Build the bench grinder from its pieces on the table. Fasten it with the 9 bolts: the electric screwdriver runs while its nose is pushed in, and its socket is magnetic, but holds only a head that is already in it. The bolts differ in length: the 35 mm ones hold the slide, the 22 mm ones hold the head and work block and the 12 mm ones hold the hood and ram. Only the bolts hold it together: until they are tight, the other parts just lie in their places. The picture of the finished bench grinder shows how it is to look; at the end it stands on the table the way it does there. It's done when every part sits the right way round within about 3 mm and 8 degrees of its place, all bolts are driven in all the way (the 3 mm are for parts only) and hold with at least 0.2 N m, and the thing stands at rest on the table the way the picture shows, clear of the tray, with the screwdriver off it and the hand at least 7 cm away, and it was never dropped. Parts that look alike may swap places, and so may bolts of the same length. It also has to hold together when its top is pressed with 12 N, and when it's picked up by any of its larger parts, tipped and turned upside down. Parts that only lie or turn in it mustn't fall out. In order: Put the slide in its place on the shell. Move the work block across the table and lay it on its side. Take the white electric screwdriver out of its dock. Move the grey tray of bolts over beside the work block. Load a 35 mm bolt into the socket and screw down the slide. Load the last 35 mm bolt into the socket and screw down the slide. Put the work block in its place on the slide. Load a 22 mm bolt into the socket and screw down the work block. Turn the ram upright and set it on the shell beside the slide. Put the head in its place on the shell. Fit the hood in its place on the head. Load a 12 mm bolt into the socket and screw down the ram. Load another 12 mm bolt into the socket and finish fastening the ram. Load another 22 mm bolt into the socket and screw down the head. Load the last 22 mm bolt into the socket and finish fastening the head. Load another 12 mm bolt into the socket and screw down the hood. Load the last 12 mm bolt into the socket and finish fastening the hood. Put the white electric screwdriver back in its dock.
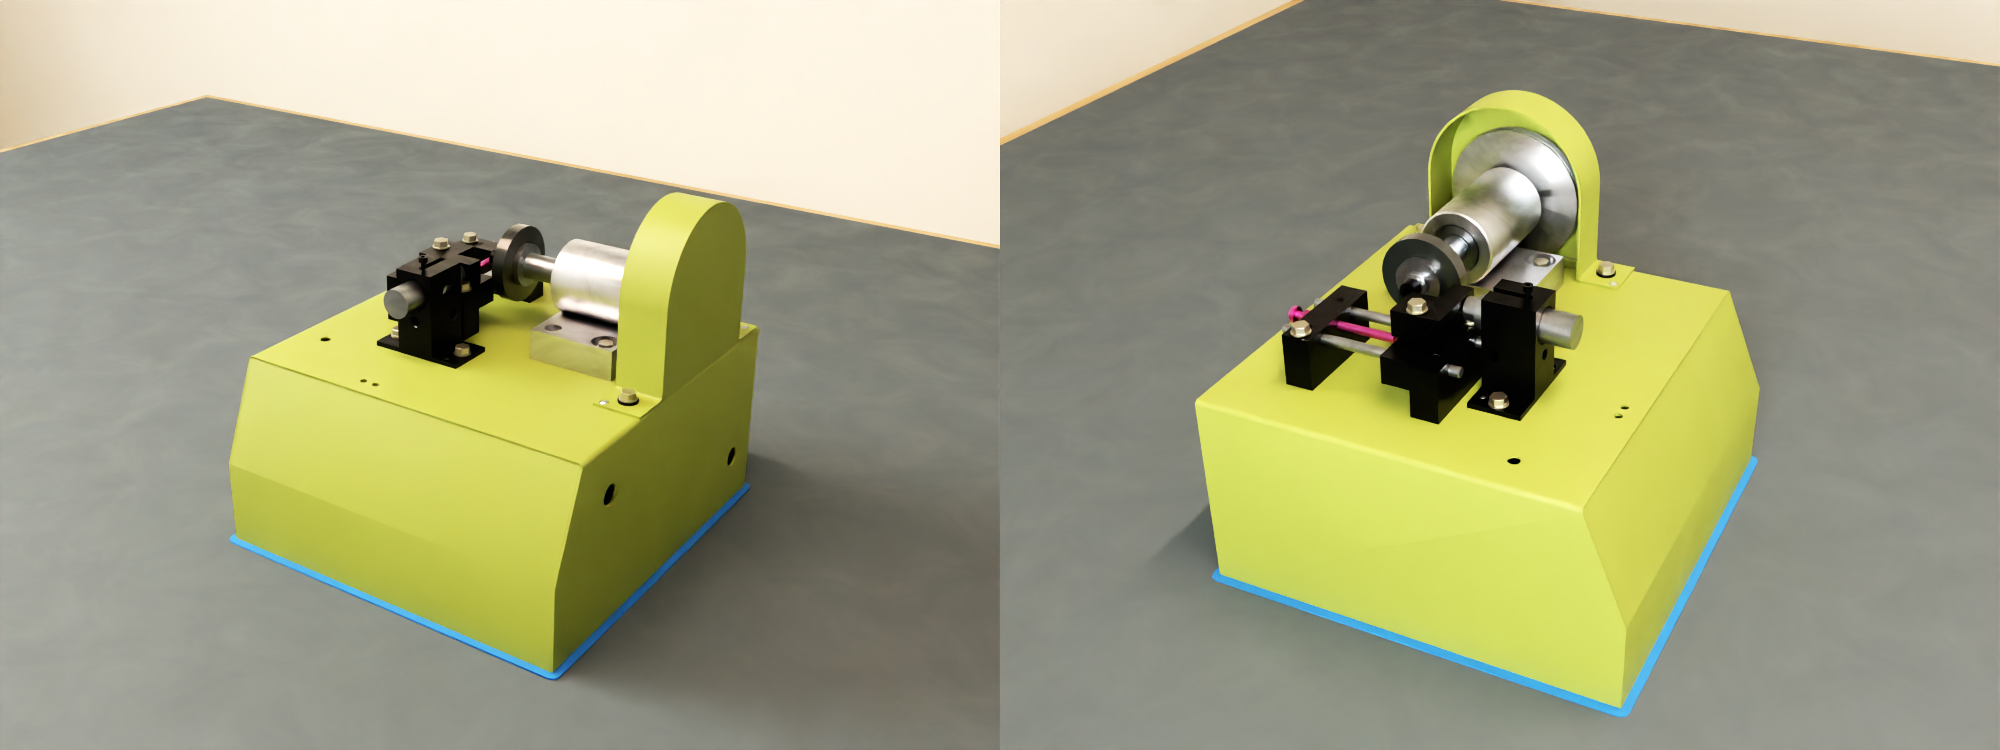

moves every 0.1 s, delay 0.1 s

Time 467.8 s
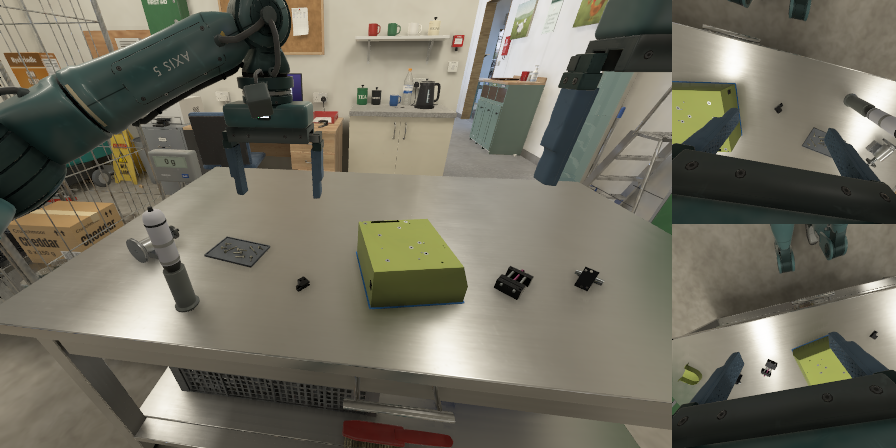C531 R561517303500600500401500513110e612497260 L477539346500600501401500512110e420514308

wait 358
B503497500
B511491500
B521484500
B529477500
B534472500
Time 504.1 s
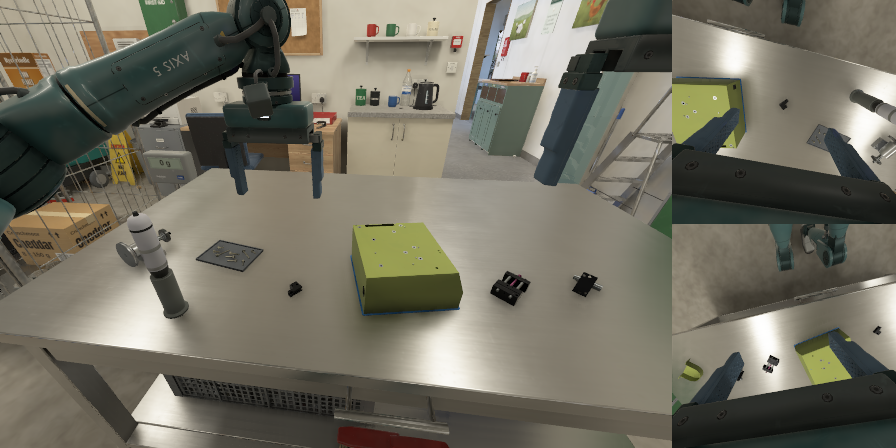C531 R561517303500600500401500513110e610497258 L477539346500600501401500512110e418514307

B537469500
B538469500
B535471500
B530476500
B523482500
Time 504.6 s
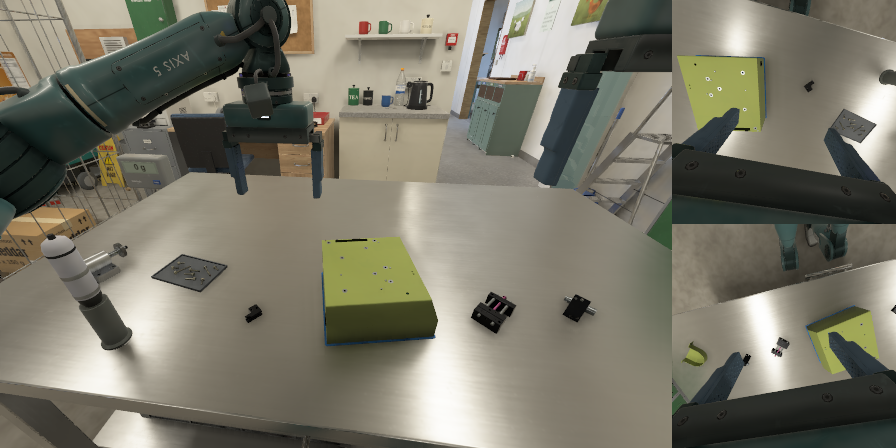C531 R561517303500600500401500513110e610497258 L477539346500600501401500512110e418514306

B513489500
hold
hold
hold
hold
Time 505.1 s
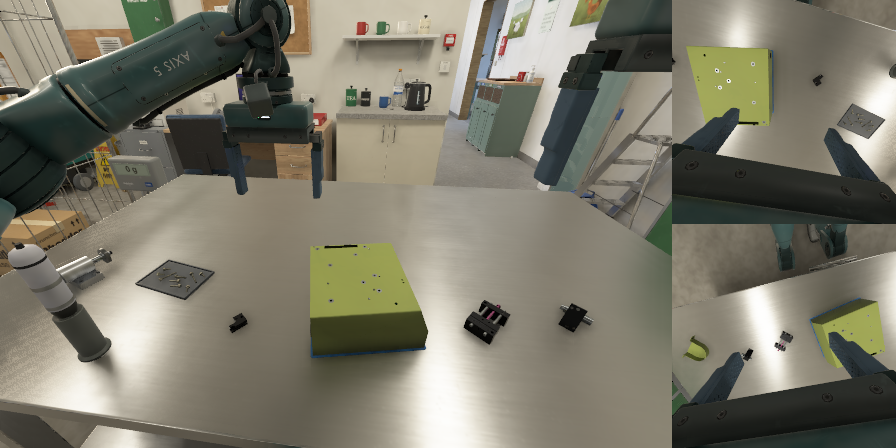C531 R561517303500600500401500513110e612497260 L477539346500600501401500512110e420514308

hold
hold
hold
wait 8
R500501500500500500460
R501506503500502500460e501498497
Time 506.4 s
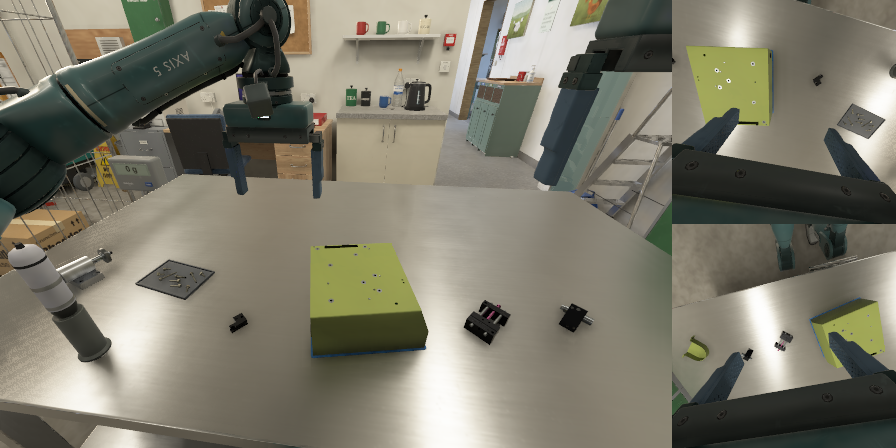C531 R561517303500600500401500513109e612497260 L477539346500600501401500512110e420514308

R502512507500504500460e501497494
R503521510500507500467e502497493
R504530514500510500500e503501496
R505538517500512500500
R506543519500513500500
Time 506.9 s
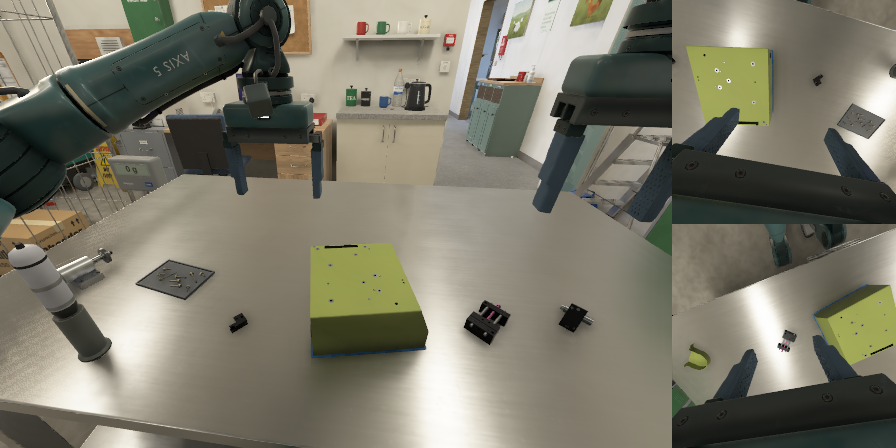C531 R562528308500600500403500526068e612496258 L477539346500600501401500512110e420514308

R506545520500513500500
R507546521501514500500e504513508
R508546522501515500500
R508546522500515500500
R507545521500514500500
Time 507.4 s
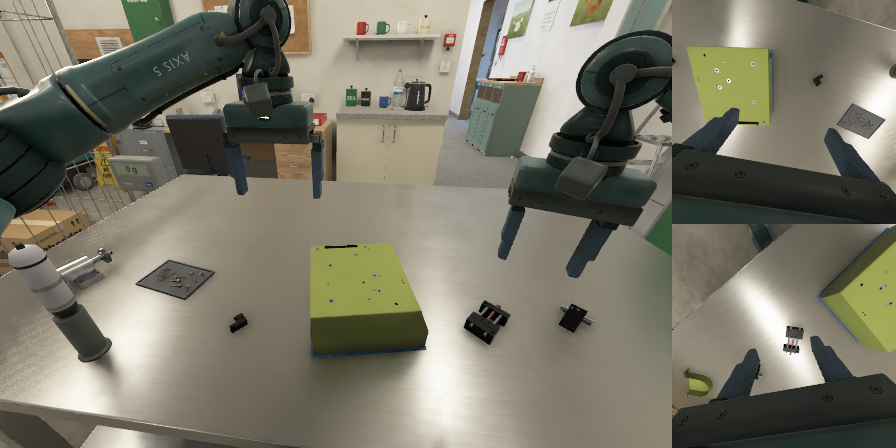C531 R566554320500600500414500551067e615504262 L477539346500600501401500512110e420514308

R505542520501513500500
R505541520501513500500
R506541520501513500500
R505540518500512500500
R505538516500510500500
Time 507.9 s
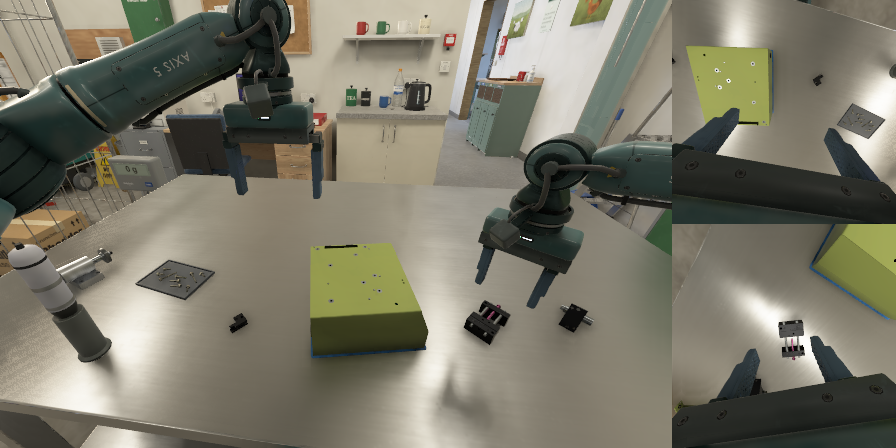C531 R570580331500600499431501572067e613515272 L477539346500600501401500512110e420514308

R504532511501507500500
R502524506501504500500
R500515503
R499508501
R500503500
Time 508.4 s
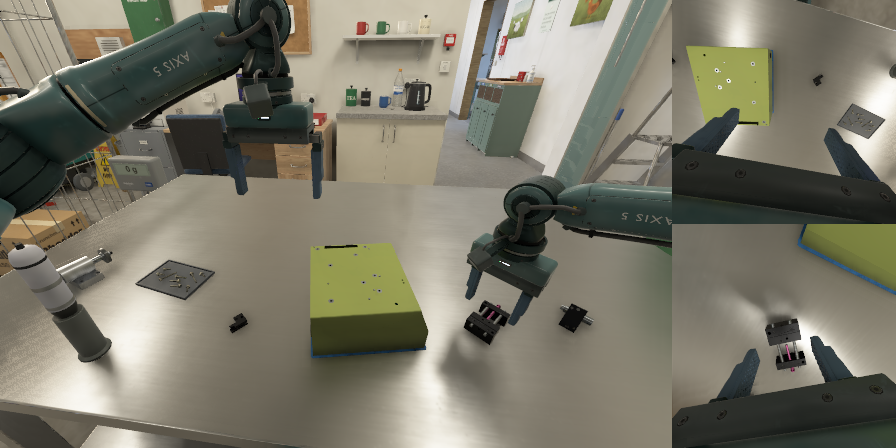C531 R571592335500600500436500577067e613520275 L477539346500600501401500512110e420514308

hold
R500500500
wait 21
R500501500
R500504500
R499508500
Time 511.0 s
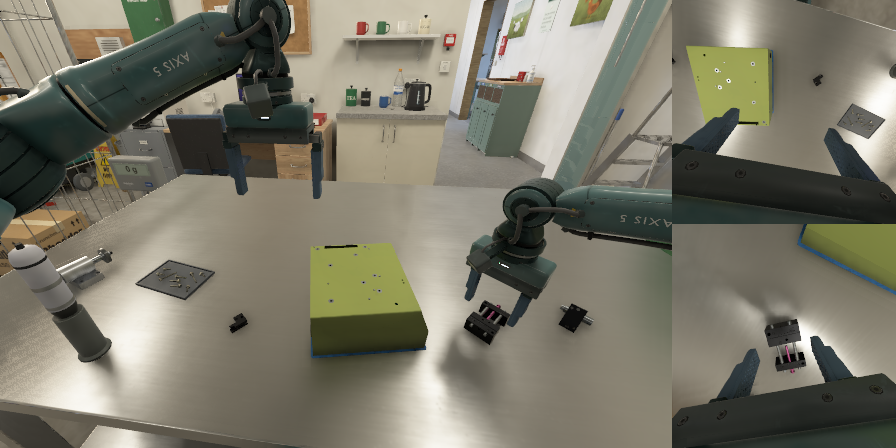C531 R571593335500600500436500577067e613521275 L477539346500600501401500512110e420514308

R499512499e499502502
R500516499
R500518500500501501500
R500518500
R500517499
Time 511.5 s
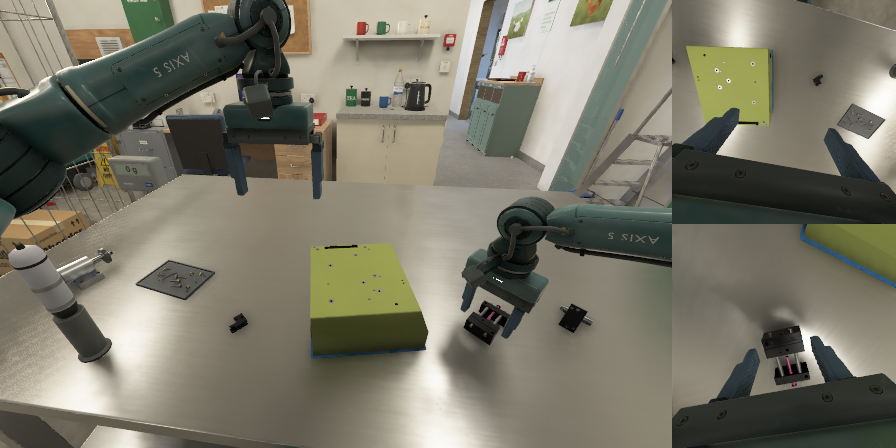C531 R570601335499600500437500578067e612523276 L477539346500600501401500512110e420514308

R500513499
R500509500
R499505501
R499504500
hold
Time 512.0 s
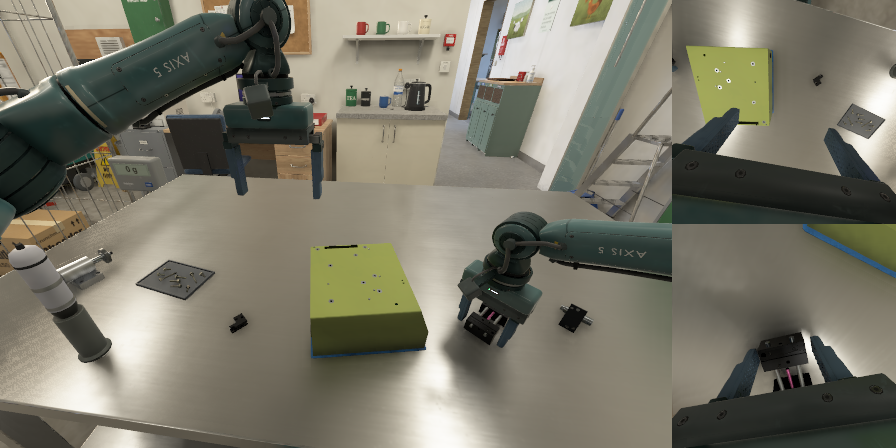C531 R570606335499600500437500578067e612526277 L477539346500600501401500512110e420514308

R500501500
R500500500500500500460
R500500500500500500460
R500500500500500500460
R500500500500500500460
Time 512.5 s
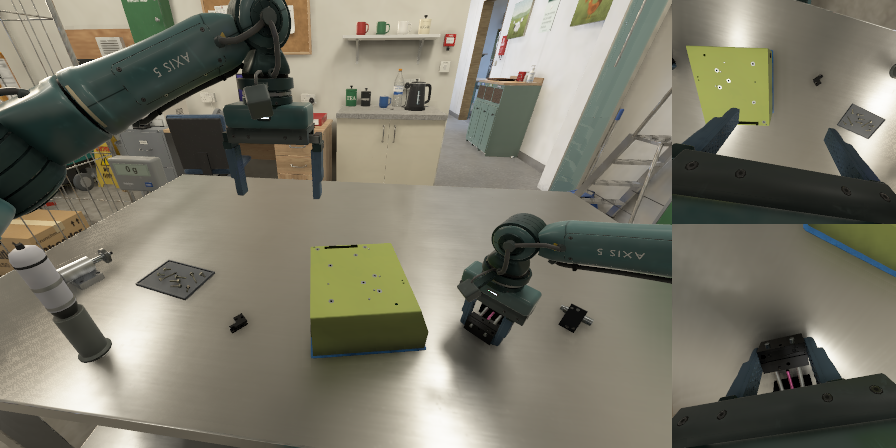C531 R570607335499600500437500578051e612526278 L477539346500600501401500512110e420514308

R500500500500500500490
R500500500500500500490
R500500500500500500490
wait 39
R500499500 L499500500
R500496500 L495500498
R500492500 L489500496e489497494
R499484501e499490498 L479500492e478492488
R498477500500503500500 L470500489e470489482
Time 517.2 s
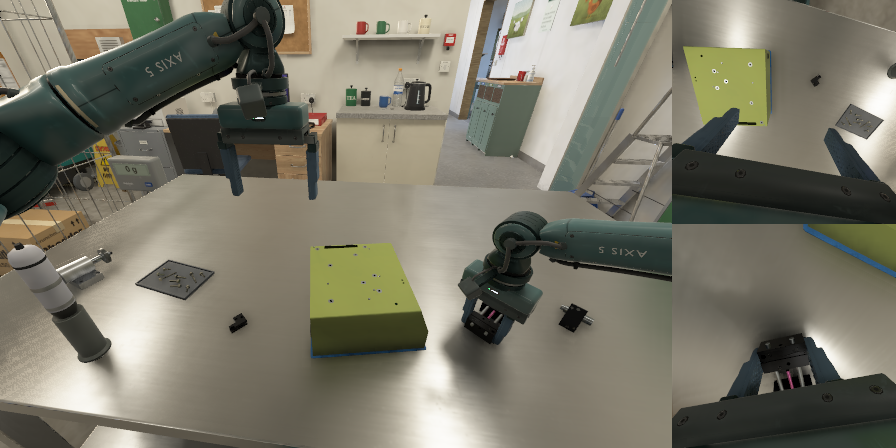C531 R570604334499600499437500578051e612524277 L474539344500600501401500512110e414512305

R495472500500511499500 L461501487e464487476
R494472500500519499500 L457501486e463488471
R491470501500528500500 L454501485e463490468
R490471501500536500500 L455501485
R490472501500539499500 L459500487
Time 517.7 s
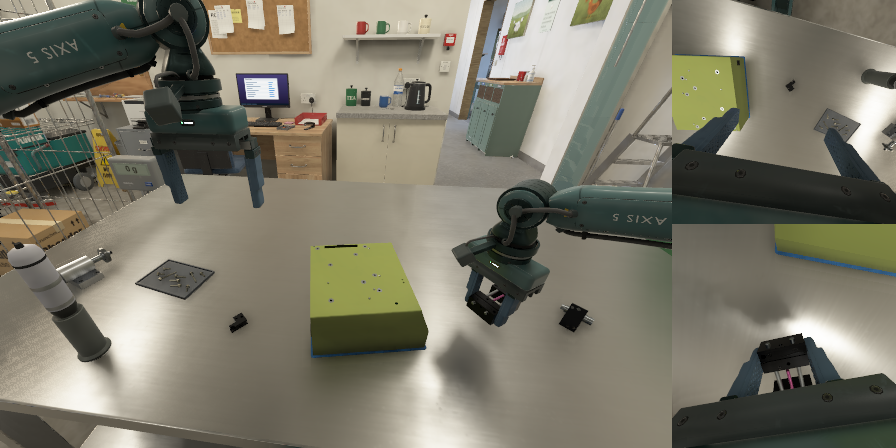C531 R567589335499600499468500595051e610517276 L451539337500600501401500512110e394509290

R490472501500539499500 L465500490
R489471501500539499500 L476500492e486504486
R489471501500541500500e489480499 L486500494
R487473501500543500500 L494500497
R485476501500543499500
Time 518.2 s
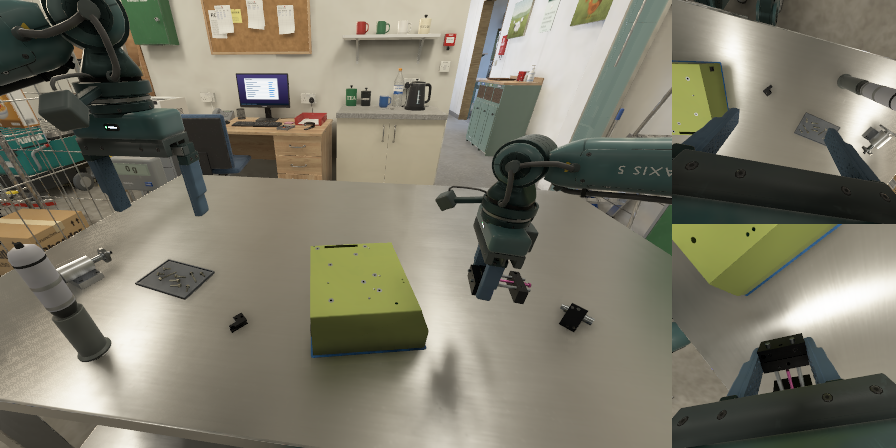C531 R561575335500600499536501593051e606509276 L437539333500600501401500512110e387511284

R480482501500543499500 L500500500
R476487500500543499500e481483505
R473493500500542499500
R471497500500542500500
R470499500500542500500e474487507
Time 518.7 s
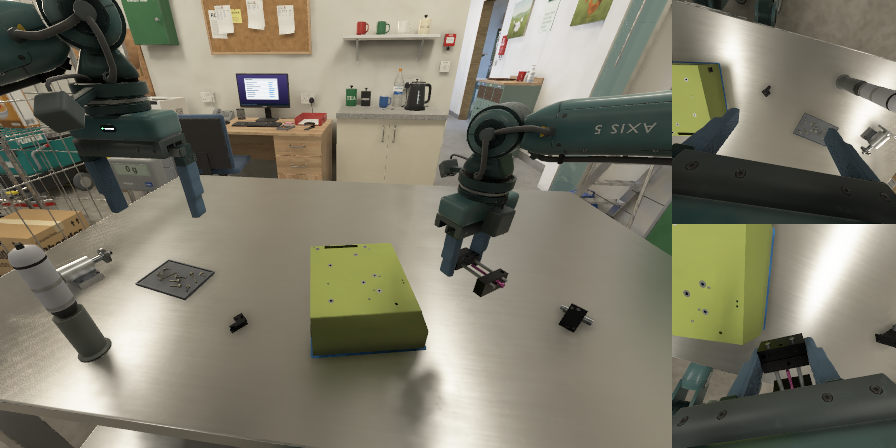C531 R548567336500600500595500530051e594499279 L437540332500600501401500512110e387512284

R469499501500542500500
R469499501500542499500
R470500501500542499500
R470499501500543500500
R471499501500543500500
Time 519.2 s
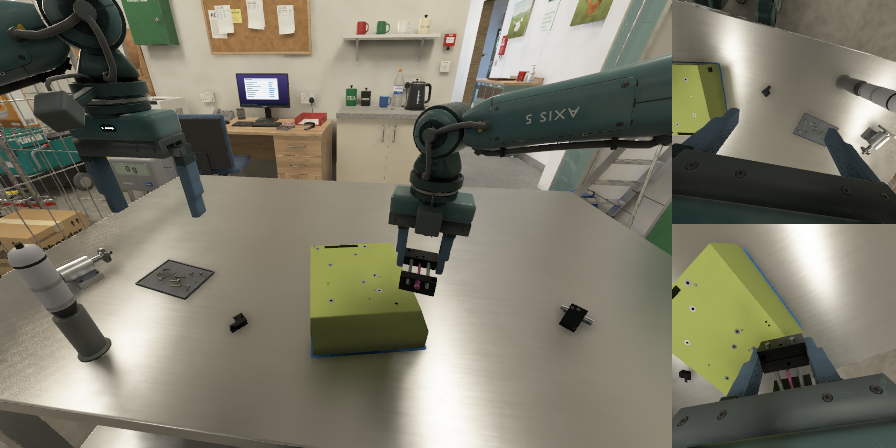C531 R533567336501600500591499458051e581494282 L437539332500600501401500512110e387511284

R470499501500541500500e475498506
R471500501500538500500
R473502501500537500500
R475503501500535500500e477500504
R480509500500527501500e486507507
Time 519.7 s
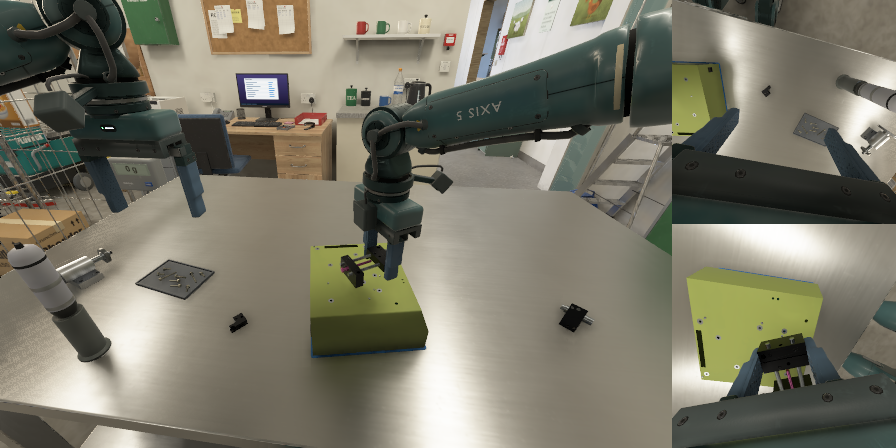C531 R517568337501600500536499407051e566492285 L437539332500600501401500512110e387511284

R487516500500518501500
R494518501500509500500
R498517500
R499514499
R500509499 L500500500
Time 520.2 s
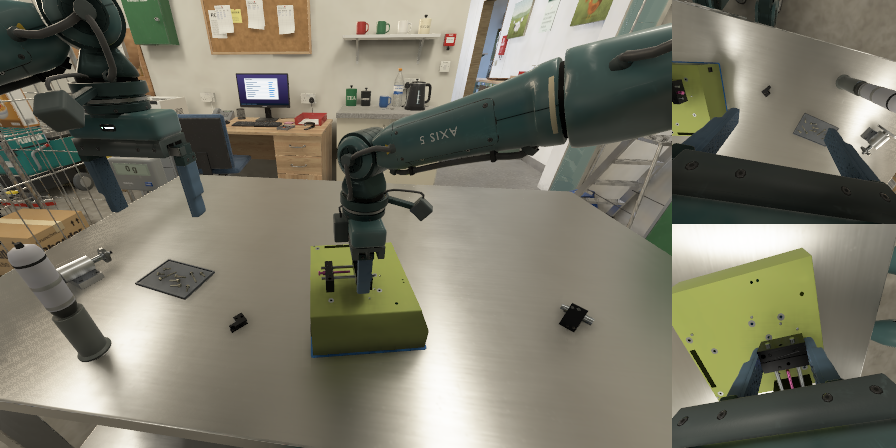C531 R510576337501600499507499400051e560495288 L437539333500600501401500512110e387511284

hold
hold
R500499500500500501500
hold
hold
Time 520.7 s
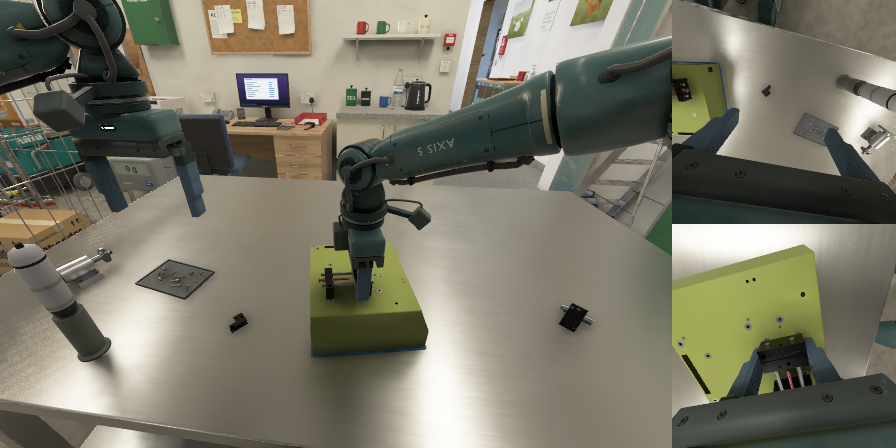C531 R510579337500600499507499400051e561496289 L437539333500600501401500512110e387511284

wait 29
R501500500
R501501500
R501502500
R501502500
R501501500501500501500
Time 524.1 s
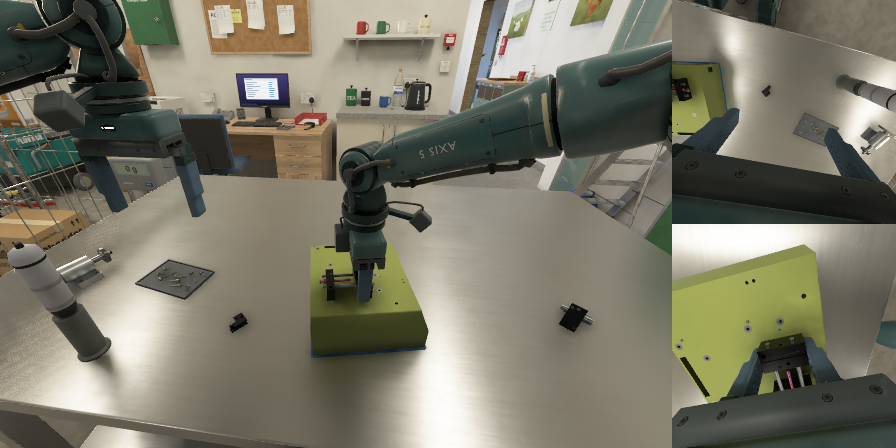C531 R511580337500600499507499400051e561497289 L437539333500600501401500512110e387511284

R500501500
R500501500
R499502500
R500501500
R500501499
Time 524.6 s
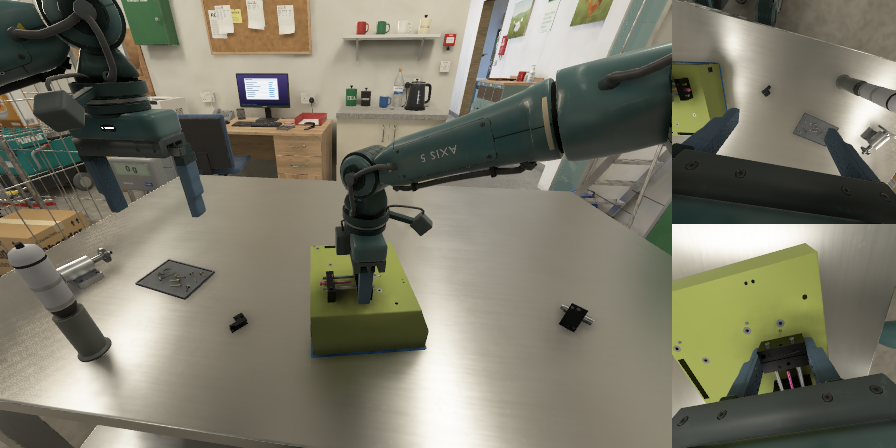C531 R511581337500600500507500400051e561497289 L437539333500600501401500512110e387511284

hold
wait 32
R500502500500500500514
R500502500500500500512
hold
R500500500
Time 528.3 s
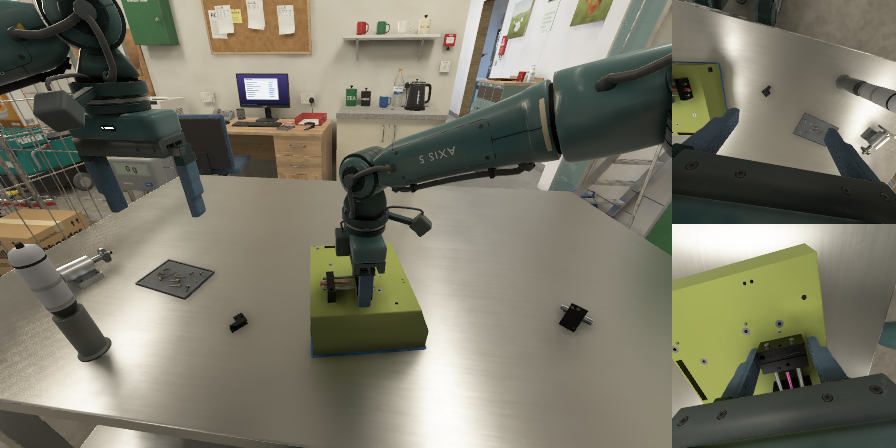C531 R511581337500600500507500400063e561497290 L437539333500600501401500512110e387511284

R500499500
R500498500
R500495500
R500491500
R500486500
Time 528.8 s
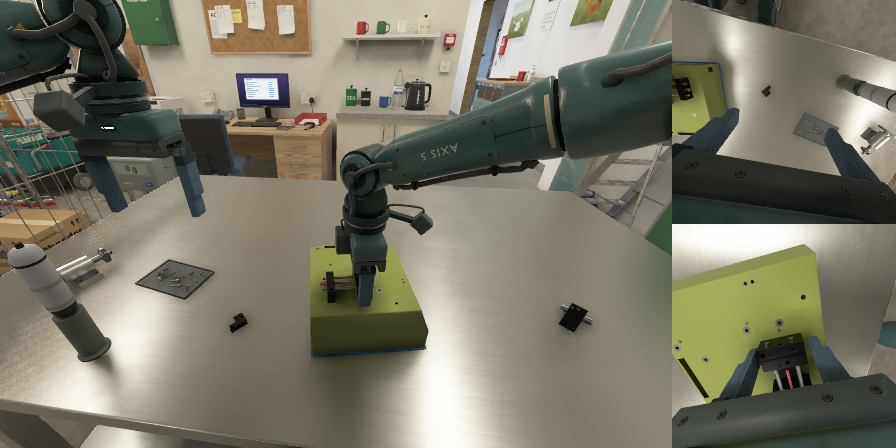C531 R511580337500600500507500400063e561497289 L437539333500600501401500512110e387511284

R501480500
R501477500
R500478500
R499483500
R499488500
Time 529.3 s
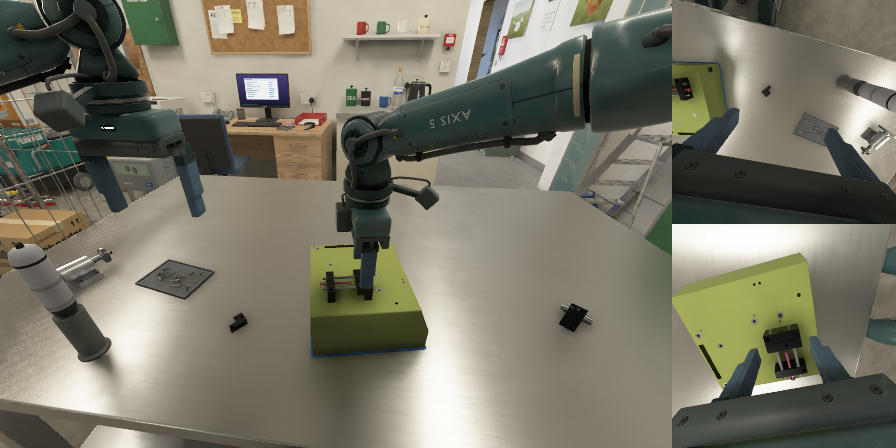C531 R511569337500600500507500400063e562493286 L437539333500600501401500512110e387511284

R500494500
R500498500
hold
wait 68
L500500500500500500460
R505498499 L502504500501498501460
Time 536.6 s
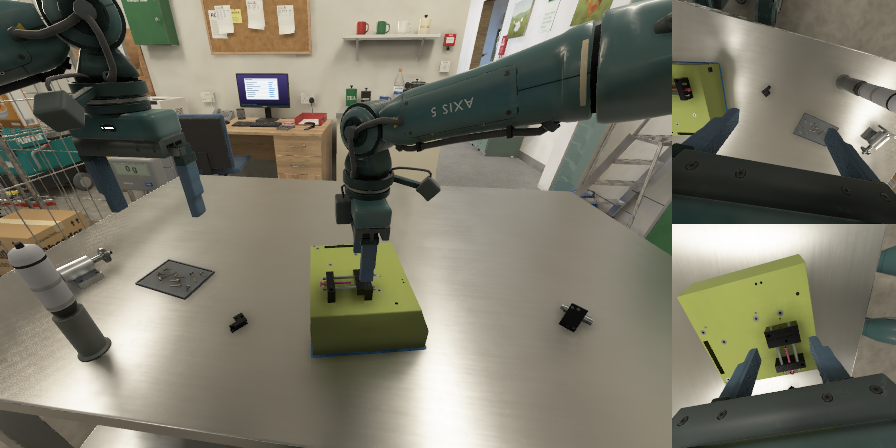C531 R511567337500600500507500400063e562492286 L437539333500600501401500512110e387511284

R512496497 L505510499503495503460
R523492494 L510521499507490505460
R533488491 L513531498511485507460
R540485488 L516539497514481508465
R544484487e542495482 L517543497516479508500
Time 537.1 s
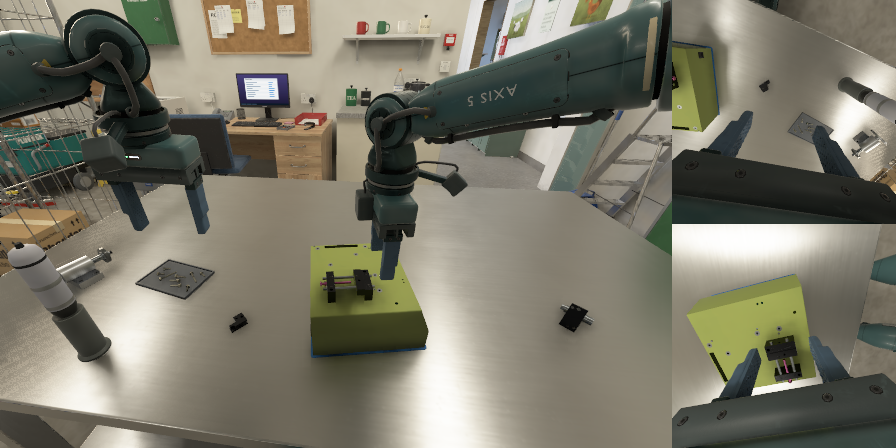C531 R520563334500600500507500400063e571489282 L441548332492599510400492497073e386513284

R547483486 L519545497517478507500
R547484486e543503479 L521545497518479506500
R547483485e544509478 L521543497519480505500
R547482486 L519539498518482504500e532500527
R548481486 L516538499518483502500
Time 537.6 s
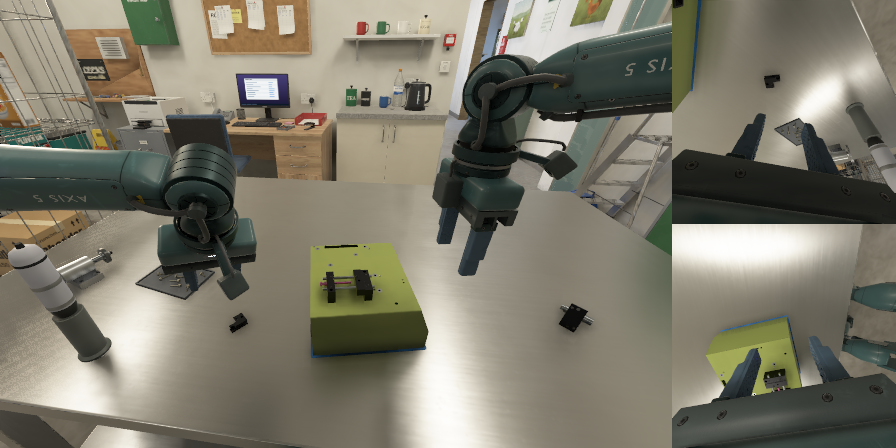C531 R546554326500600500507500400063e594489270 L451573330470589534412488455047e395514294

R547482486e534511476 L513537500517485502500
R547483485 L508533502513489501500
R547484485 L503525505508493500500
R542483486 L497516506504497500500
R538484488 L496510505
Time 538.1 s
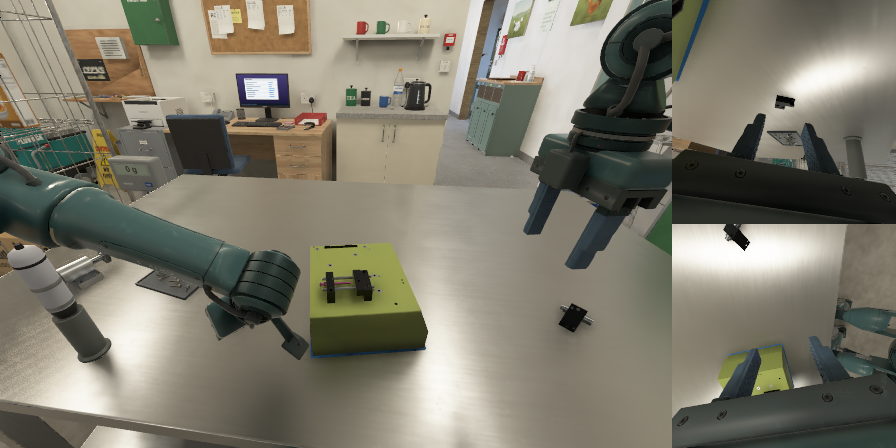C531 R572545318500600500507500400063e612494255 L457591331457577547425500433047e411520306

R529489492 L497504502
R519493495
R510496497
hold
hold
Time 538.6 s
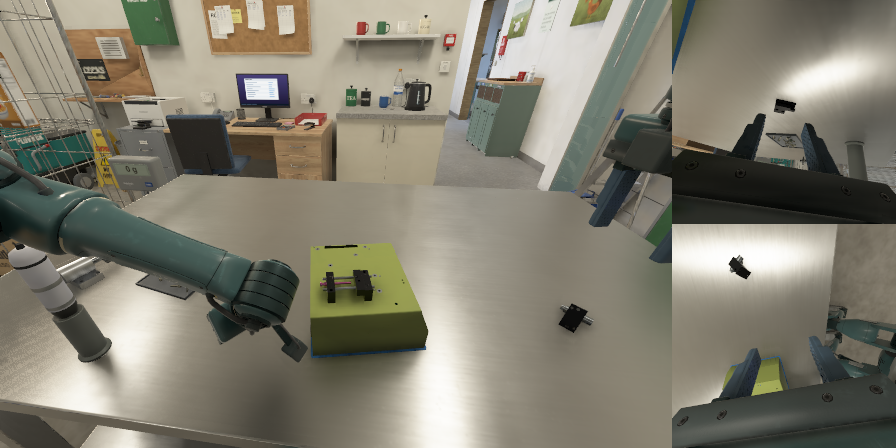C531 R585539314500600500507500400063e618498247 L456594332457576548426500433047e411521307

hold
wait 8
L500501501
L499502502
L498504502500499500500
L495508504
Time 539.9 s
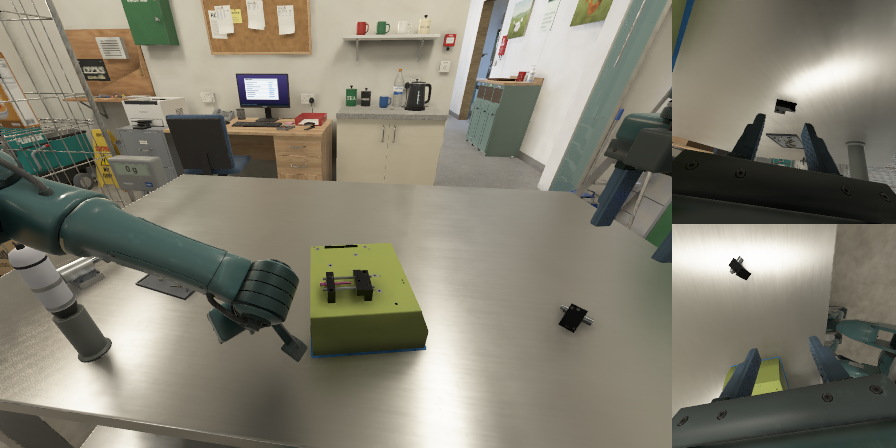C531 R586539314500600500507500400063e618498248 L456595333457577548426500433047e411521307

L493511507
L492513508
L492513509
L492513508
L493511507
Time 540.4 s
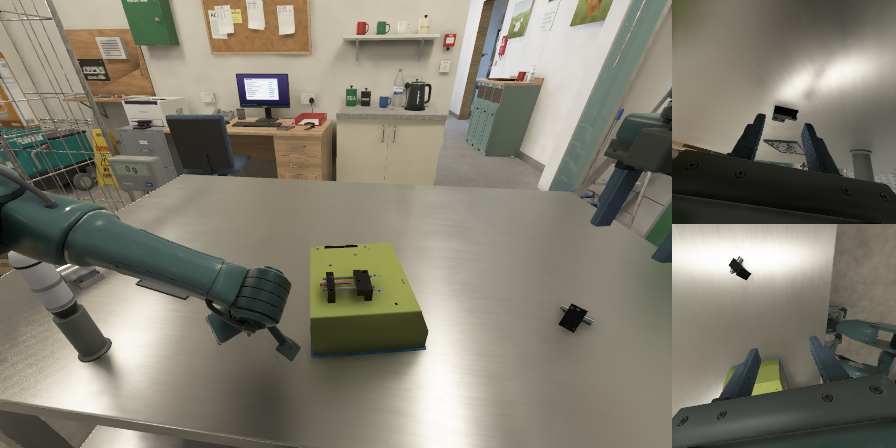C531 R586539314500600500507500400063e618498248 L452601337457576548426500432047e409525307

L495508505
L496506504
hold
L500501501
L501500501500500500460
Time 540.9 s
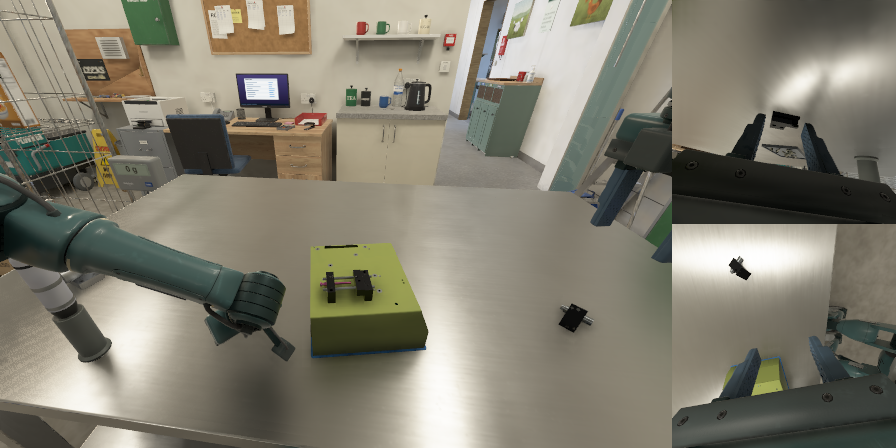C531 R586539314500600500507500400063e618498247 L450604339457576548426500432047e408527306

L500500500499500500460
L500500500500500500460
L500500500500500500467
hold
hold
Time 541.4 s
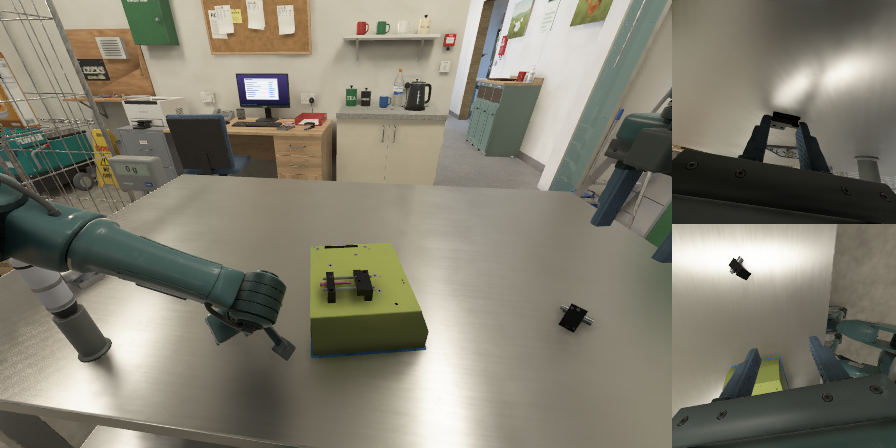C531 R586539314500600500507500400063e618498248 L450604339457577547426500433033e408527306

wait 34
L500499500
L500496500
L500491500
L499483500
L500477500
L503473499501499498500
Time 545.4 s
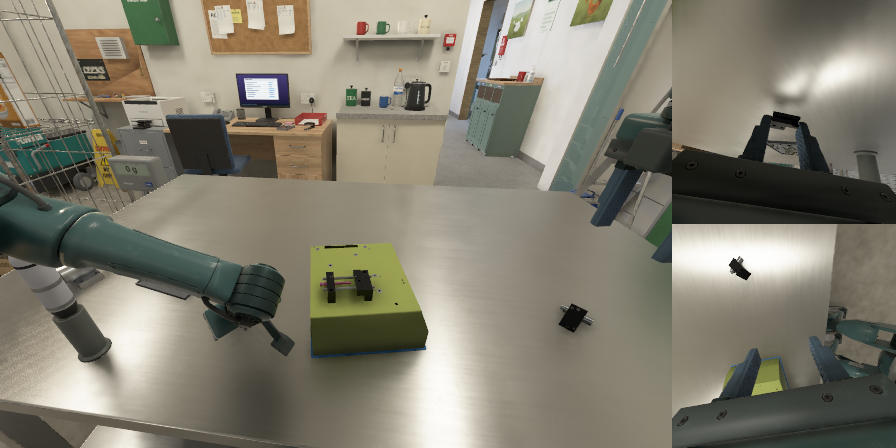C531 R586539314500600500507500400063e618498247 L450600339457577547426500433033e407525305

L508471498502498495500
L516467497503496490500
L525464497503494486500
L532463497504493482500e502484495
L537463497504492479500
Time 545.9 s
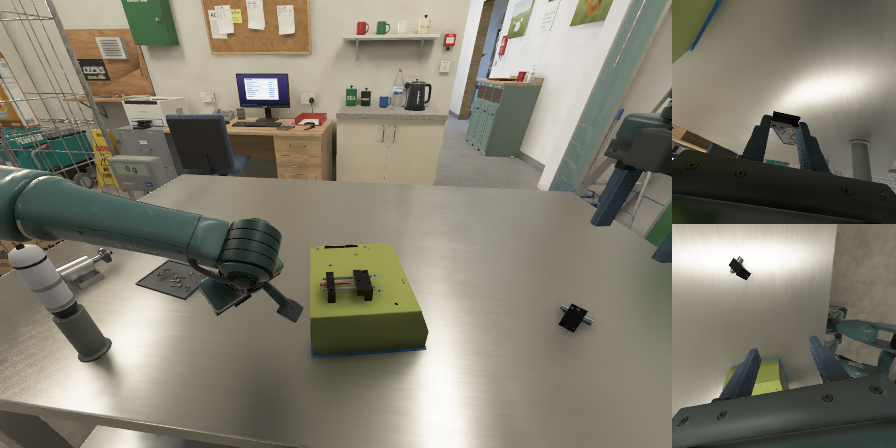C531 R586539314500600500507500400063e618498248 L457583338465581548431513429033e404518302

L539464495503492478500
L540468493502492478500
L543477492502492479500
L549485492501491479500
L553494491499491478500e523499511
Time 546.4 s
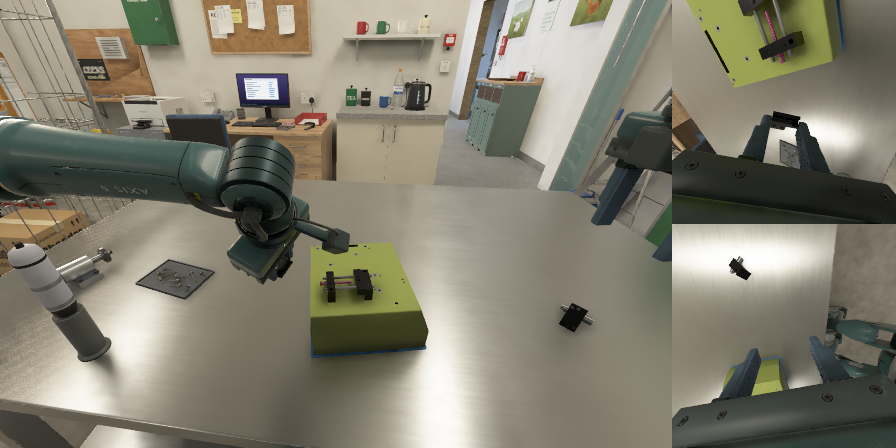C531 R586539314500600500507500400063e618498248 L479565334492587549455541421033e408511302

L554499490498492478500
L554500490497491478500
L554501490496491478500
L555500490496492478500
L555499490495492479500
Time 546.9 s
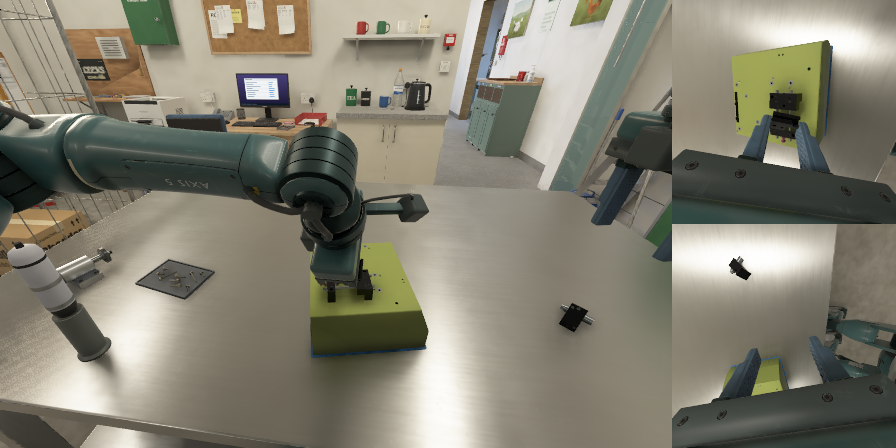C531 R585539314500600500507500400063e618498248 L509563329520587546489549413033e423513309

L555498491493492479500e529509509
L555499492492492479500
L554502491492492479500
L554506490491493479500
L552511490490494480500
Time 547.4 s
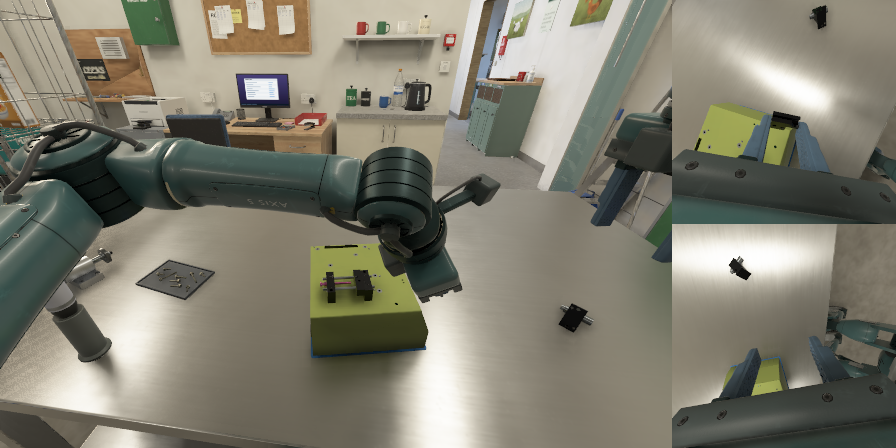C531 R586539314500600500507500400063e618498248 L539563323546579539520534408033e439520314

L549517490489494481500
L545518491490494482500
L538516492491496485500e520528500
L526512495493497489500
L515507497496498494500
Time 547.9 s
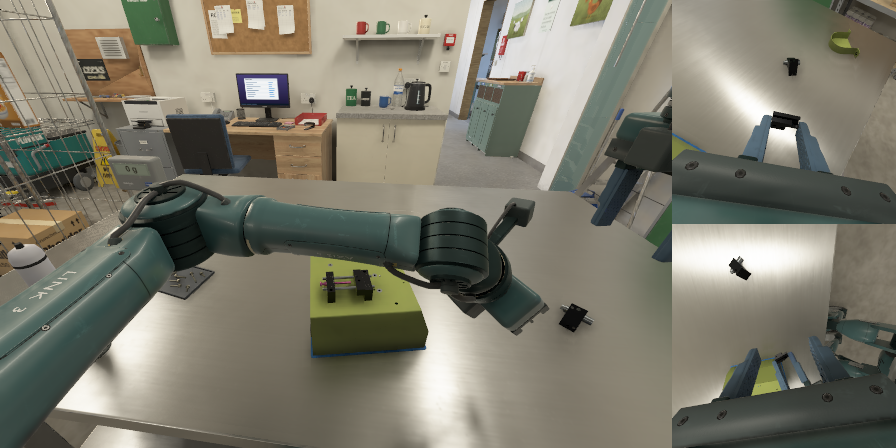C531 R586539314500600500507500400063e618498248 L565570318567567531537505407033e454536315

L506503499499500497500
hold
L499501501
hold
hold
B500496500
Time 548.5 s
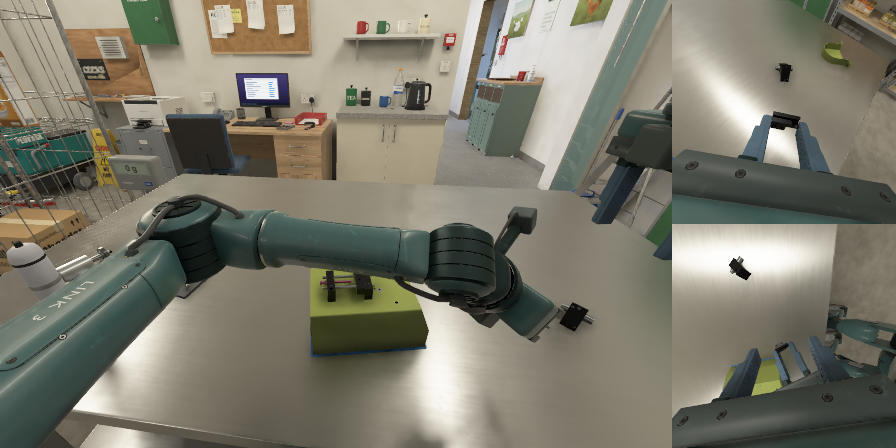C531 R585538314500600500507500400063e618497248 L569572317571564529539499408033e456539315

L500500500 B500490500
B500483500
B500478500
B500473500
B500470501
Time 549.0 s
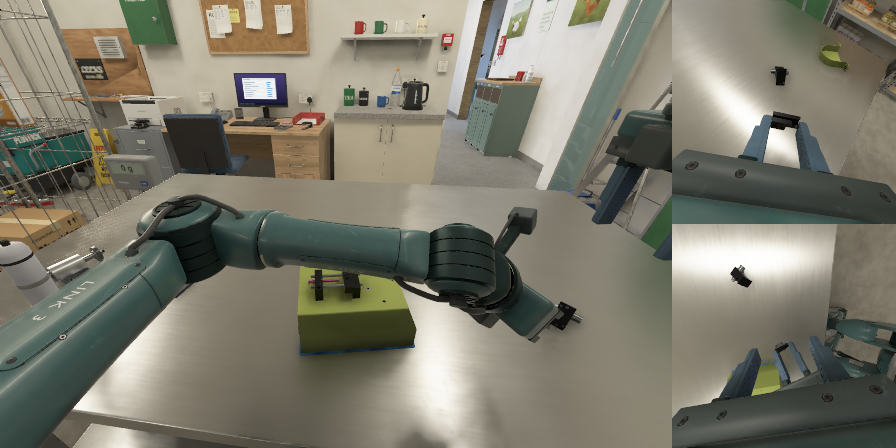C531 R586538314500600500507500400063e618497248 L569572317571564529538499408033e456539315

B500467501
B500466500
B500466500
B500469500
B500472500
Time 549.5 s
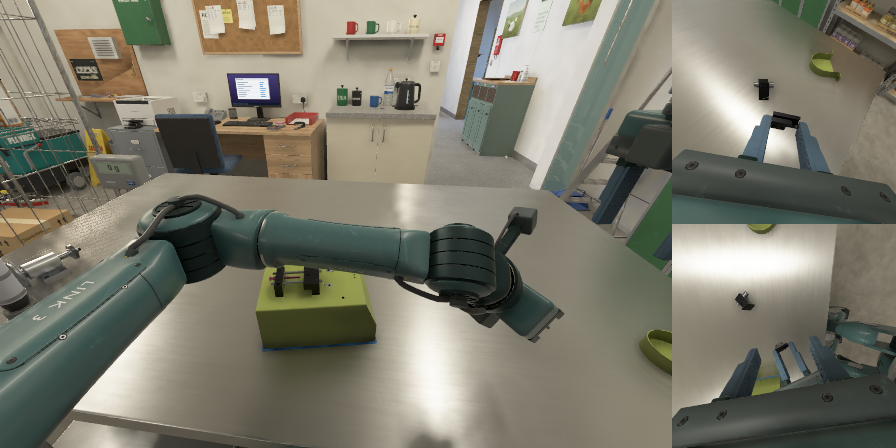C531 R585538314500600500507500400063e618497248 L569572317571564529538499408033e456539315

B500476500
B500481501
B500487501
B500494500
hold
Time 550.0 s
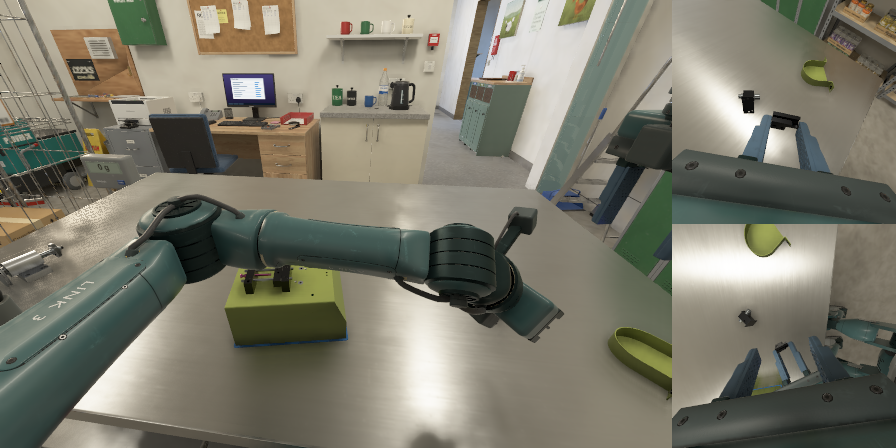C531 R585538314500600500507500400063e618497248 L569572317571564529539500408033e456539315

hold
hold
hold
hold
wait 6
L500506500
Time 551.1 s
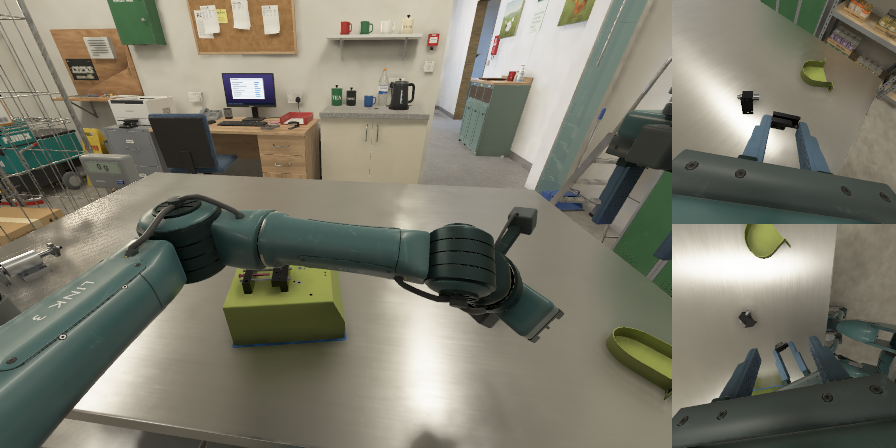C531 R586538314500600500507500400063e618497248 L569572317571564529539499408033e456539315

L500513500
L500525500
L500535499
L499541500
L499541501e499523497
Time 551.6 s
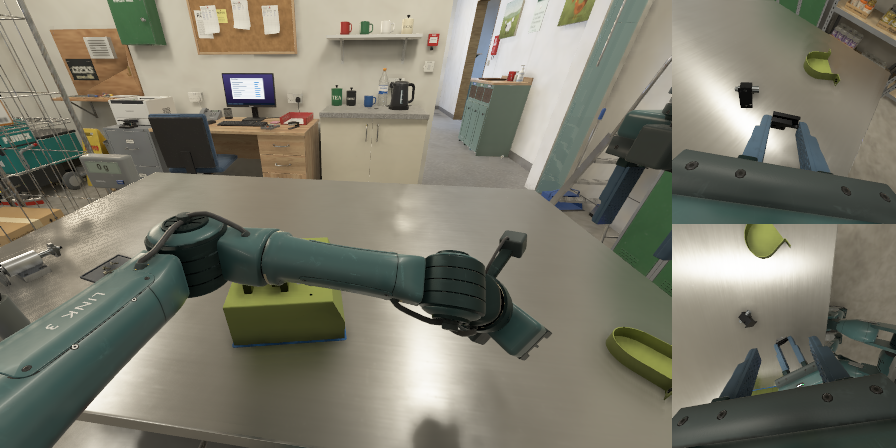C531 R586538314500600500507500400063e618497248 L569582317571564529538500408033e456546315

L500538501
L501532499
L500522499
L500512499
L500505500
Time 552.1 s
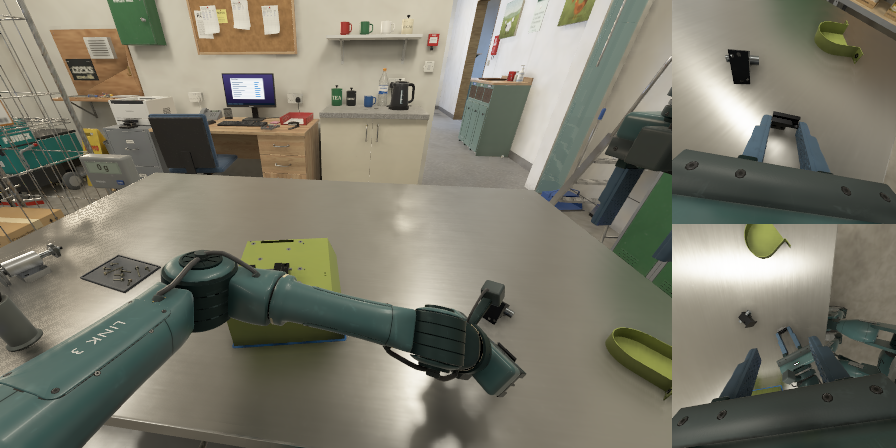C531 R586539314500600500507500400063e618498247 L569601317571564529538499408033e456558313

L500502500
hold
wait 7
L500501500
L501501500
L501502500
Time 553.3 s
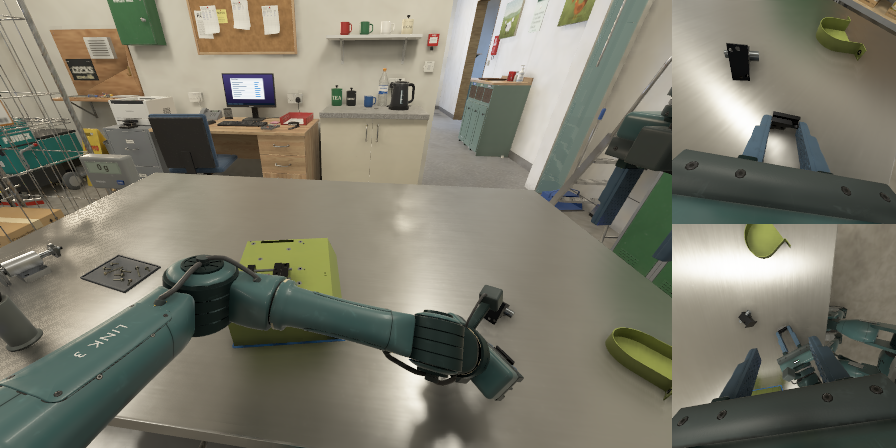C531 R586539314500600500507500400063e618498248 L569603317571564529539499408033e456559312

L501502500
L500502500
L500501499
hold
hold
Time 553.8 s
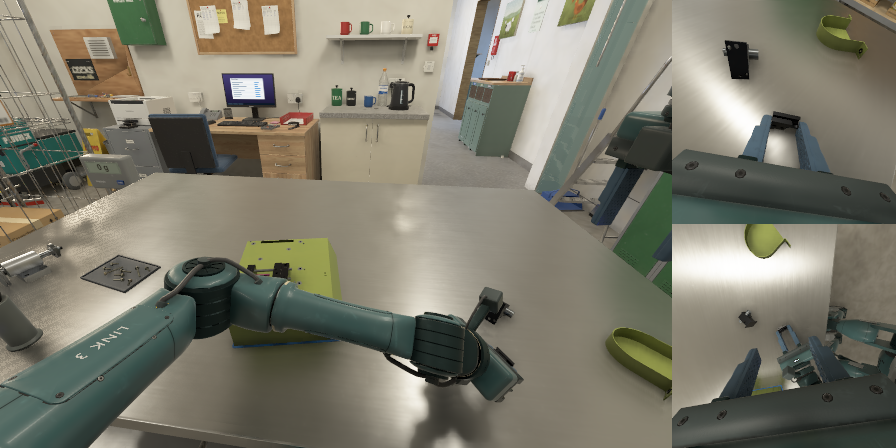C531 R586539314500600500507500400063e618498248 L570604317571564529539499408033e456559312

hold
L500500500
hold
L500500500500500500514
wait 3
L499500500
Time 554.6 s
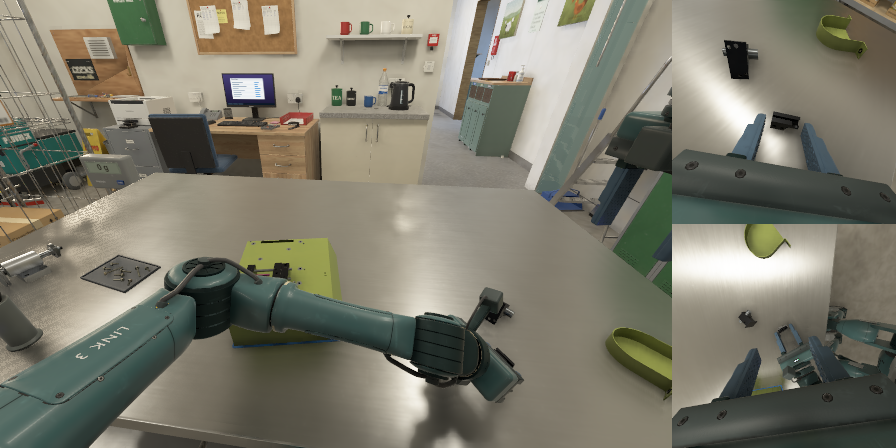C531 R586539314500600500507500400063e618498248 L570604317571564529539499408047e456559312

L498499499
L497497499
L495495498
L492492497
L489488496
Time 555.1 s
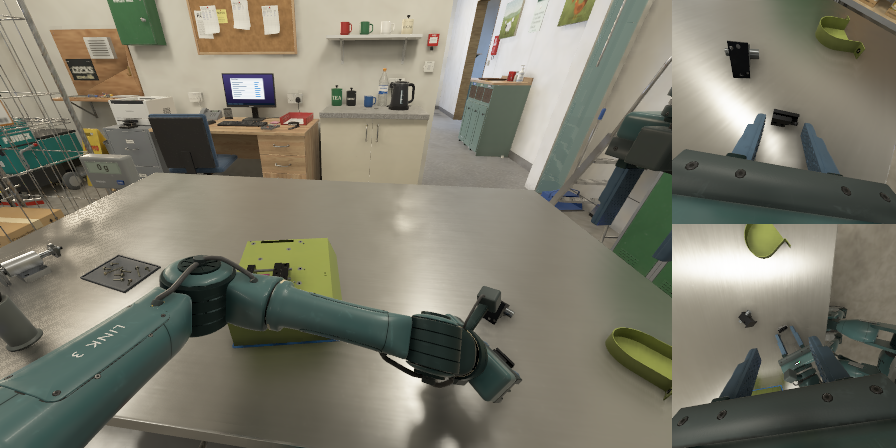C531 R586539314500600500507500400063e618498248 L568602316571564529539500408047e455559313

L489487495e491489504
L489487496
L491489496
L494492497
L497496498
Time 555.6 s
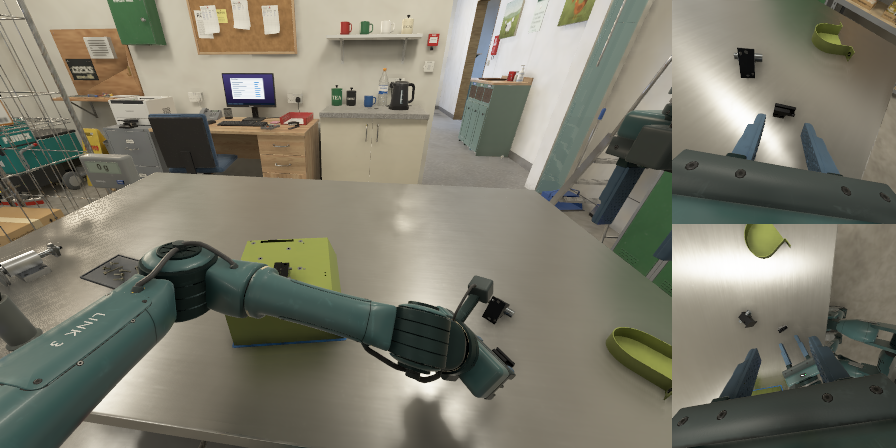C531 R586538314500600500507500400063e618497248 L562595314571564529538499408047e450554314

hold
L500500500
hold
hold
L500500500
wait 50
L500499500
R500497500 L500496500
R500491500e500491500 L500491500e501490500
R500485500e500484500 L500486500
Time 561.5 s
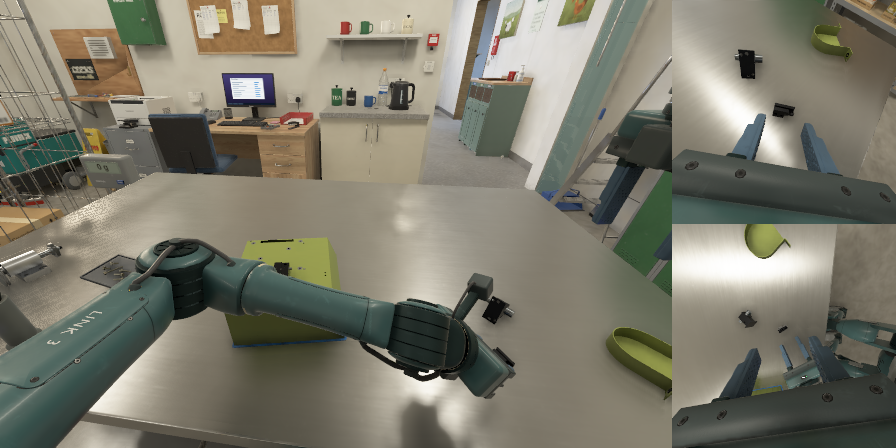C531 R586538314500600500507500400063e618497248 L562594313571564529538499408047e449553315

R500480500e501479500 L500481500e500479500
R500477500e500476500 L500477500e500476500
R500472500e501471500 L500471500e500472500
R500469500e501468500 L500469500e500469499
R500466500e502464501 L500467500e500466499
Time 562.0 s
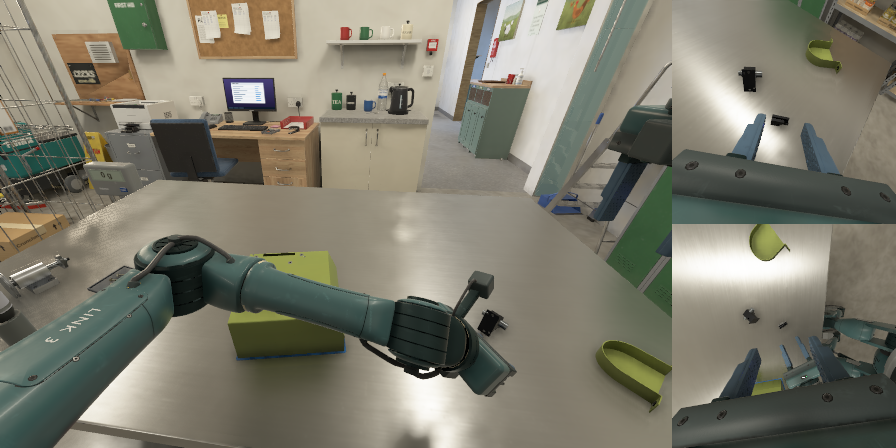C531 R586536314500600500507500400063e617494247 L562592313571564529538499408047e449550315

R500465500e504462502 L500466500e500465498
R499465500e507460502 L500465500e500464498
R500466500e509459503 L500465500e500465497
R500468500e512459504 L500467500e500467496
R500471500e514460504 L500471500e500470496
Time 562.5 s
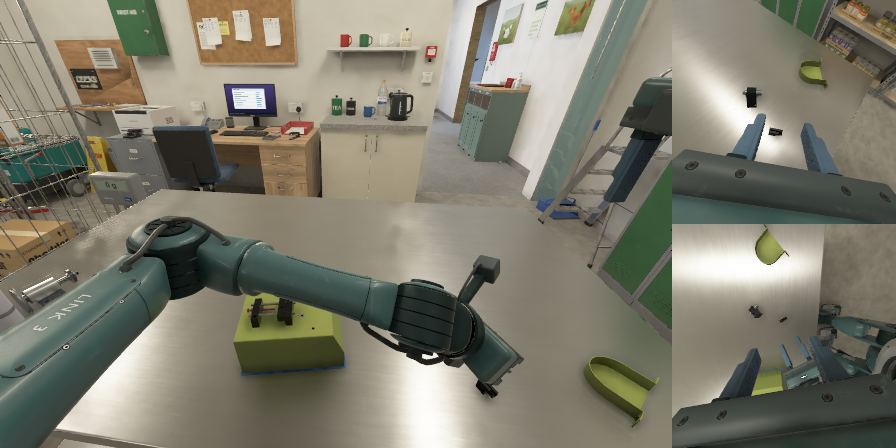C531 R586530314500600500507500400063e615492246 L561586313571564529539499408047e449545316

R500475500e516462505 L500475500e500474495
R500480500e517465505 L500480500e499480495
R500485500e517470505 L500484500e499484495
R500490500e517476505 L500490500e499490495
Re515484505 L500496500
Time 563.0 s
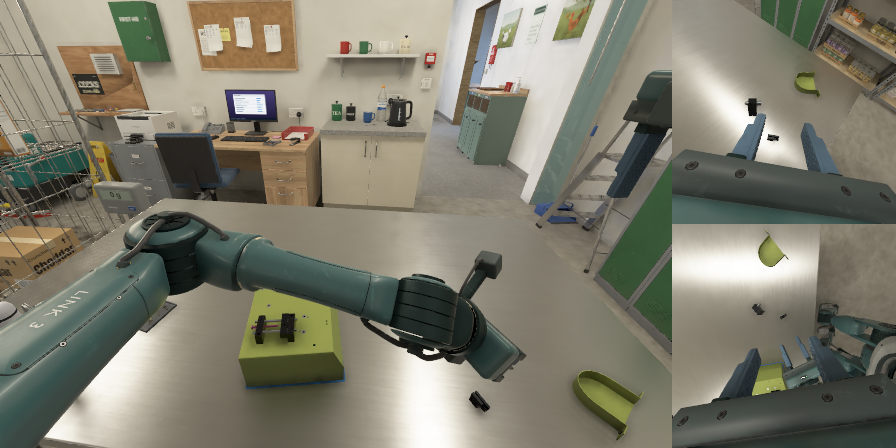C531 R586530314500600500507500400063e614492246 L561586313571564529538499408047e449545316

Re513490504 Le500499496
hold
hold
hold
hold
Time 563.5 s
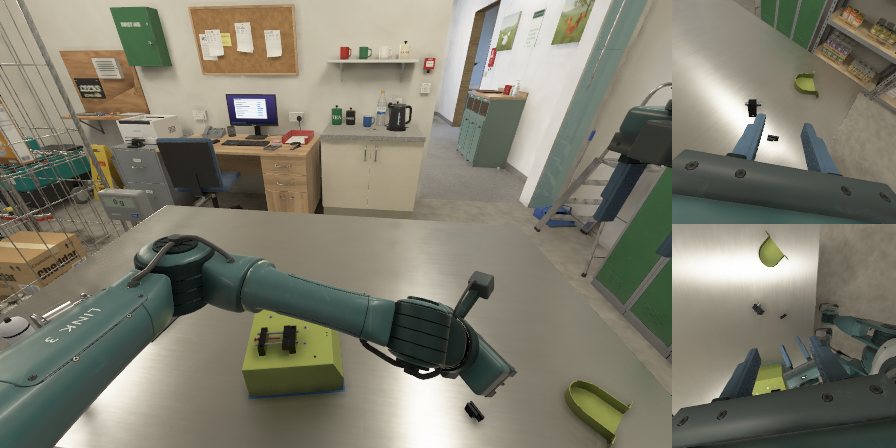C531 R586537314500600500507500400063e618496247 L561593313571564529538499408047e449552315

B500503500
B500510500
B500518500
B500524500
B500526500
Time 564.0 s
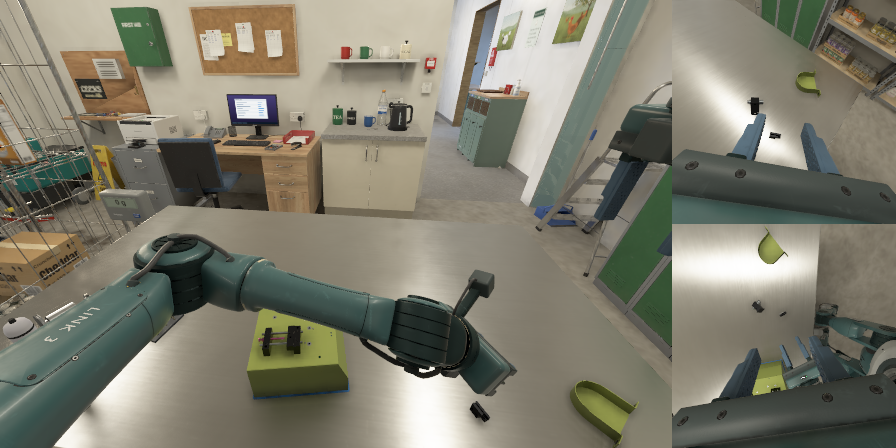C531 R585537314500600500507500400063e617496247 L561593313571564529539500408047e449552315

B501523499
B501517499
B500508500
hold
hold
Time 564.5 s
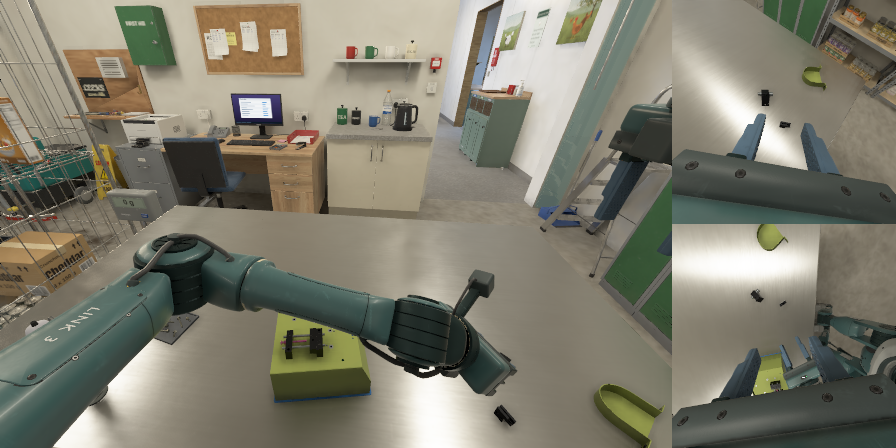C531 R586537314500600500507500400063e618496247 L562593313571564529538499408047e450552315

hold
hold
hold
hold
hold
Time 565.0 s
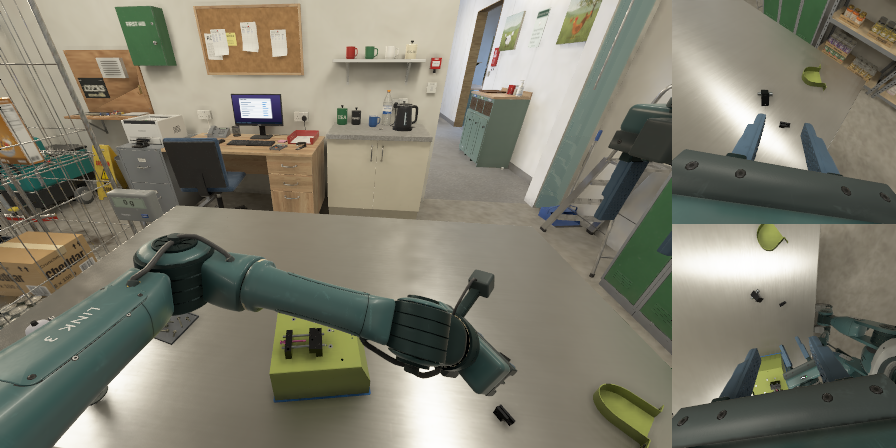C531 R585537314500600500507500400063e617496247 L561593313571564529539499408047e449552315

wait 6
L500500500500500500511
L496500500
L489499501499500501500
L478498502499500503500
L466498502499500504500
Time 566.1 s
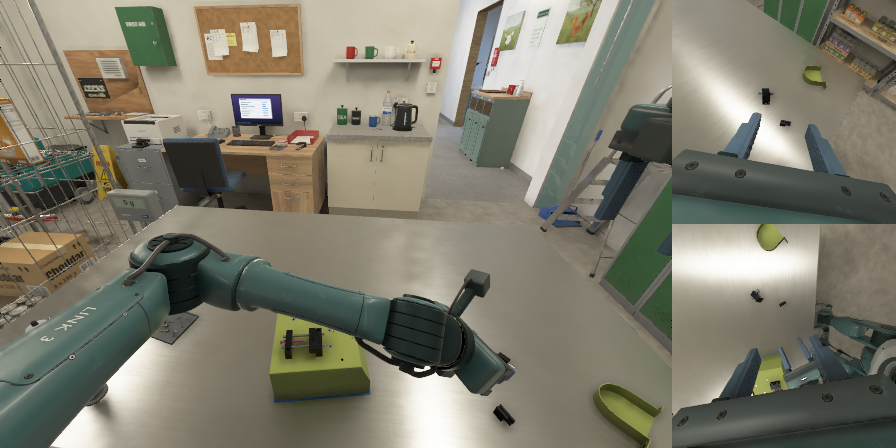C531 R585537314500600500507500400063e617496247 L559593314571565529539499408058e447552315

L456499503498500505500e463485500
L450498504497500507500
L448497504497500507500
L446497504497500507500
L446497504497500507500e454482486
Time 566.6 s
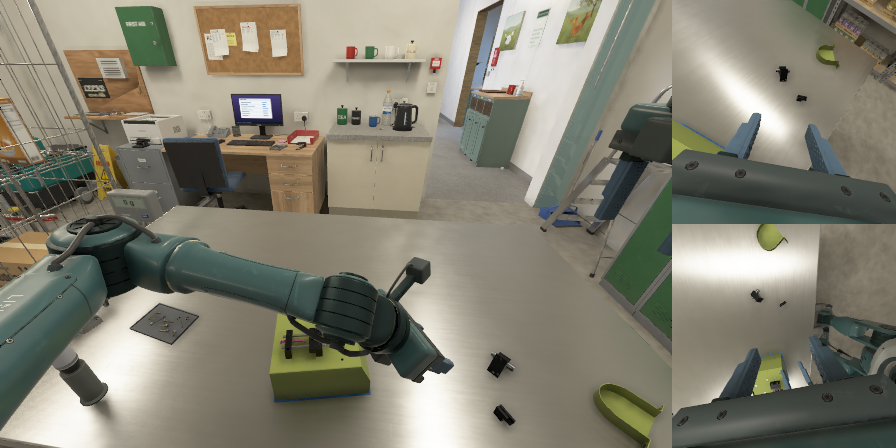C531 R585537314500600500507500400063e617496247 L535591315564572527539500408058e426544314

Re500500500 L446497504497500507500
L448498503497500507500e456485479
Re499503500 L447498503497500507500
L447495504497500507500
L446497504497500507500
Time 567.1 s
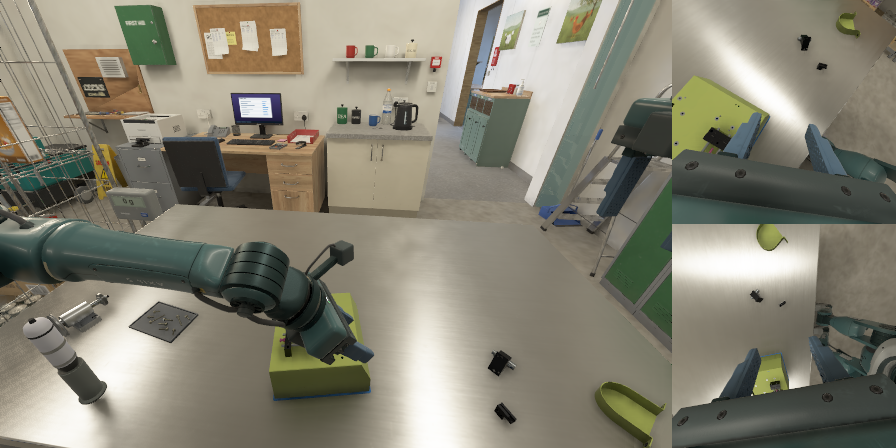C531 R585536314500600500507500400063e617496247 L503589318553582523539500408058e396534300

L445499504497501507500
L444498505497501507500
L444497504497500507500
L445498504497500507500
L447498505497500507500
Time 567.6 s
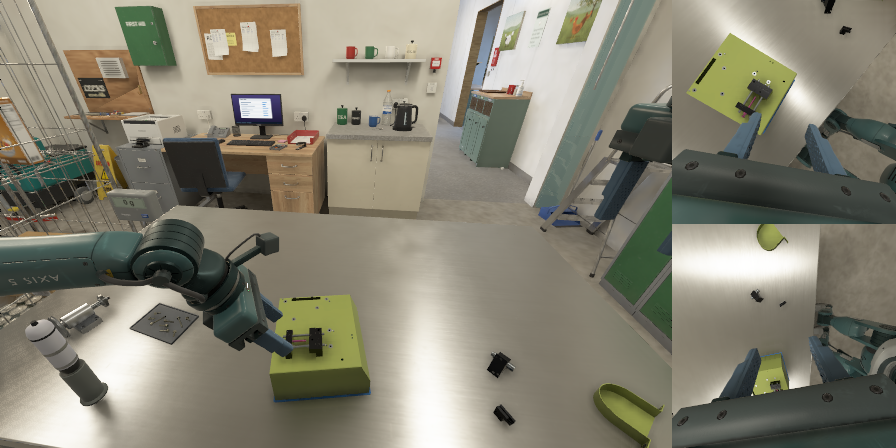C531 R586537314500600500507500400063e617496247 L475588320544588518539500408058e380535284

L449497505497500507500
L449497505497500507500
L448498505497500507500
L447498503497500507500
L446497502497500507500
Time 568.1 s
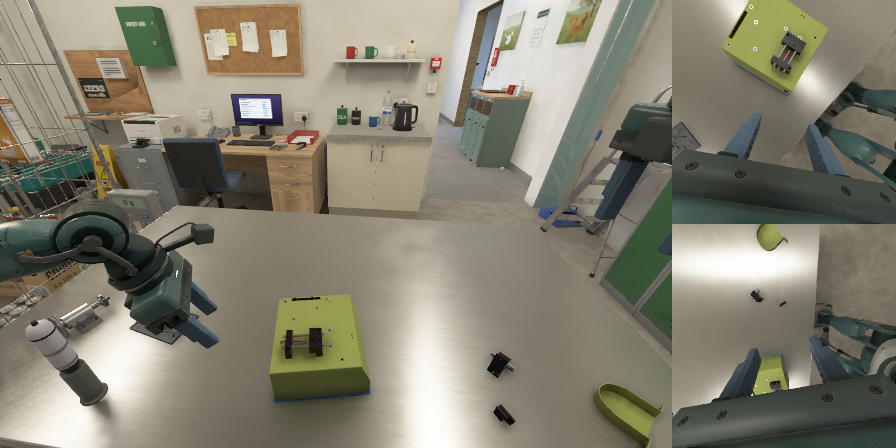C531 R586537314500600500507500400063e617496247 L446587322532594514539500408058e371537266

L446497503498500507500
L446497503498500507500
L447497504497499507500
L448497505497499507500
L447497505497500507500
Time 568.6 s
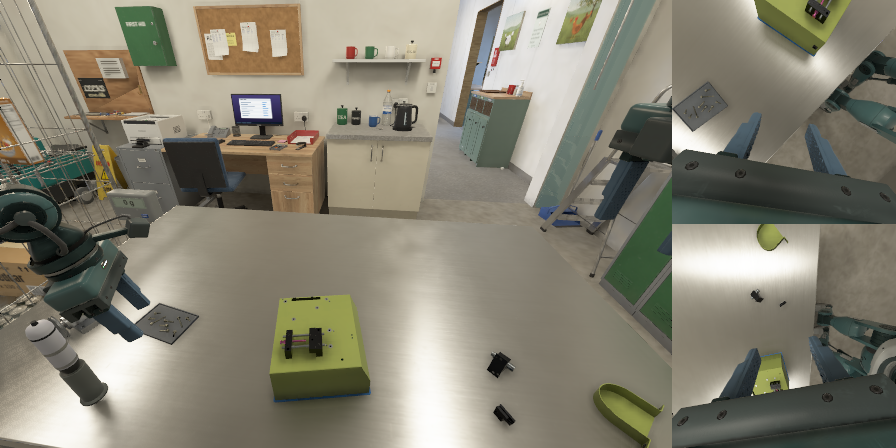C531 R586537314500600500507500400063e617496247 L414585324520598508539500408058e367539253

L446496505497500507500
L446496505497500507500
L446496504497500507500
L447497504498500507500
L452498505498500507500
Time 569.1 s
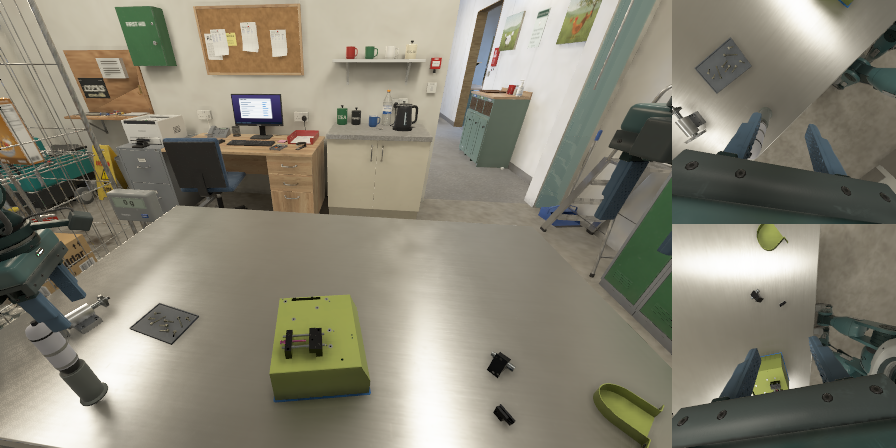C531 R586537314500600500507500400063e617496247 L387583326509600503539500408058e367539252

L461502504498500506500
L472507503499500504500
L484509501500500503500
L494509500
L499506500
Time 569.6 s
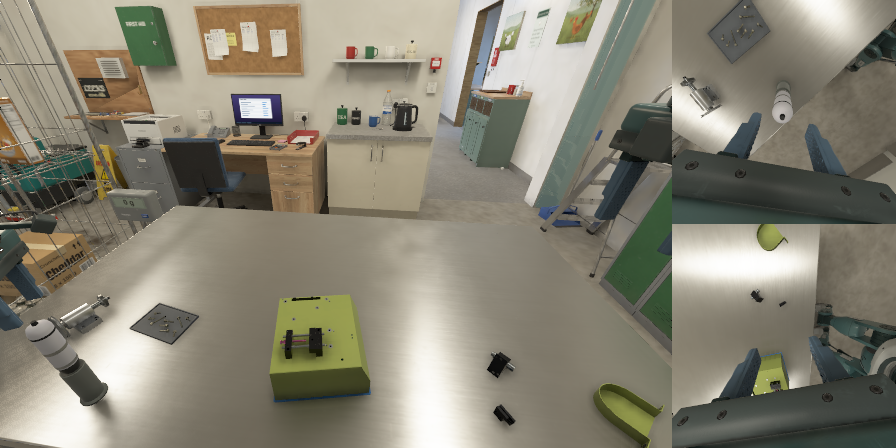C531 R586537314500600500507500400063e617496247 L368585327500600501539500408058e367539253

hold
hold
hold
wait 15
L500503500
L500506500499500500500
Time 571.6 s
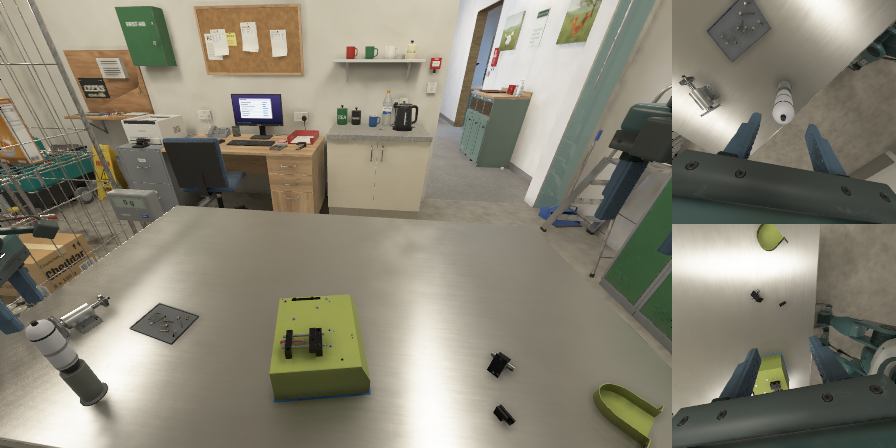C531 R586537314500600500507500400063e617496247 L368587328500600501539501408058e367539252

L500512500
L500518500499500499500
L500523500
L500526501
L500526501
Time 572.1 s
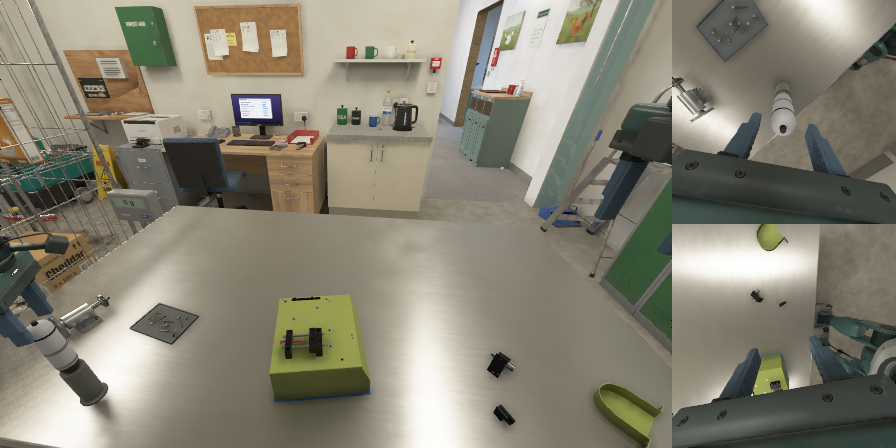C531 R586537314500600500507500400063e617496247 L368596328500600499539499408058e367539253

L500524499
L499519499
L499514500
L500509501
L500504501
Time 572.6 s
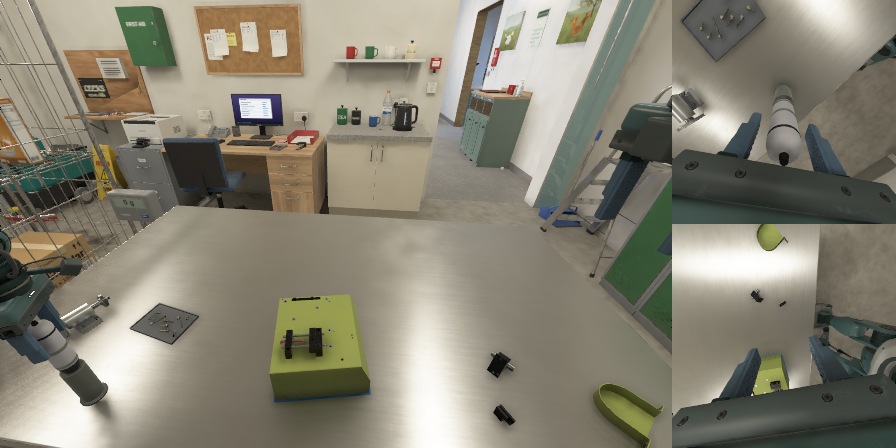C531 R586537314500600500507500400063e617496247 L368607328500600499539499408058e367540254

L500502500
hold
L500500500
L500499500500500500460
L500499500500500500460
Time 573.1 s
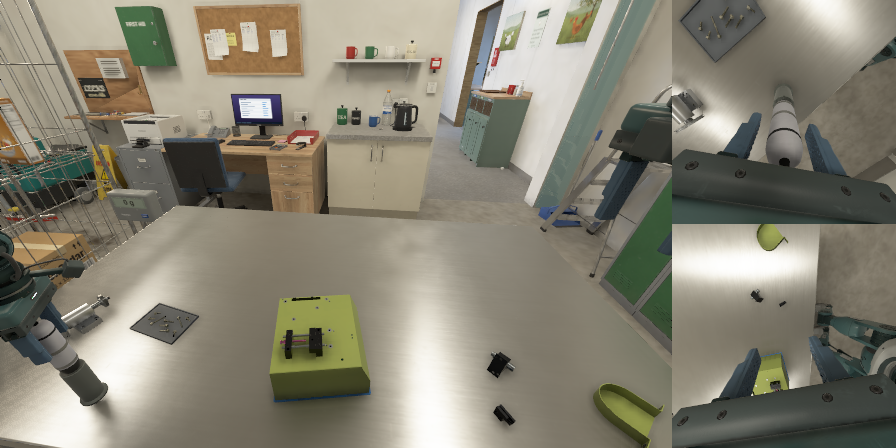C531 R586537314500600500507500400063e617496247 L368608328500600499539499408057e367540254

L500500500500500500460
L500500500500500500460
L500500500500500500465
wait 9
L500499500
L500496499
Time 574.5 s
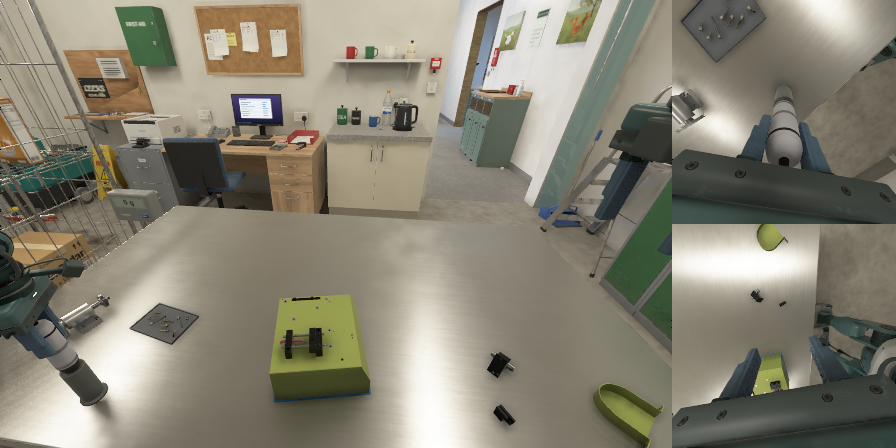C531 R586537314500600500507500400063e617496247 L368607328500600499539499408035e367540254

L500490499
L500481499
L501475500
L501473501
L501473501
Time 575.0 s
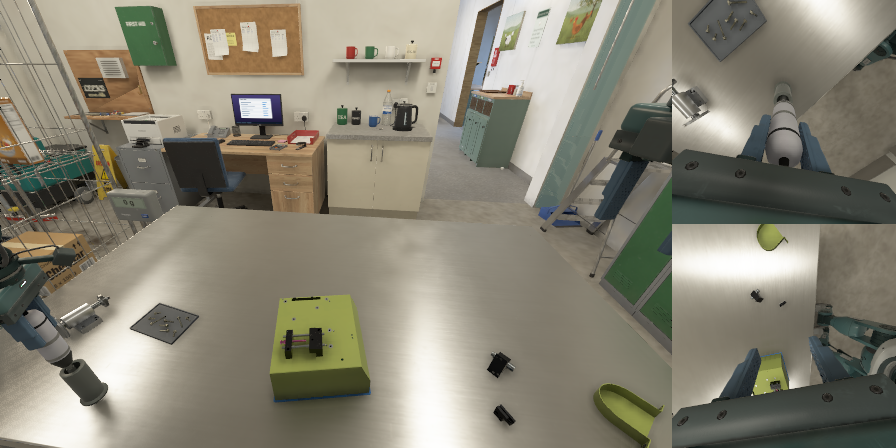C531 R586537314500600500507500400063e618496247 L368599327500600499539499408035e367540253

L500472501
L500471500
L500471500
L502472501
L508474500500500499500
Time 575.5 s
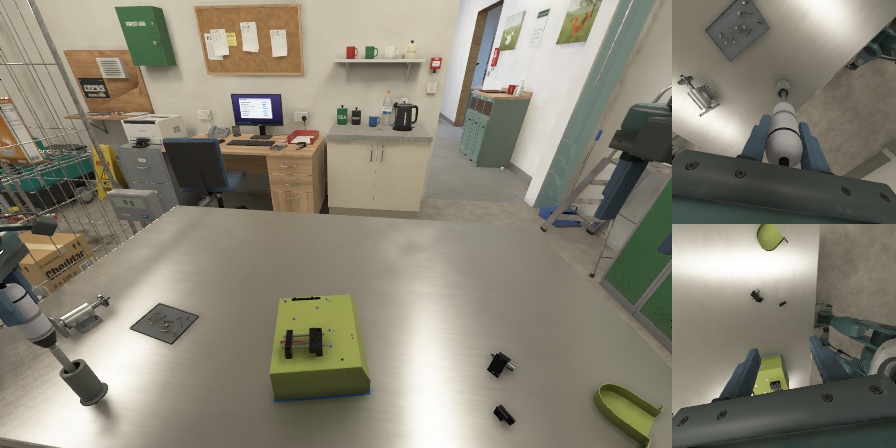C531 R586537314500600500507500400063e618496247 L368584328500600499539499408035e367539253

L516478499500500498500
L528482499499500496500
L539485499499500494500
L548487497499500493500
L551488495498500493500
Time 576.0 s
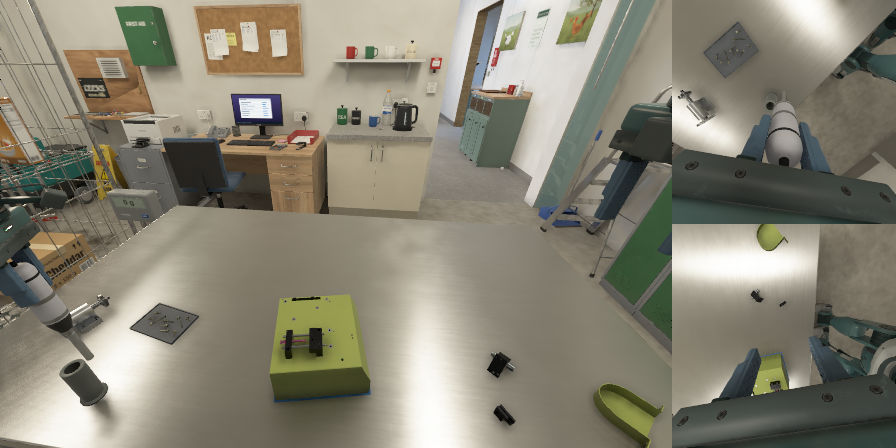C531 R586537314500600500507500400063e618496247 L382574327508600498539495408035e368538256

L553489495498500492500
L553489496499500492500
L552488496499500492500e503495511
L550488496498500492500
L544490496498500493500
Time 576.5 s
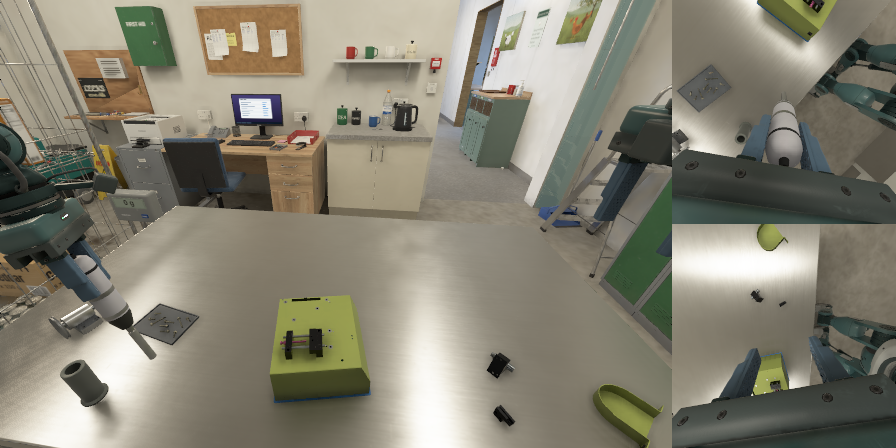C531 R585537314500600500507500400063e618497247 L411569324522597495537487408035e369538261

L536492496499500494500
L526493498500500496500
L515496499500499498500
L506498499
L502499500500500499500
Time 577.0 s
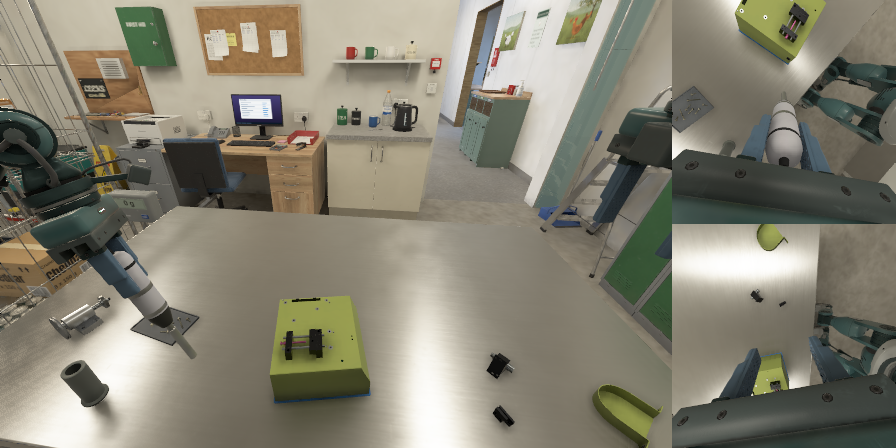C531 R586538314500600500507500400063e618497247 L426566323529596494537483409035e371537266

hold
hold
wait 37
B500501500
B500503500
B500505500
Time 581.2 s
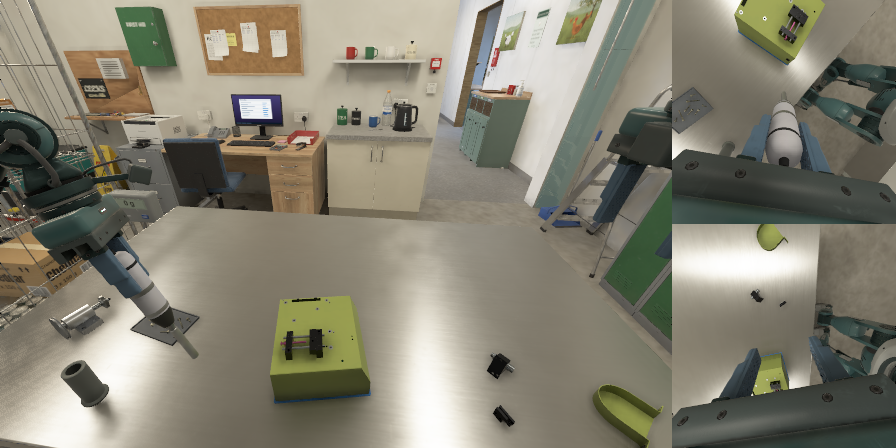C531 R585538314500600500507500400063e618497247 L426566323529595494537483409035e371537266

B500507500
B500510500
B500513500
B500514500
B500516500
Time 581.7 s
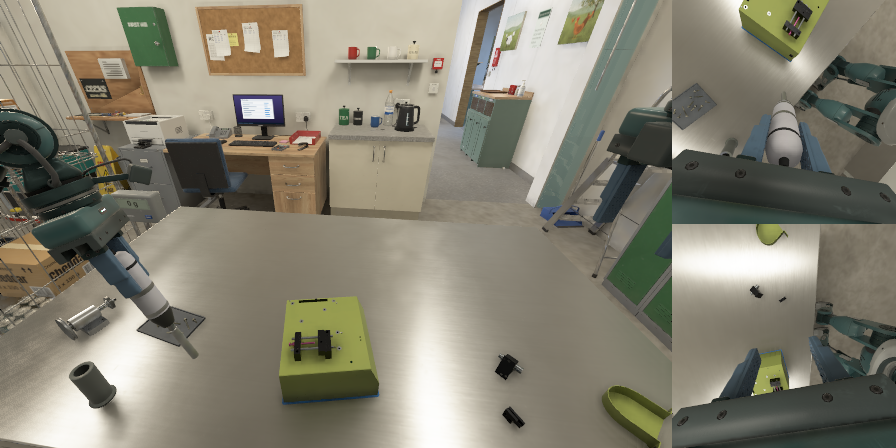C531 R586538314500600500507500400063e618497247 L426566323529595494537483409035e371537266

B500519499
B500521499
B500522500
B500524500
B500526500
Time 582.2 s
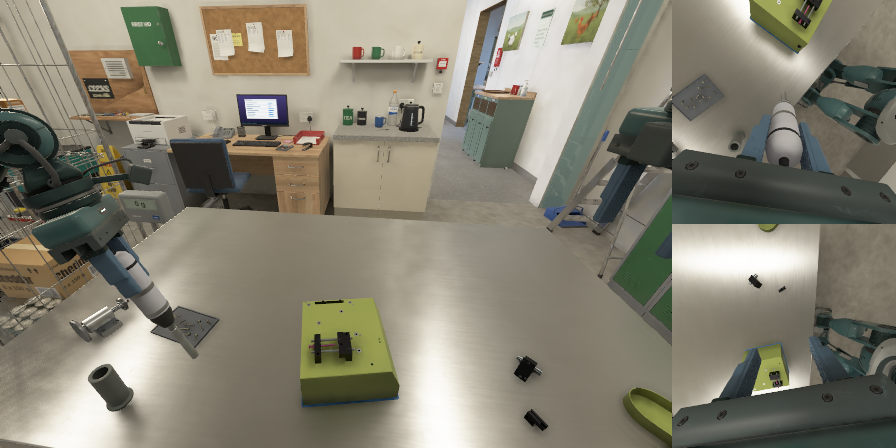C531 R586538314500600500507500400063e619497247 L426566323529595494537483409035e372537266

B500528500
B500530500
B500532499
B500533499
B500534500
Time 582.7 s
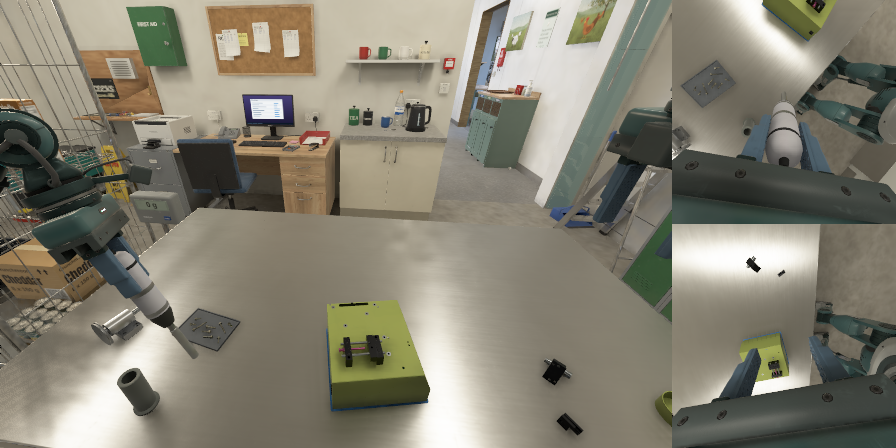C531 R585538314500600500507500400063e620497247 L426566323529595494537483409035e373537266

B500534500
B500535499
B500537499
B500538500
B500538500
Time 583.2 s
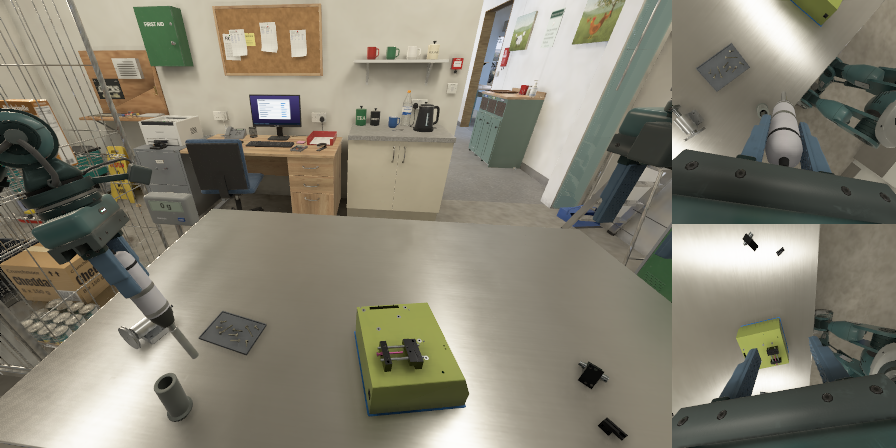C531 R585538314500600500507500400063e620497247 L426566323529595494537483409035e373537266

B500538500
B500539499
B500540499
B500540500
B500540500
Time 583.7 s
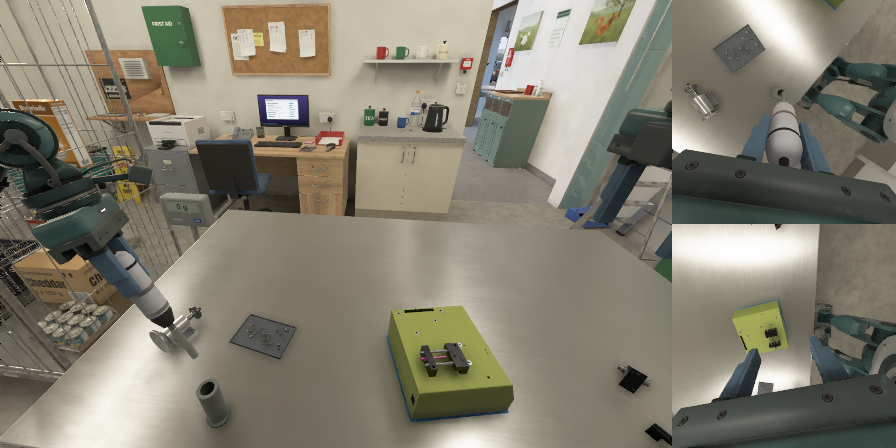C531 R586538314500600500507500400063e620497247 L426566323529595494537483409035e373537266

B501539499
B501538499
B500539500
B500538500
B500537500
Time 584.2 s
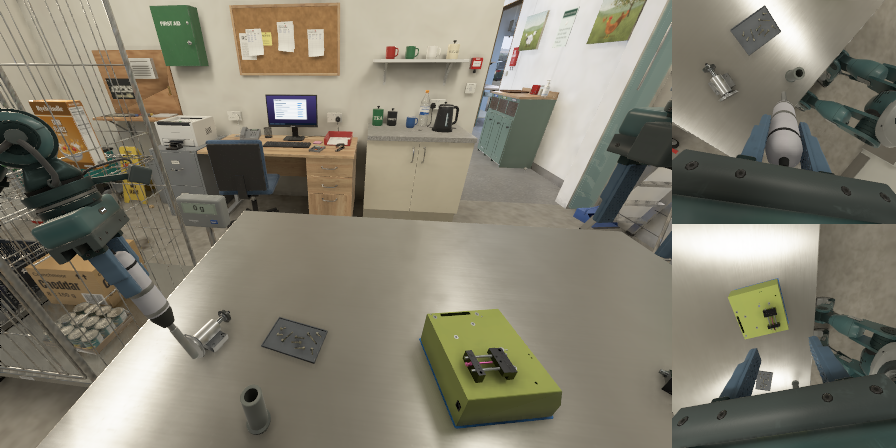C531 R586538314500600500507500400063e620497247 L426566323529595494537483409035e373537266

B500537499
B500536499
B500534500
B500532500
B500532500
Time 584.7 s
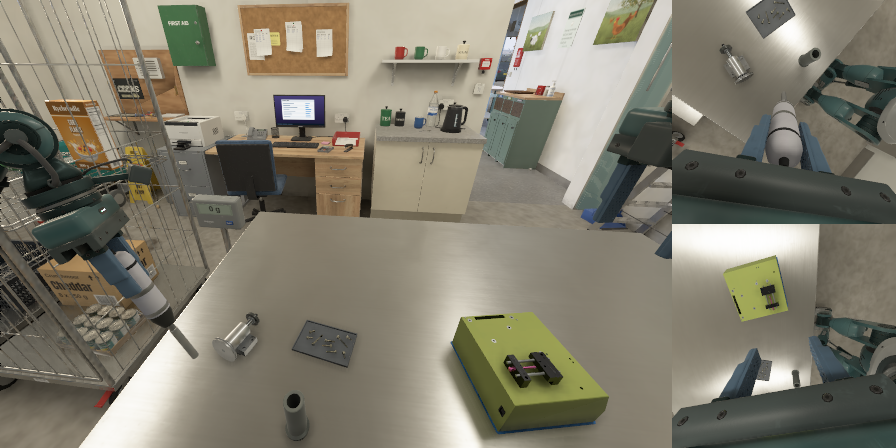C531 R586538314500600500507500400063e620497247 L426566323529595494537483409035e373537266

B500530499
B500528499
B500527500
B500526500
B500524500
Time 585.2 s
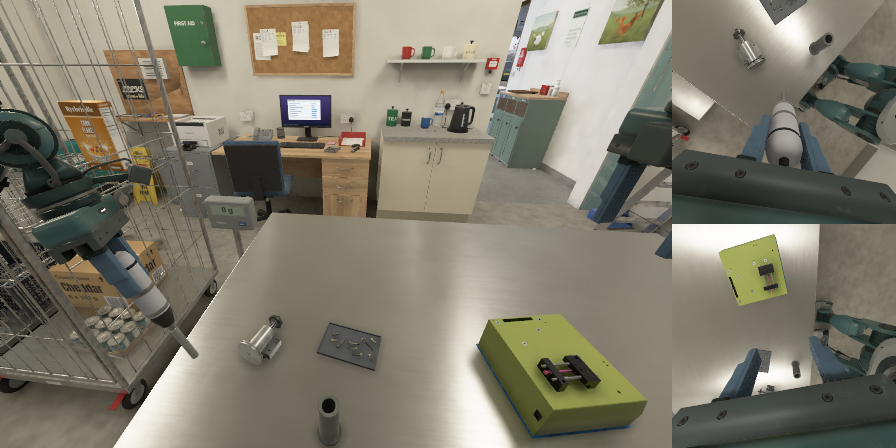C531 R586538314500600500507500400063e618497247 L426566323529595494537483409035e371537266

B500521500
B500519500
B500517500
B500516500
B500513499
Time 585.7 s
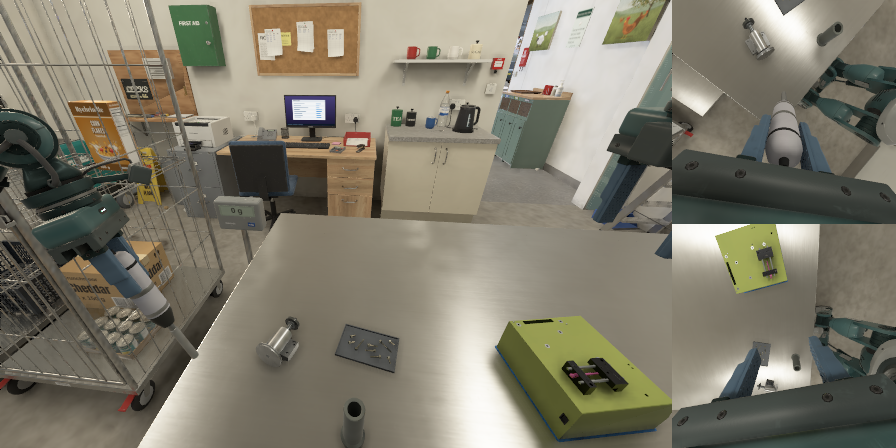C531 R586538314500600500507500400063e619497247 L426566323529595494537483409035e372537266

B500511499
B500509500
B500506500
B500504500
hold
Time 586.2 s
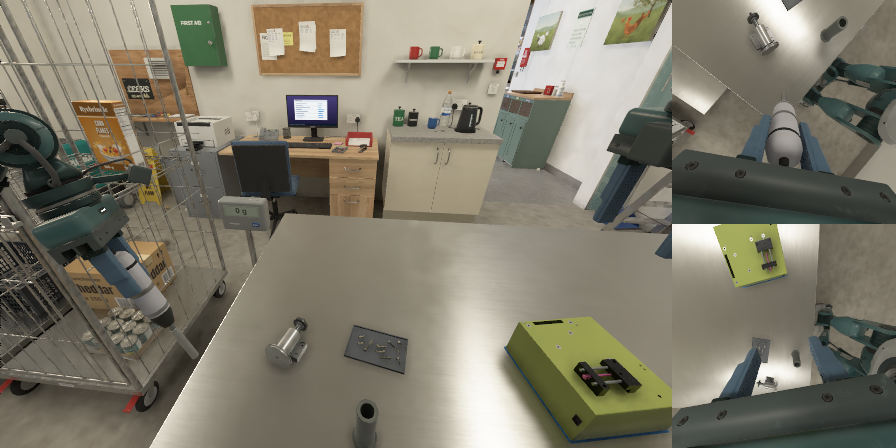C531 R586538314500600500507500400063e618497247 L426566323529595494537483409035e371537266

hold
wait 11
R499501500500499500540
R497506502500495500540
R493513505500490500540
R486522510500481500534
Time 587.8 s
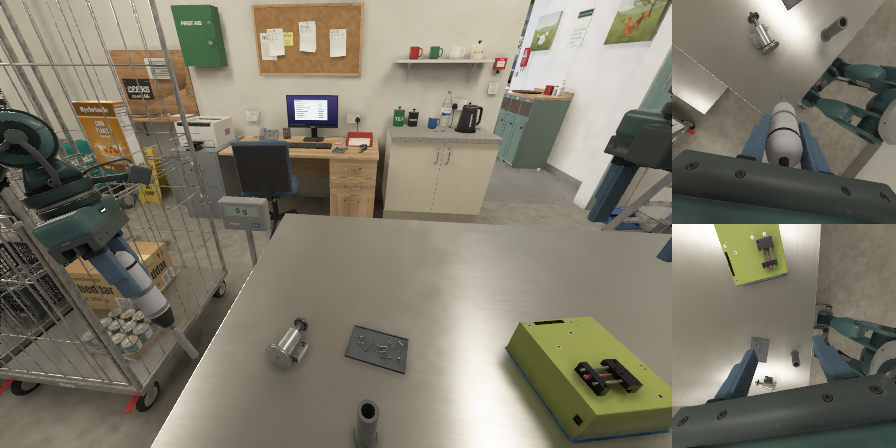C531 R584540315500600500512500401080e618497249 L426566323529595494537483409035e371537266

R480530515500474500500
R476536518500469500500
R474539519500466500500
R474541519501465500500e489510528
R475542520501465500500
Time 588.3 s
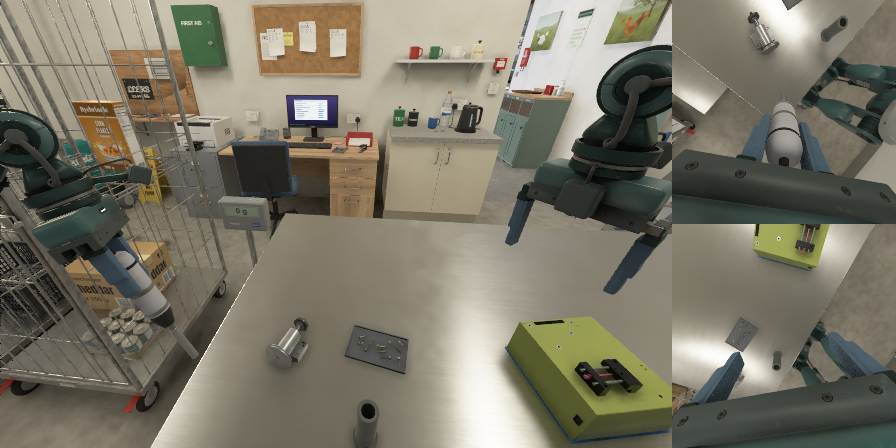C531 R574556322501600499557499418109e615501260 L426566323529595494537483409035e371537266

R475541519500465500500
R473542520500465501500
R473541520501465501500
R474541519501465500500e480518529
R475541518501465500500
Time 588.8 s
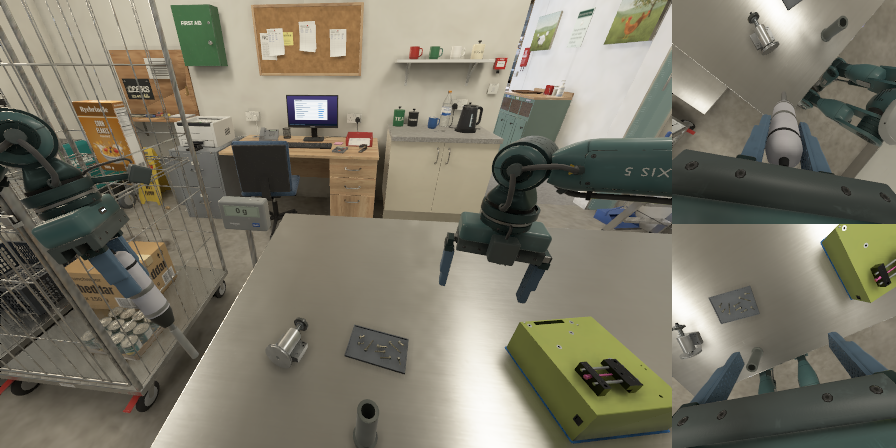C531 R559579333500600499596499472109e606510277 L426566323529595494537483409035e371537266

R475540518500465500500
R474541519500465500500
R474541519501466501500
R474541519501465501500
R474542519501464500500
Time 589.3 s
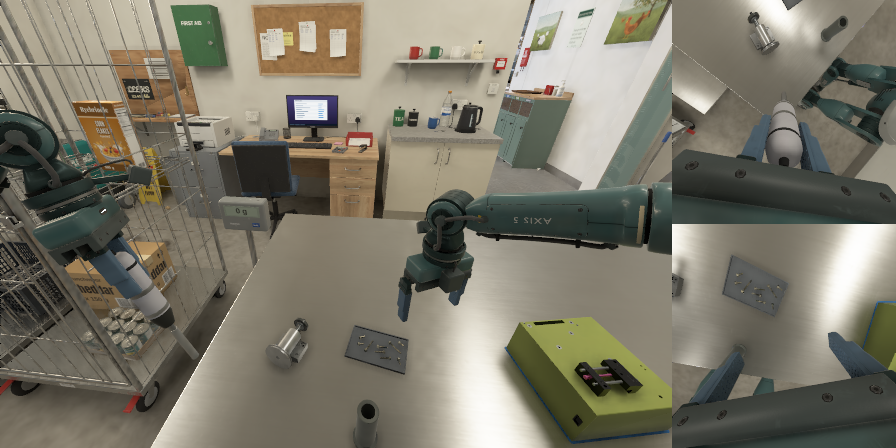C531 R544602343501600499592500539109e593524291 L426566323529595494537483409035e371537266

R474540519501465500500
R475539518501466500500
R477537517501470500500
R480536514501474500500
R487531509501482500500
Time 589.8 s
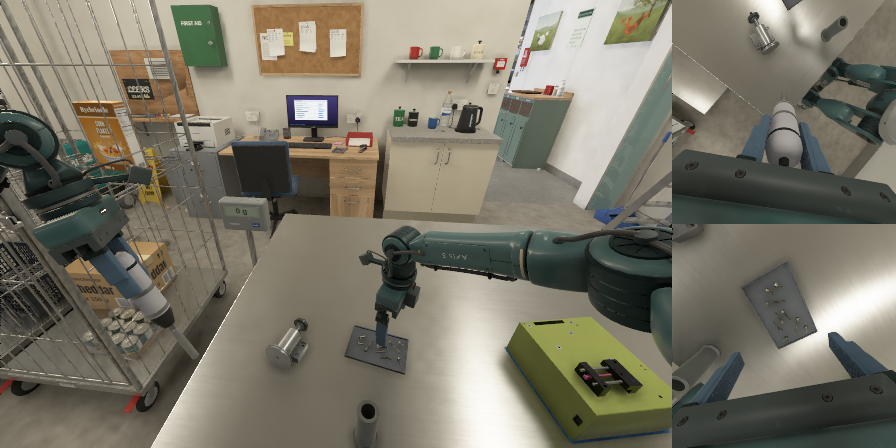C531 R530625353500600500549500587109e575542300 L426566323529595494537483409035e371537266

R493525505501489500500
R498516503
R500509502
R501504501
R500501500500500500500
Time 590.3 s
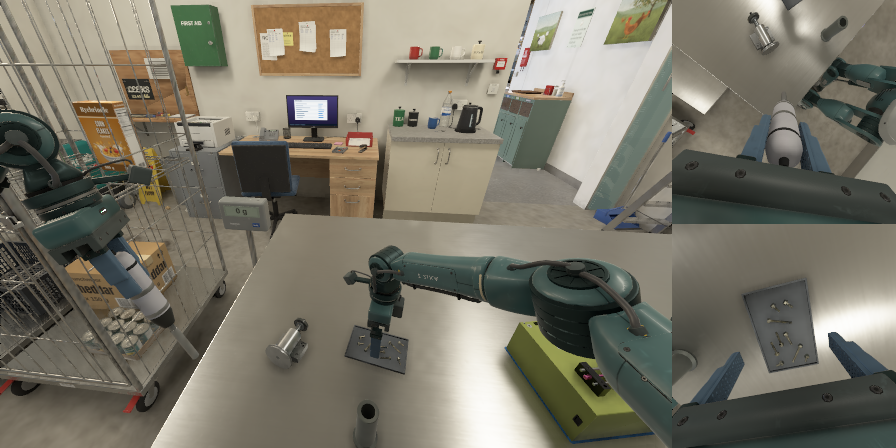C531 R526637356500600500532500595109e567552300 L426566323529595494537483409035e371537266

hold
hold
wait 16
R500501500
R501503500
R500506500
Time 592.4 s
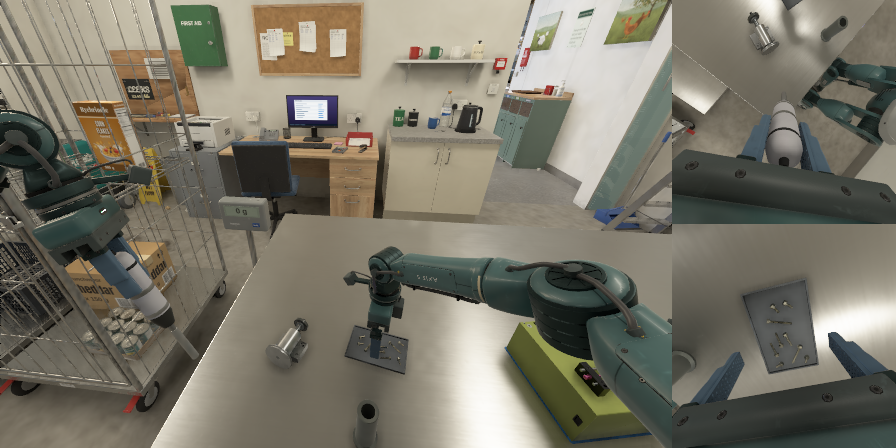C531 R526638356500600500532500595109e567552300 L426566323529595494537483409035e371537266

R500511501500500501500
R500515501
R500517500
R500517500
R500516500
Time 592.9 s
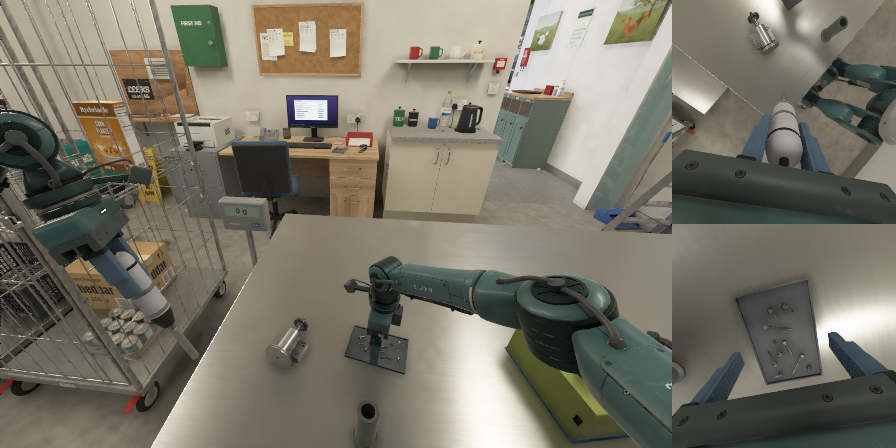C531 R526645356500600500532500595109e564557300 L426566323529595494537483409035e371537266

R500513500
R500509500
R500507500
R500504500
R500502500
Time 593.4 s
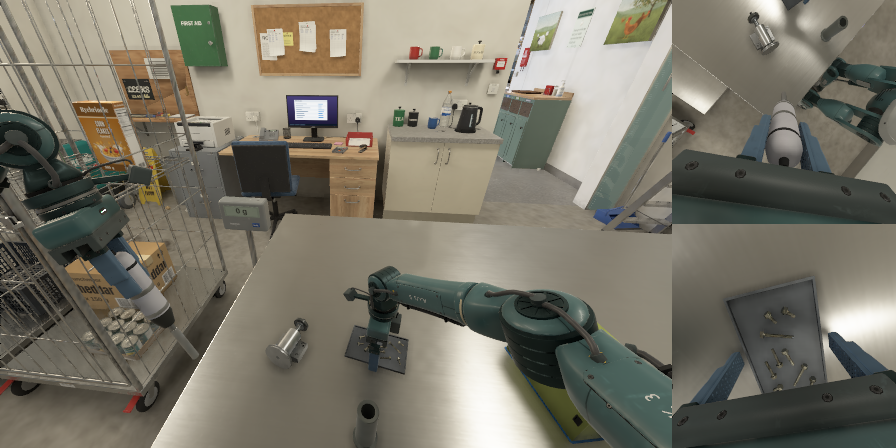C531 R526651356500600500532500595109e561562299 L426566323529595494537483409035e371537266

R500501500500500500460
R500500500500500500460
R500500500500500500460
R500500500500500500460
R501500500500501500490
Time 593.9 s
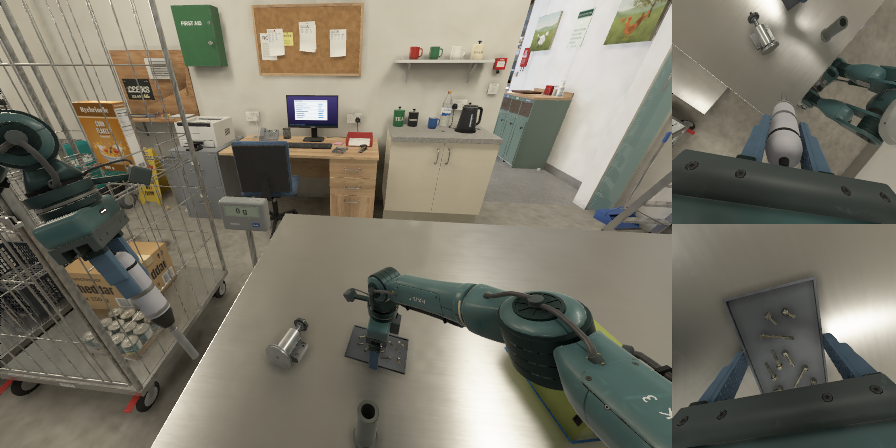C531 R526651356500600500532500595096e560562299 L426566323529595494537483409035e371537266

R501500500500501500490
R500500500500500500490
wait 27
R500498500
R500496500
R501493499500501500500
R502490498500502500500
R503487498500504500500
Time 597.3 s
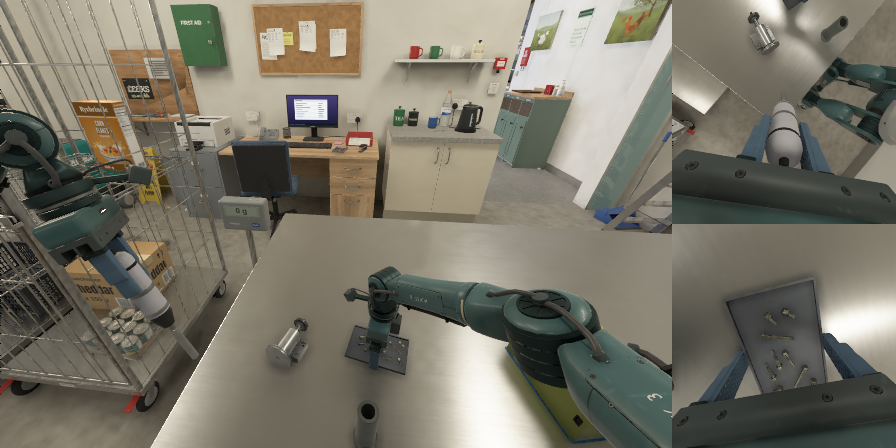C531 R526650355500600500533500594096e561561298 L426566323529595494537483409035e371537266

R503482496500506500500
R506480494500508500500e517481503
R507481493500510500500
R508482491500511500500
R508480490500512500500
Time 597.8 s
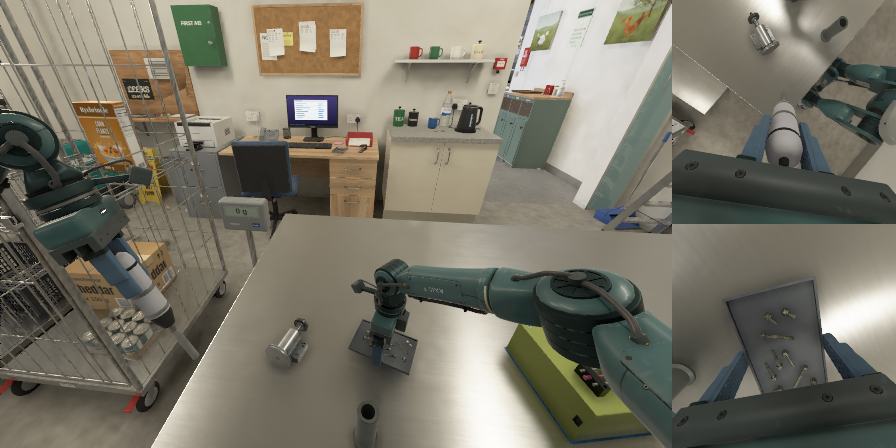C531 R529643352500600500547500588096e569554299 L426566323529595494537483409035e371537266

R510479489500515500500
R511478488500518500500
R513479487500519500500
R513480487500519500500e519480495
R512481487500518500500 Le500502500
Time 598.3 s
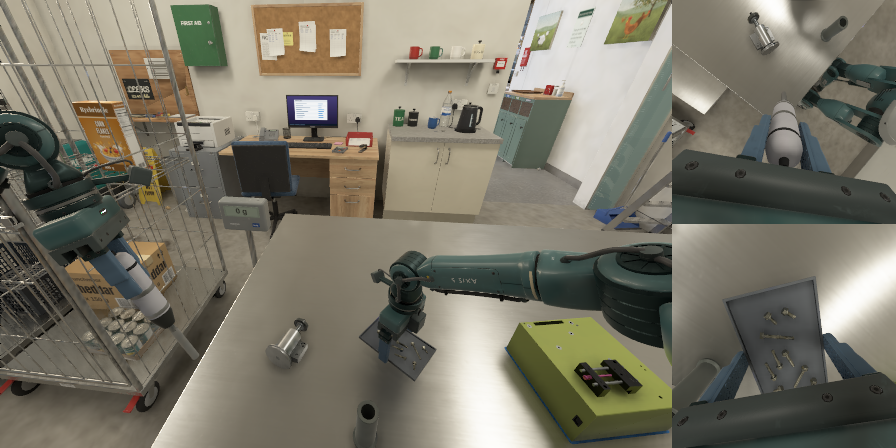C531 R535633346500600500572500569096e581545298 L426567323529595494537483409035e371537266

R512481488500518500500e516482494
R513481486499518500500 Le501505501
R513477488500519500500e516480492
R514480485499519500500
R513477487500519500500
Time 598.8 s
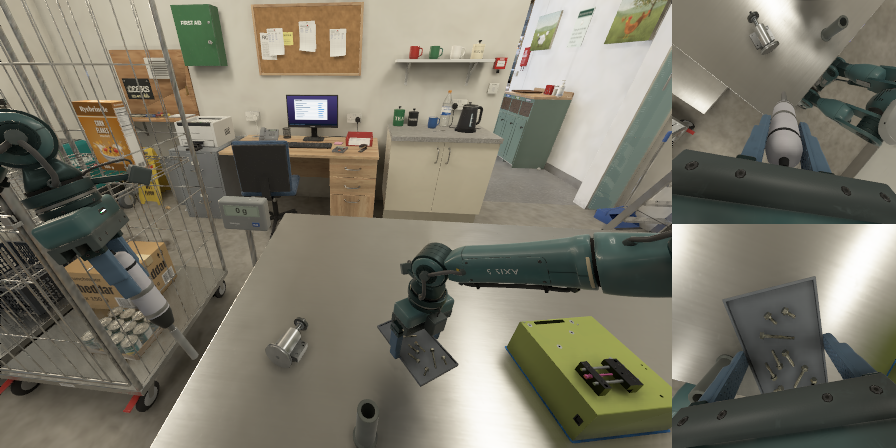C531 R542622339500600500592500539096e591534294 L426565323529595494537483409035e371537266

R513480486500518500500
R512481487500517500500
R511483489500516499500
R510484490500514499500
R509485491500512500500
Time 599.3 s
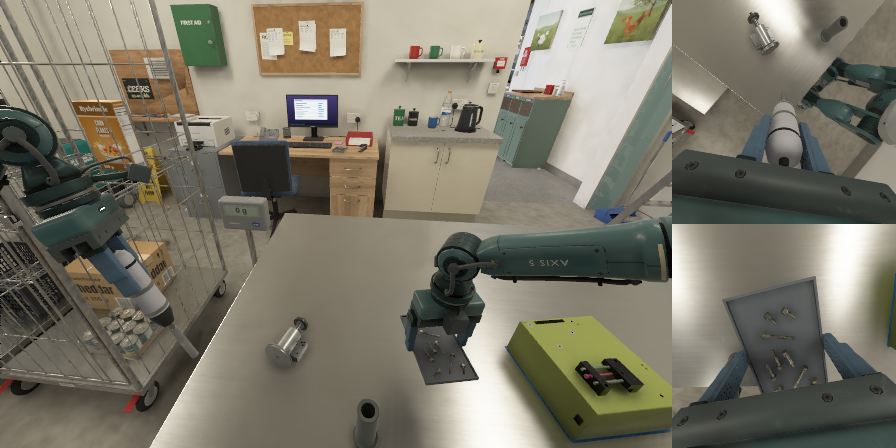C531 R549614332501600500600499506096e599526288 L426565323529595494537483409035e371537267

R508487493500511500500
R505490494500508500500e505492495
R503491495500506500500
R502493496500504500500
R502495497500502500500
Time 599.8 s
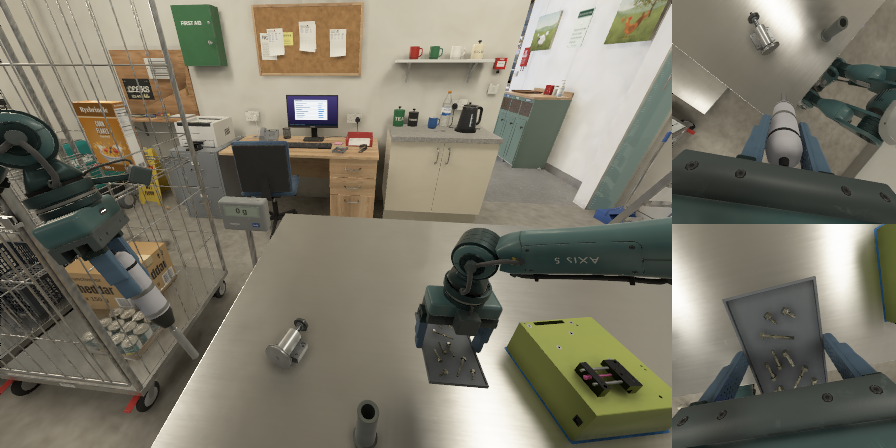C531 R552610329500600500599500490096e604523284 L426566323529595494537483409035e371537266

R501496499500501500500
hold
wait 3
B500499500
B500497500
B500494500
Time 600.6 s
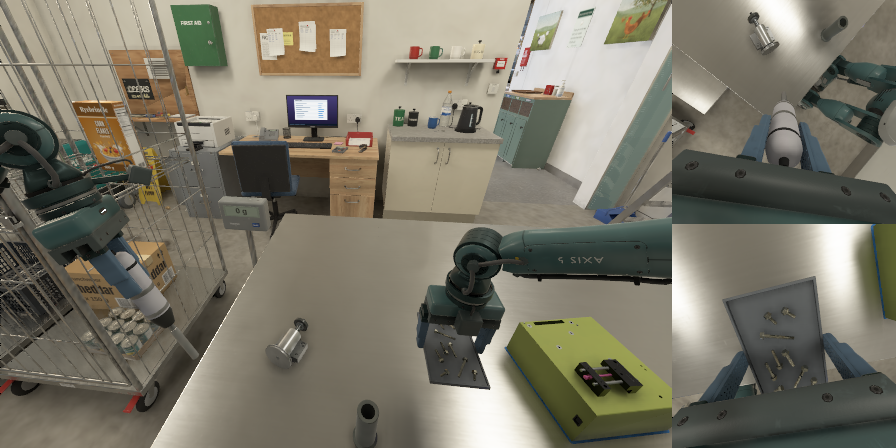C531 R553609328500600500599500488096e604522283 L426566323529595494537483409035e371537266

B500491500
B500489500
B500487500
B500485500
B500483500
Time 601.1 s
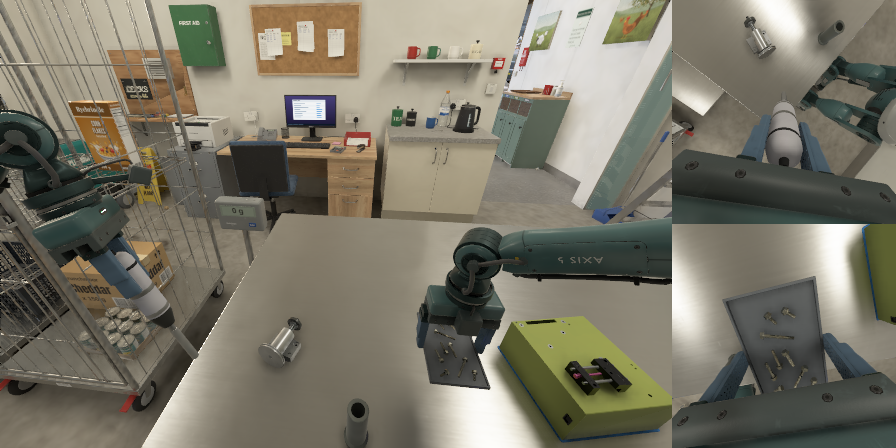C531 R553609328500600500599500488096e604522283 L426566323529595494537483409035e371537266

B500481500
B500479499
B500477499
B500474500
B500472500
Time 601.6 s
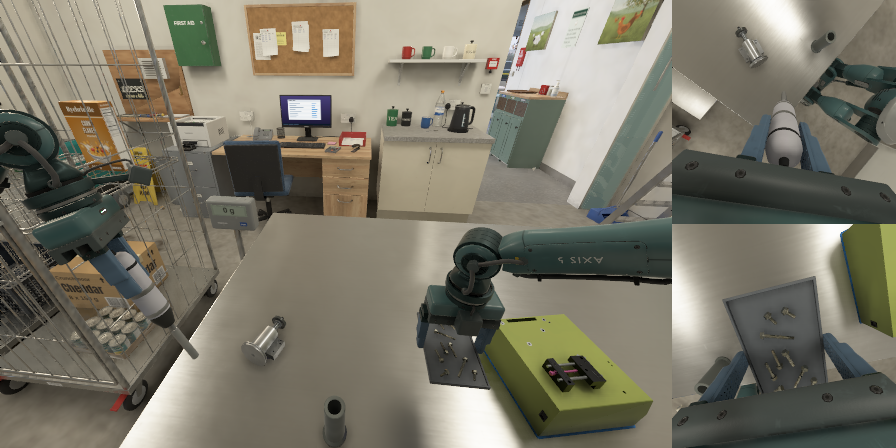C531 R553609328500600500599500488096e604522283 L426566323529595494537483409035e371537266

B500472500
B500470500
B500468500
B501467499
B501466499
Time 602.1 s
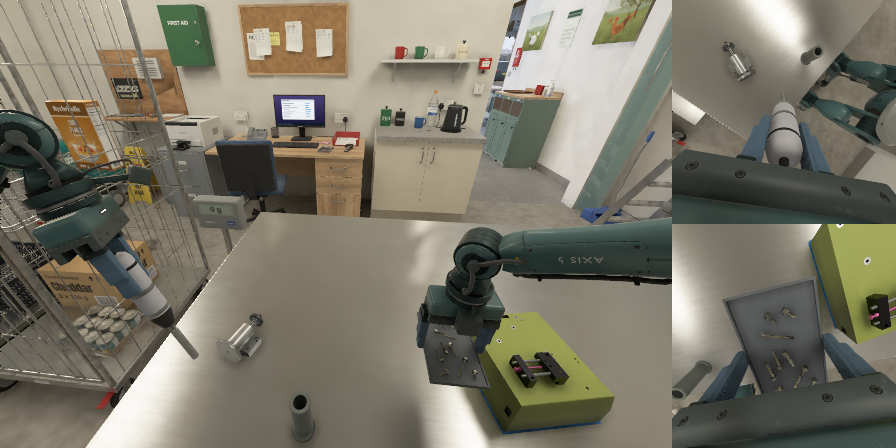C531 R553609328500600500599500488096e606522283 L426566323529595494537483409035e373537266

B500464500
B500463500
B500463500
B500462500
B500461500
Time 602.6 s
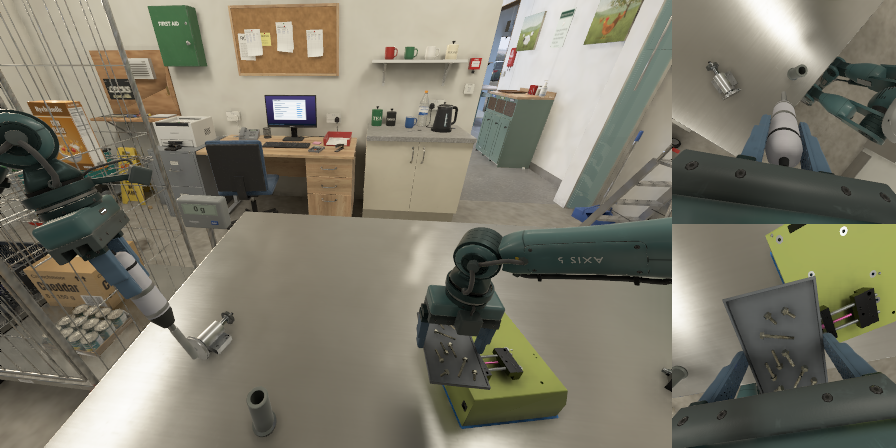C531 R553609328500600500599500488096e604522284 L426566323529595494537483409035e371537266

B500461499
B500461499
B500461500
B500461500
B500461500
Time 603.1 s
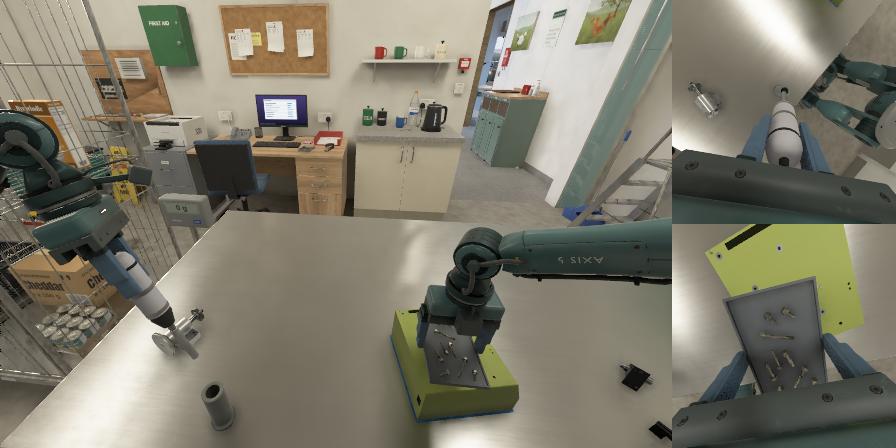C531 R553609328500600500599500488096e606522283 L426566323529595494537483409035e373537266

B500461499
B500461499
B500462500
B501462500
B501463500
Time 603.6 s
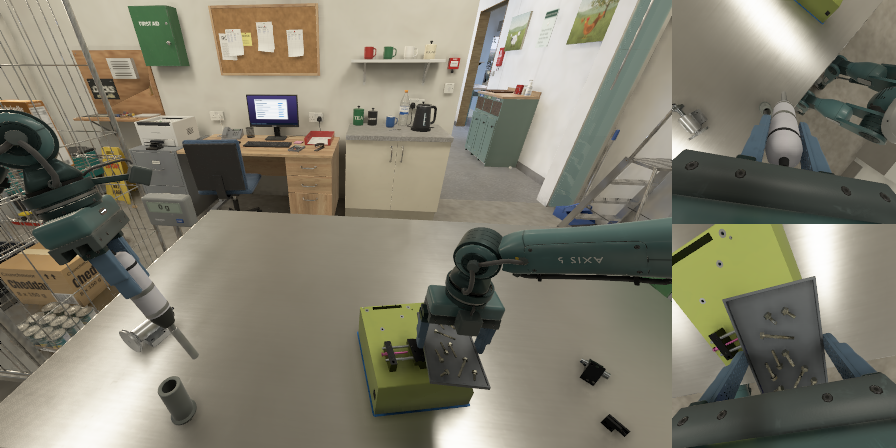C531 R553609328500600500599500488096e606522283 L426566323529595494537483409035e373537266

B500465500
B500466500
B500467499
B500468499
B500470500
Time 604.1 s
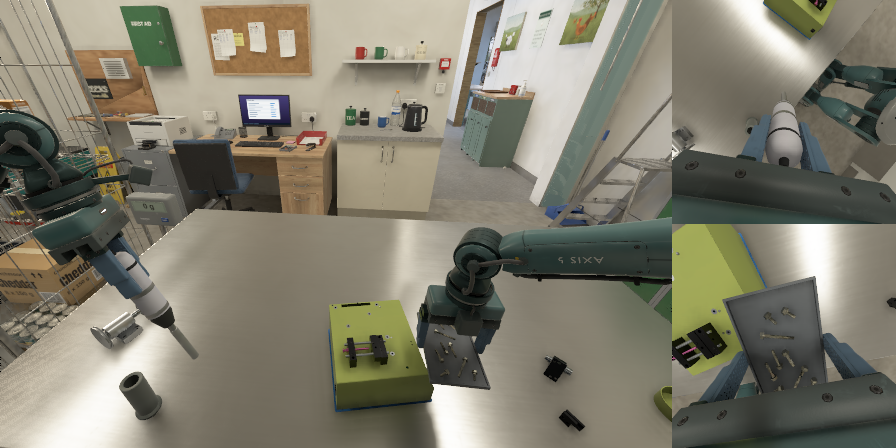C531 R553609328500600500599500488096e604522284 L426566323529595494537483409035e371537266

B500472500
B500474500
B500475500
B500476500
B500479499
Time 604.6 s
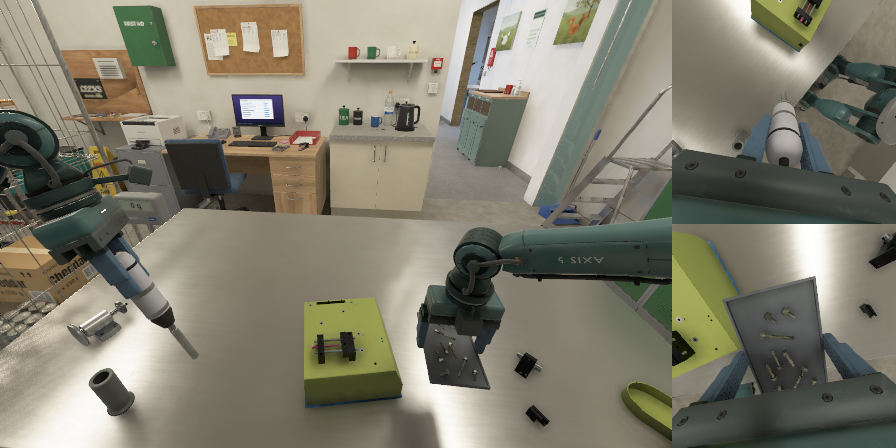C531 R553609328500600500599500488096e604522283 L426566323529595494537483409035e371537266

B500481499
B500483500
B500485500
B500488500
B500490500
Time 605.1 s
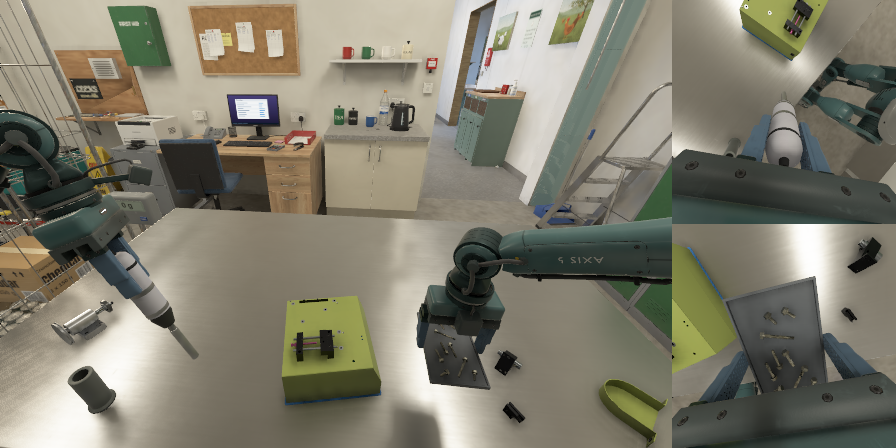C531 R553609328500600500599500488096e604522283 L426566323529595494537483409035e371537266

B500492500
B500495500
B500497500
hold
hold
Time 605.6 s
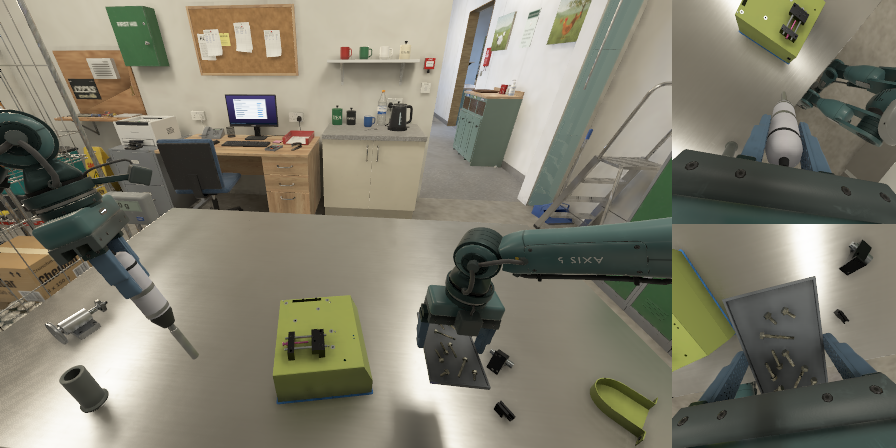C531 R553609328500600500599500488096e604522283 L426566323529595494537483409035e371537266

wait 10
R500498499
R500500499
R501503499
R501506500
R500509500
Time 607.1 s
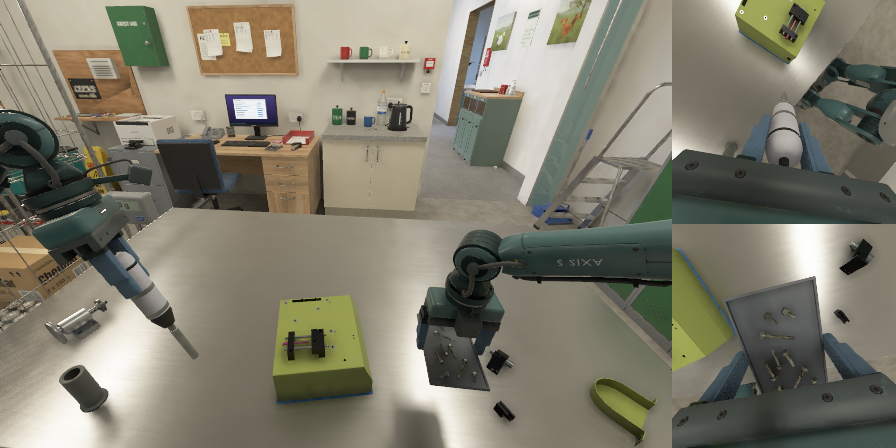C531 R553611328500600500599500488096e604523284 L426566323529595494537483409035e371537266

R500511500
R501515500
R502518500
R502521500
R501523500
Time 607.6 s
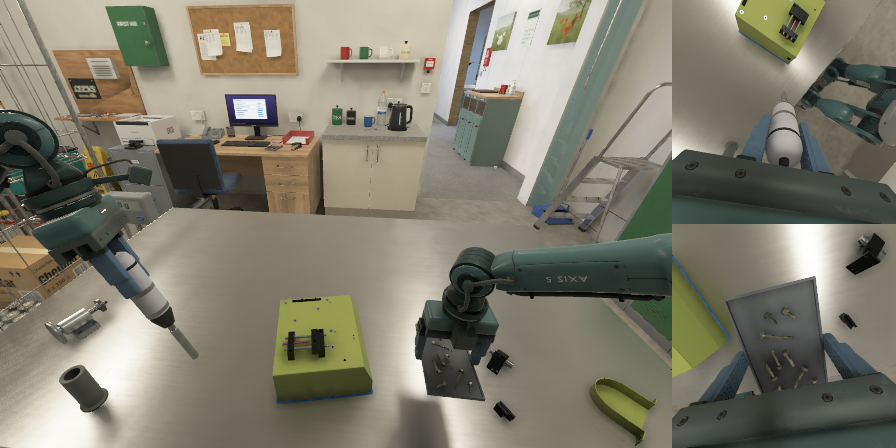C531 R554620329500600500599500488096e603528286 L426566323529595494537483409035e371537266

R501524500
R502526501e499524502
R503525501500499500500 Le500500500
R503522500e498518502
R501518500 Le499496499
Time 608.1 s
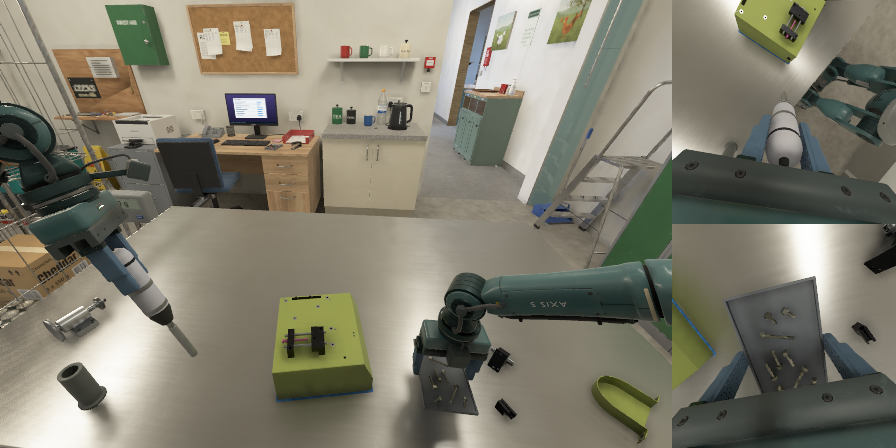C531 R555634329501600499599499489096e601537288 L426565323529595494537483409035e371537267

R501519497
R500514501
R501512499
R500507501
R500505500
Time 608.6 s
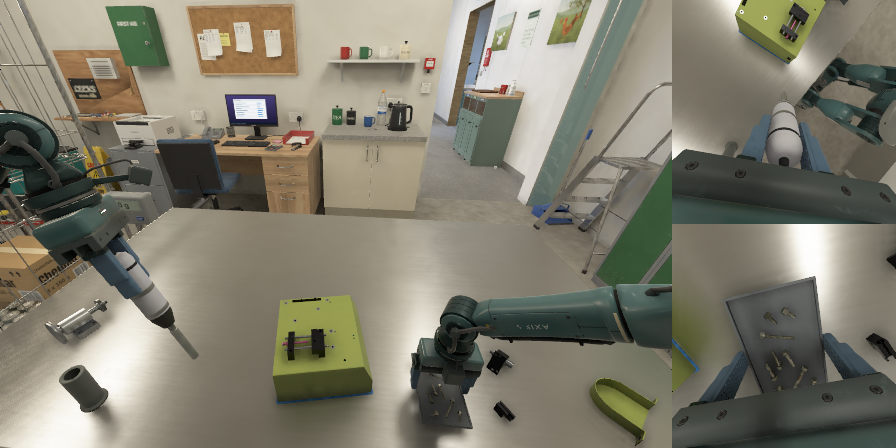C531 R555646329500600500599500489096e599545289 L426566323529595494537483409035e371537266

R500503499
R500501499
hold
hold
hold
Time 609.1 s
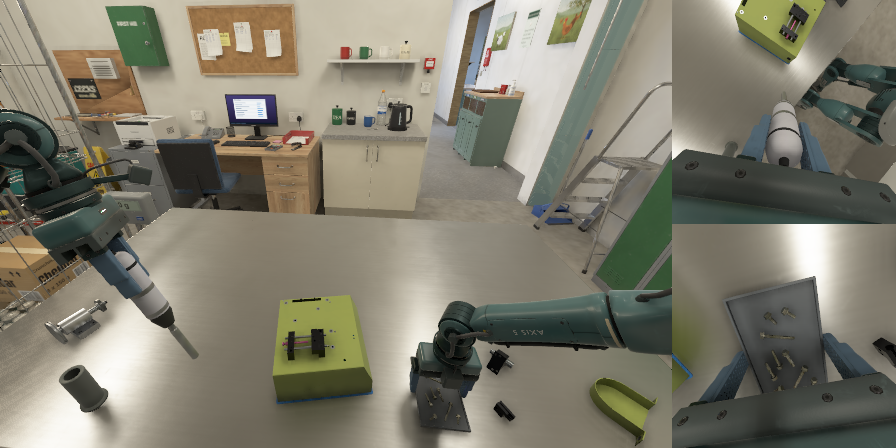C531 R555649329500600500599500489096e598547289 L426566323529595494537483409035e371537266

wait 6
R501497500
R500498500
hold
R499499500
R500500500
R500500499
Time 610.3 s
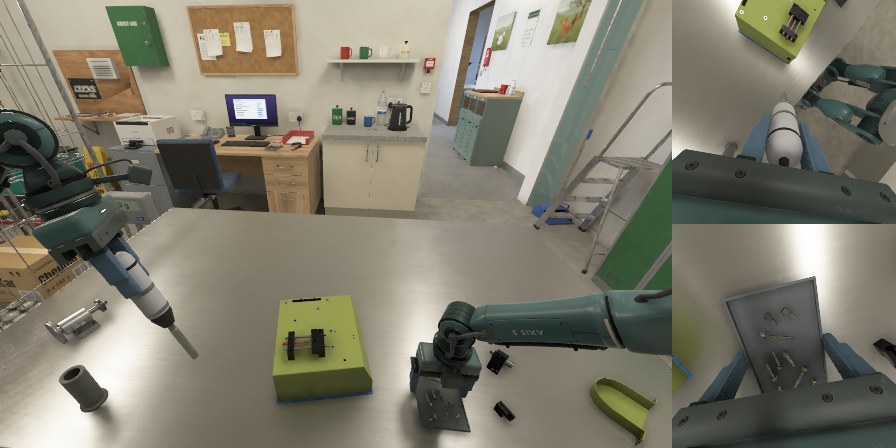C531 R555650329500600500599500489096e598548289 L426566323529595494537483409035e371537266

R500499499
R500499499
R500499500
R500499499
R500499499
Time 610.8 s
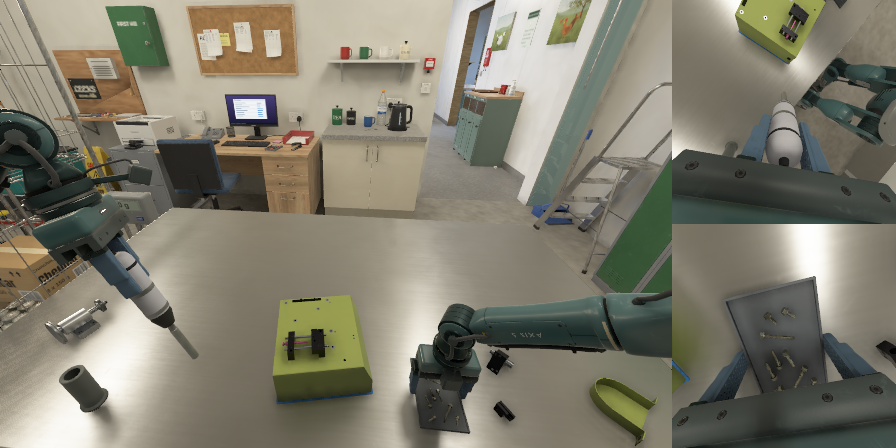C531 R555651329500600500599500489096e598548289 L426566323529595494537483409035e371537266

R500500499
hold
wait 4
R500503499500500500514
hold
hold
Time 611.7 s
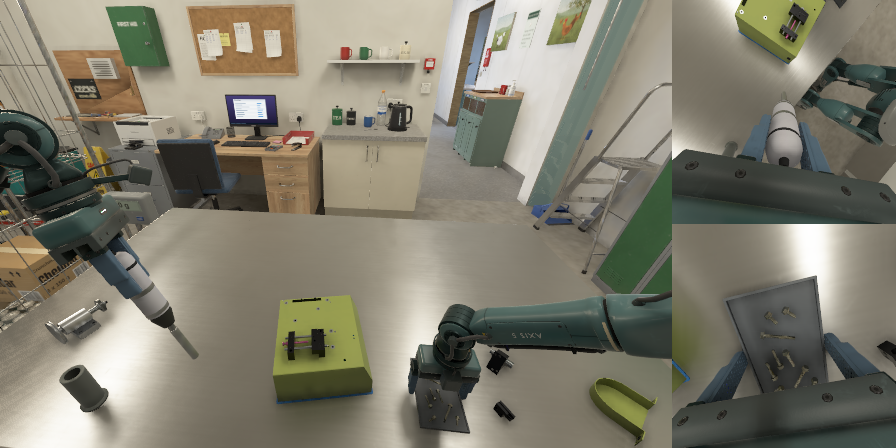C531 R555651329500600500599500489104e598549290 L426566323529595494537483409035e371537267

hold
R502501500
R502500500
R501497500
R500493500
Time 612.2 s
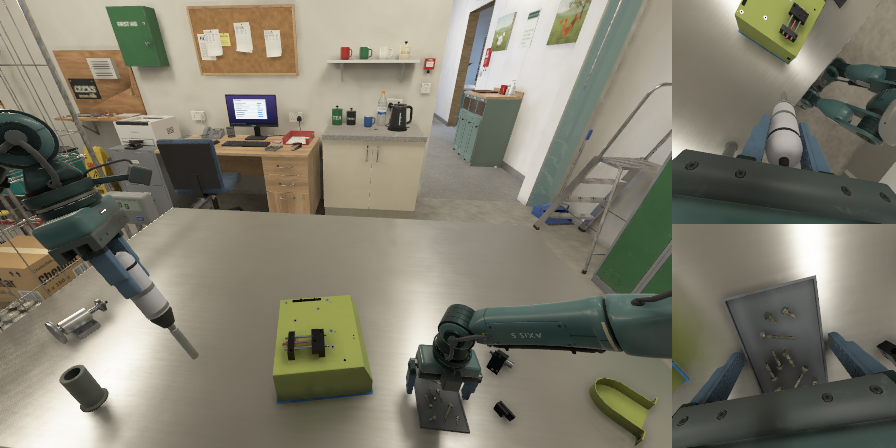C531 R555651329500600500599500489110e598548289 L426566323529595494537483409035e371537266

R500488500
R500484500
R500482500
R500481500
R499482500
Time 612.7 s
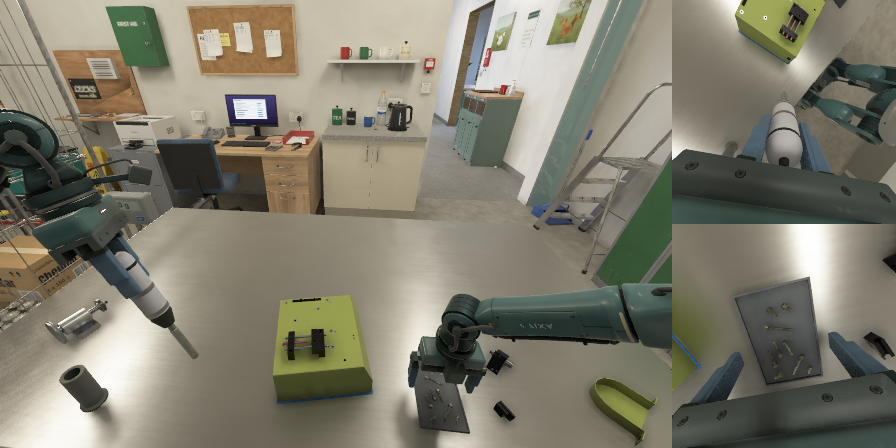C531 R555643329500600500599500489110e600544288 L426566323529595494537483409035e371537266

R499487500
R499492500
hold
hold
hold
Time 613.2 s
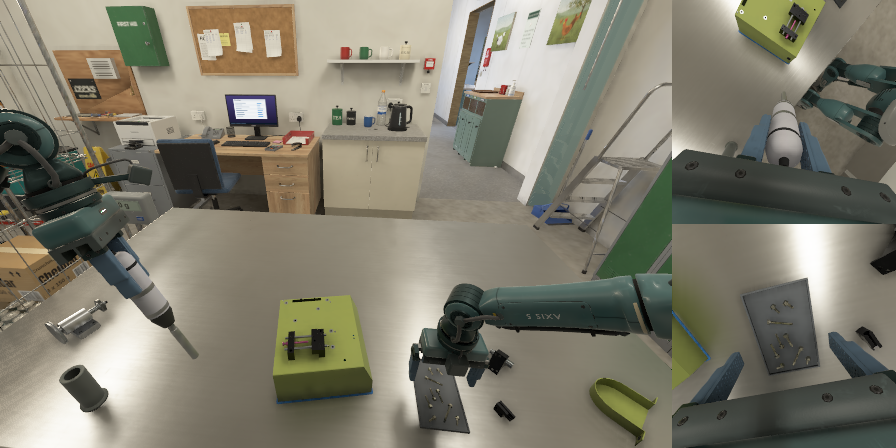C531 R555638329500600500599500489110e602541288 L426566323529595494537483409035e371537267

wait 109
R500499500500499500460
R500499501500496500460
R500500502500491500460
R500501503500481500460
R500502504500472500460
R499502505500467500460
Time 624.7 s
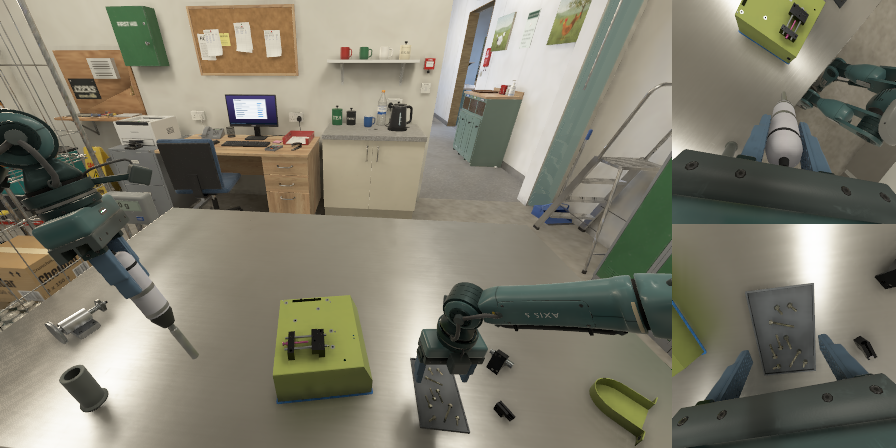C531 R555638330500600500600500506081e601541288 L426566323529595494537483409035e371537267

R499501505500464500460
R499501505501462500460
R499502505501463500460e495500503
R499502505500466500463 Le500499500
R499502505500469500500
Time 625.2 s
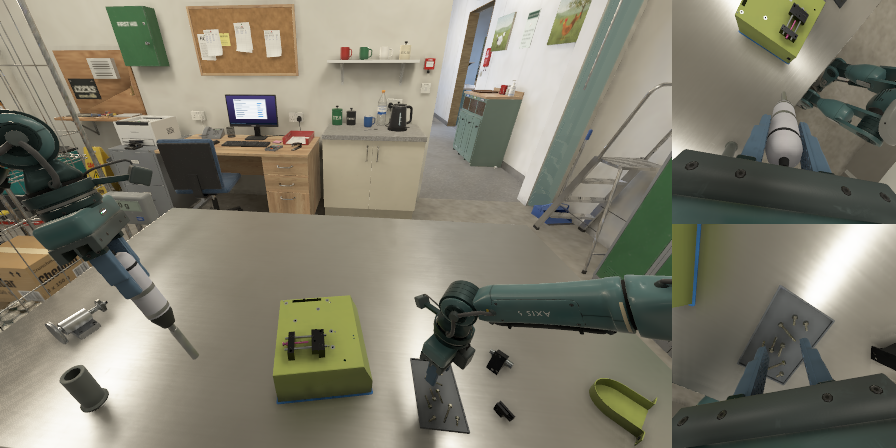C531 R555640333500600500574500567036e600544289 L426567323529595494537483409035e371538266

R500501503500477500500
R500499502500486500500
R500500500500494500500
hold
hold
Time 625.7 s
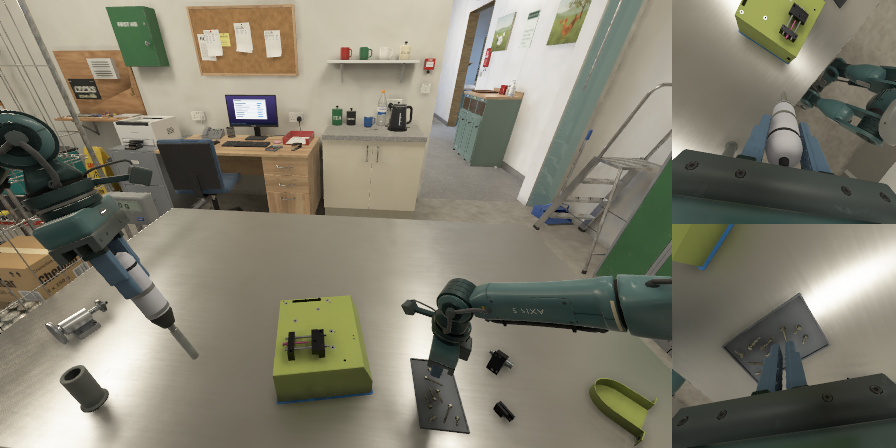C531 R554640334500600500545500589006e599544290 L426566323529595494537483409035e371537267

hold
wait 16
R500501500
R500503500500499500500
R500506501
R501509501
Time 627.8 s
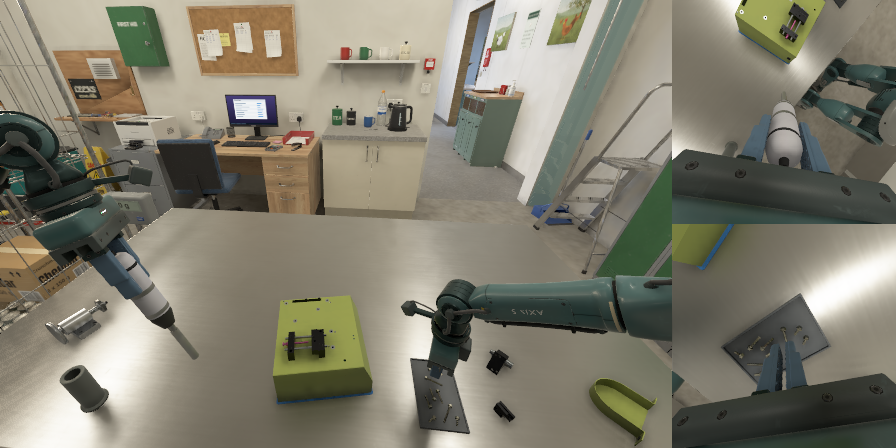C531 R554641334500600500544500590006e599545290 L426566323529595494537483409035e371537266

R501512501500499500500
R501514501
R500513501
R500511500
R500508499
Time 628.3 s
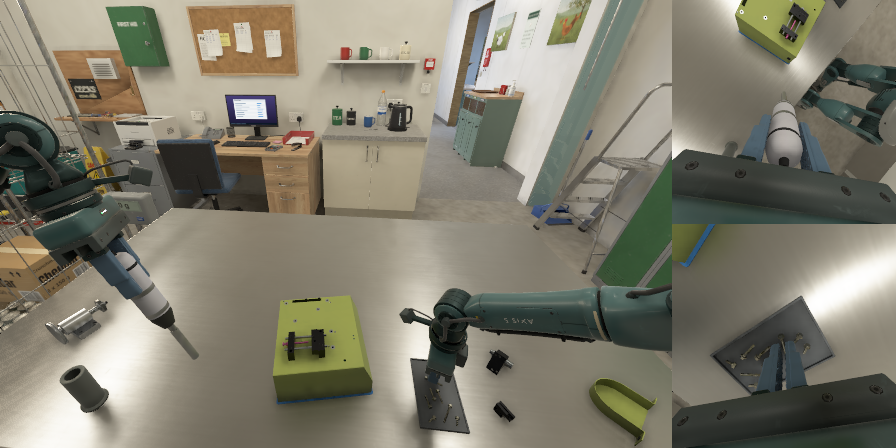C531 R554648335500600500543500590006e597549290 L426566323529595494537483409035e371537266

R500505499
R500504499
R500504499
R500503499
hold
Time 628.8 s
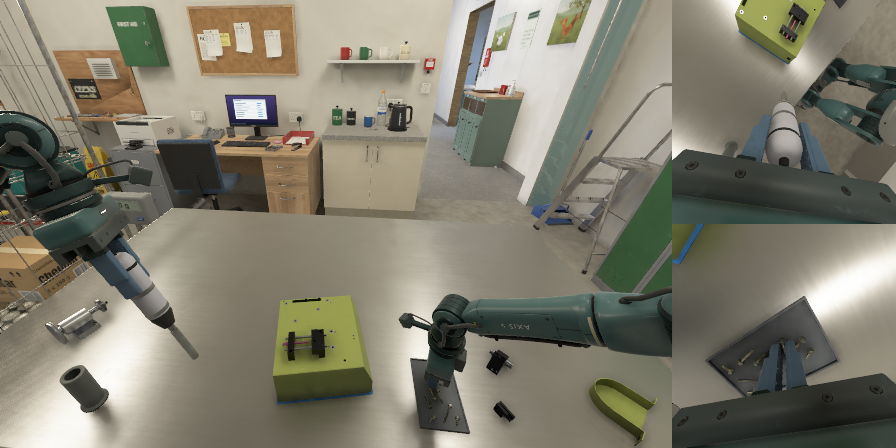C531 R554651334500600500543500590006e596551290 L426566323529595494537483409035e371537266

hold
R500500500
R500500500500500500494
hold
hold
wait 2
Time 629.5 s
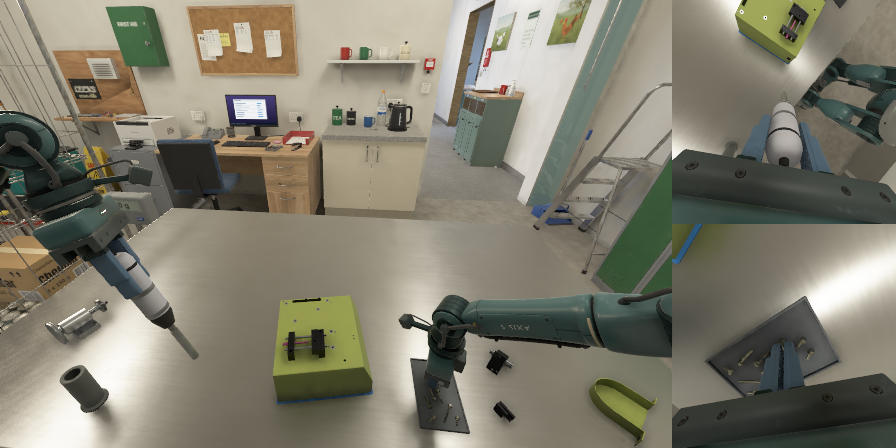C531 R554651334500600500543500590003e596551290 L426566323529595494537483409035e371537266

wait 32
R500497500 L505499499500500499500
R500494500e500493501 L513499499500500498500
R498487498501499502500 L525500499499500497500
R495481496501498505500 L537502498499500496500
R490477493502497510500 L545502498499499495500
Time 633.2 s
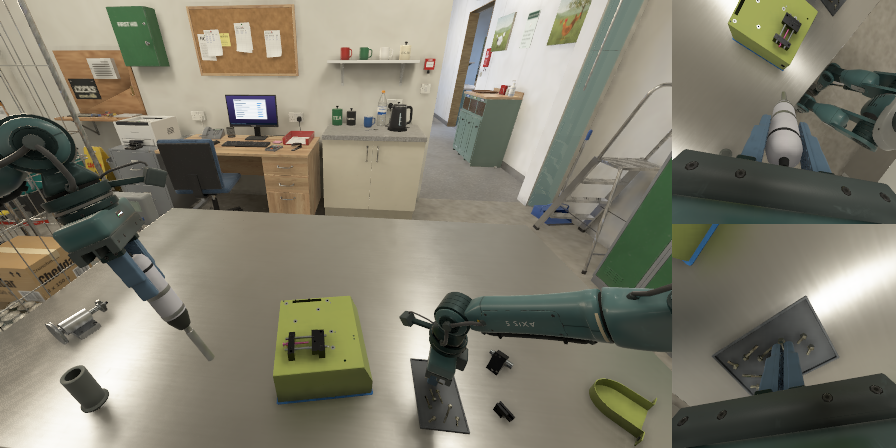C531 R554647334498600501542500591003e597549290 L434567323533594493536481409035e372538269

R485476489503496515500 L548500498499499494500
R481475484505495520500 L551501498499500493500
R477474480506493523500 L553502497499500493500
R475473479507493525500 L555502497499499493500e519500527
R475473479508493526500 L554501498499499493500
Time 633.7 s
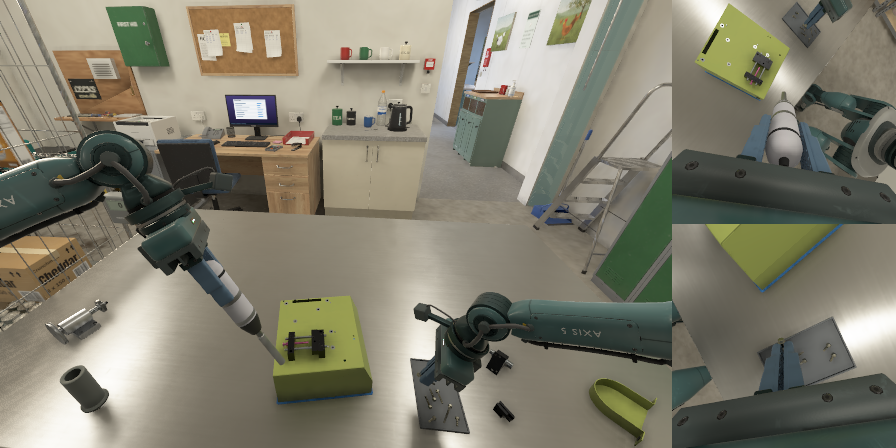C531 R544633326464593508532505595003e611545279 L462569321543590492534475409035e379540282

R476473480508494525500 L554502498499500493500
R478475481508495523500 L554502498499500493500
R481477485507495519500 L550502499499499494500e527502526
R484479489506496514500 L545503500499499495500
R488484493503498509500 L537505500499500496500
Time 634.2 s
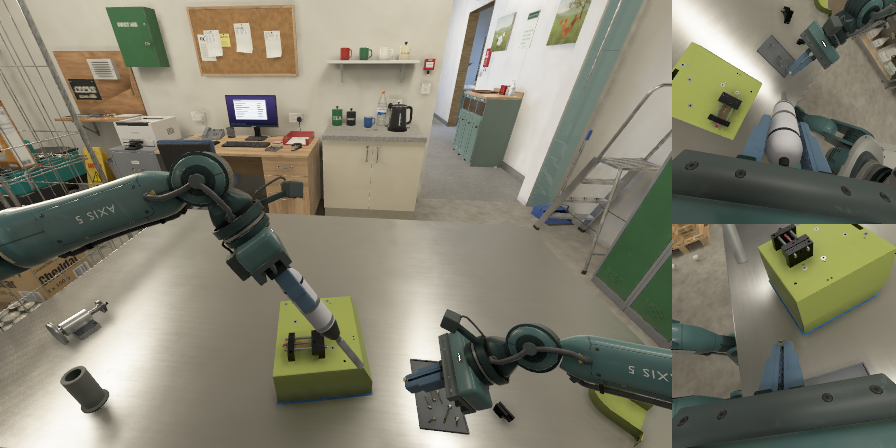C531 R531617316427567515520501598003e623552262 L494570320554584490532469411035e395541299

R492490497501499505500 L528507499500500496500
R496496499 L517508499
L509506499
L503503500
R500500500
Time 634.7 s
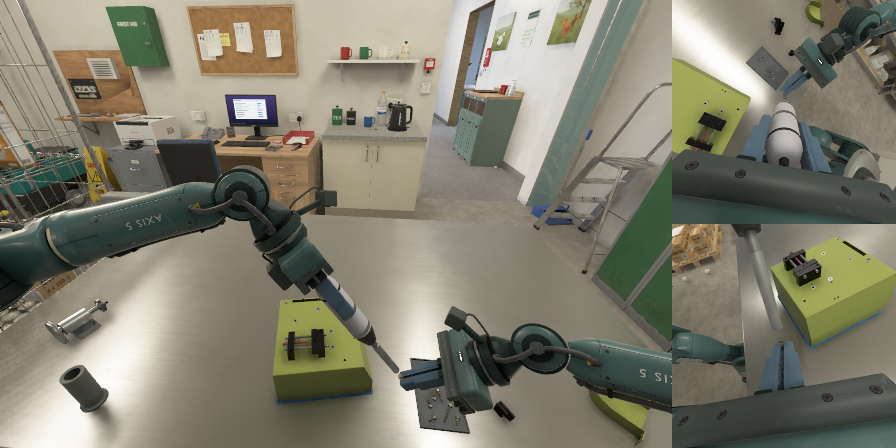C531 R529615315424564514519501598003e624553261 L503574320556582490531468411035e401543303

hold
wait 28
R500499500
R499498500
R499497500
R498496500
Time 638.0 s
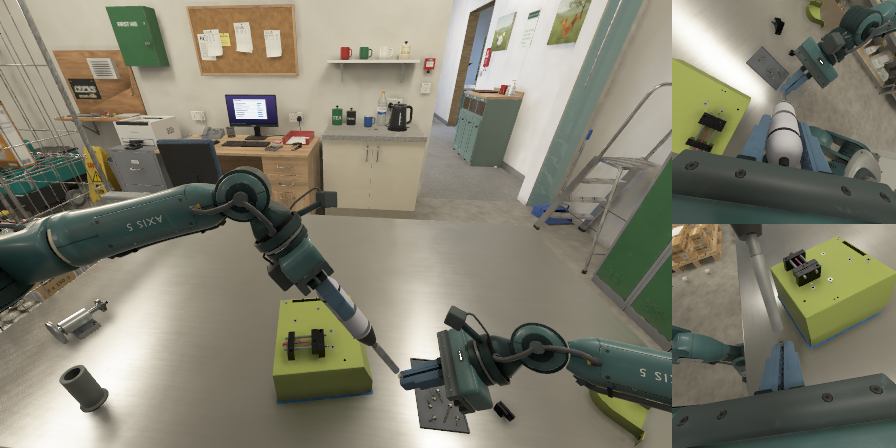C531 R529614315424564514519501598003e624553261 L503574320556582490531468411035e401543303

R498495501
R498494501
R498495500e499494503
R498497500
R498498500
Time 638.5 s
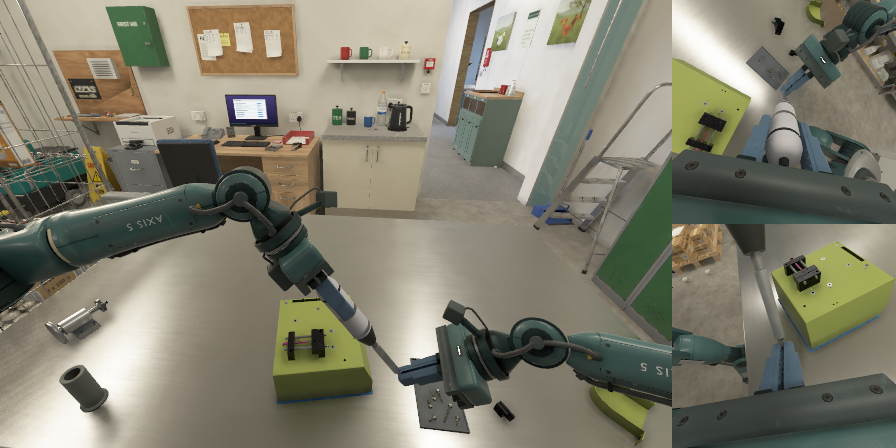C531 R528612315424564514519501598003e624551262 L503574320556582490531468411035e401543303

hold
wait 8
R499500500
hold
R498500500
hold
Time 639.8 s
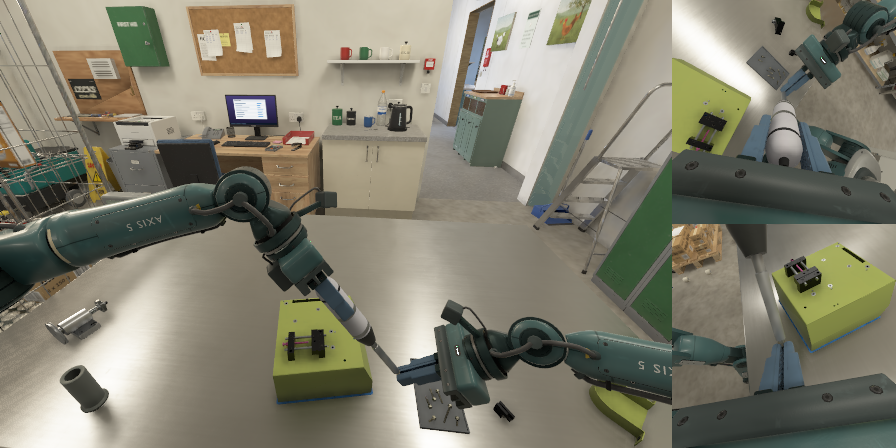C531 R527612315425564514519501598003e623551263 L503574320556582490531468411035e401543303

hold
R500500500
R501499500
hold
hold
hold
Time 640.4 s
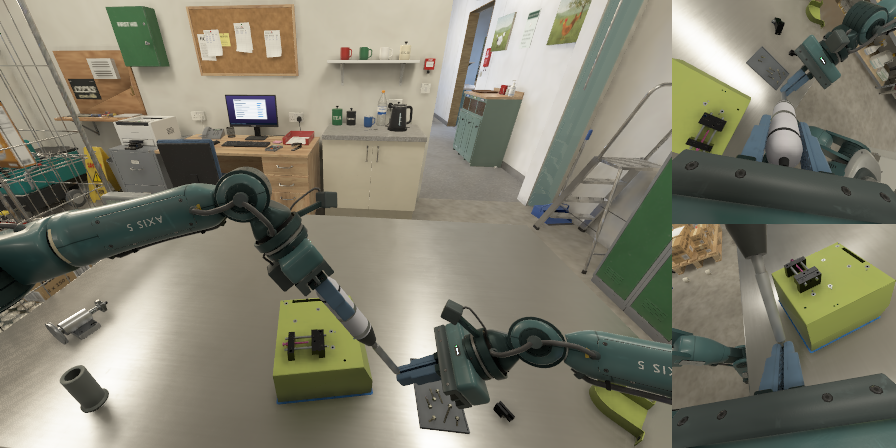C531 R527612315424564514519501598003e623551263 L503574320556582490531468411035e401543303

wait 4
R500499500
hold
R499498500
R498496500
R497495501
R497495501
R497495500 L501501499
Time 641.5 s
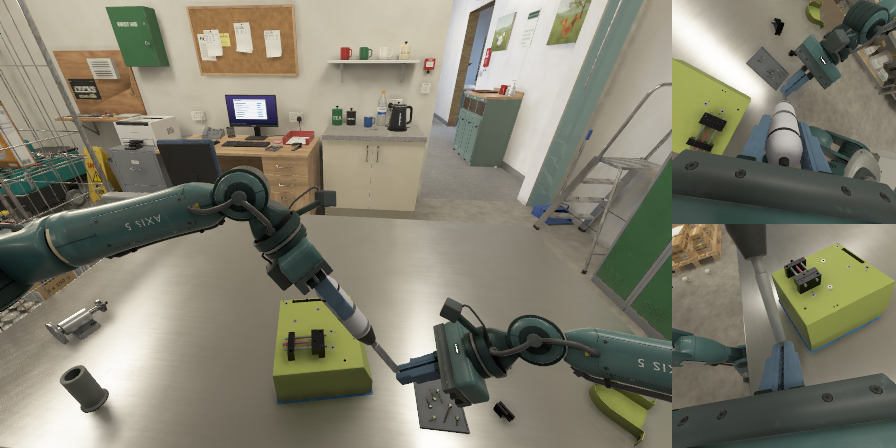C531 R527611316425564514519501598003e623550263 L502574320557582490531468411035e401543303

R497495500501500501500
hold
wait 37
R499499500
R499500500500500501514
R500501500500500501511
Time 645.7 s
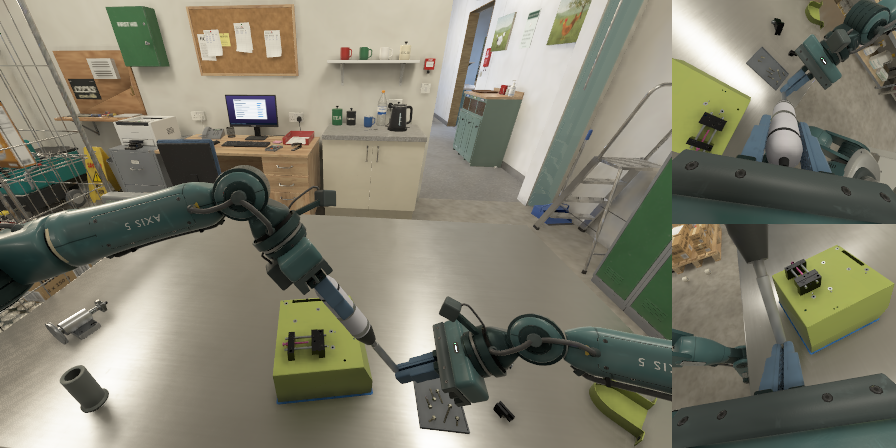C531 R527611315425564515519500598003e623550263 L502573320557582490531468411035e401543303

R502502500
hold
R502501499
R501501499
hold
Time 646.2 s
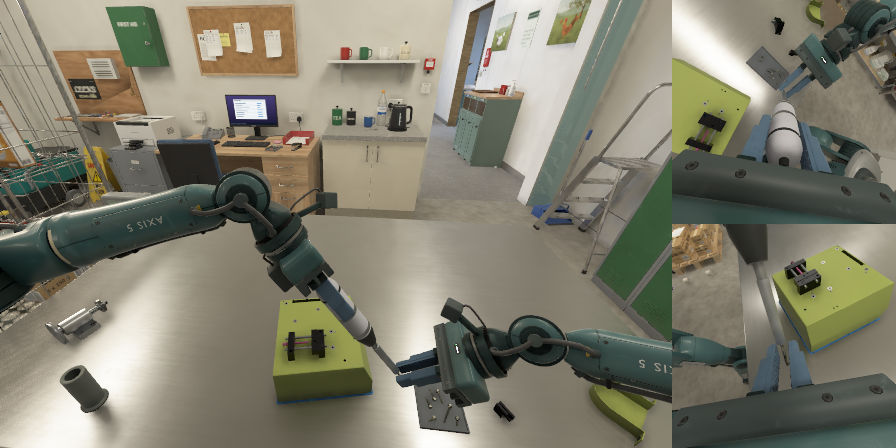C531 R527611315424564515519500598014e623550263 L503574320556582490531468411035e401543303

R501499499
R505497499
R509494499500501499500 L499498500
R513495498497503498500 L497496502500500501500
R515499498492507497500 L495492506500500503500
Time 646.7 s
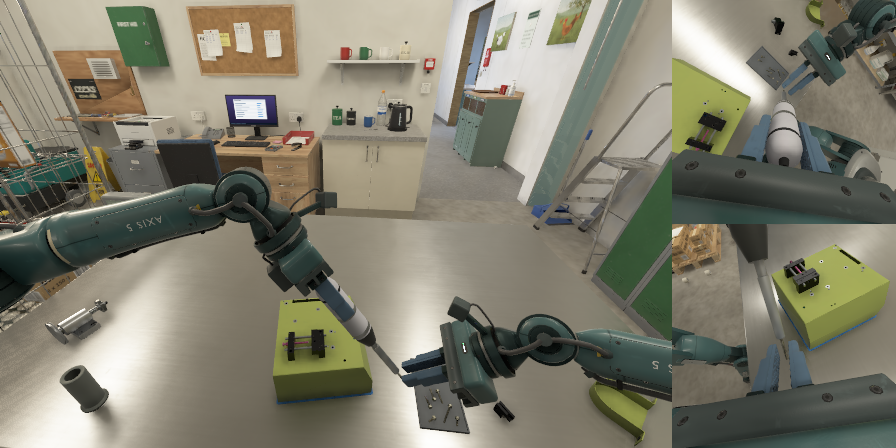C531 R530609315425565515521501598014e625550261 L502574320556582490531468411035e401543303

R516505500486512496500 L492489513501500507500
R515513501481518493500 L489488522503500514500
R515518503477522491500 L488487528504500519500
R515519503476526490500 L488487531505500521500
R514520503477528489500e491486517 L488489532505499522500
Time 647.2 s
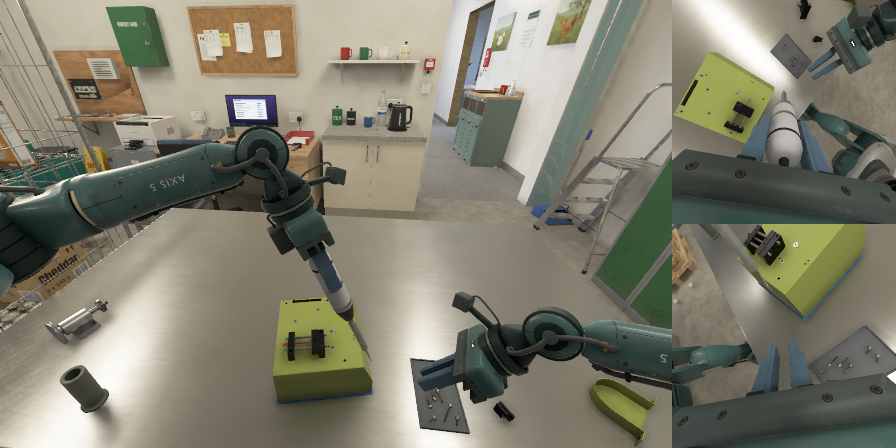C531 R538615315438577513551527582014e625545261 L497568330534594493537480409035e408535307

R514520502478529489500 L488490532505499522500
R515520503479530489500 L489494527504500518500
R516520502481532488500 L492501519503500512500
R515519502483533487500e486491518 L495505510502500507500
R515519502485535487500 L497507504e504499500
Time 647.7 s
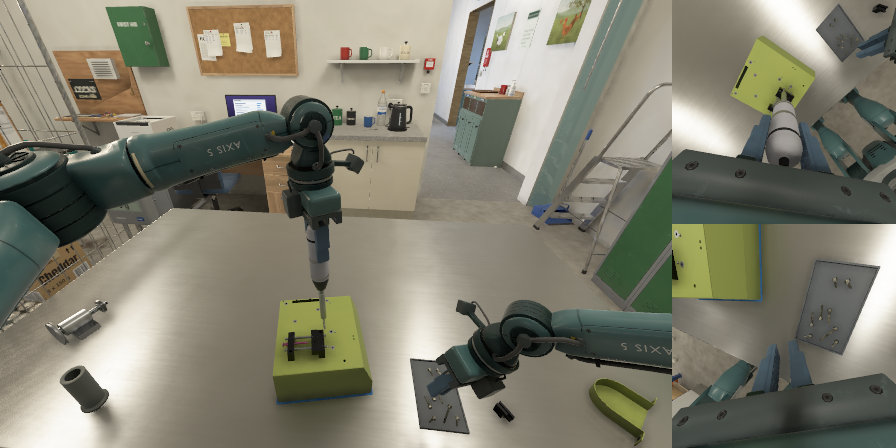C531 R546626317463592508590534526014e619539270 L492566344502600500541499409035e423525312

R516519502487537487500e487504515 L499505501500500501500
R515518502489536487500
R514518501491534487500 L500499499
R513516502493531487500
R511513502495526490500
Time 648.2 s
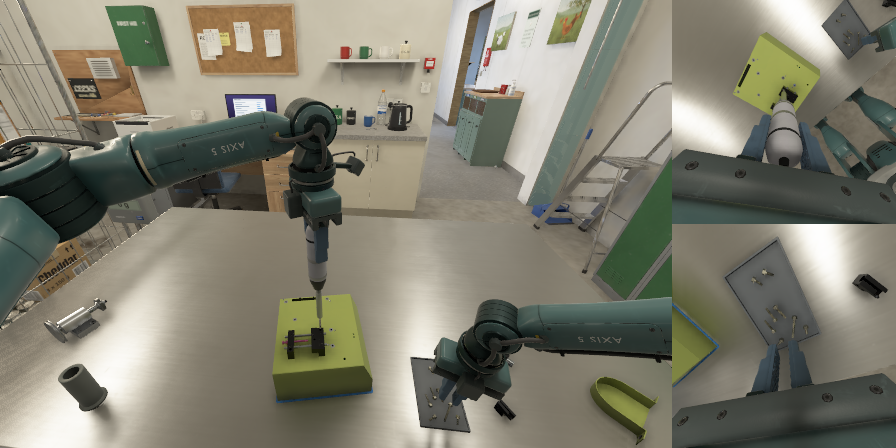C531 R555635318491600502590509458014e612538279 L491567345501600501541500409035e424524312

R507508501498518493500
R504504500499510496500
hold
hold
R500500500500500500500
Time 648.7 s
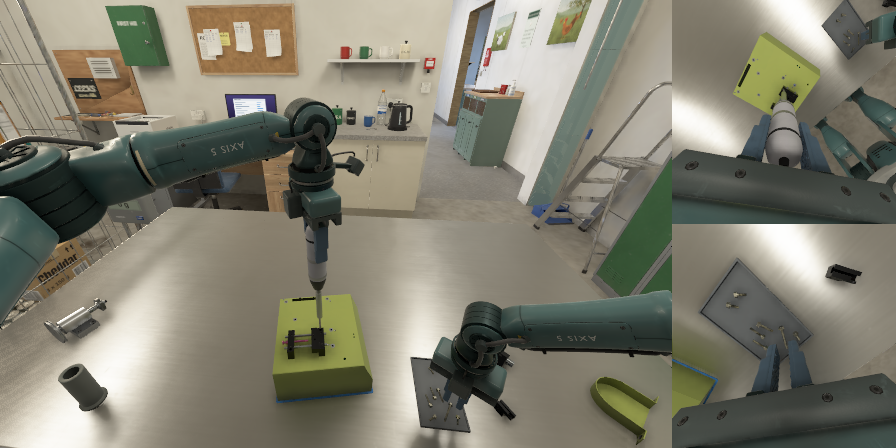C531 R558638319500600500578500438014e608540283 L491567345501600501541500409035e424524312

hold
L500499500
hold
hold
hold
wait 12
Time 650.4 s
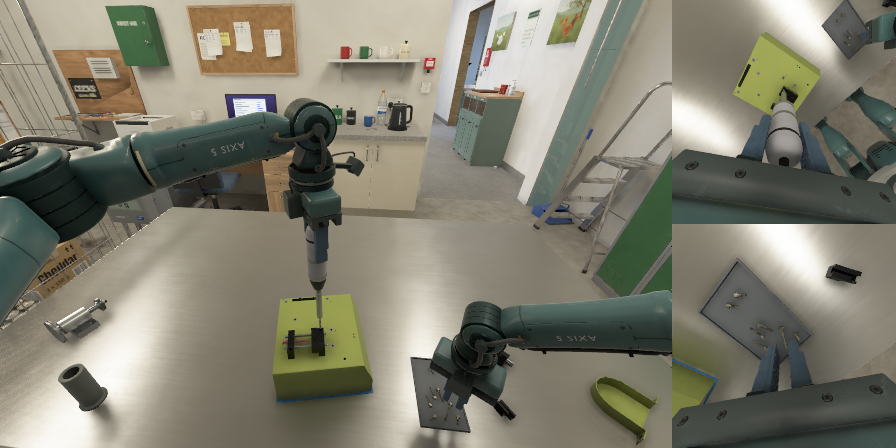C531 R558638319500600500578500438014e608540283 L491567345501600501541500409035e424524312

hold
hold
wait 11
L500500500
L500501500
L500502500
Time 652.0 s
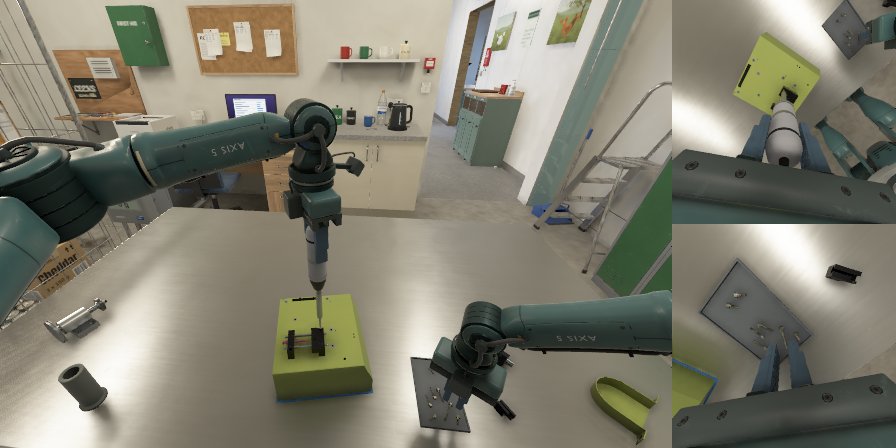C531 R558638319500600500578500438014e608540283 L491567345501600501541500409035e424524312

L500502500
L500501500
L499501500
L499501500
hold
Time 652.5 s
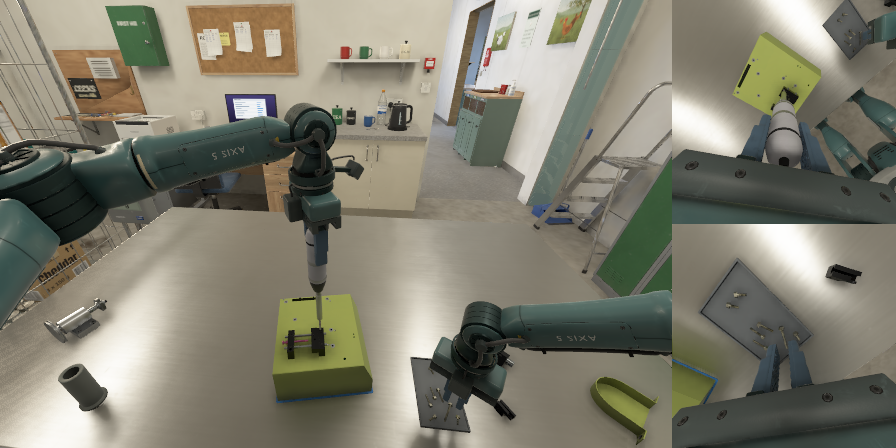C531 R558638319500600500578500438014e608540283 L491569345501600501541500409035e424525312

hold
L500499500
hold
hold
hold
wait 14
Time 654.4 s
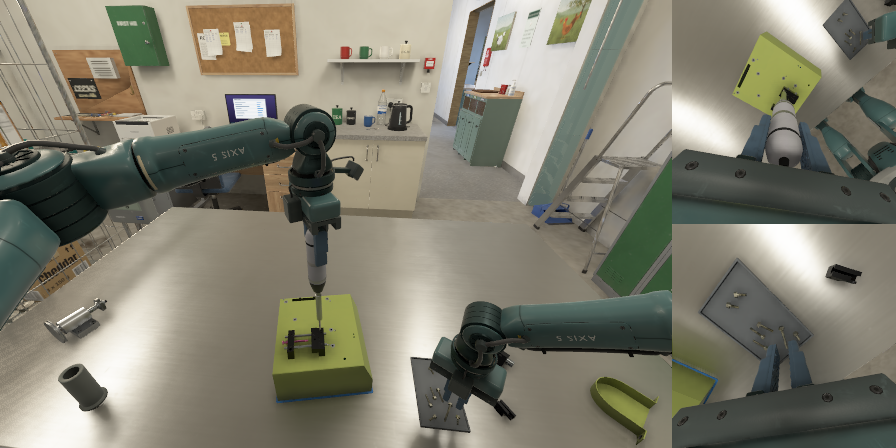C531 R558638319500600500578500438014e608540283 L491569345501600501541500409035e423525312

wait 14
L500500500
L500503500
L500505500
L500506499
L500508499
L501508500
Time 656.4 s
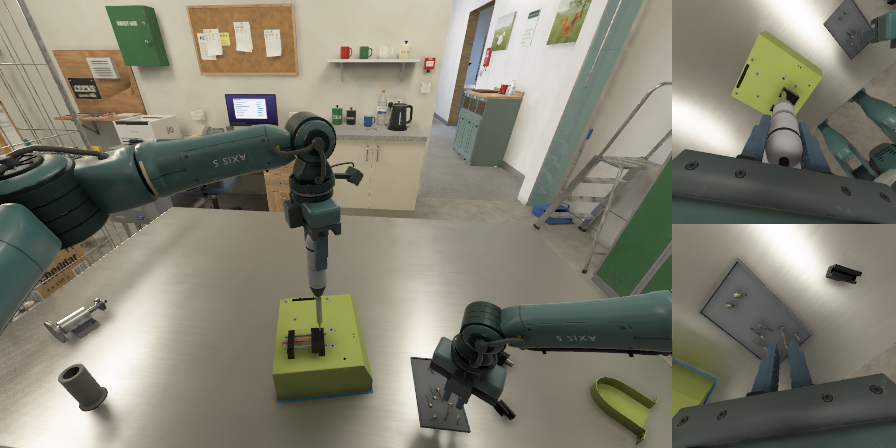C531 R558638319500600500578500438014e608540283 L491572345501600501541500409035e423526312

L500507500
L500505500
L500503499
L500502499
L500501500
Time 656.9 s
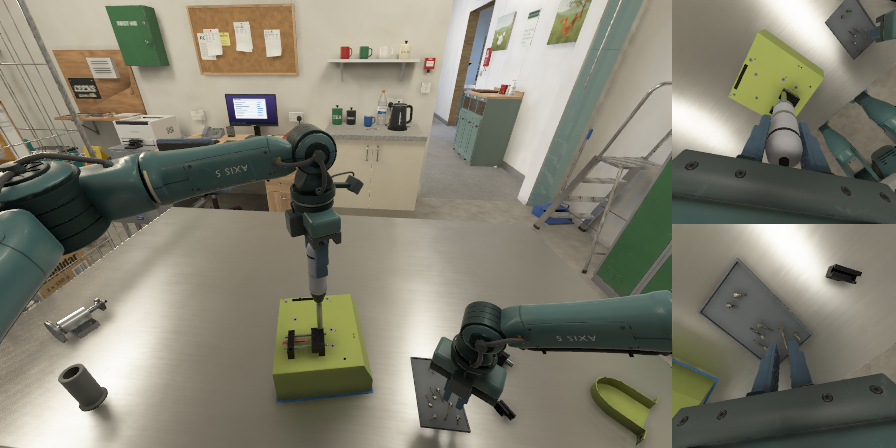C531 R558638319500600500578500438014e608540283 L491576345501600501541500409035e423528312

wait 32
L500500500
L500503500
L500504500
L500505500
L500505500
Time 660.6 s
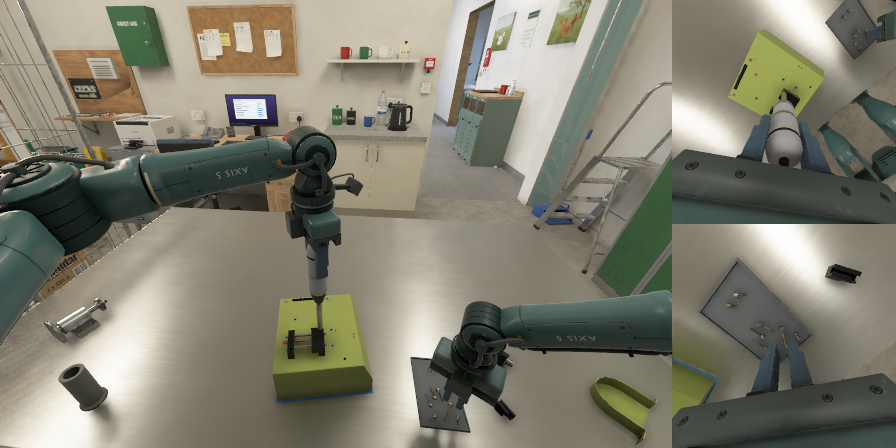C531 R558638319500600500578500438014e608540283 L491576345501600501541500409035e423528313

L500505500
L500505500
L500506500
hold
hold
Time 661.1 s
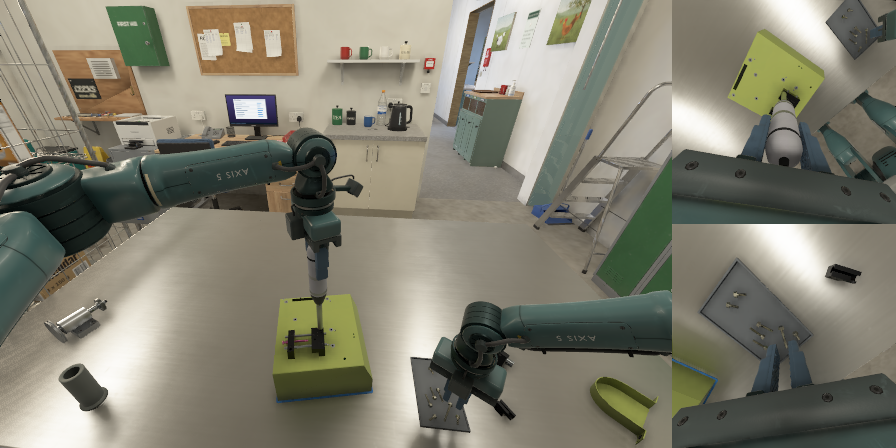C531 R558638319500600500578500438014e608540283 L491577345501600501541501409035e423529313

L500506500
hold
hold
L500506500
hold
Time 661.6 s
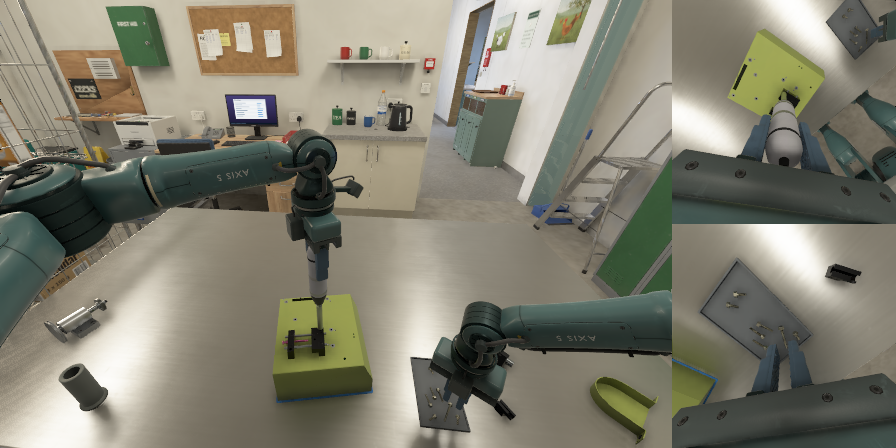C531 R558638319500600500578500438014e608540283 L491577345501600501541501409035e423529313

hold
hold
hold
hold
hold
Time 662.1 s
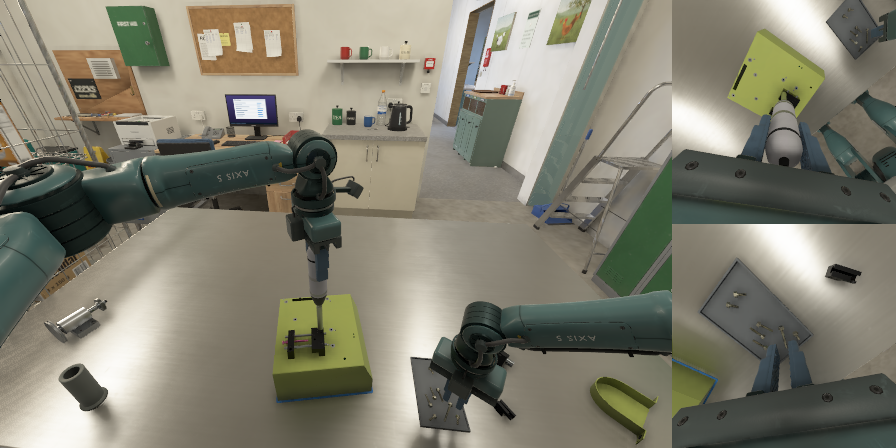C531 R558638319500600500578500438014e608540283 L491577345500600501541501409035e423529313

L500506501
hold
L500506500
hold
L500507500
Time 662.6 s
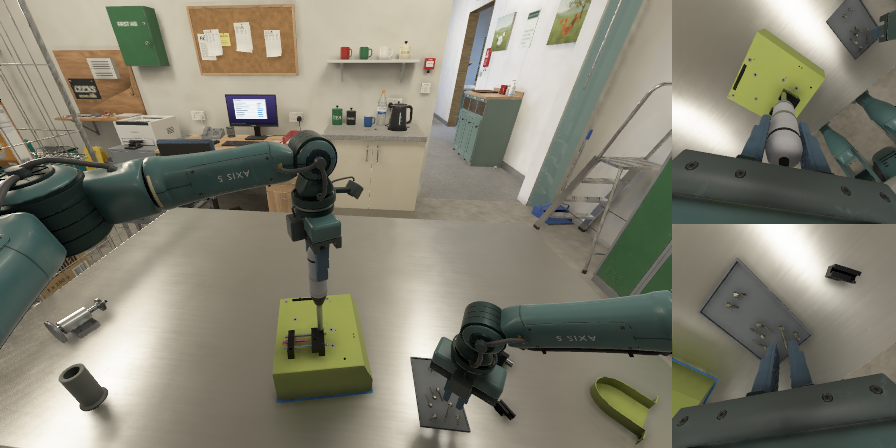C531 R558638319500600500578500438014e608540283 L491578345500600501541501409035e423529313

hold
hold
hold
hold
hold
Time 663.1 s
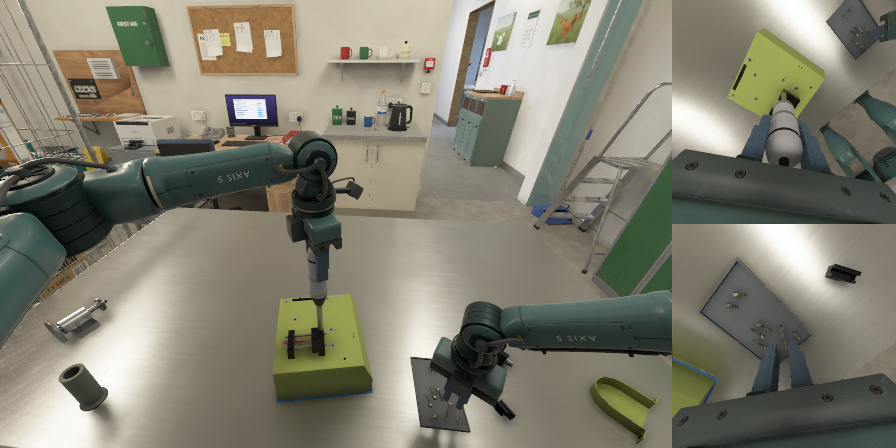C531 R558638319500600500578500438014e608540283 L491578345500600501541501409035e423529313

hold
L500507500
hold
hold
hold
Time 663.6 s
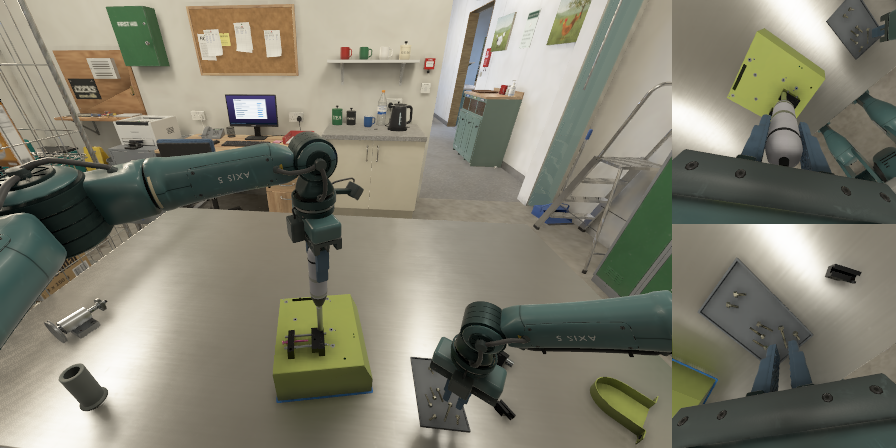C531 R558638319500600500578500438014e608540283 L491578345500600501541501409035e423529313

hold
hold
L499507500
hold
hold
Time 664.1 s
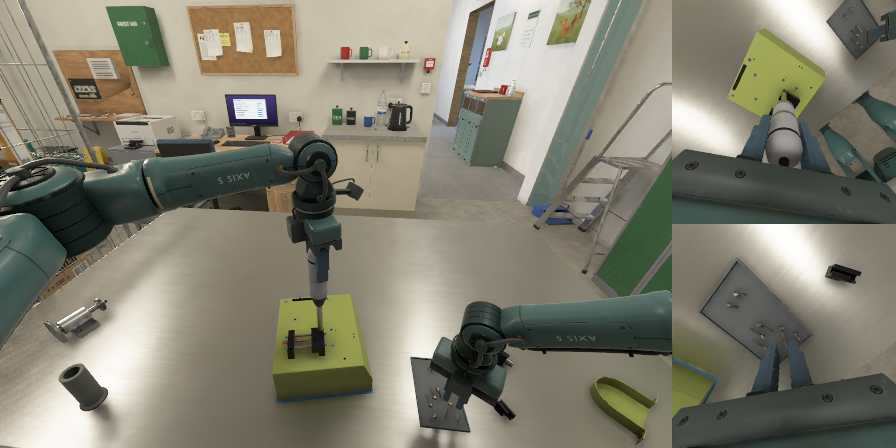C531 R558638319500600500578500438014e608540283 L491578345500600501541501409035e423529313

L500507501
hold
hold
hold
hold
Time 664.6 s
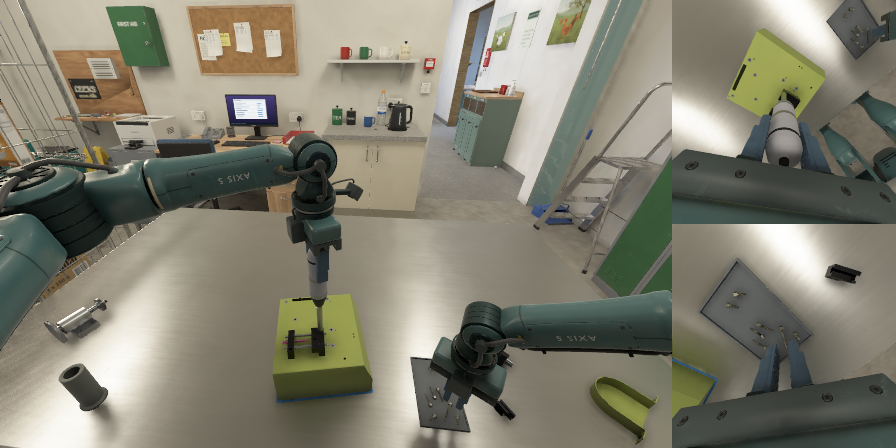C531 R558638319500600500578500438014e608540283 L491579345500600501541500409035e423529313

hold
hold
hold
hold
L500507500
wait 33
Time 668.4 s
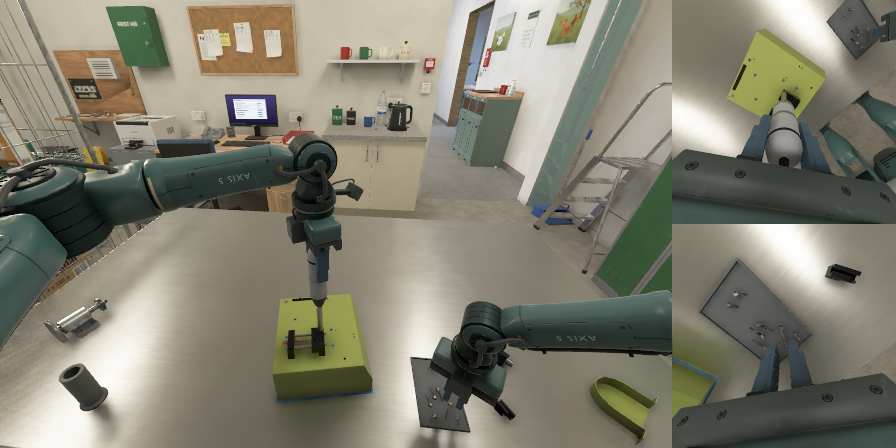C531 R558638319500600500578500438014e608540283 L491579345500600501541501409034e423529313

hold
hold
hold
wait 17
R500501501500500500495
R500503500 L500506500
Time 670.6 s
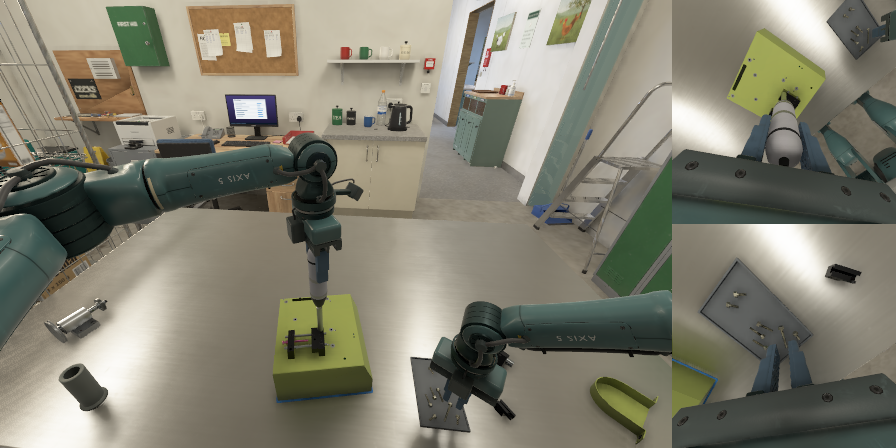C531 R558638319500600500578500438014e608540283 L491579345500600501541501409034e423529313

R500506500e501508499 L500505500
R500510500e502514498 L500502500
R500513500500499500500 L500498500
R500514500 L500493500
R500515499 L499488499
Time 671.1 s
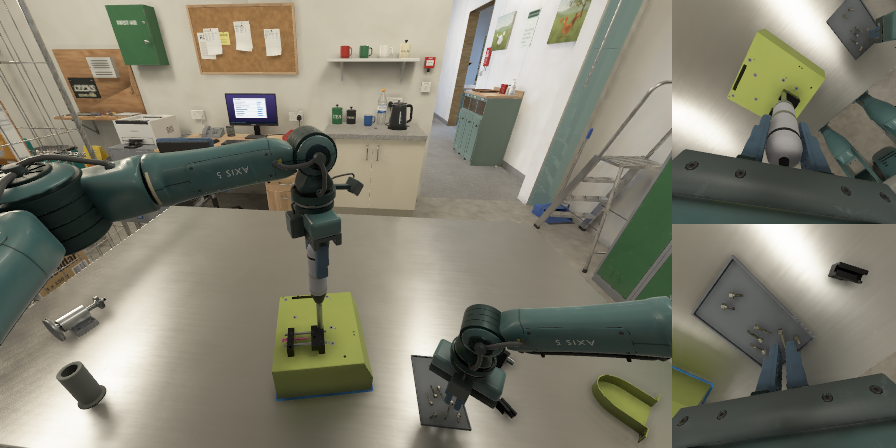C531 R558640319500600500579500438007e608542283 L491576345501600501541501409034e423528313

R500513499 L498481495499500497500
R500510499 L497479490499500493500
R499507500 L494482484498500488500
R499506500 L490483479497500483500
R500504500 L488483473495500479500
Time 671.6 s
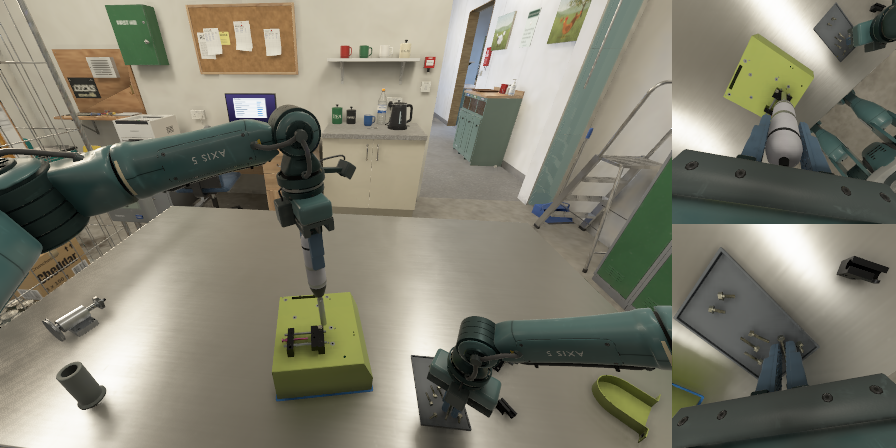C531 R558647318500600500579500439007e606546284 L490568341511599499541494409034e416527310

R500502500 L487482469495500476500
L488482472495500478500
R500501500500500499493 L489484476496500481500
L493488482497500486500
L496493488498500491500
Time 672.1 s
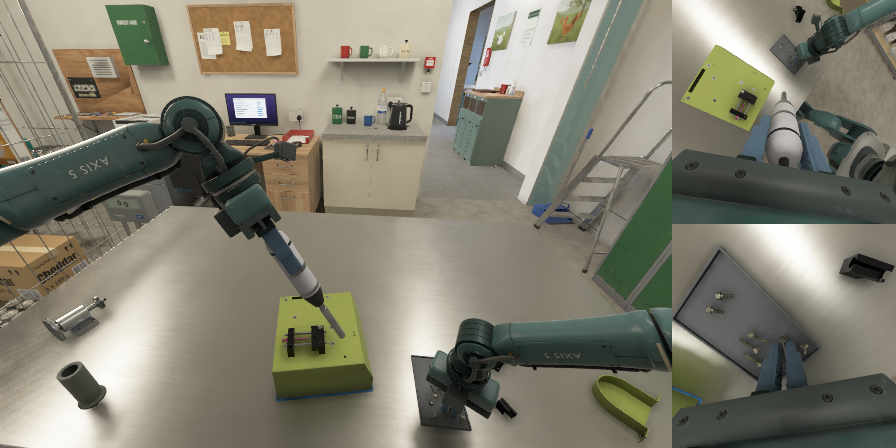C531 R558648318501600500579500439004e606547284 L483558326549587491534472410034e393535297

L499496494
hold
L500499501500500499500
hold
hold
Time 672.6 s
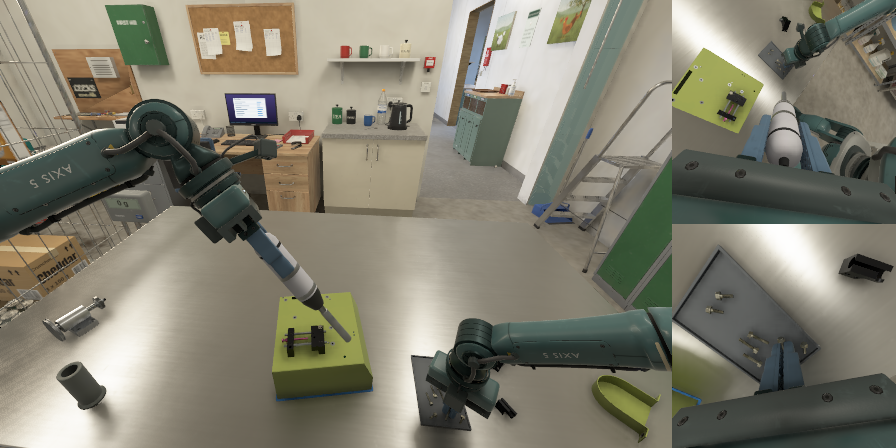C531 R558648318501600500579499439003e606547284 L482557323556582490531468411034e389536294

hold
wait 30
R500498501
R499494501500499501500
R498487500500497502500
R496482499501493503500
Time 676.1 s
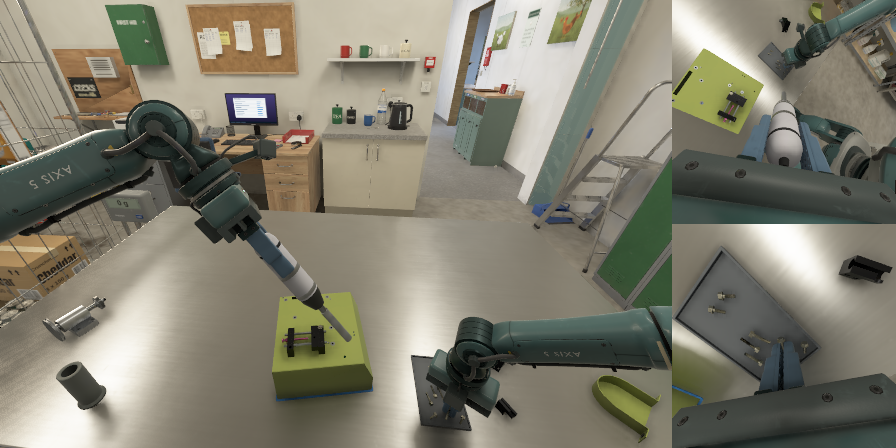C531 R557647318500600500579500439003e606546284 L482557323556582490531468411034e389536294

R493481499502485506500
R490481499504477509500
R486483498506470512500
R484484498508467513500
R484486498510466513500e512498487
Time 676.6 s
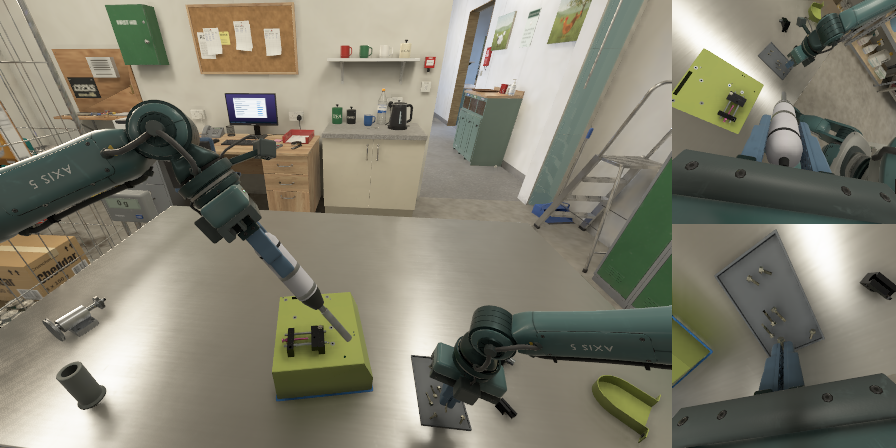C531 R552636318483599504596517477003e614542277 L482557323556582490531468411034e389536294

R484486498512466513500
R484485497514466513500
R485485496516467513500
R485484497518468512500 L501499499
R484483497520469511500 L503500499
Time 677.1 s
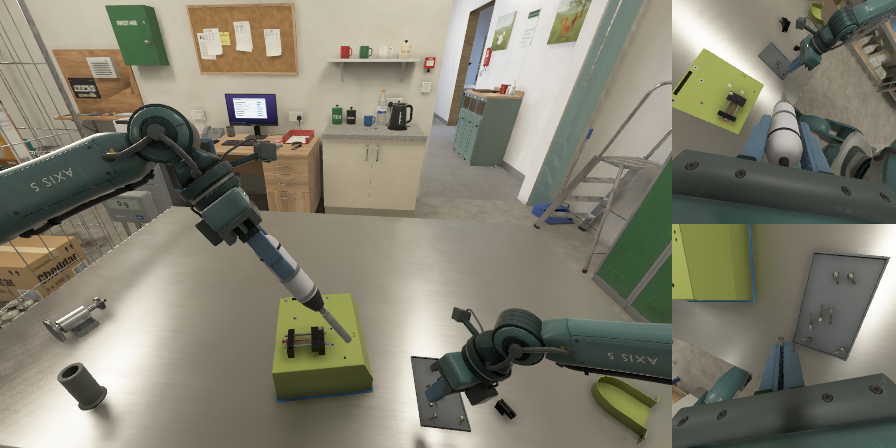C531 R543628316456589510582536544003e620545269 L482558323556582490531468411034e389537294

R483484497521470511500 L510505498
R484483498523471511500 L519511497
R485483498524473511500 L529517497
R485483498524476510500 L535522496499501499500
R486484498521480508500 L531521496
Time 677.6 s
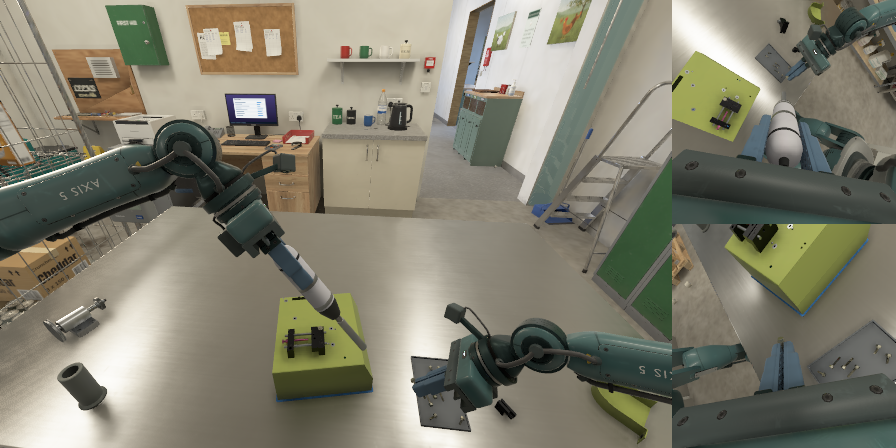C531 R534619315433573514539519590003e624551261 L492564321556582490531467411034e396539300

R488485499517485506500 L524517496
R490489500510491504500 L515511497
R494493500504496501500 L508506498
R497496500501499500500 L503503499
L500500500
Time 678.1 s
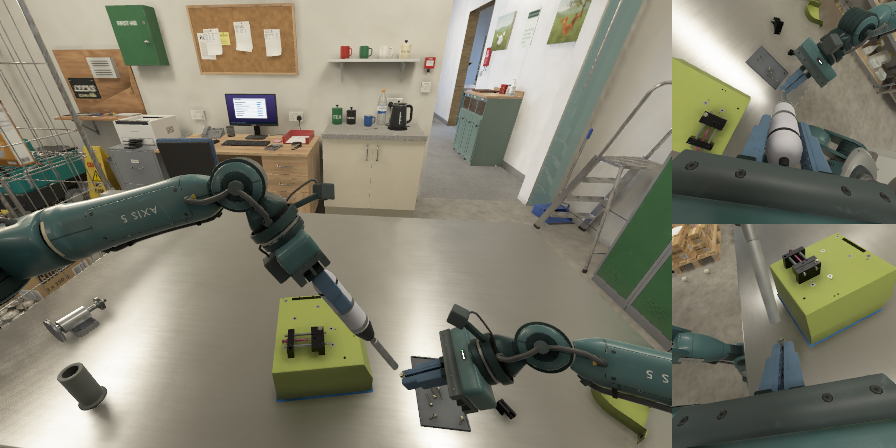C531 R529613315425564515520501598003e624553260 L502571320557582489530467411034e401542303

hold
hold
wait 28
R499499500
R498497500
R498496500
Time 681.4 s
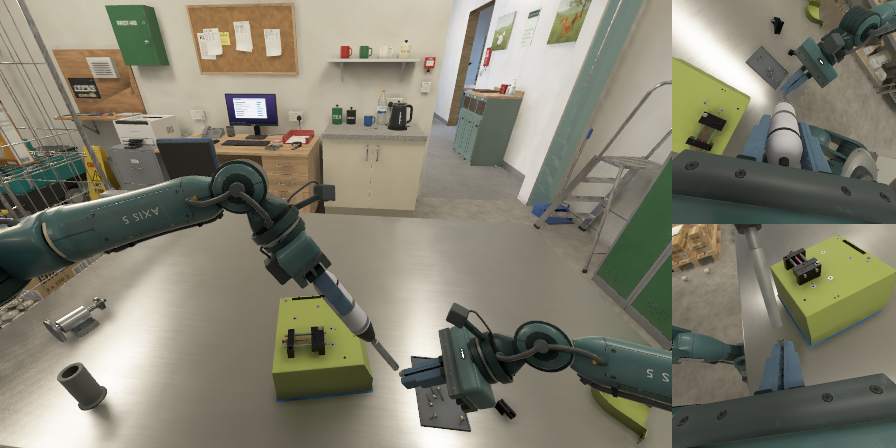C531 R529612315425564515520501598003e624553260 L502571320557582489530467411034e401542303

R498496500
R497496501
R498495501
R498496500
R498497500501500500500
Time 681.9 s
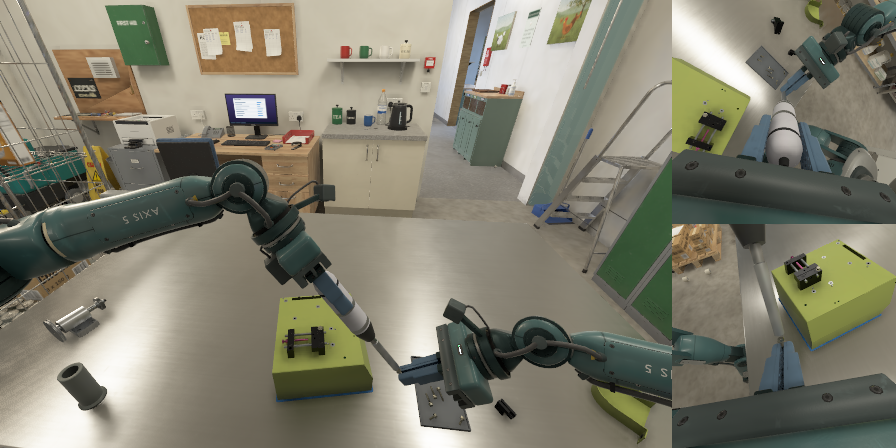C531 R528610315425564515519501598003e624552261 L502571320557582489530467411034e401542303

R498498500
hold
R500499500
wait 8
R499500501
hold
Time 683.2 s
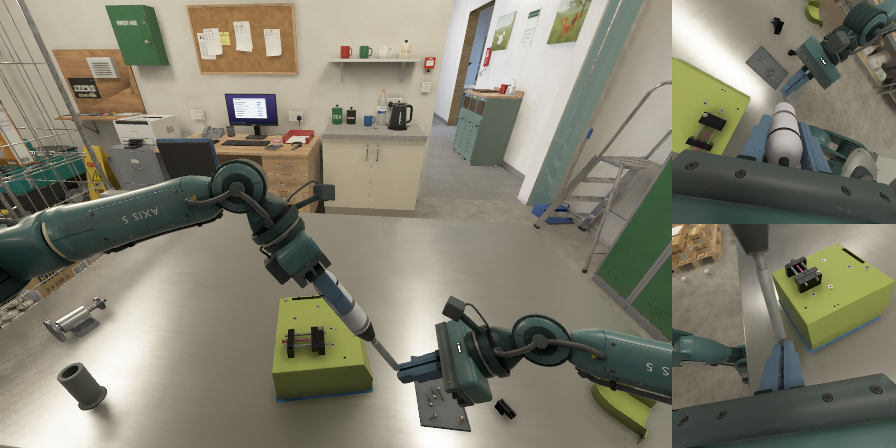C531 R527609315425564515519500598003e624552261 L502571320557582489530467411034e401542303

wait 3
L500499500500500500500
R500499500
hold
R500499499
hold
hold
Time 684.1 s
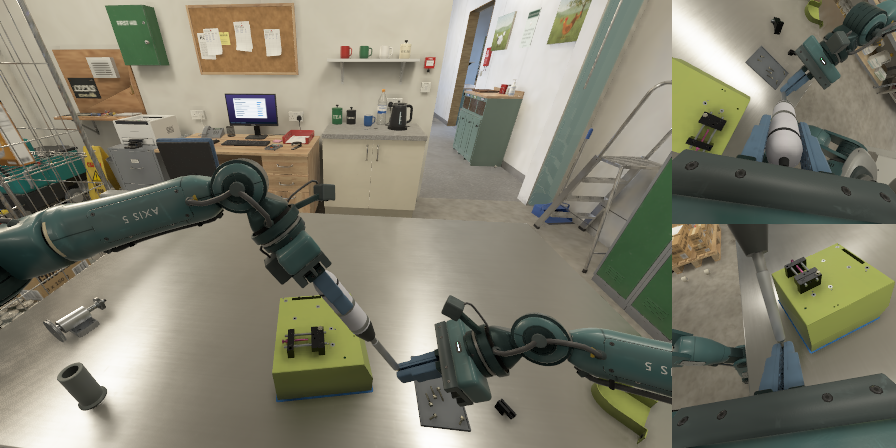C531 R527609315425564515520500598003e624552261 L502571320557581489530466411034e401542303

R500499500
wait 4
R499498500
R498497500
R496495500
R496495501
R496495501
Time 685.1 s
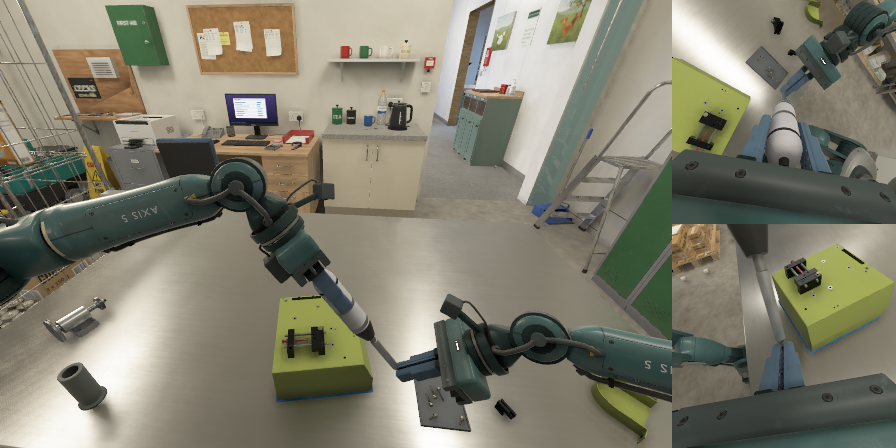C531 R526608315425565515520500598003e624551262 L502571320557582489530467411034e401542303

hold
hold
hold
hold
hold
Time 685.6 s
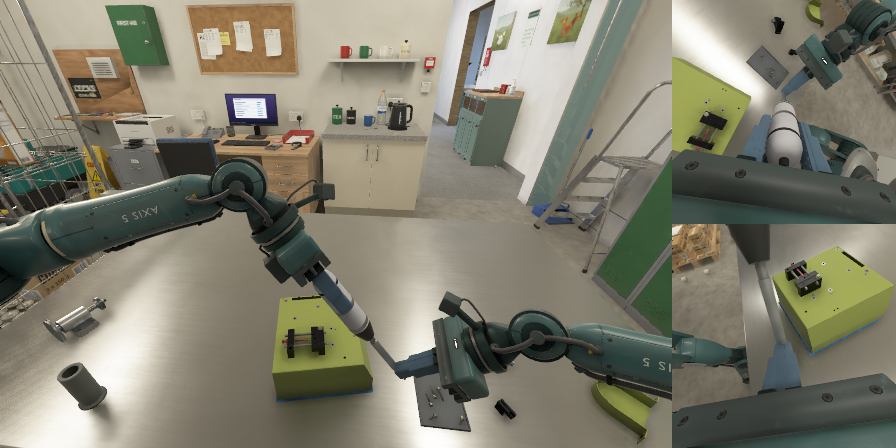C531 R526608315425564515520500598000e624551262 L502571320556582489531467411034e401541303

hold
hold
hold
hold
R499498500
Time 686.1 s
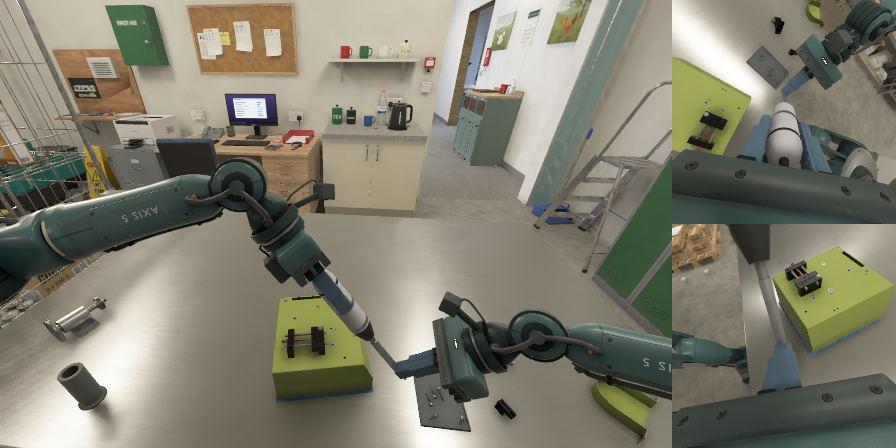C531 R526608315425564515520500598000e624551262 L502571320556582489531467411034e401541303

Re500497502
hold
hold
hold
R499500500500500501514
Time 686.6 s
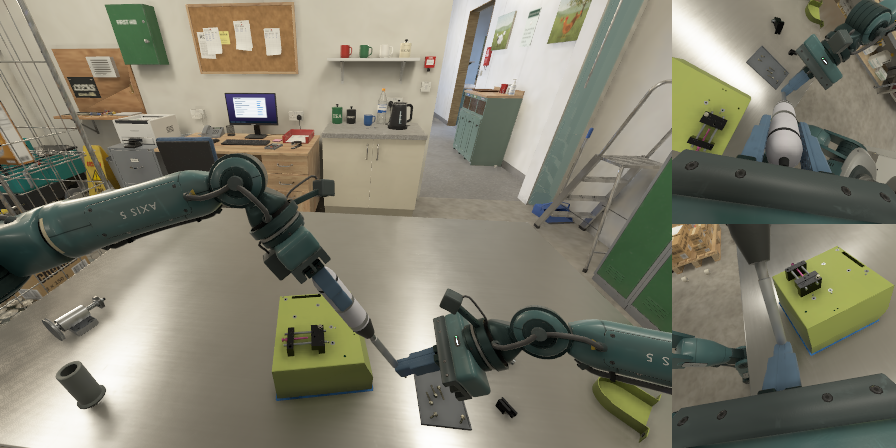C531 R526606315425564515520500598000e624549263 L502570320556582489531467411034e401541303

R500501500
R500501500
hold
R500500499
hold
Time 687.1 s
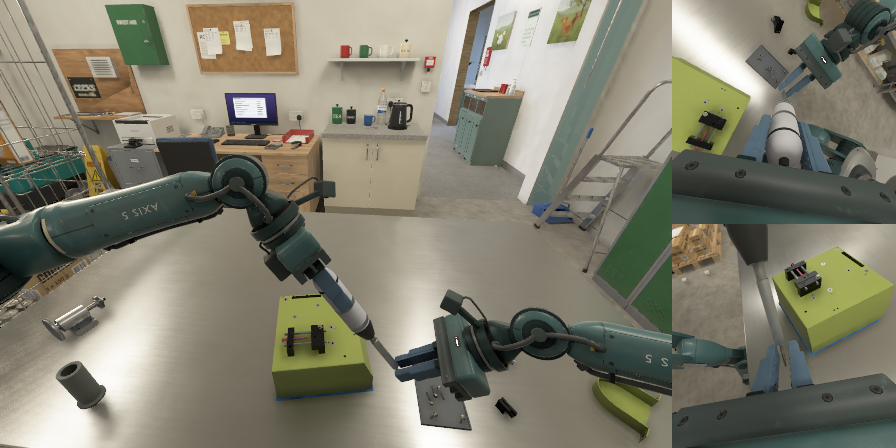C531 R526606315425564515520500598014e624549263 L502570320556582489531467411034e401541303

R502500499
R504498499
R506495499 L499497500500500500500
R510493498 L495494501501500502500
R515491497 L489491504501500505500
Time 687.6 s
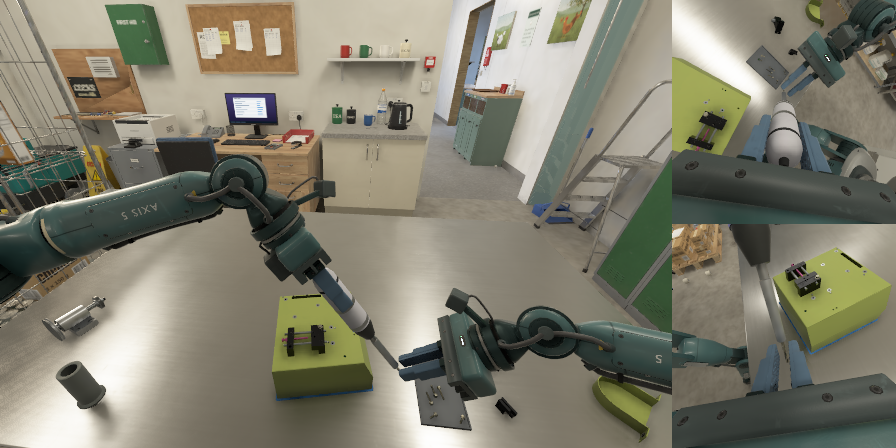C531 R528605315424564515520500598014e625549261 L502570320556582489531467411034e401541303

R520488496 L481488508502500510500e501481501
R522487495e510493480 L475487512503500516500
R521489495 L469487516505500521500e510474504
R518490496 L466488518505500524500
R513491498 L466487519505500524500
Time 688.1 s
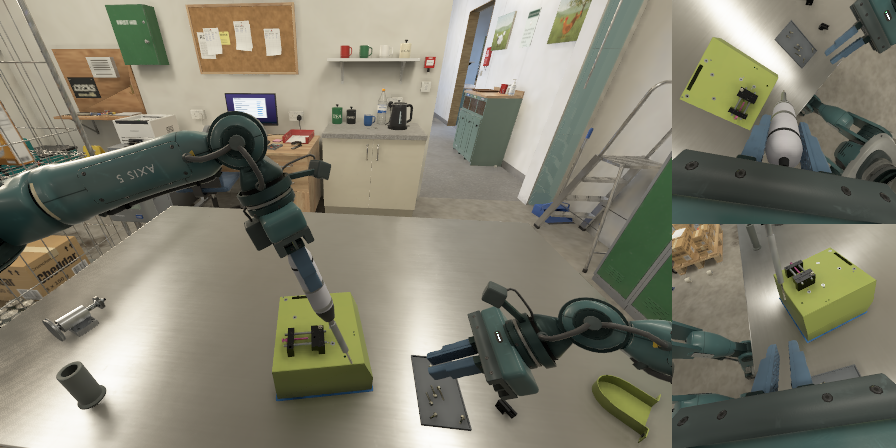C531 R540599312424564515520500598014e630546250 L487564327525597496539486409034e404529305

R508496498 L470493516504500522500
L479500512503500515500
L488506507502500508500
L495507503501500503500
L499505501
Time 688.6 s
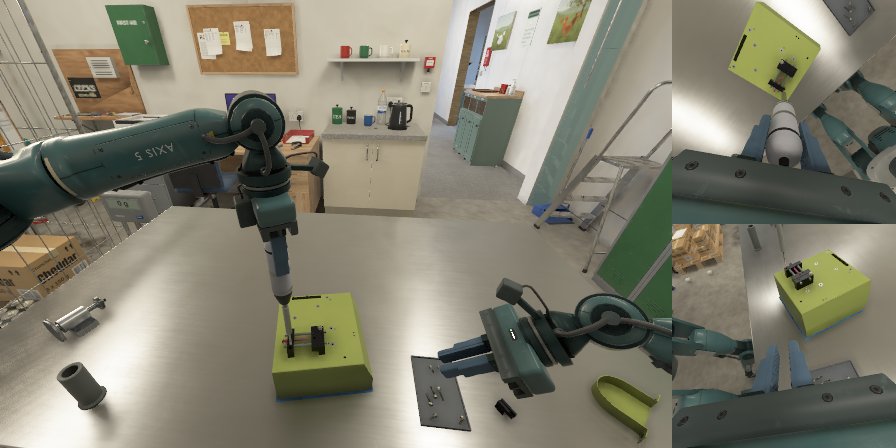C531 R542598312424564515520500598014e631545248 L477564333501600500541500409034e408525306

hold
hold
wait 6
L500499499500500501500
hold
hold
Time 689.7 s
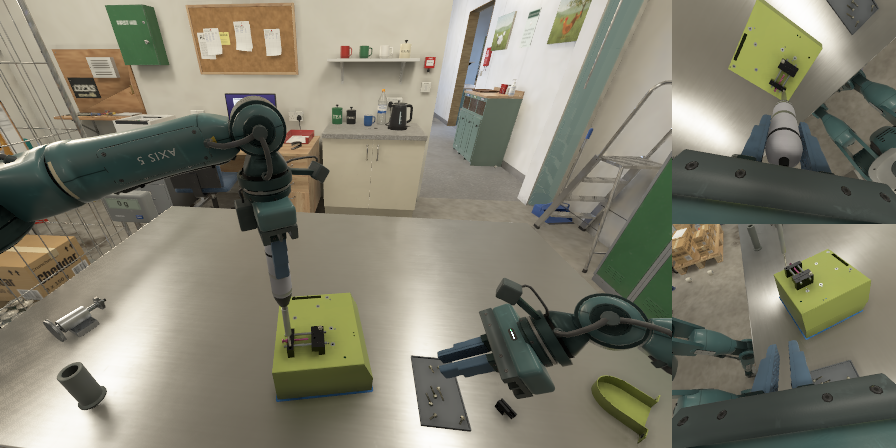C531 R542598312424564515520500598014e631545248 L477566333500600500541500409034e408525306

hold
hold
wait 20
L501500500
hold
L500501500
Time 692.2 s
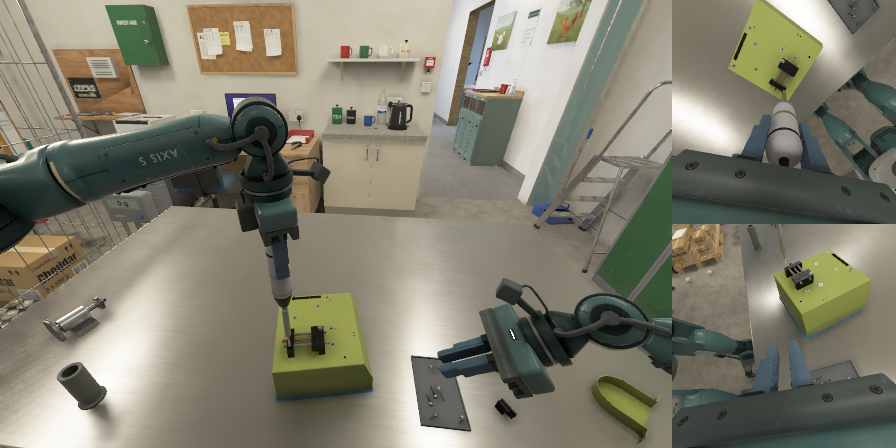C531 R542598312424564515520500598014e631545248 L477566333500600500541500409034e408525306

L499502500
L499502500
L500502499
hold
L500500500
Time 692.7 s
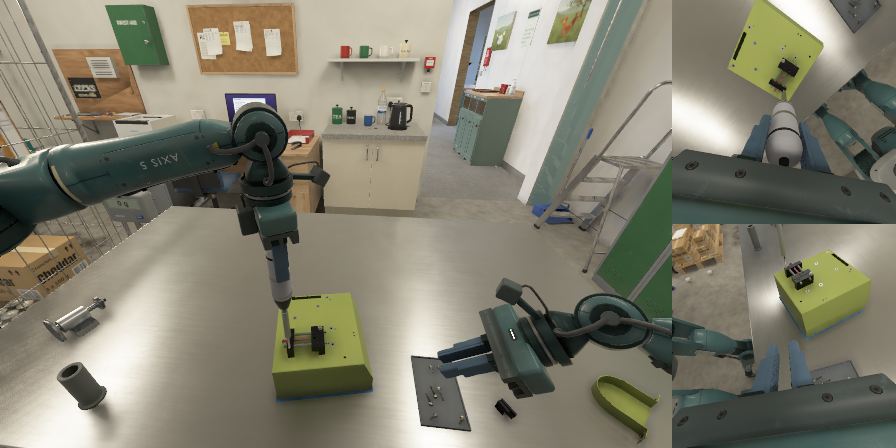C531 R542598312424564515520500598014e631545248 L477567333500600500541500409034e408526306

L500500500
hold
hold
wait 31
L500501500
L500503500
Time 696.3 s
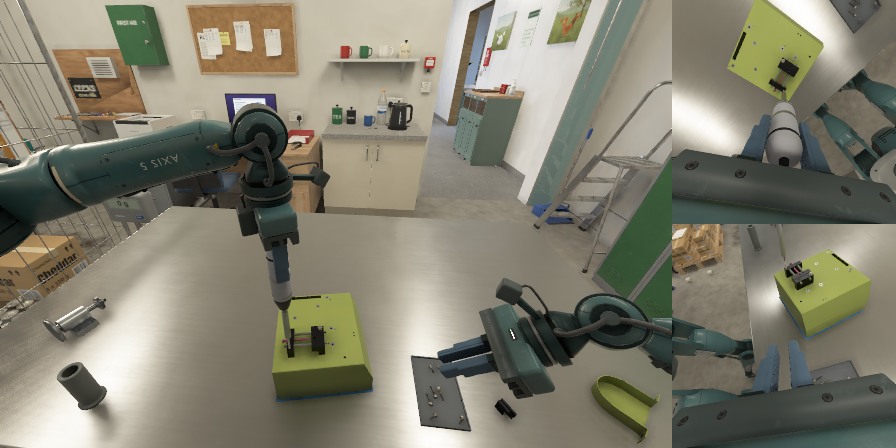C531 R542598312424564515520500598014e631545248 L477567333500600500541500409034e408526306

L500506501
L500509501
L500512501
L500511501
L500506500
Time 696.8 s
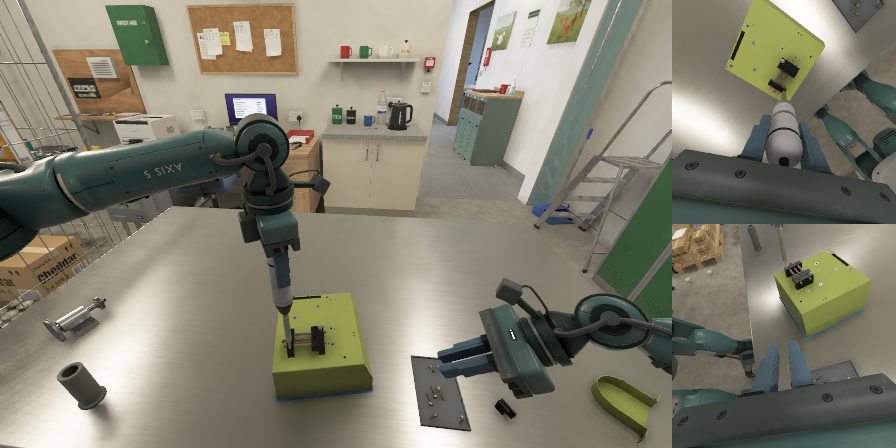C531 R542598312424564515520500598014e631545248 L477571333500600500541500409034e407528306

L501504499
L500503500
L500502500
L500501500
hold
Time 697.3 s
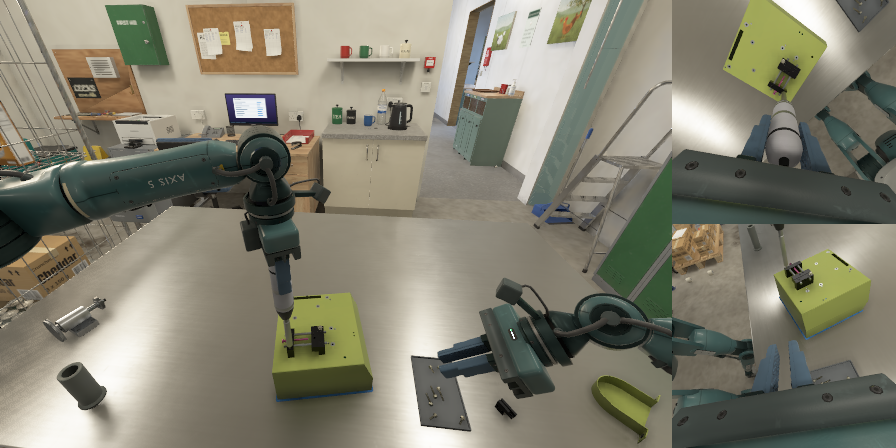C531 R542598312424564515520500598014e631545248 L477574333500600500541500409034e407529306

hold
L500499500
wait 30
L500501500
L500504500
L500507500
hold
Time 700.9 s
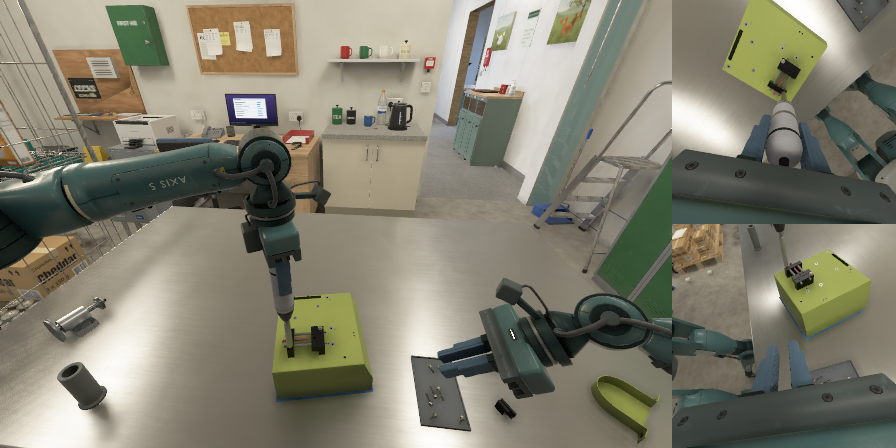C531 R542598312424564515520500598014e630545249 L477575333500600500541500409034e407530307

L500505500
L500505500
hold
L500506500
hold
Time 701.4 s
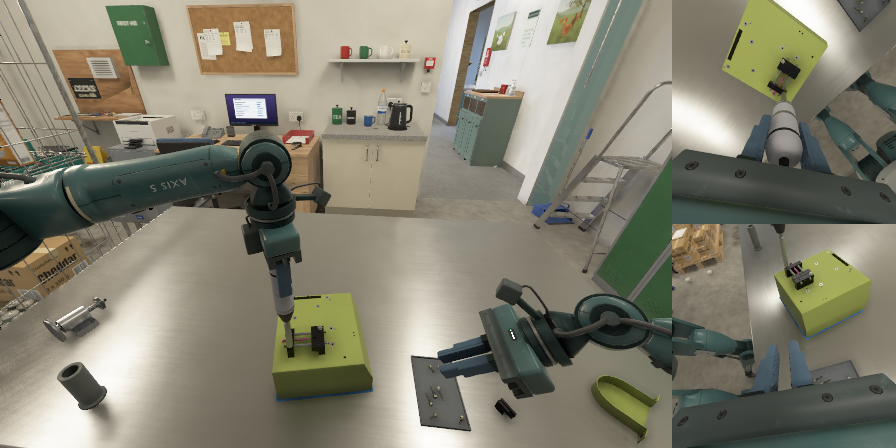C531 R542598312424564515520500598014e630545249 L477576333500600500541500409034e407530307

L500506500
hold
hold
L500506500
hold
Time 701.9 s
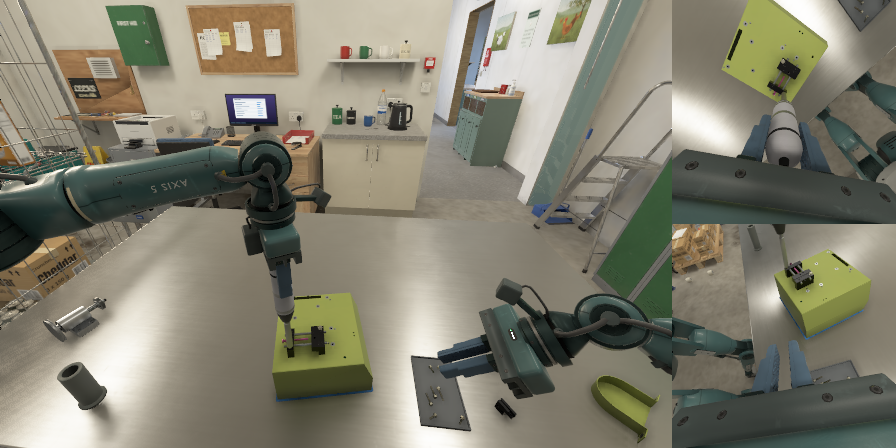C531 R542598312424564515520500598014e630545249 L477576333500600500541500409034e407530307

L500506500
hold
hold
hold
hold
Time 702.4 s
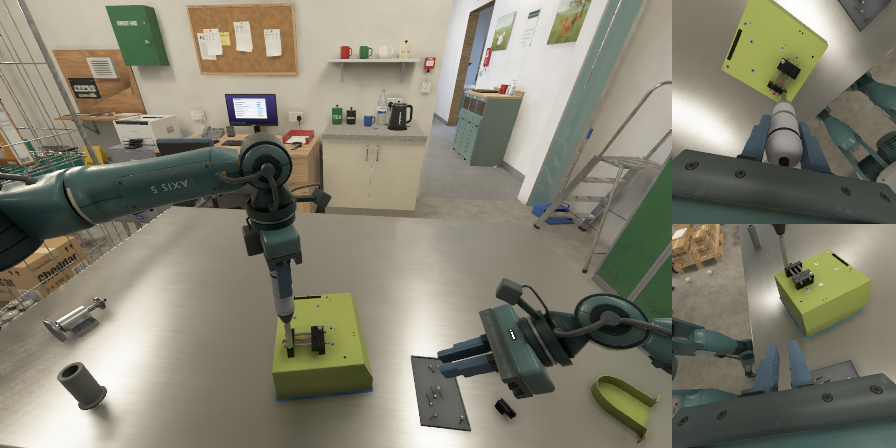C531 R542598312424564515520500598014e630545249 L477576333500600500541501409034e407530307

L500506500
hold
hold
L500506500
hold
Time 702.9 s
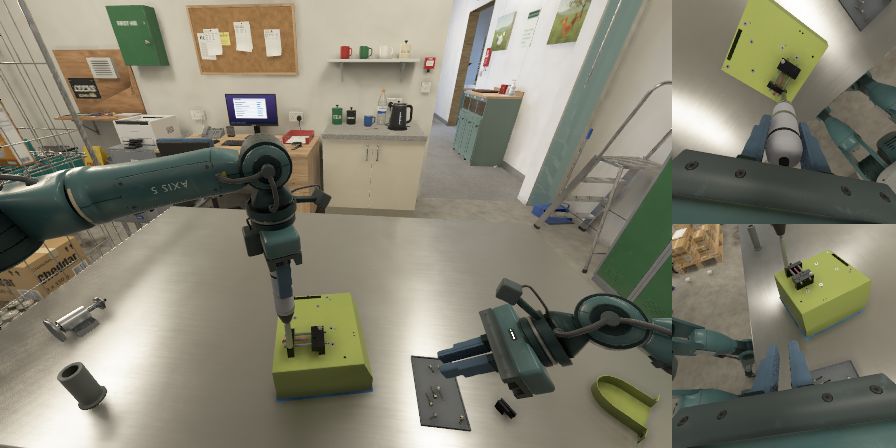C531 R542598312424564515520500598014e630545249 L477576333500600501541501409034e407530307

L500506500
hold
L500507500
hold
hold
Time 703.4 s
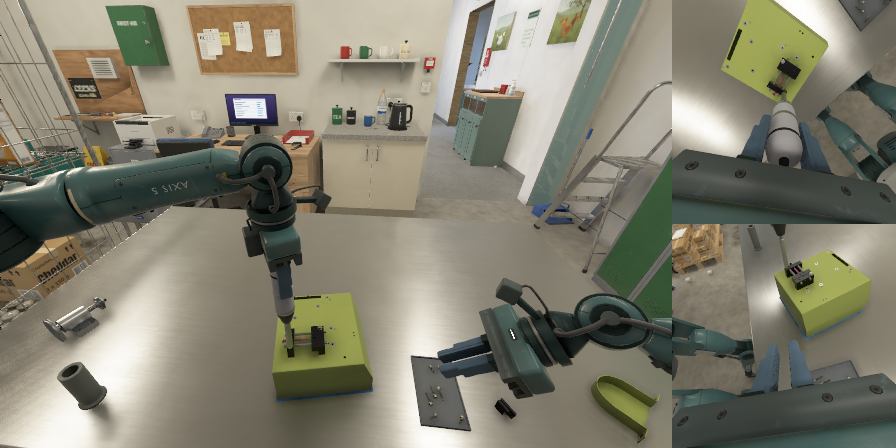C531 R542598312424564515520500598014e630545249 L477577333500600501541501409034e407531307

hold
hold
hold
hold
hold
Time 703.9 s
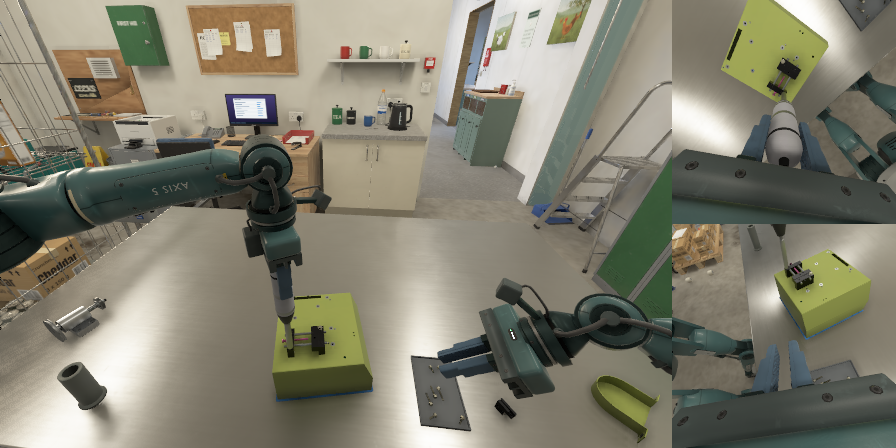C531 R542598312424564515520500598014e630545249 L477577333500600501541501409034e407531307

L499506501
hold
L500506500
L500507500
hold
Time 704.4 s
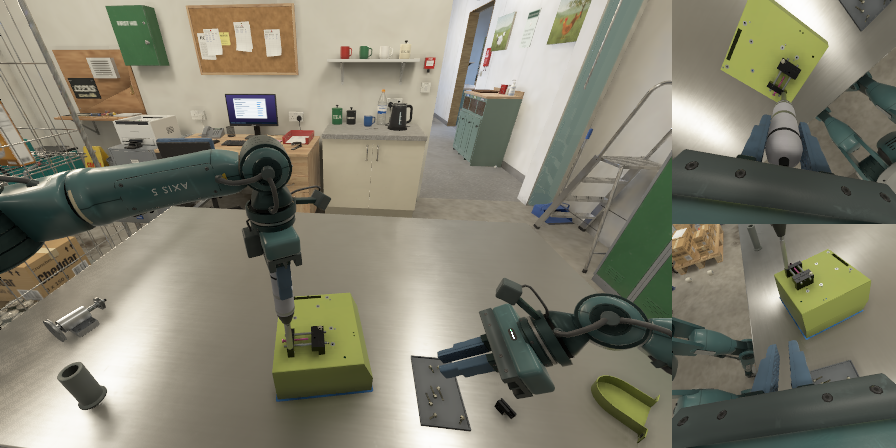C531 R542598312424564515520500598014e631545249 L477577334500600500541500409034e407531307

hold
hold
hold
hold
hold
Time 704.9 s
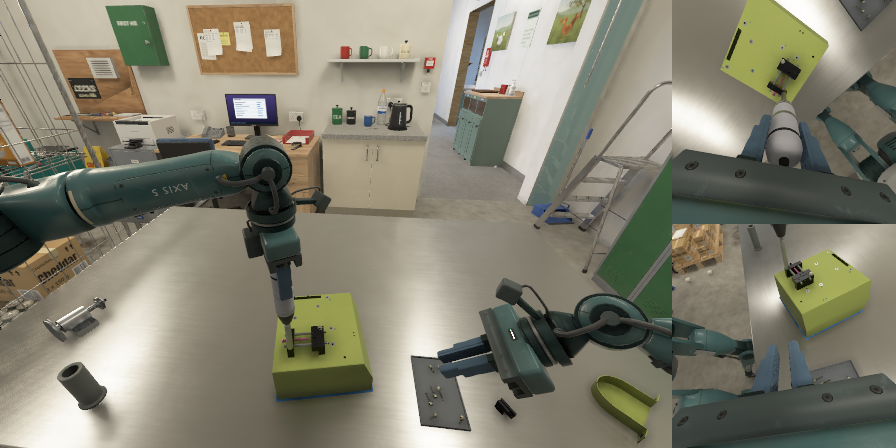C531 R542598312424564515520500598014e630545249 L477577334500600500541500409034e407531307

L500505500
hold
hold
hold
hold
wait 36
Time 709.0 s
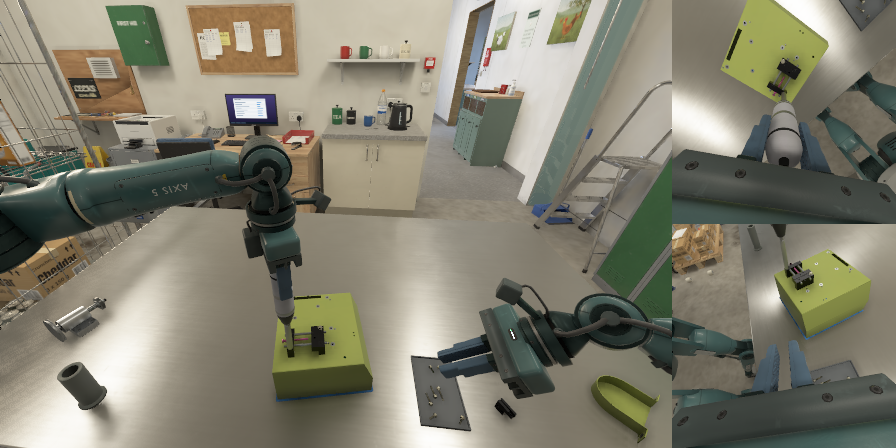C531 R542598312424564515520500598014e630545249 L477577334500600500541500409034e407531307

hold
hold
hold
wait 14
R501500501499501500533
R504502501496503500500 L500504500
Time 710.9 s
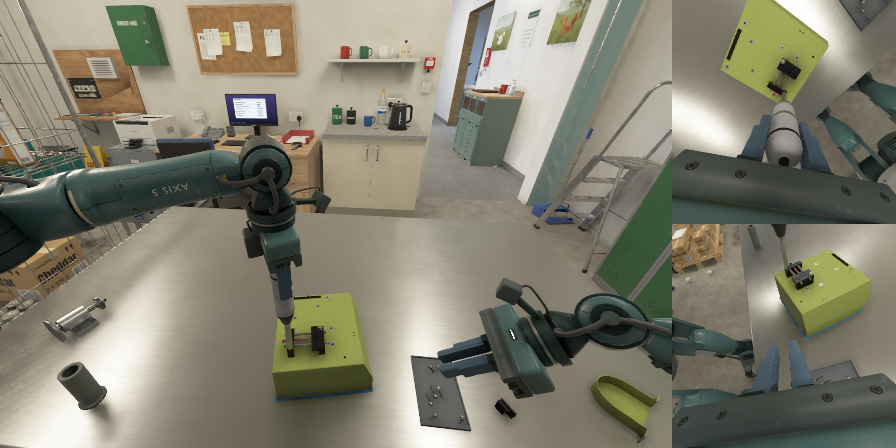C531 R542598312424564515520500598014e631545248 L477577334500600500541500409034e407531307

R507505502491506500500 L500502500
R513508503484510499500 L500498500
R518511505478515499500 L499494500
R523515505473520499500 L498489499500500499500
R527518504470523498500 L495481498
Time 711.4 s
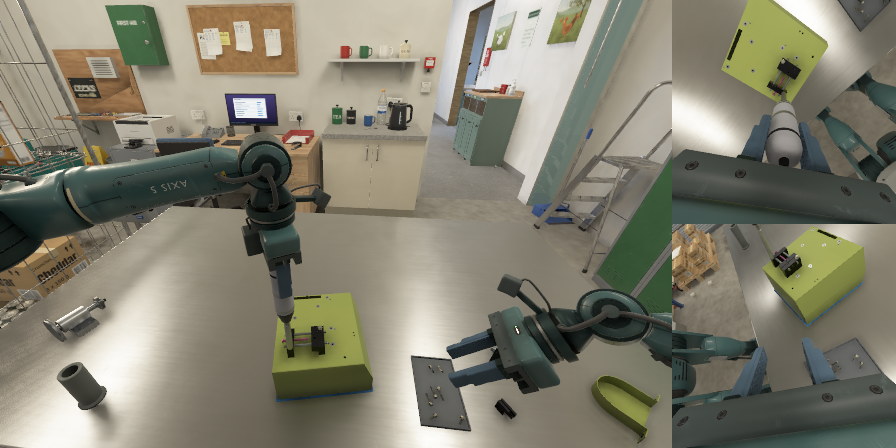C531 R549602314428568511539527588047e630545249 L477576333500600500541500409034e406530306

R527517504469524497500 L486481496500500498500
R527515504470524496500 L475484495499500496500
R527515504471524495500 L462488493498500494500
R527516504471526495500e497495509 L455490490498500493500
R527517505471527494500 L452493488499500493500
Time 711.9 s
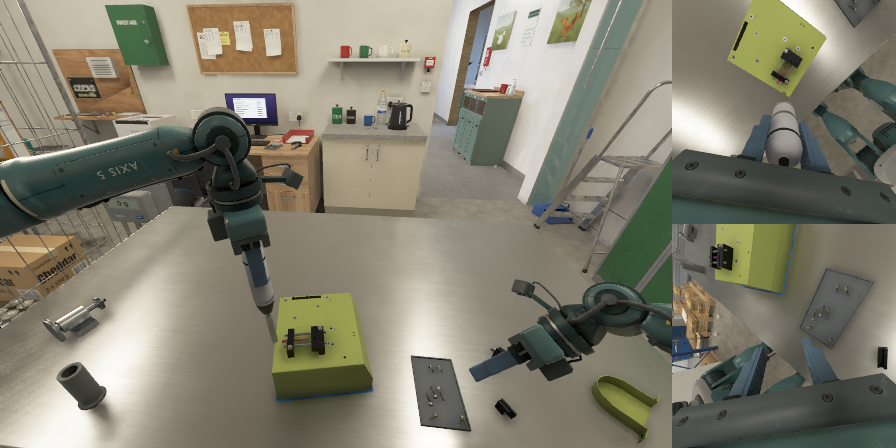C531 R562610316434575502569559541047e630544251 L466568331507600499541497409034e396529299

R527516505471527493500 L452495487499500492500
R527516505472527492500 L450494486498500492500
R527515506474527492500 L449493486498500492500
R527516506475528491500 L454493487498500492500
R528517506475529490500 L460494490498500493500
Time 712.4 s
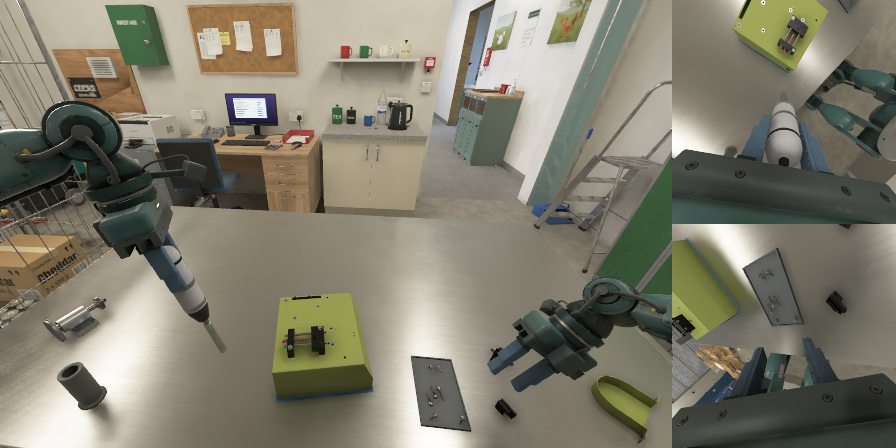C531 R577619319442581491579553469047e627543257 L439564324522598497540488409034e376534276

R527516506476529489500 L471496494499500496500
R525516505477528489500e490498517 L482497496500500498500
R522516503480525490500 L492498498500500499500
R518517502484521491500
R509518500489514493500
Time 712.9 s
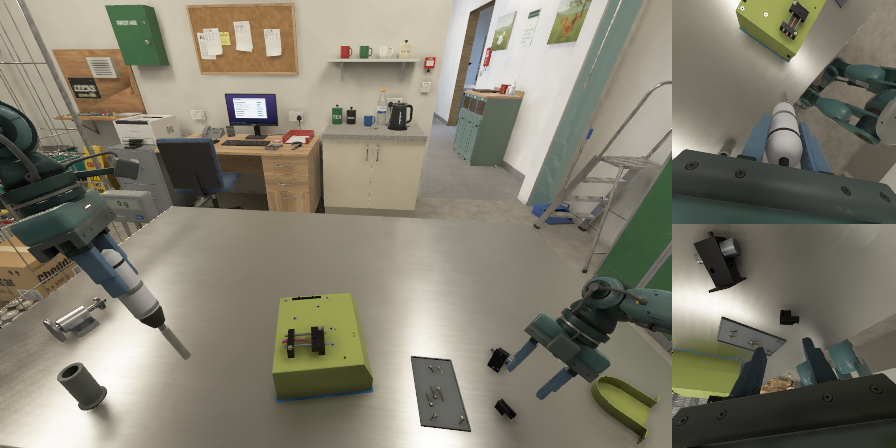C531 R593629322452586481550509414047e621544268 L424563321529596495539484409034e370536264

R502515499494508496500
R498511498498504498500
R497507499
R498504499500500500500
hold
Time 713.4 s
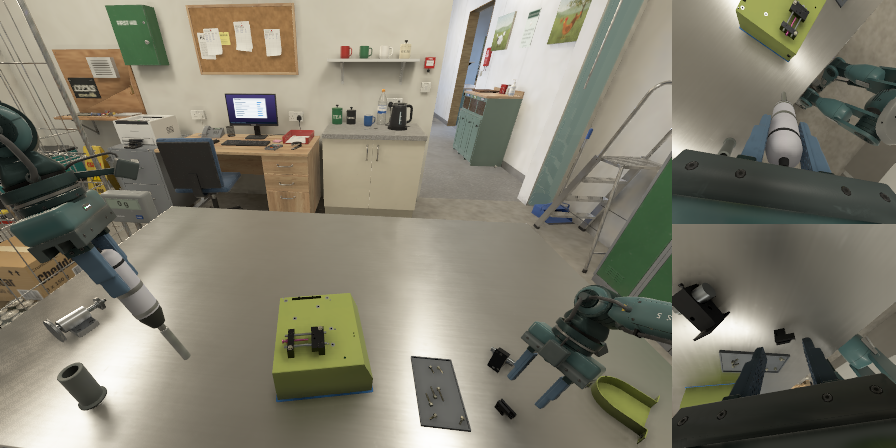C531 R593635321455587480540499408047e620546269 L424563321529596495539484409034e370536264

hold
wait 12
R499502499
R498506499
R496510498
R494513497
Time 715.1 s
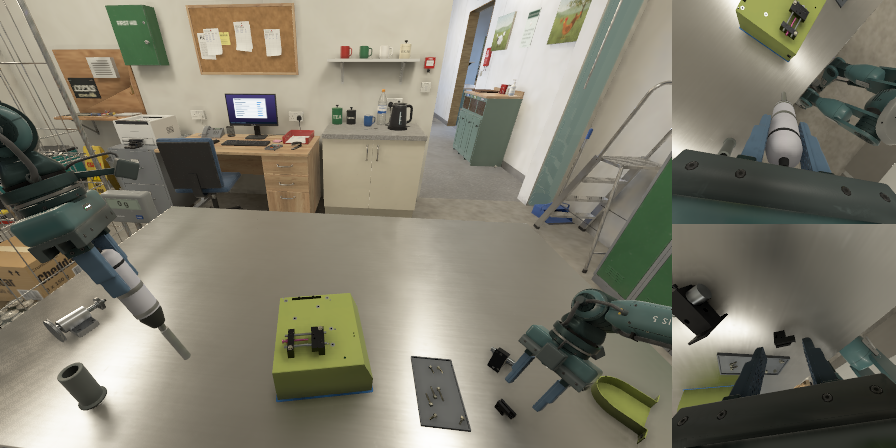C531 R592637321455587479540499408047e620547270 L425563321529596495539484409034e370536264

R493514496
R493514497
R493513498
R493512498501500500500
R495509498
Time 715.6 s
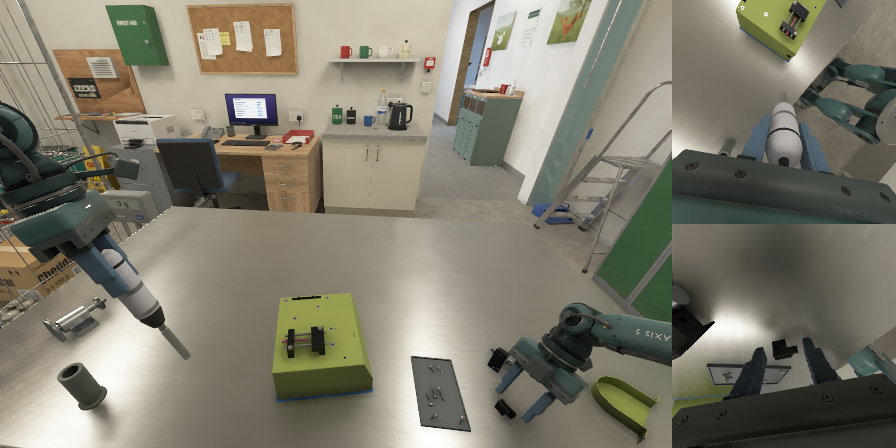C531 R588645319455587480540500409047e618552271 L425563321529596495539484409034e370536264

R497506499
R498504499
hold
hold
R500500500500500500460
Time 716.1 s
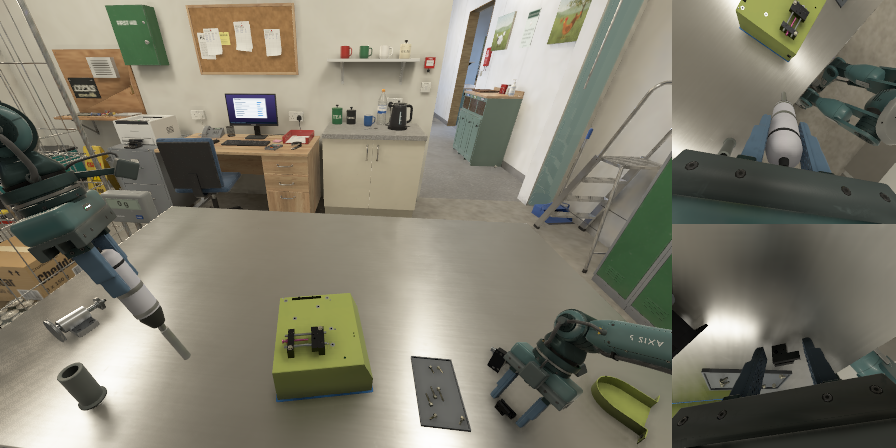C531 R587647319455587480540500409047e617553271 L425563321529596495539484409034e370536264

R500500500500500500460
R500500500500500500460
R500500500500500500490
R500500500500500500490
R500500500500500500490
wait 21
R501497500
R501493499
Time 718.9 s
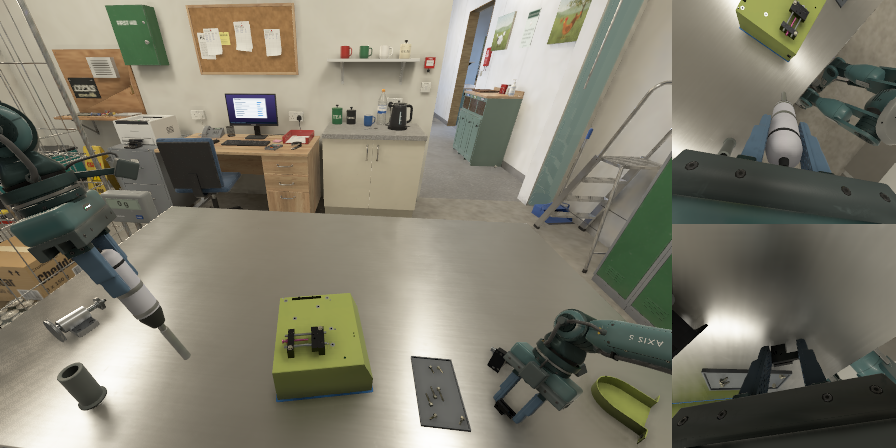C531 R587647319455587480540500409033e617553271 L425563321529596495539484409034e370536264

R500487499
R498482500500498501500
R492479502503494503500
R483478504507488505500
R471479506512481509500
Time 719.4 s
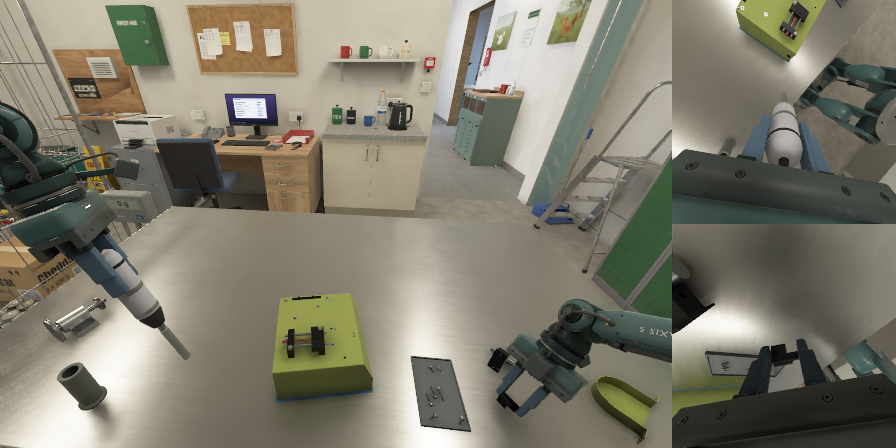C531 R585638319453586480546504411033e620548269 L425563321529596495539484409034e370536264

R459480508517474513500
R453482510520470515500e494501508
R451483511522470515500
R452483511523471514500
R455484509522473513500
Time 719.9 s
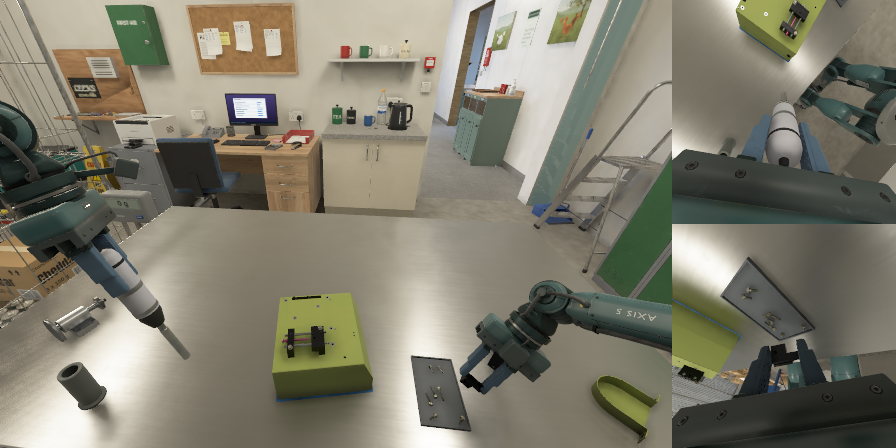C531 R561628324443580483576545454033e617548273 L425563321529596495539484409034e370536264

R454483510524473514500
R453483511525472514500
R451482510527472514500
R452481510528473514500
R453481510529474514500
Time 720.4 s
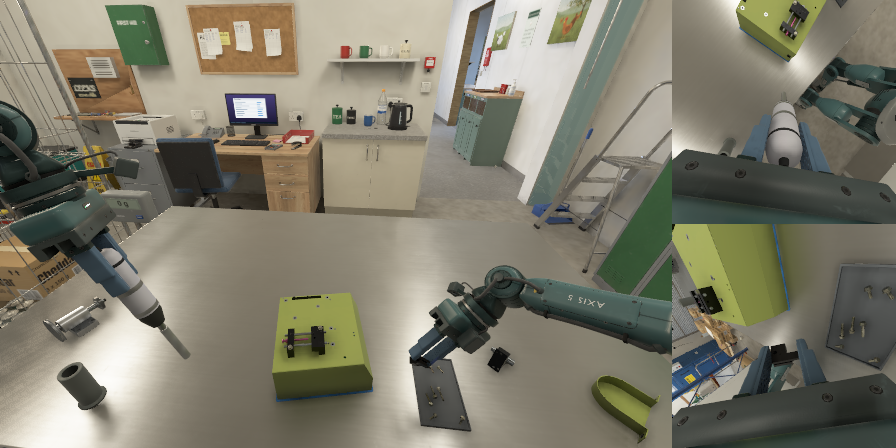C531 R538619329433572485571569516033e612553278 L425563321529596495539484409034e370536264

R454482511529475514500e482509513
R454483511530477513500
R455484510530479512500
R455484510530479512500
R453485512532479512500
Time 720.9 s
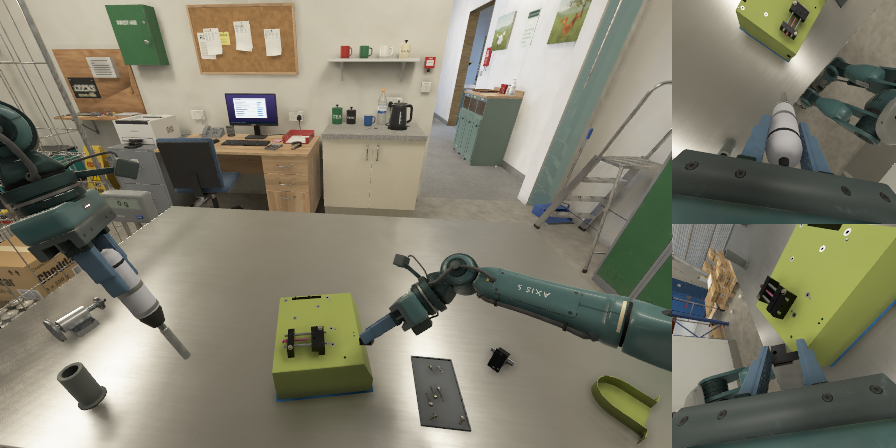C531 R512610335422562489531554578033e601559285 L425563321529596495539484409034e370536264

R455487512531481511500
R460490511529483510500
R471499508522488508500
R481508504515492505500
R492514502508496503500
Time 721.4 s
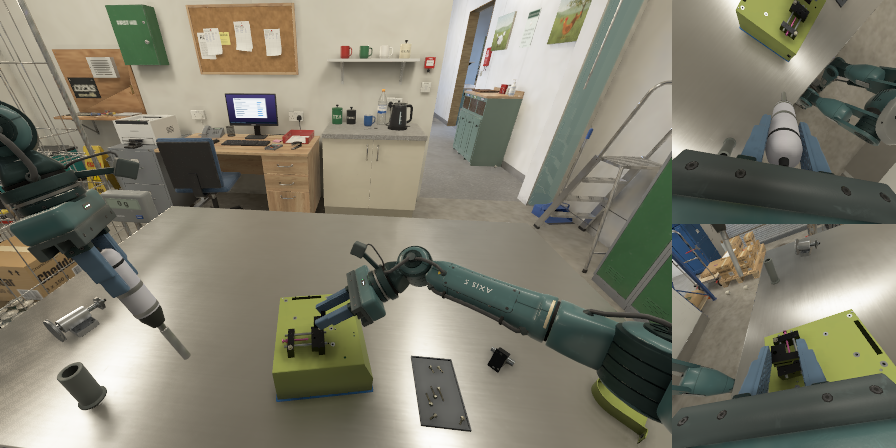C531 R488605341414551491493505600033e585568291 L425563321529596495539484409034e370536264

R498516500
R500514499
R500510499
R500505500
hold
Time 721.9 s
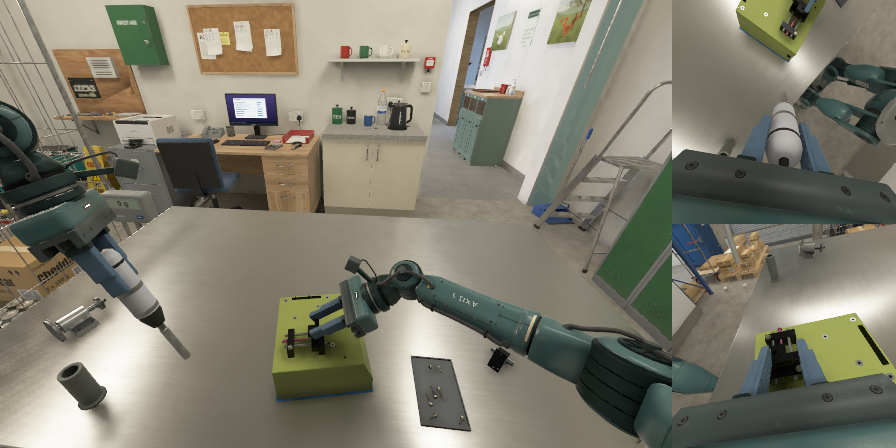C531 R487612341413549491490500600033e583572290 L425563321529596495539484409034e370536264

hold
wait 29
R501500500
R501501500
R501502500
R501502500
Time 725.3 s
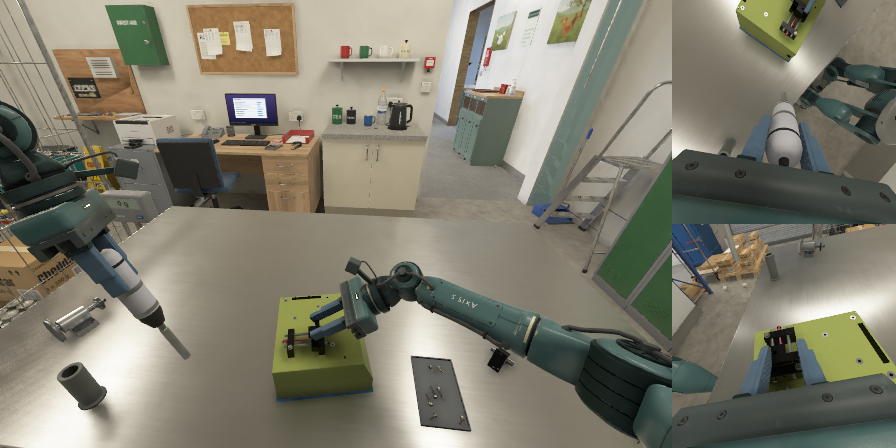C531 R487612341414550492490500600033e583572290 L425563321529596495539484409034e370536264

R501502501499500499500
R501502501
R500502500
R499503499
R500503500
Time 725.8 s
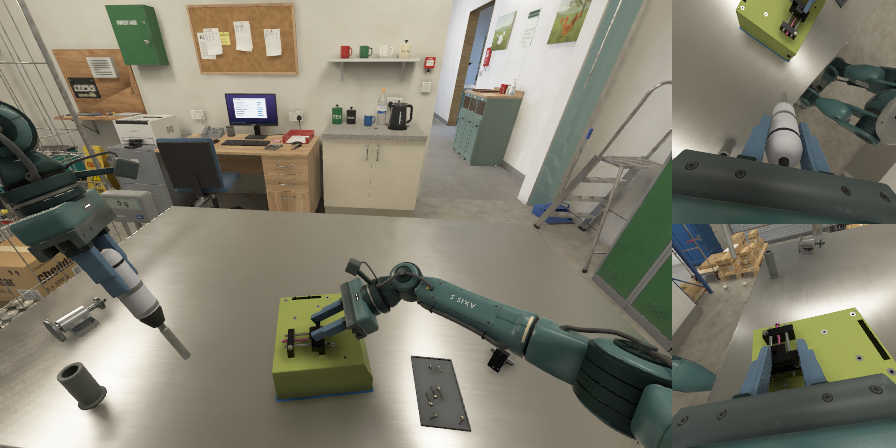C531 R488614342414550491490501600033e582572290 L425563321529596495539484409034e370536264

hold
hold
R500501500
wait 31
R500501501500500500514
R500501501500500500512
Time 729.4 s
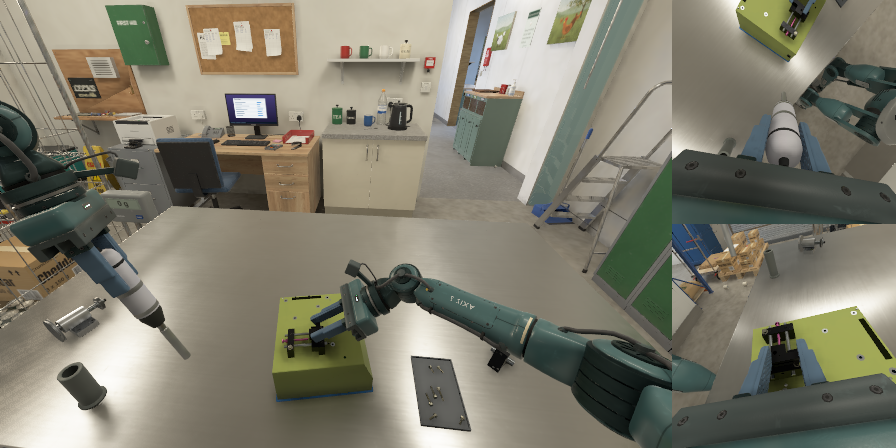C531 R488614342414550491490501600033e582573290 L425563321529596495539484409034e370536264

R500500500
hold
hold
R501499500
R502498500
R505497500
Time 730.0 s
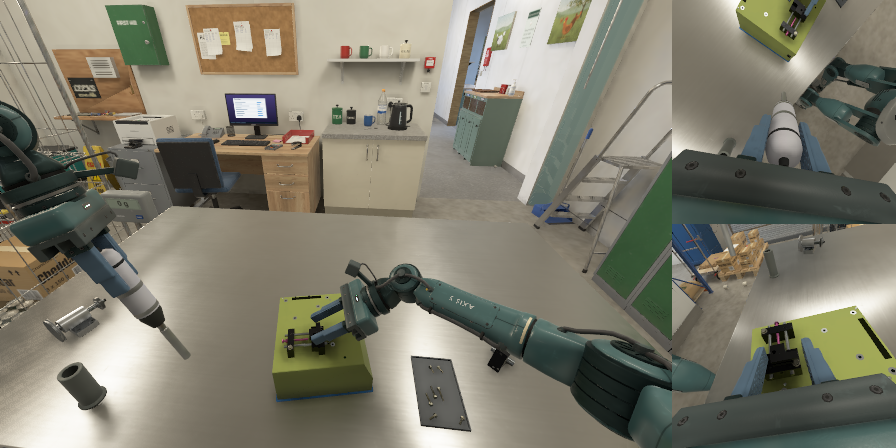C531 R488614342414550491490501600045e582573290 L425563321529596495539484409034e370536264

R508495500
R512491501
R516488501
R516487501
R515488502
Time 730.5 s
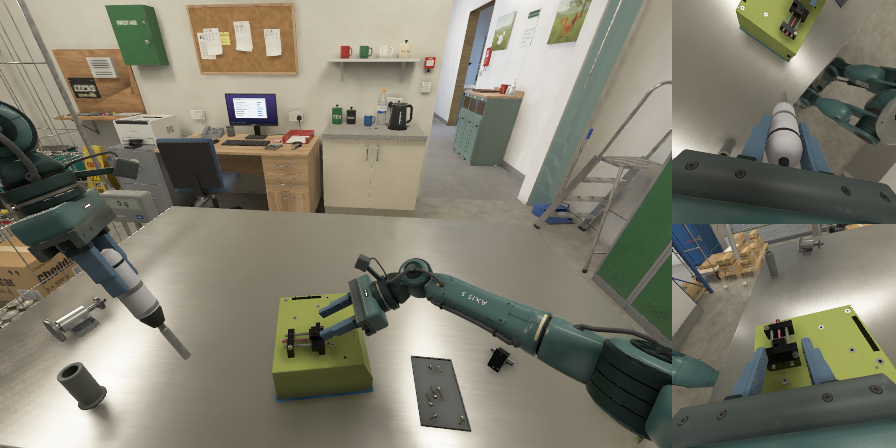C531 R494610342414550491491501600045e588570289 L425563321529596495539484409034e370536264

R511491502
R508494501
R504496500
hold
hold
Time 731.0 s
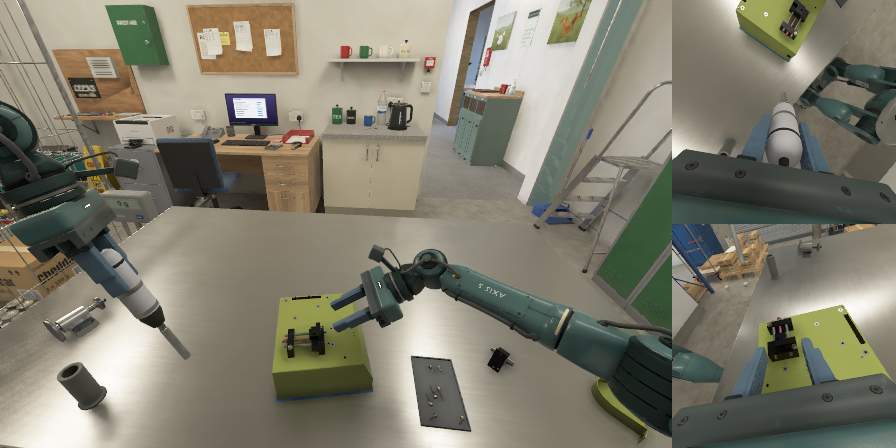C531 R499606343414550491490501600045e590569288 L425563321529596495539484409034e370536264

hold
hold
hold
hold
hold
hold
hold
hold
hold
R500500500
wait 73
R501501500501499500464
R504503499504498498500
R509507497508495495500
R518512496513491491500
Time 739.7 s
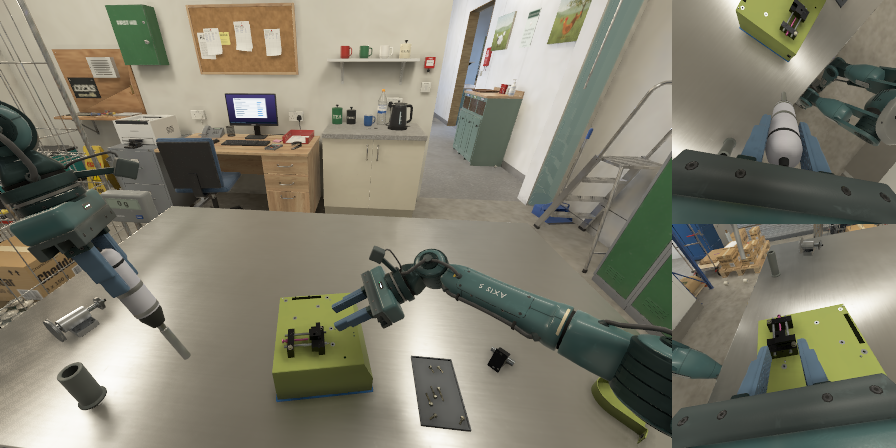C531 R500607343415552491488497599031e590569288 L425563321529596495539484409034e370536264

R526516495518487488500e513488498
R529518494521484486500
R530519493521482485500
R531520493520480484500
R533520493520478483500
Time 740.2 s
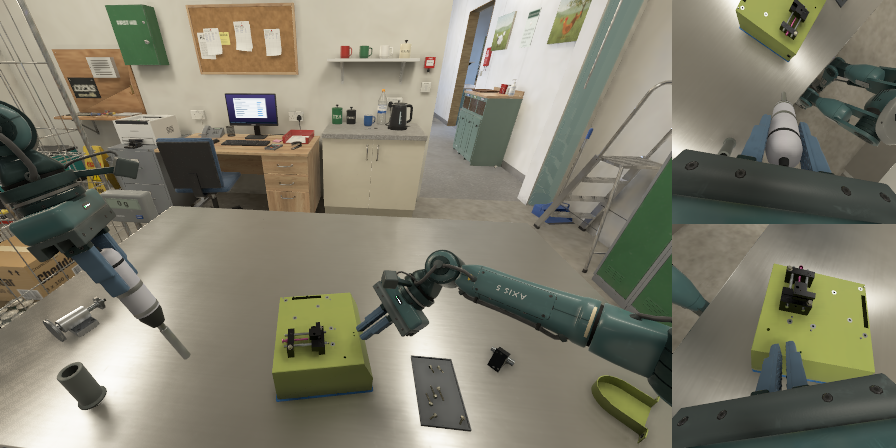C531 R514617339434575492456470585007e597563287 L425563321529596495539484409034e370536264

R533520492518476483500
R534520492516474482500
R534521492515473482500
R534521493513474482500
R532519493510474483500
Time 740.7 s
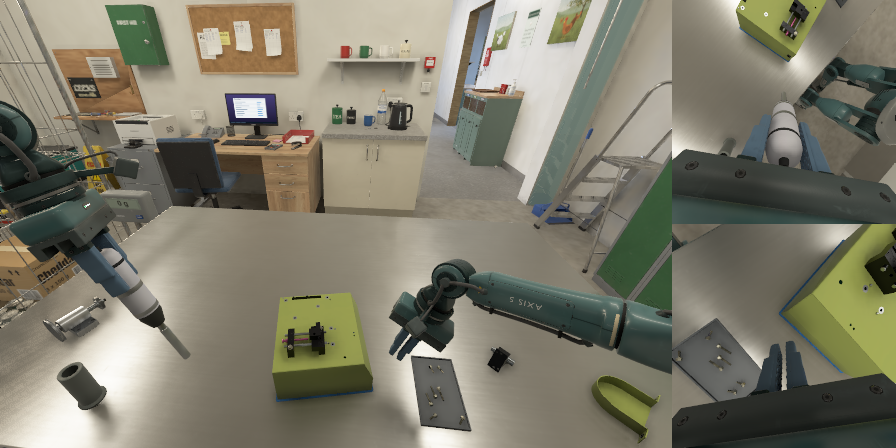C531 R533628335465594496414470542007e602558285 L425563321529596495539484409034e370536264

R531517493508474483500
R530515494506475484500
R527514494504478485500e500492502
R521510496503484489500
R513505498502490493500
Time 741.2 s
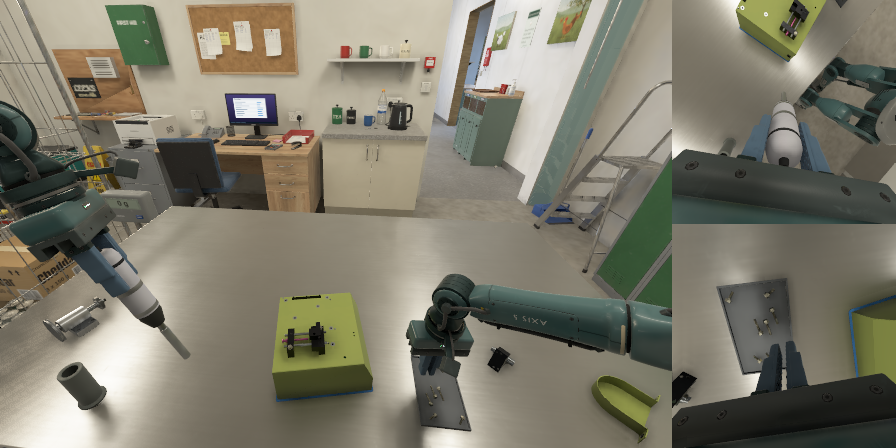C531 R549637332496600499400496496007e603555285 L425563321529596495539484409034e370536264

R506502499
R501501500500499499500
hold
hold
hold
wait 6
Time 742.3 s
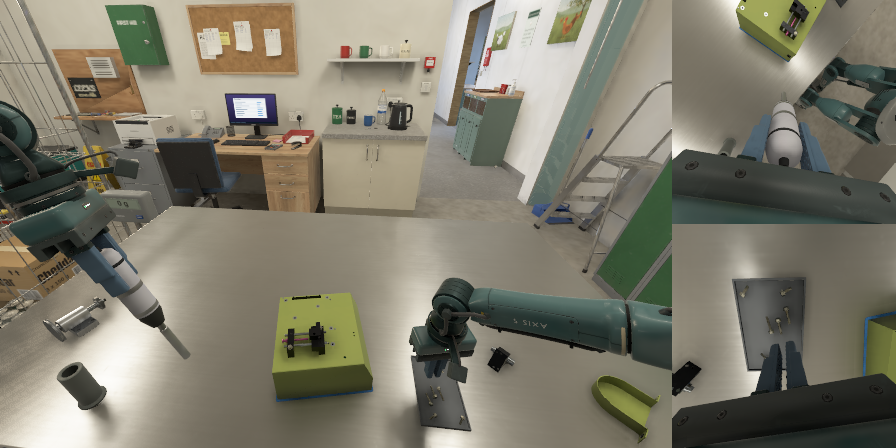C531 R551638332500600500401500490007e603554285 L425563321529596495539484409034e370536264

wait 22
R501502500
R501505500500501500500
R501509500500502500500
R502512500500503500500
R502514500
R501514500500502500500
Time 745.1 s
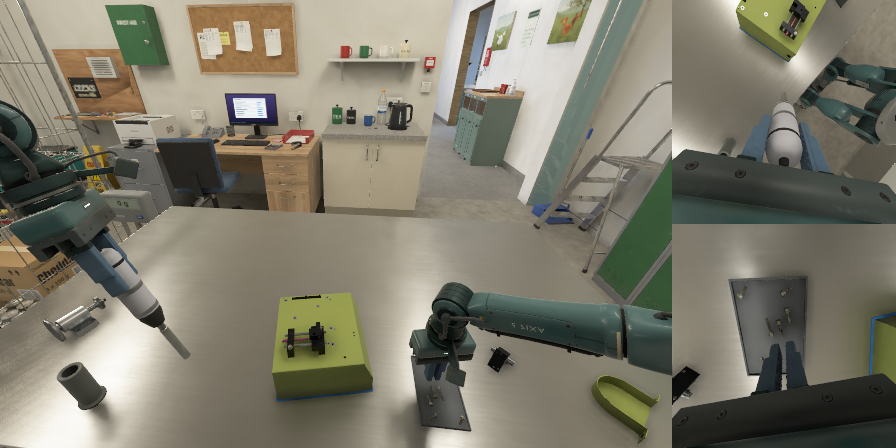C531 R552641332500600500400500493007e602556285 L425563321529596495539484409034e370536264

R500512500
R500510499
R501506500
R501504500
R501503500
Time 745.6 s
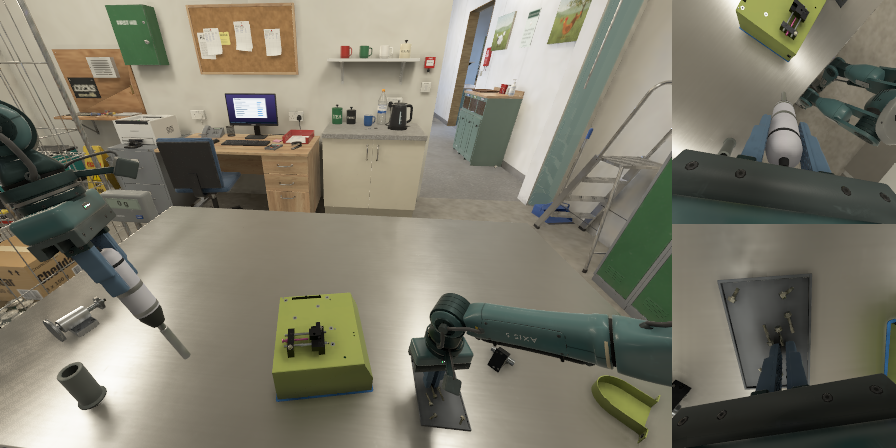C531 R552647332500600500400500494007e601559285 L425563321529596495539484409034e370536264

R501503500
hold
hold
R500500500500500500493
hold
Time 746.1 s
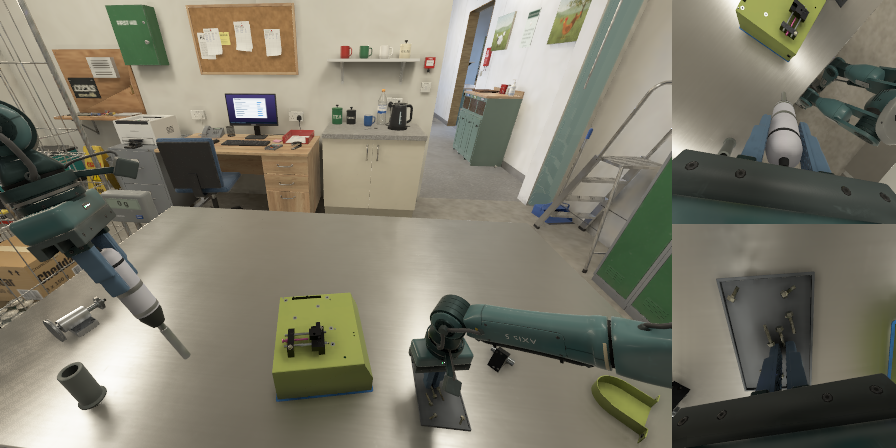C531 R553648332500600500400500494007e601560285 L425563321529596495539484409034e370536264

hold
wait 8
R499500501
R498499504500499501500
R497499507500498501500
R497500507500497500500
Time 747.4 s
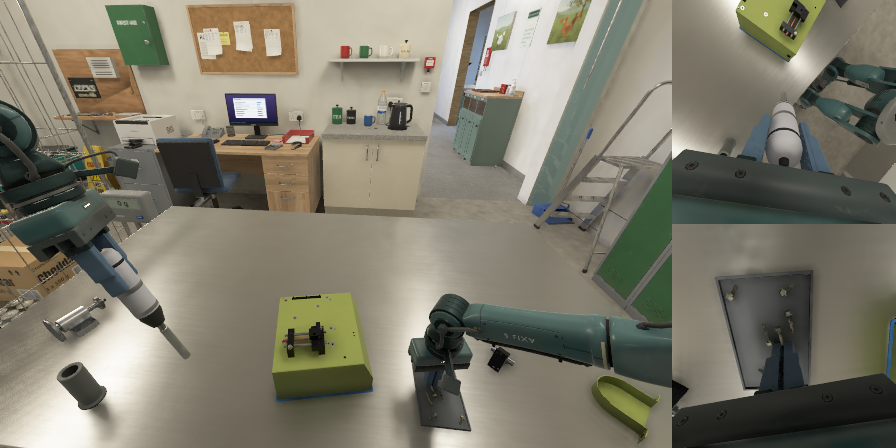C531 R552648333500600500400500494003e600560286 L425563321529596495539484409034e370536264

R497501507500497500500
R498501505
hold
hold
R500500501500500500515
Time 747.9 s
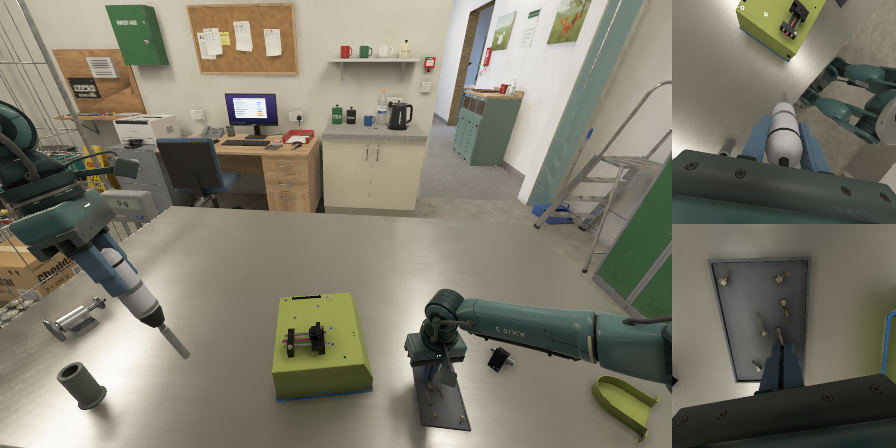C531 R551648336500600500400500490003e598560287 L425563321529596495539484409034e370536264

R500500501500500500510
hold
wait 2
R501500499
R501500498
R501500496
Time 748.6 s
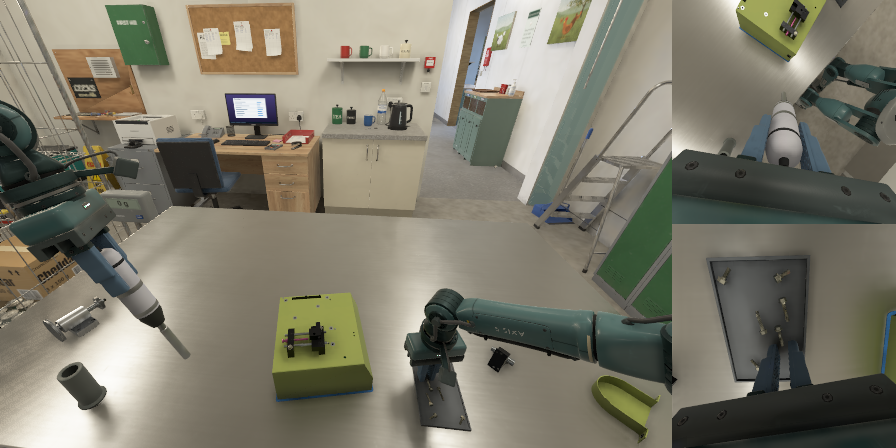C531 R551648336500600500400500490013e598560287 L425563321529596495539484409034e370536264

R500500494
R500500493
R501500494
R501500495
R501501497
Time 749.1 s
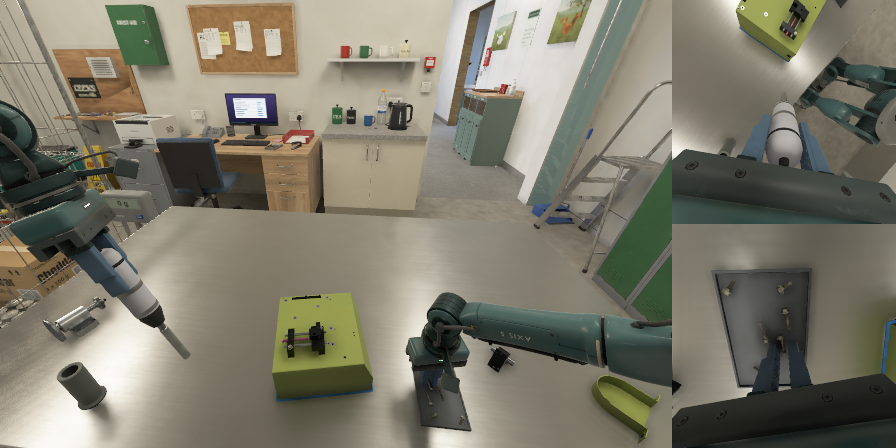C531 R551648333500600500400500490013e599560286 L425563321529596495539484409034e370536264

R501501498
hold
hold
R500501499500500500487
hold
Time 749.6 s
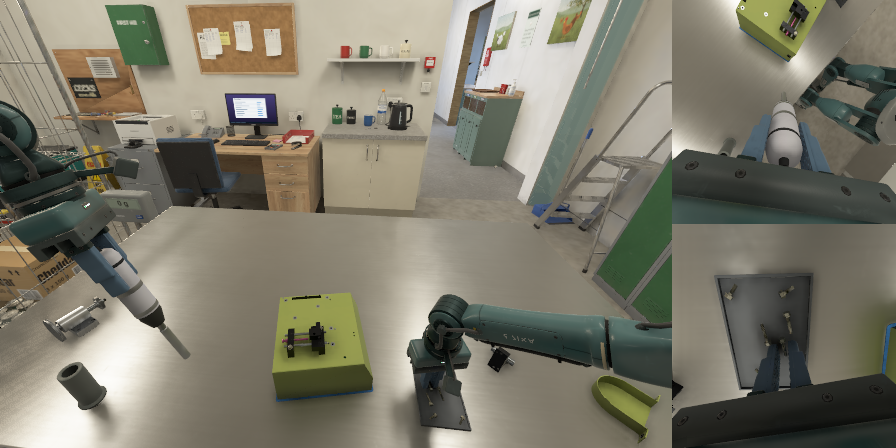C531 R552648332500600500400500490013e600560285 L425563321529596495539484409034e370536264

hold
hold
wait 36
R500500500
R500496500
R499491499500501500500
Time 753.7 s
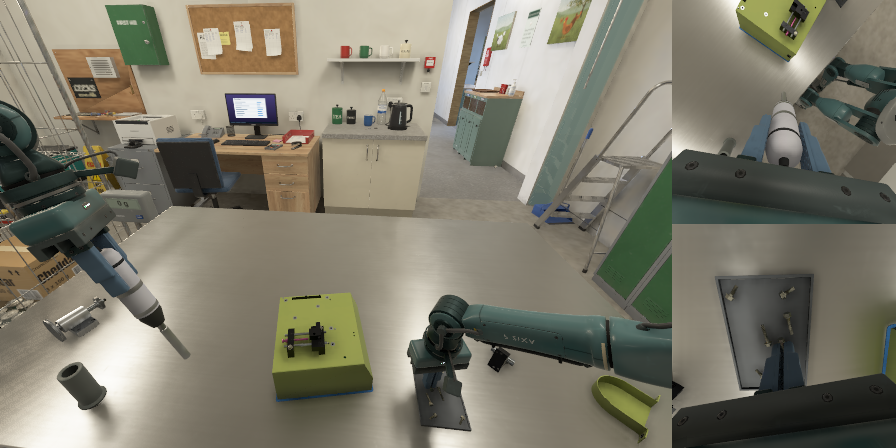C531 R552648332500600500400500490003e600560285 L425563321529596495539484409034e370536264

R498486499500504501500 L501499500500500499500
R496483497500509504500 L506500500
R493480495500517508500 L515501500499500498500
R490481492500524511500 L527501500499500497500
R489484490499528513500 L540502500499500495500e507496516
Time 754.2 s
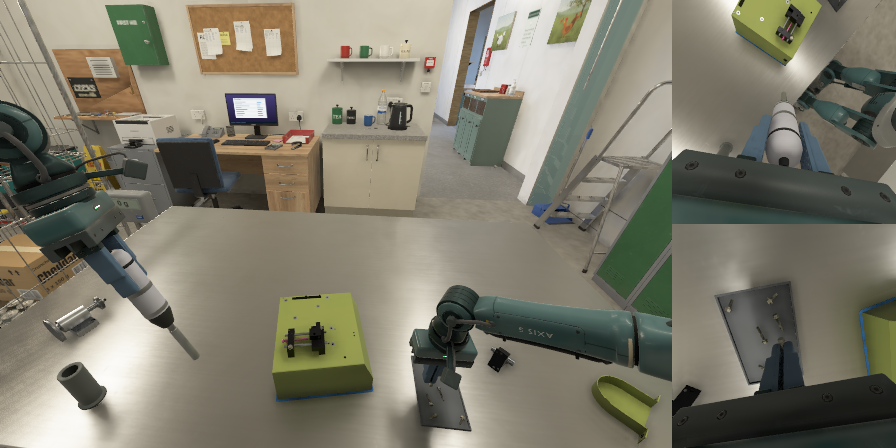C531 R548638330489599502402489515003e606557282 L431563321532595494538482409034e371536267

R489486489497530515500 L548502499499500494500
R488485490495532516500 L550502499499500494500
R488484490493532516500 L550502499499500494500
R488484490492531516500 L553501499499500494500
R488484489491530517500 L554500499499500494500
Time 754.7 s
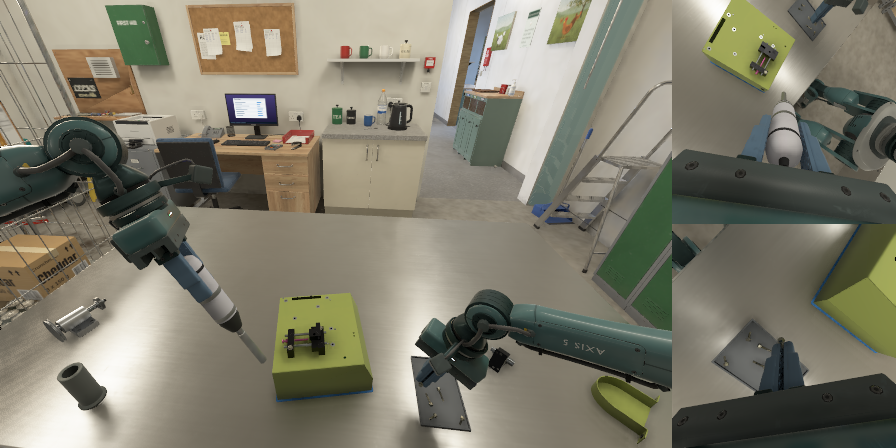C531 R543631324465594506430470565003e614558274 L456565320541591492536476410034e376536277

R488484488489529517500e513500483 L550501499499500494500e519497526
R487483488486529517500 L548501500499500493500
R487483489485527517500 L550501501499500493500
R488484490485525517500 L551502501499500494500
R488483489484525518500 L550503500499500494500
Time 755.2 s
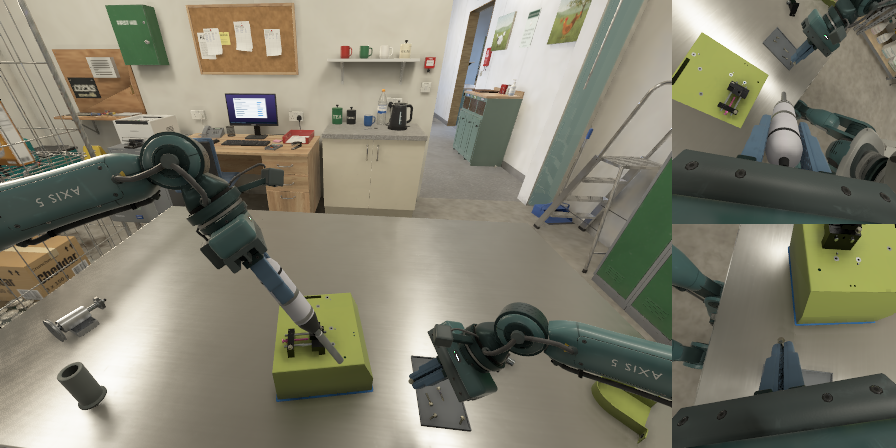C531 R536621318442581511485476596003e621558264 L484566320551585490533470410034e388535293

R488482491484522516500 L543505499499500495500
R489484493487516512500 L531507499500500496500
R490487496492510508500 L519508500e511501508
R493491498496505504500 L509507501500499499500
R496494499498501502500 L504504500
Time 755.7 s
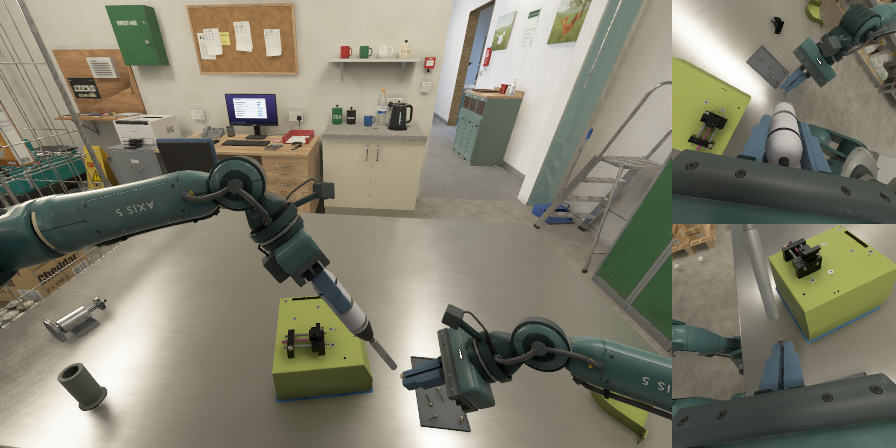C531 R530614315428568514519499598003e624559258 L502571320556582489531467411034e400538303

R498498500 L501502500
hold
R500500500
hold
L500499500500500499500
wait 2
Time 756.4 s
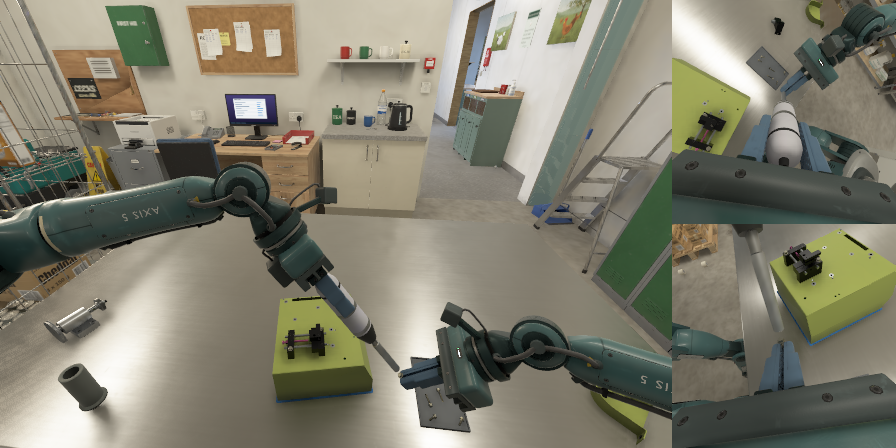C531 R529613314427567514519501598003e624559259 L503572320557582490531467411034e400538303

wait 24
R500499500
R500498500
R499496501
R498495501
R498495501
R499496501
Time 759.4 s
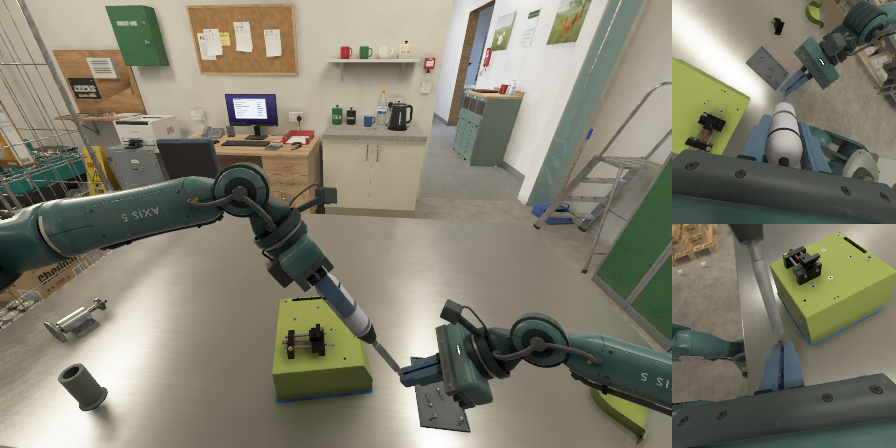C531 R528612315428568514519501598003e624559259 L503572320557582490531467411034e400538303

R499497500
R498497500
hold
R499499500
hold
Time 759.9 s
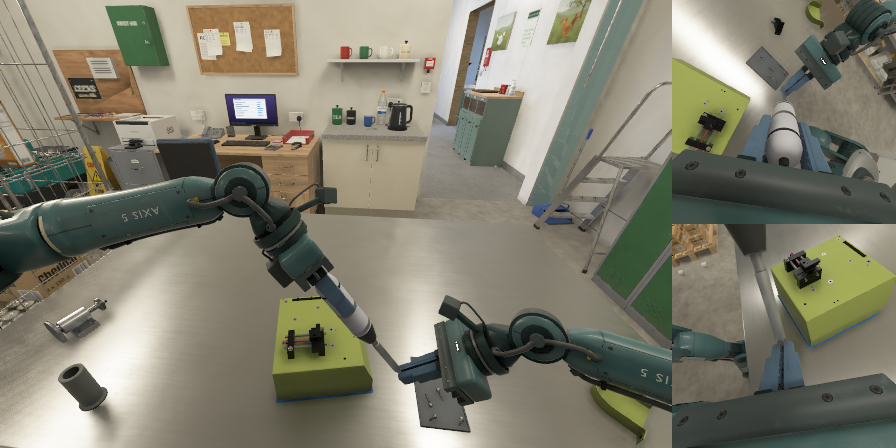C531 R528610315428568514519501598003e623558260 L503572320557582490531467411034e400538303

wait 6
R499500500
R499500501
R498500501
hold
R499500500
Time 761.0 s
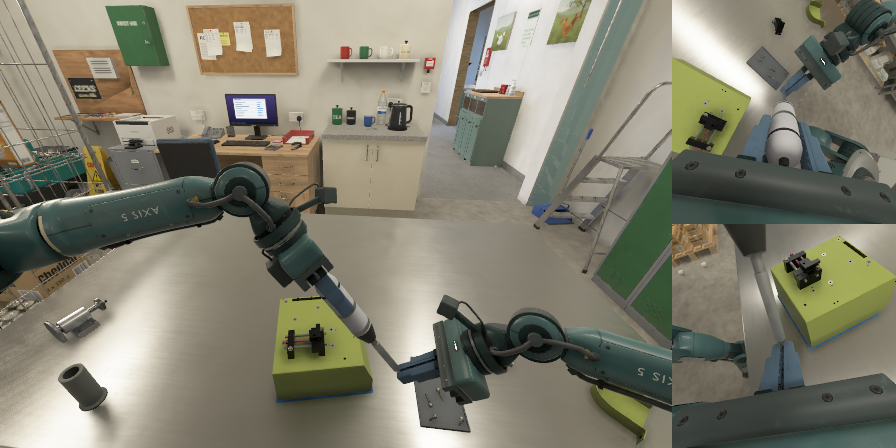C531 R527610315428568514519501598003e623558260 L503572320556582490531468411034e400538303

R499500500
R500500500
hold
R501499500
hold
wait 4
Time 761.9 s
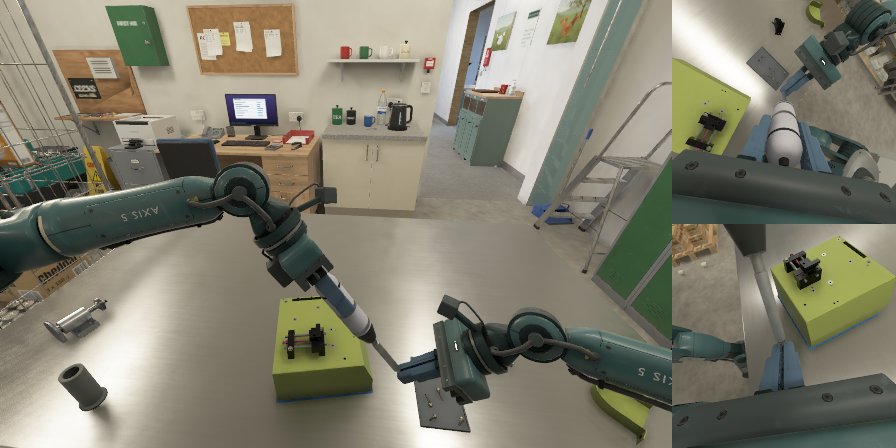C531 R527610315428568514519501598003e623558260 L503572320557582490531467411034e400538303

hold
R499499500
R498498500
R497496500
R497495501
R496494501
R496495500
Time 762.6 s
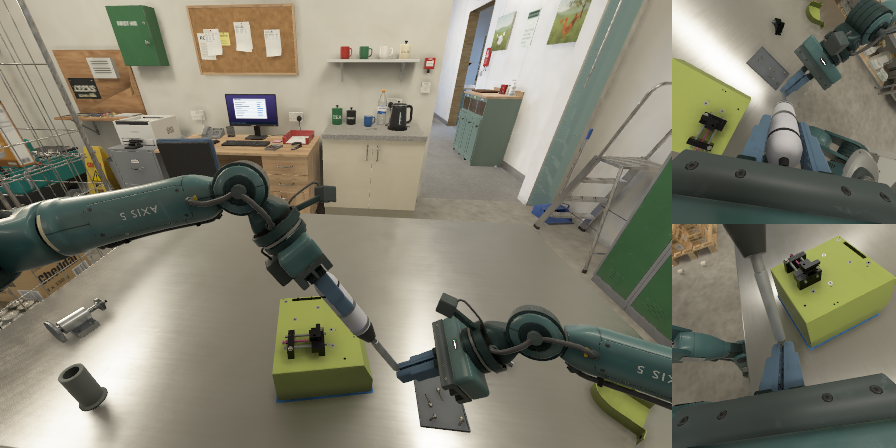C531 R527609316428568513519501598003e623558261 L502572320557582490531468411034e400538303

R496496500
hold
R498497500
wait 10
R498498500
R499500500501500501514
R500501500501500501511
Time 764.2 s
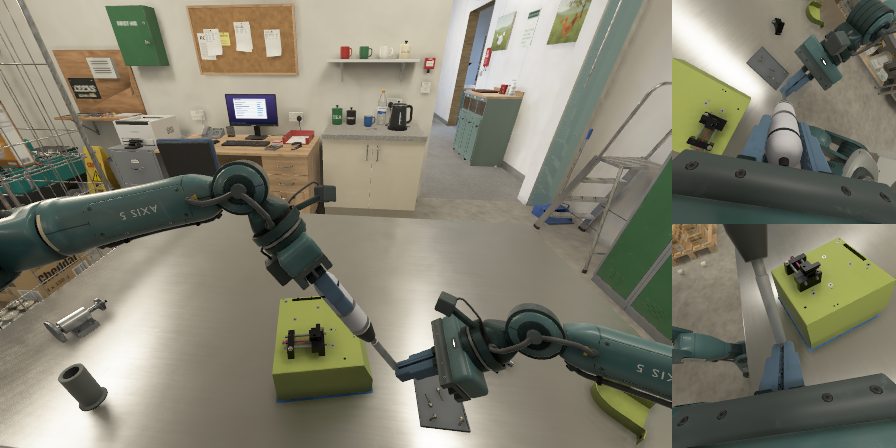C531 R526609315428568514519501598003e623558261 L502572320556582490531467411034e400538303

R501502499
R501502499
hold
R501501500
R501500500
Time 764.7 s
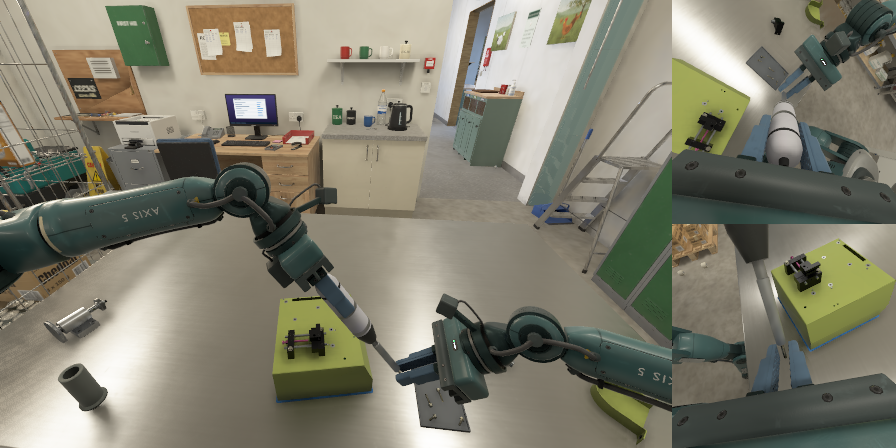C531 R527609315427567514519500598014e623558260 L503572320557582490531467411034e400538303

R502498499
R504496499
R507494498 L499498500
R512492497 L497497501500500500500
R518489497 L494494504500500503500
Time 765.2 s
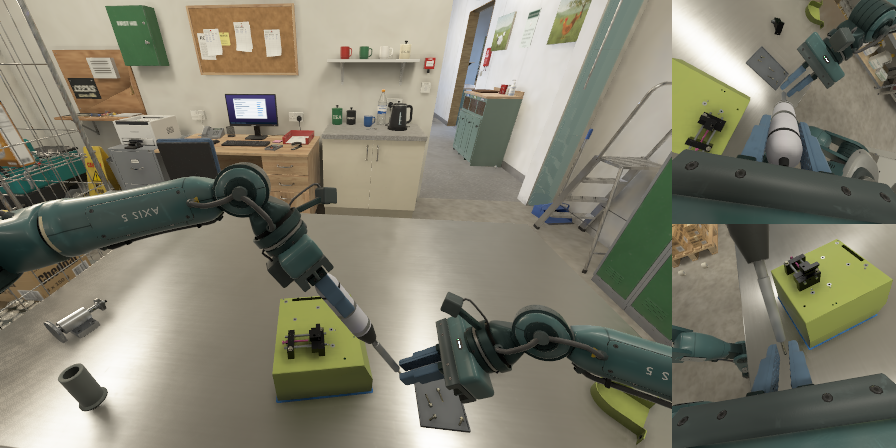C531 R529608315428567514519500598014e624557259 L503572320557582490531467411034e400538303

R522486496 L491491509501500507500
R523485496 L488488515503500513500
R520486496 L486486520504500518500
R514490497 L486487524504500520500
R509494498 L485488525504500521500
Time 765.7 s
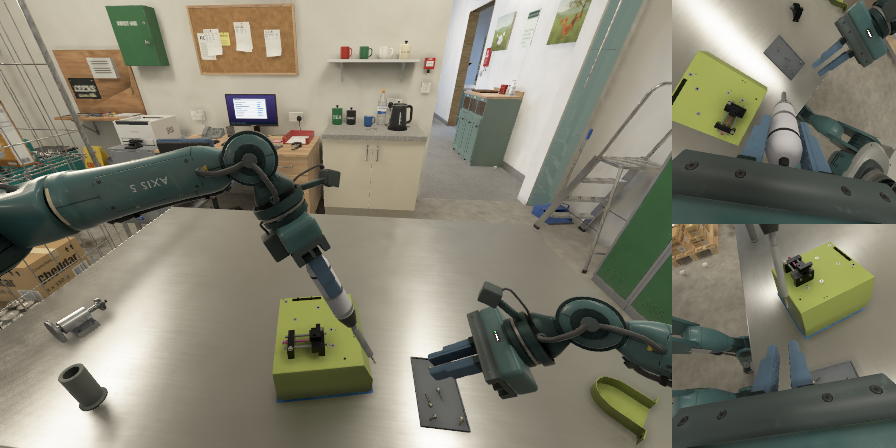C531 R540601313428567514519500598014e629553250 L497568326539592493536477410034e405531306

L485489523505500522500
L487492519504500520500
L490499514503500514500
L494505509502500508500
L497507504
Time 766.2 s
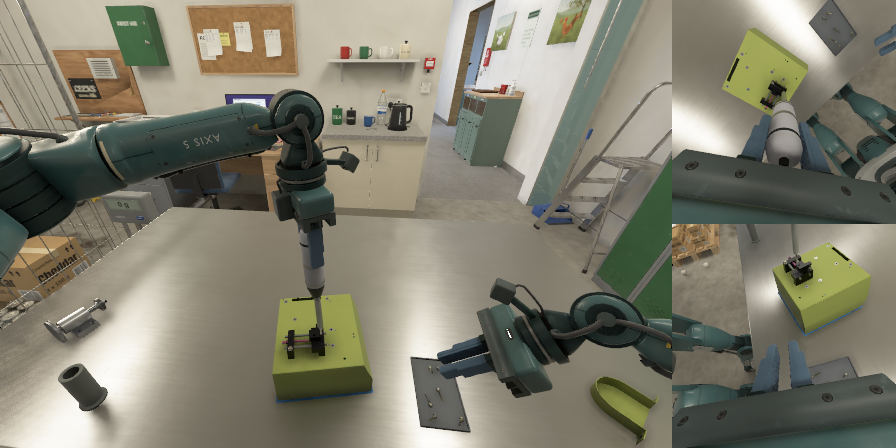C531 R542599312427567514519500598014e630552248 L490564337504600499541498409034e419521310

R500500500 L499506501
hold
hold
L500499499500500501500
hold
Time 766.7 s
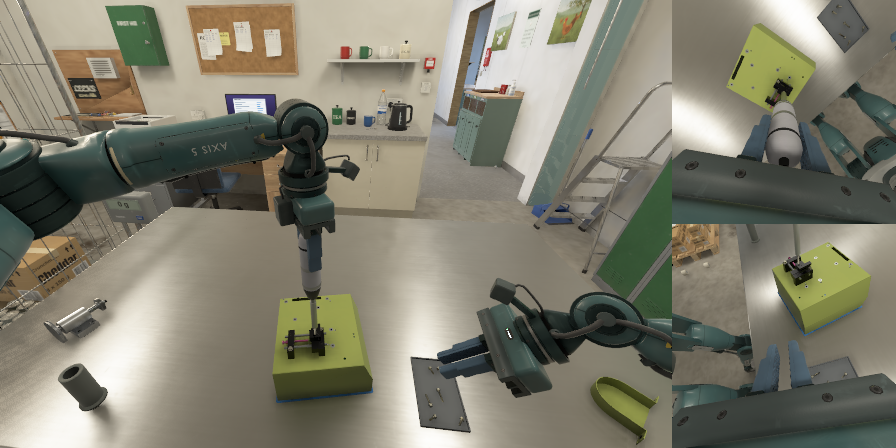C531 R542599312428567514519500598014e630552248 L489567339501600500541499409034e419522310

hold
hold
L500498500
hold
hold
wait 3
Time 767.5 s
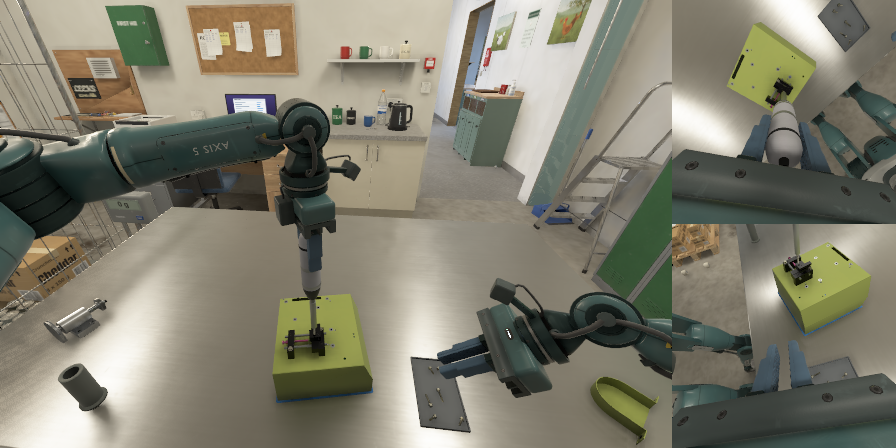C531 R542599312428567514519500598014e630552248 L489567338500600500541500409034e420521310

hold
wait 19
L500499500
L500500500
hold
L500501500
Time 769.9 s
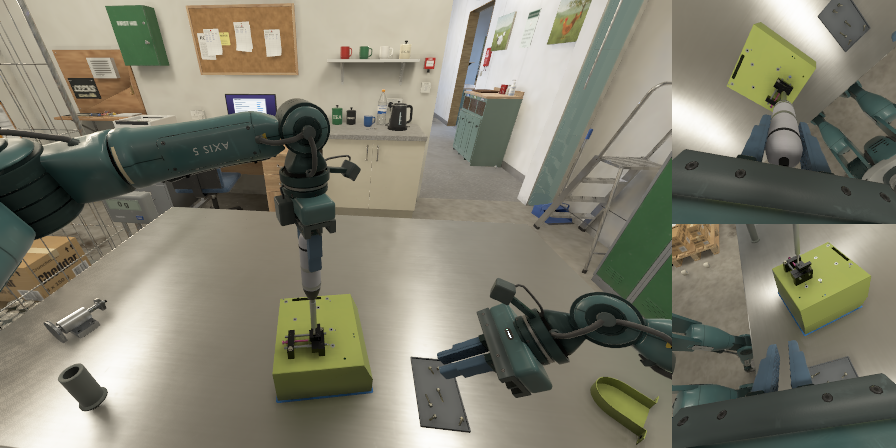C531 R542599312428567514519500598014e630552248 L489567338500600500541500409034e420522310

L499501500
L499501501
L500501501
L501501500
L500501500
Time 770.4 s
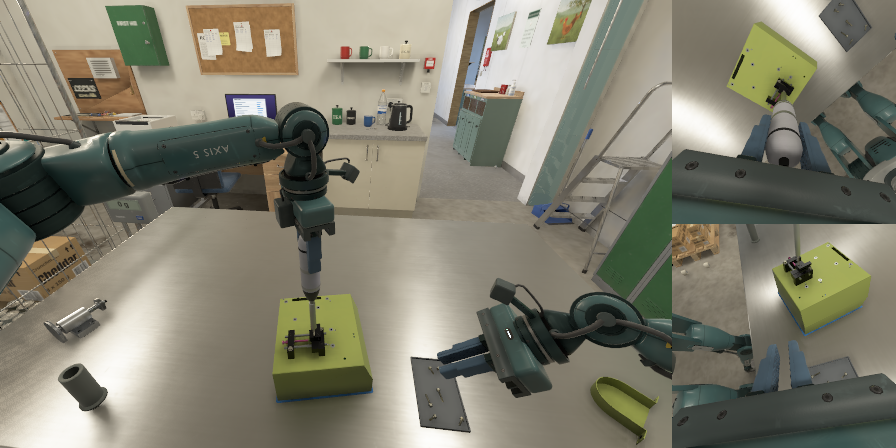C531 R542599312428567514519500598014e630552248 L489568339500600500541500409034e419522310

hold
hold
hold
hold
hold
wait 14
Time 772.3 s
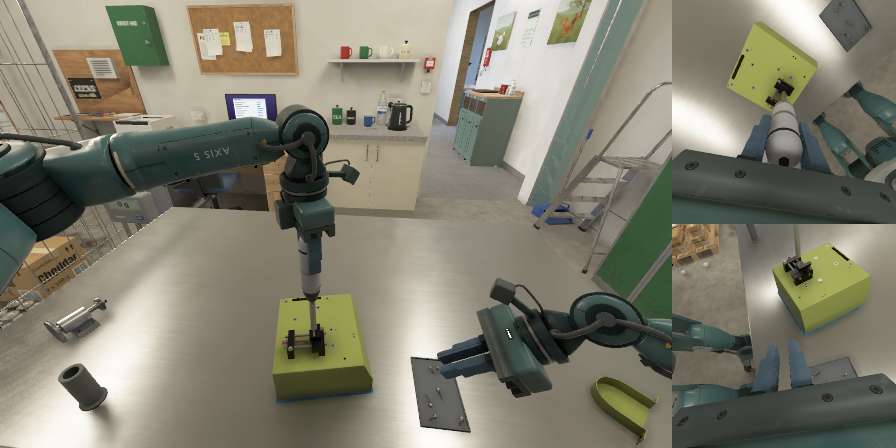C531 R542599312428567514519500598014e630552248 L489569339500600500541500409034e419522310

hold
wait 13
L500500499
L500501499
L500503500
L500505500
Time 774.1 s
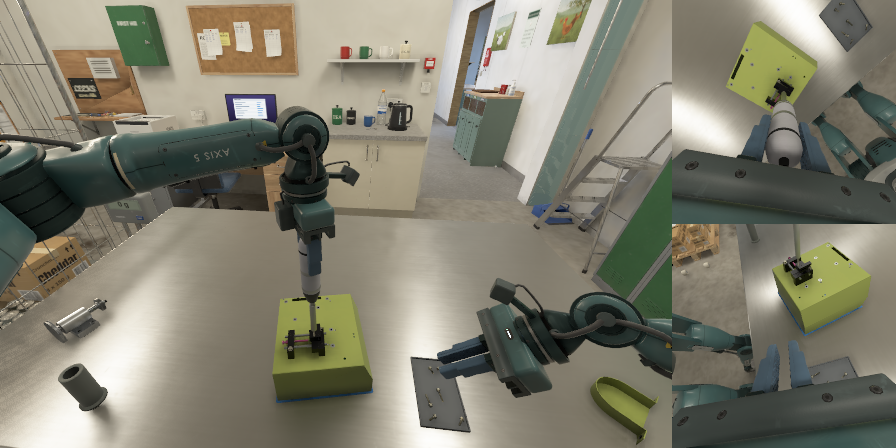C531 R542599312428567514519500598014e630552248 L489569339500600500541500409034e419523310

L500505499
L499503499
L500502500
L500502500
L501501500
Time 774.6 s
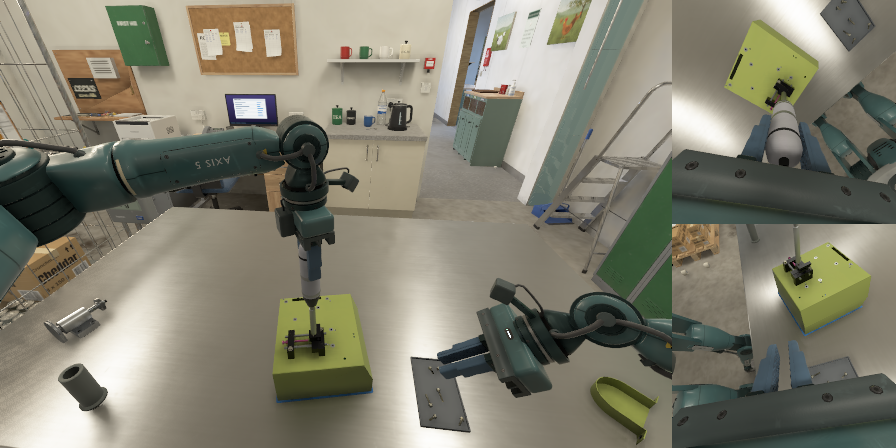C531 R542599313428567514519500598014e630552248 L489572339500600500541500409034e419524311

hold
hold
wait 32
L501500501
hold
hold
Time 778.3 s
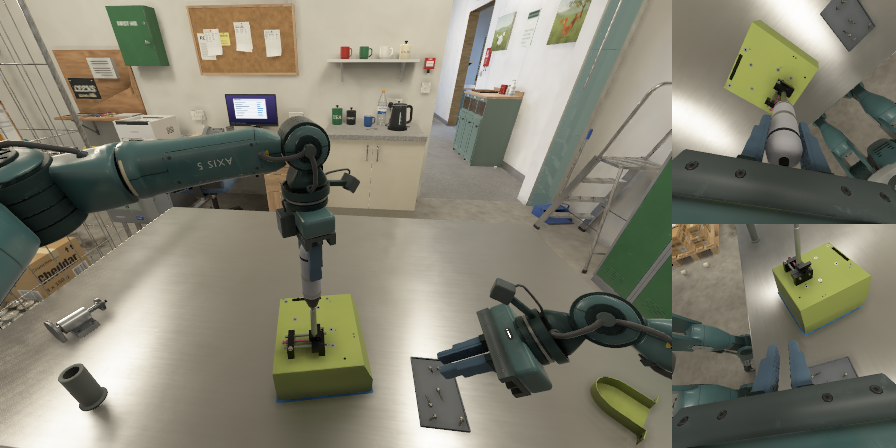C531 R542599313428567514519500598014e630552248 L489572339500600500541500409034e419524311

L501499500
hold
L500499500
L499499500
hold
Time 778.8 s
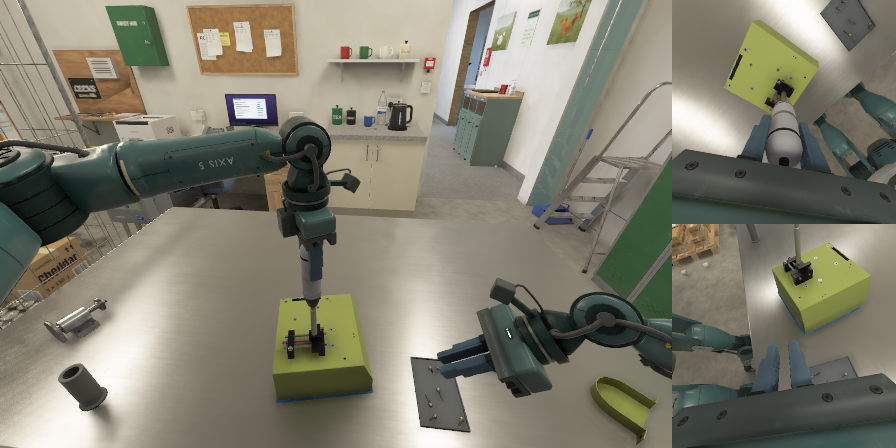C531 R542599313428567514519500598014e630552248 L489572339500600500541500409034e420524311

hold
hold
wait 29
L500501499
L500504499
L500506500
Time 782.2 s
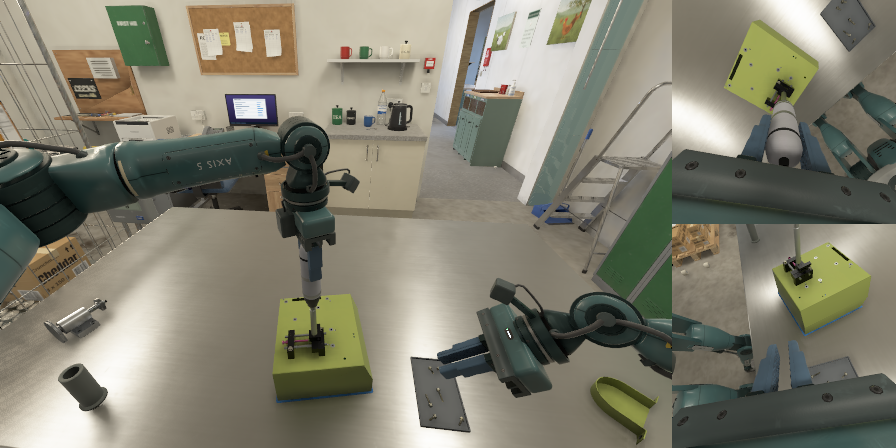C531 R542599313428567514519500598014e630552248 L489572339500600500541500409034e419524311

L500506501
L500505500
L500505500
L500506500
hold
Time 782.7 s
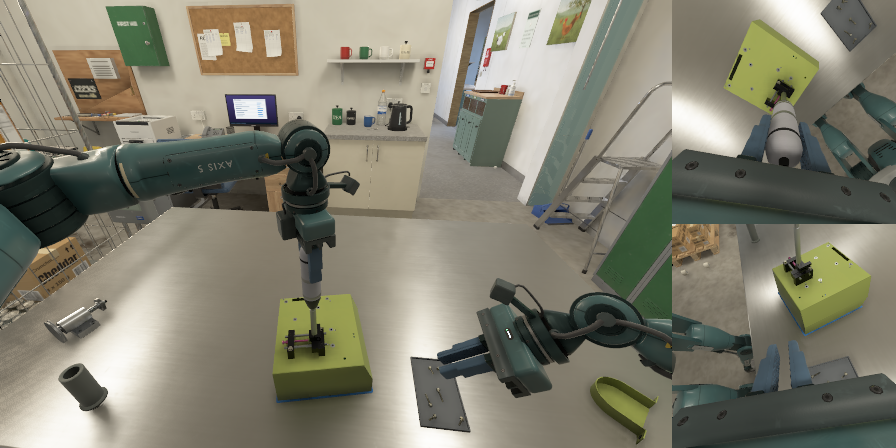C531 R542599313428567514519500598014e630552248 L489573339500600500541500409034e419525311

hold
L500506500
hold
hold
L500506501
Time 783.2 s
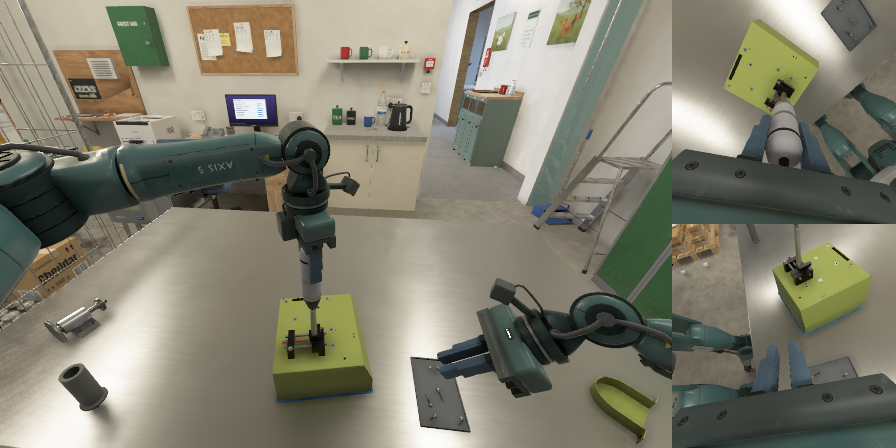C531 R542599313428567514519500598014e630552248 L489573339500600500541500409034e419525311

hold
L500506500
hold
hold
hold
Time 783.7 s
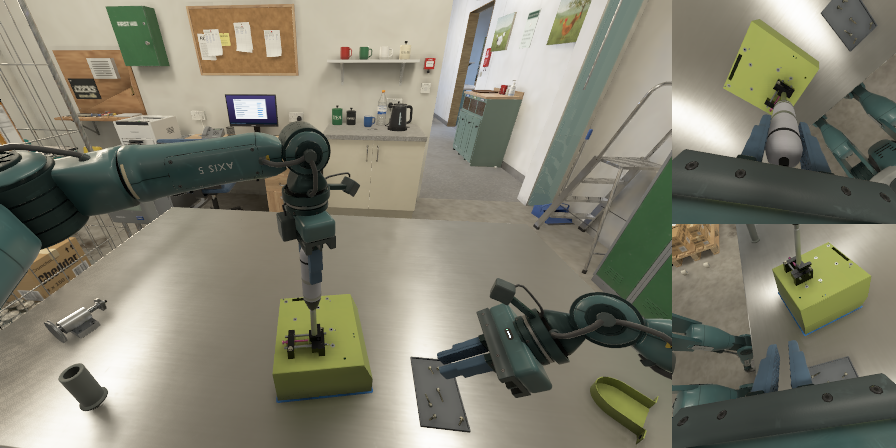C531 R542599313428567514519500598014e630552248 L489574339500600500541500409034e419525311

hold
hold
L500506500
hold
L500506500
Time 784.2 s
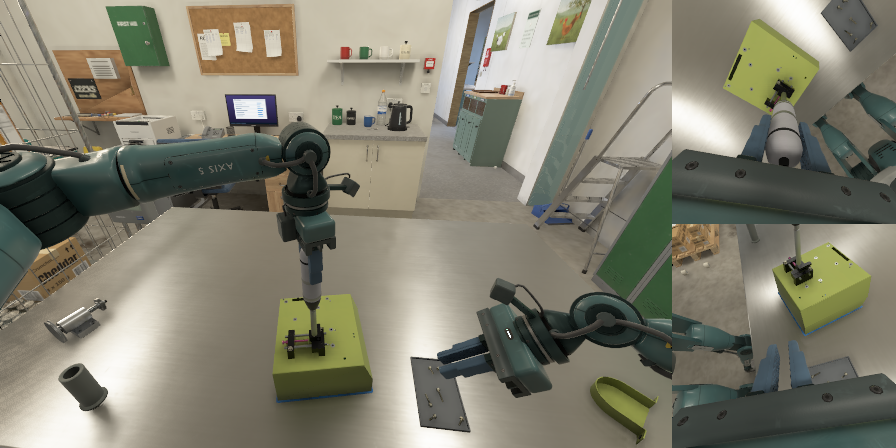C531 R542599313428567514519500598014e630552248 L489574339500600500541500409034e419525311

hold
L500507501
hold
hold
hold
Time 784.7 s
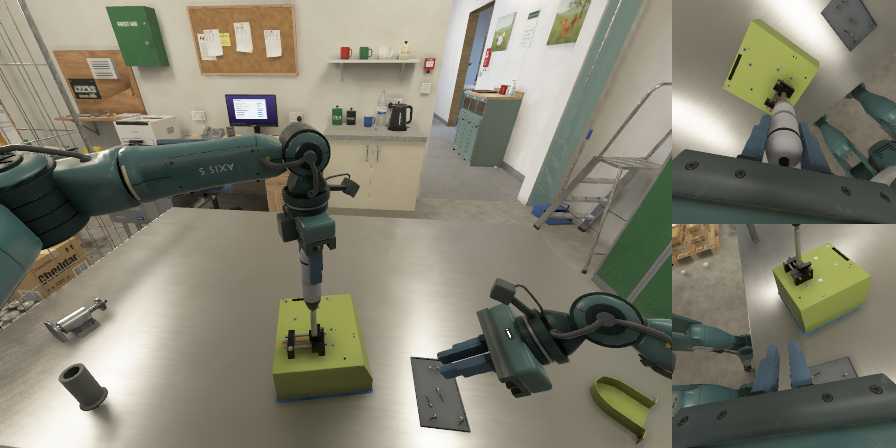C531 R542599313428567514519500598014e630552248 L489574339500600500541500409034e419525311

hold
hold
hold
L500506500
L500507500
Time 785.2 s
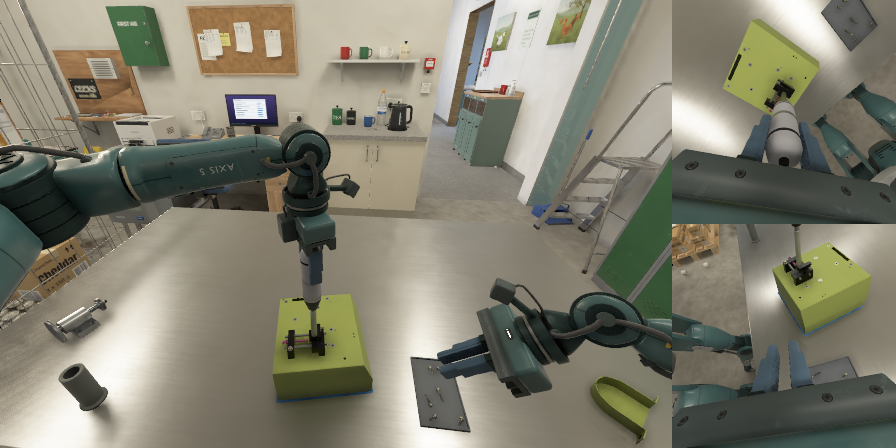C531 R542599313428567514519500598014e630552248 L489574339500600500541500409034e419525311

hold
hold
hold
hold
hold
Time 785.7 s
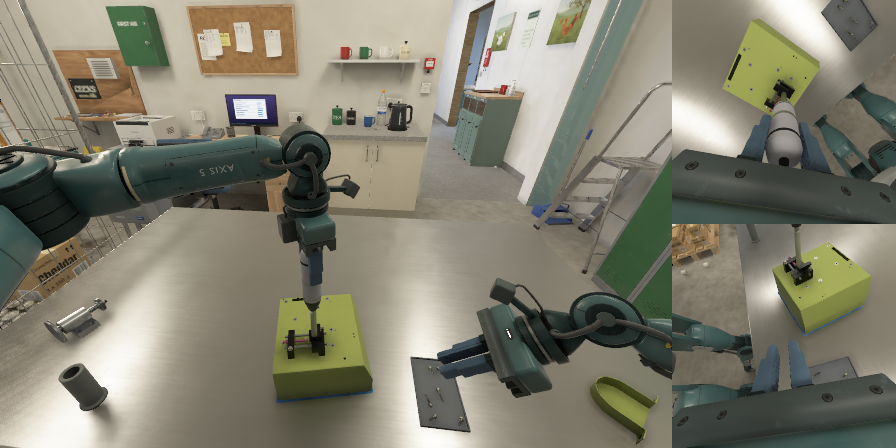C531 R542599313428567514519500598014e630552248 L489575339500600500541500409034e419525311

hold
L499507500
hold
hold
hold
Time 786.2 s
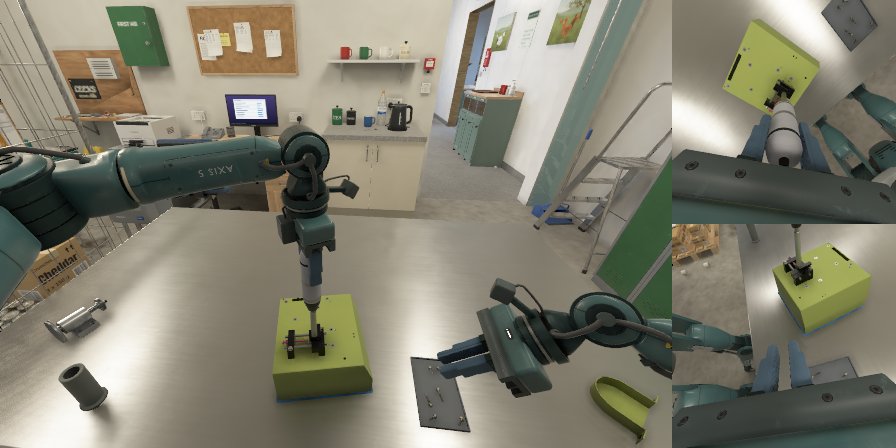C531 R542599313428567514519500598014e630552248 L489575339500600500541500409034e419526311

hold
hold
L500506501500501500500
hold
hold
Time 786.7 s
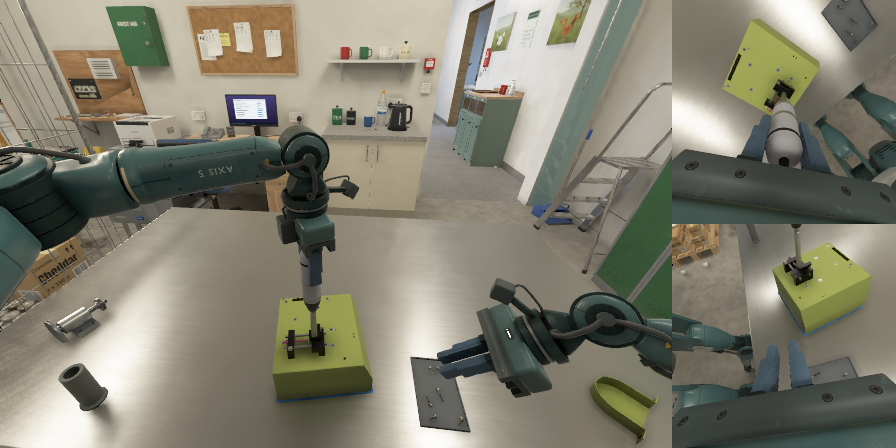C531 R542599313428567514519500598014e630552248 L489575339500600500541500409034e419526311

hold
hold
hold
hold
hold
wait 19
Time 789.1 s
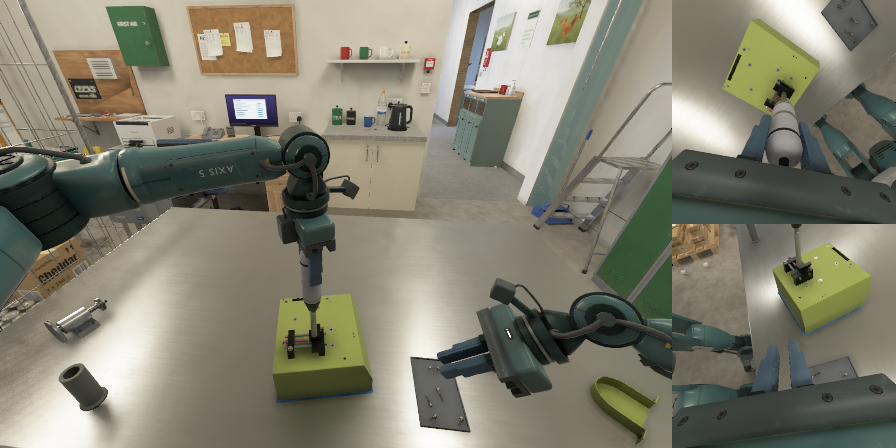C531 R542599313428567514519500598014e630552248 L489575339500600500541500409034e419526311

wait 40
R503502502499501500540 L500505500
R508505504498503500540 L500504500
R517509507497505500540 L500501501
R526512510496507500533 L500498501
R535515513495510500500 L500494500
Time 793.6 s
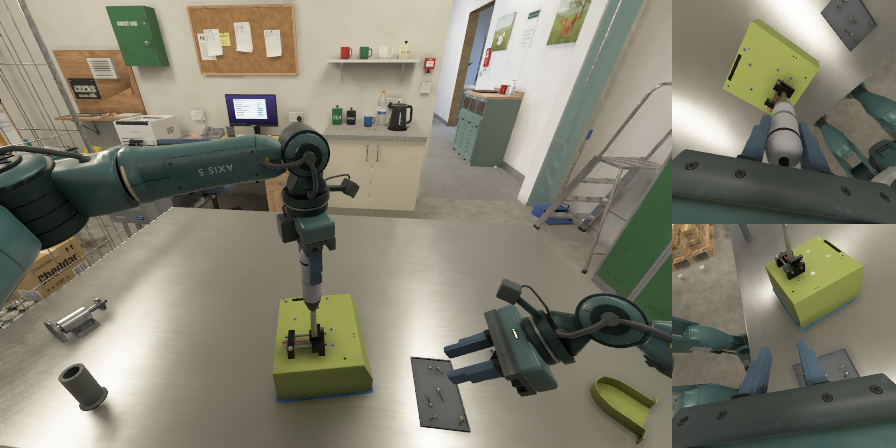C531 R547602315428568516525503597039e630552247 L489574339500600500541500409034e419525311

R541518516494511500500 L499490500
R543520516493512500500 L496484499500500499500
R543520515493512500500 L490483498500500498500
R543520515493512500500 L479487495500500497500
R545519517494513500500 L467491491499500496500
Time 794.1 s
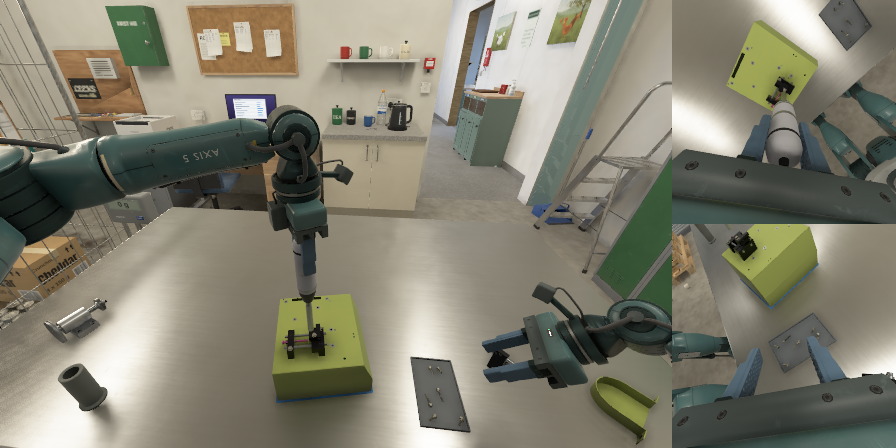C531 R570612323432570522545515588058e631553242 L485568338502600500541499409034e416523310

R546520517494513501500 L459494489499500495500
R545521516493513501500 L457497488499500494500
R545522516494513501500 L454498487498500494500
R543519516495513501500 L451497486498500494500
R538518516495512501500e494506515 L451497486499500494500
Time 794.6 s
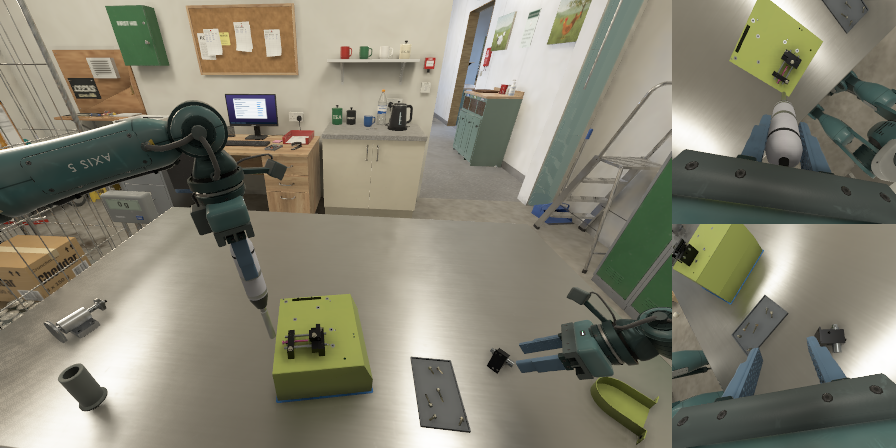C531 R595623332437572530564526572058e630557245 L462566332513599498541493409034e394527297

R532519515495510501500 L454498486499500494500
R523518513496508501500 L457498487498500494500
R511517510498505500500 L457498486498500495500
R502513507499503500500 L458497486499500495500
R498508504 L461497488499500495500
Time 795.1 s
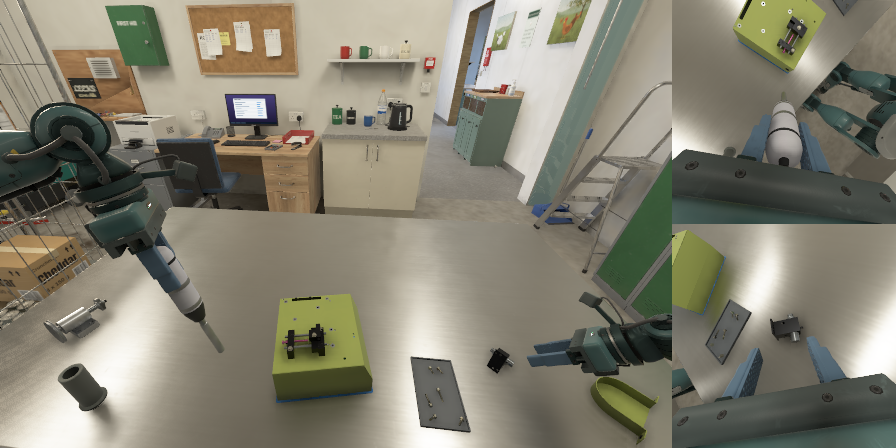C531 R608633339440573534573533560058e625562253 L437565324524597496540487409034e375533276

R498505503 L468497491499500496500
L479498495499500497500
L490499497
L497499499
hold
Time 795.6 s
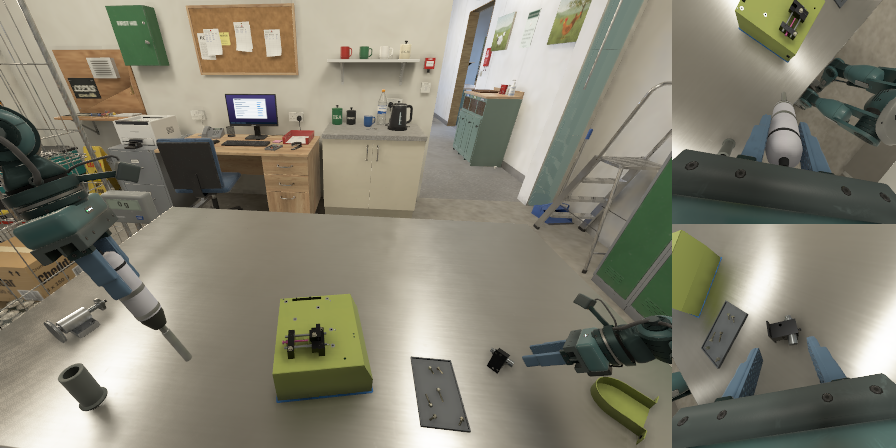C531 R607634340440573534574533559058e624563255 L424564321530595495539483409034e370536263

hold
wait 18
R499500500
R498502501
R497504501
R494508503
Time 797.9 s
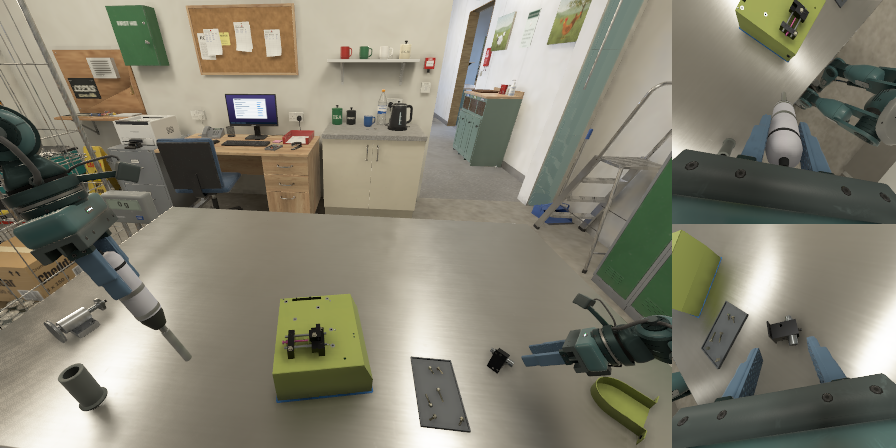C531 R607635340440573534574533559058e624563255 L425564321530595495539483409034e370536263

R493511505
R492512506
R490512507501500500500
R490512506
R491510505
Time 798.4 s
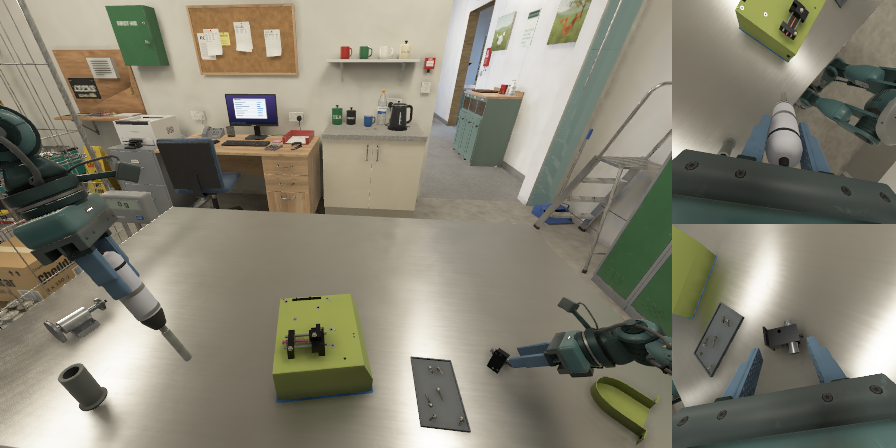C531 R603640343440572535574533559058e621567259 L425564321530595495539483409034e370536263

R494507504
R495505502
R497503501
R498502501
hold
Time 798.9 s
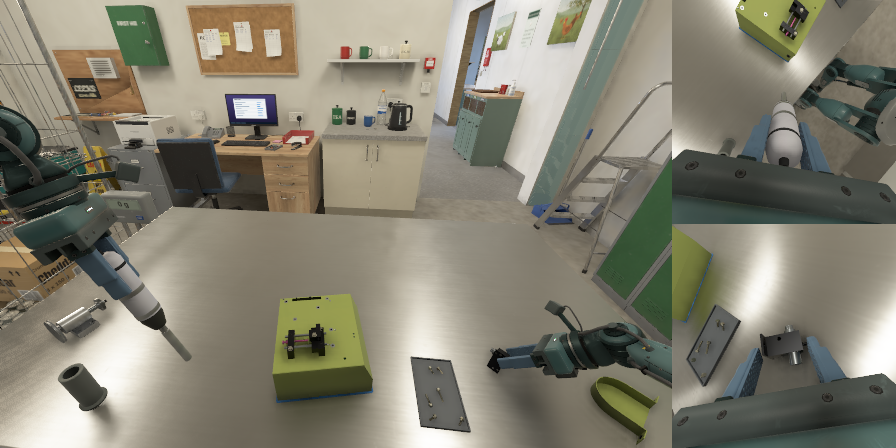C531 R599644345440572535574532559058e618569261 L425564321530595495539483409034e370536263

hold
R501500500500500500460
R501500500500500500460
R500500500500500500460
R500500500500500500460
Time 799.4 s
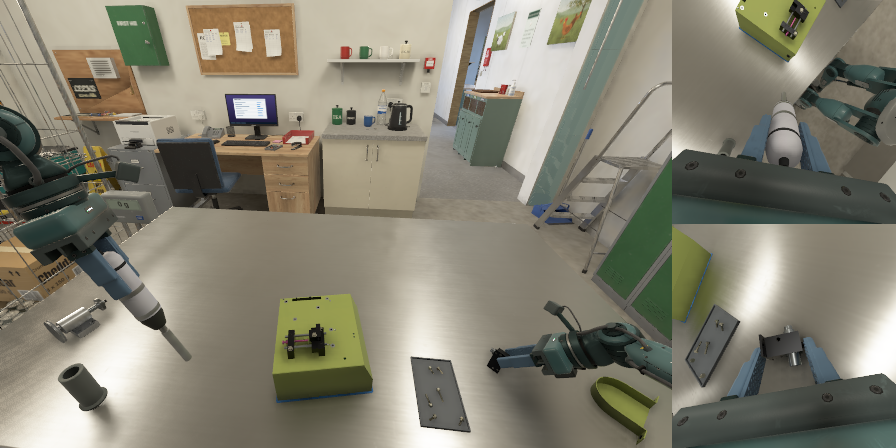C531 R599645345440572535574532559046e618570261 L425564321530595495539483409034e370536263

R500500500500500500490
R500500500500500500490
R500500500500500500490
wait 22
R500497500
R500494500
R500489499498503501500
R500485498495507504500
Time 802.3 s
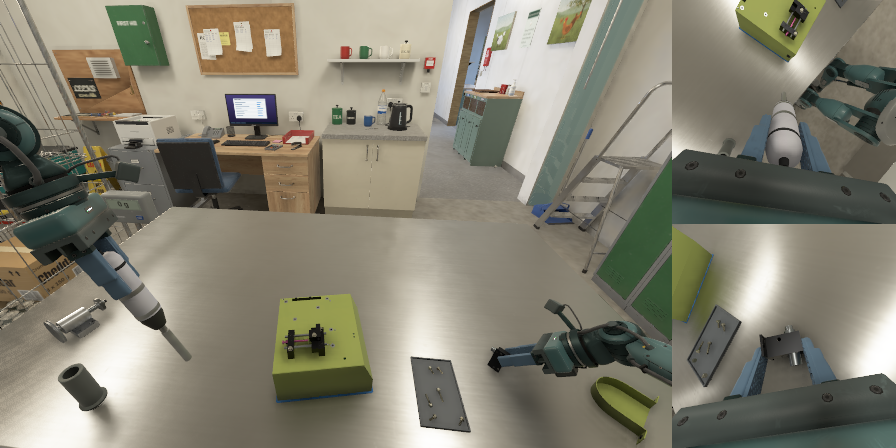C531 R599643345440573534574533559046e619569261 L425564321530595495539483409034e370536263

R501486496491514507500
R500491493486521511500
R500495490482527514500
R501498489479530516500
R501499488478531517500
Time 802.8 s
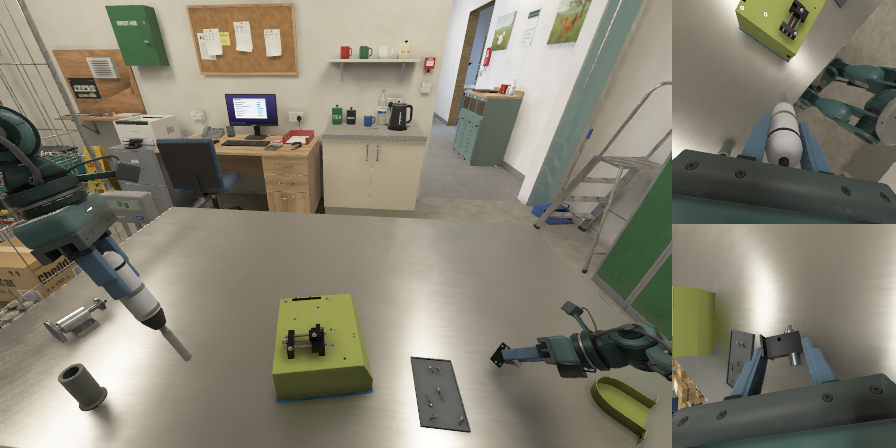C531 R599638341441571539580557517046e624564255 L425564321530595495539483409034e370536263

R500499488478531517500
R500498488478531518500
R500498489478530519500
R501499489479530519500
R501499489479530519500e506490491
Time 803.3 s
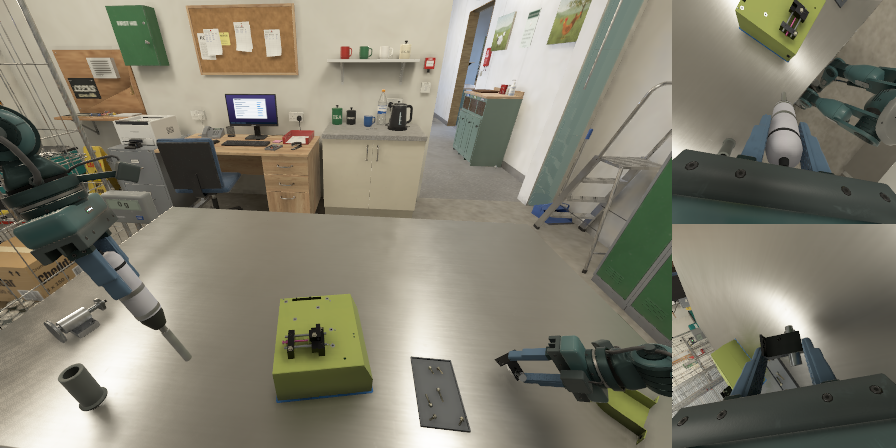C531 R599638335442568544546573449046e628561248 L425564321530595495539483409034e370536263

R501500488478531520500
R501498489477532522500
R501499489477531523500
R501498489479530522500
R500498489480529522500
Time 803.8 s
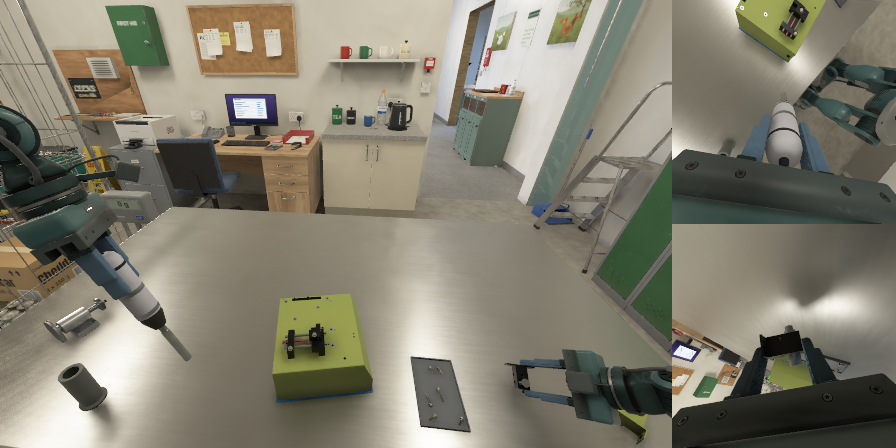C531 R600638329443565551477546414046e630556242 L425564321530595495539483409034e370536263

R500498489480528523500
R500499489479528523500
R500500489479527523500
R501500490481527523500
R500501491483525522500
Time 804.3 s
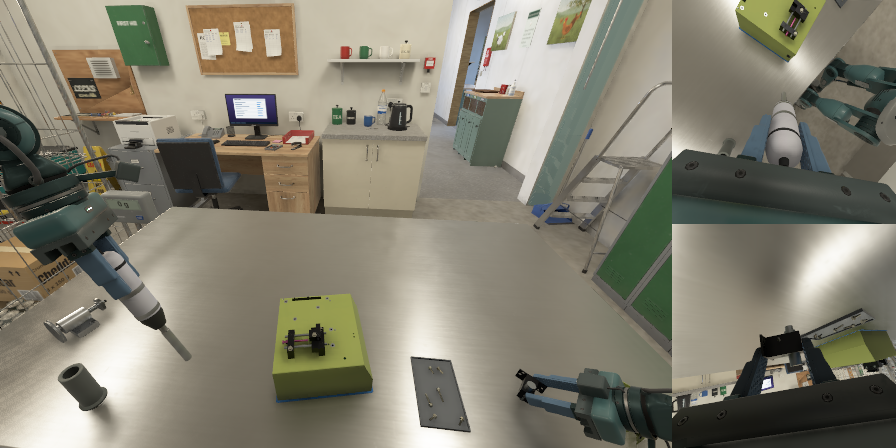C531 R600637323445562556425492435046e632553237 L425564321530595495539483409034e370536263

R501505493486519517500
R500509495491512512500
R500509497495507507500
R500508498
R501504499
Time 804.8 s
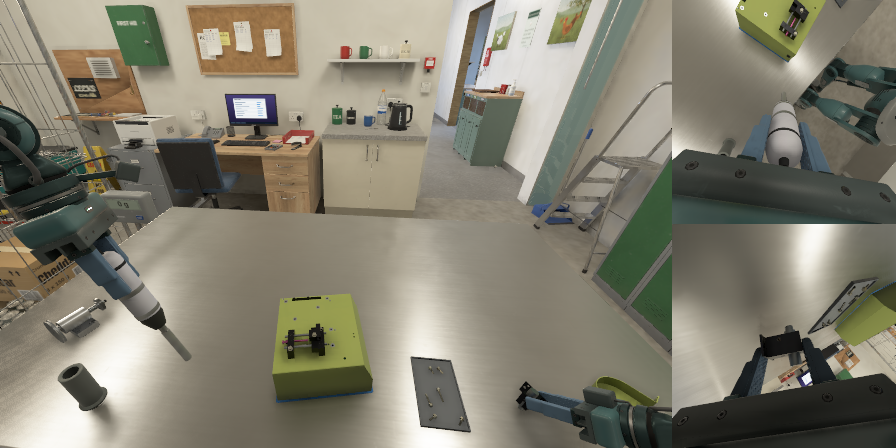C531 R600641320446560559416462462046e632554235 L425564321530595495539483409034e370536263

hold
R500499500
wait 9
R500500500
hold
R500501500
R500502500
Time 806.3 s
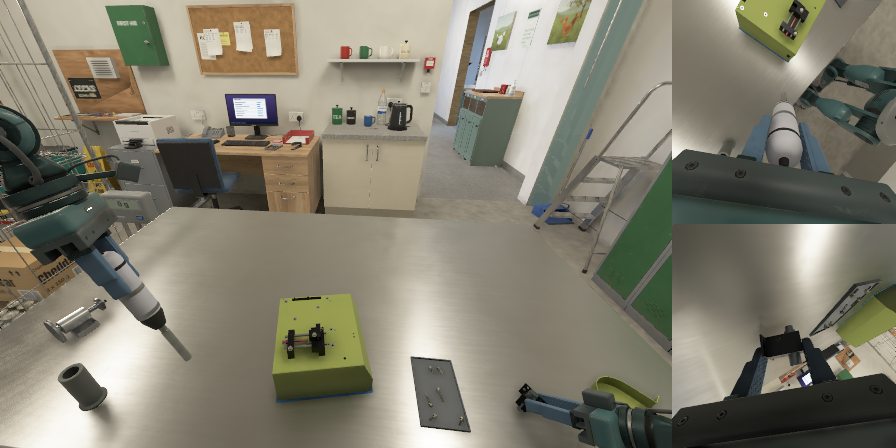C531 R600642320446560559416462461046e632555236 L425564321530595495539483409034e370536263

R500502499
R500501499
R500501499
hold
hold
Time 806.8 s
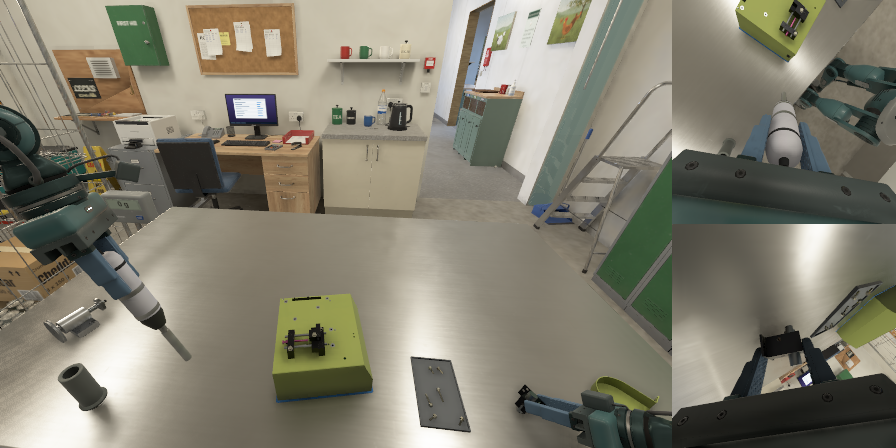C531 R600643320446560559416462461046e632556236 L425564321530595495539483409034e370536263

R500500500
hold
hold
R500500500500501500514
hold
R500500500500500500500
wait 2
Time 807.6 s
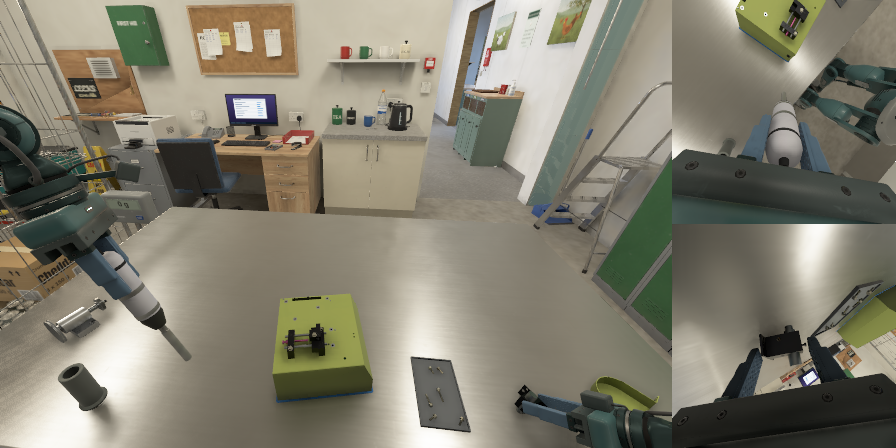C531 R600644320446560560416462462060e632556236 L425564321530595495539483409034e370536263

R501499499
R502498497
R503497496
R504495495
R506491492
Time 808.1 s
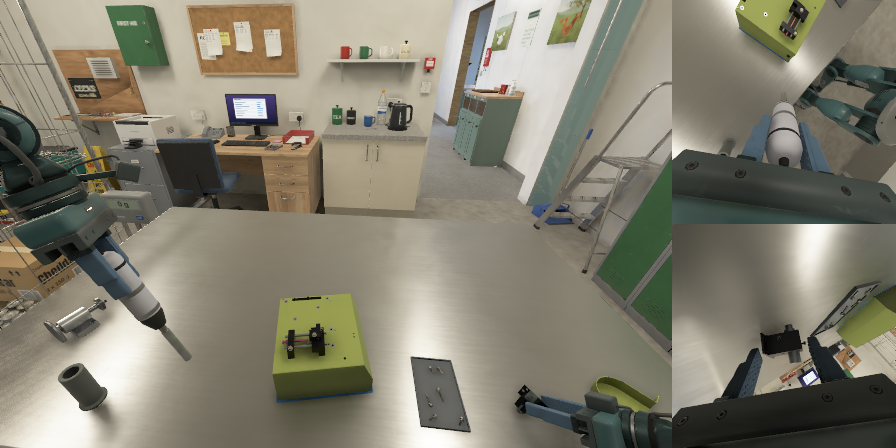C531 R601643319446560560416462462060e632555235 L425564321530595495539483409034e370536263

R509487489
R509486490
R508488492
R506491494
R504494496
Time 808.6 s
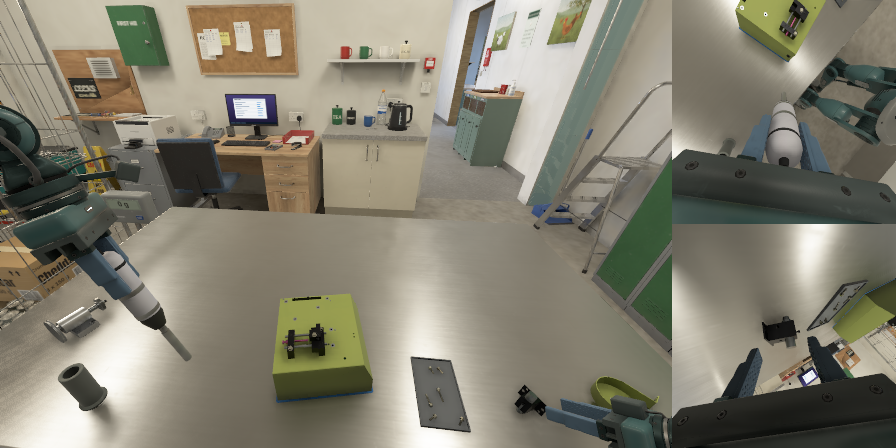C531 R605636314447560560416462462060e634550229 L425564321530595495539483409034e370536263

R502497498
hold
hold
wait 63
R500499500501499499482
R500499500502496496500
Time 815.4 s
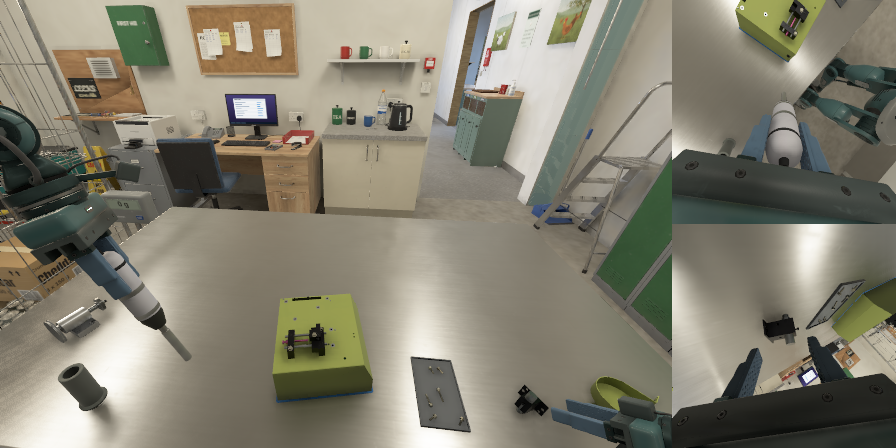C531 R606635313446560560416463462060e634549228 L425564321530595495539483409034e370536263

R500499500505492491500
R500498501509487484500
R499497501512481478500
R498497501513477474500
R498497502514475472500
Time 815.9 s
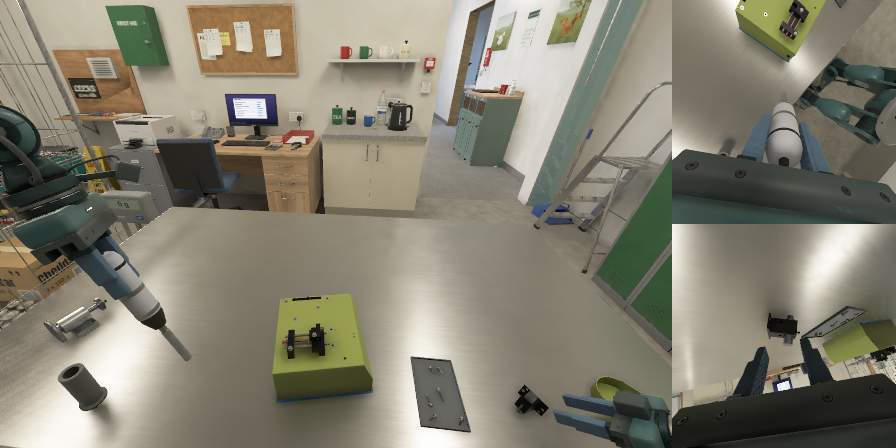C531 R606634314450566556422494438042e634548227 L425564321530595495539483409034e370536263

R499497502513474473500
R499497502512474475500
R499497502512473475500
R499497501511471474500
R498497501510470474500
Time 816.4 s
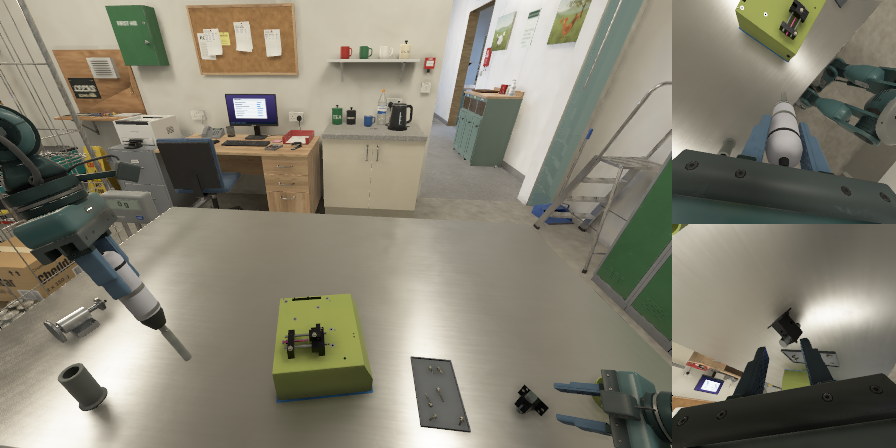C531 R605632315459576550471541414042e634546227 L425564321530595495539483409034e370536263

R498497502510469475500
R498499502509469476500e500497507
R497500502509468476500
R496499503508467477500
R497499502506467477500
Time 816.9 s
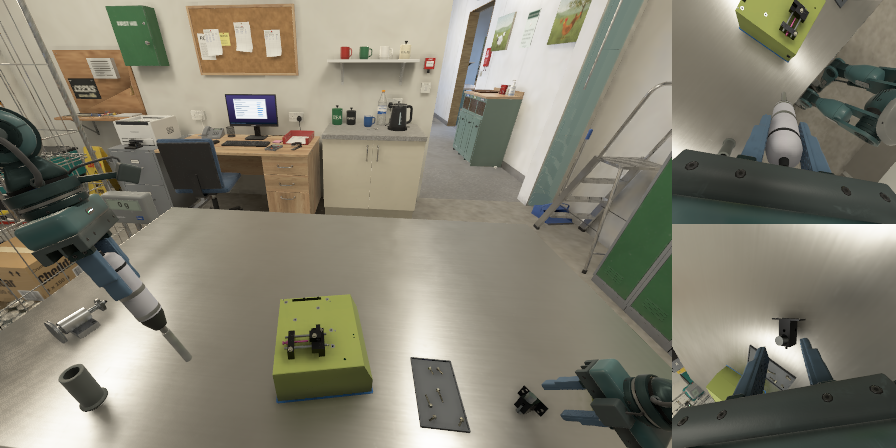C531 R603632316469585543546553428042e634545230 L425565321530595495539483409034e370536263

R497499502505468479500
R497499503505468481500
R497499503504466481500
R497499503503465480500e498498513
R497499503503464481500
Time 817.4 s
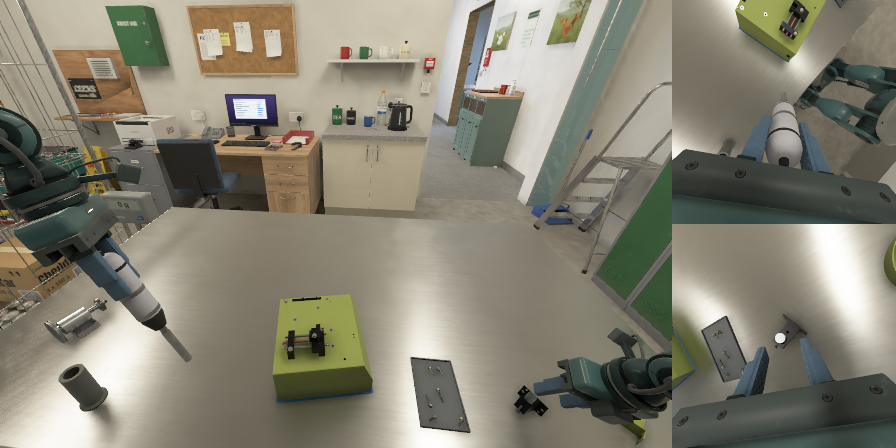C531 R601631318480592534594528480042e634546234 L425565321530595495539483409034e370536263

R497499502502464482500
R498500502500464482500
R497499502500462483500e497498515
R497499502499462484500
R498499502498463485500
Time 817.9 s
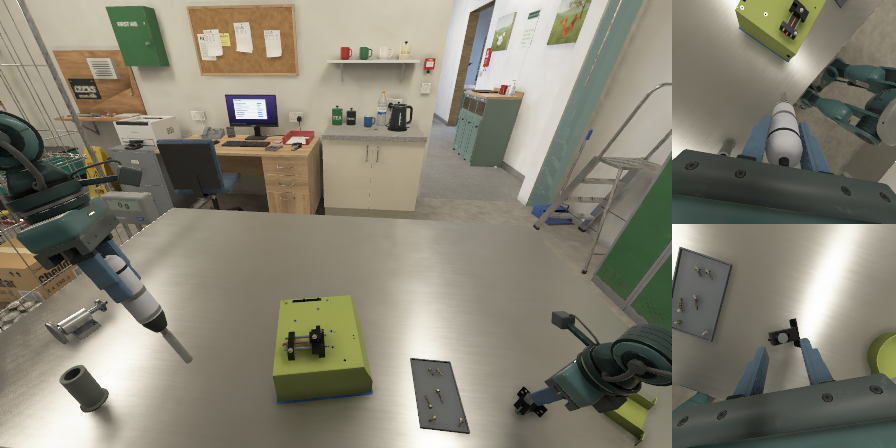C531 R600631319491596525587495549042e632546242 L425566321530595495539483409034e370536263

R498501502497462485500
R498502502496461486500
R498503502495461487500e494497518
R498504501494462488500 Le500502500
R498504501494463489500e494497517
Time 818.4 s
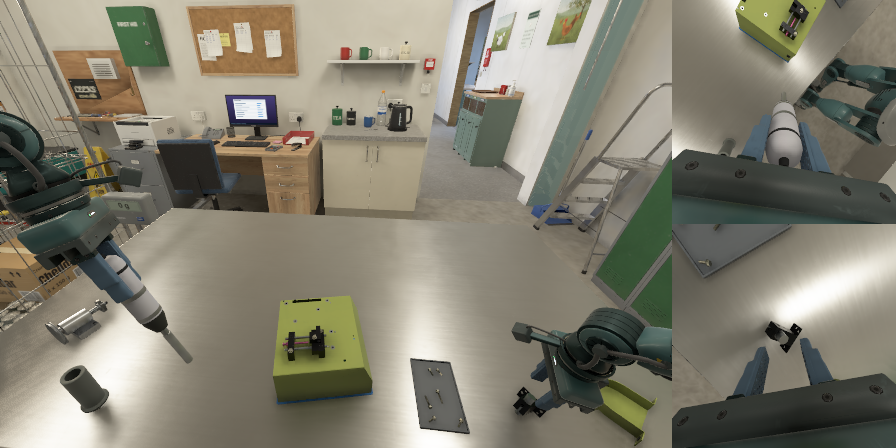C531 R599633320502599515528485595042e630546251 L425566321530595495539483409034e370536263

R498503501493465490500
R499502502493467492500
R499503501493470493500
R499503501495479495500
R499501500497488497500
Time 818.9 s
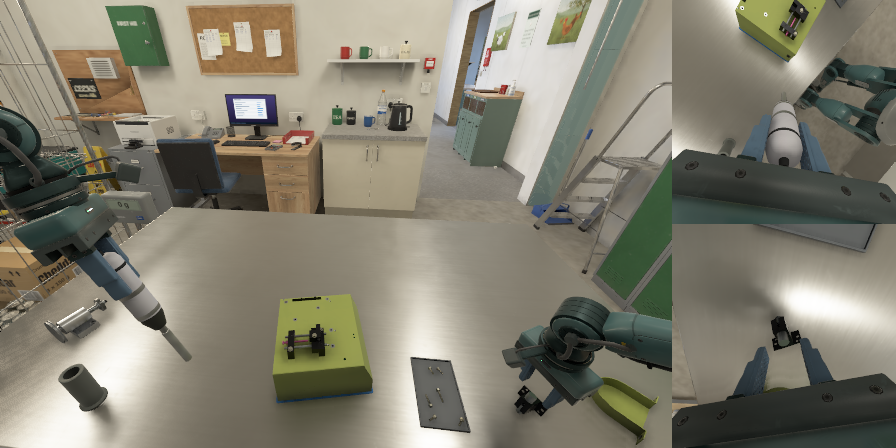C531 R598633321512599507464498593042e626544260 L425564321530595495539483409034e370536263

R499501500499494499500
R500500500
hold
hold
hold
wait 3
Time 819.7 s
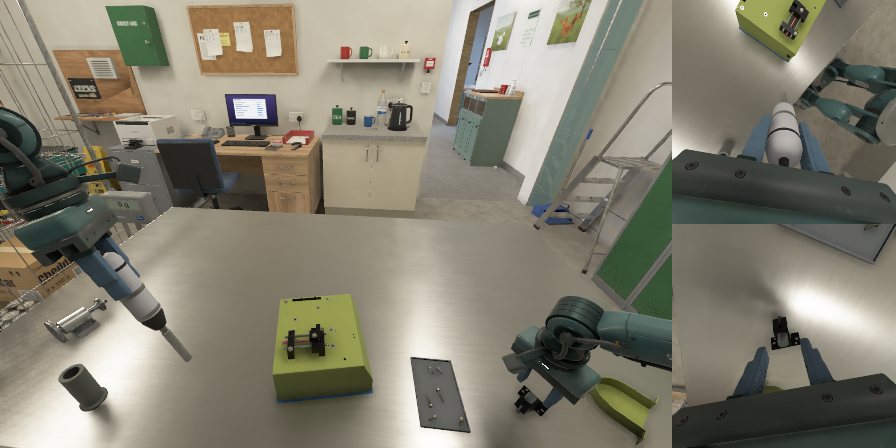C531 R598633321513599506459499591042e626544260 L425564321530595495539483409034e370536263

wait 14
R500503500
R501506500499501500500
R502510500
R502513500
R502516500
R503518500
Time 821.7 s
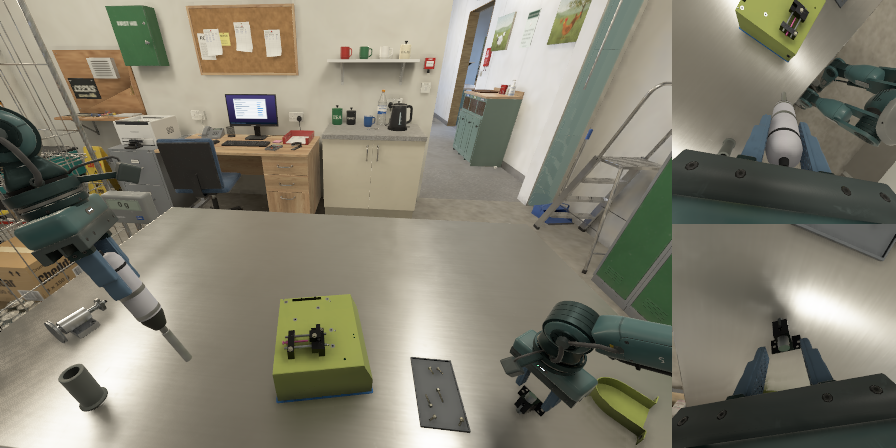C531 R598637321513599505460500591042e625546262 L425564321530595495539483409034e370536263

R502517501
R502515501
R501510501500500500500
R501507500
R501504500
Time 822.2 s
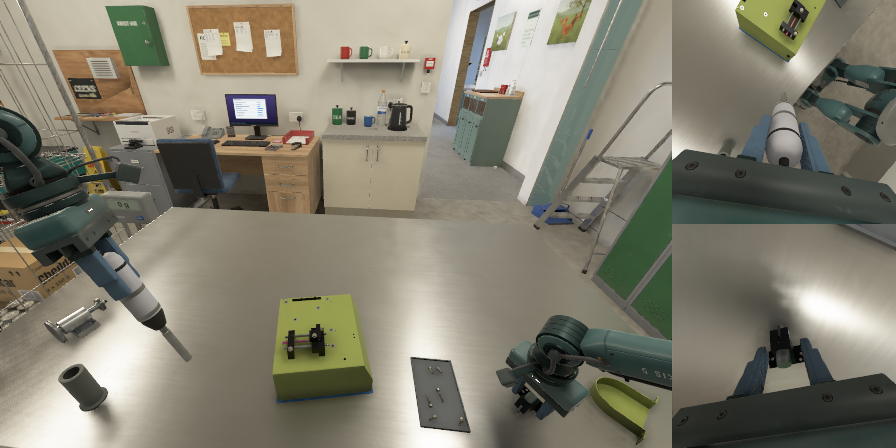C531 R600646321513599505460500592042e623550264 L425564321530595495539483409034e370536263

R501503500
hold
hold
R500500500500500500460
R500500500500500500460
R500500500500500500460
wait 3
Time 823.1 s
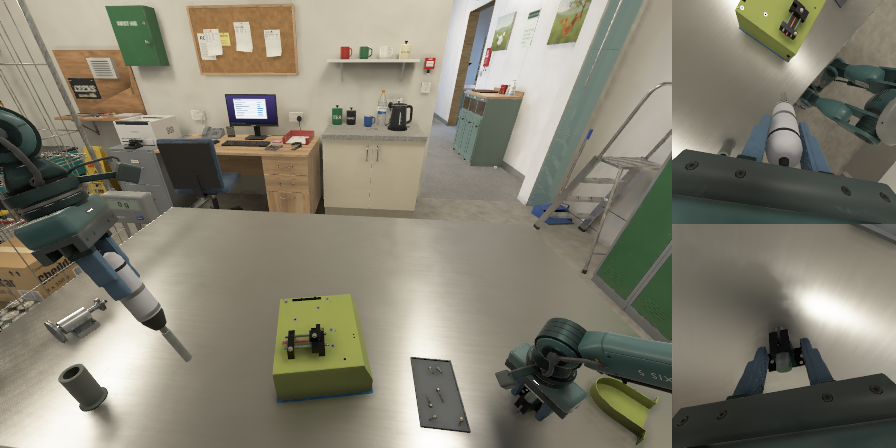C531 R600647321513599505460500592042e623550264 L425564321530595495539483409034e370536263

R500500499500500500464
hold
hold
R500500500
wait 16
R500498500
R500494500
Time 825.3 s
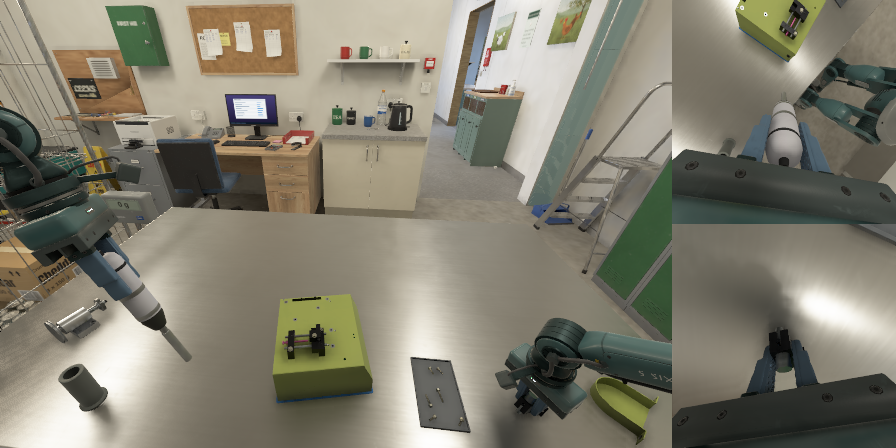C531 R600647321513599505460500592021e623550264 L425564321530595495539483409034e370536263

R500488500
R499482500500500501500e503489497
R492478502500501503500
R483477504499502506500
R471479507499503509500
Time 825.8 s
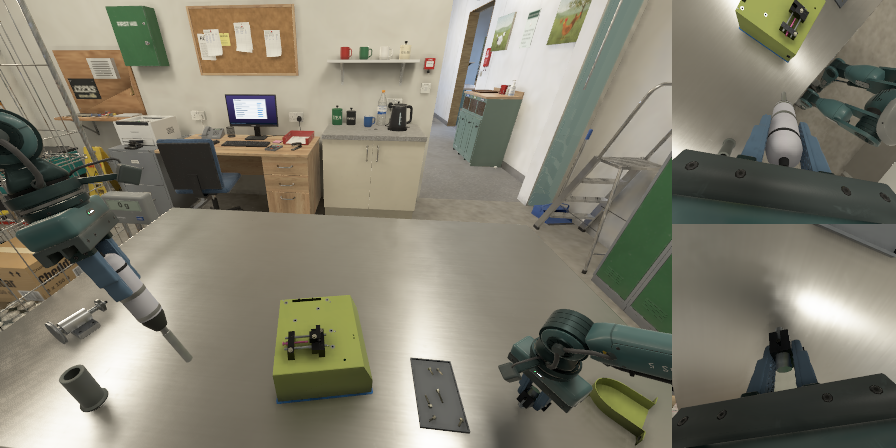C531 R598641321511599505460500592021e624547263 L425565321530595495539483409034e370536263

R461482509499503512500
R454483510498503515500
R451482511497504516500
R449482512498504517500
R451483511498504516500e490502514
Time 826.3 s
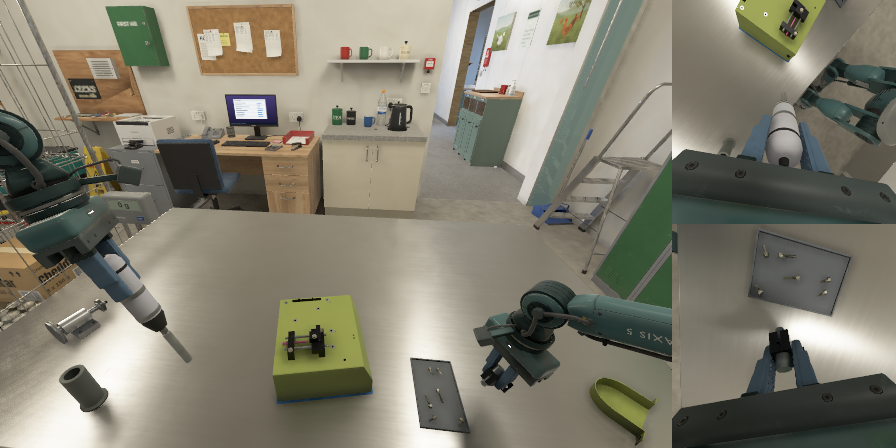C531 R576631326487599502467494594021e621547267 L425565321530595495539483409034e370536263

R451483510497504516500
R450482510497504517500
R450482510496504517500
R451483512496504516500
R451483511496504516500
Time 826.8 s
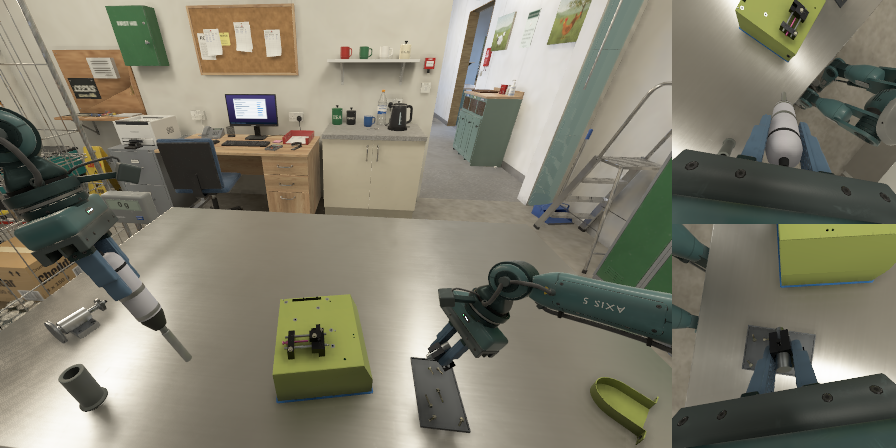C531 R549621332457590498477491597021e615549275 L425565321530595495539483409034e370536263

R450482511496503516500e482508516
R449481511496503516500
R450480511496504517500
R452481511495503517500
R455482511495502516500
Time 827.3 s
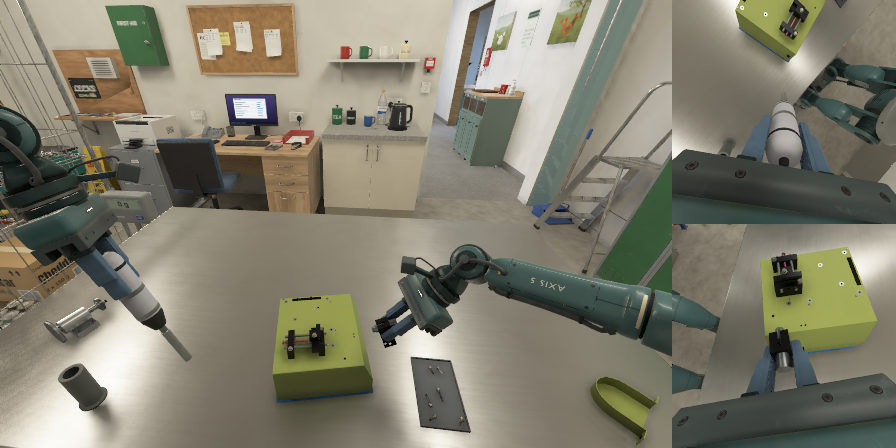C531 R521610339431572495486494599021e604555284 L425564321530595495539483409034e370536263

R458485511495502514500
R461490510496503512500
R471498507497502510500
R483508504498501506500
R493517502
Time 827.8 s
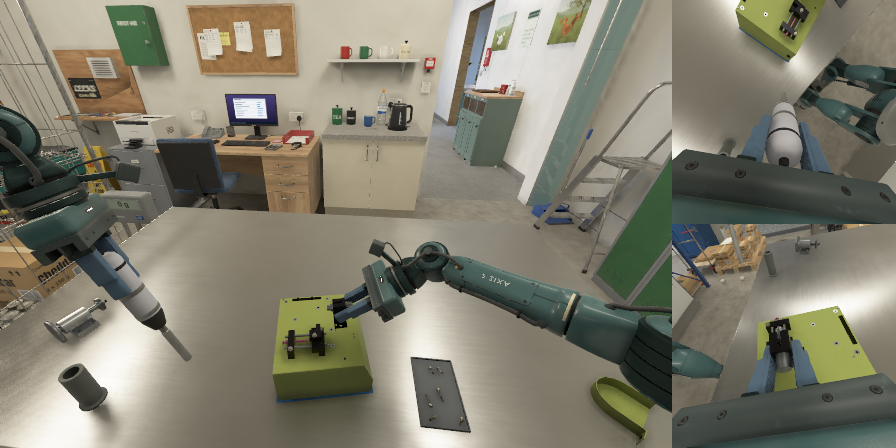C531 R499605344415553492491499600021e591563290 L425564321530595495539483409034e370536263

R497522500500500501500
R500522499
R500520499
R500515500
R501510500
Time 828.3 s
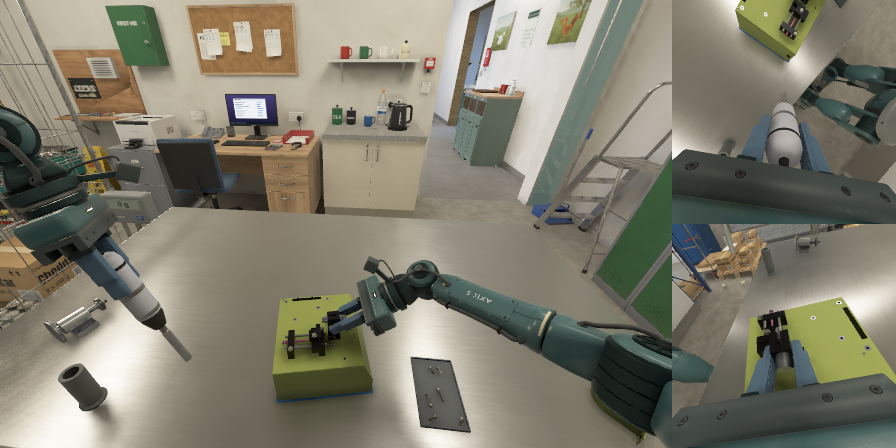C531 R497615345414550492491500600021e586570289 L425564321530595495539483409034e370536263

R501505499
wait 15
R500499500
hold
hold
hold
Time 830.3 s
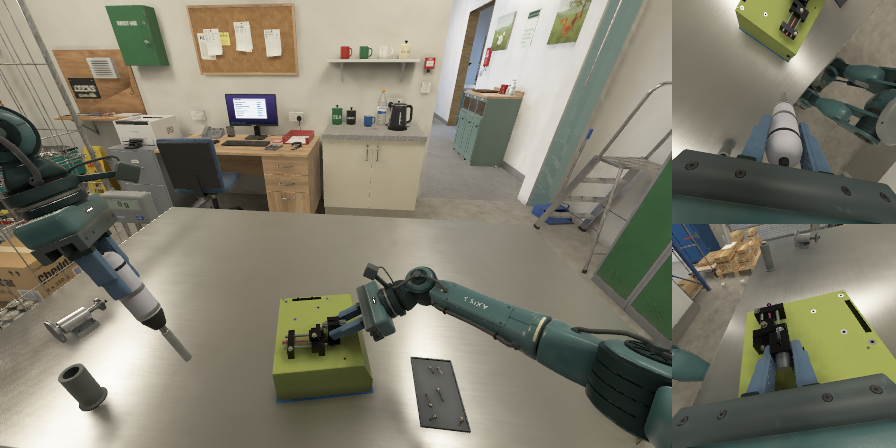C531 R497618345414551492491500600021e585572289 L425564321530595495539483409034e370536263

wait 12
R500500500
hold
R499501500
R498502500
R498502500500500501500
R498502500
R499502500
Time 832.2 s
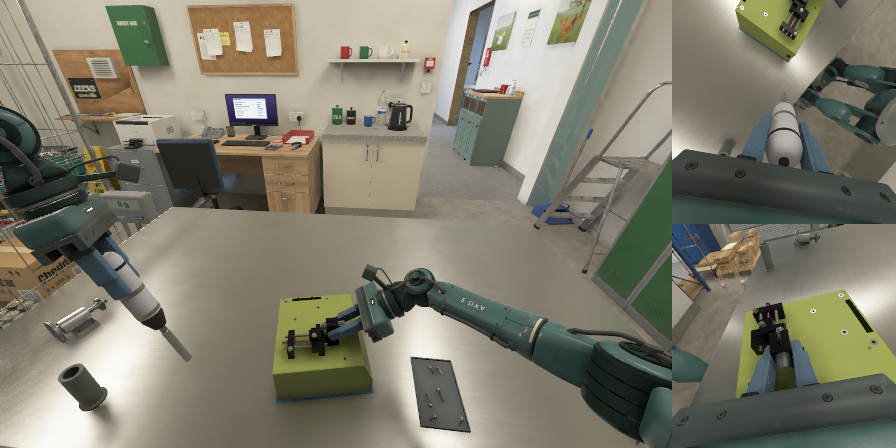C531 R496620345414550492491500600021e584572289 L425564321530595495539483409034e370536263

R500502500
R499503499
R499502499
hold
R500502499
hold
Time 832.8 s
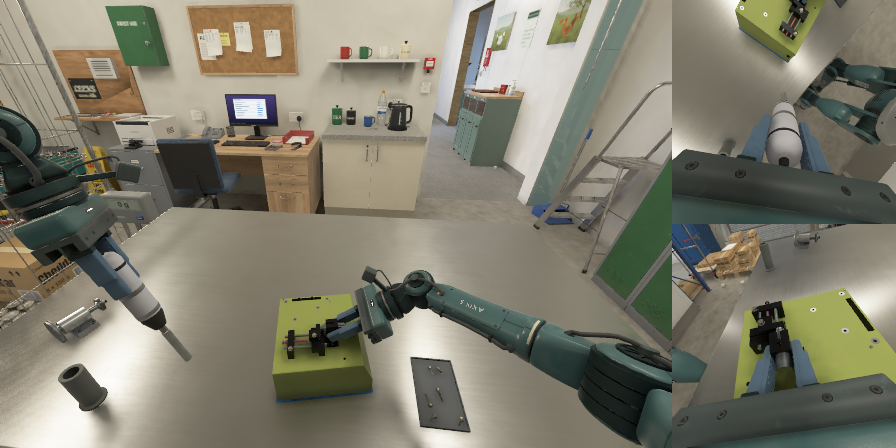C531 R496621345414550492491500600021e583573289 L425564321530595495539483409034e370536263

R500502500
hold
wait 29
R499502500501500500514
R499502500501500500512
hold
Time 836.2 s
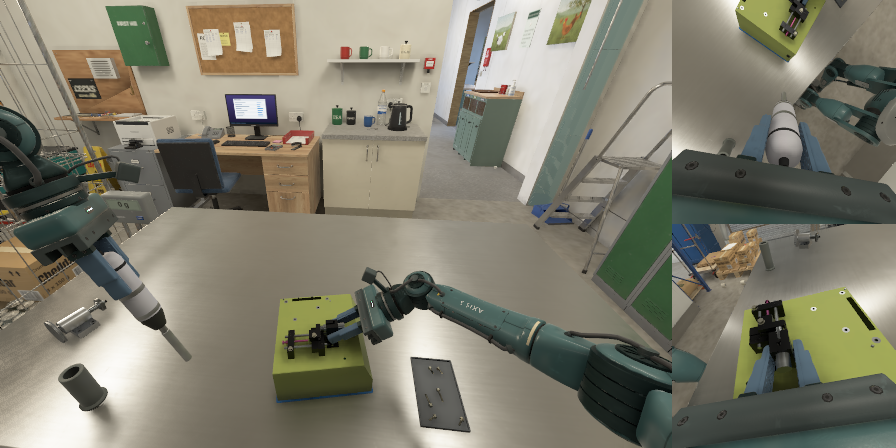C531 R496621345414550492491500600033e583574289 L425564321530595495539483409034e370536263

hold
hold
R502499500
R503499500
R505497501
R507494501
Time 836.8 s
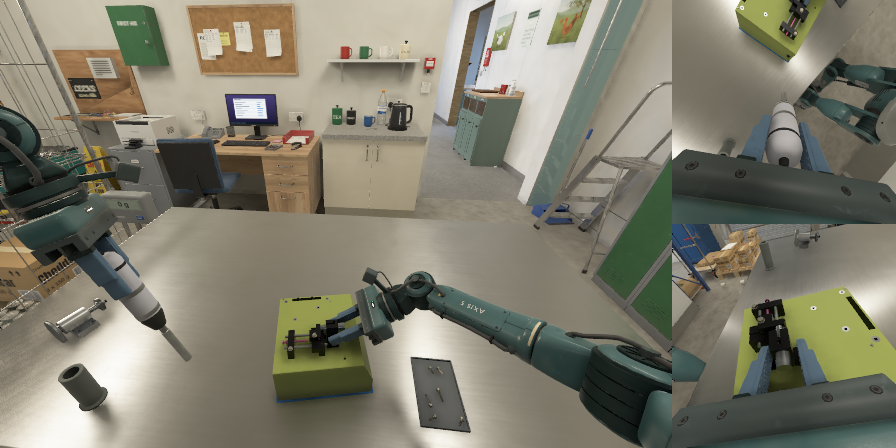C531 R496621345414550492491499600033e583574289 L425564321530595495539483409034e370536263

R512491501e510492500
R516489501
R517487502
R515487502
R512490501
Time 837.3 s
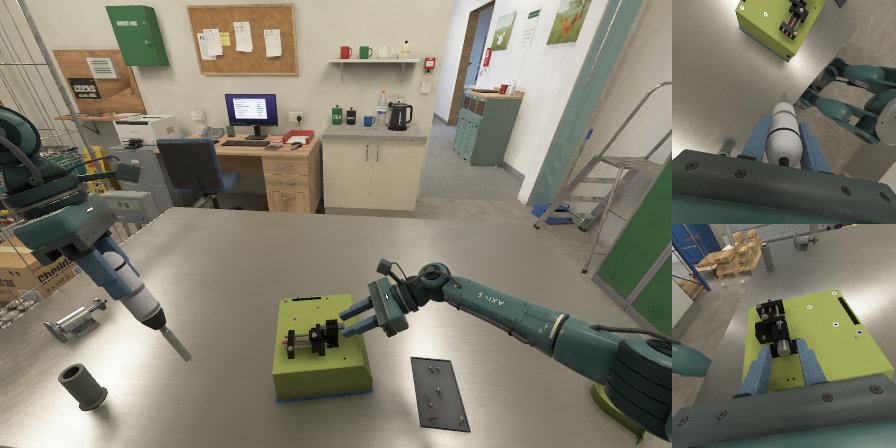C531 R504615346414550493491499600033e589570288 L425564321530595495539483409034e370536263

R508494500
R504497500
hold
R500499500
hold
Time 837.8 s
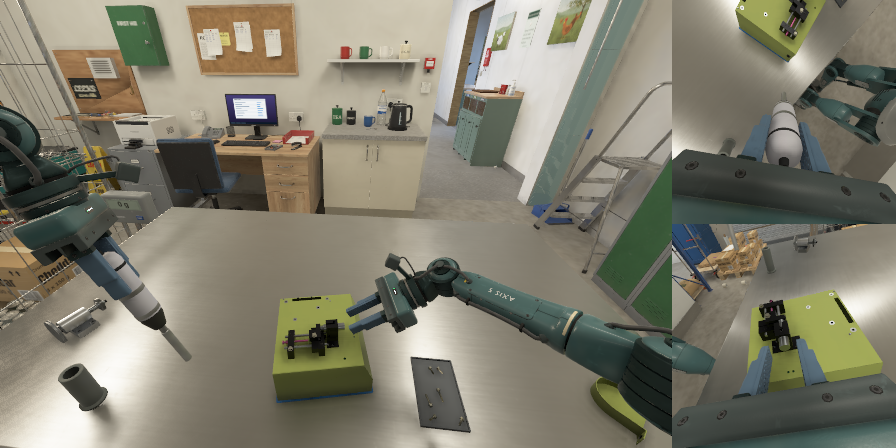C531 R507613346414550492491499600033e592568287 L425564321530595495539483409034e370536263

R500500500
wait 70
R500500500500501500540
R497499500499502497540
R494497500498505493540
R488493501497509488540
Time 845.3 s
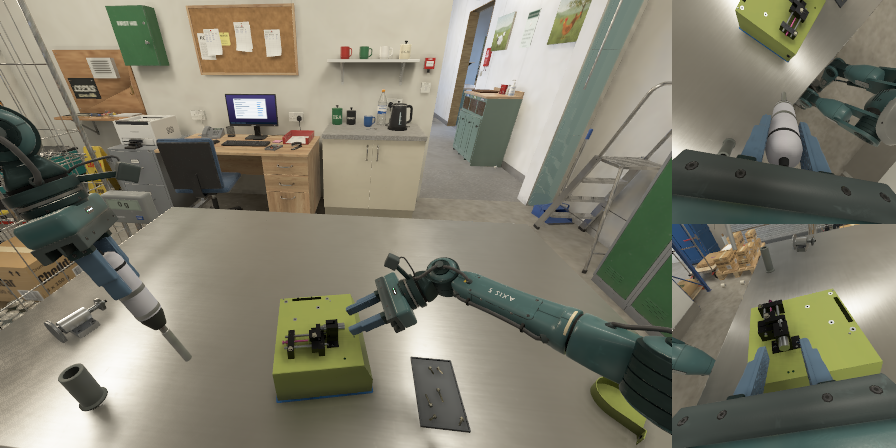C531 R506613346414551493492500600046e592568288 L425564321530595495539483409034e370536263

R483492502496514484533
R479490502495517481500
R478489501495519480500
R480489500496519481500
R483491500497518483500e466447514
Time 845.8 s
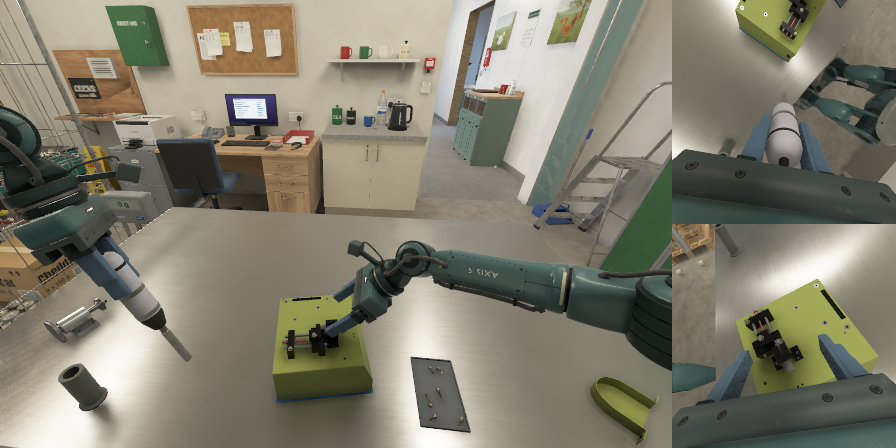C531 R497608347434575509520506598088e588548295 L425564321530595495539483409034e370536263

R488493501499514488500
R493495501500509492500
hold
R499499500
R500500500
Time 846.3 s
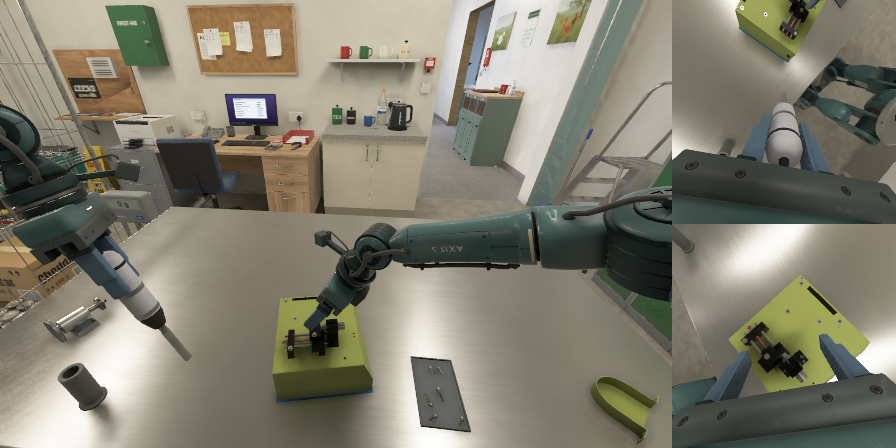C531 R491605347454587519541502591088e576530299 L425564321530595495539483409034e370536264

hold
hold
B500501500
B500503500
B500505500
B500508500
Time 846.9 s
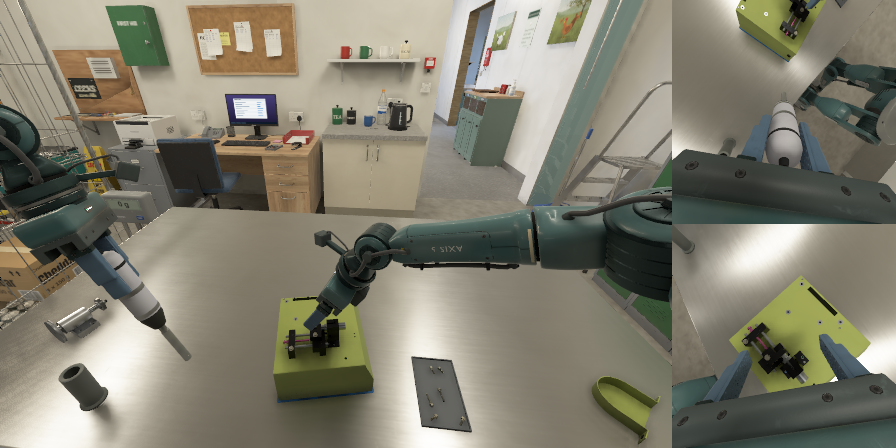C531 R491605347454586519541502591088e576530299 L425564321530595495539483409034e370536263

B500510500
B500512500
B500514500
B499516500
B499518501
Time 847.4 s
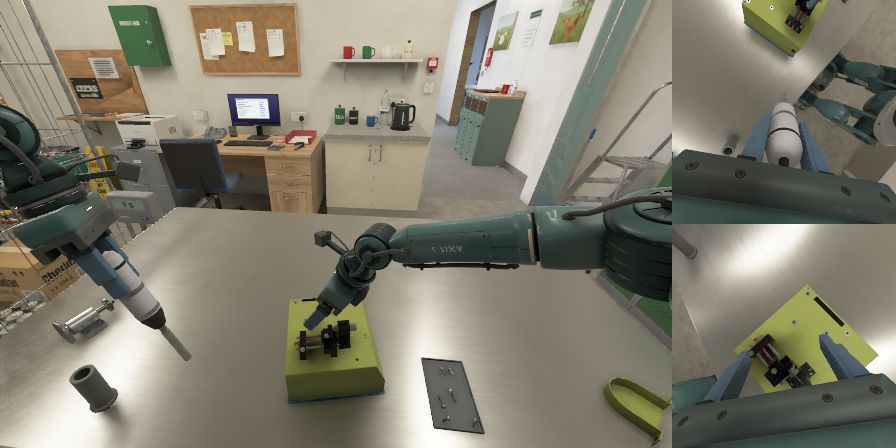C531 R491605347454586519541502591088e576530299 L425564321530595495539483409034e371536263

B500520501
B500522500
B500523500
B500525500
B499527500
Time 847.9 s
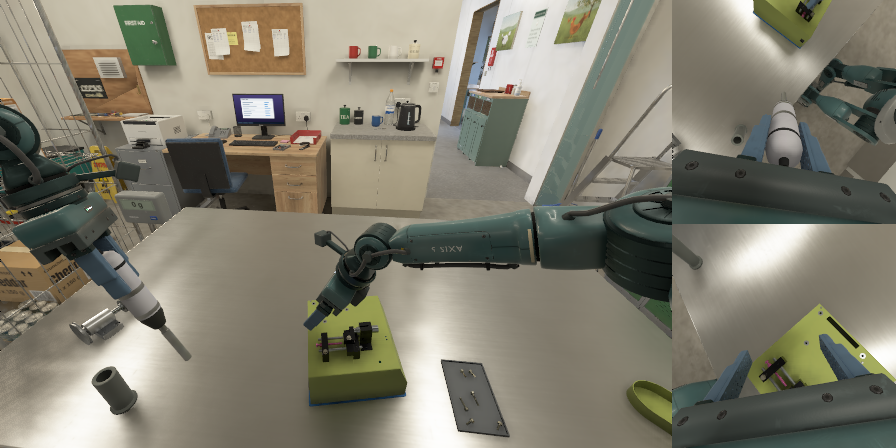C531 R491605347454586519541502591088e577530299 L425564321530595495539483409034e371536263

B499529500
B500530501
B500531501
B499532500
B499534500
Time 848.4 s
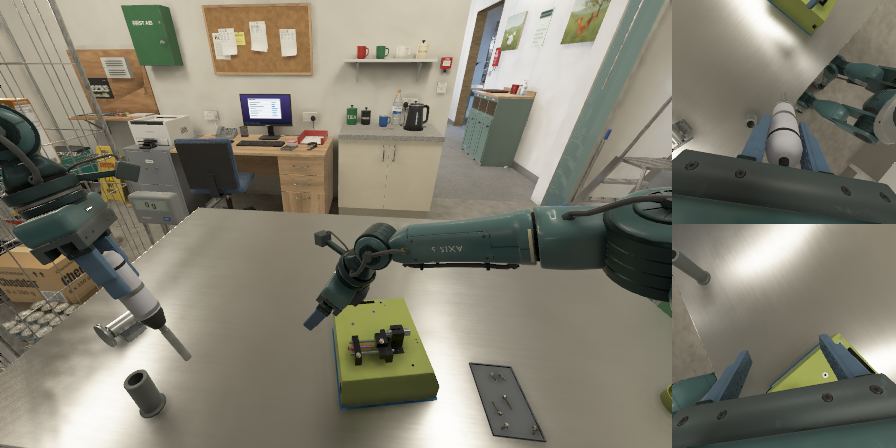C531 R491605347454587519541502591088e577530299 L425564321530595495539483409034e372536263

B500535501
B500536501
B499537500
B499538500
B499538500
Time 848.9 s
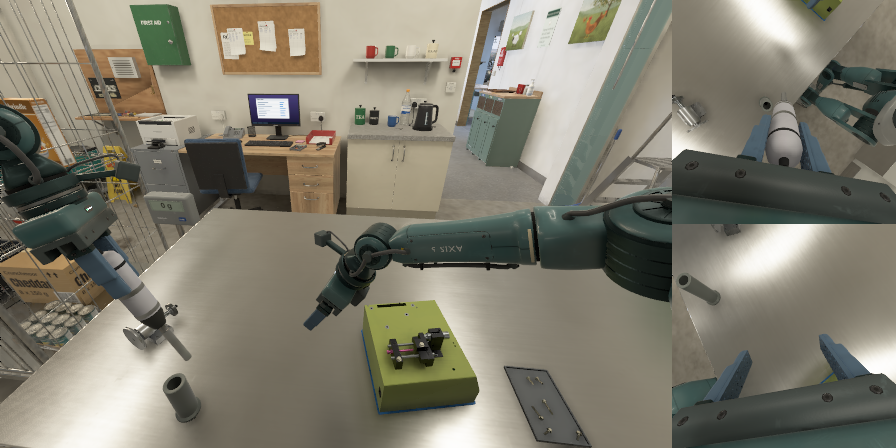C531 R491605347454586519541502591088e578530299 L425564321530595495539483409034e372536263

B500538501
B500539501
B499540500
B499540500
B500539501
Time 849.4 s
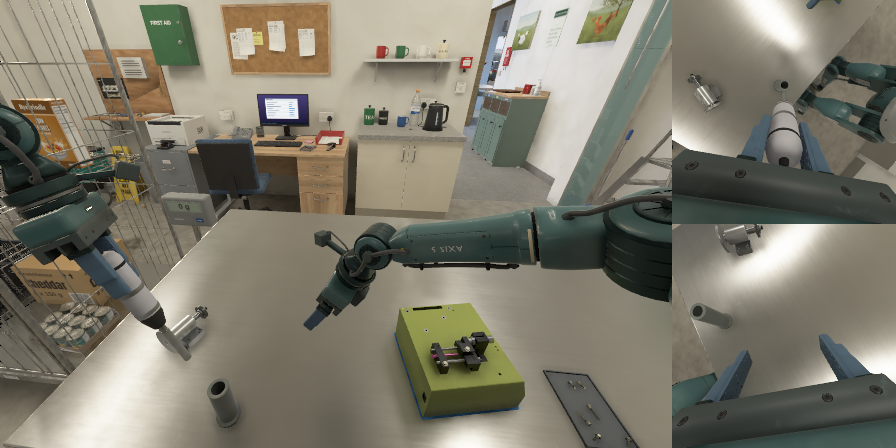C531 R491605347454587519541502591088e578530299 L425564321530595495539483409034e372536263

B500539501
B499540500
B499539500
B499539501
B500538501
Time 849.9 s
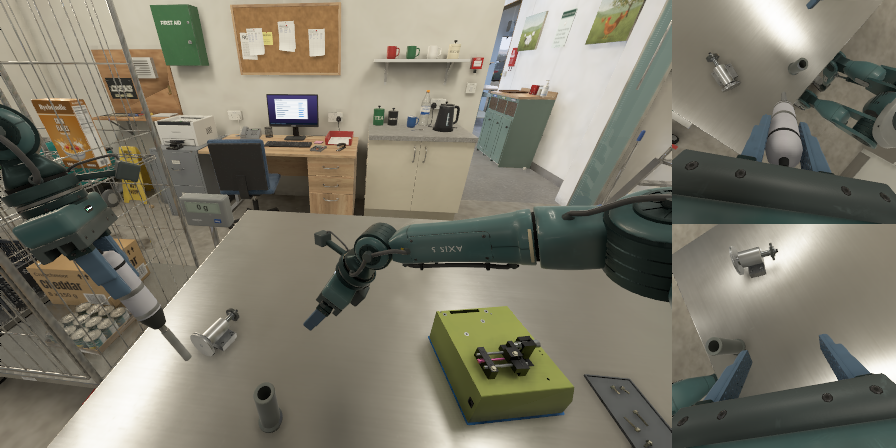C531 R491605347454587519541502591088e578530299 L425564321530595495539483409034e372536263

L500499500 B500538500
B499536500
B499536500
B499534501
B500533501
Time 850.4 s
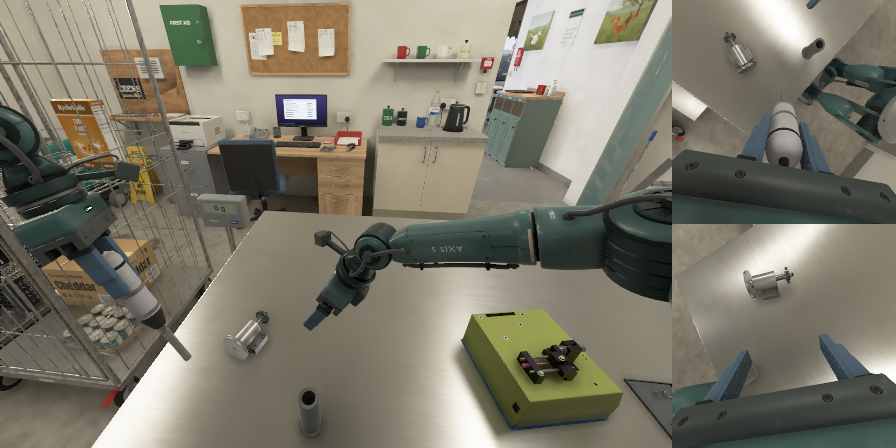C531 R491605347454587519541502591088e578530299 L425564321530595495539483409034e372536263

B500532500
B500531500
B499529500
B499528501
B500527501
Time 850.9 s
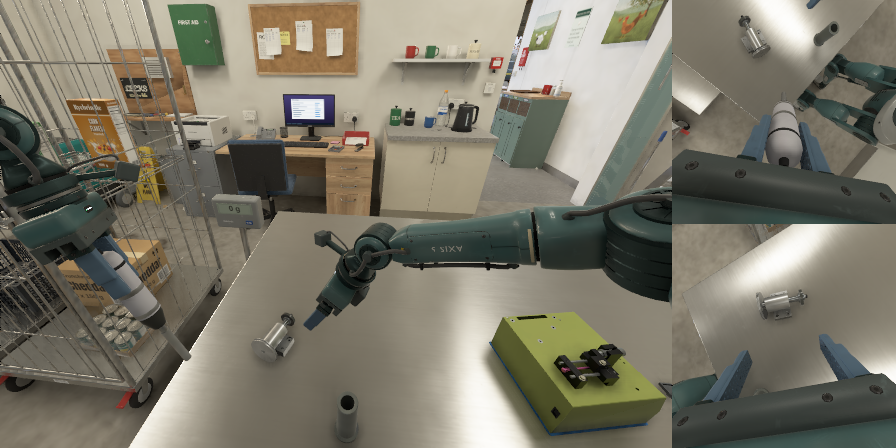C531 R491605347454587519541502591088e577530299 L425564321530595495539483409034e372536263

B500525500
B500522500
B499521500
B499519500
B500517500
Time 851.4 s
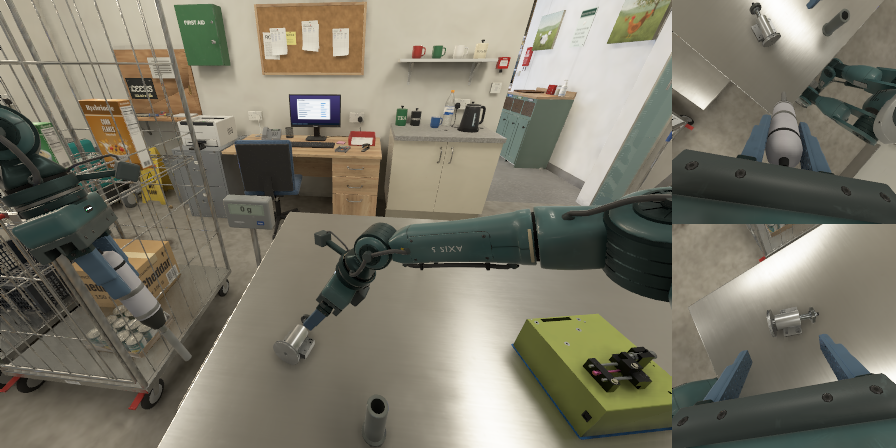C531 R491605347454587519541502591088e577530299 L424564321530595495539483409034e371536263

B500515500
B500513500
B500511500
B500509501
B500506500
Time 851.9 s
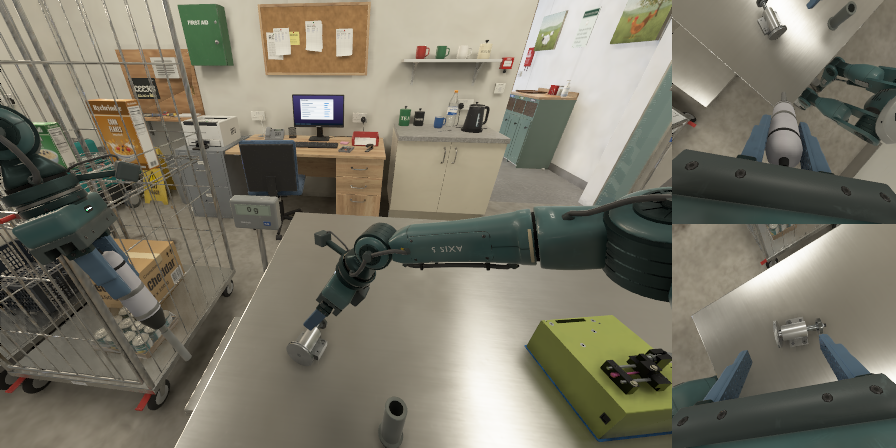C531 R491605347454587519541502591088e576530299 L425564321530595495539483409034e371536263

B500504500
hold
hold
hold
hold
hold
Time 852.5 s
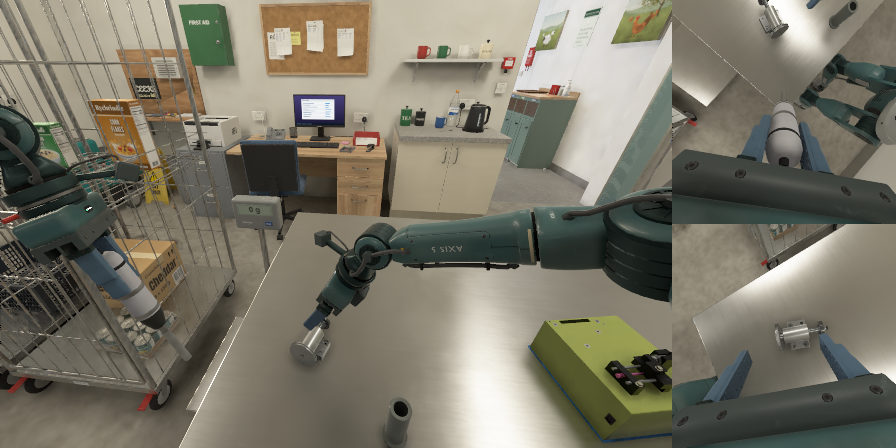C531 R491605347454587519541502591088e576530299 L424564321530595495539483409034e370536263

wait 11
R500501500
R501507500
R503515500
R505527500500501500500
R507537501
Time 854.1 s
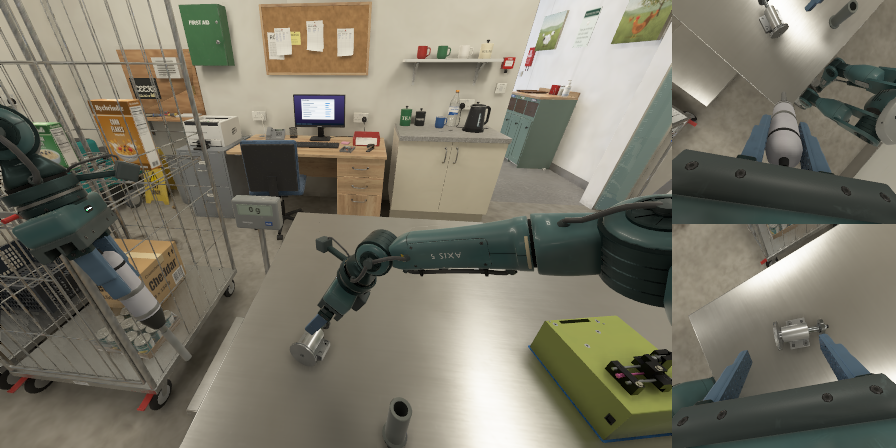C531 R492609347454587519541502591088e576532299 L425564321530595495539483409034e370536263

R506544502500501500500
R505545502
R501537502
R498527502
R496516502
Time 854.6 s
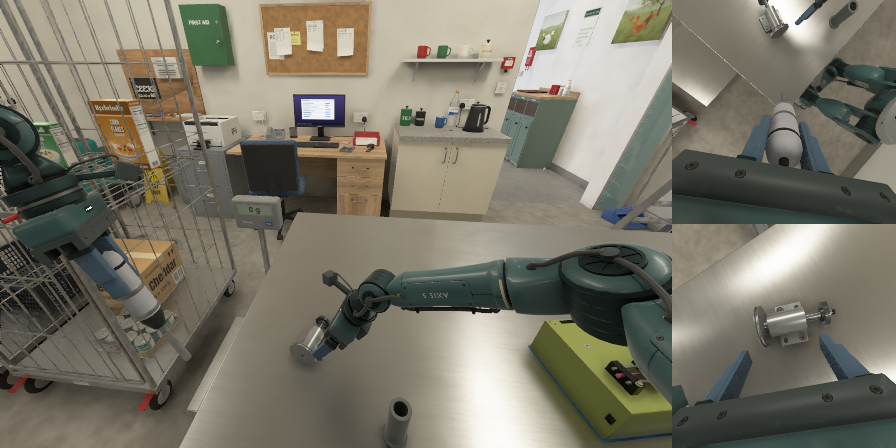C531 R494631348454587519542502591088e573546300 L424564321530595495539483409034e370536263

R497508502
hold
hold
hold
R500500500
hold
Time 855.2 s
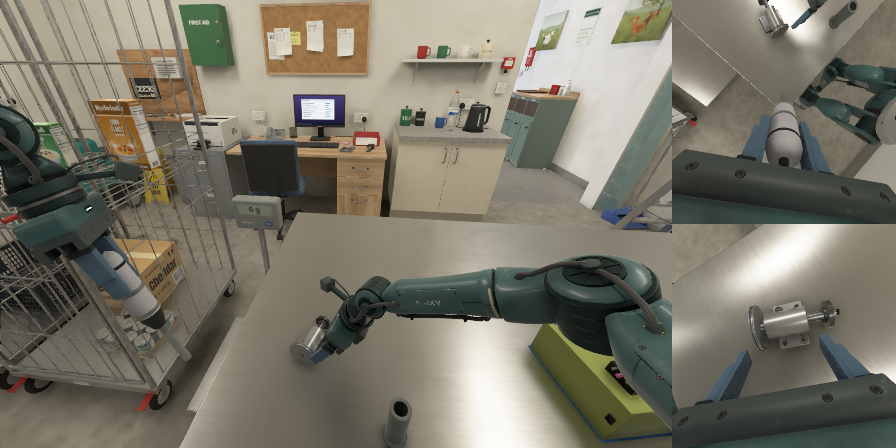C531 R492635349454587520542502591088e571550300 L425564321530595495539483409034e370536263

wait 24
R499502501
R498504502
R496507502500501500500
R494511502
R492515503
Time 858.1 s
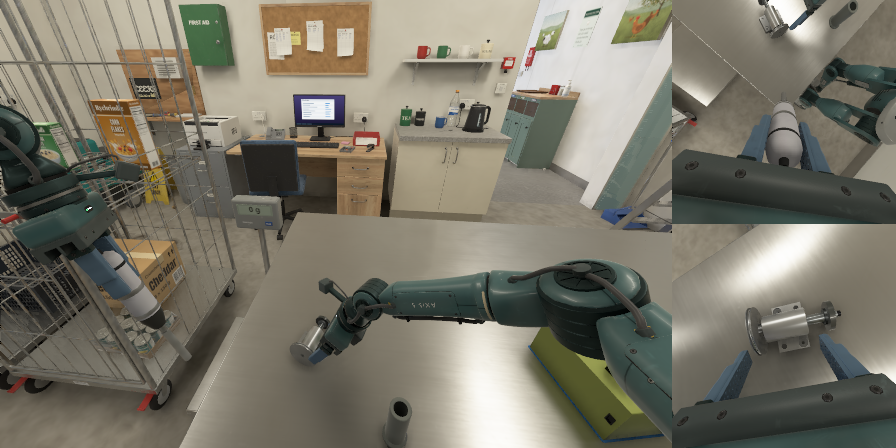C531 R491637350454587520543502590088e569551300 L424564321530595495539483409034e370536263

R490516504
R490516504
R492514503
R494510502
R496507502
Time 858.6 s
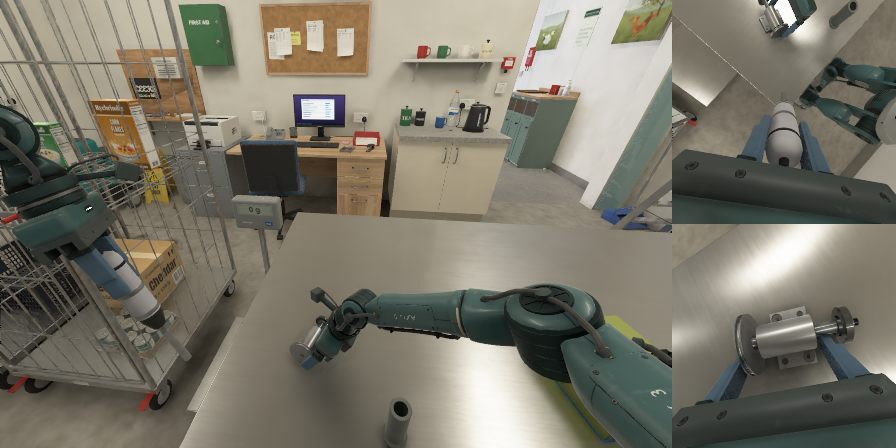C531 R486645351454587520543502590088e562560299 L425564321530595495539483409034e370536263

R497505501
R499503501
hold
hold
R500500500500500501460
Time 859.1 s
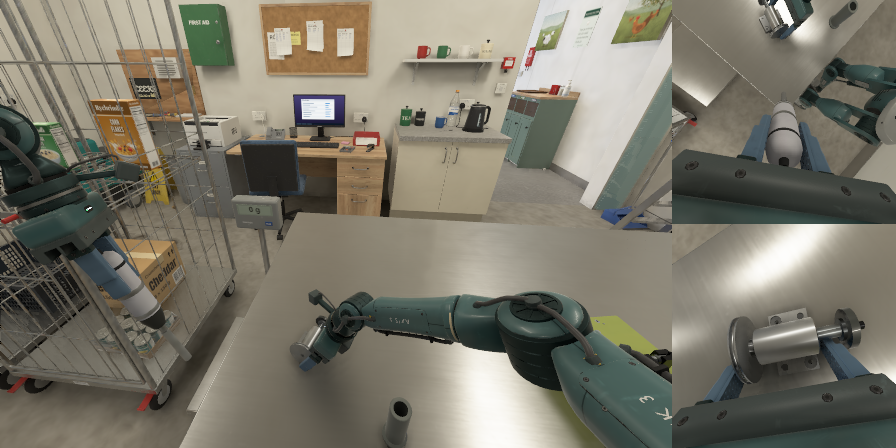C531 R485647352454587520543502590088e560562298 L425564321530595495539483409034e370536263

R501500500500500501460
R501500500500500500460
R500500500500500500460
R500500500500500500490
R500500500500500500490
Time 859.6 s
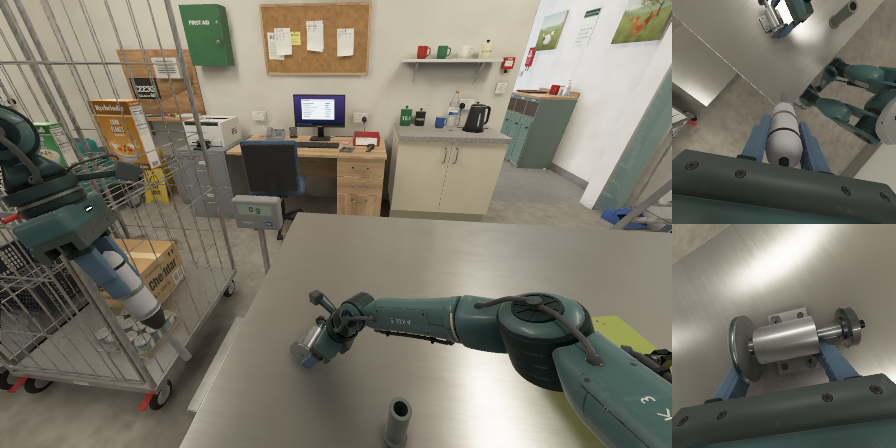C531 R486647352454586520543502590074e560562298 L425564321530595495539483409034e370536263

R500500500500500500490
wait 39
R500499500
R500496500
R500492499
R501483500500501500500
R505476501500502500500
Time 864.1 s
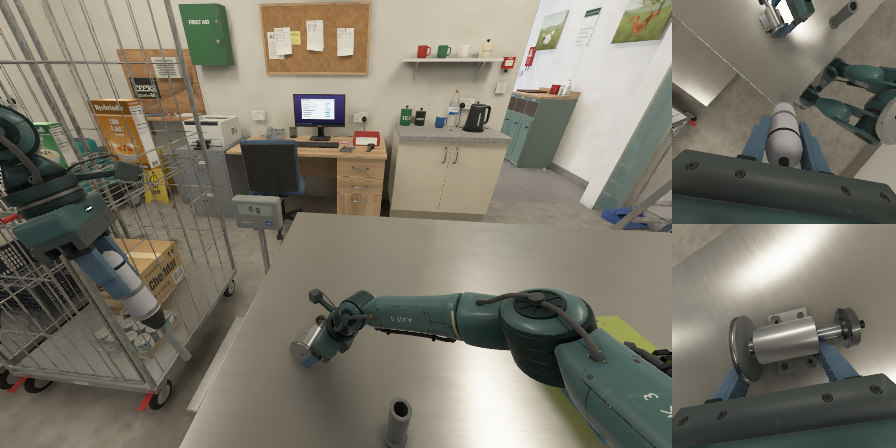C531 R486646351454587520543502590074e561561298 L424564321530595495539483409034e370536263

R515475501497506499500
R525479499494511498500e517473503
R537483499492517497500
R547486499491521496500
R554489498490524495500
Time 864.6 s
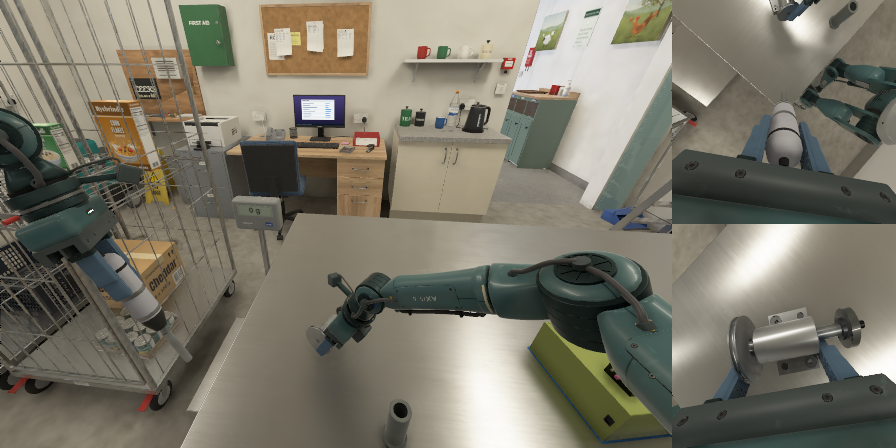C531 R499636352462590520562509578074e569549300 L425565321530595495539483409034e370536263

R556490498490525495500
R555490499491526495500
R555489499492526495500e526486491
R555489498493526494500e529493489 Le500503501
R555489498494527494500
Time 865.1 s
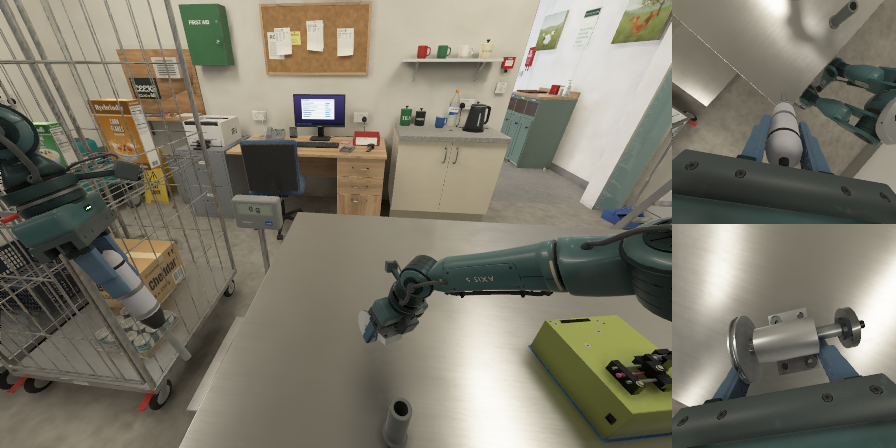C531 R529629351480596518592512538074e583535297 L424563321530595495539483409034e370535263

R555487499495527494500e524491488
R555490498496527494500e524497487 Le500501500
R555489499497527494500e525498486
R556489498498527493500
R555491496499527493500e519496487
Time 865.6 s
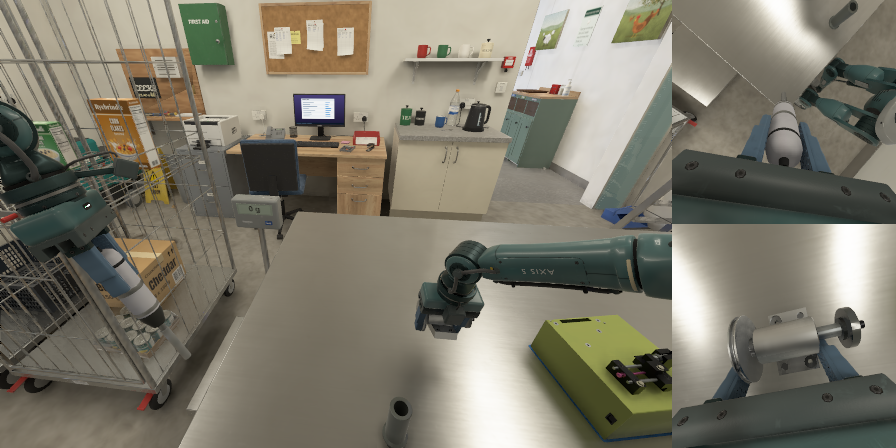C531 R560624350500599514599502486074e598533290 L424563321530595495539483409034e370535263

R553488498500526493500e519499486
R552487498502526493500
R553486498503527493500
R554487498503527492500e513498489
R555486499504526492500e514505488
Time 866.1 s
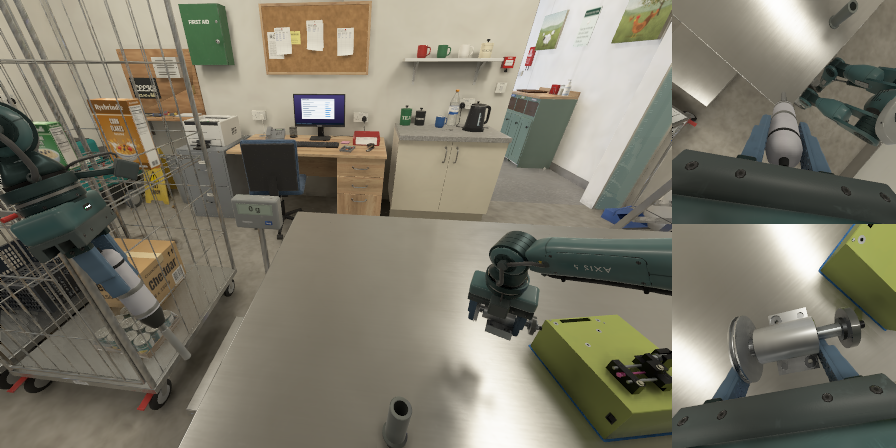C531 R589618349519597511579491439074e608531282 L424563321530595495539483409034e370535263

R555488498505526492500
R555488498506526492500
R554486499507526491500
R553488498508525491500
R550490498508523492500e507506494
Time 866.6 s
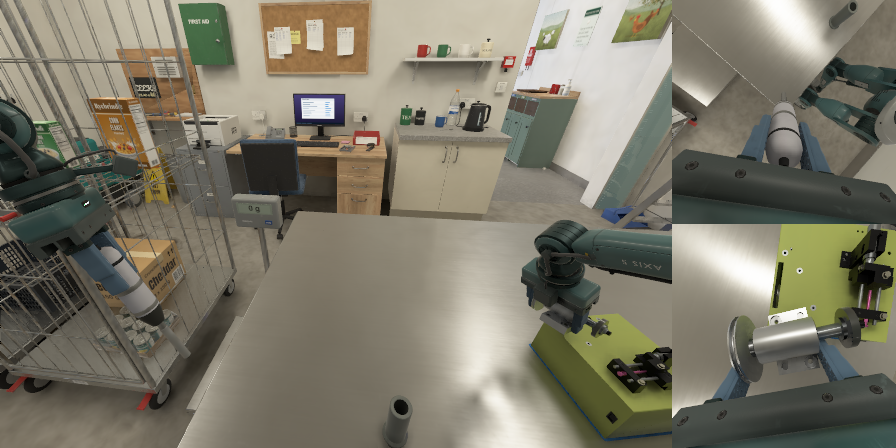C531 R620611348539592507537491408074e614531277 L424562321530595495539483409034e370535264

R545494498508520492500
R534502498506515494500
R522510498504510496500
R510516499502505497500
R502518499
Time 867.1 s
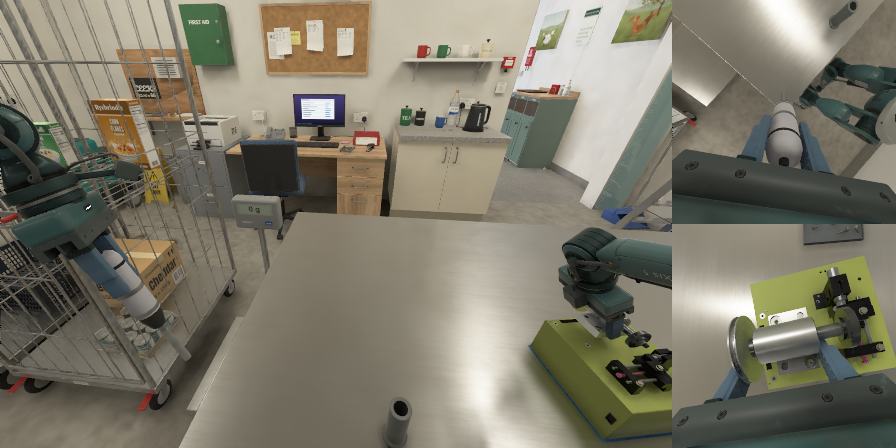C531 R639614347549587503507500400074e615536275 L424563321530595495539483409034e370535263

R498514499
R499508500
R499502500
hold
hold
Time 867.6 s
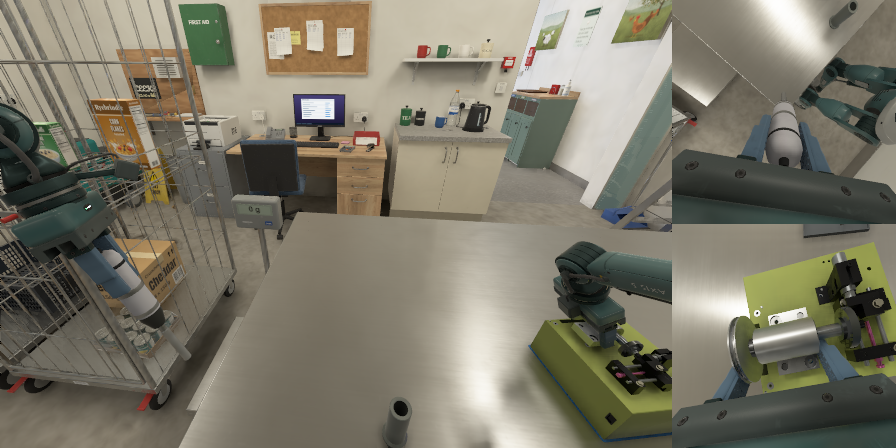C531 R639620347550587504507500400074e614540277 L424563321530595495539483409034e370535263

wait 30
R500499500
hold
R500500500
R500501501
R500501501501500499500
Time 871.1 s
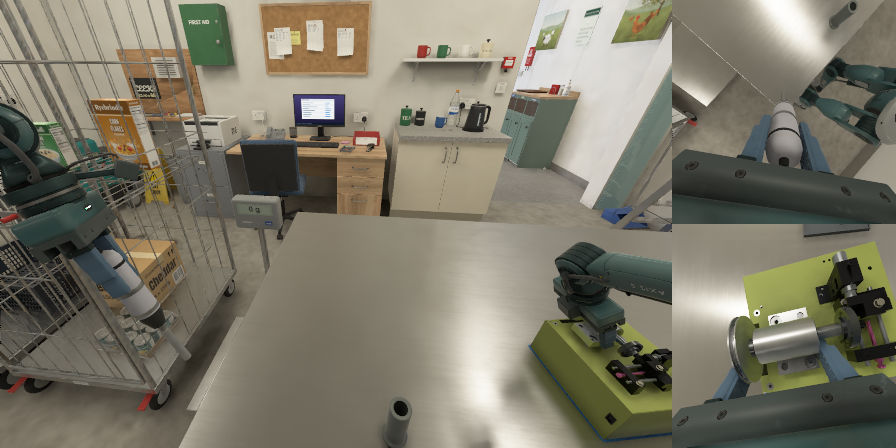C531 R639620347550587504507500400074e614540277 L424563321530595495539483409034e370535263

R500501500
R500501500
R499501500
R499501500
hold
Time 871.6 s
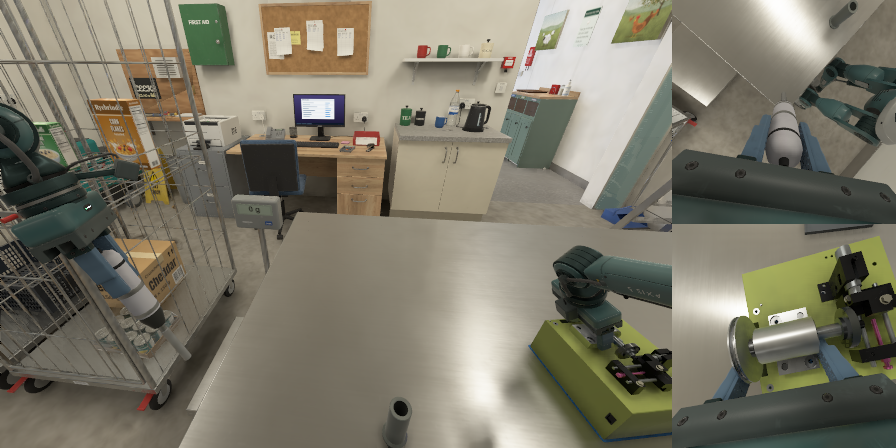C531 R639622347550586504507501400074e614541277 L424563321530595495539483409034e370535263

R500500499
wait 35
R501499501
hold
R501498501
hold
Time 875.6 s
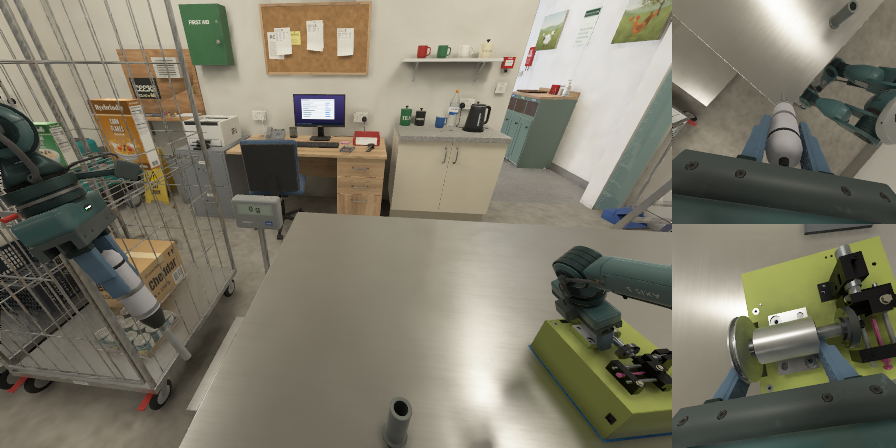C531 R639622347550586504507500400074e614541277 L424563321530595495539483409034e370535263

hold
hold
R500499500
hold
R500500500
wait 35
R500499499
hold
R500498500
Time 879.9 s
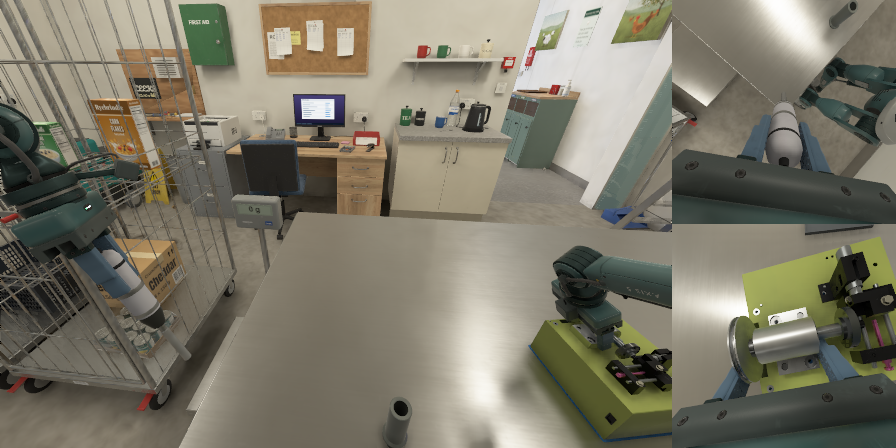C531 R640622347550586504507500400074e614541277 L424563321530595495539483409034e370535263

R500498500
R499498500
R499499500
hold
R500500500
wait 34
R500502500500500500514
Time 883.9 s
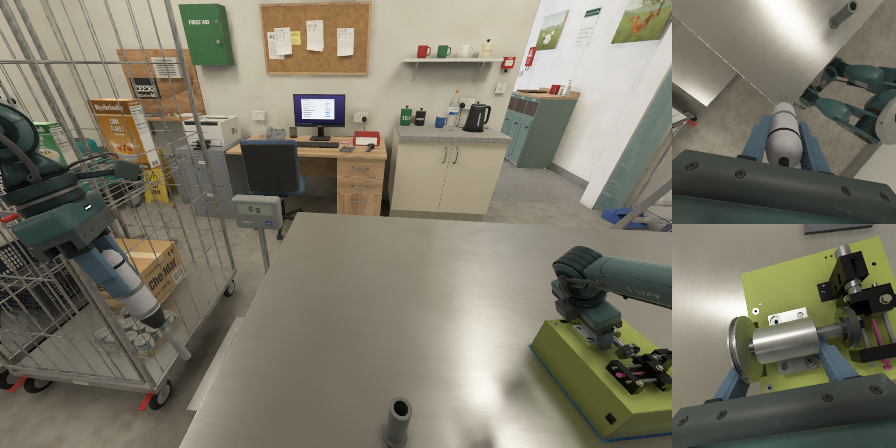C531 R639622347550586504507500400074e614541277 L424563321530595495539483409034e370535263

R500502500500500500512
hold
hold
hold
R500498500
R499496500
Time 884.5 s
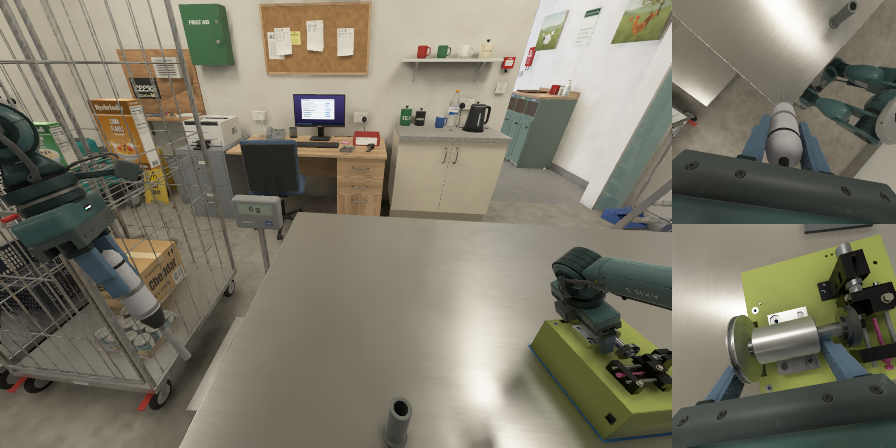C531 R639623347550586504507500400086e614541277 L425563321530595495539483409034e370535263

R496492499
R494488499
R492483500
R491480499
R490478498
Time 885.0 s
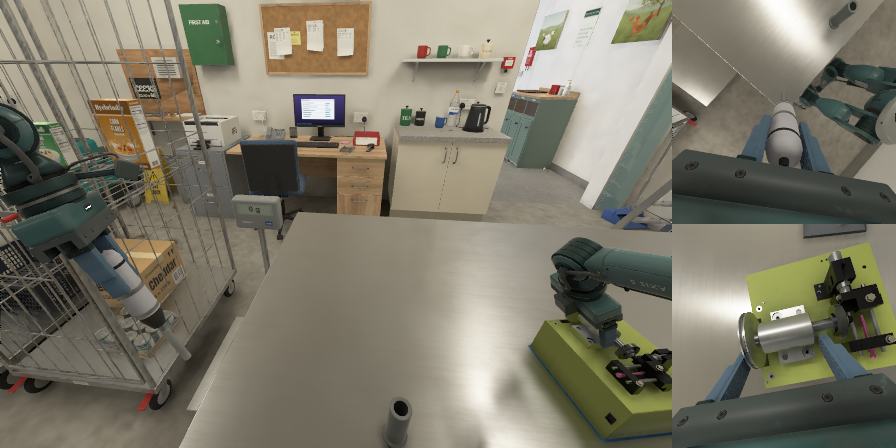C531 R636616347550586504508500400086e615538276 L424563321530595495539483409034e370535263

R490479498
R492484499
R495490500
R498496500
hold
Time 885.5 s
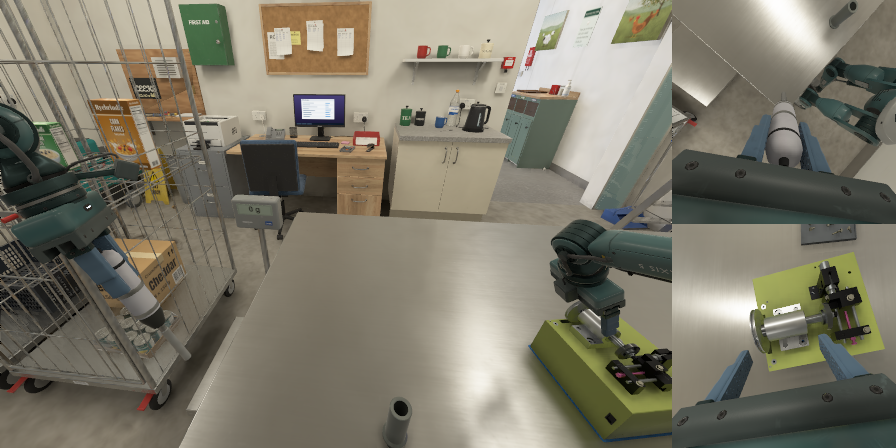C531 R632607346550586504507500400086e616533274 L425563321530595495539483409034e370535263

R500500500
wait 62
R500500500500501500521
R498499497501503501500
R496498493501507501500
R492496487501514502500
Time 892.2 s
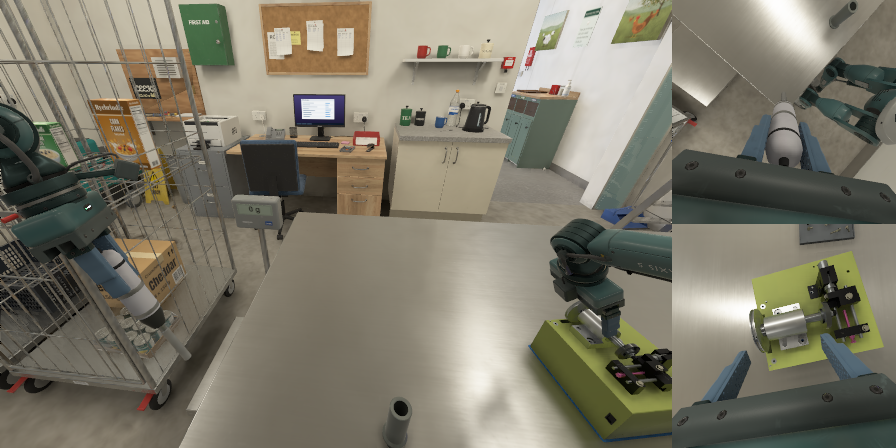C531 R632607346550587503505501400096e616533274 L425563321530595495539483409034e370535263

R487495482502520503500
R484494477502525503500e501494498
R483494474502529502500
R481492473501531501500
R480492472501532500500
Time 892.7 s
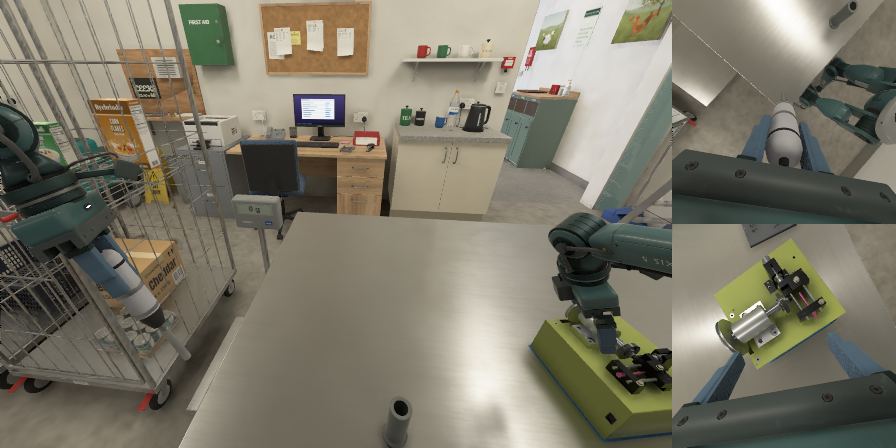C531 R625604335545589488466504406107e617531273 L424563321530595495539483409034e370535263

R481492474500530499500
R483493476499527498500
R488495483499520498500
R492498490500513499500
R496499495500506500500
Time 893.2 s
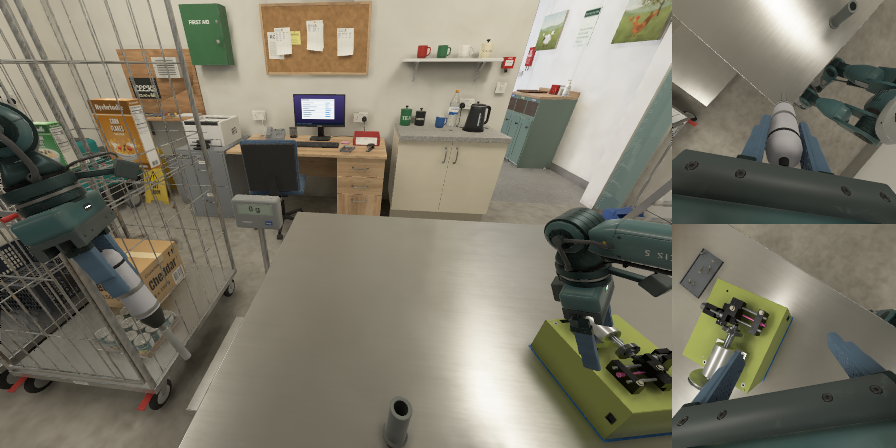C531 R615600322535588467423507437107e618530272 L425563321530595495539483409034e370535263

R499500498499502500500
hold
R500500500
hold
hold
B500498500
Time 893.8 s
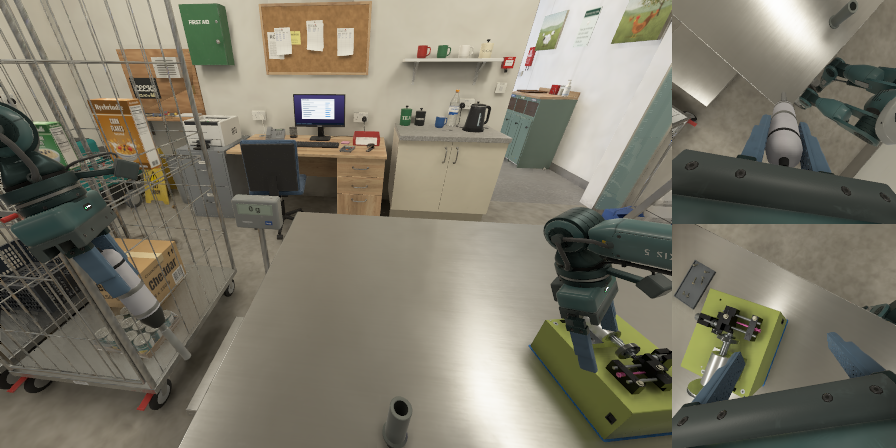C531 R614600321533588465420506440107e618530272 L425563321530595495539483409034e370535263

B500495500
B500493500
B500491500
B500489500
B500487500
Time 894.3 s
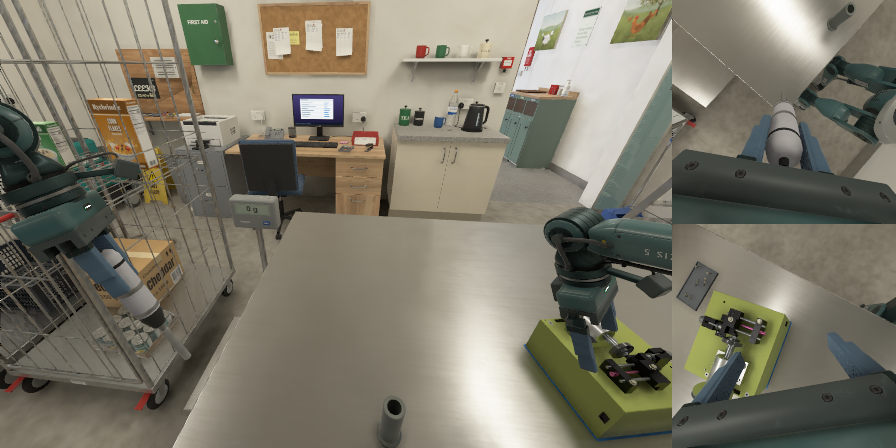C531 R614600321533588465420506440107e618530272 L425563321530595495539483409034e370535263

B500485500
B500483500
B501482500
B501480500
B500478500
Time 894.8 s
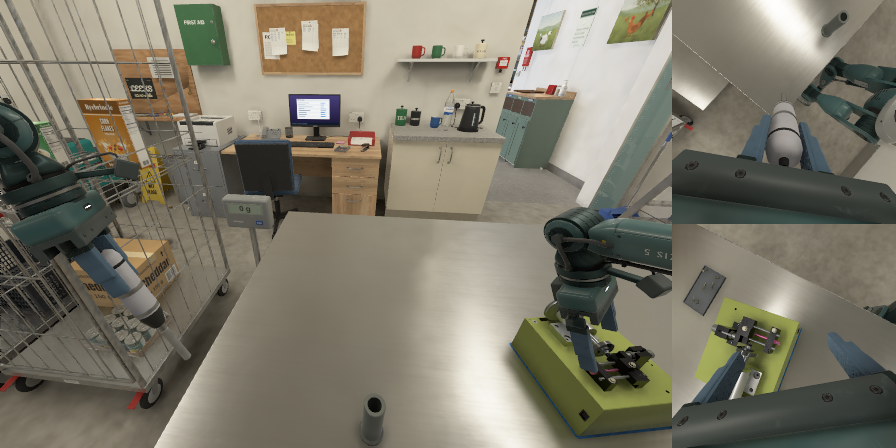C531 R614600321533588465420506440107e618530272 L425563321530595495539483409034e370535263

B500476500
B500474499
B500472499
B500471500
B501470500
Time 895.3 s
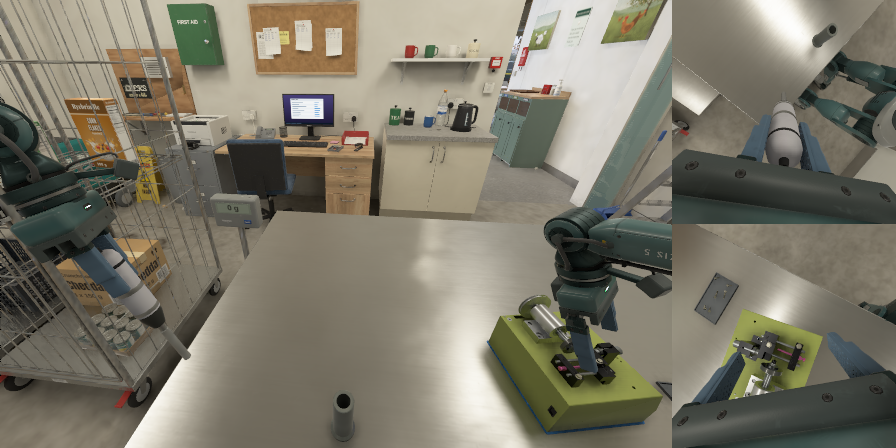C531 R614600321533588465420506440107e616530272 L425563321530595495539483409034e368535263

B501469500
B500467500
B500466500
B501465500
B501464500
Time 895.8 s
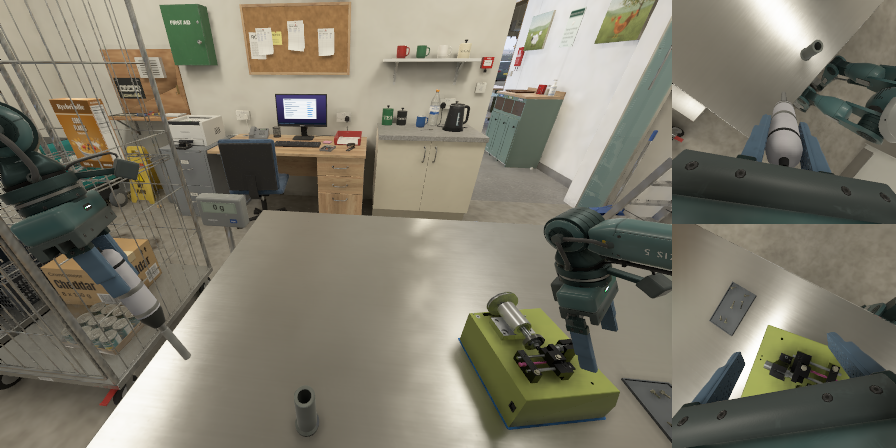C531 R614600321533588465420506440107e616530272 L424563321530595495539483409034e368535264

B500463500
B500462499
B500462499
B501461500
B501461500
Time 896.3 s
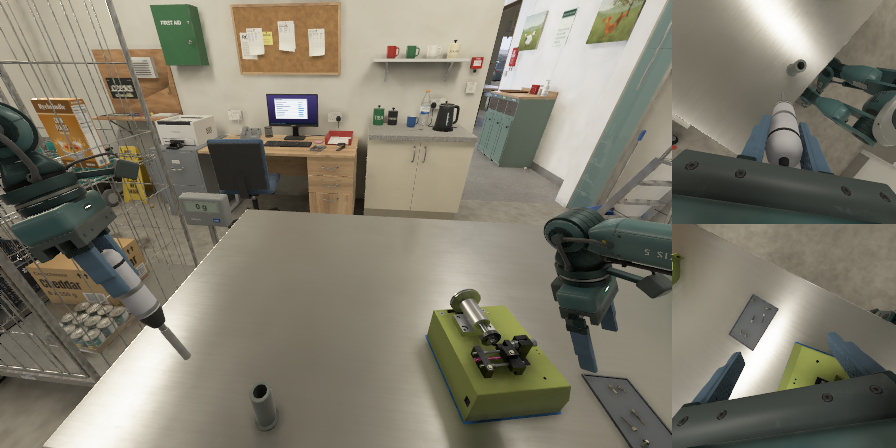C531 R614600321533588465420506440107e616530272 L424563321530595495539483409034e368535264

B501461500
B500461500
B500460500
B500460500
B501460500
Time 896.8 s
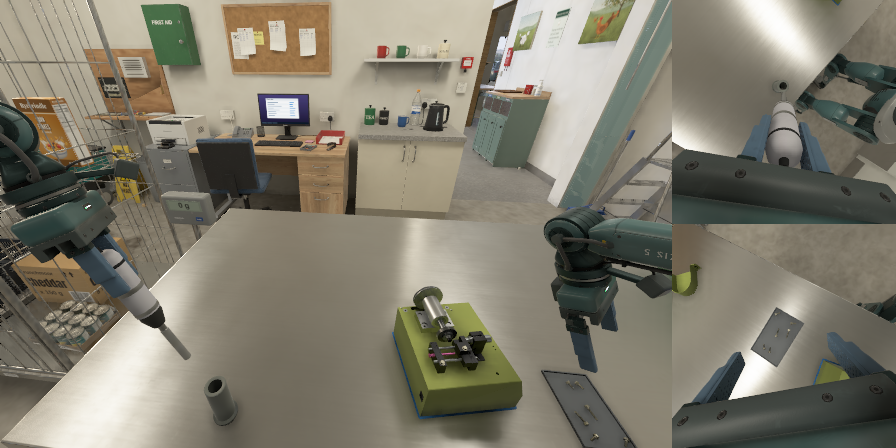C531 R614600321533588465420506440107e616530272 L425563321530595495539483409034e368535264

B501461499
B500461499
B500462500
B501462500
B501463500
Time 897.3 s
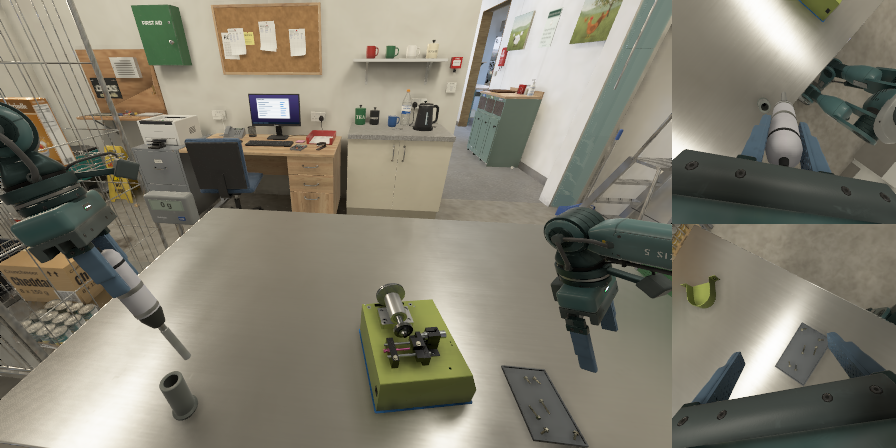C531 R614600321533588465420506440107e616530272 L425563321530595495539483409034e368535264

B500464500
B500464500
B500465500
B501467500
B501468500
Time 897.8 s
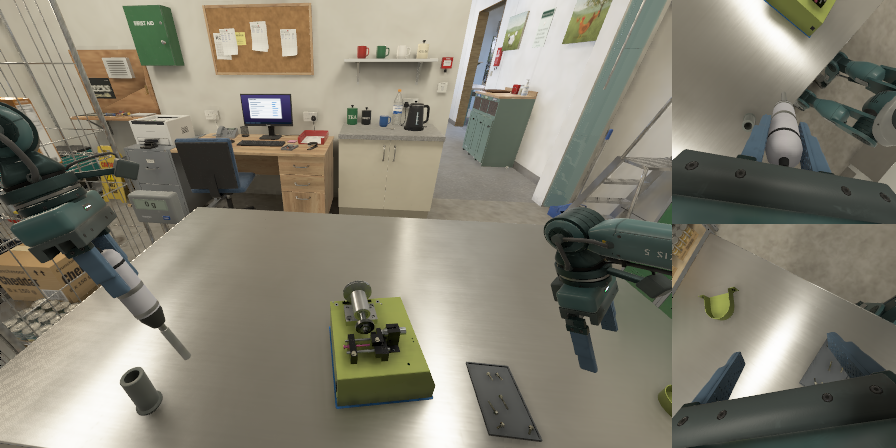C531 R614600321533588465420506440107e616530272 L424563321529595495539483409034e368535264

B500469499
B500471499
B500472500
B500474500
B500475500
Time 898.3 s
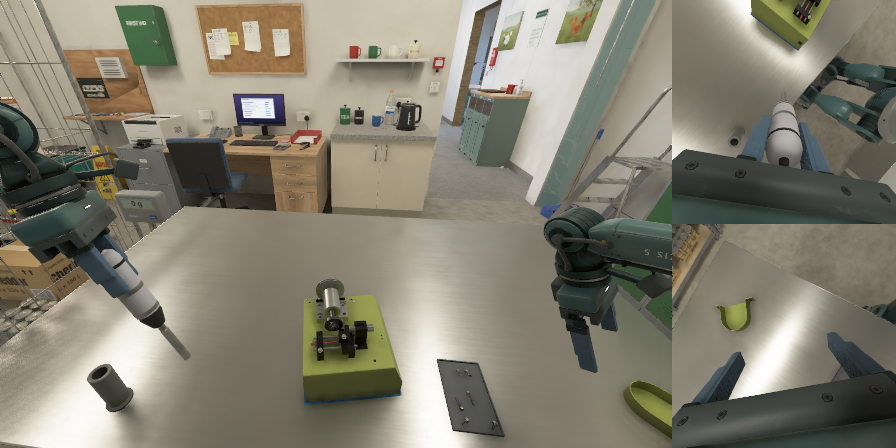C531 R614600321533588465420506440107e616530272 L425563321530595495539483409034e369535264

B501477500
B501478500
B500481500
B500483500
B500485500
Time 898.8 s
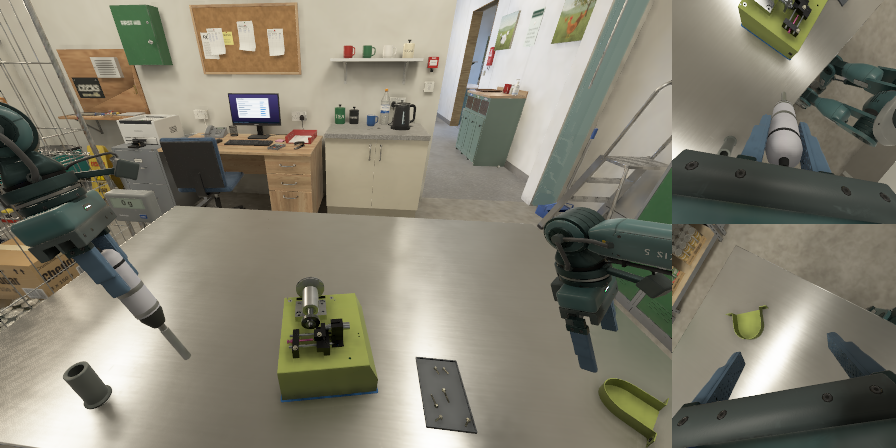C531 R614600321533588465420506440107e617530272 L424563321529595495539483409034e369535263

B500486500
B500488500
B500490500
B500492500
B500495500
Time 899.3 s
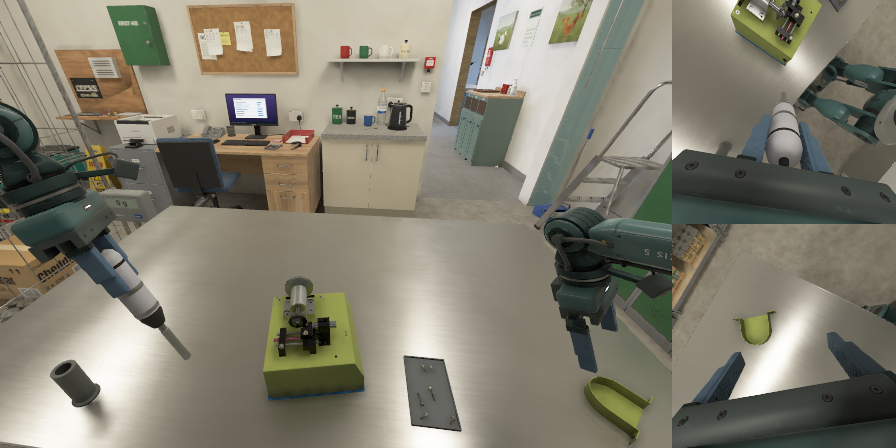C531 R614600321533588465420506440107e617530272 L424563321530595495539483409034e369535263

B500497500
hold
hold
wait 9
R500503500 L500502500
R500509500e500509500 L500508500e500509500
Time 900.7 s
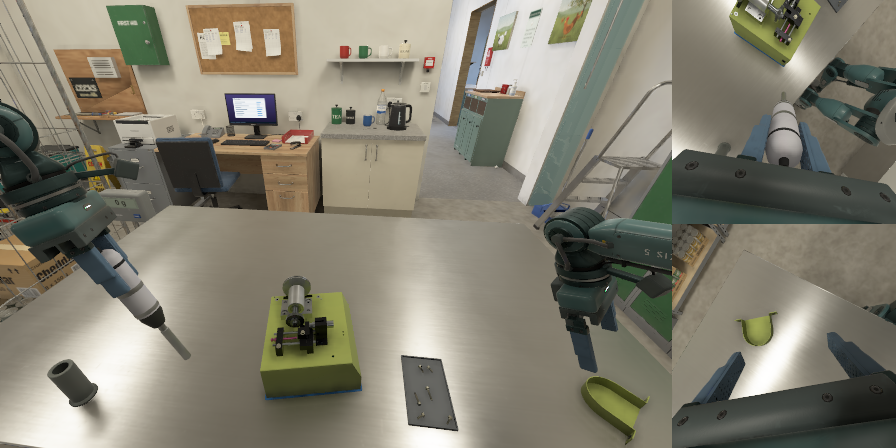C531 R614600321533588465420506440107e618530272 L424563321530595495539483409034e370535263

R500516500e500517500 L500515500e500517500
R500521500e500523499 L500520500e500523501
R500525500e500526499 L500524500e500527501
R501530499e500530500 L500529499e500531500
R501532500e500532500 L500530500e500532500
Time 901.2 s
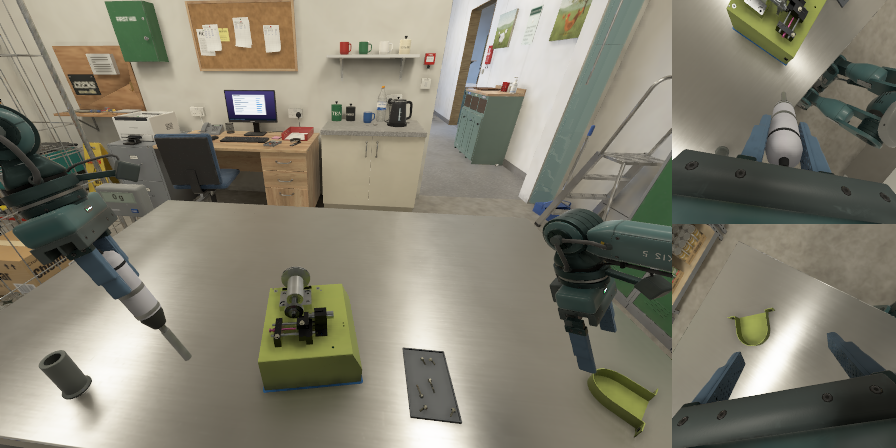C531 R614601321533588465420506440107e618531272 L424564321530595495539483409034e370536263

R500533500e499533500 L500531500e500532500
R500532500e499532499 L500531500e500532500
R500530500e499531499 L500529500e501531500
R500526500e499527499 L500525500e501527500
R500521500e498522499 L500520499e500522500
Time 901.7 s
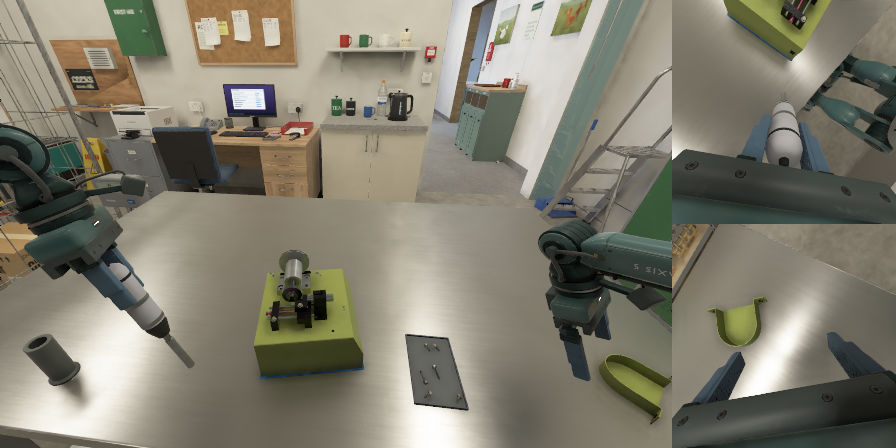C531 R614606321533587465420506440107e618536272 L424570321530595495539483409034e370541263

R500515500 L500514499e500516500
R500509499 L500507500
hold
hold
hold
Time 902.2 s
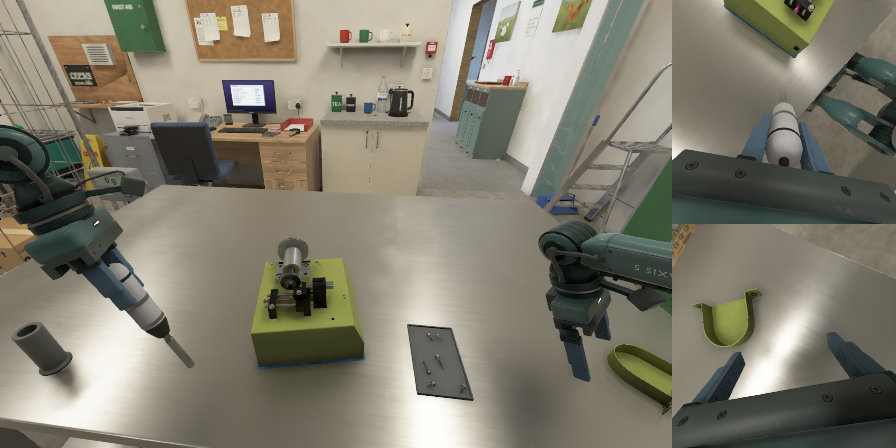C531 R614606321533588465420506440107e618536272 L424569321530595495539483409034e370541263

hold
hold
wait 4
R504499502498500499500
R510499505495501498500
R522500509491502495500
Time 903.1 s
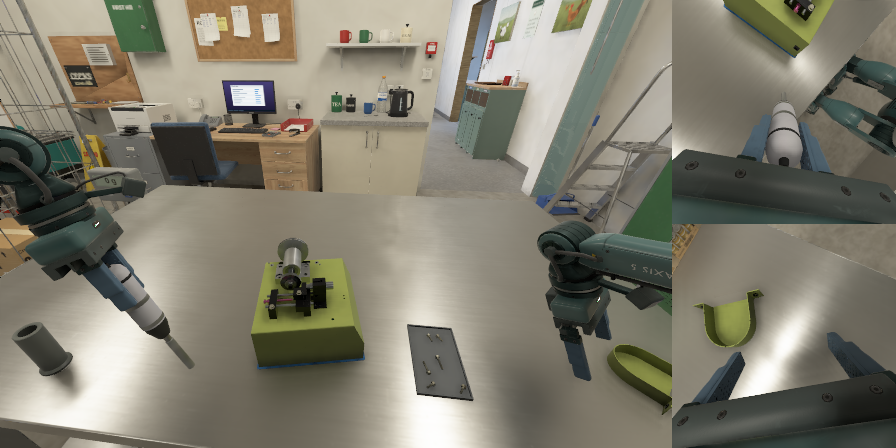C531 R615606322534586463420506440107e618536273 L424570321530595495539483409034e370541263

R533500512487502493500
R532500511487502493500
R526500508490501494500
R523500507491501495500
R521500506491501495500
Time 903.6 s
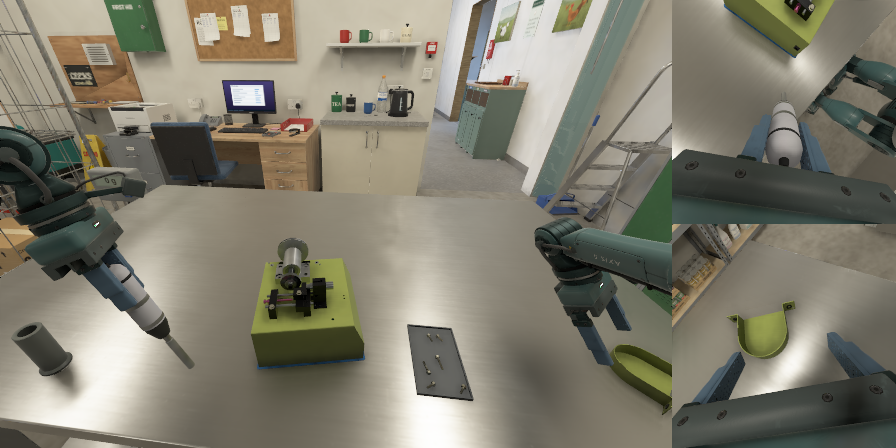C531 R630606327541573445418502442107e606542285 L424570321530595495539483409034e370541263

R518502503494500496500
R516505500496500497500
R514506497497500498500e468527511
R508506496498500499500
R505505495e506500497
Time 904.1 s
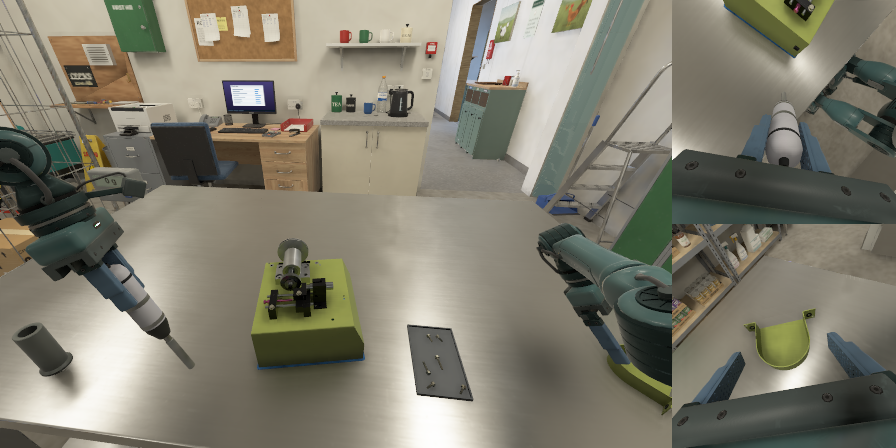C531 R639609327543565437418500443107e589555293 L424570321530595495539483409034e370541263

R503503498
hold
hold
hold
hold
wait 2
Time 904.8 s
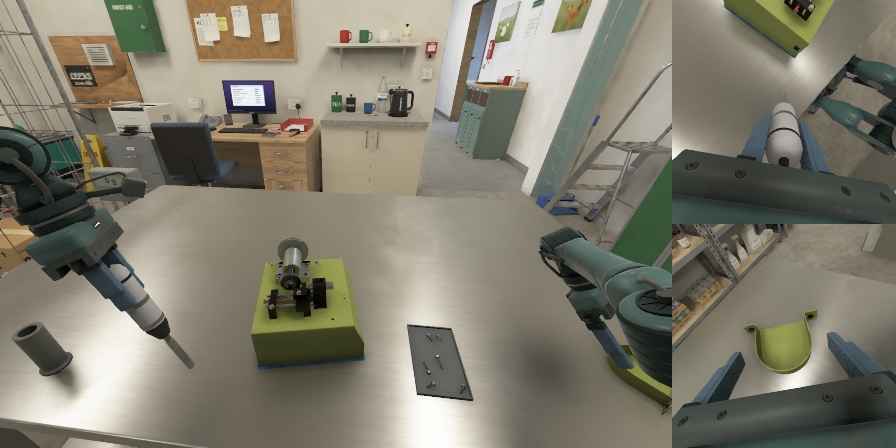C531 R640609326543564437418500443107e589555293 L424570321530595495539483409034e370541263

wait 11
R501501499
R502502498
R503504496
R505507494
R508509491500500499500
R509511489
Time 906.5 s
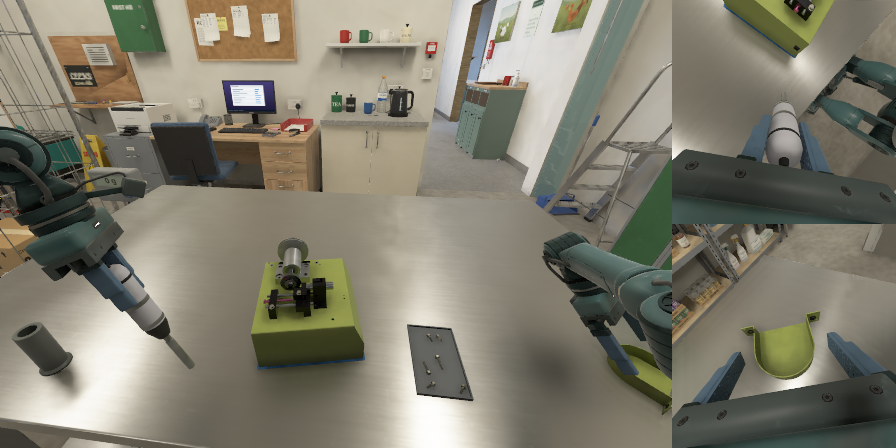C531 R642612323544564437418501443107e595554290 L424570321530595495539483409034e370541263

R509511489
R507511490
R506509492
R504506494
R503504495
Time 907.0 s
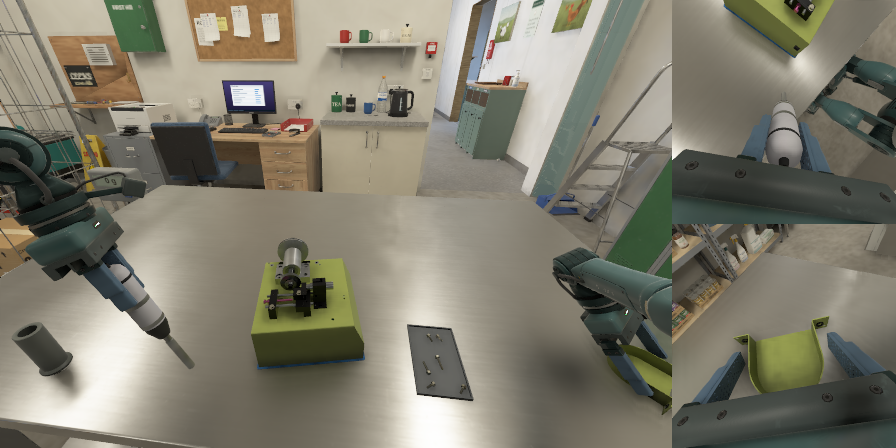C531 R646617319544564437418501443107e600554287 L424570321530595495539483409034e370541263

R502503497
hold
hold
R501500500500500500460
R501500500500500500460
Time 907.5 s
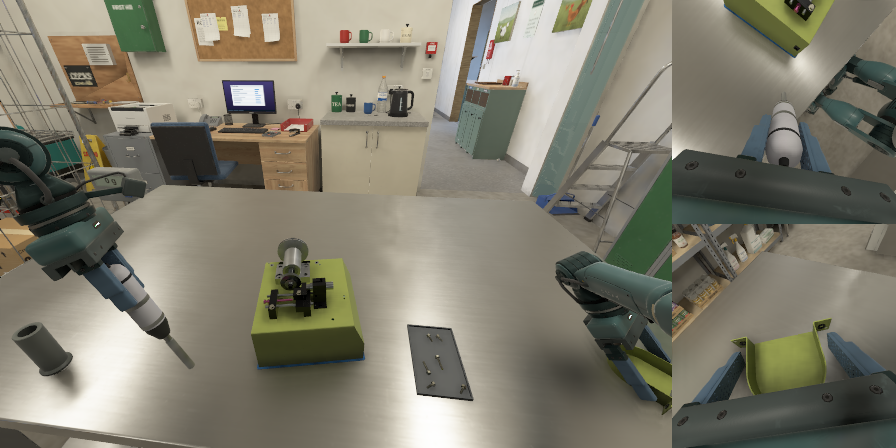C531 R647618318544564437418501443107e601554286 L424570321530595495539483409034e370541263

R500500500500500500460
R499500500500500500460
R500500499500500500460
R500500500500500500490
R500500500500500500490
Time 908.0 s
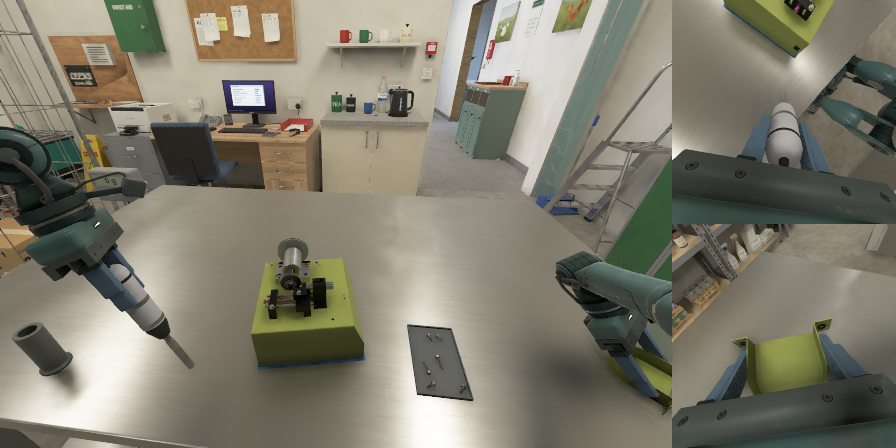C531 R647618318544564437418501443085e601554286 L424570321530595495539483409034e370541263

R500500500500500500490
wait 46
R500497500
R500493500
R500486500500499501500
R497480500500498502500
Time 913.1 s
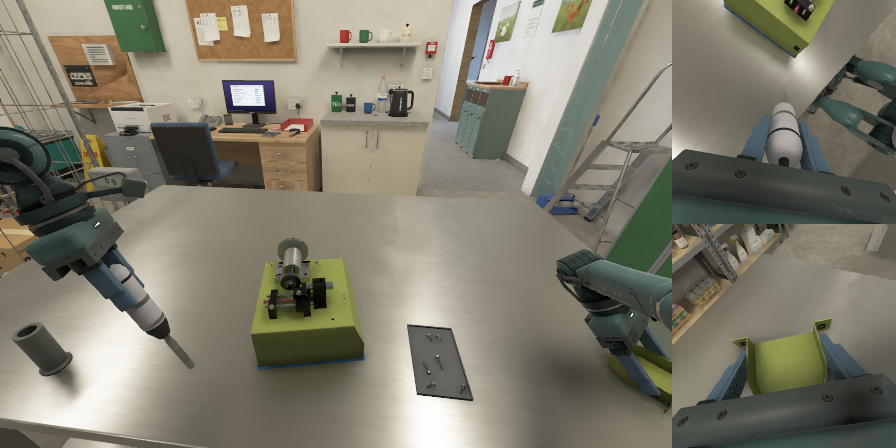C531 R646616318544564437418500443085e602553286 L424570321530595495539483409034e370541263

R491479502499494506500
R484481505497489511500
R474484509494482517500
R467487512493476522500
R462489514493471524500
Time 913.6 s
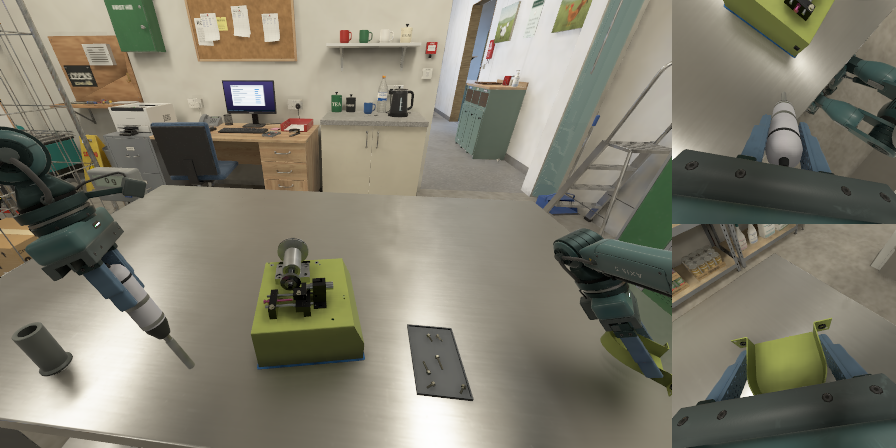C531 R637606321544570443435481426085e609542282 L424570321530595495539483409034e370541263

R460490514493469524500
R458490514493468523500
R458490514493468521500
R458489514493466520500
R458488513493465520500
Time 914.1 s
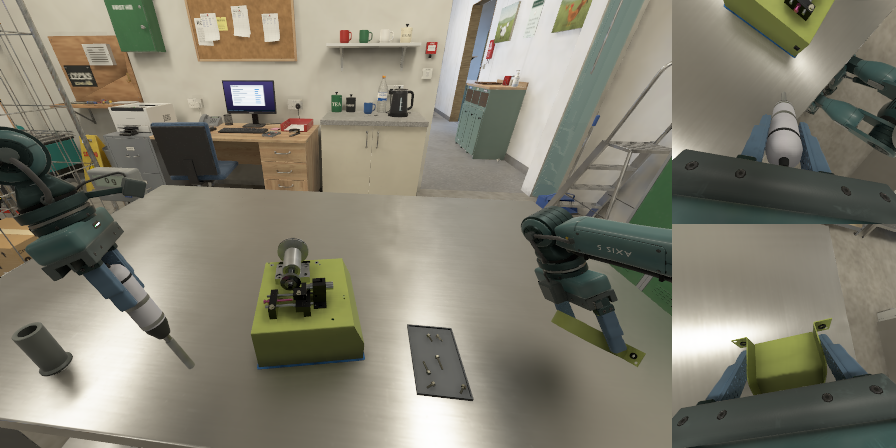C531 R615601329541582459502454411085e610535281 L424570321530595495539483409034e370541263

R459489512494465518500
R459490513495465516500
R460490513495465514500
R461489513495465513500
R461489513496464512500
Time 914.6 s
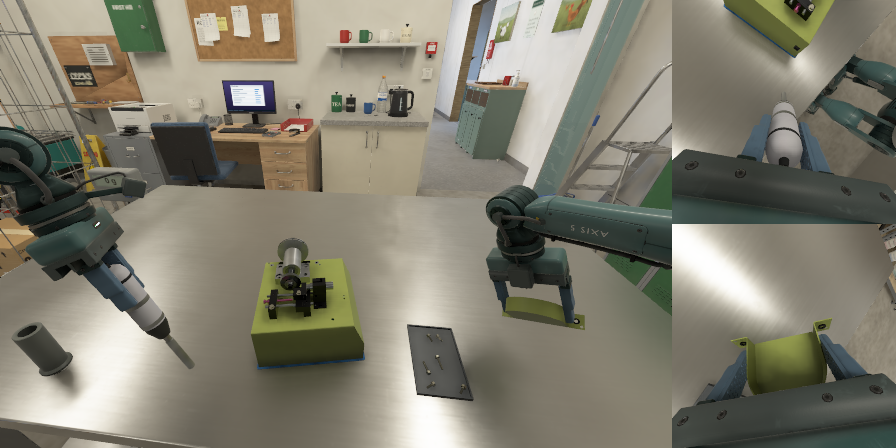C531 R592595336536590476569457442085e607531283 L424570321530595495539483409034e370541263

R459489514496462512500
R460489514496462510500
R460489514497462508500
R459488514498460507500e485491509
R458488514499460506500
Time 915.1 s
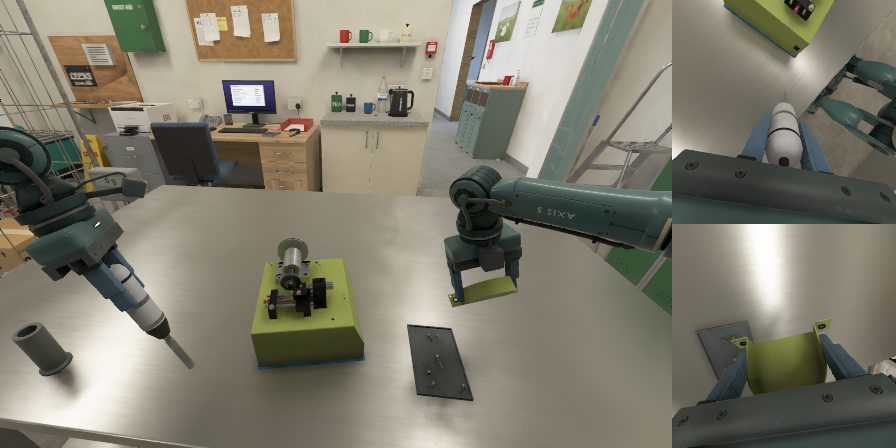C531 R567588345529596496595472517085e599528289 L424570321530595495539483409034e370541263

R459487513499461504500
R459487513499460502500
R460488513500461501500
R462489512501463500500
R461489513501463499500
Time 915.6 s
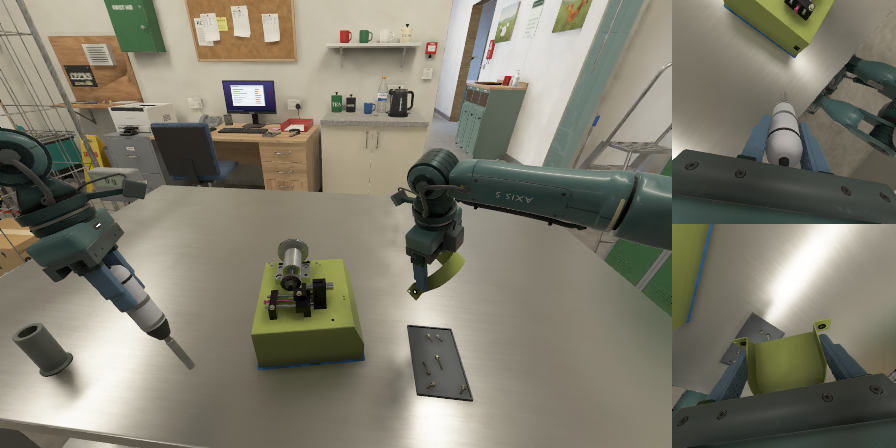C531 R547583351522597512564476573085e591525293 L424570321530595495539483409034e370541263

R457488514502460497500
R458488513503460495500
R458487512503460494500
R458486512504461493500
R458487511505462492500
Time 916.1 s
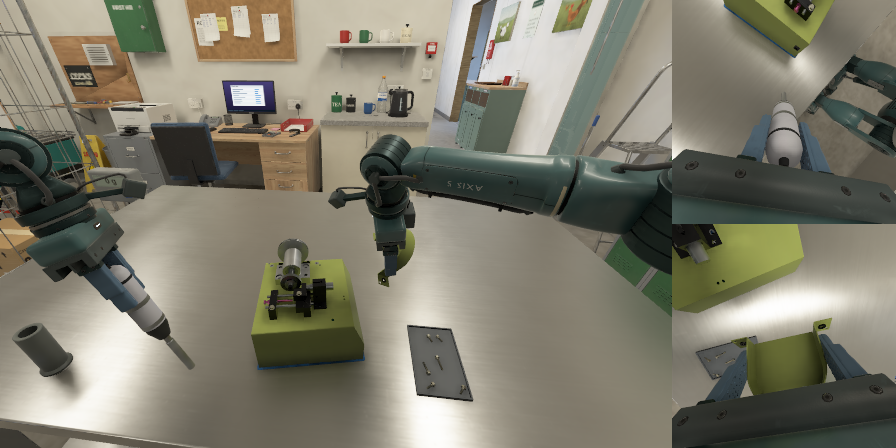C531 R524576358514594530495470595085e578523297 L424570321530595495539483409034e370541263

R459487512505461490500
R460487512506462489500
R461487513507464488500
R461487514507465487500
R461487514508466486500
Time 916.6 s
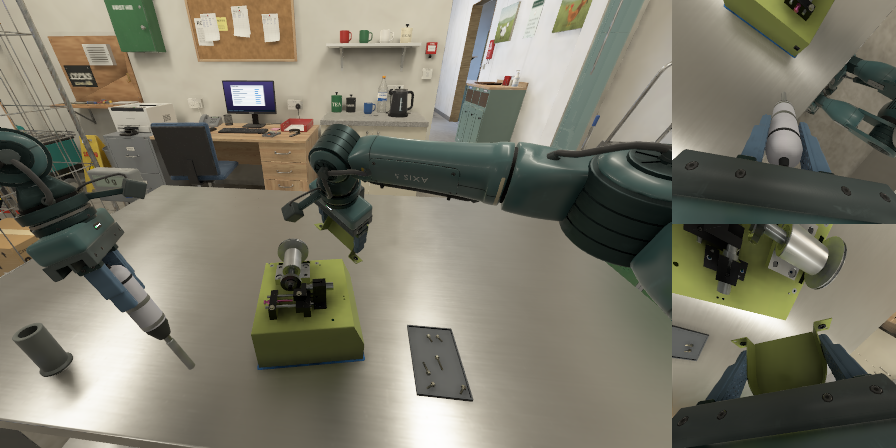C531 R501569366505588547428470563085e563520299 L424570321530595495539483409034e370541263

R459487514509465484500
R460487513509466483500
R462489513509468483500
R469497510508475487500
R478507507506483491500
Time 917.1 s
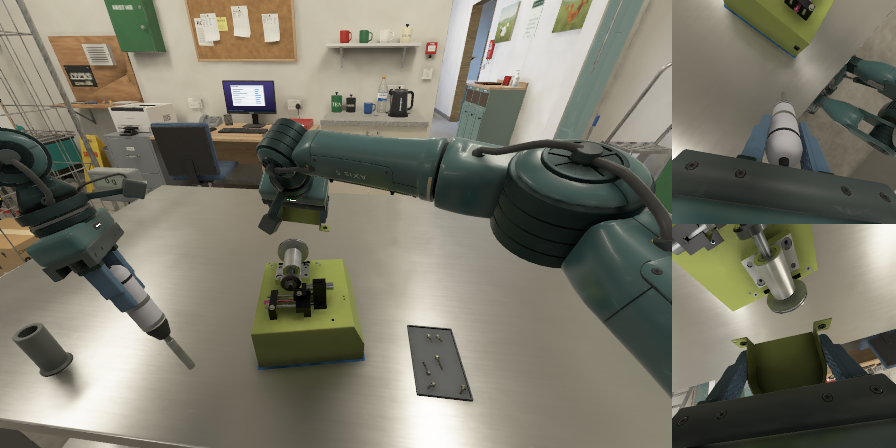C531 R478564373496579561400494501085e543520298 L424570321530595495539483409034e370541263

R489516504504490495500
R495523501502496498500
R499527500
R499526499
R501525499
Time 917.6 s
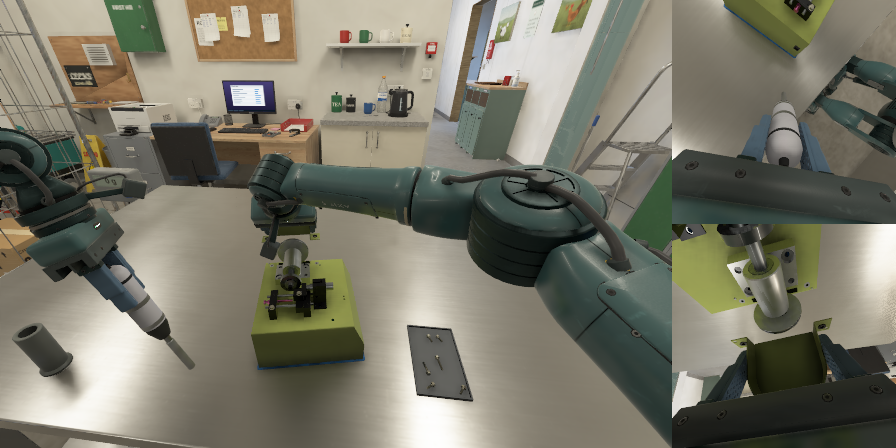C531 R475575375494577564400500491085e541525299 L424570321530595495539483409034e370541263

R501524499
R501522500
R500520499
R500515500
R500510500
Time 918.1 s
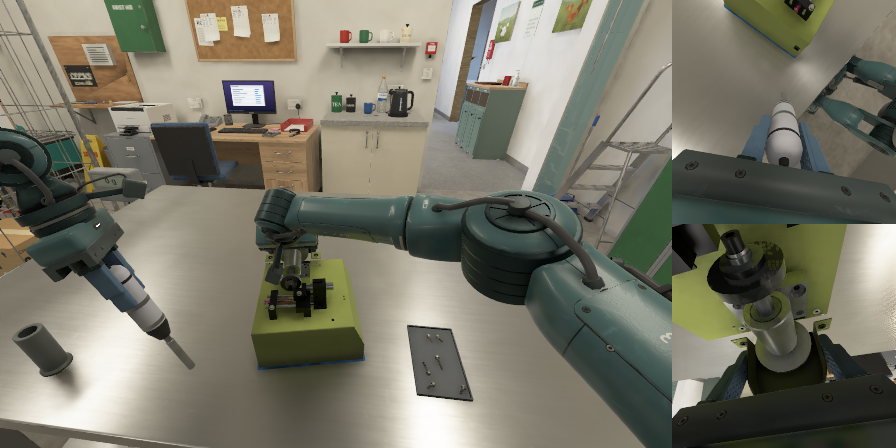C531 R475587374494577564400499492085e541531300 L424570321530595495539483409034e370541263

hold
hold
hold
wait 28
R501500499
hold
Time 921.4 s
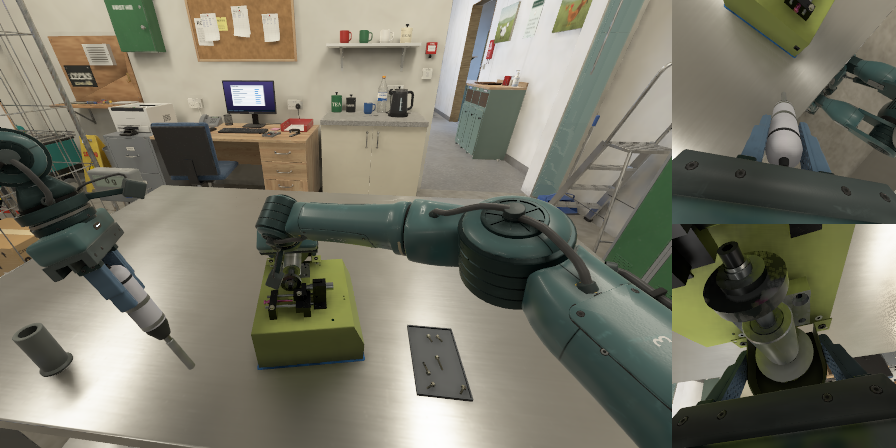C531 R475589374494577564400499492085e541533300 L424570321530595495539483409034e370541263

R501501500
R500502499
R500503499
R500502499
R500502499
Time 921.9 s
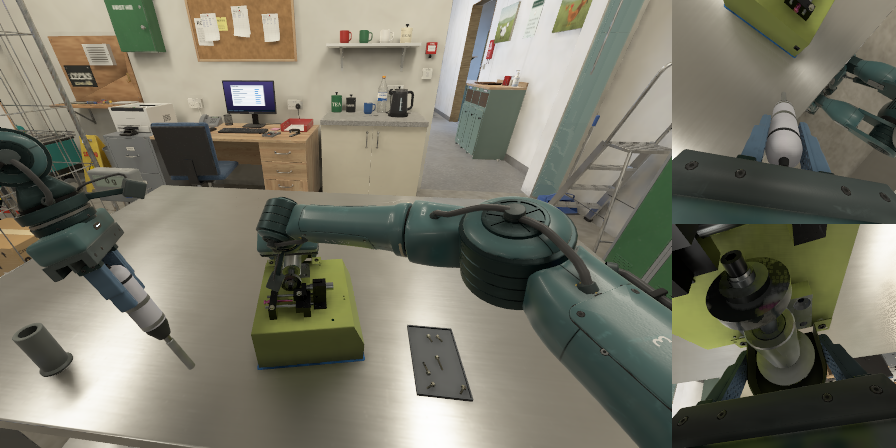C531 R475590374494577564400499492085e541533300 L424570321530595495539483409034e370541263

R500502499
R501502499
R501502499
hold
R500501500500500499500
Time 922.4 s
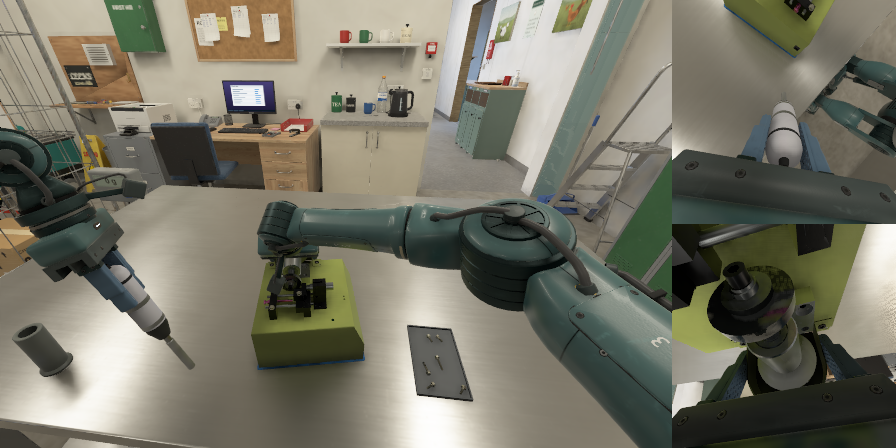C531 R475591374494577564400499492085e541533300 L424570321530595495539483409034e370541263

hold
R501501500
hold
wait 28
R501501500500500500514
R501501500500500500513
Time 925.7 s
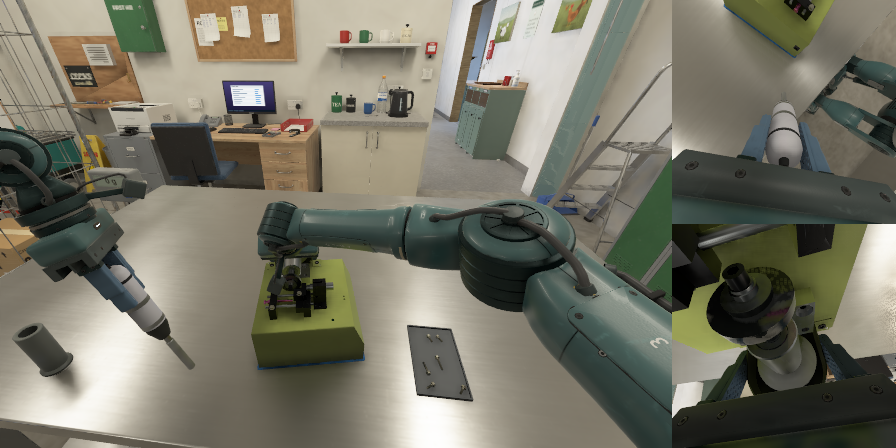C531 R475591374494577564400500491085e541534300 L424570321530595495539483409034e370541263

hold
hold
hold
R500499499
R500498498
R500496497
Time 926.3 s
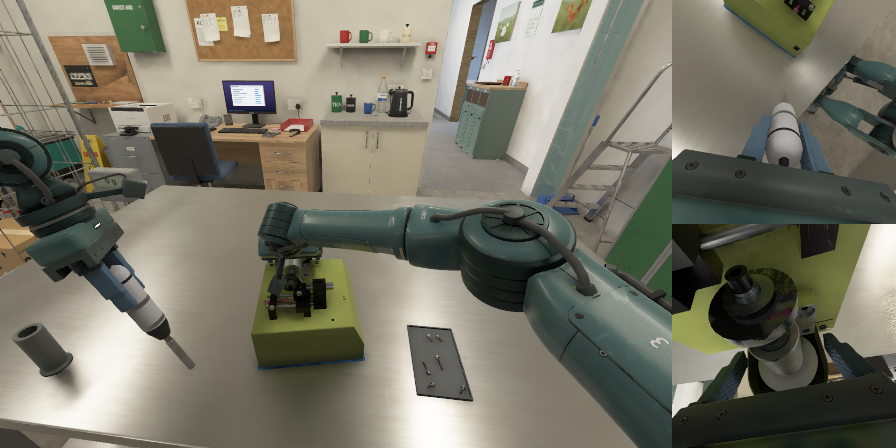C531 R476591374494577564400500491098e541534300 L424570321530595495539483409034e370541263

R500493495
R501488492
R501484489
R501483488
R502483489
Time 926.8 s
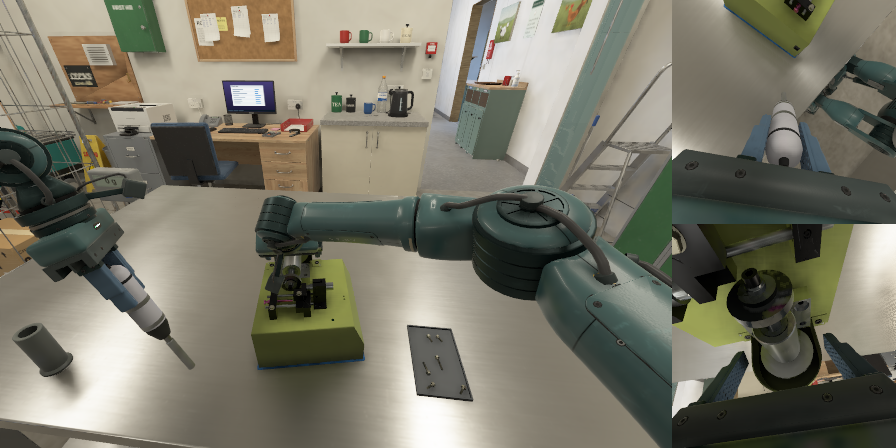C531 R476586370494577564400499491098e544529300 L424570321530595495539483409034e370541263

R501487492
R500491495
R500495497
hold
hold
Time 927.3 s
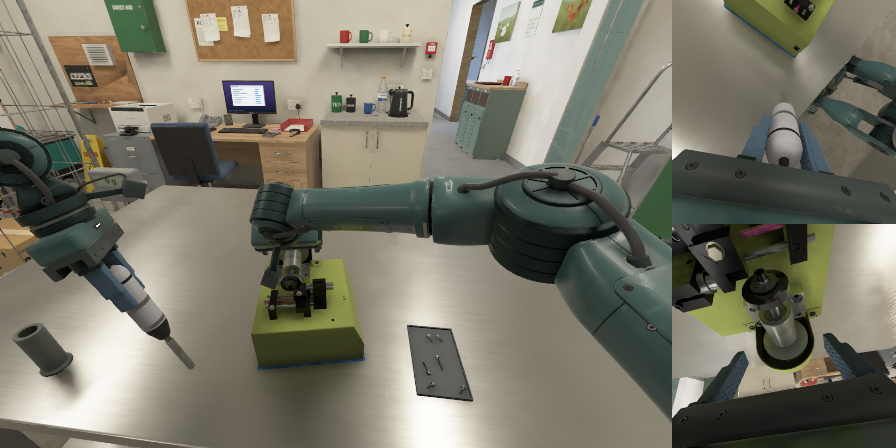C531 R476580366494577564400499491098e546525300 L424570321530595495539483409034e370541263

hold
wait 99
R500499500 L500498500
R500495500 L500494500
R500488500e499487499 L500487500e500490500
R501481500e499478500 L501480500e500480500
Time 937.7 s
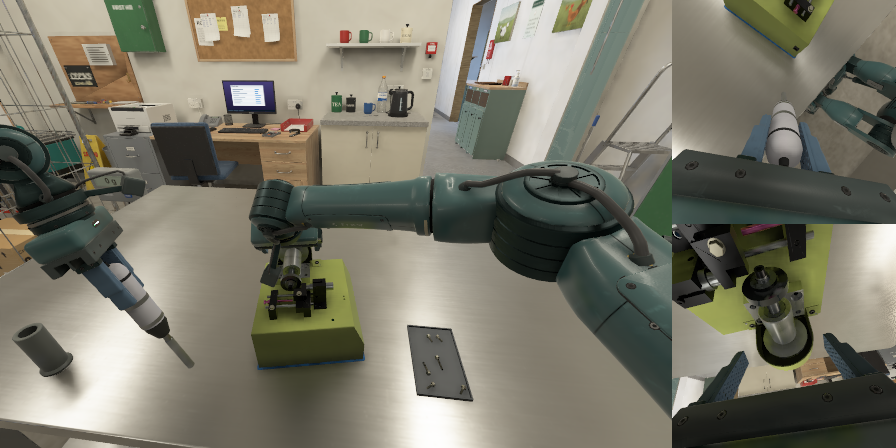C531 R476579366494577564400499492098e546525300 L424569321530595495539483409034e370541263

R500476499e499474500 L501475499e500474499
R500472499e499472500 L500472499e500471499
R500469500e500469501 L499468500e500468499
R500468500e500468501 L500467500e500467500
R500469500e500468502 L500468500e500468500
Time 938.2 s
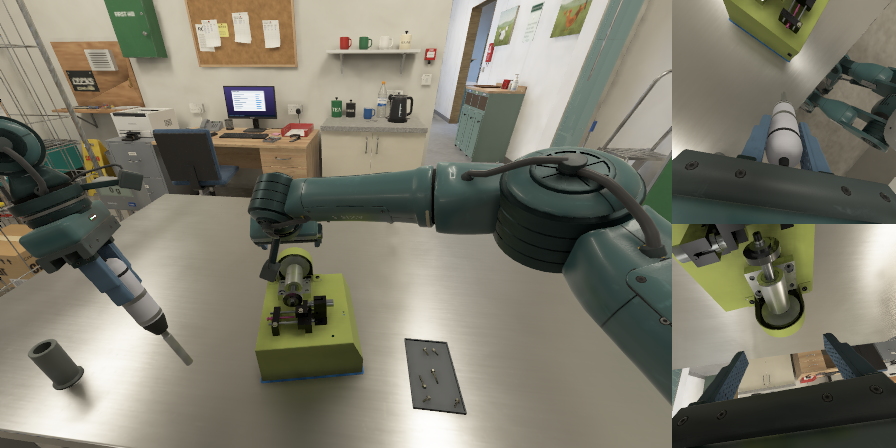C531 R476576366494577564400499492098e546522299 L424566321530595495539483409034e370540263

R500471500e500470503 L500470500e500471500
R500476500e501474504 L500474500e500476500
R500482500e501479505 L500480500e500481500
R500489500e501486505 L500488500
R500495500 L500495500e500495500
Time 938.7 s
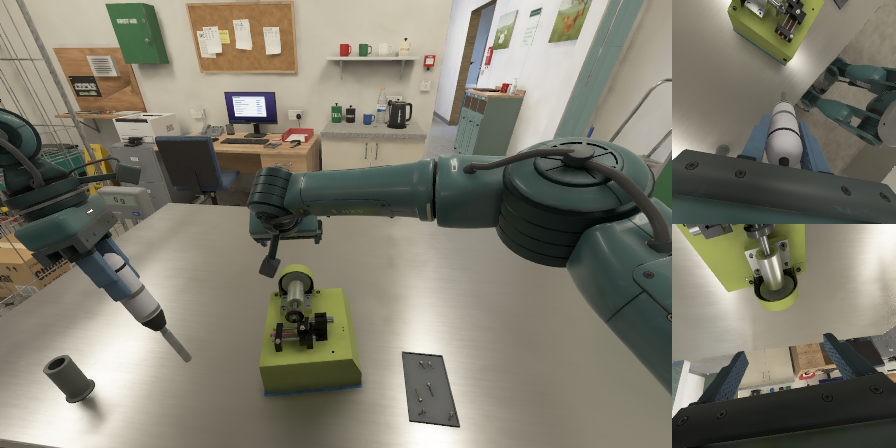C531 R476575366494577564400499491098e546521299 L424565321530595495539483409034e370538263

Re500498503 L500498500
Le500503501
R500499500500500500500e500497502
Le500504501
R500498500
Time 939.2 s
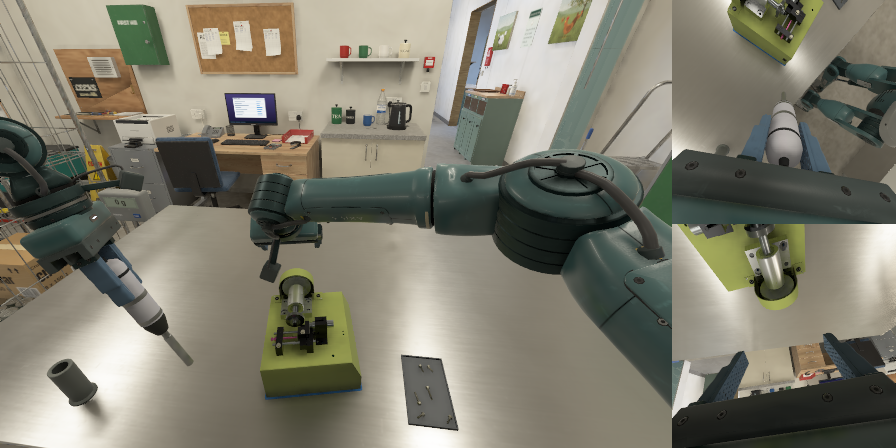C531 R476577366494577564400500492098e546522299 L424567321530595495539483409034e370537263

hold
hold
hold
R501501499500501500460
R505504498499503502460
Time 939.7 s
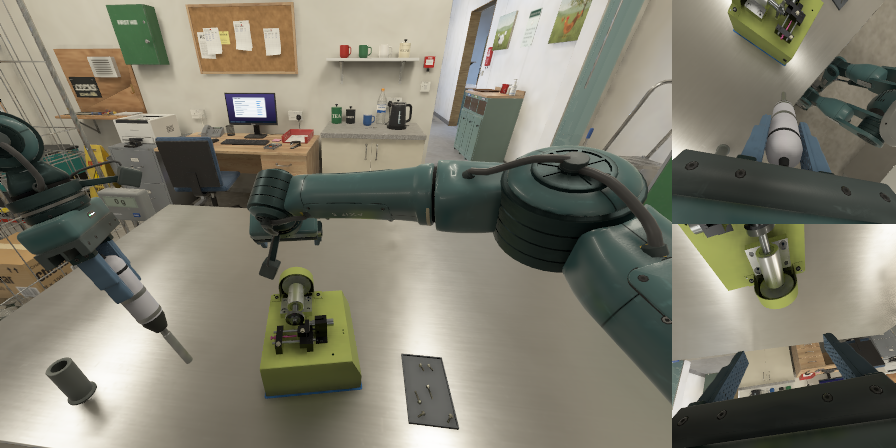C531 R476576366494577564400500492098e546521299 L425566321530595495539483409034e370537263

R511508497497507505460
R519514494494514510460
R526520490492520514460
R533525488490525517460
R538528488489530519460
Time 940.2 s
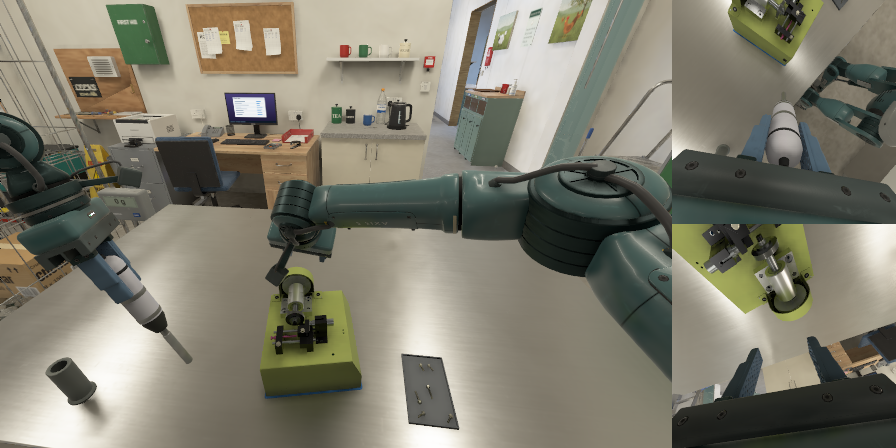C531 R486583363496582557403483518055e554523300 L425566321530595495539483409034e370537263

R539529488489531518460
R539529487489531516500
R540529486489532515500
R541531485488534515500
R539530486489534514500
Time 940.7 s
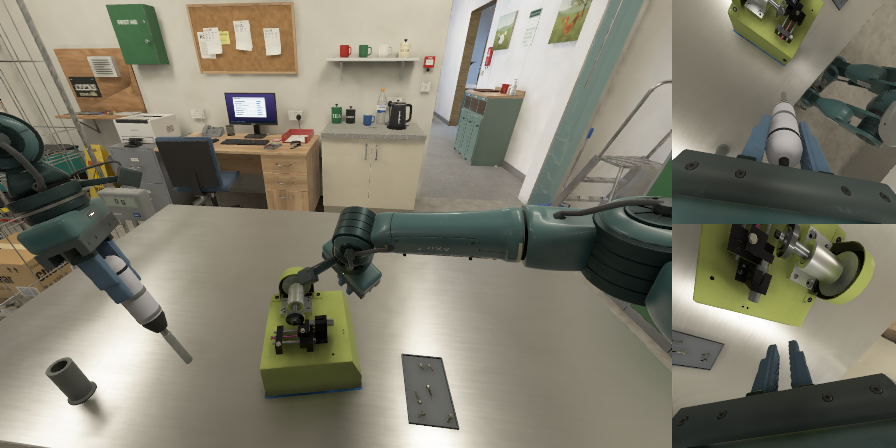C531 R510601354497592539447466577010e577535299 L424566321530595495539483409034e370537263

R538528487490533512500
R539529486489534510500
R541529486489536509500
R540529485489536507500
R538529485490534506500
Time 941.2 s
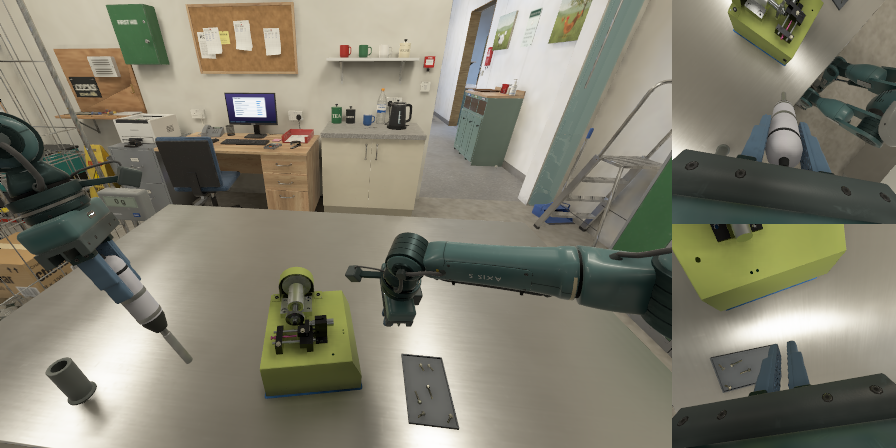C531 R530616347498597523508477597010e590543295 L424566321530595495539483409034e370537263

R538530487490535505500
R540531487490537504500e517513488
R537528488491534502500
R531522489492528501500
R522516492494521501500
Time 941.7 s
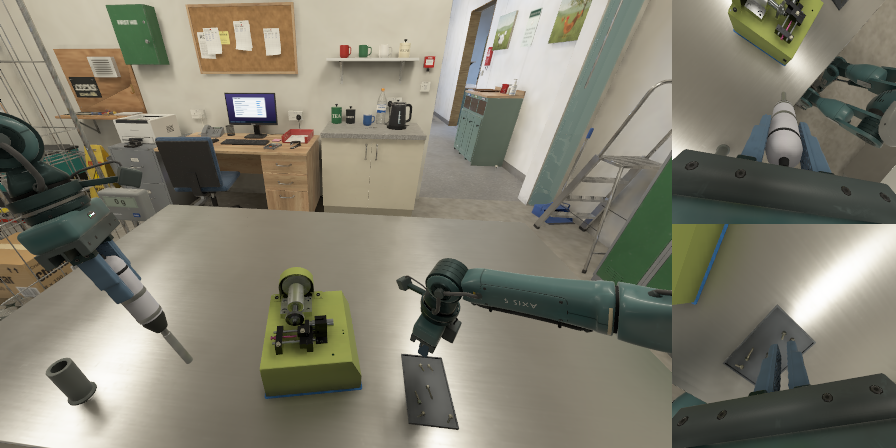C531 R550632340500600505567496574010e600551288 L425566321530595495539483409034e370537263

R513510495497514500500
R507505497498507500500
hold
hold
hold
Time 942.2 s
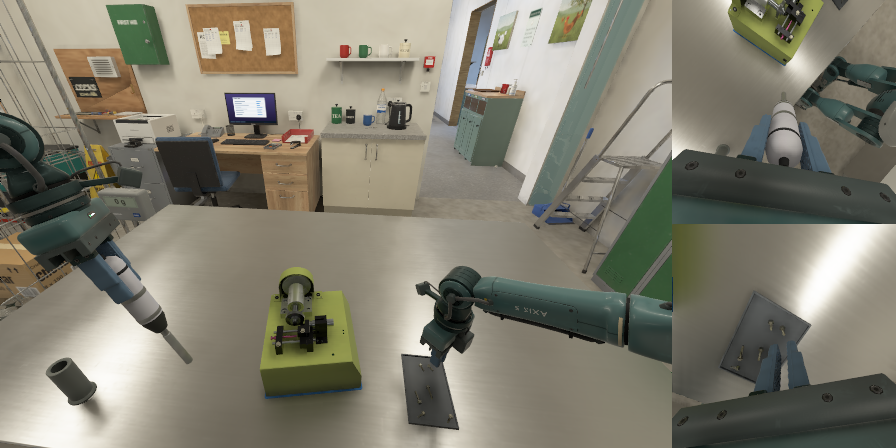C531 R556636338500600500580500561010e602554286 L424566321530595495539483409034e370537263

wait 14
R500501500
R500504500
R500508500500501500500
R500511500
R500514500501501499500
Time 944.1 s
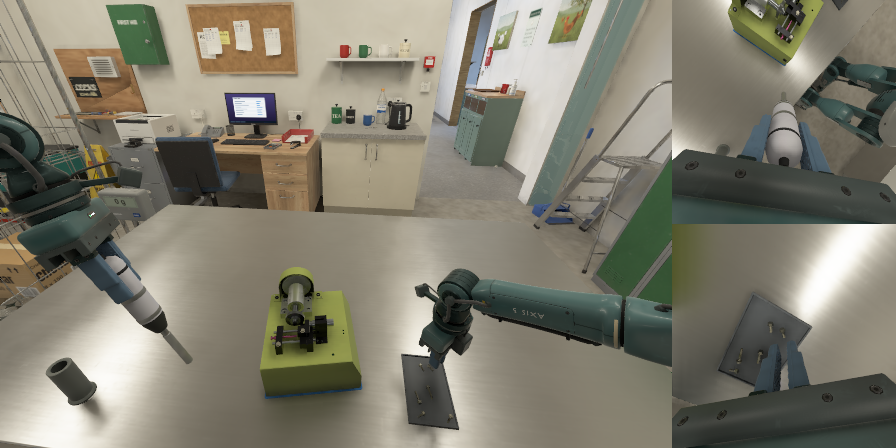C531 R556638338500600500580500560010e602555286 L425566321530595495539483409034e370537263

R501515500
R501513501500501500500
R500511500
R499508499
R500506499
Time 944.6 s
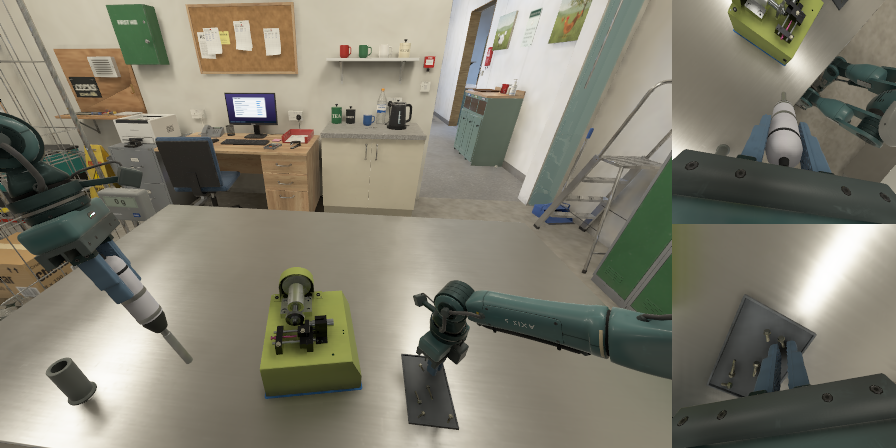C531 R556645338500600500581500559010e600559286 L424566321530595495539483409034e370537263

R501504500
hold
R500501500
hold
R500500500500500500490
hold
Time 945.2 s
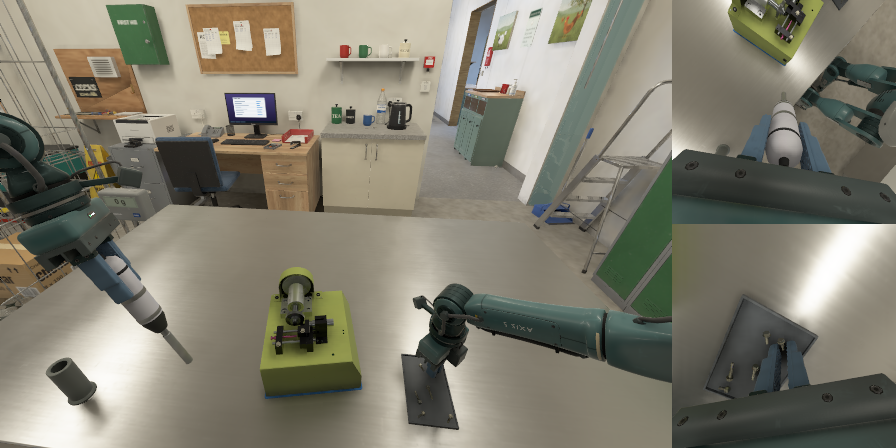C531 R556647338500600500581500559007e599560286 L425566321530595495539483409034e370537263

hold
hold
hold
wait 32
R500499500 L502499500
R501495500 L507498500500500499500
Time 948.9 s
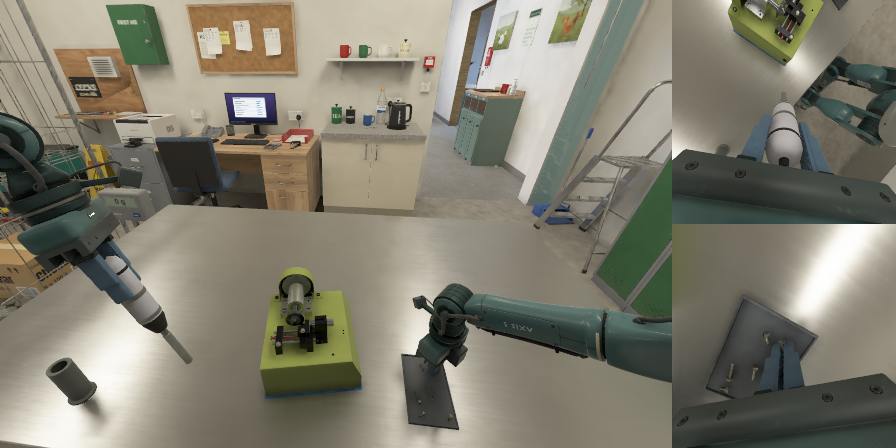C531 R556647338500600500581500559003e599560286 L425566321530595495539483409034e370537263

R499490499501499501500 L517498500499500497500
R496484497501497503500 L531499500499500496500
R490479493501494506500 L541500501499500495500
R483474487503489510500 L547500500499500494500
R477474482505484515500 L549499499499501494500
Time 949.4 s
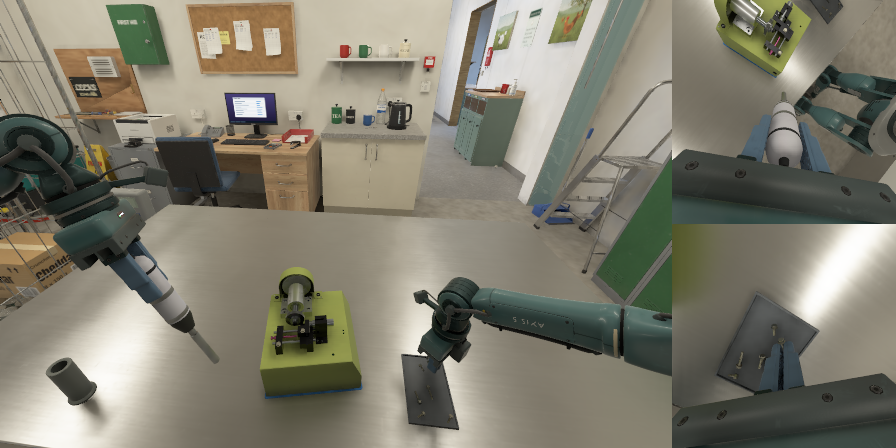C531 R554640337496600502578502563003e603556284 L437566321535594494538480410034e372537269

R473474480507481518500 L549498499499501494500
R470474478509480519500 L549498499499500493500
R468473476511480519500 L550499500499500493500e517499525
R467472474512480520500e518500479 L552500500499500493500
R469472476513481519500 L551498501499500493500
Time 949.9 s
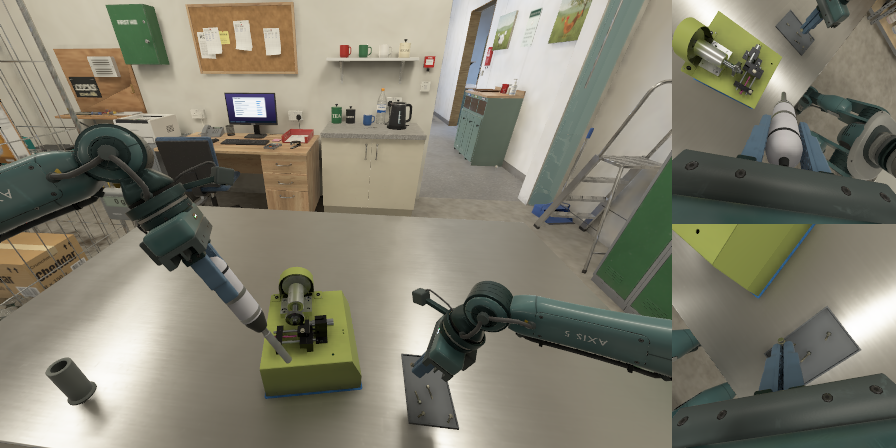C531 R538625325462592510548511587003e615554274 L465566321546589491534474410034e380537284

R472472480513484517500 L548497501499500493500
R476477484510488513500 L543499501499500494500
R482482490507492508500 L537502500499500495500
R489489496503496504500 L529506499499500496500
R494493499 L520507499
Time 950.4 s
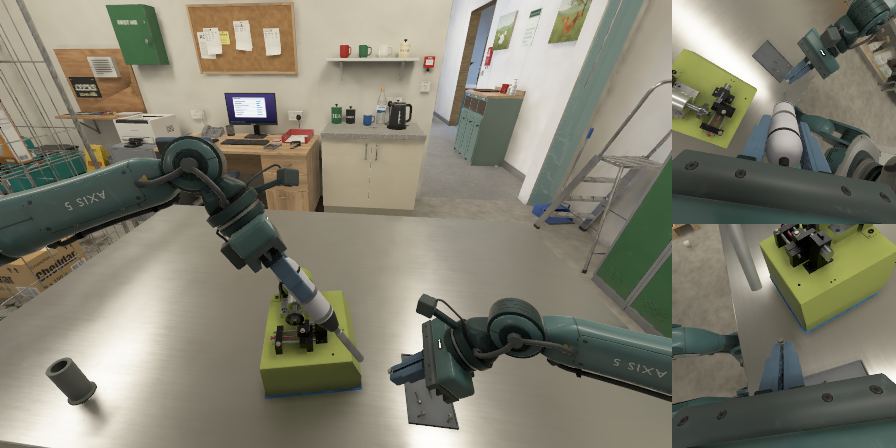C531 R524612315436576514521500598003e620555266 L490566321555583489531468410034e393538297

L510505499
R500500499500500500500 L504503500
L501501500
R500500500
hold
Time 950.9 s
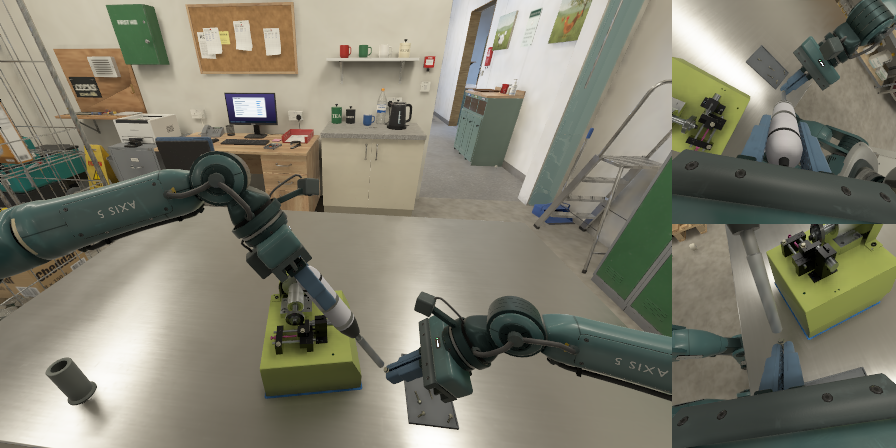C531 R523610315435575513520500598003e620555267 L496569320556582489530467411034e396540300

hold
hold
hold
L500498500500500499500
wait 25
R500499500
R499497500
R497496500
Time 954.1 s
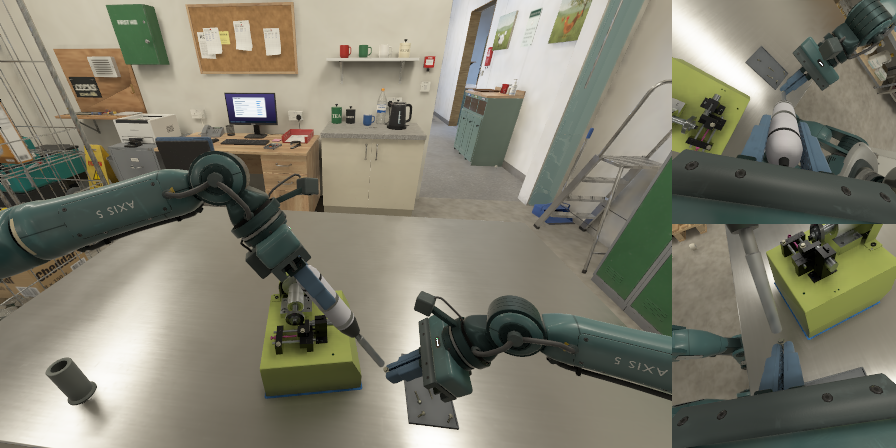C531 R523610315435575513520500598003e620555267 L496569320557582489530467411034e396540300

R497496500
R498495500
R498495500
R497496500
hold
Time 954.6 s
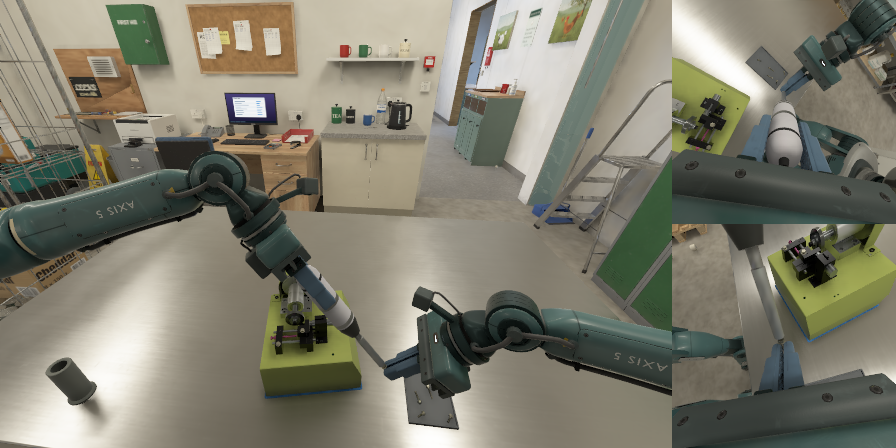C531 R521607315435575513520500598003e619554268 L496569320557582489530467411034e396540300

R499499500
R499499500
hold
hold
R500499500
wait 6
R500499500
hold
R500498499
hold
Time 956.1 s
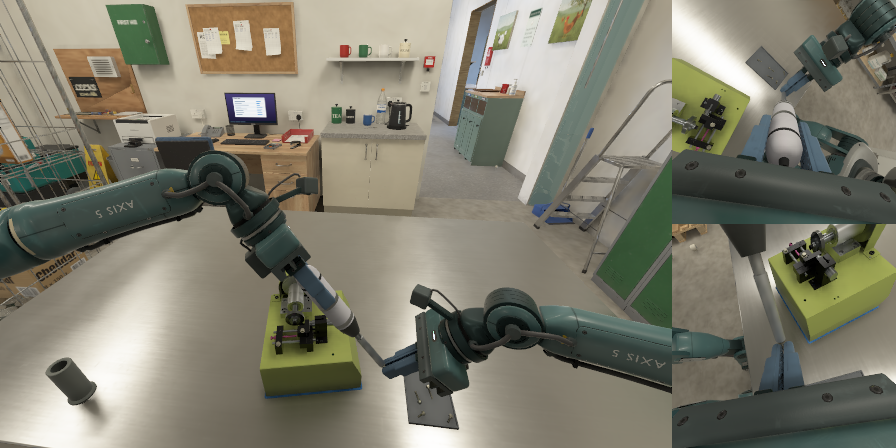C531 R521607315435575513520500598003e619554268 L496569320557582489530467411034e396540300

hold
hold
R499500501
hold
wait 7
R499499500
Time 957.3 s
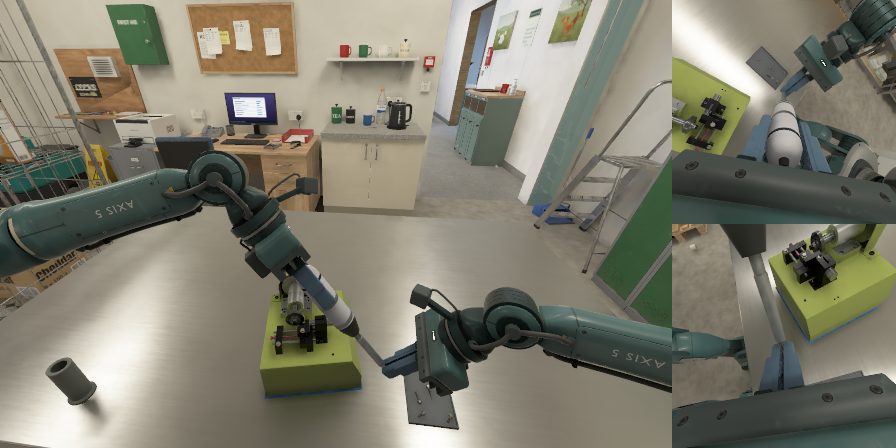C531 R521606315435575513520500598003e619554268 L496569320557582489530467410034e396540300

R499498500
R498497500
R497496500
R497495500
R497495500
R497495500
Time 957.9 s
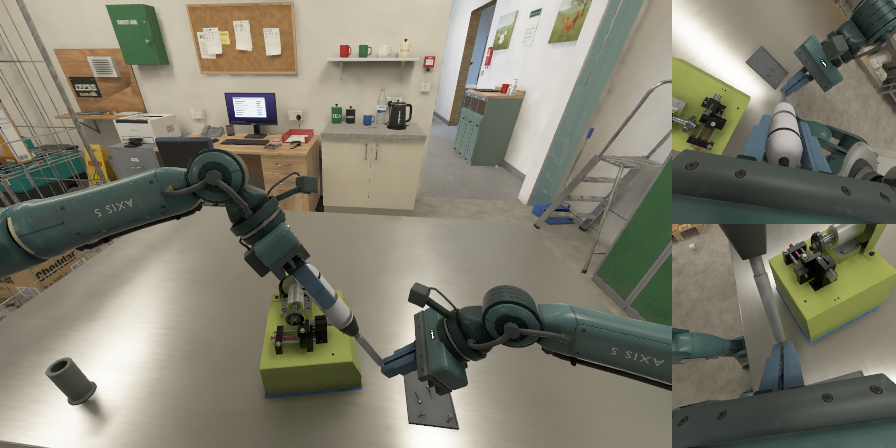C531 R520606315436576513520500598003e619554269 L496568320556582489530467410034e396540300

hold
hold
hold
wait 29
R500498500
R500500500501500501514
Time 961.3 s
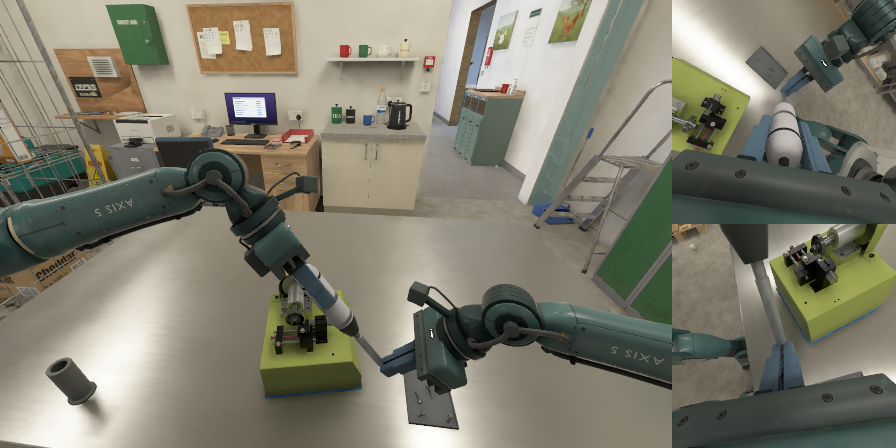C531 R520605315436575513520500598003e619554269 L496568320557582489530467411034e396540300

R500501500501500501511
R500501500
R501502500 L500500500
hold
hold
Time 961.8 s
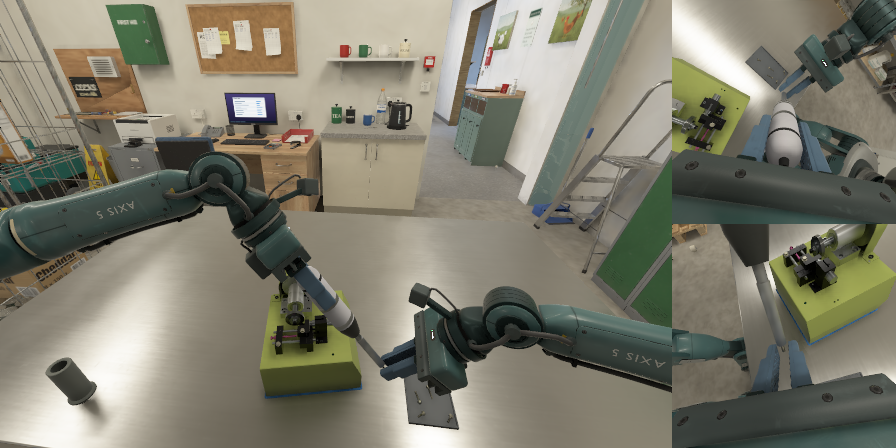C531 R520606315435575514520499598014e619554268 L496569320557582489530467411034e396540300

R501500499
R503499499
R505496499
R508493499499500500500 L500498501
R513495500497502498500 L499497502501500501500
R517502504494506495500 L497495505501500503500
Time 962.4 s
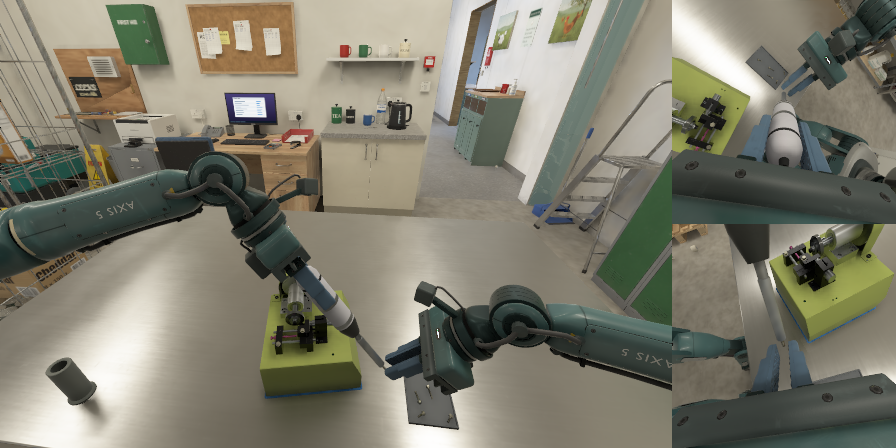C531 R523604315435575513521501598014e621553266 L496569320556582489530467410034e396540300

R519511510490511492500 L495495510501500508500
R521522516486517487500e492493514 L495497517503500514500
R523531522484522484500 L496499522504500518500
R525536526484525482500 L497501525504500521500
R525537525485527481500 L498502526505500522500
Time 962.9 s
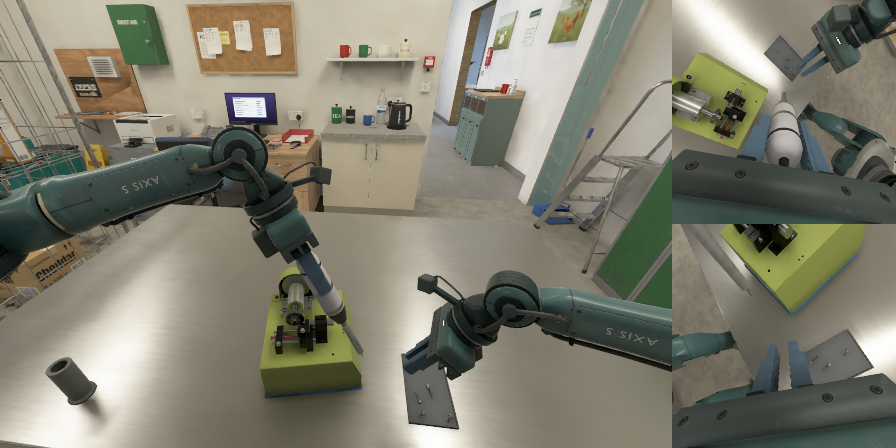C531 R533613322454588510546514588014e618550271 L494568328538592493536478409034e404534305

R525535524487527481500 L498504525505500521500
R523532522490525482500 L497507521504500518500
R521530520493524482500 L498511515503500513500
R517524516495520485500 L499512508502500507500
R511515511497514490500 L499509503
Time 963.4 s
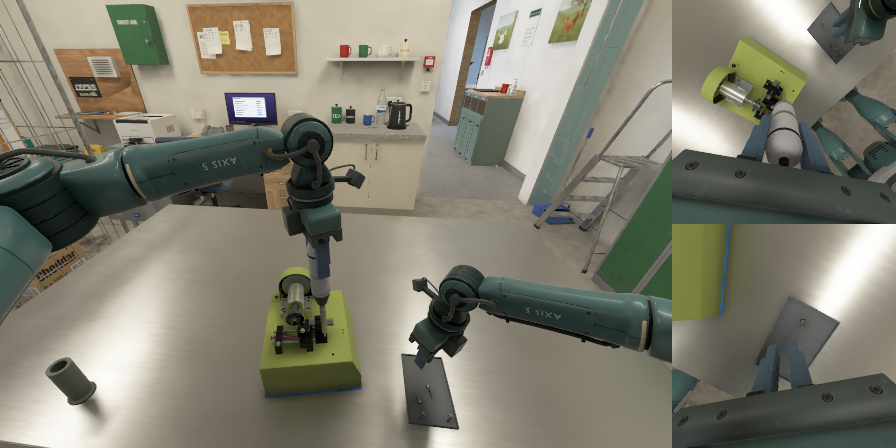C531 R547633335493600502588505548014e602554286 L493573340502600500540499408034e422527312

R506508506499508494500 L500505500
hold
R501501500
hold
hold
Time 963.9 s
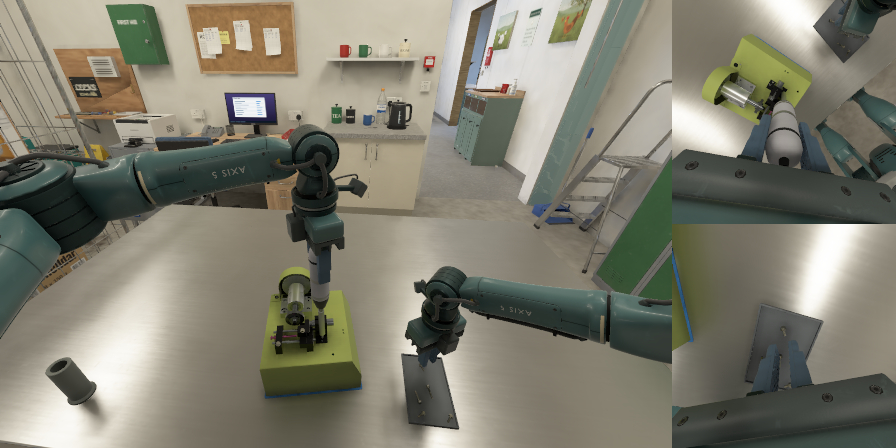C531 R550636338500600500592500539014e599554288 L493575340501600500540500408034e422528312

hold
hold
hold
hold
hold
hold
hold
hold
L500499500500500501500
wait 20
L500500500
L500502500
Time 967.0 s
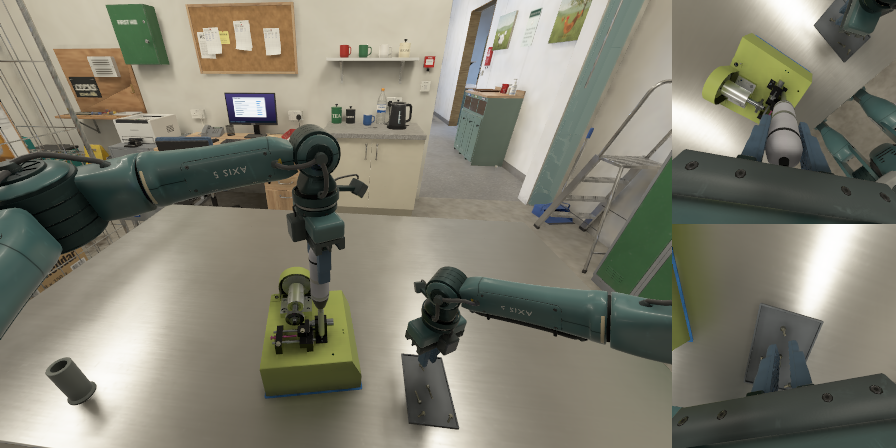C531 R550636338500600500592500539014e599554288 L493575340500600500540500408034e423528312

L500503500
L500502500
L500502499
L500502499
L500501500
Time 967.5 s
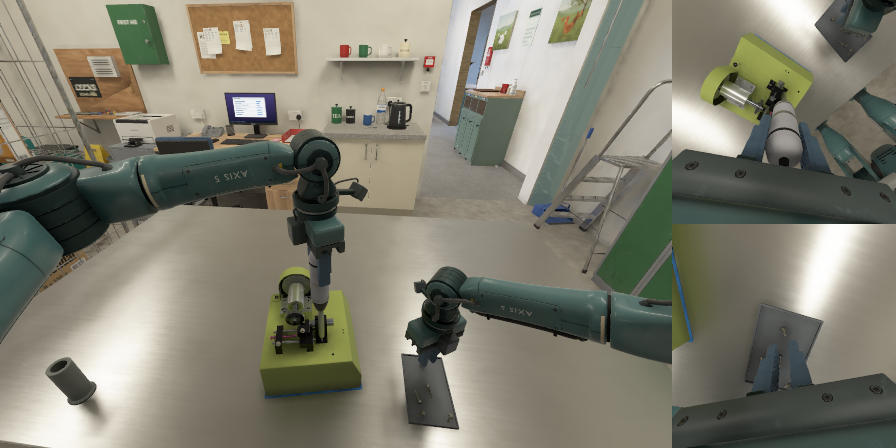C531 R550636338500600500592500539014e599554288 L493577340500600500540500408034e422528312

hold
hold
L500499500
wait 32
L500499499
hold
L500500498
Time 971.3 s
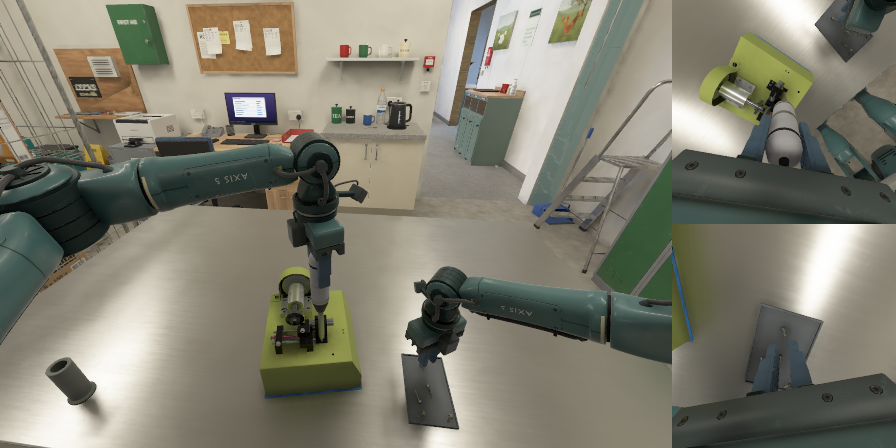C531 R550636338500600500592500539014e599554288 L493578340500600500540500408034e422529312

hold
hold
hold
hold
L500499501
hold
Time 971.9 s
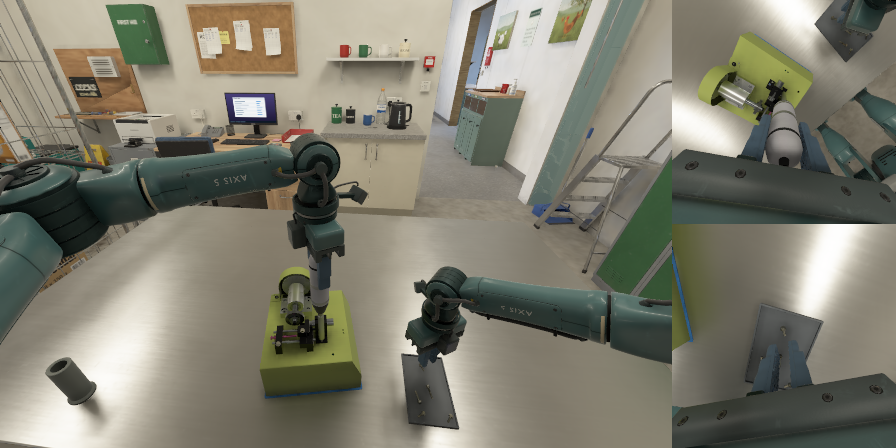C531 R550636338500600500592500539014e599554288 L493578340500600501540500408034e422529312

hold
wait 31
L499499500
L499500500
L500501500
L500502500
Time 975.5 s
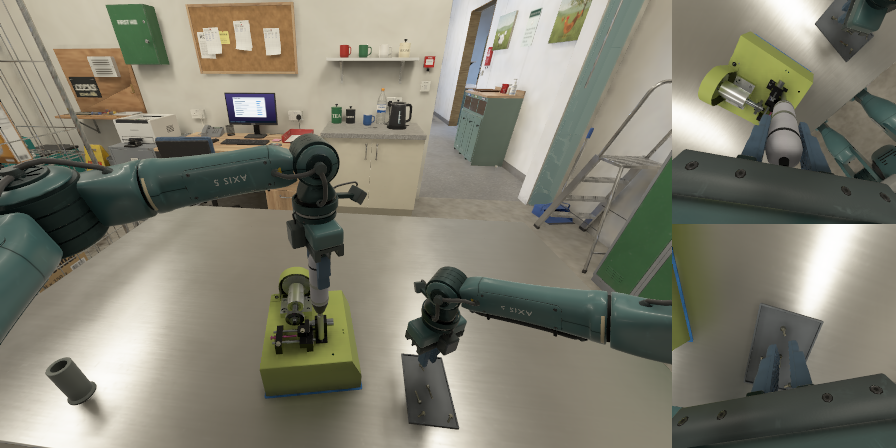C531 R550636338500600500592500539014e599554288 L492578340500600500540500408034e422529312

L500502499
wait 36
L500500500
hold
hold
hold
hold
hold
hold
hold
hold
hold
hold
hold
hold
hold
hold
hold
hold
hold
hold
hold
hold
hold
hold
hold
hold
hold
hold
hold
hold
hold
hold
hold
hold
hold
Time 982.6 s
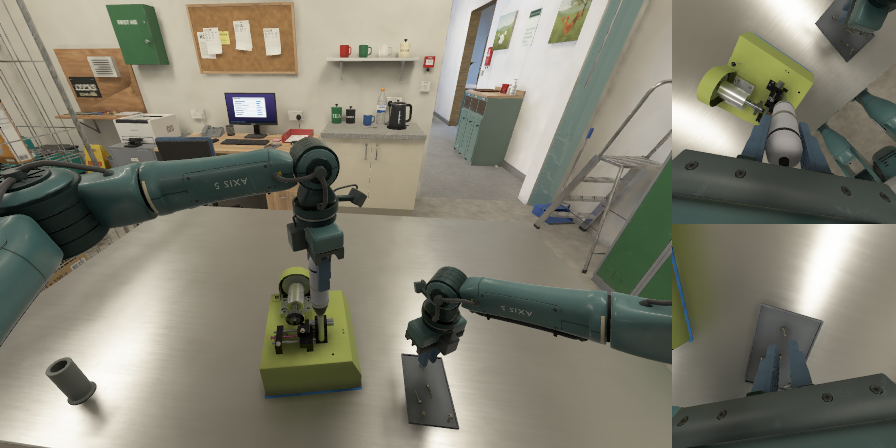C531 R550636338500600500592500539014e599554288 L492579340500600501540500408034e422530312

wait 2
L500501500
L500503500
L500505500
L500505500
L500504500
L500505500
hold
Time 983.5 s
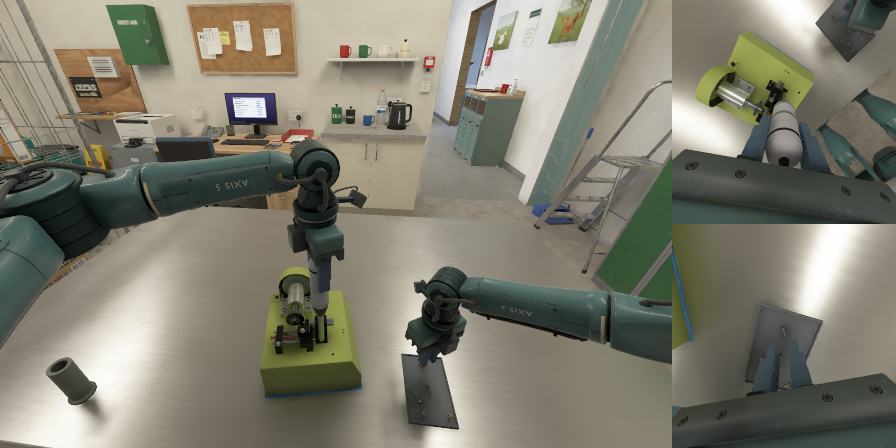C531 R550636338500600500592500539014e599555288 L492580340500600501540500408034e422530313

L500505500
L500505500
L500506500
hold
hold
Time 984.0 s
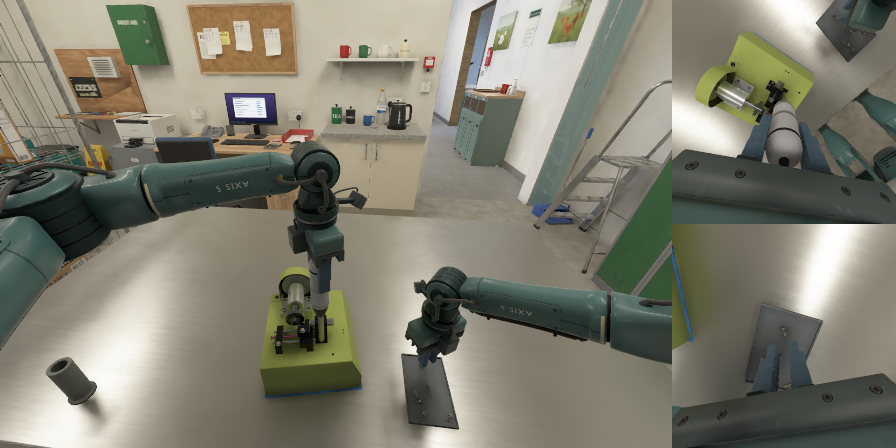C531 R550636338500600500592500539014e599555288 L492580340500600501540501408034e422530313

L500506500
hold
hold
hold
hold
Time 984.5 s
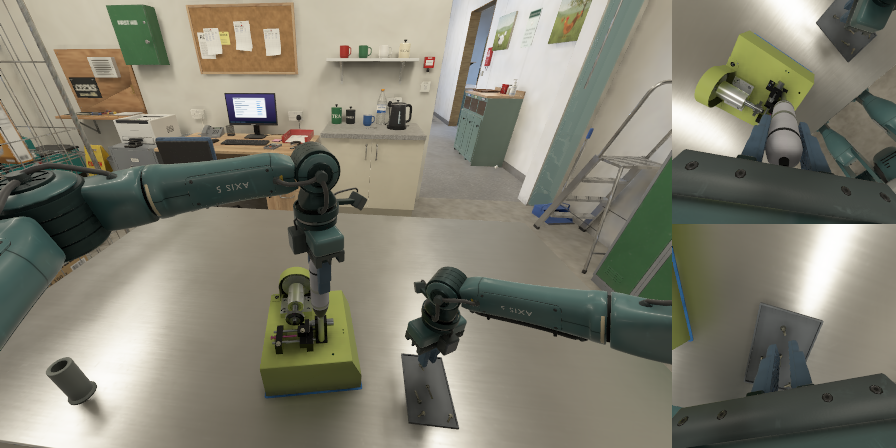C531 R550636338500600500592500539014e599555288 L492581340500600501540501408034e422530313

hold
hold
Le499513501
hold
hold
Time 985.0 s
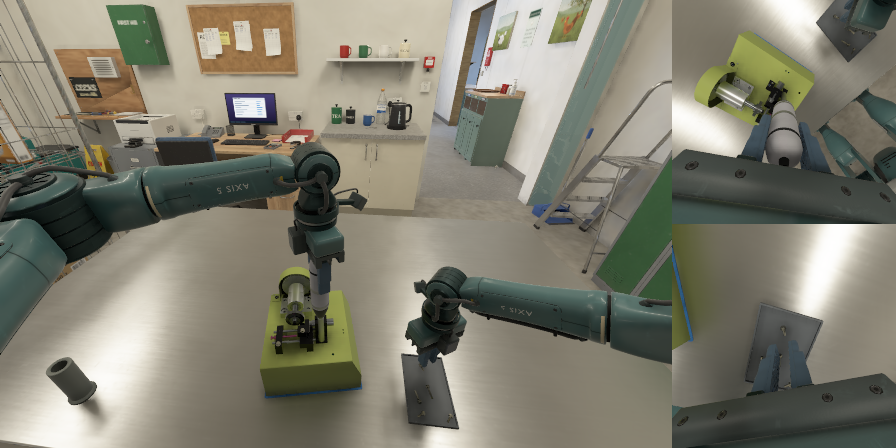C531 R550636338500600500592500539014e599555288 L492581340500600501540501408034e422532313

L500506500
hold
hold
hold
L500506500
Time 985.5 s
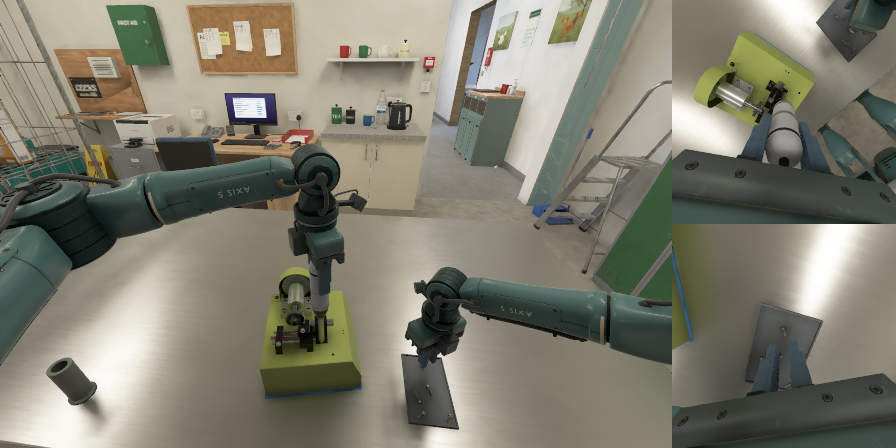C531 R550636338500600500592500539014e599555288 L492581340500600501540501408034e422534313

hold
L500506500
hold
L500506500
hold
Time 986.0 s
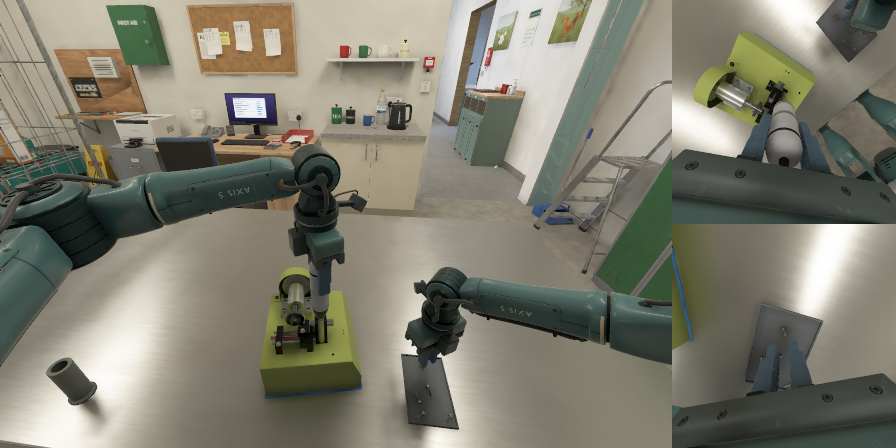C531 R550636338500600500592500539014e599555288 L492582340500600501540501408034e422534313

L500506500
hold
hold
hold
hold
Le499512500
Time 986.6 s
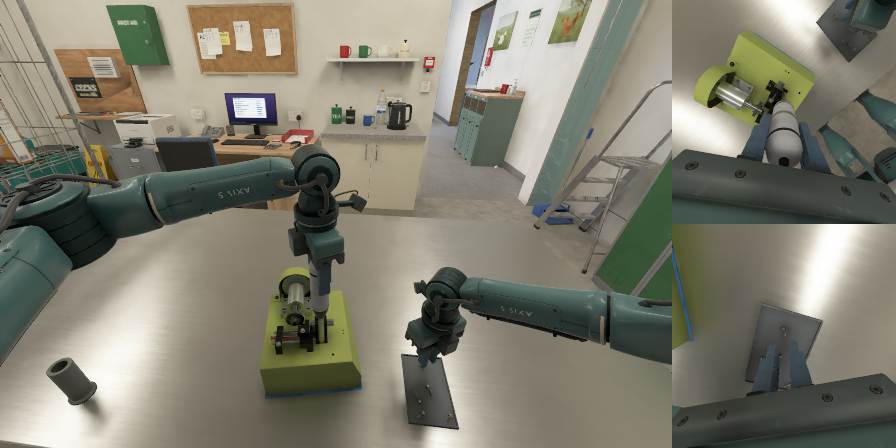C531 R550636338500600500592500539014e599555288 L492582340500600501540501408034e422534313

Re499497501
hold
hold
hold
hold
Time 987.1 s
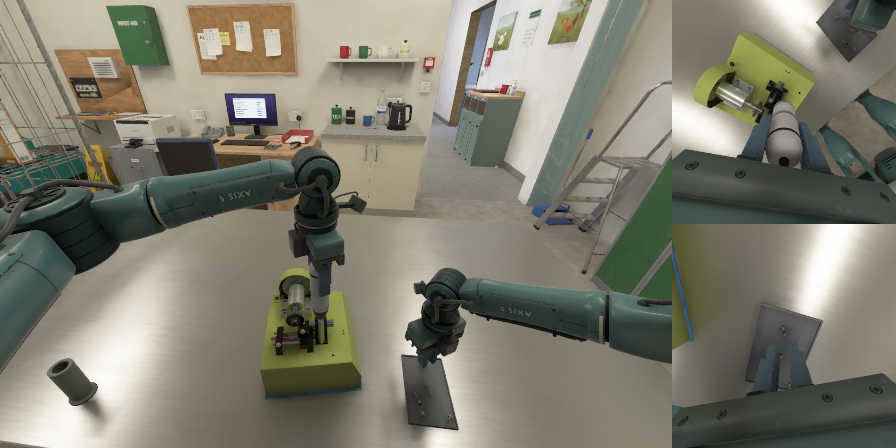C531 R550637338500600500592500539014e599554288 L492582341500600501540501408034e422535313

hold
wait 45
R500501500500500500496
R500503500 L500505500
R501507501500501500500 L500503500
R501512501 L500500500
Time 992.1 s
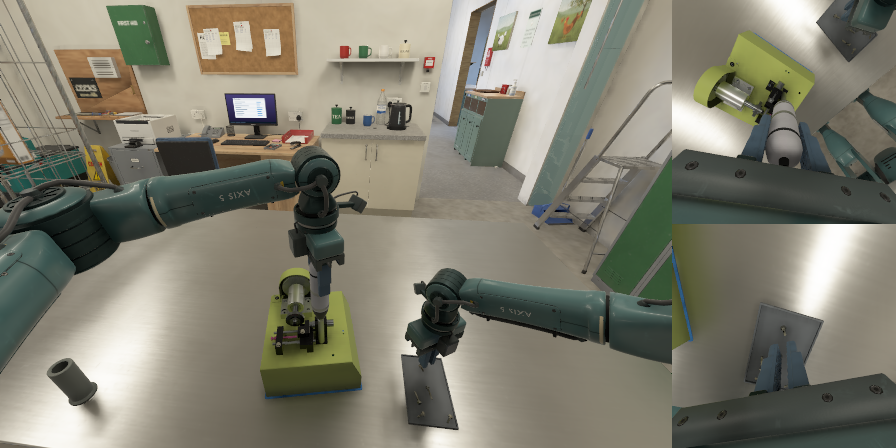C531 R550637338500600500592500539009e599555288 L492582340500600501540501408034e422535313

R500514500499501500500 L500495499
R500515500 L500490499
R500513501500501500500 L500483500
R500511500 L500475500
R500508499 L499476498500500498500
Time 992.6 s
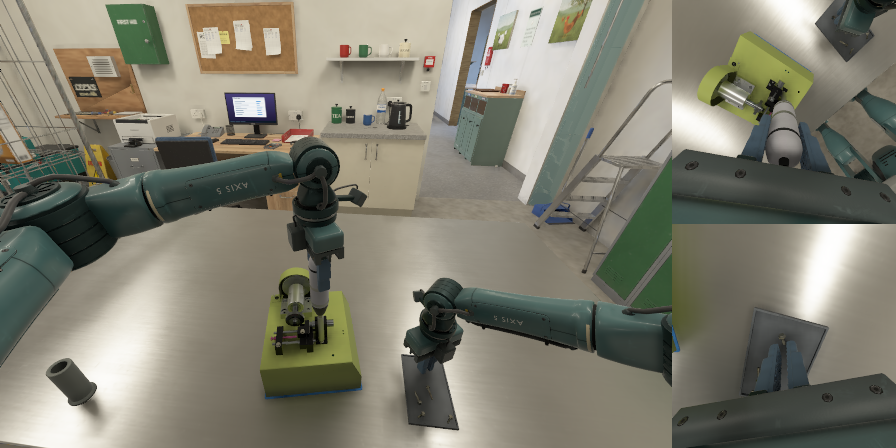C531 R550644338500600500593500537009e597558288 L492578340500600500540500408034e422533313

R500506500 L495476496499500495500
R500504500 L490478491498500491500
R500503500 L485480485497500485500
L481482481496499481500
L478482478495499477500
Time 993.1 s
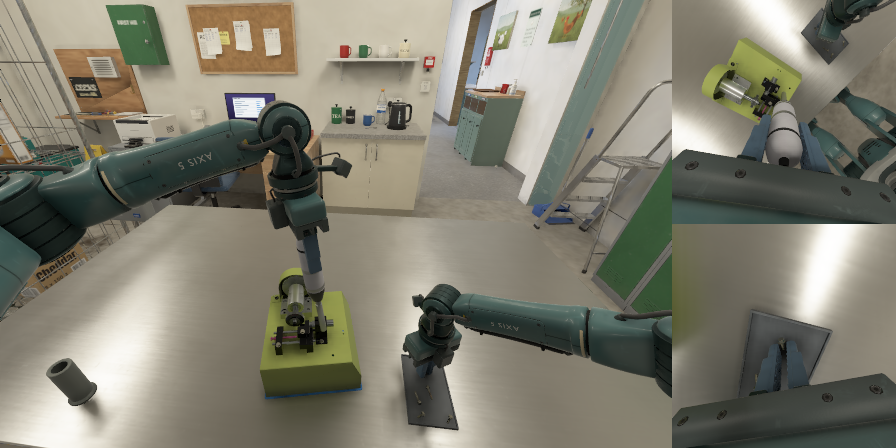C531 R550647338500600500593500537009e596560288 L487565335519598497539490409034e408533307

R500501500500500500491 L478483477495500476500
L481485480496500479500
L485487484497500484500
L490491489497500489500
L494495493498500493500
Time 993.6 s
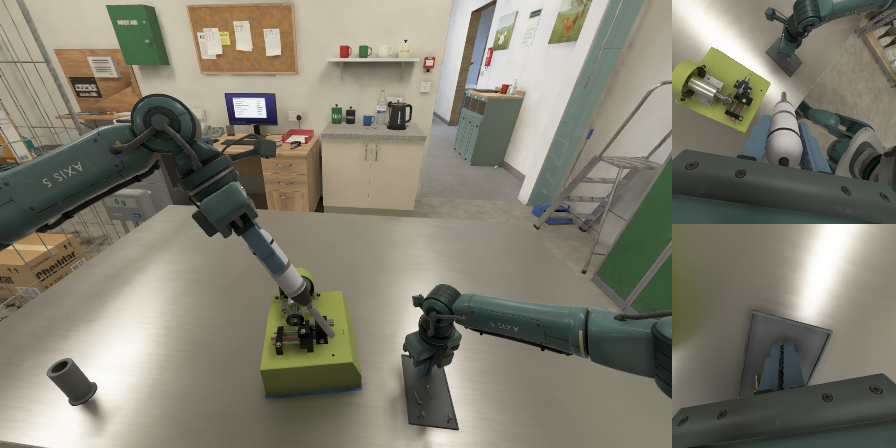C531 R550647338500600500593500537003e596560288 L478557325551585491533471410034e390539295

hold
hold
hold
hold
hold
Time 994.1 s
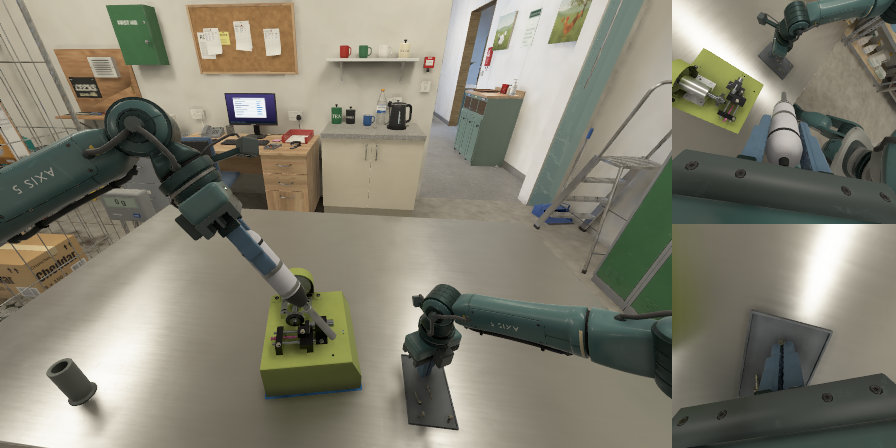C531 R550647338500600500593500537003e596560288 L476556324556582490531467411034e387540292

hold
hold
hold
hold
hold
hold
L500499500500500499500
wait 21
R500498500
R500495500
R499488499501498501500
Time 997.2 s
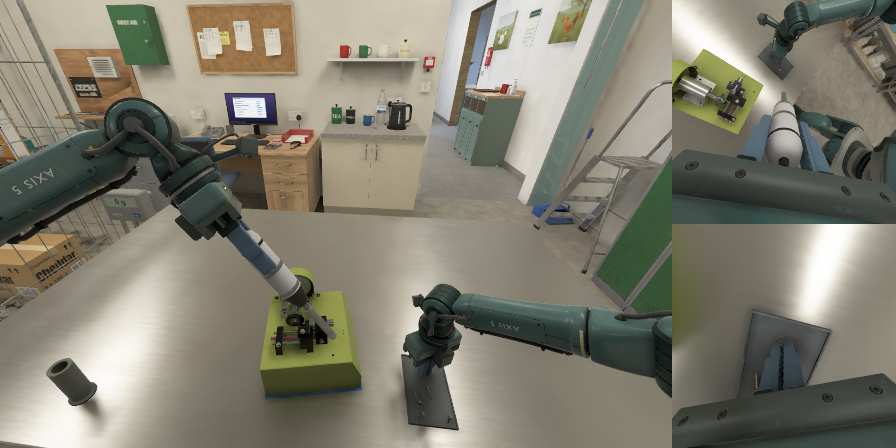C531 R550646338500600500593500537003e596560288 L476556324557582490531467411034e386540291

R496481496501495503500
R491477492502490507500
R484475486504484512500
R480474482507478516500 L501499500
R477474480509474517500 L502499499
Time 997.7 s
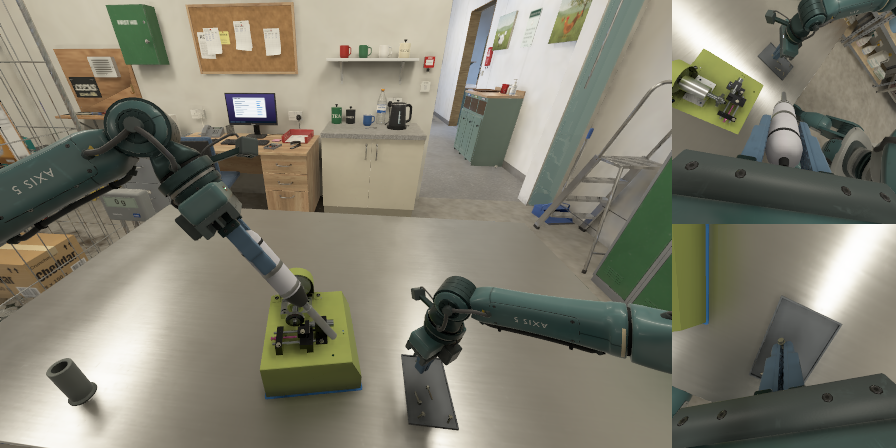C531 R545636333486599504583509554003e603556284 L476556324557582490531467411034e387540291

R475473477511473519500 L508503498
R473473475513472519500 L516509497
R474473476515473518500 L526516496
R475473477517476518500 L535522496
R478475481516480515500 L535523495
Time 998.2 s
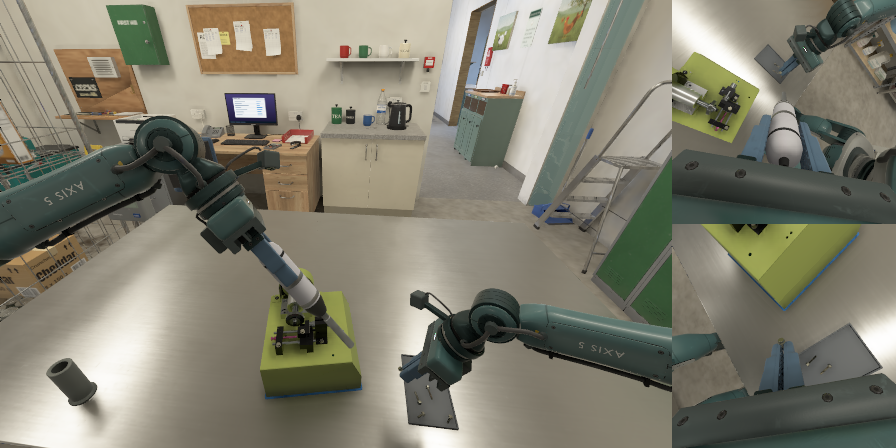C531 R531620321450586511540511591003e616555272 L485562322557582490531467411034e390542295

R482478486512485511500 L527519495
R486483491508491507500 L517514496
R491489496504496504500 L509508498500501499500
R496494499501498501500 L504503500
L501500500
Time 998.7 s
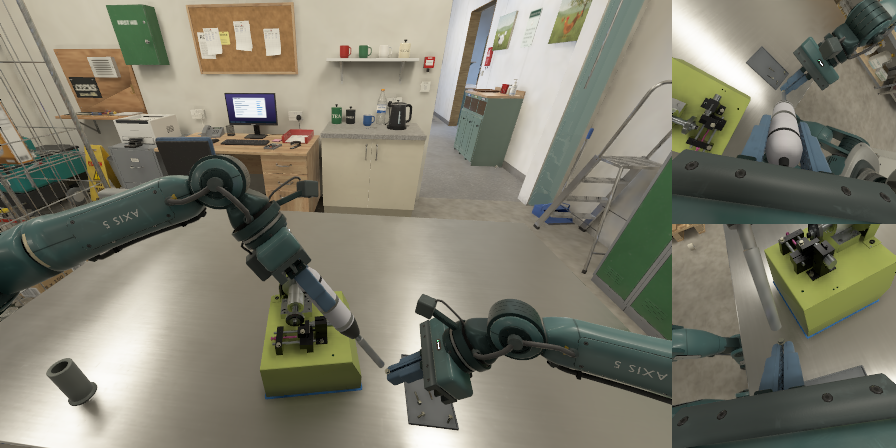C531 R523611315435575514520500598003e620556266 L496570320557582489530467410034e397546300

R500500501500500500500
hold
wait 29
R499499499
R499497499
R498496500
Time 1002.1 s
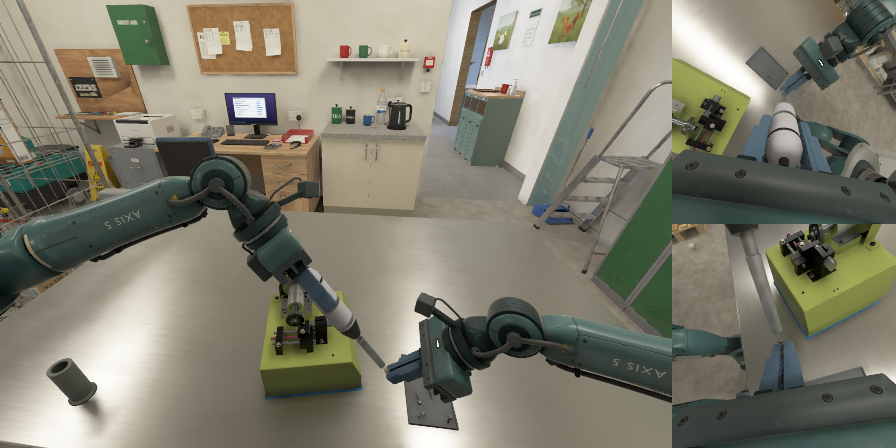C531 R523611315435575513520500598003e620556267 L496570320557582489530467410034e397546301

R497495501
R497494500e499495504
R498495500
R499496500
hold
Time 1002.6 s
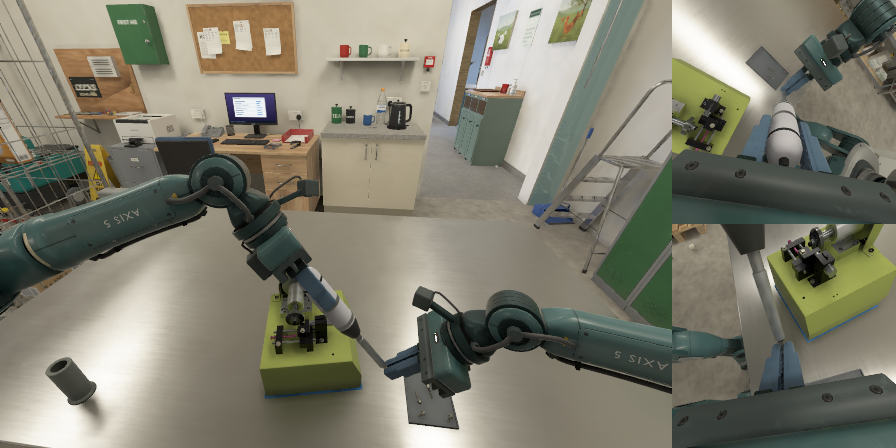C531 R522607315435575513520500598003e620553268 L496570320557582489530467410034e397546301

R499499500
hold
hold
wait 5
R499500500
R498500500
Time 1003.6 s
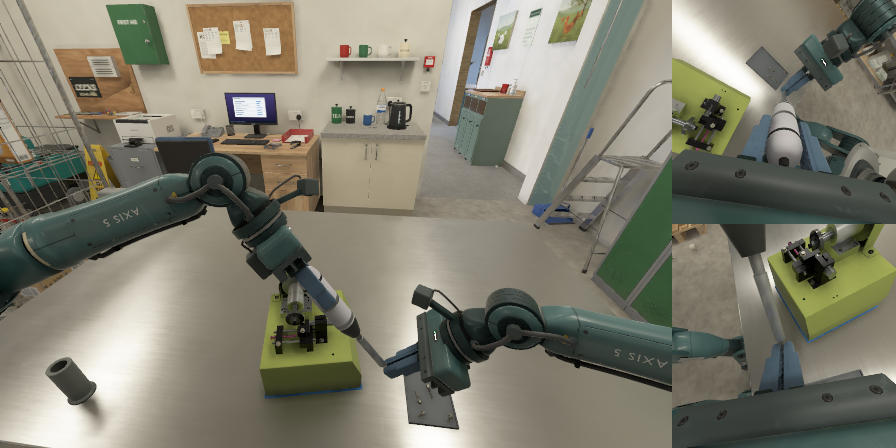C531 R521607316435575513520500598003e619553268 L496569320557582489530467410034e397545301

R498501500
hold
R499500500
hold
R500499500
R501499500
R501499500
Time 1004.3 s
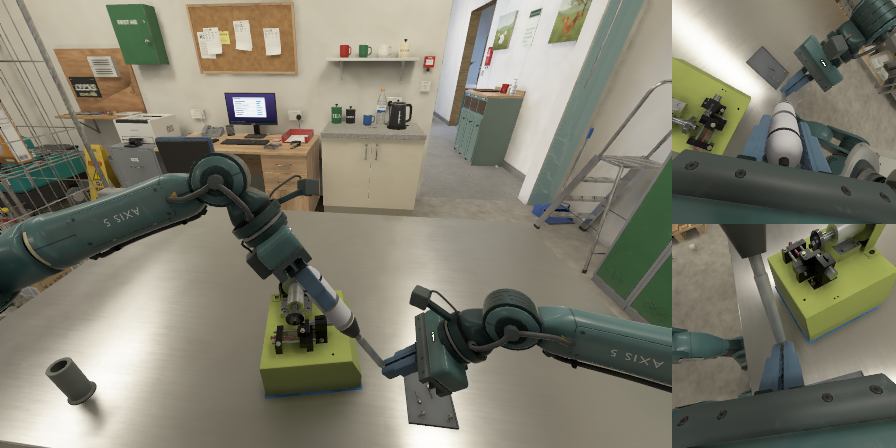C531 R521607316435575513520500598003e619554269 L496570320556582489530468410034e397545301

hold
R500499500
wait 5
R500500501
hold
hold
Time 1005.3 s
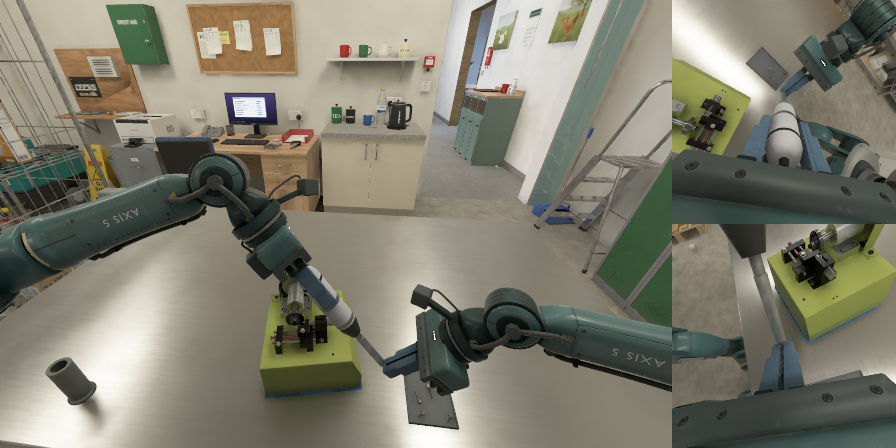C531 R521607316435575513520500598003e619553268 L496569321557582490530468410034e397546301

hold
hold
R500499500
hold
hold
R499499499
hold
R500499500
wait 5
R499499500
R498498500
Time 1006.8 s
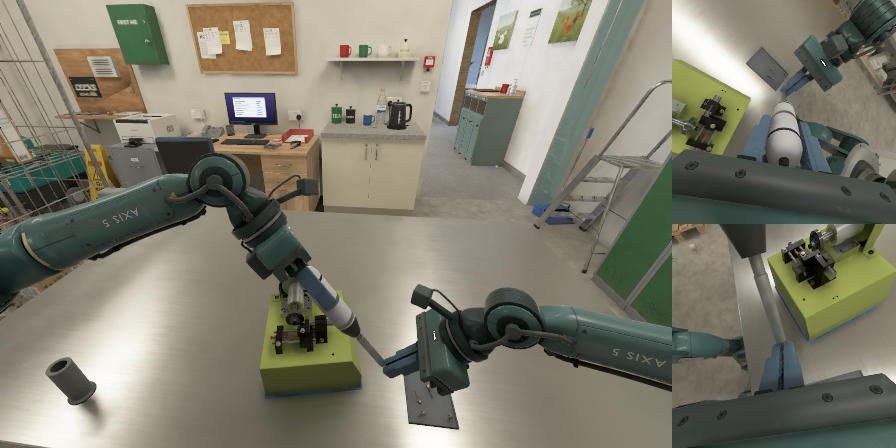C531 R521607316435575513520500598003e619553268 L496569320557581489530467410034e397546301

R497496500
R497495501
R497495501
R497495501
hold
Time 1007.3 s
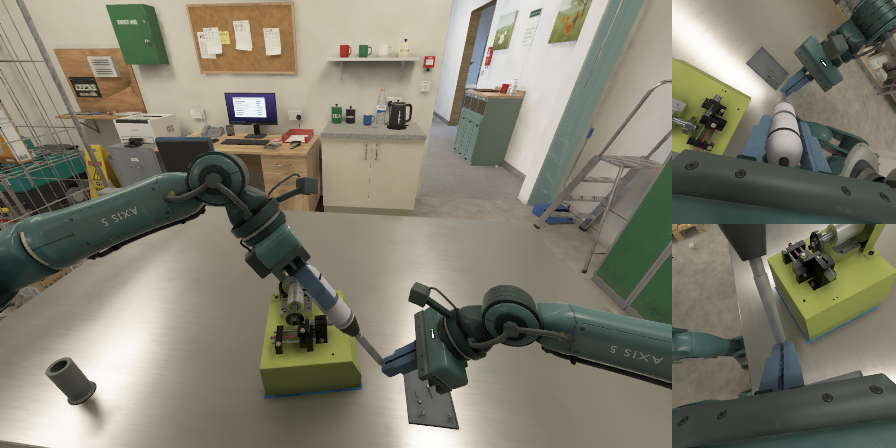C531 R521606316436576513520500598003e619553269 L496569321557582489530467410034e397545300

R497496500
hold
hold
hold
hold
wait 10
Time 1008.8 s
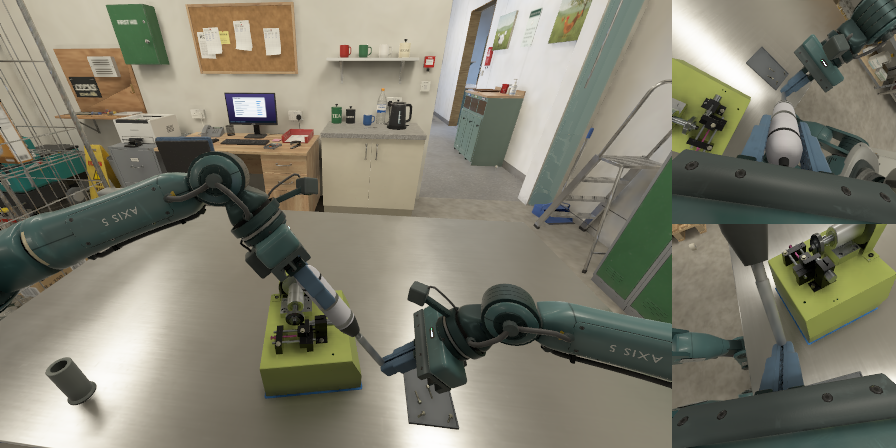C531 R520606316436576513520500598002e619553269 L496569320557582489530467410034e397545300

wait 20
R499498500
R500499500
R500501500500500501514
R500501500500500501512
R500501500
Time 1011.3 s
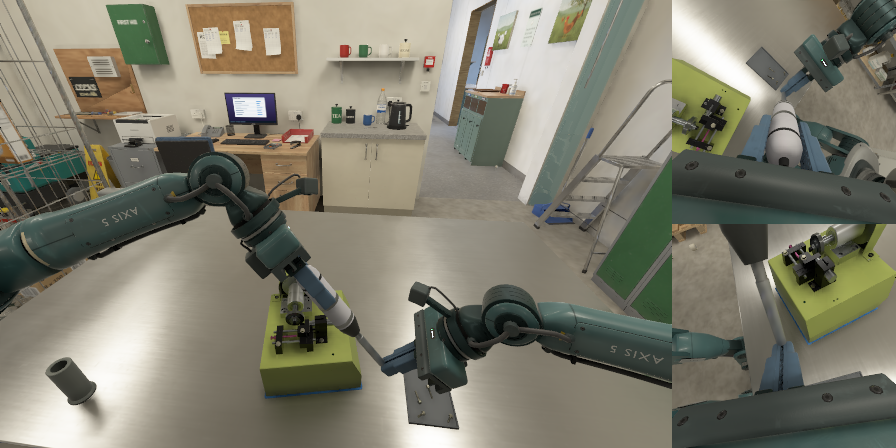C531 R520606316435575513520500598003e619553269 L496569321557582489530467410034e397545301

hold
R501501499
hold
R501500499
R501499499
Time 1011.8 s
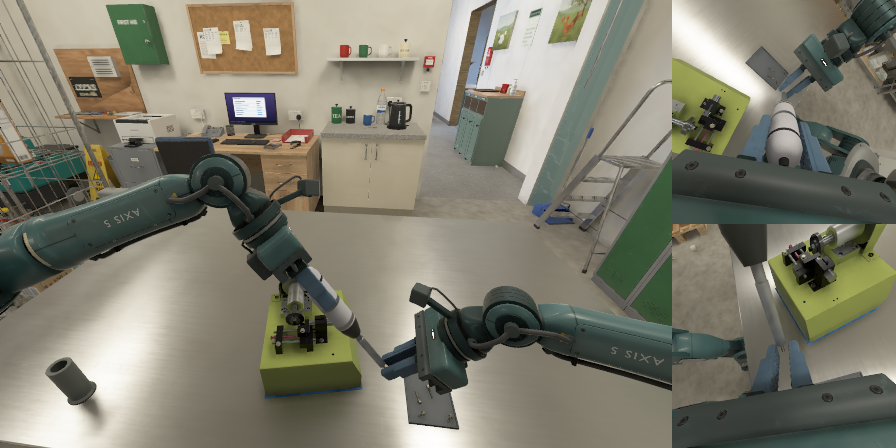C531 R521606316435575513520500598014e619553269 L496570320557582489530467410034e397546301

R504496499 L499498500
R508493499 L498497501
R511494500499502499500 L497494504500500502500
R514499501496505497500 L496490511501500506500
R518507503491510494500 L495486522503500512500
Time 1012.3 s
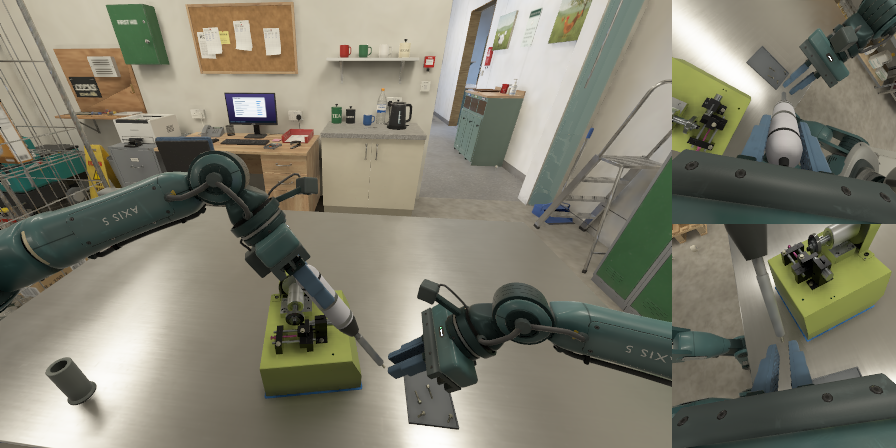C531 R524604316436575514521501598014e621552266 L496569321556582489530468410034e398545301

R521517506486517491500 L495482534504500519500
R521524508483522488500 L495480541505500524500
R521528509482525486500 L496480543506500525500
R520529509483526485500e487497518 L496483540505499522500
R519528510486527485500 L496491532504499518500e536474507
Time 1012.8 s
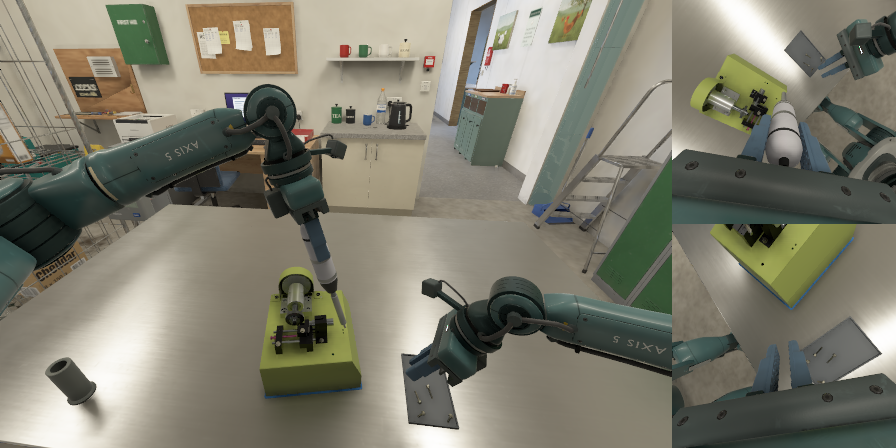C531 R536615319458590509559519579014e617550272 L493559342517598497539490409034e421527312

R519528510488528485500 L496501523504500513500e524480502
R521530508489529484500 L497513513502500507500
R520528508491528484500 L499521505501500503500e501503501
R518524508493526486500 L499524502
R514519506496521489500 L499523501
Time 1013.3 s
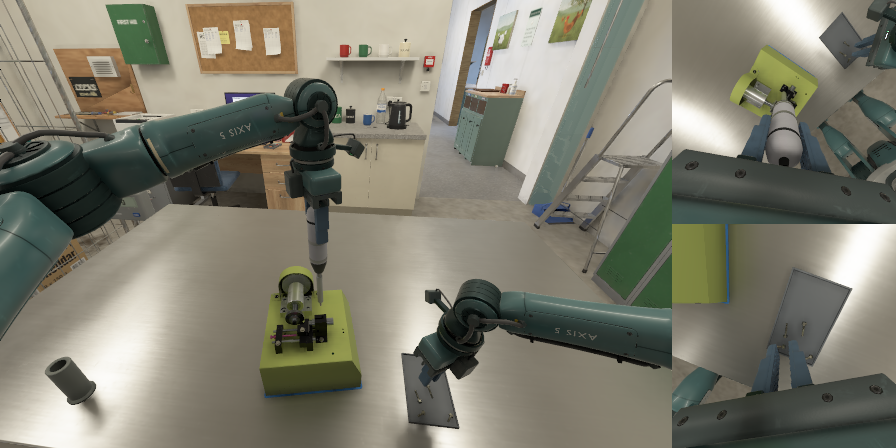C531 R546629324486599504592511538014e610552279 L492563350501600500540500409034e427523313

R509513503498514492500 L500522500
R505507502499508495500 L500518500
R502502501499503497500 L500512500
R500500500 L500507500
R500500500500500500500
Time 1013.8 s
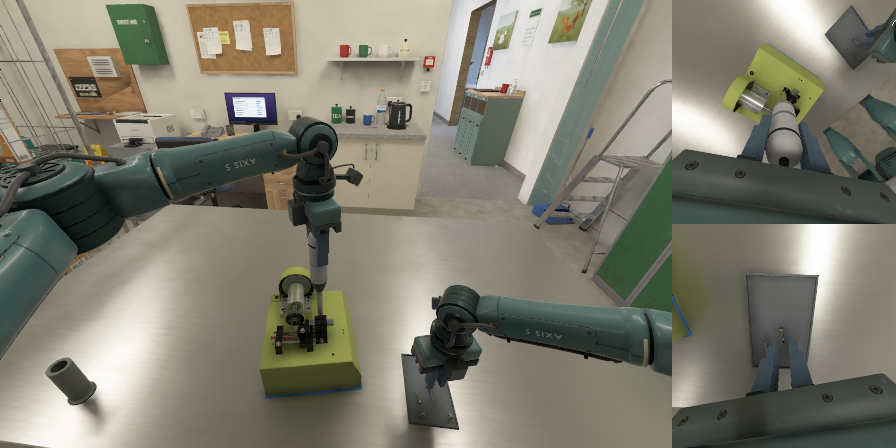C531 R550636326501600500599499515014e606554283 L491575351500600500540500408034e426529313

hold
hold
hold
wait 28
L500499499
L500500499
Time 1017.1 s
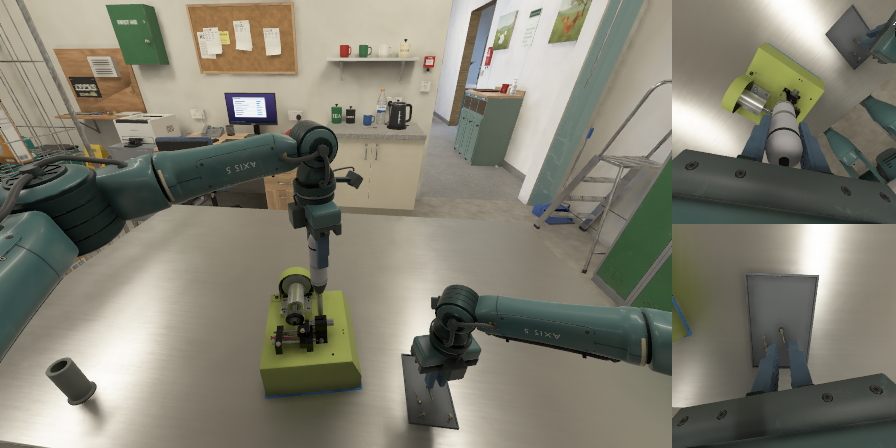C531 R550636326501600500599499515014e606554283 L491575351500600501540500408034e426529313

L501502499
L501503500
L500503500
L500502500
L500501499
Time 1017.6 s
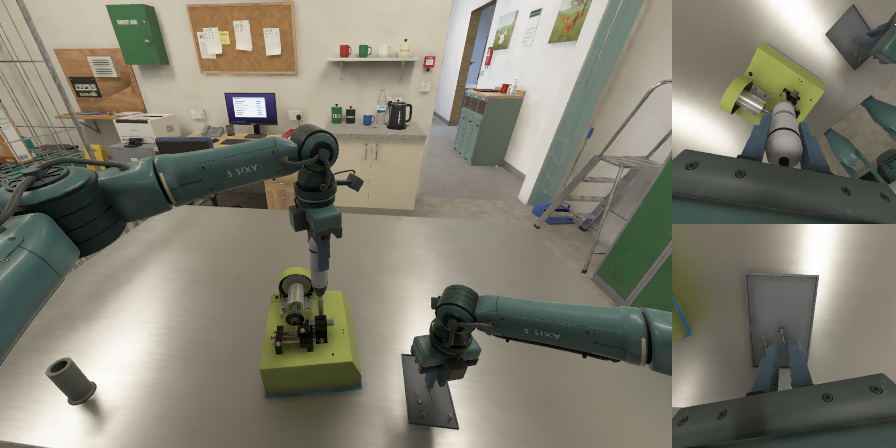C531 R550636326501600500599499515014e606554283 L492577350501600501540500408034e426530313

L500500499
L500500500
hold
L500500500
hold
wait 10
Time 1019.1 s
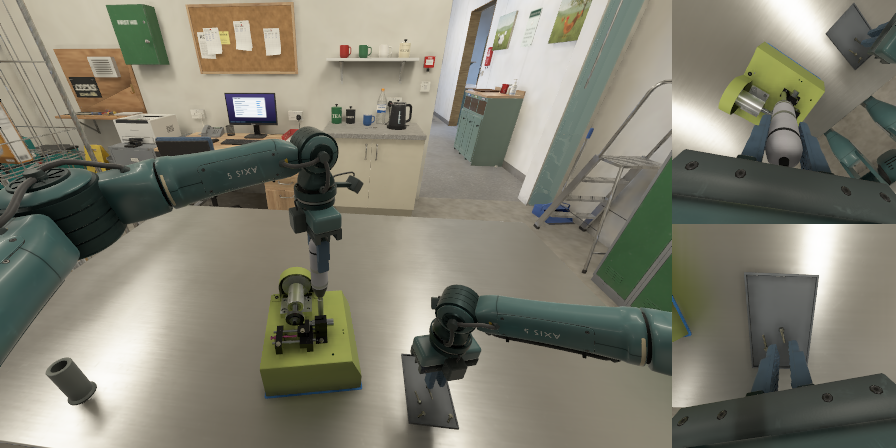C531 R550636326501600500599499515014e606554283 L492577350501600501540500408034e426530314

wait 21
L499500500
L498500499
hold
L499499500
hold
hold
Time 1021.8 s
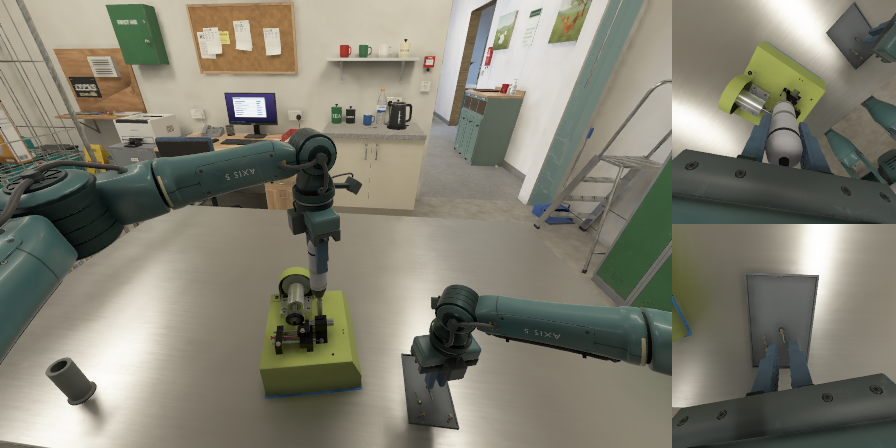C531 R550636326501600500599499515014e606554283 L491578350501600501540500408034e425530313

L501498500
hold
hold
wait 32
L501500500
L501501500
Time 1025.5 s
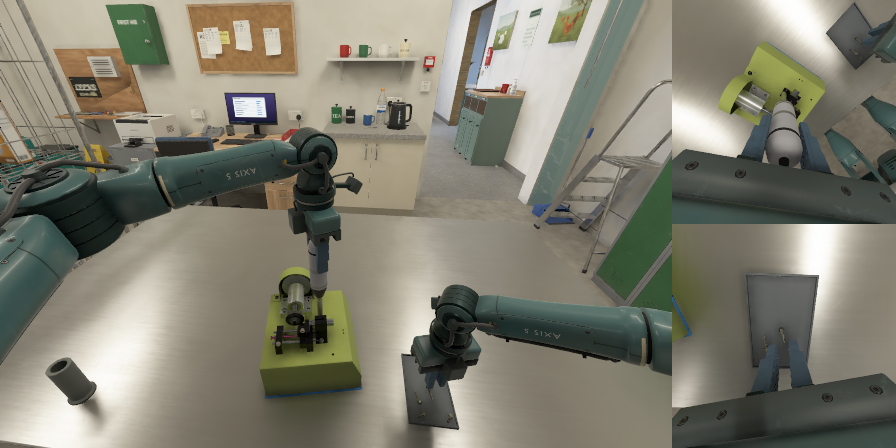C531 R550636326501600500599499515014e606554283 L491578350501600501540500408034e425530313

L500502499
L500501499
L500501500
hold
L500500501
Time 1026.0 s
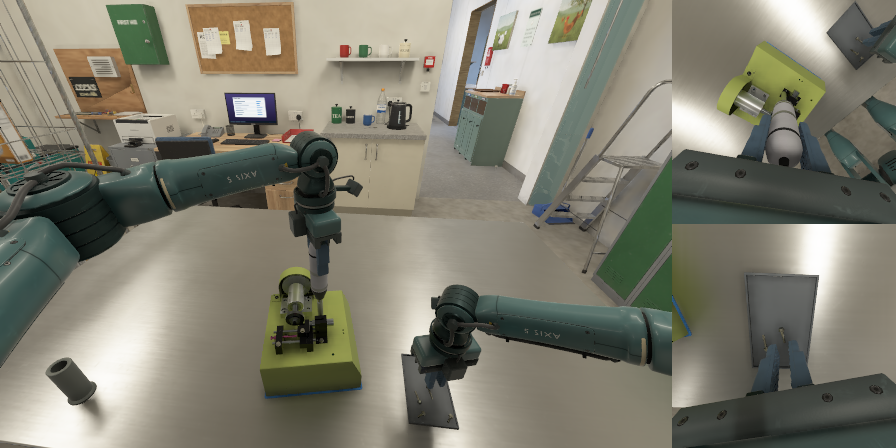C531 R550636326501600500599499515014e606554283 L492579350500600501540500408034e426531314

hold
L500500500
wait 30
L500500500
L500502500
L500504500
L500505500
R500500500 L500505500
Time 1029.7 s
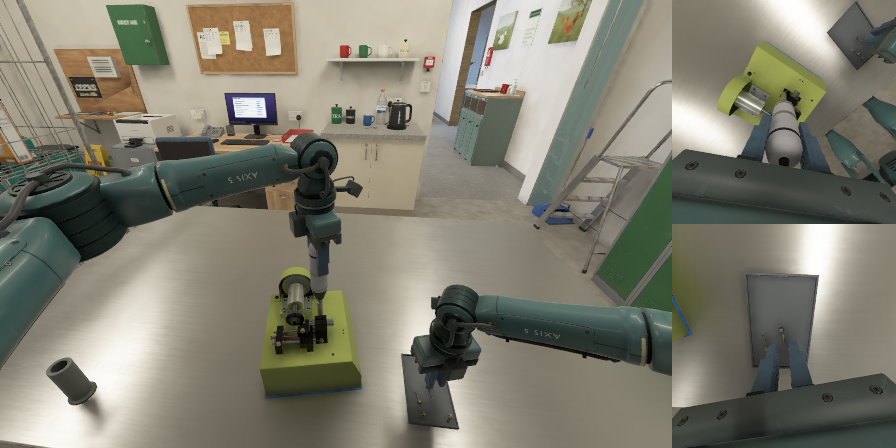C531 R550636326501600500599499515014e606554283 L491580351500600501540501408034e426531314

L500505500
L500506500
hold
hold
L500506500
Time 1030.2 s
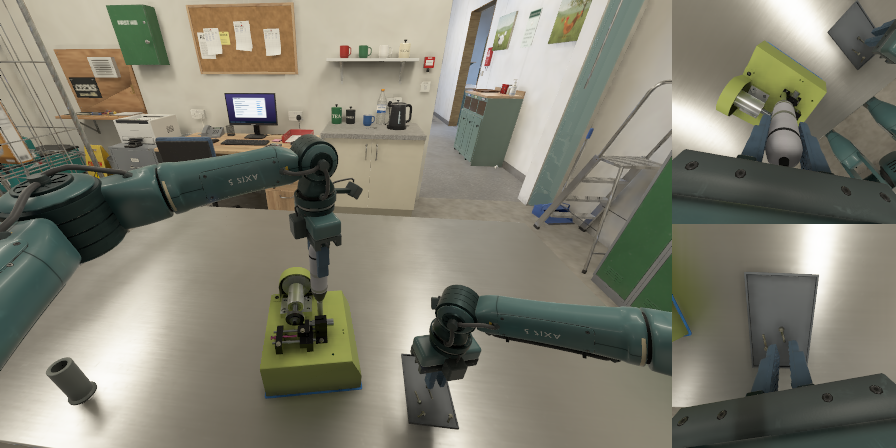C531 R550636326501600500599499515014e606554283 L491580351500600501540501408034e426531314

hold
L500506500
hold
L500506500
hold
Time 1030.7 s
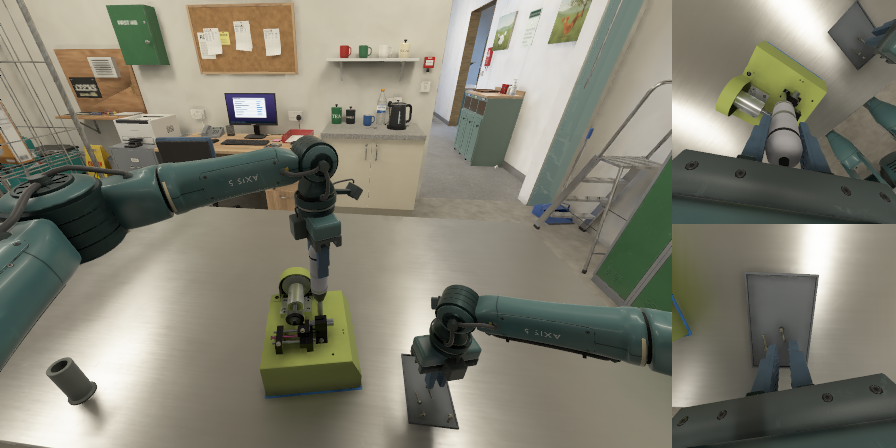C531 R550636326501600500599499515014e606554283 L492581351500600501540501409034e426532314

L500506500
hold
hold
hold
Le500511501
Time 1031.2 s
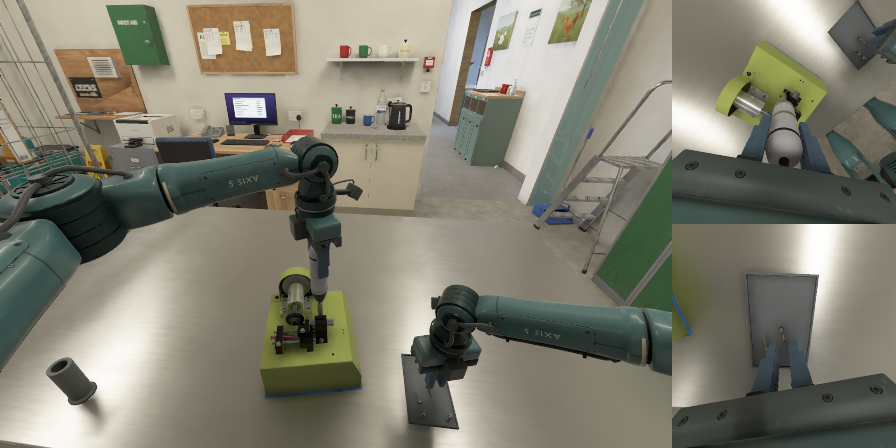C531 R550636326501600500599499515014e606554283 L492581351500600501540501409034e426532314

hold
L500506500
L500506500
hold
L500507500
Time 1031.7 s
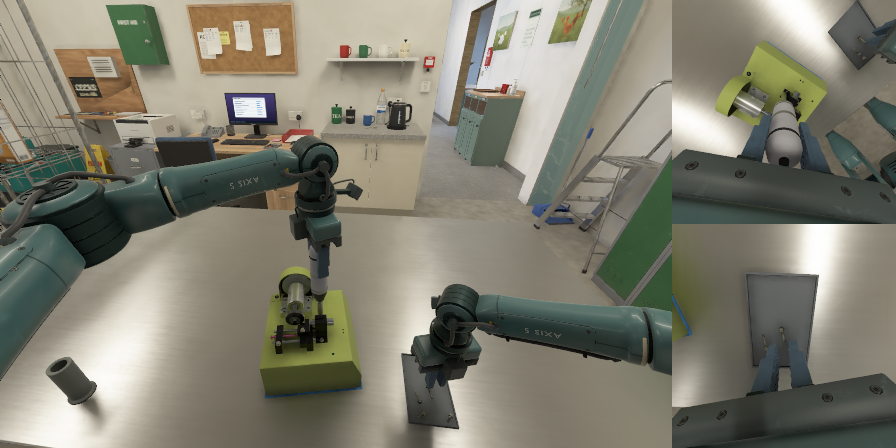C531 R550636326501600500599499515014e606554283 L492581351500600501540501409034e426534314

hold
hold
hold
L500507500
hold
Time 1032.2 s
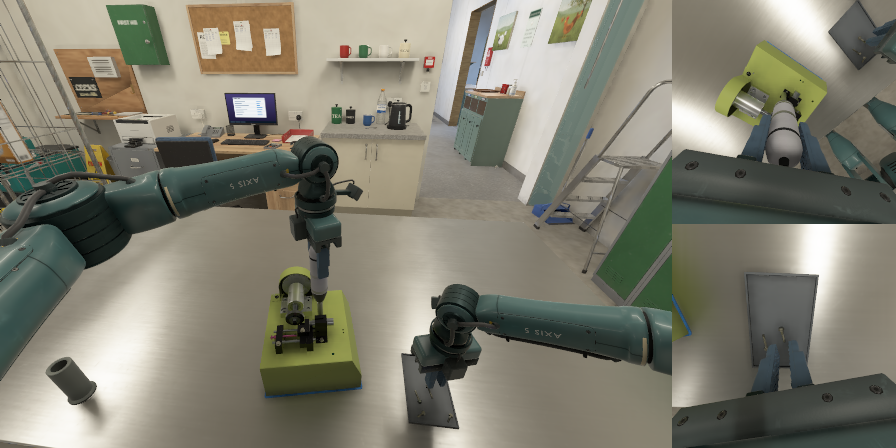C531 R550636326501600500599499515014e606554283 L492581351500600501540501409034e426534314

hold
hold
hold
L500507500
hold
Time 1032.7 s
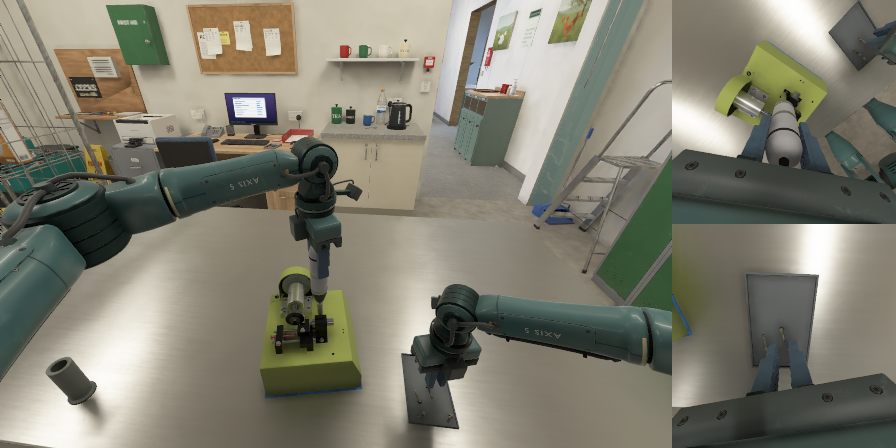C531 R550636326501600500599499515014e606554283 L492581351500600501541501409034e426534314

hold
hold
Le499509500
Re500497500
Le499506500
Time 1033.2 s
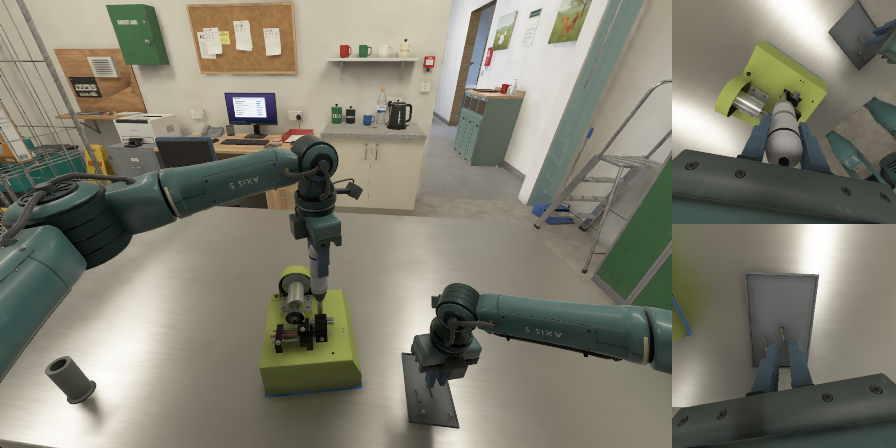C531 R550635326501600500599499515014e606553283 L492580351500600501540501409034e426534314

hold
hold
hold
hold
hold
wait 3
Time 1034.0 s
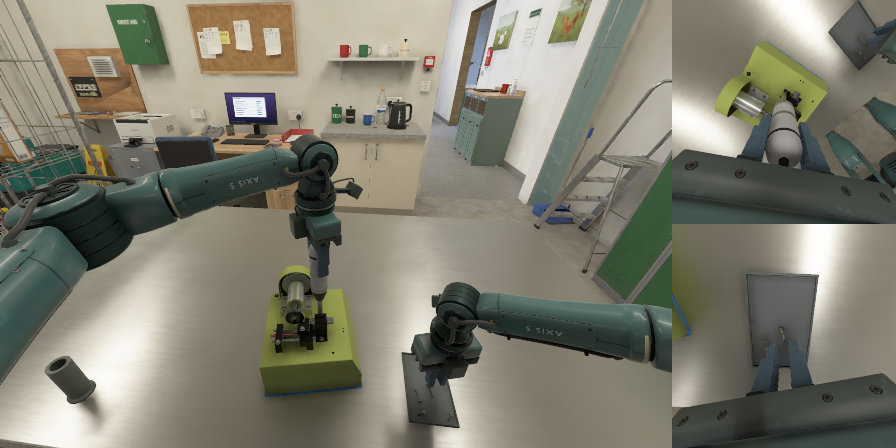C531 R550635326501600500599499515014e606553283 L492580351500600501540501409034e426534314

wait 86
R500501501500500500496
R500503500 L500506500
R500505500 L500504500
R500509500 L500501500
R500512500500501501500 L500497500
R500514500 L501492500
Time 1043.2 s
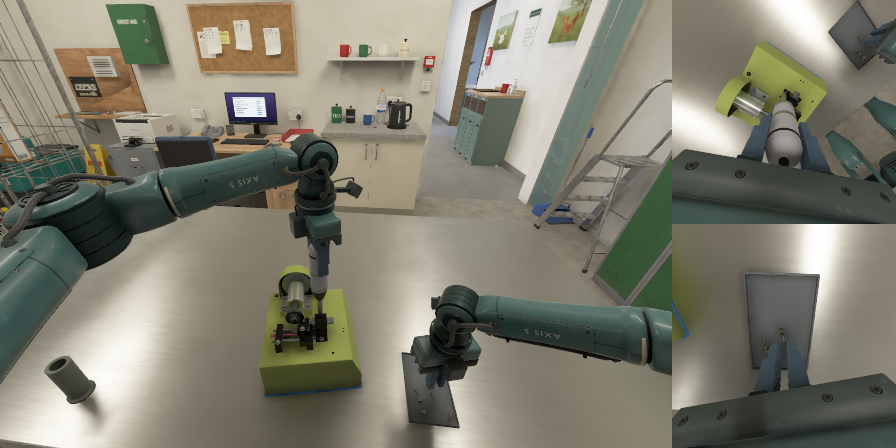C531 R550637326501600500599499515010e605554283 L491580351500600501540501409034e426534314

R500514500 L501485500
R500512500 L501476500
R500510500 L501474500
R500507500 L500474500
R500505499 L499473499
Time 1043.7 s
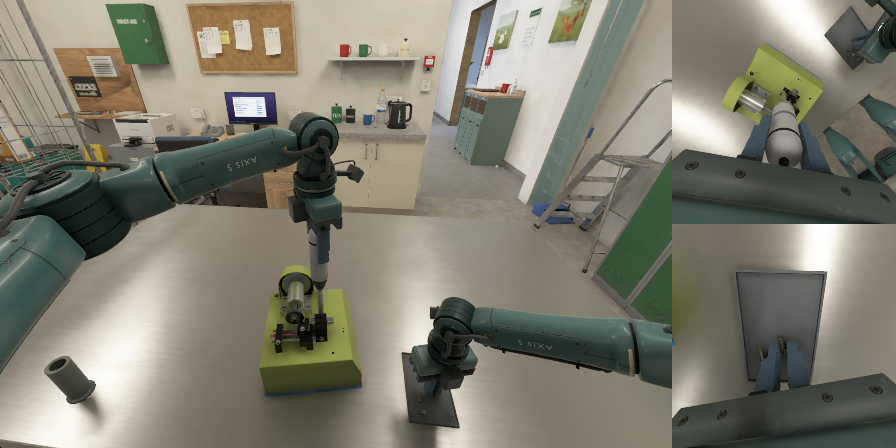C531 R550644326500600500599500514010e604558283 L492571351501600501540500408034e427530314

R500504499 L497475495500500497500
L495479489499500493500
L488484481497500488500
R499501500500500500490 L484487473496500482500
L481490467495500478500
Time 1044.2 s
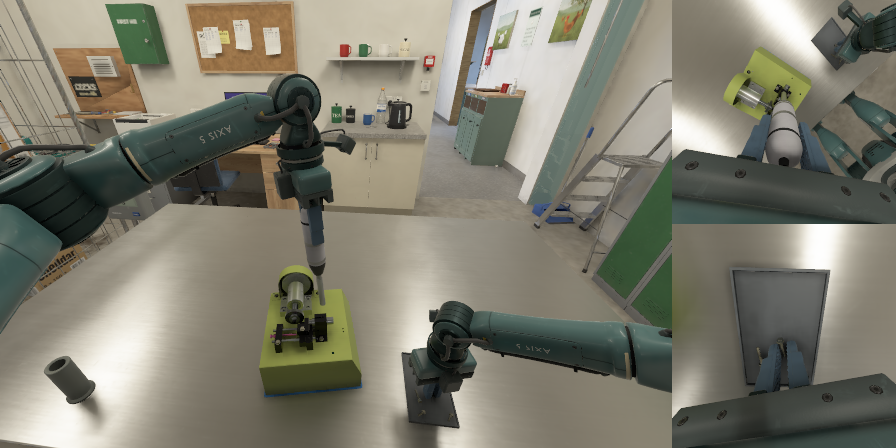C531 R550645326500600500599500514010e604559283 L489559346511599499540494408034e420527311

L480493464495500478500
R500501500 L481494464495500478500
L482494468495500480500
L486495477497500485500
L491497486498500491500
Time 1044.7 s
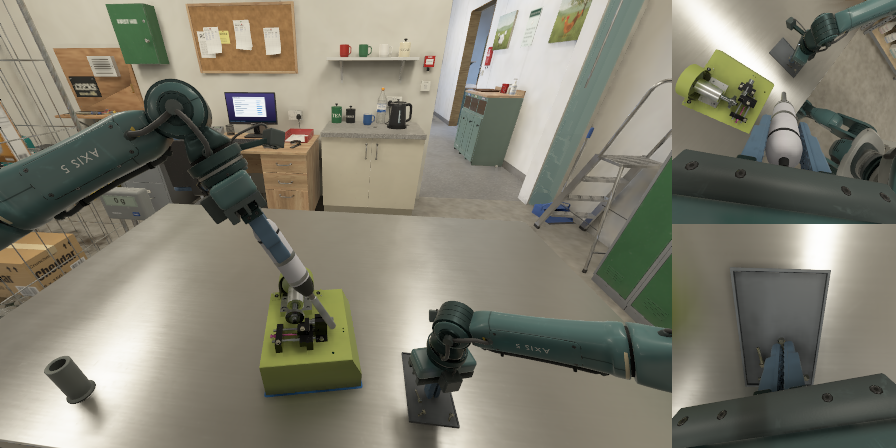C531 R550645326500600500599500514003e604559283 L479555327549587491533472410034e393538297

L497498493499500496500
hold
L500499500
hold
hold
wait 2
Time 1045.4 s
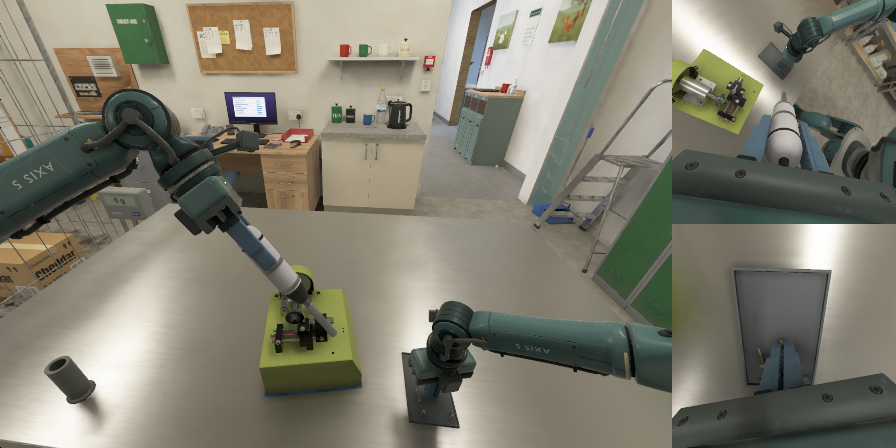C531 R550645326500600500599500514003e604559283 L476554324556582490531468410034e387540292

hold
hold
hold
hold
hold
L500499500499500499500
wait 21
R500498500
R500494500
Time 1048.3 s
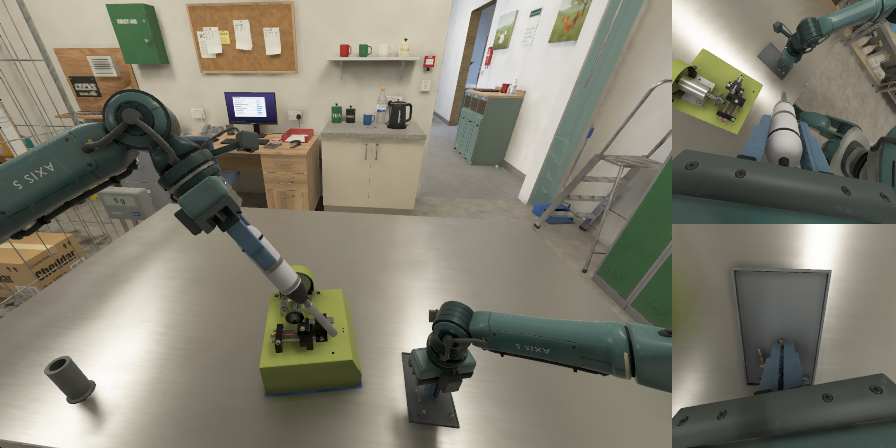C531 R550645326500600500599500514003e604559283 L476554324557582489531467411034e387540292

R499487500500498501500
R496481499501495503500
R492478497503488508500
R487478494504481512500
R483479493507477515500
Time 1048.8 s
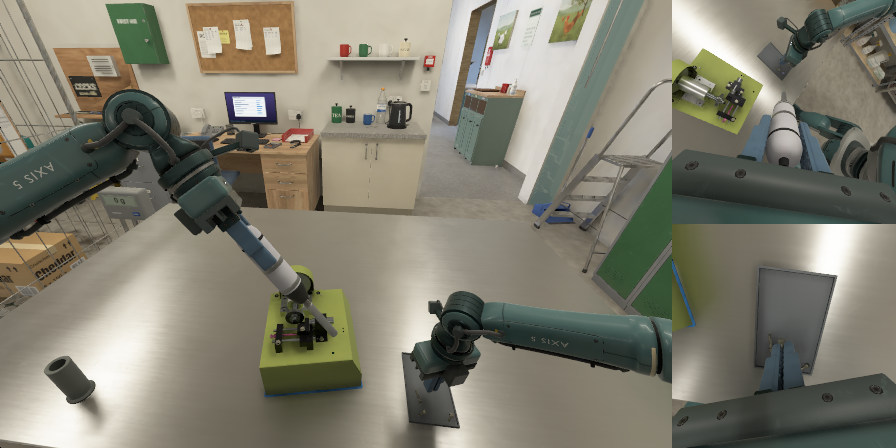C531 R548637325491600502596508527003e607556281 L476554324557582489531467411034e387540292

R480479492509473517500
R479479491511472517500 L501500500
R479478491513473517500 L503501499
R480478490515474517500e515499482 L511505498
R480478490518474517500 L520511496
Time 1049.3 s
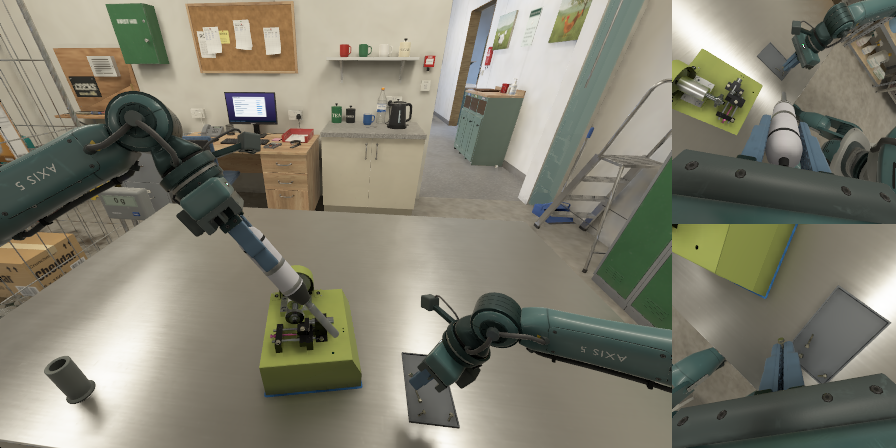C531 R536625320458590509565523573003e616554272 L478555323557582489531467411034e388540292

R480478491519476516500 L528517495500501500500e512503512
R480478492519478515500 L533521496
R481478494517482512500e505503490 L531520496
R483479496514486509500 L526518496
R488486497509492506500 L516513497
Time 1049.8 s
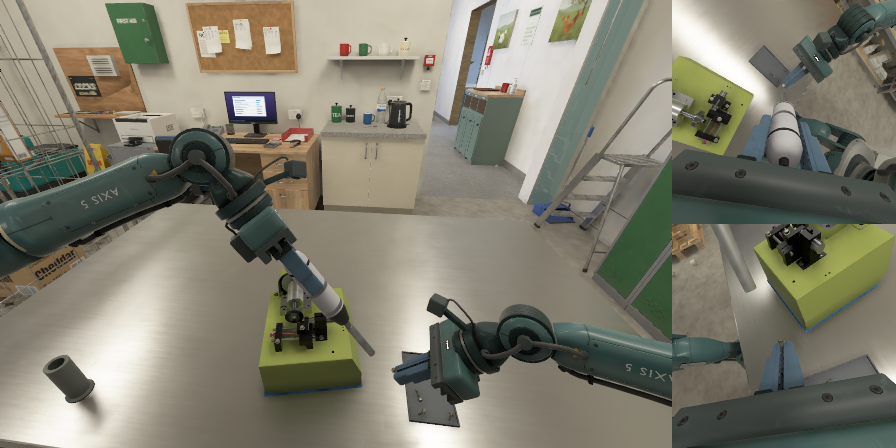C531 R526612316431571515526505597003e622556264 L493565321556582489530467410034e395542299

R493492498504497503500 L507507498
R496495499501499501500 L502502499
L500500500500500499500
L500499500
hold
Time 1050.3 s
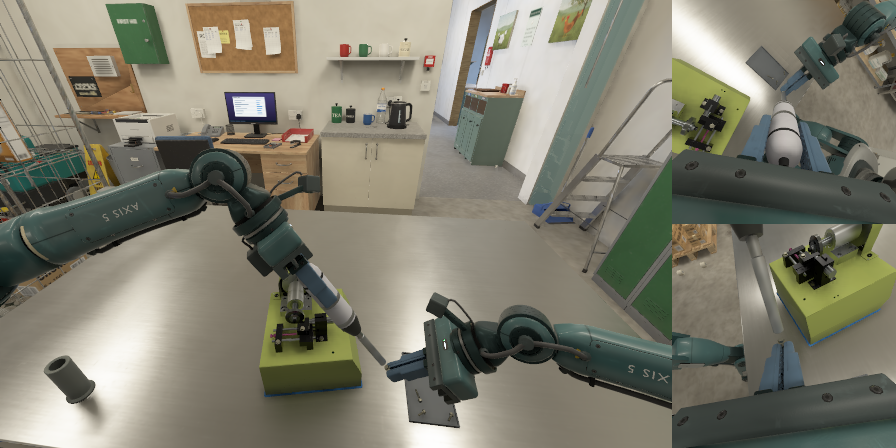C531 R523608315428567515520500598003e622556263 L497568320557582489530467410034e397544301

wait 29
R499499501
R498497501
R498496500
R498495500
R498495500
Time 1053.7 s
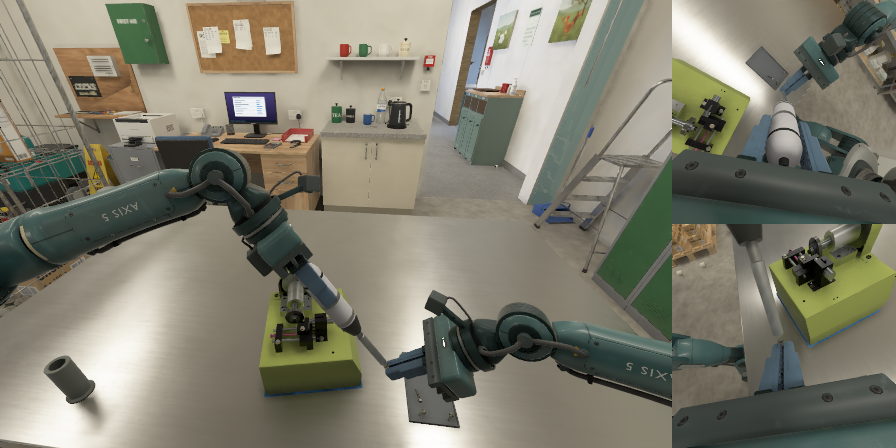C531 R522608315428567515520500598003e622556264 L497568320557582489530467410034e397543301

R499496500
R499497500
hold
R500499500
hold
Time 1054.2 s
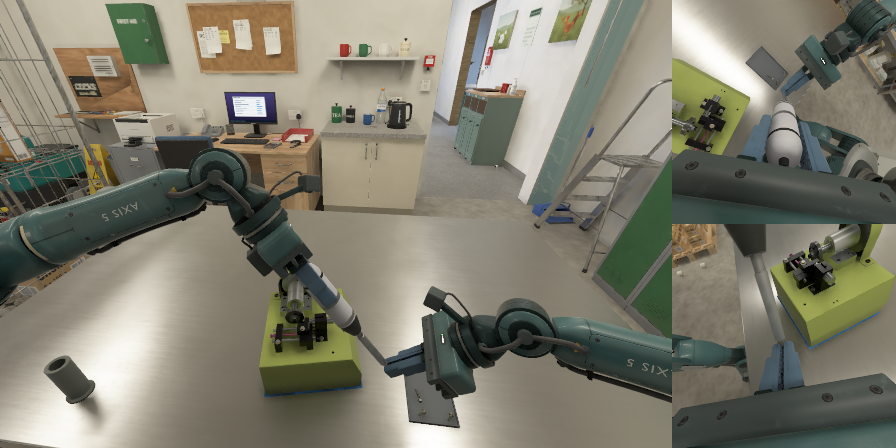C531 R522606315428568515520500598003e621555264 L497568320557582489530467410034e397543301

R500499500
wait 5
R499500500
hold
R498500500
R498500500
hold
hold
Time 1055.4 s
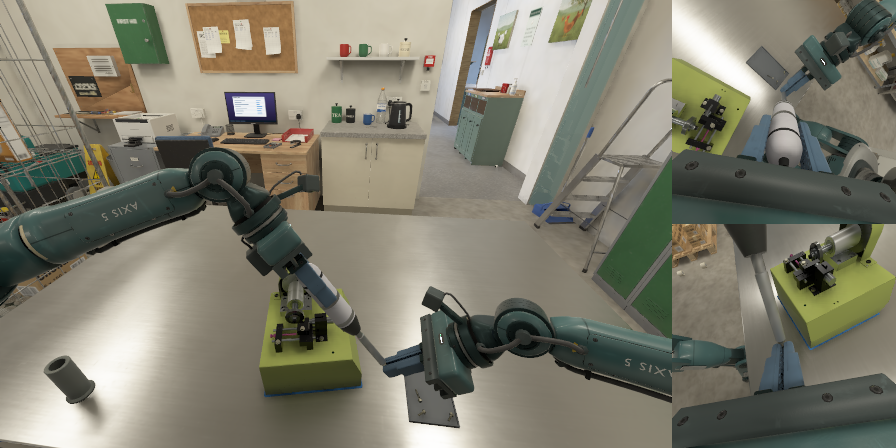C531 R521606316428568515520500598003e621555265 L496568320556582489530467410034e397543301

hold
R501499500
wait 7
R499500500
hold
R500500501
R500500501
hold
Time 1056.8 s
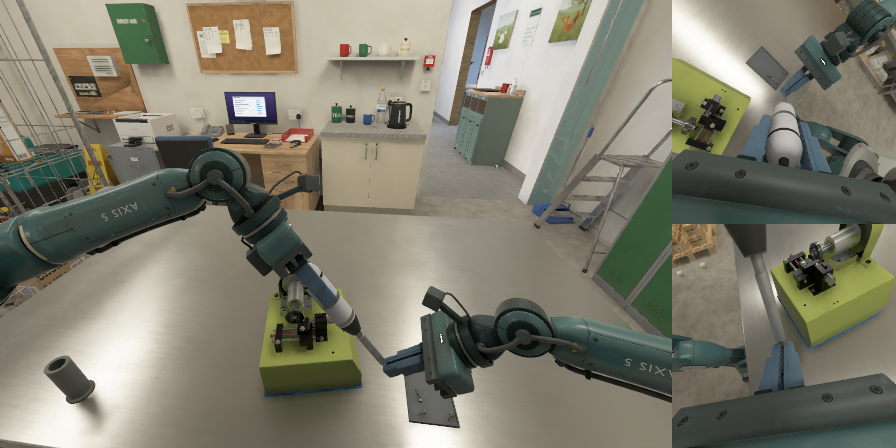C531 R521606316428567515520500598003e621556265 L497568321557582489530467410034e397543301

hold
hold
R500500499
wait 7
R500499500
hold
R498497500
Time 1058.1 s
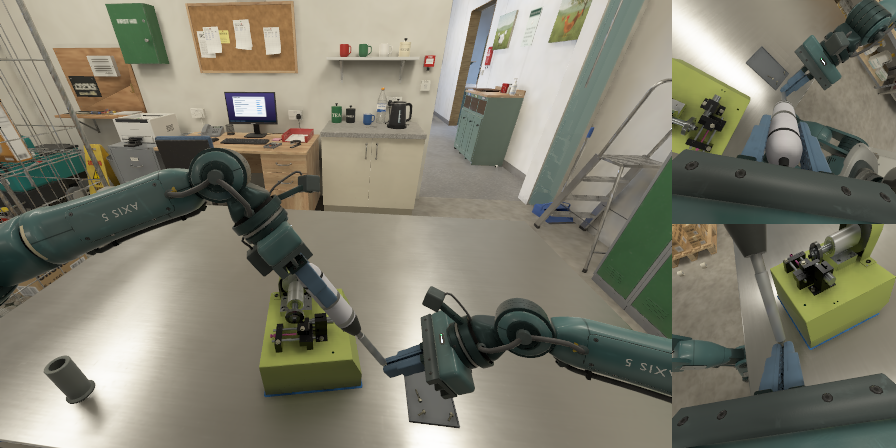C531 R521606316428568515520500598003e621556265 L497568320557582489530467410034e397543301

R497496500
R497496500
R496495501
R496494501
hold
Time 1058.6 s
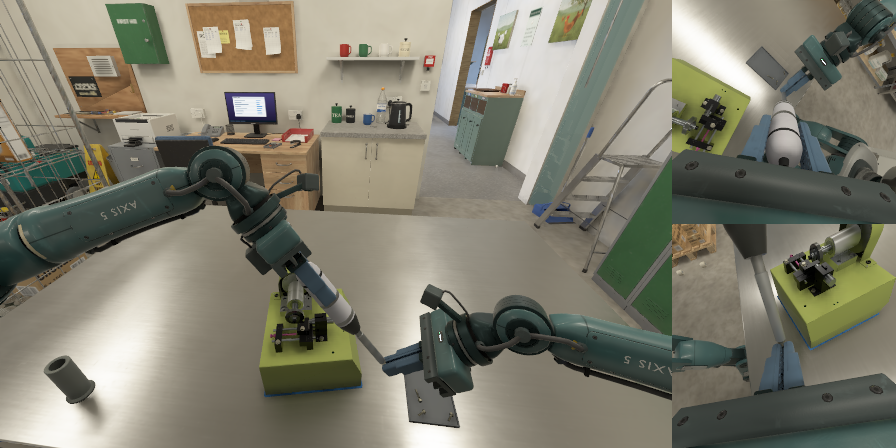C531 R521605316428568515521501598003e621555265 L496568321557582489530467410034e397543301

R496495500
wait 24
R498498500
hold
R498500500500499501514
R499501500500499501511
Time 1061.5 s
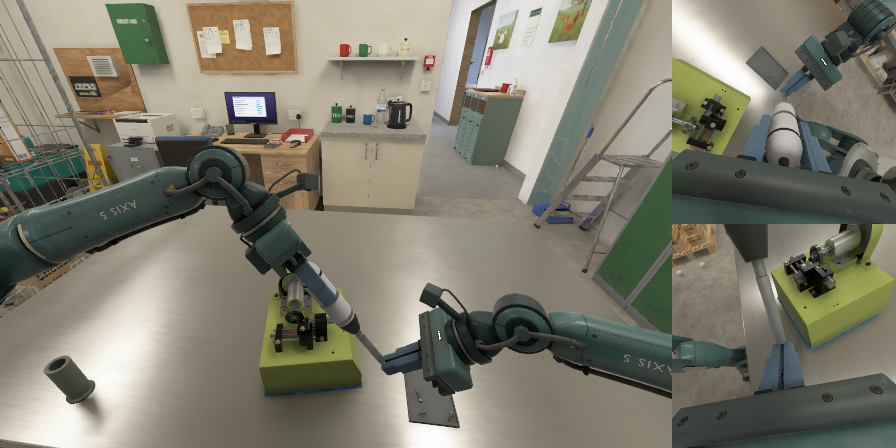C531 R520604316428568515521500598003e621555266 L496568321557582489530467410034e397543301

R500502499
R501502499
hold
R501501500
R501500500
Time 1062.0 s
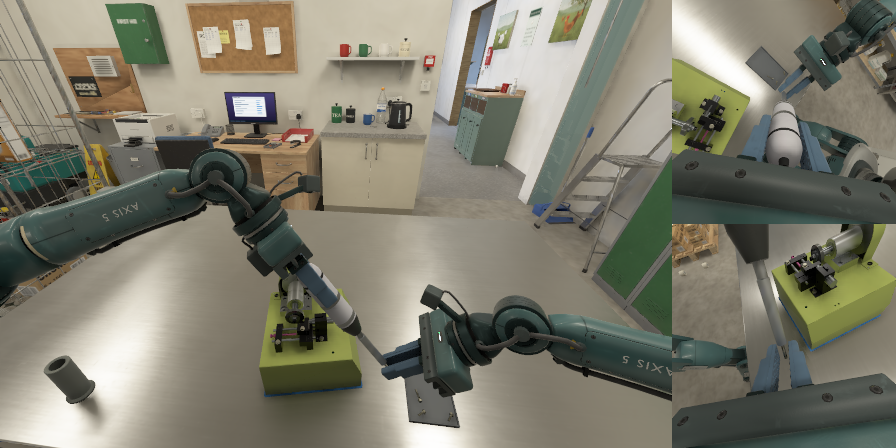C531 R520605316428567514520501598014e621556265 L497568320557582489530467410034e397544301

R501499500
R503497500
R507495499
R510495498502499499500 L497497500500500500500
R513496498504496497500 L491493500500500501500
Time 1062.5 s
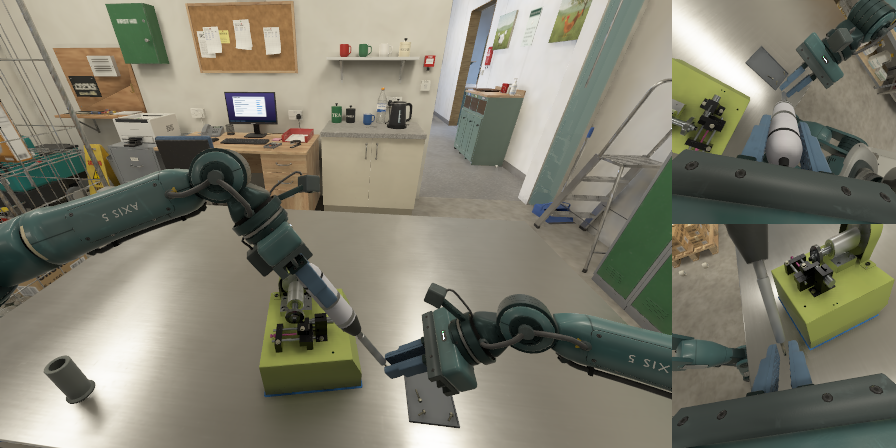C531 R522604316428567514520500598014e622555264 L497568320557582489530467410034e397544301

R514501500507491493500 L482488499501500503500
R513509502512485488500 L470484497501500506500
R511516503516479484500e495495510 L462483497502500509500
R510520505517475482500 L458483500502500510500
R510522507516473482500 L458486507502500511500
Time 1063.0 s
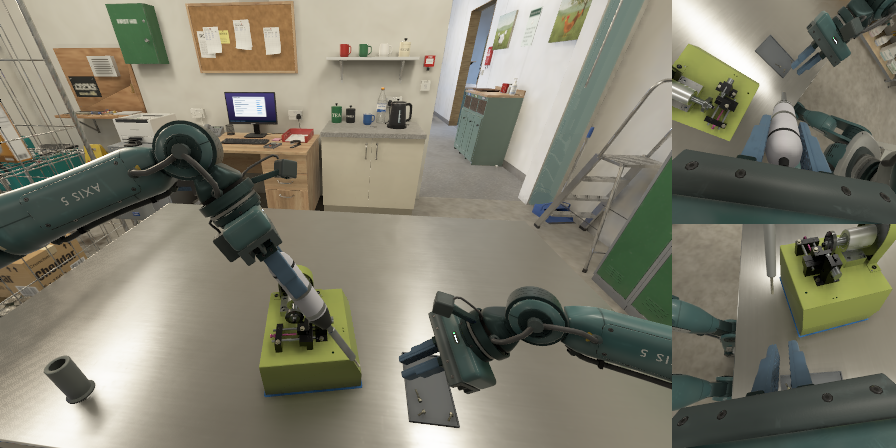C531 R529607316437577512496481598014e622553264 L484562320549587491533472410034e392539297

R509522507515472482500 L460489519503500512500
R509521507513472483500 L465491530503500513500
R510521507512470483500 L470494539502500513500
R511521507510468483500e485496519 L480497543502500513500
R511521507508468483500 L493499543503500512500
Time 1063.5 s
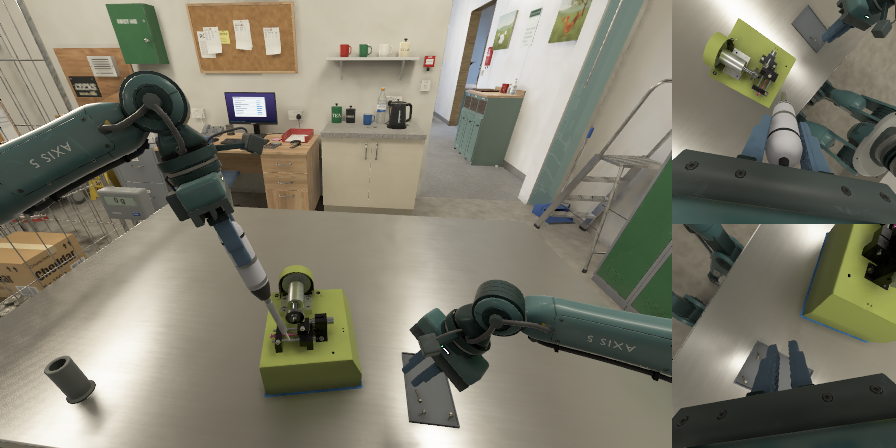C531 R535619320460592507438468572014e616553273 L464557332527596495538484409034e391534296

R510521507507467483500 L506502541503500512500e532482521
R510521507505466483500 L516506540503500512500
R510520507503467485500 L520509535503500511500
R509517506502471487500 L517515526502500508500
R508512504501478490500 L511517517502500505500
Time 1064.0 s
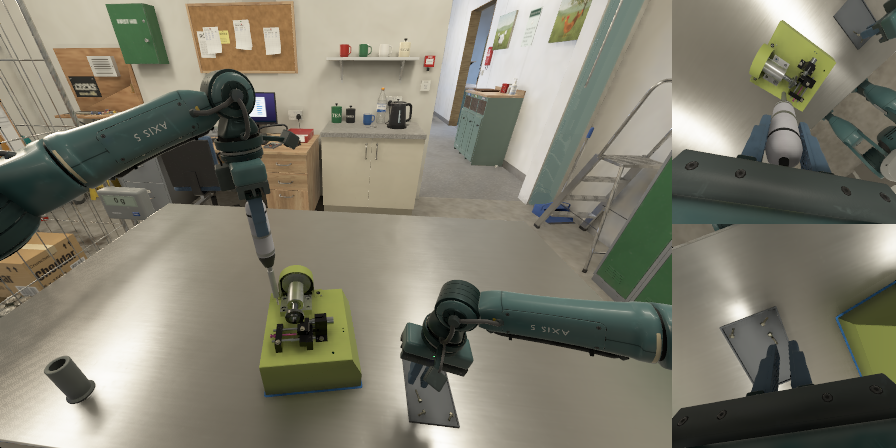C531 R540631324488599501402488516014e606552283 L467559353505600499540497408034e409527307

R506508503500485493500 L505518508
R503505502500490496500 L502516502
L501511500
L500506499
L500502499
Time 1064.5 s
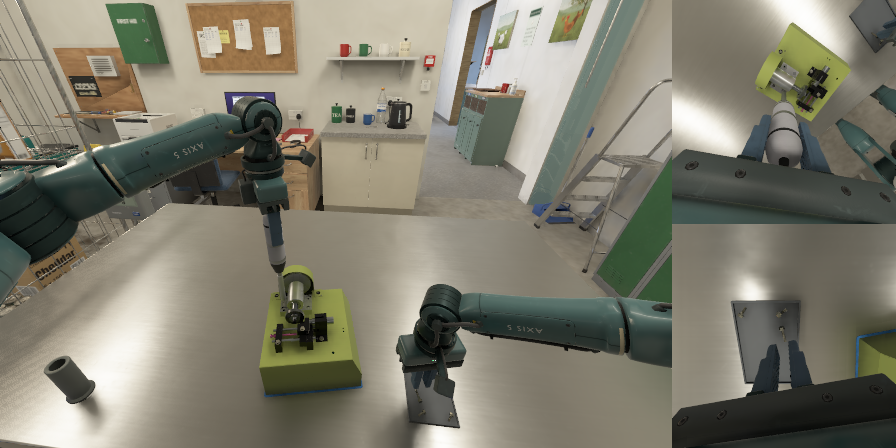C531 R543635325500600500401500489014e601552287 L470568358501600500540500408034e414530310

L500500500
hold
hold
hold
hold
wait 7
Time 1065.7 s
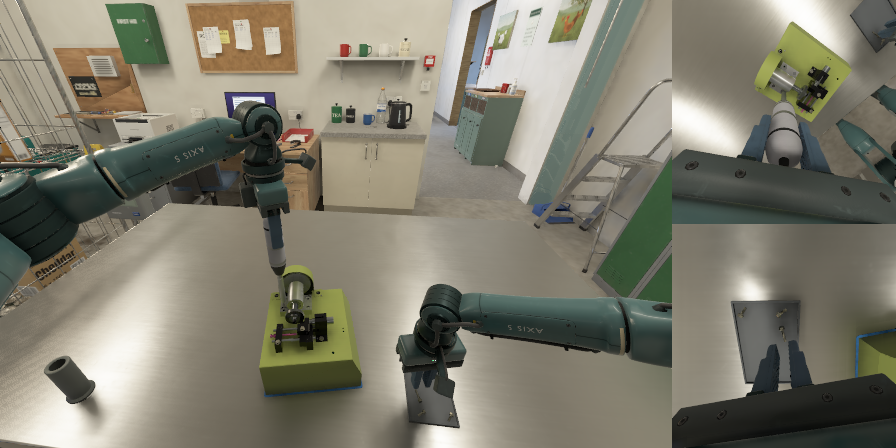C531 R543635325499600500401500490014e601552287 L470569358501600500540500408034e414530310

hold
hold
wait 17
L500499500
L500500500
L499501500
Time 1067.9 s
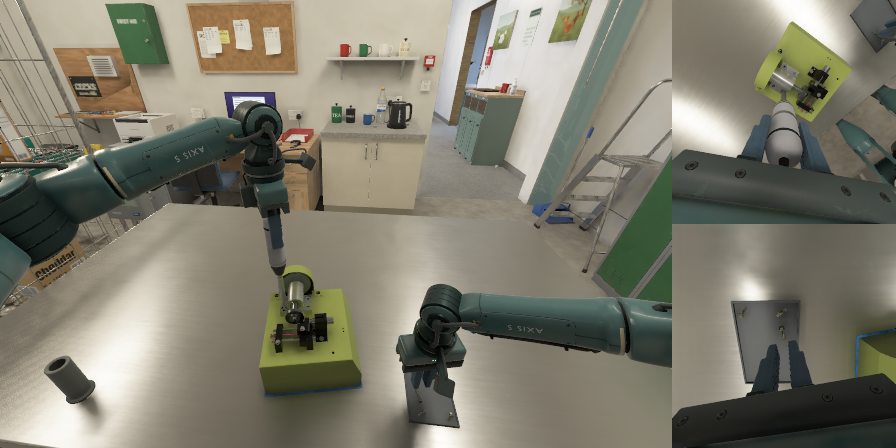C531 R543635325499600500401500490014e601552287 L470569358501600500540500408034e414530310

L499502500
L499503500
L500502500
L500501500
L500501500
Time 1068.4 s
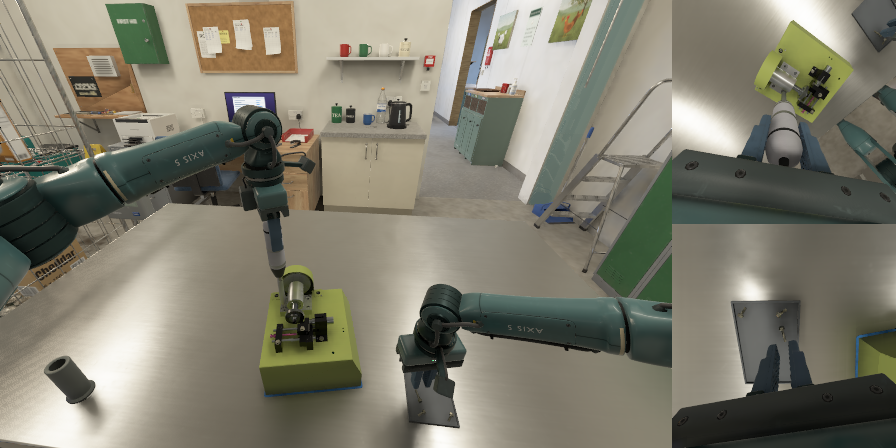C531 R543635325499600500401500490014e601552287 L470571358501600500540500408034e413531310

hold
hold
hold
hold
hold
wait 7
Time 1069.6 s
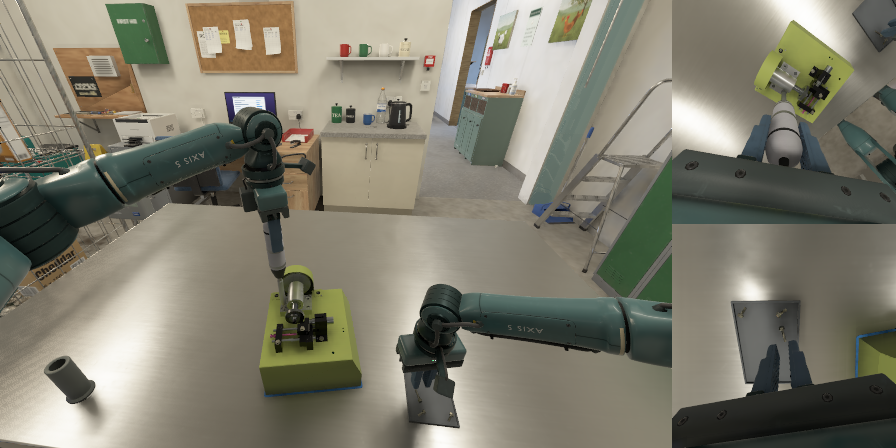C531 R543635325499600500401500490014e601552287 L470571358501600500540500408034e413531310

hold
hold
hold
hold
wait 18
L500500500
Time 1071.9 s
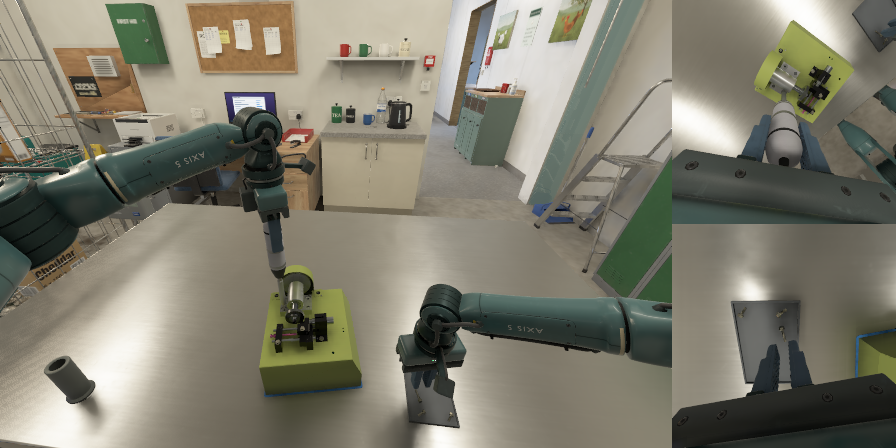C531 R543635325499600500401500490014e601552287 L470571358501600500540500408034e413531310

L500502500
L500503500
L500504500
L500504500
L500504500
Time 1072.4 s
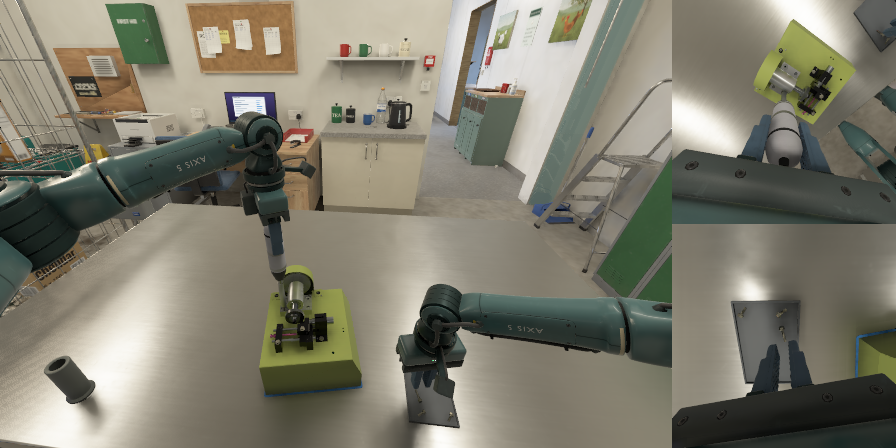C531 R543635325499600500401500490014e601552287 L470573358501600500540500408034e413532310

L500503500
L500501500
L500500500
hold
hold
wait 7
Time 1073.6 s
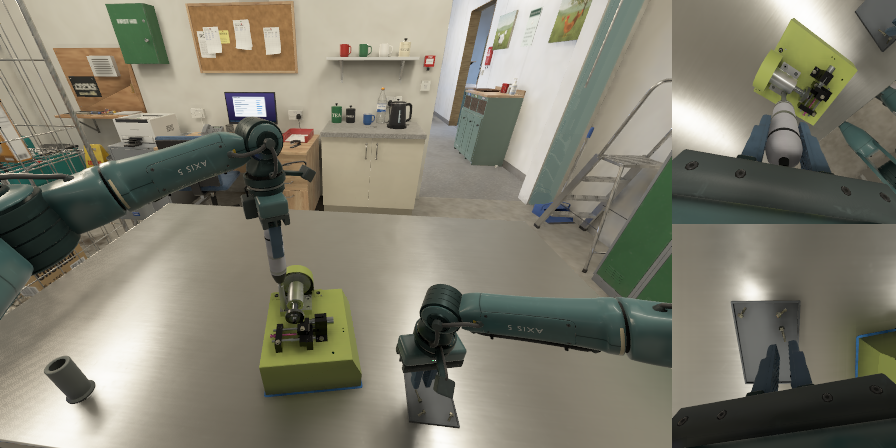C531 R543635325499600500401500490014e601552287 L470575358501600500540500408034e413533310

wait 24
L500501500
L500503500
L500505500
L500506500
L500506500
hold
L500506500
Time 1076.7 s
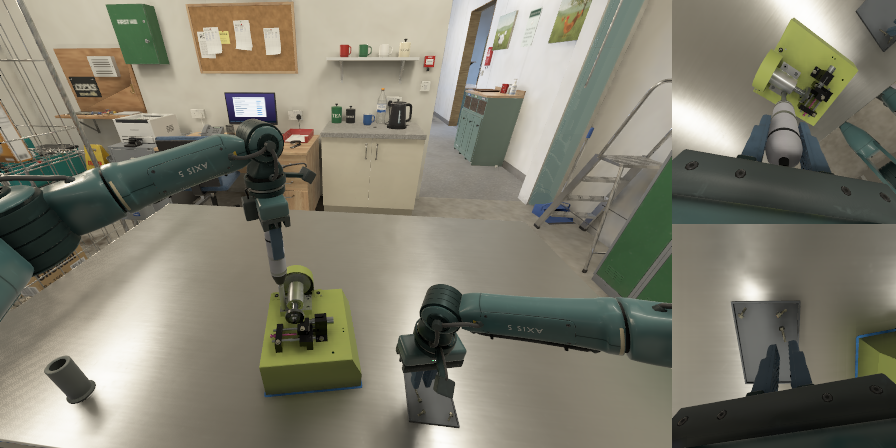C531 R543635325499600500401500490014e601552287 L470576358500600500540500408034e413534310

hold
L500506500500500500500
hold
L500506501
L500507501
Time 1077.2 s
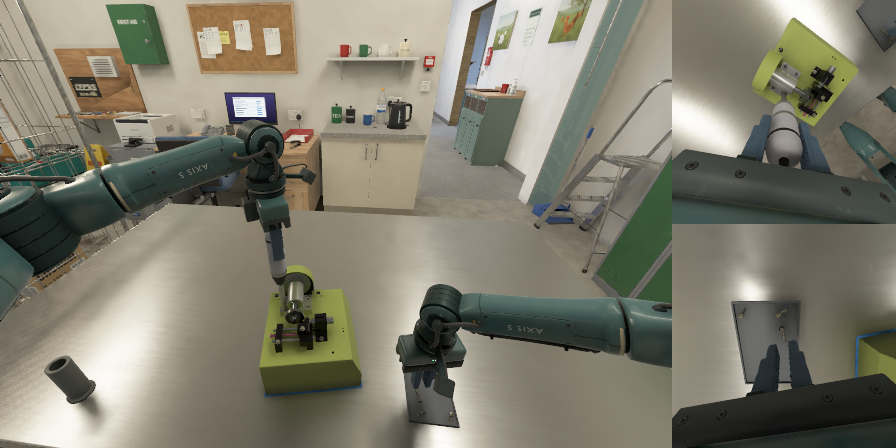C531 R543635325499600500401500490014e601552287 L470576358500600500540500408034e413534310

hold
hold
hold
hold
hold
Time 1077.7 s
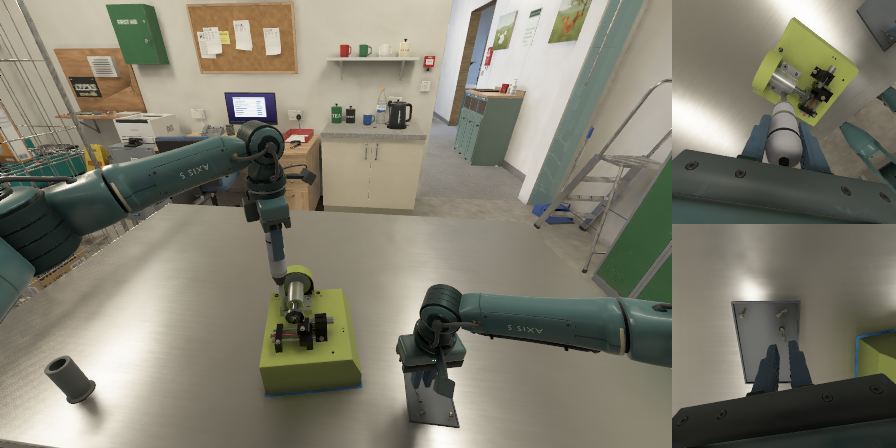C531 R543635325499600500401500490014e601552287 L470577358500600500540500408034e413534310

hold
hold
hold
L499506500
hold
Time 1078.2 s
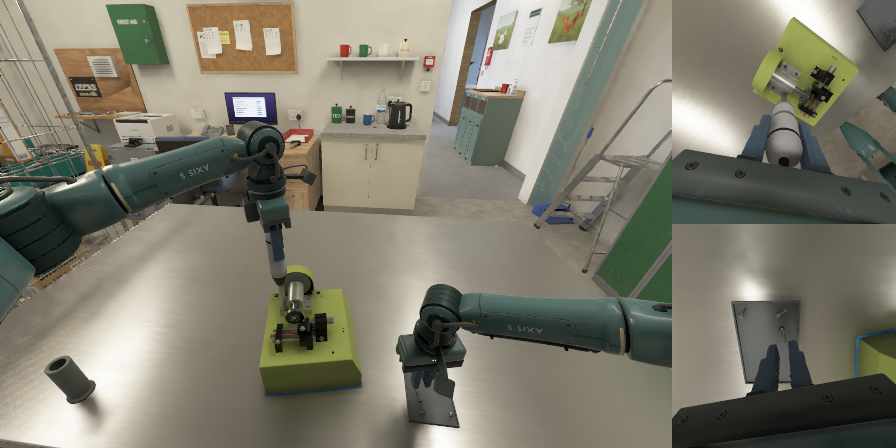C531 R543635325499600500401500490014e601552287 L470577358500600500540500408034e413534310

L500507500
hold
hold
hold
hold
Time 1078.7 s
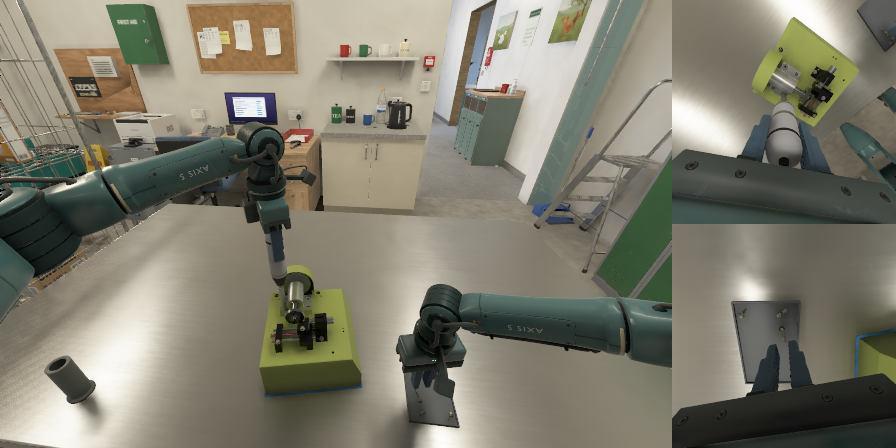C531 R543635325499600500401500490014e601552287 L470577358500600500540500408034e413534310

L500507501
hold
hold
L499507500
hold
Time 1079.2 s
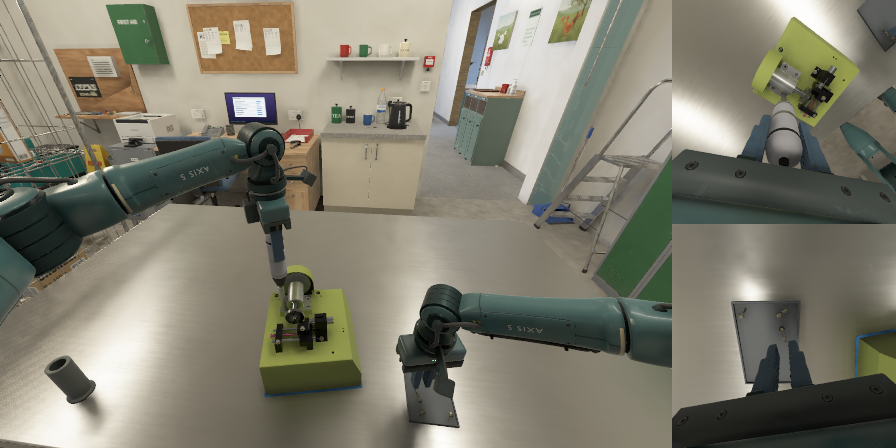C531 R543635325499600500401500490014e601552287 L470577358500600500540500408034e413534310

hold
hold
L500507501
hold
L500507500
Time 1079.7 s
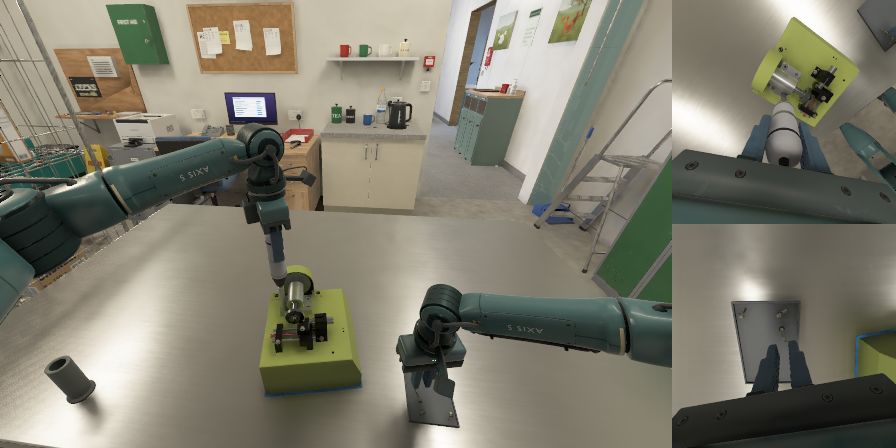C531 R543635325499600500401500490014e601552287 L470577358500600500540500408034e413534310

hold
hold
hold
hold
L500507501
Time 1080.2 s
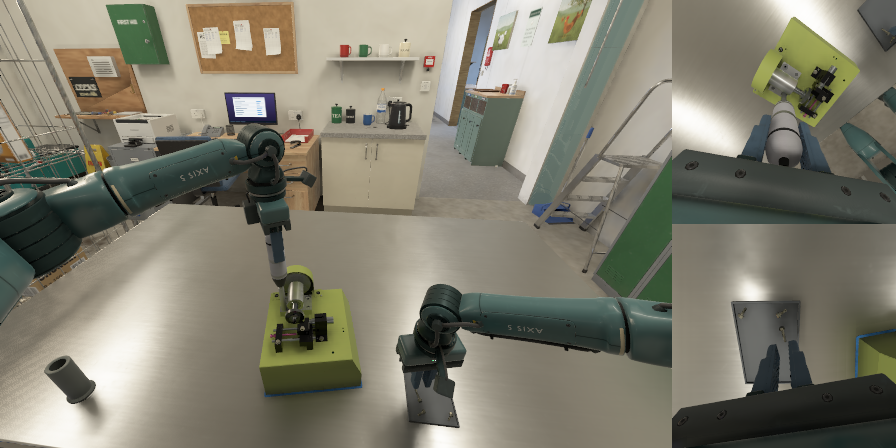C531 R543635325499600500401500490014e601552287 L470578358500600500540500408034e413534310

hold
L500507500
hold
hold
hold
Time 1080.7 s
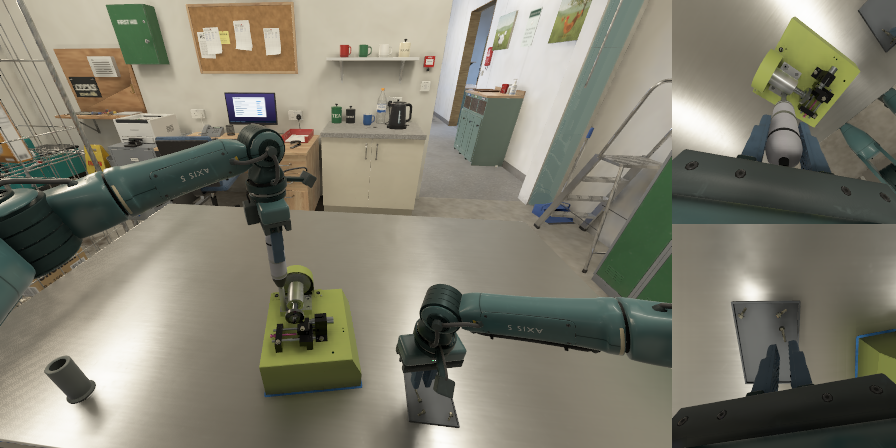C531 R543635325499600500401500490014e601552287 L470578358500600500541500409034e413534310

hold
hold
hold
Le501520501
Re499498501
hold
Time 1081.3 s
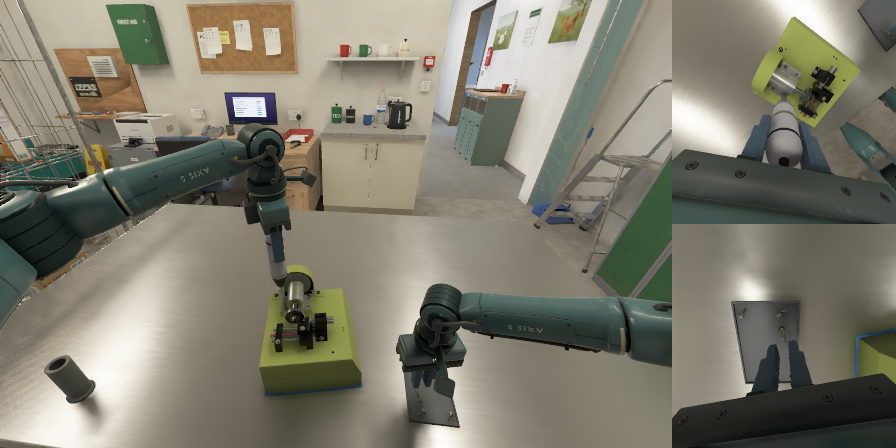C531 R543634326499600500401500490014e601552287 L470577358500600501540500408034e413536310

R500500501
R501502499499500499500
hold
hold
hold
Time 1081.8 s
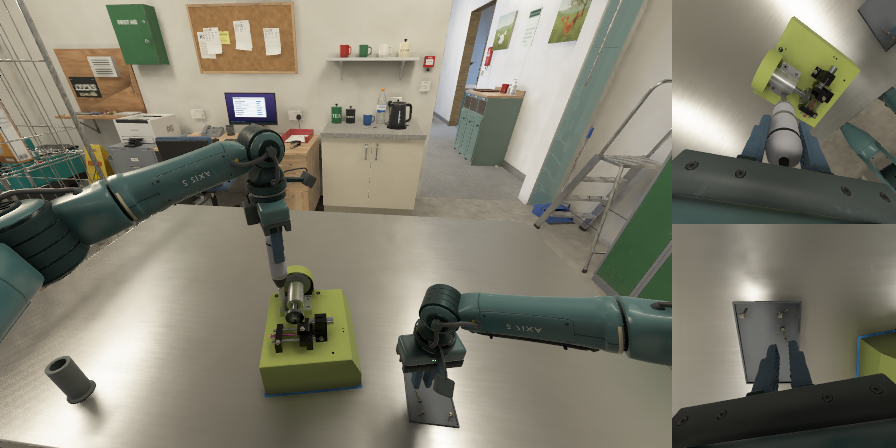C531 R543635325500600500401500490014e601552287 L470578358500600500540500408034e413538310

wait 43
R500501501500500500496
R499502500 L499506501
R499505500 L499504501
R499508500 L500501500
R499511499 L500497500
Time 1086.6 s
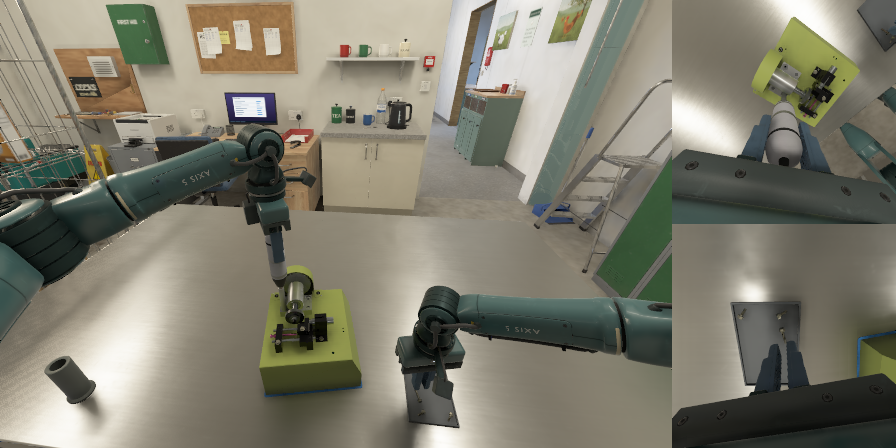C531 R543636325500600500401500490009e601552287 L470578358501600500540500408034e413538310

R500514499500499501500 L499492500
R500515499 L499486500
R500512499 L499476499
R500510500 L499474497e500483499
R501508500 L495475491500500497500e490480493
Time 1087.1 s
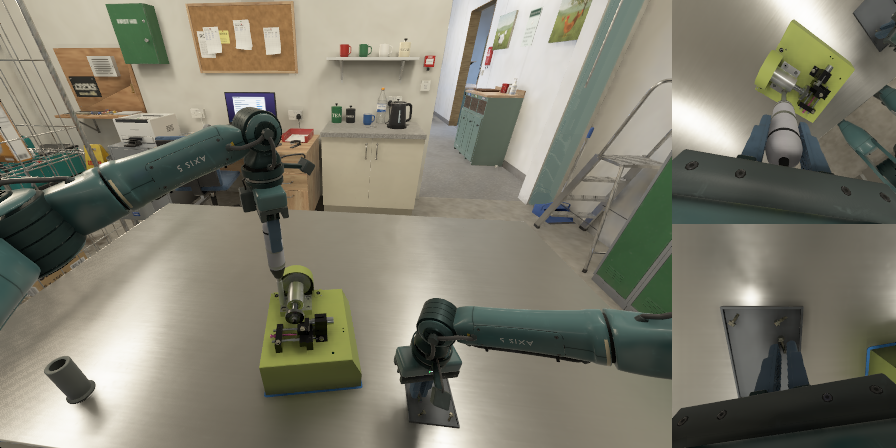C531 R543643325499600500401499489009e599556287 L469570358501600501540500408034e414535310

R500505500 L490476483499500494500e478483487
R500502500 L484479474498500491500
L481481467497500489500
R500502499 L481485459497500487500
R500501500500500500491 L485484455497500486500
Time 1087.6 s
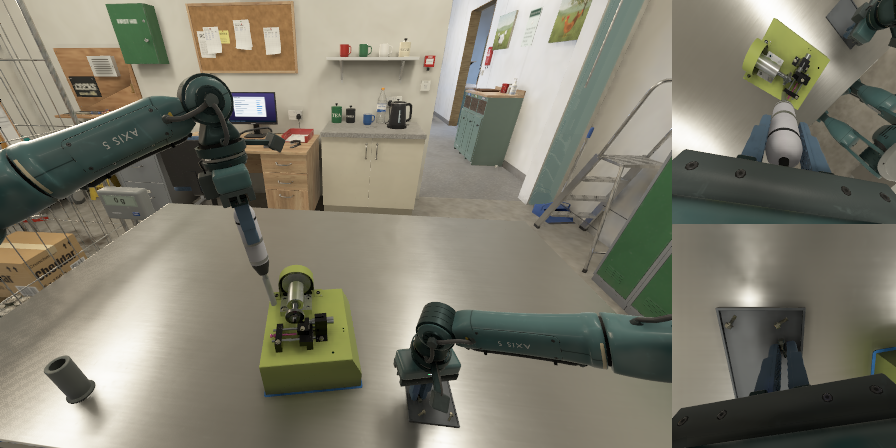C531 R543645325499600500401499489010e599557287 L462559345516599498540491409034e401529302

L493486452496500486500
L501489451496500486500e470505469
L512493462497500486500
L522495476497500485500
L530499492497500486500
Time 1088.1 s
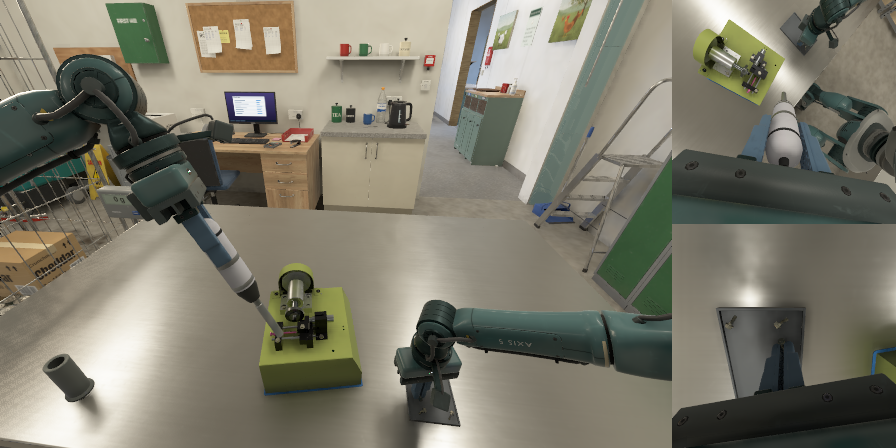C531 R543644325500600500401500489003e599557287 L463552322542591493536477410034e383531287

L533502504497500489500
L527502509498501492500
L519501509499500494500
L510500505499500496500
hold
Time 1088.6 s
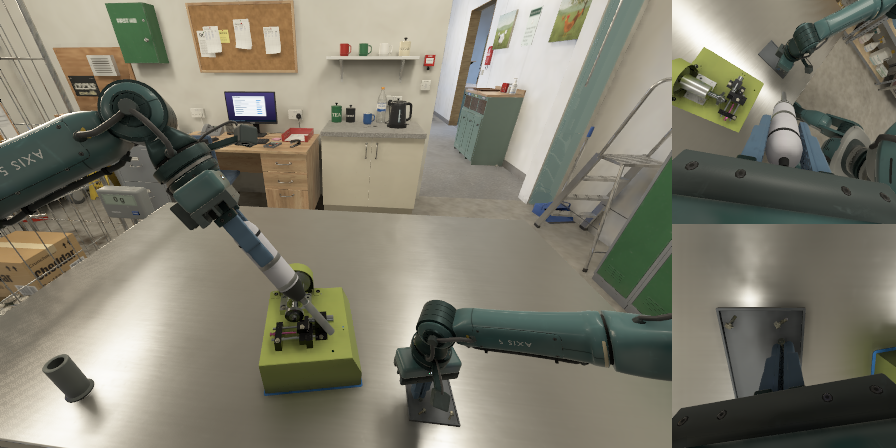C531 R543644325499600500401499489003e599557287 L476553323556582489531468410034e386534291

hold
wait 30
R500498500
R500495500
R499489500500502501500
R498485499500505502500
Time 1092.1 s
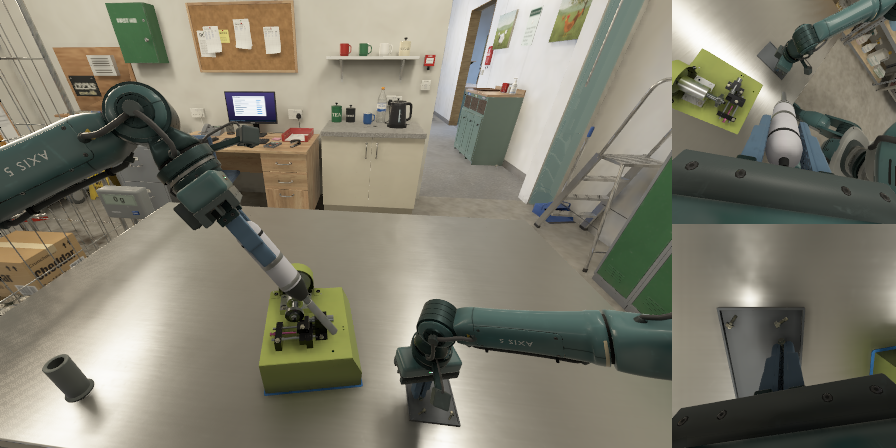C531 R543643325499600500401499489003e600556287 L476553324556582489530467411034e387535291

R496482498500511504500
R493481497500519508500
R491481496500525511500
R490484494498529513500
R490485493496532515500
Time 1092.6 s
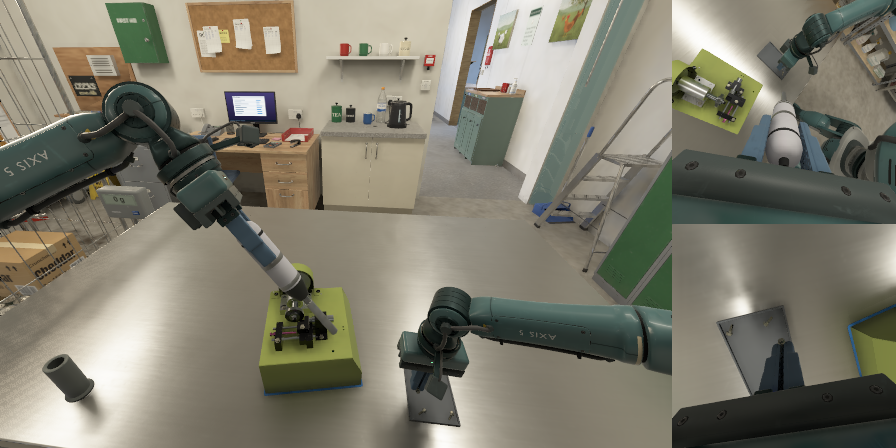C531 R540633323488599502402488516003e605553283 L476553324556582489530467411034e387535291

R489484494495533516500
R489484494494532516500
R490484495492530516500
R490484494490530517500 L501500500
R489484493488530518500e513501484 L504501499
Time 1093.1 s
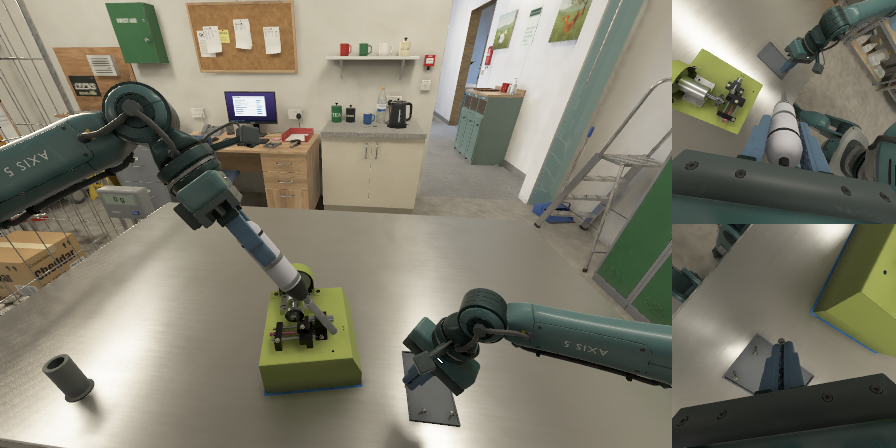C531 R534625320462592507436468570003e614556274 L476553324556582489530467411034e387535291

R489484492486529518500 L510505498
R489483494485527517500 L519511497
R489483494484526517500 L527517495500500499500
R489483493483525517500 L533520494
R489483495485521515500 L531520494
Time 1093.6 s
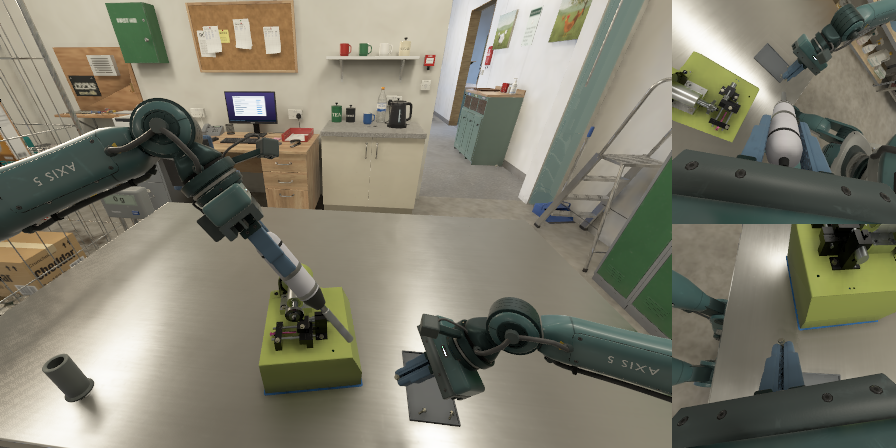C531 R528615316438578511493480598003e620557266 L484557322556582489530467410034e390536295

R490484497489515512500 L523518496
R492488499492509508500 L514514497
R494492500 L508508498
R496495500499501501500 L504503499
hold
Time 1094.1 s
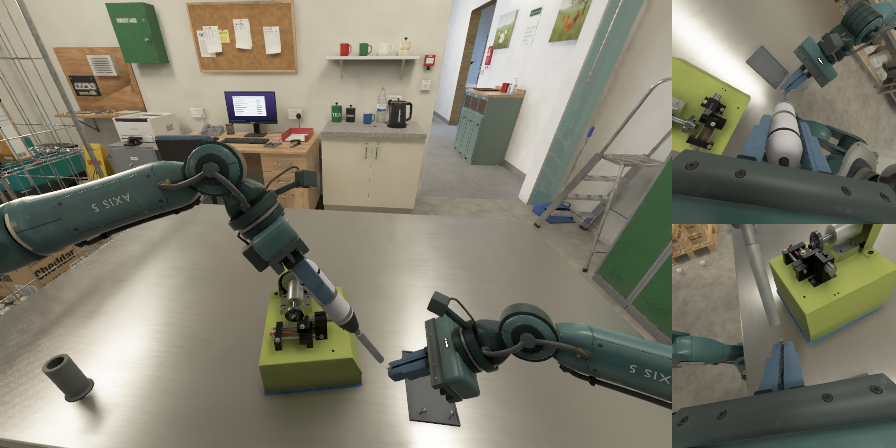C531 R523608315428568514520500598003e622557263 L496567320557582489530467410034e396539300

hold
hold
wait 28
R500499500
R499498500
R498497500
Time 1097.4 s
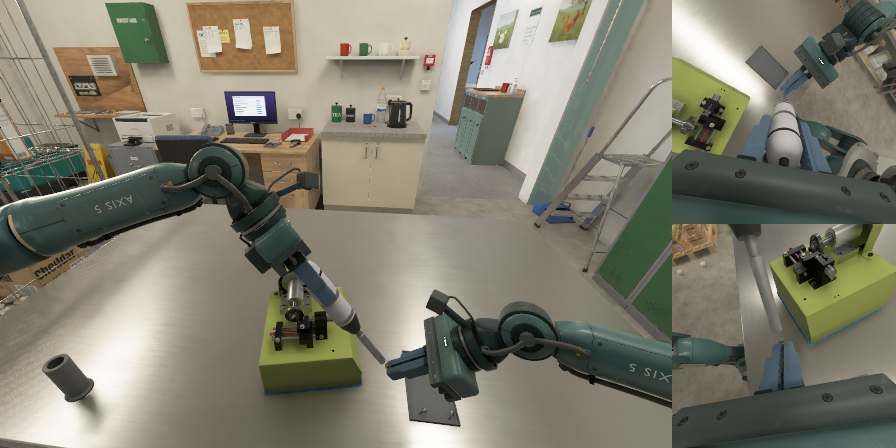C531 R523607315428567515520500598003e622557263 L496567320557582489530467410034e396539300

R497496499
R497495499
R497495500
R498496500
R499497500
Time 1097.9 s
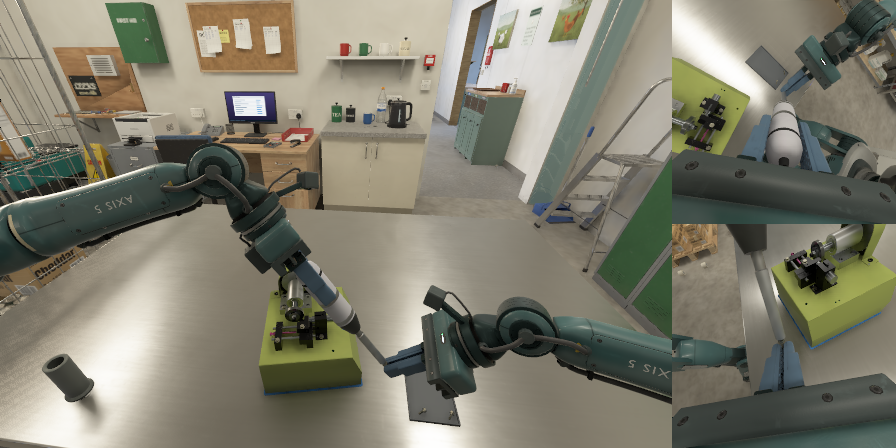C531 R521605315428567515520500598003e621557264 L496567320557582489530467410034e396539300

hold
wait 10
R499500501
hold
hold
hold
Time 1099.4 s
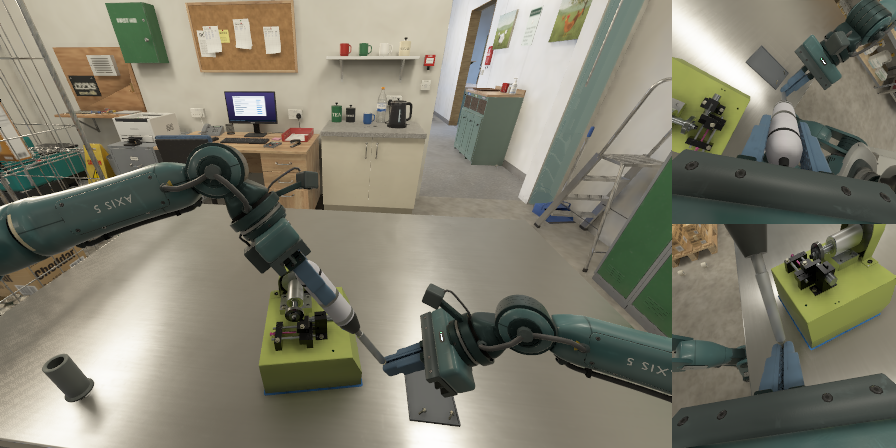C531 R521604315428568515520500598003e621556264 L496567320557582489530467410034e396539300

hold
hold
R500499499
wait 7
R499500500
hold
hold
hold
hold
R500499500
hold
hold
R500499500
hold
hold
hold
hold
hold
R499499500
R499498500
R498497500
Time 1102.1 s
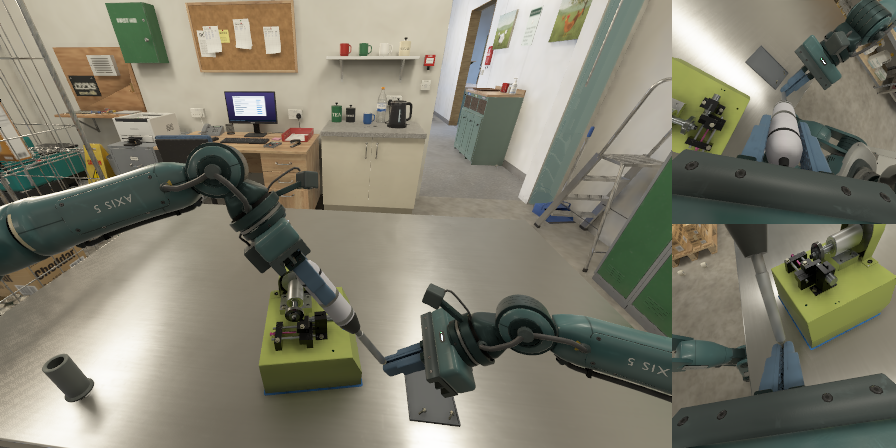C531 R521604315428568515520500598003e621556264 L496567320557582489530467410034e396539300

R497496501
R497495501
R497494501
hold
R497496500
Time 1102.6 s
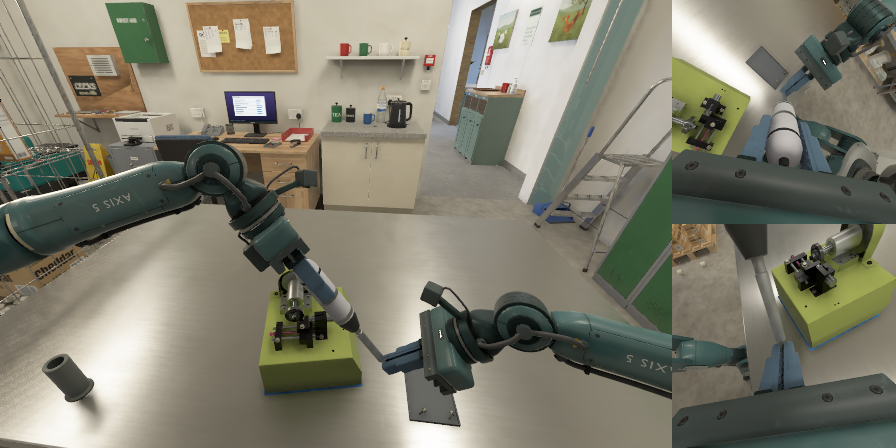C531 R520603315428568514520501598003e621556265 L496566320557582489530467410034e396539300

hold
hold
hold
hold
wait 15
R499500500500500501514
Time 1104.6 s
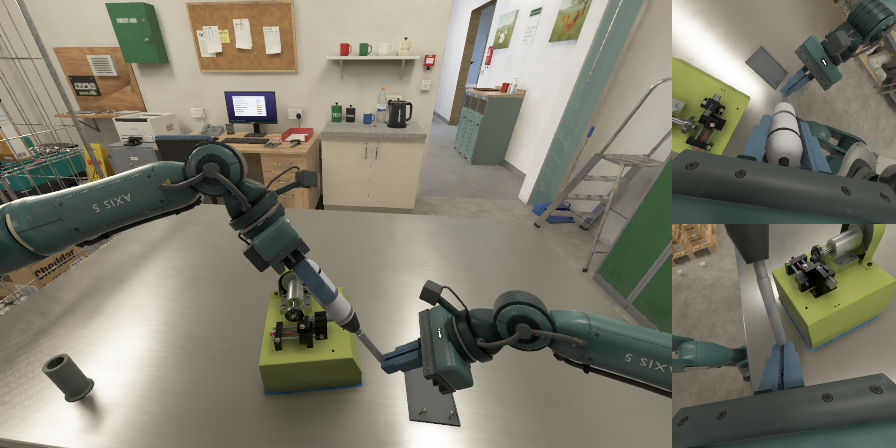C531 R520603315428568514520500598003e621556265 L496566320557581489530467410034e396539300

R499501500500500501511
R500501500
R501501499
hold
R501501499
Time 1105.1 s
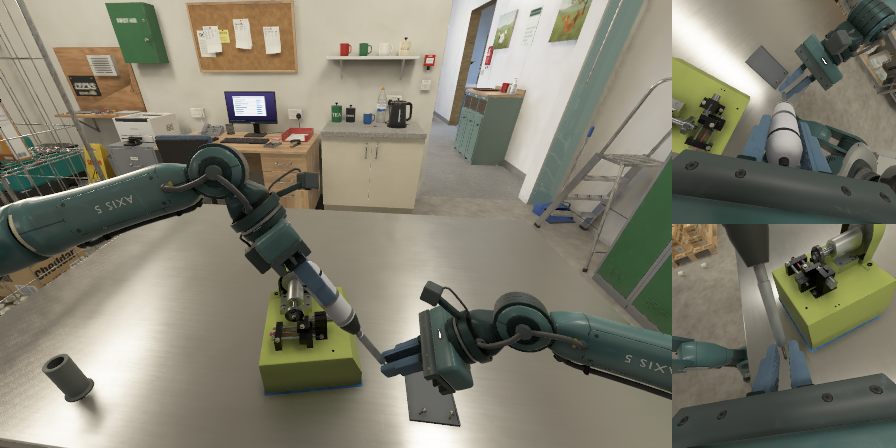C531 R520603315428568514520501598014e621556265 L496567320557582489530467410034e396539300

hold
R502499499
R505497499
R509494499 L499498500
R512494499498502499500 L498496501
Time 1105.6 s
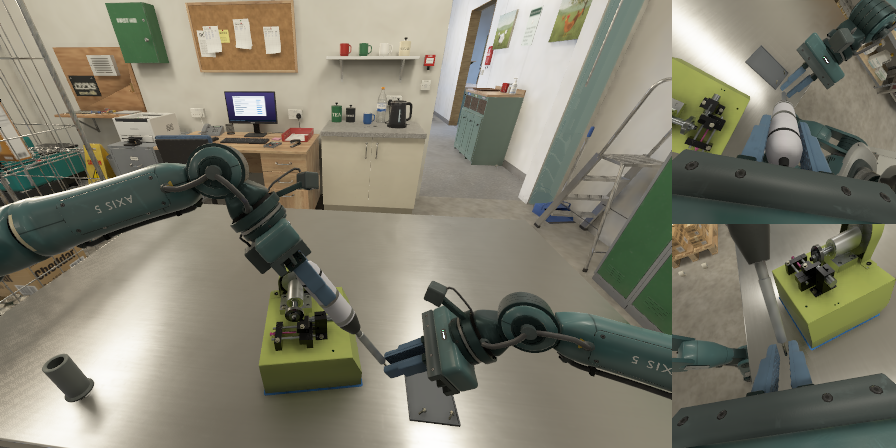C531 R522603315428568514520501598014e622556264 L496567320557582489530467410034e396539300

R515498498493507497500 L496491506501500502500
R518504497487513496500 L493486514501499505500
R519513497480520494500e503490499 L491480524502500509500
R519519498475526492500 L489478533503500513500e521475513
R517521499475528490500e497495507 L489483539503500515500
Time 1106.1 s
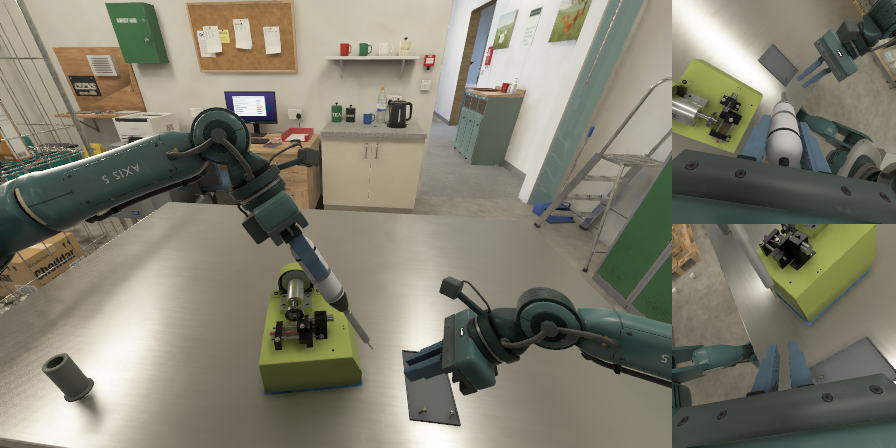C531 R532607314439578513549525584014e624551261 L492560330544589491534474410034e402533304

R517521499477530490500 L490488544504500516500e531477514
R517521499479531490500 L490494547504500517500
R516519500480532490500 L489494550504499517500
R515520499482533490500 L487501548504499517500
R515519499484533489500 L487506544504500515500
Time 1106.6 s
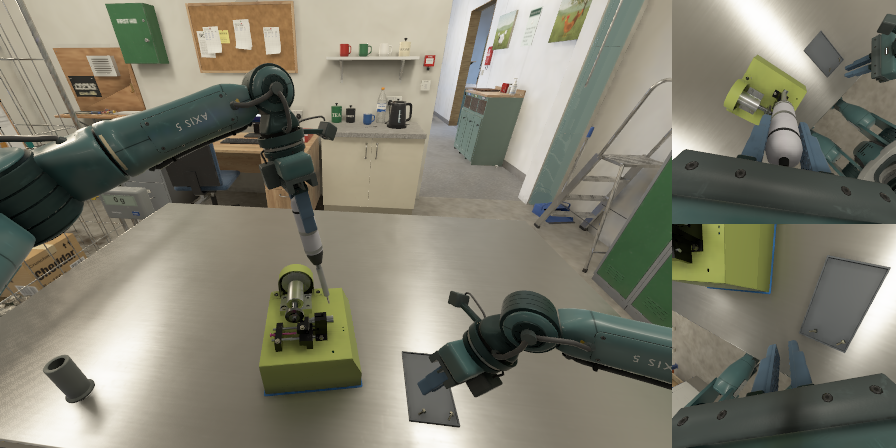C531 R540617313459591509587536534014e622551265 L486556353517598496540490409034e418524310

R516519498486534488500 L490513533503500512500
R517520498487535488500 L494518522502500508500
R517519499489535488500e492502510 L497521511502500504500
R516518499491535488500 L499520504501500502500
R515516499494533489500 L500514501
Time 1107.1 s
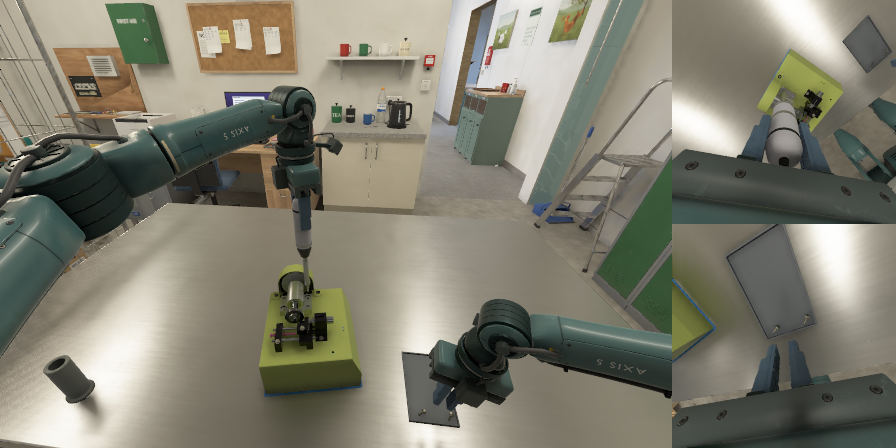C531 R549628313485599504593515466014e618553270 L483566366501600501541500409034e430524313

R513515498495529490500 L500508500
R509510499497520493500 L500502500
R506506500499512495500
R503502500499506497500 L500499499
hold
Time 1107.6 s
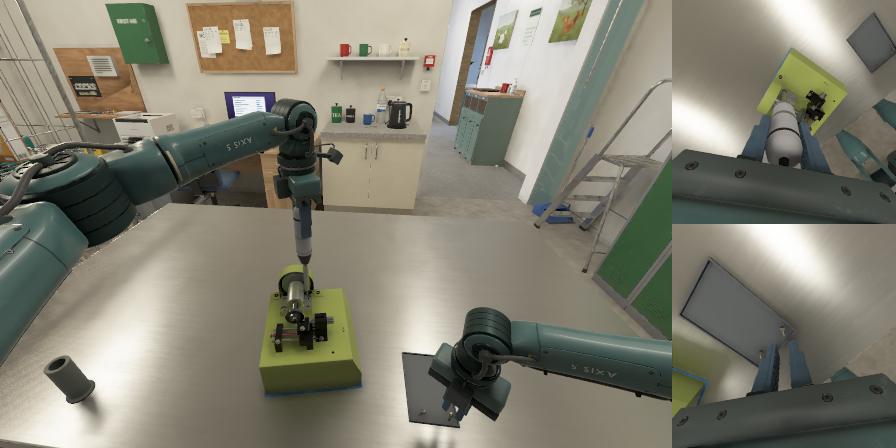C531 R555635313500600500573500431014e615556273 L483569367500600501541500409034e430526314

hold
R500500500
hold
hold
hold
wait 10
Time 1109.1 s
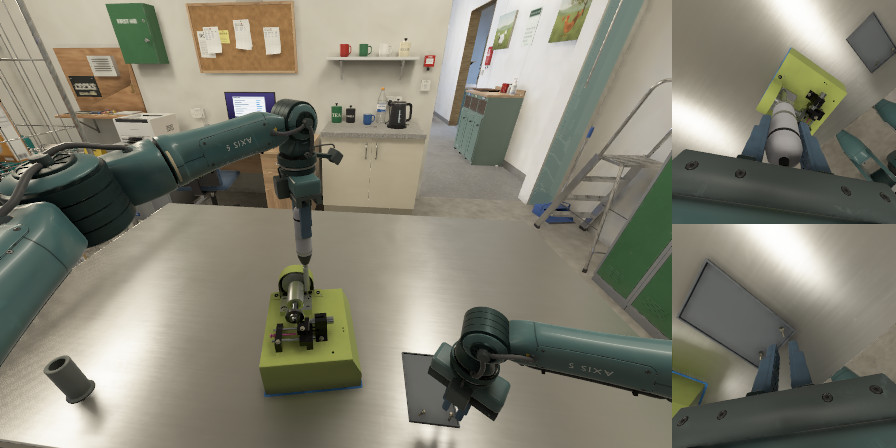C531 R554635313501600500572499431014e614556274 L483569367500600501541500409034e430526314

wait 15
L500499500
hold
L501500501
L501501501
L501502500
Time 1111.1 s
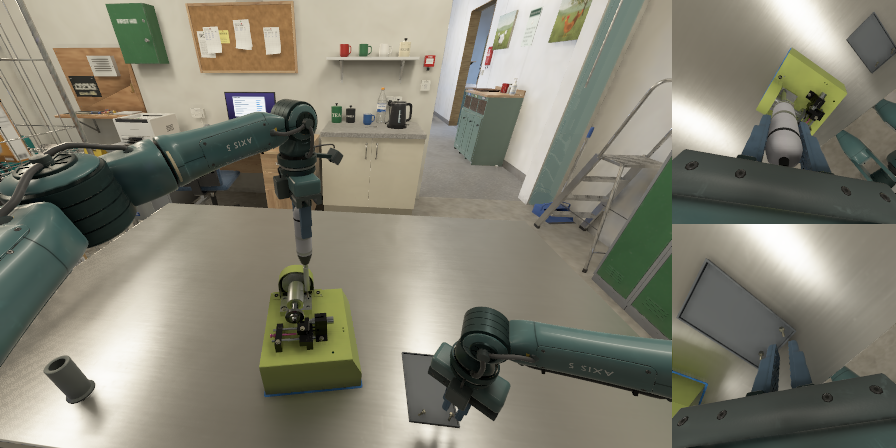C531 R554635313501600500572499431014e614556274 L483570367501600501541500409034e430526314

L500503500
L500502500
L500501499
hold
hold
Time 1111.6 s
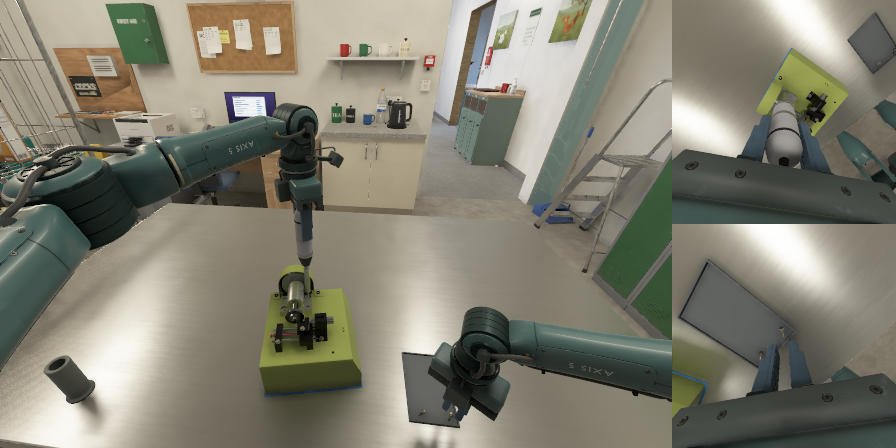C531 R554635313501600500572499431014e614556274 L483571367500600501541500409034e430527314

hold
hold
hold
hold
hold
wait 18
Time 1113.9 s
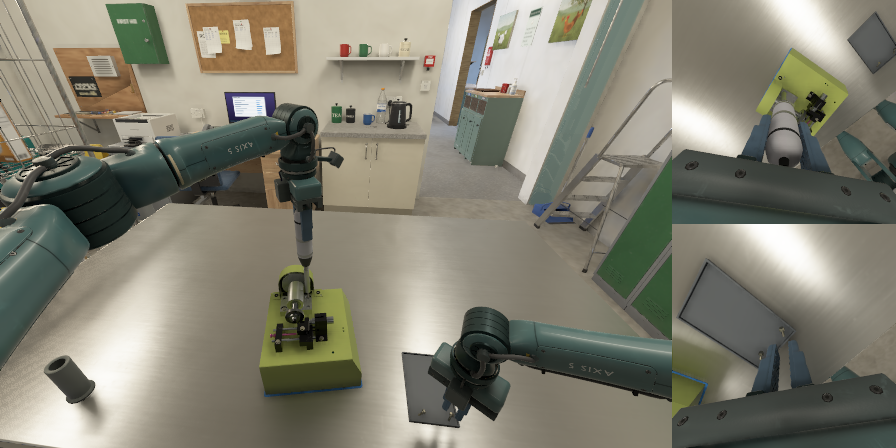C531 R554635313501600500572499431014e614556274 L483571367500600501541501409034e430527314

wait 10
L499500499
hold
L499500499
L499500499
hold
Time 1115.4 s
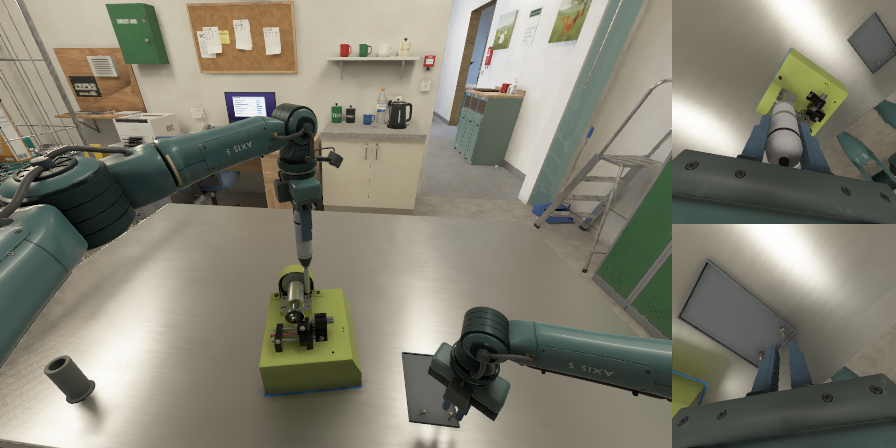C531 R554635313501600500572499431014e614556274 L483571367501600501541501409034e429527314

hold
L501498501
L501498501
hold
hold
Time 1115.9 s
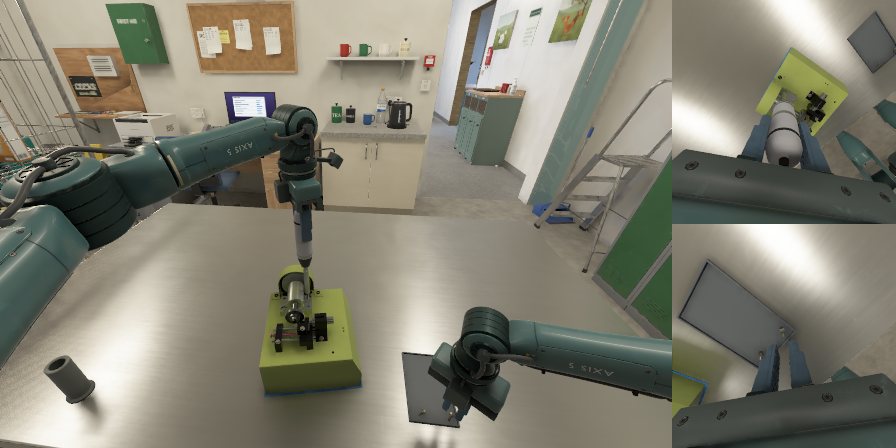C531 R554635313501600500572499431014e614556274 L483571367500600500541500409034e430527314

hold
hold
hold
hold
hold
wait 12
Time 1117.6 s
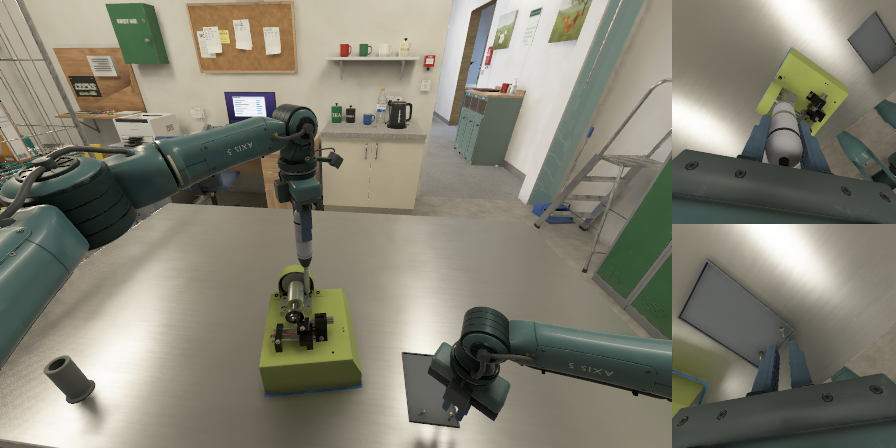C531 R554635313501600500572499431014e614556274 L483571367500600501541500409034e430527314

hold
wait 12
L500499500
L500500500
L500502500
L500503499
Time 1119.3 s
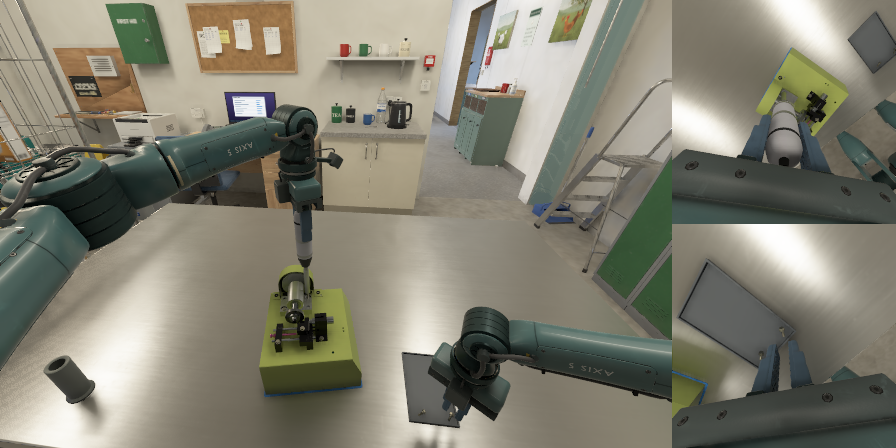C531 R554635313501600500572499431014e614556274 L483572367501600501541500409034e430527314

L500504499
L500505500
L500504500
L501502500
hold
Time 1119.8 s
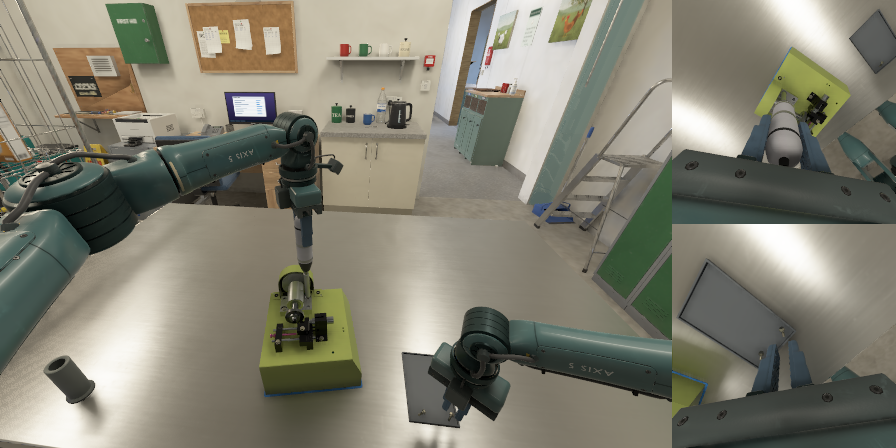C531 R554635313501600500572499431014e614556274 L483575367500600500541500409034e429529314

L500500500
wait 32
L500501500
L500503500
L500504500
L500505500
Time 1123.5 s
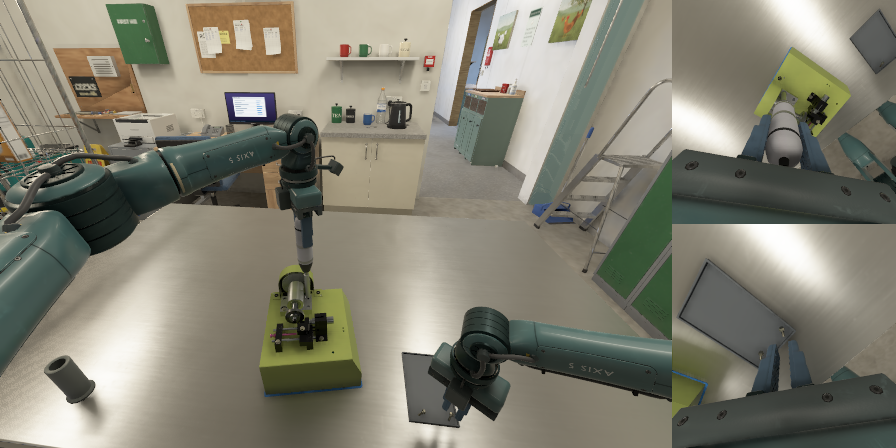C531 R554635313501600500572499431014e614557274 L483575367500600501541500409034e429529314

L500505500
L500505500
L500506501
hold
L500506500
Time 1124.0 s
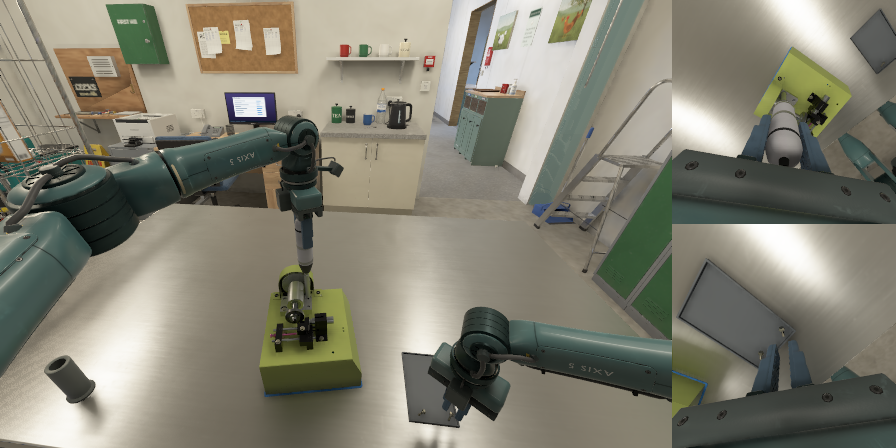C531 R554635313501600500572499431014e614557274 L483576367500600501541500409034e429529314

L500506500
hold
L500506501
L500507500
hold
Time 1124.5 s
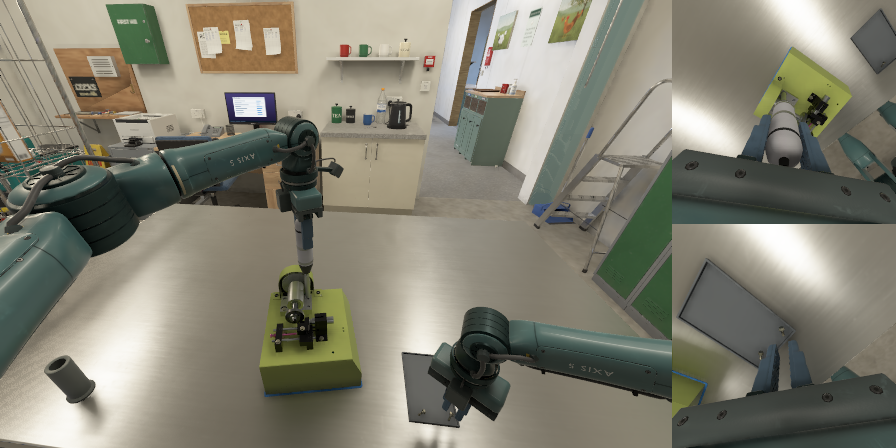C531 R554635313501600500572499431014e614557274 L483576367500600501541500409034e429529314

hold
hold
hold
hold
hold
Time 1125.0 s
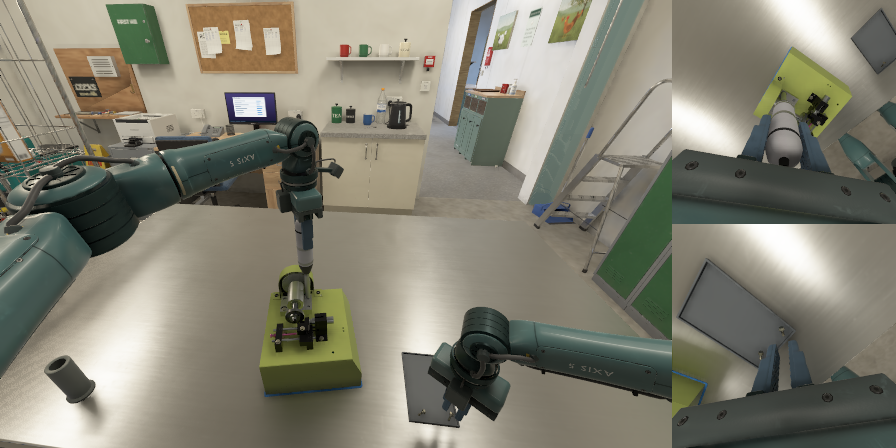C531 R554635313501600500572499431014e614557274 L483576367500600501541501409034e429530314

Le500508501
hold
L500506501
hold
L500506500
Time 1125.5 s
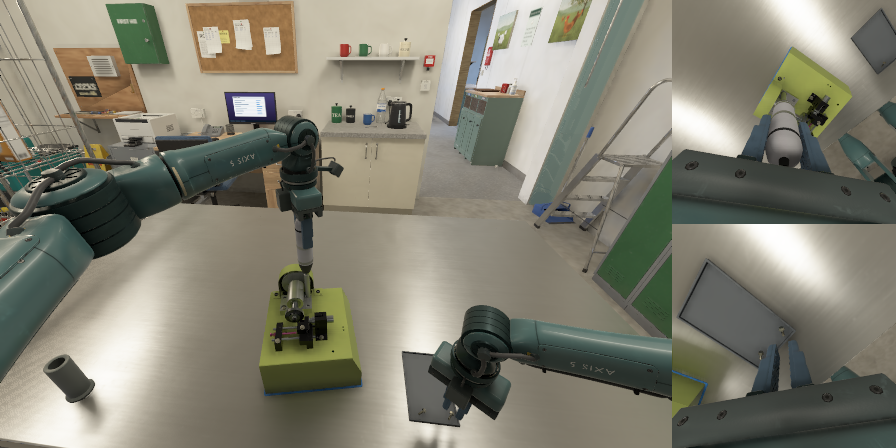C531 R554634313501600500572499431014e614556274 L483576367500600501541500409034e430530315

hold
L500507500
hold
hold
hold
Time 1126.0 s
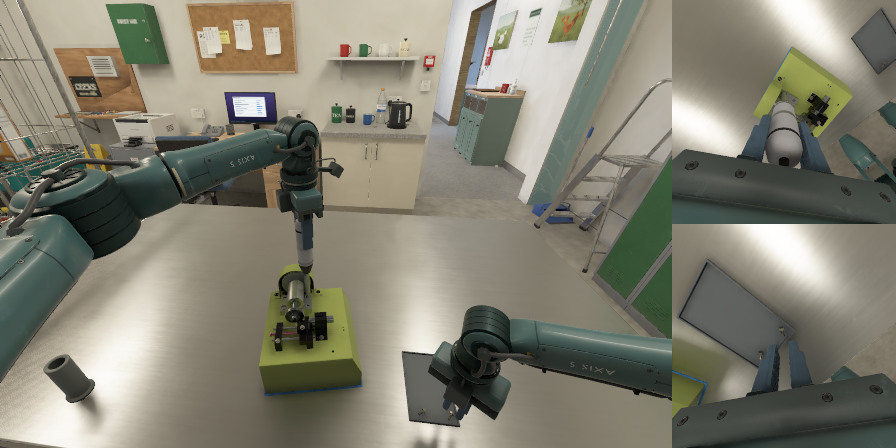C531 R555634313501600500572499431014e614556274 L483576367500600501541501409034e429531315

hold
hold
L500507501
hold
hold
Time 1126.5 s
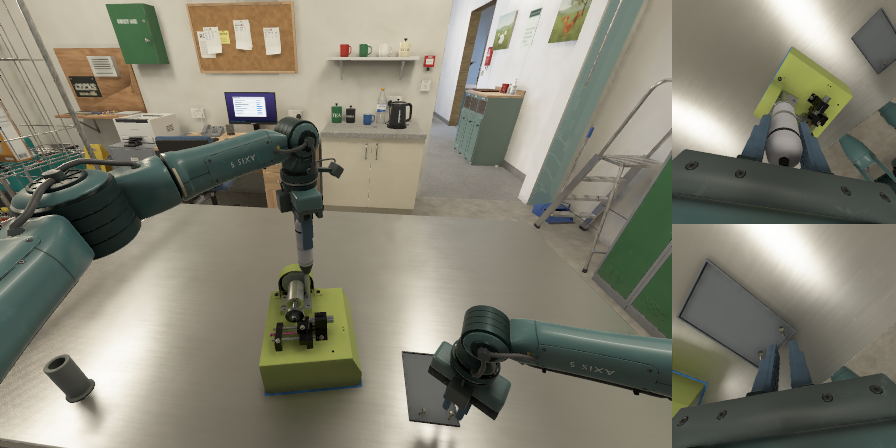C531 R554634313501600500572499431014e614556274 L483576367500600501541500409034e429531315

hold
hold
L500507500
hold
hold
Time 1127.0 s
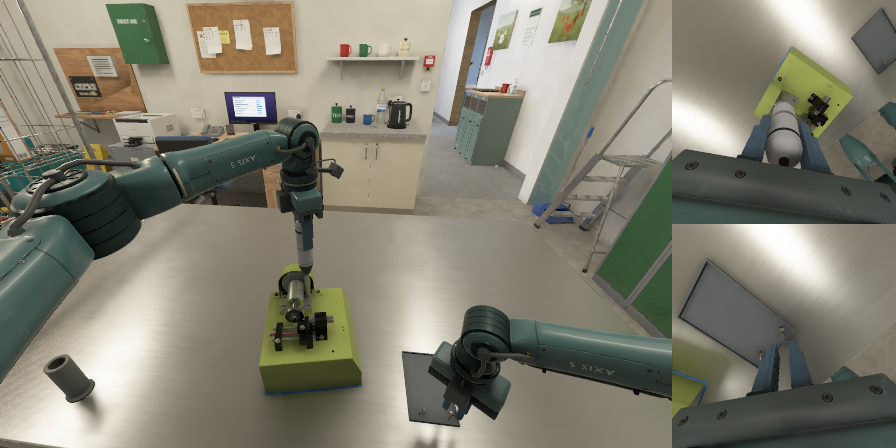C531 R554634313501600500572499431014e614556274 L483577367500600501541501409034e429531315

hold
hold
L500507501
hold
hold
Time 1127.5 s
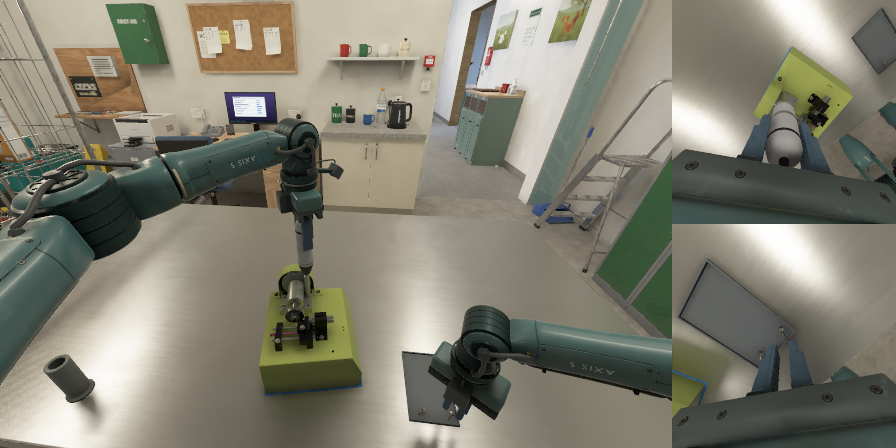C531 R554634313501600500572499431014e614556274 L483577367500600501541500409034e429531315

hold
hold
hold
hold
hold
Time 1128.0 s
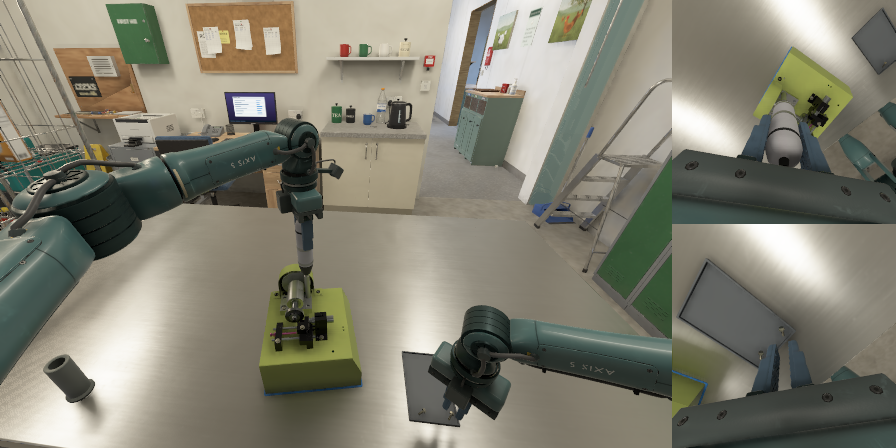C531 R554634313501600500572499431014e614556274 L483577367500600501541500409034e430531315

Le498510501
Re500498499
hold
hold
hold
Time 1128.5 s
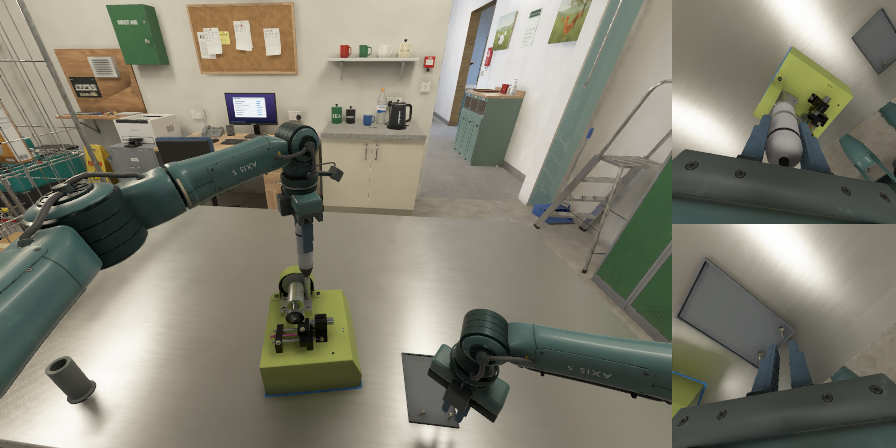C531 R554635313501600500572499431014e614557274 L483578367500600501541500409034e430535315

hold
hold
hold
hold
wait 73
R501502501 L500505500
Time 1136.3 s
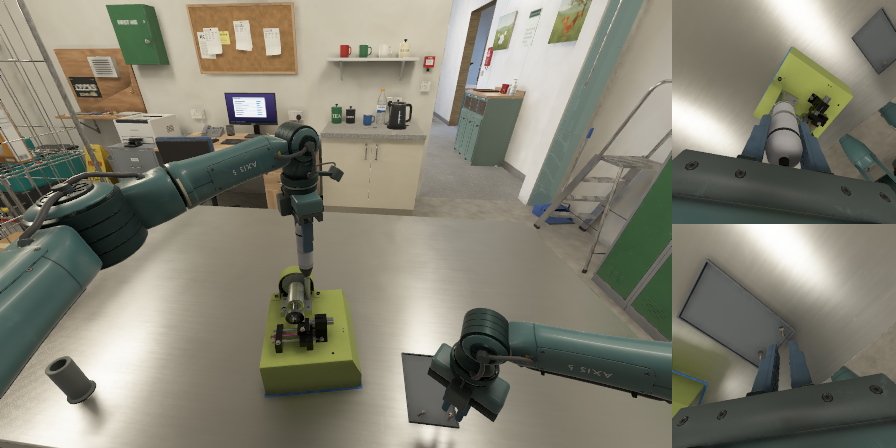C531 R555635313501600500572500431014e614557274 L483578367500600501541500409034e430535315

R502505502 L500503500
R503508503 L500500501
R503510504500499501500 L500496501
R503512504 L500491500
R502512502 L500485500
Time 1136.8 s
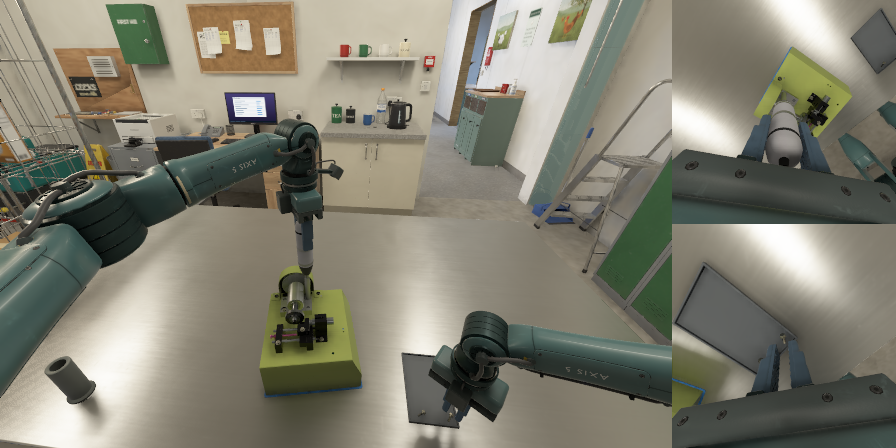C531 R556640314500600500573500432014e614559273 L483577367500600500541500409034e430534314

R501510500 L499476499
R500509499 L499474497500500499500
R500507500 L499472492499500497500
R500505500 L498472485499500494500
R500503500 L496474476498500490500
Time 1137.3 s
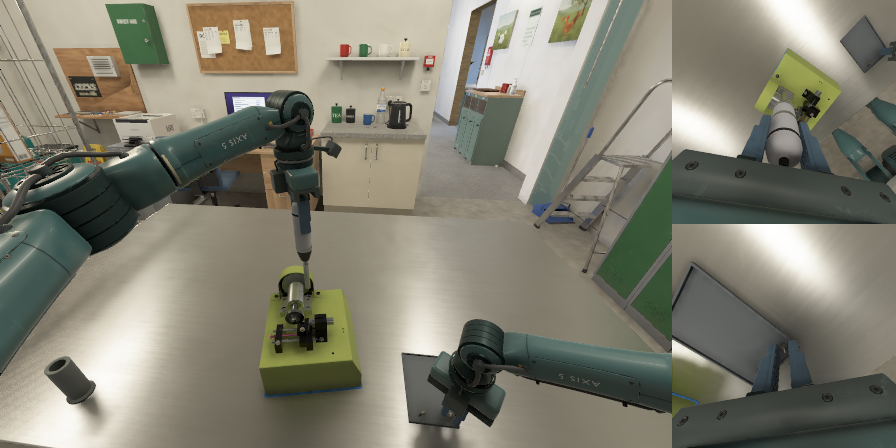C531 R556644314500600500573500431014e613561273 L483564364504600500541498409034e429529314

R500502499 L496476467497500486500e463499489
L494481459497500483500
R500500500500500500494 L493486453496500482500
L492492452495501482500
L492496454496501482500
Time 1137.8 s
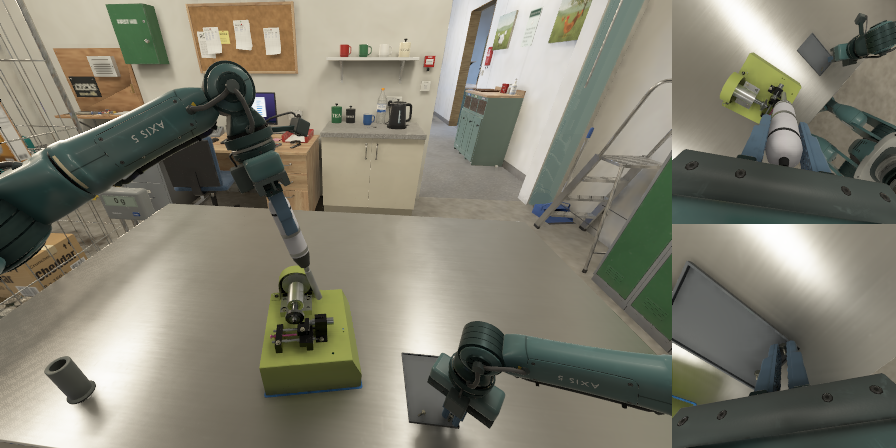C531 R556645314500600500573500432009e613561273 L480554344532594495538482409034e408531307

L492499457496500483500
L494501463496500486500
L497502474497500490500
R500501500 L499502484498500493500
L500501492
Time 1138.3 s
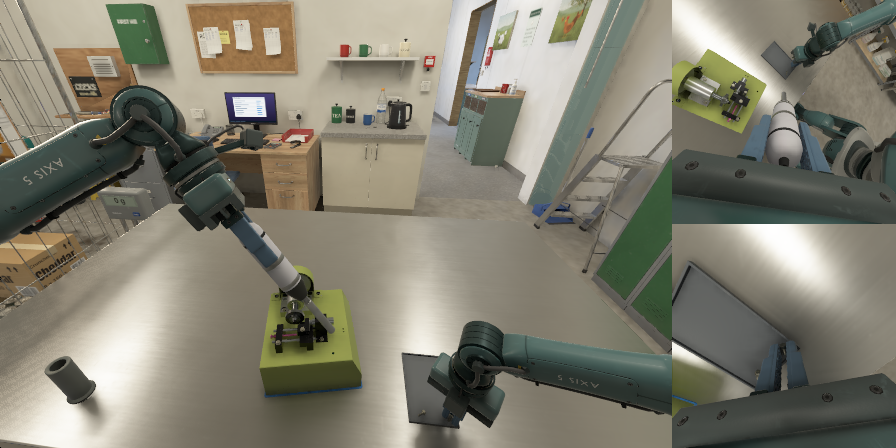C531 R556644314500600500573500432009e613561273 L476554325555583490531468410034e389540294

hold
L500499500
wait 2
R500500500
hold
R499499503
R499498506
R498499507
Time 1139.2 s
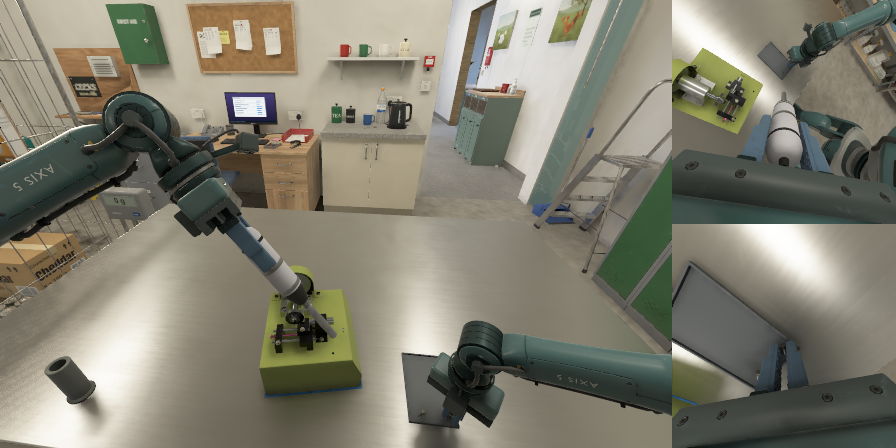C531 R556644315500600500573500432009e613561274 L476555323556582489531467411034e387540292

R498500508500501500500
R499501506
R499501503
R499501501
R500500501501500500504
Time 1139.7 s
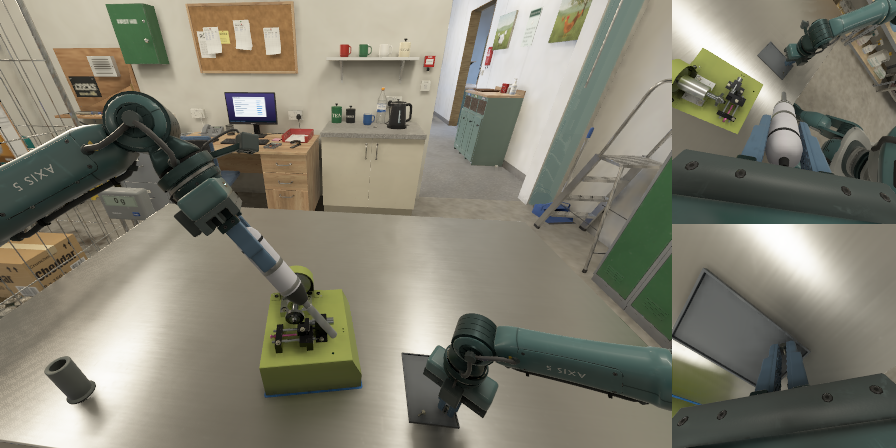C531 R555644318500600500572500431009e611562275 L476555323556582489531467411034e387540292

R500500500
hold
hold
hold
hold
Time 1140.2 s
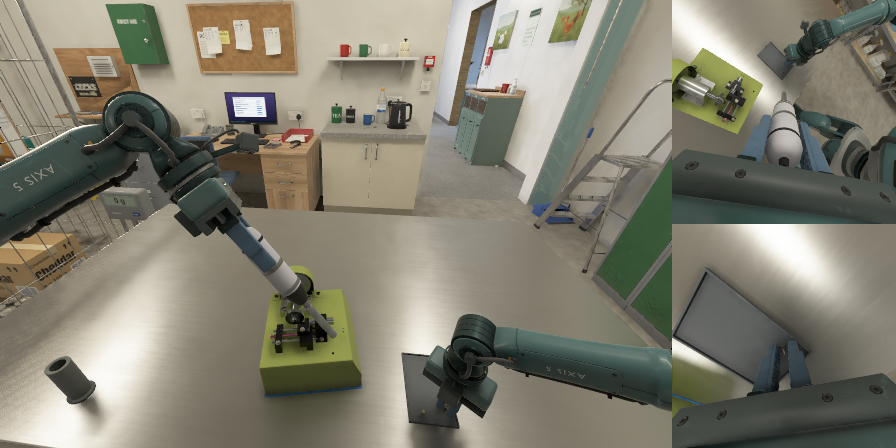C531 R555645318500600500572500431013e611562275 L476555323556582489531467411034e387540292

R499500499
R498501498
R497502497
R496503496
R496504495499500500500
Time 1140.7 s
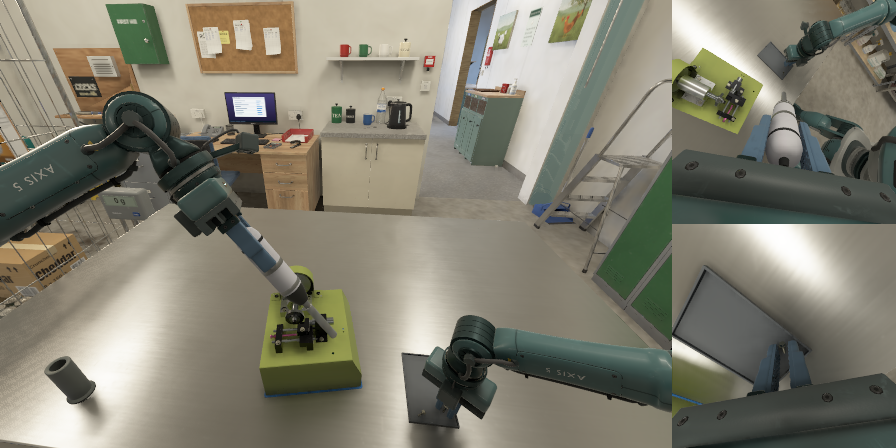C531 R555645318500600501572500431013e611562275 L476555323556582489531467411034e387540292

R498502498
R500501499
hold
hold
R500501499500500500488
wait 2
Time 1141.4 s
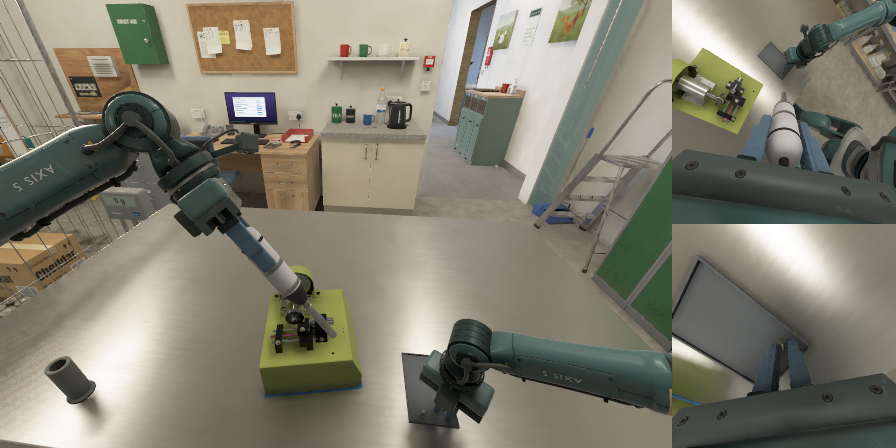C531 R553646316500600500572500431004e610563276 L476555323556582489531467411034e387540292

hold
hold
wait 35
R500498501
R500494501
R499487500501497501500
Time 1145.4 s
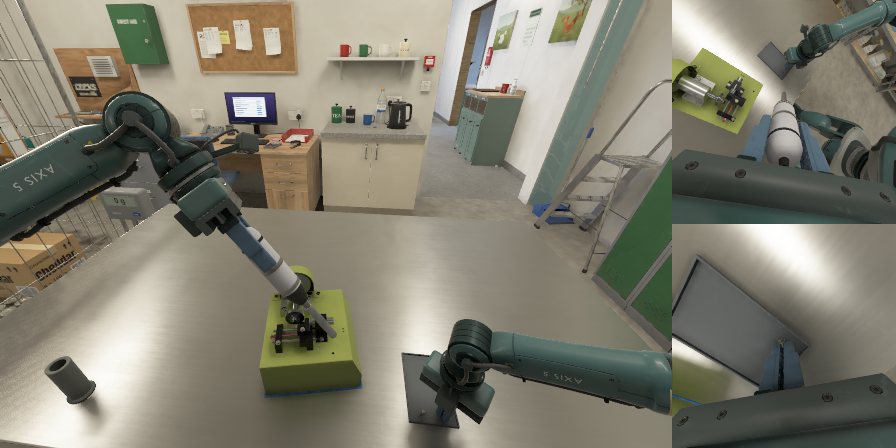C531 R553646316500600500572500431003e610563276 L476555323556582489531467411034e387540292

R496482500501492503500
R492480501502484505500
R488480500503475508500
R486482499505469510500e508489495
R484484499507465511500
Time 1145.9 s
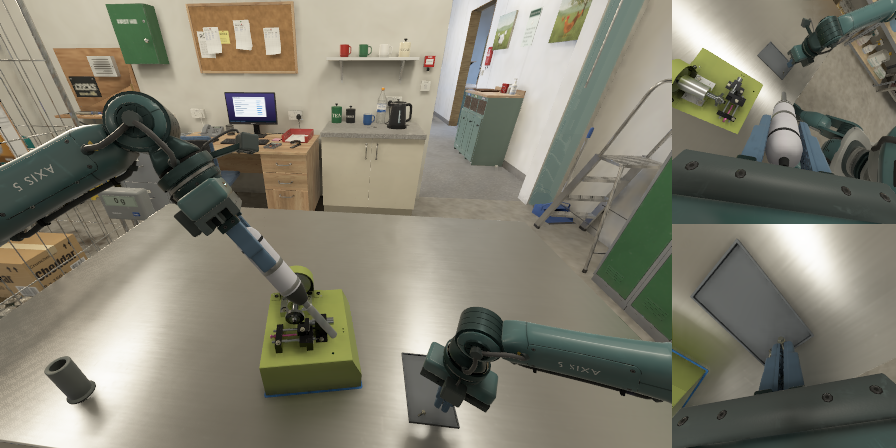C531 R550636316492600502587508450003e613559274 L476555323556582489531467411034e387540292

R483484498509464511500
R482484499511464510500
R483484499512465510500
R483485499513467509500
R483485498515467509500
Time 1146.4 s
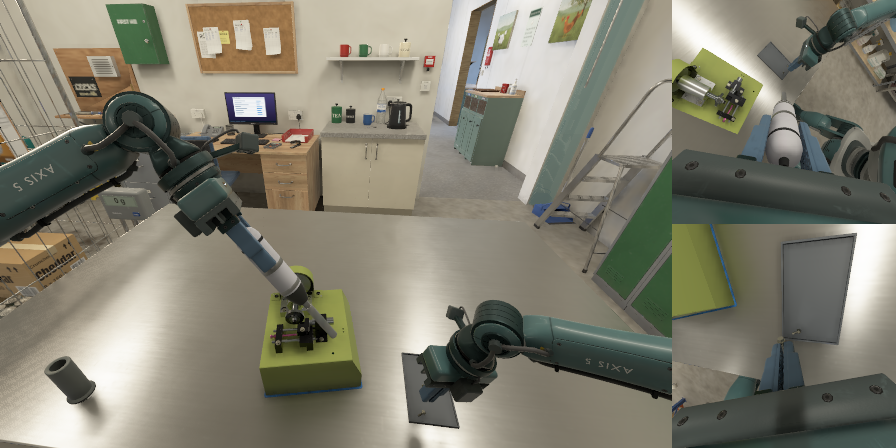C531 R541627316470595507594529518003e617555270 L476555323556582489531467411034e387540292

R483484498517466509500 L502500500
R483484498519466509500 L510504499
R484484498520468509500e505498495 L519510497
R483483499521469508500 L529516495e513504512
R484483500522471507500e502501496 L535520494500500499500
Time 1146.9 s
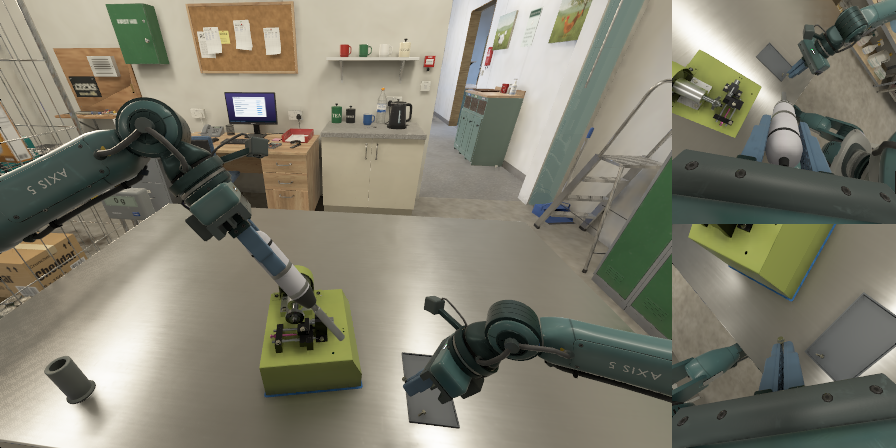C531 R531618315448585511558525578003e620554267 L481556323556582489531467411034e389541294

R485484500519476506500 L532520495e516505513
R487486500514482505500 L525520496
R490488501509490503500 L515512498
R494494500504496501500 L507508499
R497496500 L502503500
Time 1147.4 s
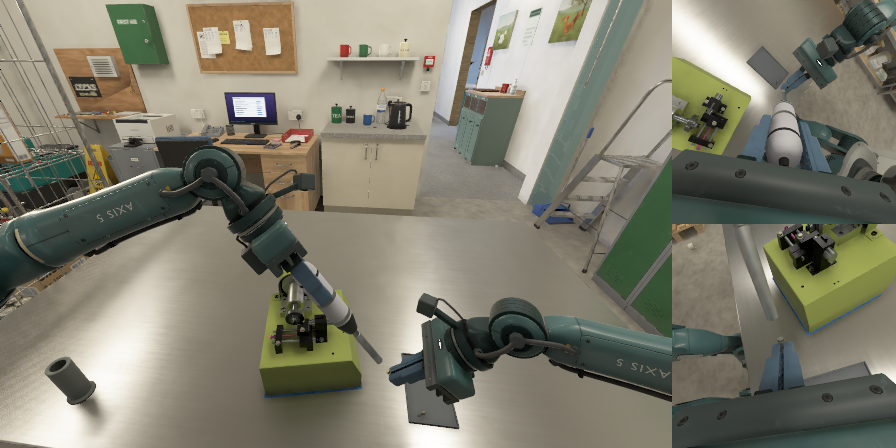C531 R524611315436575513521501598003e620555266 L495568320557582489530467411034e397545300

hold
L500499500
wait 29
R499499500
R499498501
R499496501
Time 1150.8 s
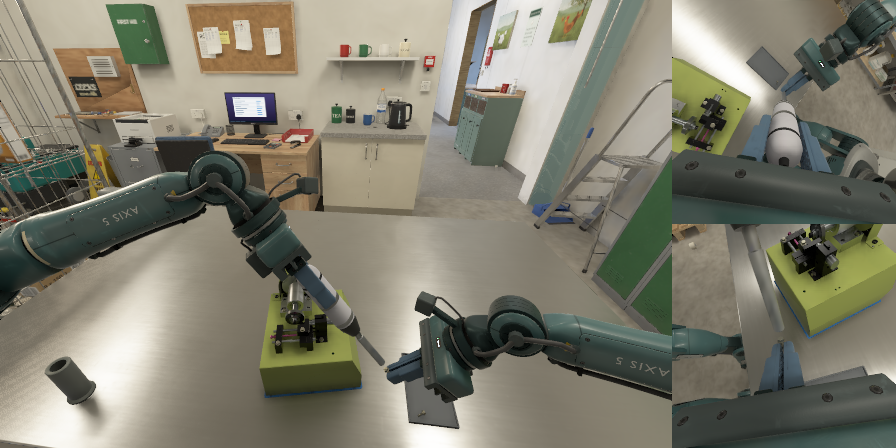C531 R523609315435575513520500598003e620555267 L496569320557582489530467411034e397545301

R498495501
R497494501
R498495501
R498496500
hold
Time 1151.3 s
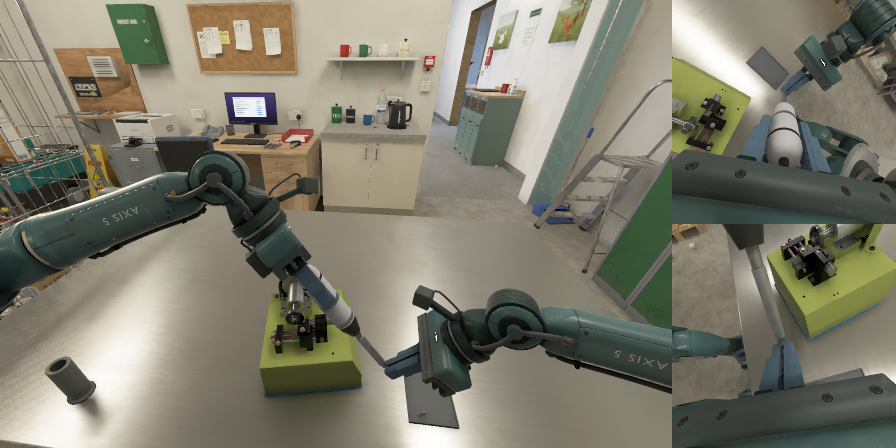C531 R522607315436575513520500598003e620554268 L496569320557582489530467411034e397545301

R499498500
hold
hold
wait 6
R499500500
R498500501
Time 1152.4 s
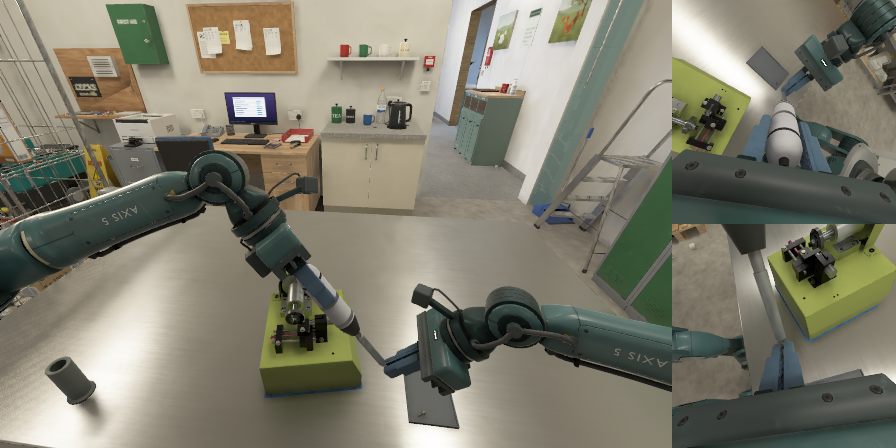C531 R522606315436575513520500598003e619554268 L496569321557582489530467411034e397545301

hold
hold
R501501500
hold
R501501500500500500500
R501500499
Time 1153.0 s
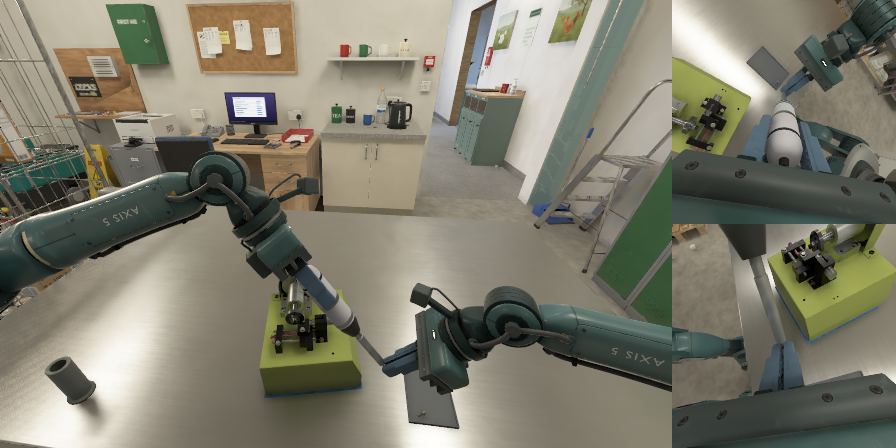C531 R521606316435575513520500598003e619554268 L496569321557582490531467411034e397545301

hold
hold
hold
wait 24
R500501500500500500514
R500501500500500500511
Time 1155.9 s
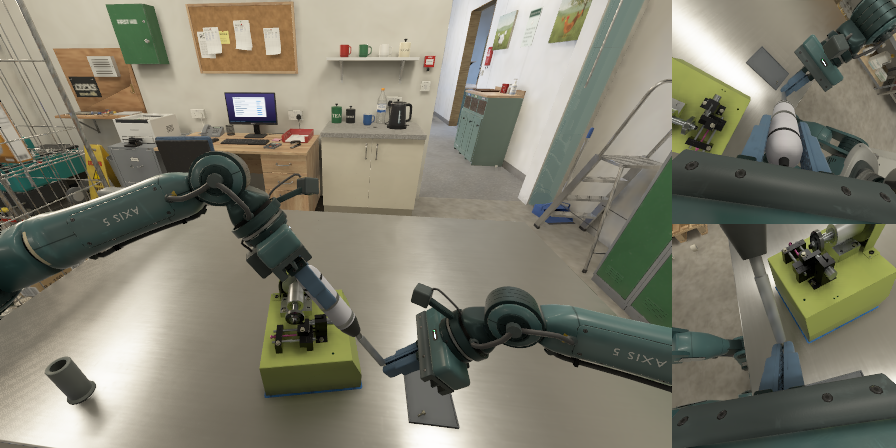C531 R521606316435575513520500598003e619554268 L496569320557582489530467411034e397545301

hold
hold
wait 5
R501499499
R503497499
R507494499 L499498500
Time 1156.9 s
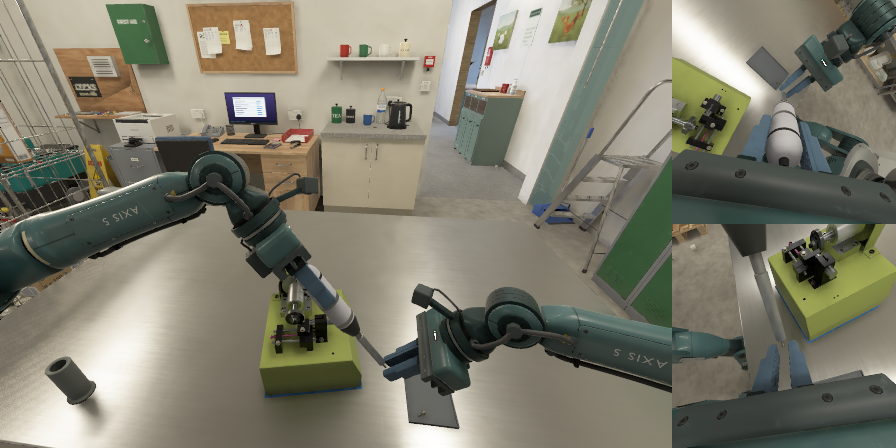C531 R522606315435575513520500598014e619554268 L496569320557582489530467411034e397545301

R510493498499501500500 L498497500
R512496498495506499500 L492492500500500501500
R512500498490512497500 L484488499501500503500
R510506499484519496500 L473482498501500505500
R508512500479525495500 L464479496501500507500
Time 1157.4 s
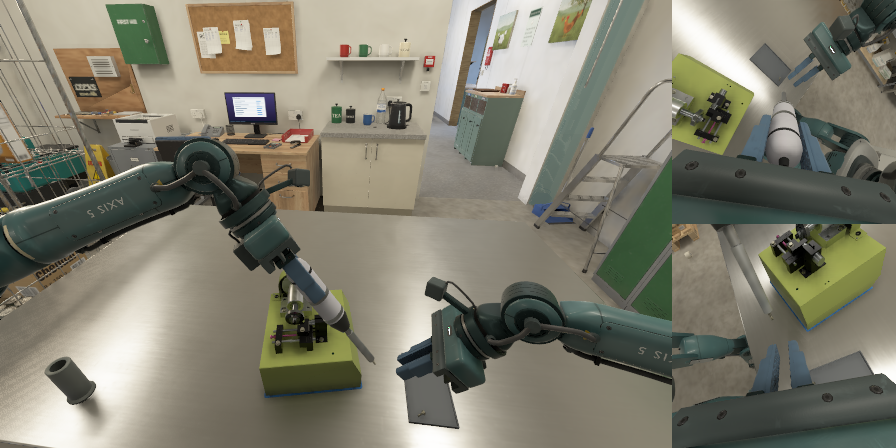C531 R527605315439578513533510594014e622552265 L491565320554584490532469410034e396544300

R507516500478529494500 L460479501502500509500
R507518500478532494500 L458482508502500510500
R507518500479533493500 L463487518502500510500
R508518500480534493500e492499512 L468492527502500510500
R507518501482535493500 L472495536502500510500e508490507
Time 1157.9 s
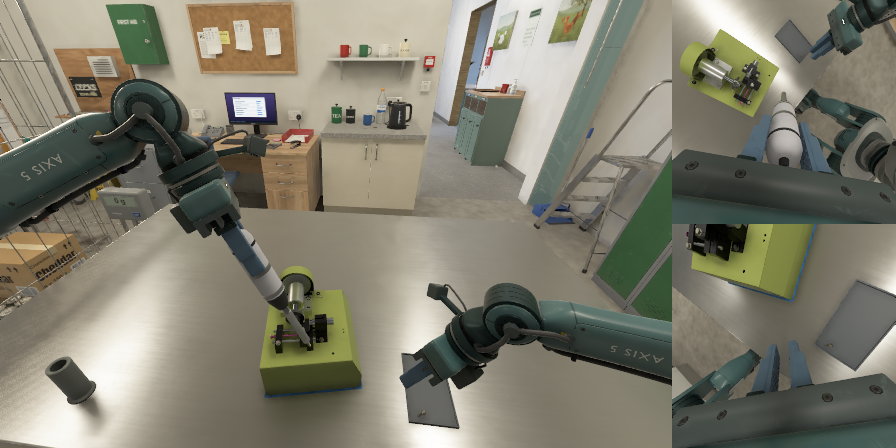C531 R531614315455589509579535550014e619552269 L470556325538592493536478409034e390537294

R507517501483536492500 L473496543502500511500
R507518499484536492500 L477497547503500511500
R507520499486537492500 L483500547503500511500e522487515
R508518500487539491500 L493500548503500511500e529480517
R509517500488540491500 L502501548503500511500
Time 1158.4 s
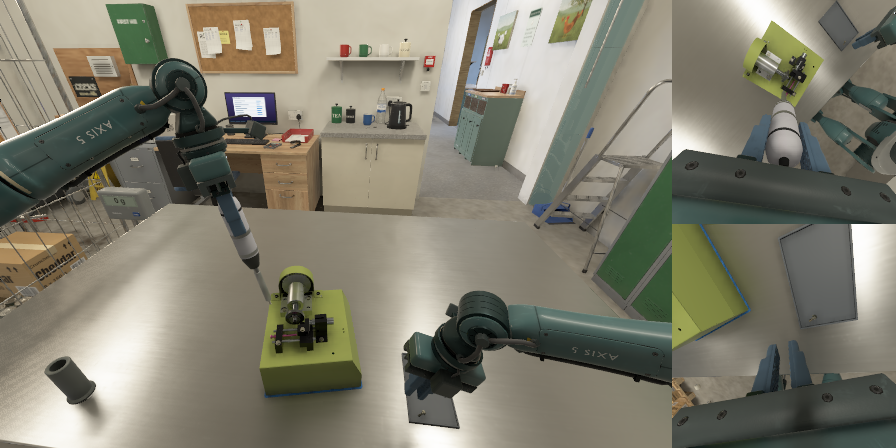C531 R535623315475597506594526477014e614552275 L458555349518598497540490409034e398530300

R508517500490540491500 L508504546503500510500
R508518500492539491500 L511508542502500509500
R507516500494536491500e488505509 L509513533502500507500
R506514500496532491500 L507517521502500505500
R504509500498524493500 L503522510
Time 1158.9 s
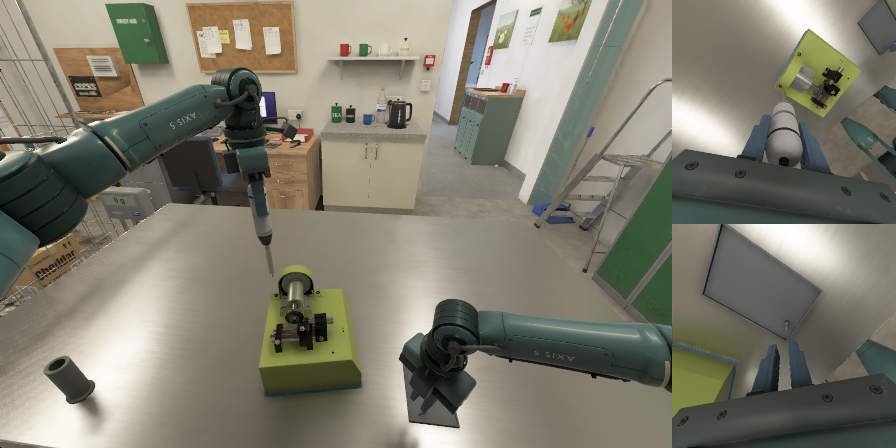C531 R539633315494600501556504417014e607557280 L462560370502600500540499409034e418525310

R502505499499515496500 L500525503
R501502499499508498500 L499524500
L499521500
L501514500
L501508500
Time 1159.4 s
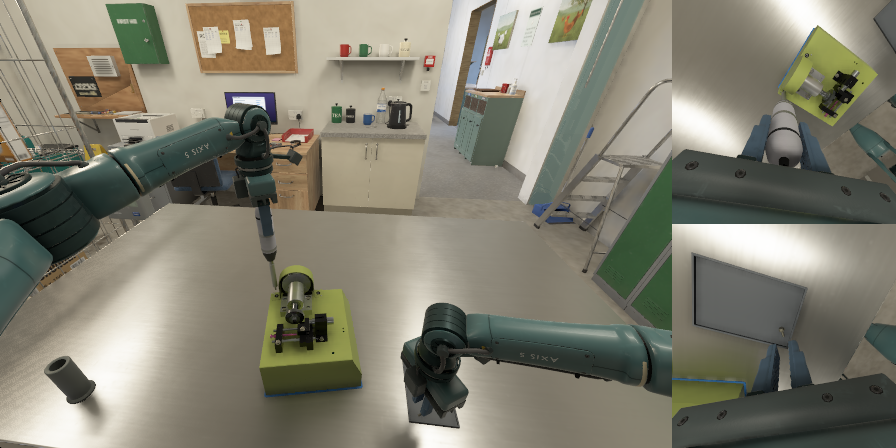C531 R541635315500600500538500407014e605559282 L462573372501600501540500409034e418531311

L500503500
hold
L500499499
hold
hold
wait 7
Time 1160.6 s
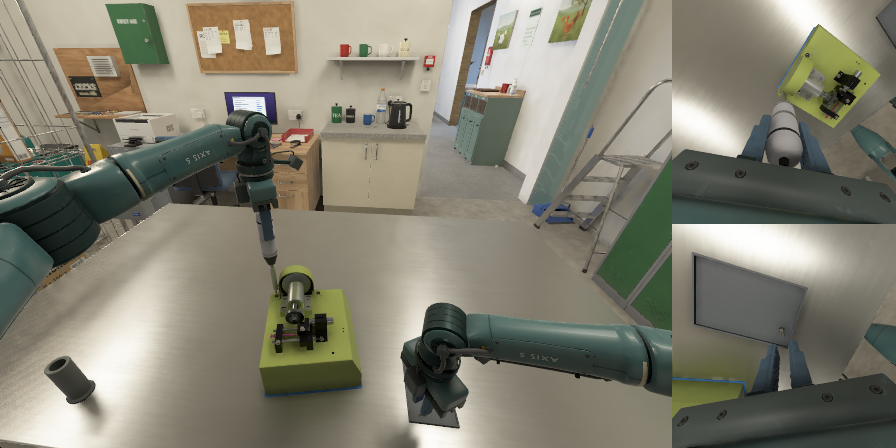C531 R541635315500600500538500407014e605559282 L462574372501600501540500409034e418532311

hold
hold
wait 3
L500499500500500501500
hold
hold
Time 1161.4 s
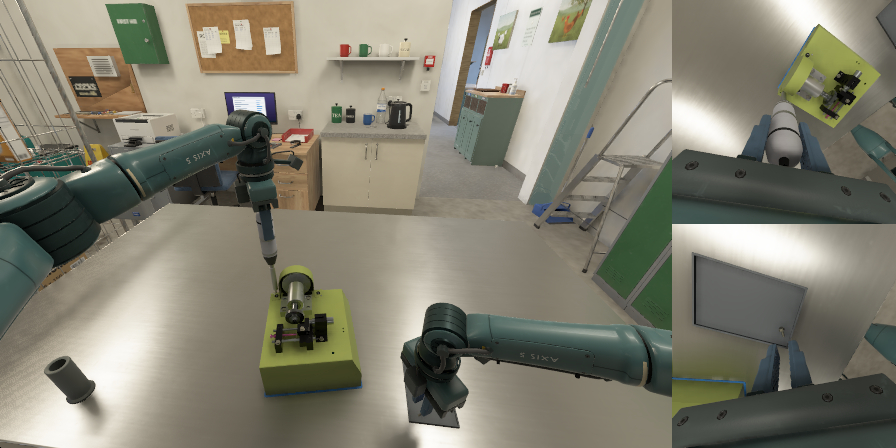C531 R541635315500600500538500407014e605559282 L462574372500600501540501409034e418532312

hold
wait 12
L500499500
L500500500
L501502499
L501503499
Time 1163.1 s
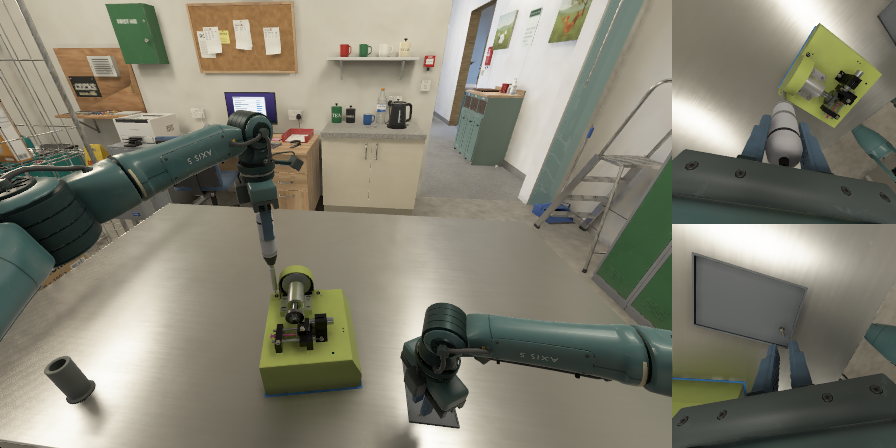C531 R541635315500600500538500407014e605559282 L462575372500600501540501409034e419532312

L500502499
L499501499
L499501499
hold
L500500500
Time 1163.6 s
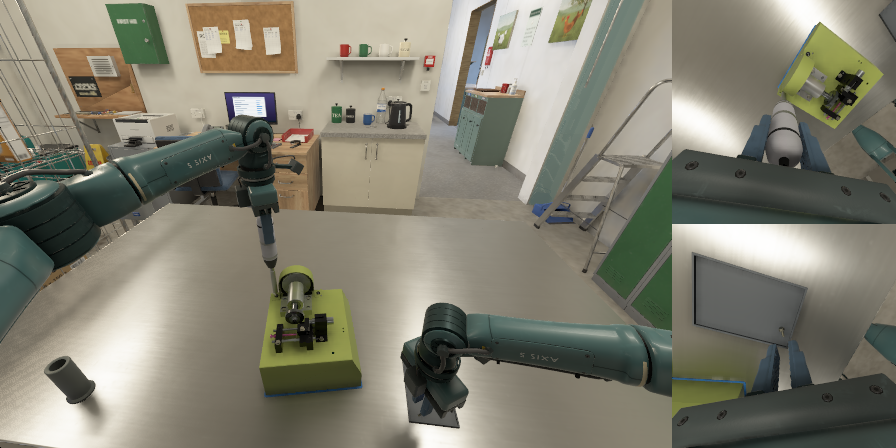C531 R541635315500600500538500407014e605559282 L462576372500600501540501409034e418533311

hold
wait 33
L500500500
hold
L500501500
L500502500
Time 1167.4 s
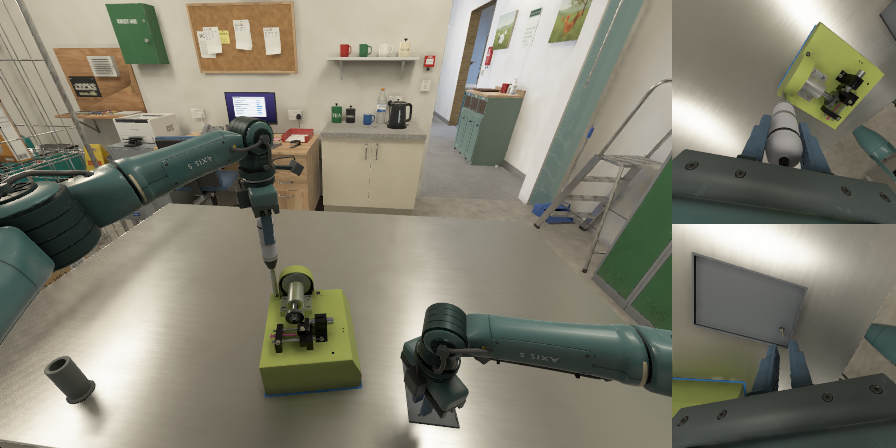C531 R541635315500600500538500407014e605559282 L462577372500600501540501409034e418533312

hold
L501500500
hold
hold
hold
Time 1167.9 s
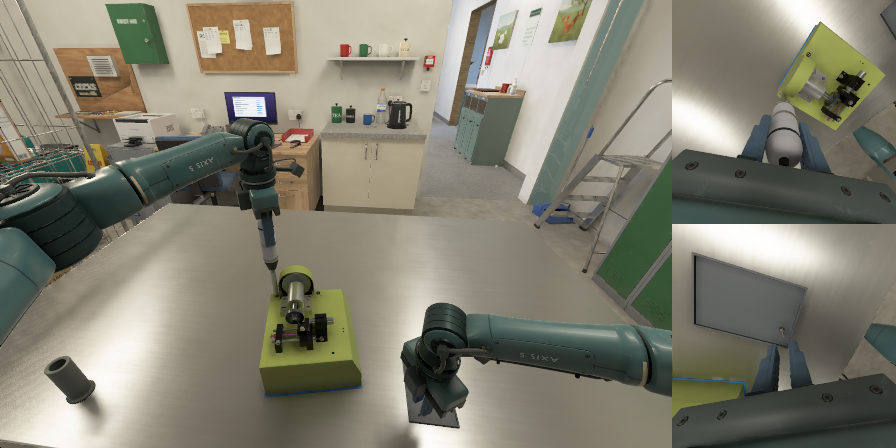C531 R541635315500600500538500407014e605559282 L463578372500600501540501409034e418534312

hold
L500499499
hold
hold
L500499500
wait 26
L500500500
L500502500
L500505500
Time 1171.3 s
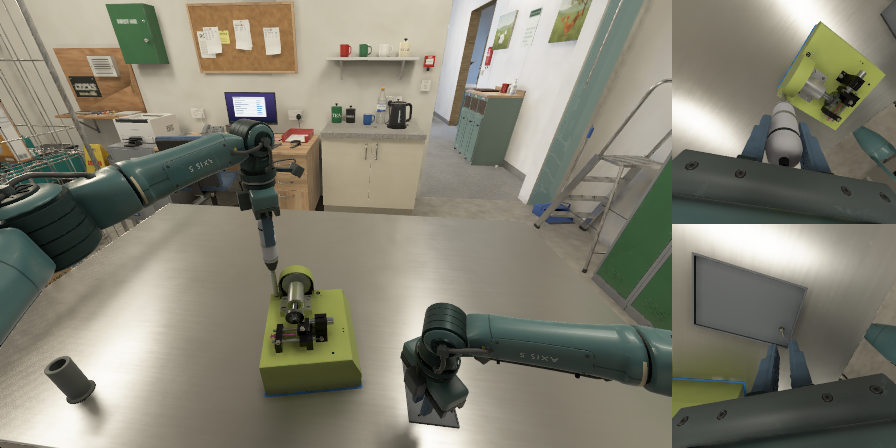C531 R541635315500600500538500407014e605559282 L462578372500600501540501409034e418534312

R500501500 L500506500
L500506500
L500506500
L500506500
hold
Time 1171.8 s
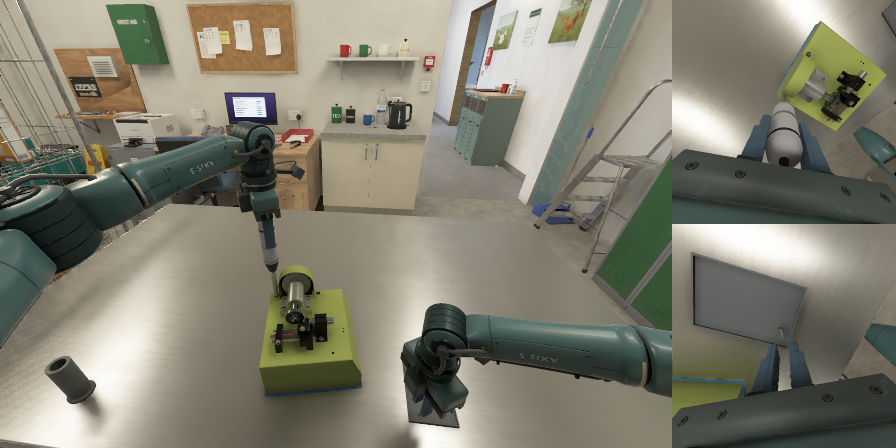C531 R541635315500600500538500407014e605559283 L463579372500600501540501409034e418534312

L499506501
L500507501
hold
hold
hold
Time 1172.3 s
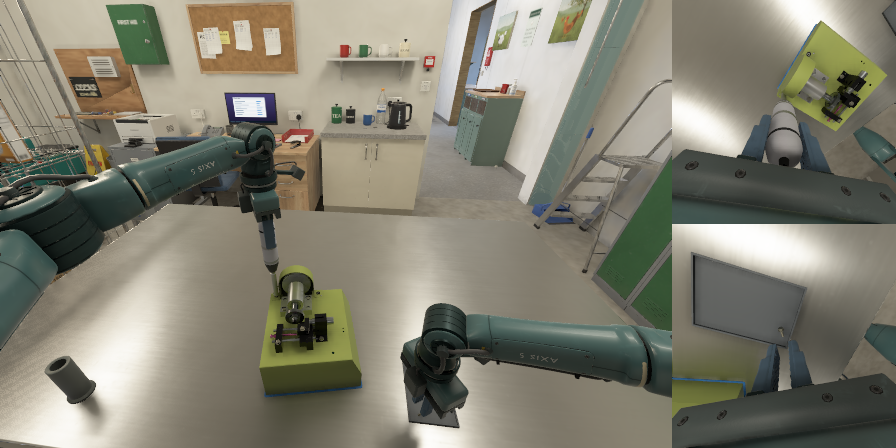C531 R540635315500600500538500407014e605559283 L463579372500600501540501409034e418534312

L499507500
hold
hold
hold
hold
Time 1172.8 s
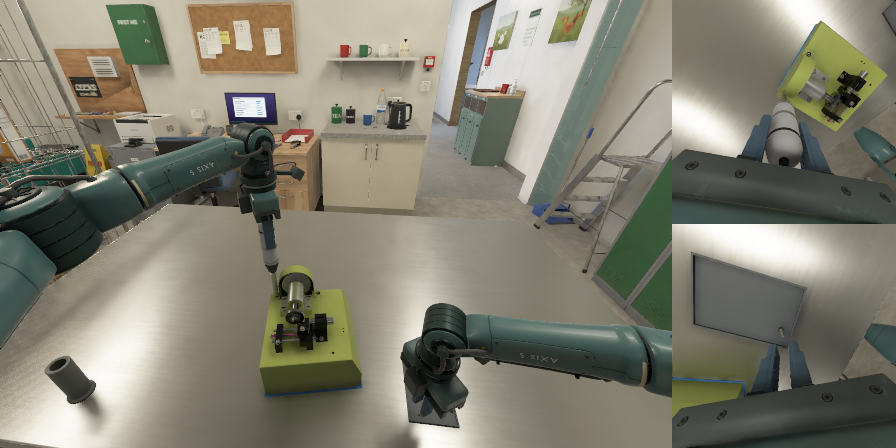C531 R541635315500600500538500407014e605559283 L463580372500600501540501409034e418534312

hold
hold
hold
L500506501
L500507501
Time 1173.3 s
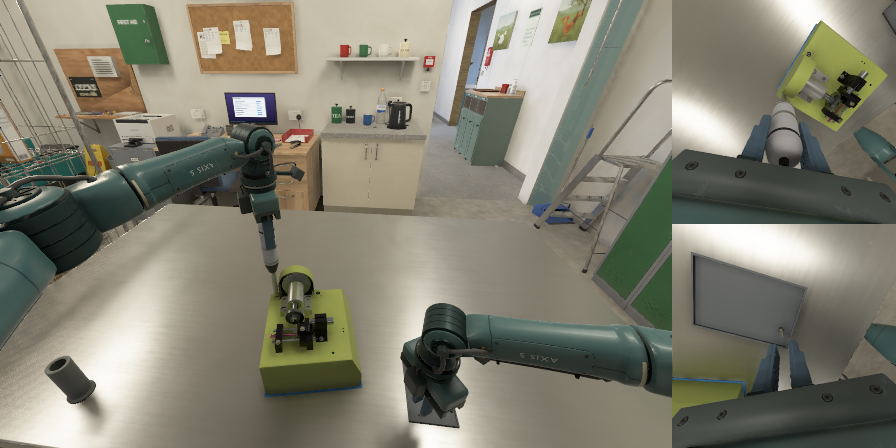C531 R541635315500600500538500407014e605559283 L463580372500600501540501409034e418535312

hold
hold
hold
L500507500
hold
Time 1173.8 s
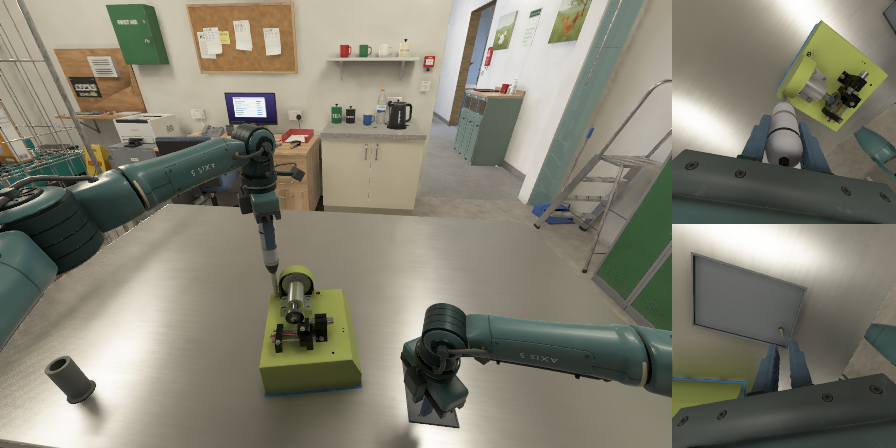C531 R541635315500600500538500407014e605559283 L463580372500600501540501409034e418535312

hold
hold
L499507501
hold
hold
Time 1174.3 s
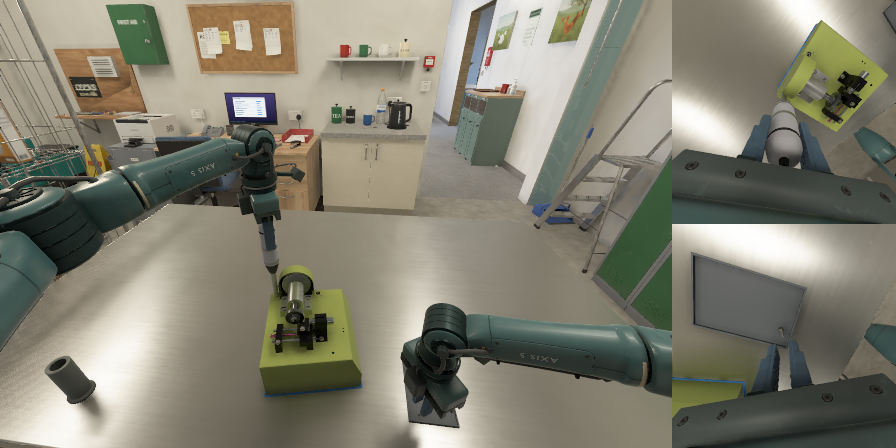C531 R541635315500600500538500407014e605559283 L463580372500600501540501409034e418535312

L500507500
hold
hold
Le499511500
hold
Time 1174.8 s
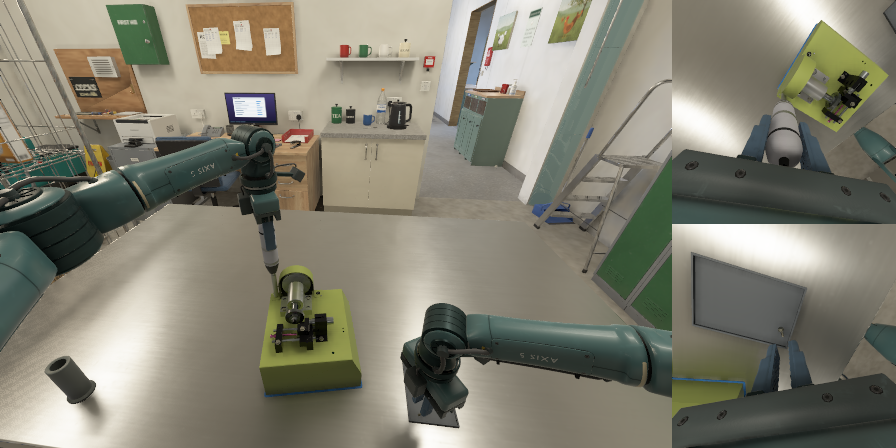C531 R541635315500600500538500407014e605559283 L463580372500600501541501409034e418535312

hold
hold
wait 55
R501502501 L500505501
R502504502 L500504501
R503507502500499500500 L500500500
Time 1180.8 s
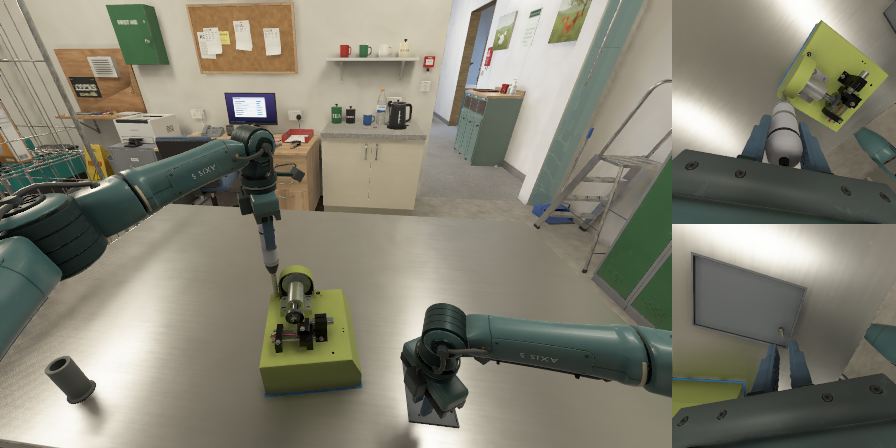C531 R541635315500600500538500407014e605559283 L463580372500600501540501409034e418537312

R504510503 L500496500
R504512502500499500500 L500491500
R504512501 L500483500
R502510499 L501474499
R501508500 L501472499
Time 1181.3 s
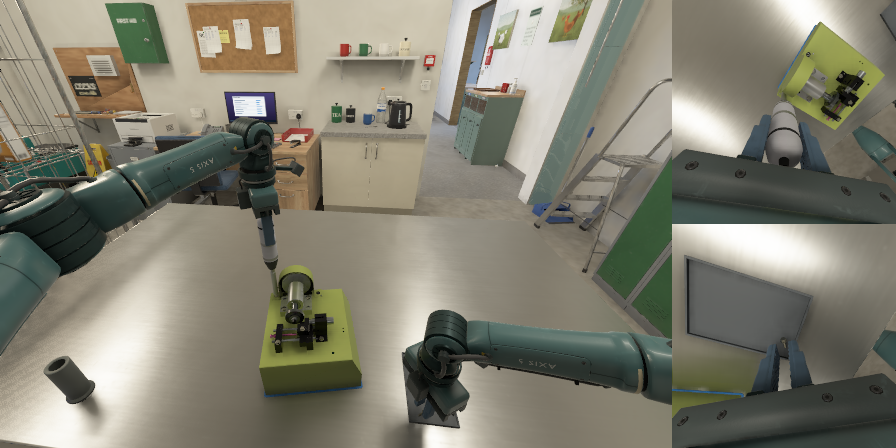C531 R543641316500600500539500408014e605561281 L463576372500600501540500409034e419535312

R500507500 L501471499
R499506500 L500471498500500499500
R499504500 L502469491499500496500
L505468483499500493500e489483493
R500501499 L507472472498500489500
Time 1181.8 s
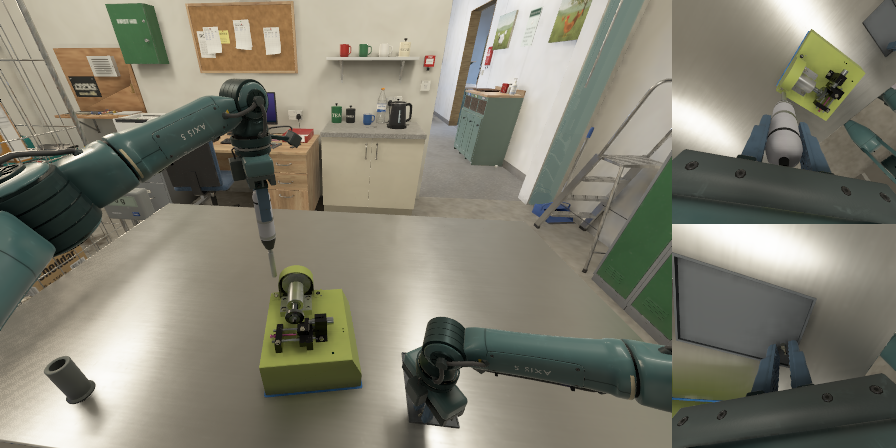C531 R543644316500600500539500408014e604563281 L463560370503600500540499409034e420528311

R500500500500500500494 L510478462497500486500
L512486455497500484500
L514492451496500483500e465511483
Re500497501 L516497450496500483500
L516499450496500483500
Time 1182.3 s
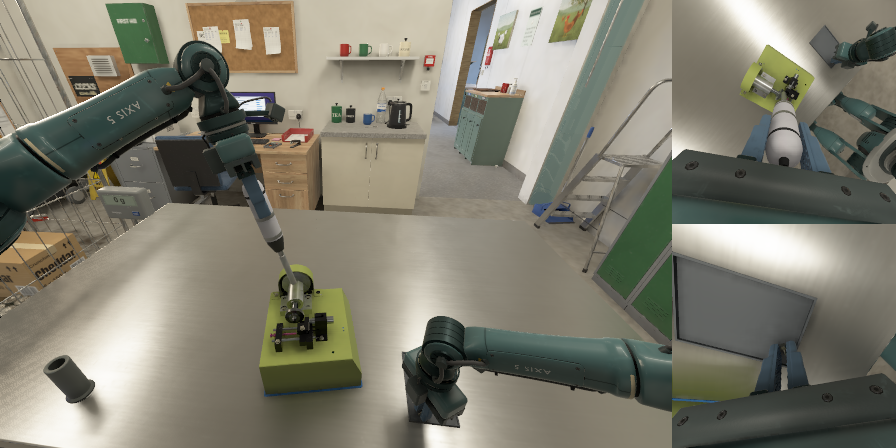C531 R543644316500600500539500408009e604563281 L469549349529596496538484409034e403527304

L514504453496501484500
L511508459496501486500
L508509469497500489500
L505508480498500492500
L503505491
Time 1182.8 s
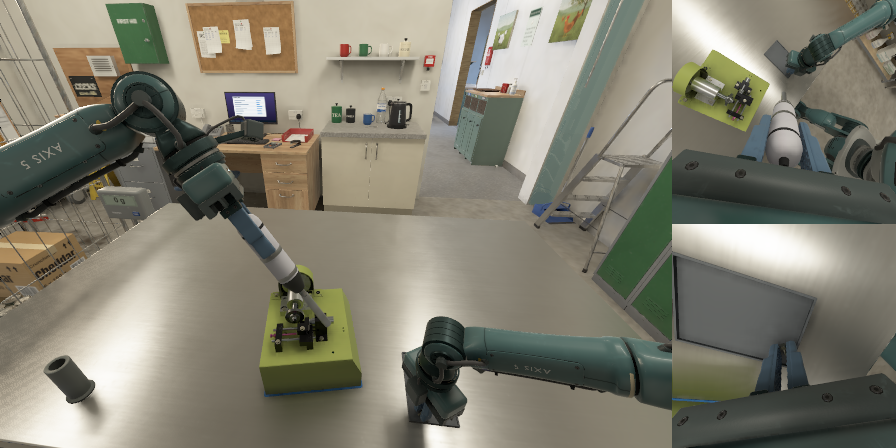C531 R543644316500600500539500408009e604562282 L476553325554583490531469410034e387537292

L501501497
hold
L500499500500500499500
hold
hold
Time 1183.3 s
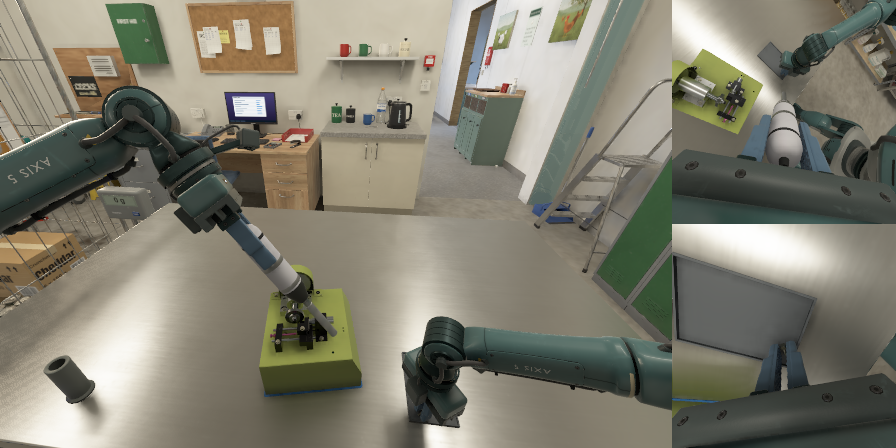C531 R543644316500600500539500408009e604562282 L476554323556582489530468410034e387537292

R500500500500501500500
R500499500500503500500
R501498502500508500500
R502498503500514500500
R502499504500519500500
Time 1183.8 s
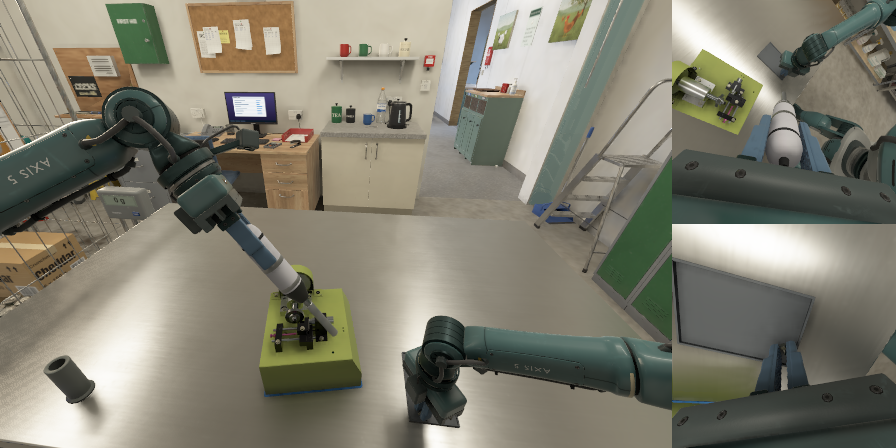C531 R543643316500600500534500406009e604562282 L476554323556582489530468410034e387537292

R502501505500520500500
R501502504500516500500
R500501503501508500500
R500500501501503500500
R500500500500501500505
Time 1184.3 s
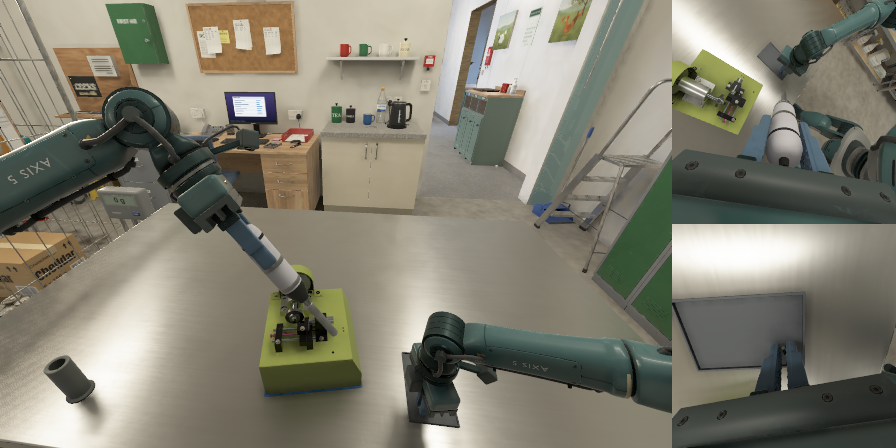C531 R544644319500600500505500400009e604564281 L476554323556582489530468410034e387537292

hold
hold
R499501500
hold
R498501499
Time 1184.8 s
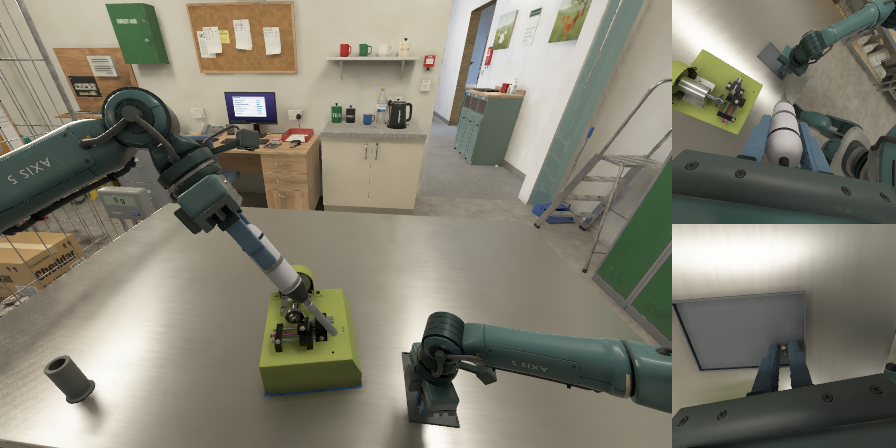C531 R543644319500600500504500400014e604564281 L477554323556582489530468410034e387537292

R496501499
R495502500
R496503500
R498502499
hold
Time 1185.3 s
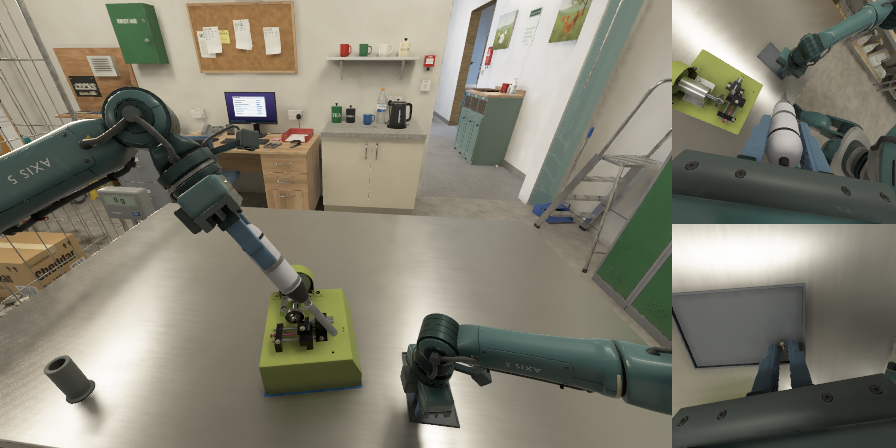C531 R541645318500600500504500400014e602565282 L477554323556582489530468410034e387537292

hold
R500501500500500500486
hold
hold
hold
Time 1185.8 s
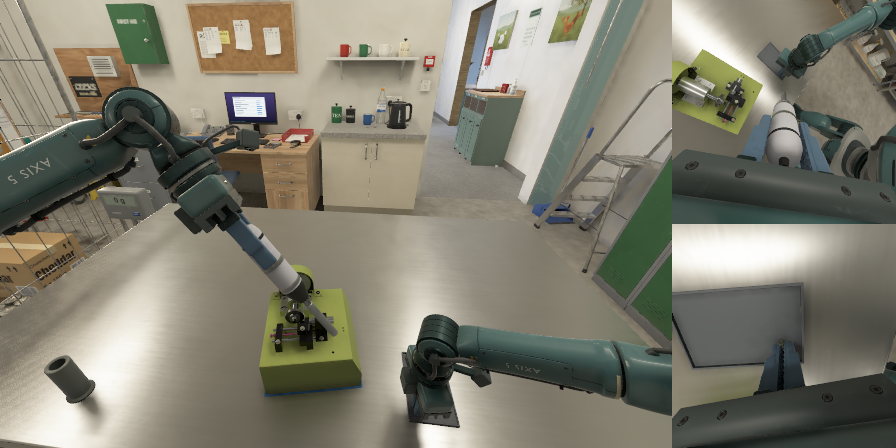C531 R541645318500600500504500400003e602565282 L477554323556582489530468410034e387537292

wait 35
R500500500
R500497500
R500492500500499500500
R500486499500496501500
R499483498501490503500
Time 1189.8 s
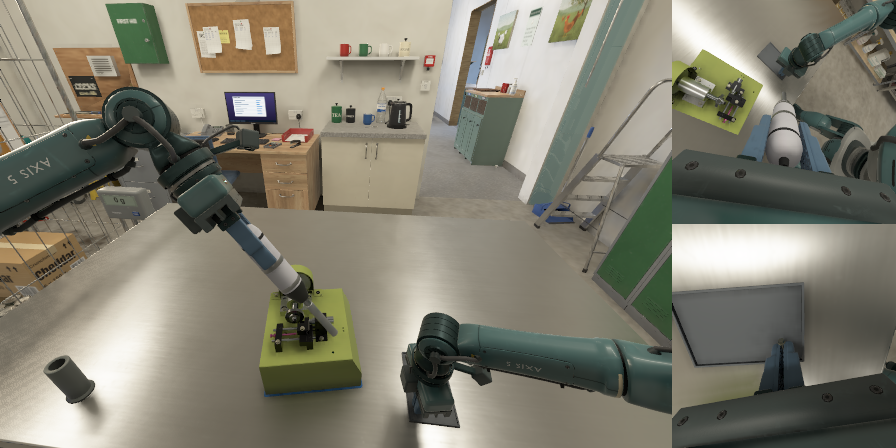C531 R541643318500600500506500400003e603564282 L477554323556582489530468410034e387537292

R496482499502481505500
R494484500503473506500e508488498
R493486499504467507500
R492488498506463508500
R493488498507461509500
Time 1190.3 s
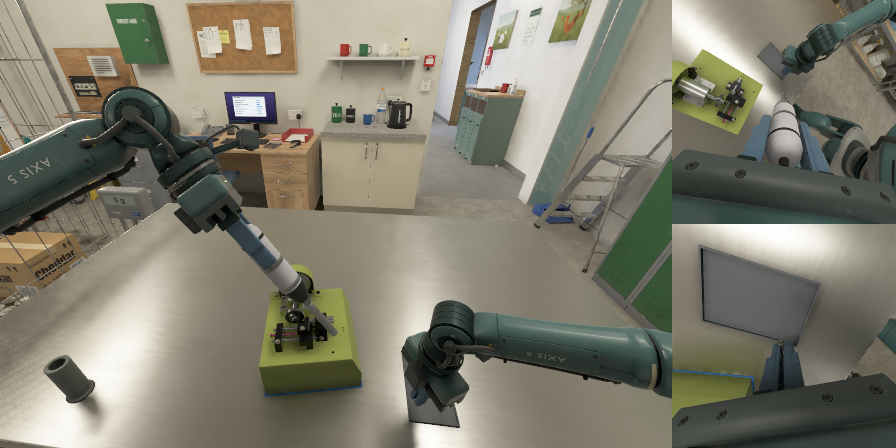C531 R539634318490599503544507411003e607559280 L477554323556582489530468410034e387537292

R493488499509461508500
R492488499511462508500
R492488499512462508500e509493493
R492487498514461507500
R492486498515461507500
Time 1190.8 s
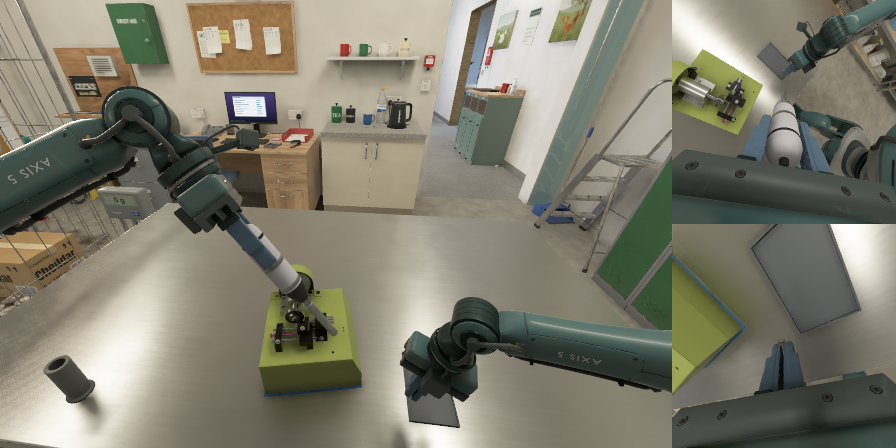C531 R535628317471596507590529466003e613556276 L477554323556582489530468410034e387537292

R492486498517461507500
R492487499518463506500
R492487498519465506500 L501500500
R492488498520466506500e507497492 L504502500
R493488498521466506500 L513507498
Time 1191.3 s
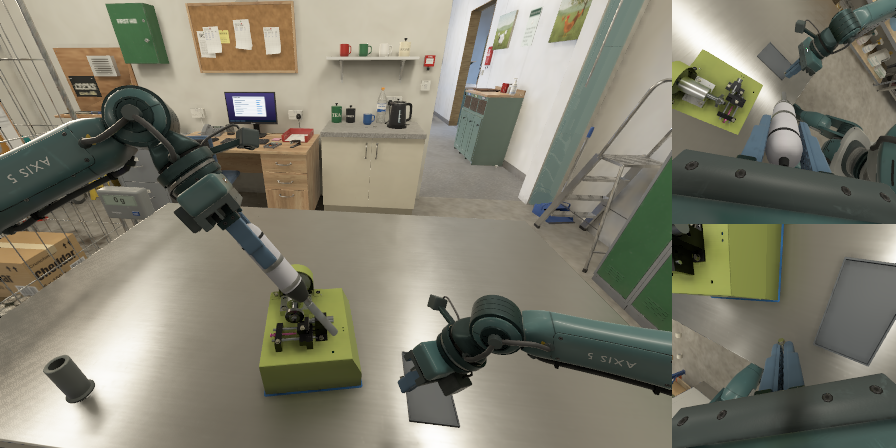C531 R530619316452587510578537550003e618554270 L477554323556582489530468410034e387538292

R493487498522467505500 L522512496
R492486498523468505500 L530518495
R492485498523471504500 L533521496499500499500
R492486498519477503500 L528520496
R493487500514483503500 L521516496
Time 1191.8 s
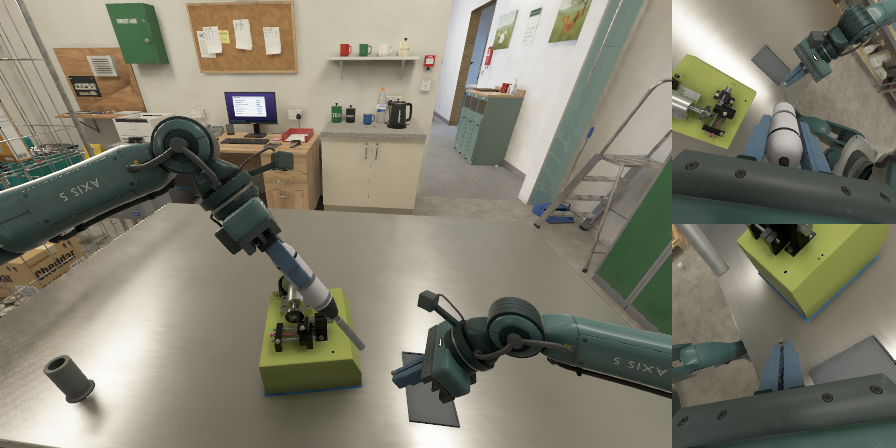C531 R526612315439579513536513592003e620554267 L489562322556582489530467410034e393540298

R494491500508490502500 L513511498
R496494501 L507506499
R497496501501499500500 L502502500
R499499500
hold
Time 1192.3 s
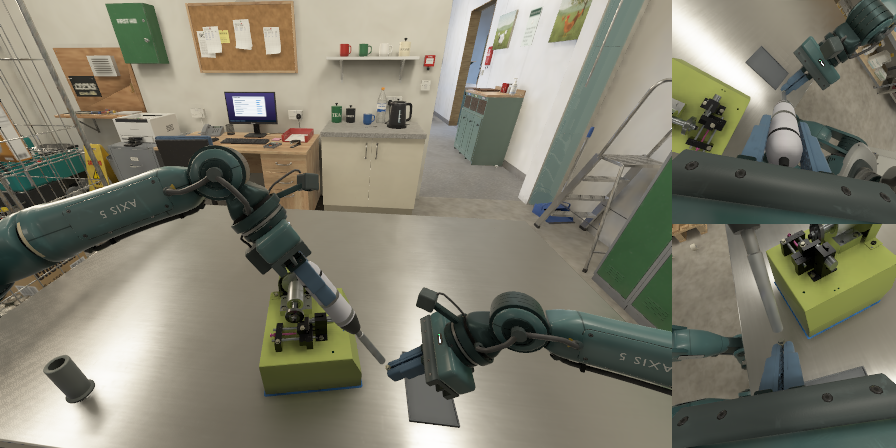C531 R523608315435575513520500598003e620554267 L496568321557582489530467411034e397542301

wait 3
L500499499
hold
L500499500
hold
hold
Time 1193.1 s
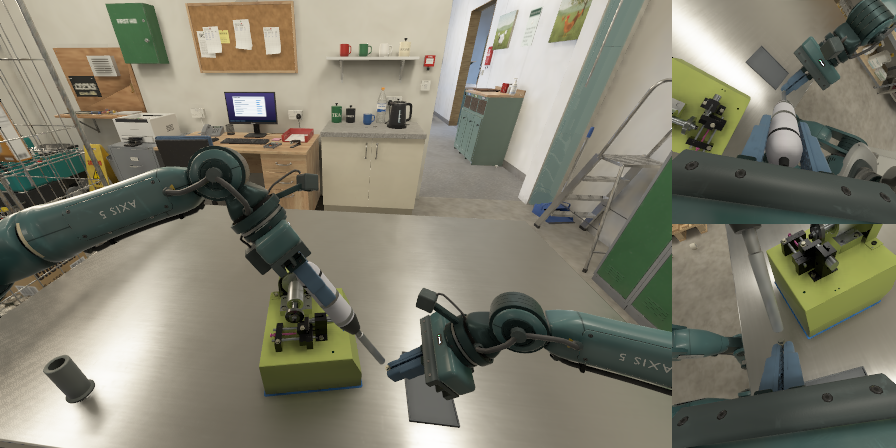C531 R523608315435575513520500598003e620554267 L496568321557582489530467411034e397543301

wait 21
R500499500
R499498501
R498497501
R497496501
R497496500
R498495500
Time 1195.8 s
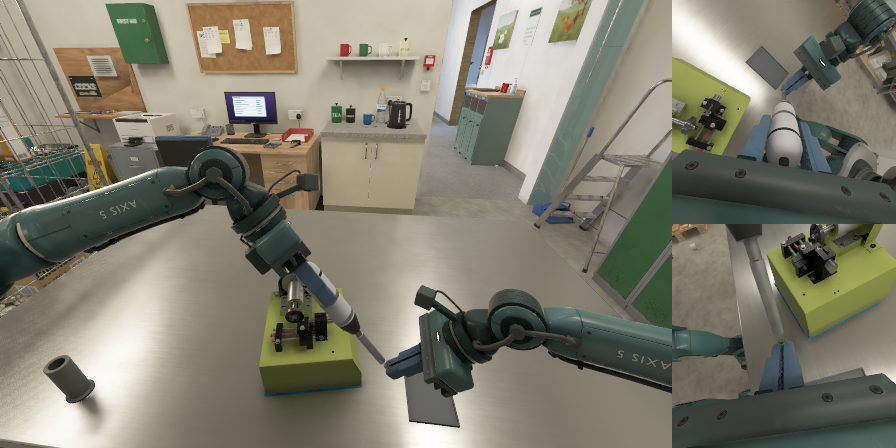C531 R522607315435575513520500598003e620554267 L496568321557582489530467411034e397543301

R498495501
R498497501
R499498500
R499498500
hold
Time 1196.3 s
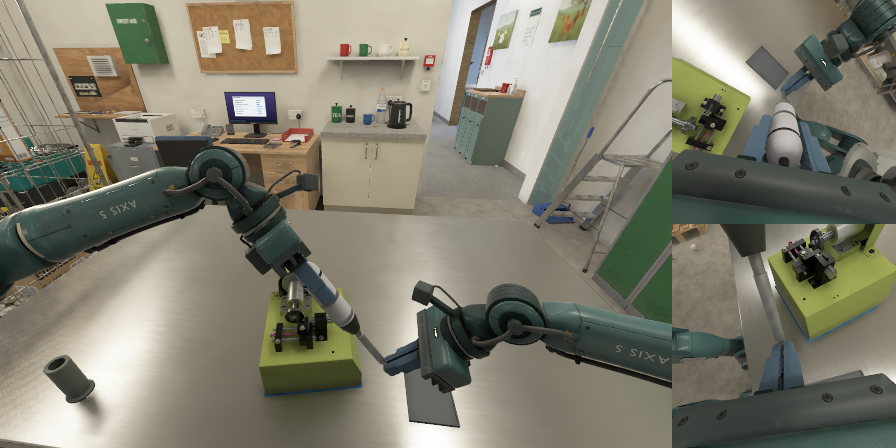C531 R521605316435575513520500598003e620553268 L496568321557582489530467411034e397543301

hold
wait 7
R499500500
R498500500
R498500500
R498500500
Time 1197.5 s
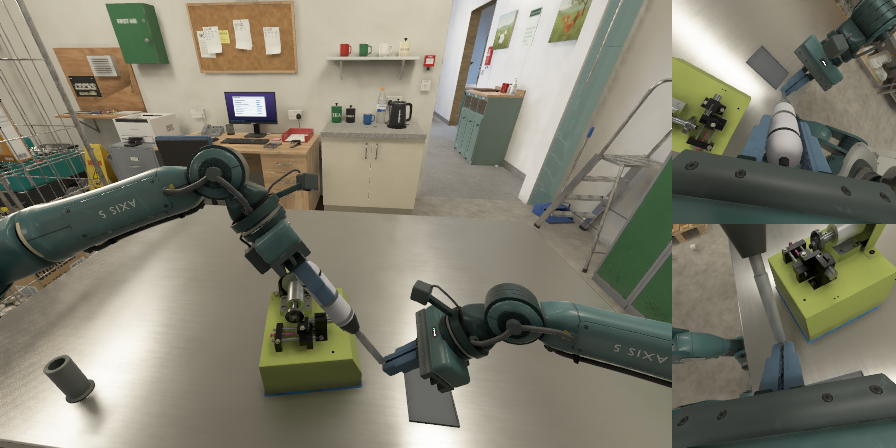C531 R521605316435575513520500598003e619553269 L496568321556582489530467411034e397542301

hold
hold
hold
R501499500
hold
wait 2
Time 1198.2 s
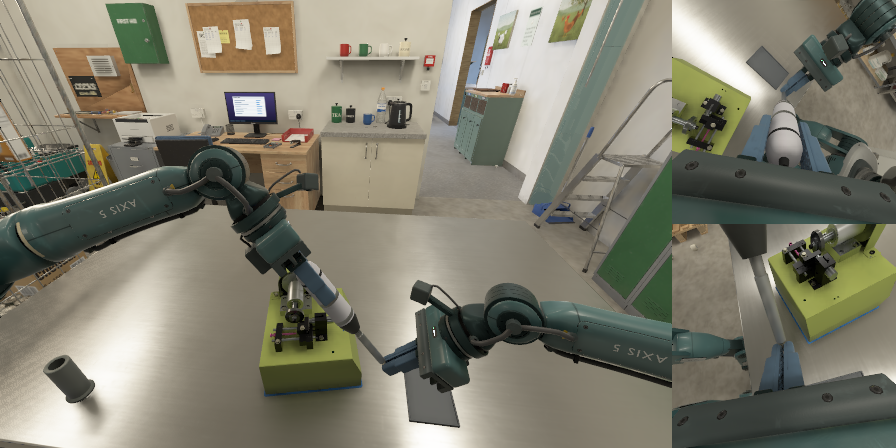C531 R521605316435575513520500598003e619553269 L496568321557582489530467410034e397542301

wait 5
R499499499
R498498499
R497496500
R497495501e498495503
R497495501
R496496500
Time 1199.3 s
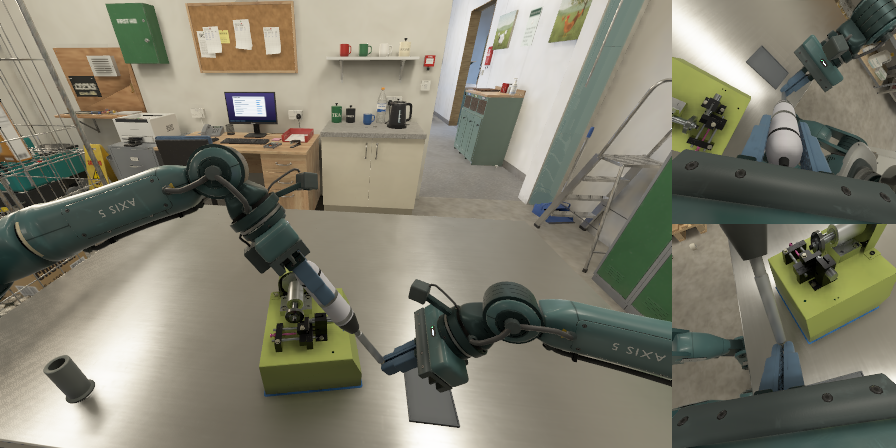C531 R520605316436576513520500598003e619552269 L496568321556582489530467411034e397542301

R497496500
hold
hold
R498498500
hold
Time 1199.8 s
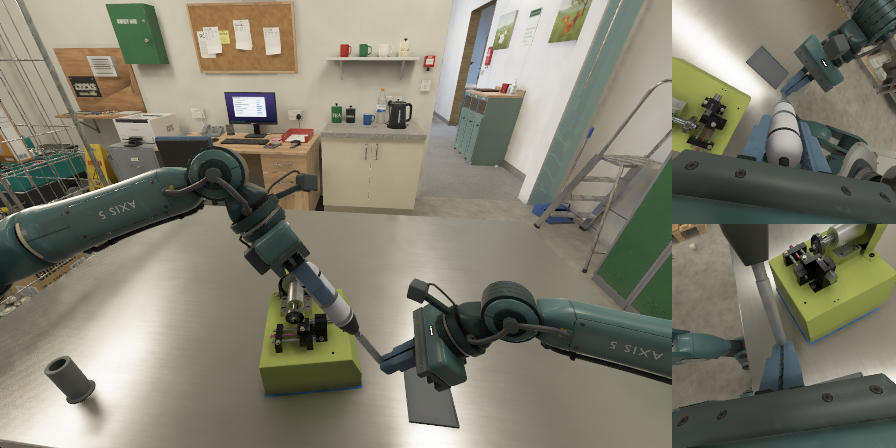C531 R520604316436576513520500598002e619552270 L496568321557582489530467411034e397543300

hold
hold
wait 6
R499498500
R499500500500500501514
R500501500500500501512
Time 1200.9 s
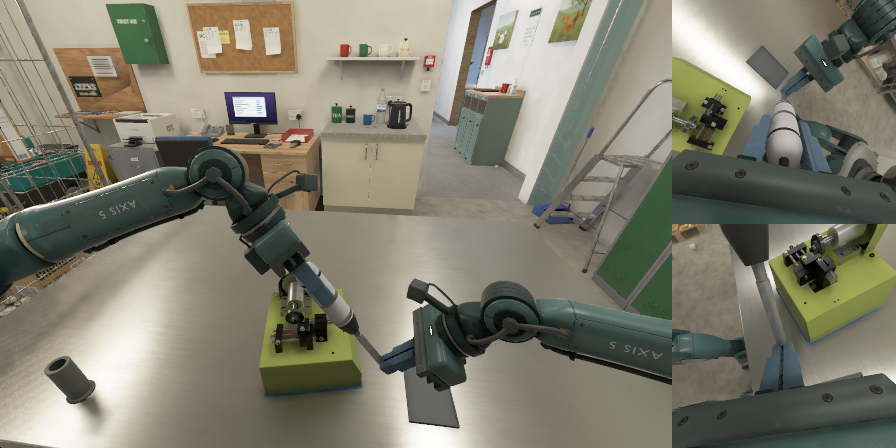C531 R520604316436575513520500598003e618552270 L496568321556582489530467411034e397543301

R501501500
R502502499
hold
R501501499
R501500500
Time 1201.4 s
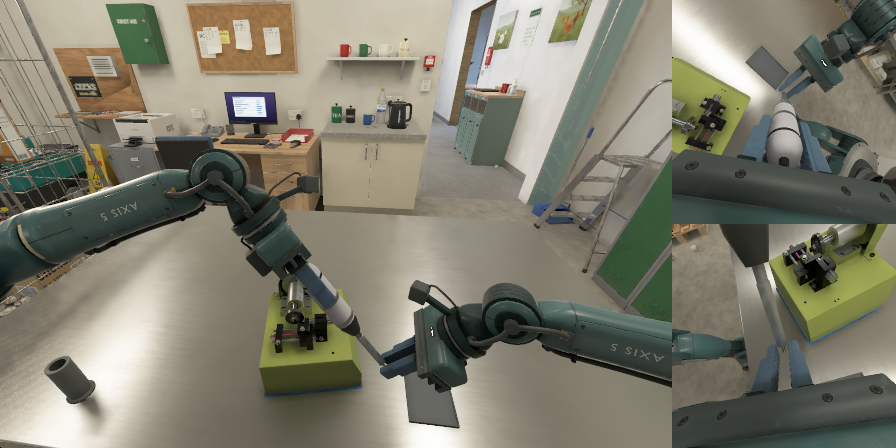C531 R520605316435575513520500598014e619553269 L496569321557582489530467411034e397543301

R502498500
R504496499
R507494498 L499498500
R510491498 L498497501
R514487497 L497495507501500502500
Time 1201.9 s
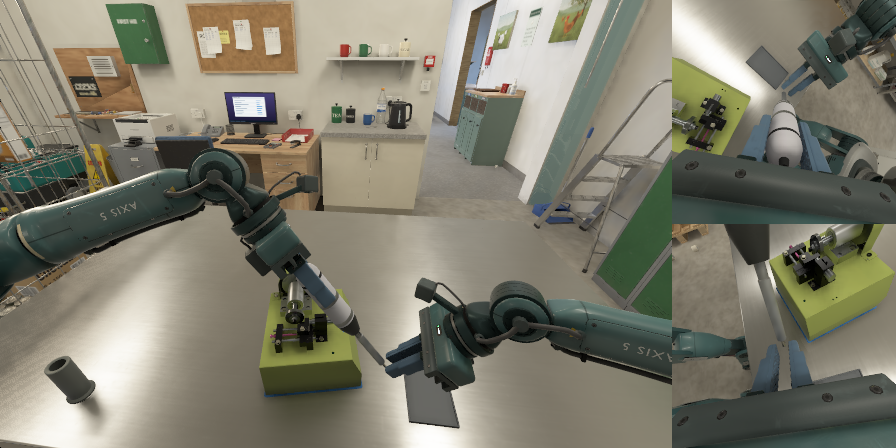C531 R523603315435575513520501598014e620552268 L496568321557582489530467411034e397543301

R518485497 L495494516501500505500
R520484497 L494494529502500509500
R520485496 L494495541503500512500
R515488497 L494497548503500515500
R509493498 L493498551504499516500
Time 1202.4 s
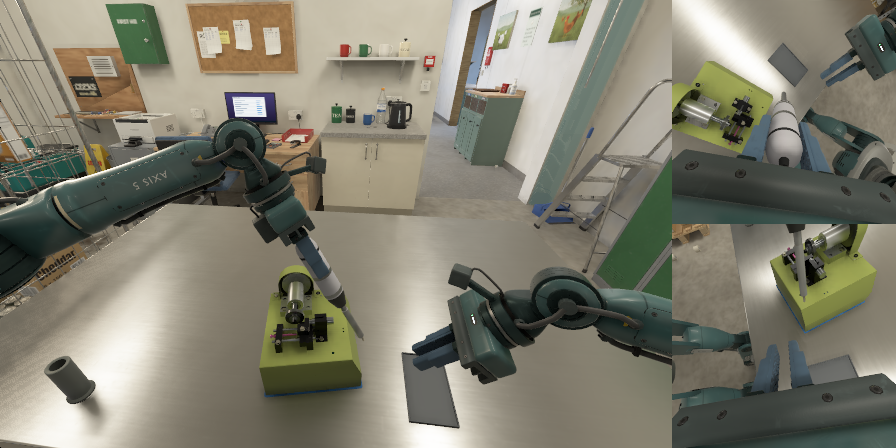C531 R533595313435575513520500598014e626548259 L493566336542590491534475409034e404538305

R504496499 L494498553504499517500
L494498554504500517500
L495498550504500516500
L495499546504500514500
L496503537503500511500
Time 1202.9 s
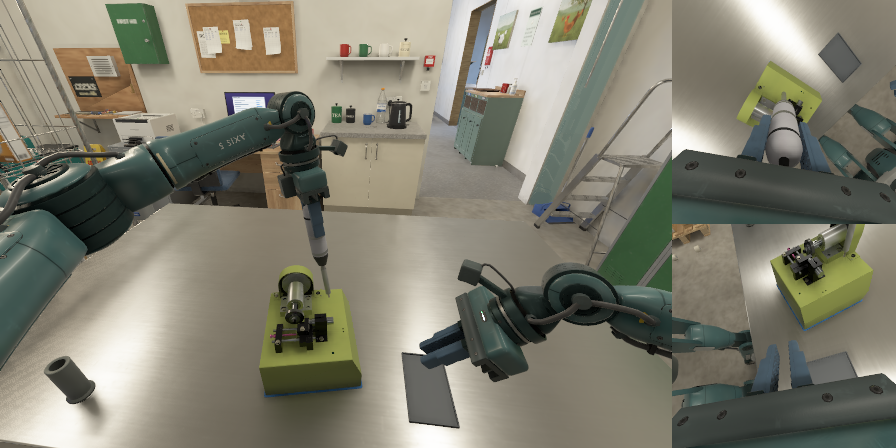C531 R534593313435575513520501598014e627547257 L490566364512599497540493409034e428529314

L497509527503500509500
L499514515502500506500
L499517506
L499515502
L499510500
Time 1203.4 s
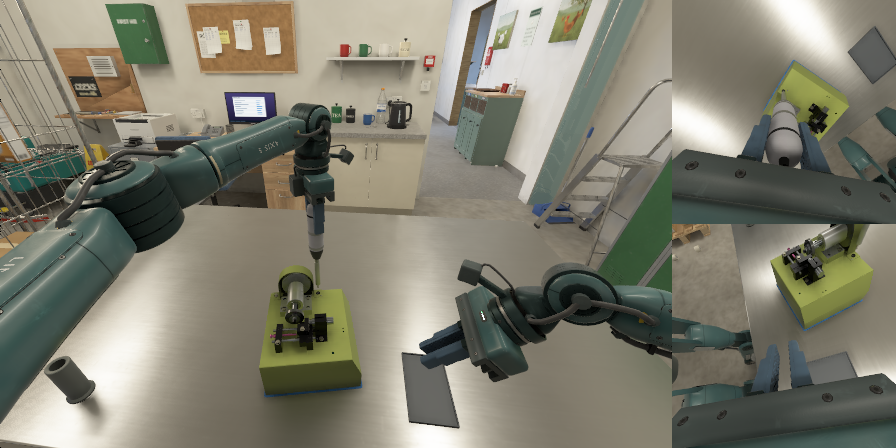C531 R534593313435575513520501598014e627547257 L489573374500600500540500409034e443528315

hold
hold
hold
L500499500
hold
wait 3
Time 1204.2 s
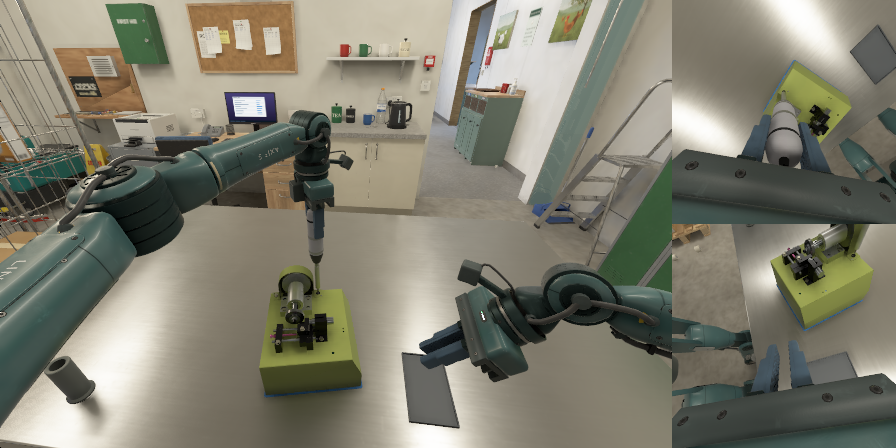C531 R534593313435575513520501598014e627547257 L489575374501600500540500409034e442530315

hold
hold
hold
hold
hold
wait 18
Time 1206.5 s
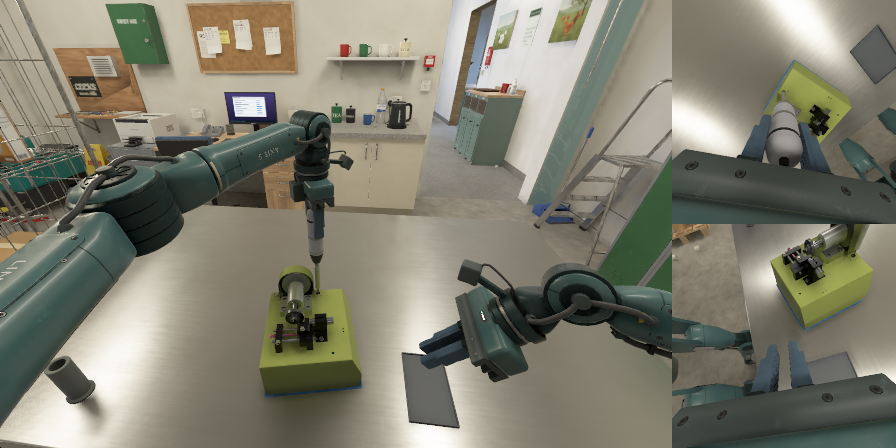C531 R534593313435575513520501598014e627547257 L489575374501600500540500409034e442530315

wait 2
L501499500
hold
L500500500
L500502500
L500503500
L500502500
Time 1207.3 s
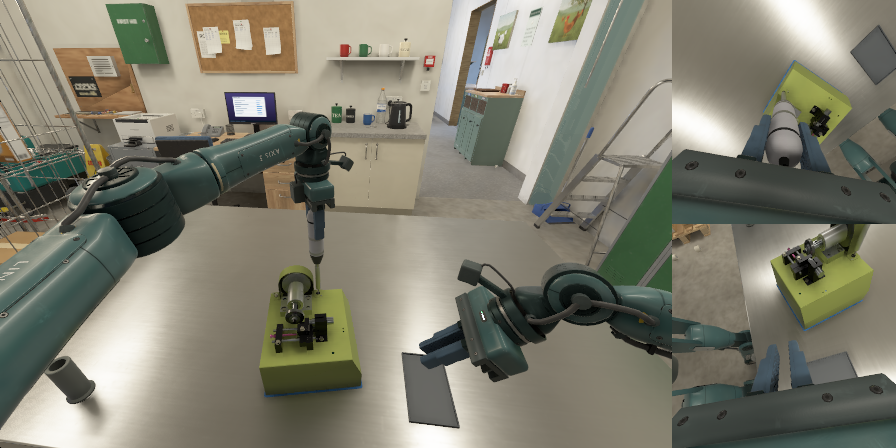C531 R534593313435575513520501598014e627547257 L489576374501600500540500409034e442530316

L500501499
L500501499
hold
hold
hold
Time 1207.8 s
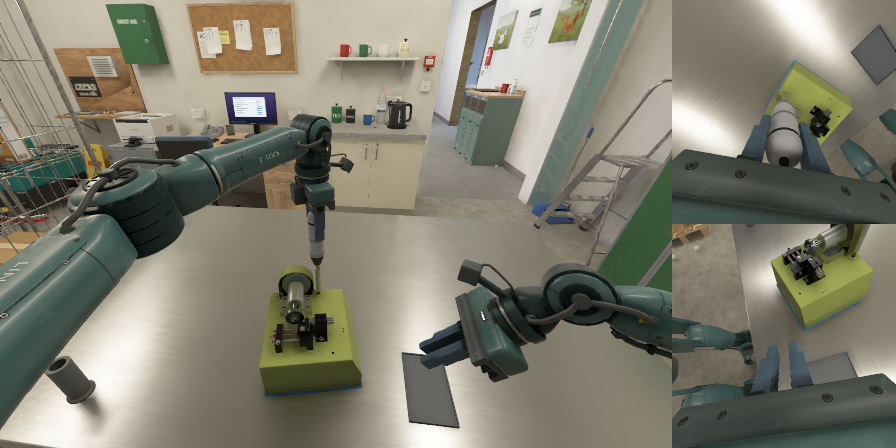C531 R534593313435575513520501598014e627547257 L489576374501600500540500409034e442531316

hold
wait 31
L498500499
hold
L498499499
hold
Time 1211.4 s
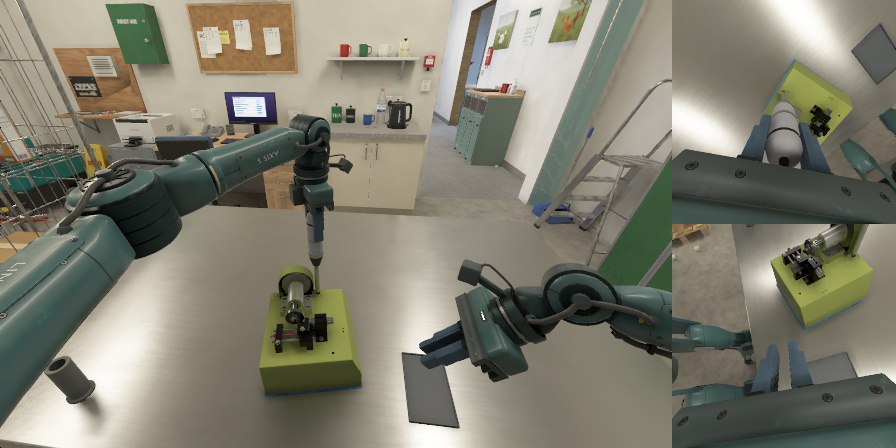C531 R534593313435575513520501598014e627547257 L488577374501600500540500409034e441531316

L500497499500500501500
hold
L501499500
hold
hold
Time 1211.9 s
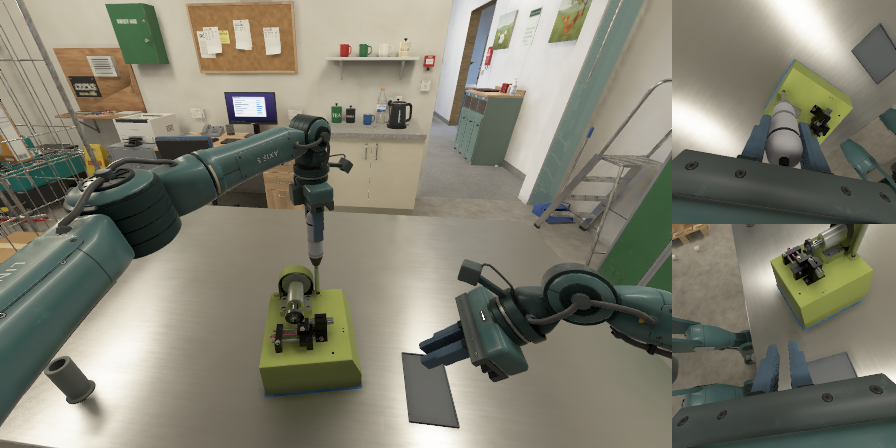C531 R534593313435575513520501598014e627547257 L488576374500600500540500409034e441531316

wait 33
L500500500
L500502500
L500502500
L500501500
L500500500
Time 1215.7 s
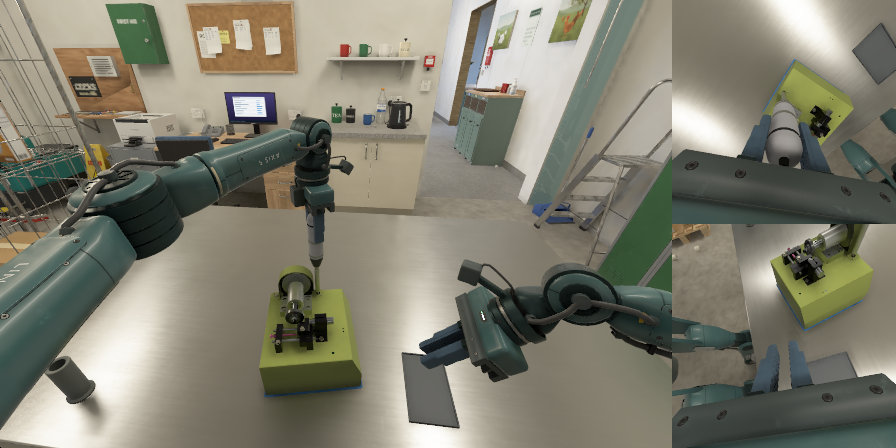C531 R534593313435575513520501598014e627547257 L488577374500600500540500409034e442531316

L500500500
hold
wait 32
L501500500
L502500501
hold
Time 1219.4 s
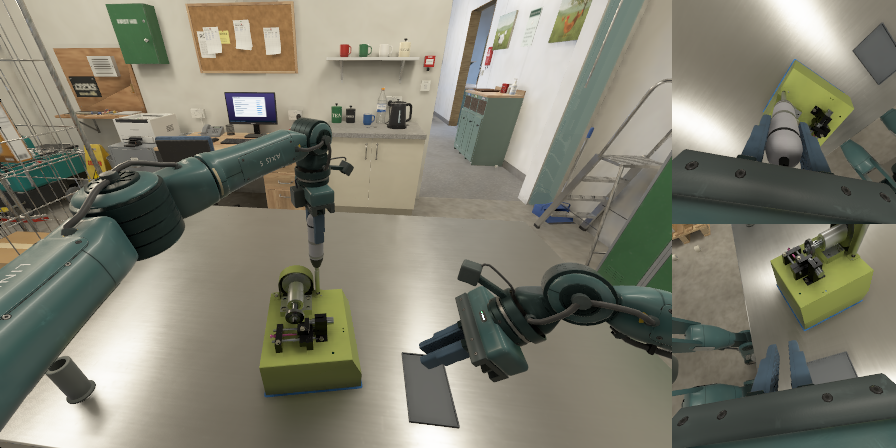C531 R534593313435575513520501598014e627547257 L489578374500600500540500409034e442532316

hold
L501500500
hold
hold
L499500500
hold
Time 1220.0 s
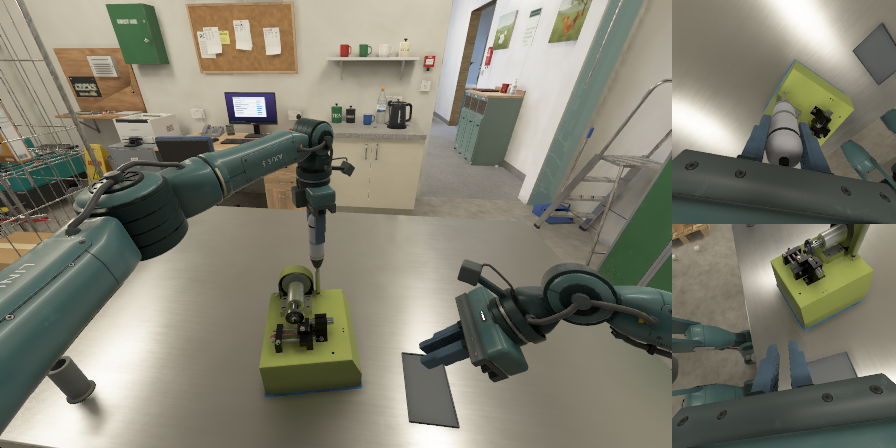C531 R534593313435575513520501598014e627547257 L489578374499600500540500409034e443532316

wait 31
L500501500
L500503500
L500504500
L500505500
L500505500
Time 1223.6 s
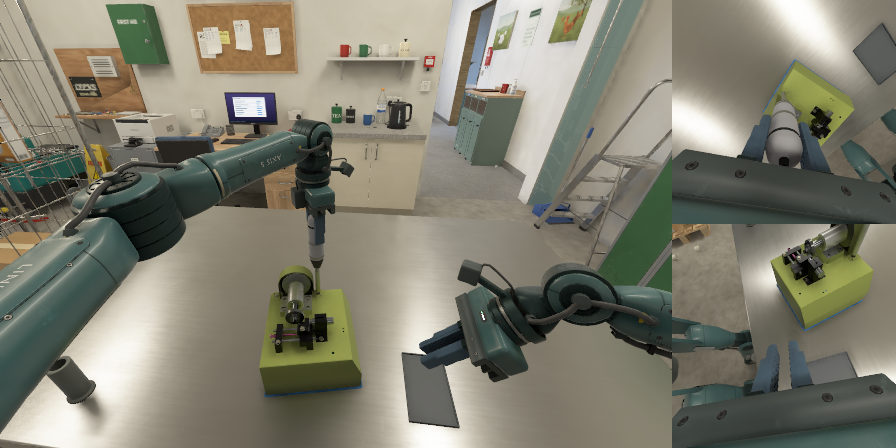C531 R534593313435575513520500598014e627547257 L489578374500600500540500409034e442532316

hold
L500505501
L500506501
hold
L500505500
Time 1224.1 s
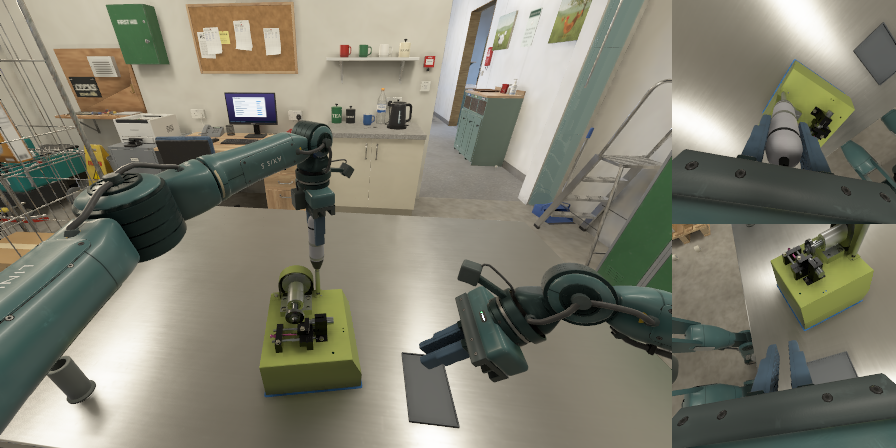C531 R534593313435575513520500598014e627547258 L489579375500600500540500409034e442532316

hold
L500506501
hold
hold
hold
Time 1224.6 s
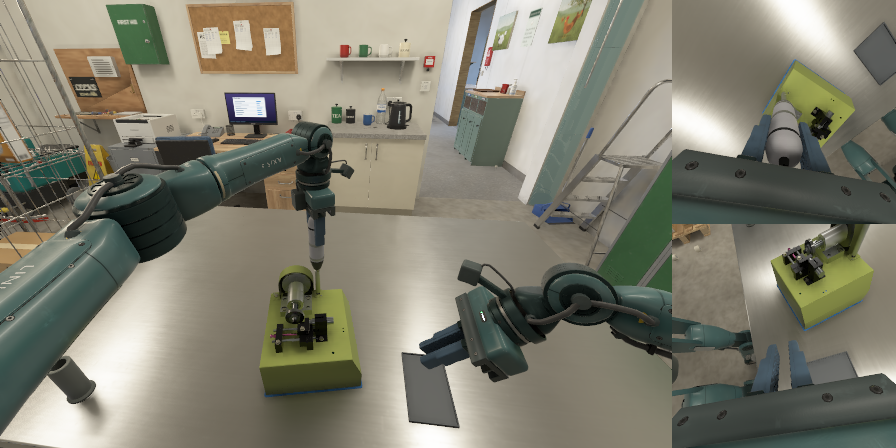C531 R534593313435575513520500598014e627547258 L489579375500600500540500409034e442532316

hold
L500505500
hold
hold
hold
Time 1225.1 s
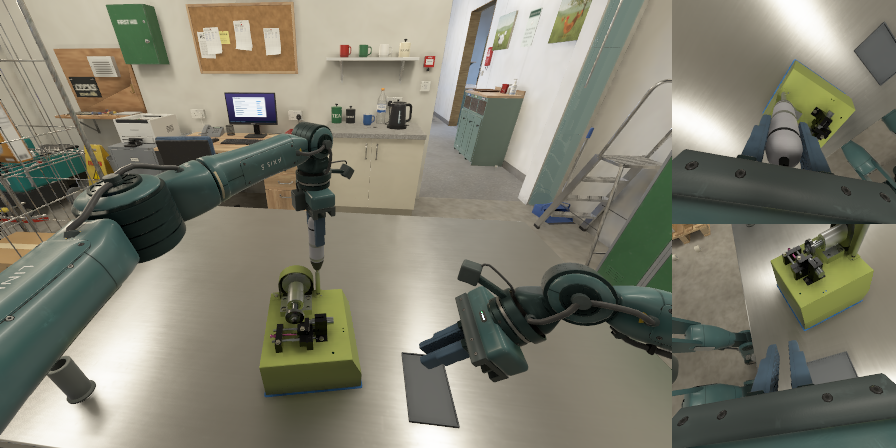C531 R534593313435575513520500598014e627547258 L489580374500600500540500409034e442532316

L500505501
L500506501
hold
hold
L500506500
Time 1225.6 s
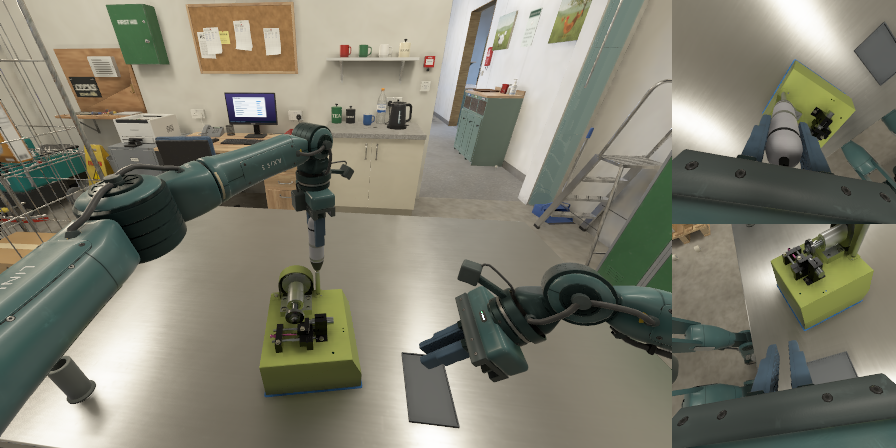C531 R534593313435575513520500598014e627547258 L489580375500600500540500409034e442533316

hold
hold
L500506501
hold
hold
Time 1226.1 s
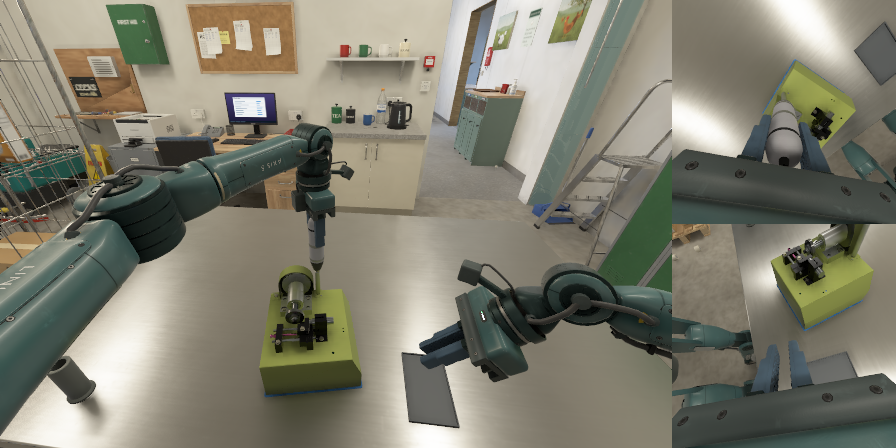C531 R534593313435575513520500598014e627547258 L489580374500600500540500409034e442533316

L500506500
hold
L500507501
hold
hold
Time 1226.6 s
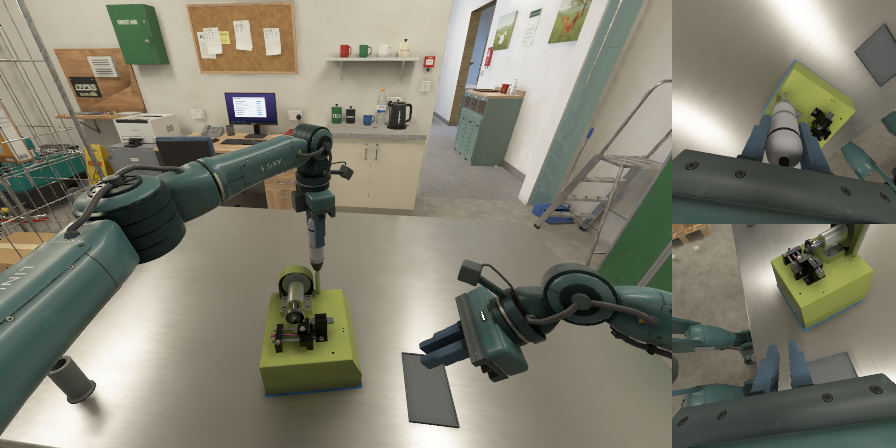C531 R534593313435575513520500598014e627547258 L489580375500600500541500409034e442533316

L500506500
hold
hold
hold
hold
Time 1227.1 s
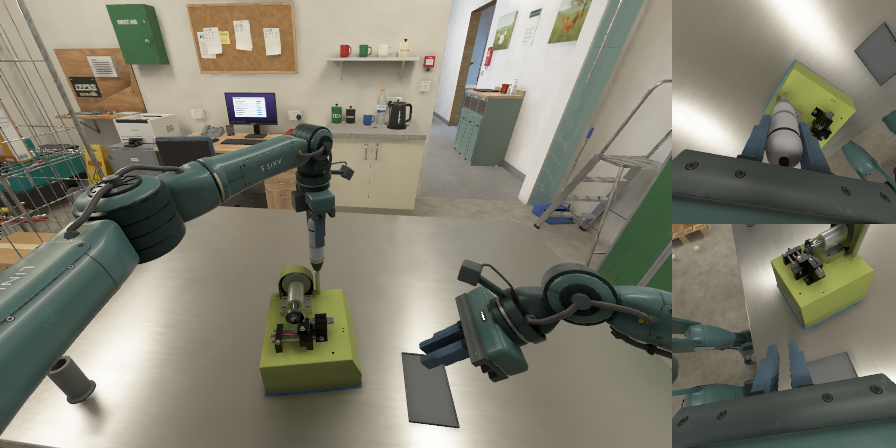C531 R534593313435575513520500598014e627547258 L489580374500600500540500409034e442533316

hold
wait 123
R502501501
R508502501 L500502501
R516503501 L500497501
R526505502 L500489500
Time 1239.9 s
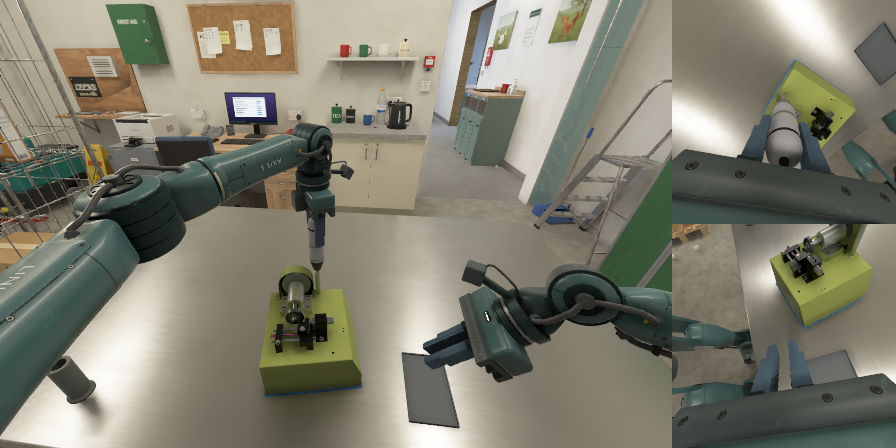C531 R537594313435575513520500598014e627547256 L489580374500600500540500409034e442533316

R535507503 L500481499
R543509503 L499470499
R548510504 L499468498
R551512504 L500469500
R550511503 L501471501
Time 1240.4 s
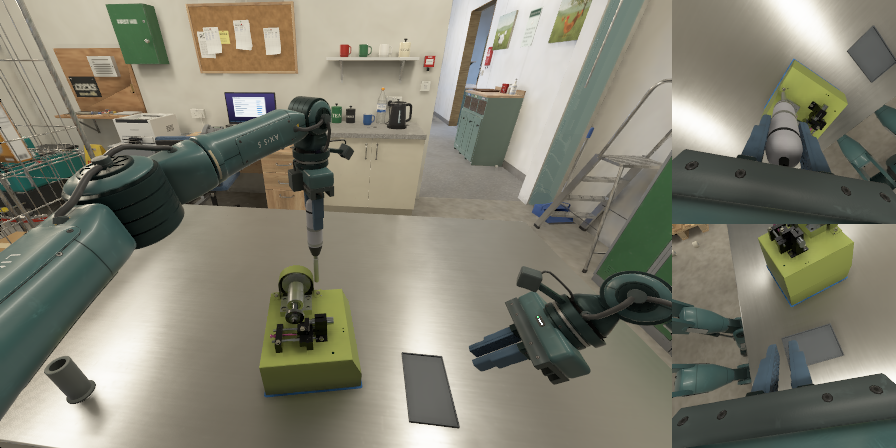C531 R559598315435575513520501598014e631547245 L488567374500600500540500409034e443527315

R544508501 L500472500
R535507501 L497472500
R525505501 L488477501
R517503501 L478483502
R508501500 L465490502
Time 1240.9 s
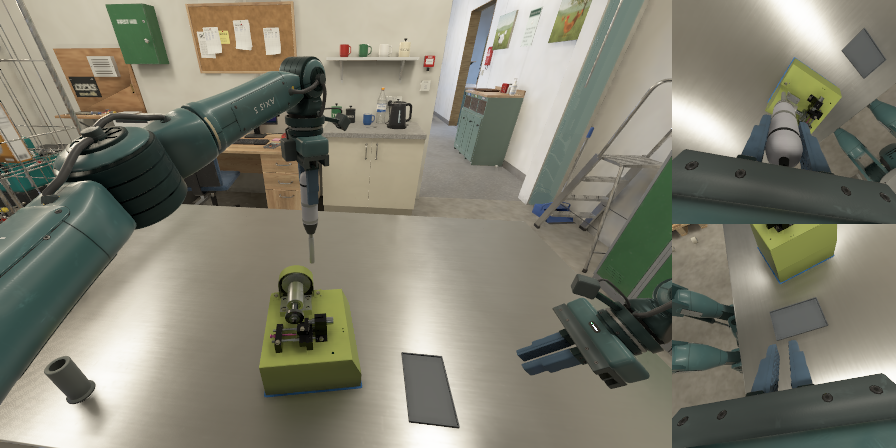C531 R579602316435575513520501598014e633547237 L483553375500600500540500409034e445519313

R502501500 L454496502
L449499502
L448499502
L449498501
L448498497
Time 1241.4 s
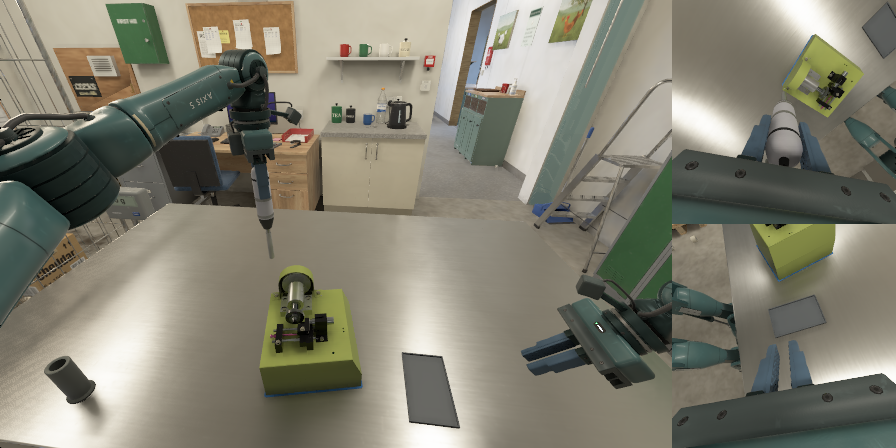C531 R580602316435575513520501598014e633547237 L459552376500600500540500409034e429519312

L449499491
L450499486
L451499483
L452499482e461501478
L450499481
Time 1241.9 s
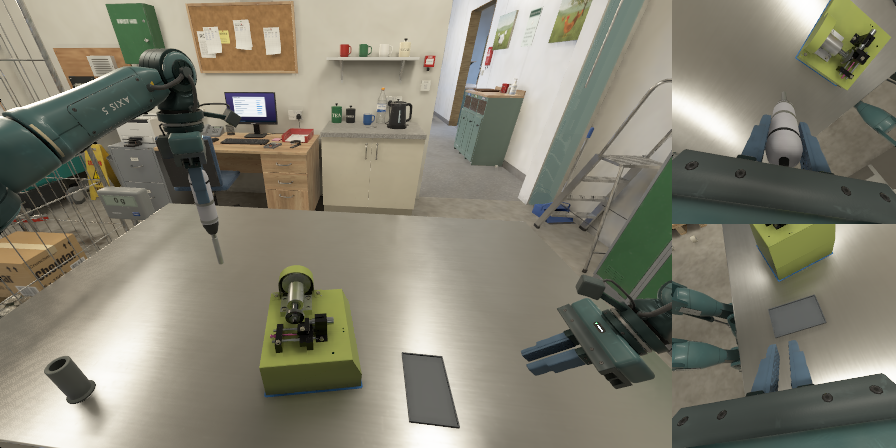C531 R580602316435575513520501598014e633547237 L431552370500600500540501409034e407522305

L450499481
L450499480500500500500e471502475
Re501499500 L451497480
L452497480
L453498481
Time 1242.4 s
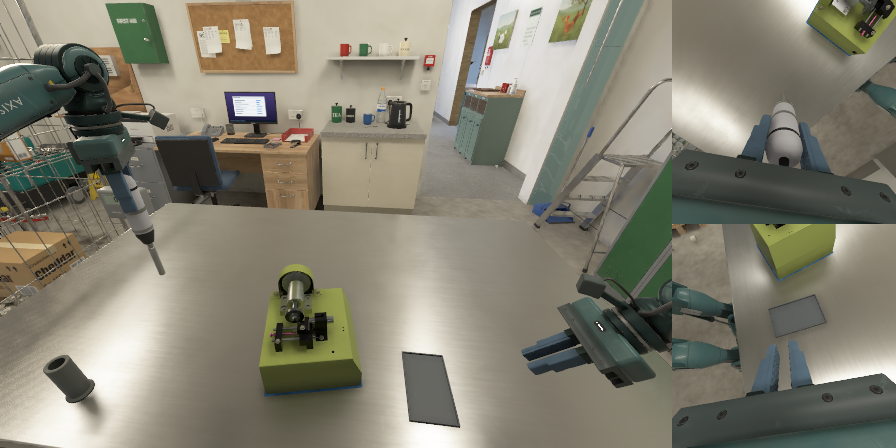C531 R580601316435575513520501598014e633545237 L403551359500600501540501408034e389522291

R500500499 L452499482
L453500481
L458505478
L463512475
L468521471
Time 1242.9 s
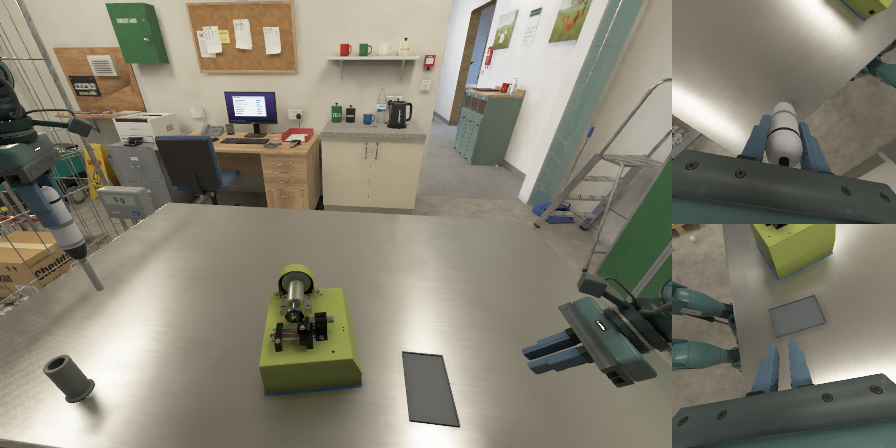C531 R580601315435575513520501598014e633545237 L378553348500600501540501408034e379526279

L474527468
L479529466
L483528468
L487526474
L491522482
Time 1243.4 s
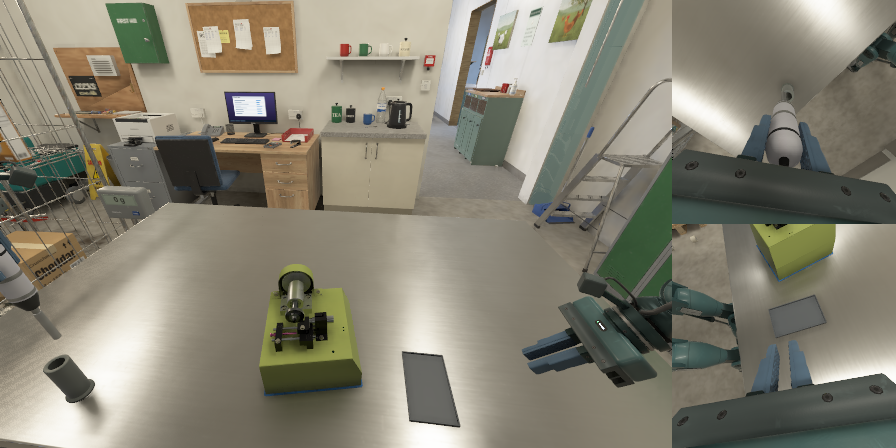C531 R580601315435575513520501598014e633545237 L365570329500600501540501408034e368536257

L495515491
L498507497
hold
L500499500
hold
L500499500
hold
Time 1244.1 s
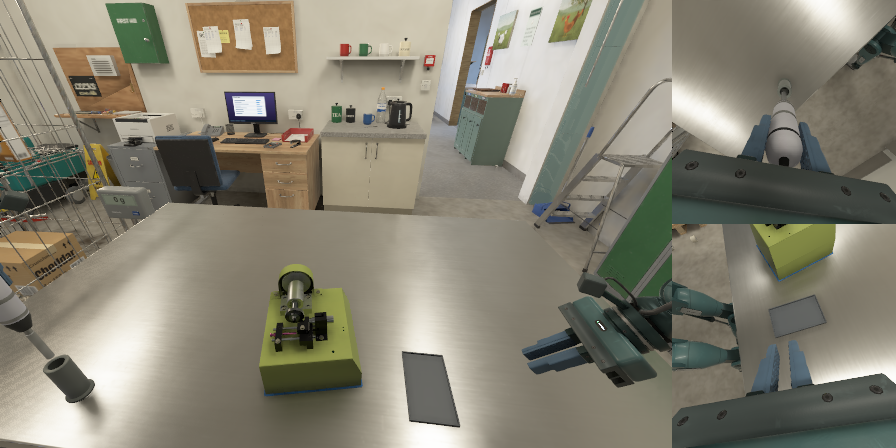C531 R580601315435575513520501598014e633545237 L363574327500600501540501408034e367538254

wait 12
L500500499
L501501499
L501504500
L501507500
L501512499
L500516499
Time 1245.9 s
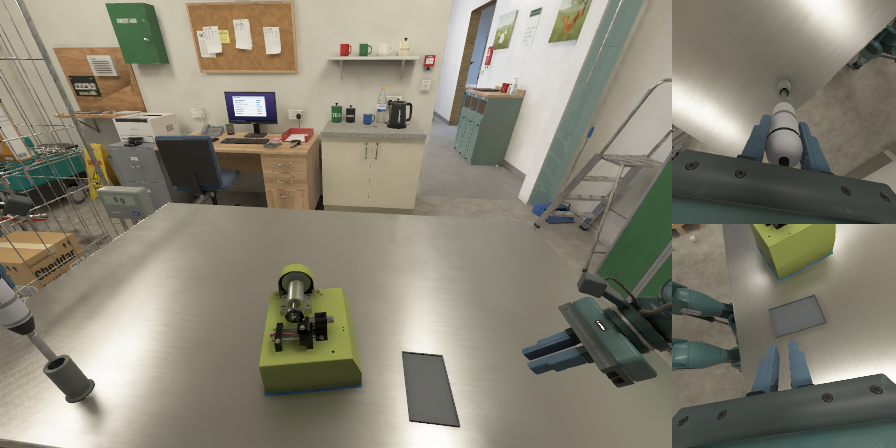C531 R580601315435575513520501598014e633545237 L363577327500600501540501408034e367538253

L500520500
L500524501
L500526501
L501527500
L501525499
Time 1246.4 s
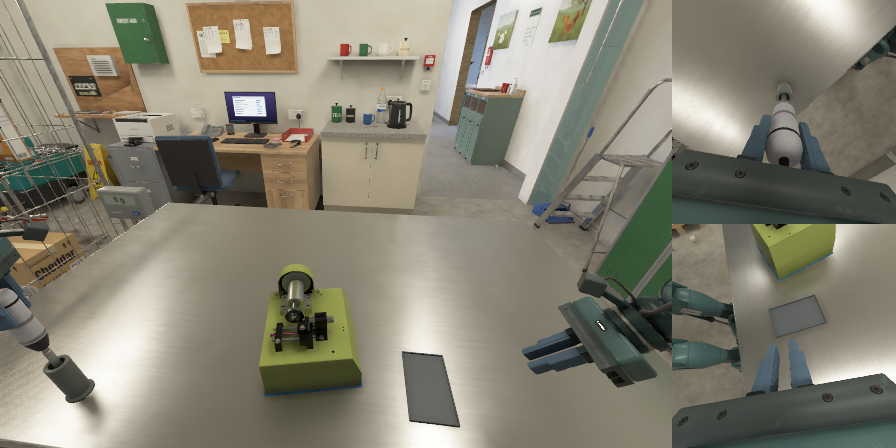C531 R580601315435575513520501598014e633545237 L364591327500600501540501408034e367539252

L500522499
L499517500
L499512500
L500507500
L501504499
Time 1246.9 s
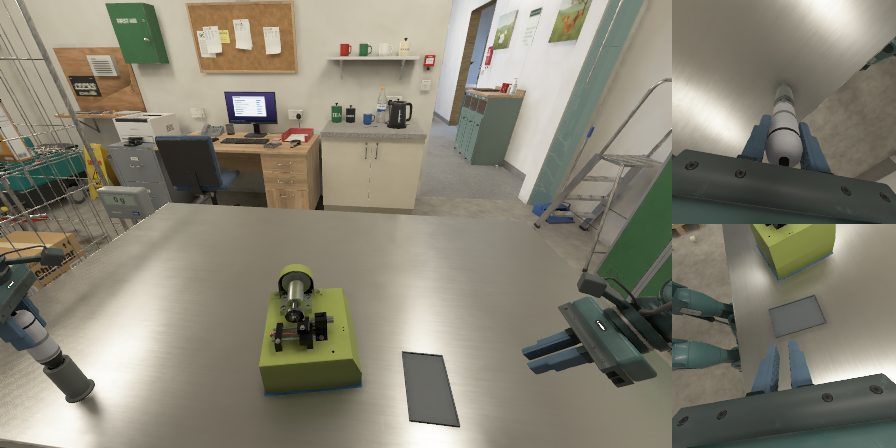C531 R580601315435575513520501598014e633545237 L363601327500600501540501408034e367540252

L501502499
L501501499
hold
hold
hold
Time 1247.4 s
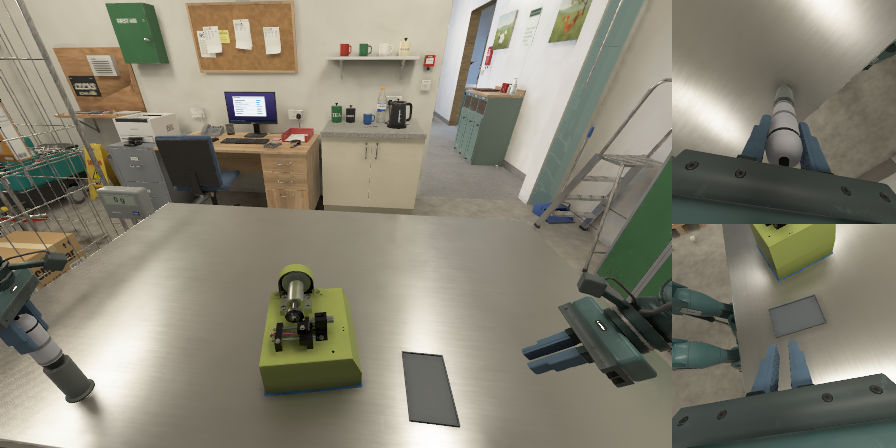C531 R580601315435575513520501598014e633545237 L363603327499600501540501409034e367540252

hold
L501501500500500499524
hold
hold
hold
hold
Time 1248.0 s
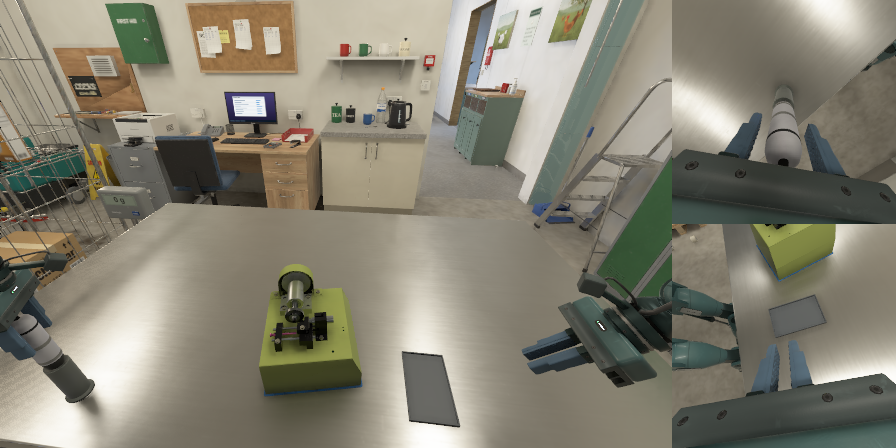C531 R580601315435575513520501598014e633545237 L364603327500600501540501408058e367540252

L500498500
L500496500
L500493500
L500490500
L500485501
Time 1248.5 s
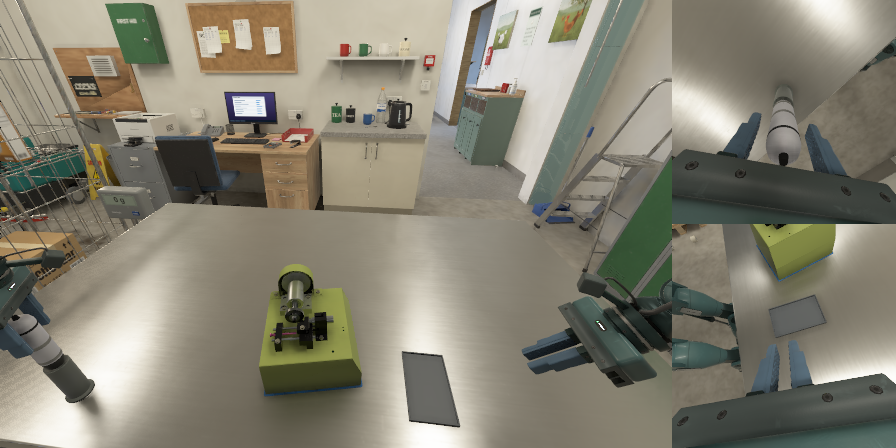C531 R580601315435575513520501598014e633545237 L364601327500600501540501408058e367540252

L500480501
L500474500
L500469500
L500469500
L500472500
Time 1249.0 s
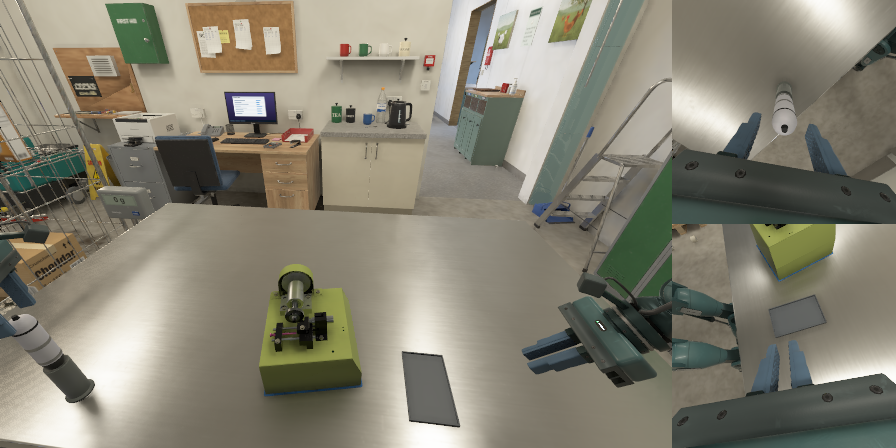C531 R580601316435575513520501598014e633545237 L364587327500600501540501409058e367539252

L500479500
L500487500
L500494501
hold
L500500500
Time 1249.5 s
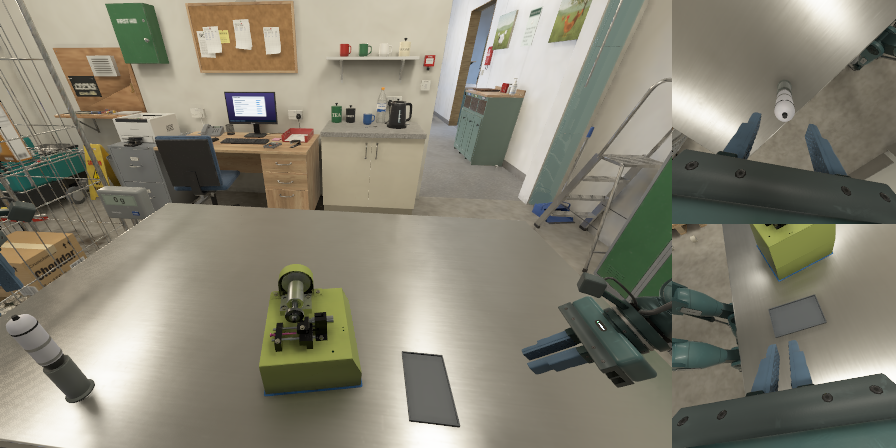C531 R580601316435575513520501598014e633545237 L364579327500600501540501409058e367538253

hold
hold
hold
hold
hold
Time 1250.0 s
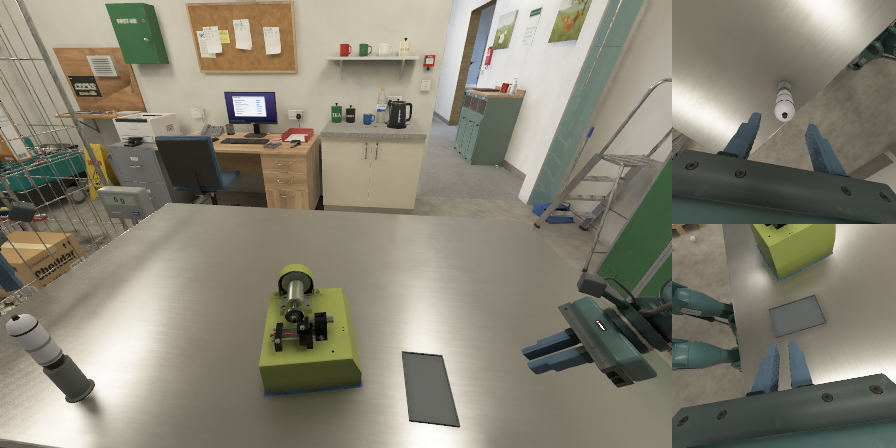C531 R580601315435575513520501598014e633545237 L364579327500600501540501409058e367538253

hold
hold
hold
hold
hold
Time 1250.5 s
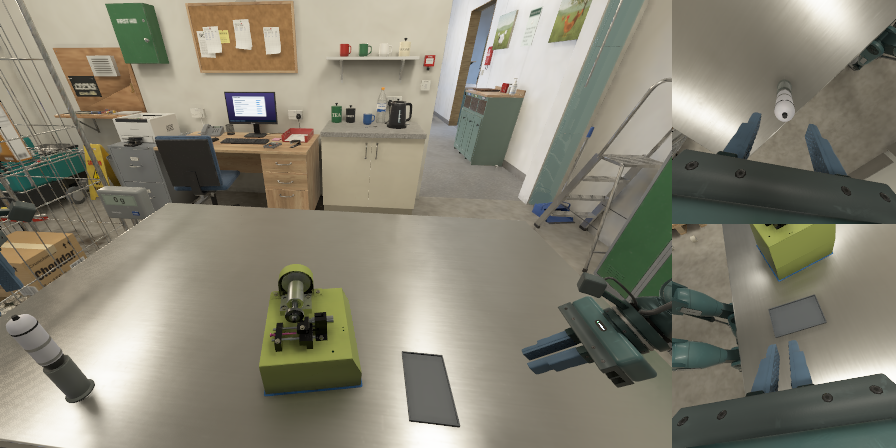C531 R580601315435575513520501598014e633545237 L364579327500600501540501409058e367538253

done
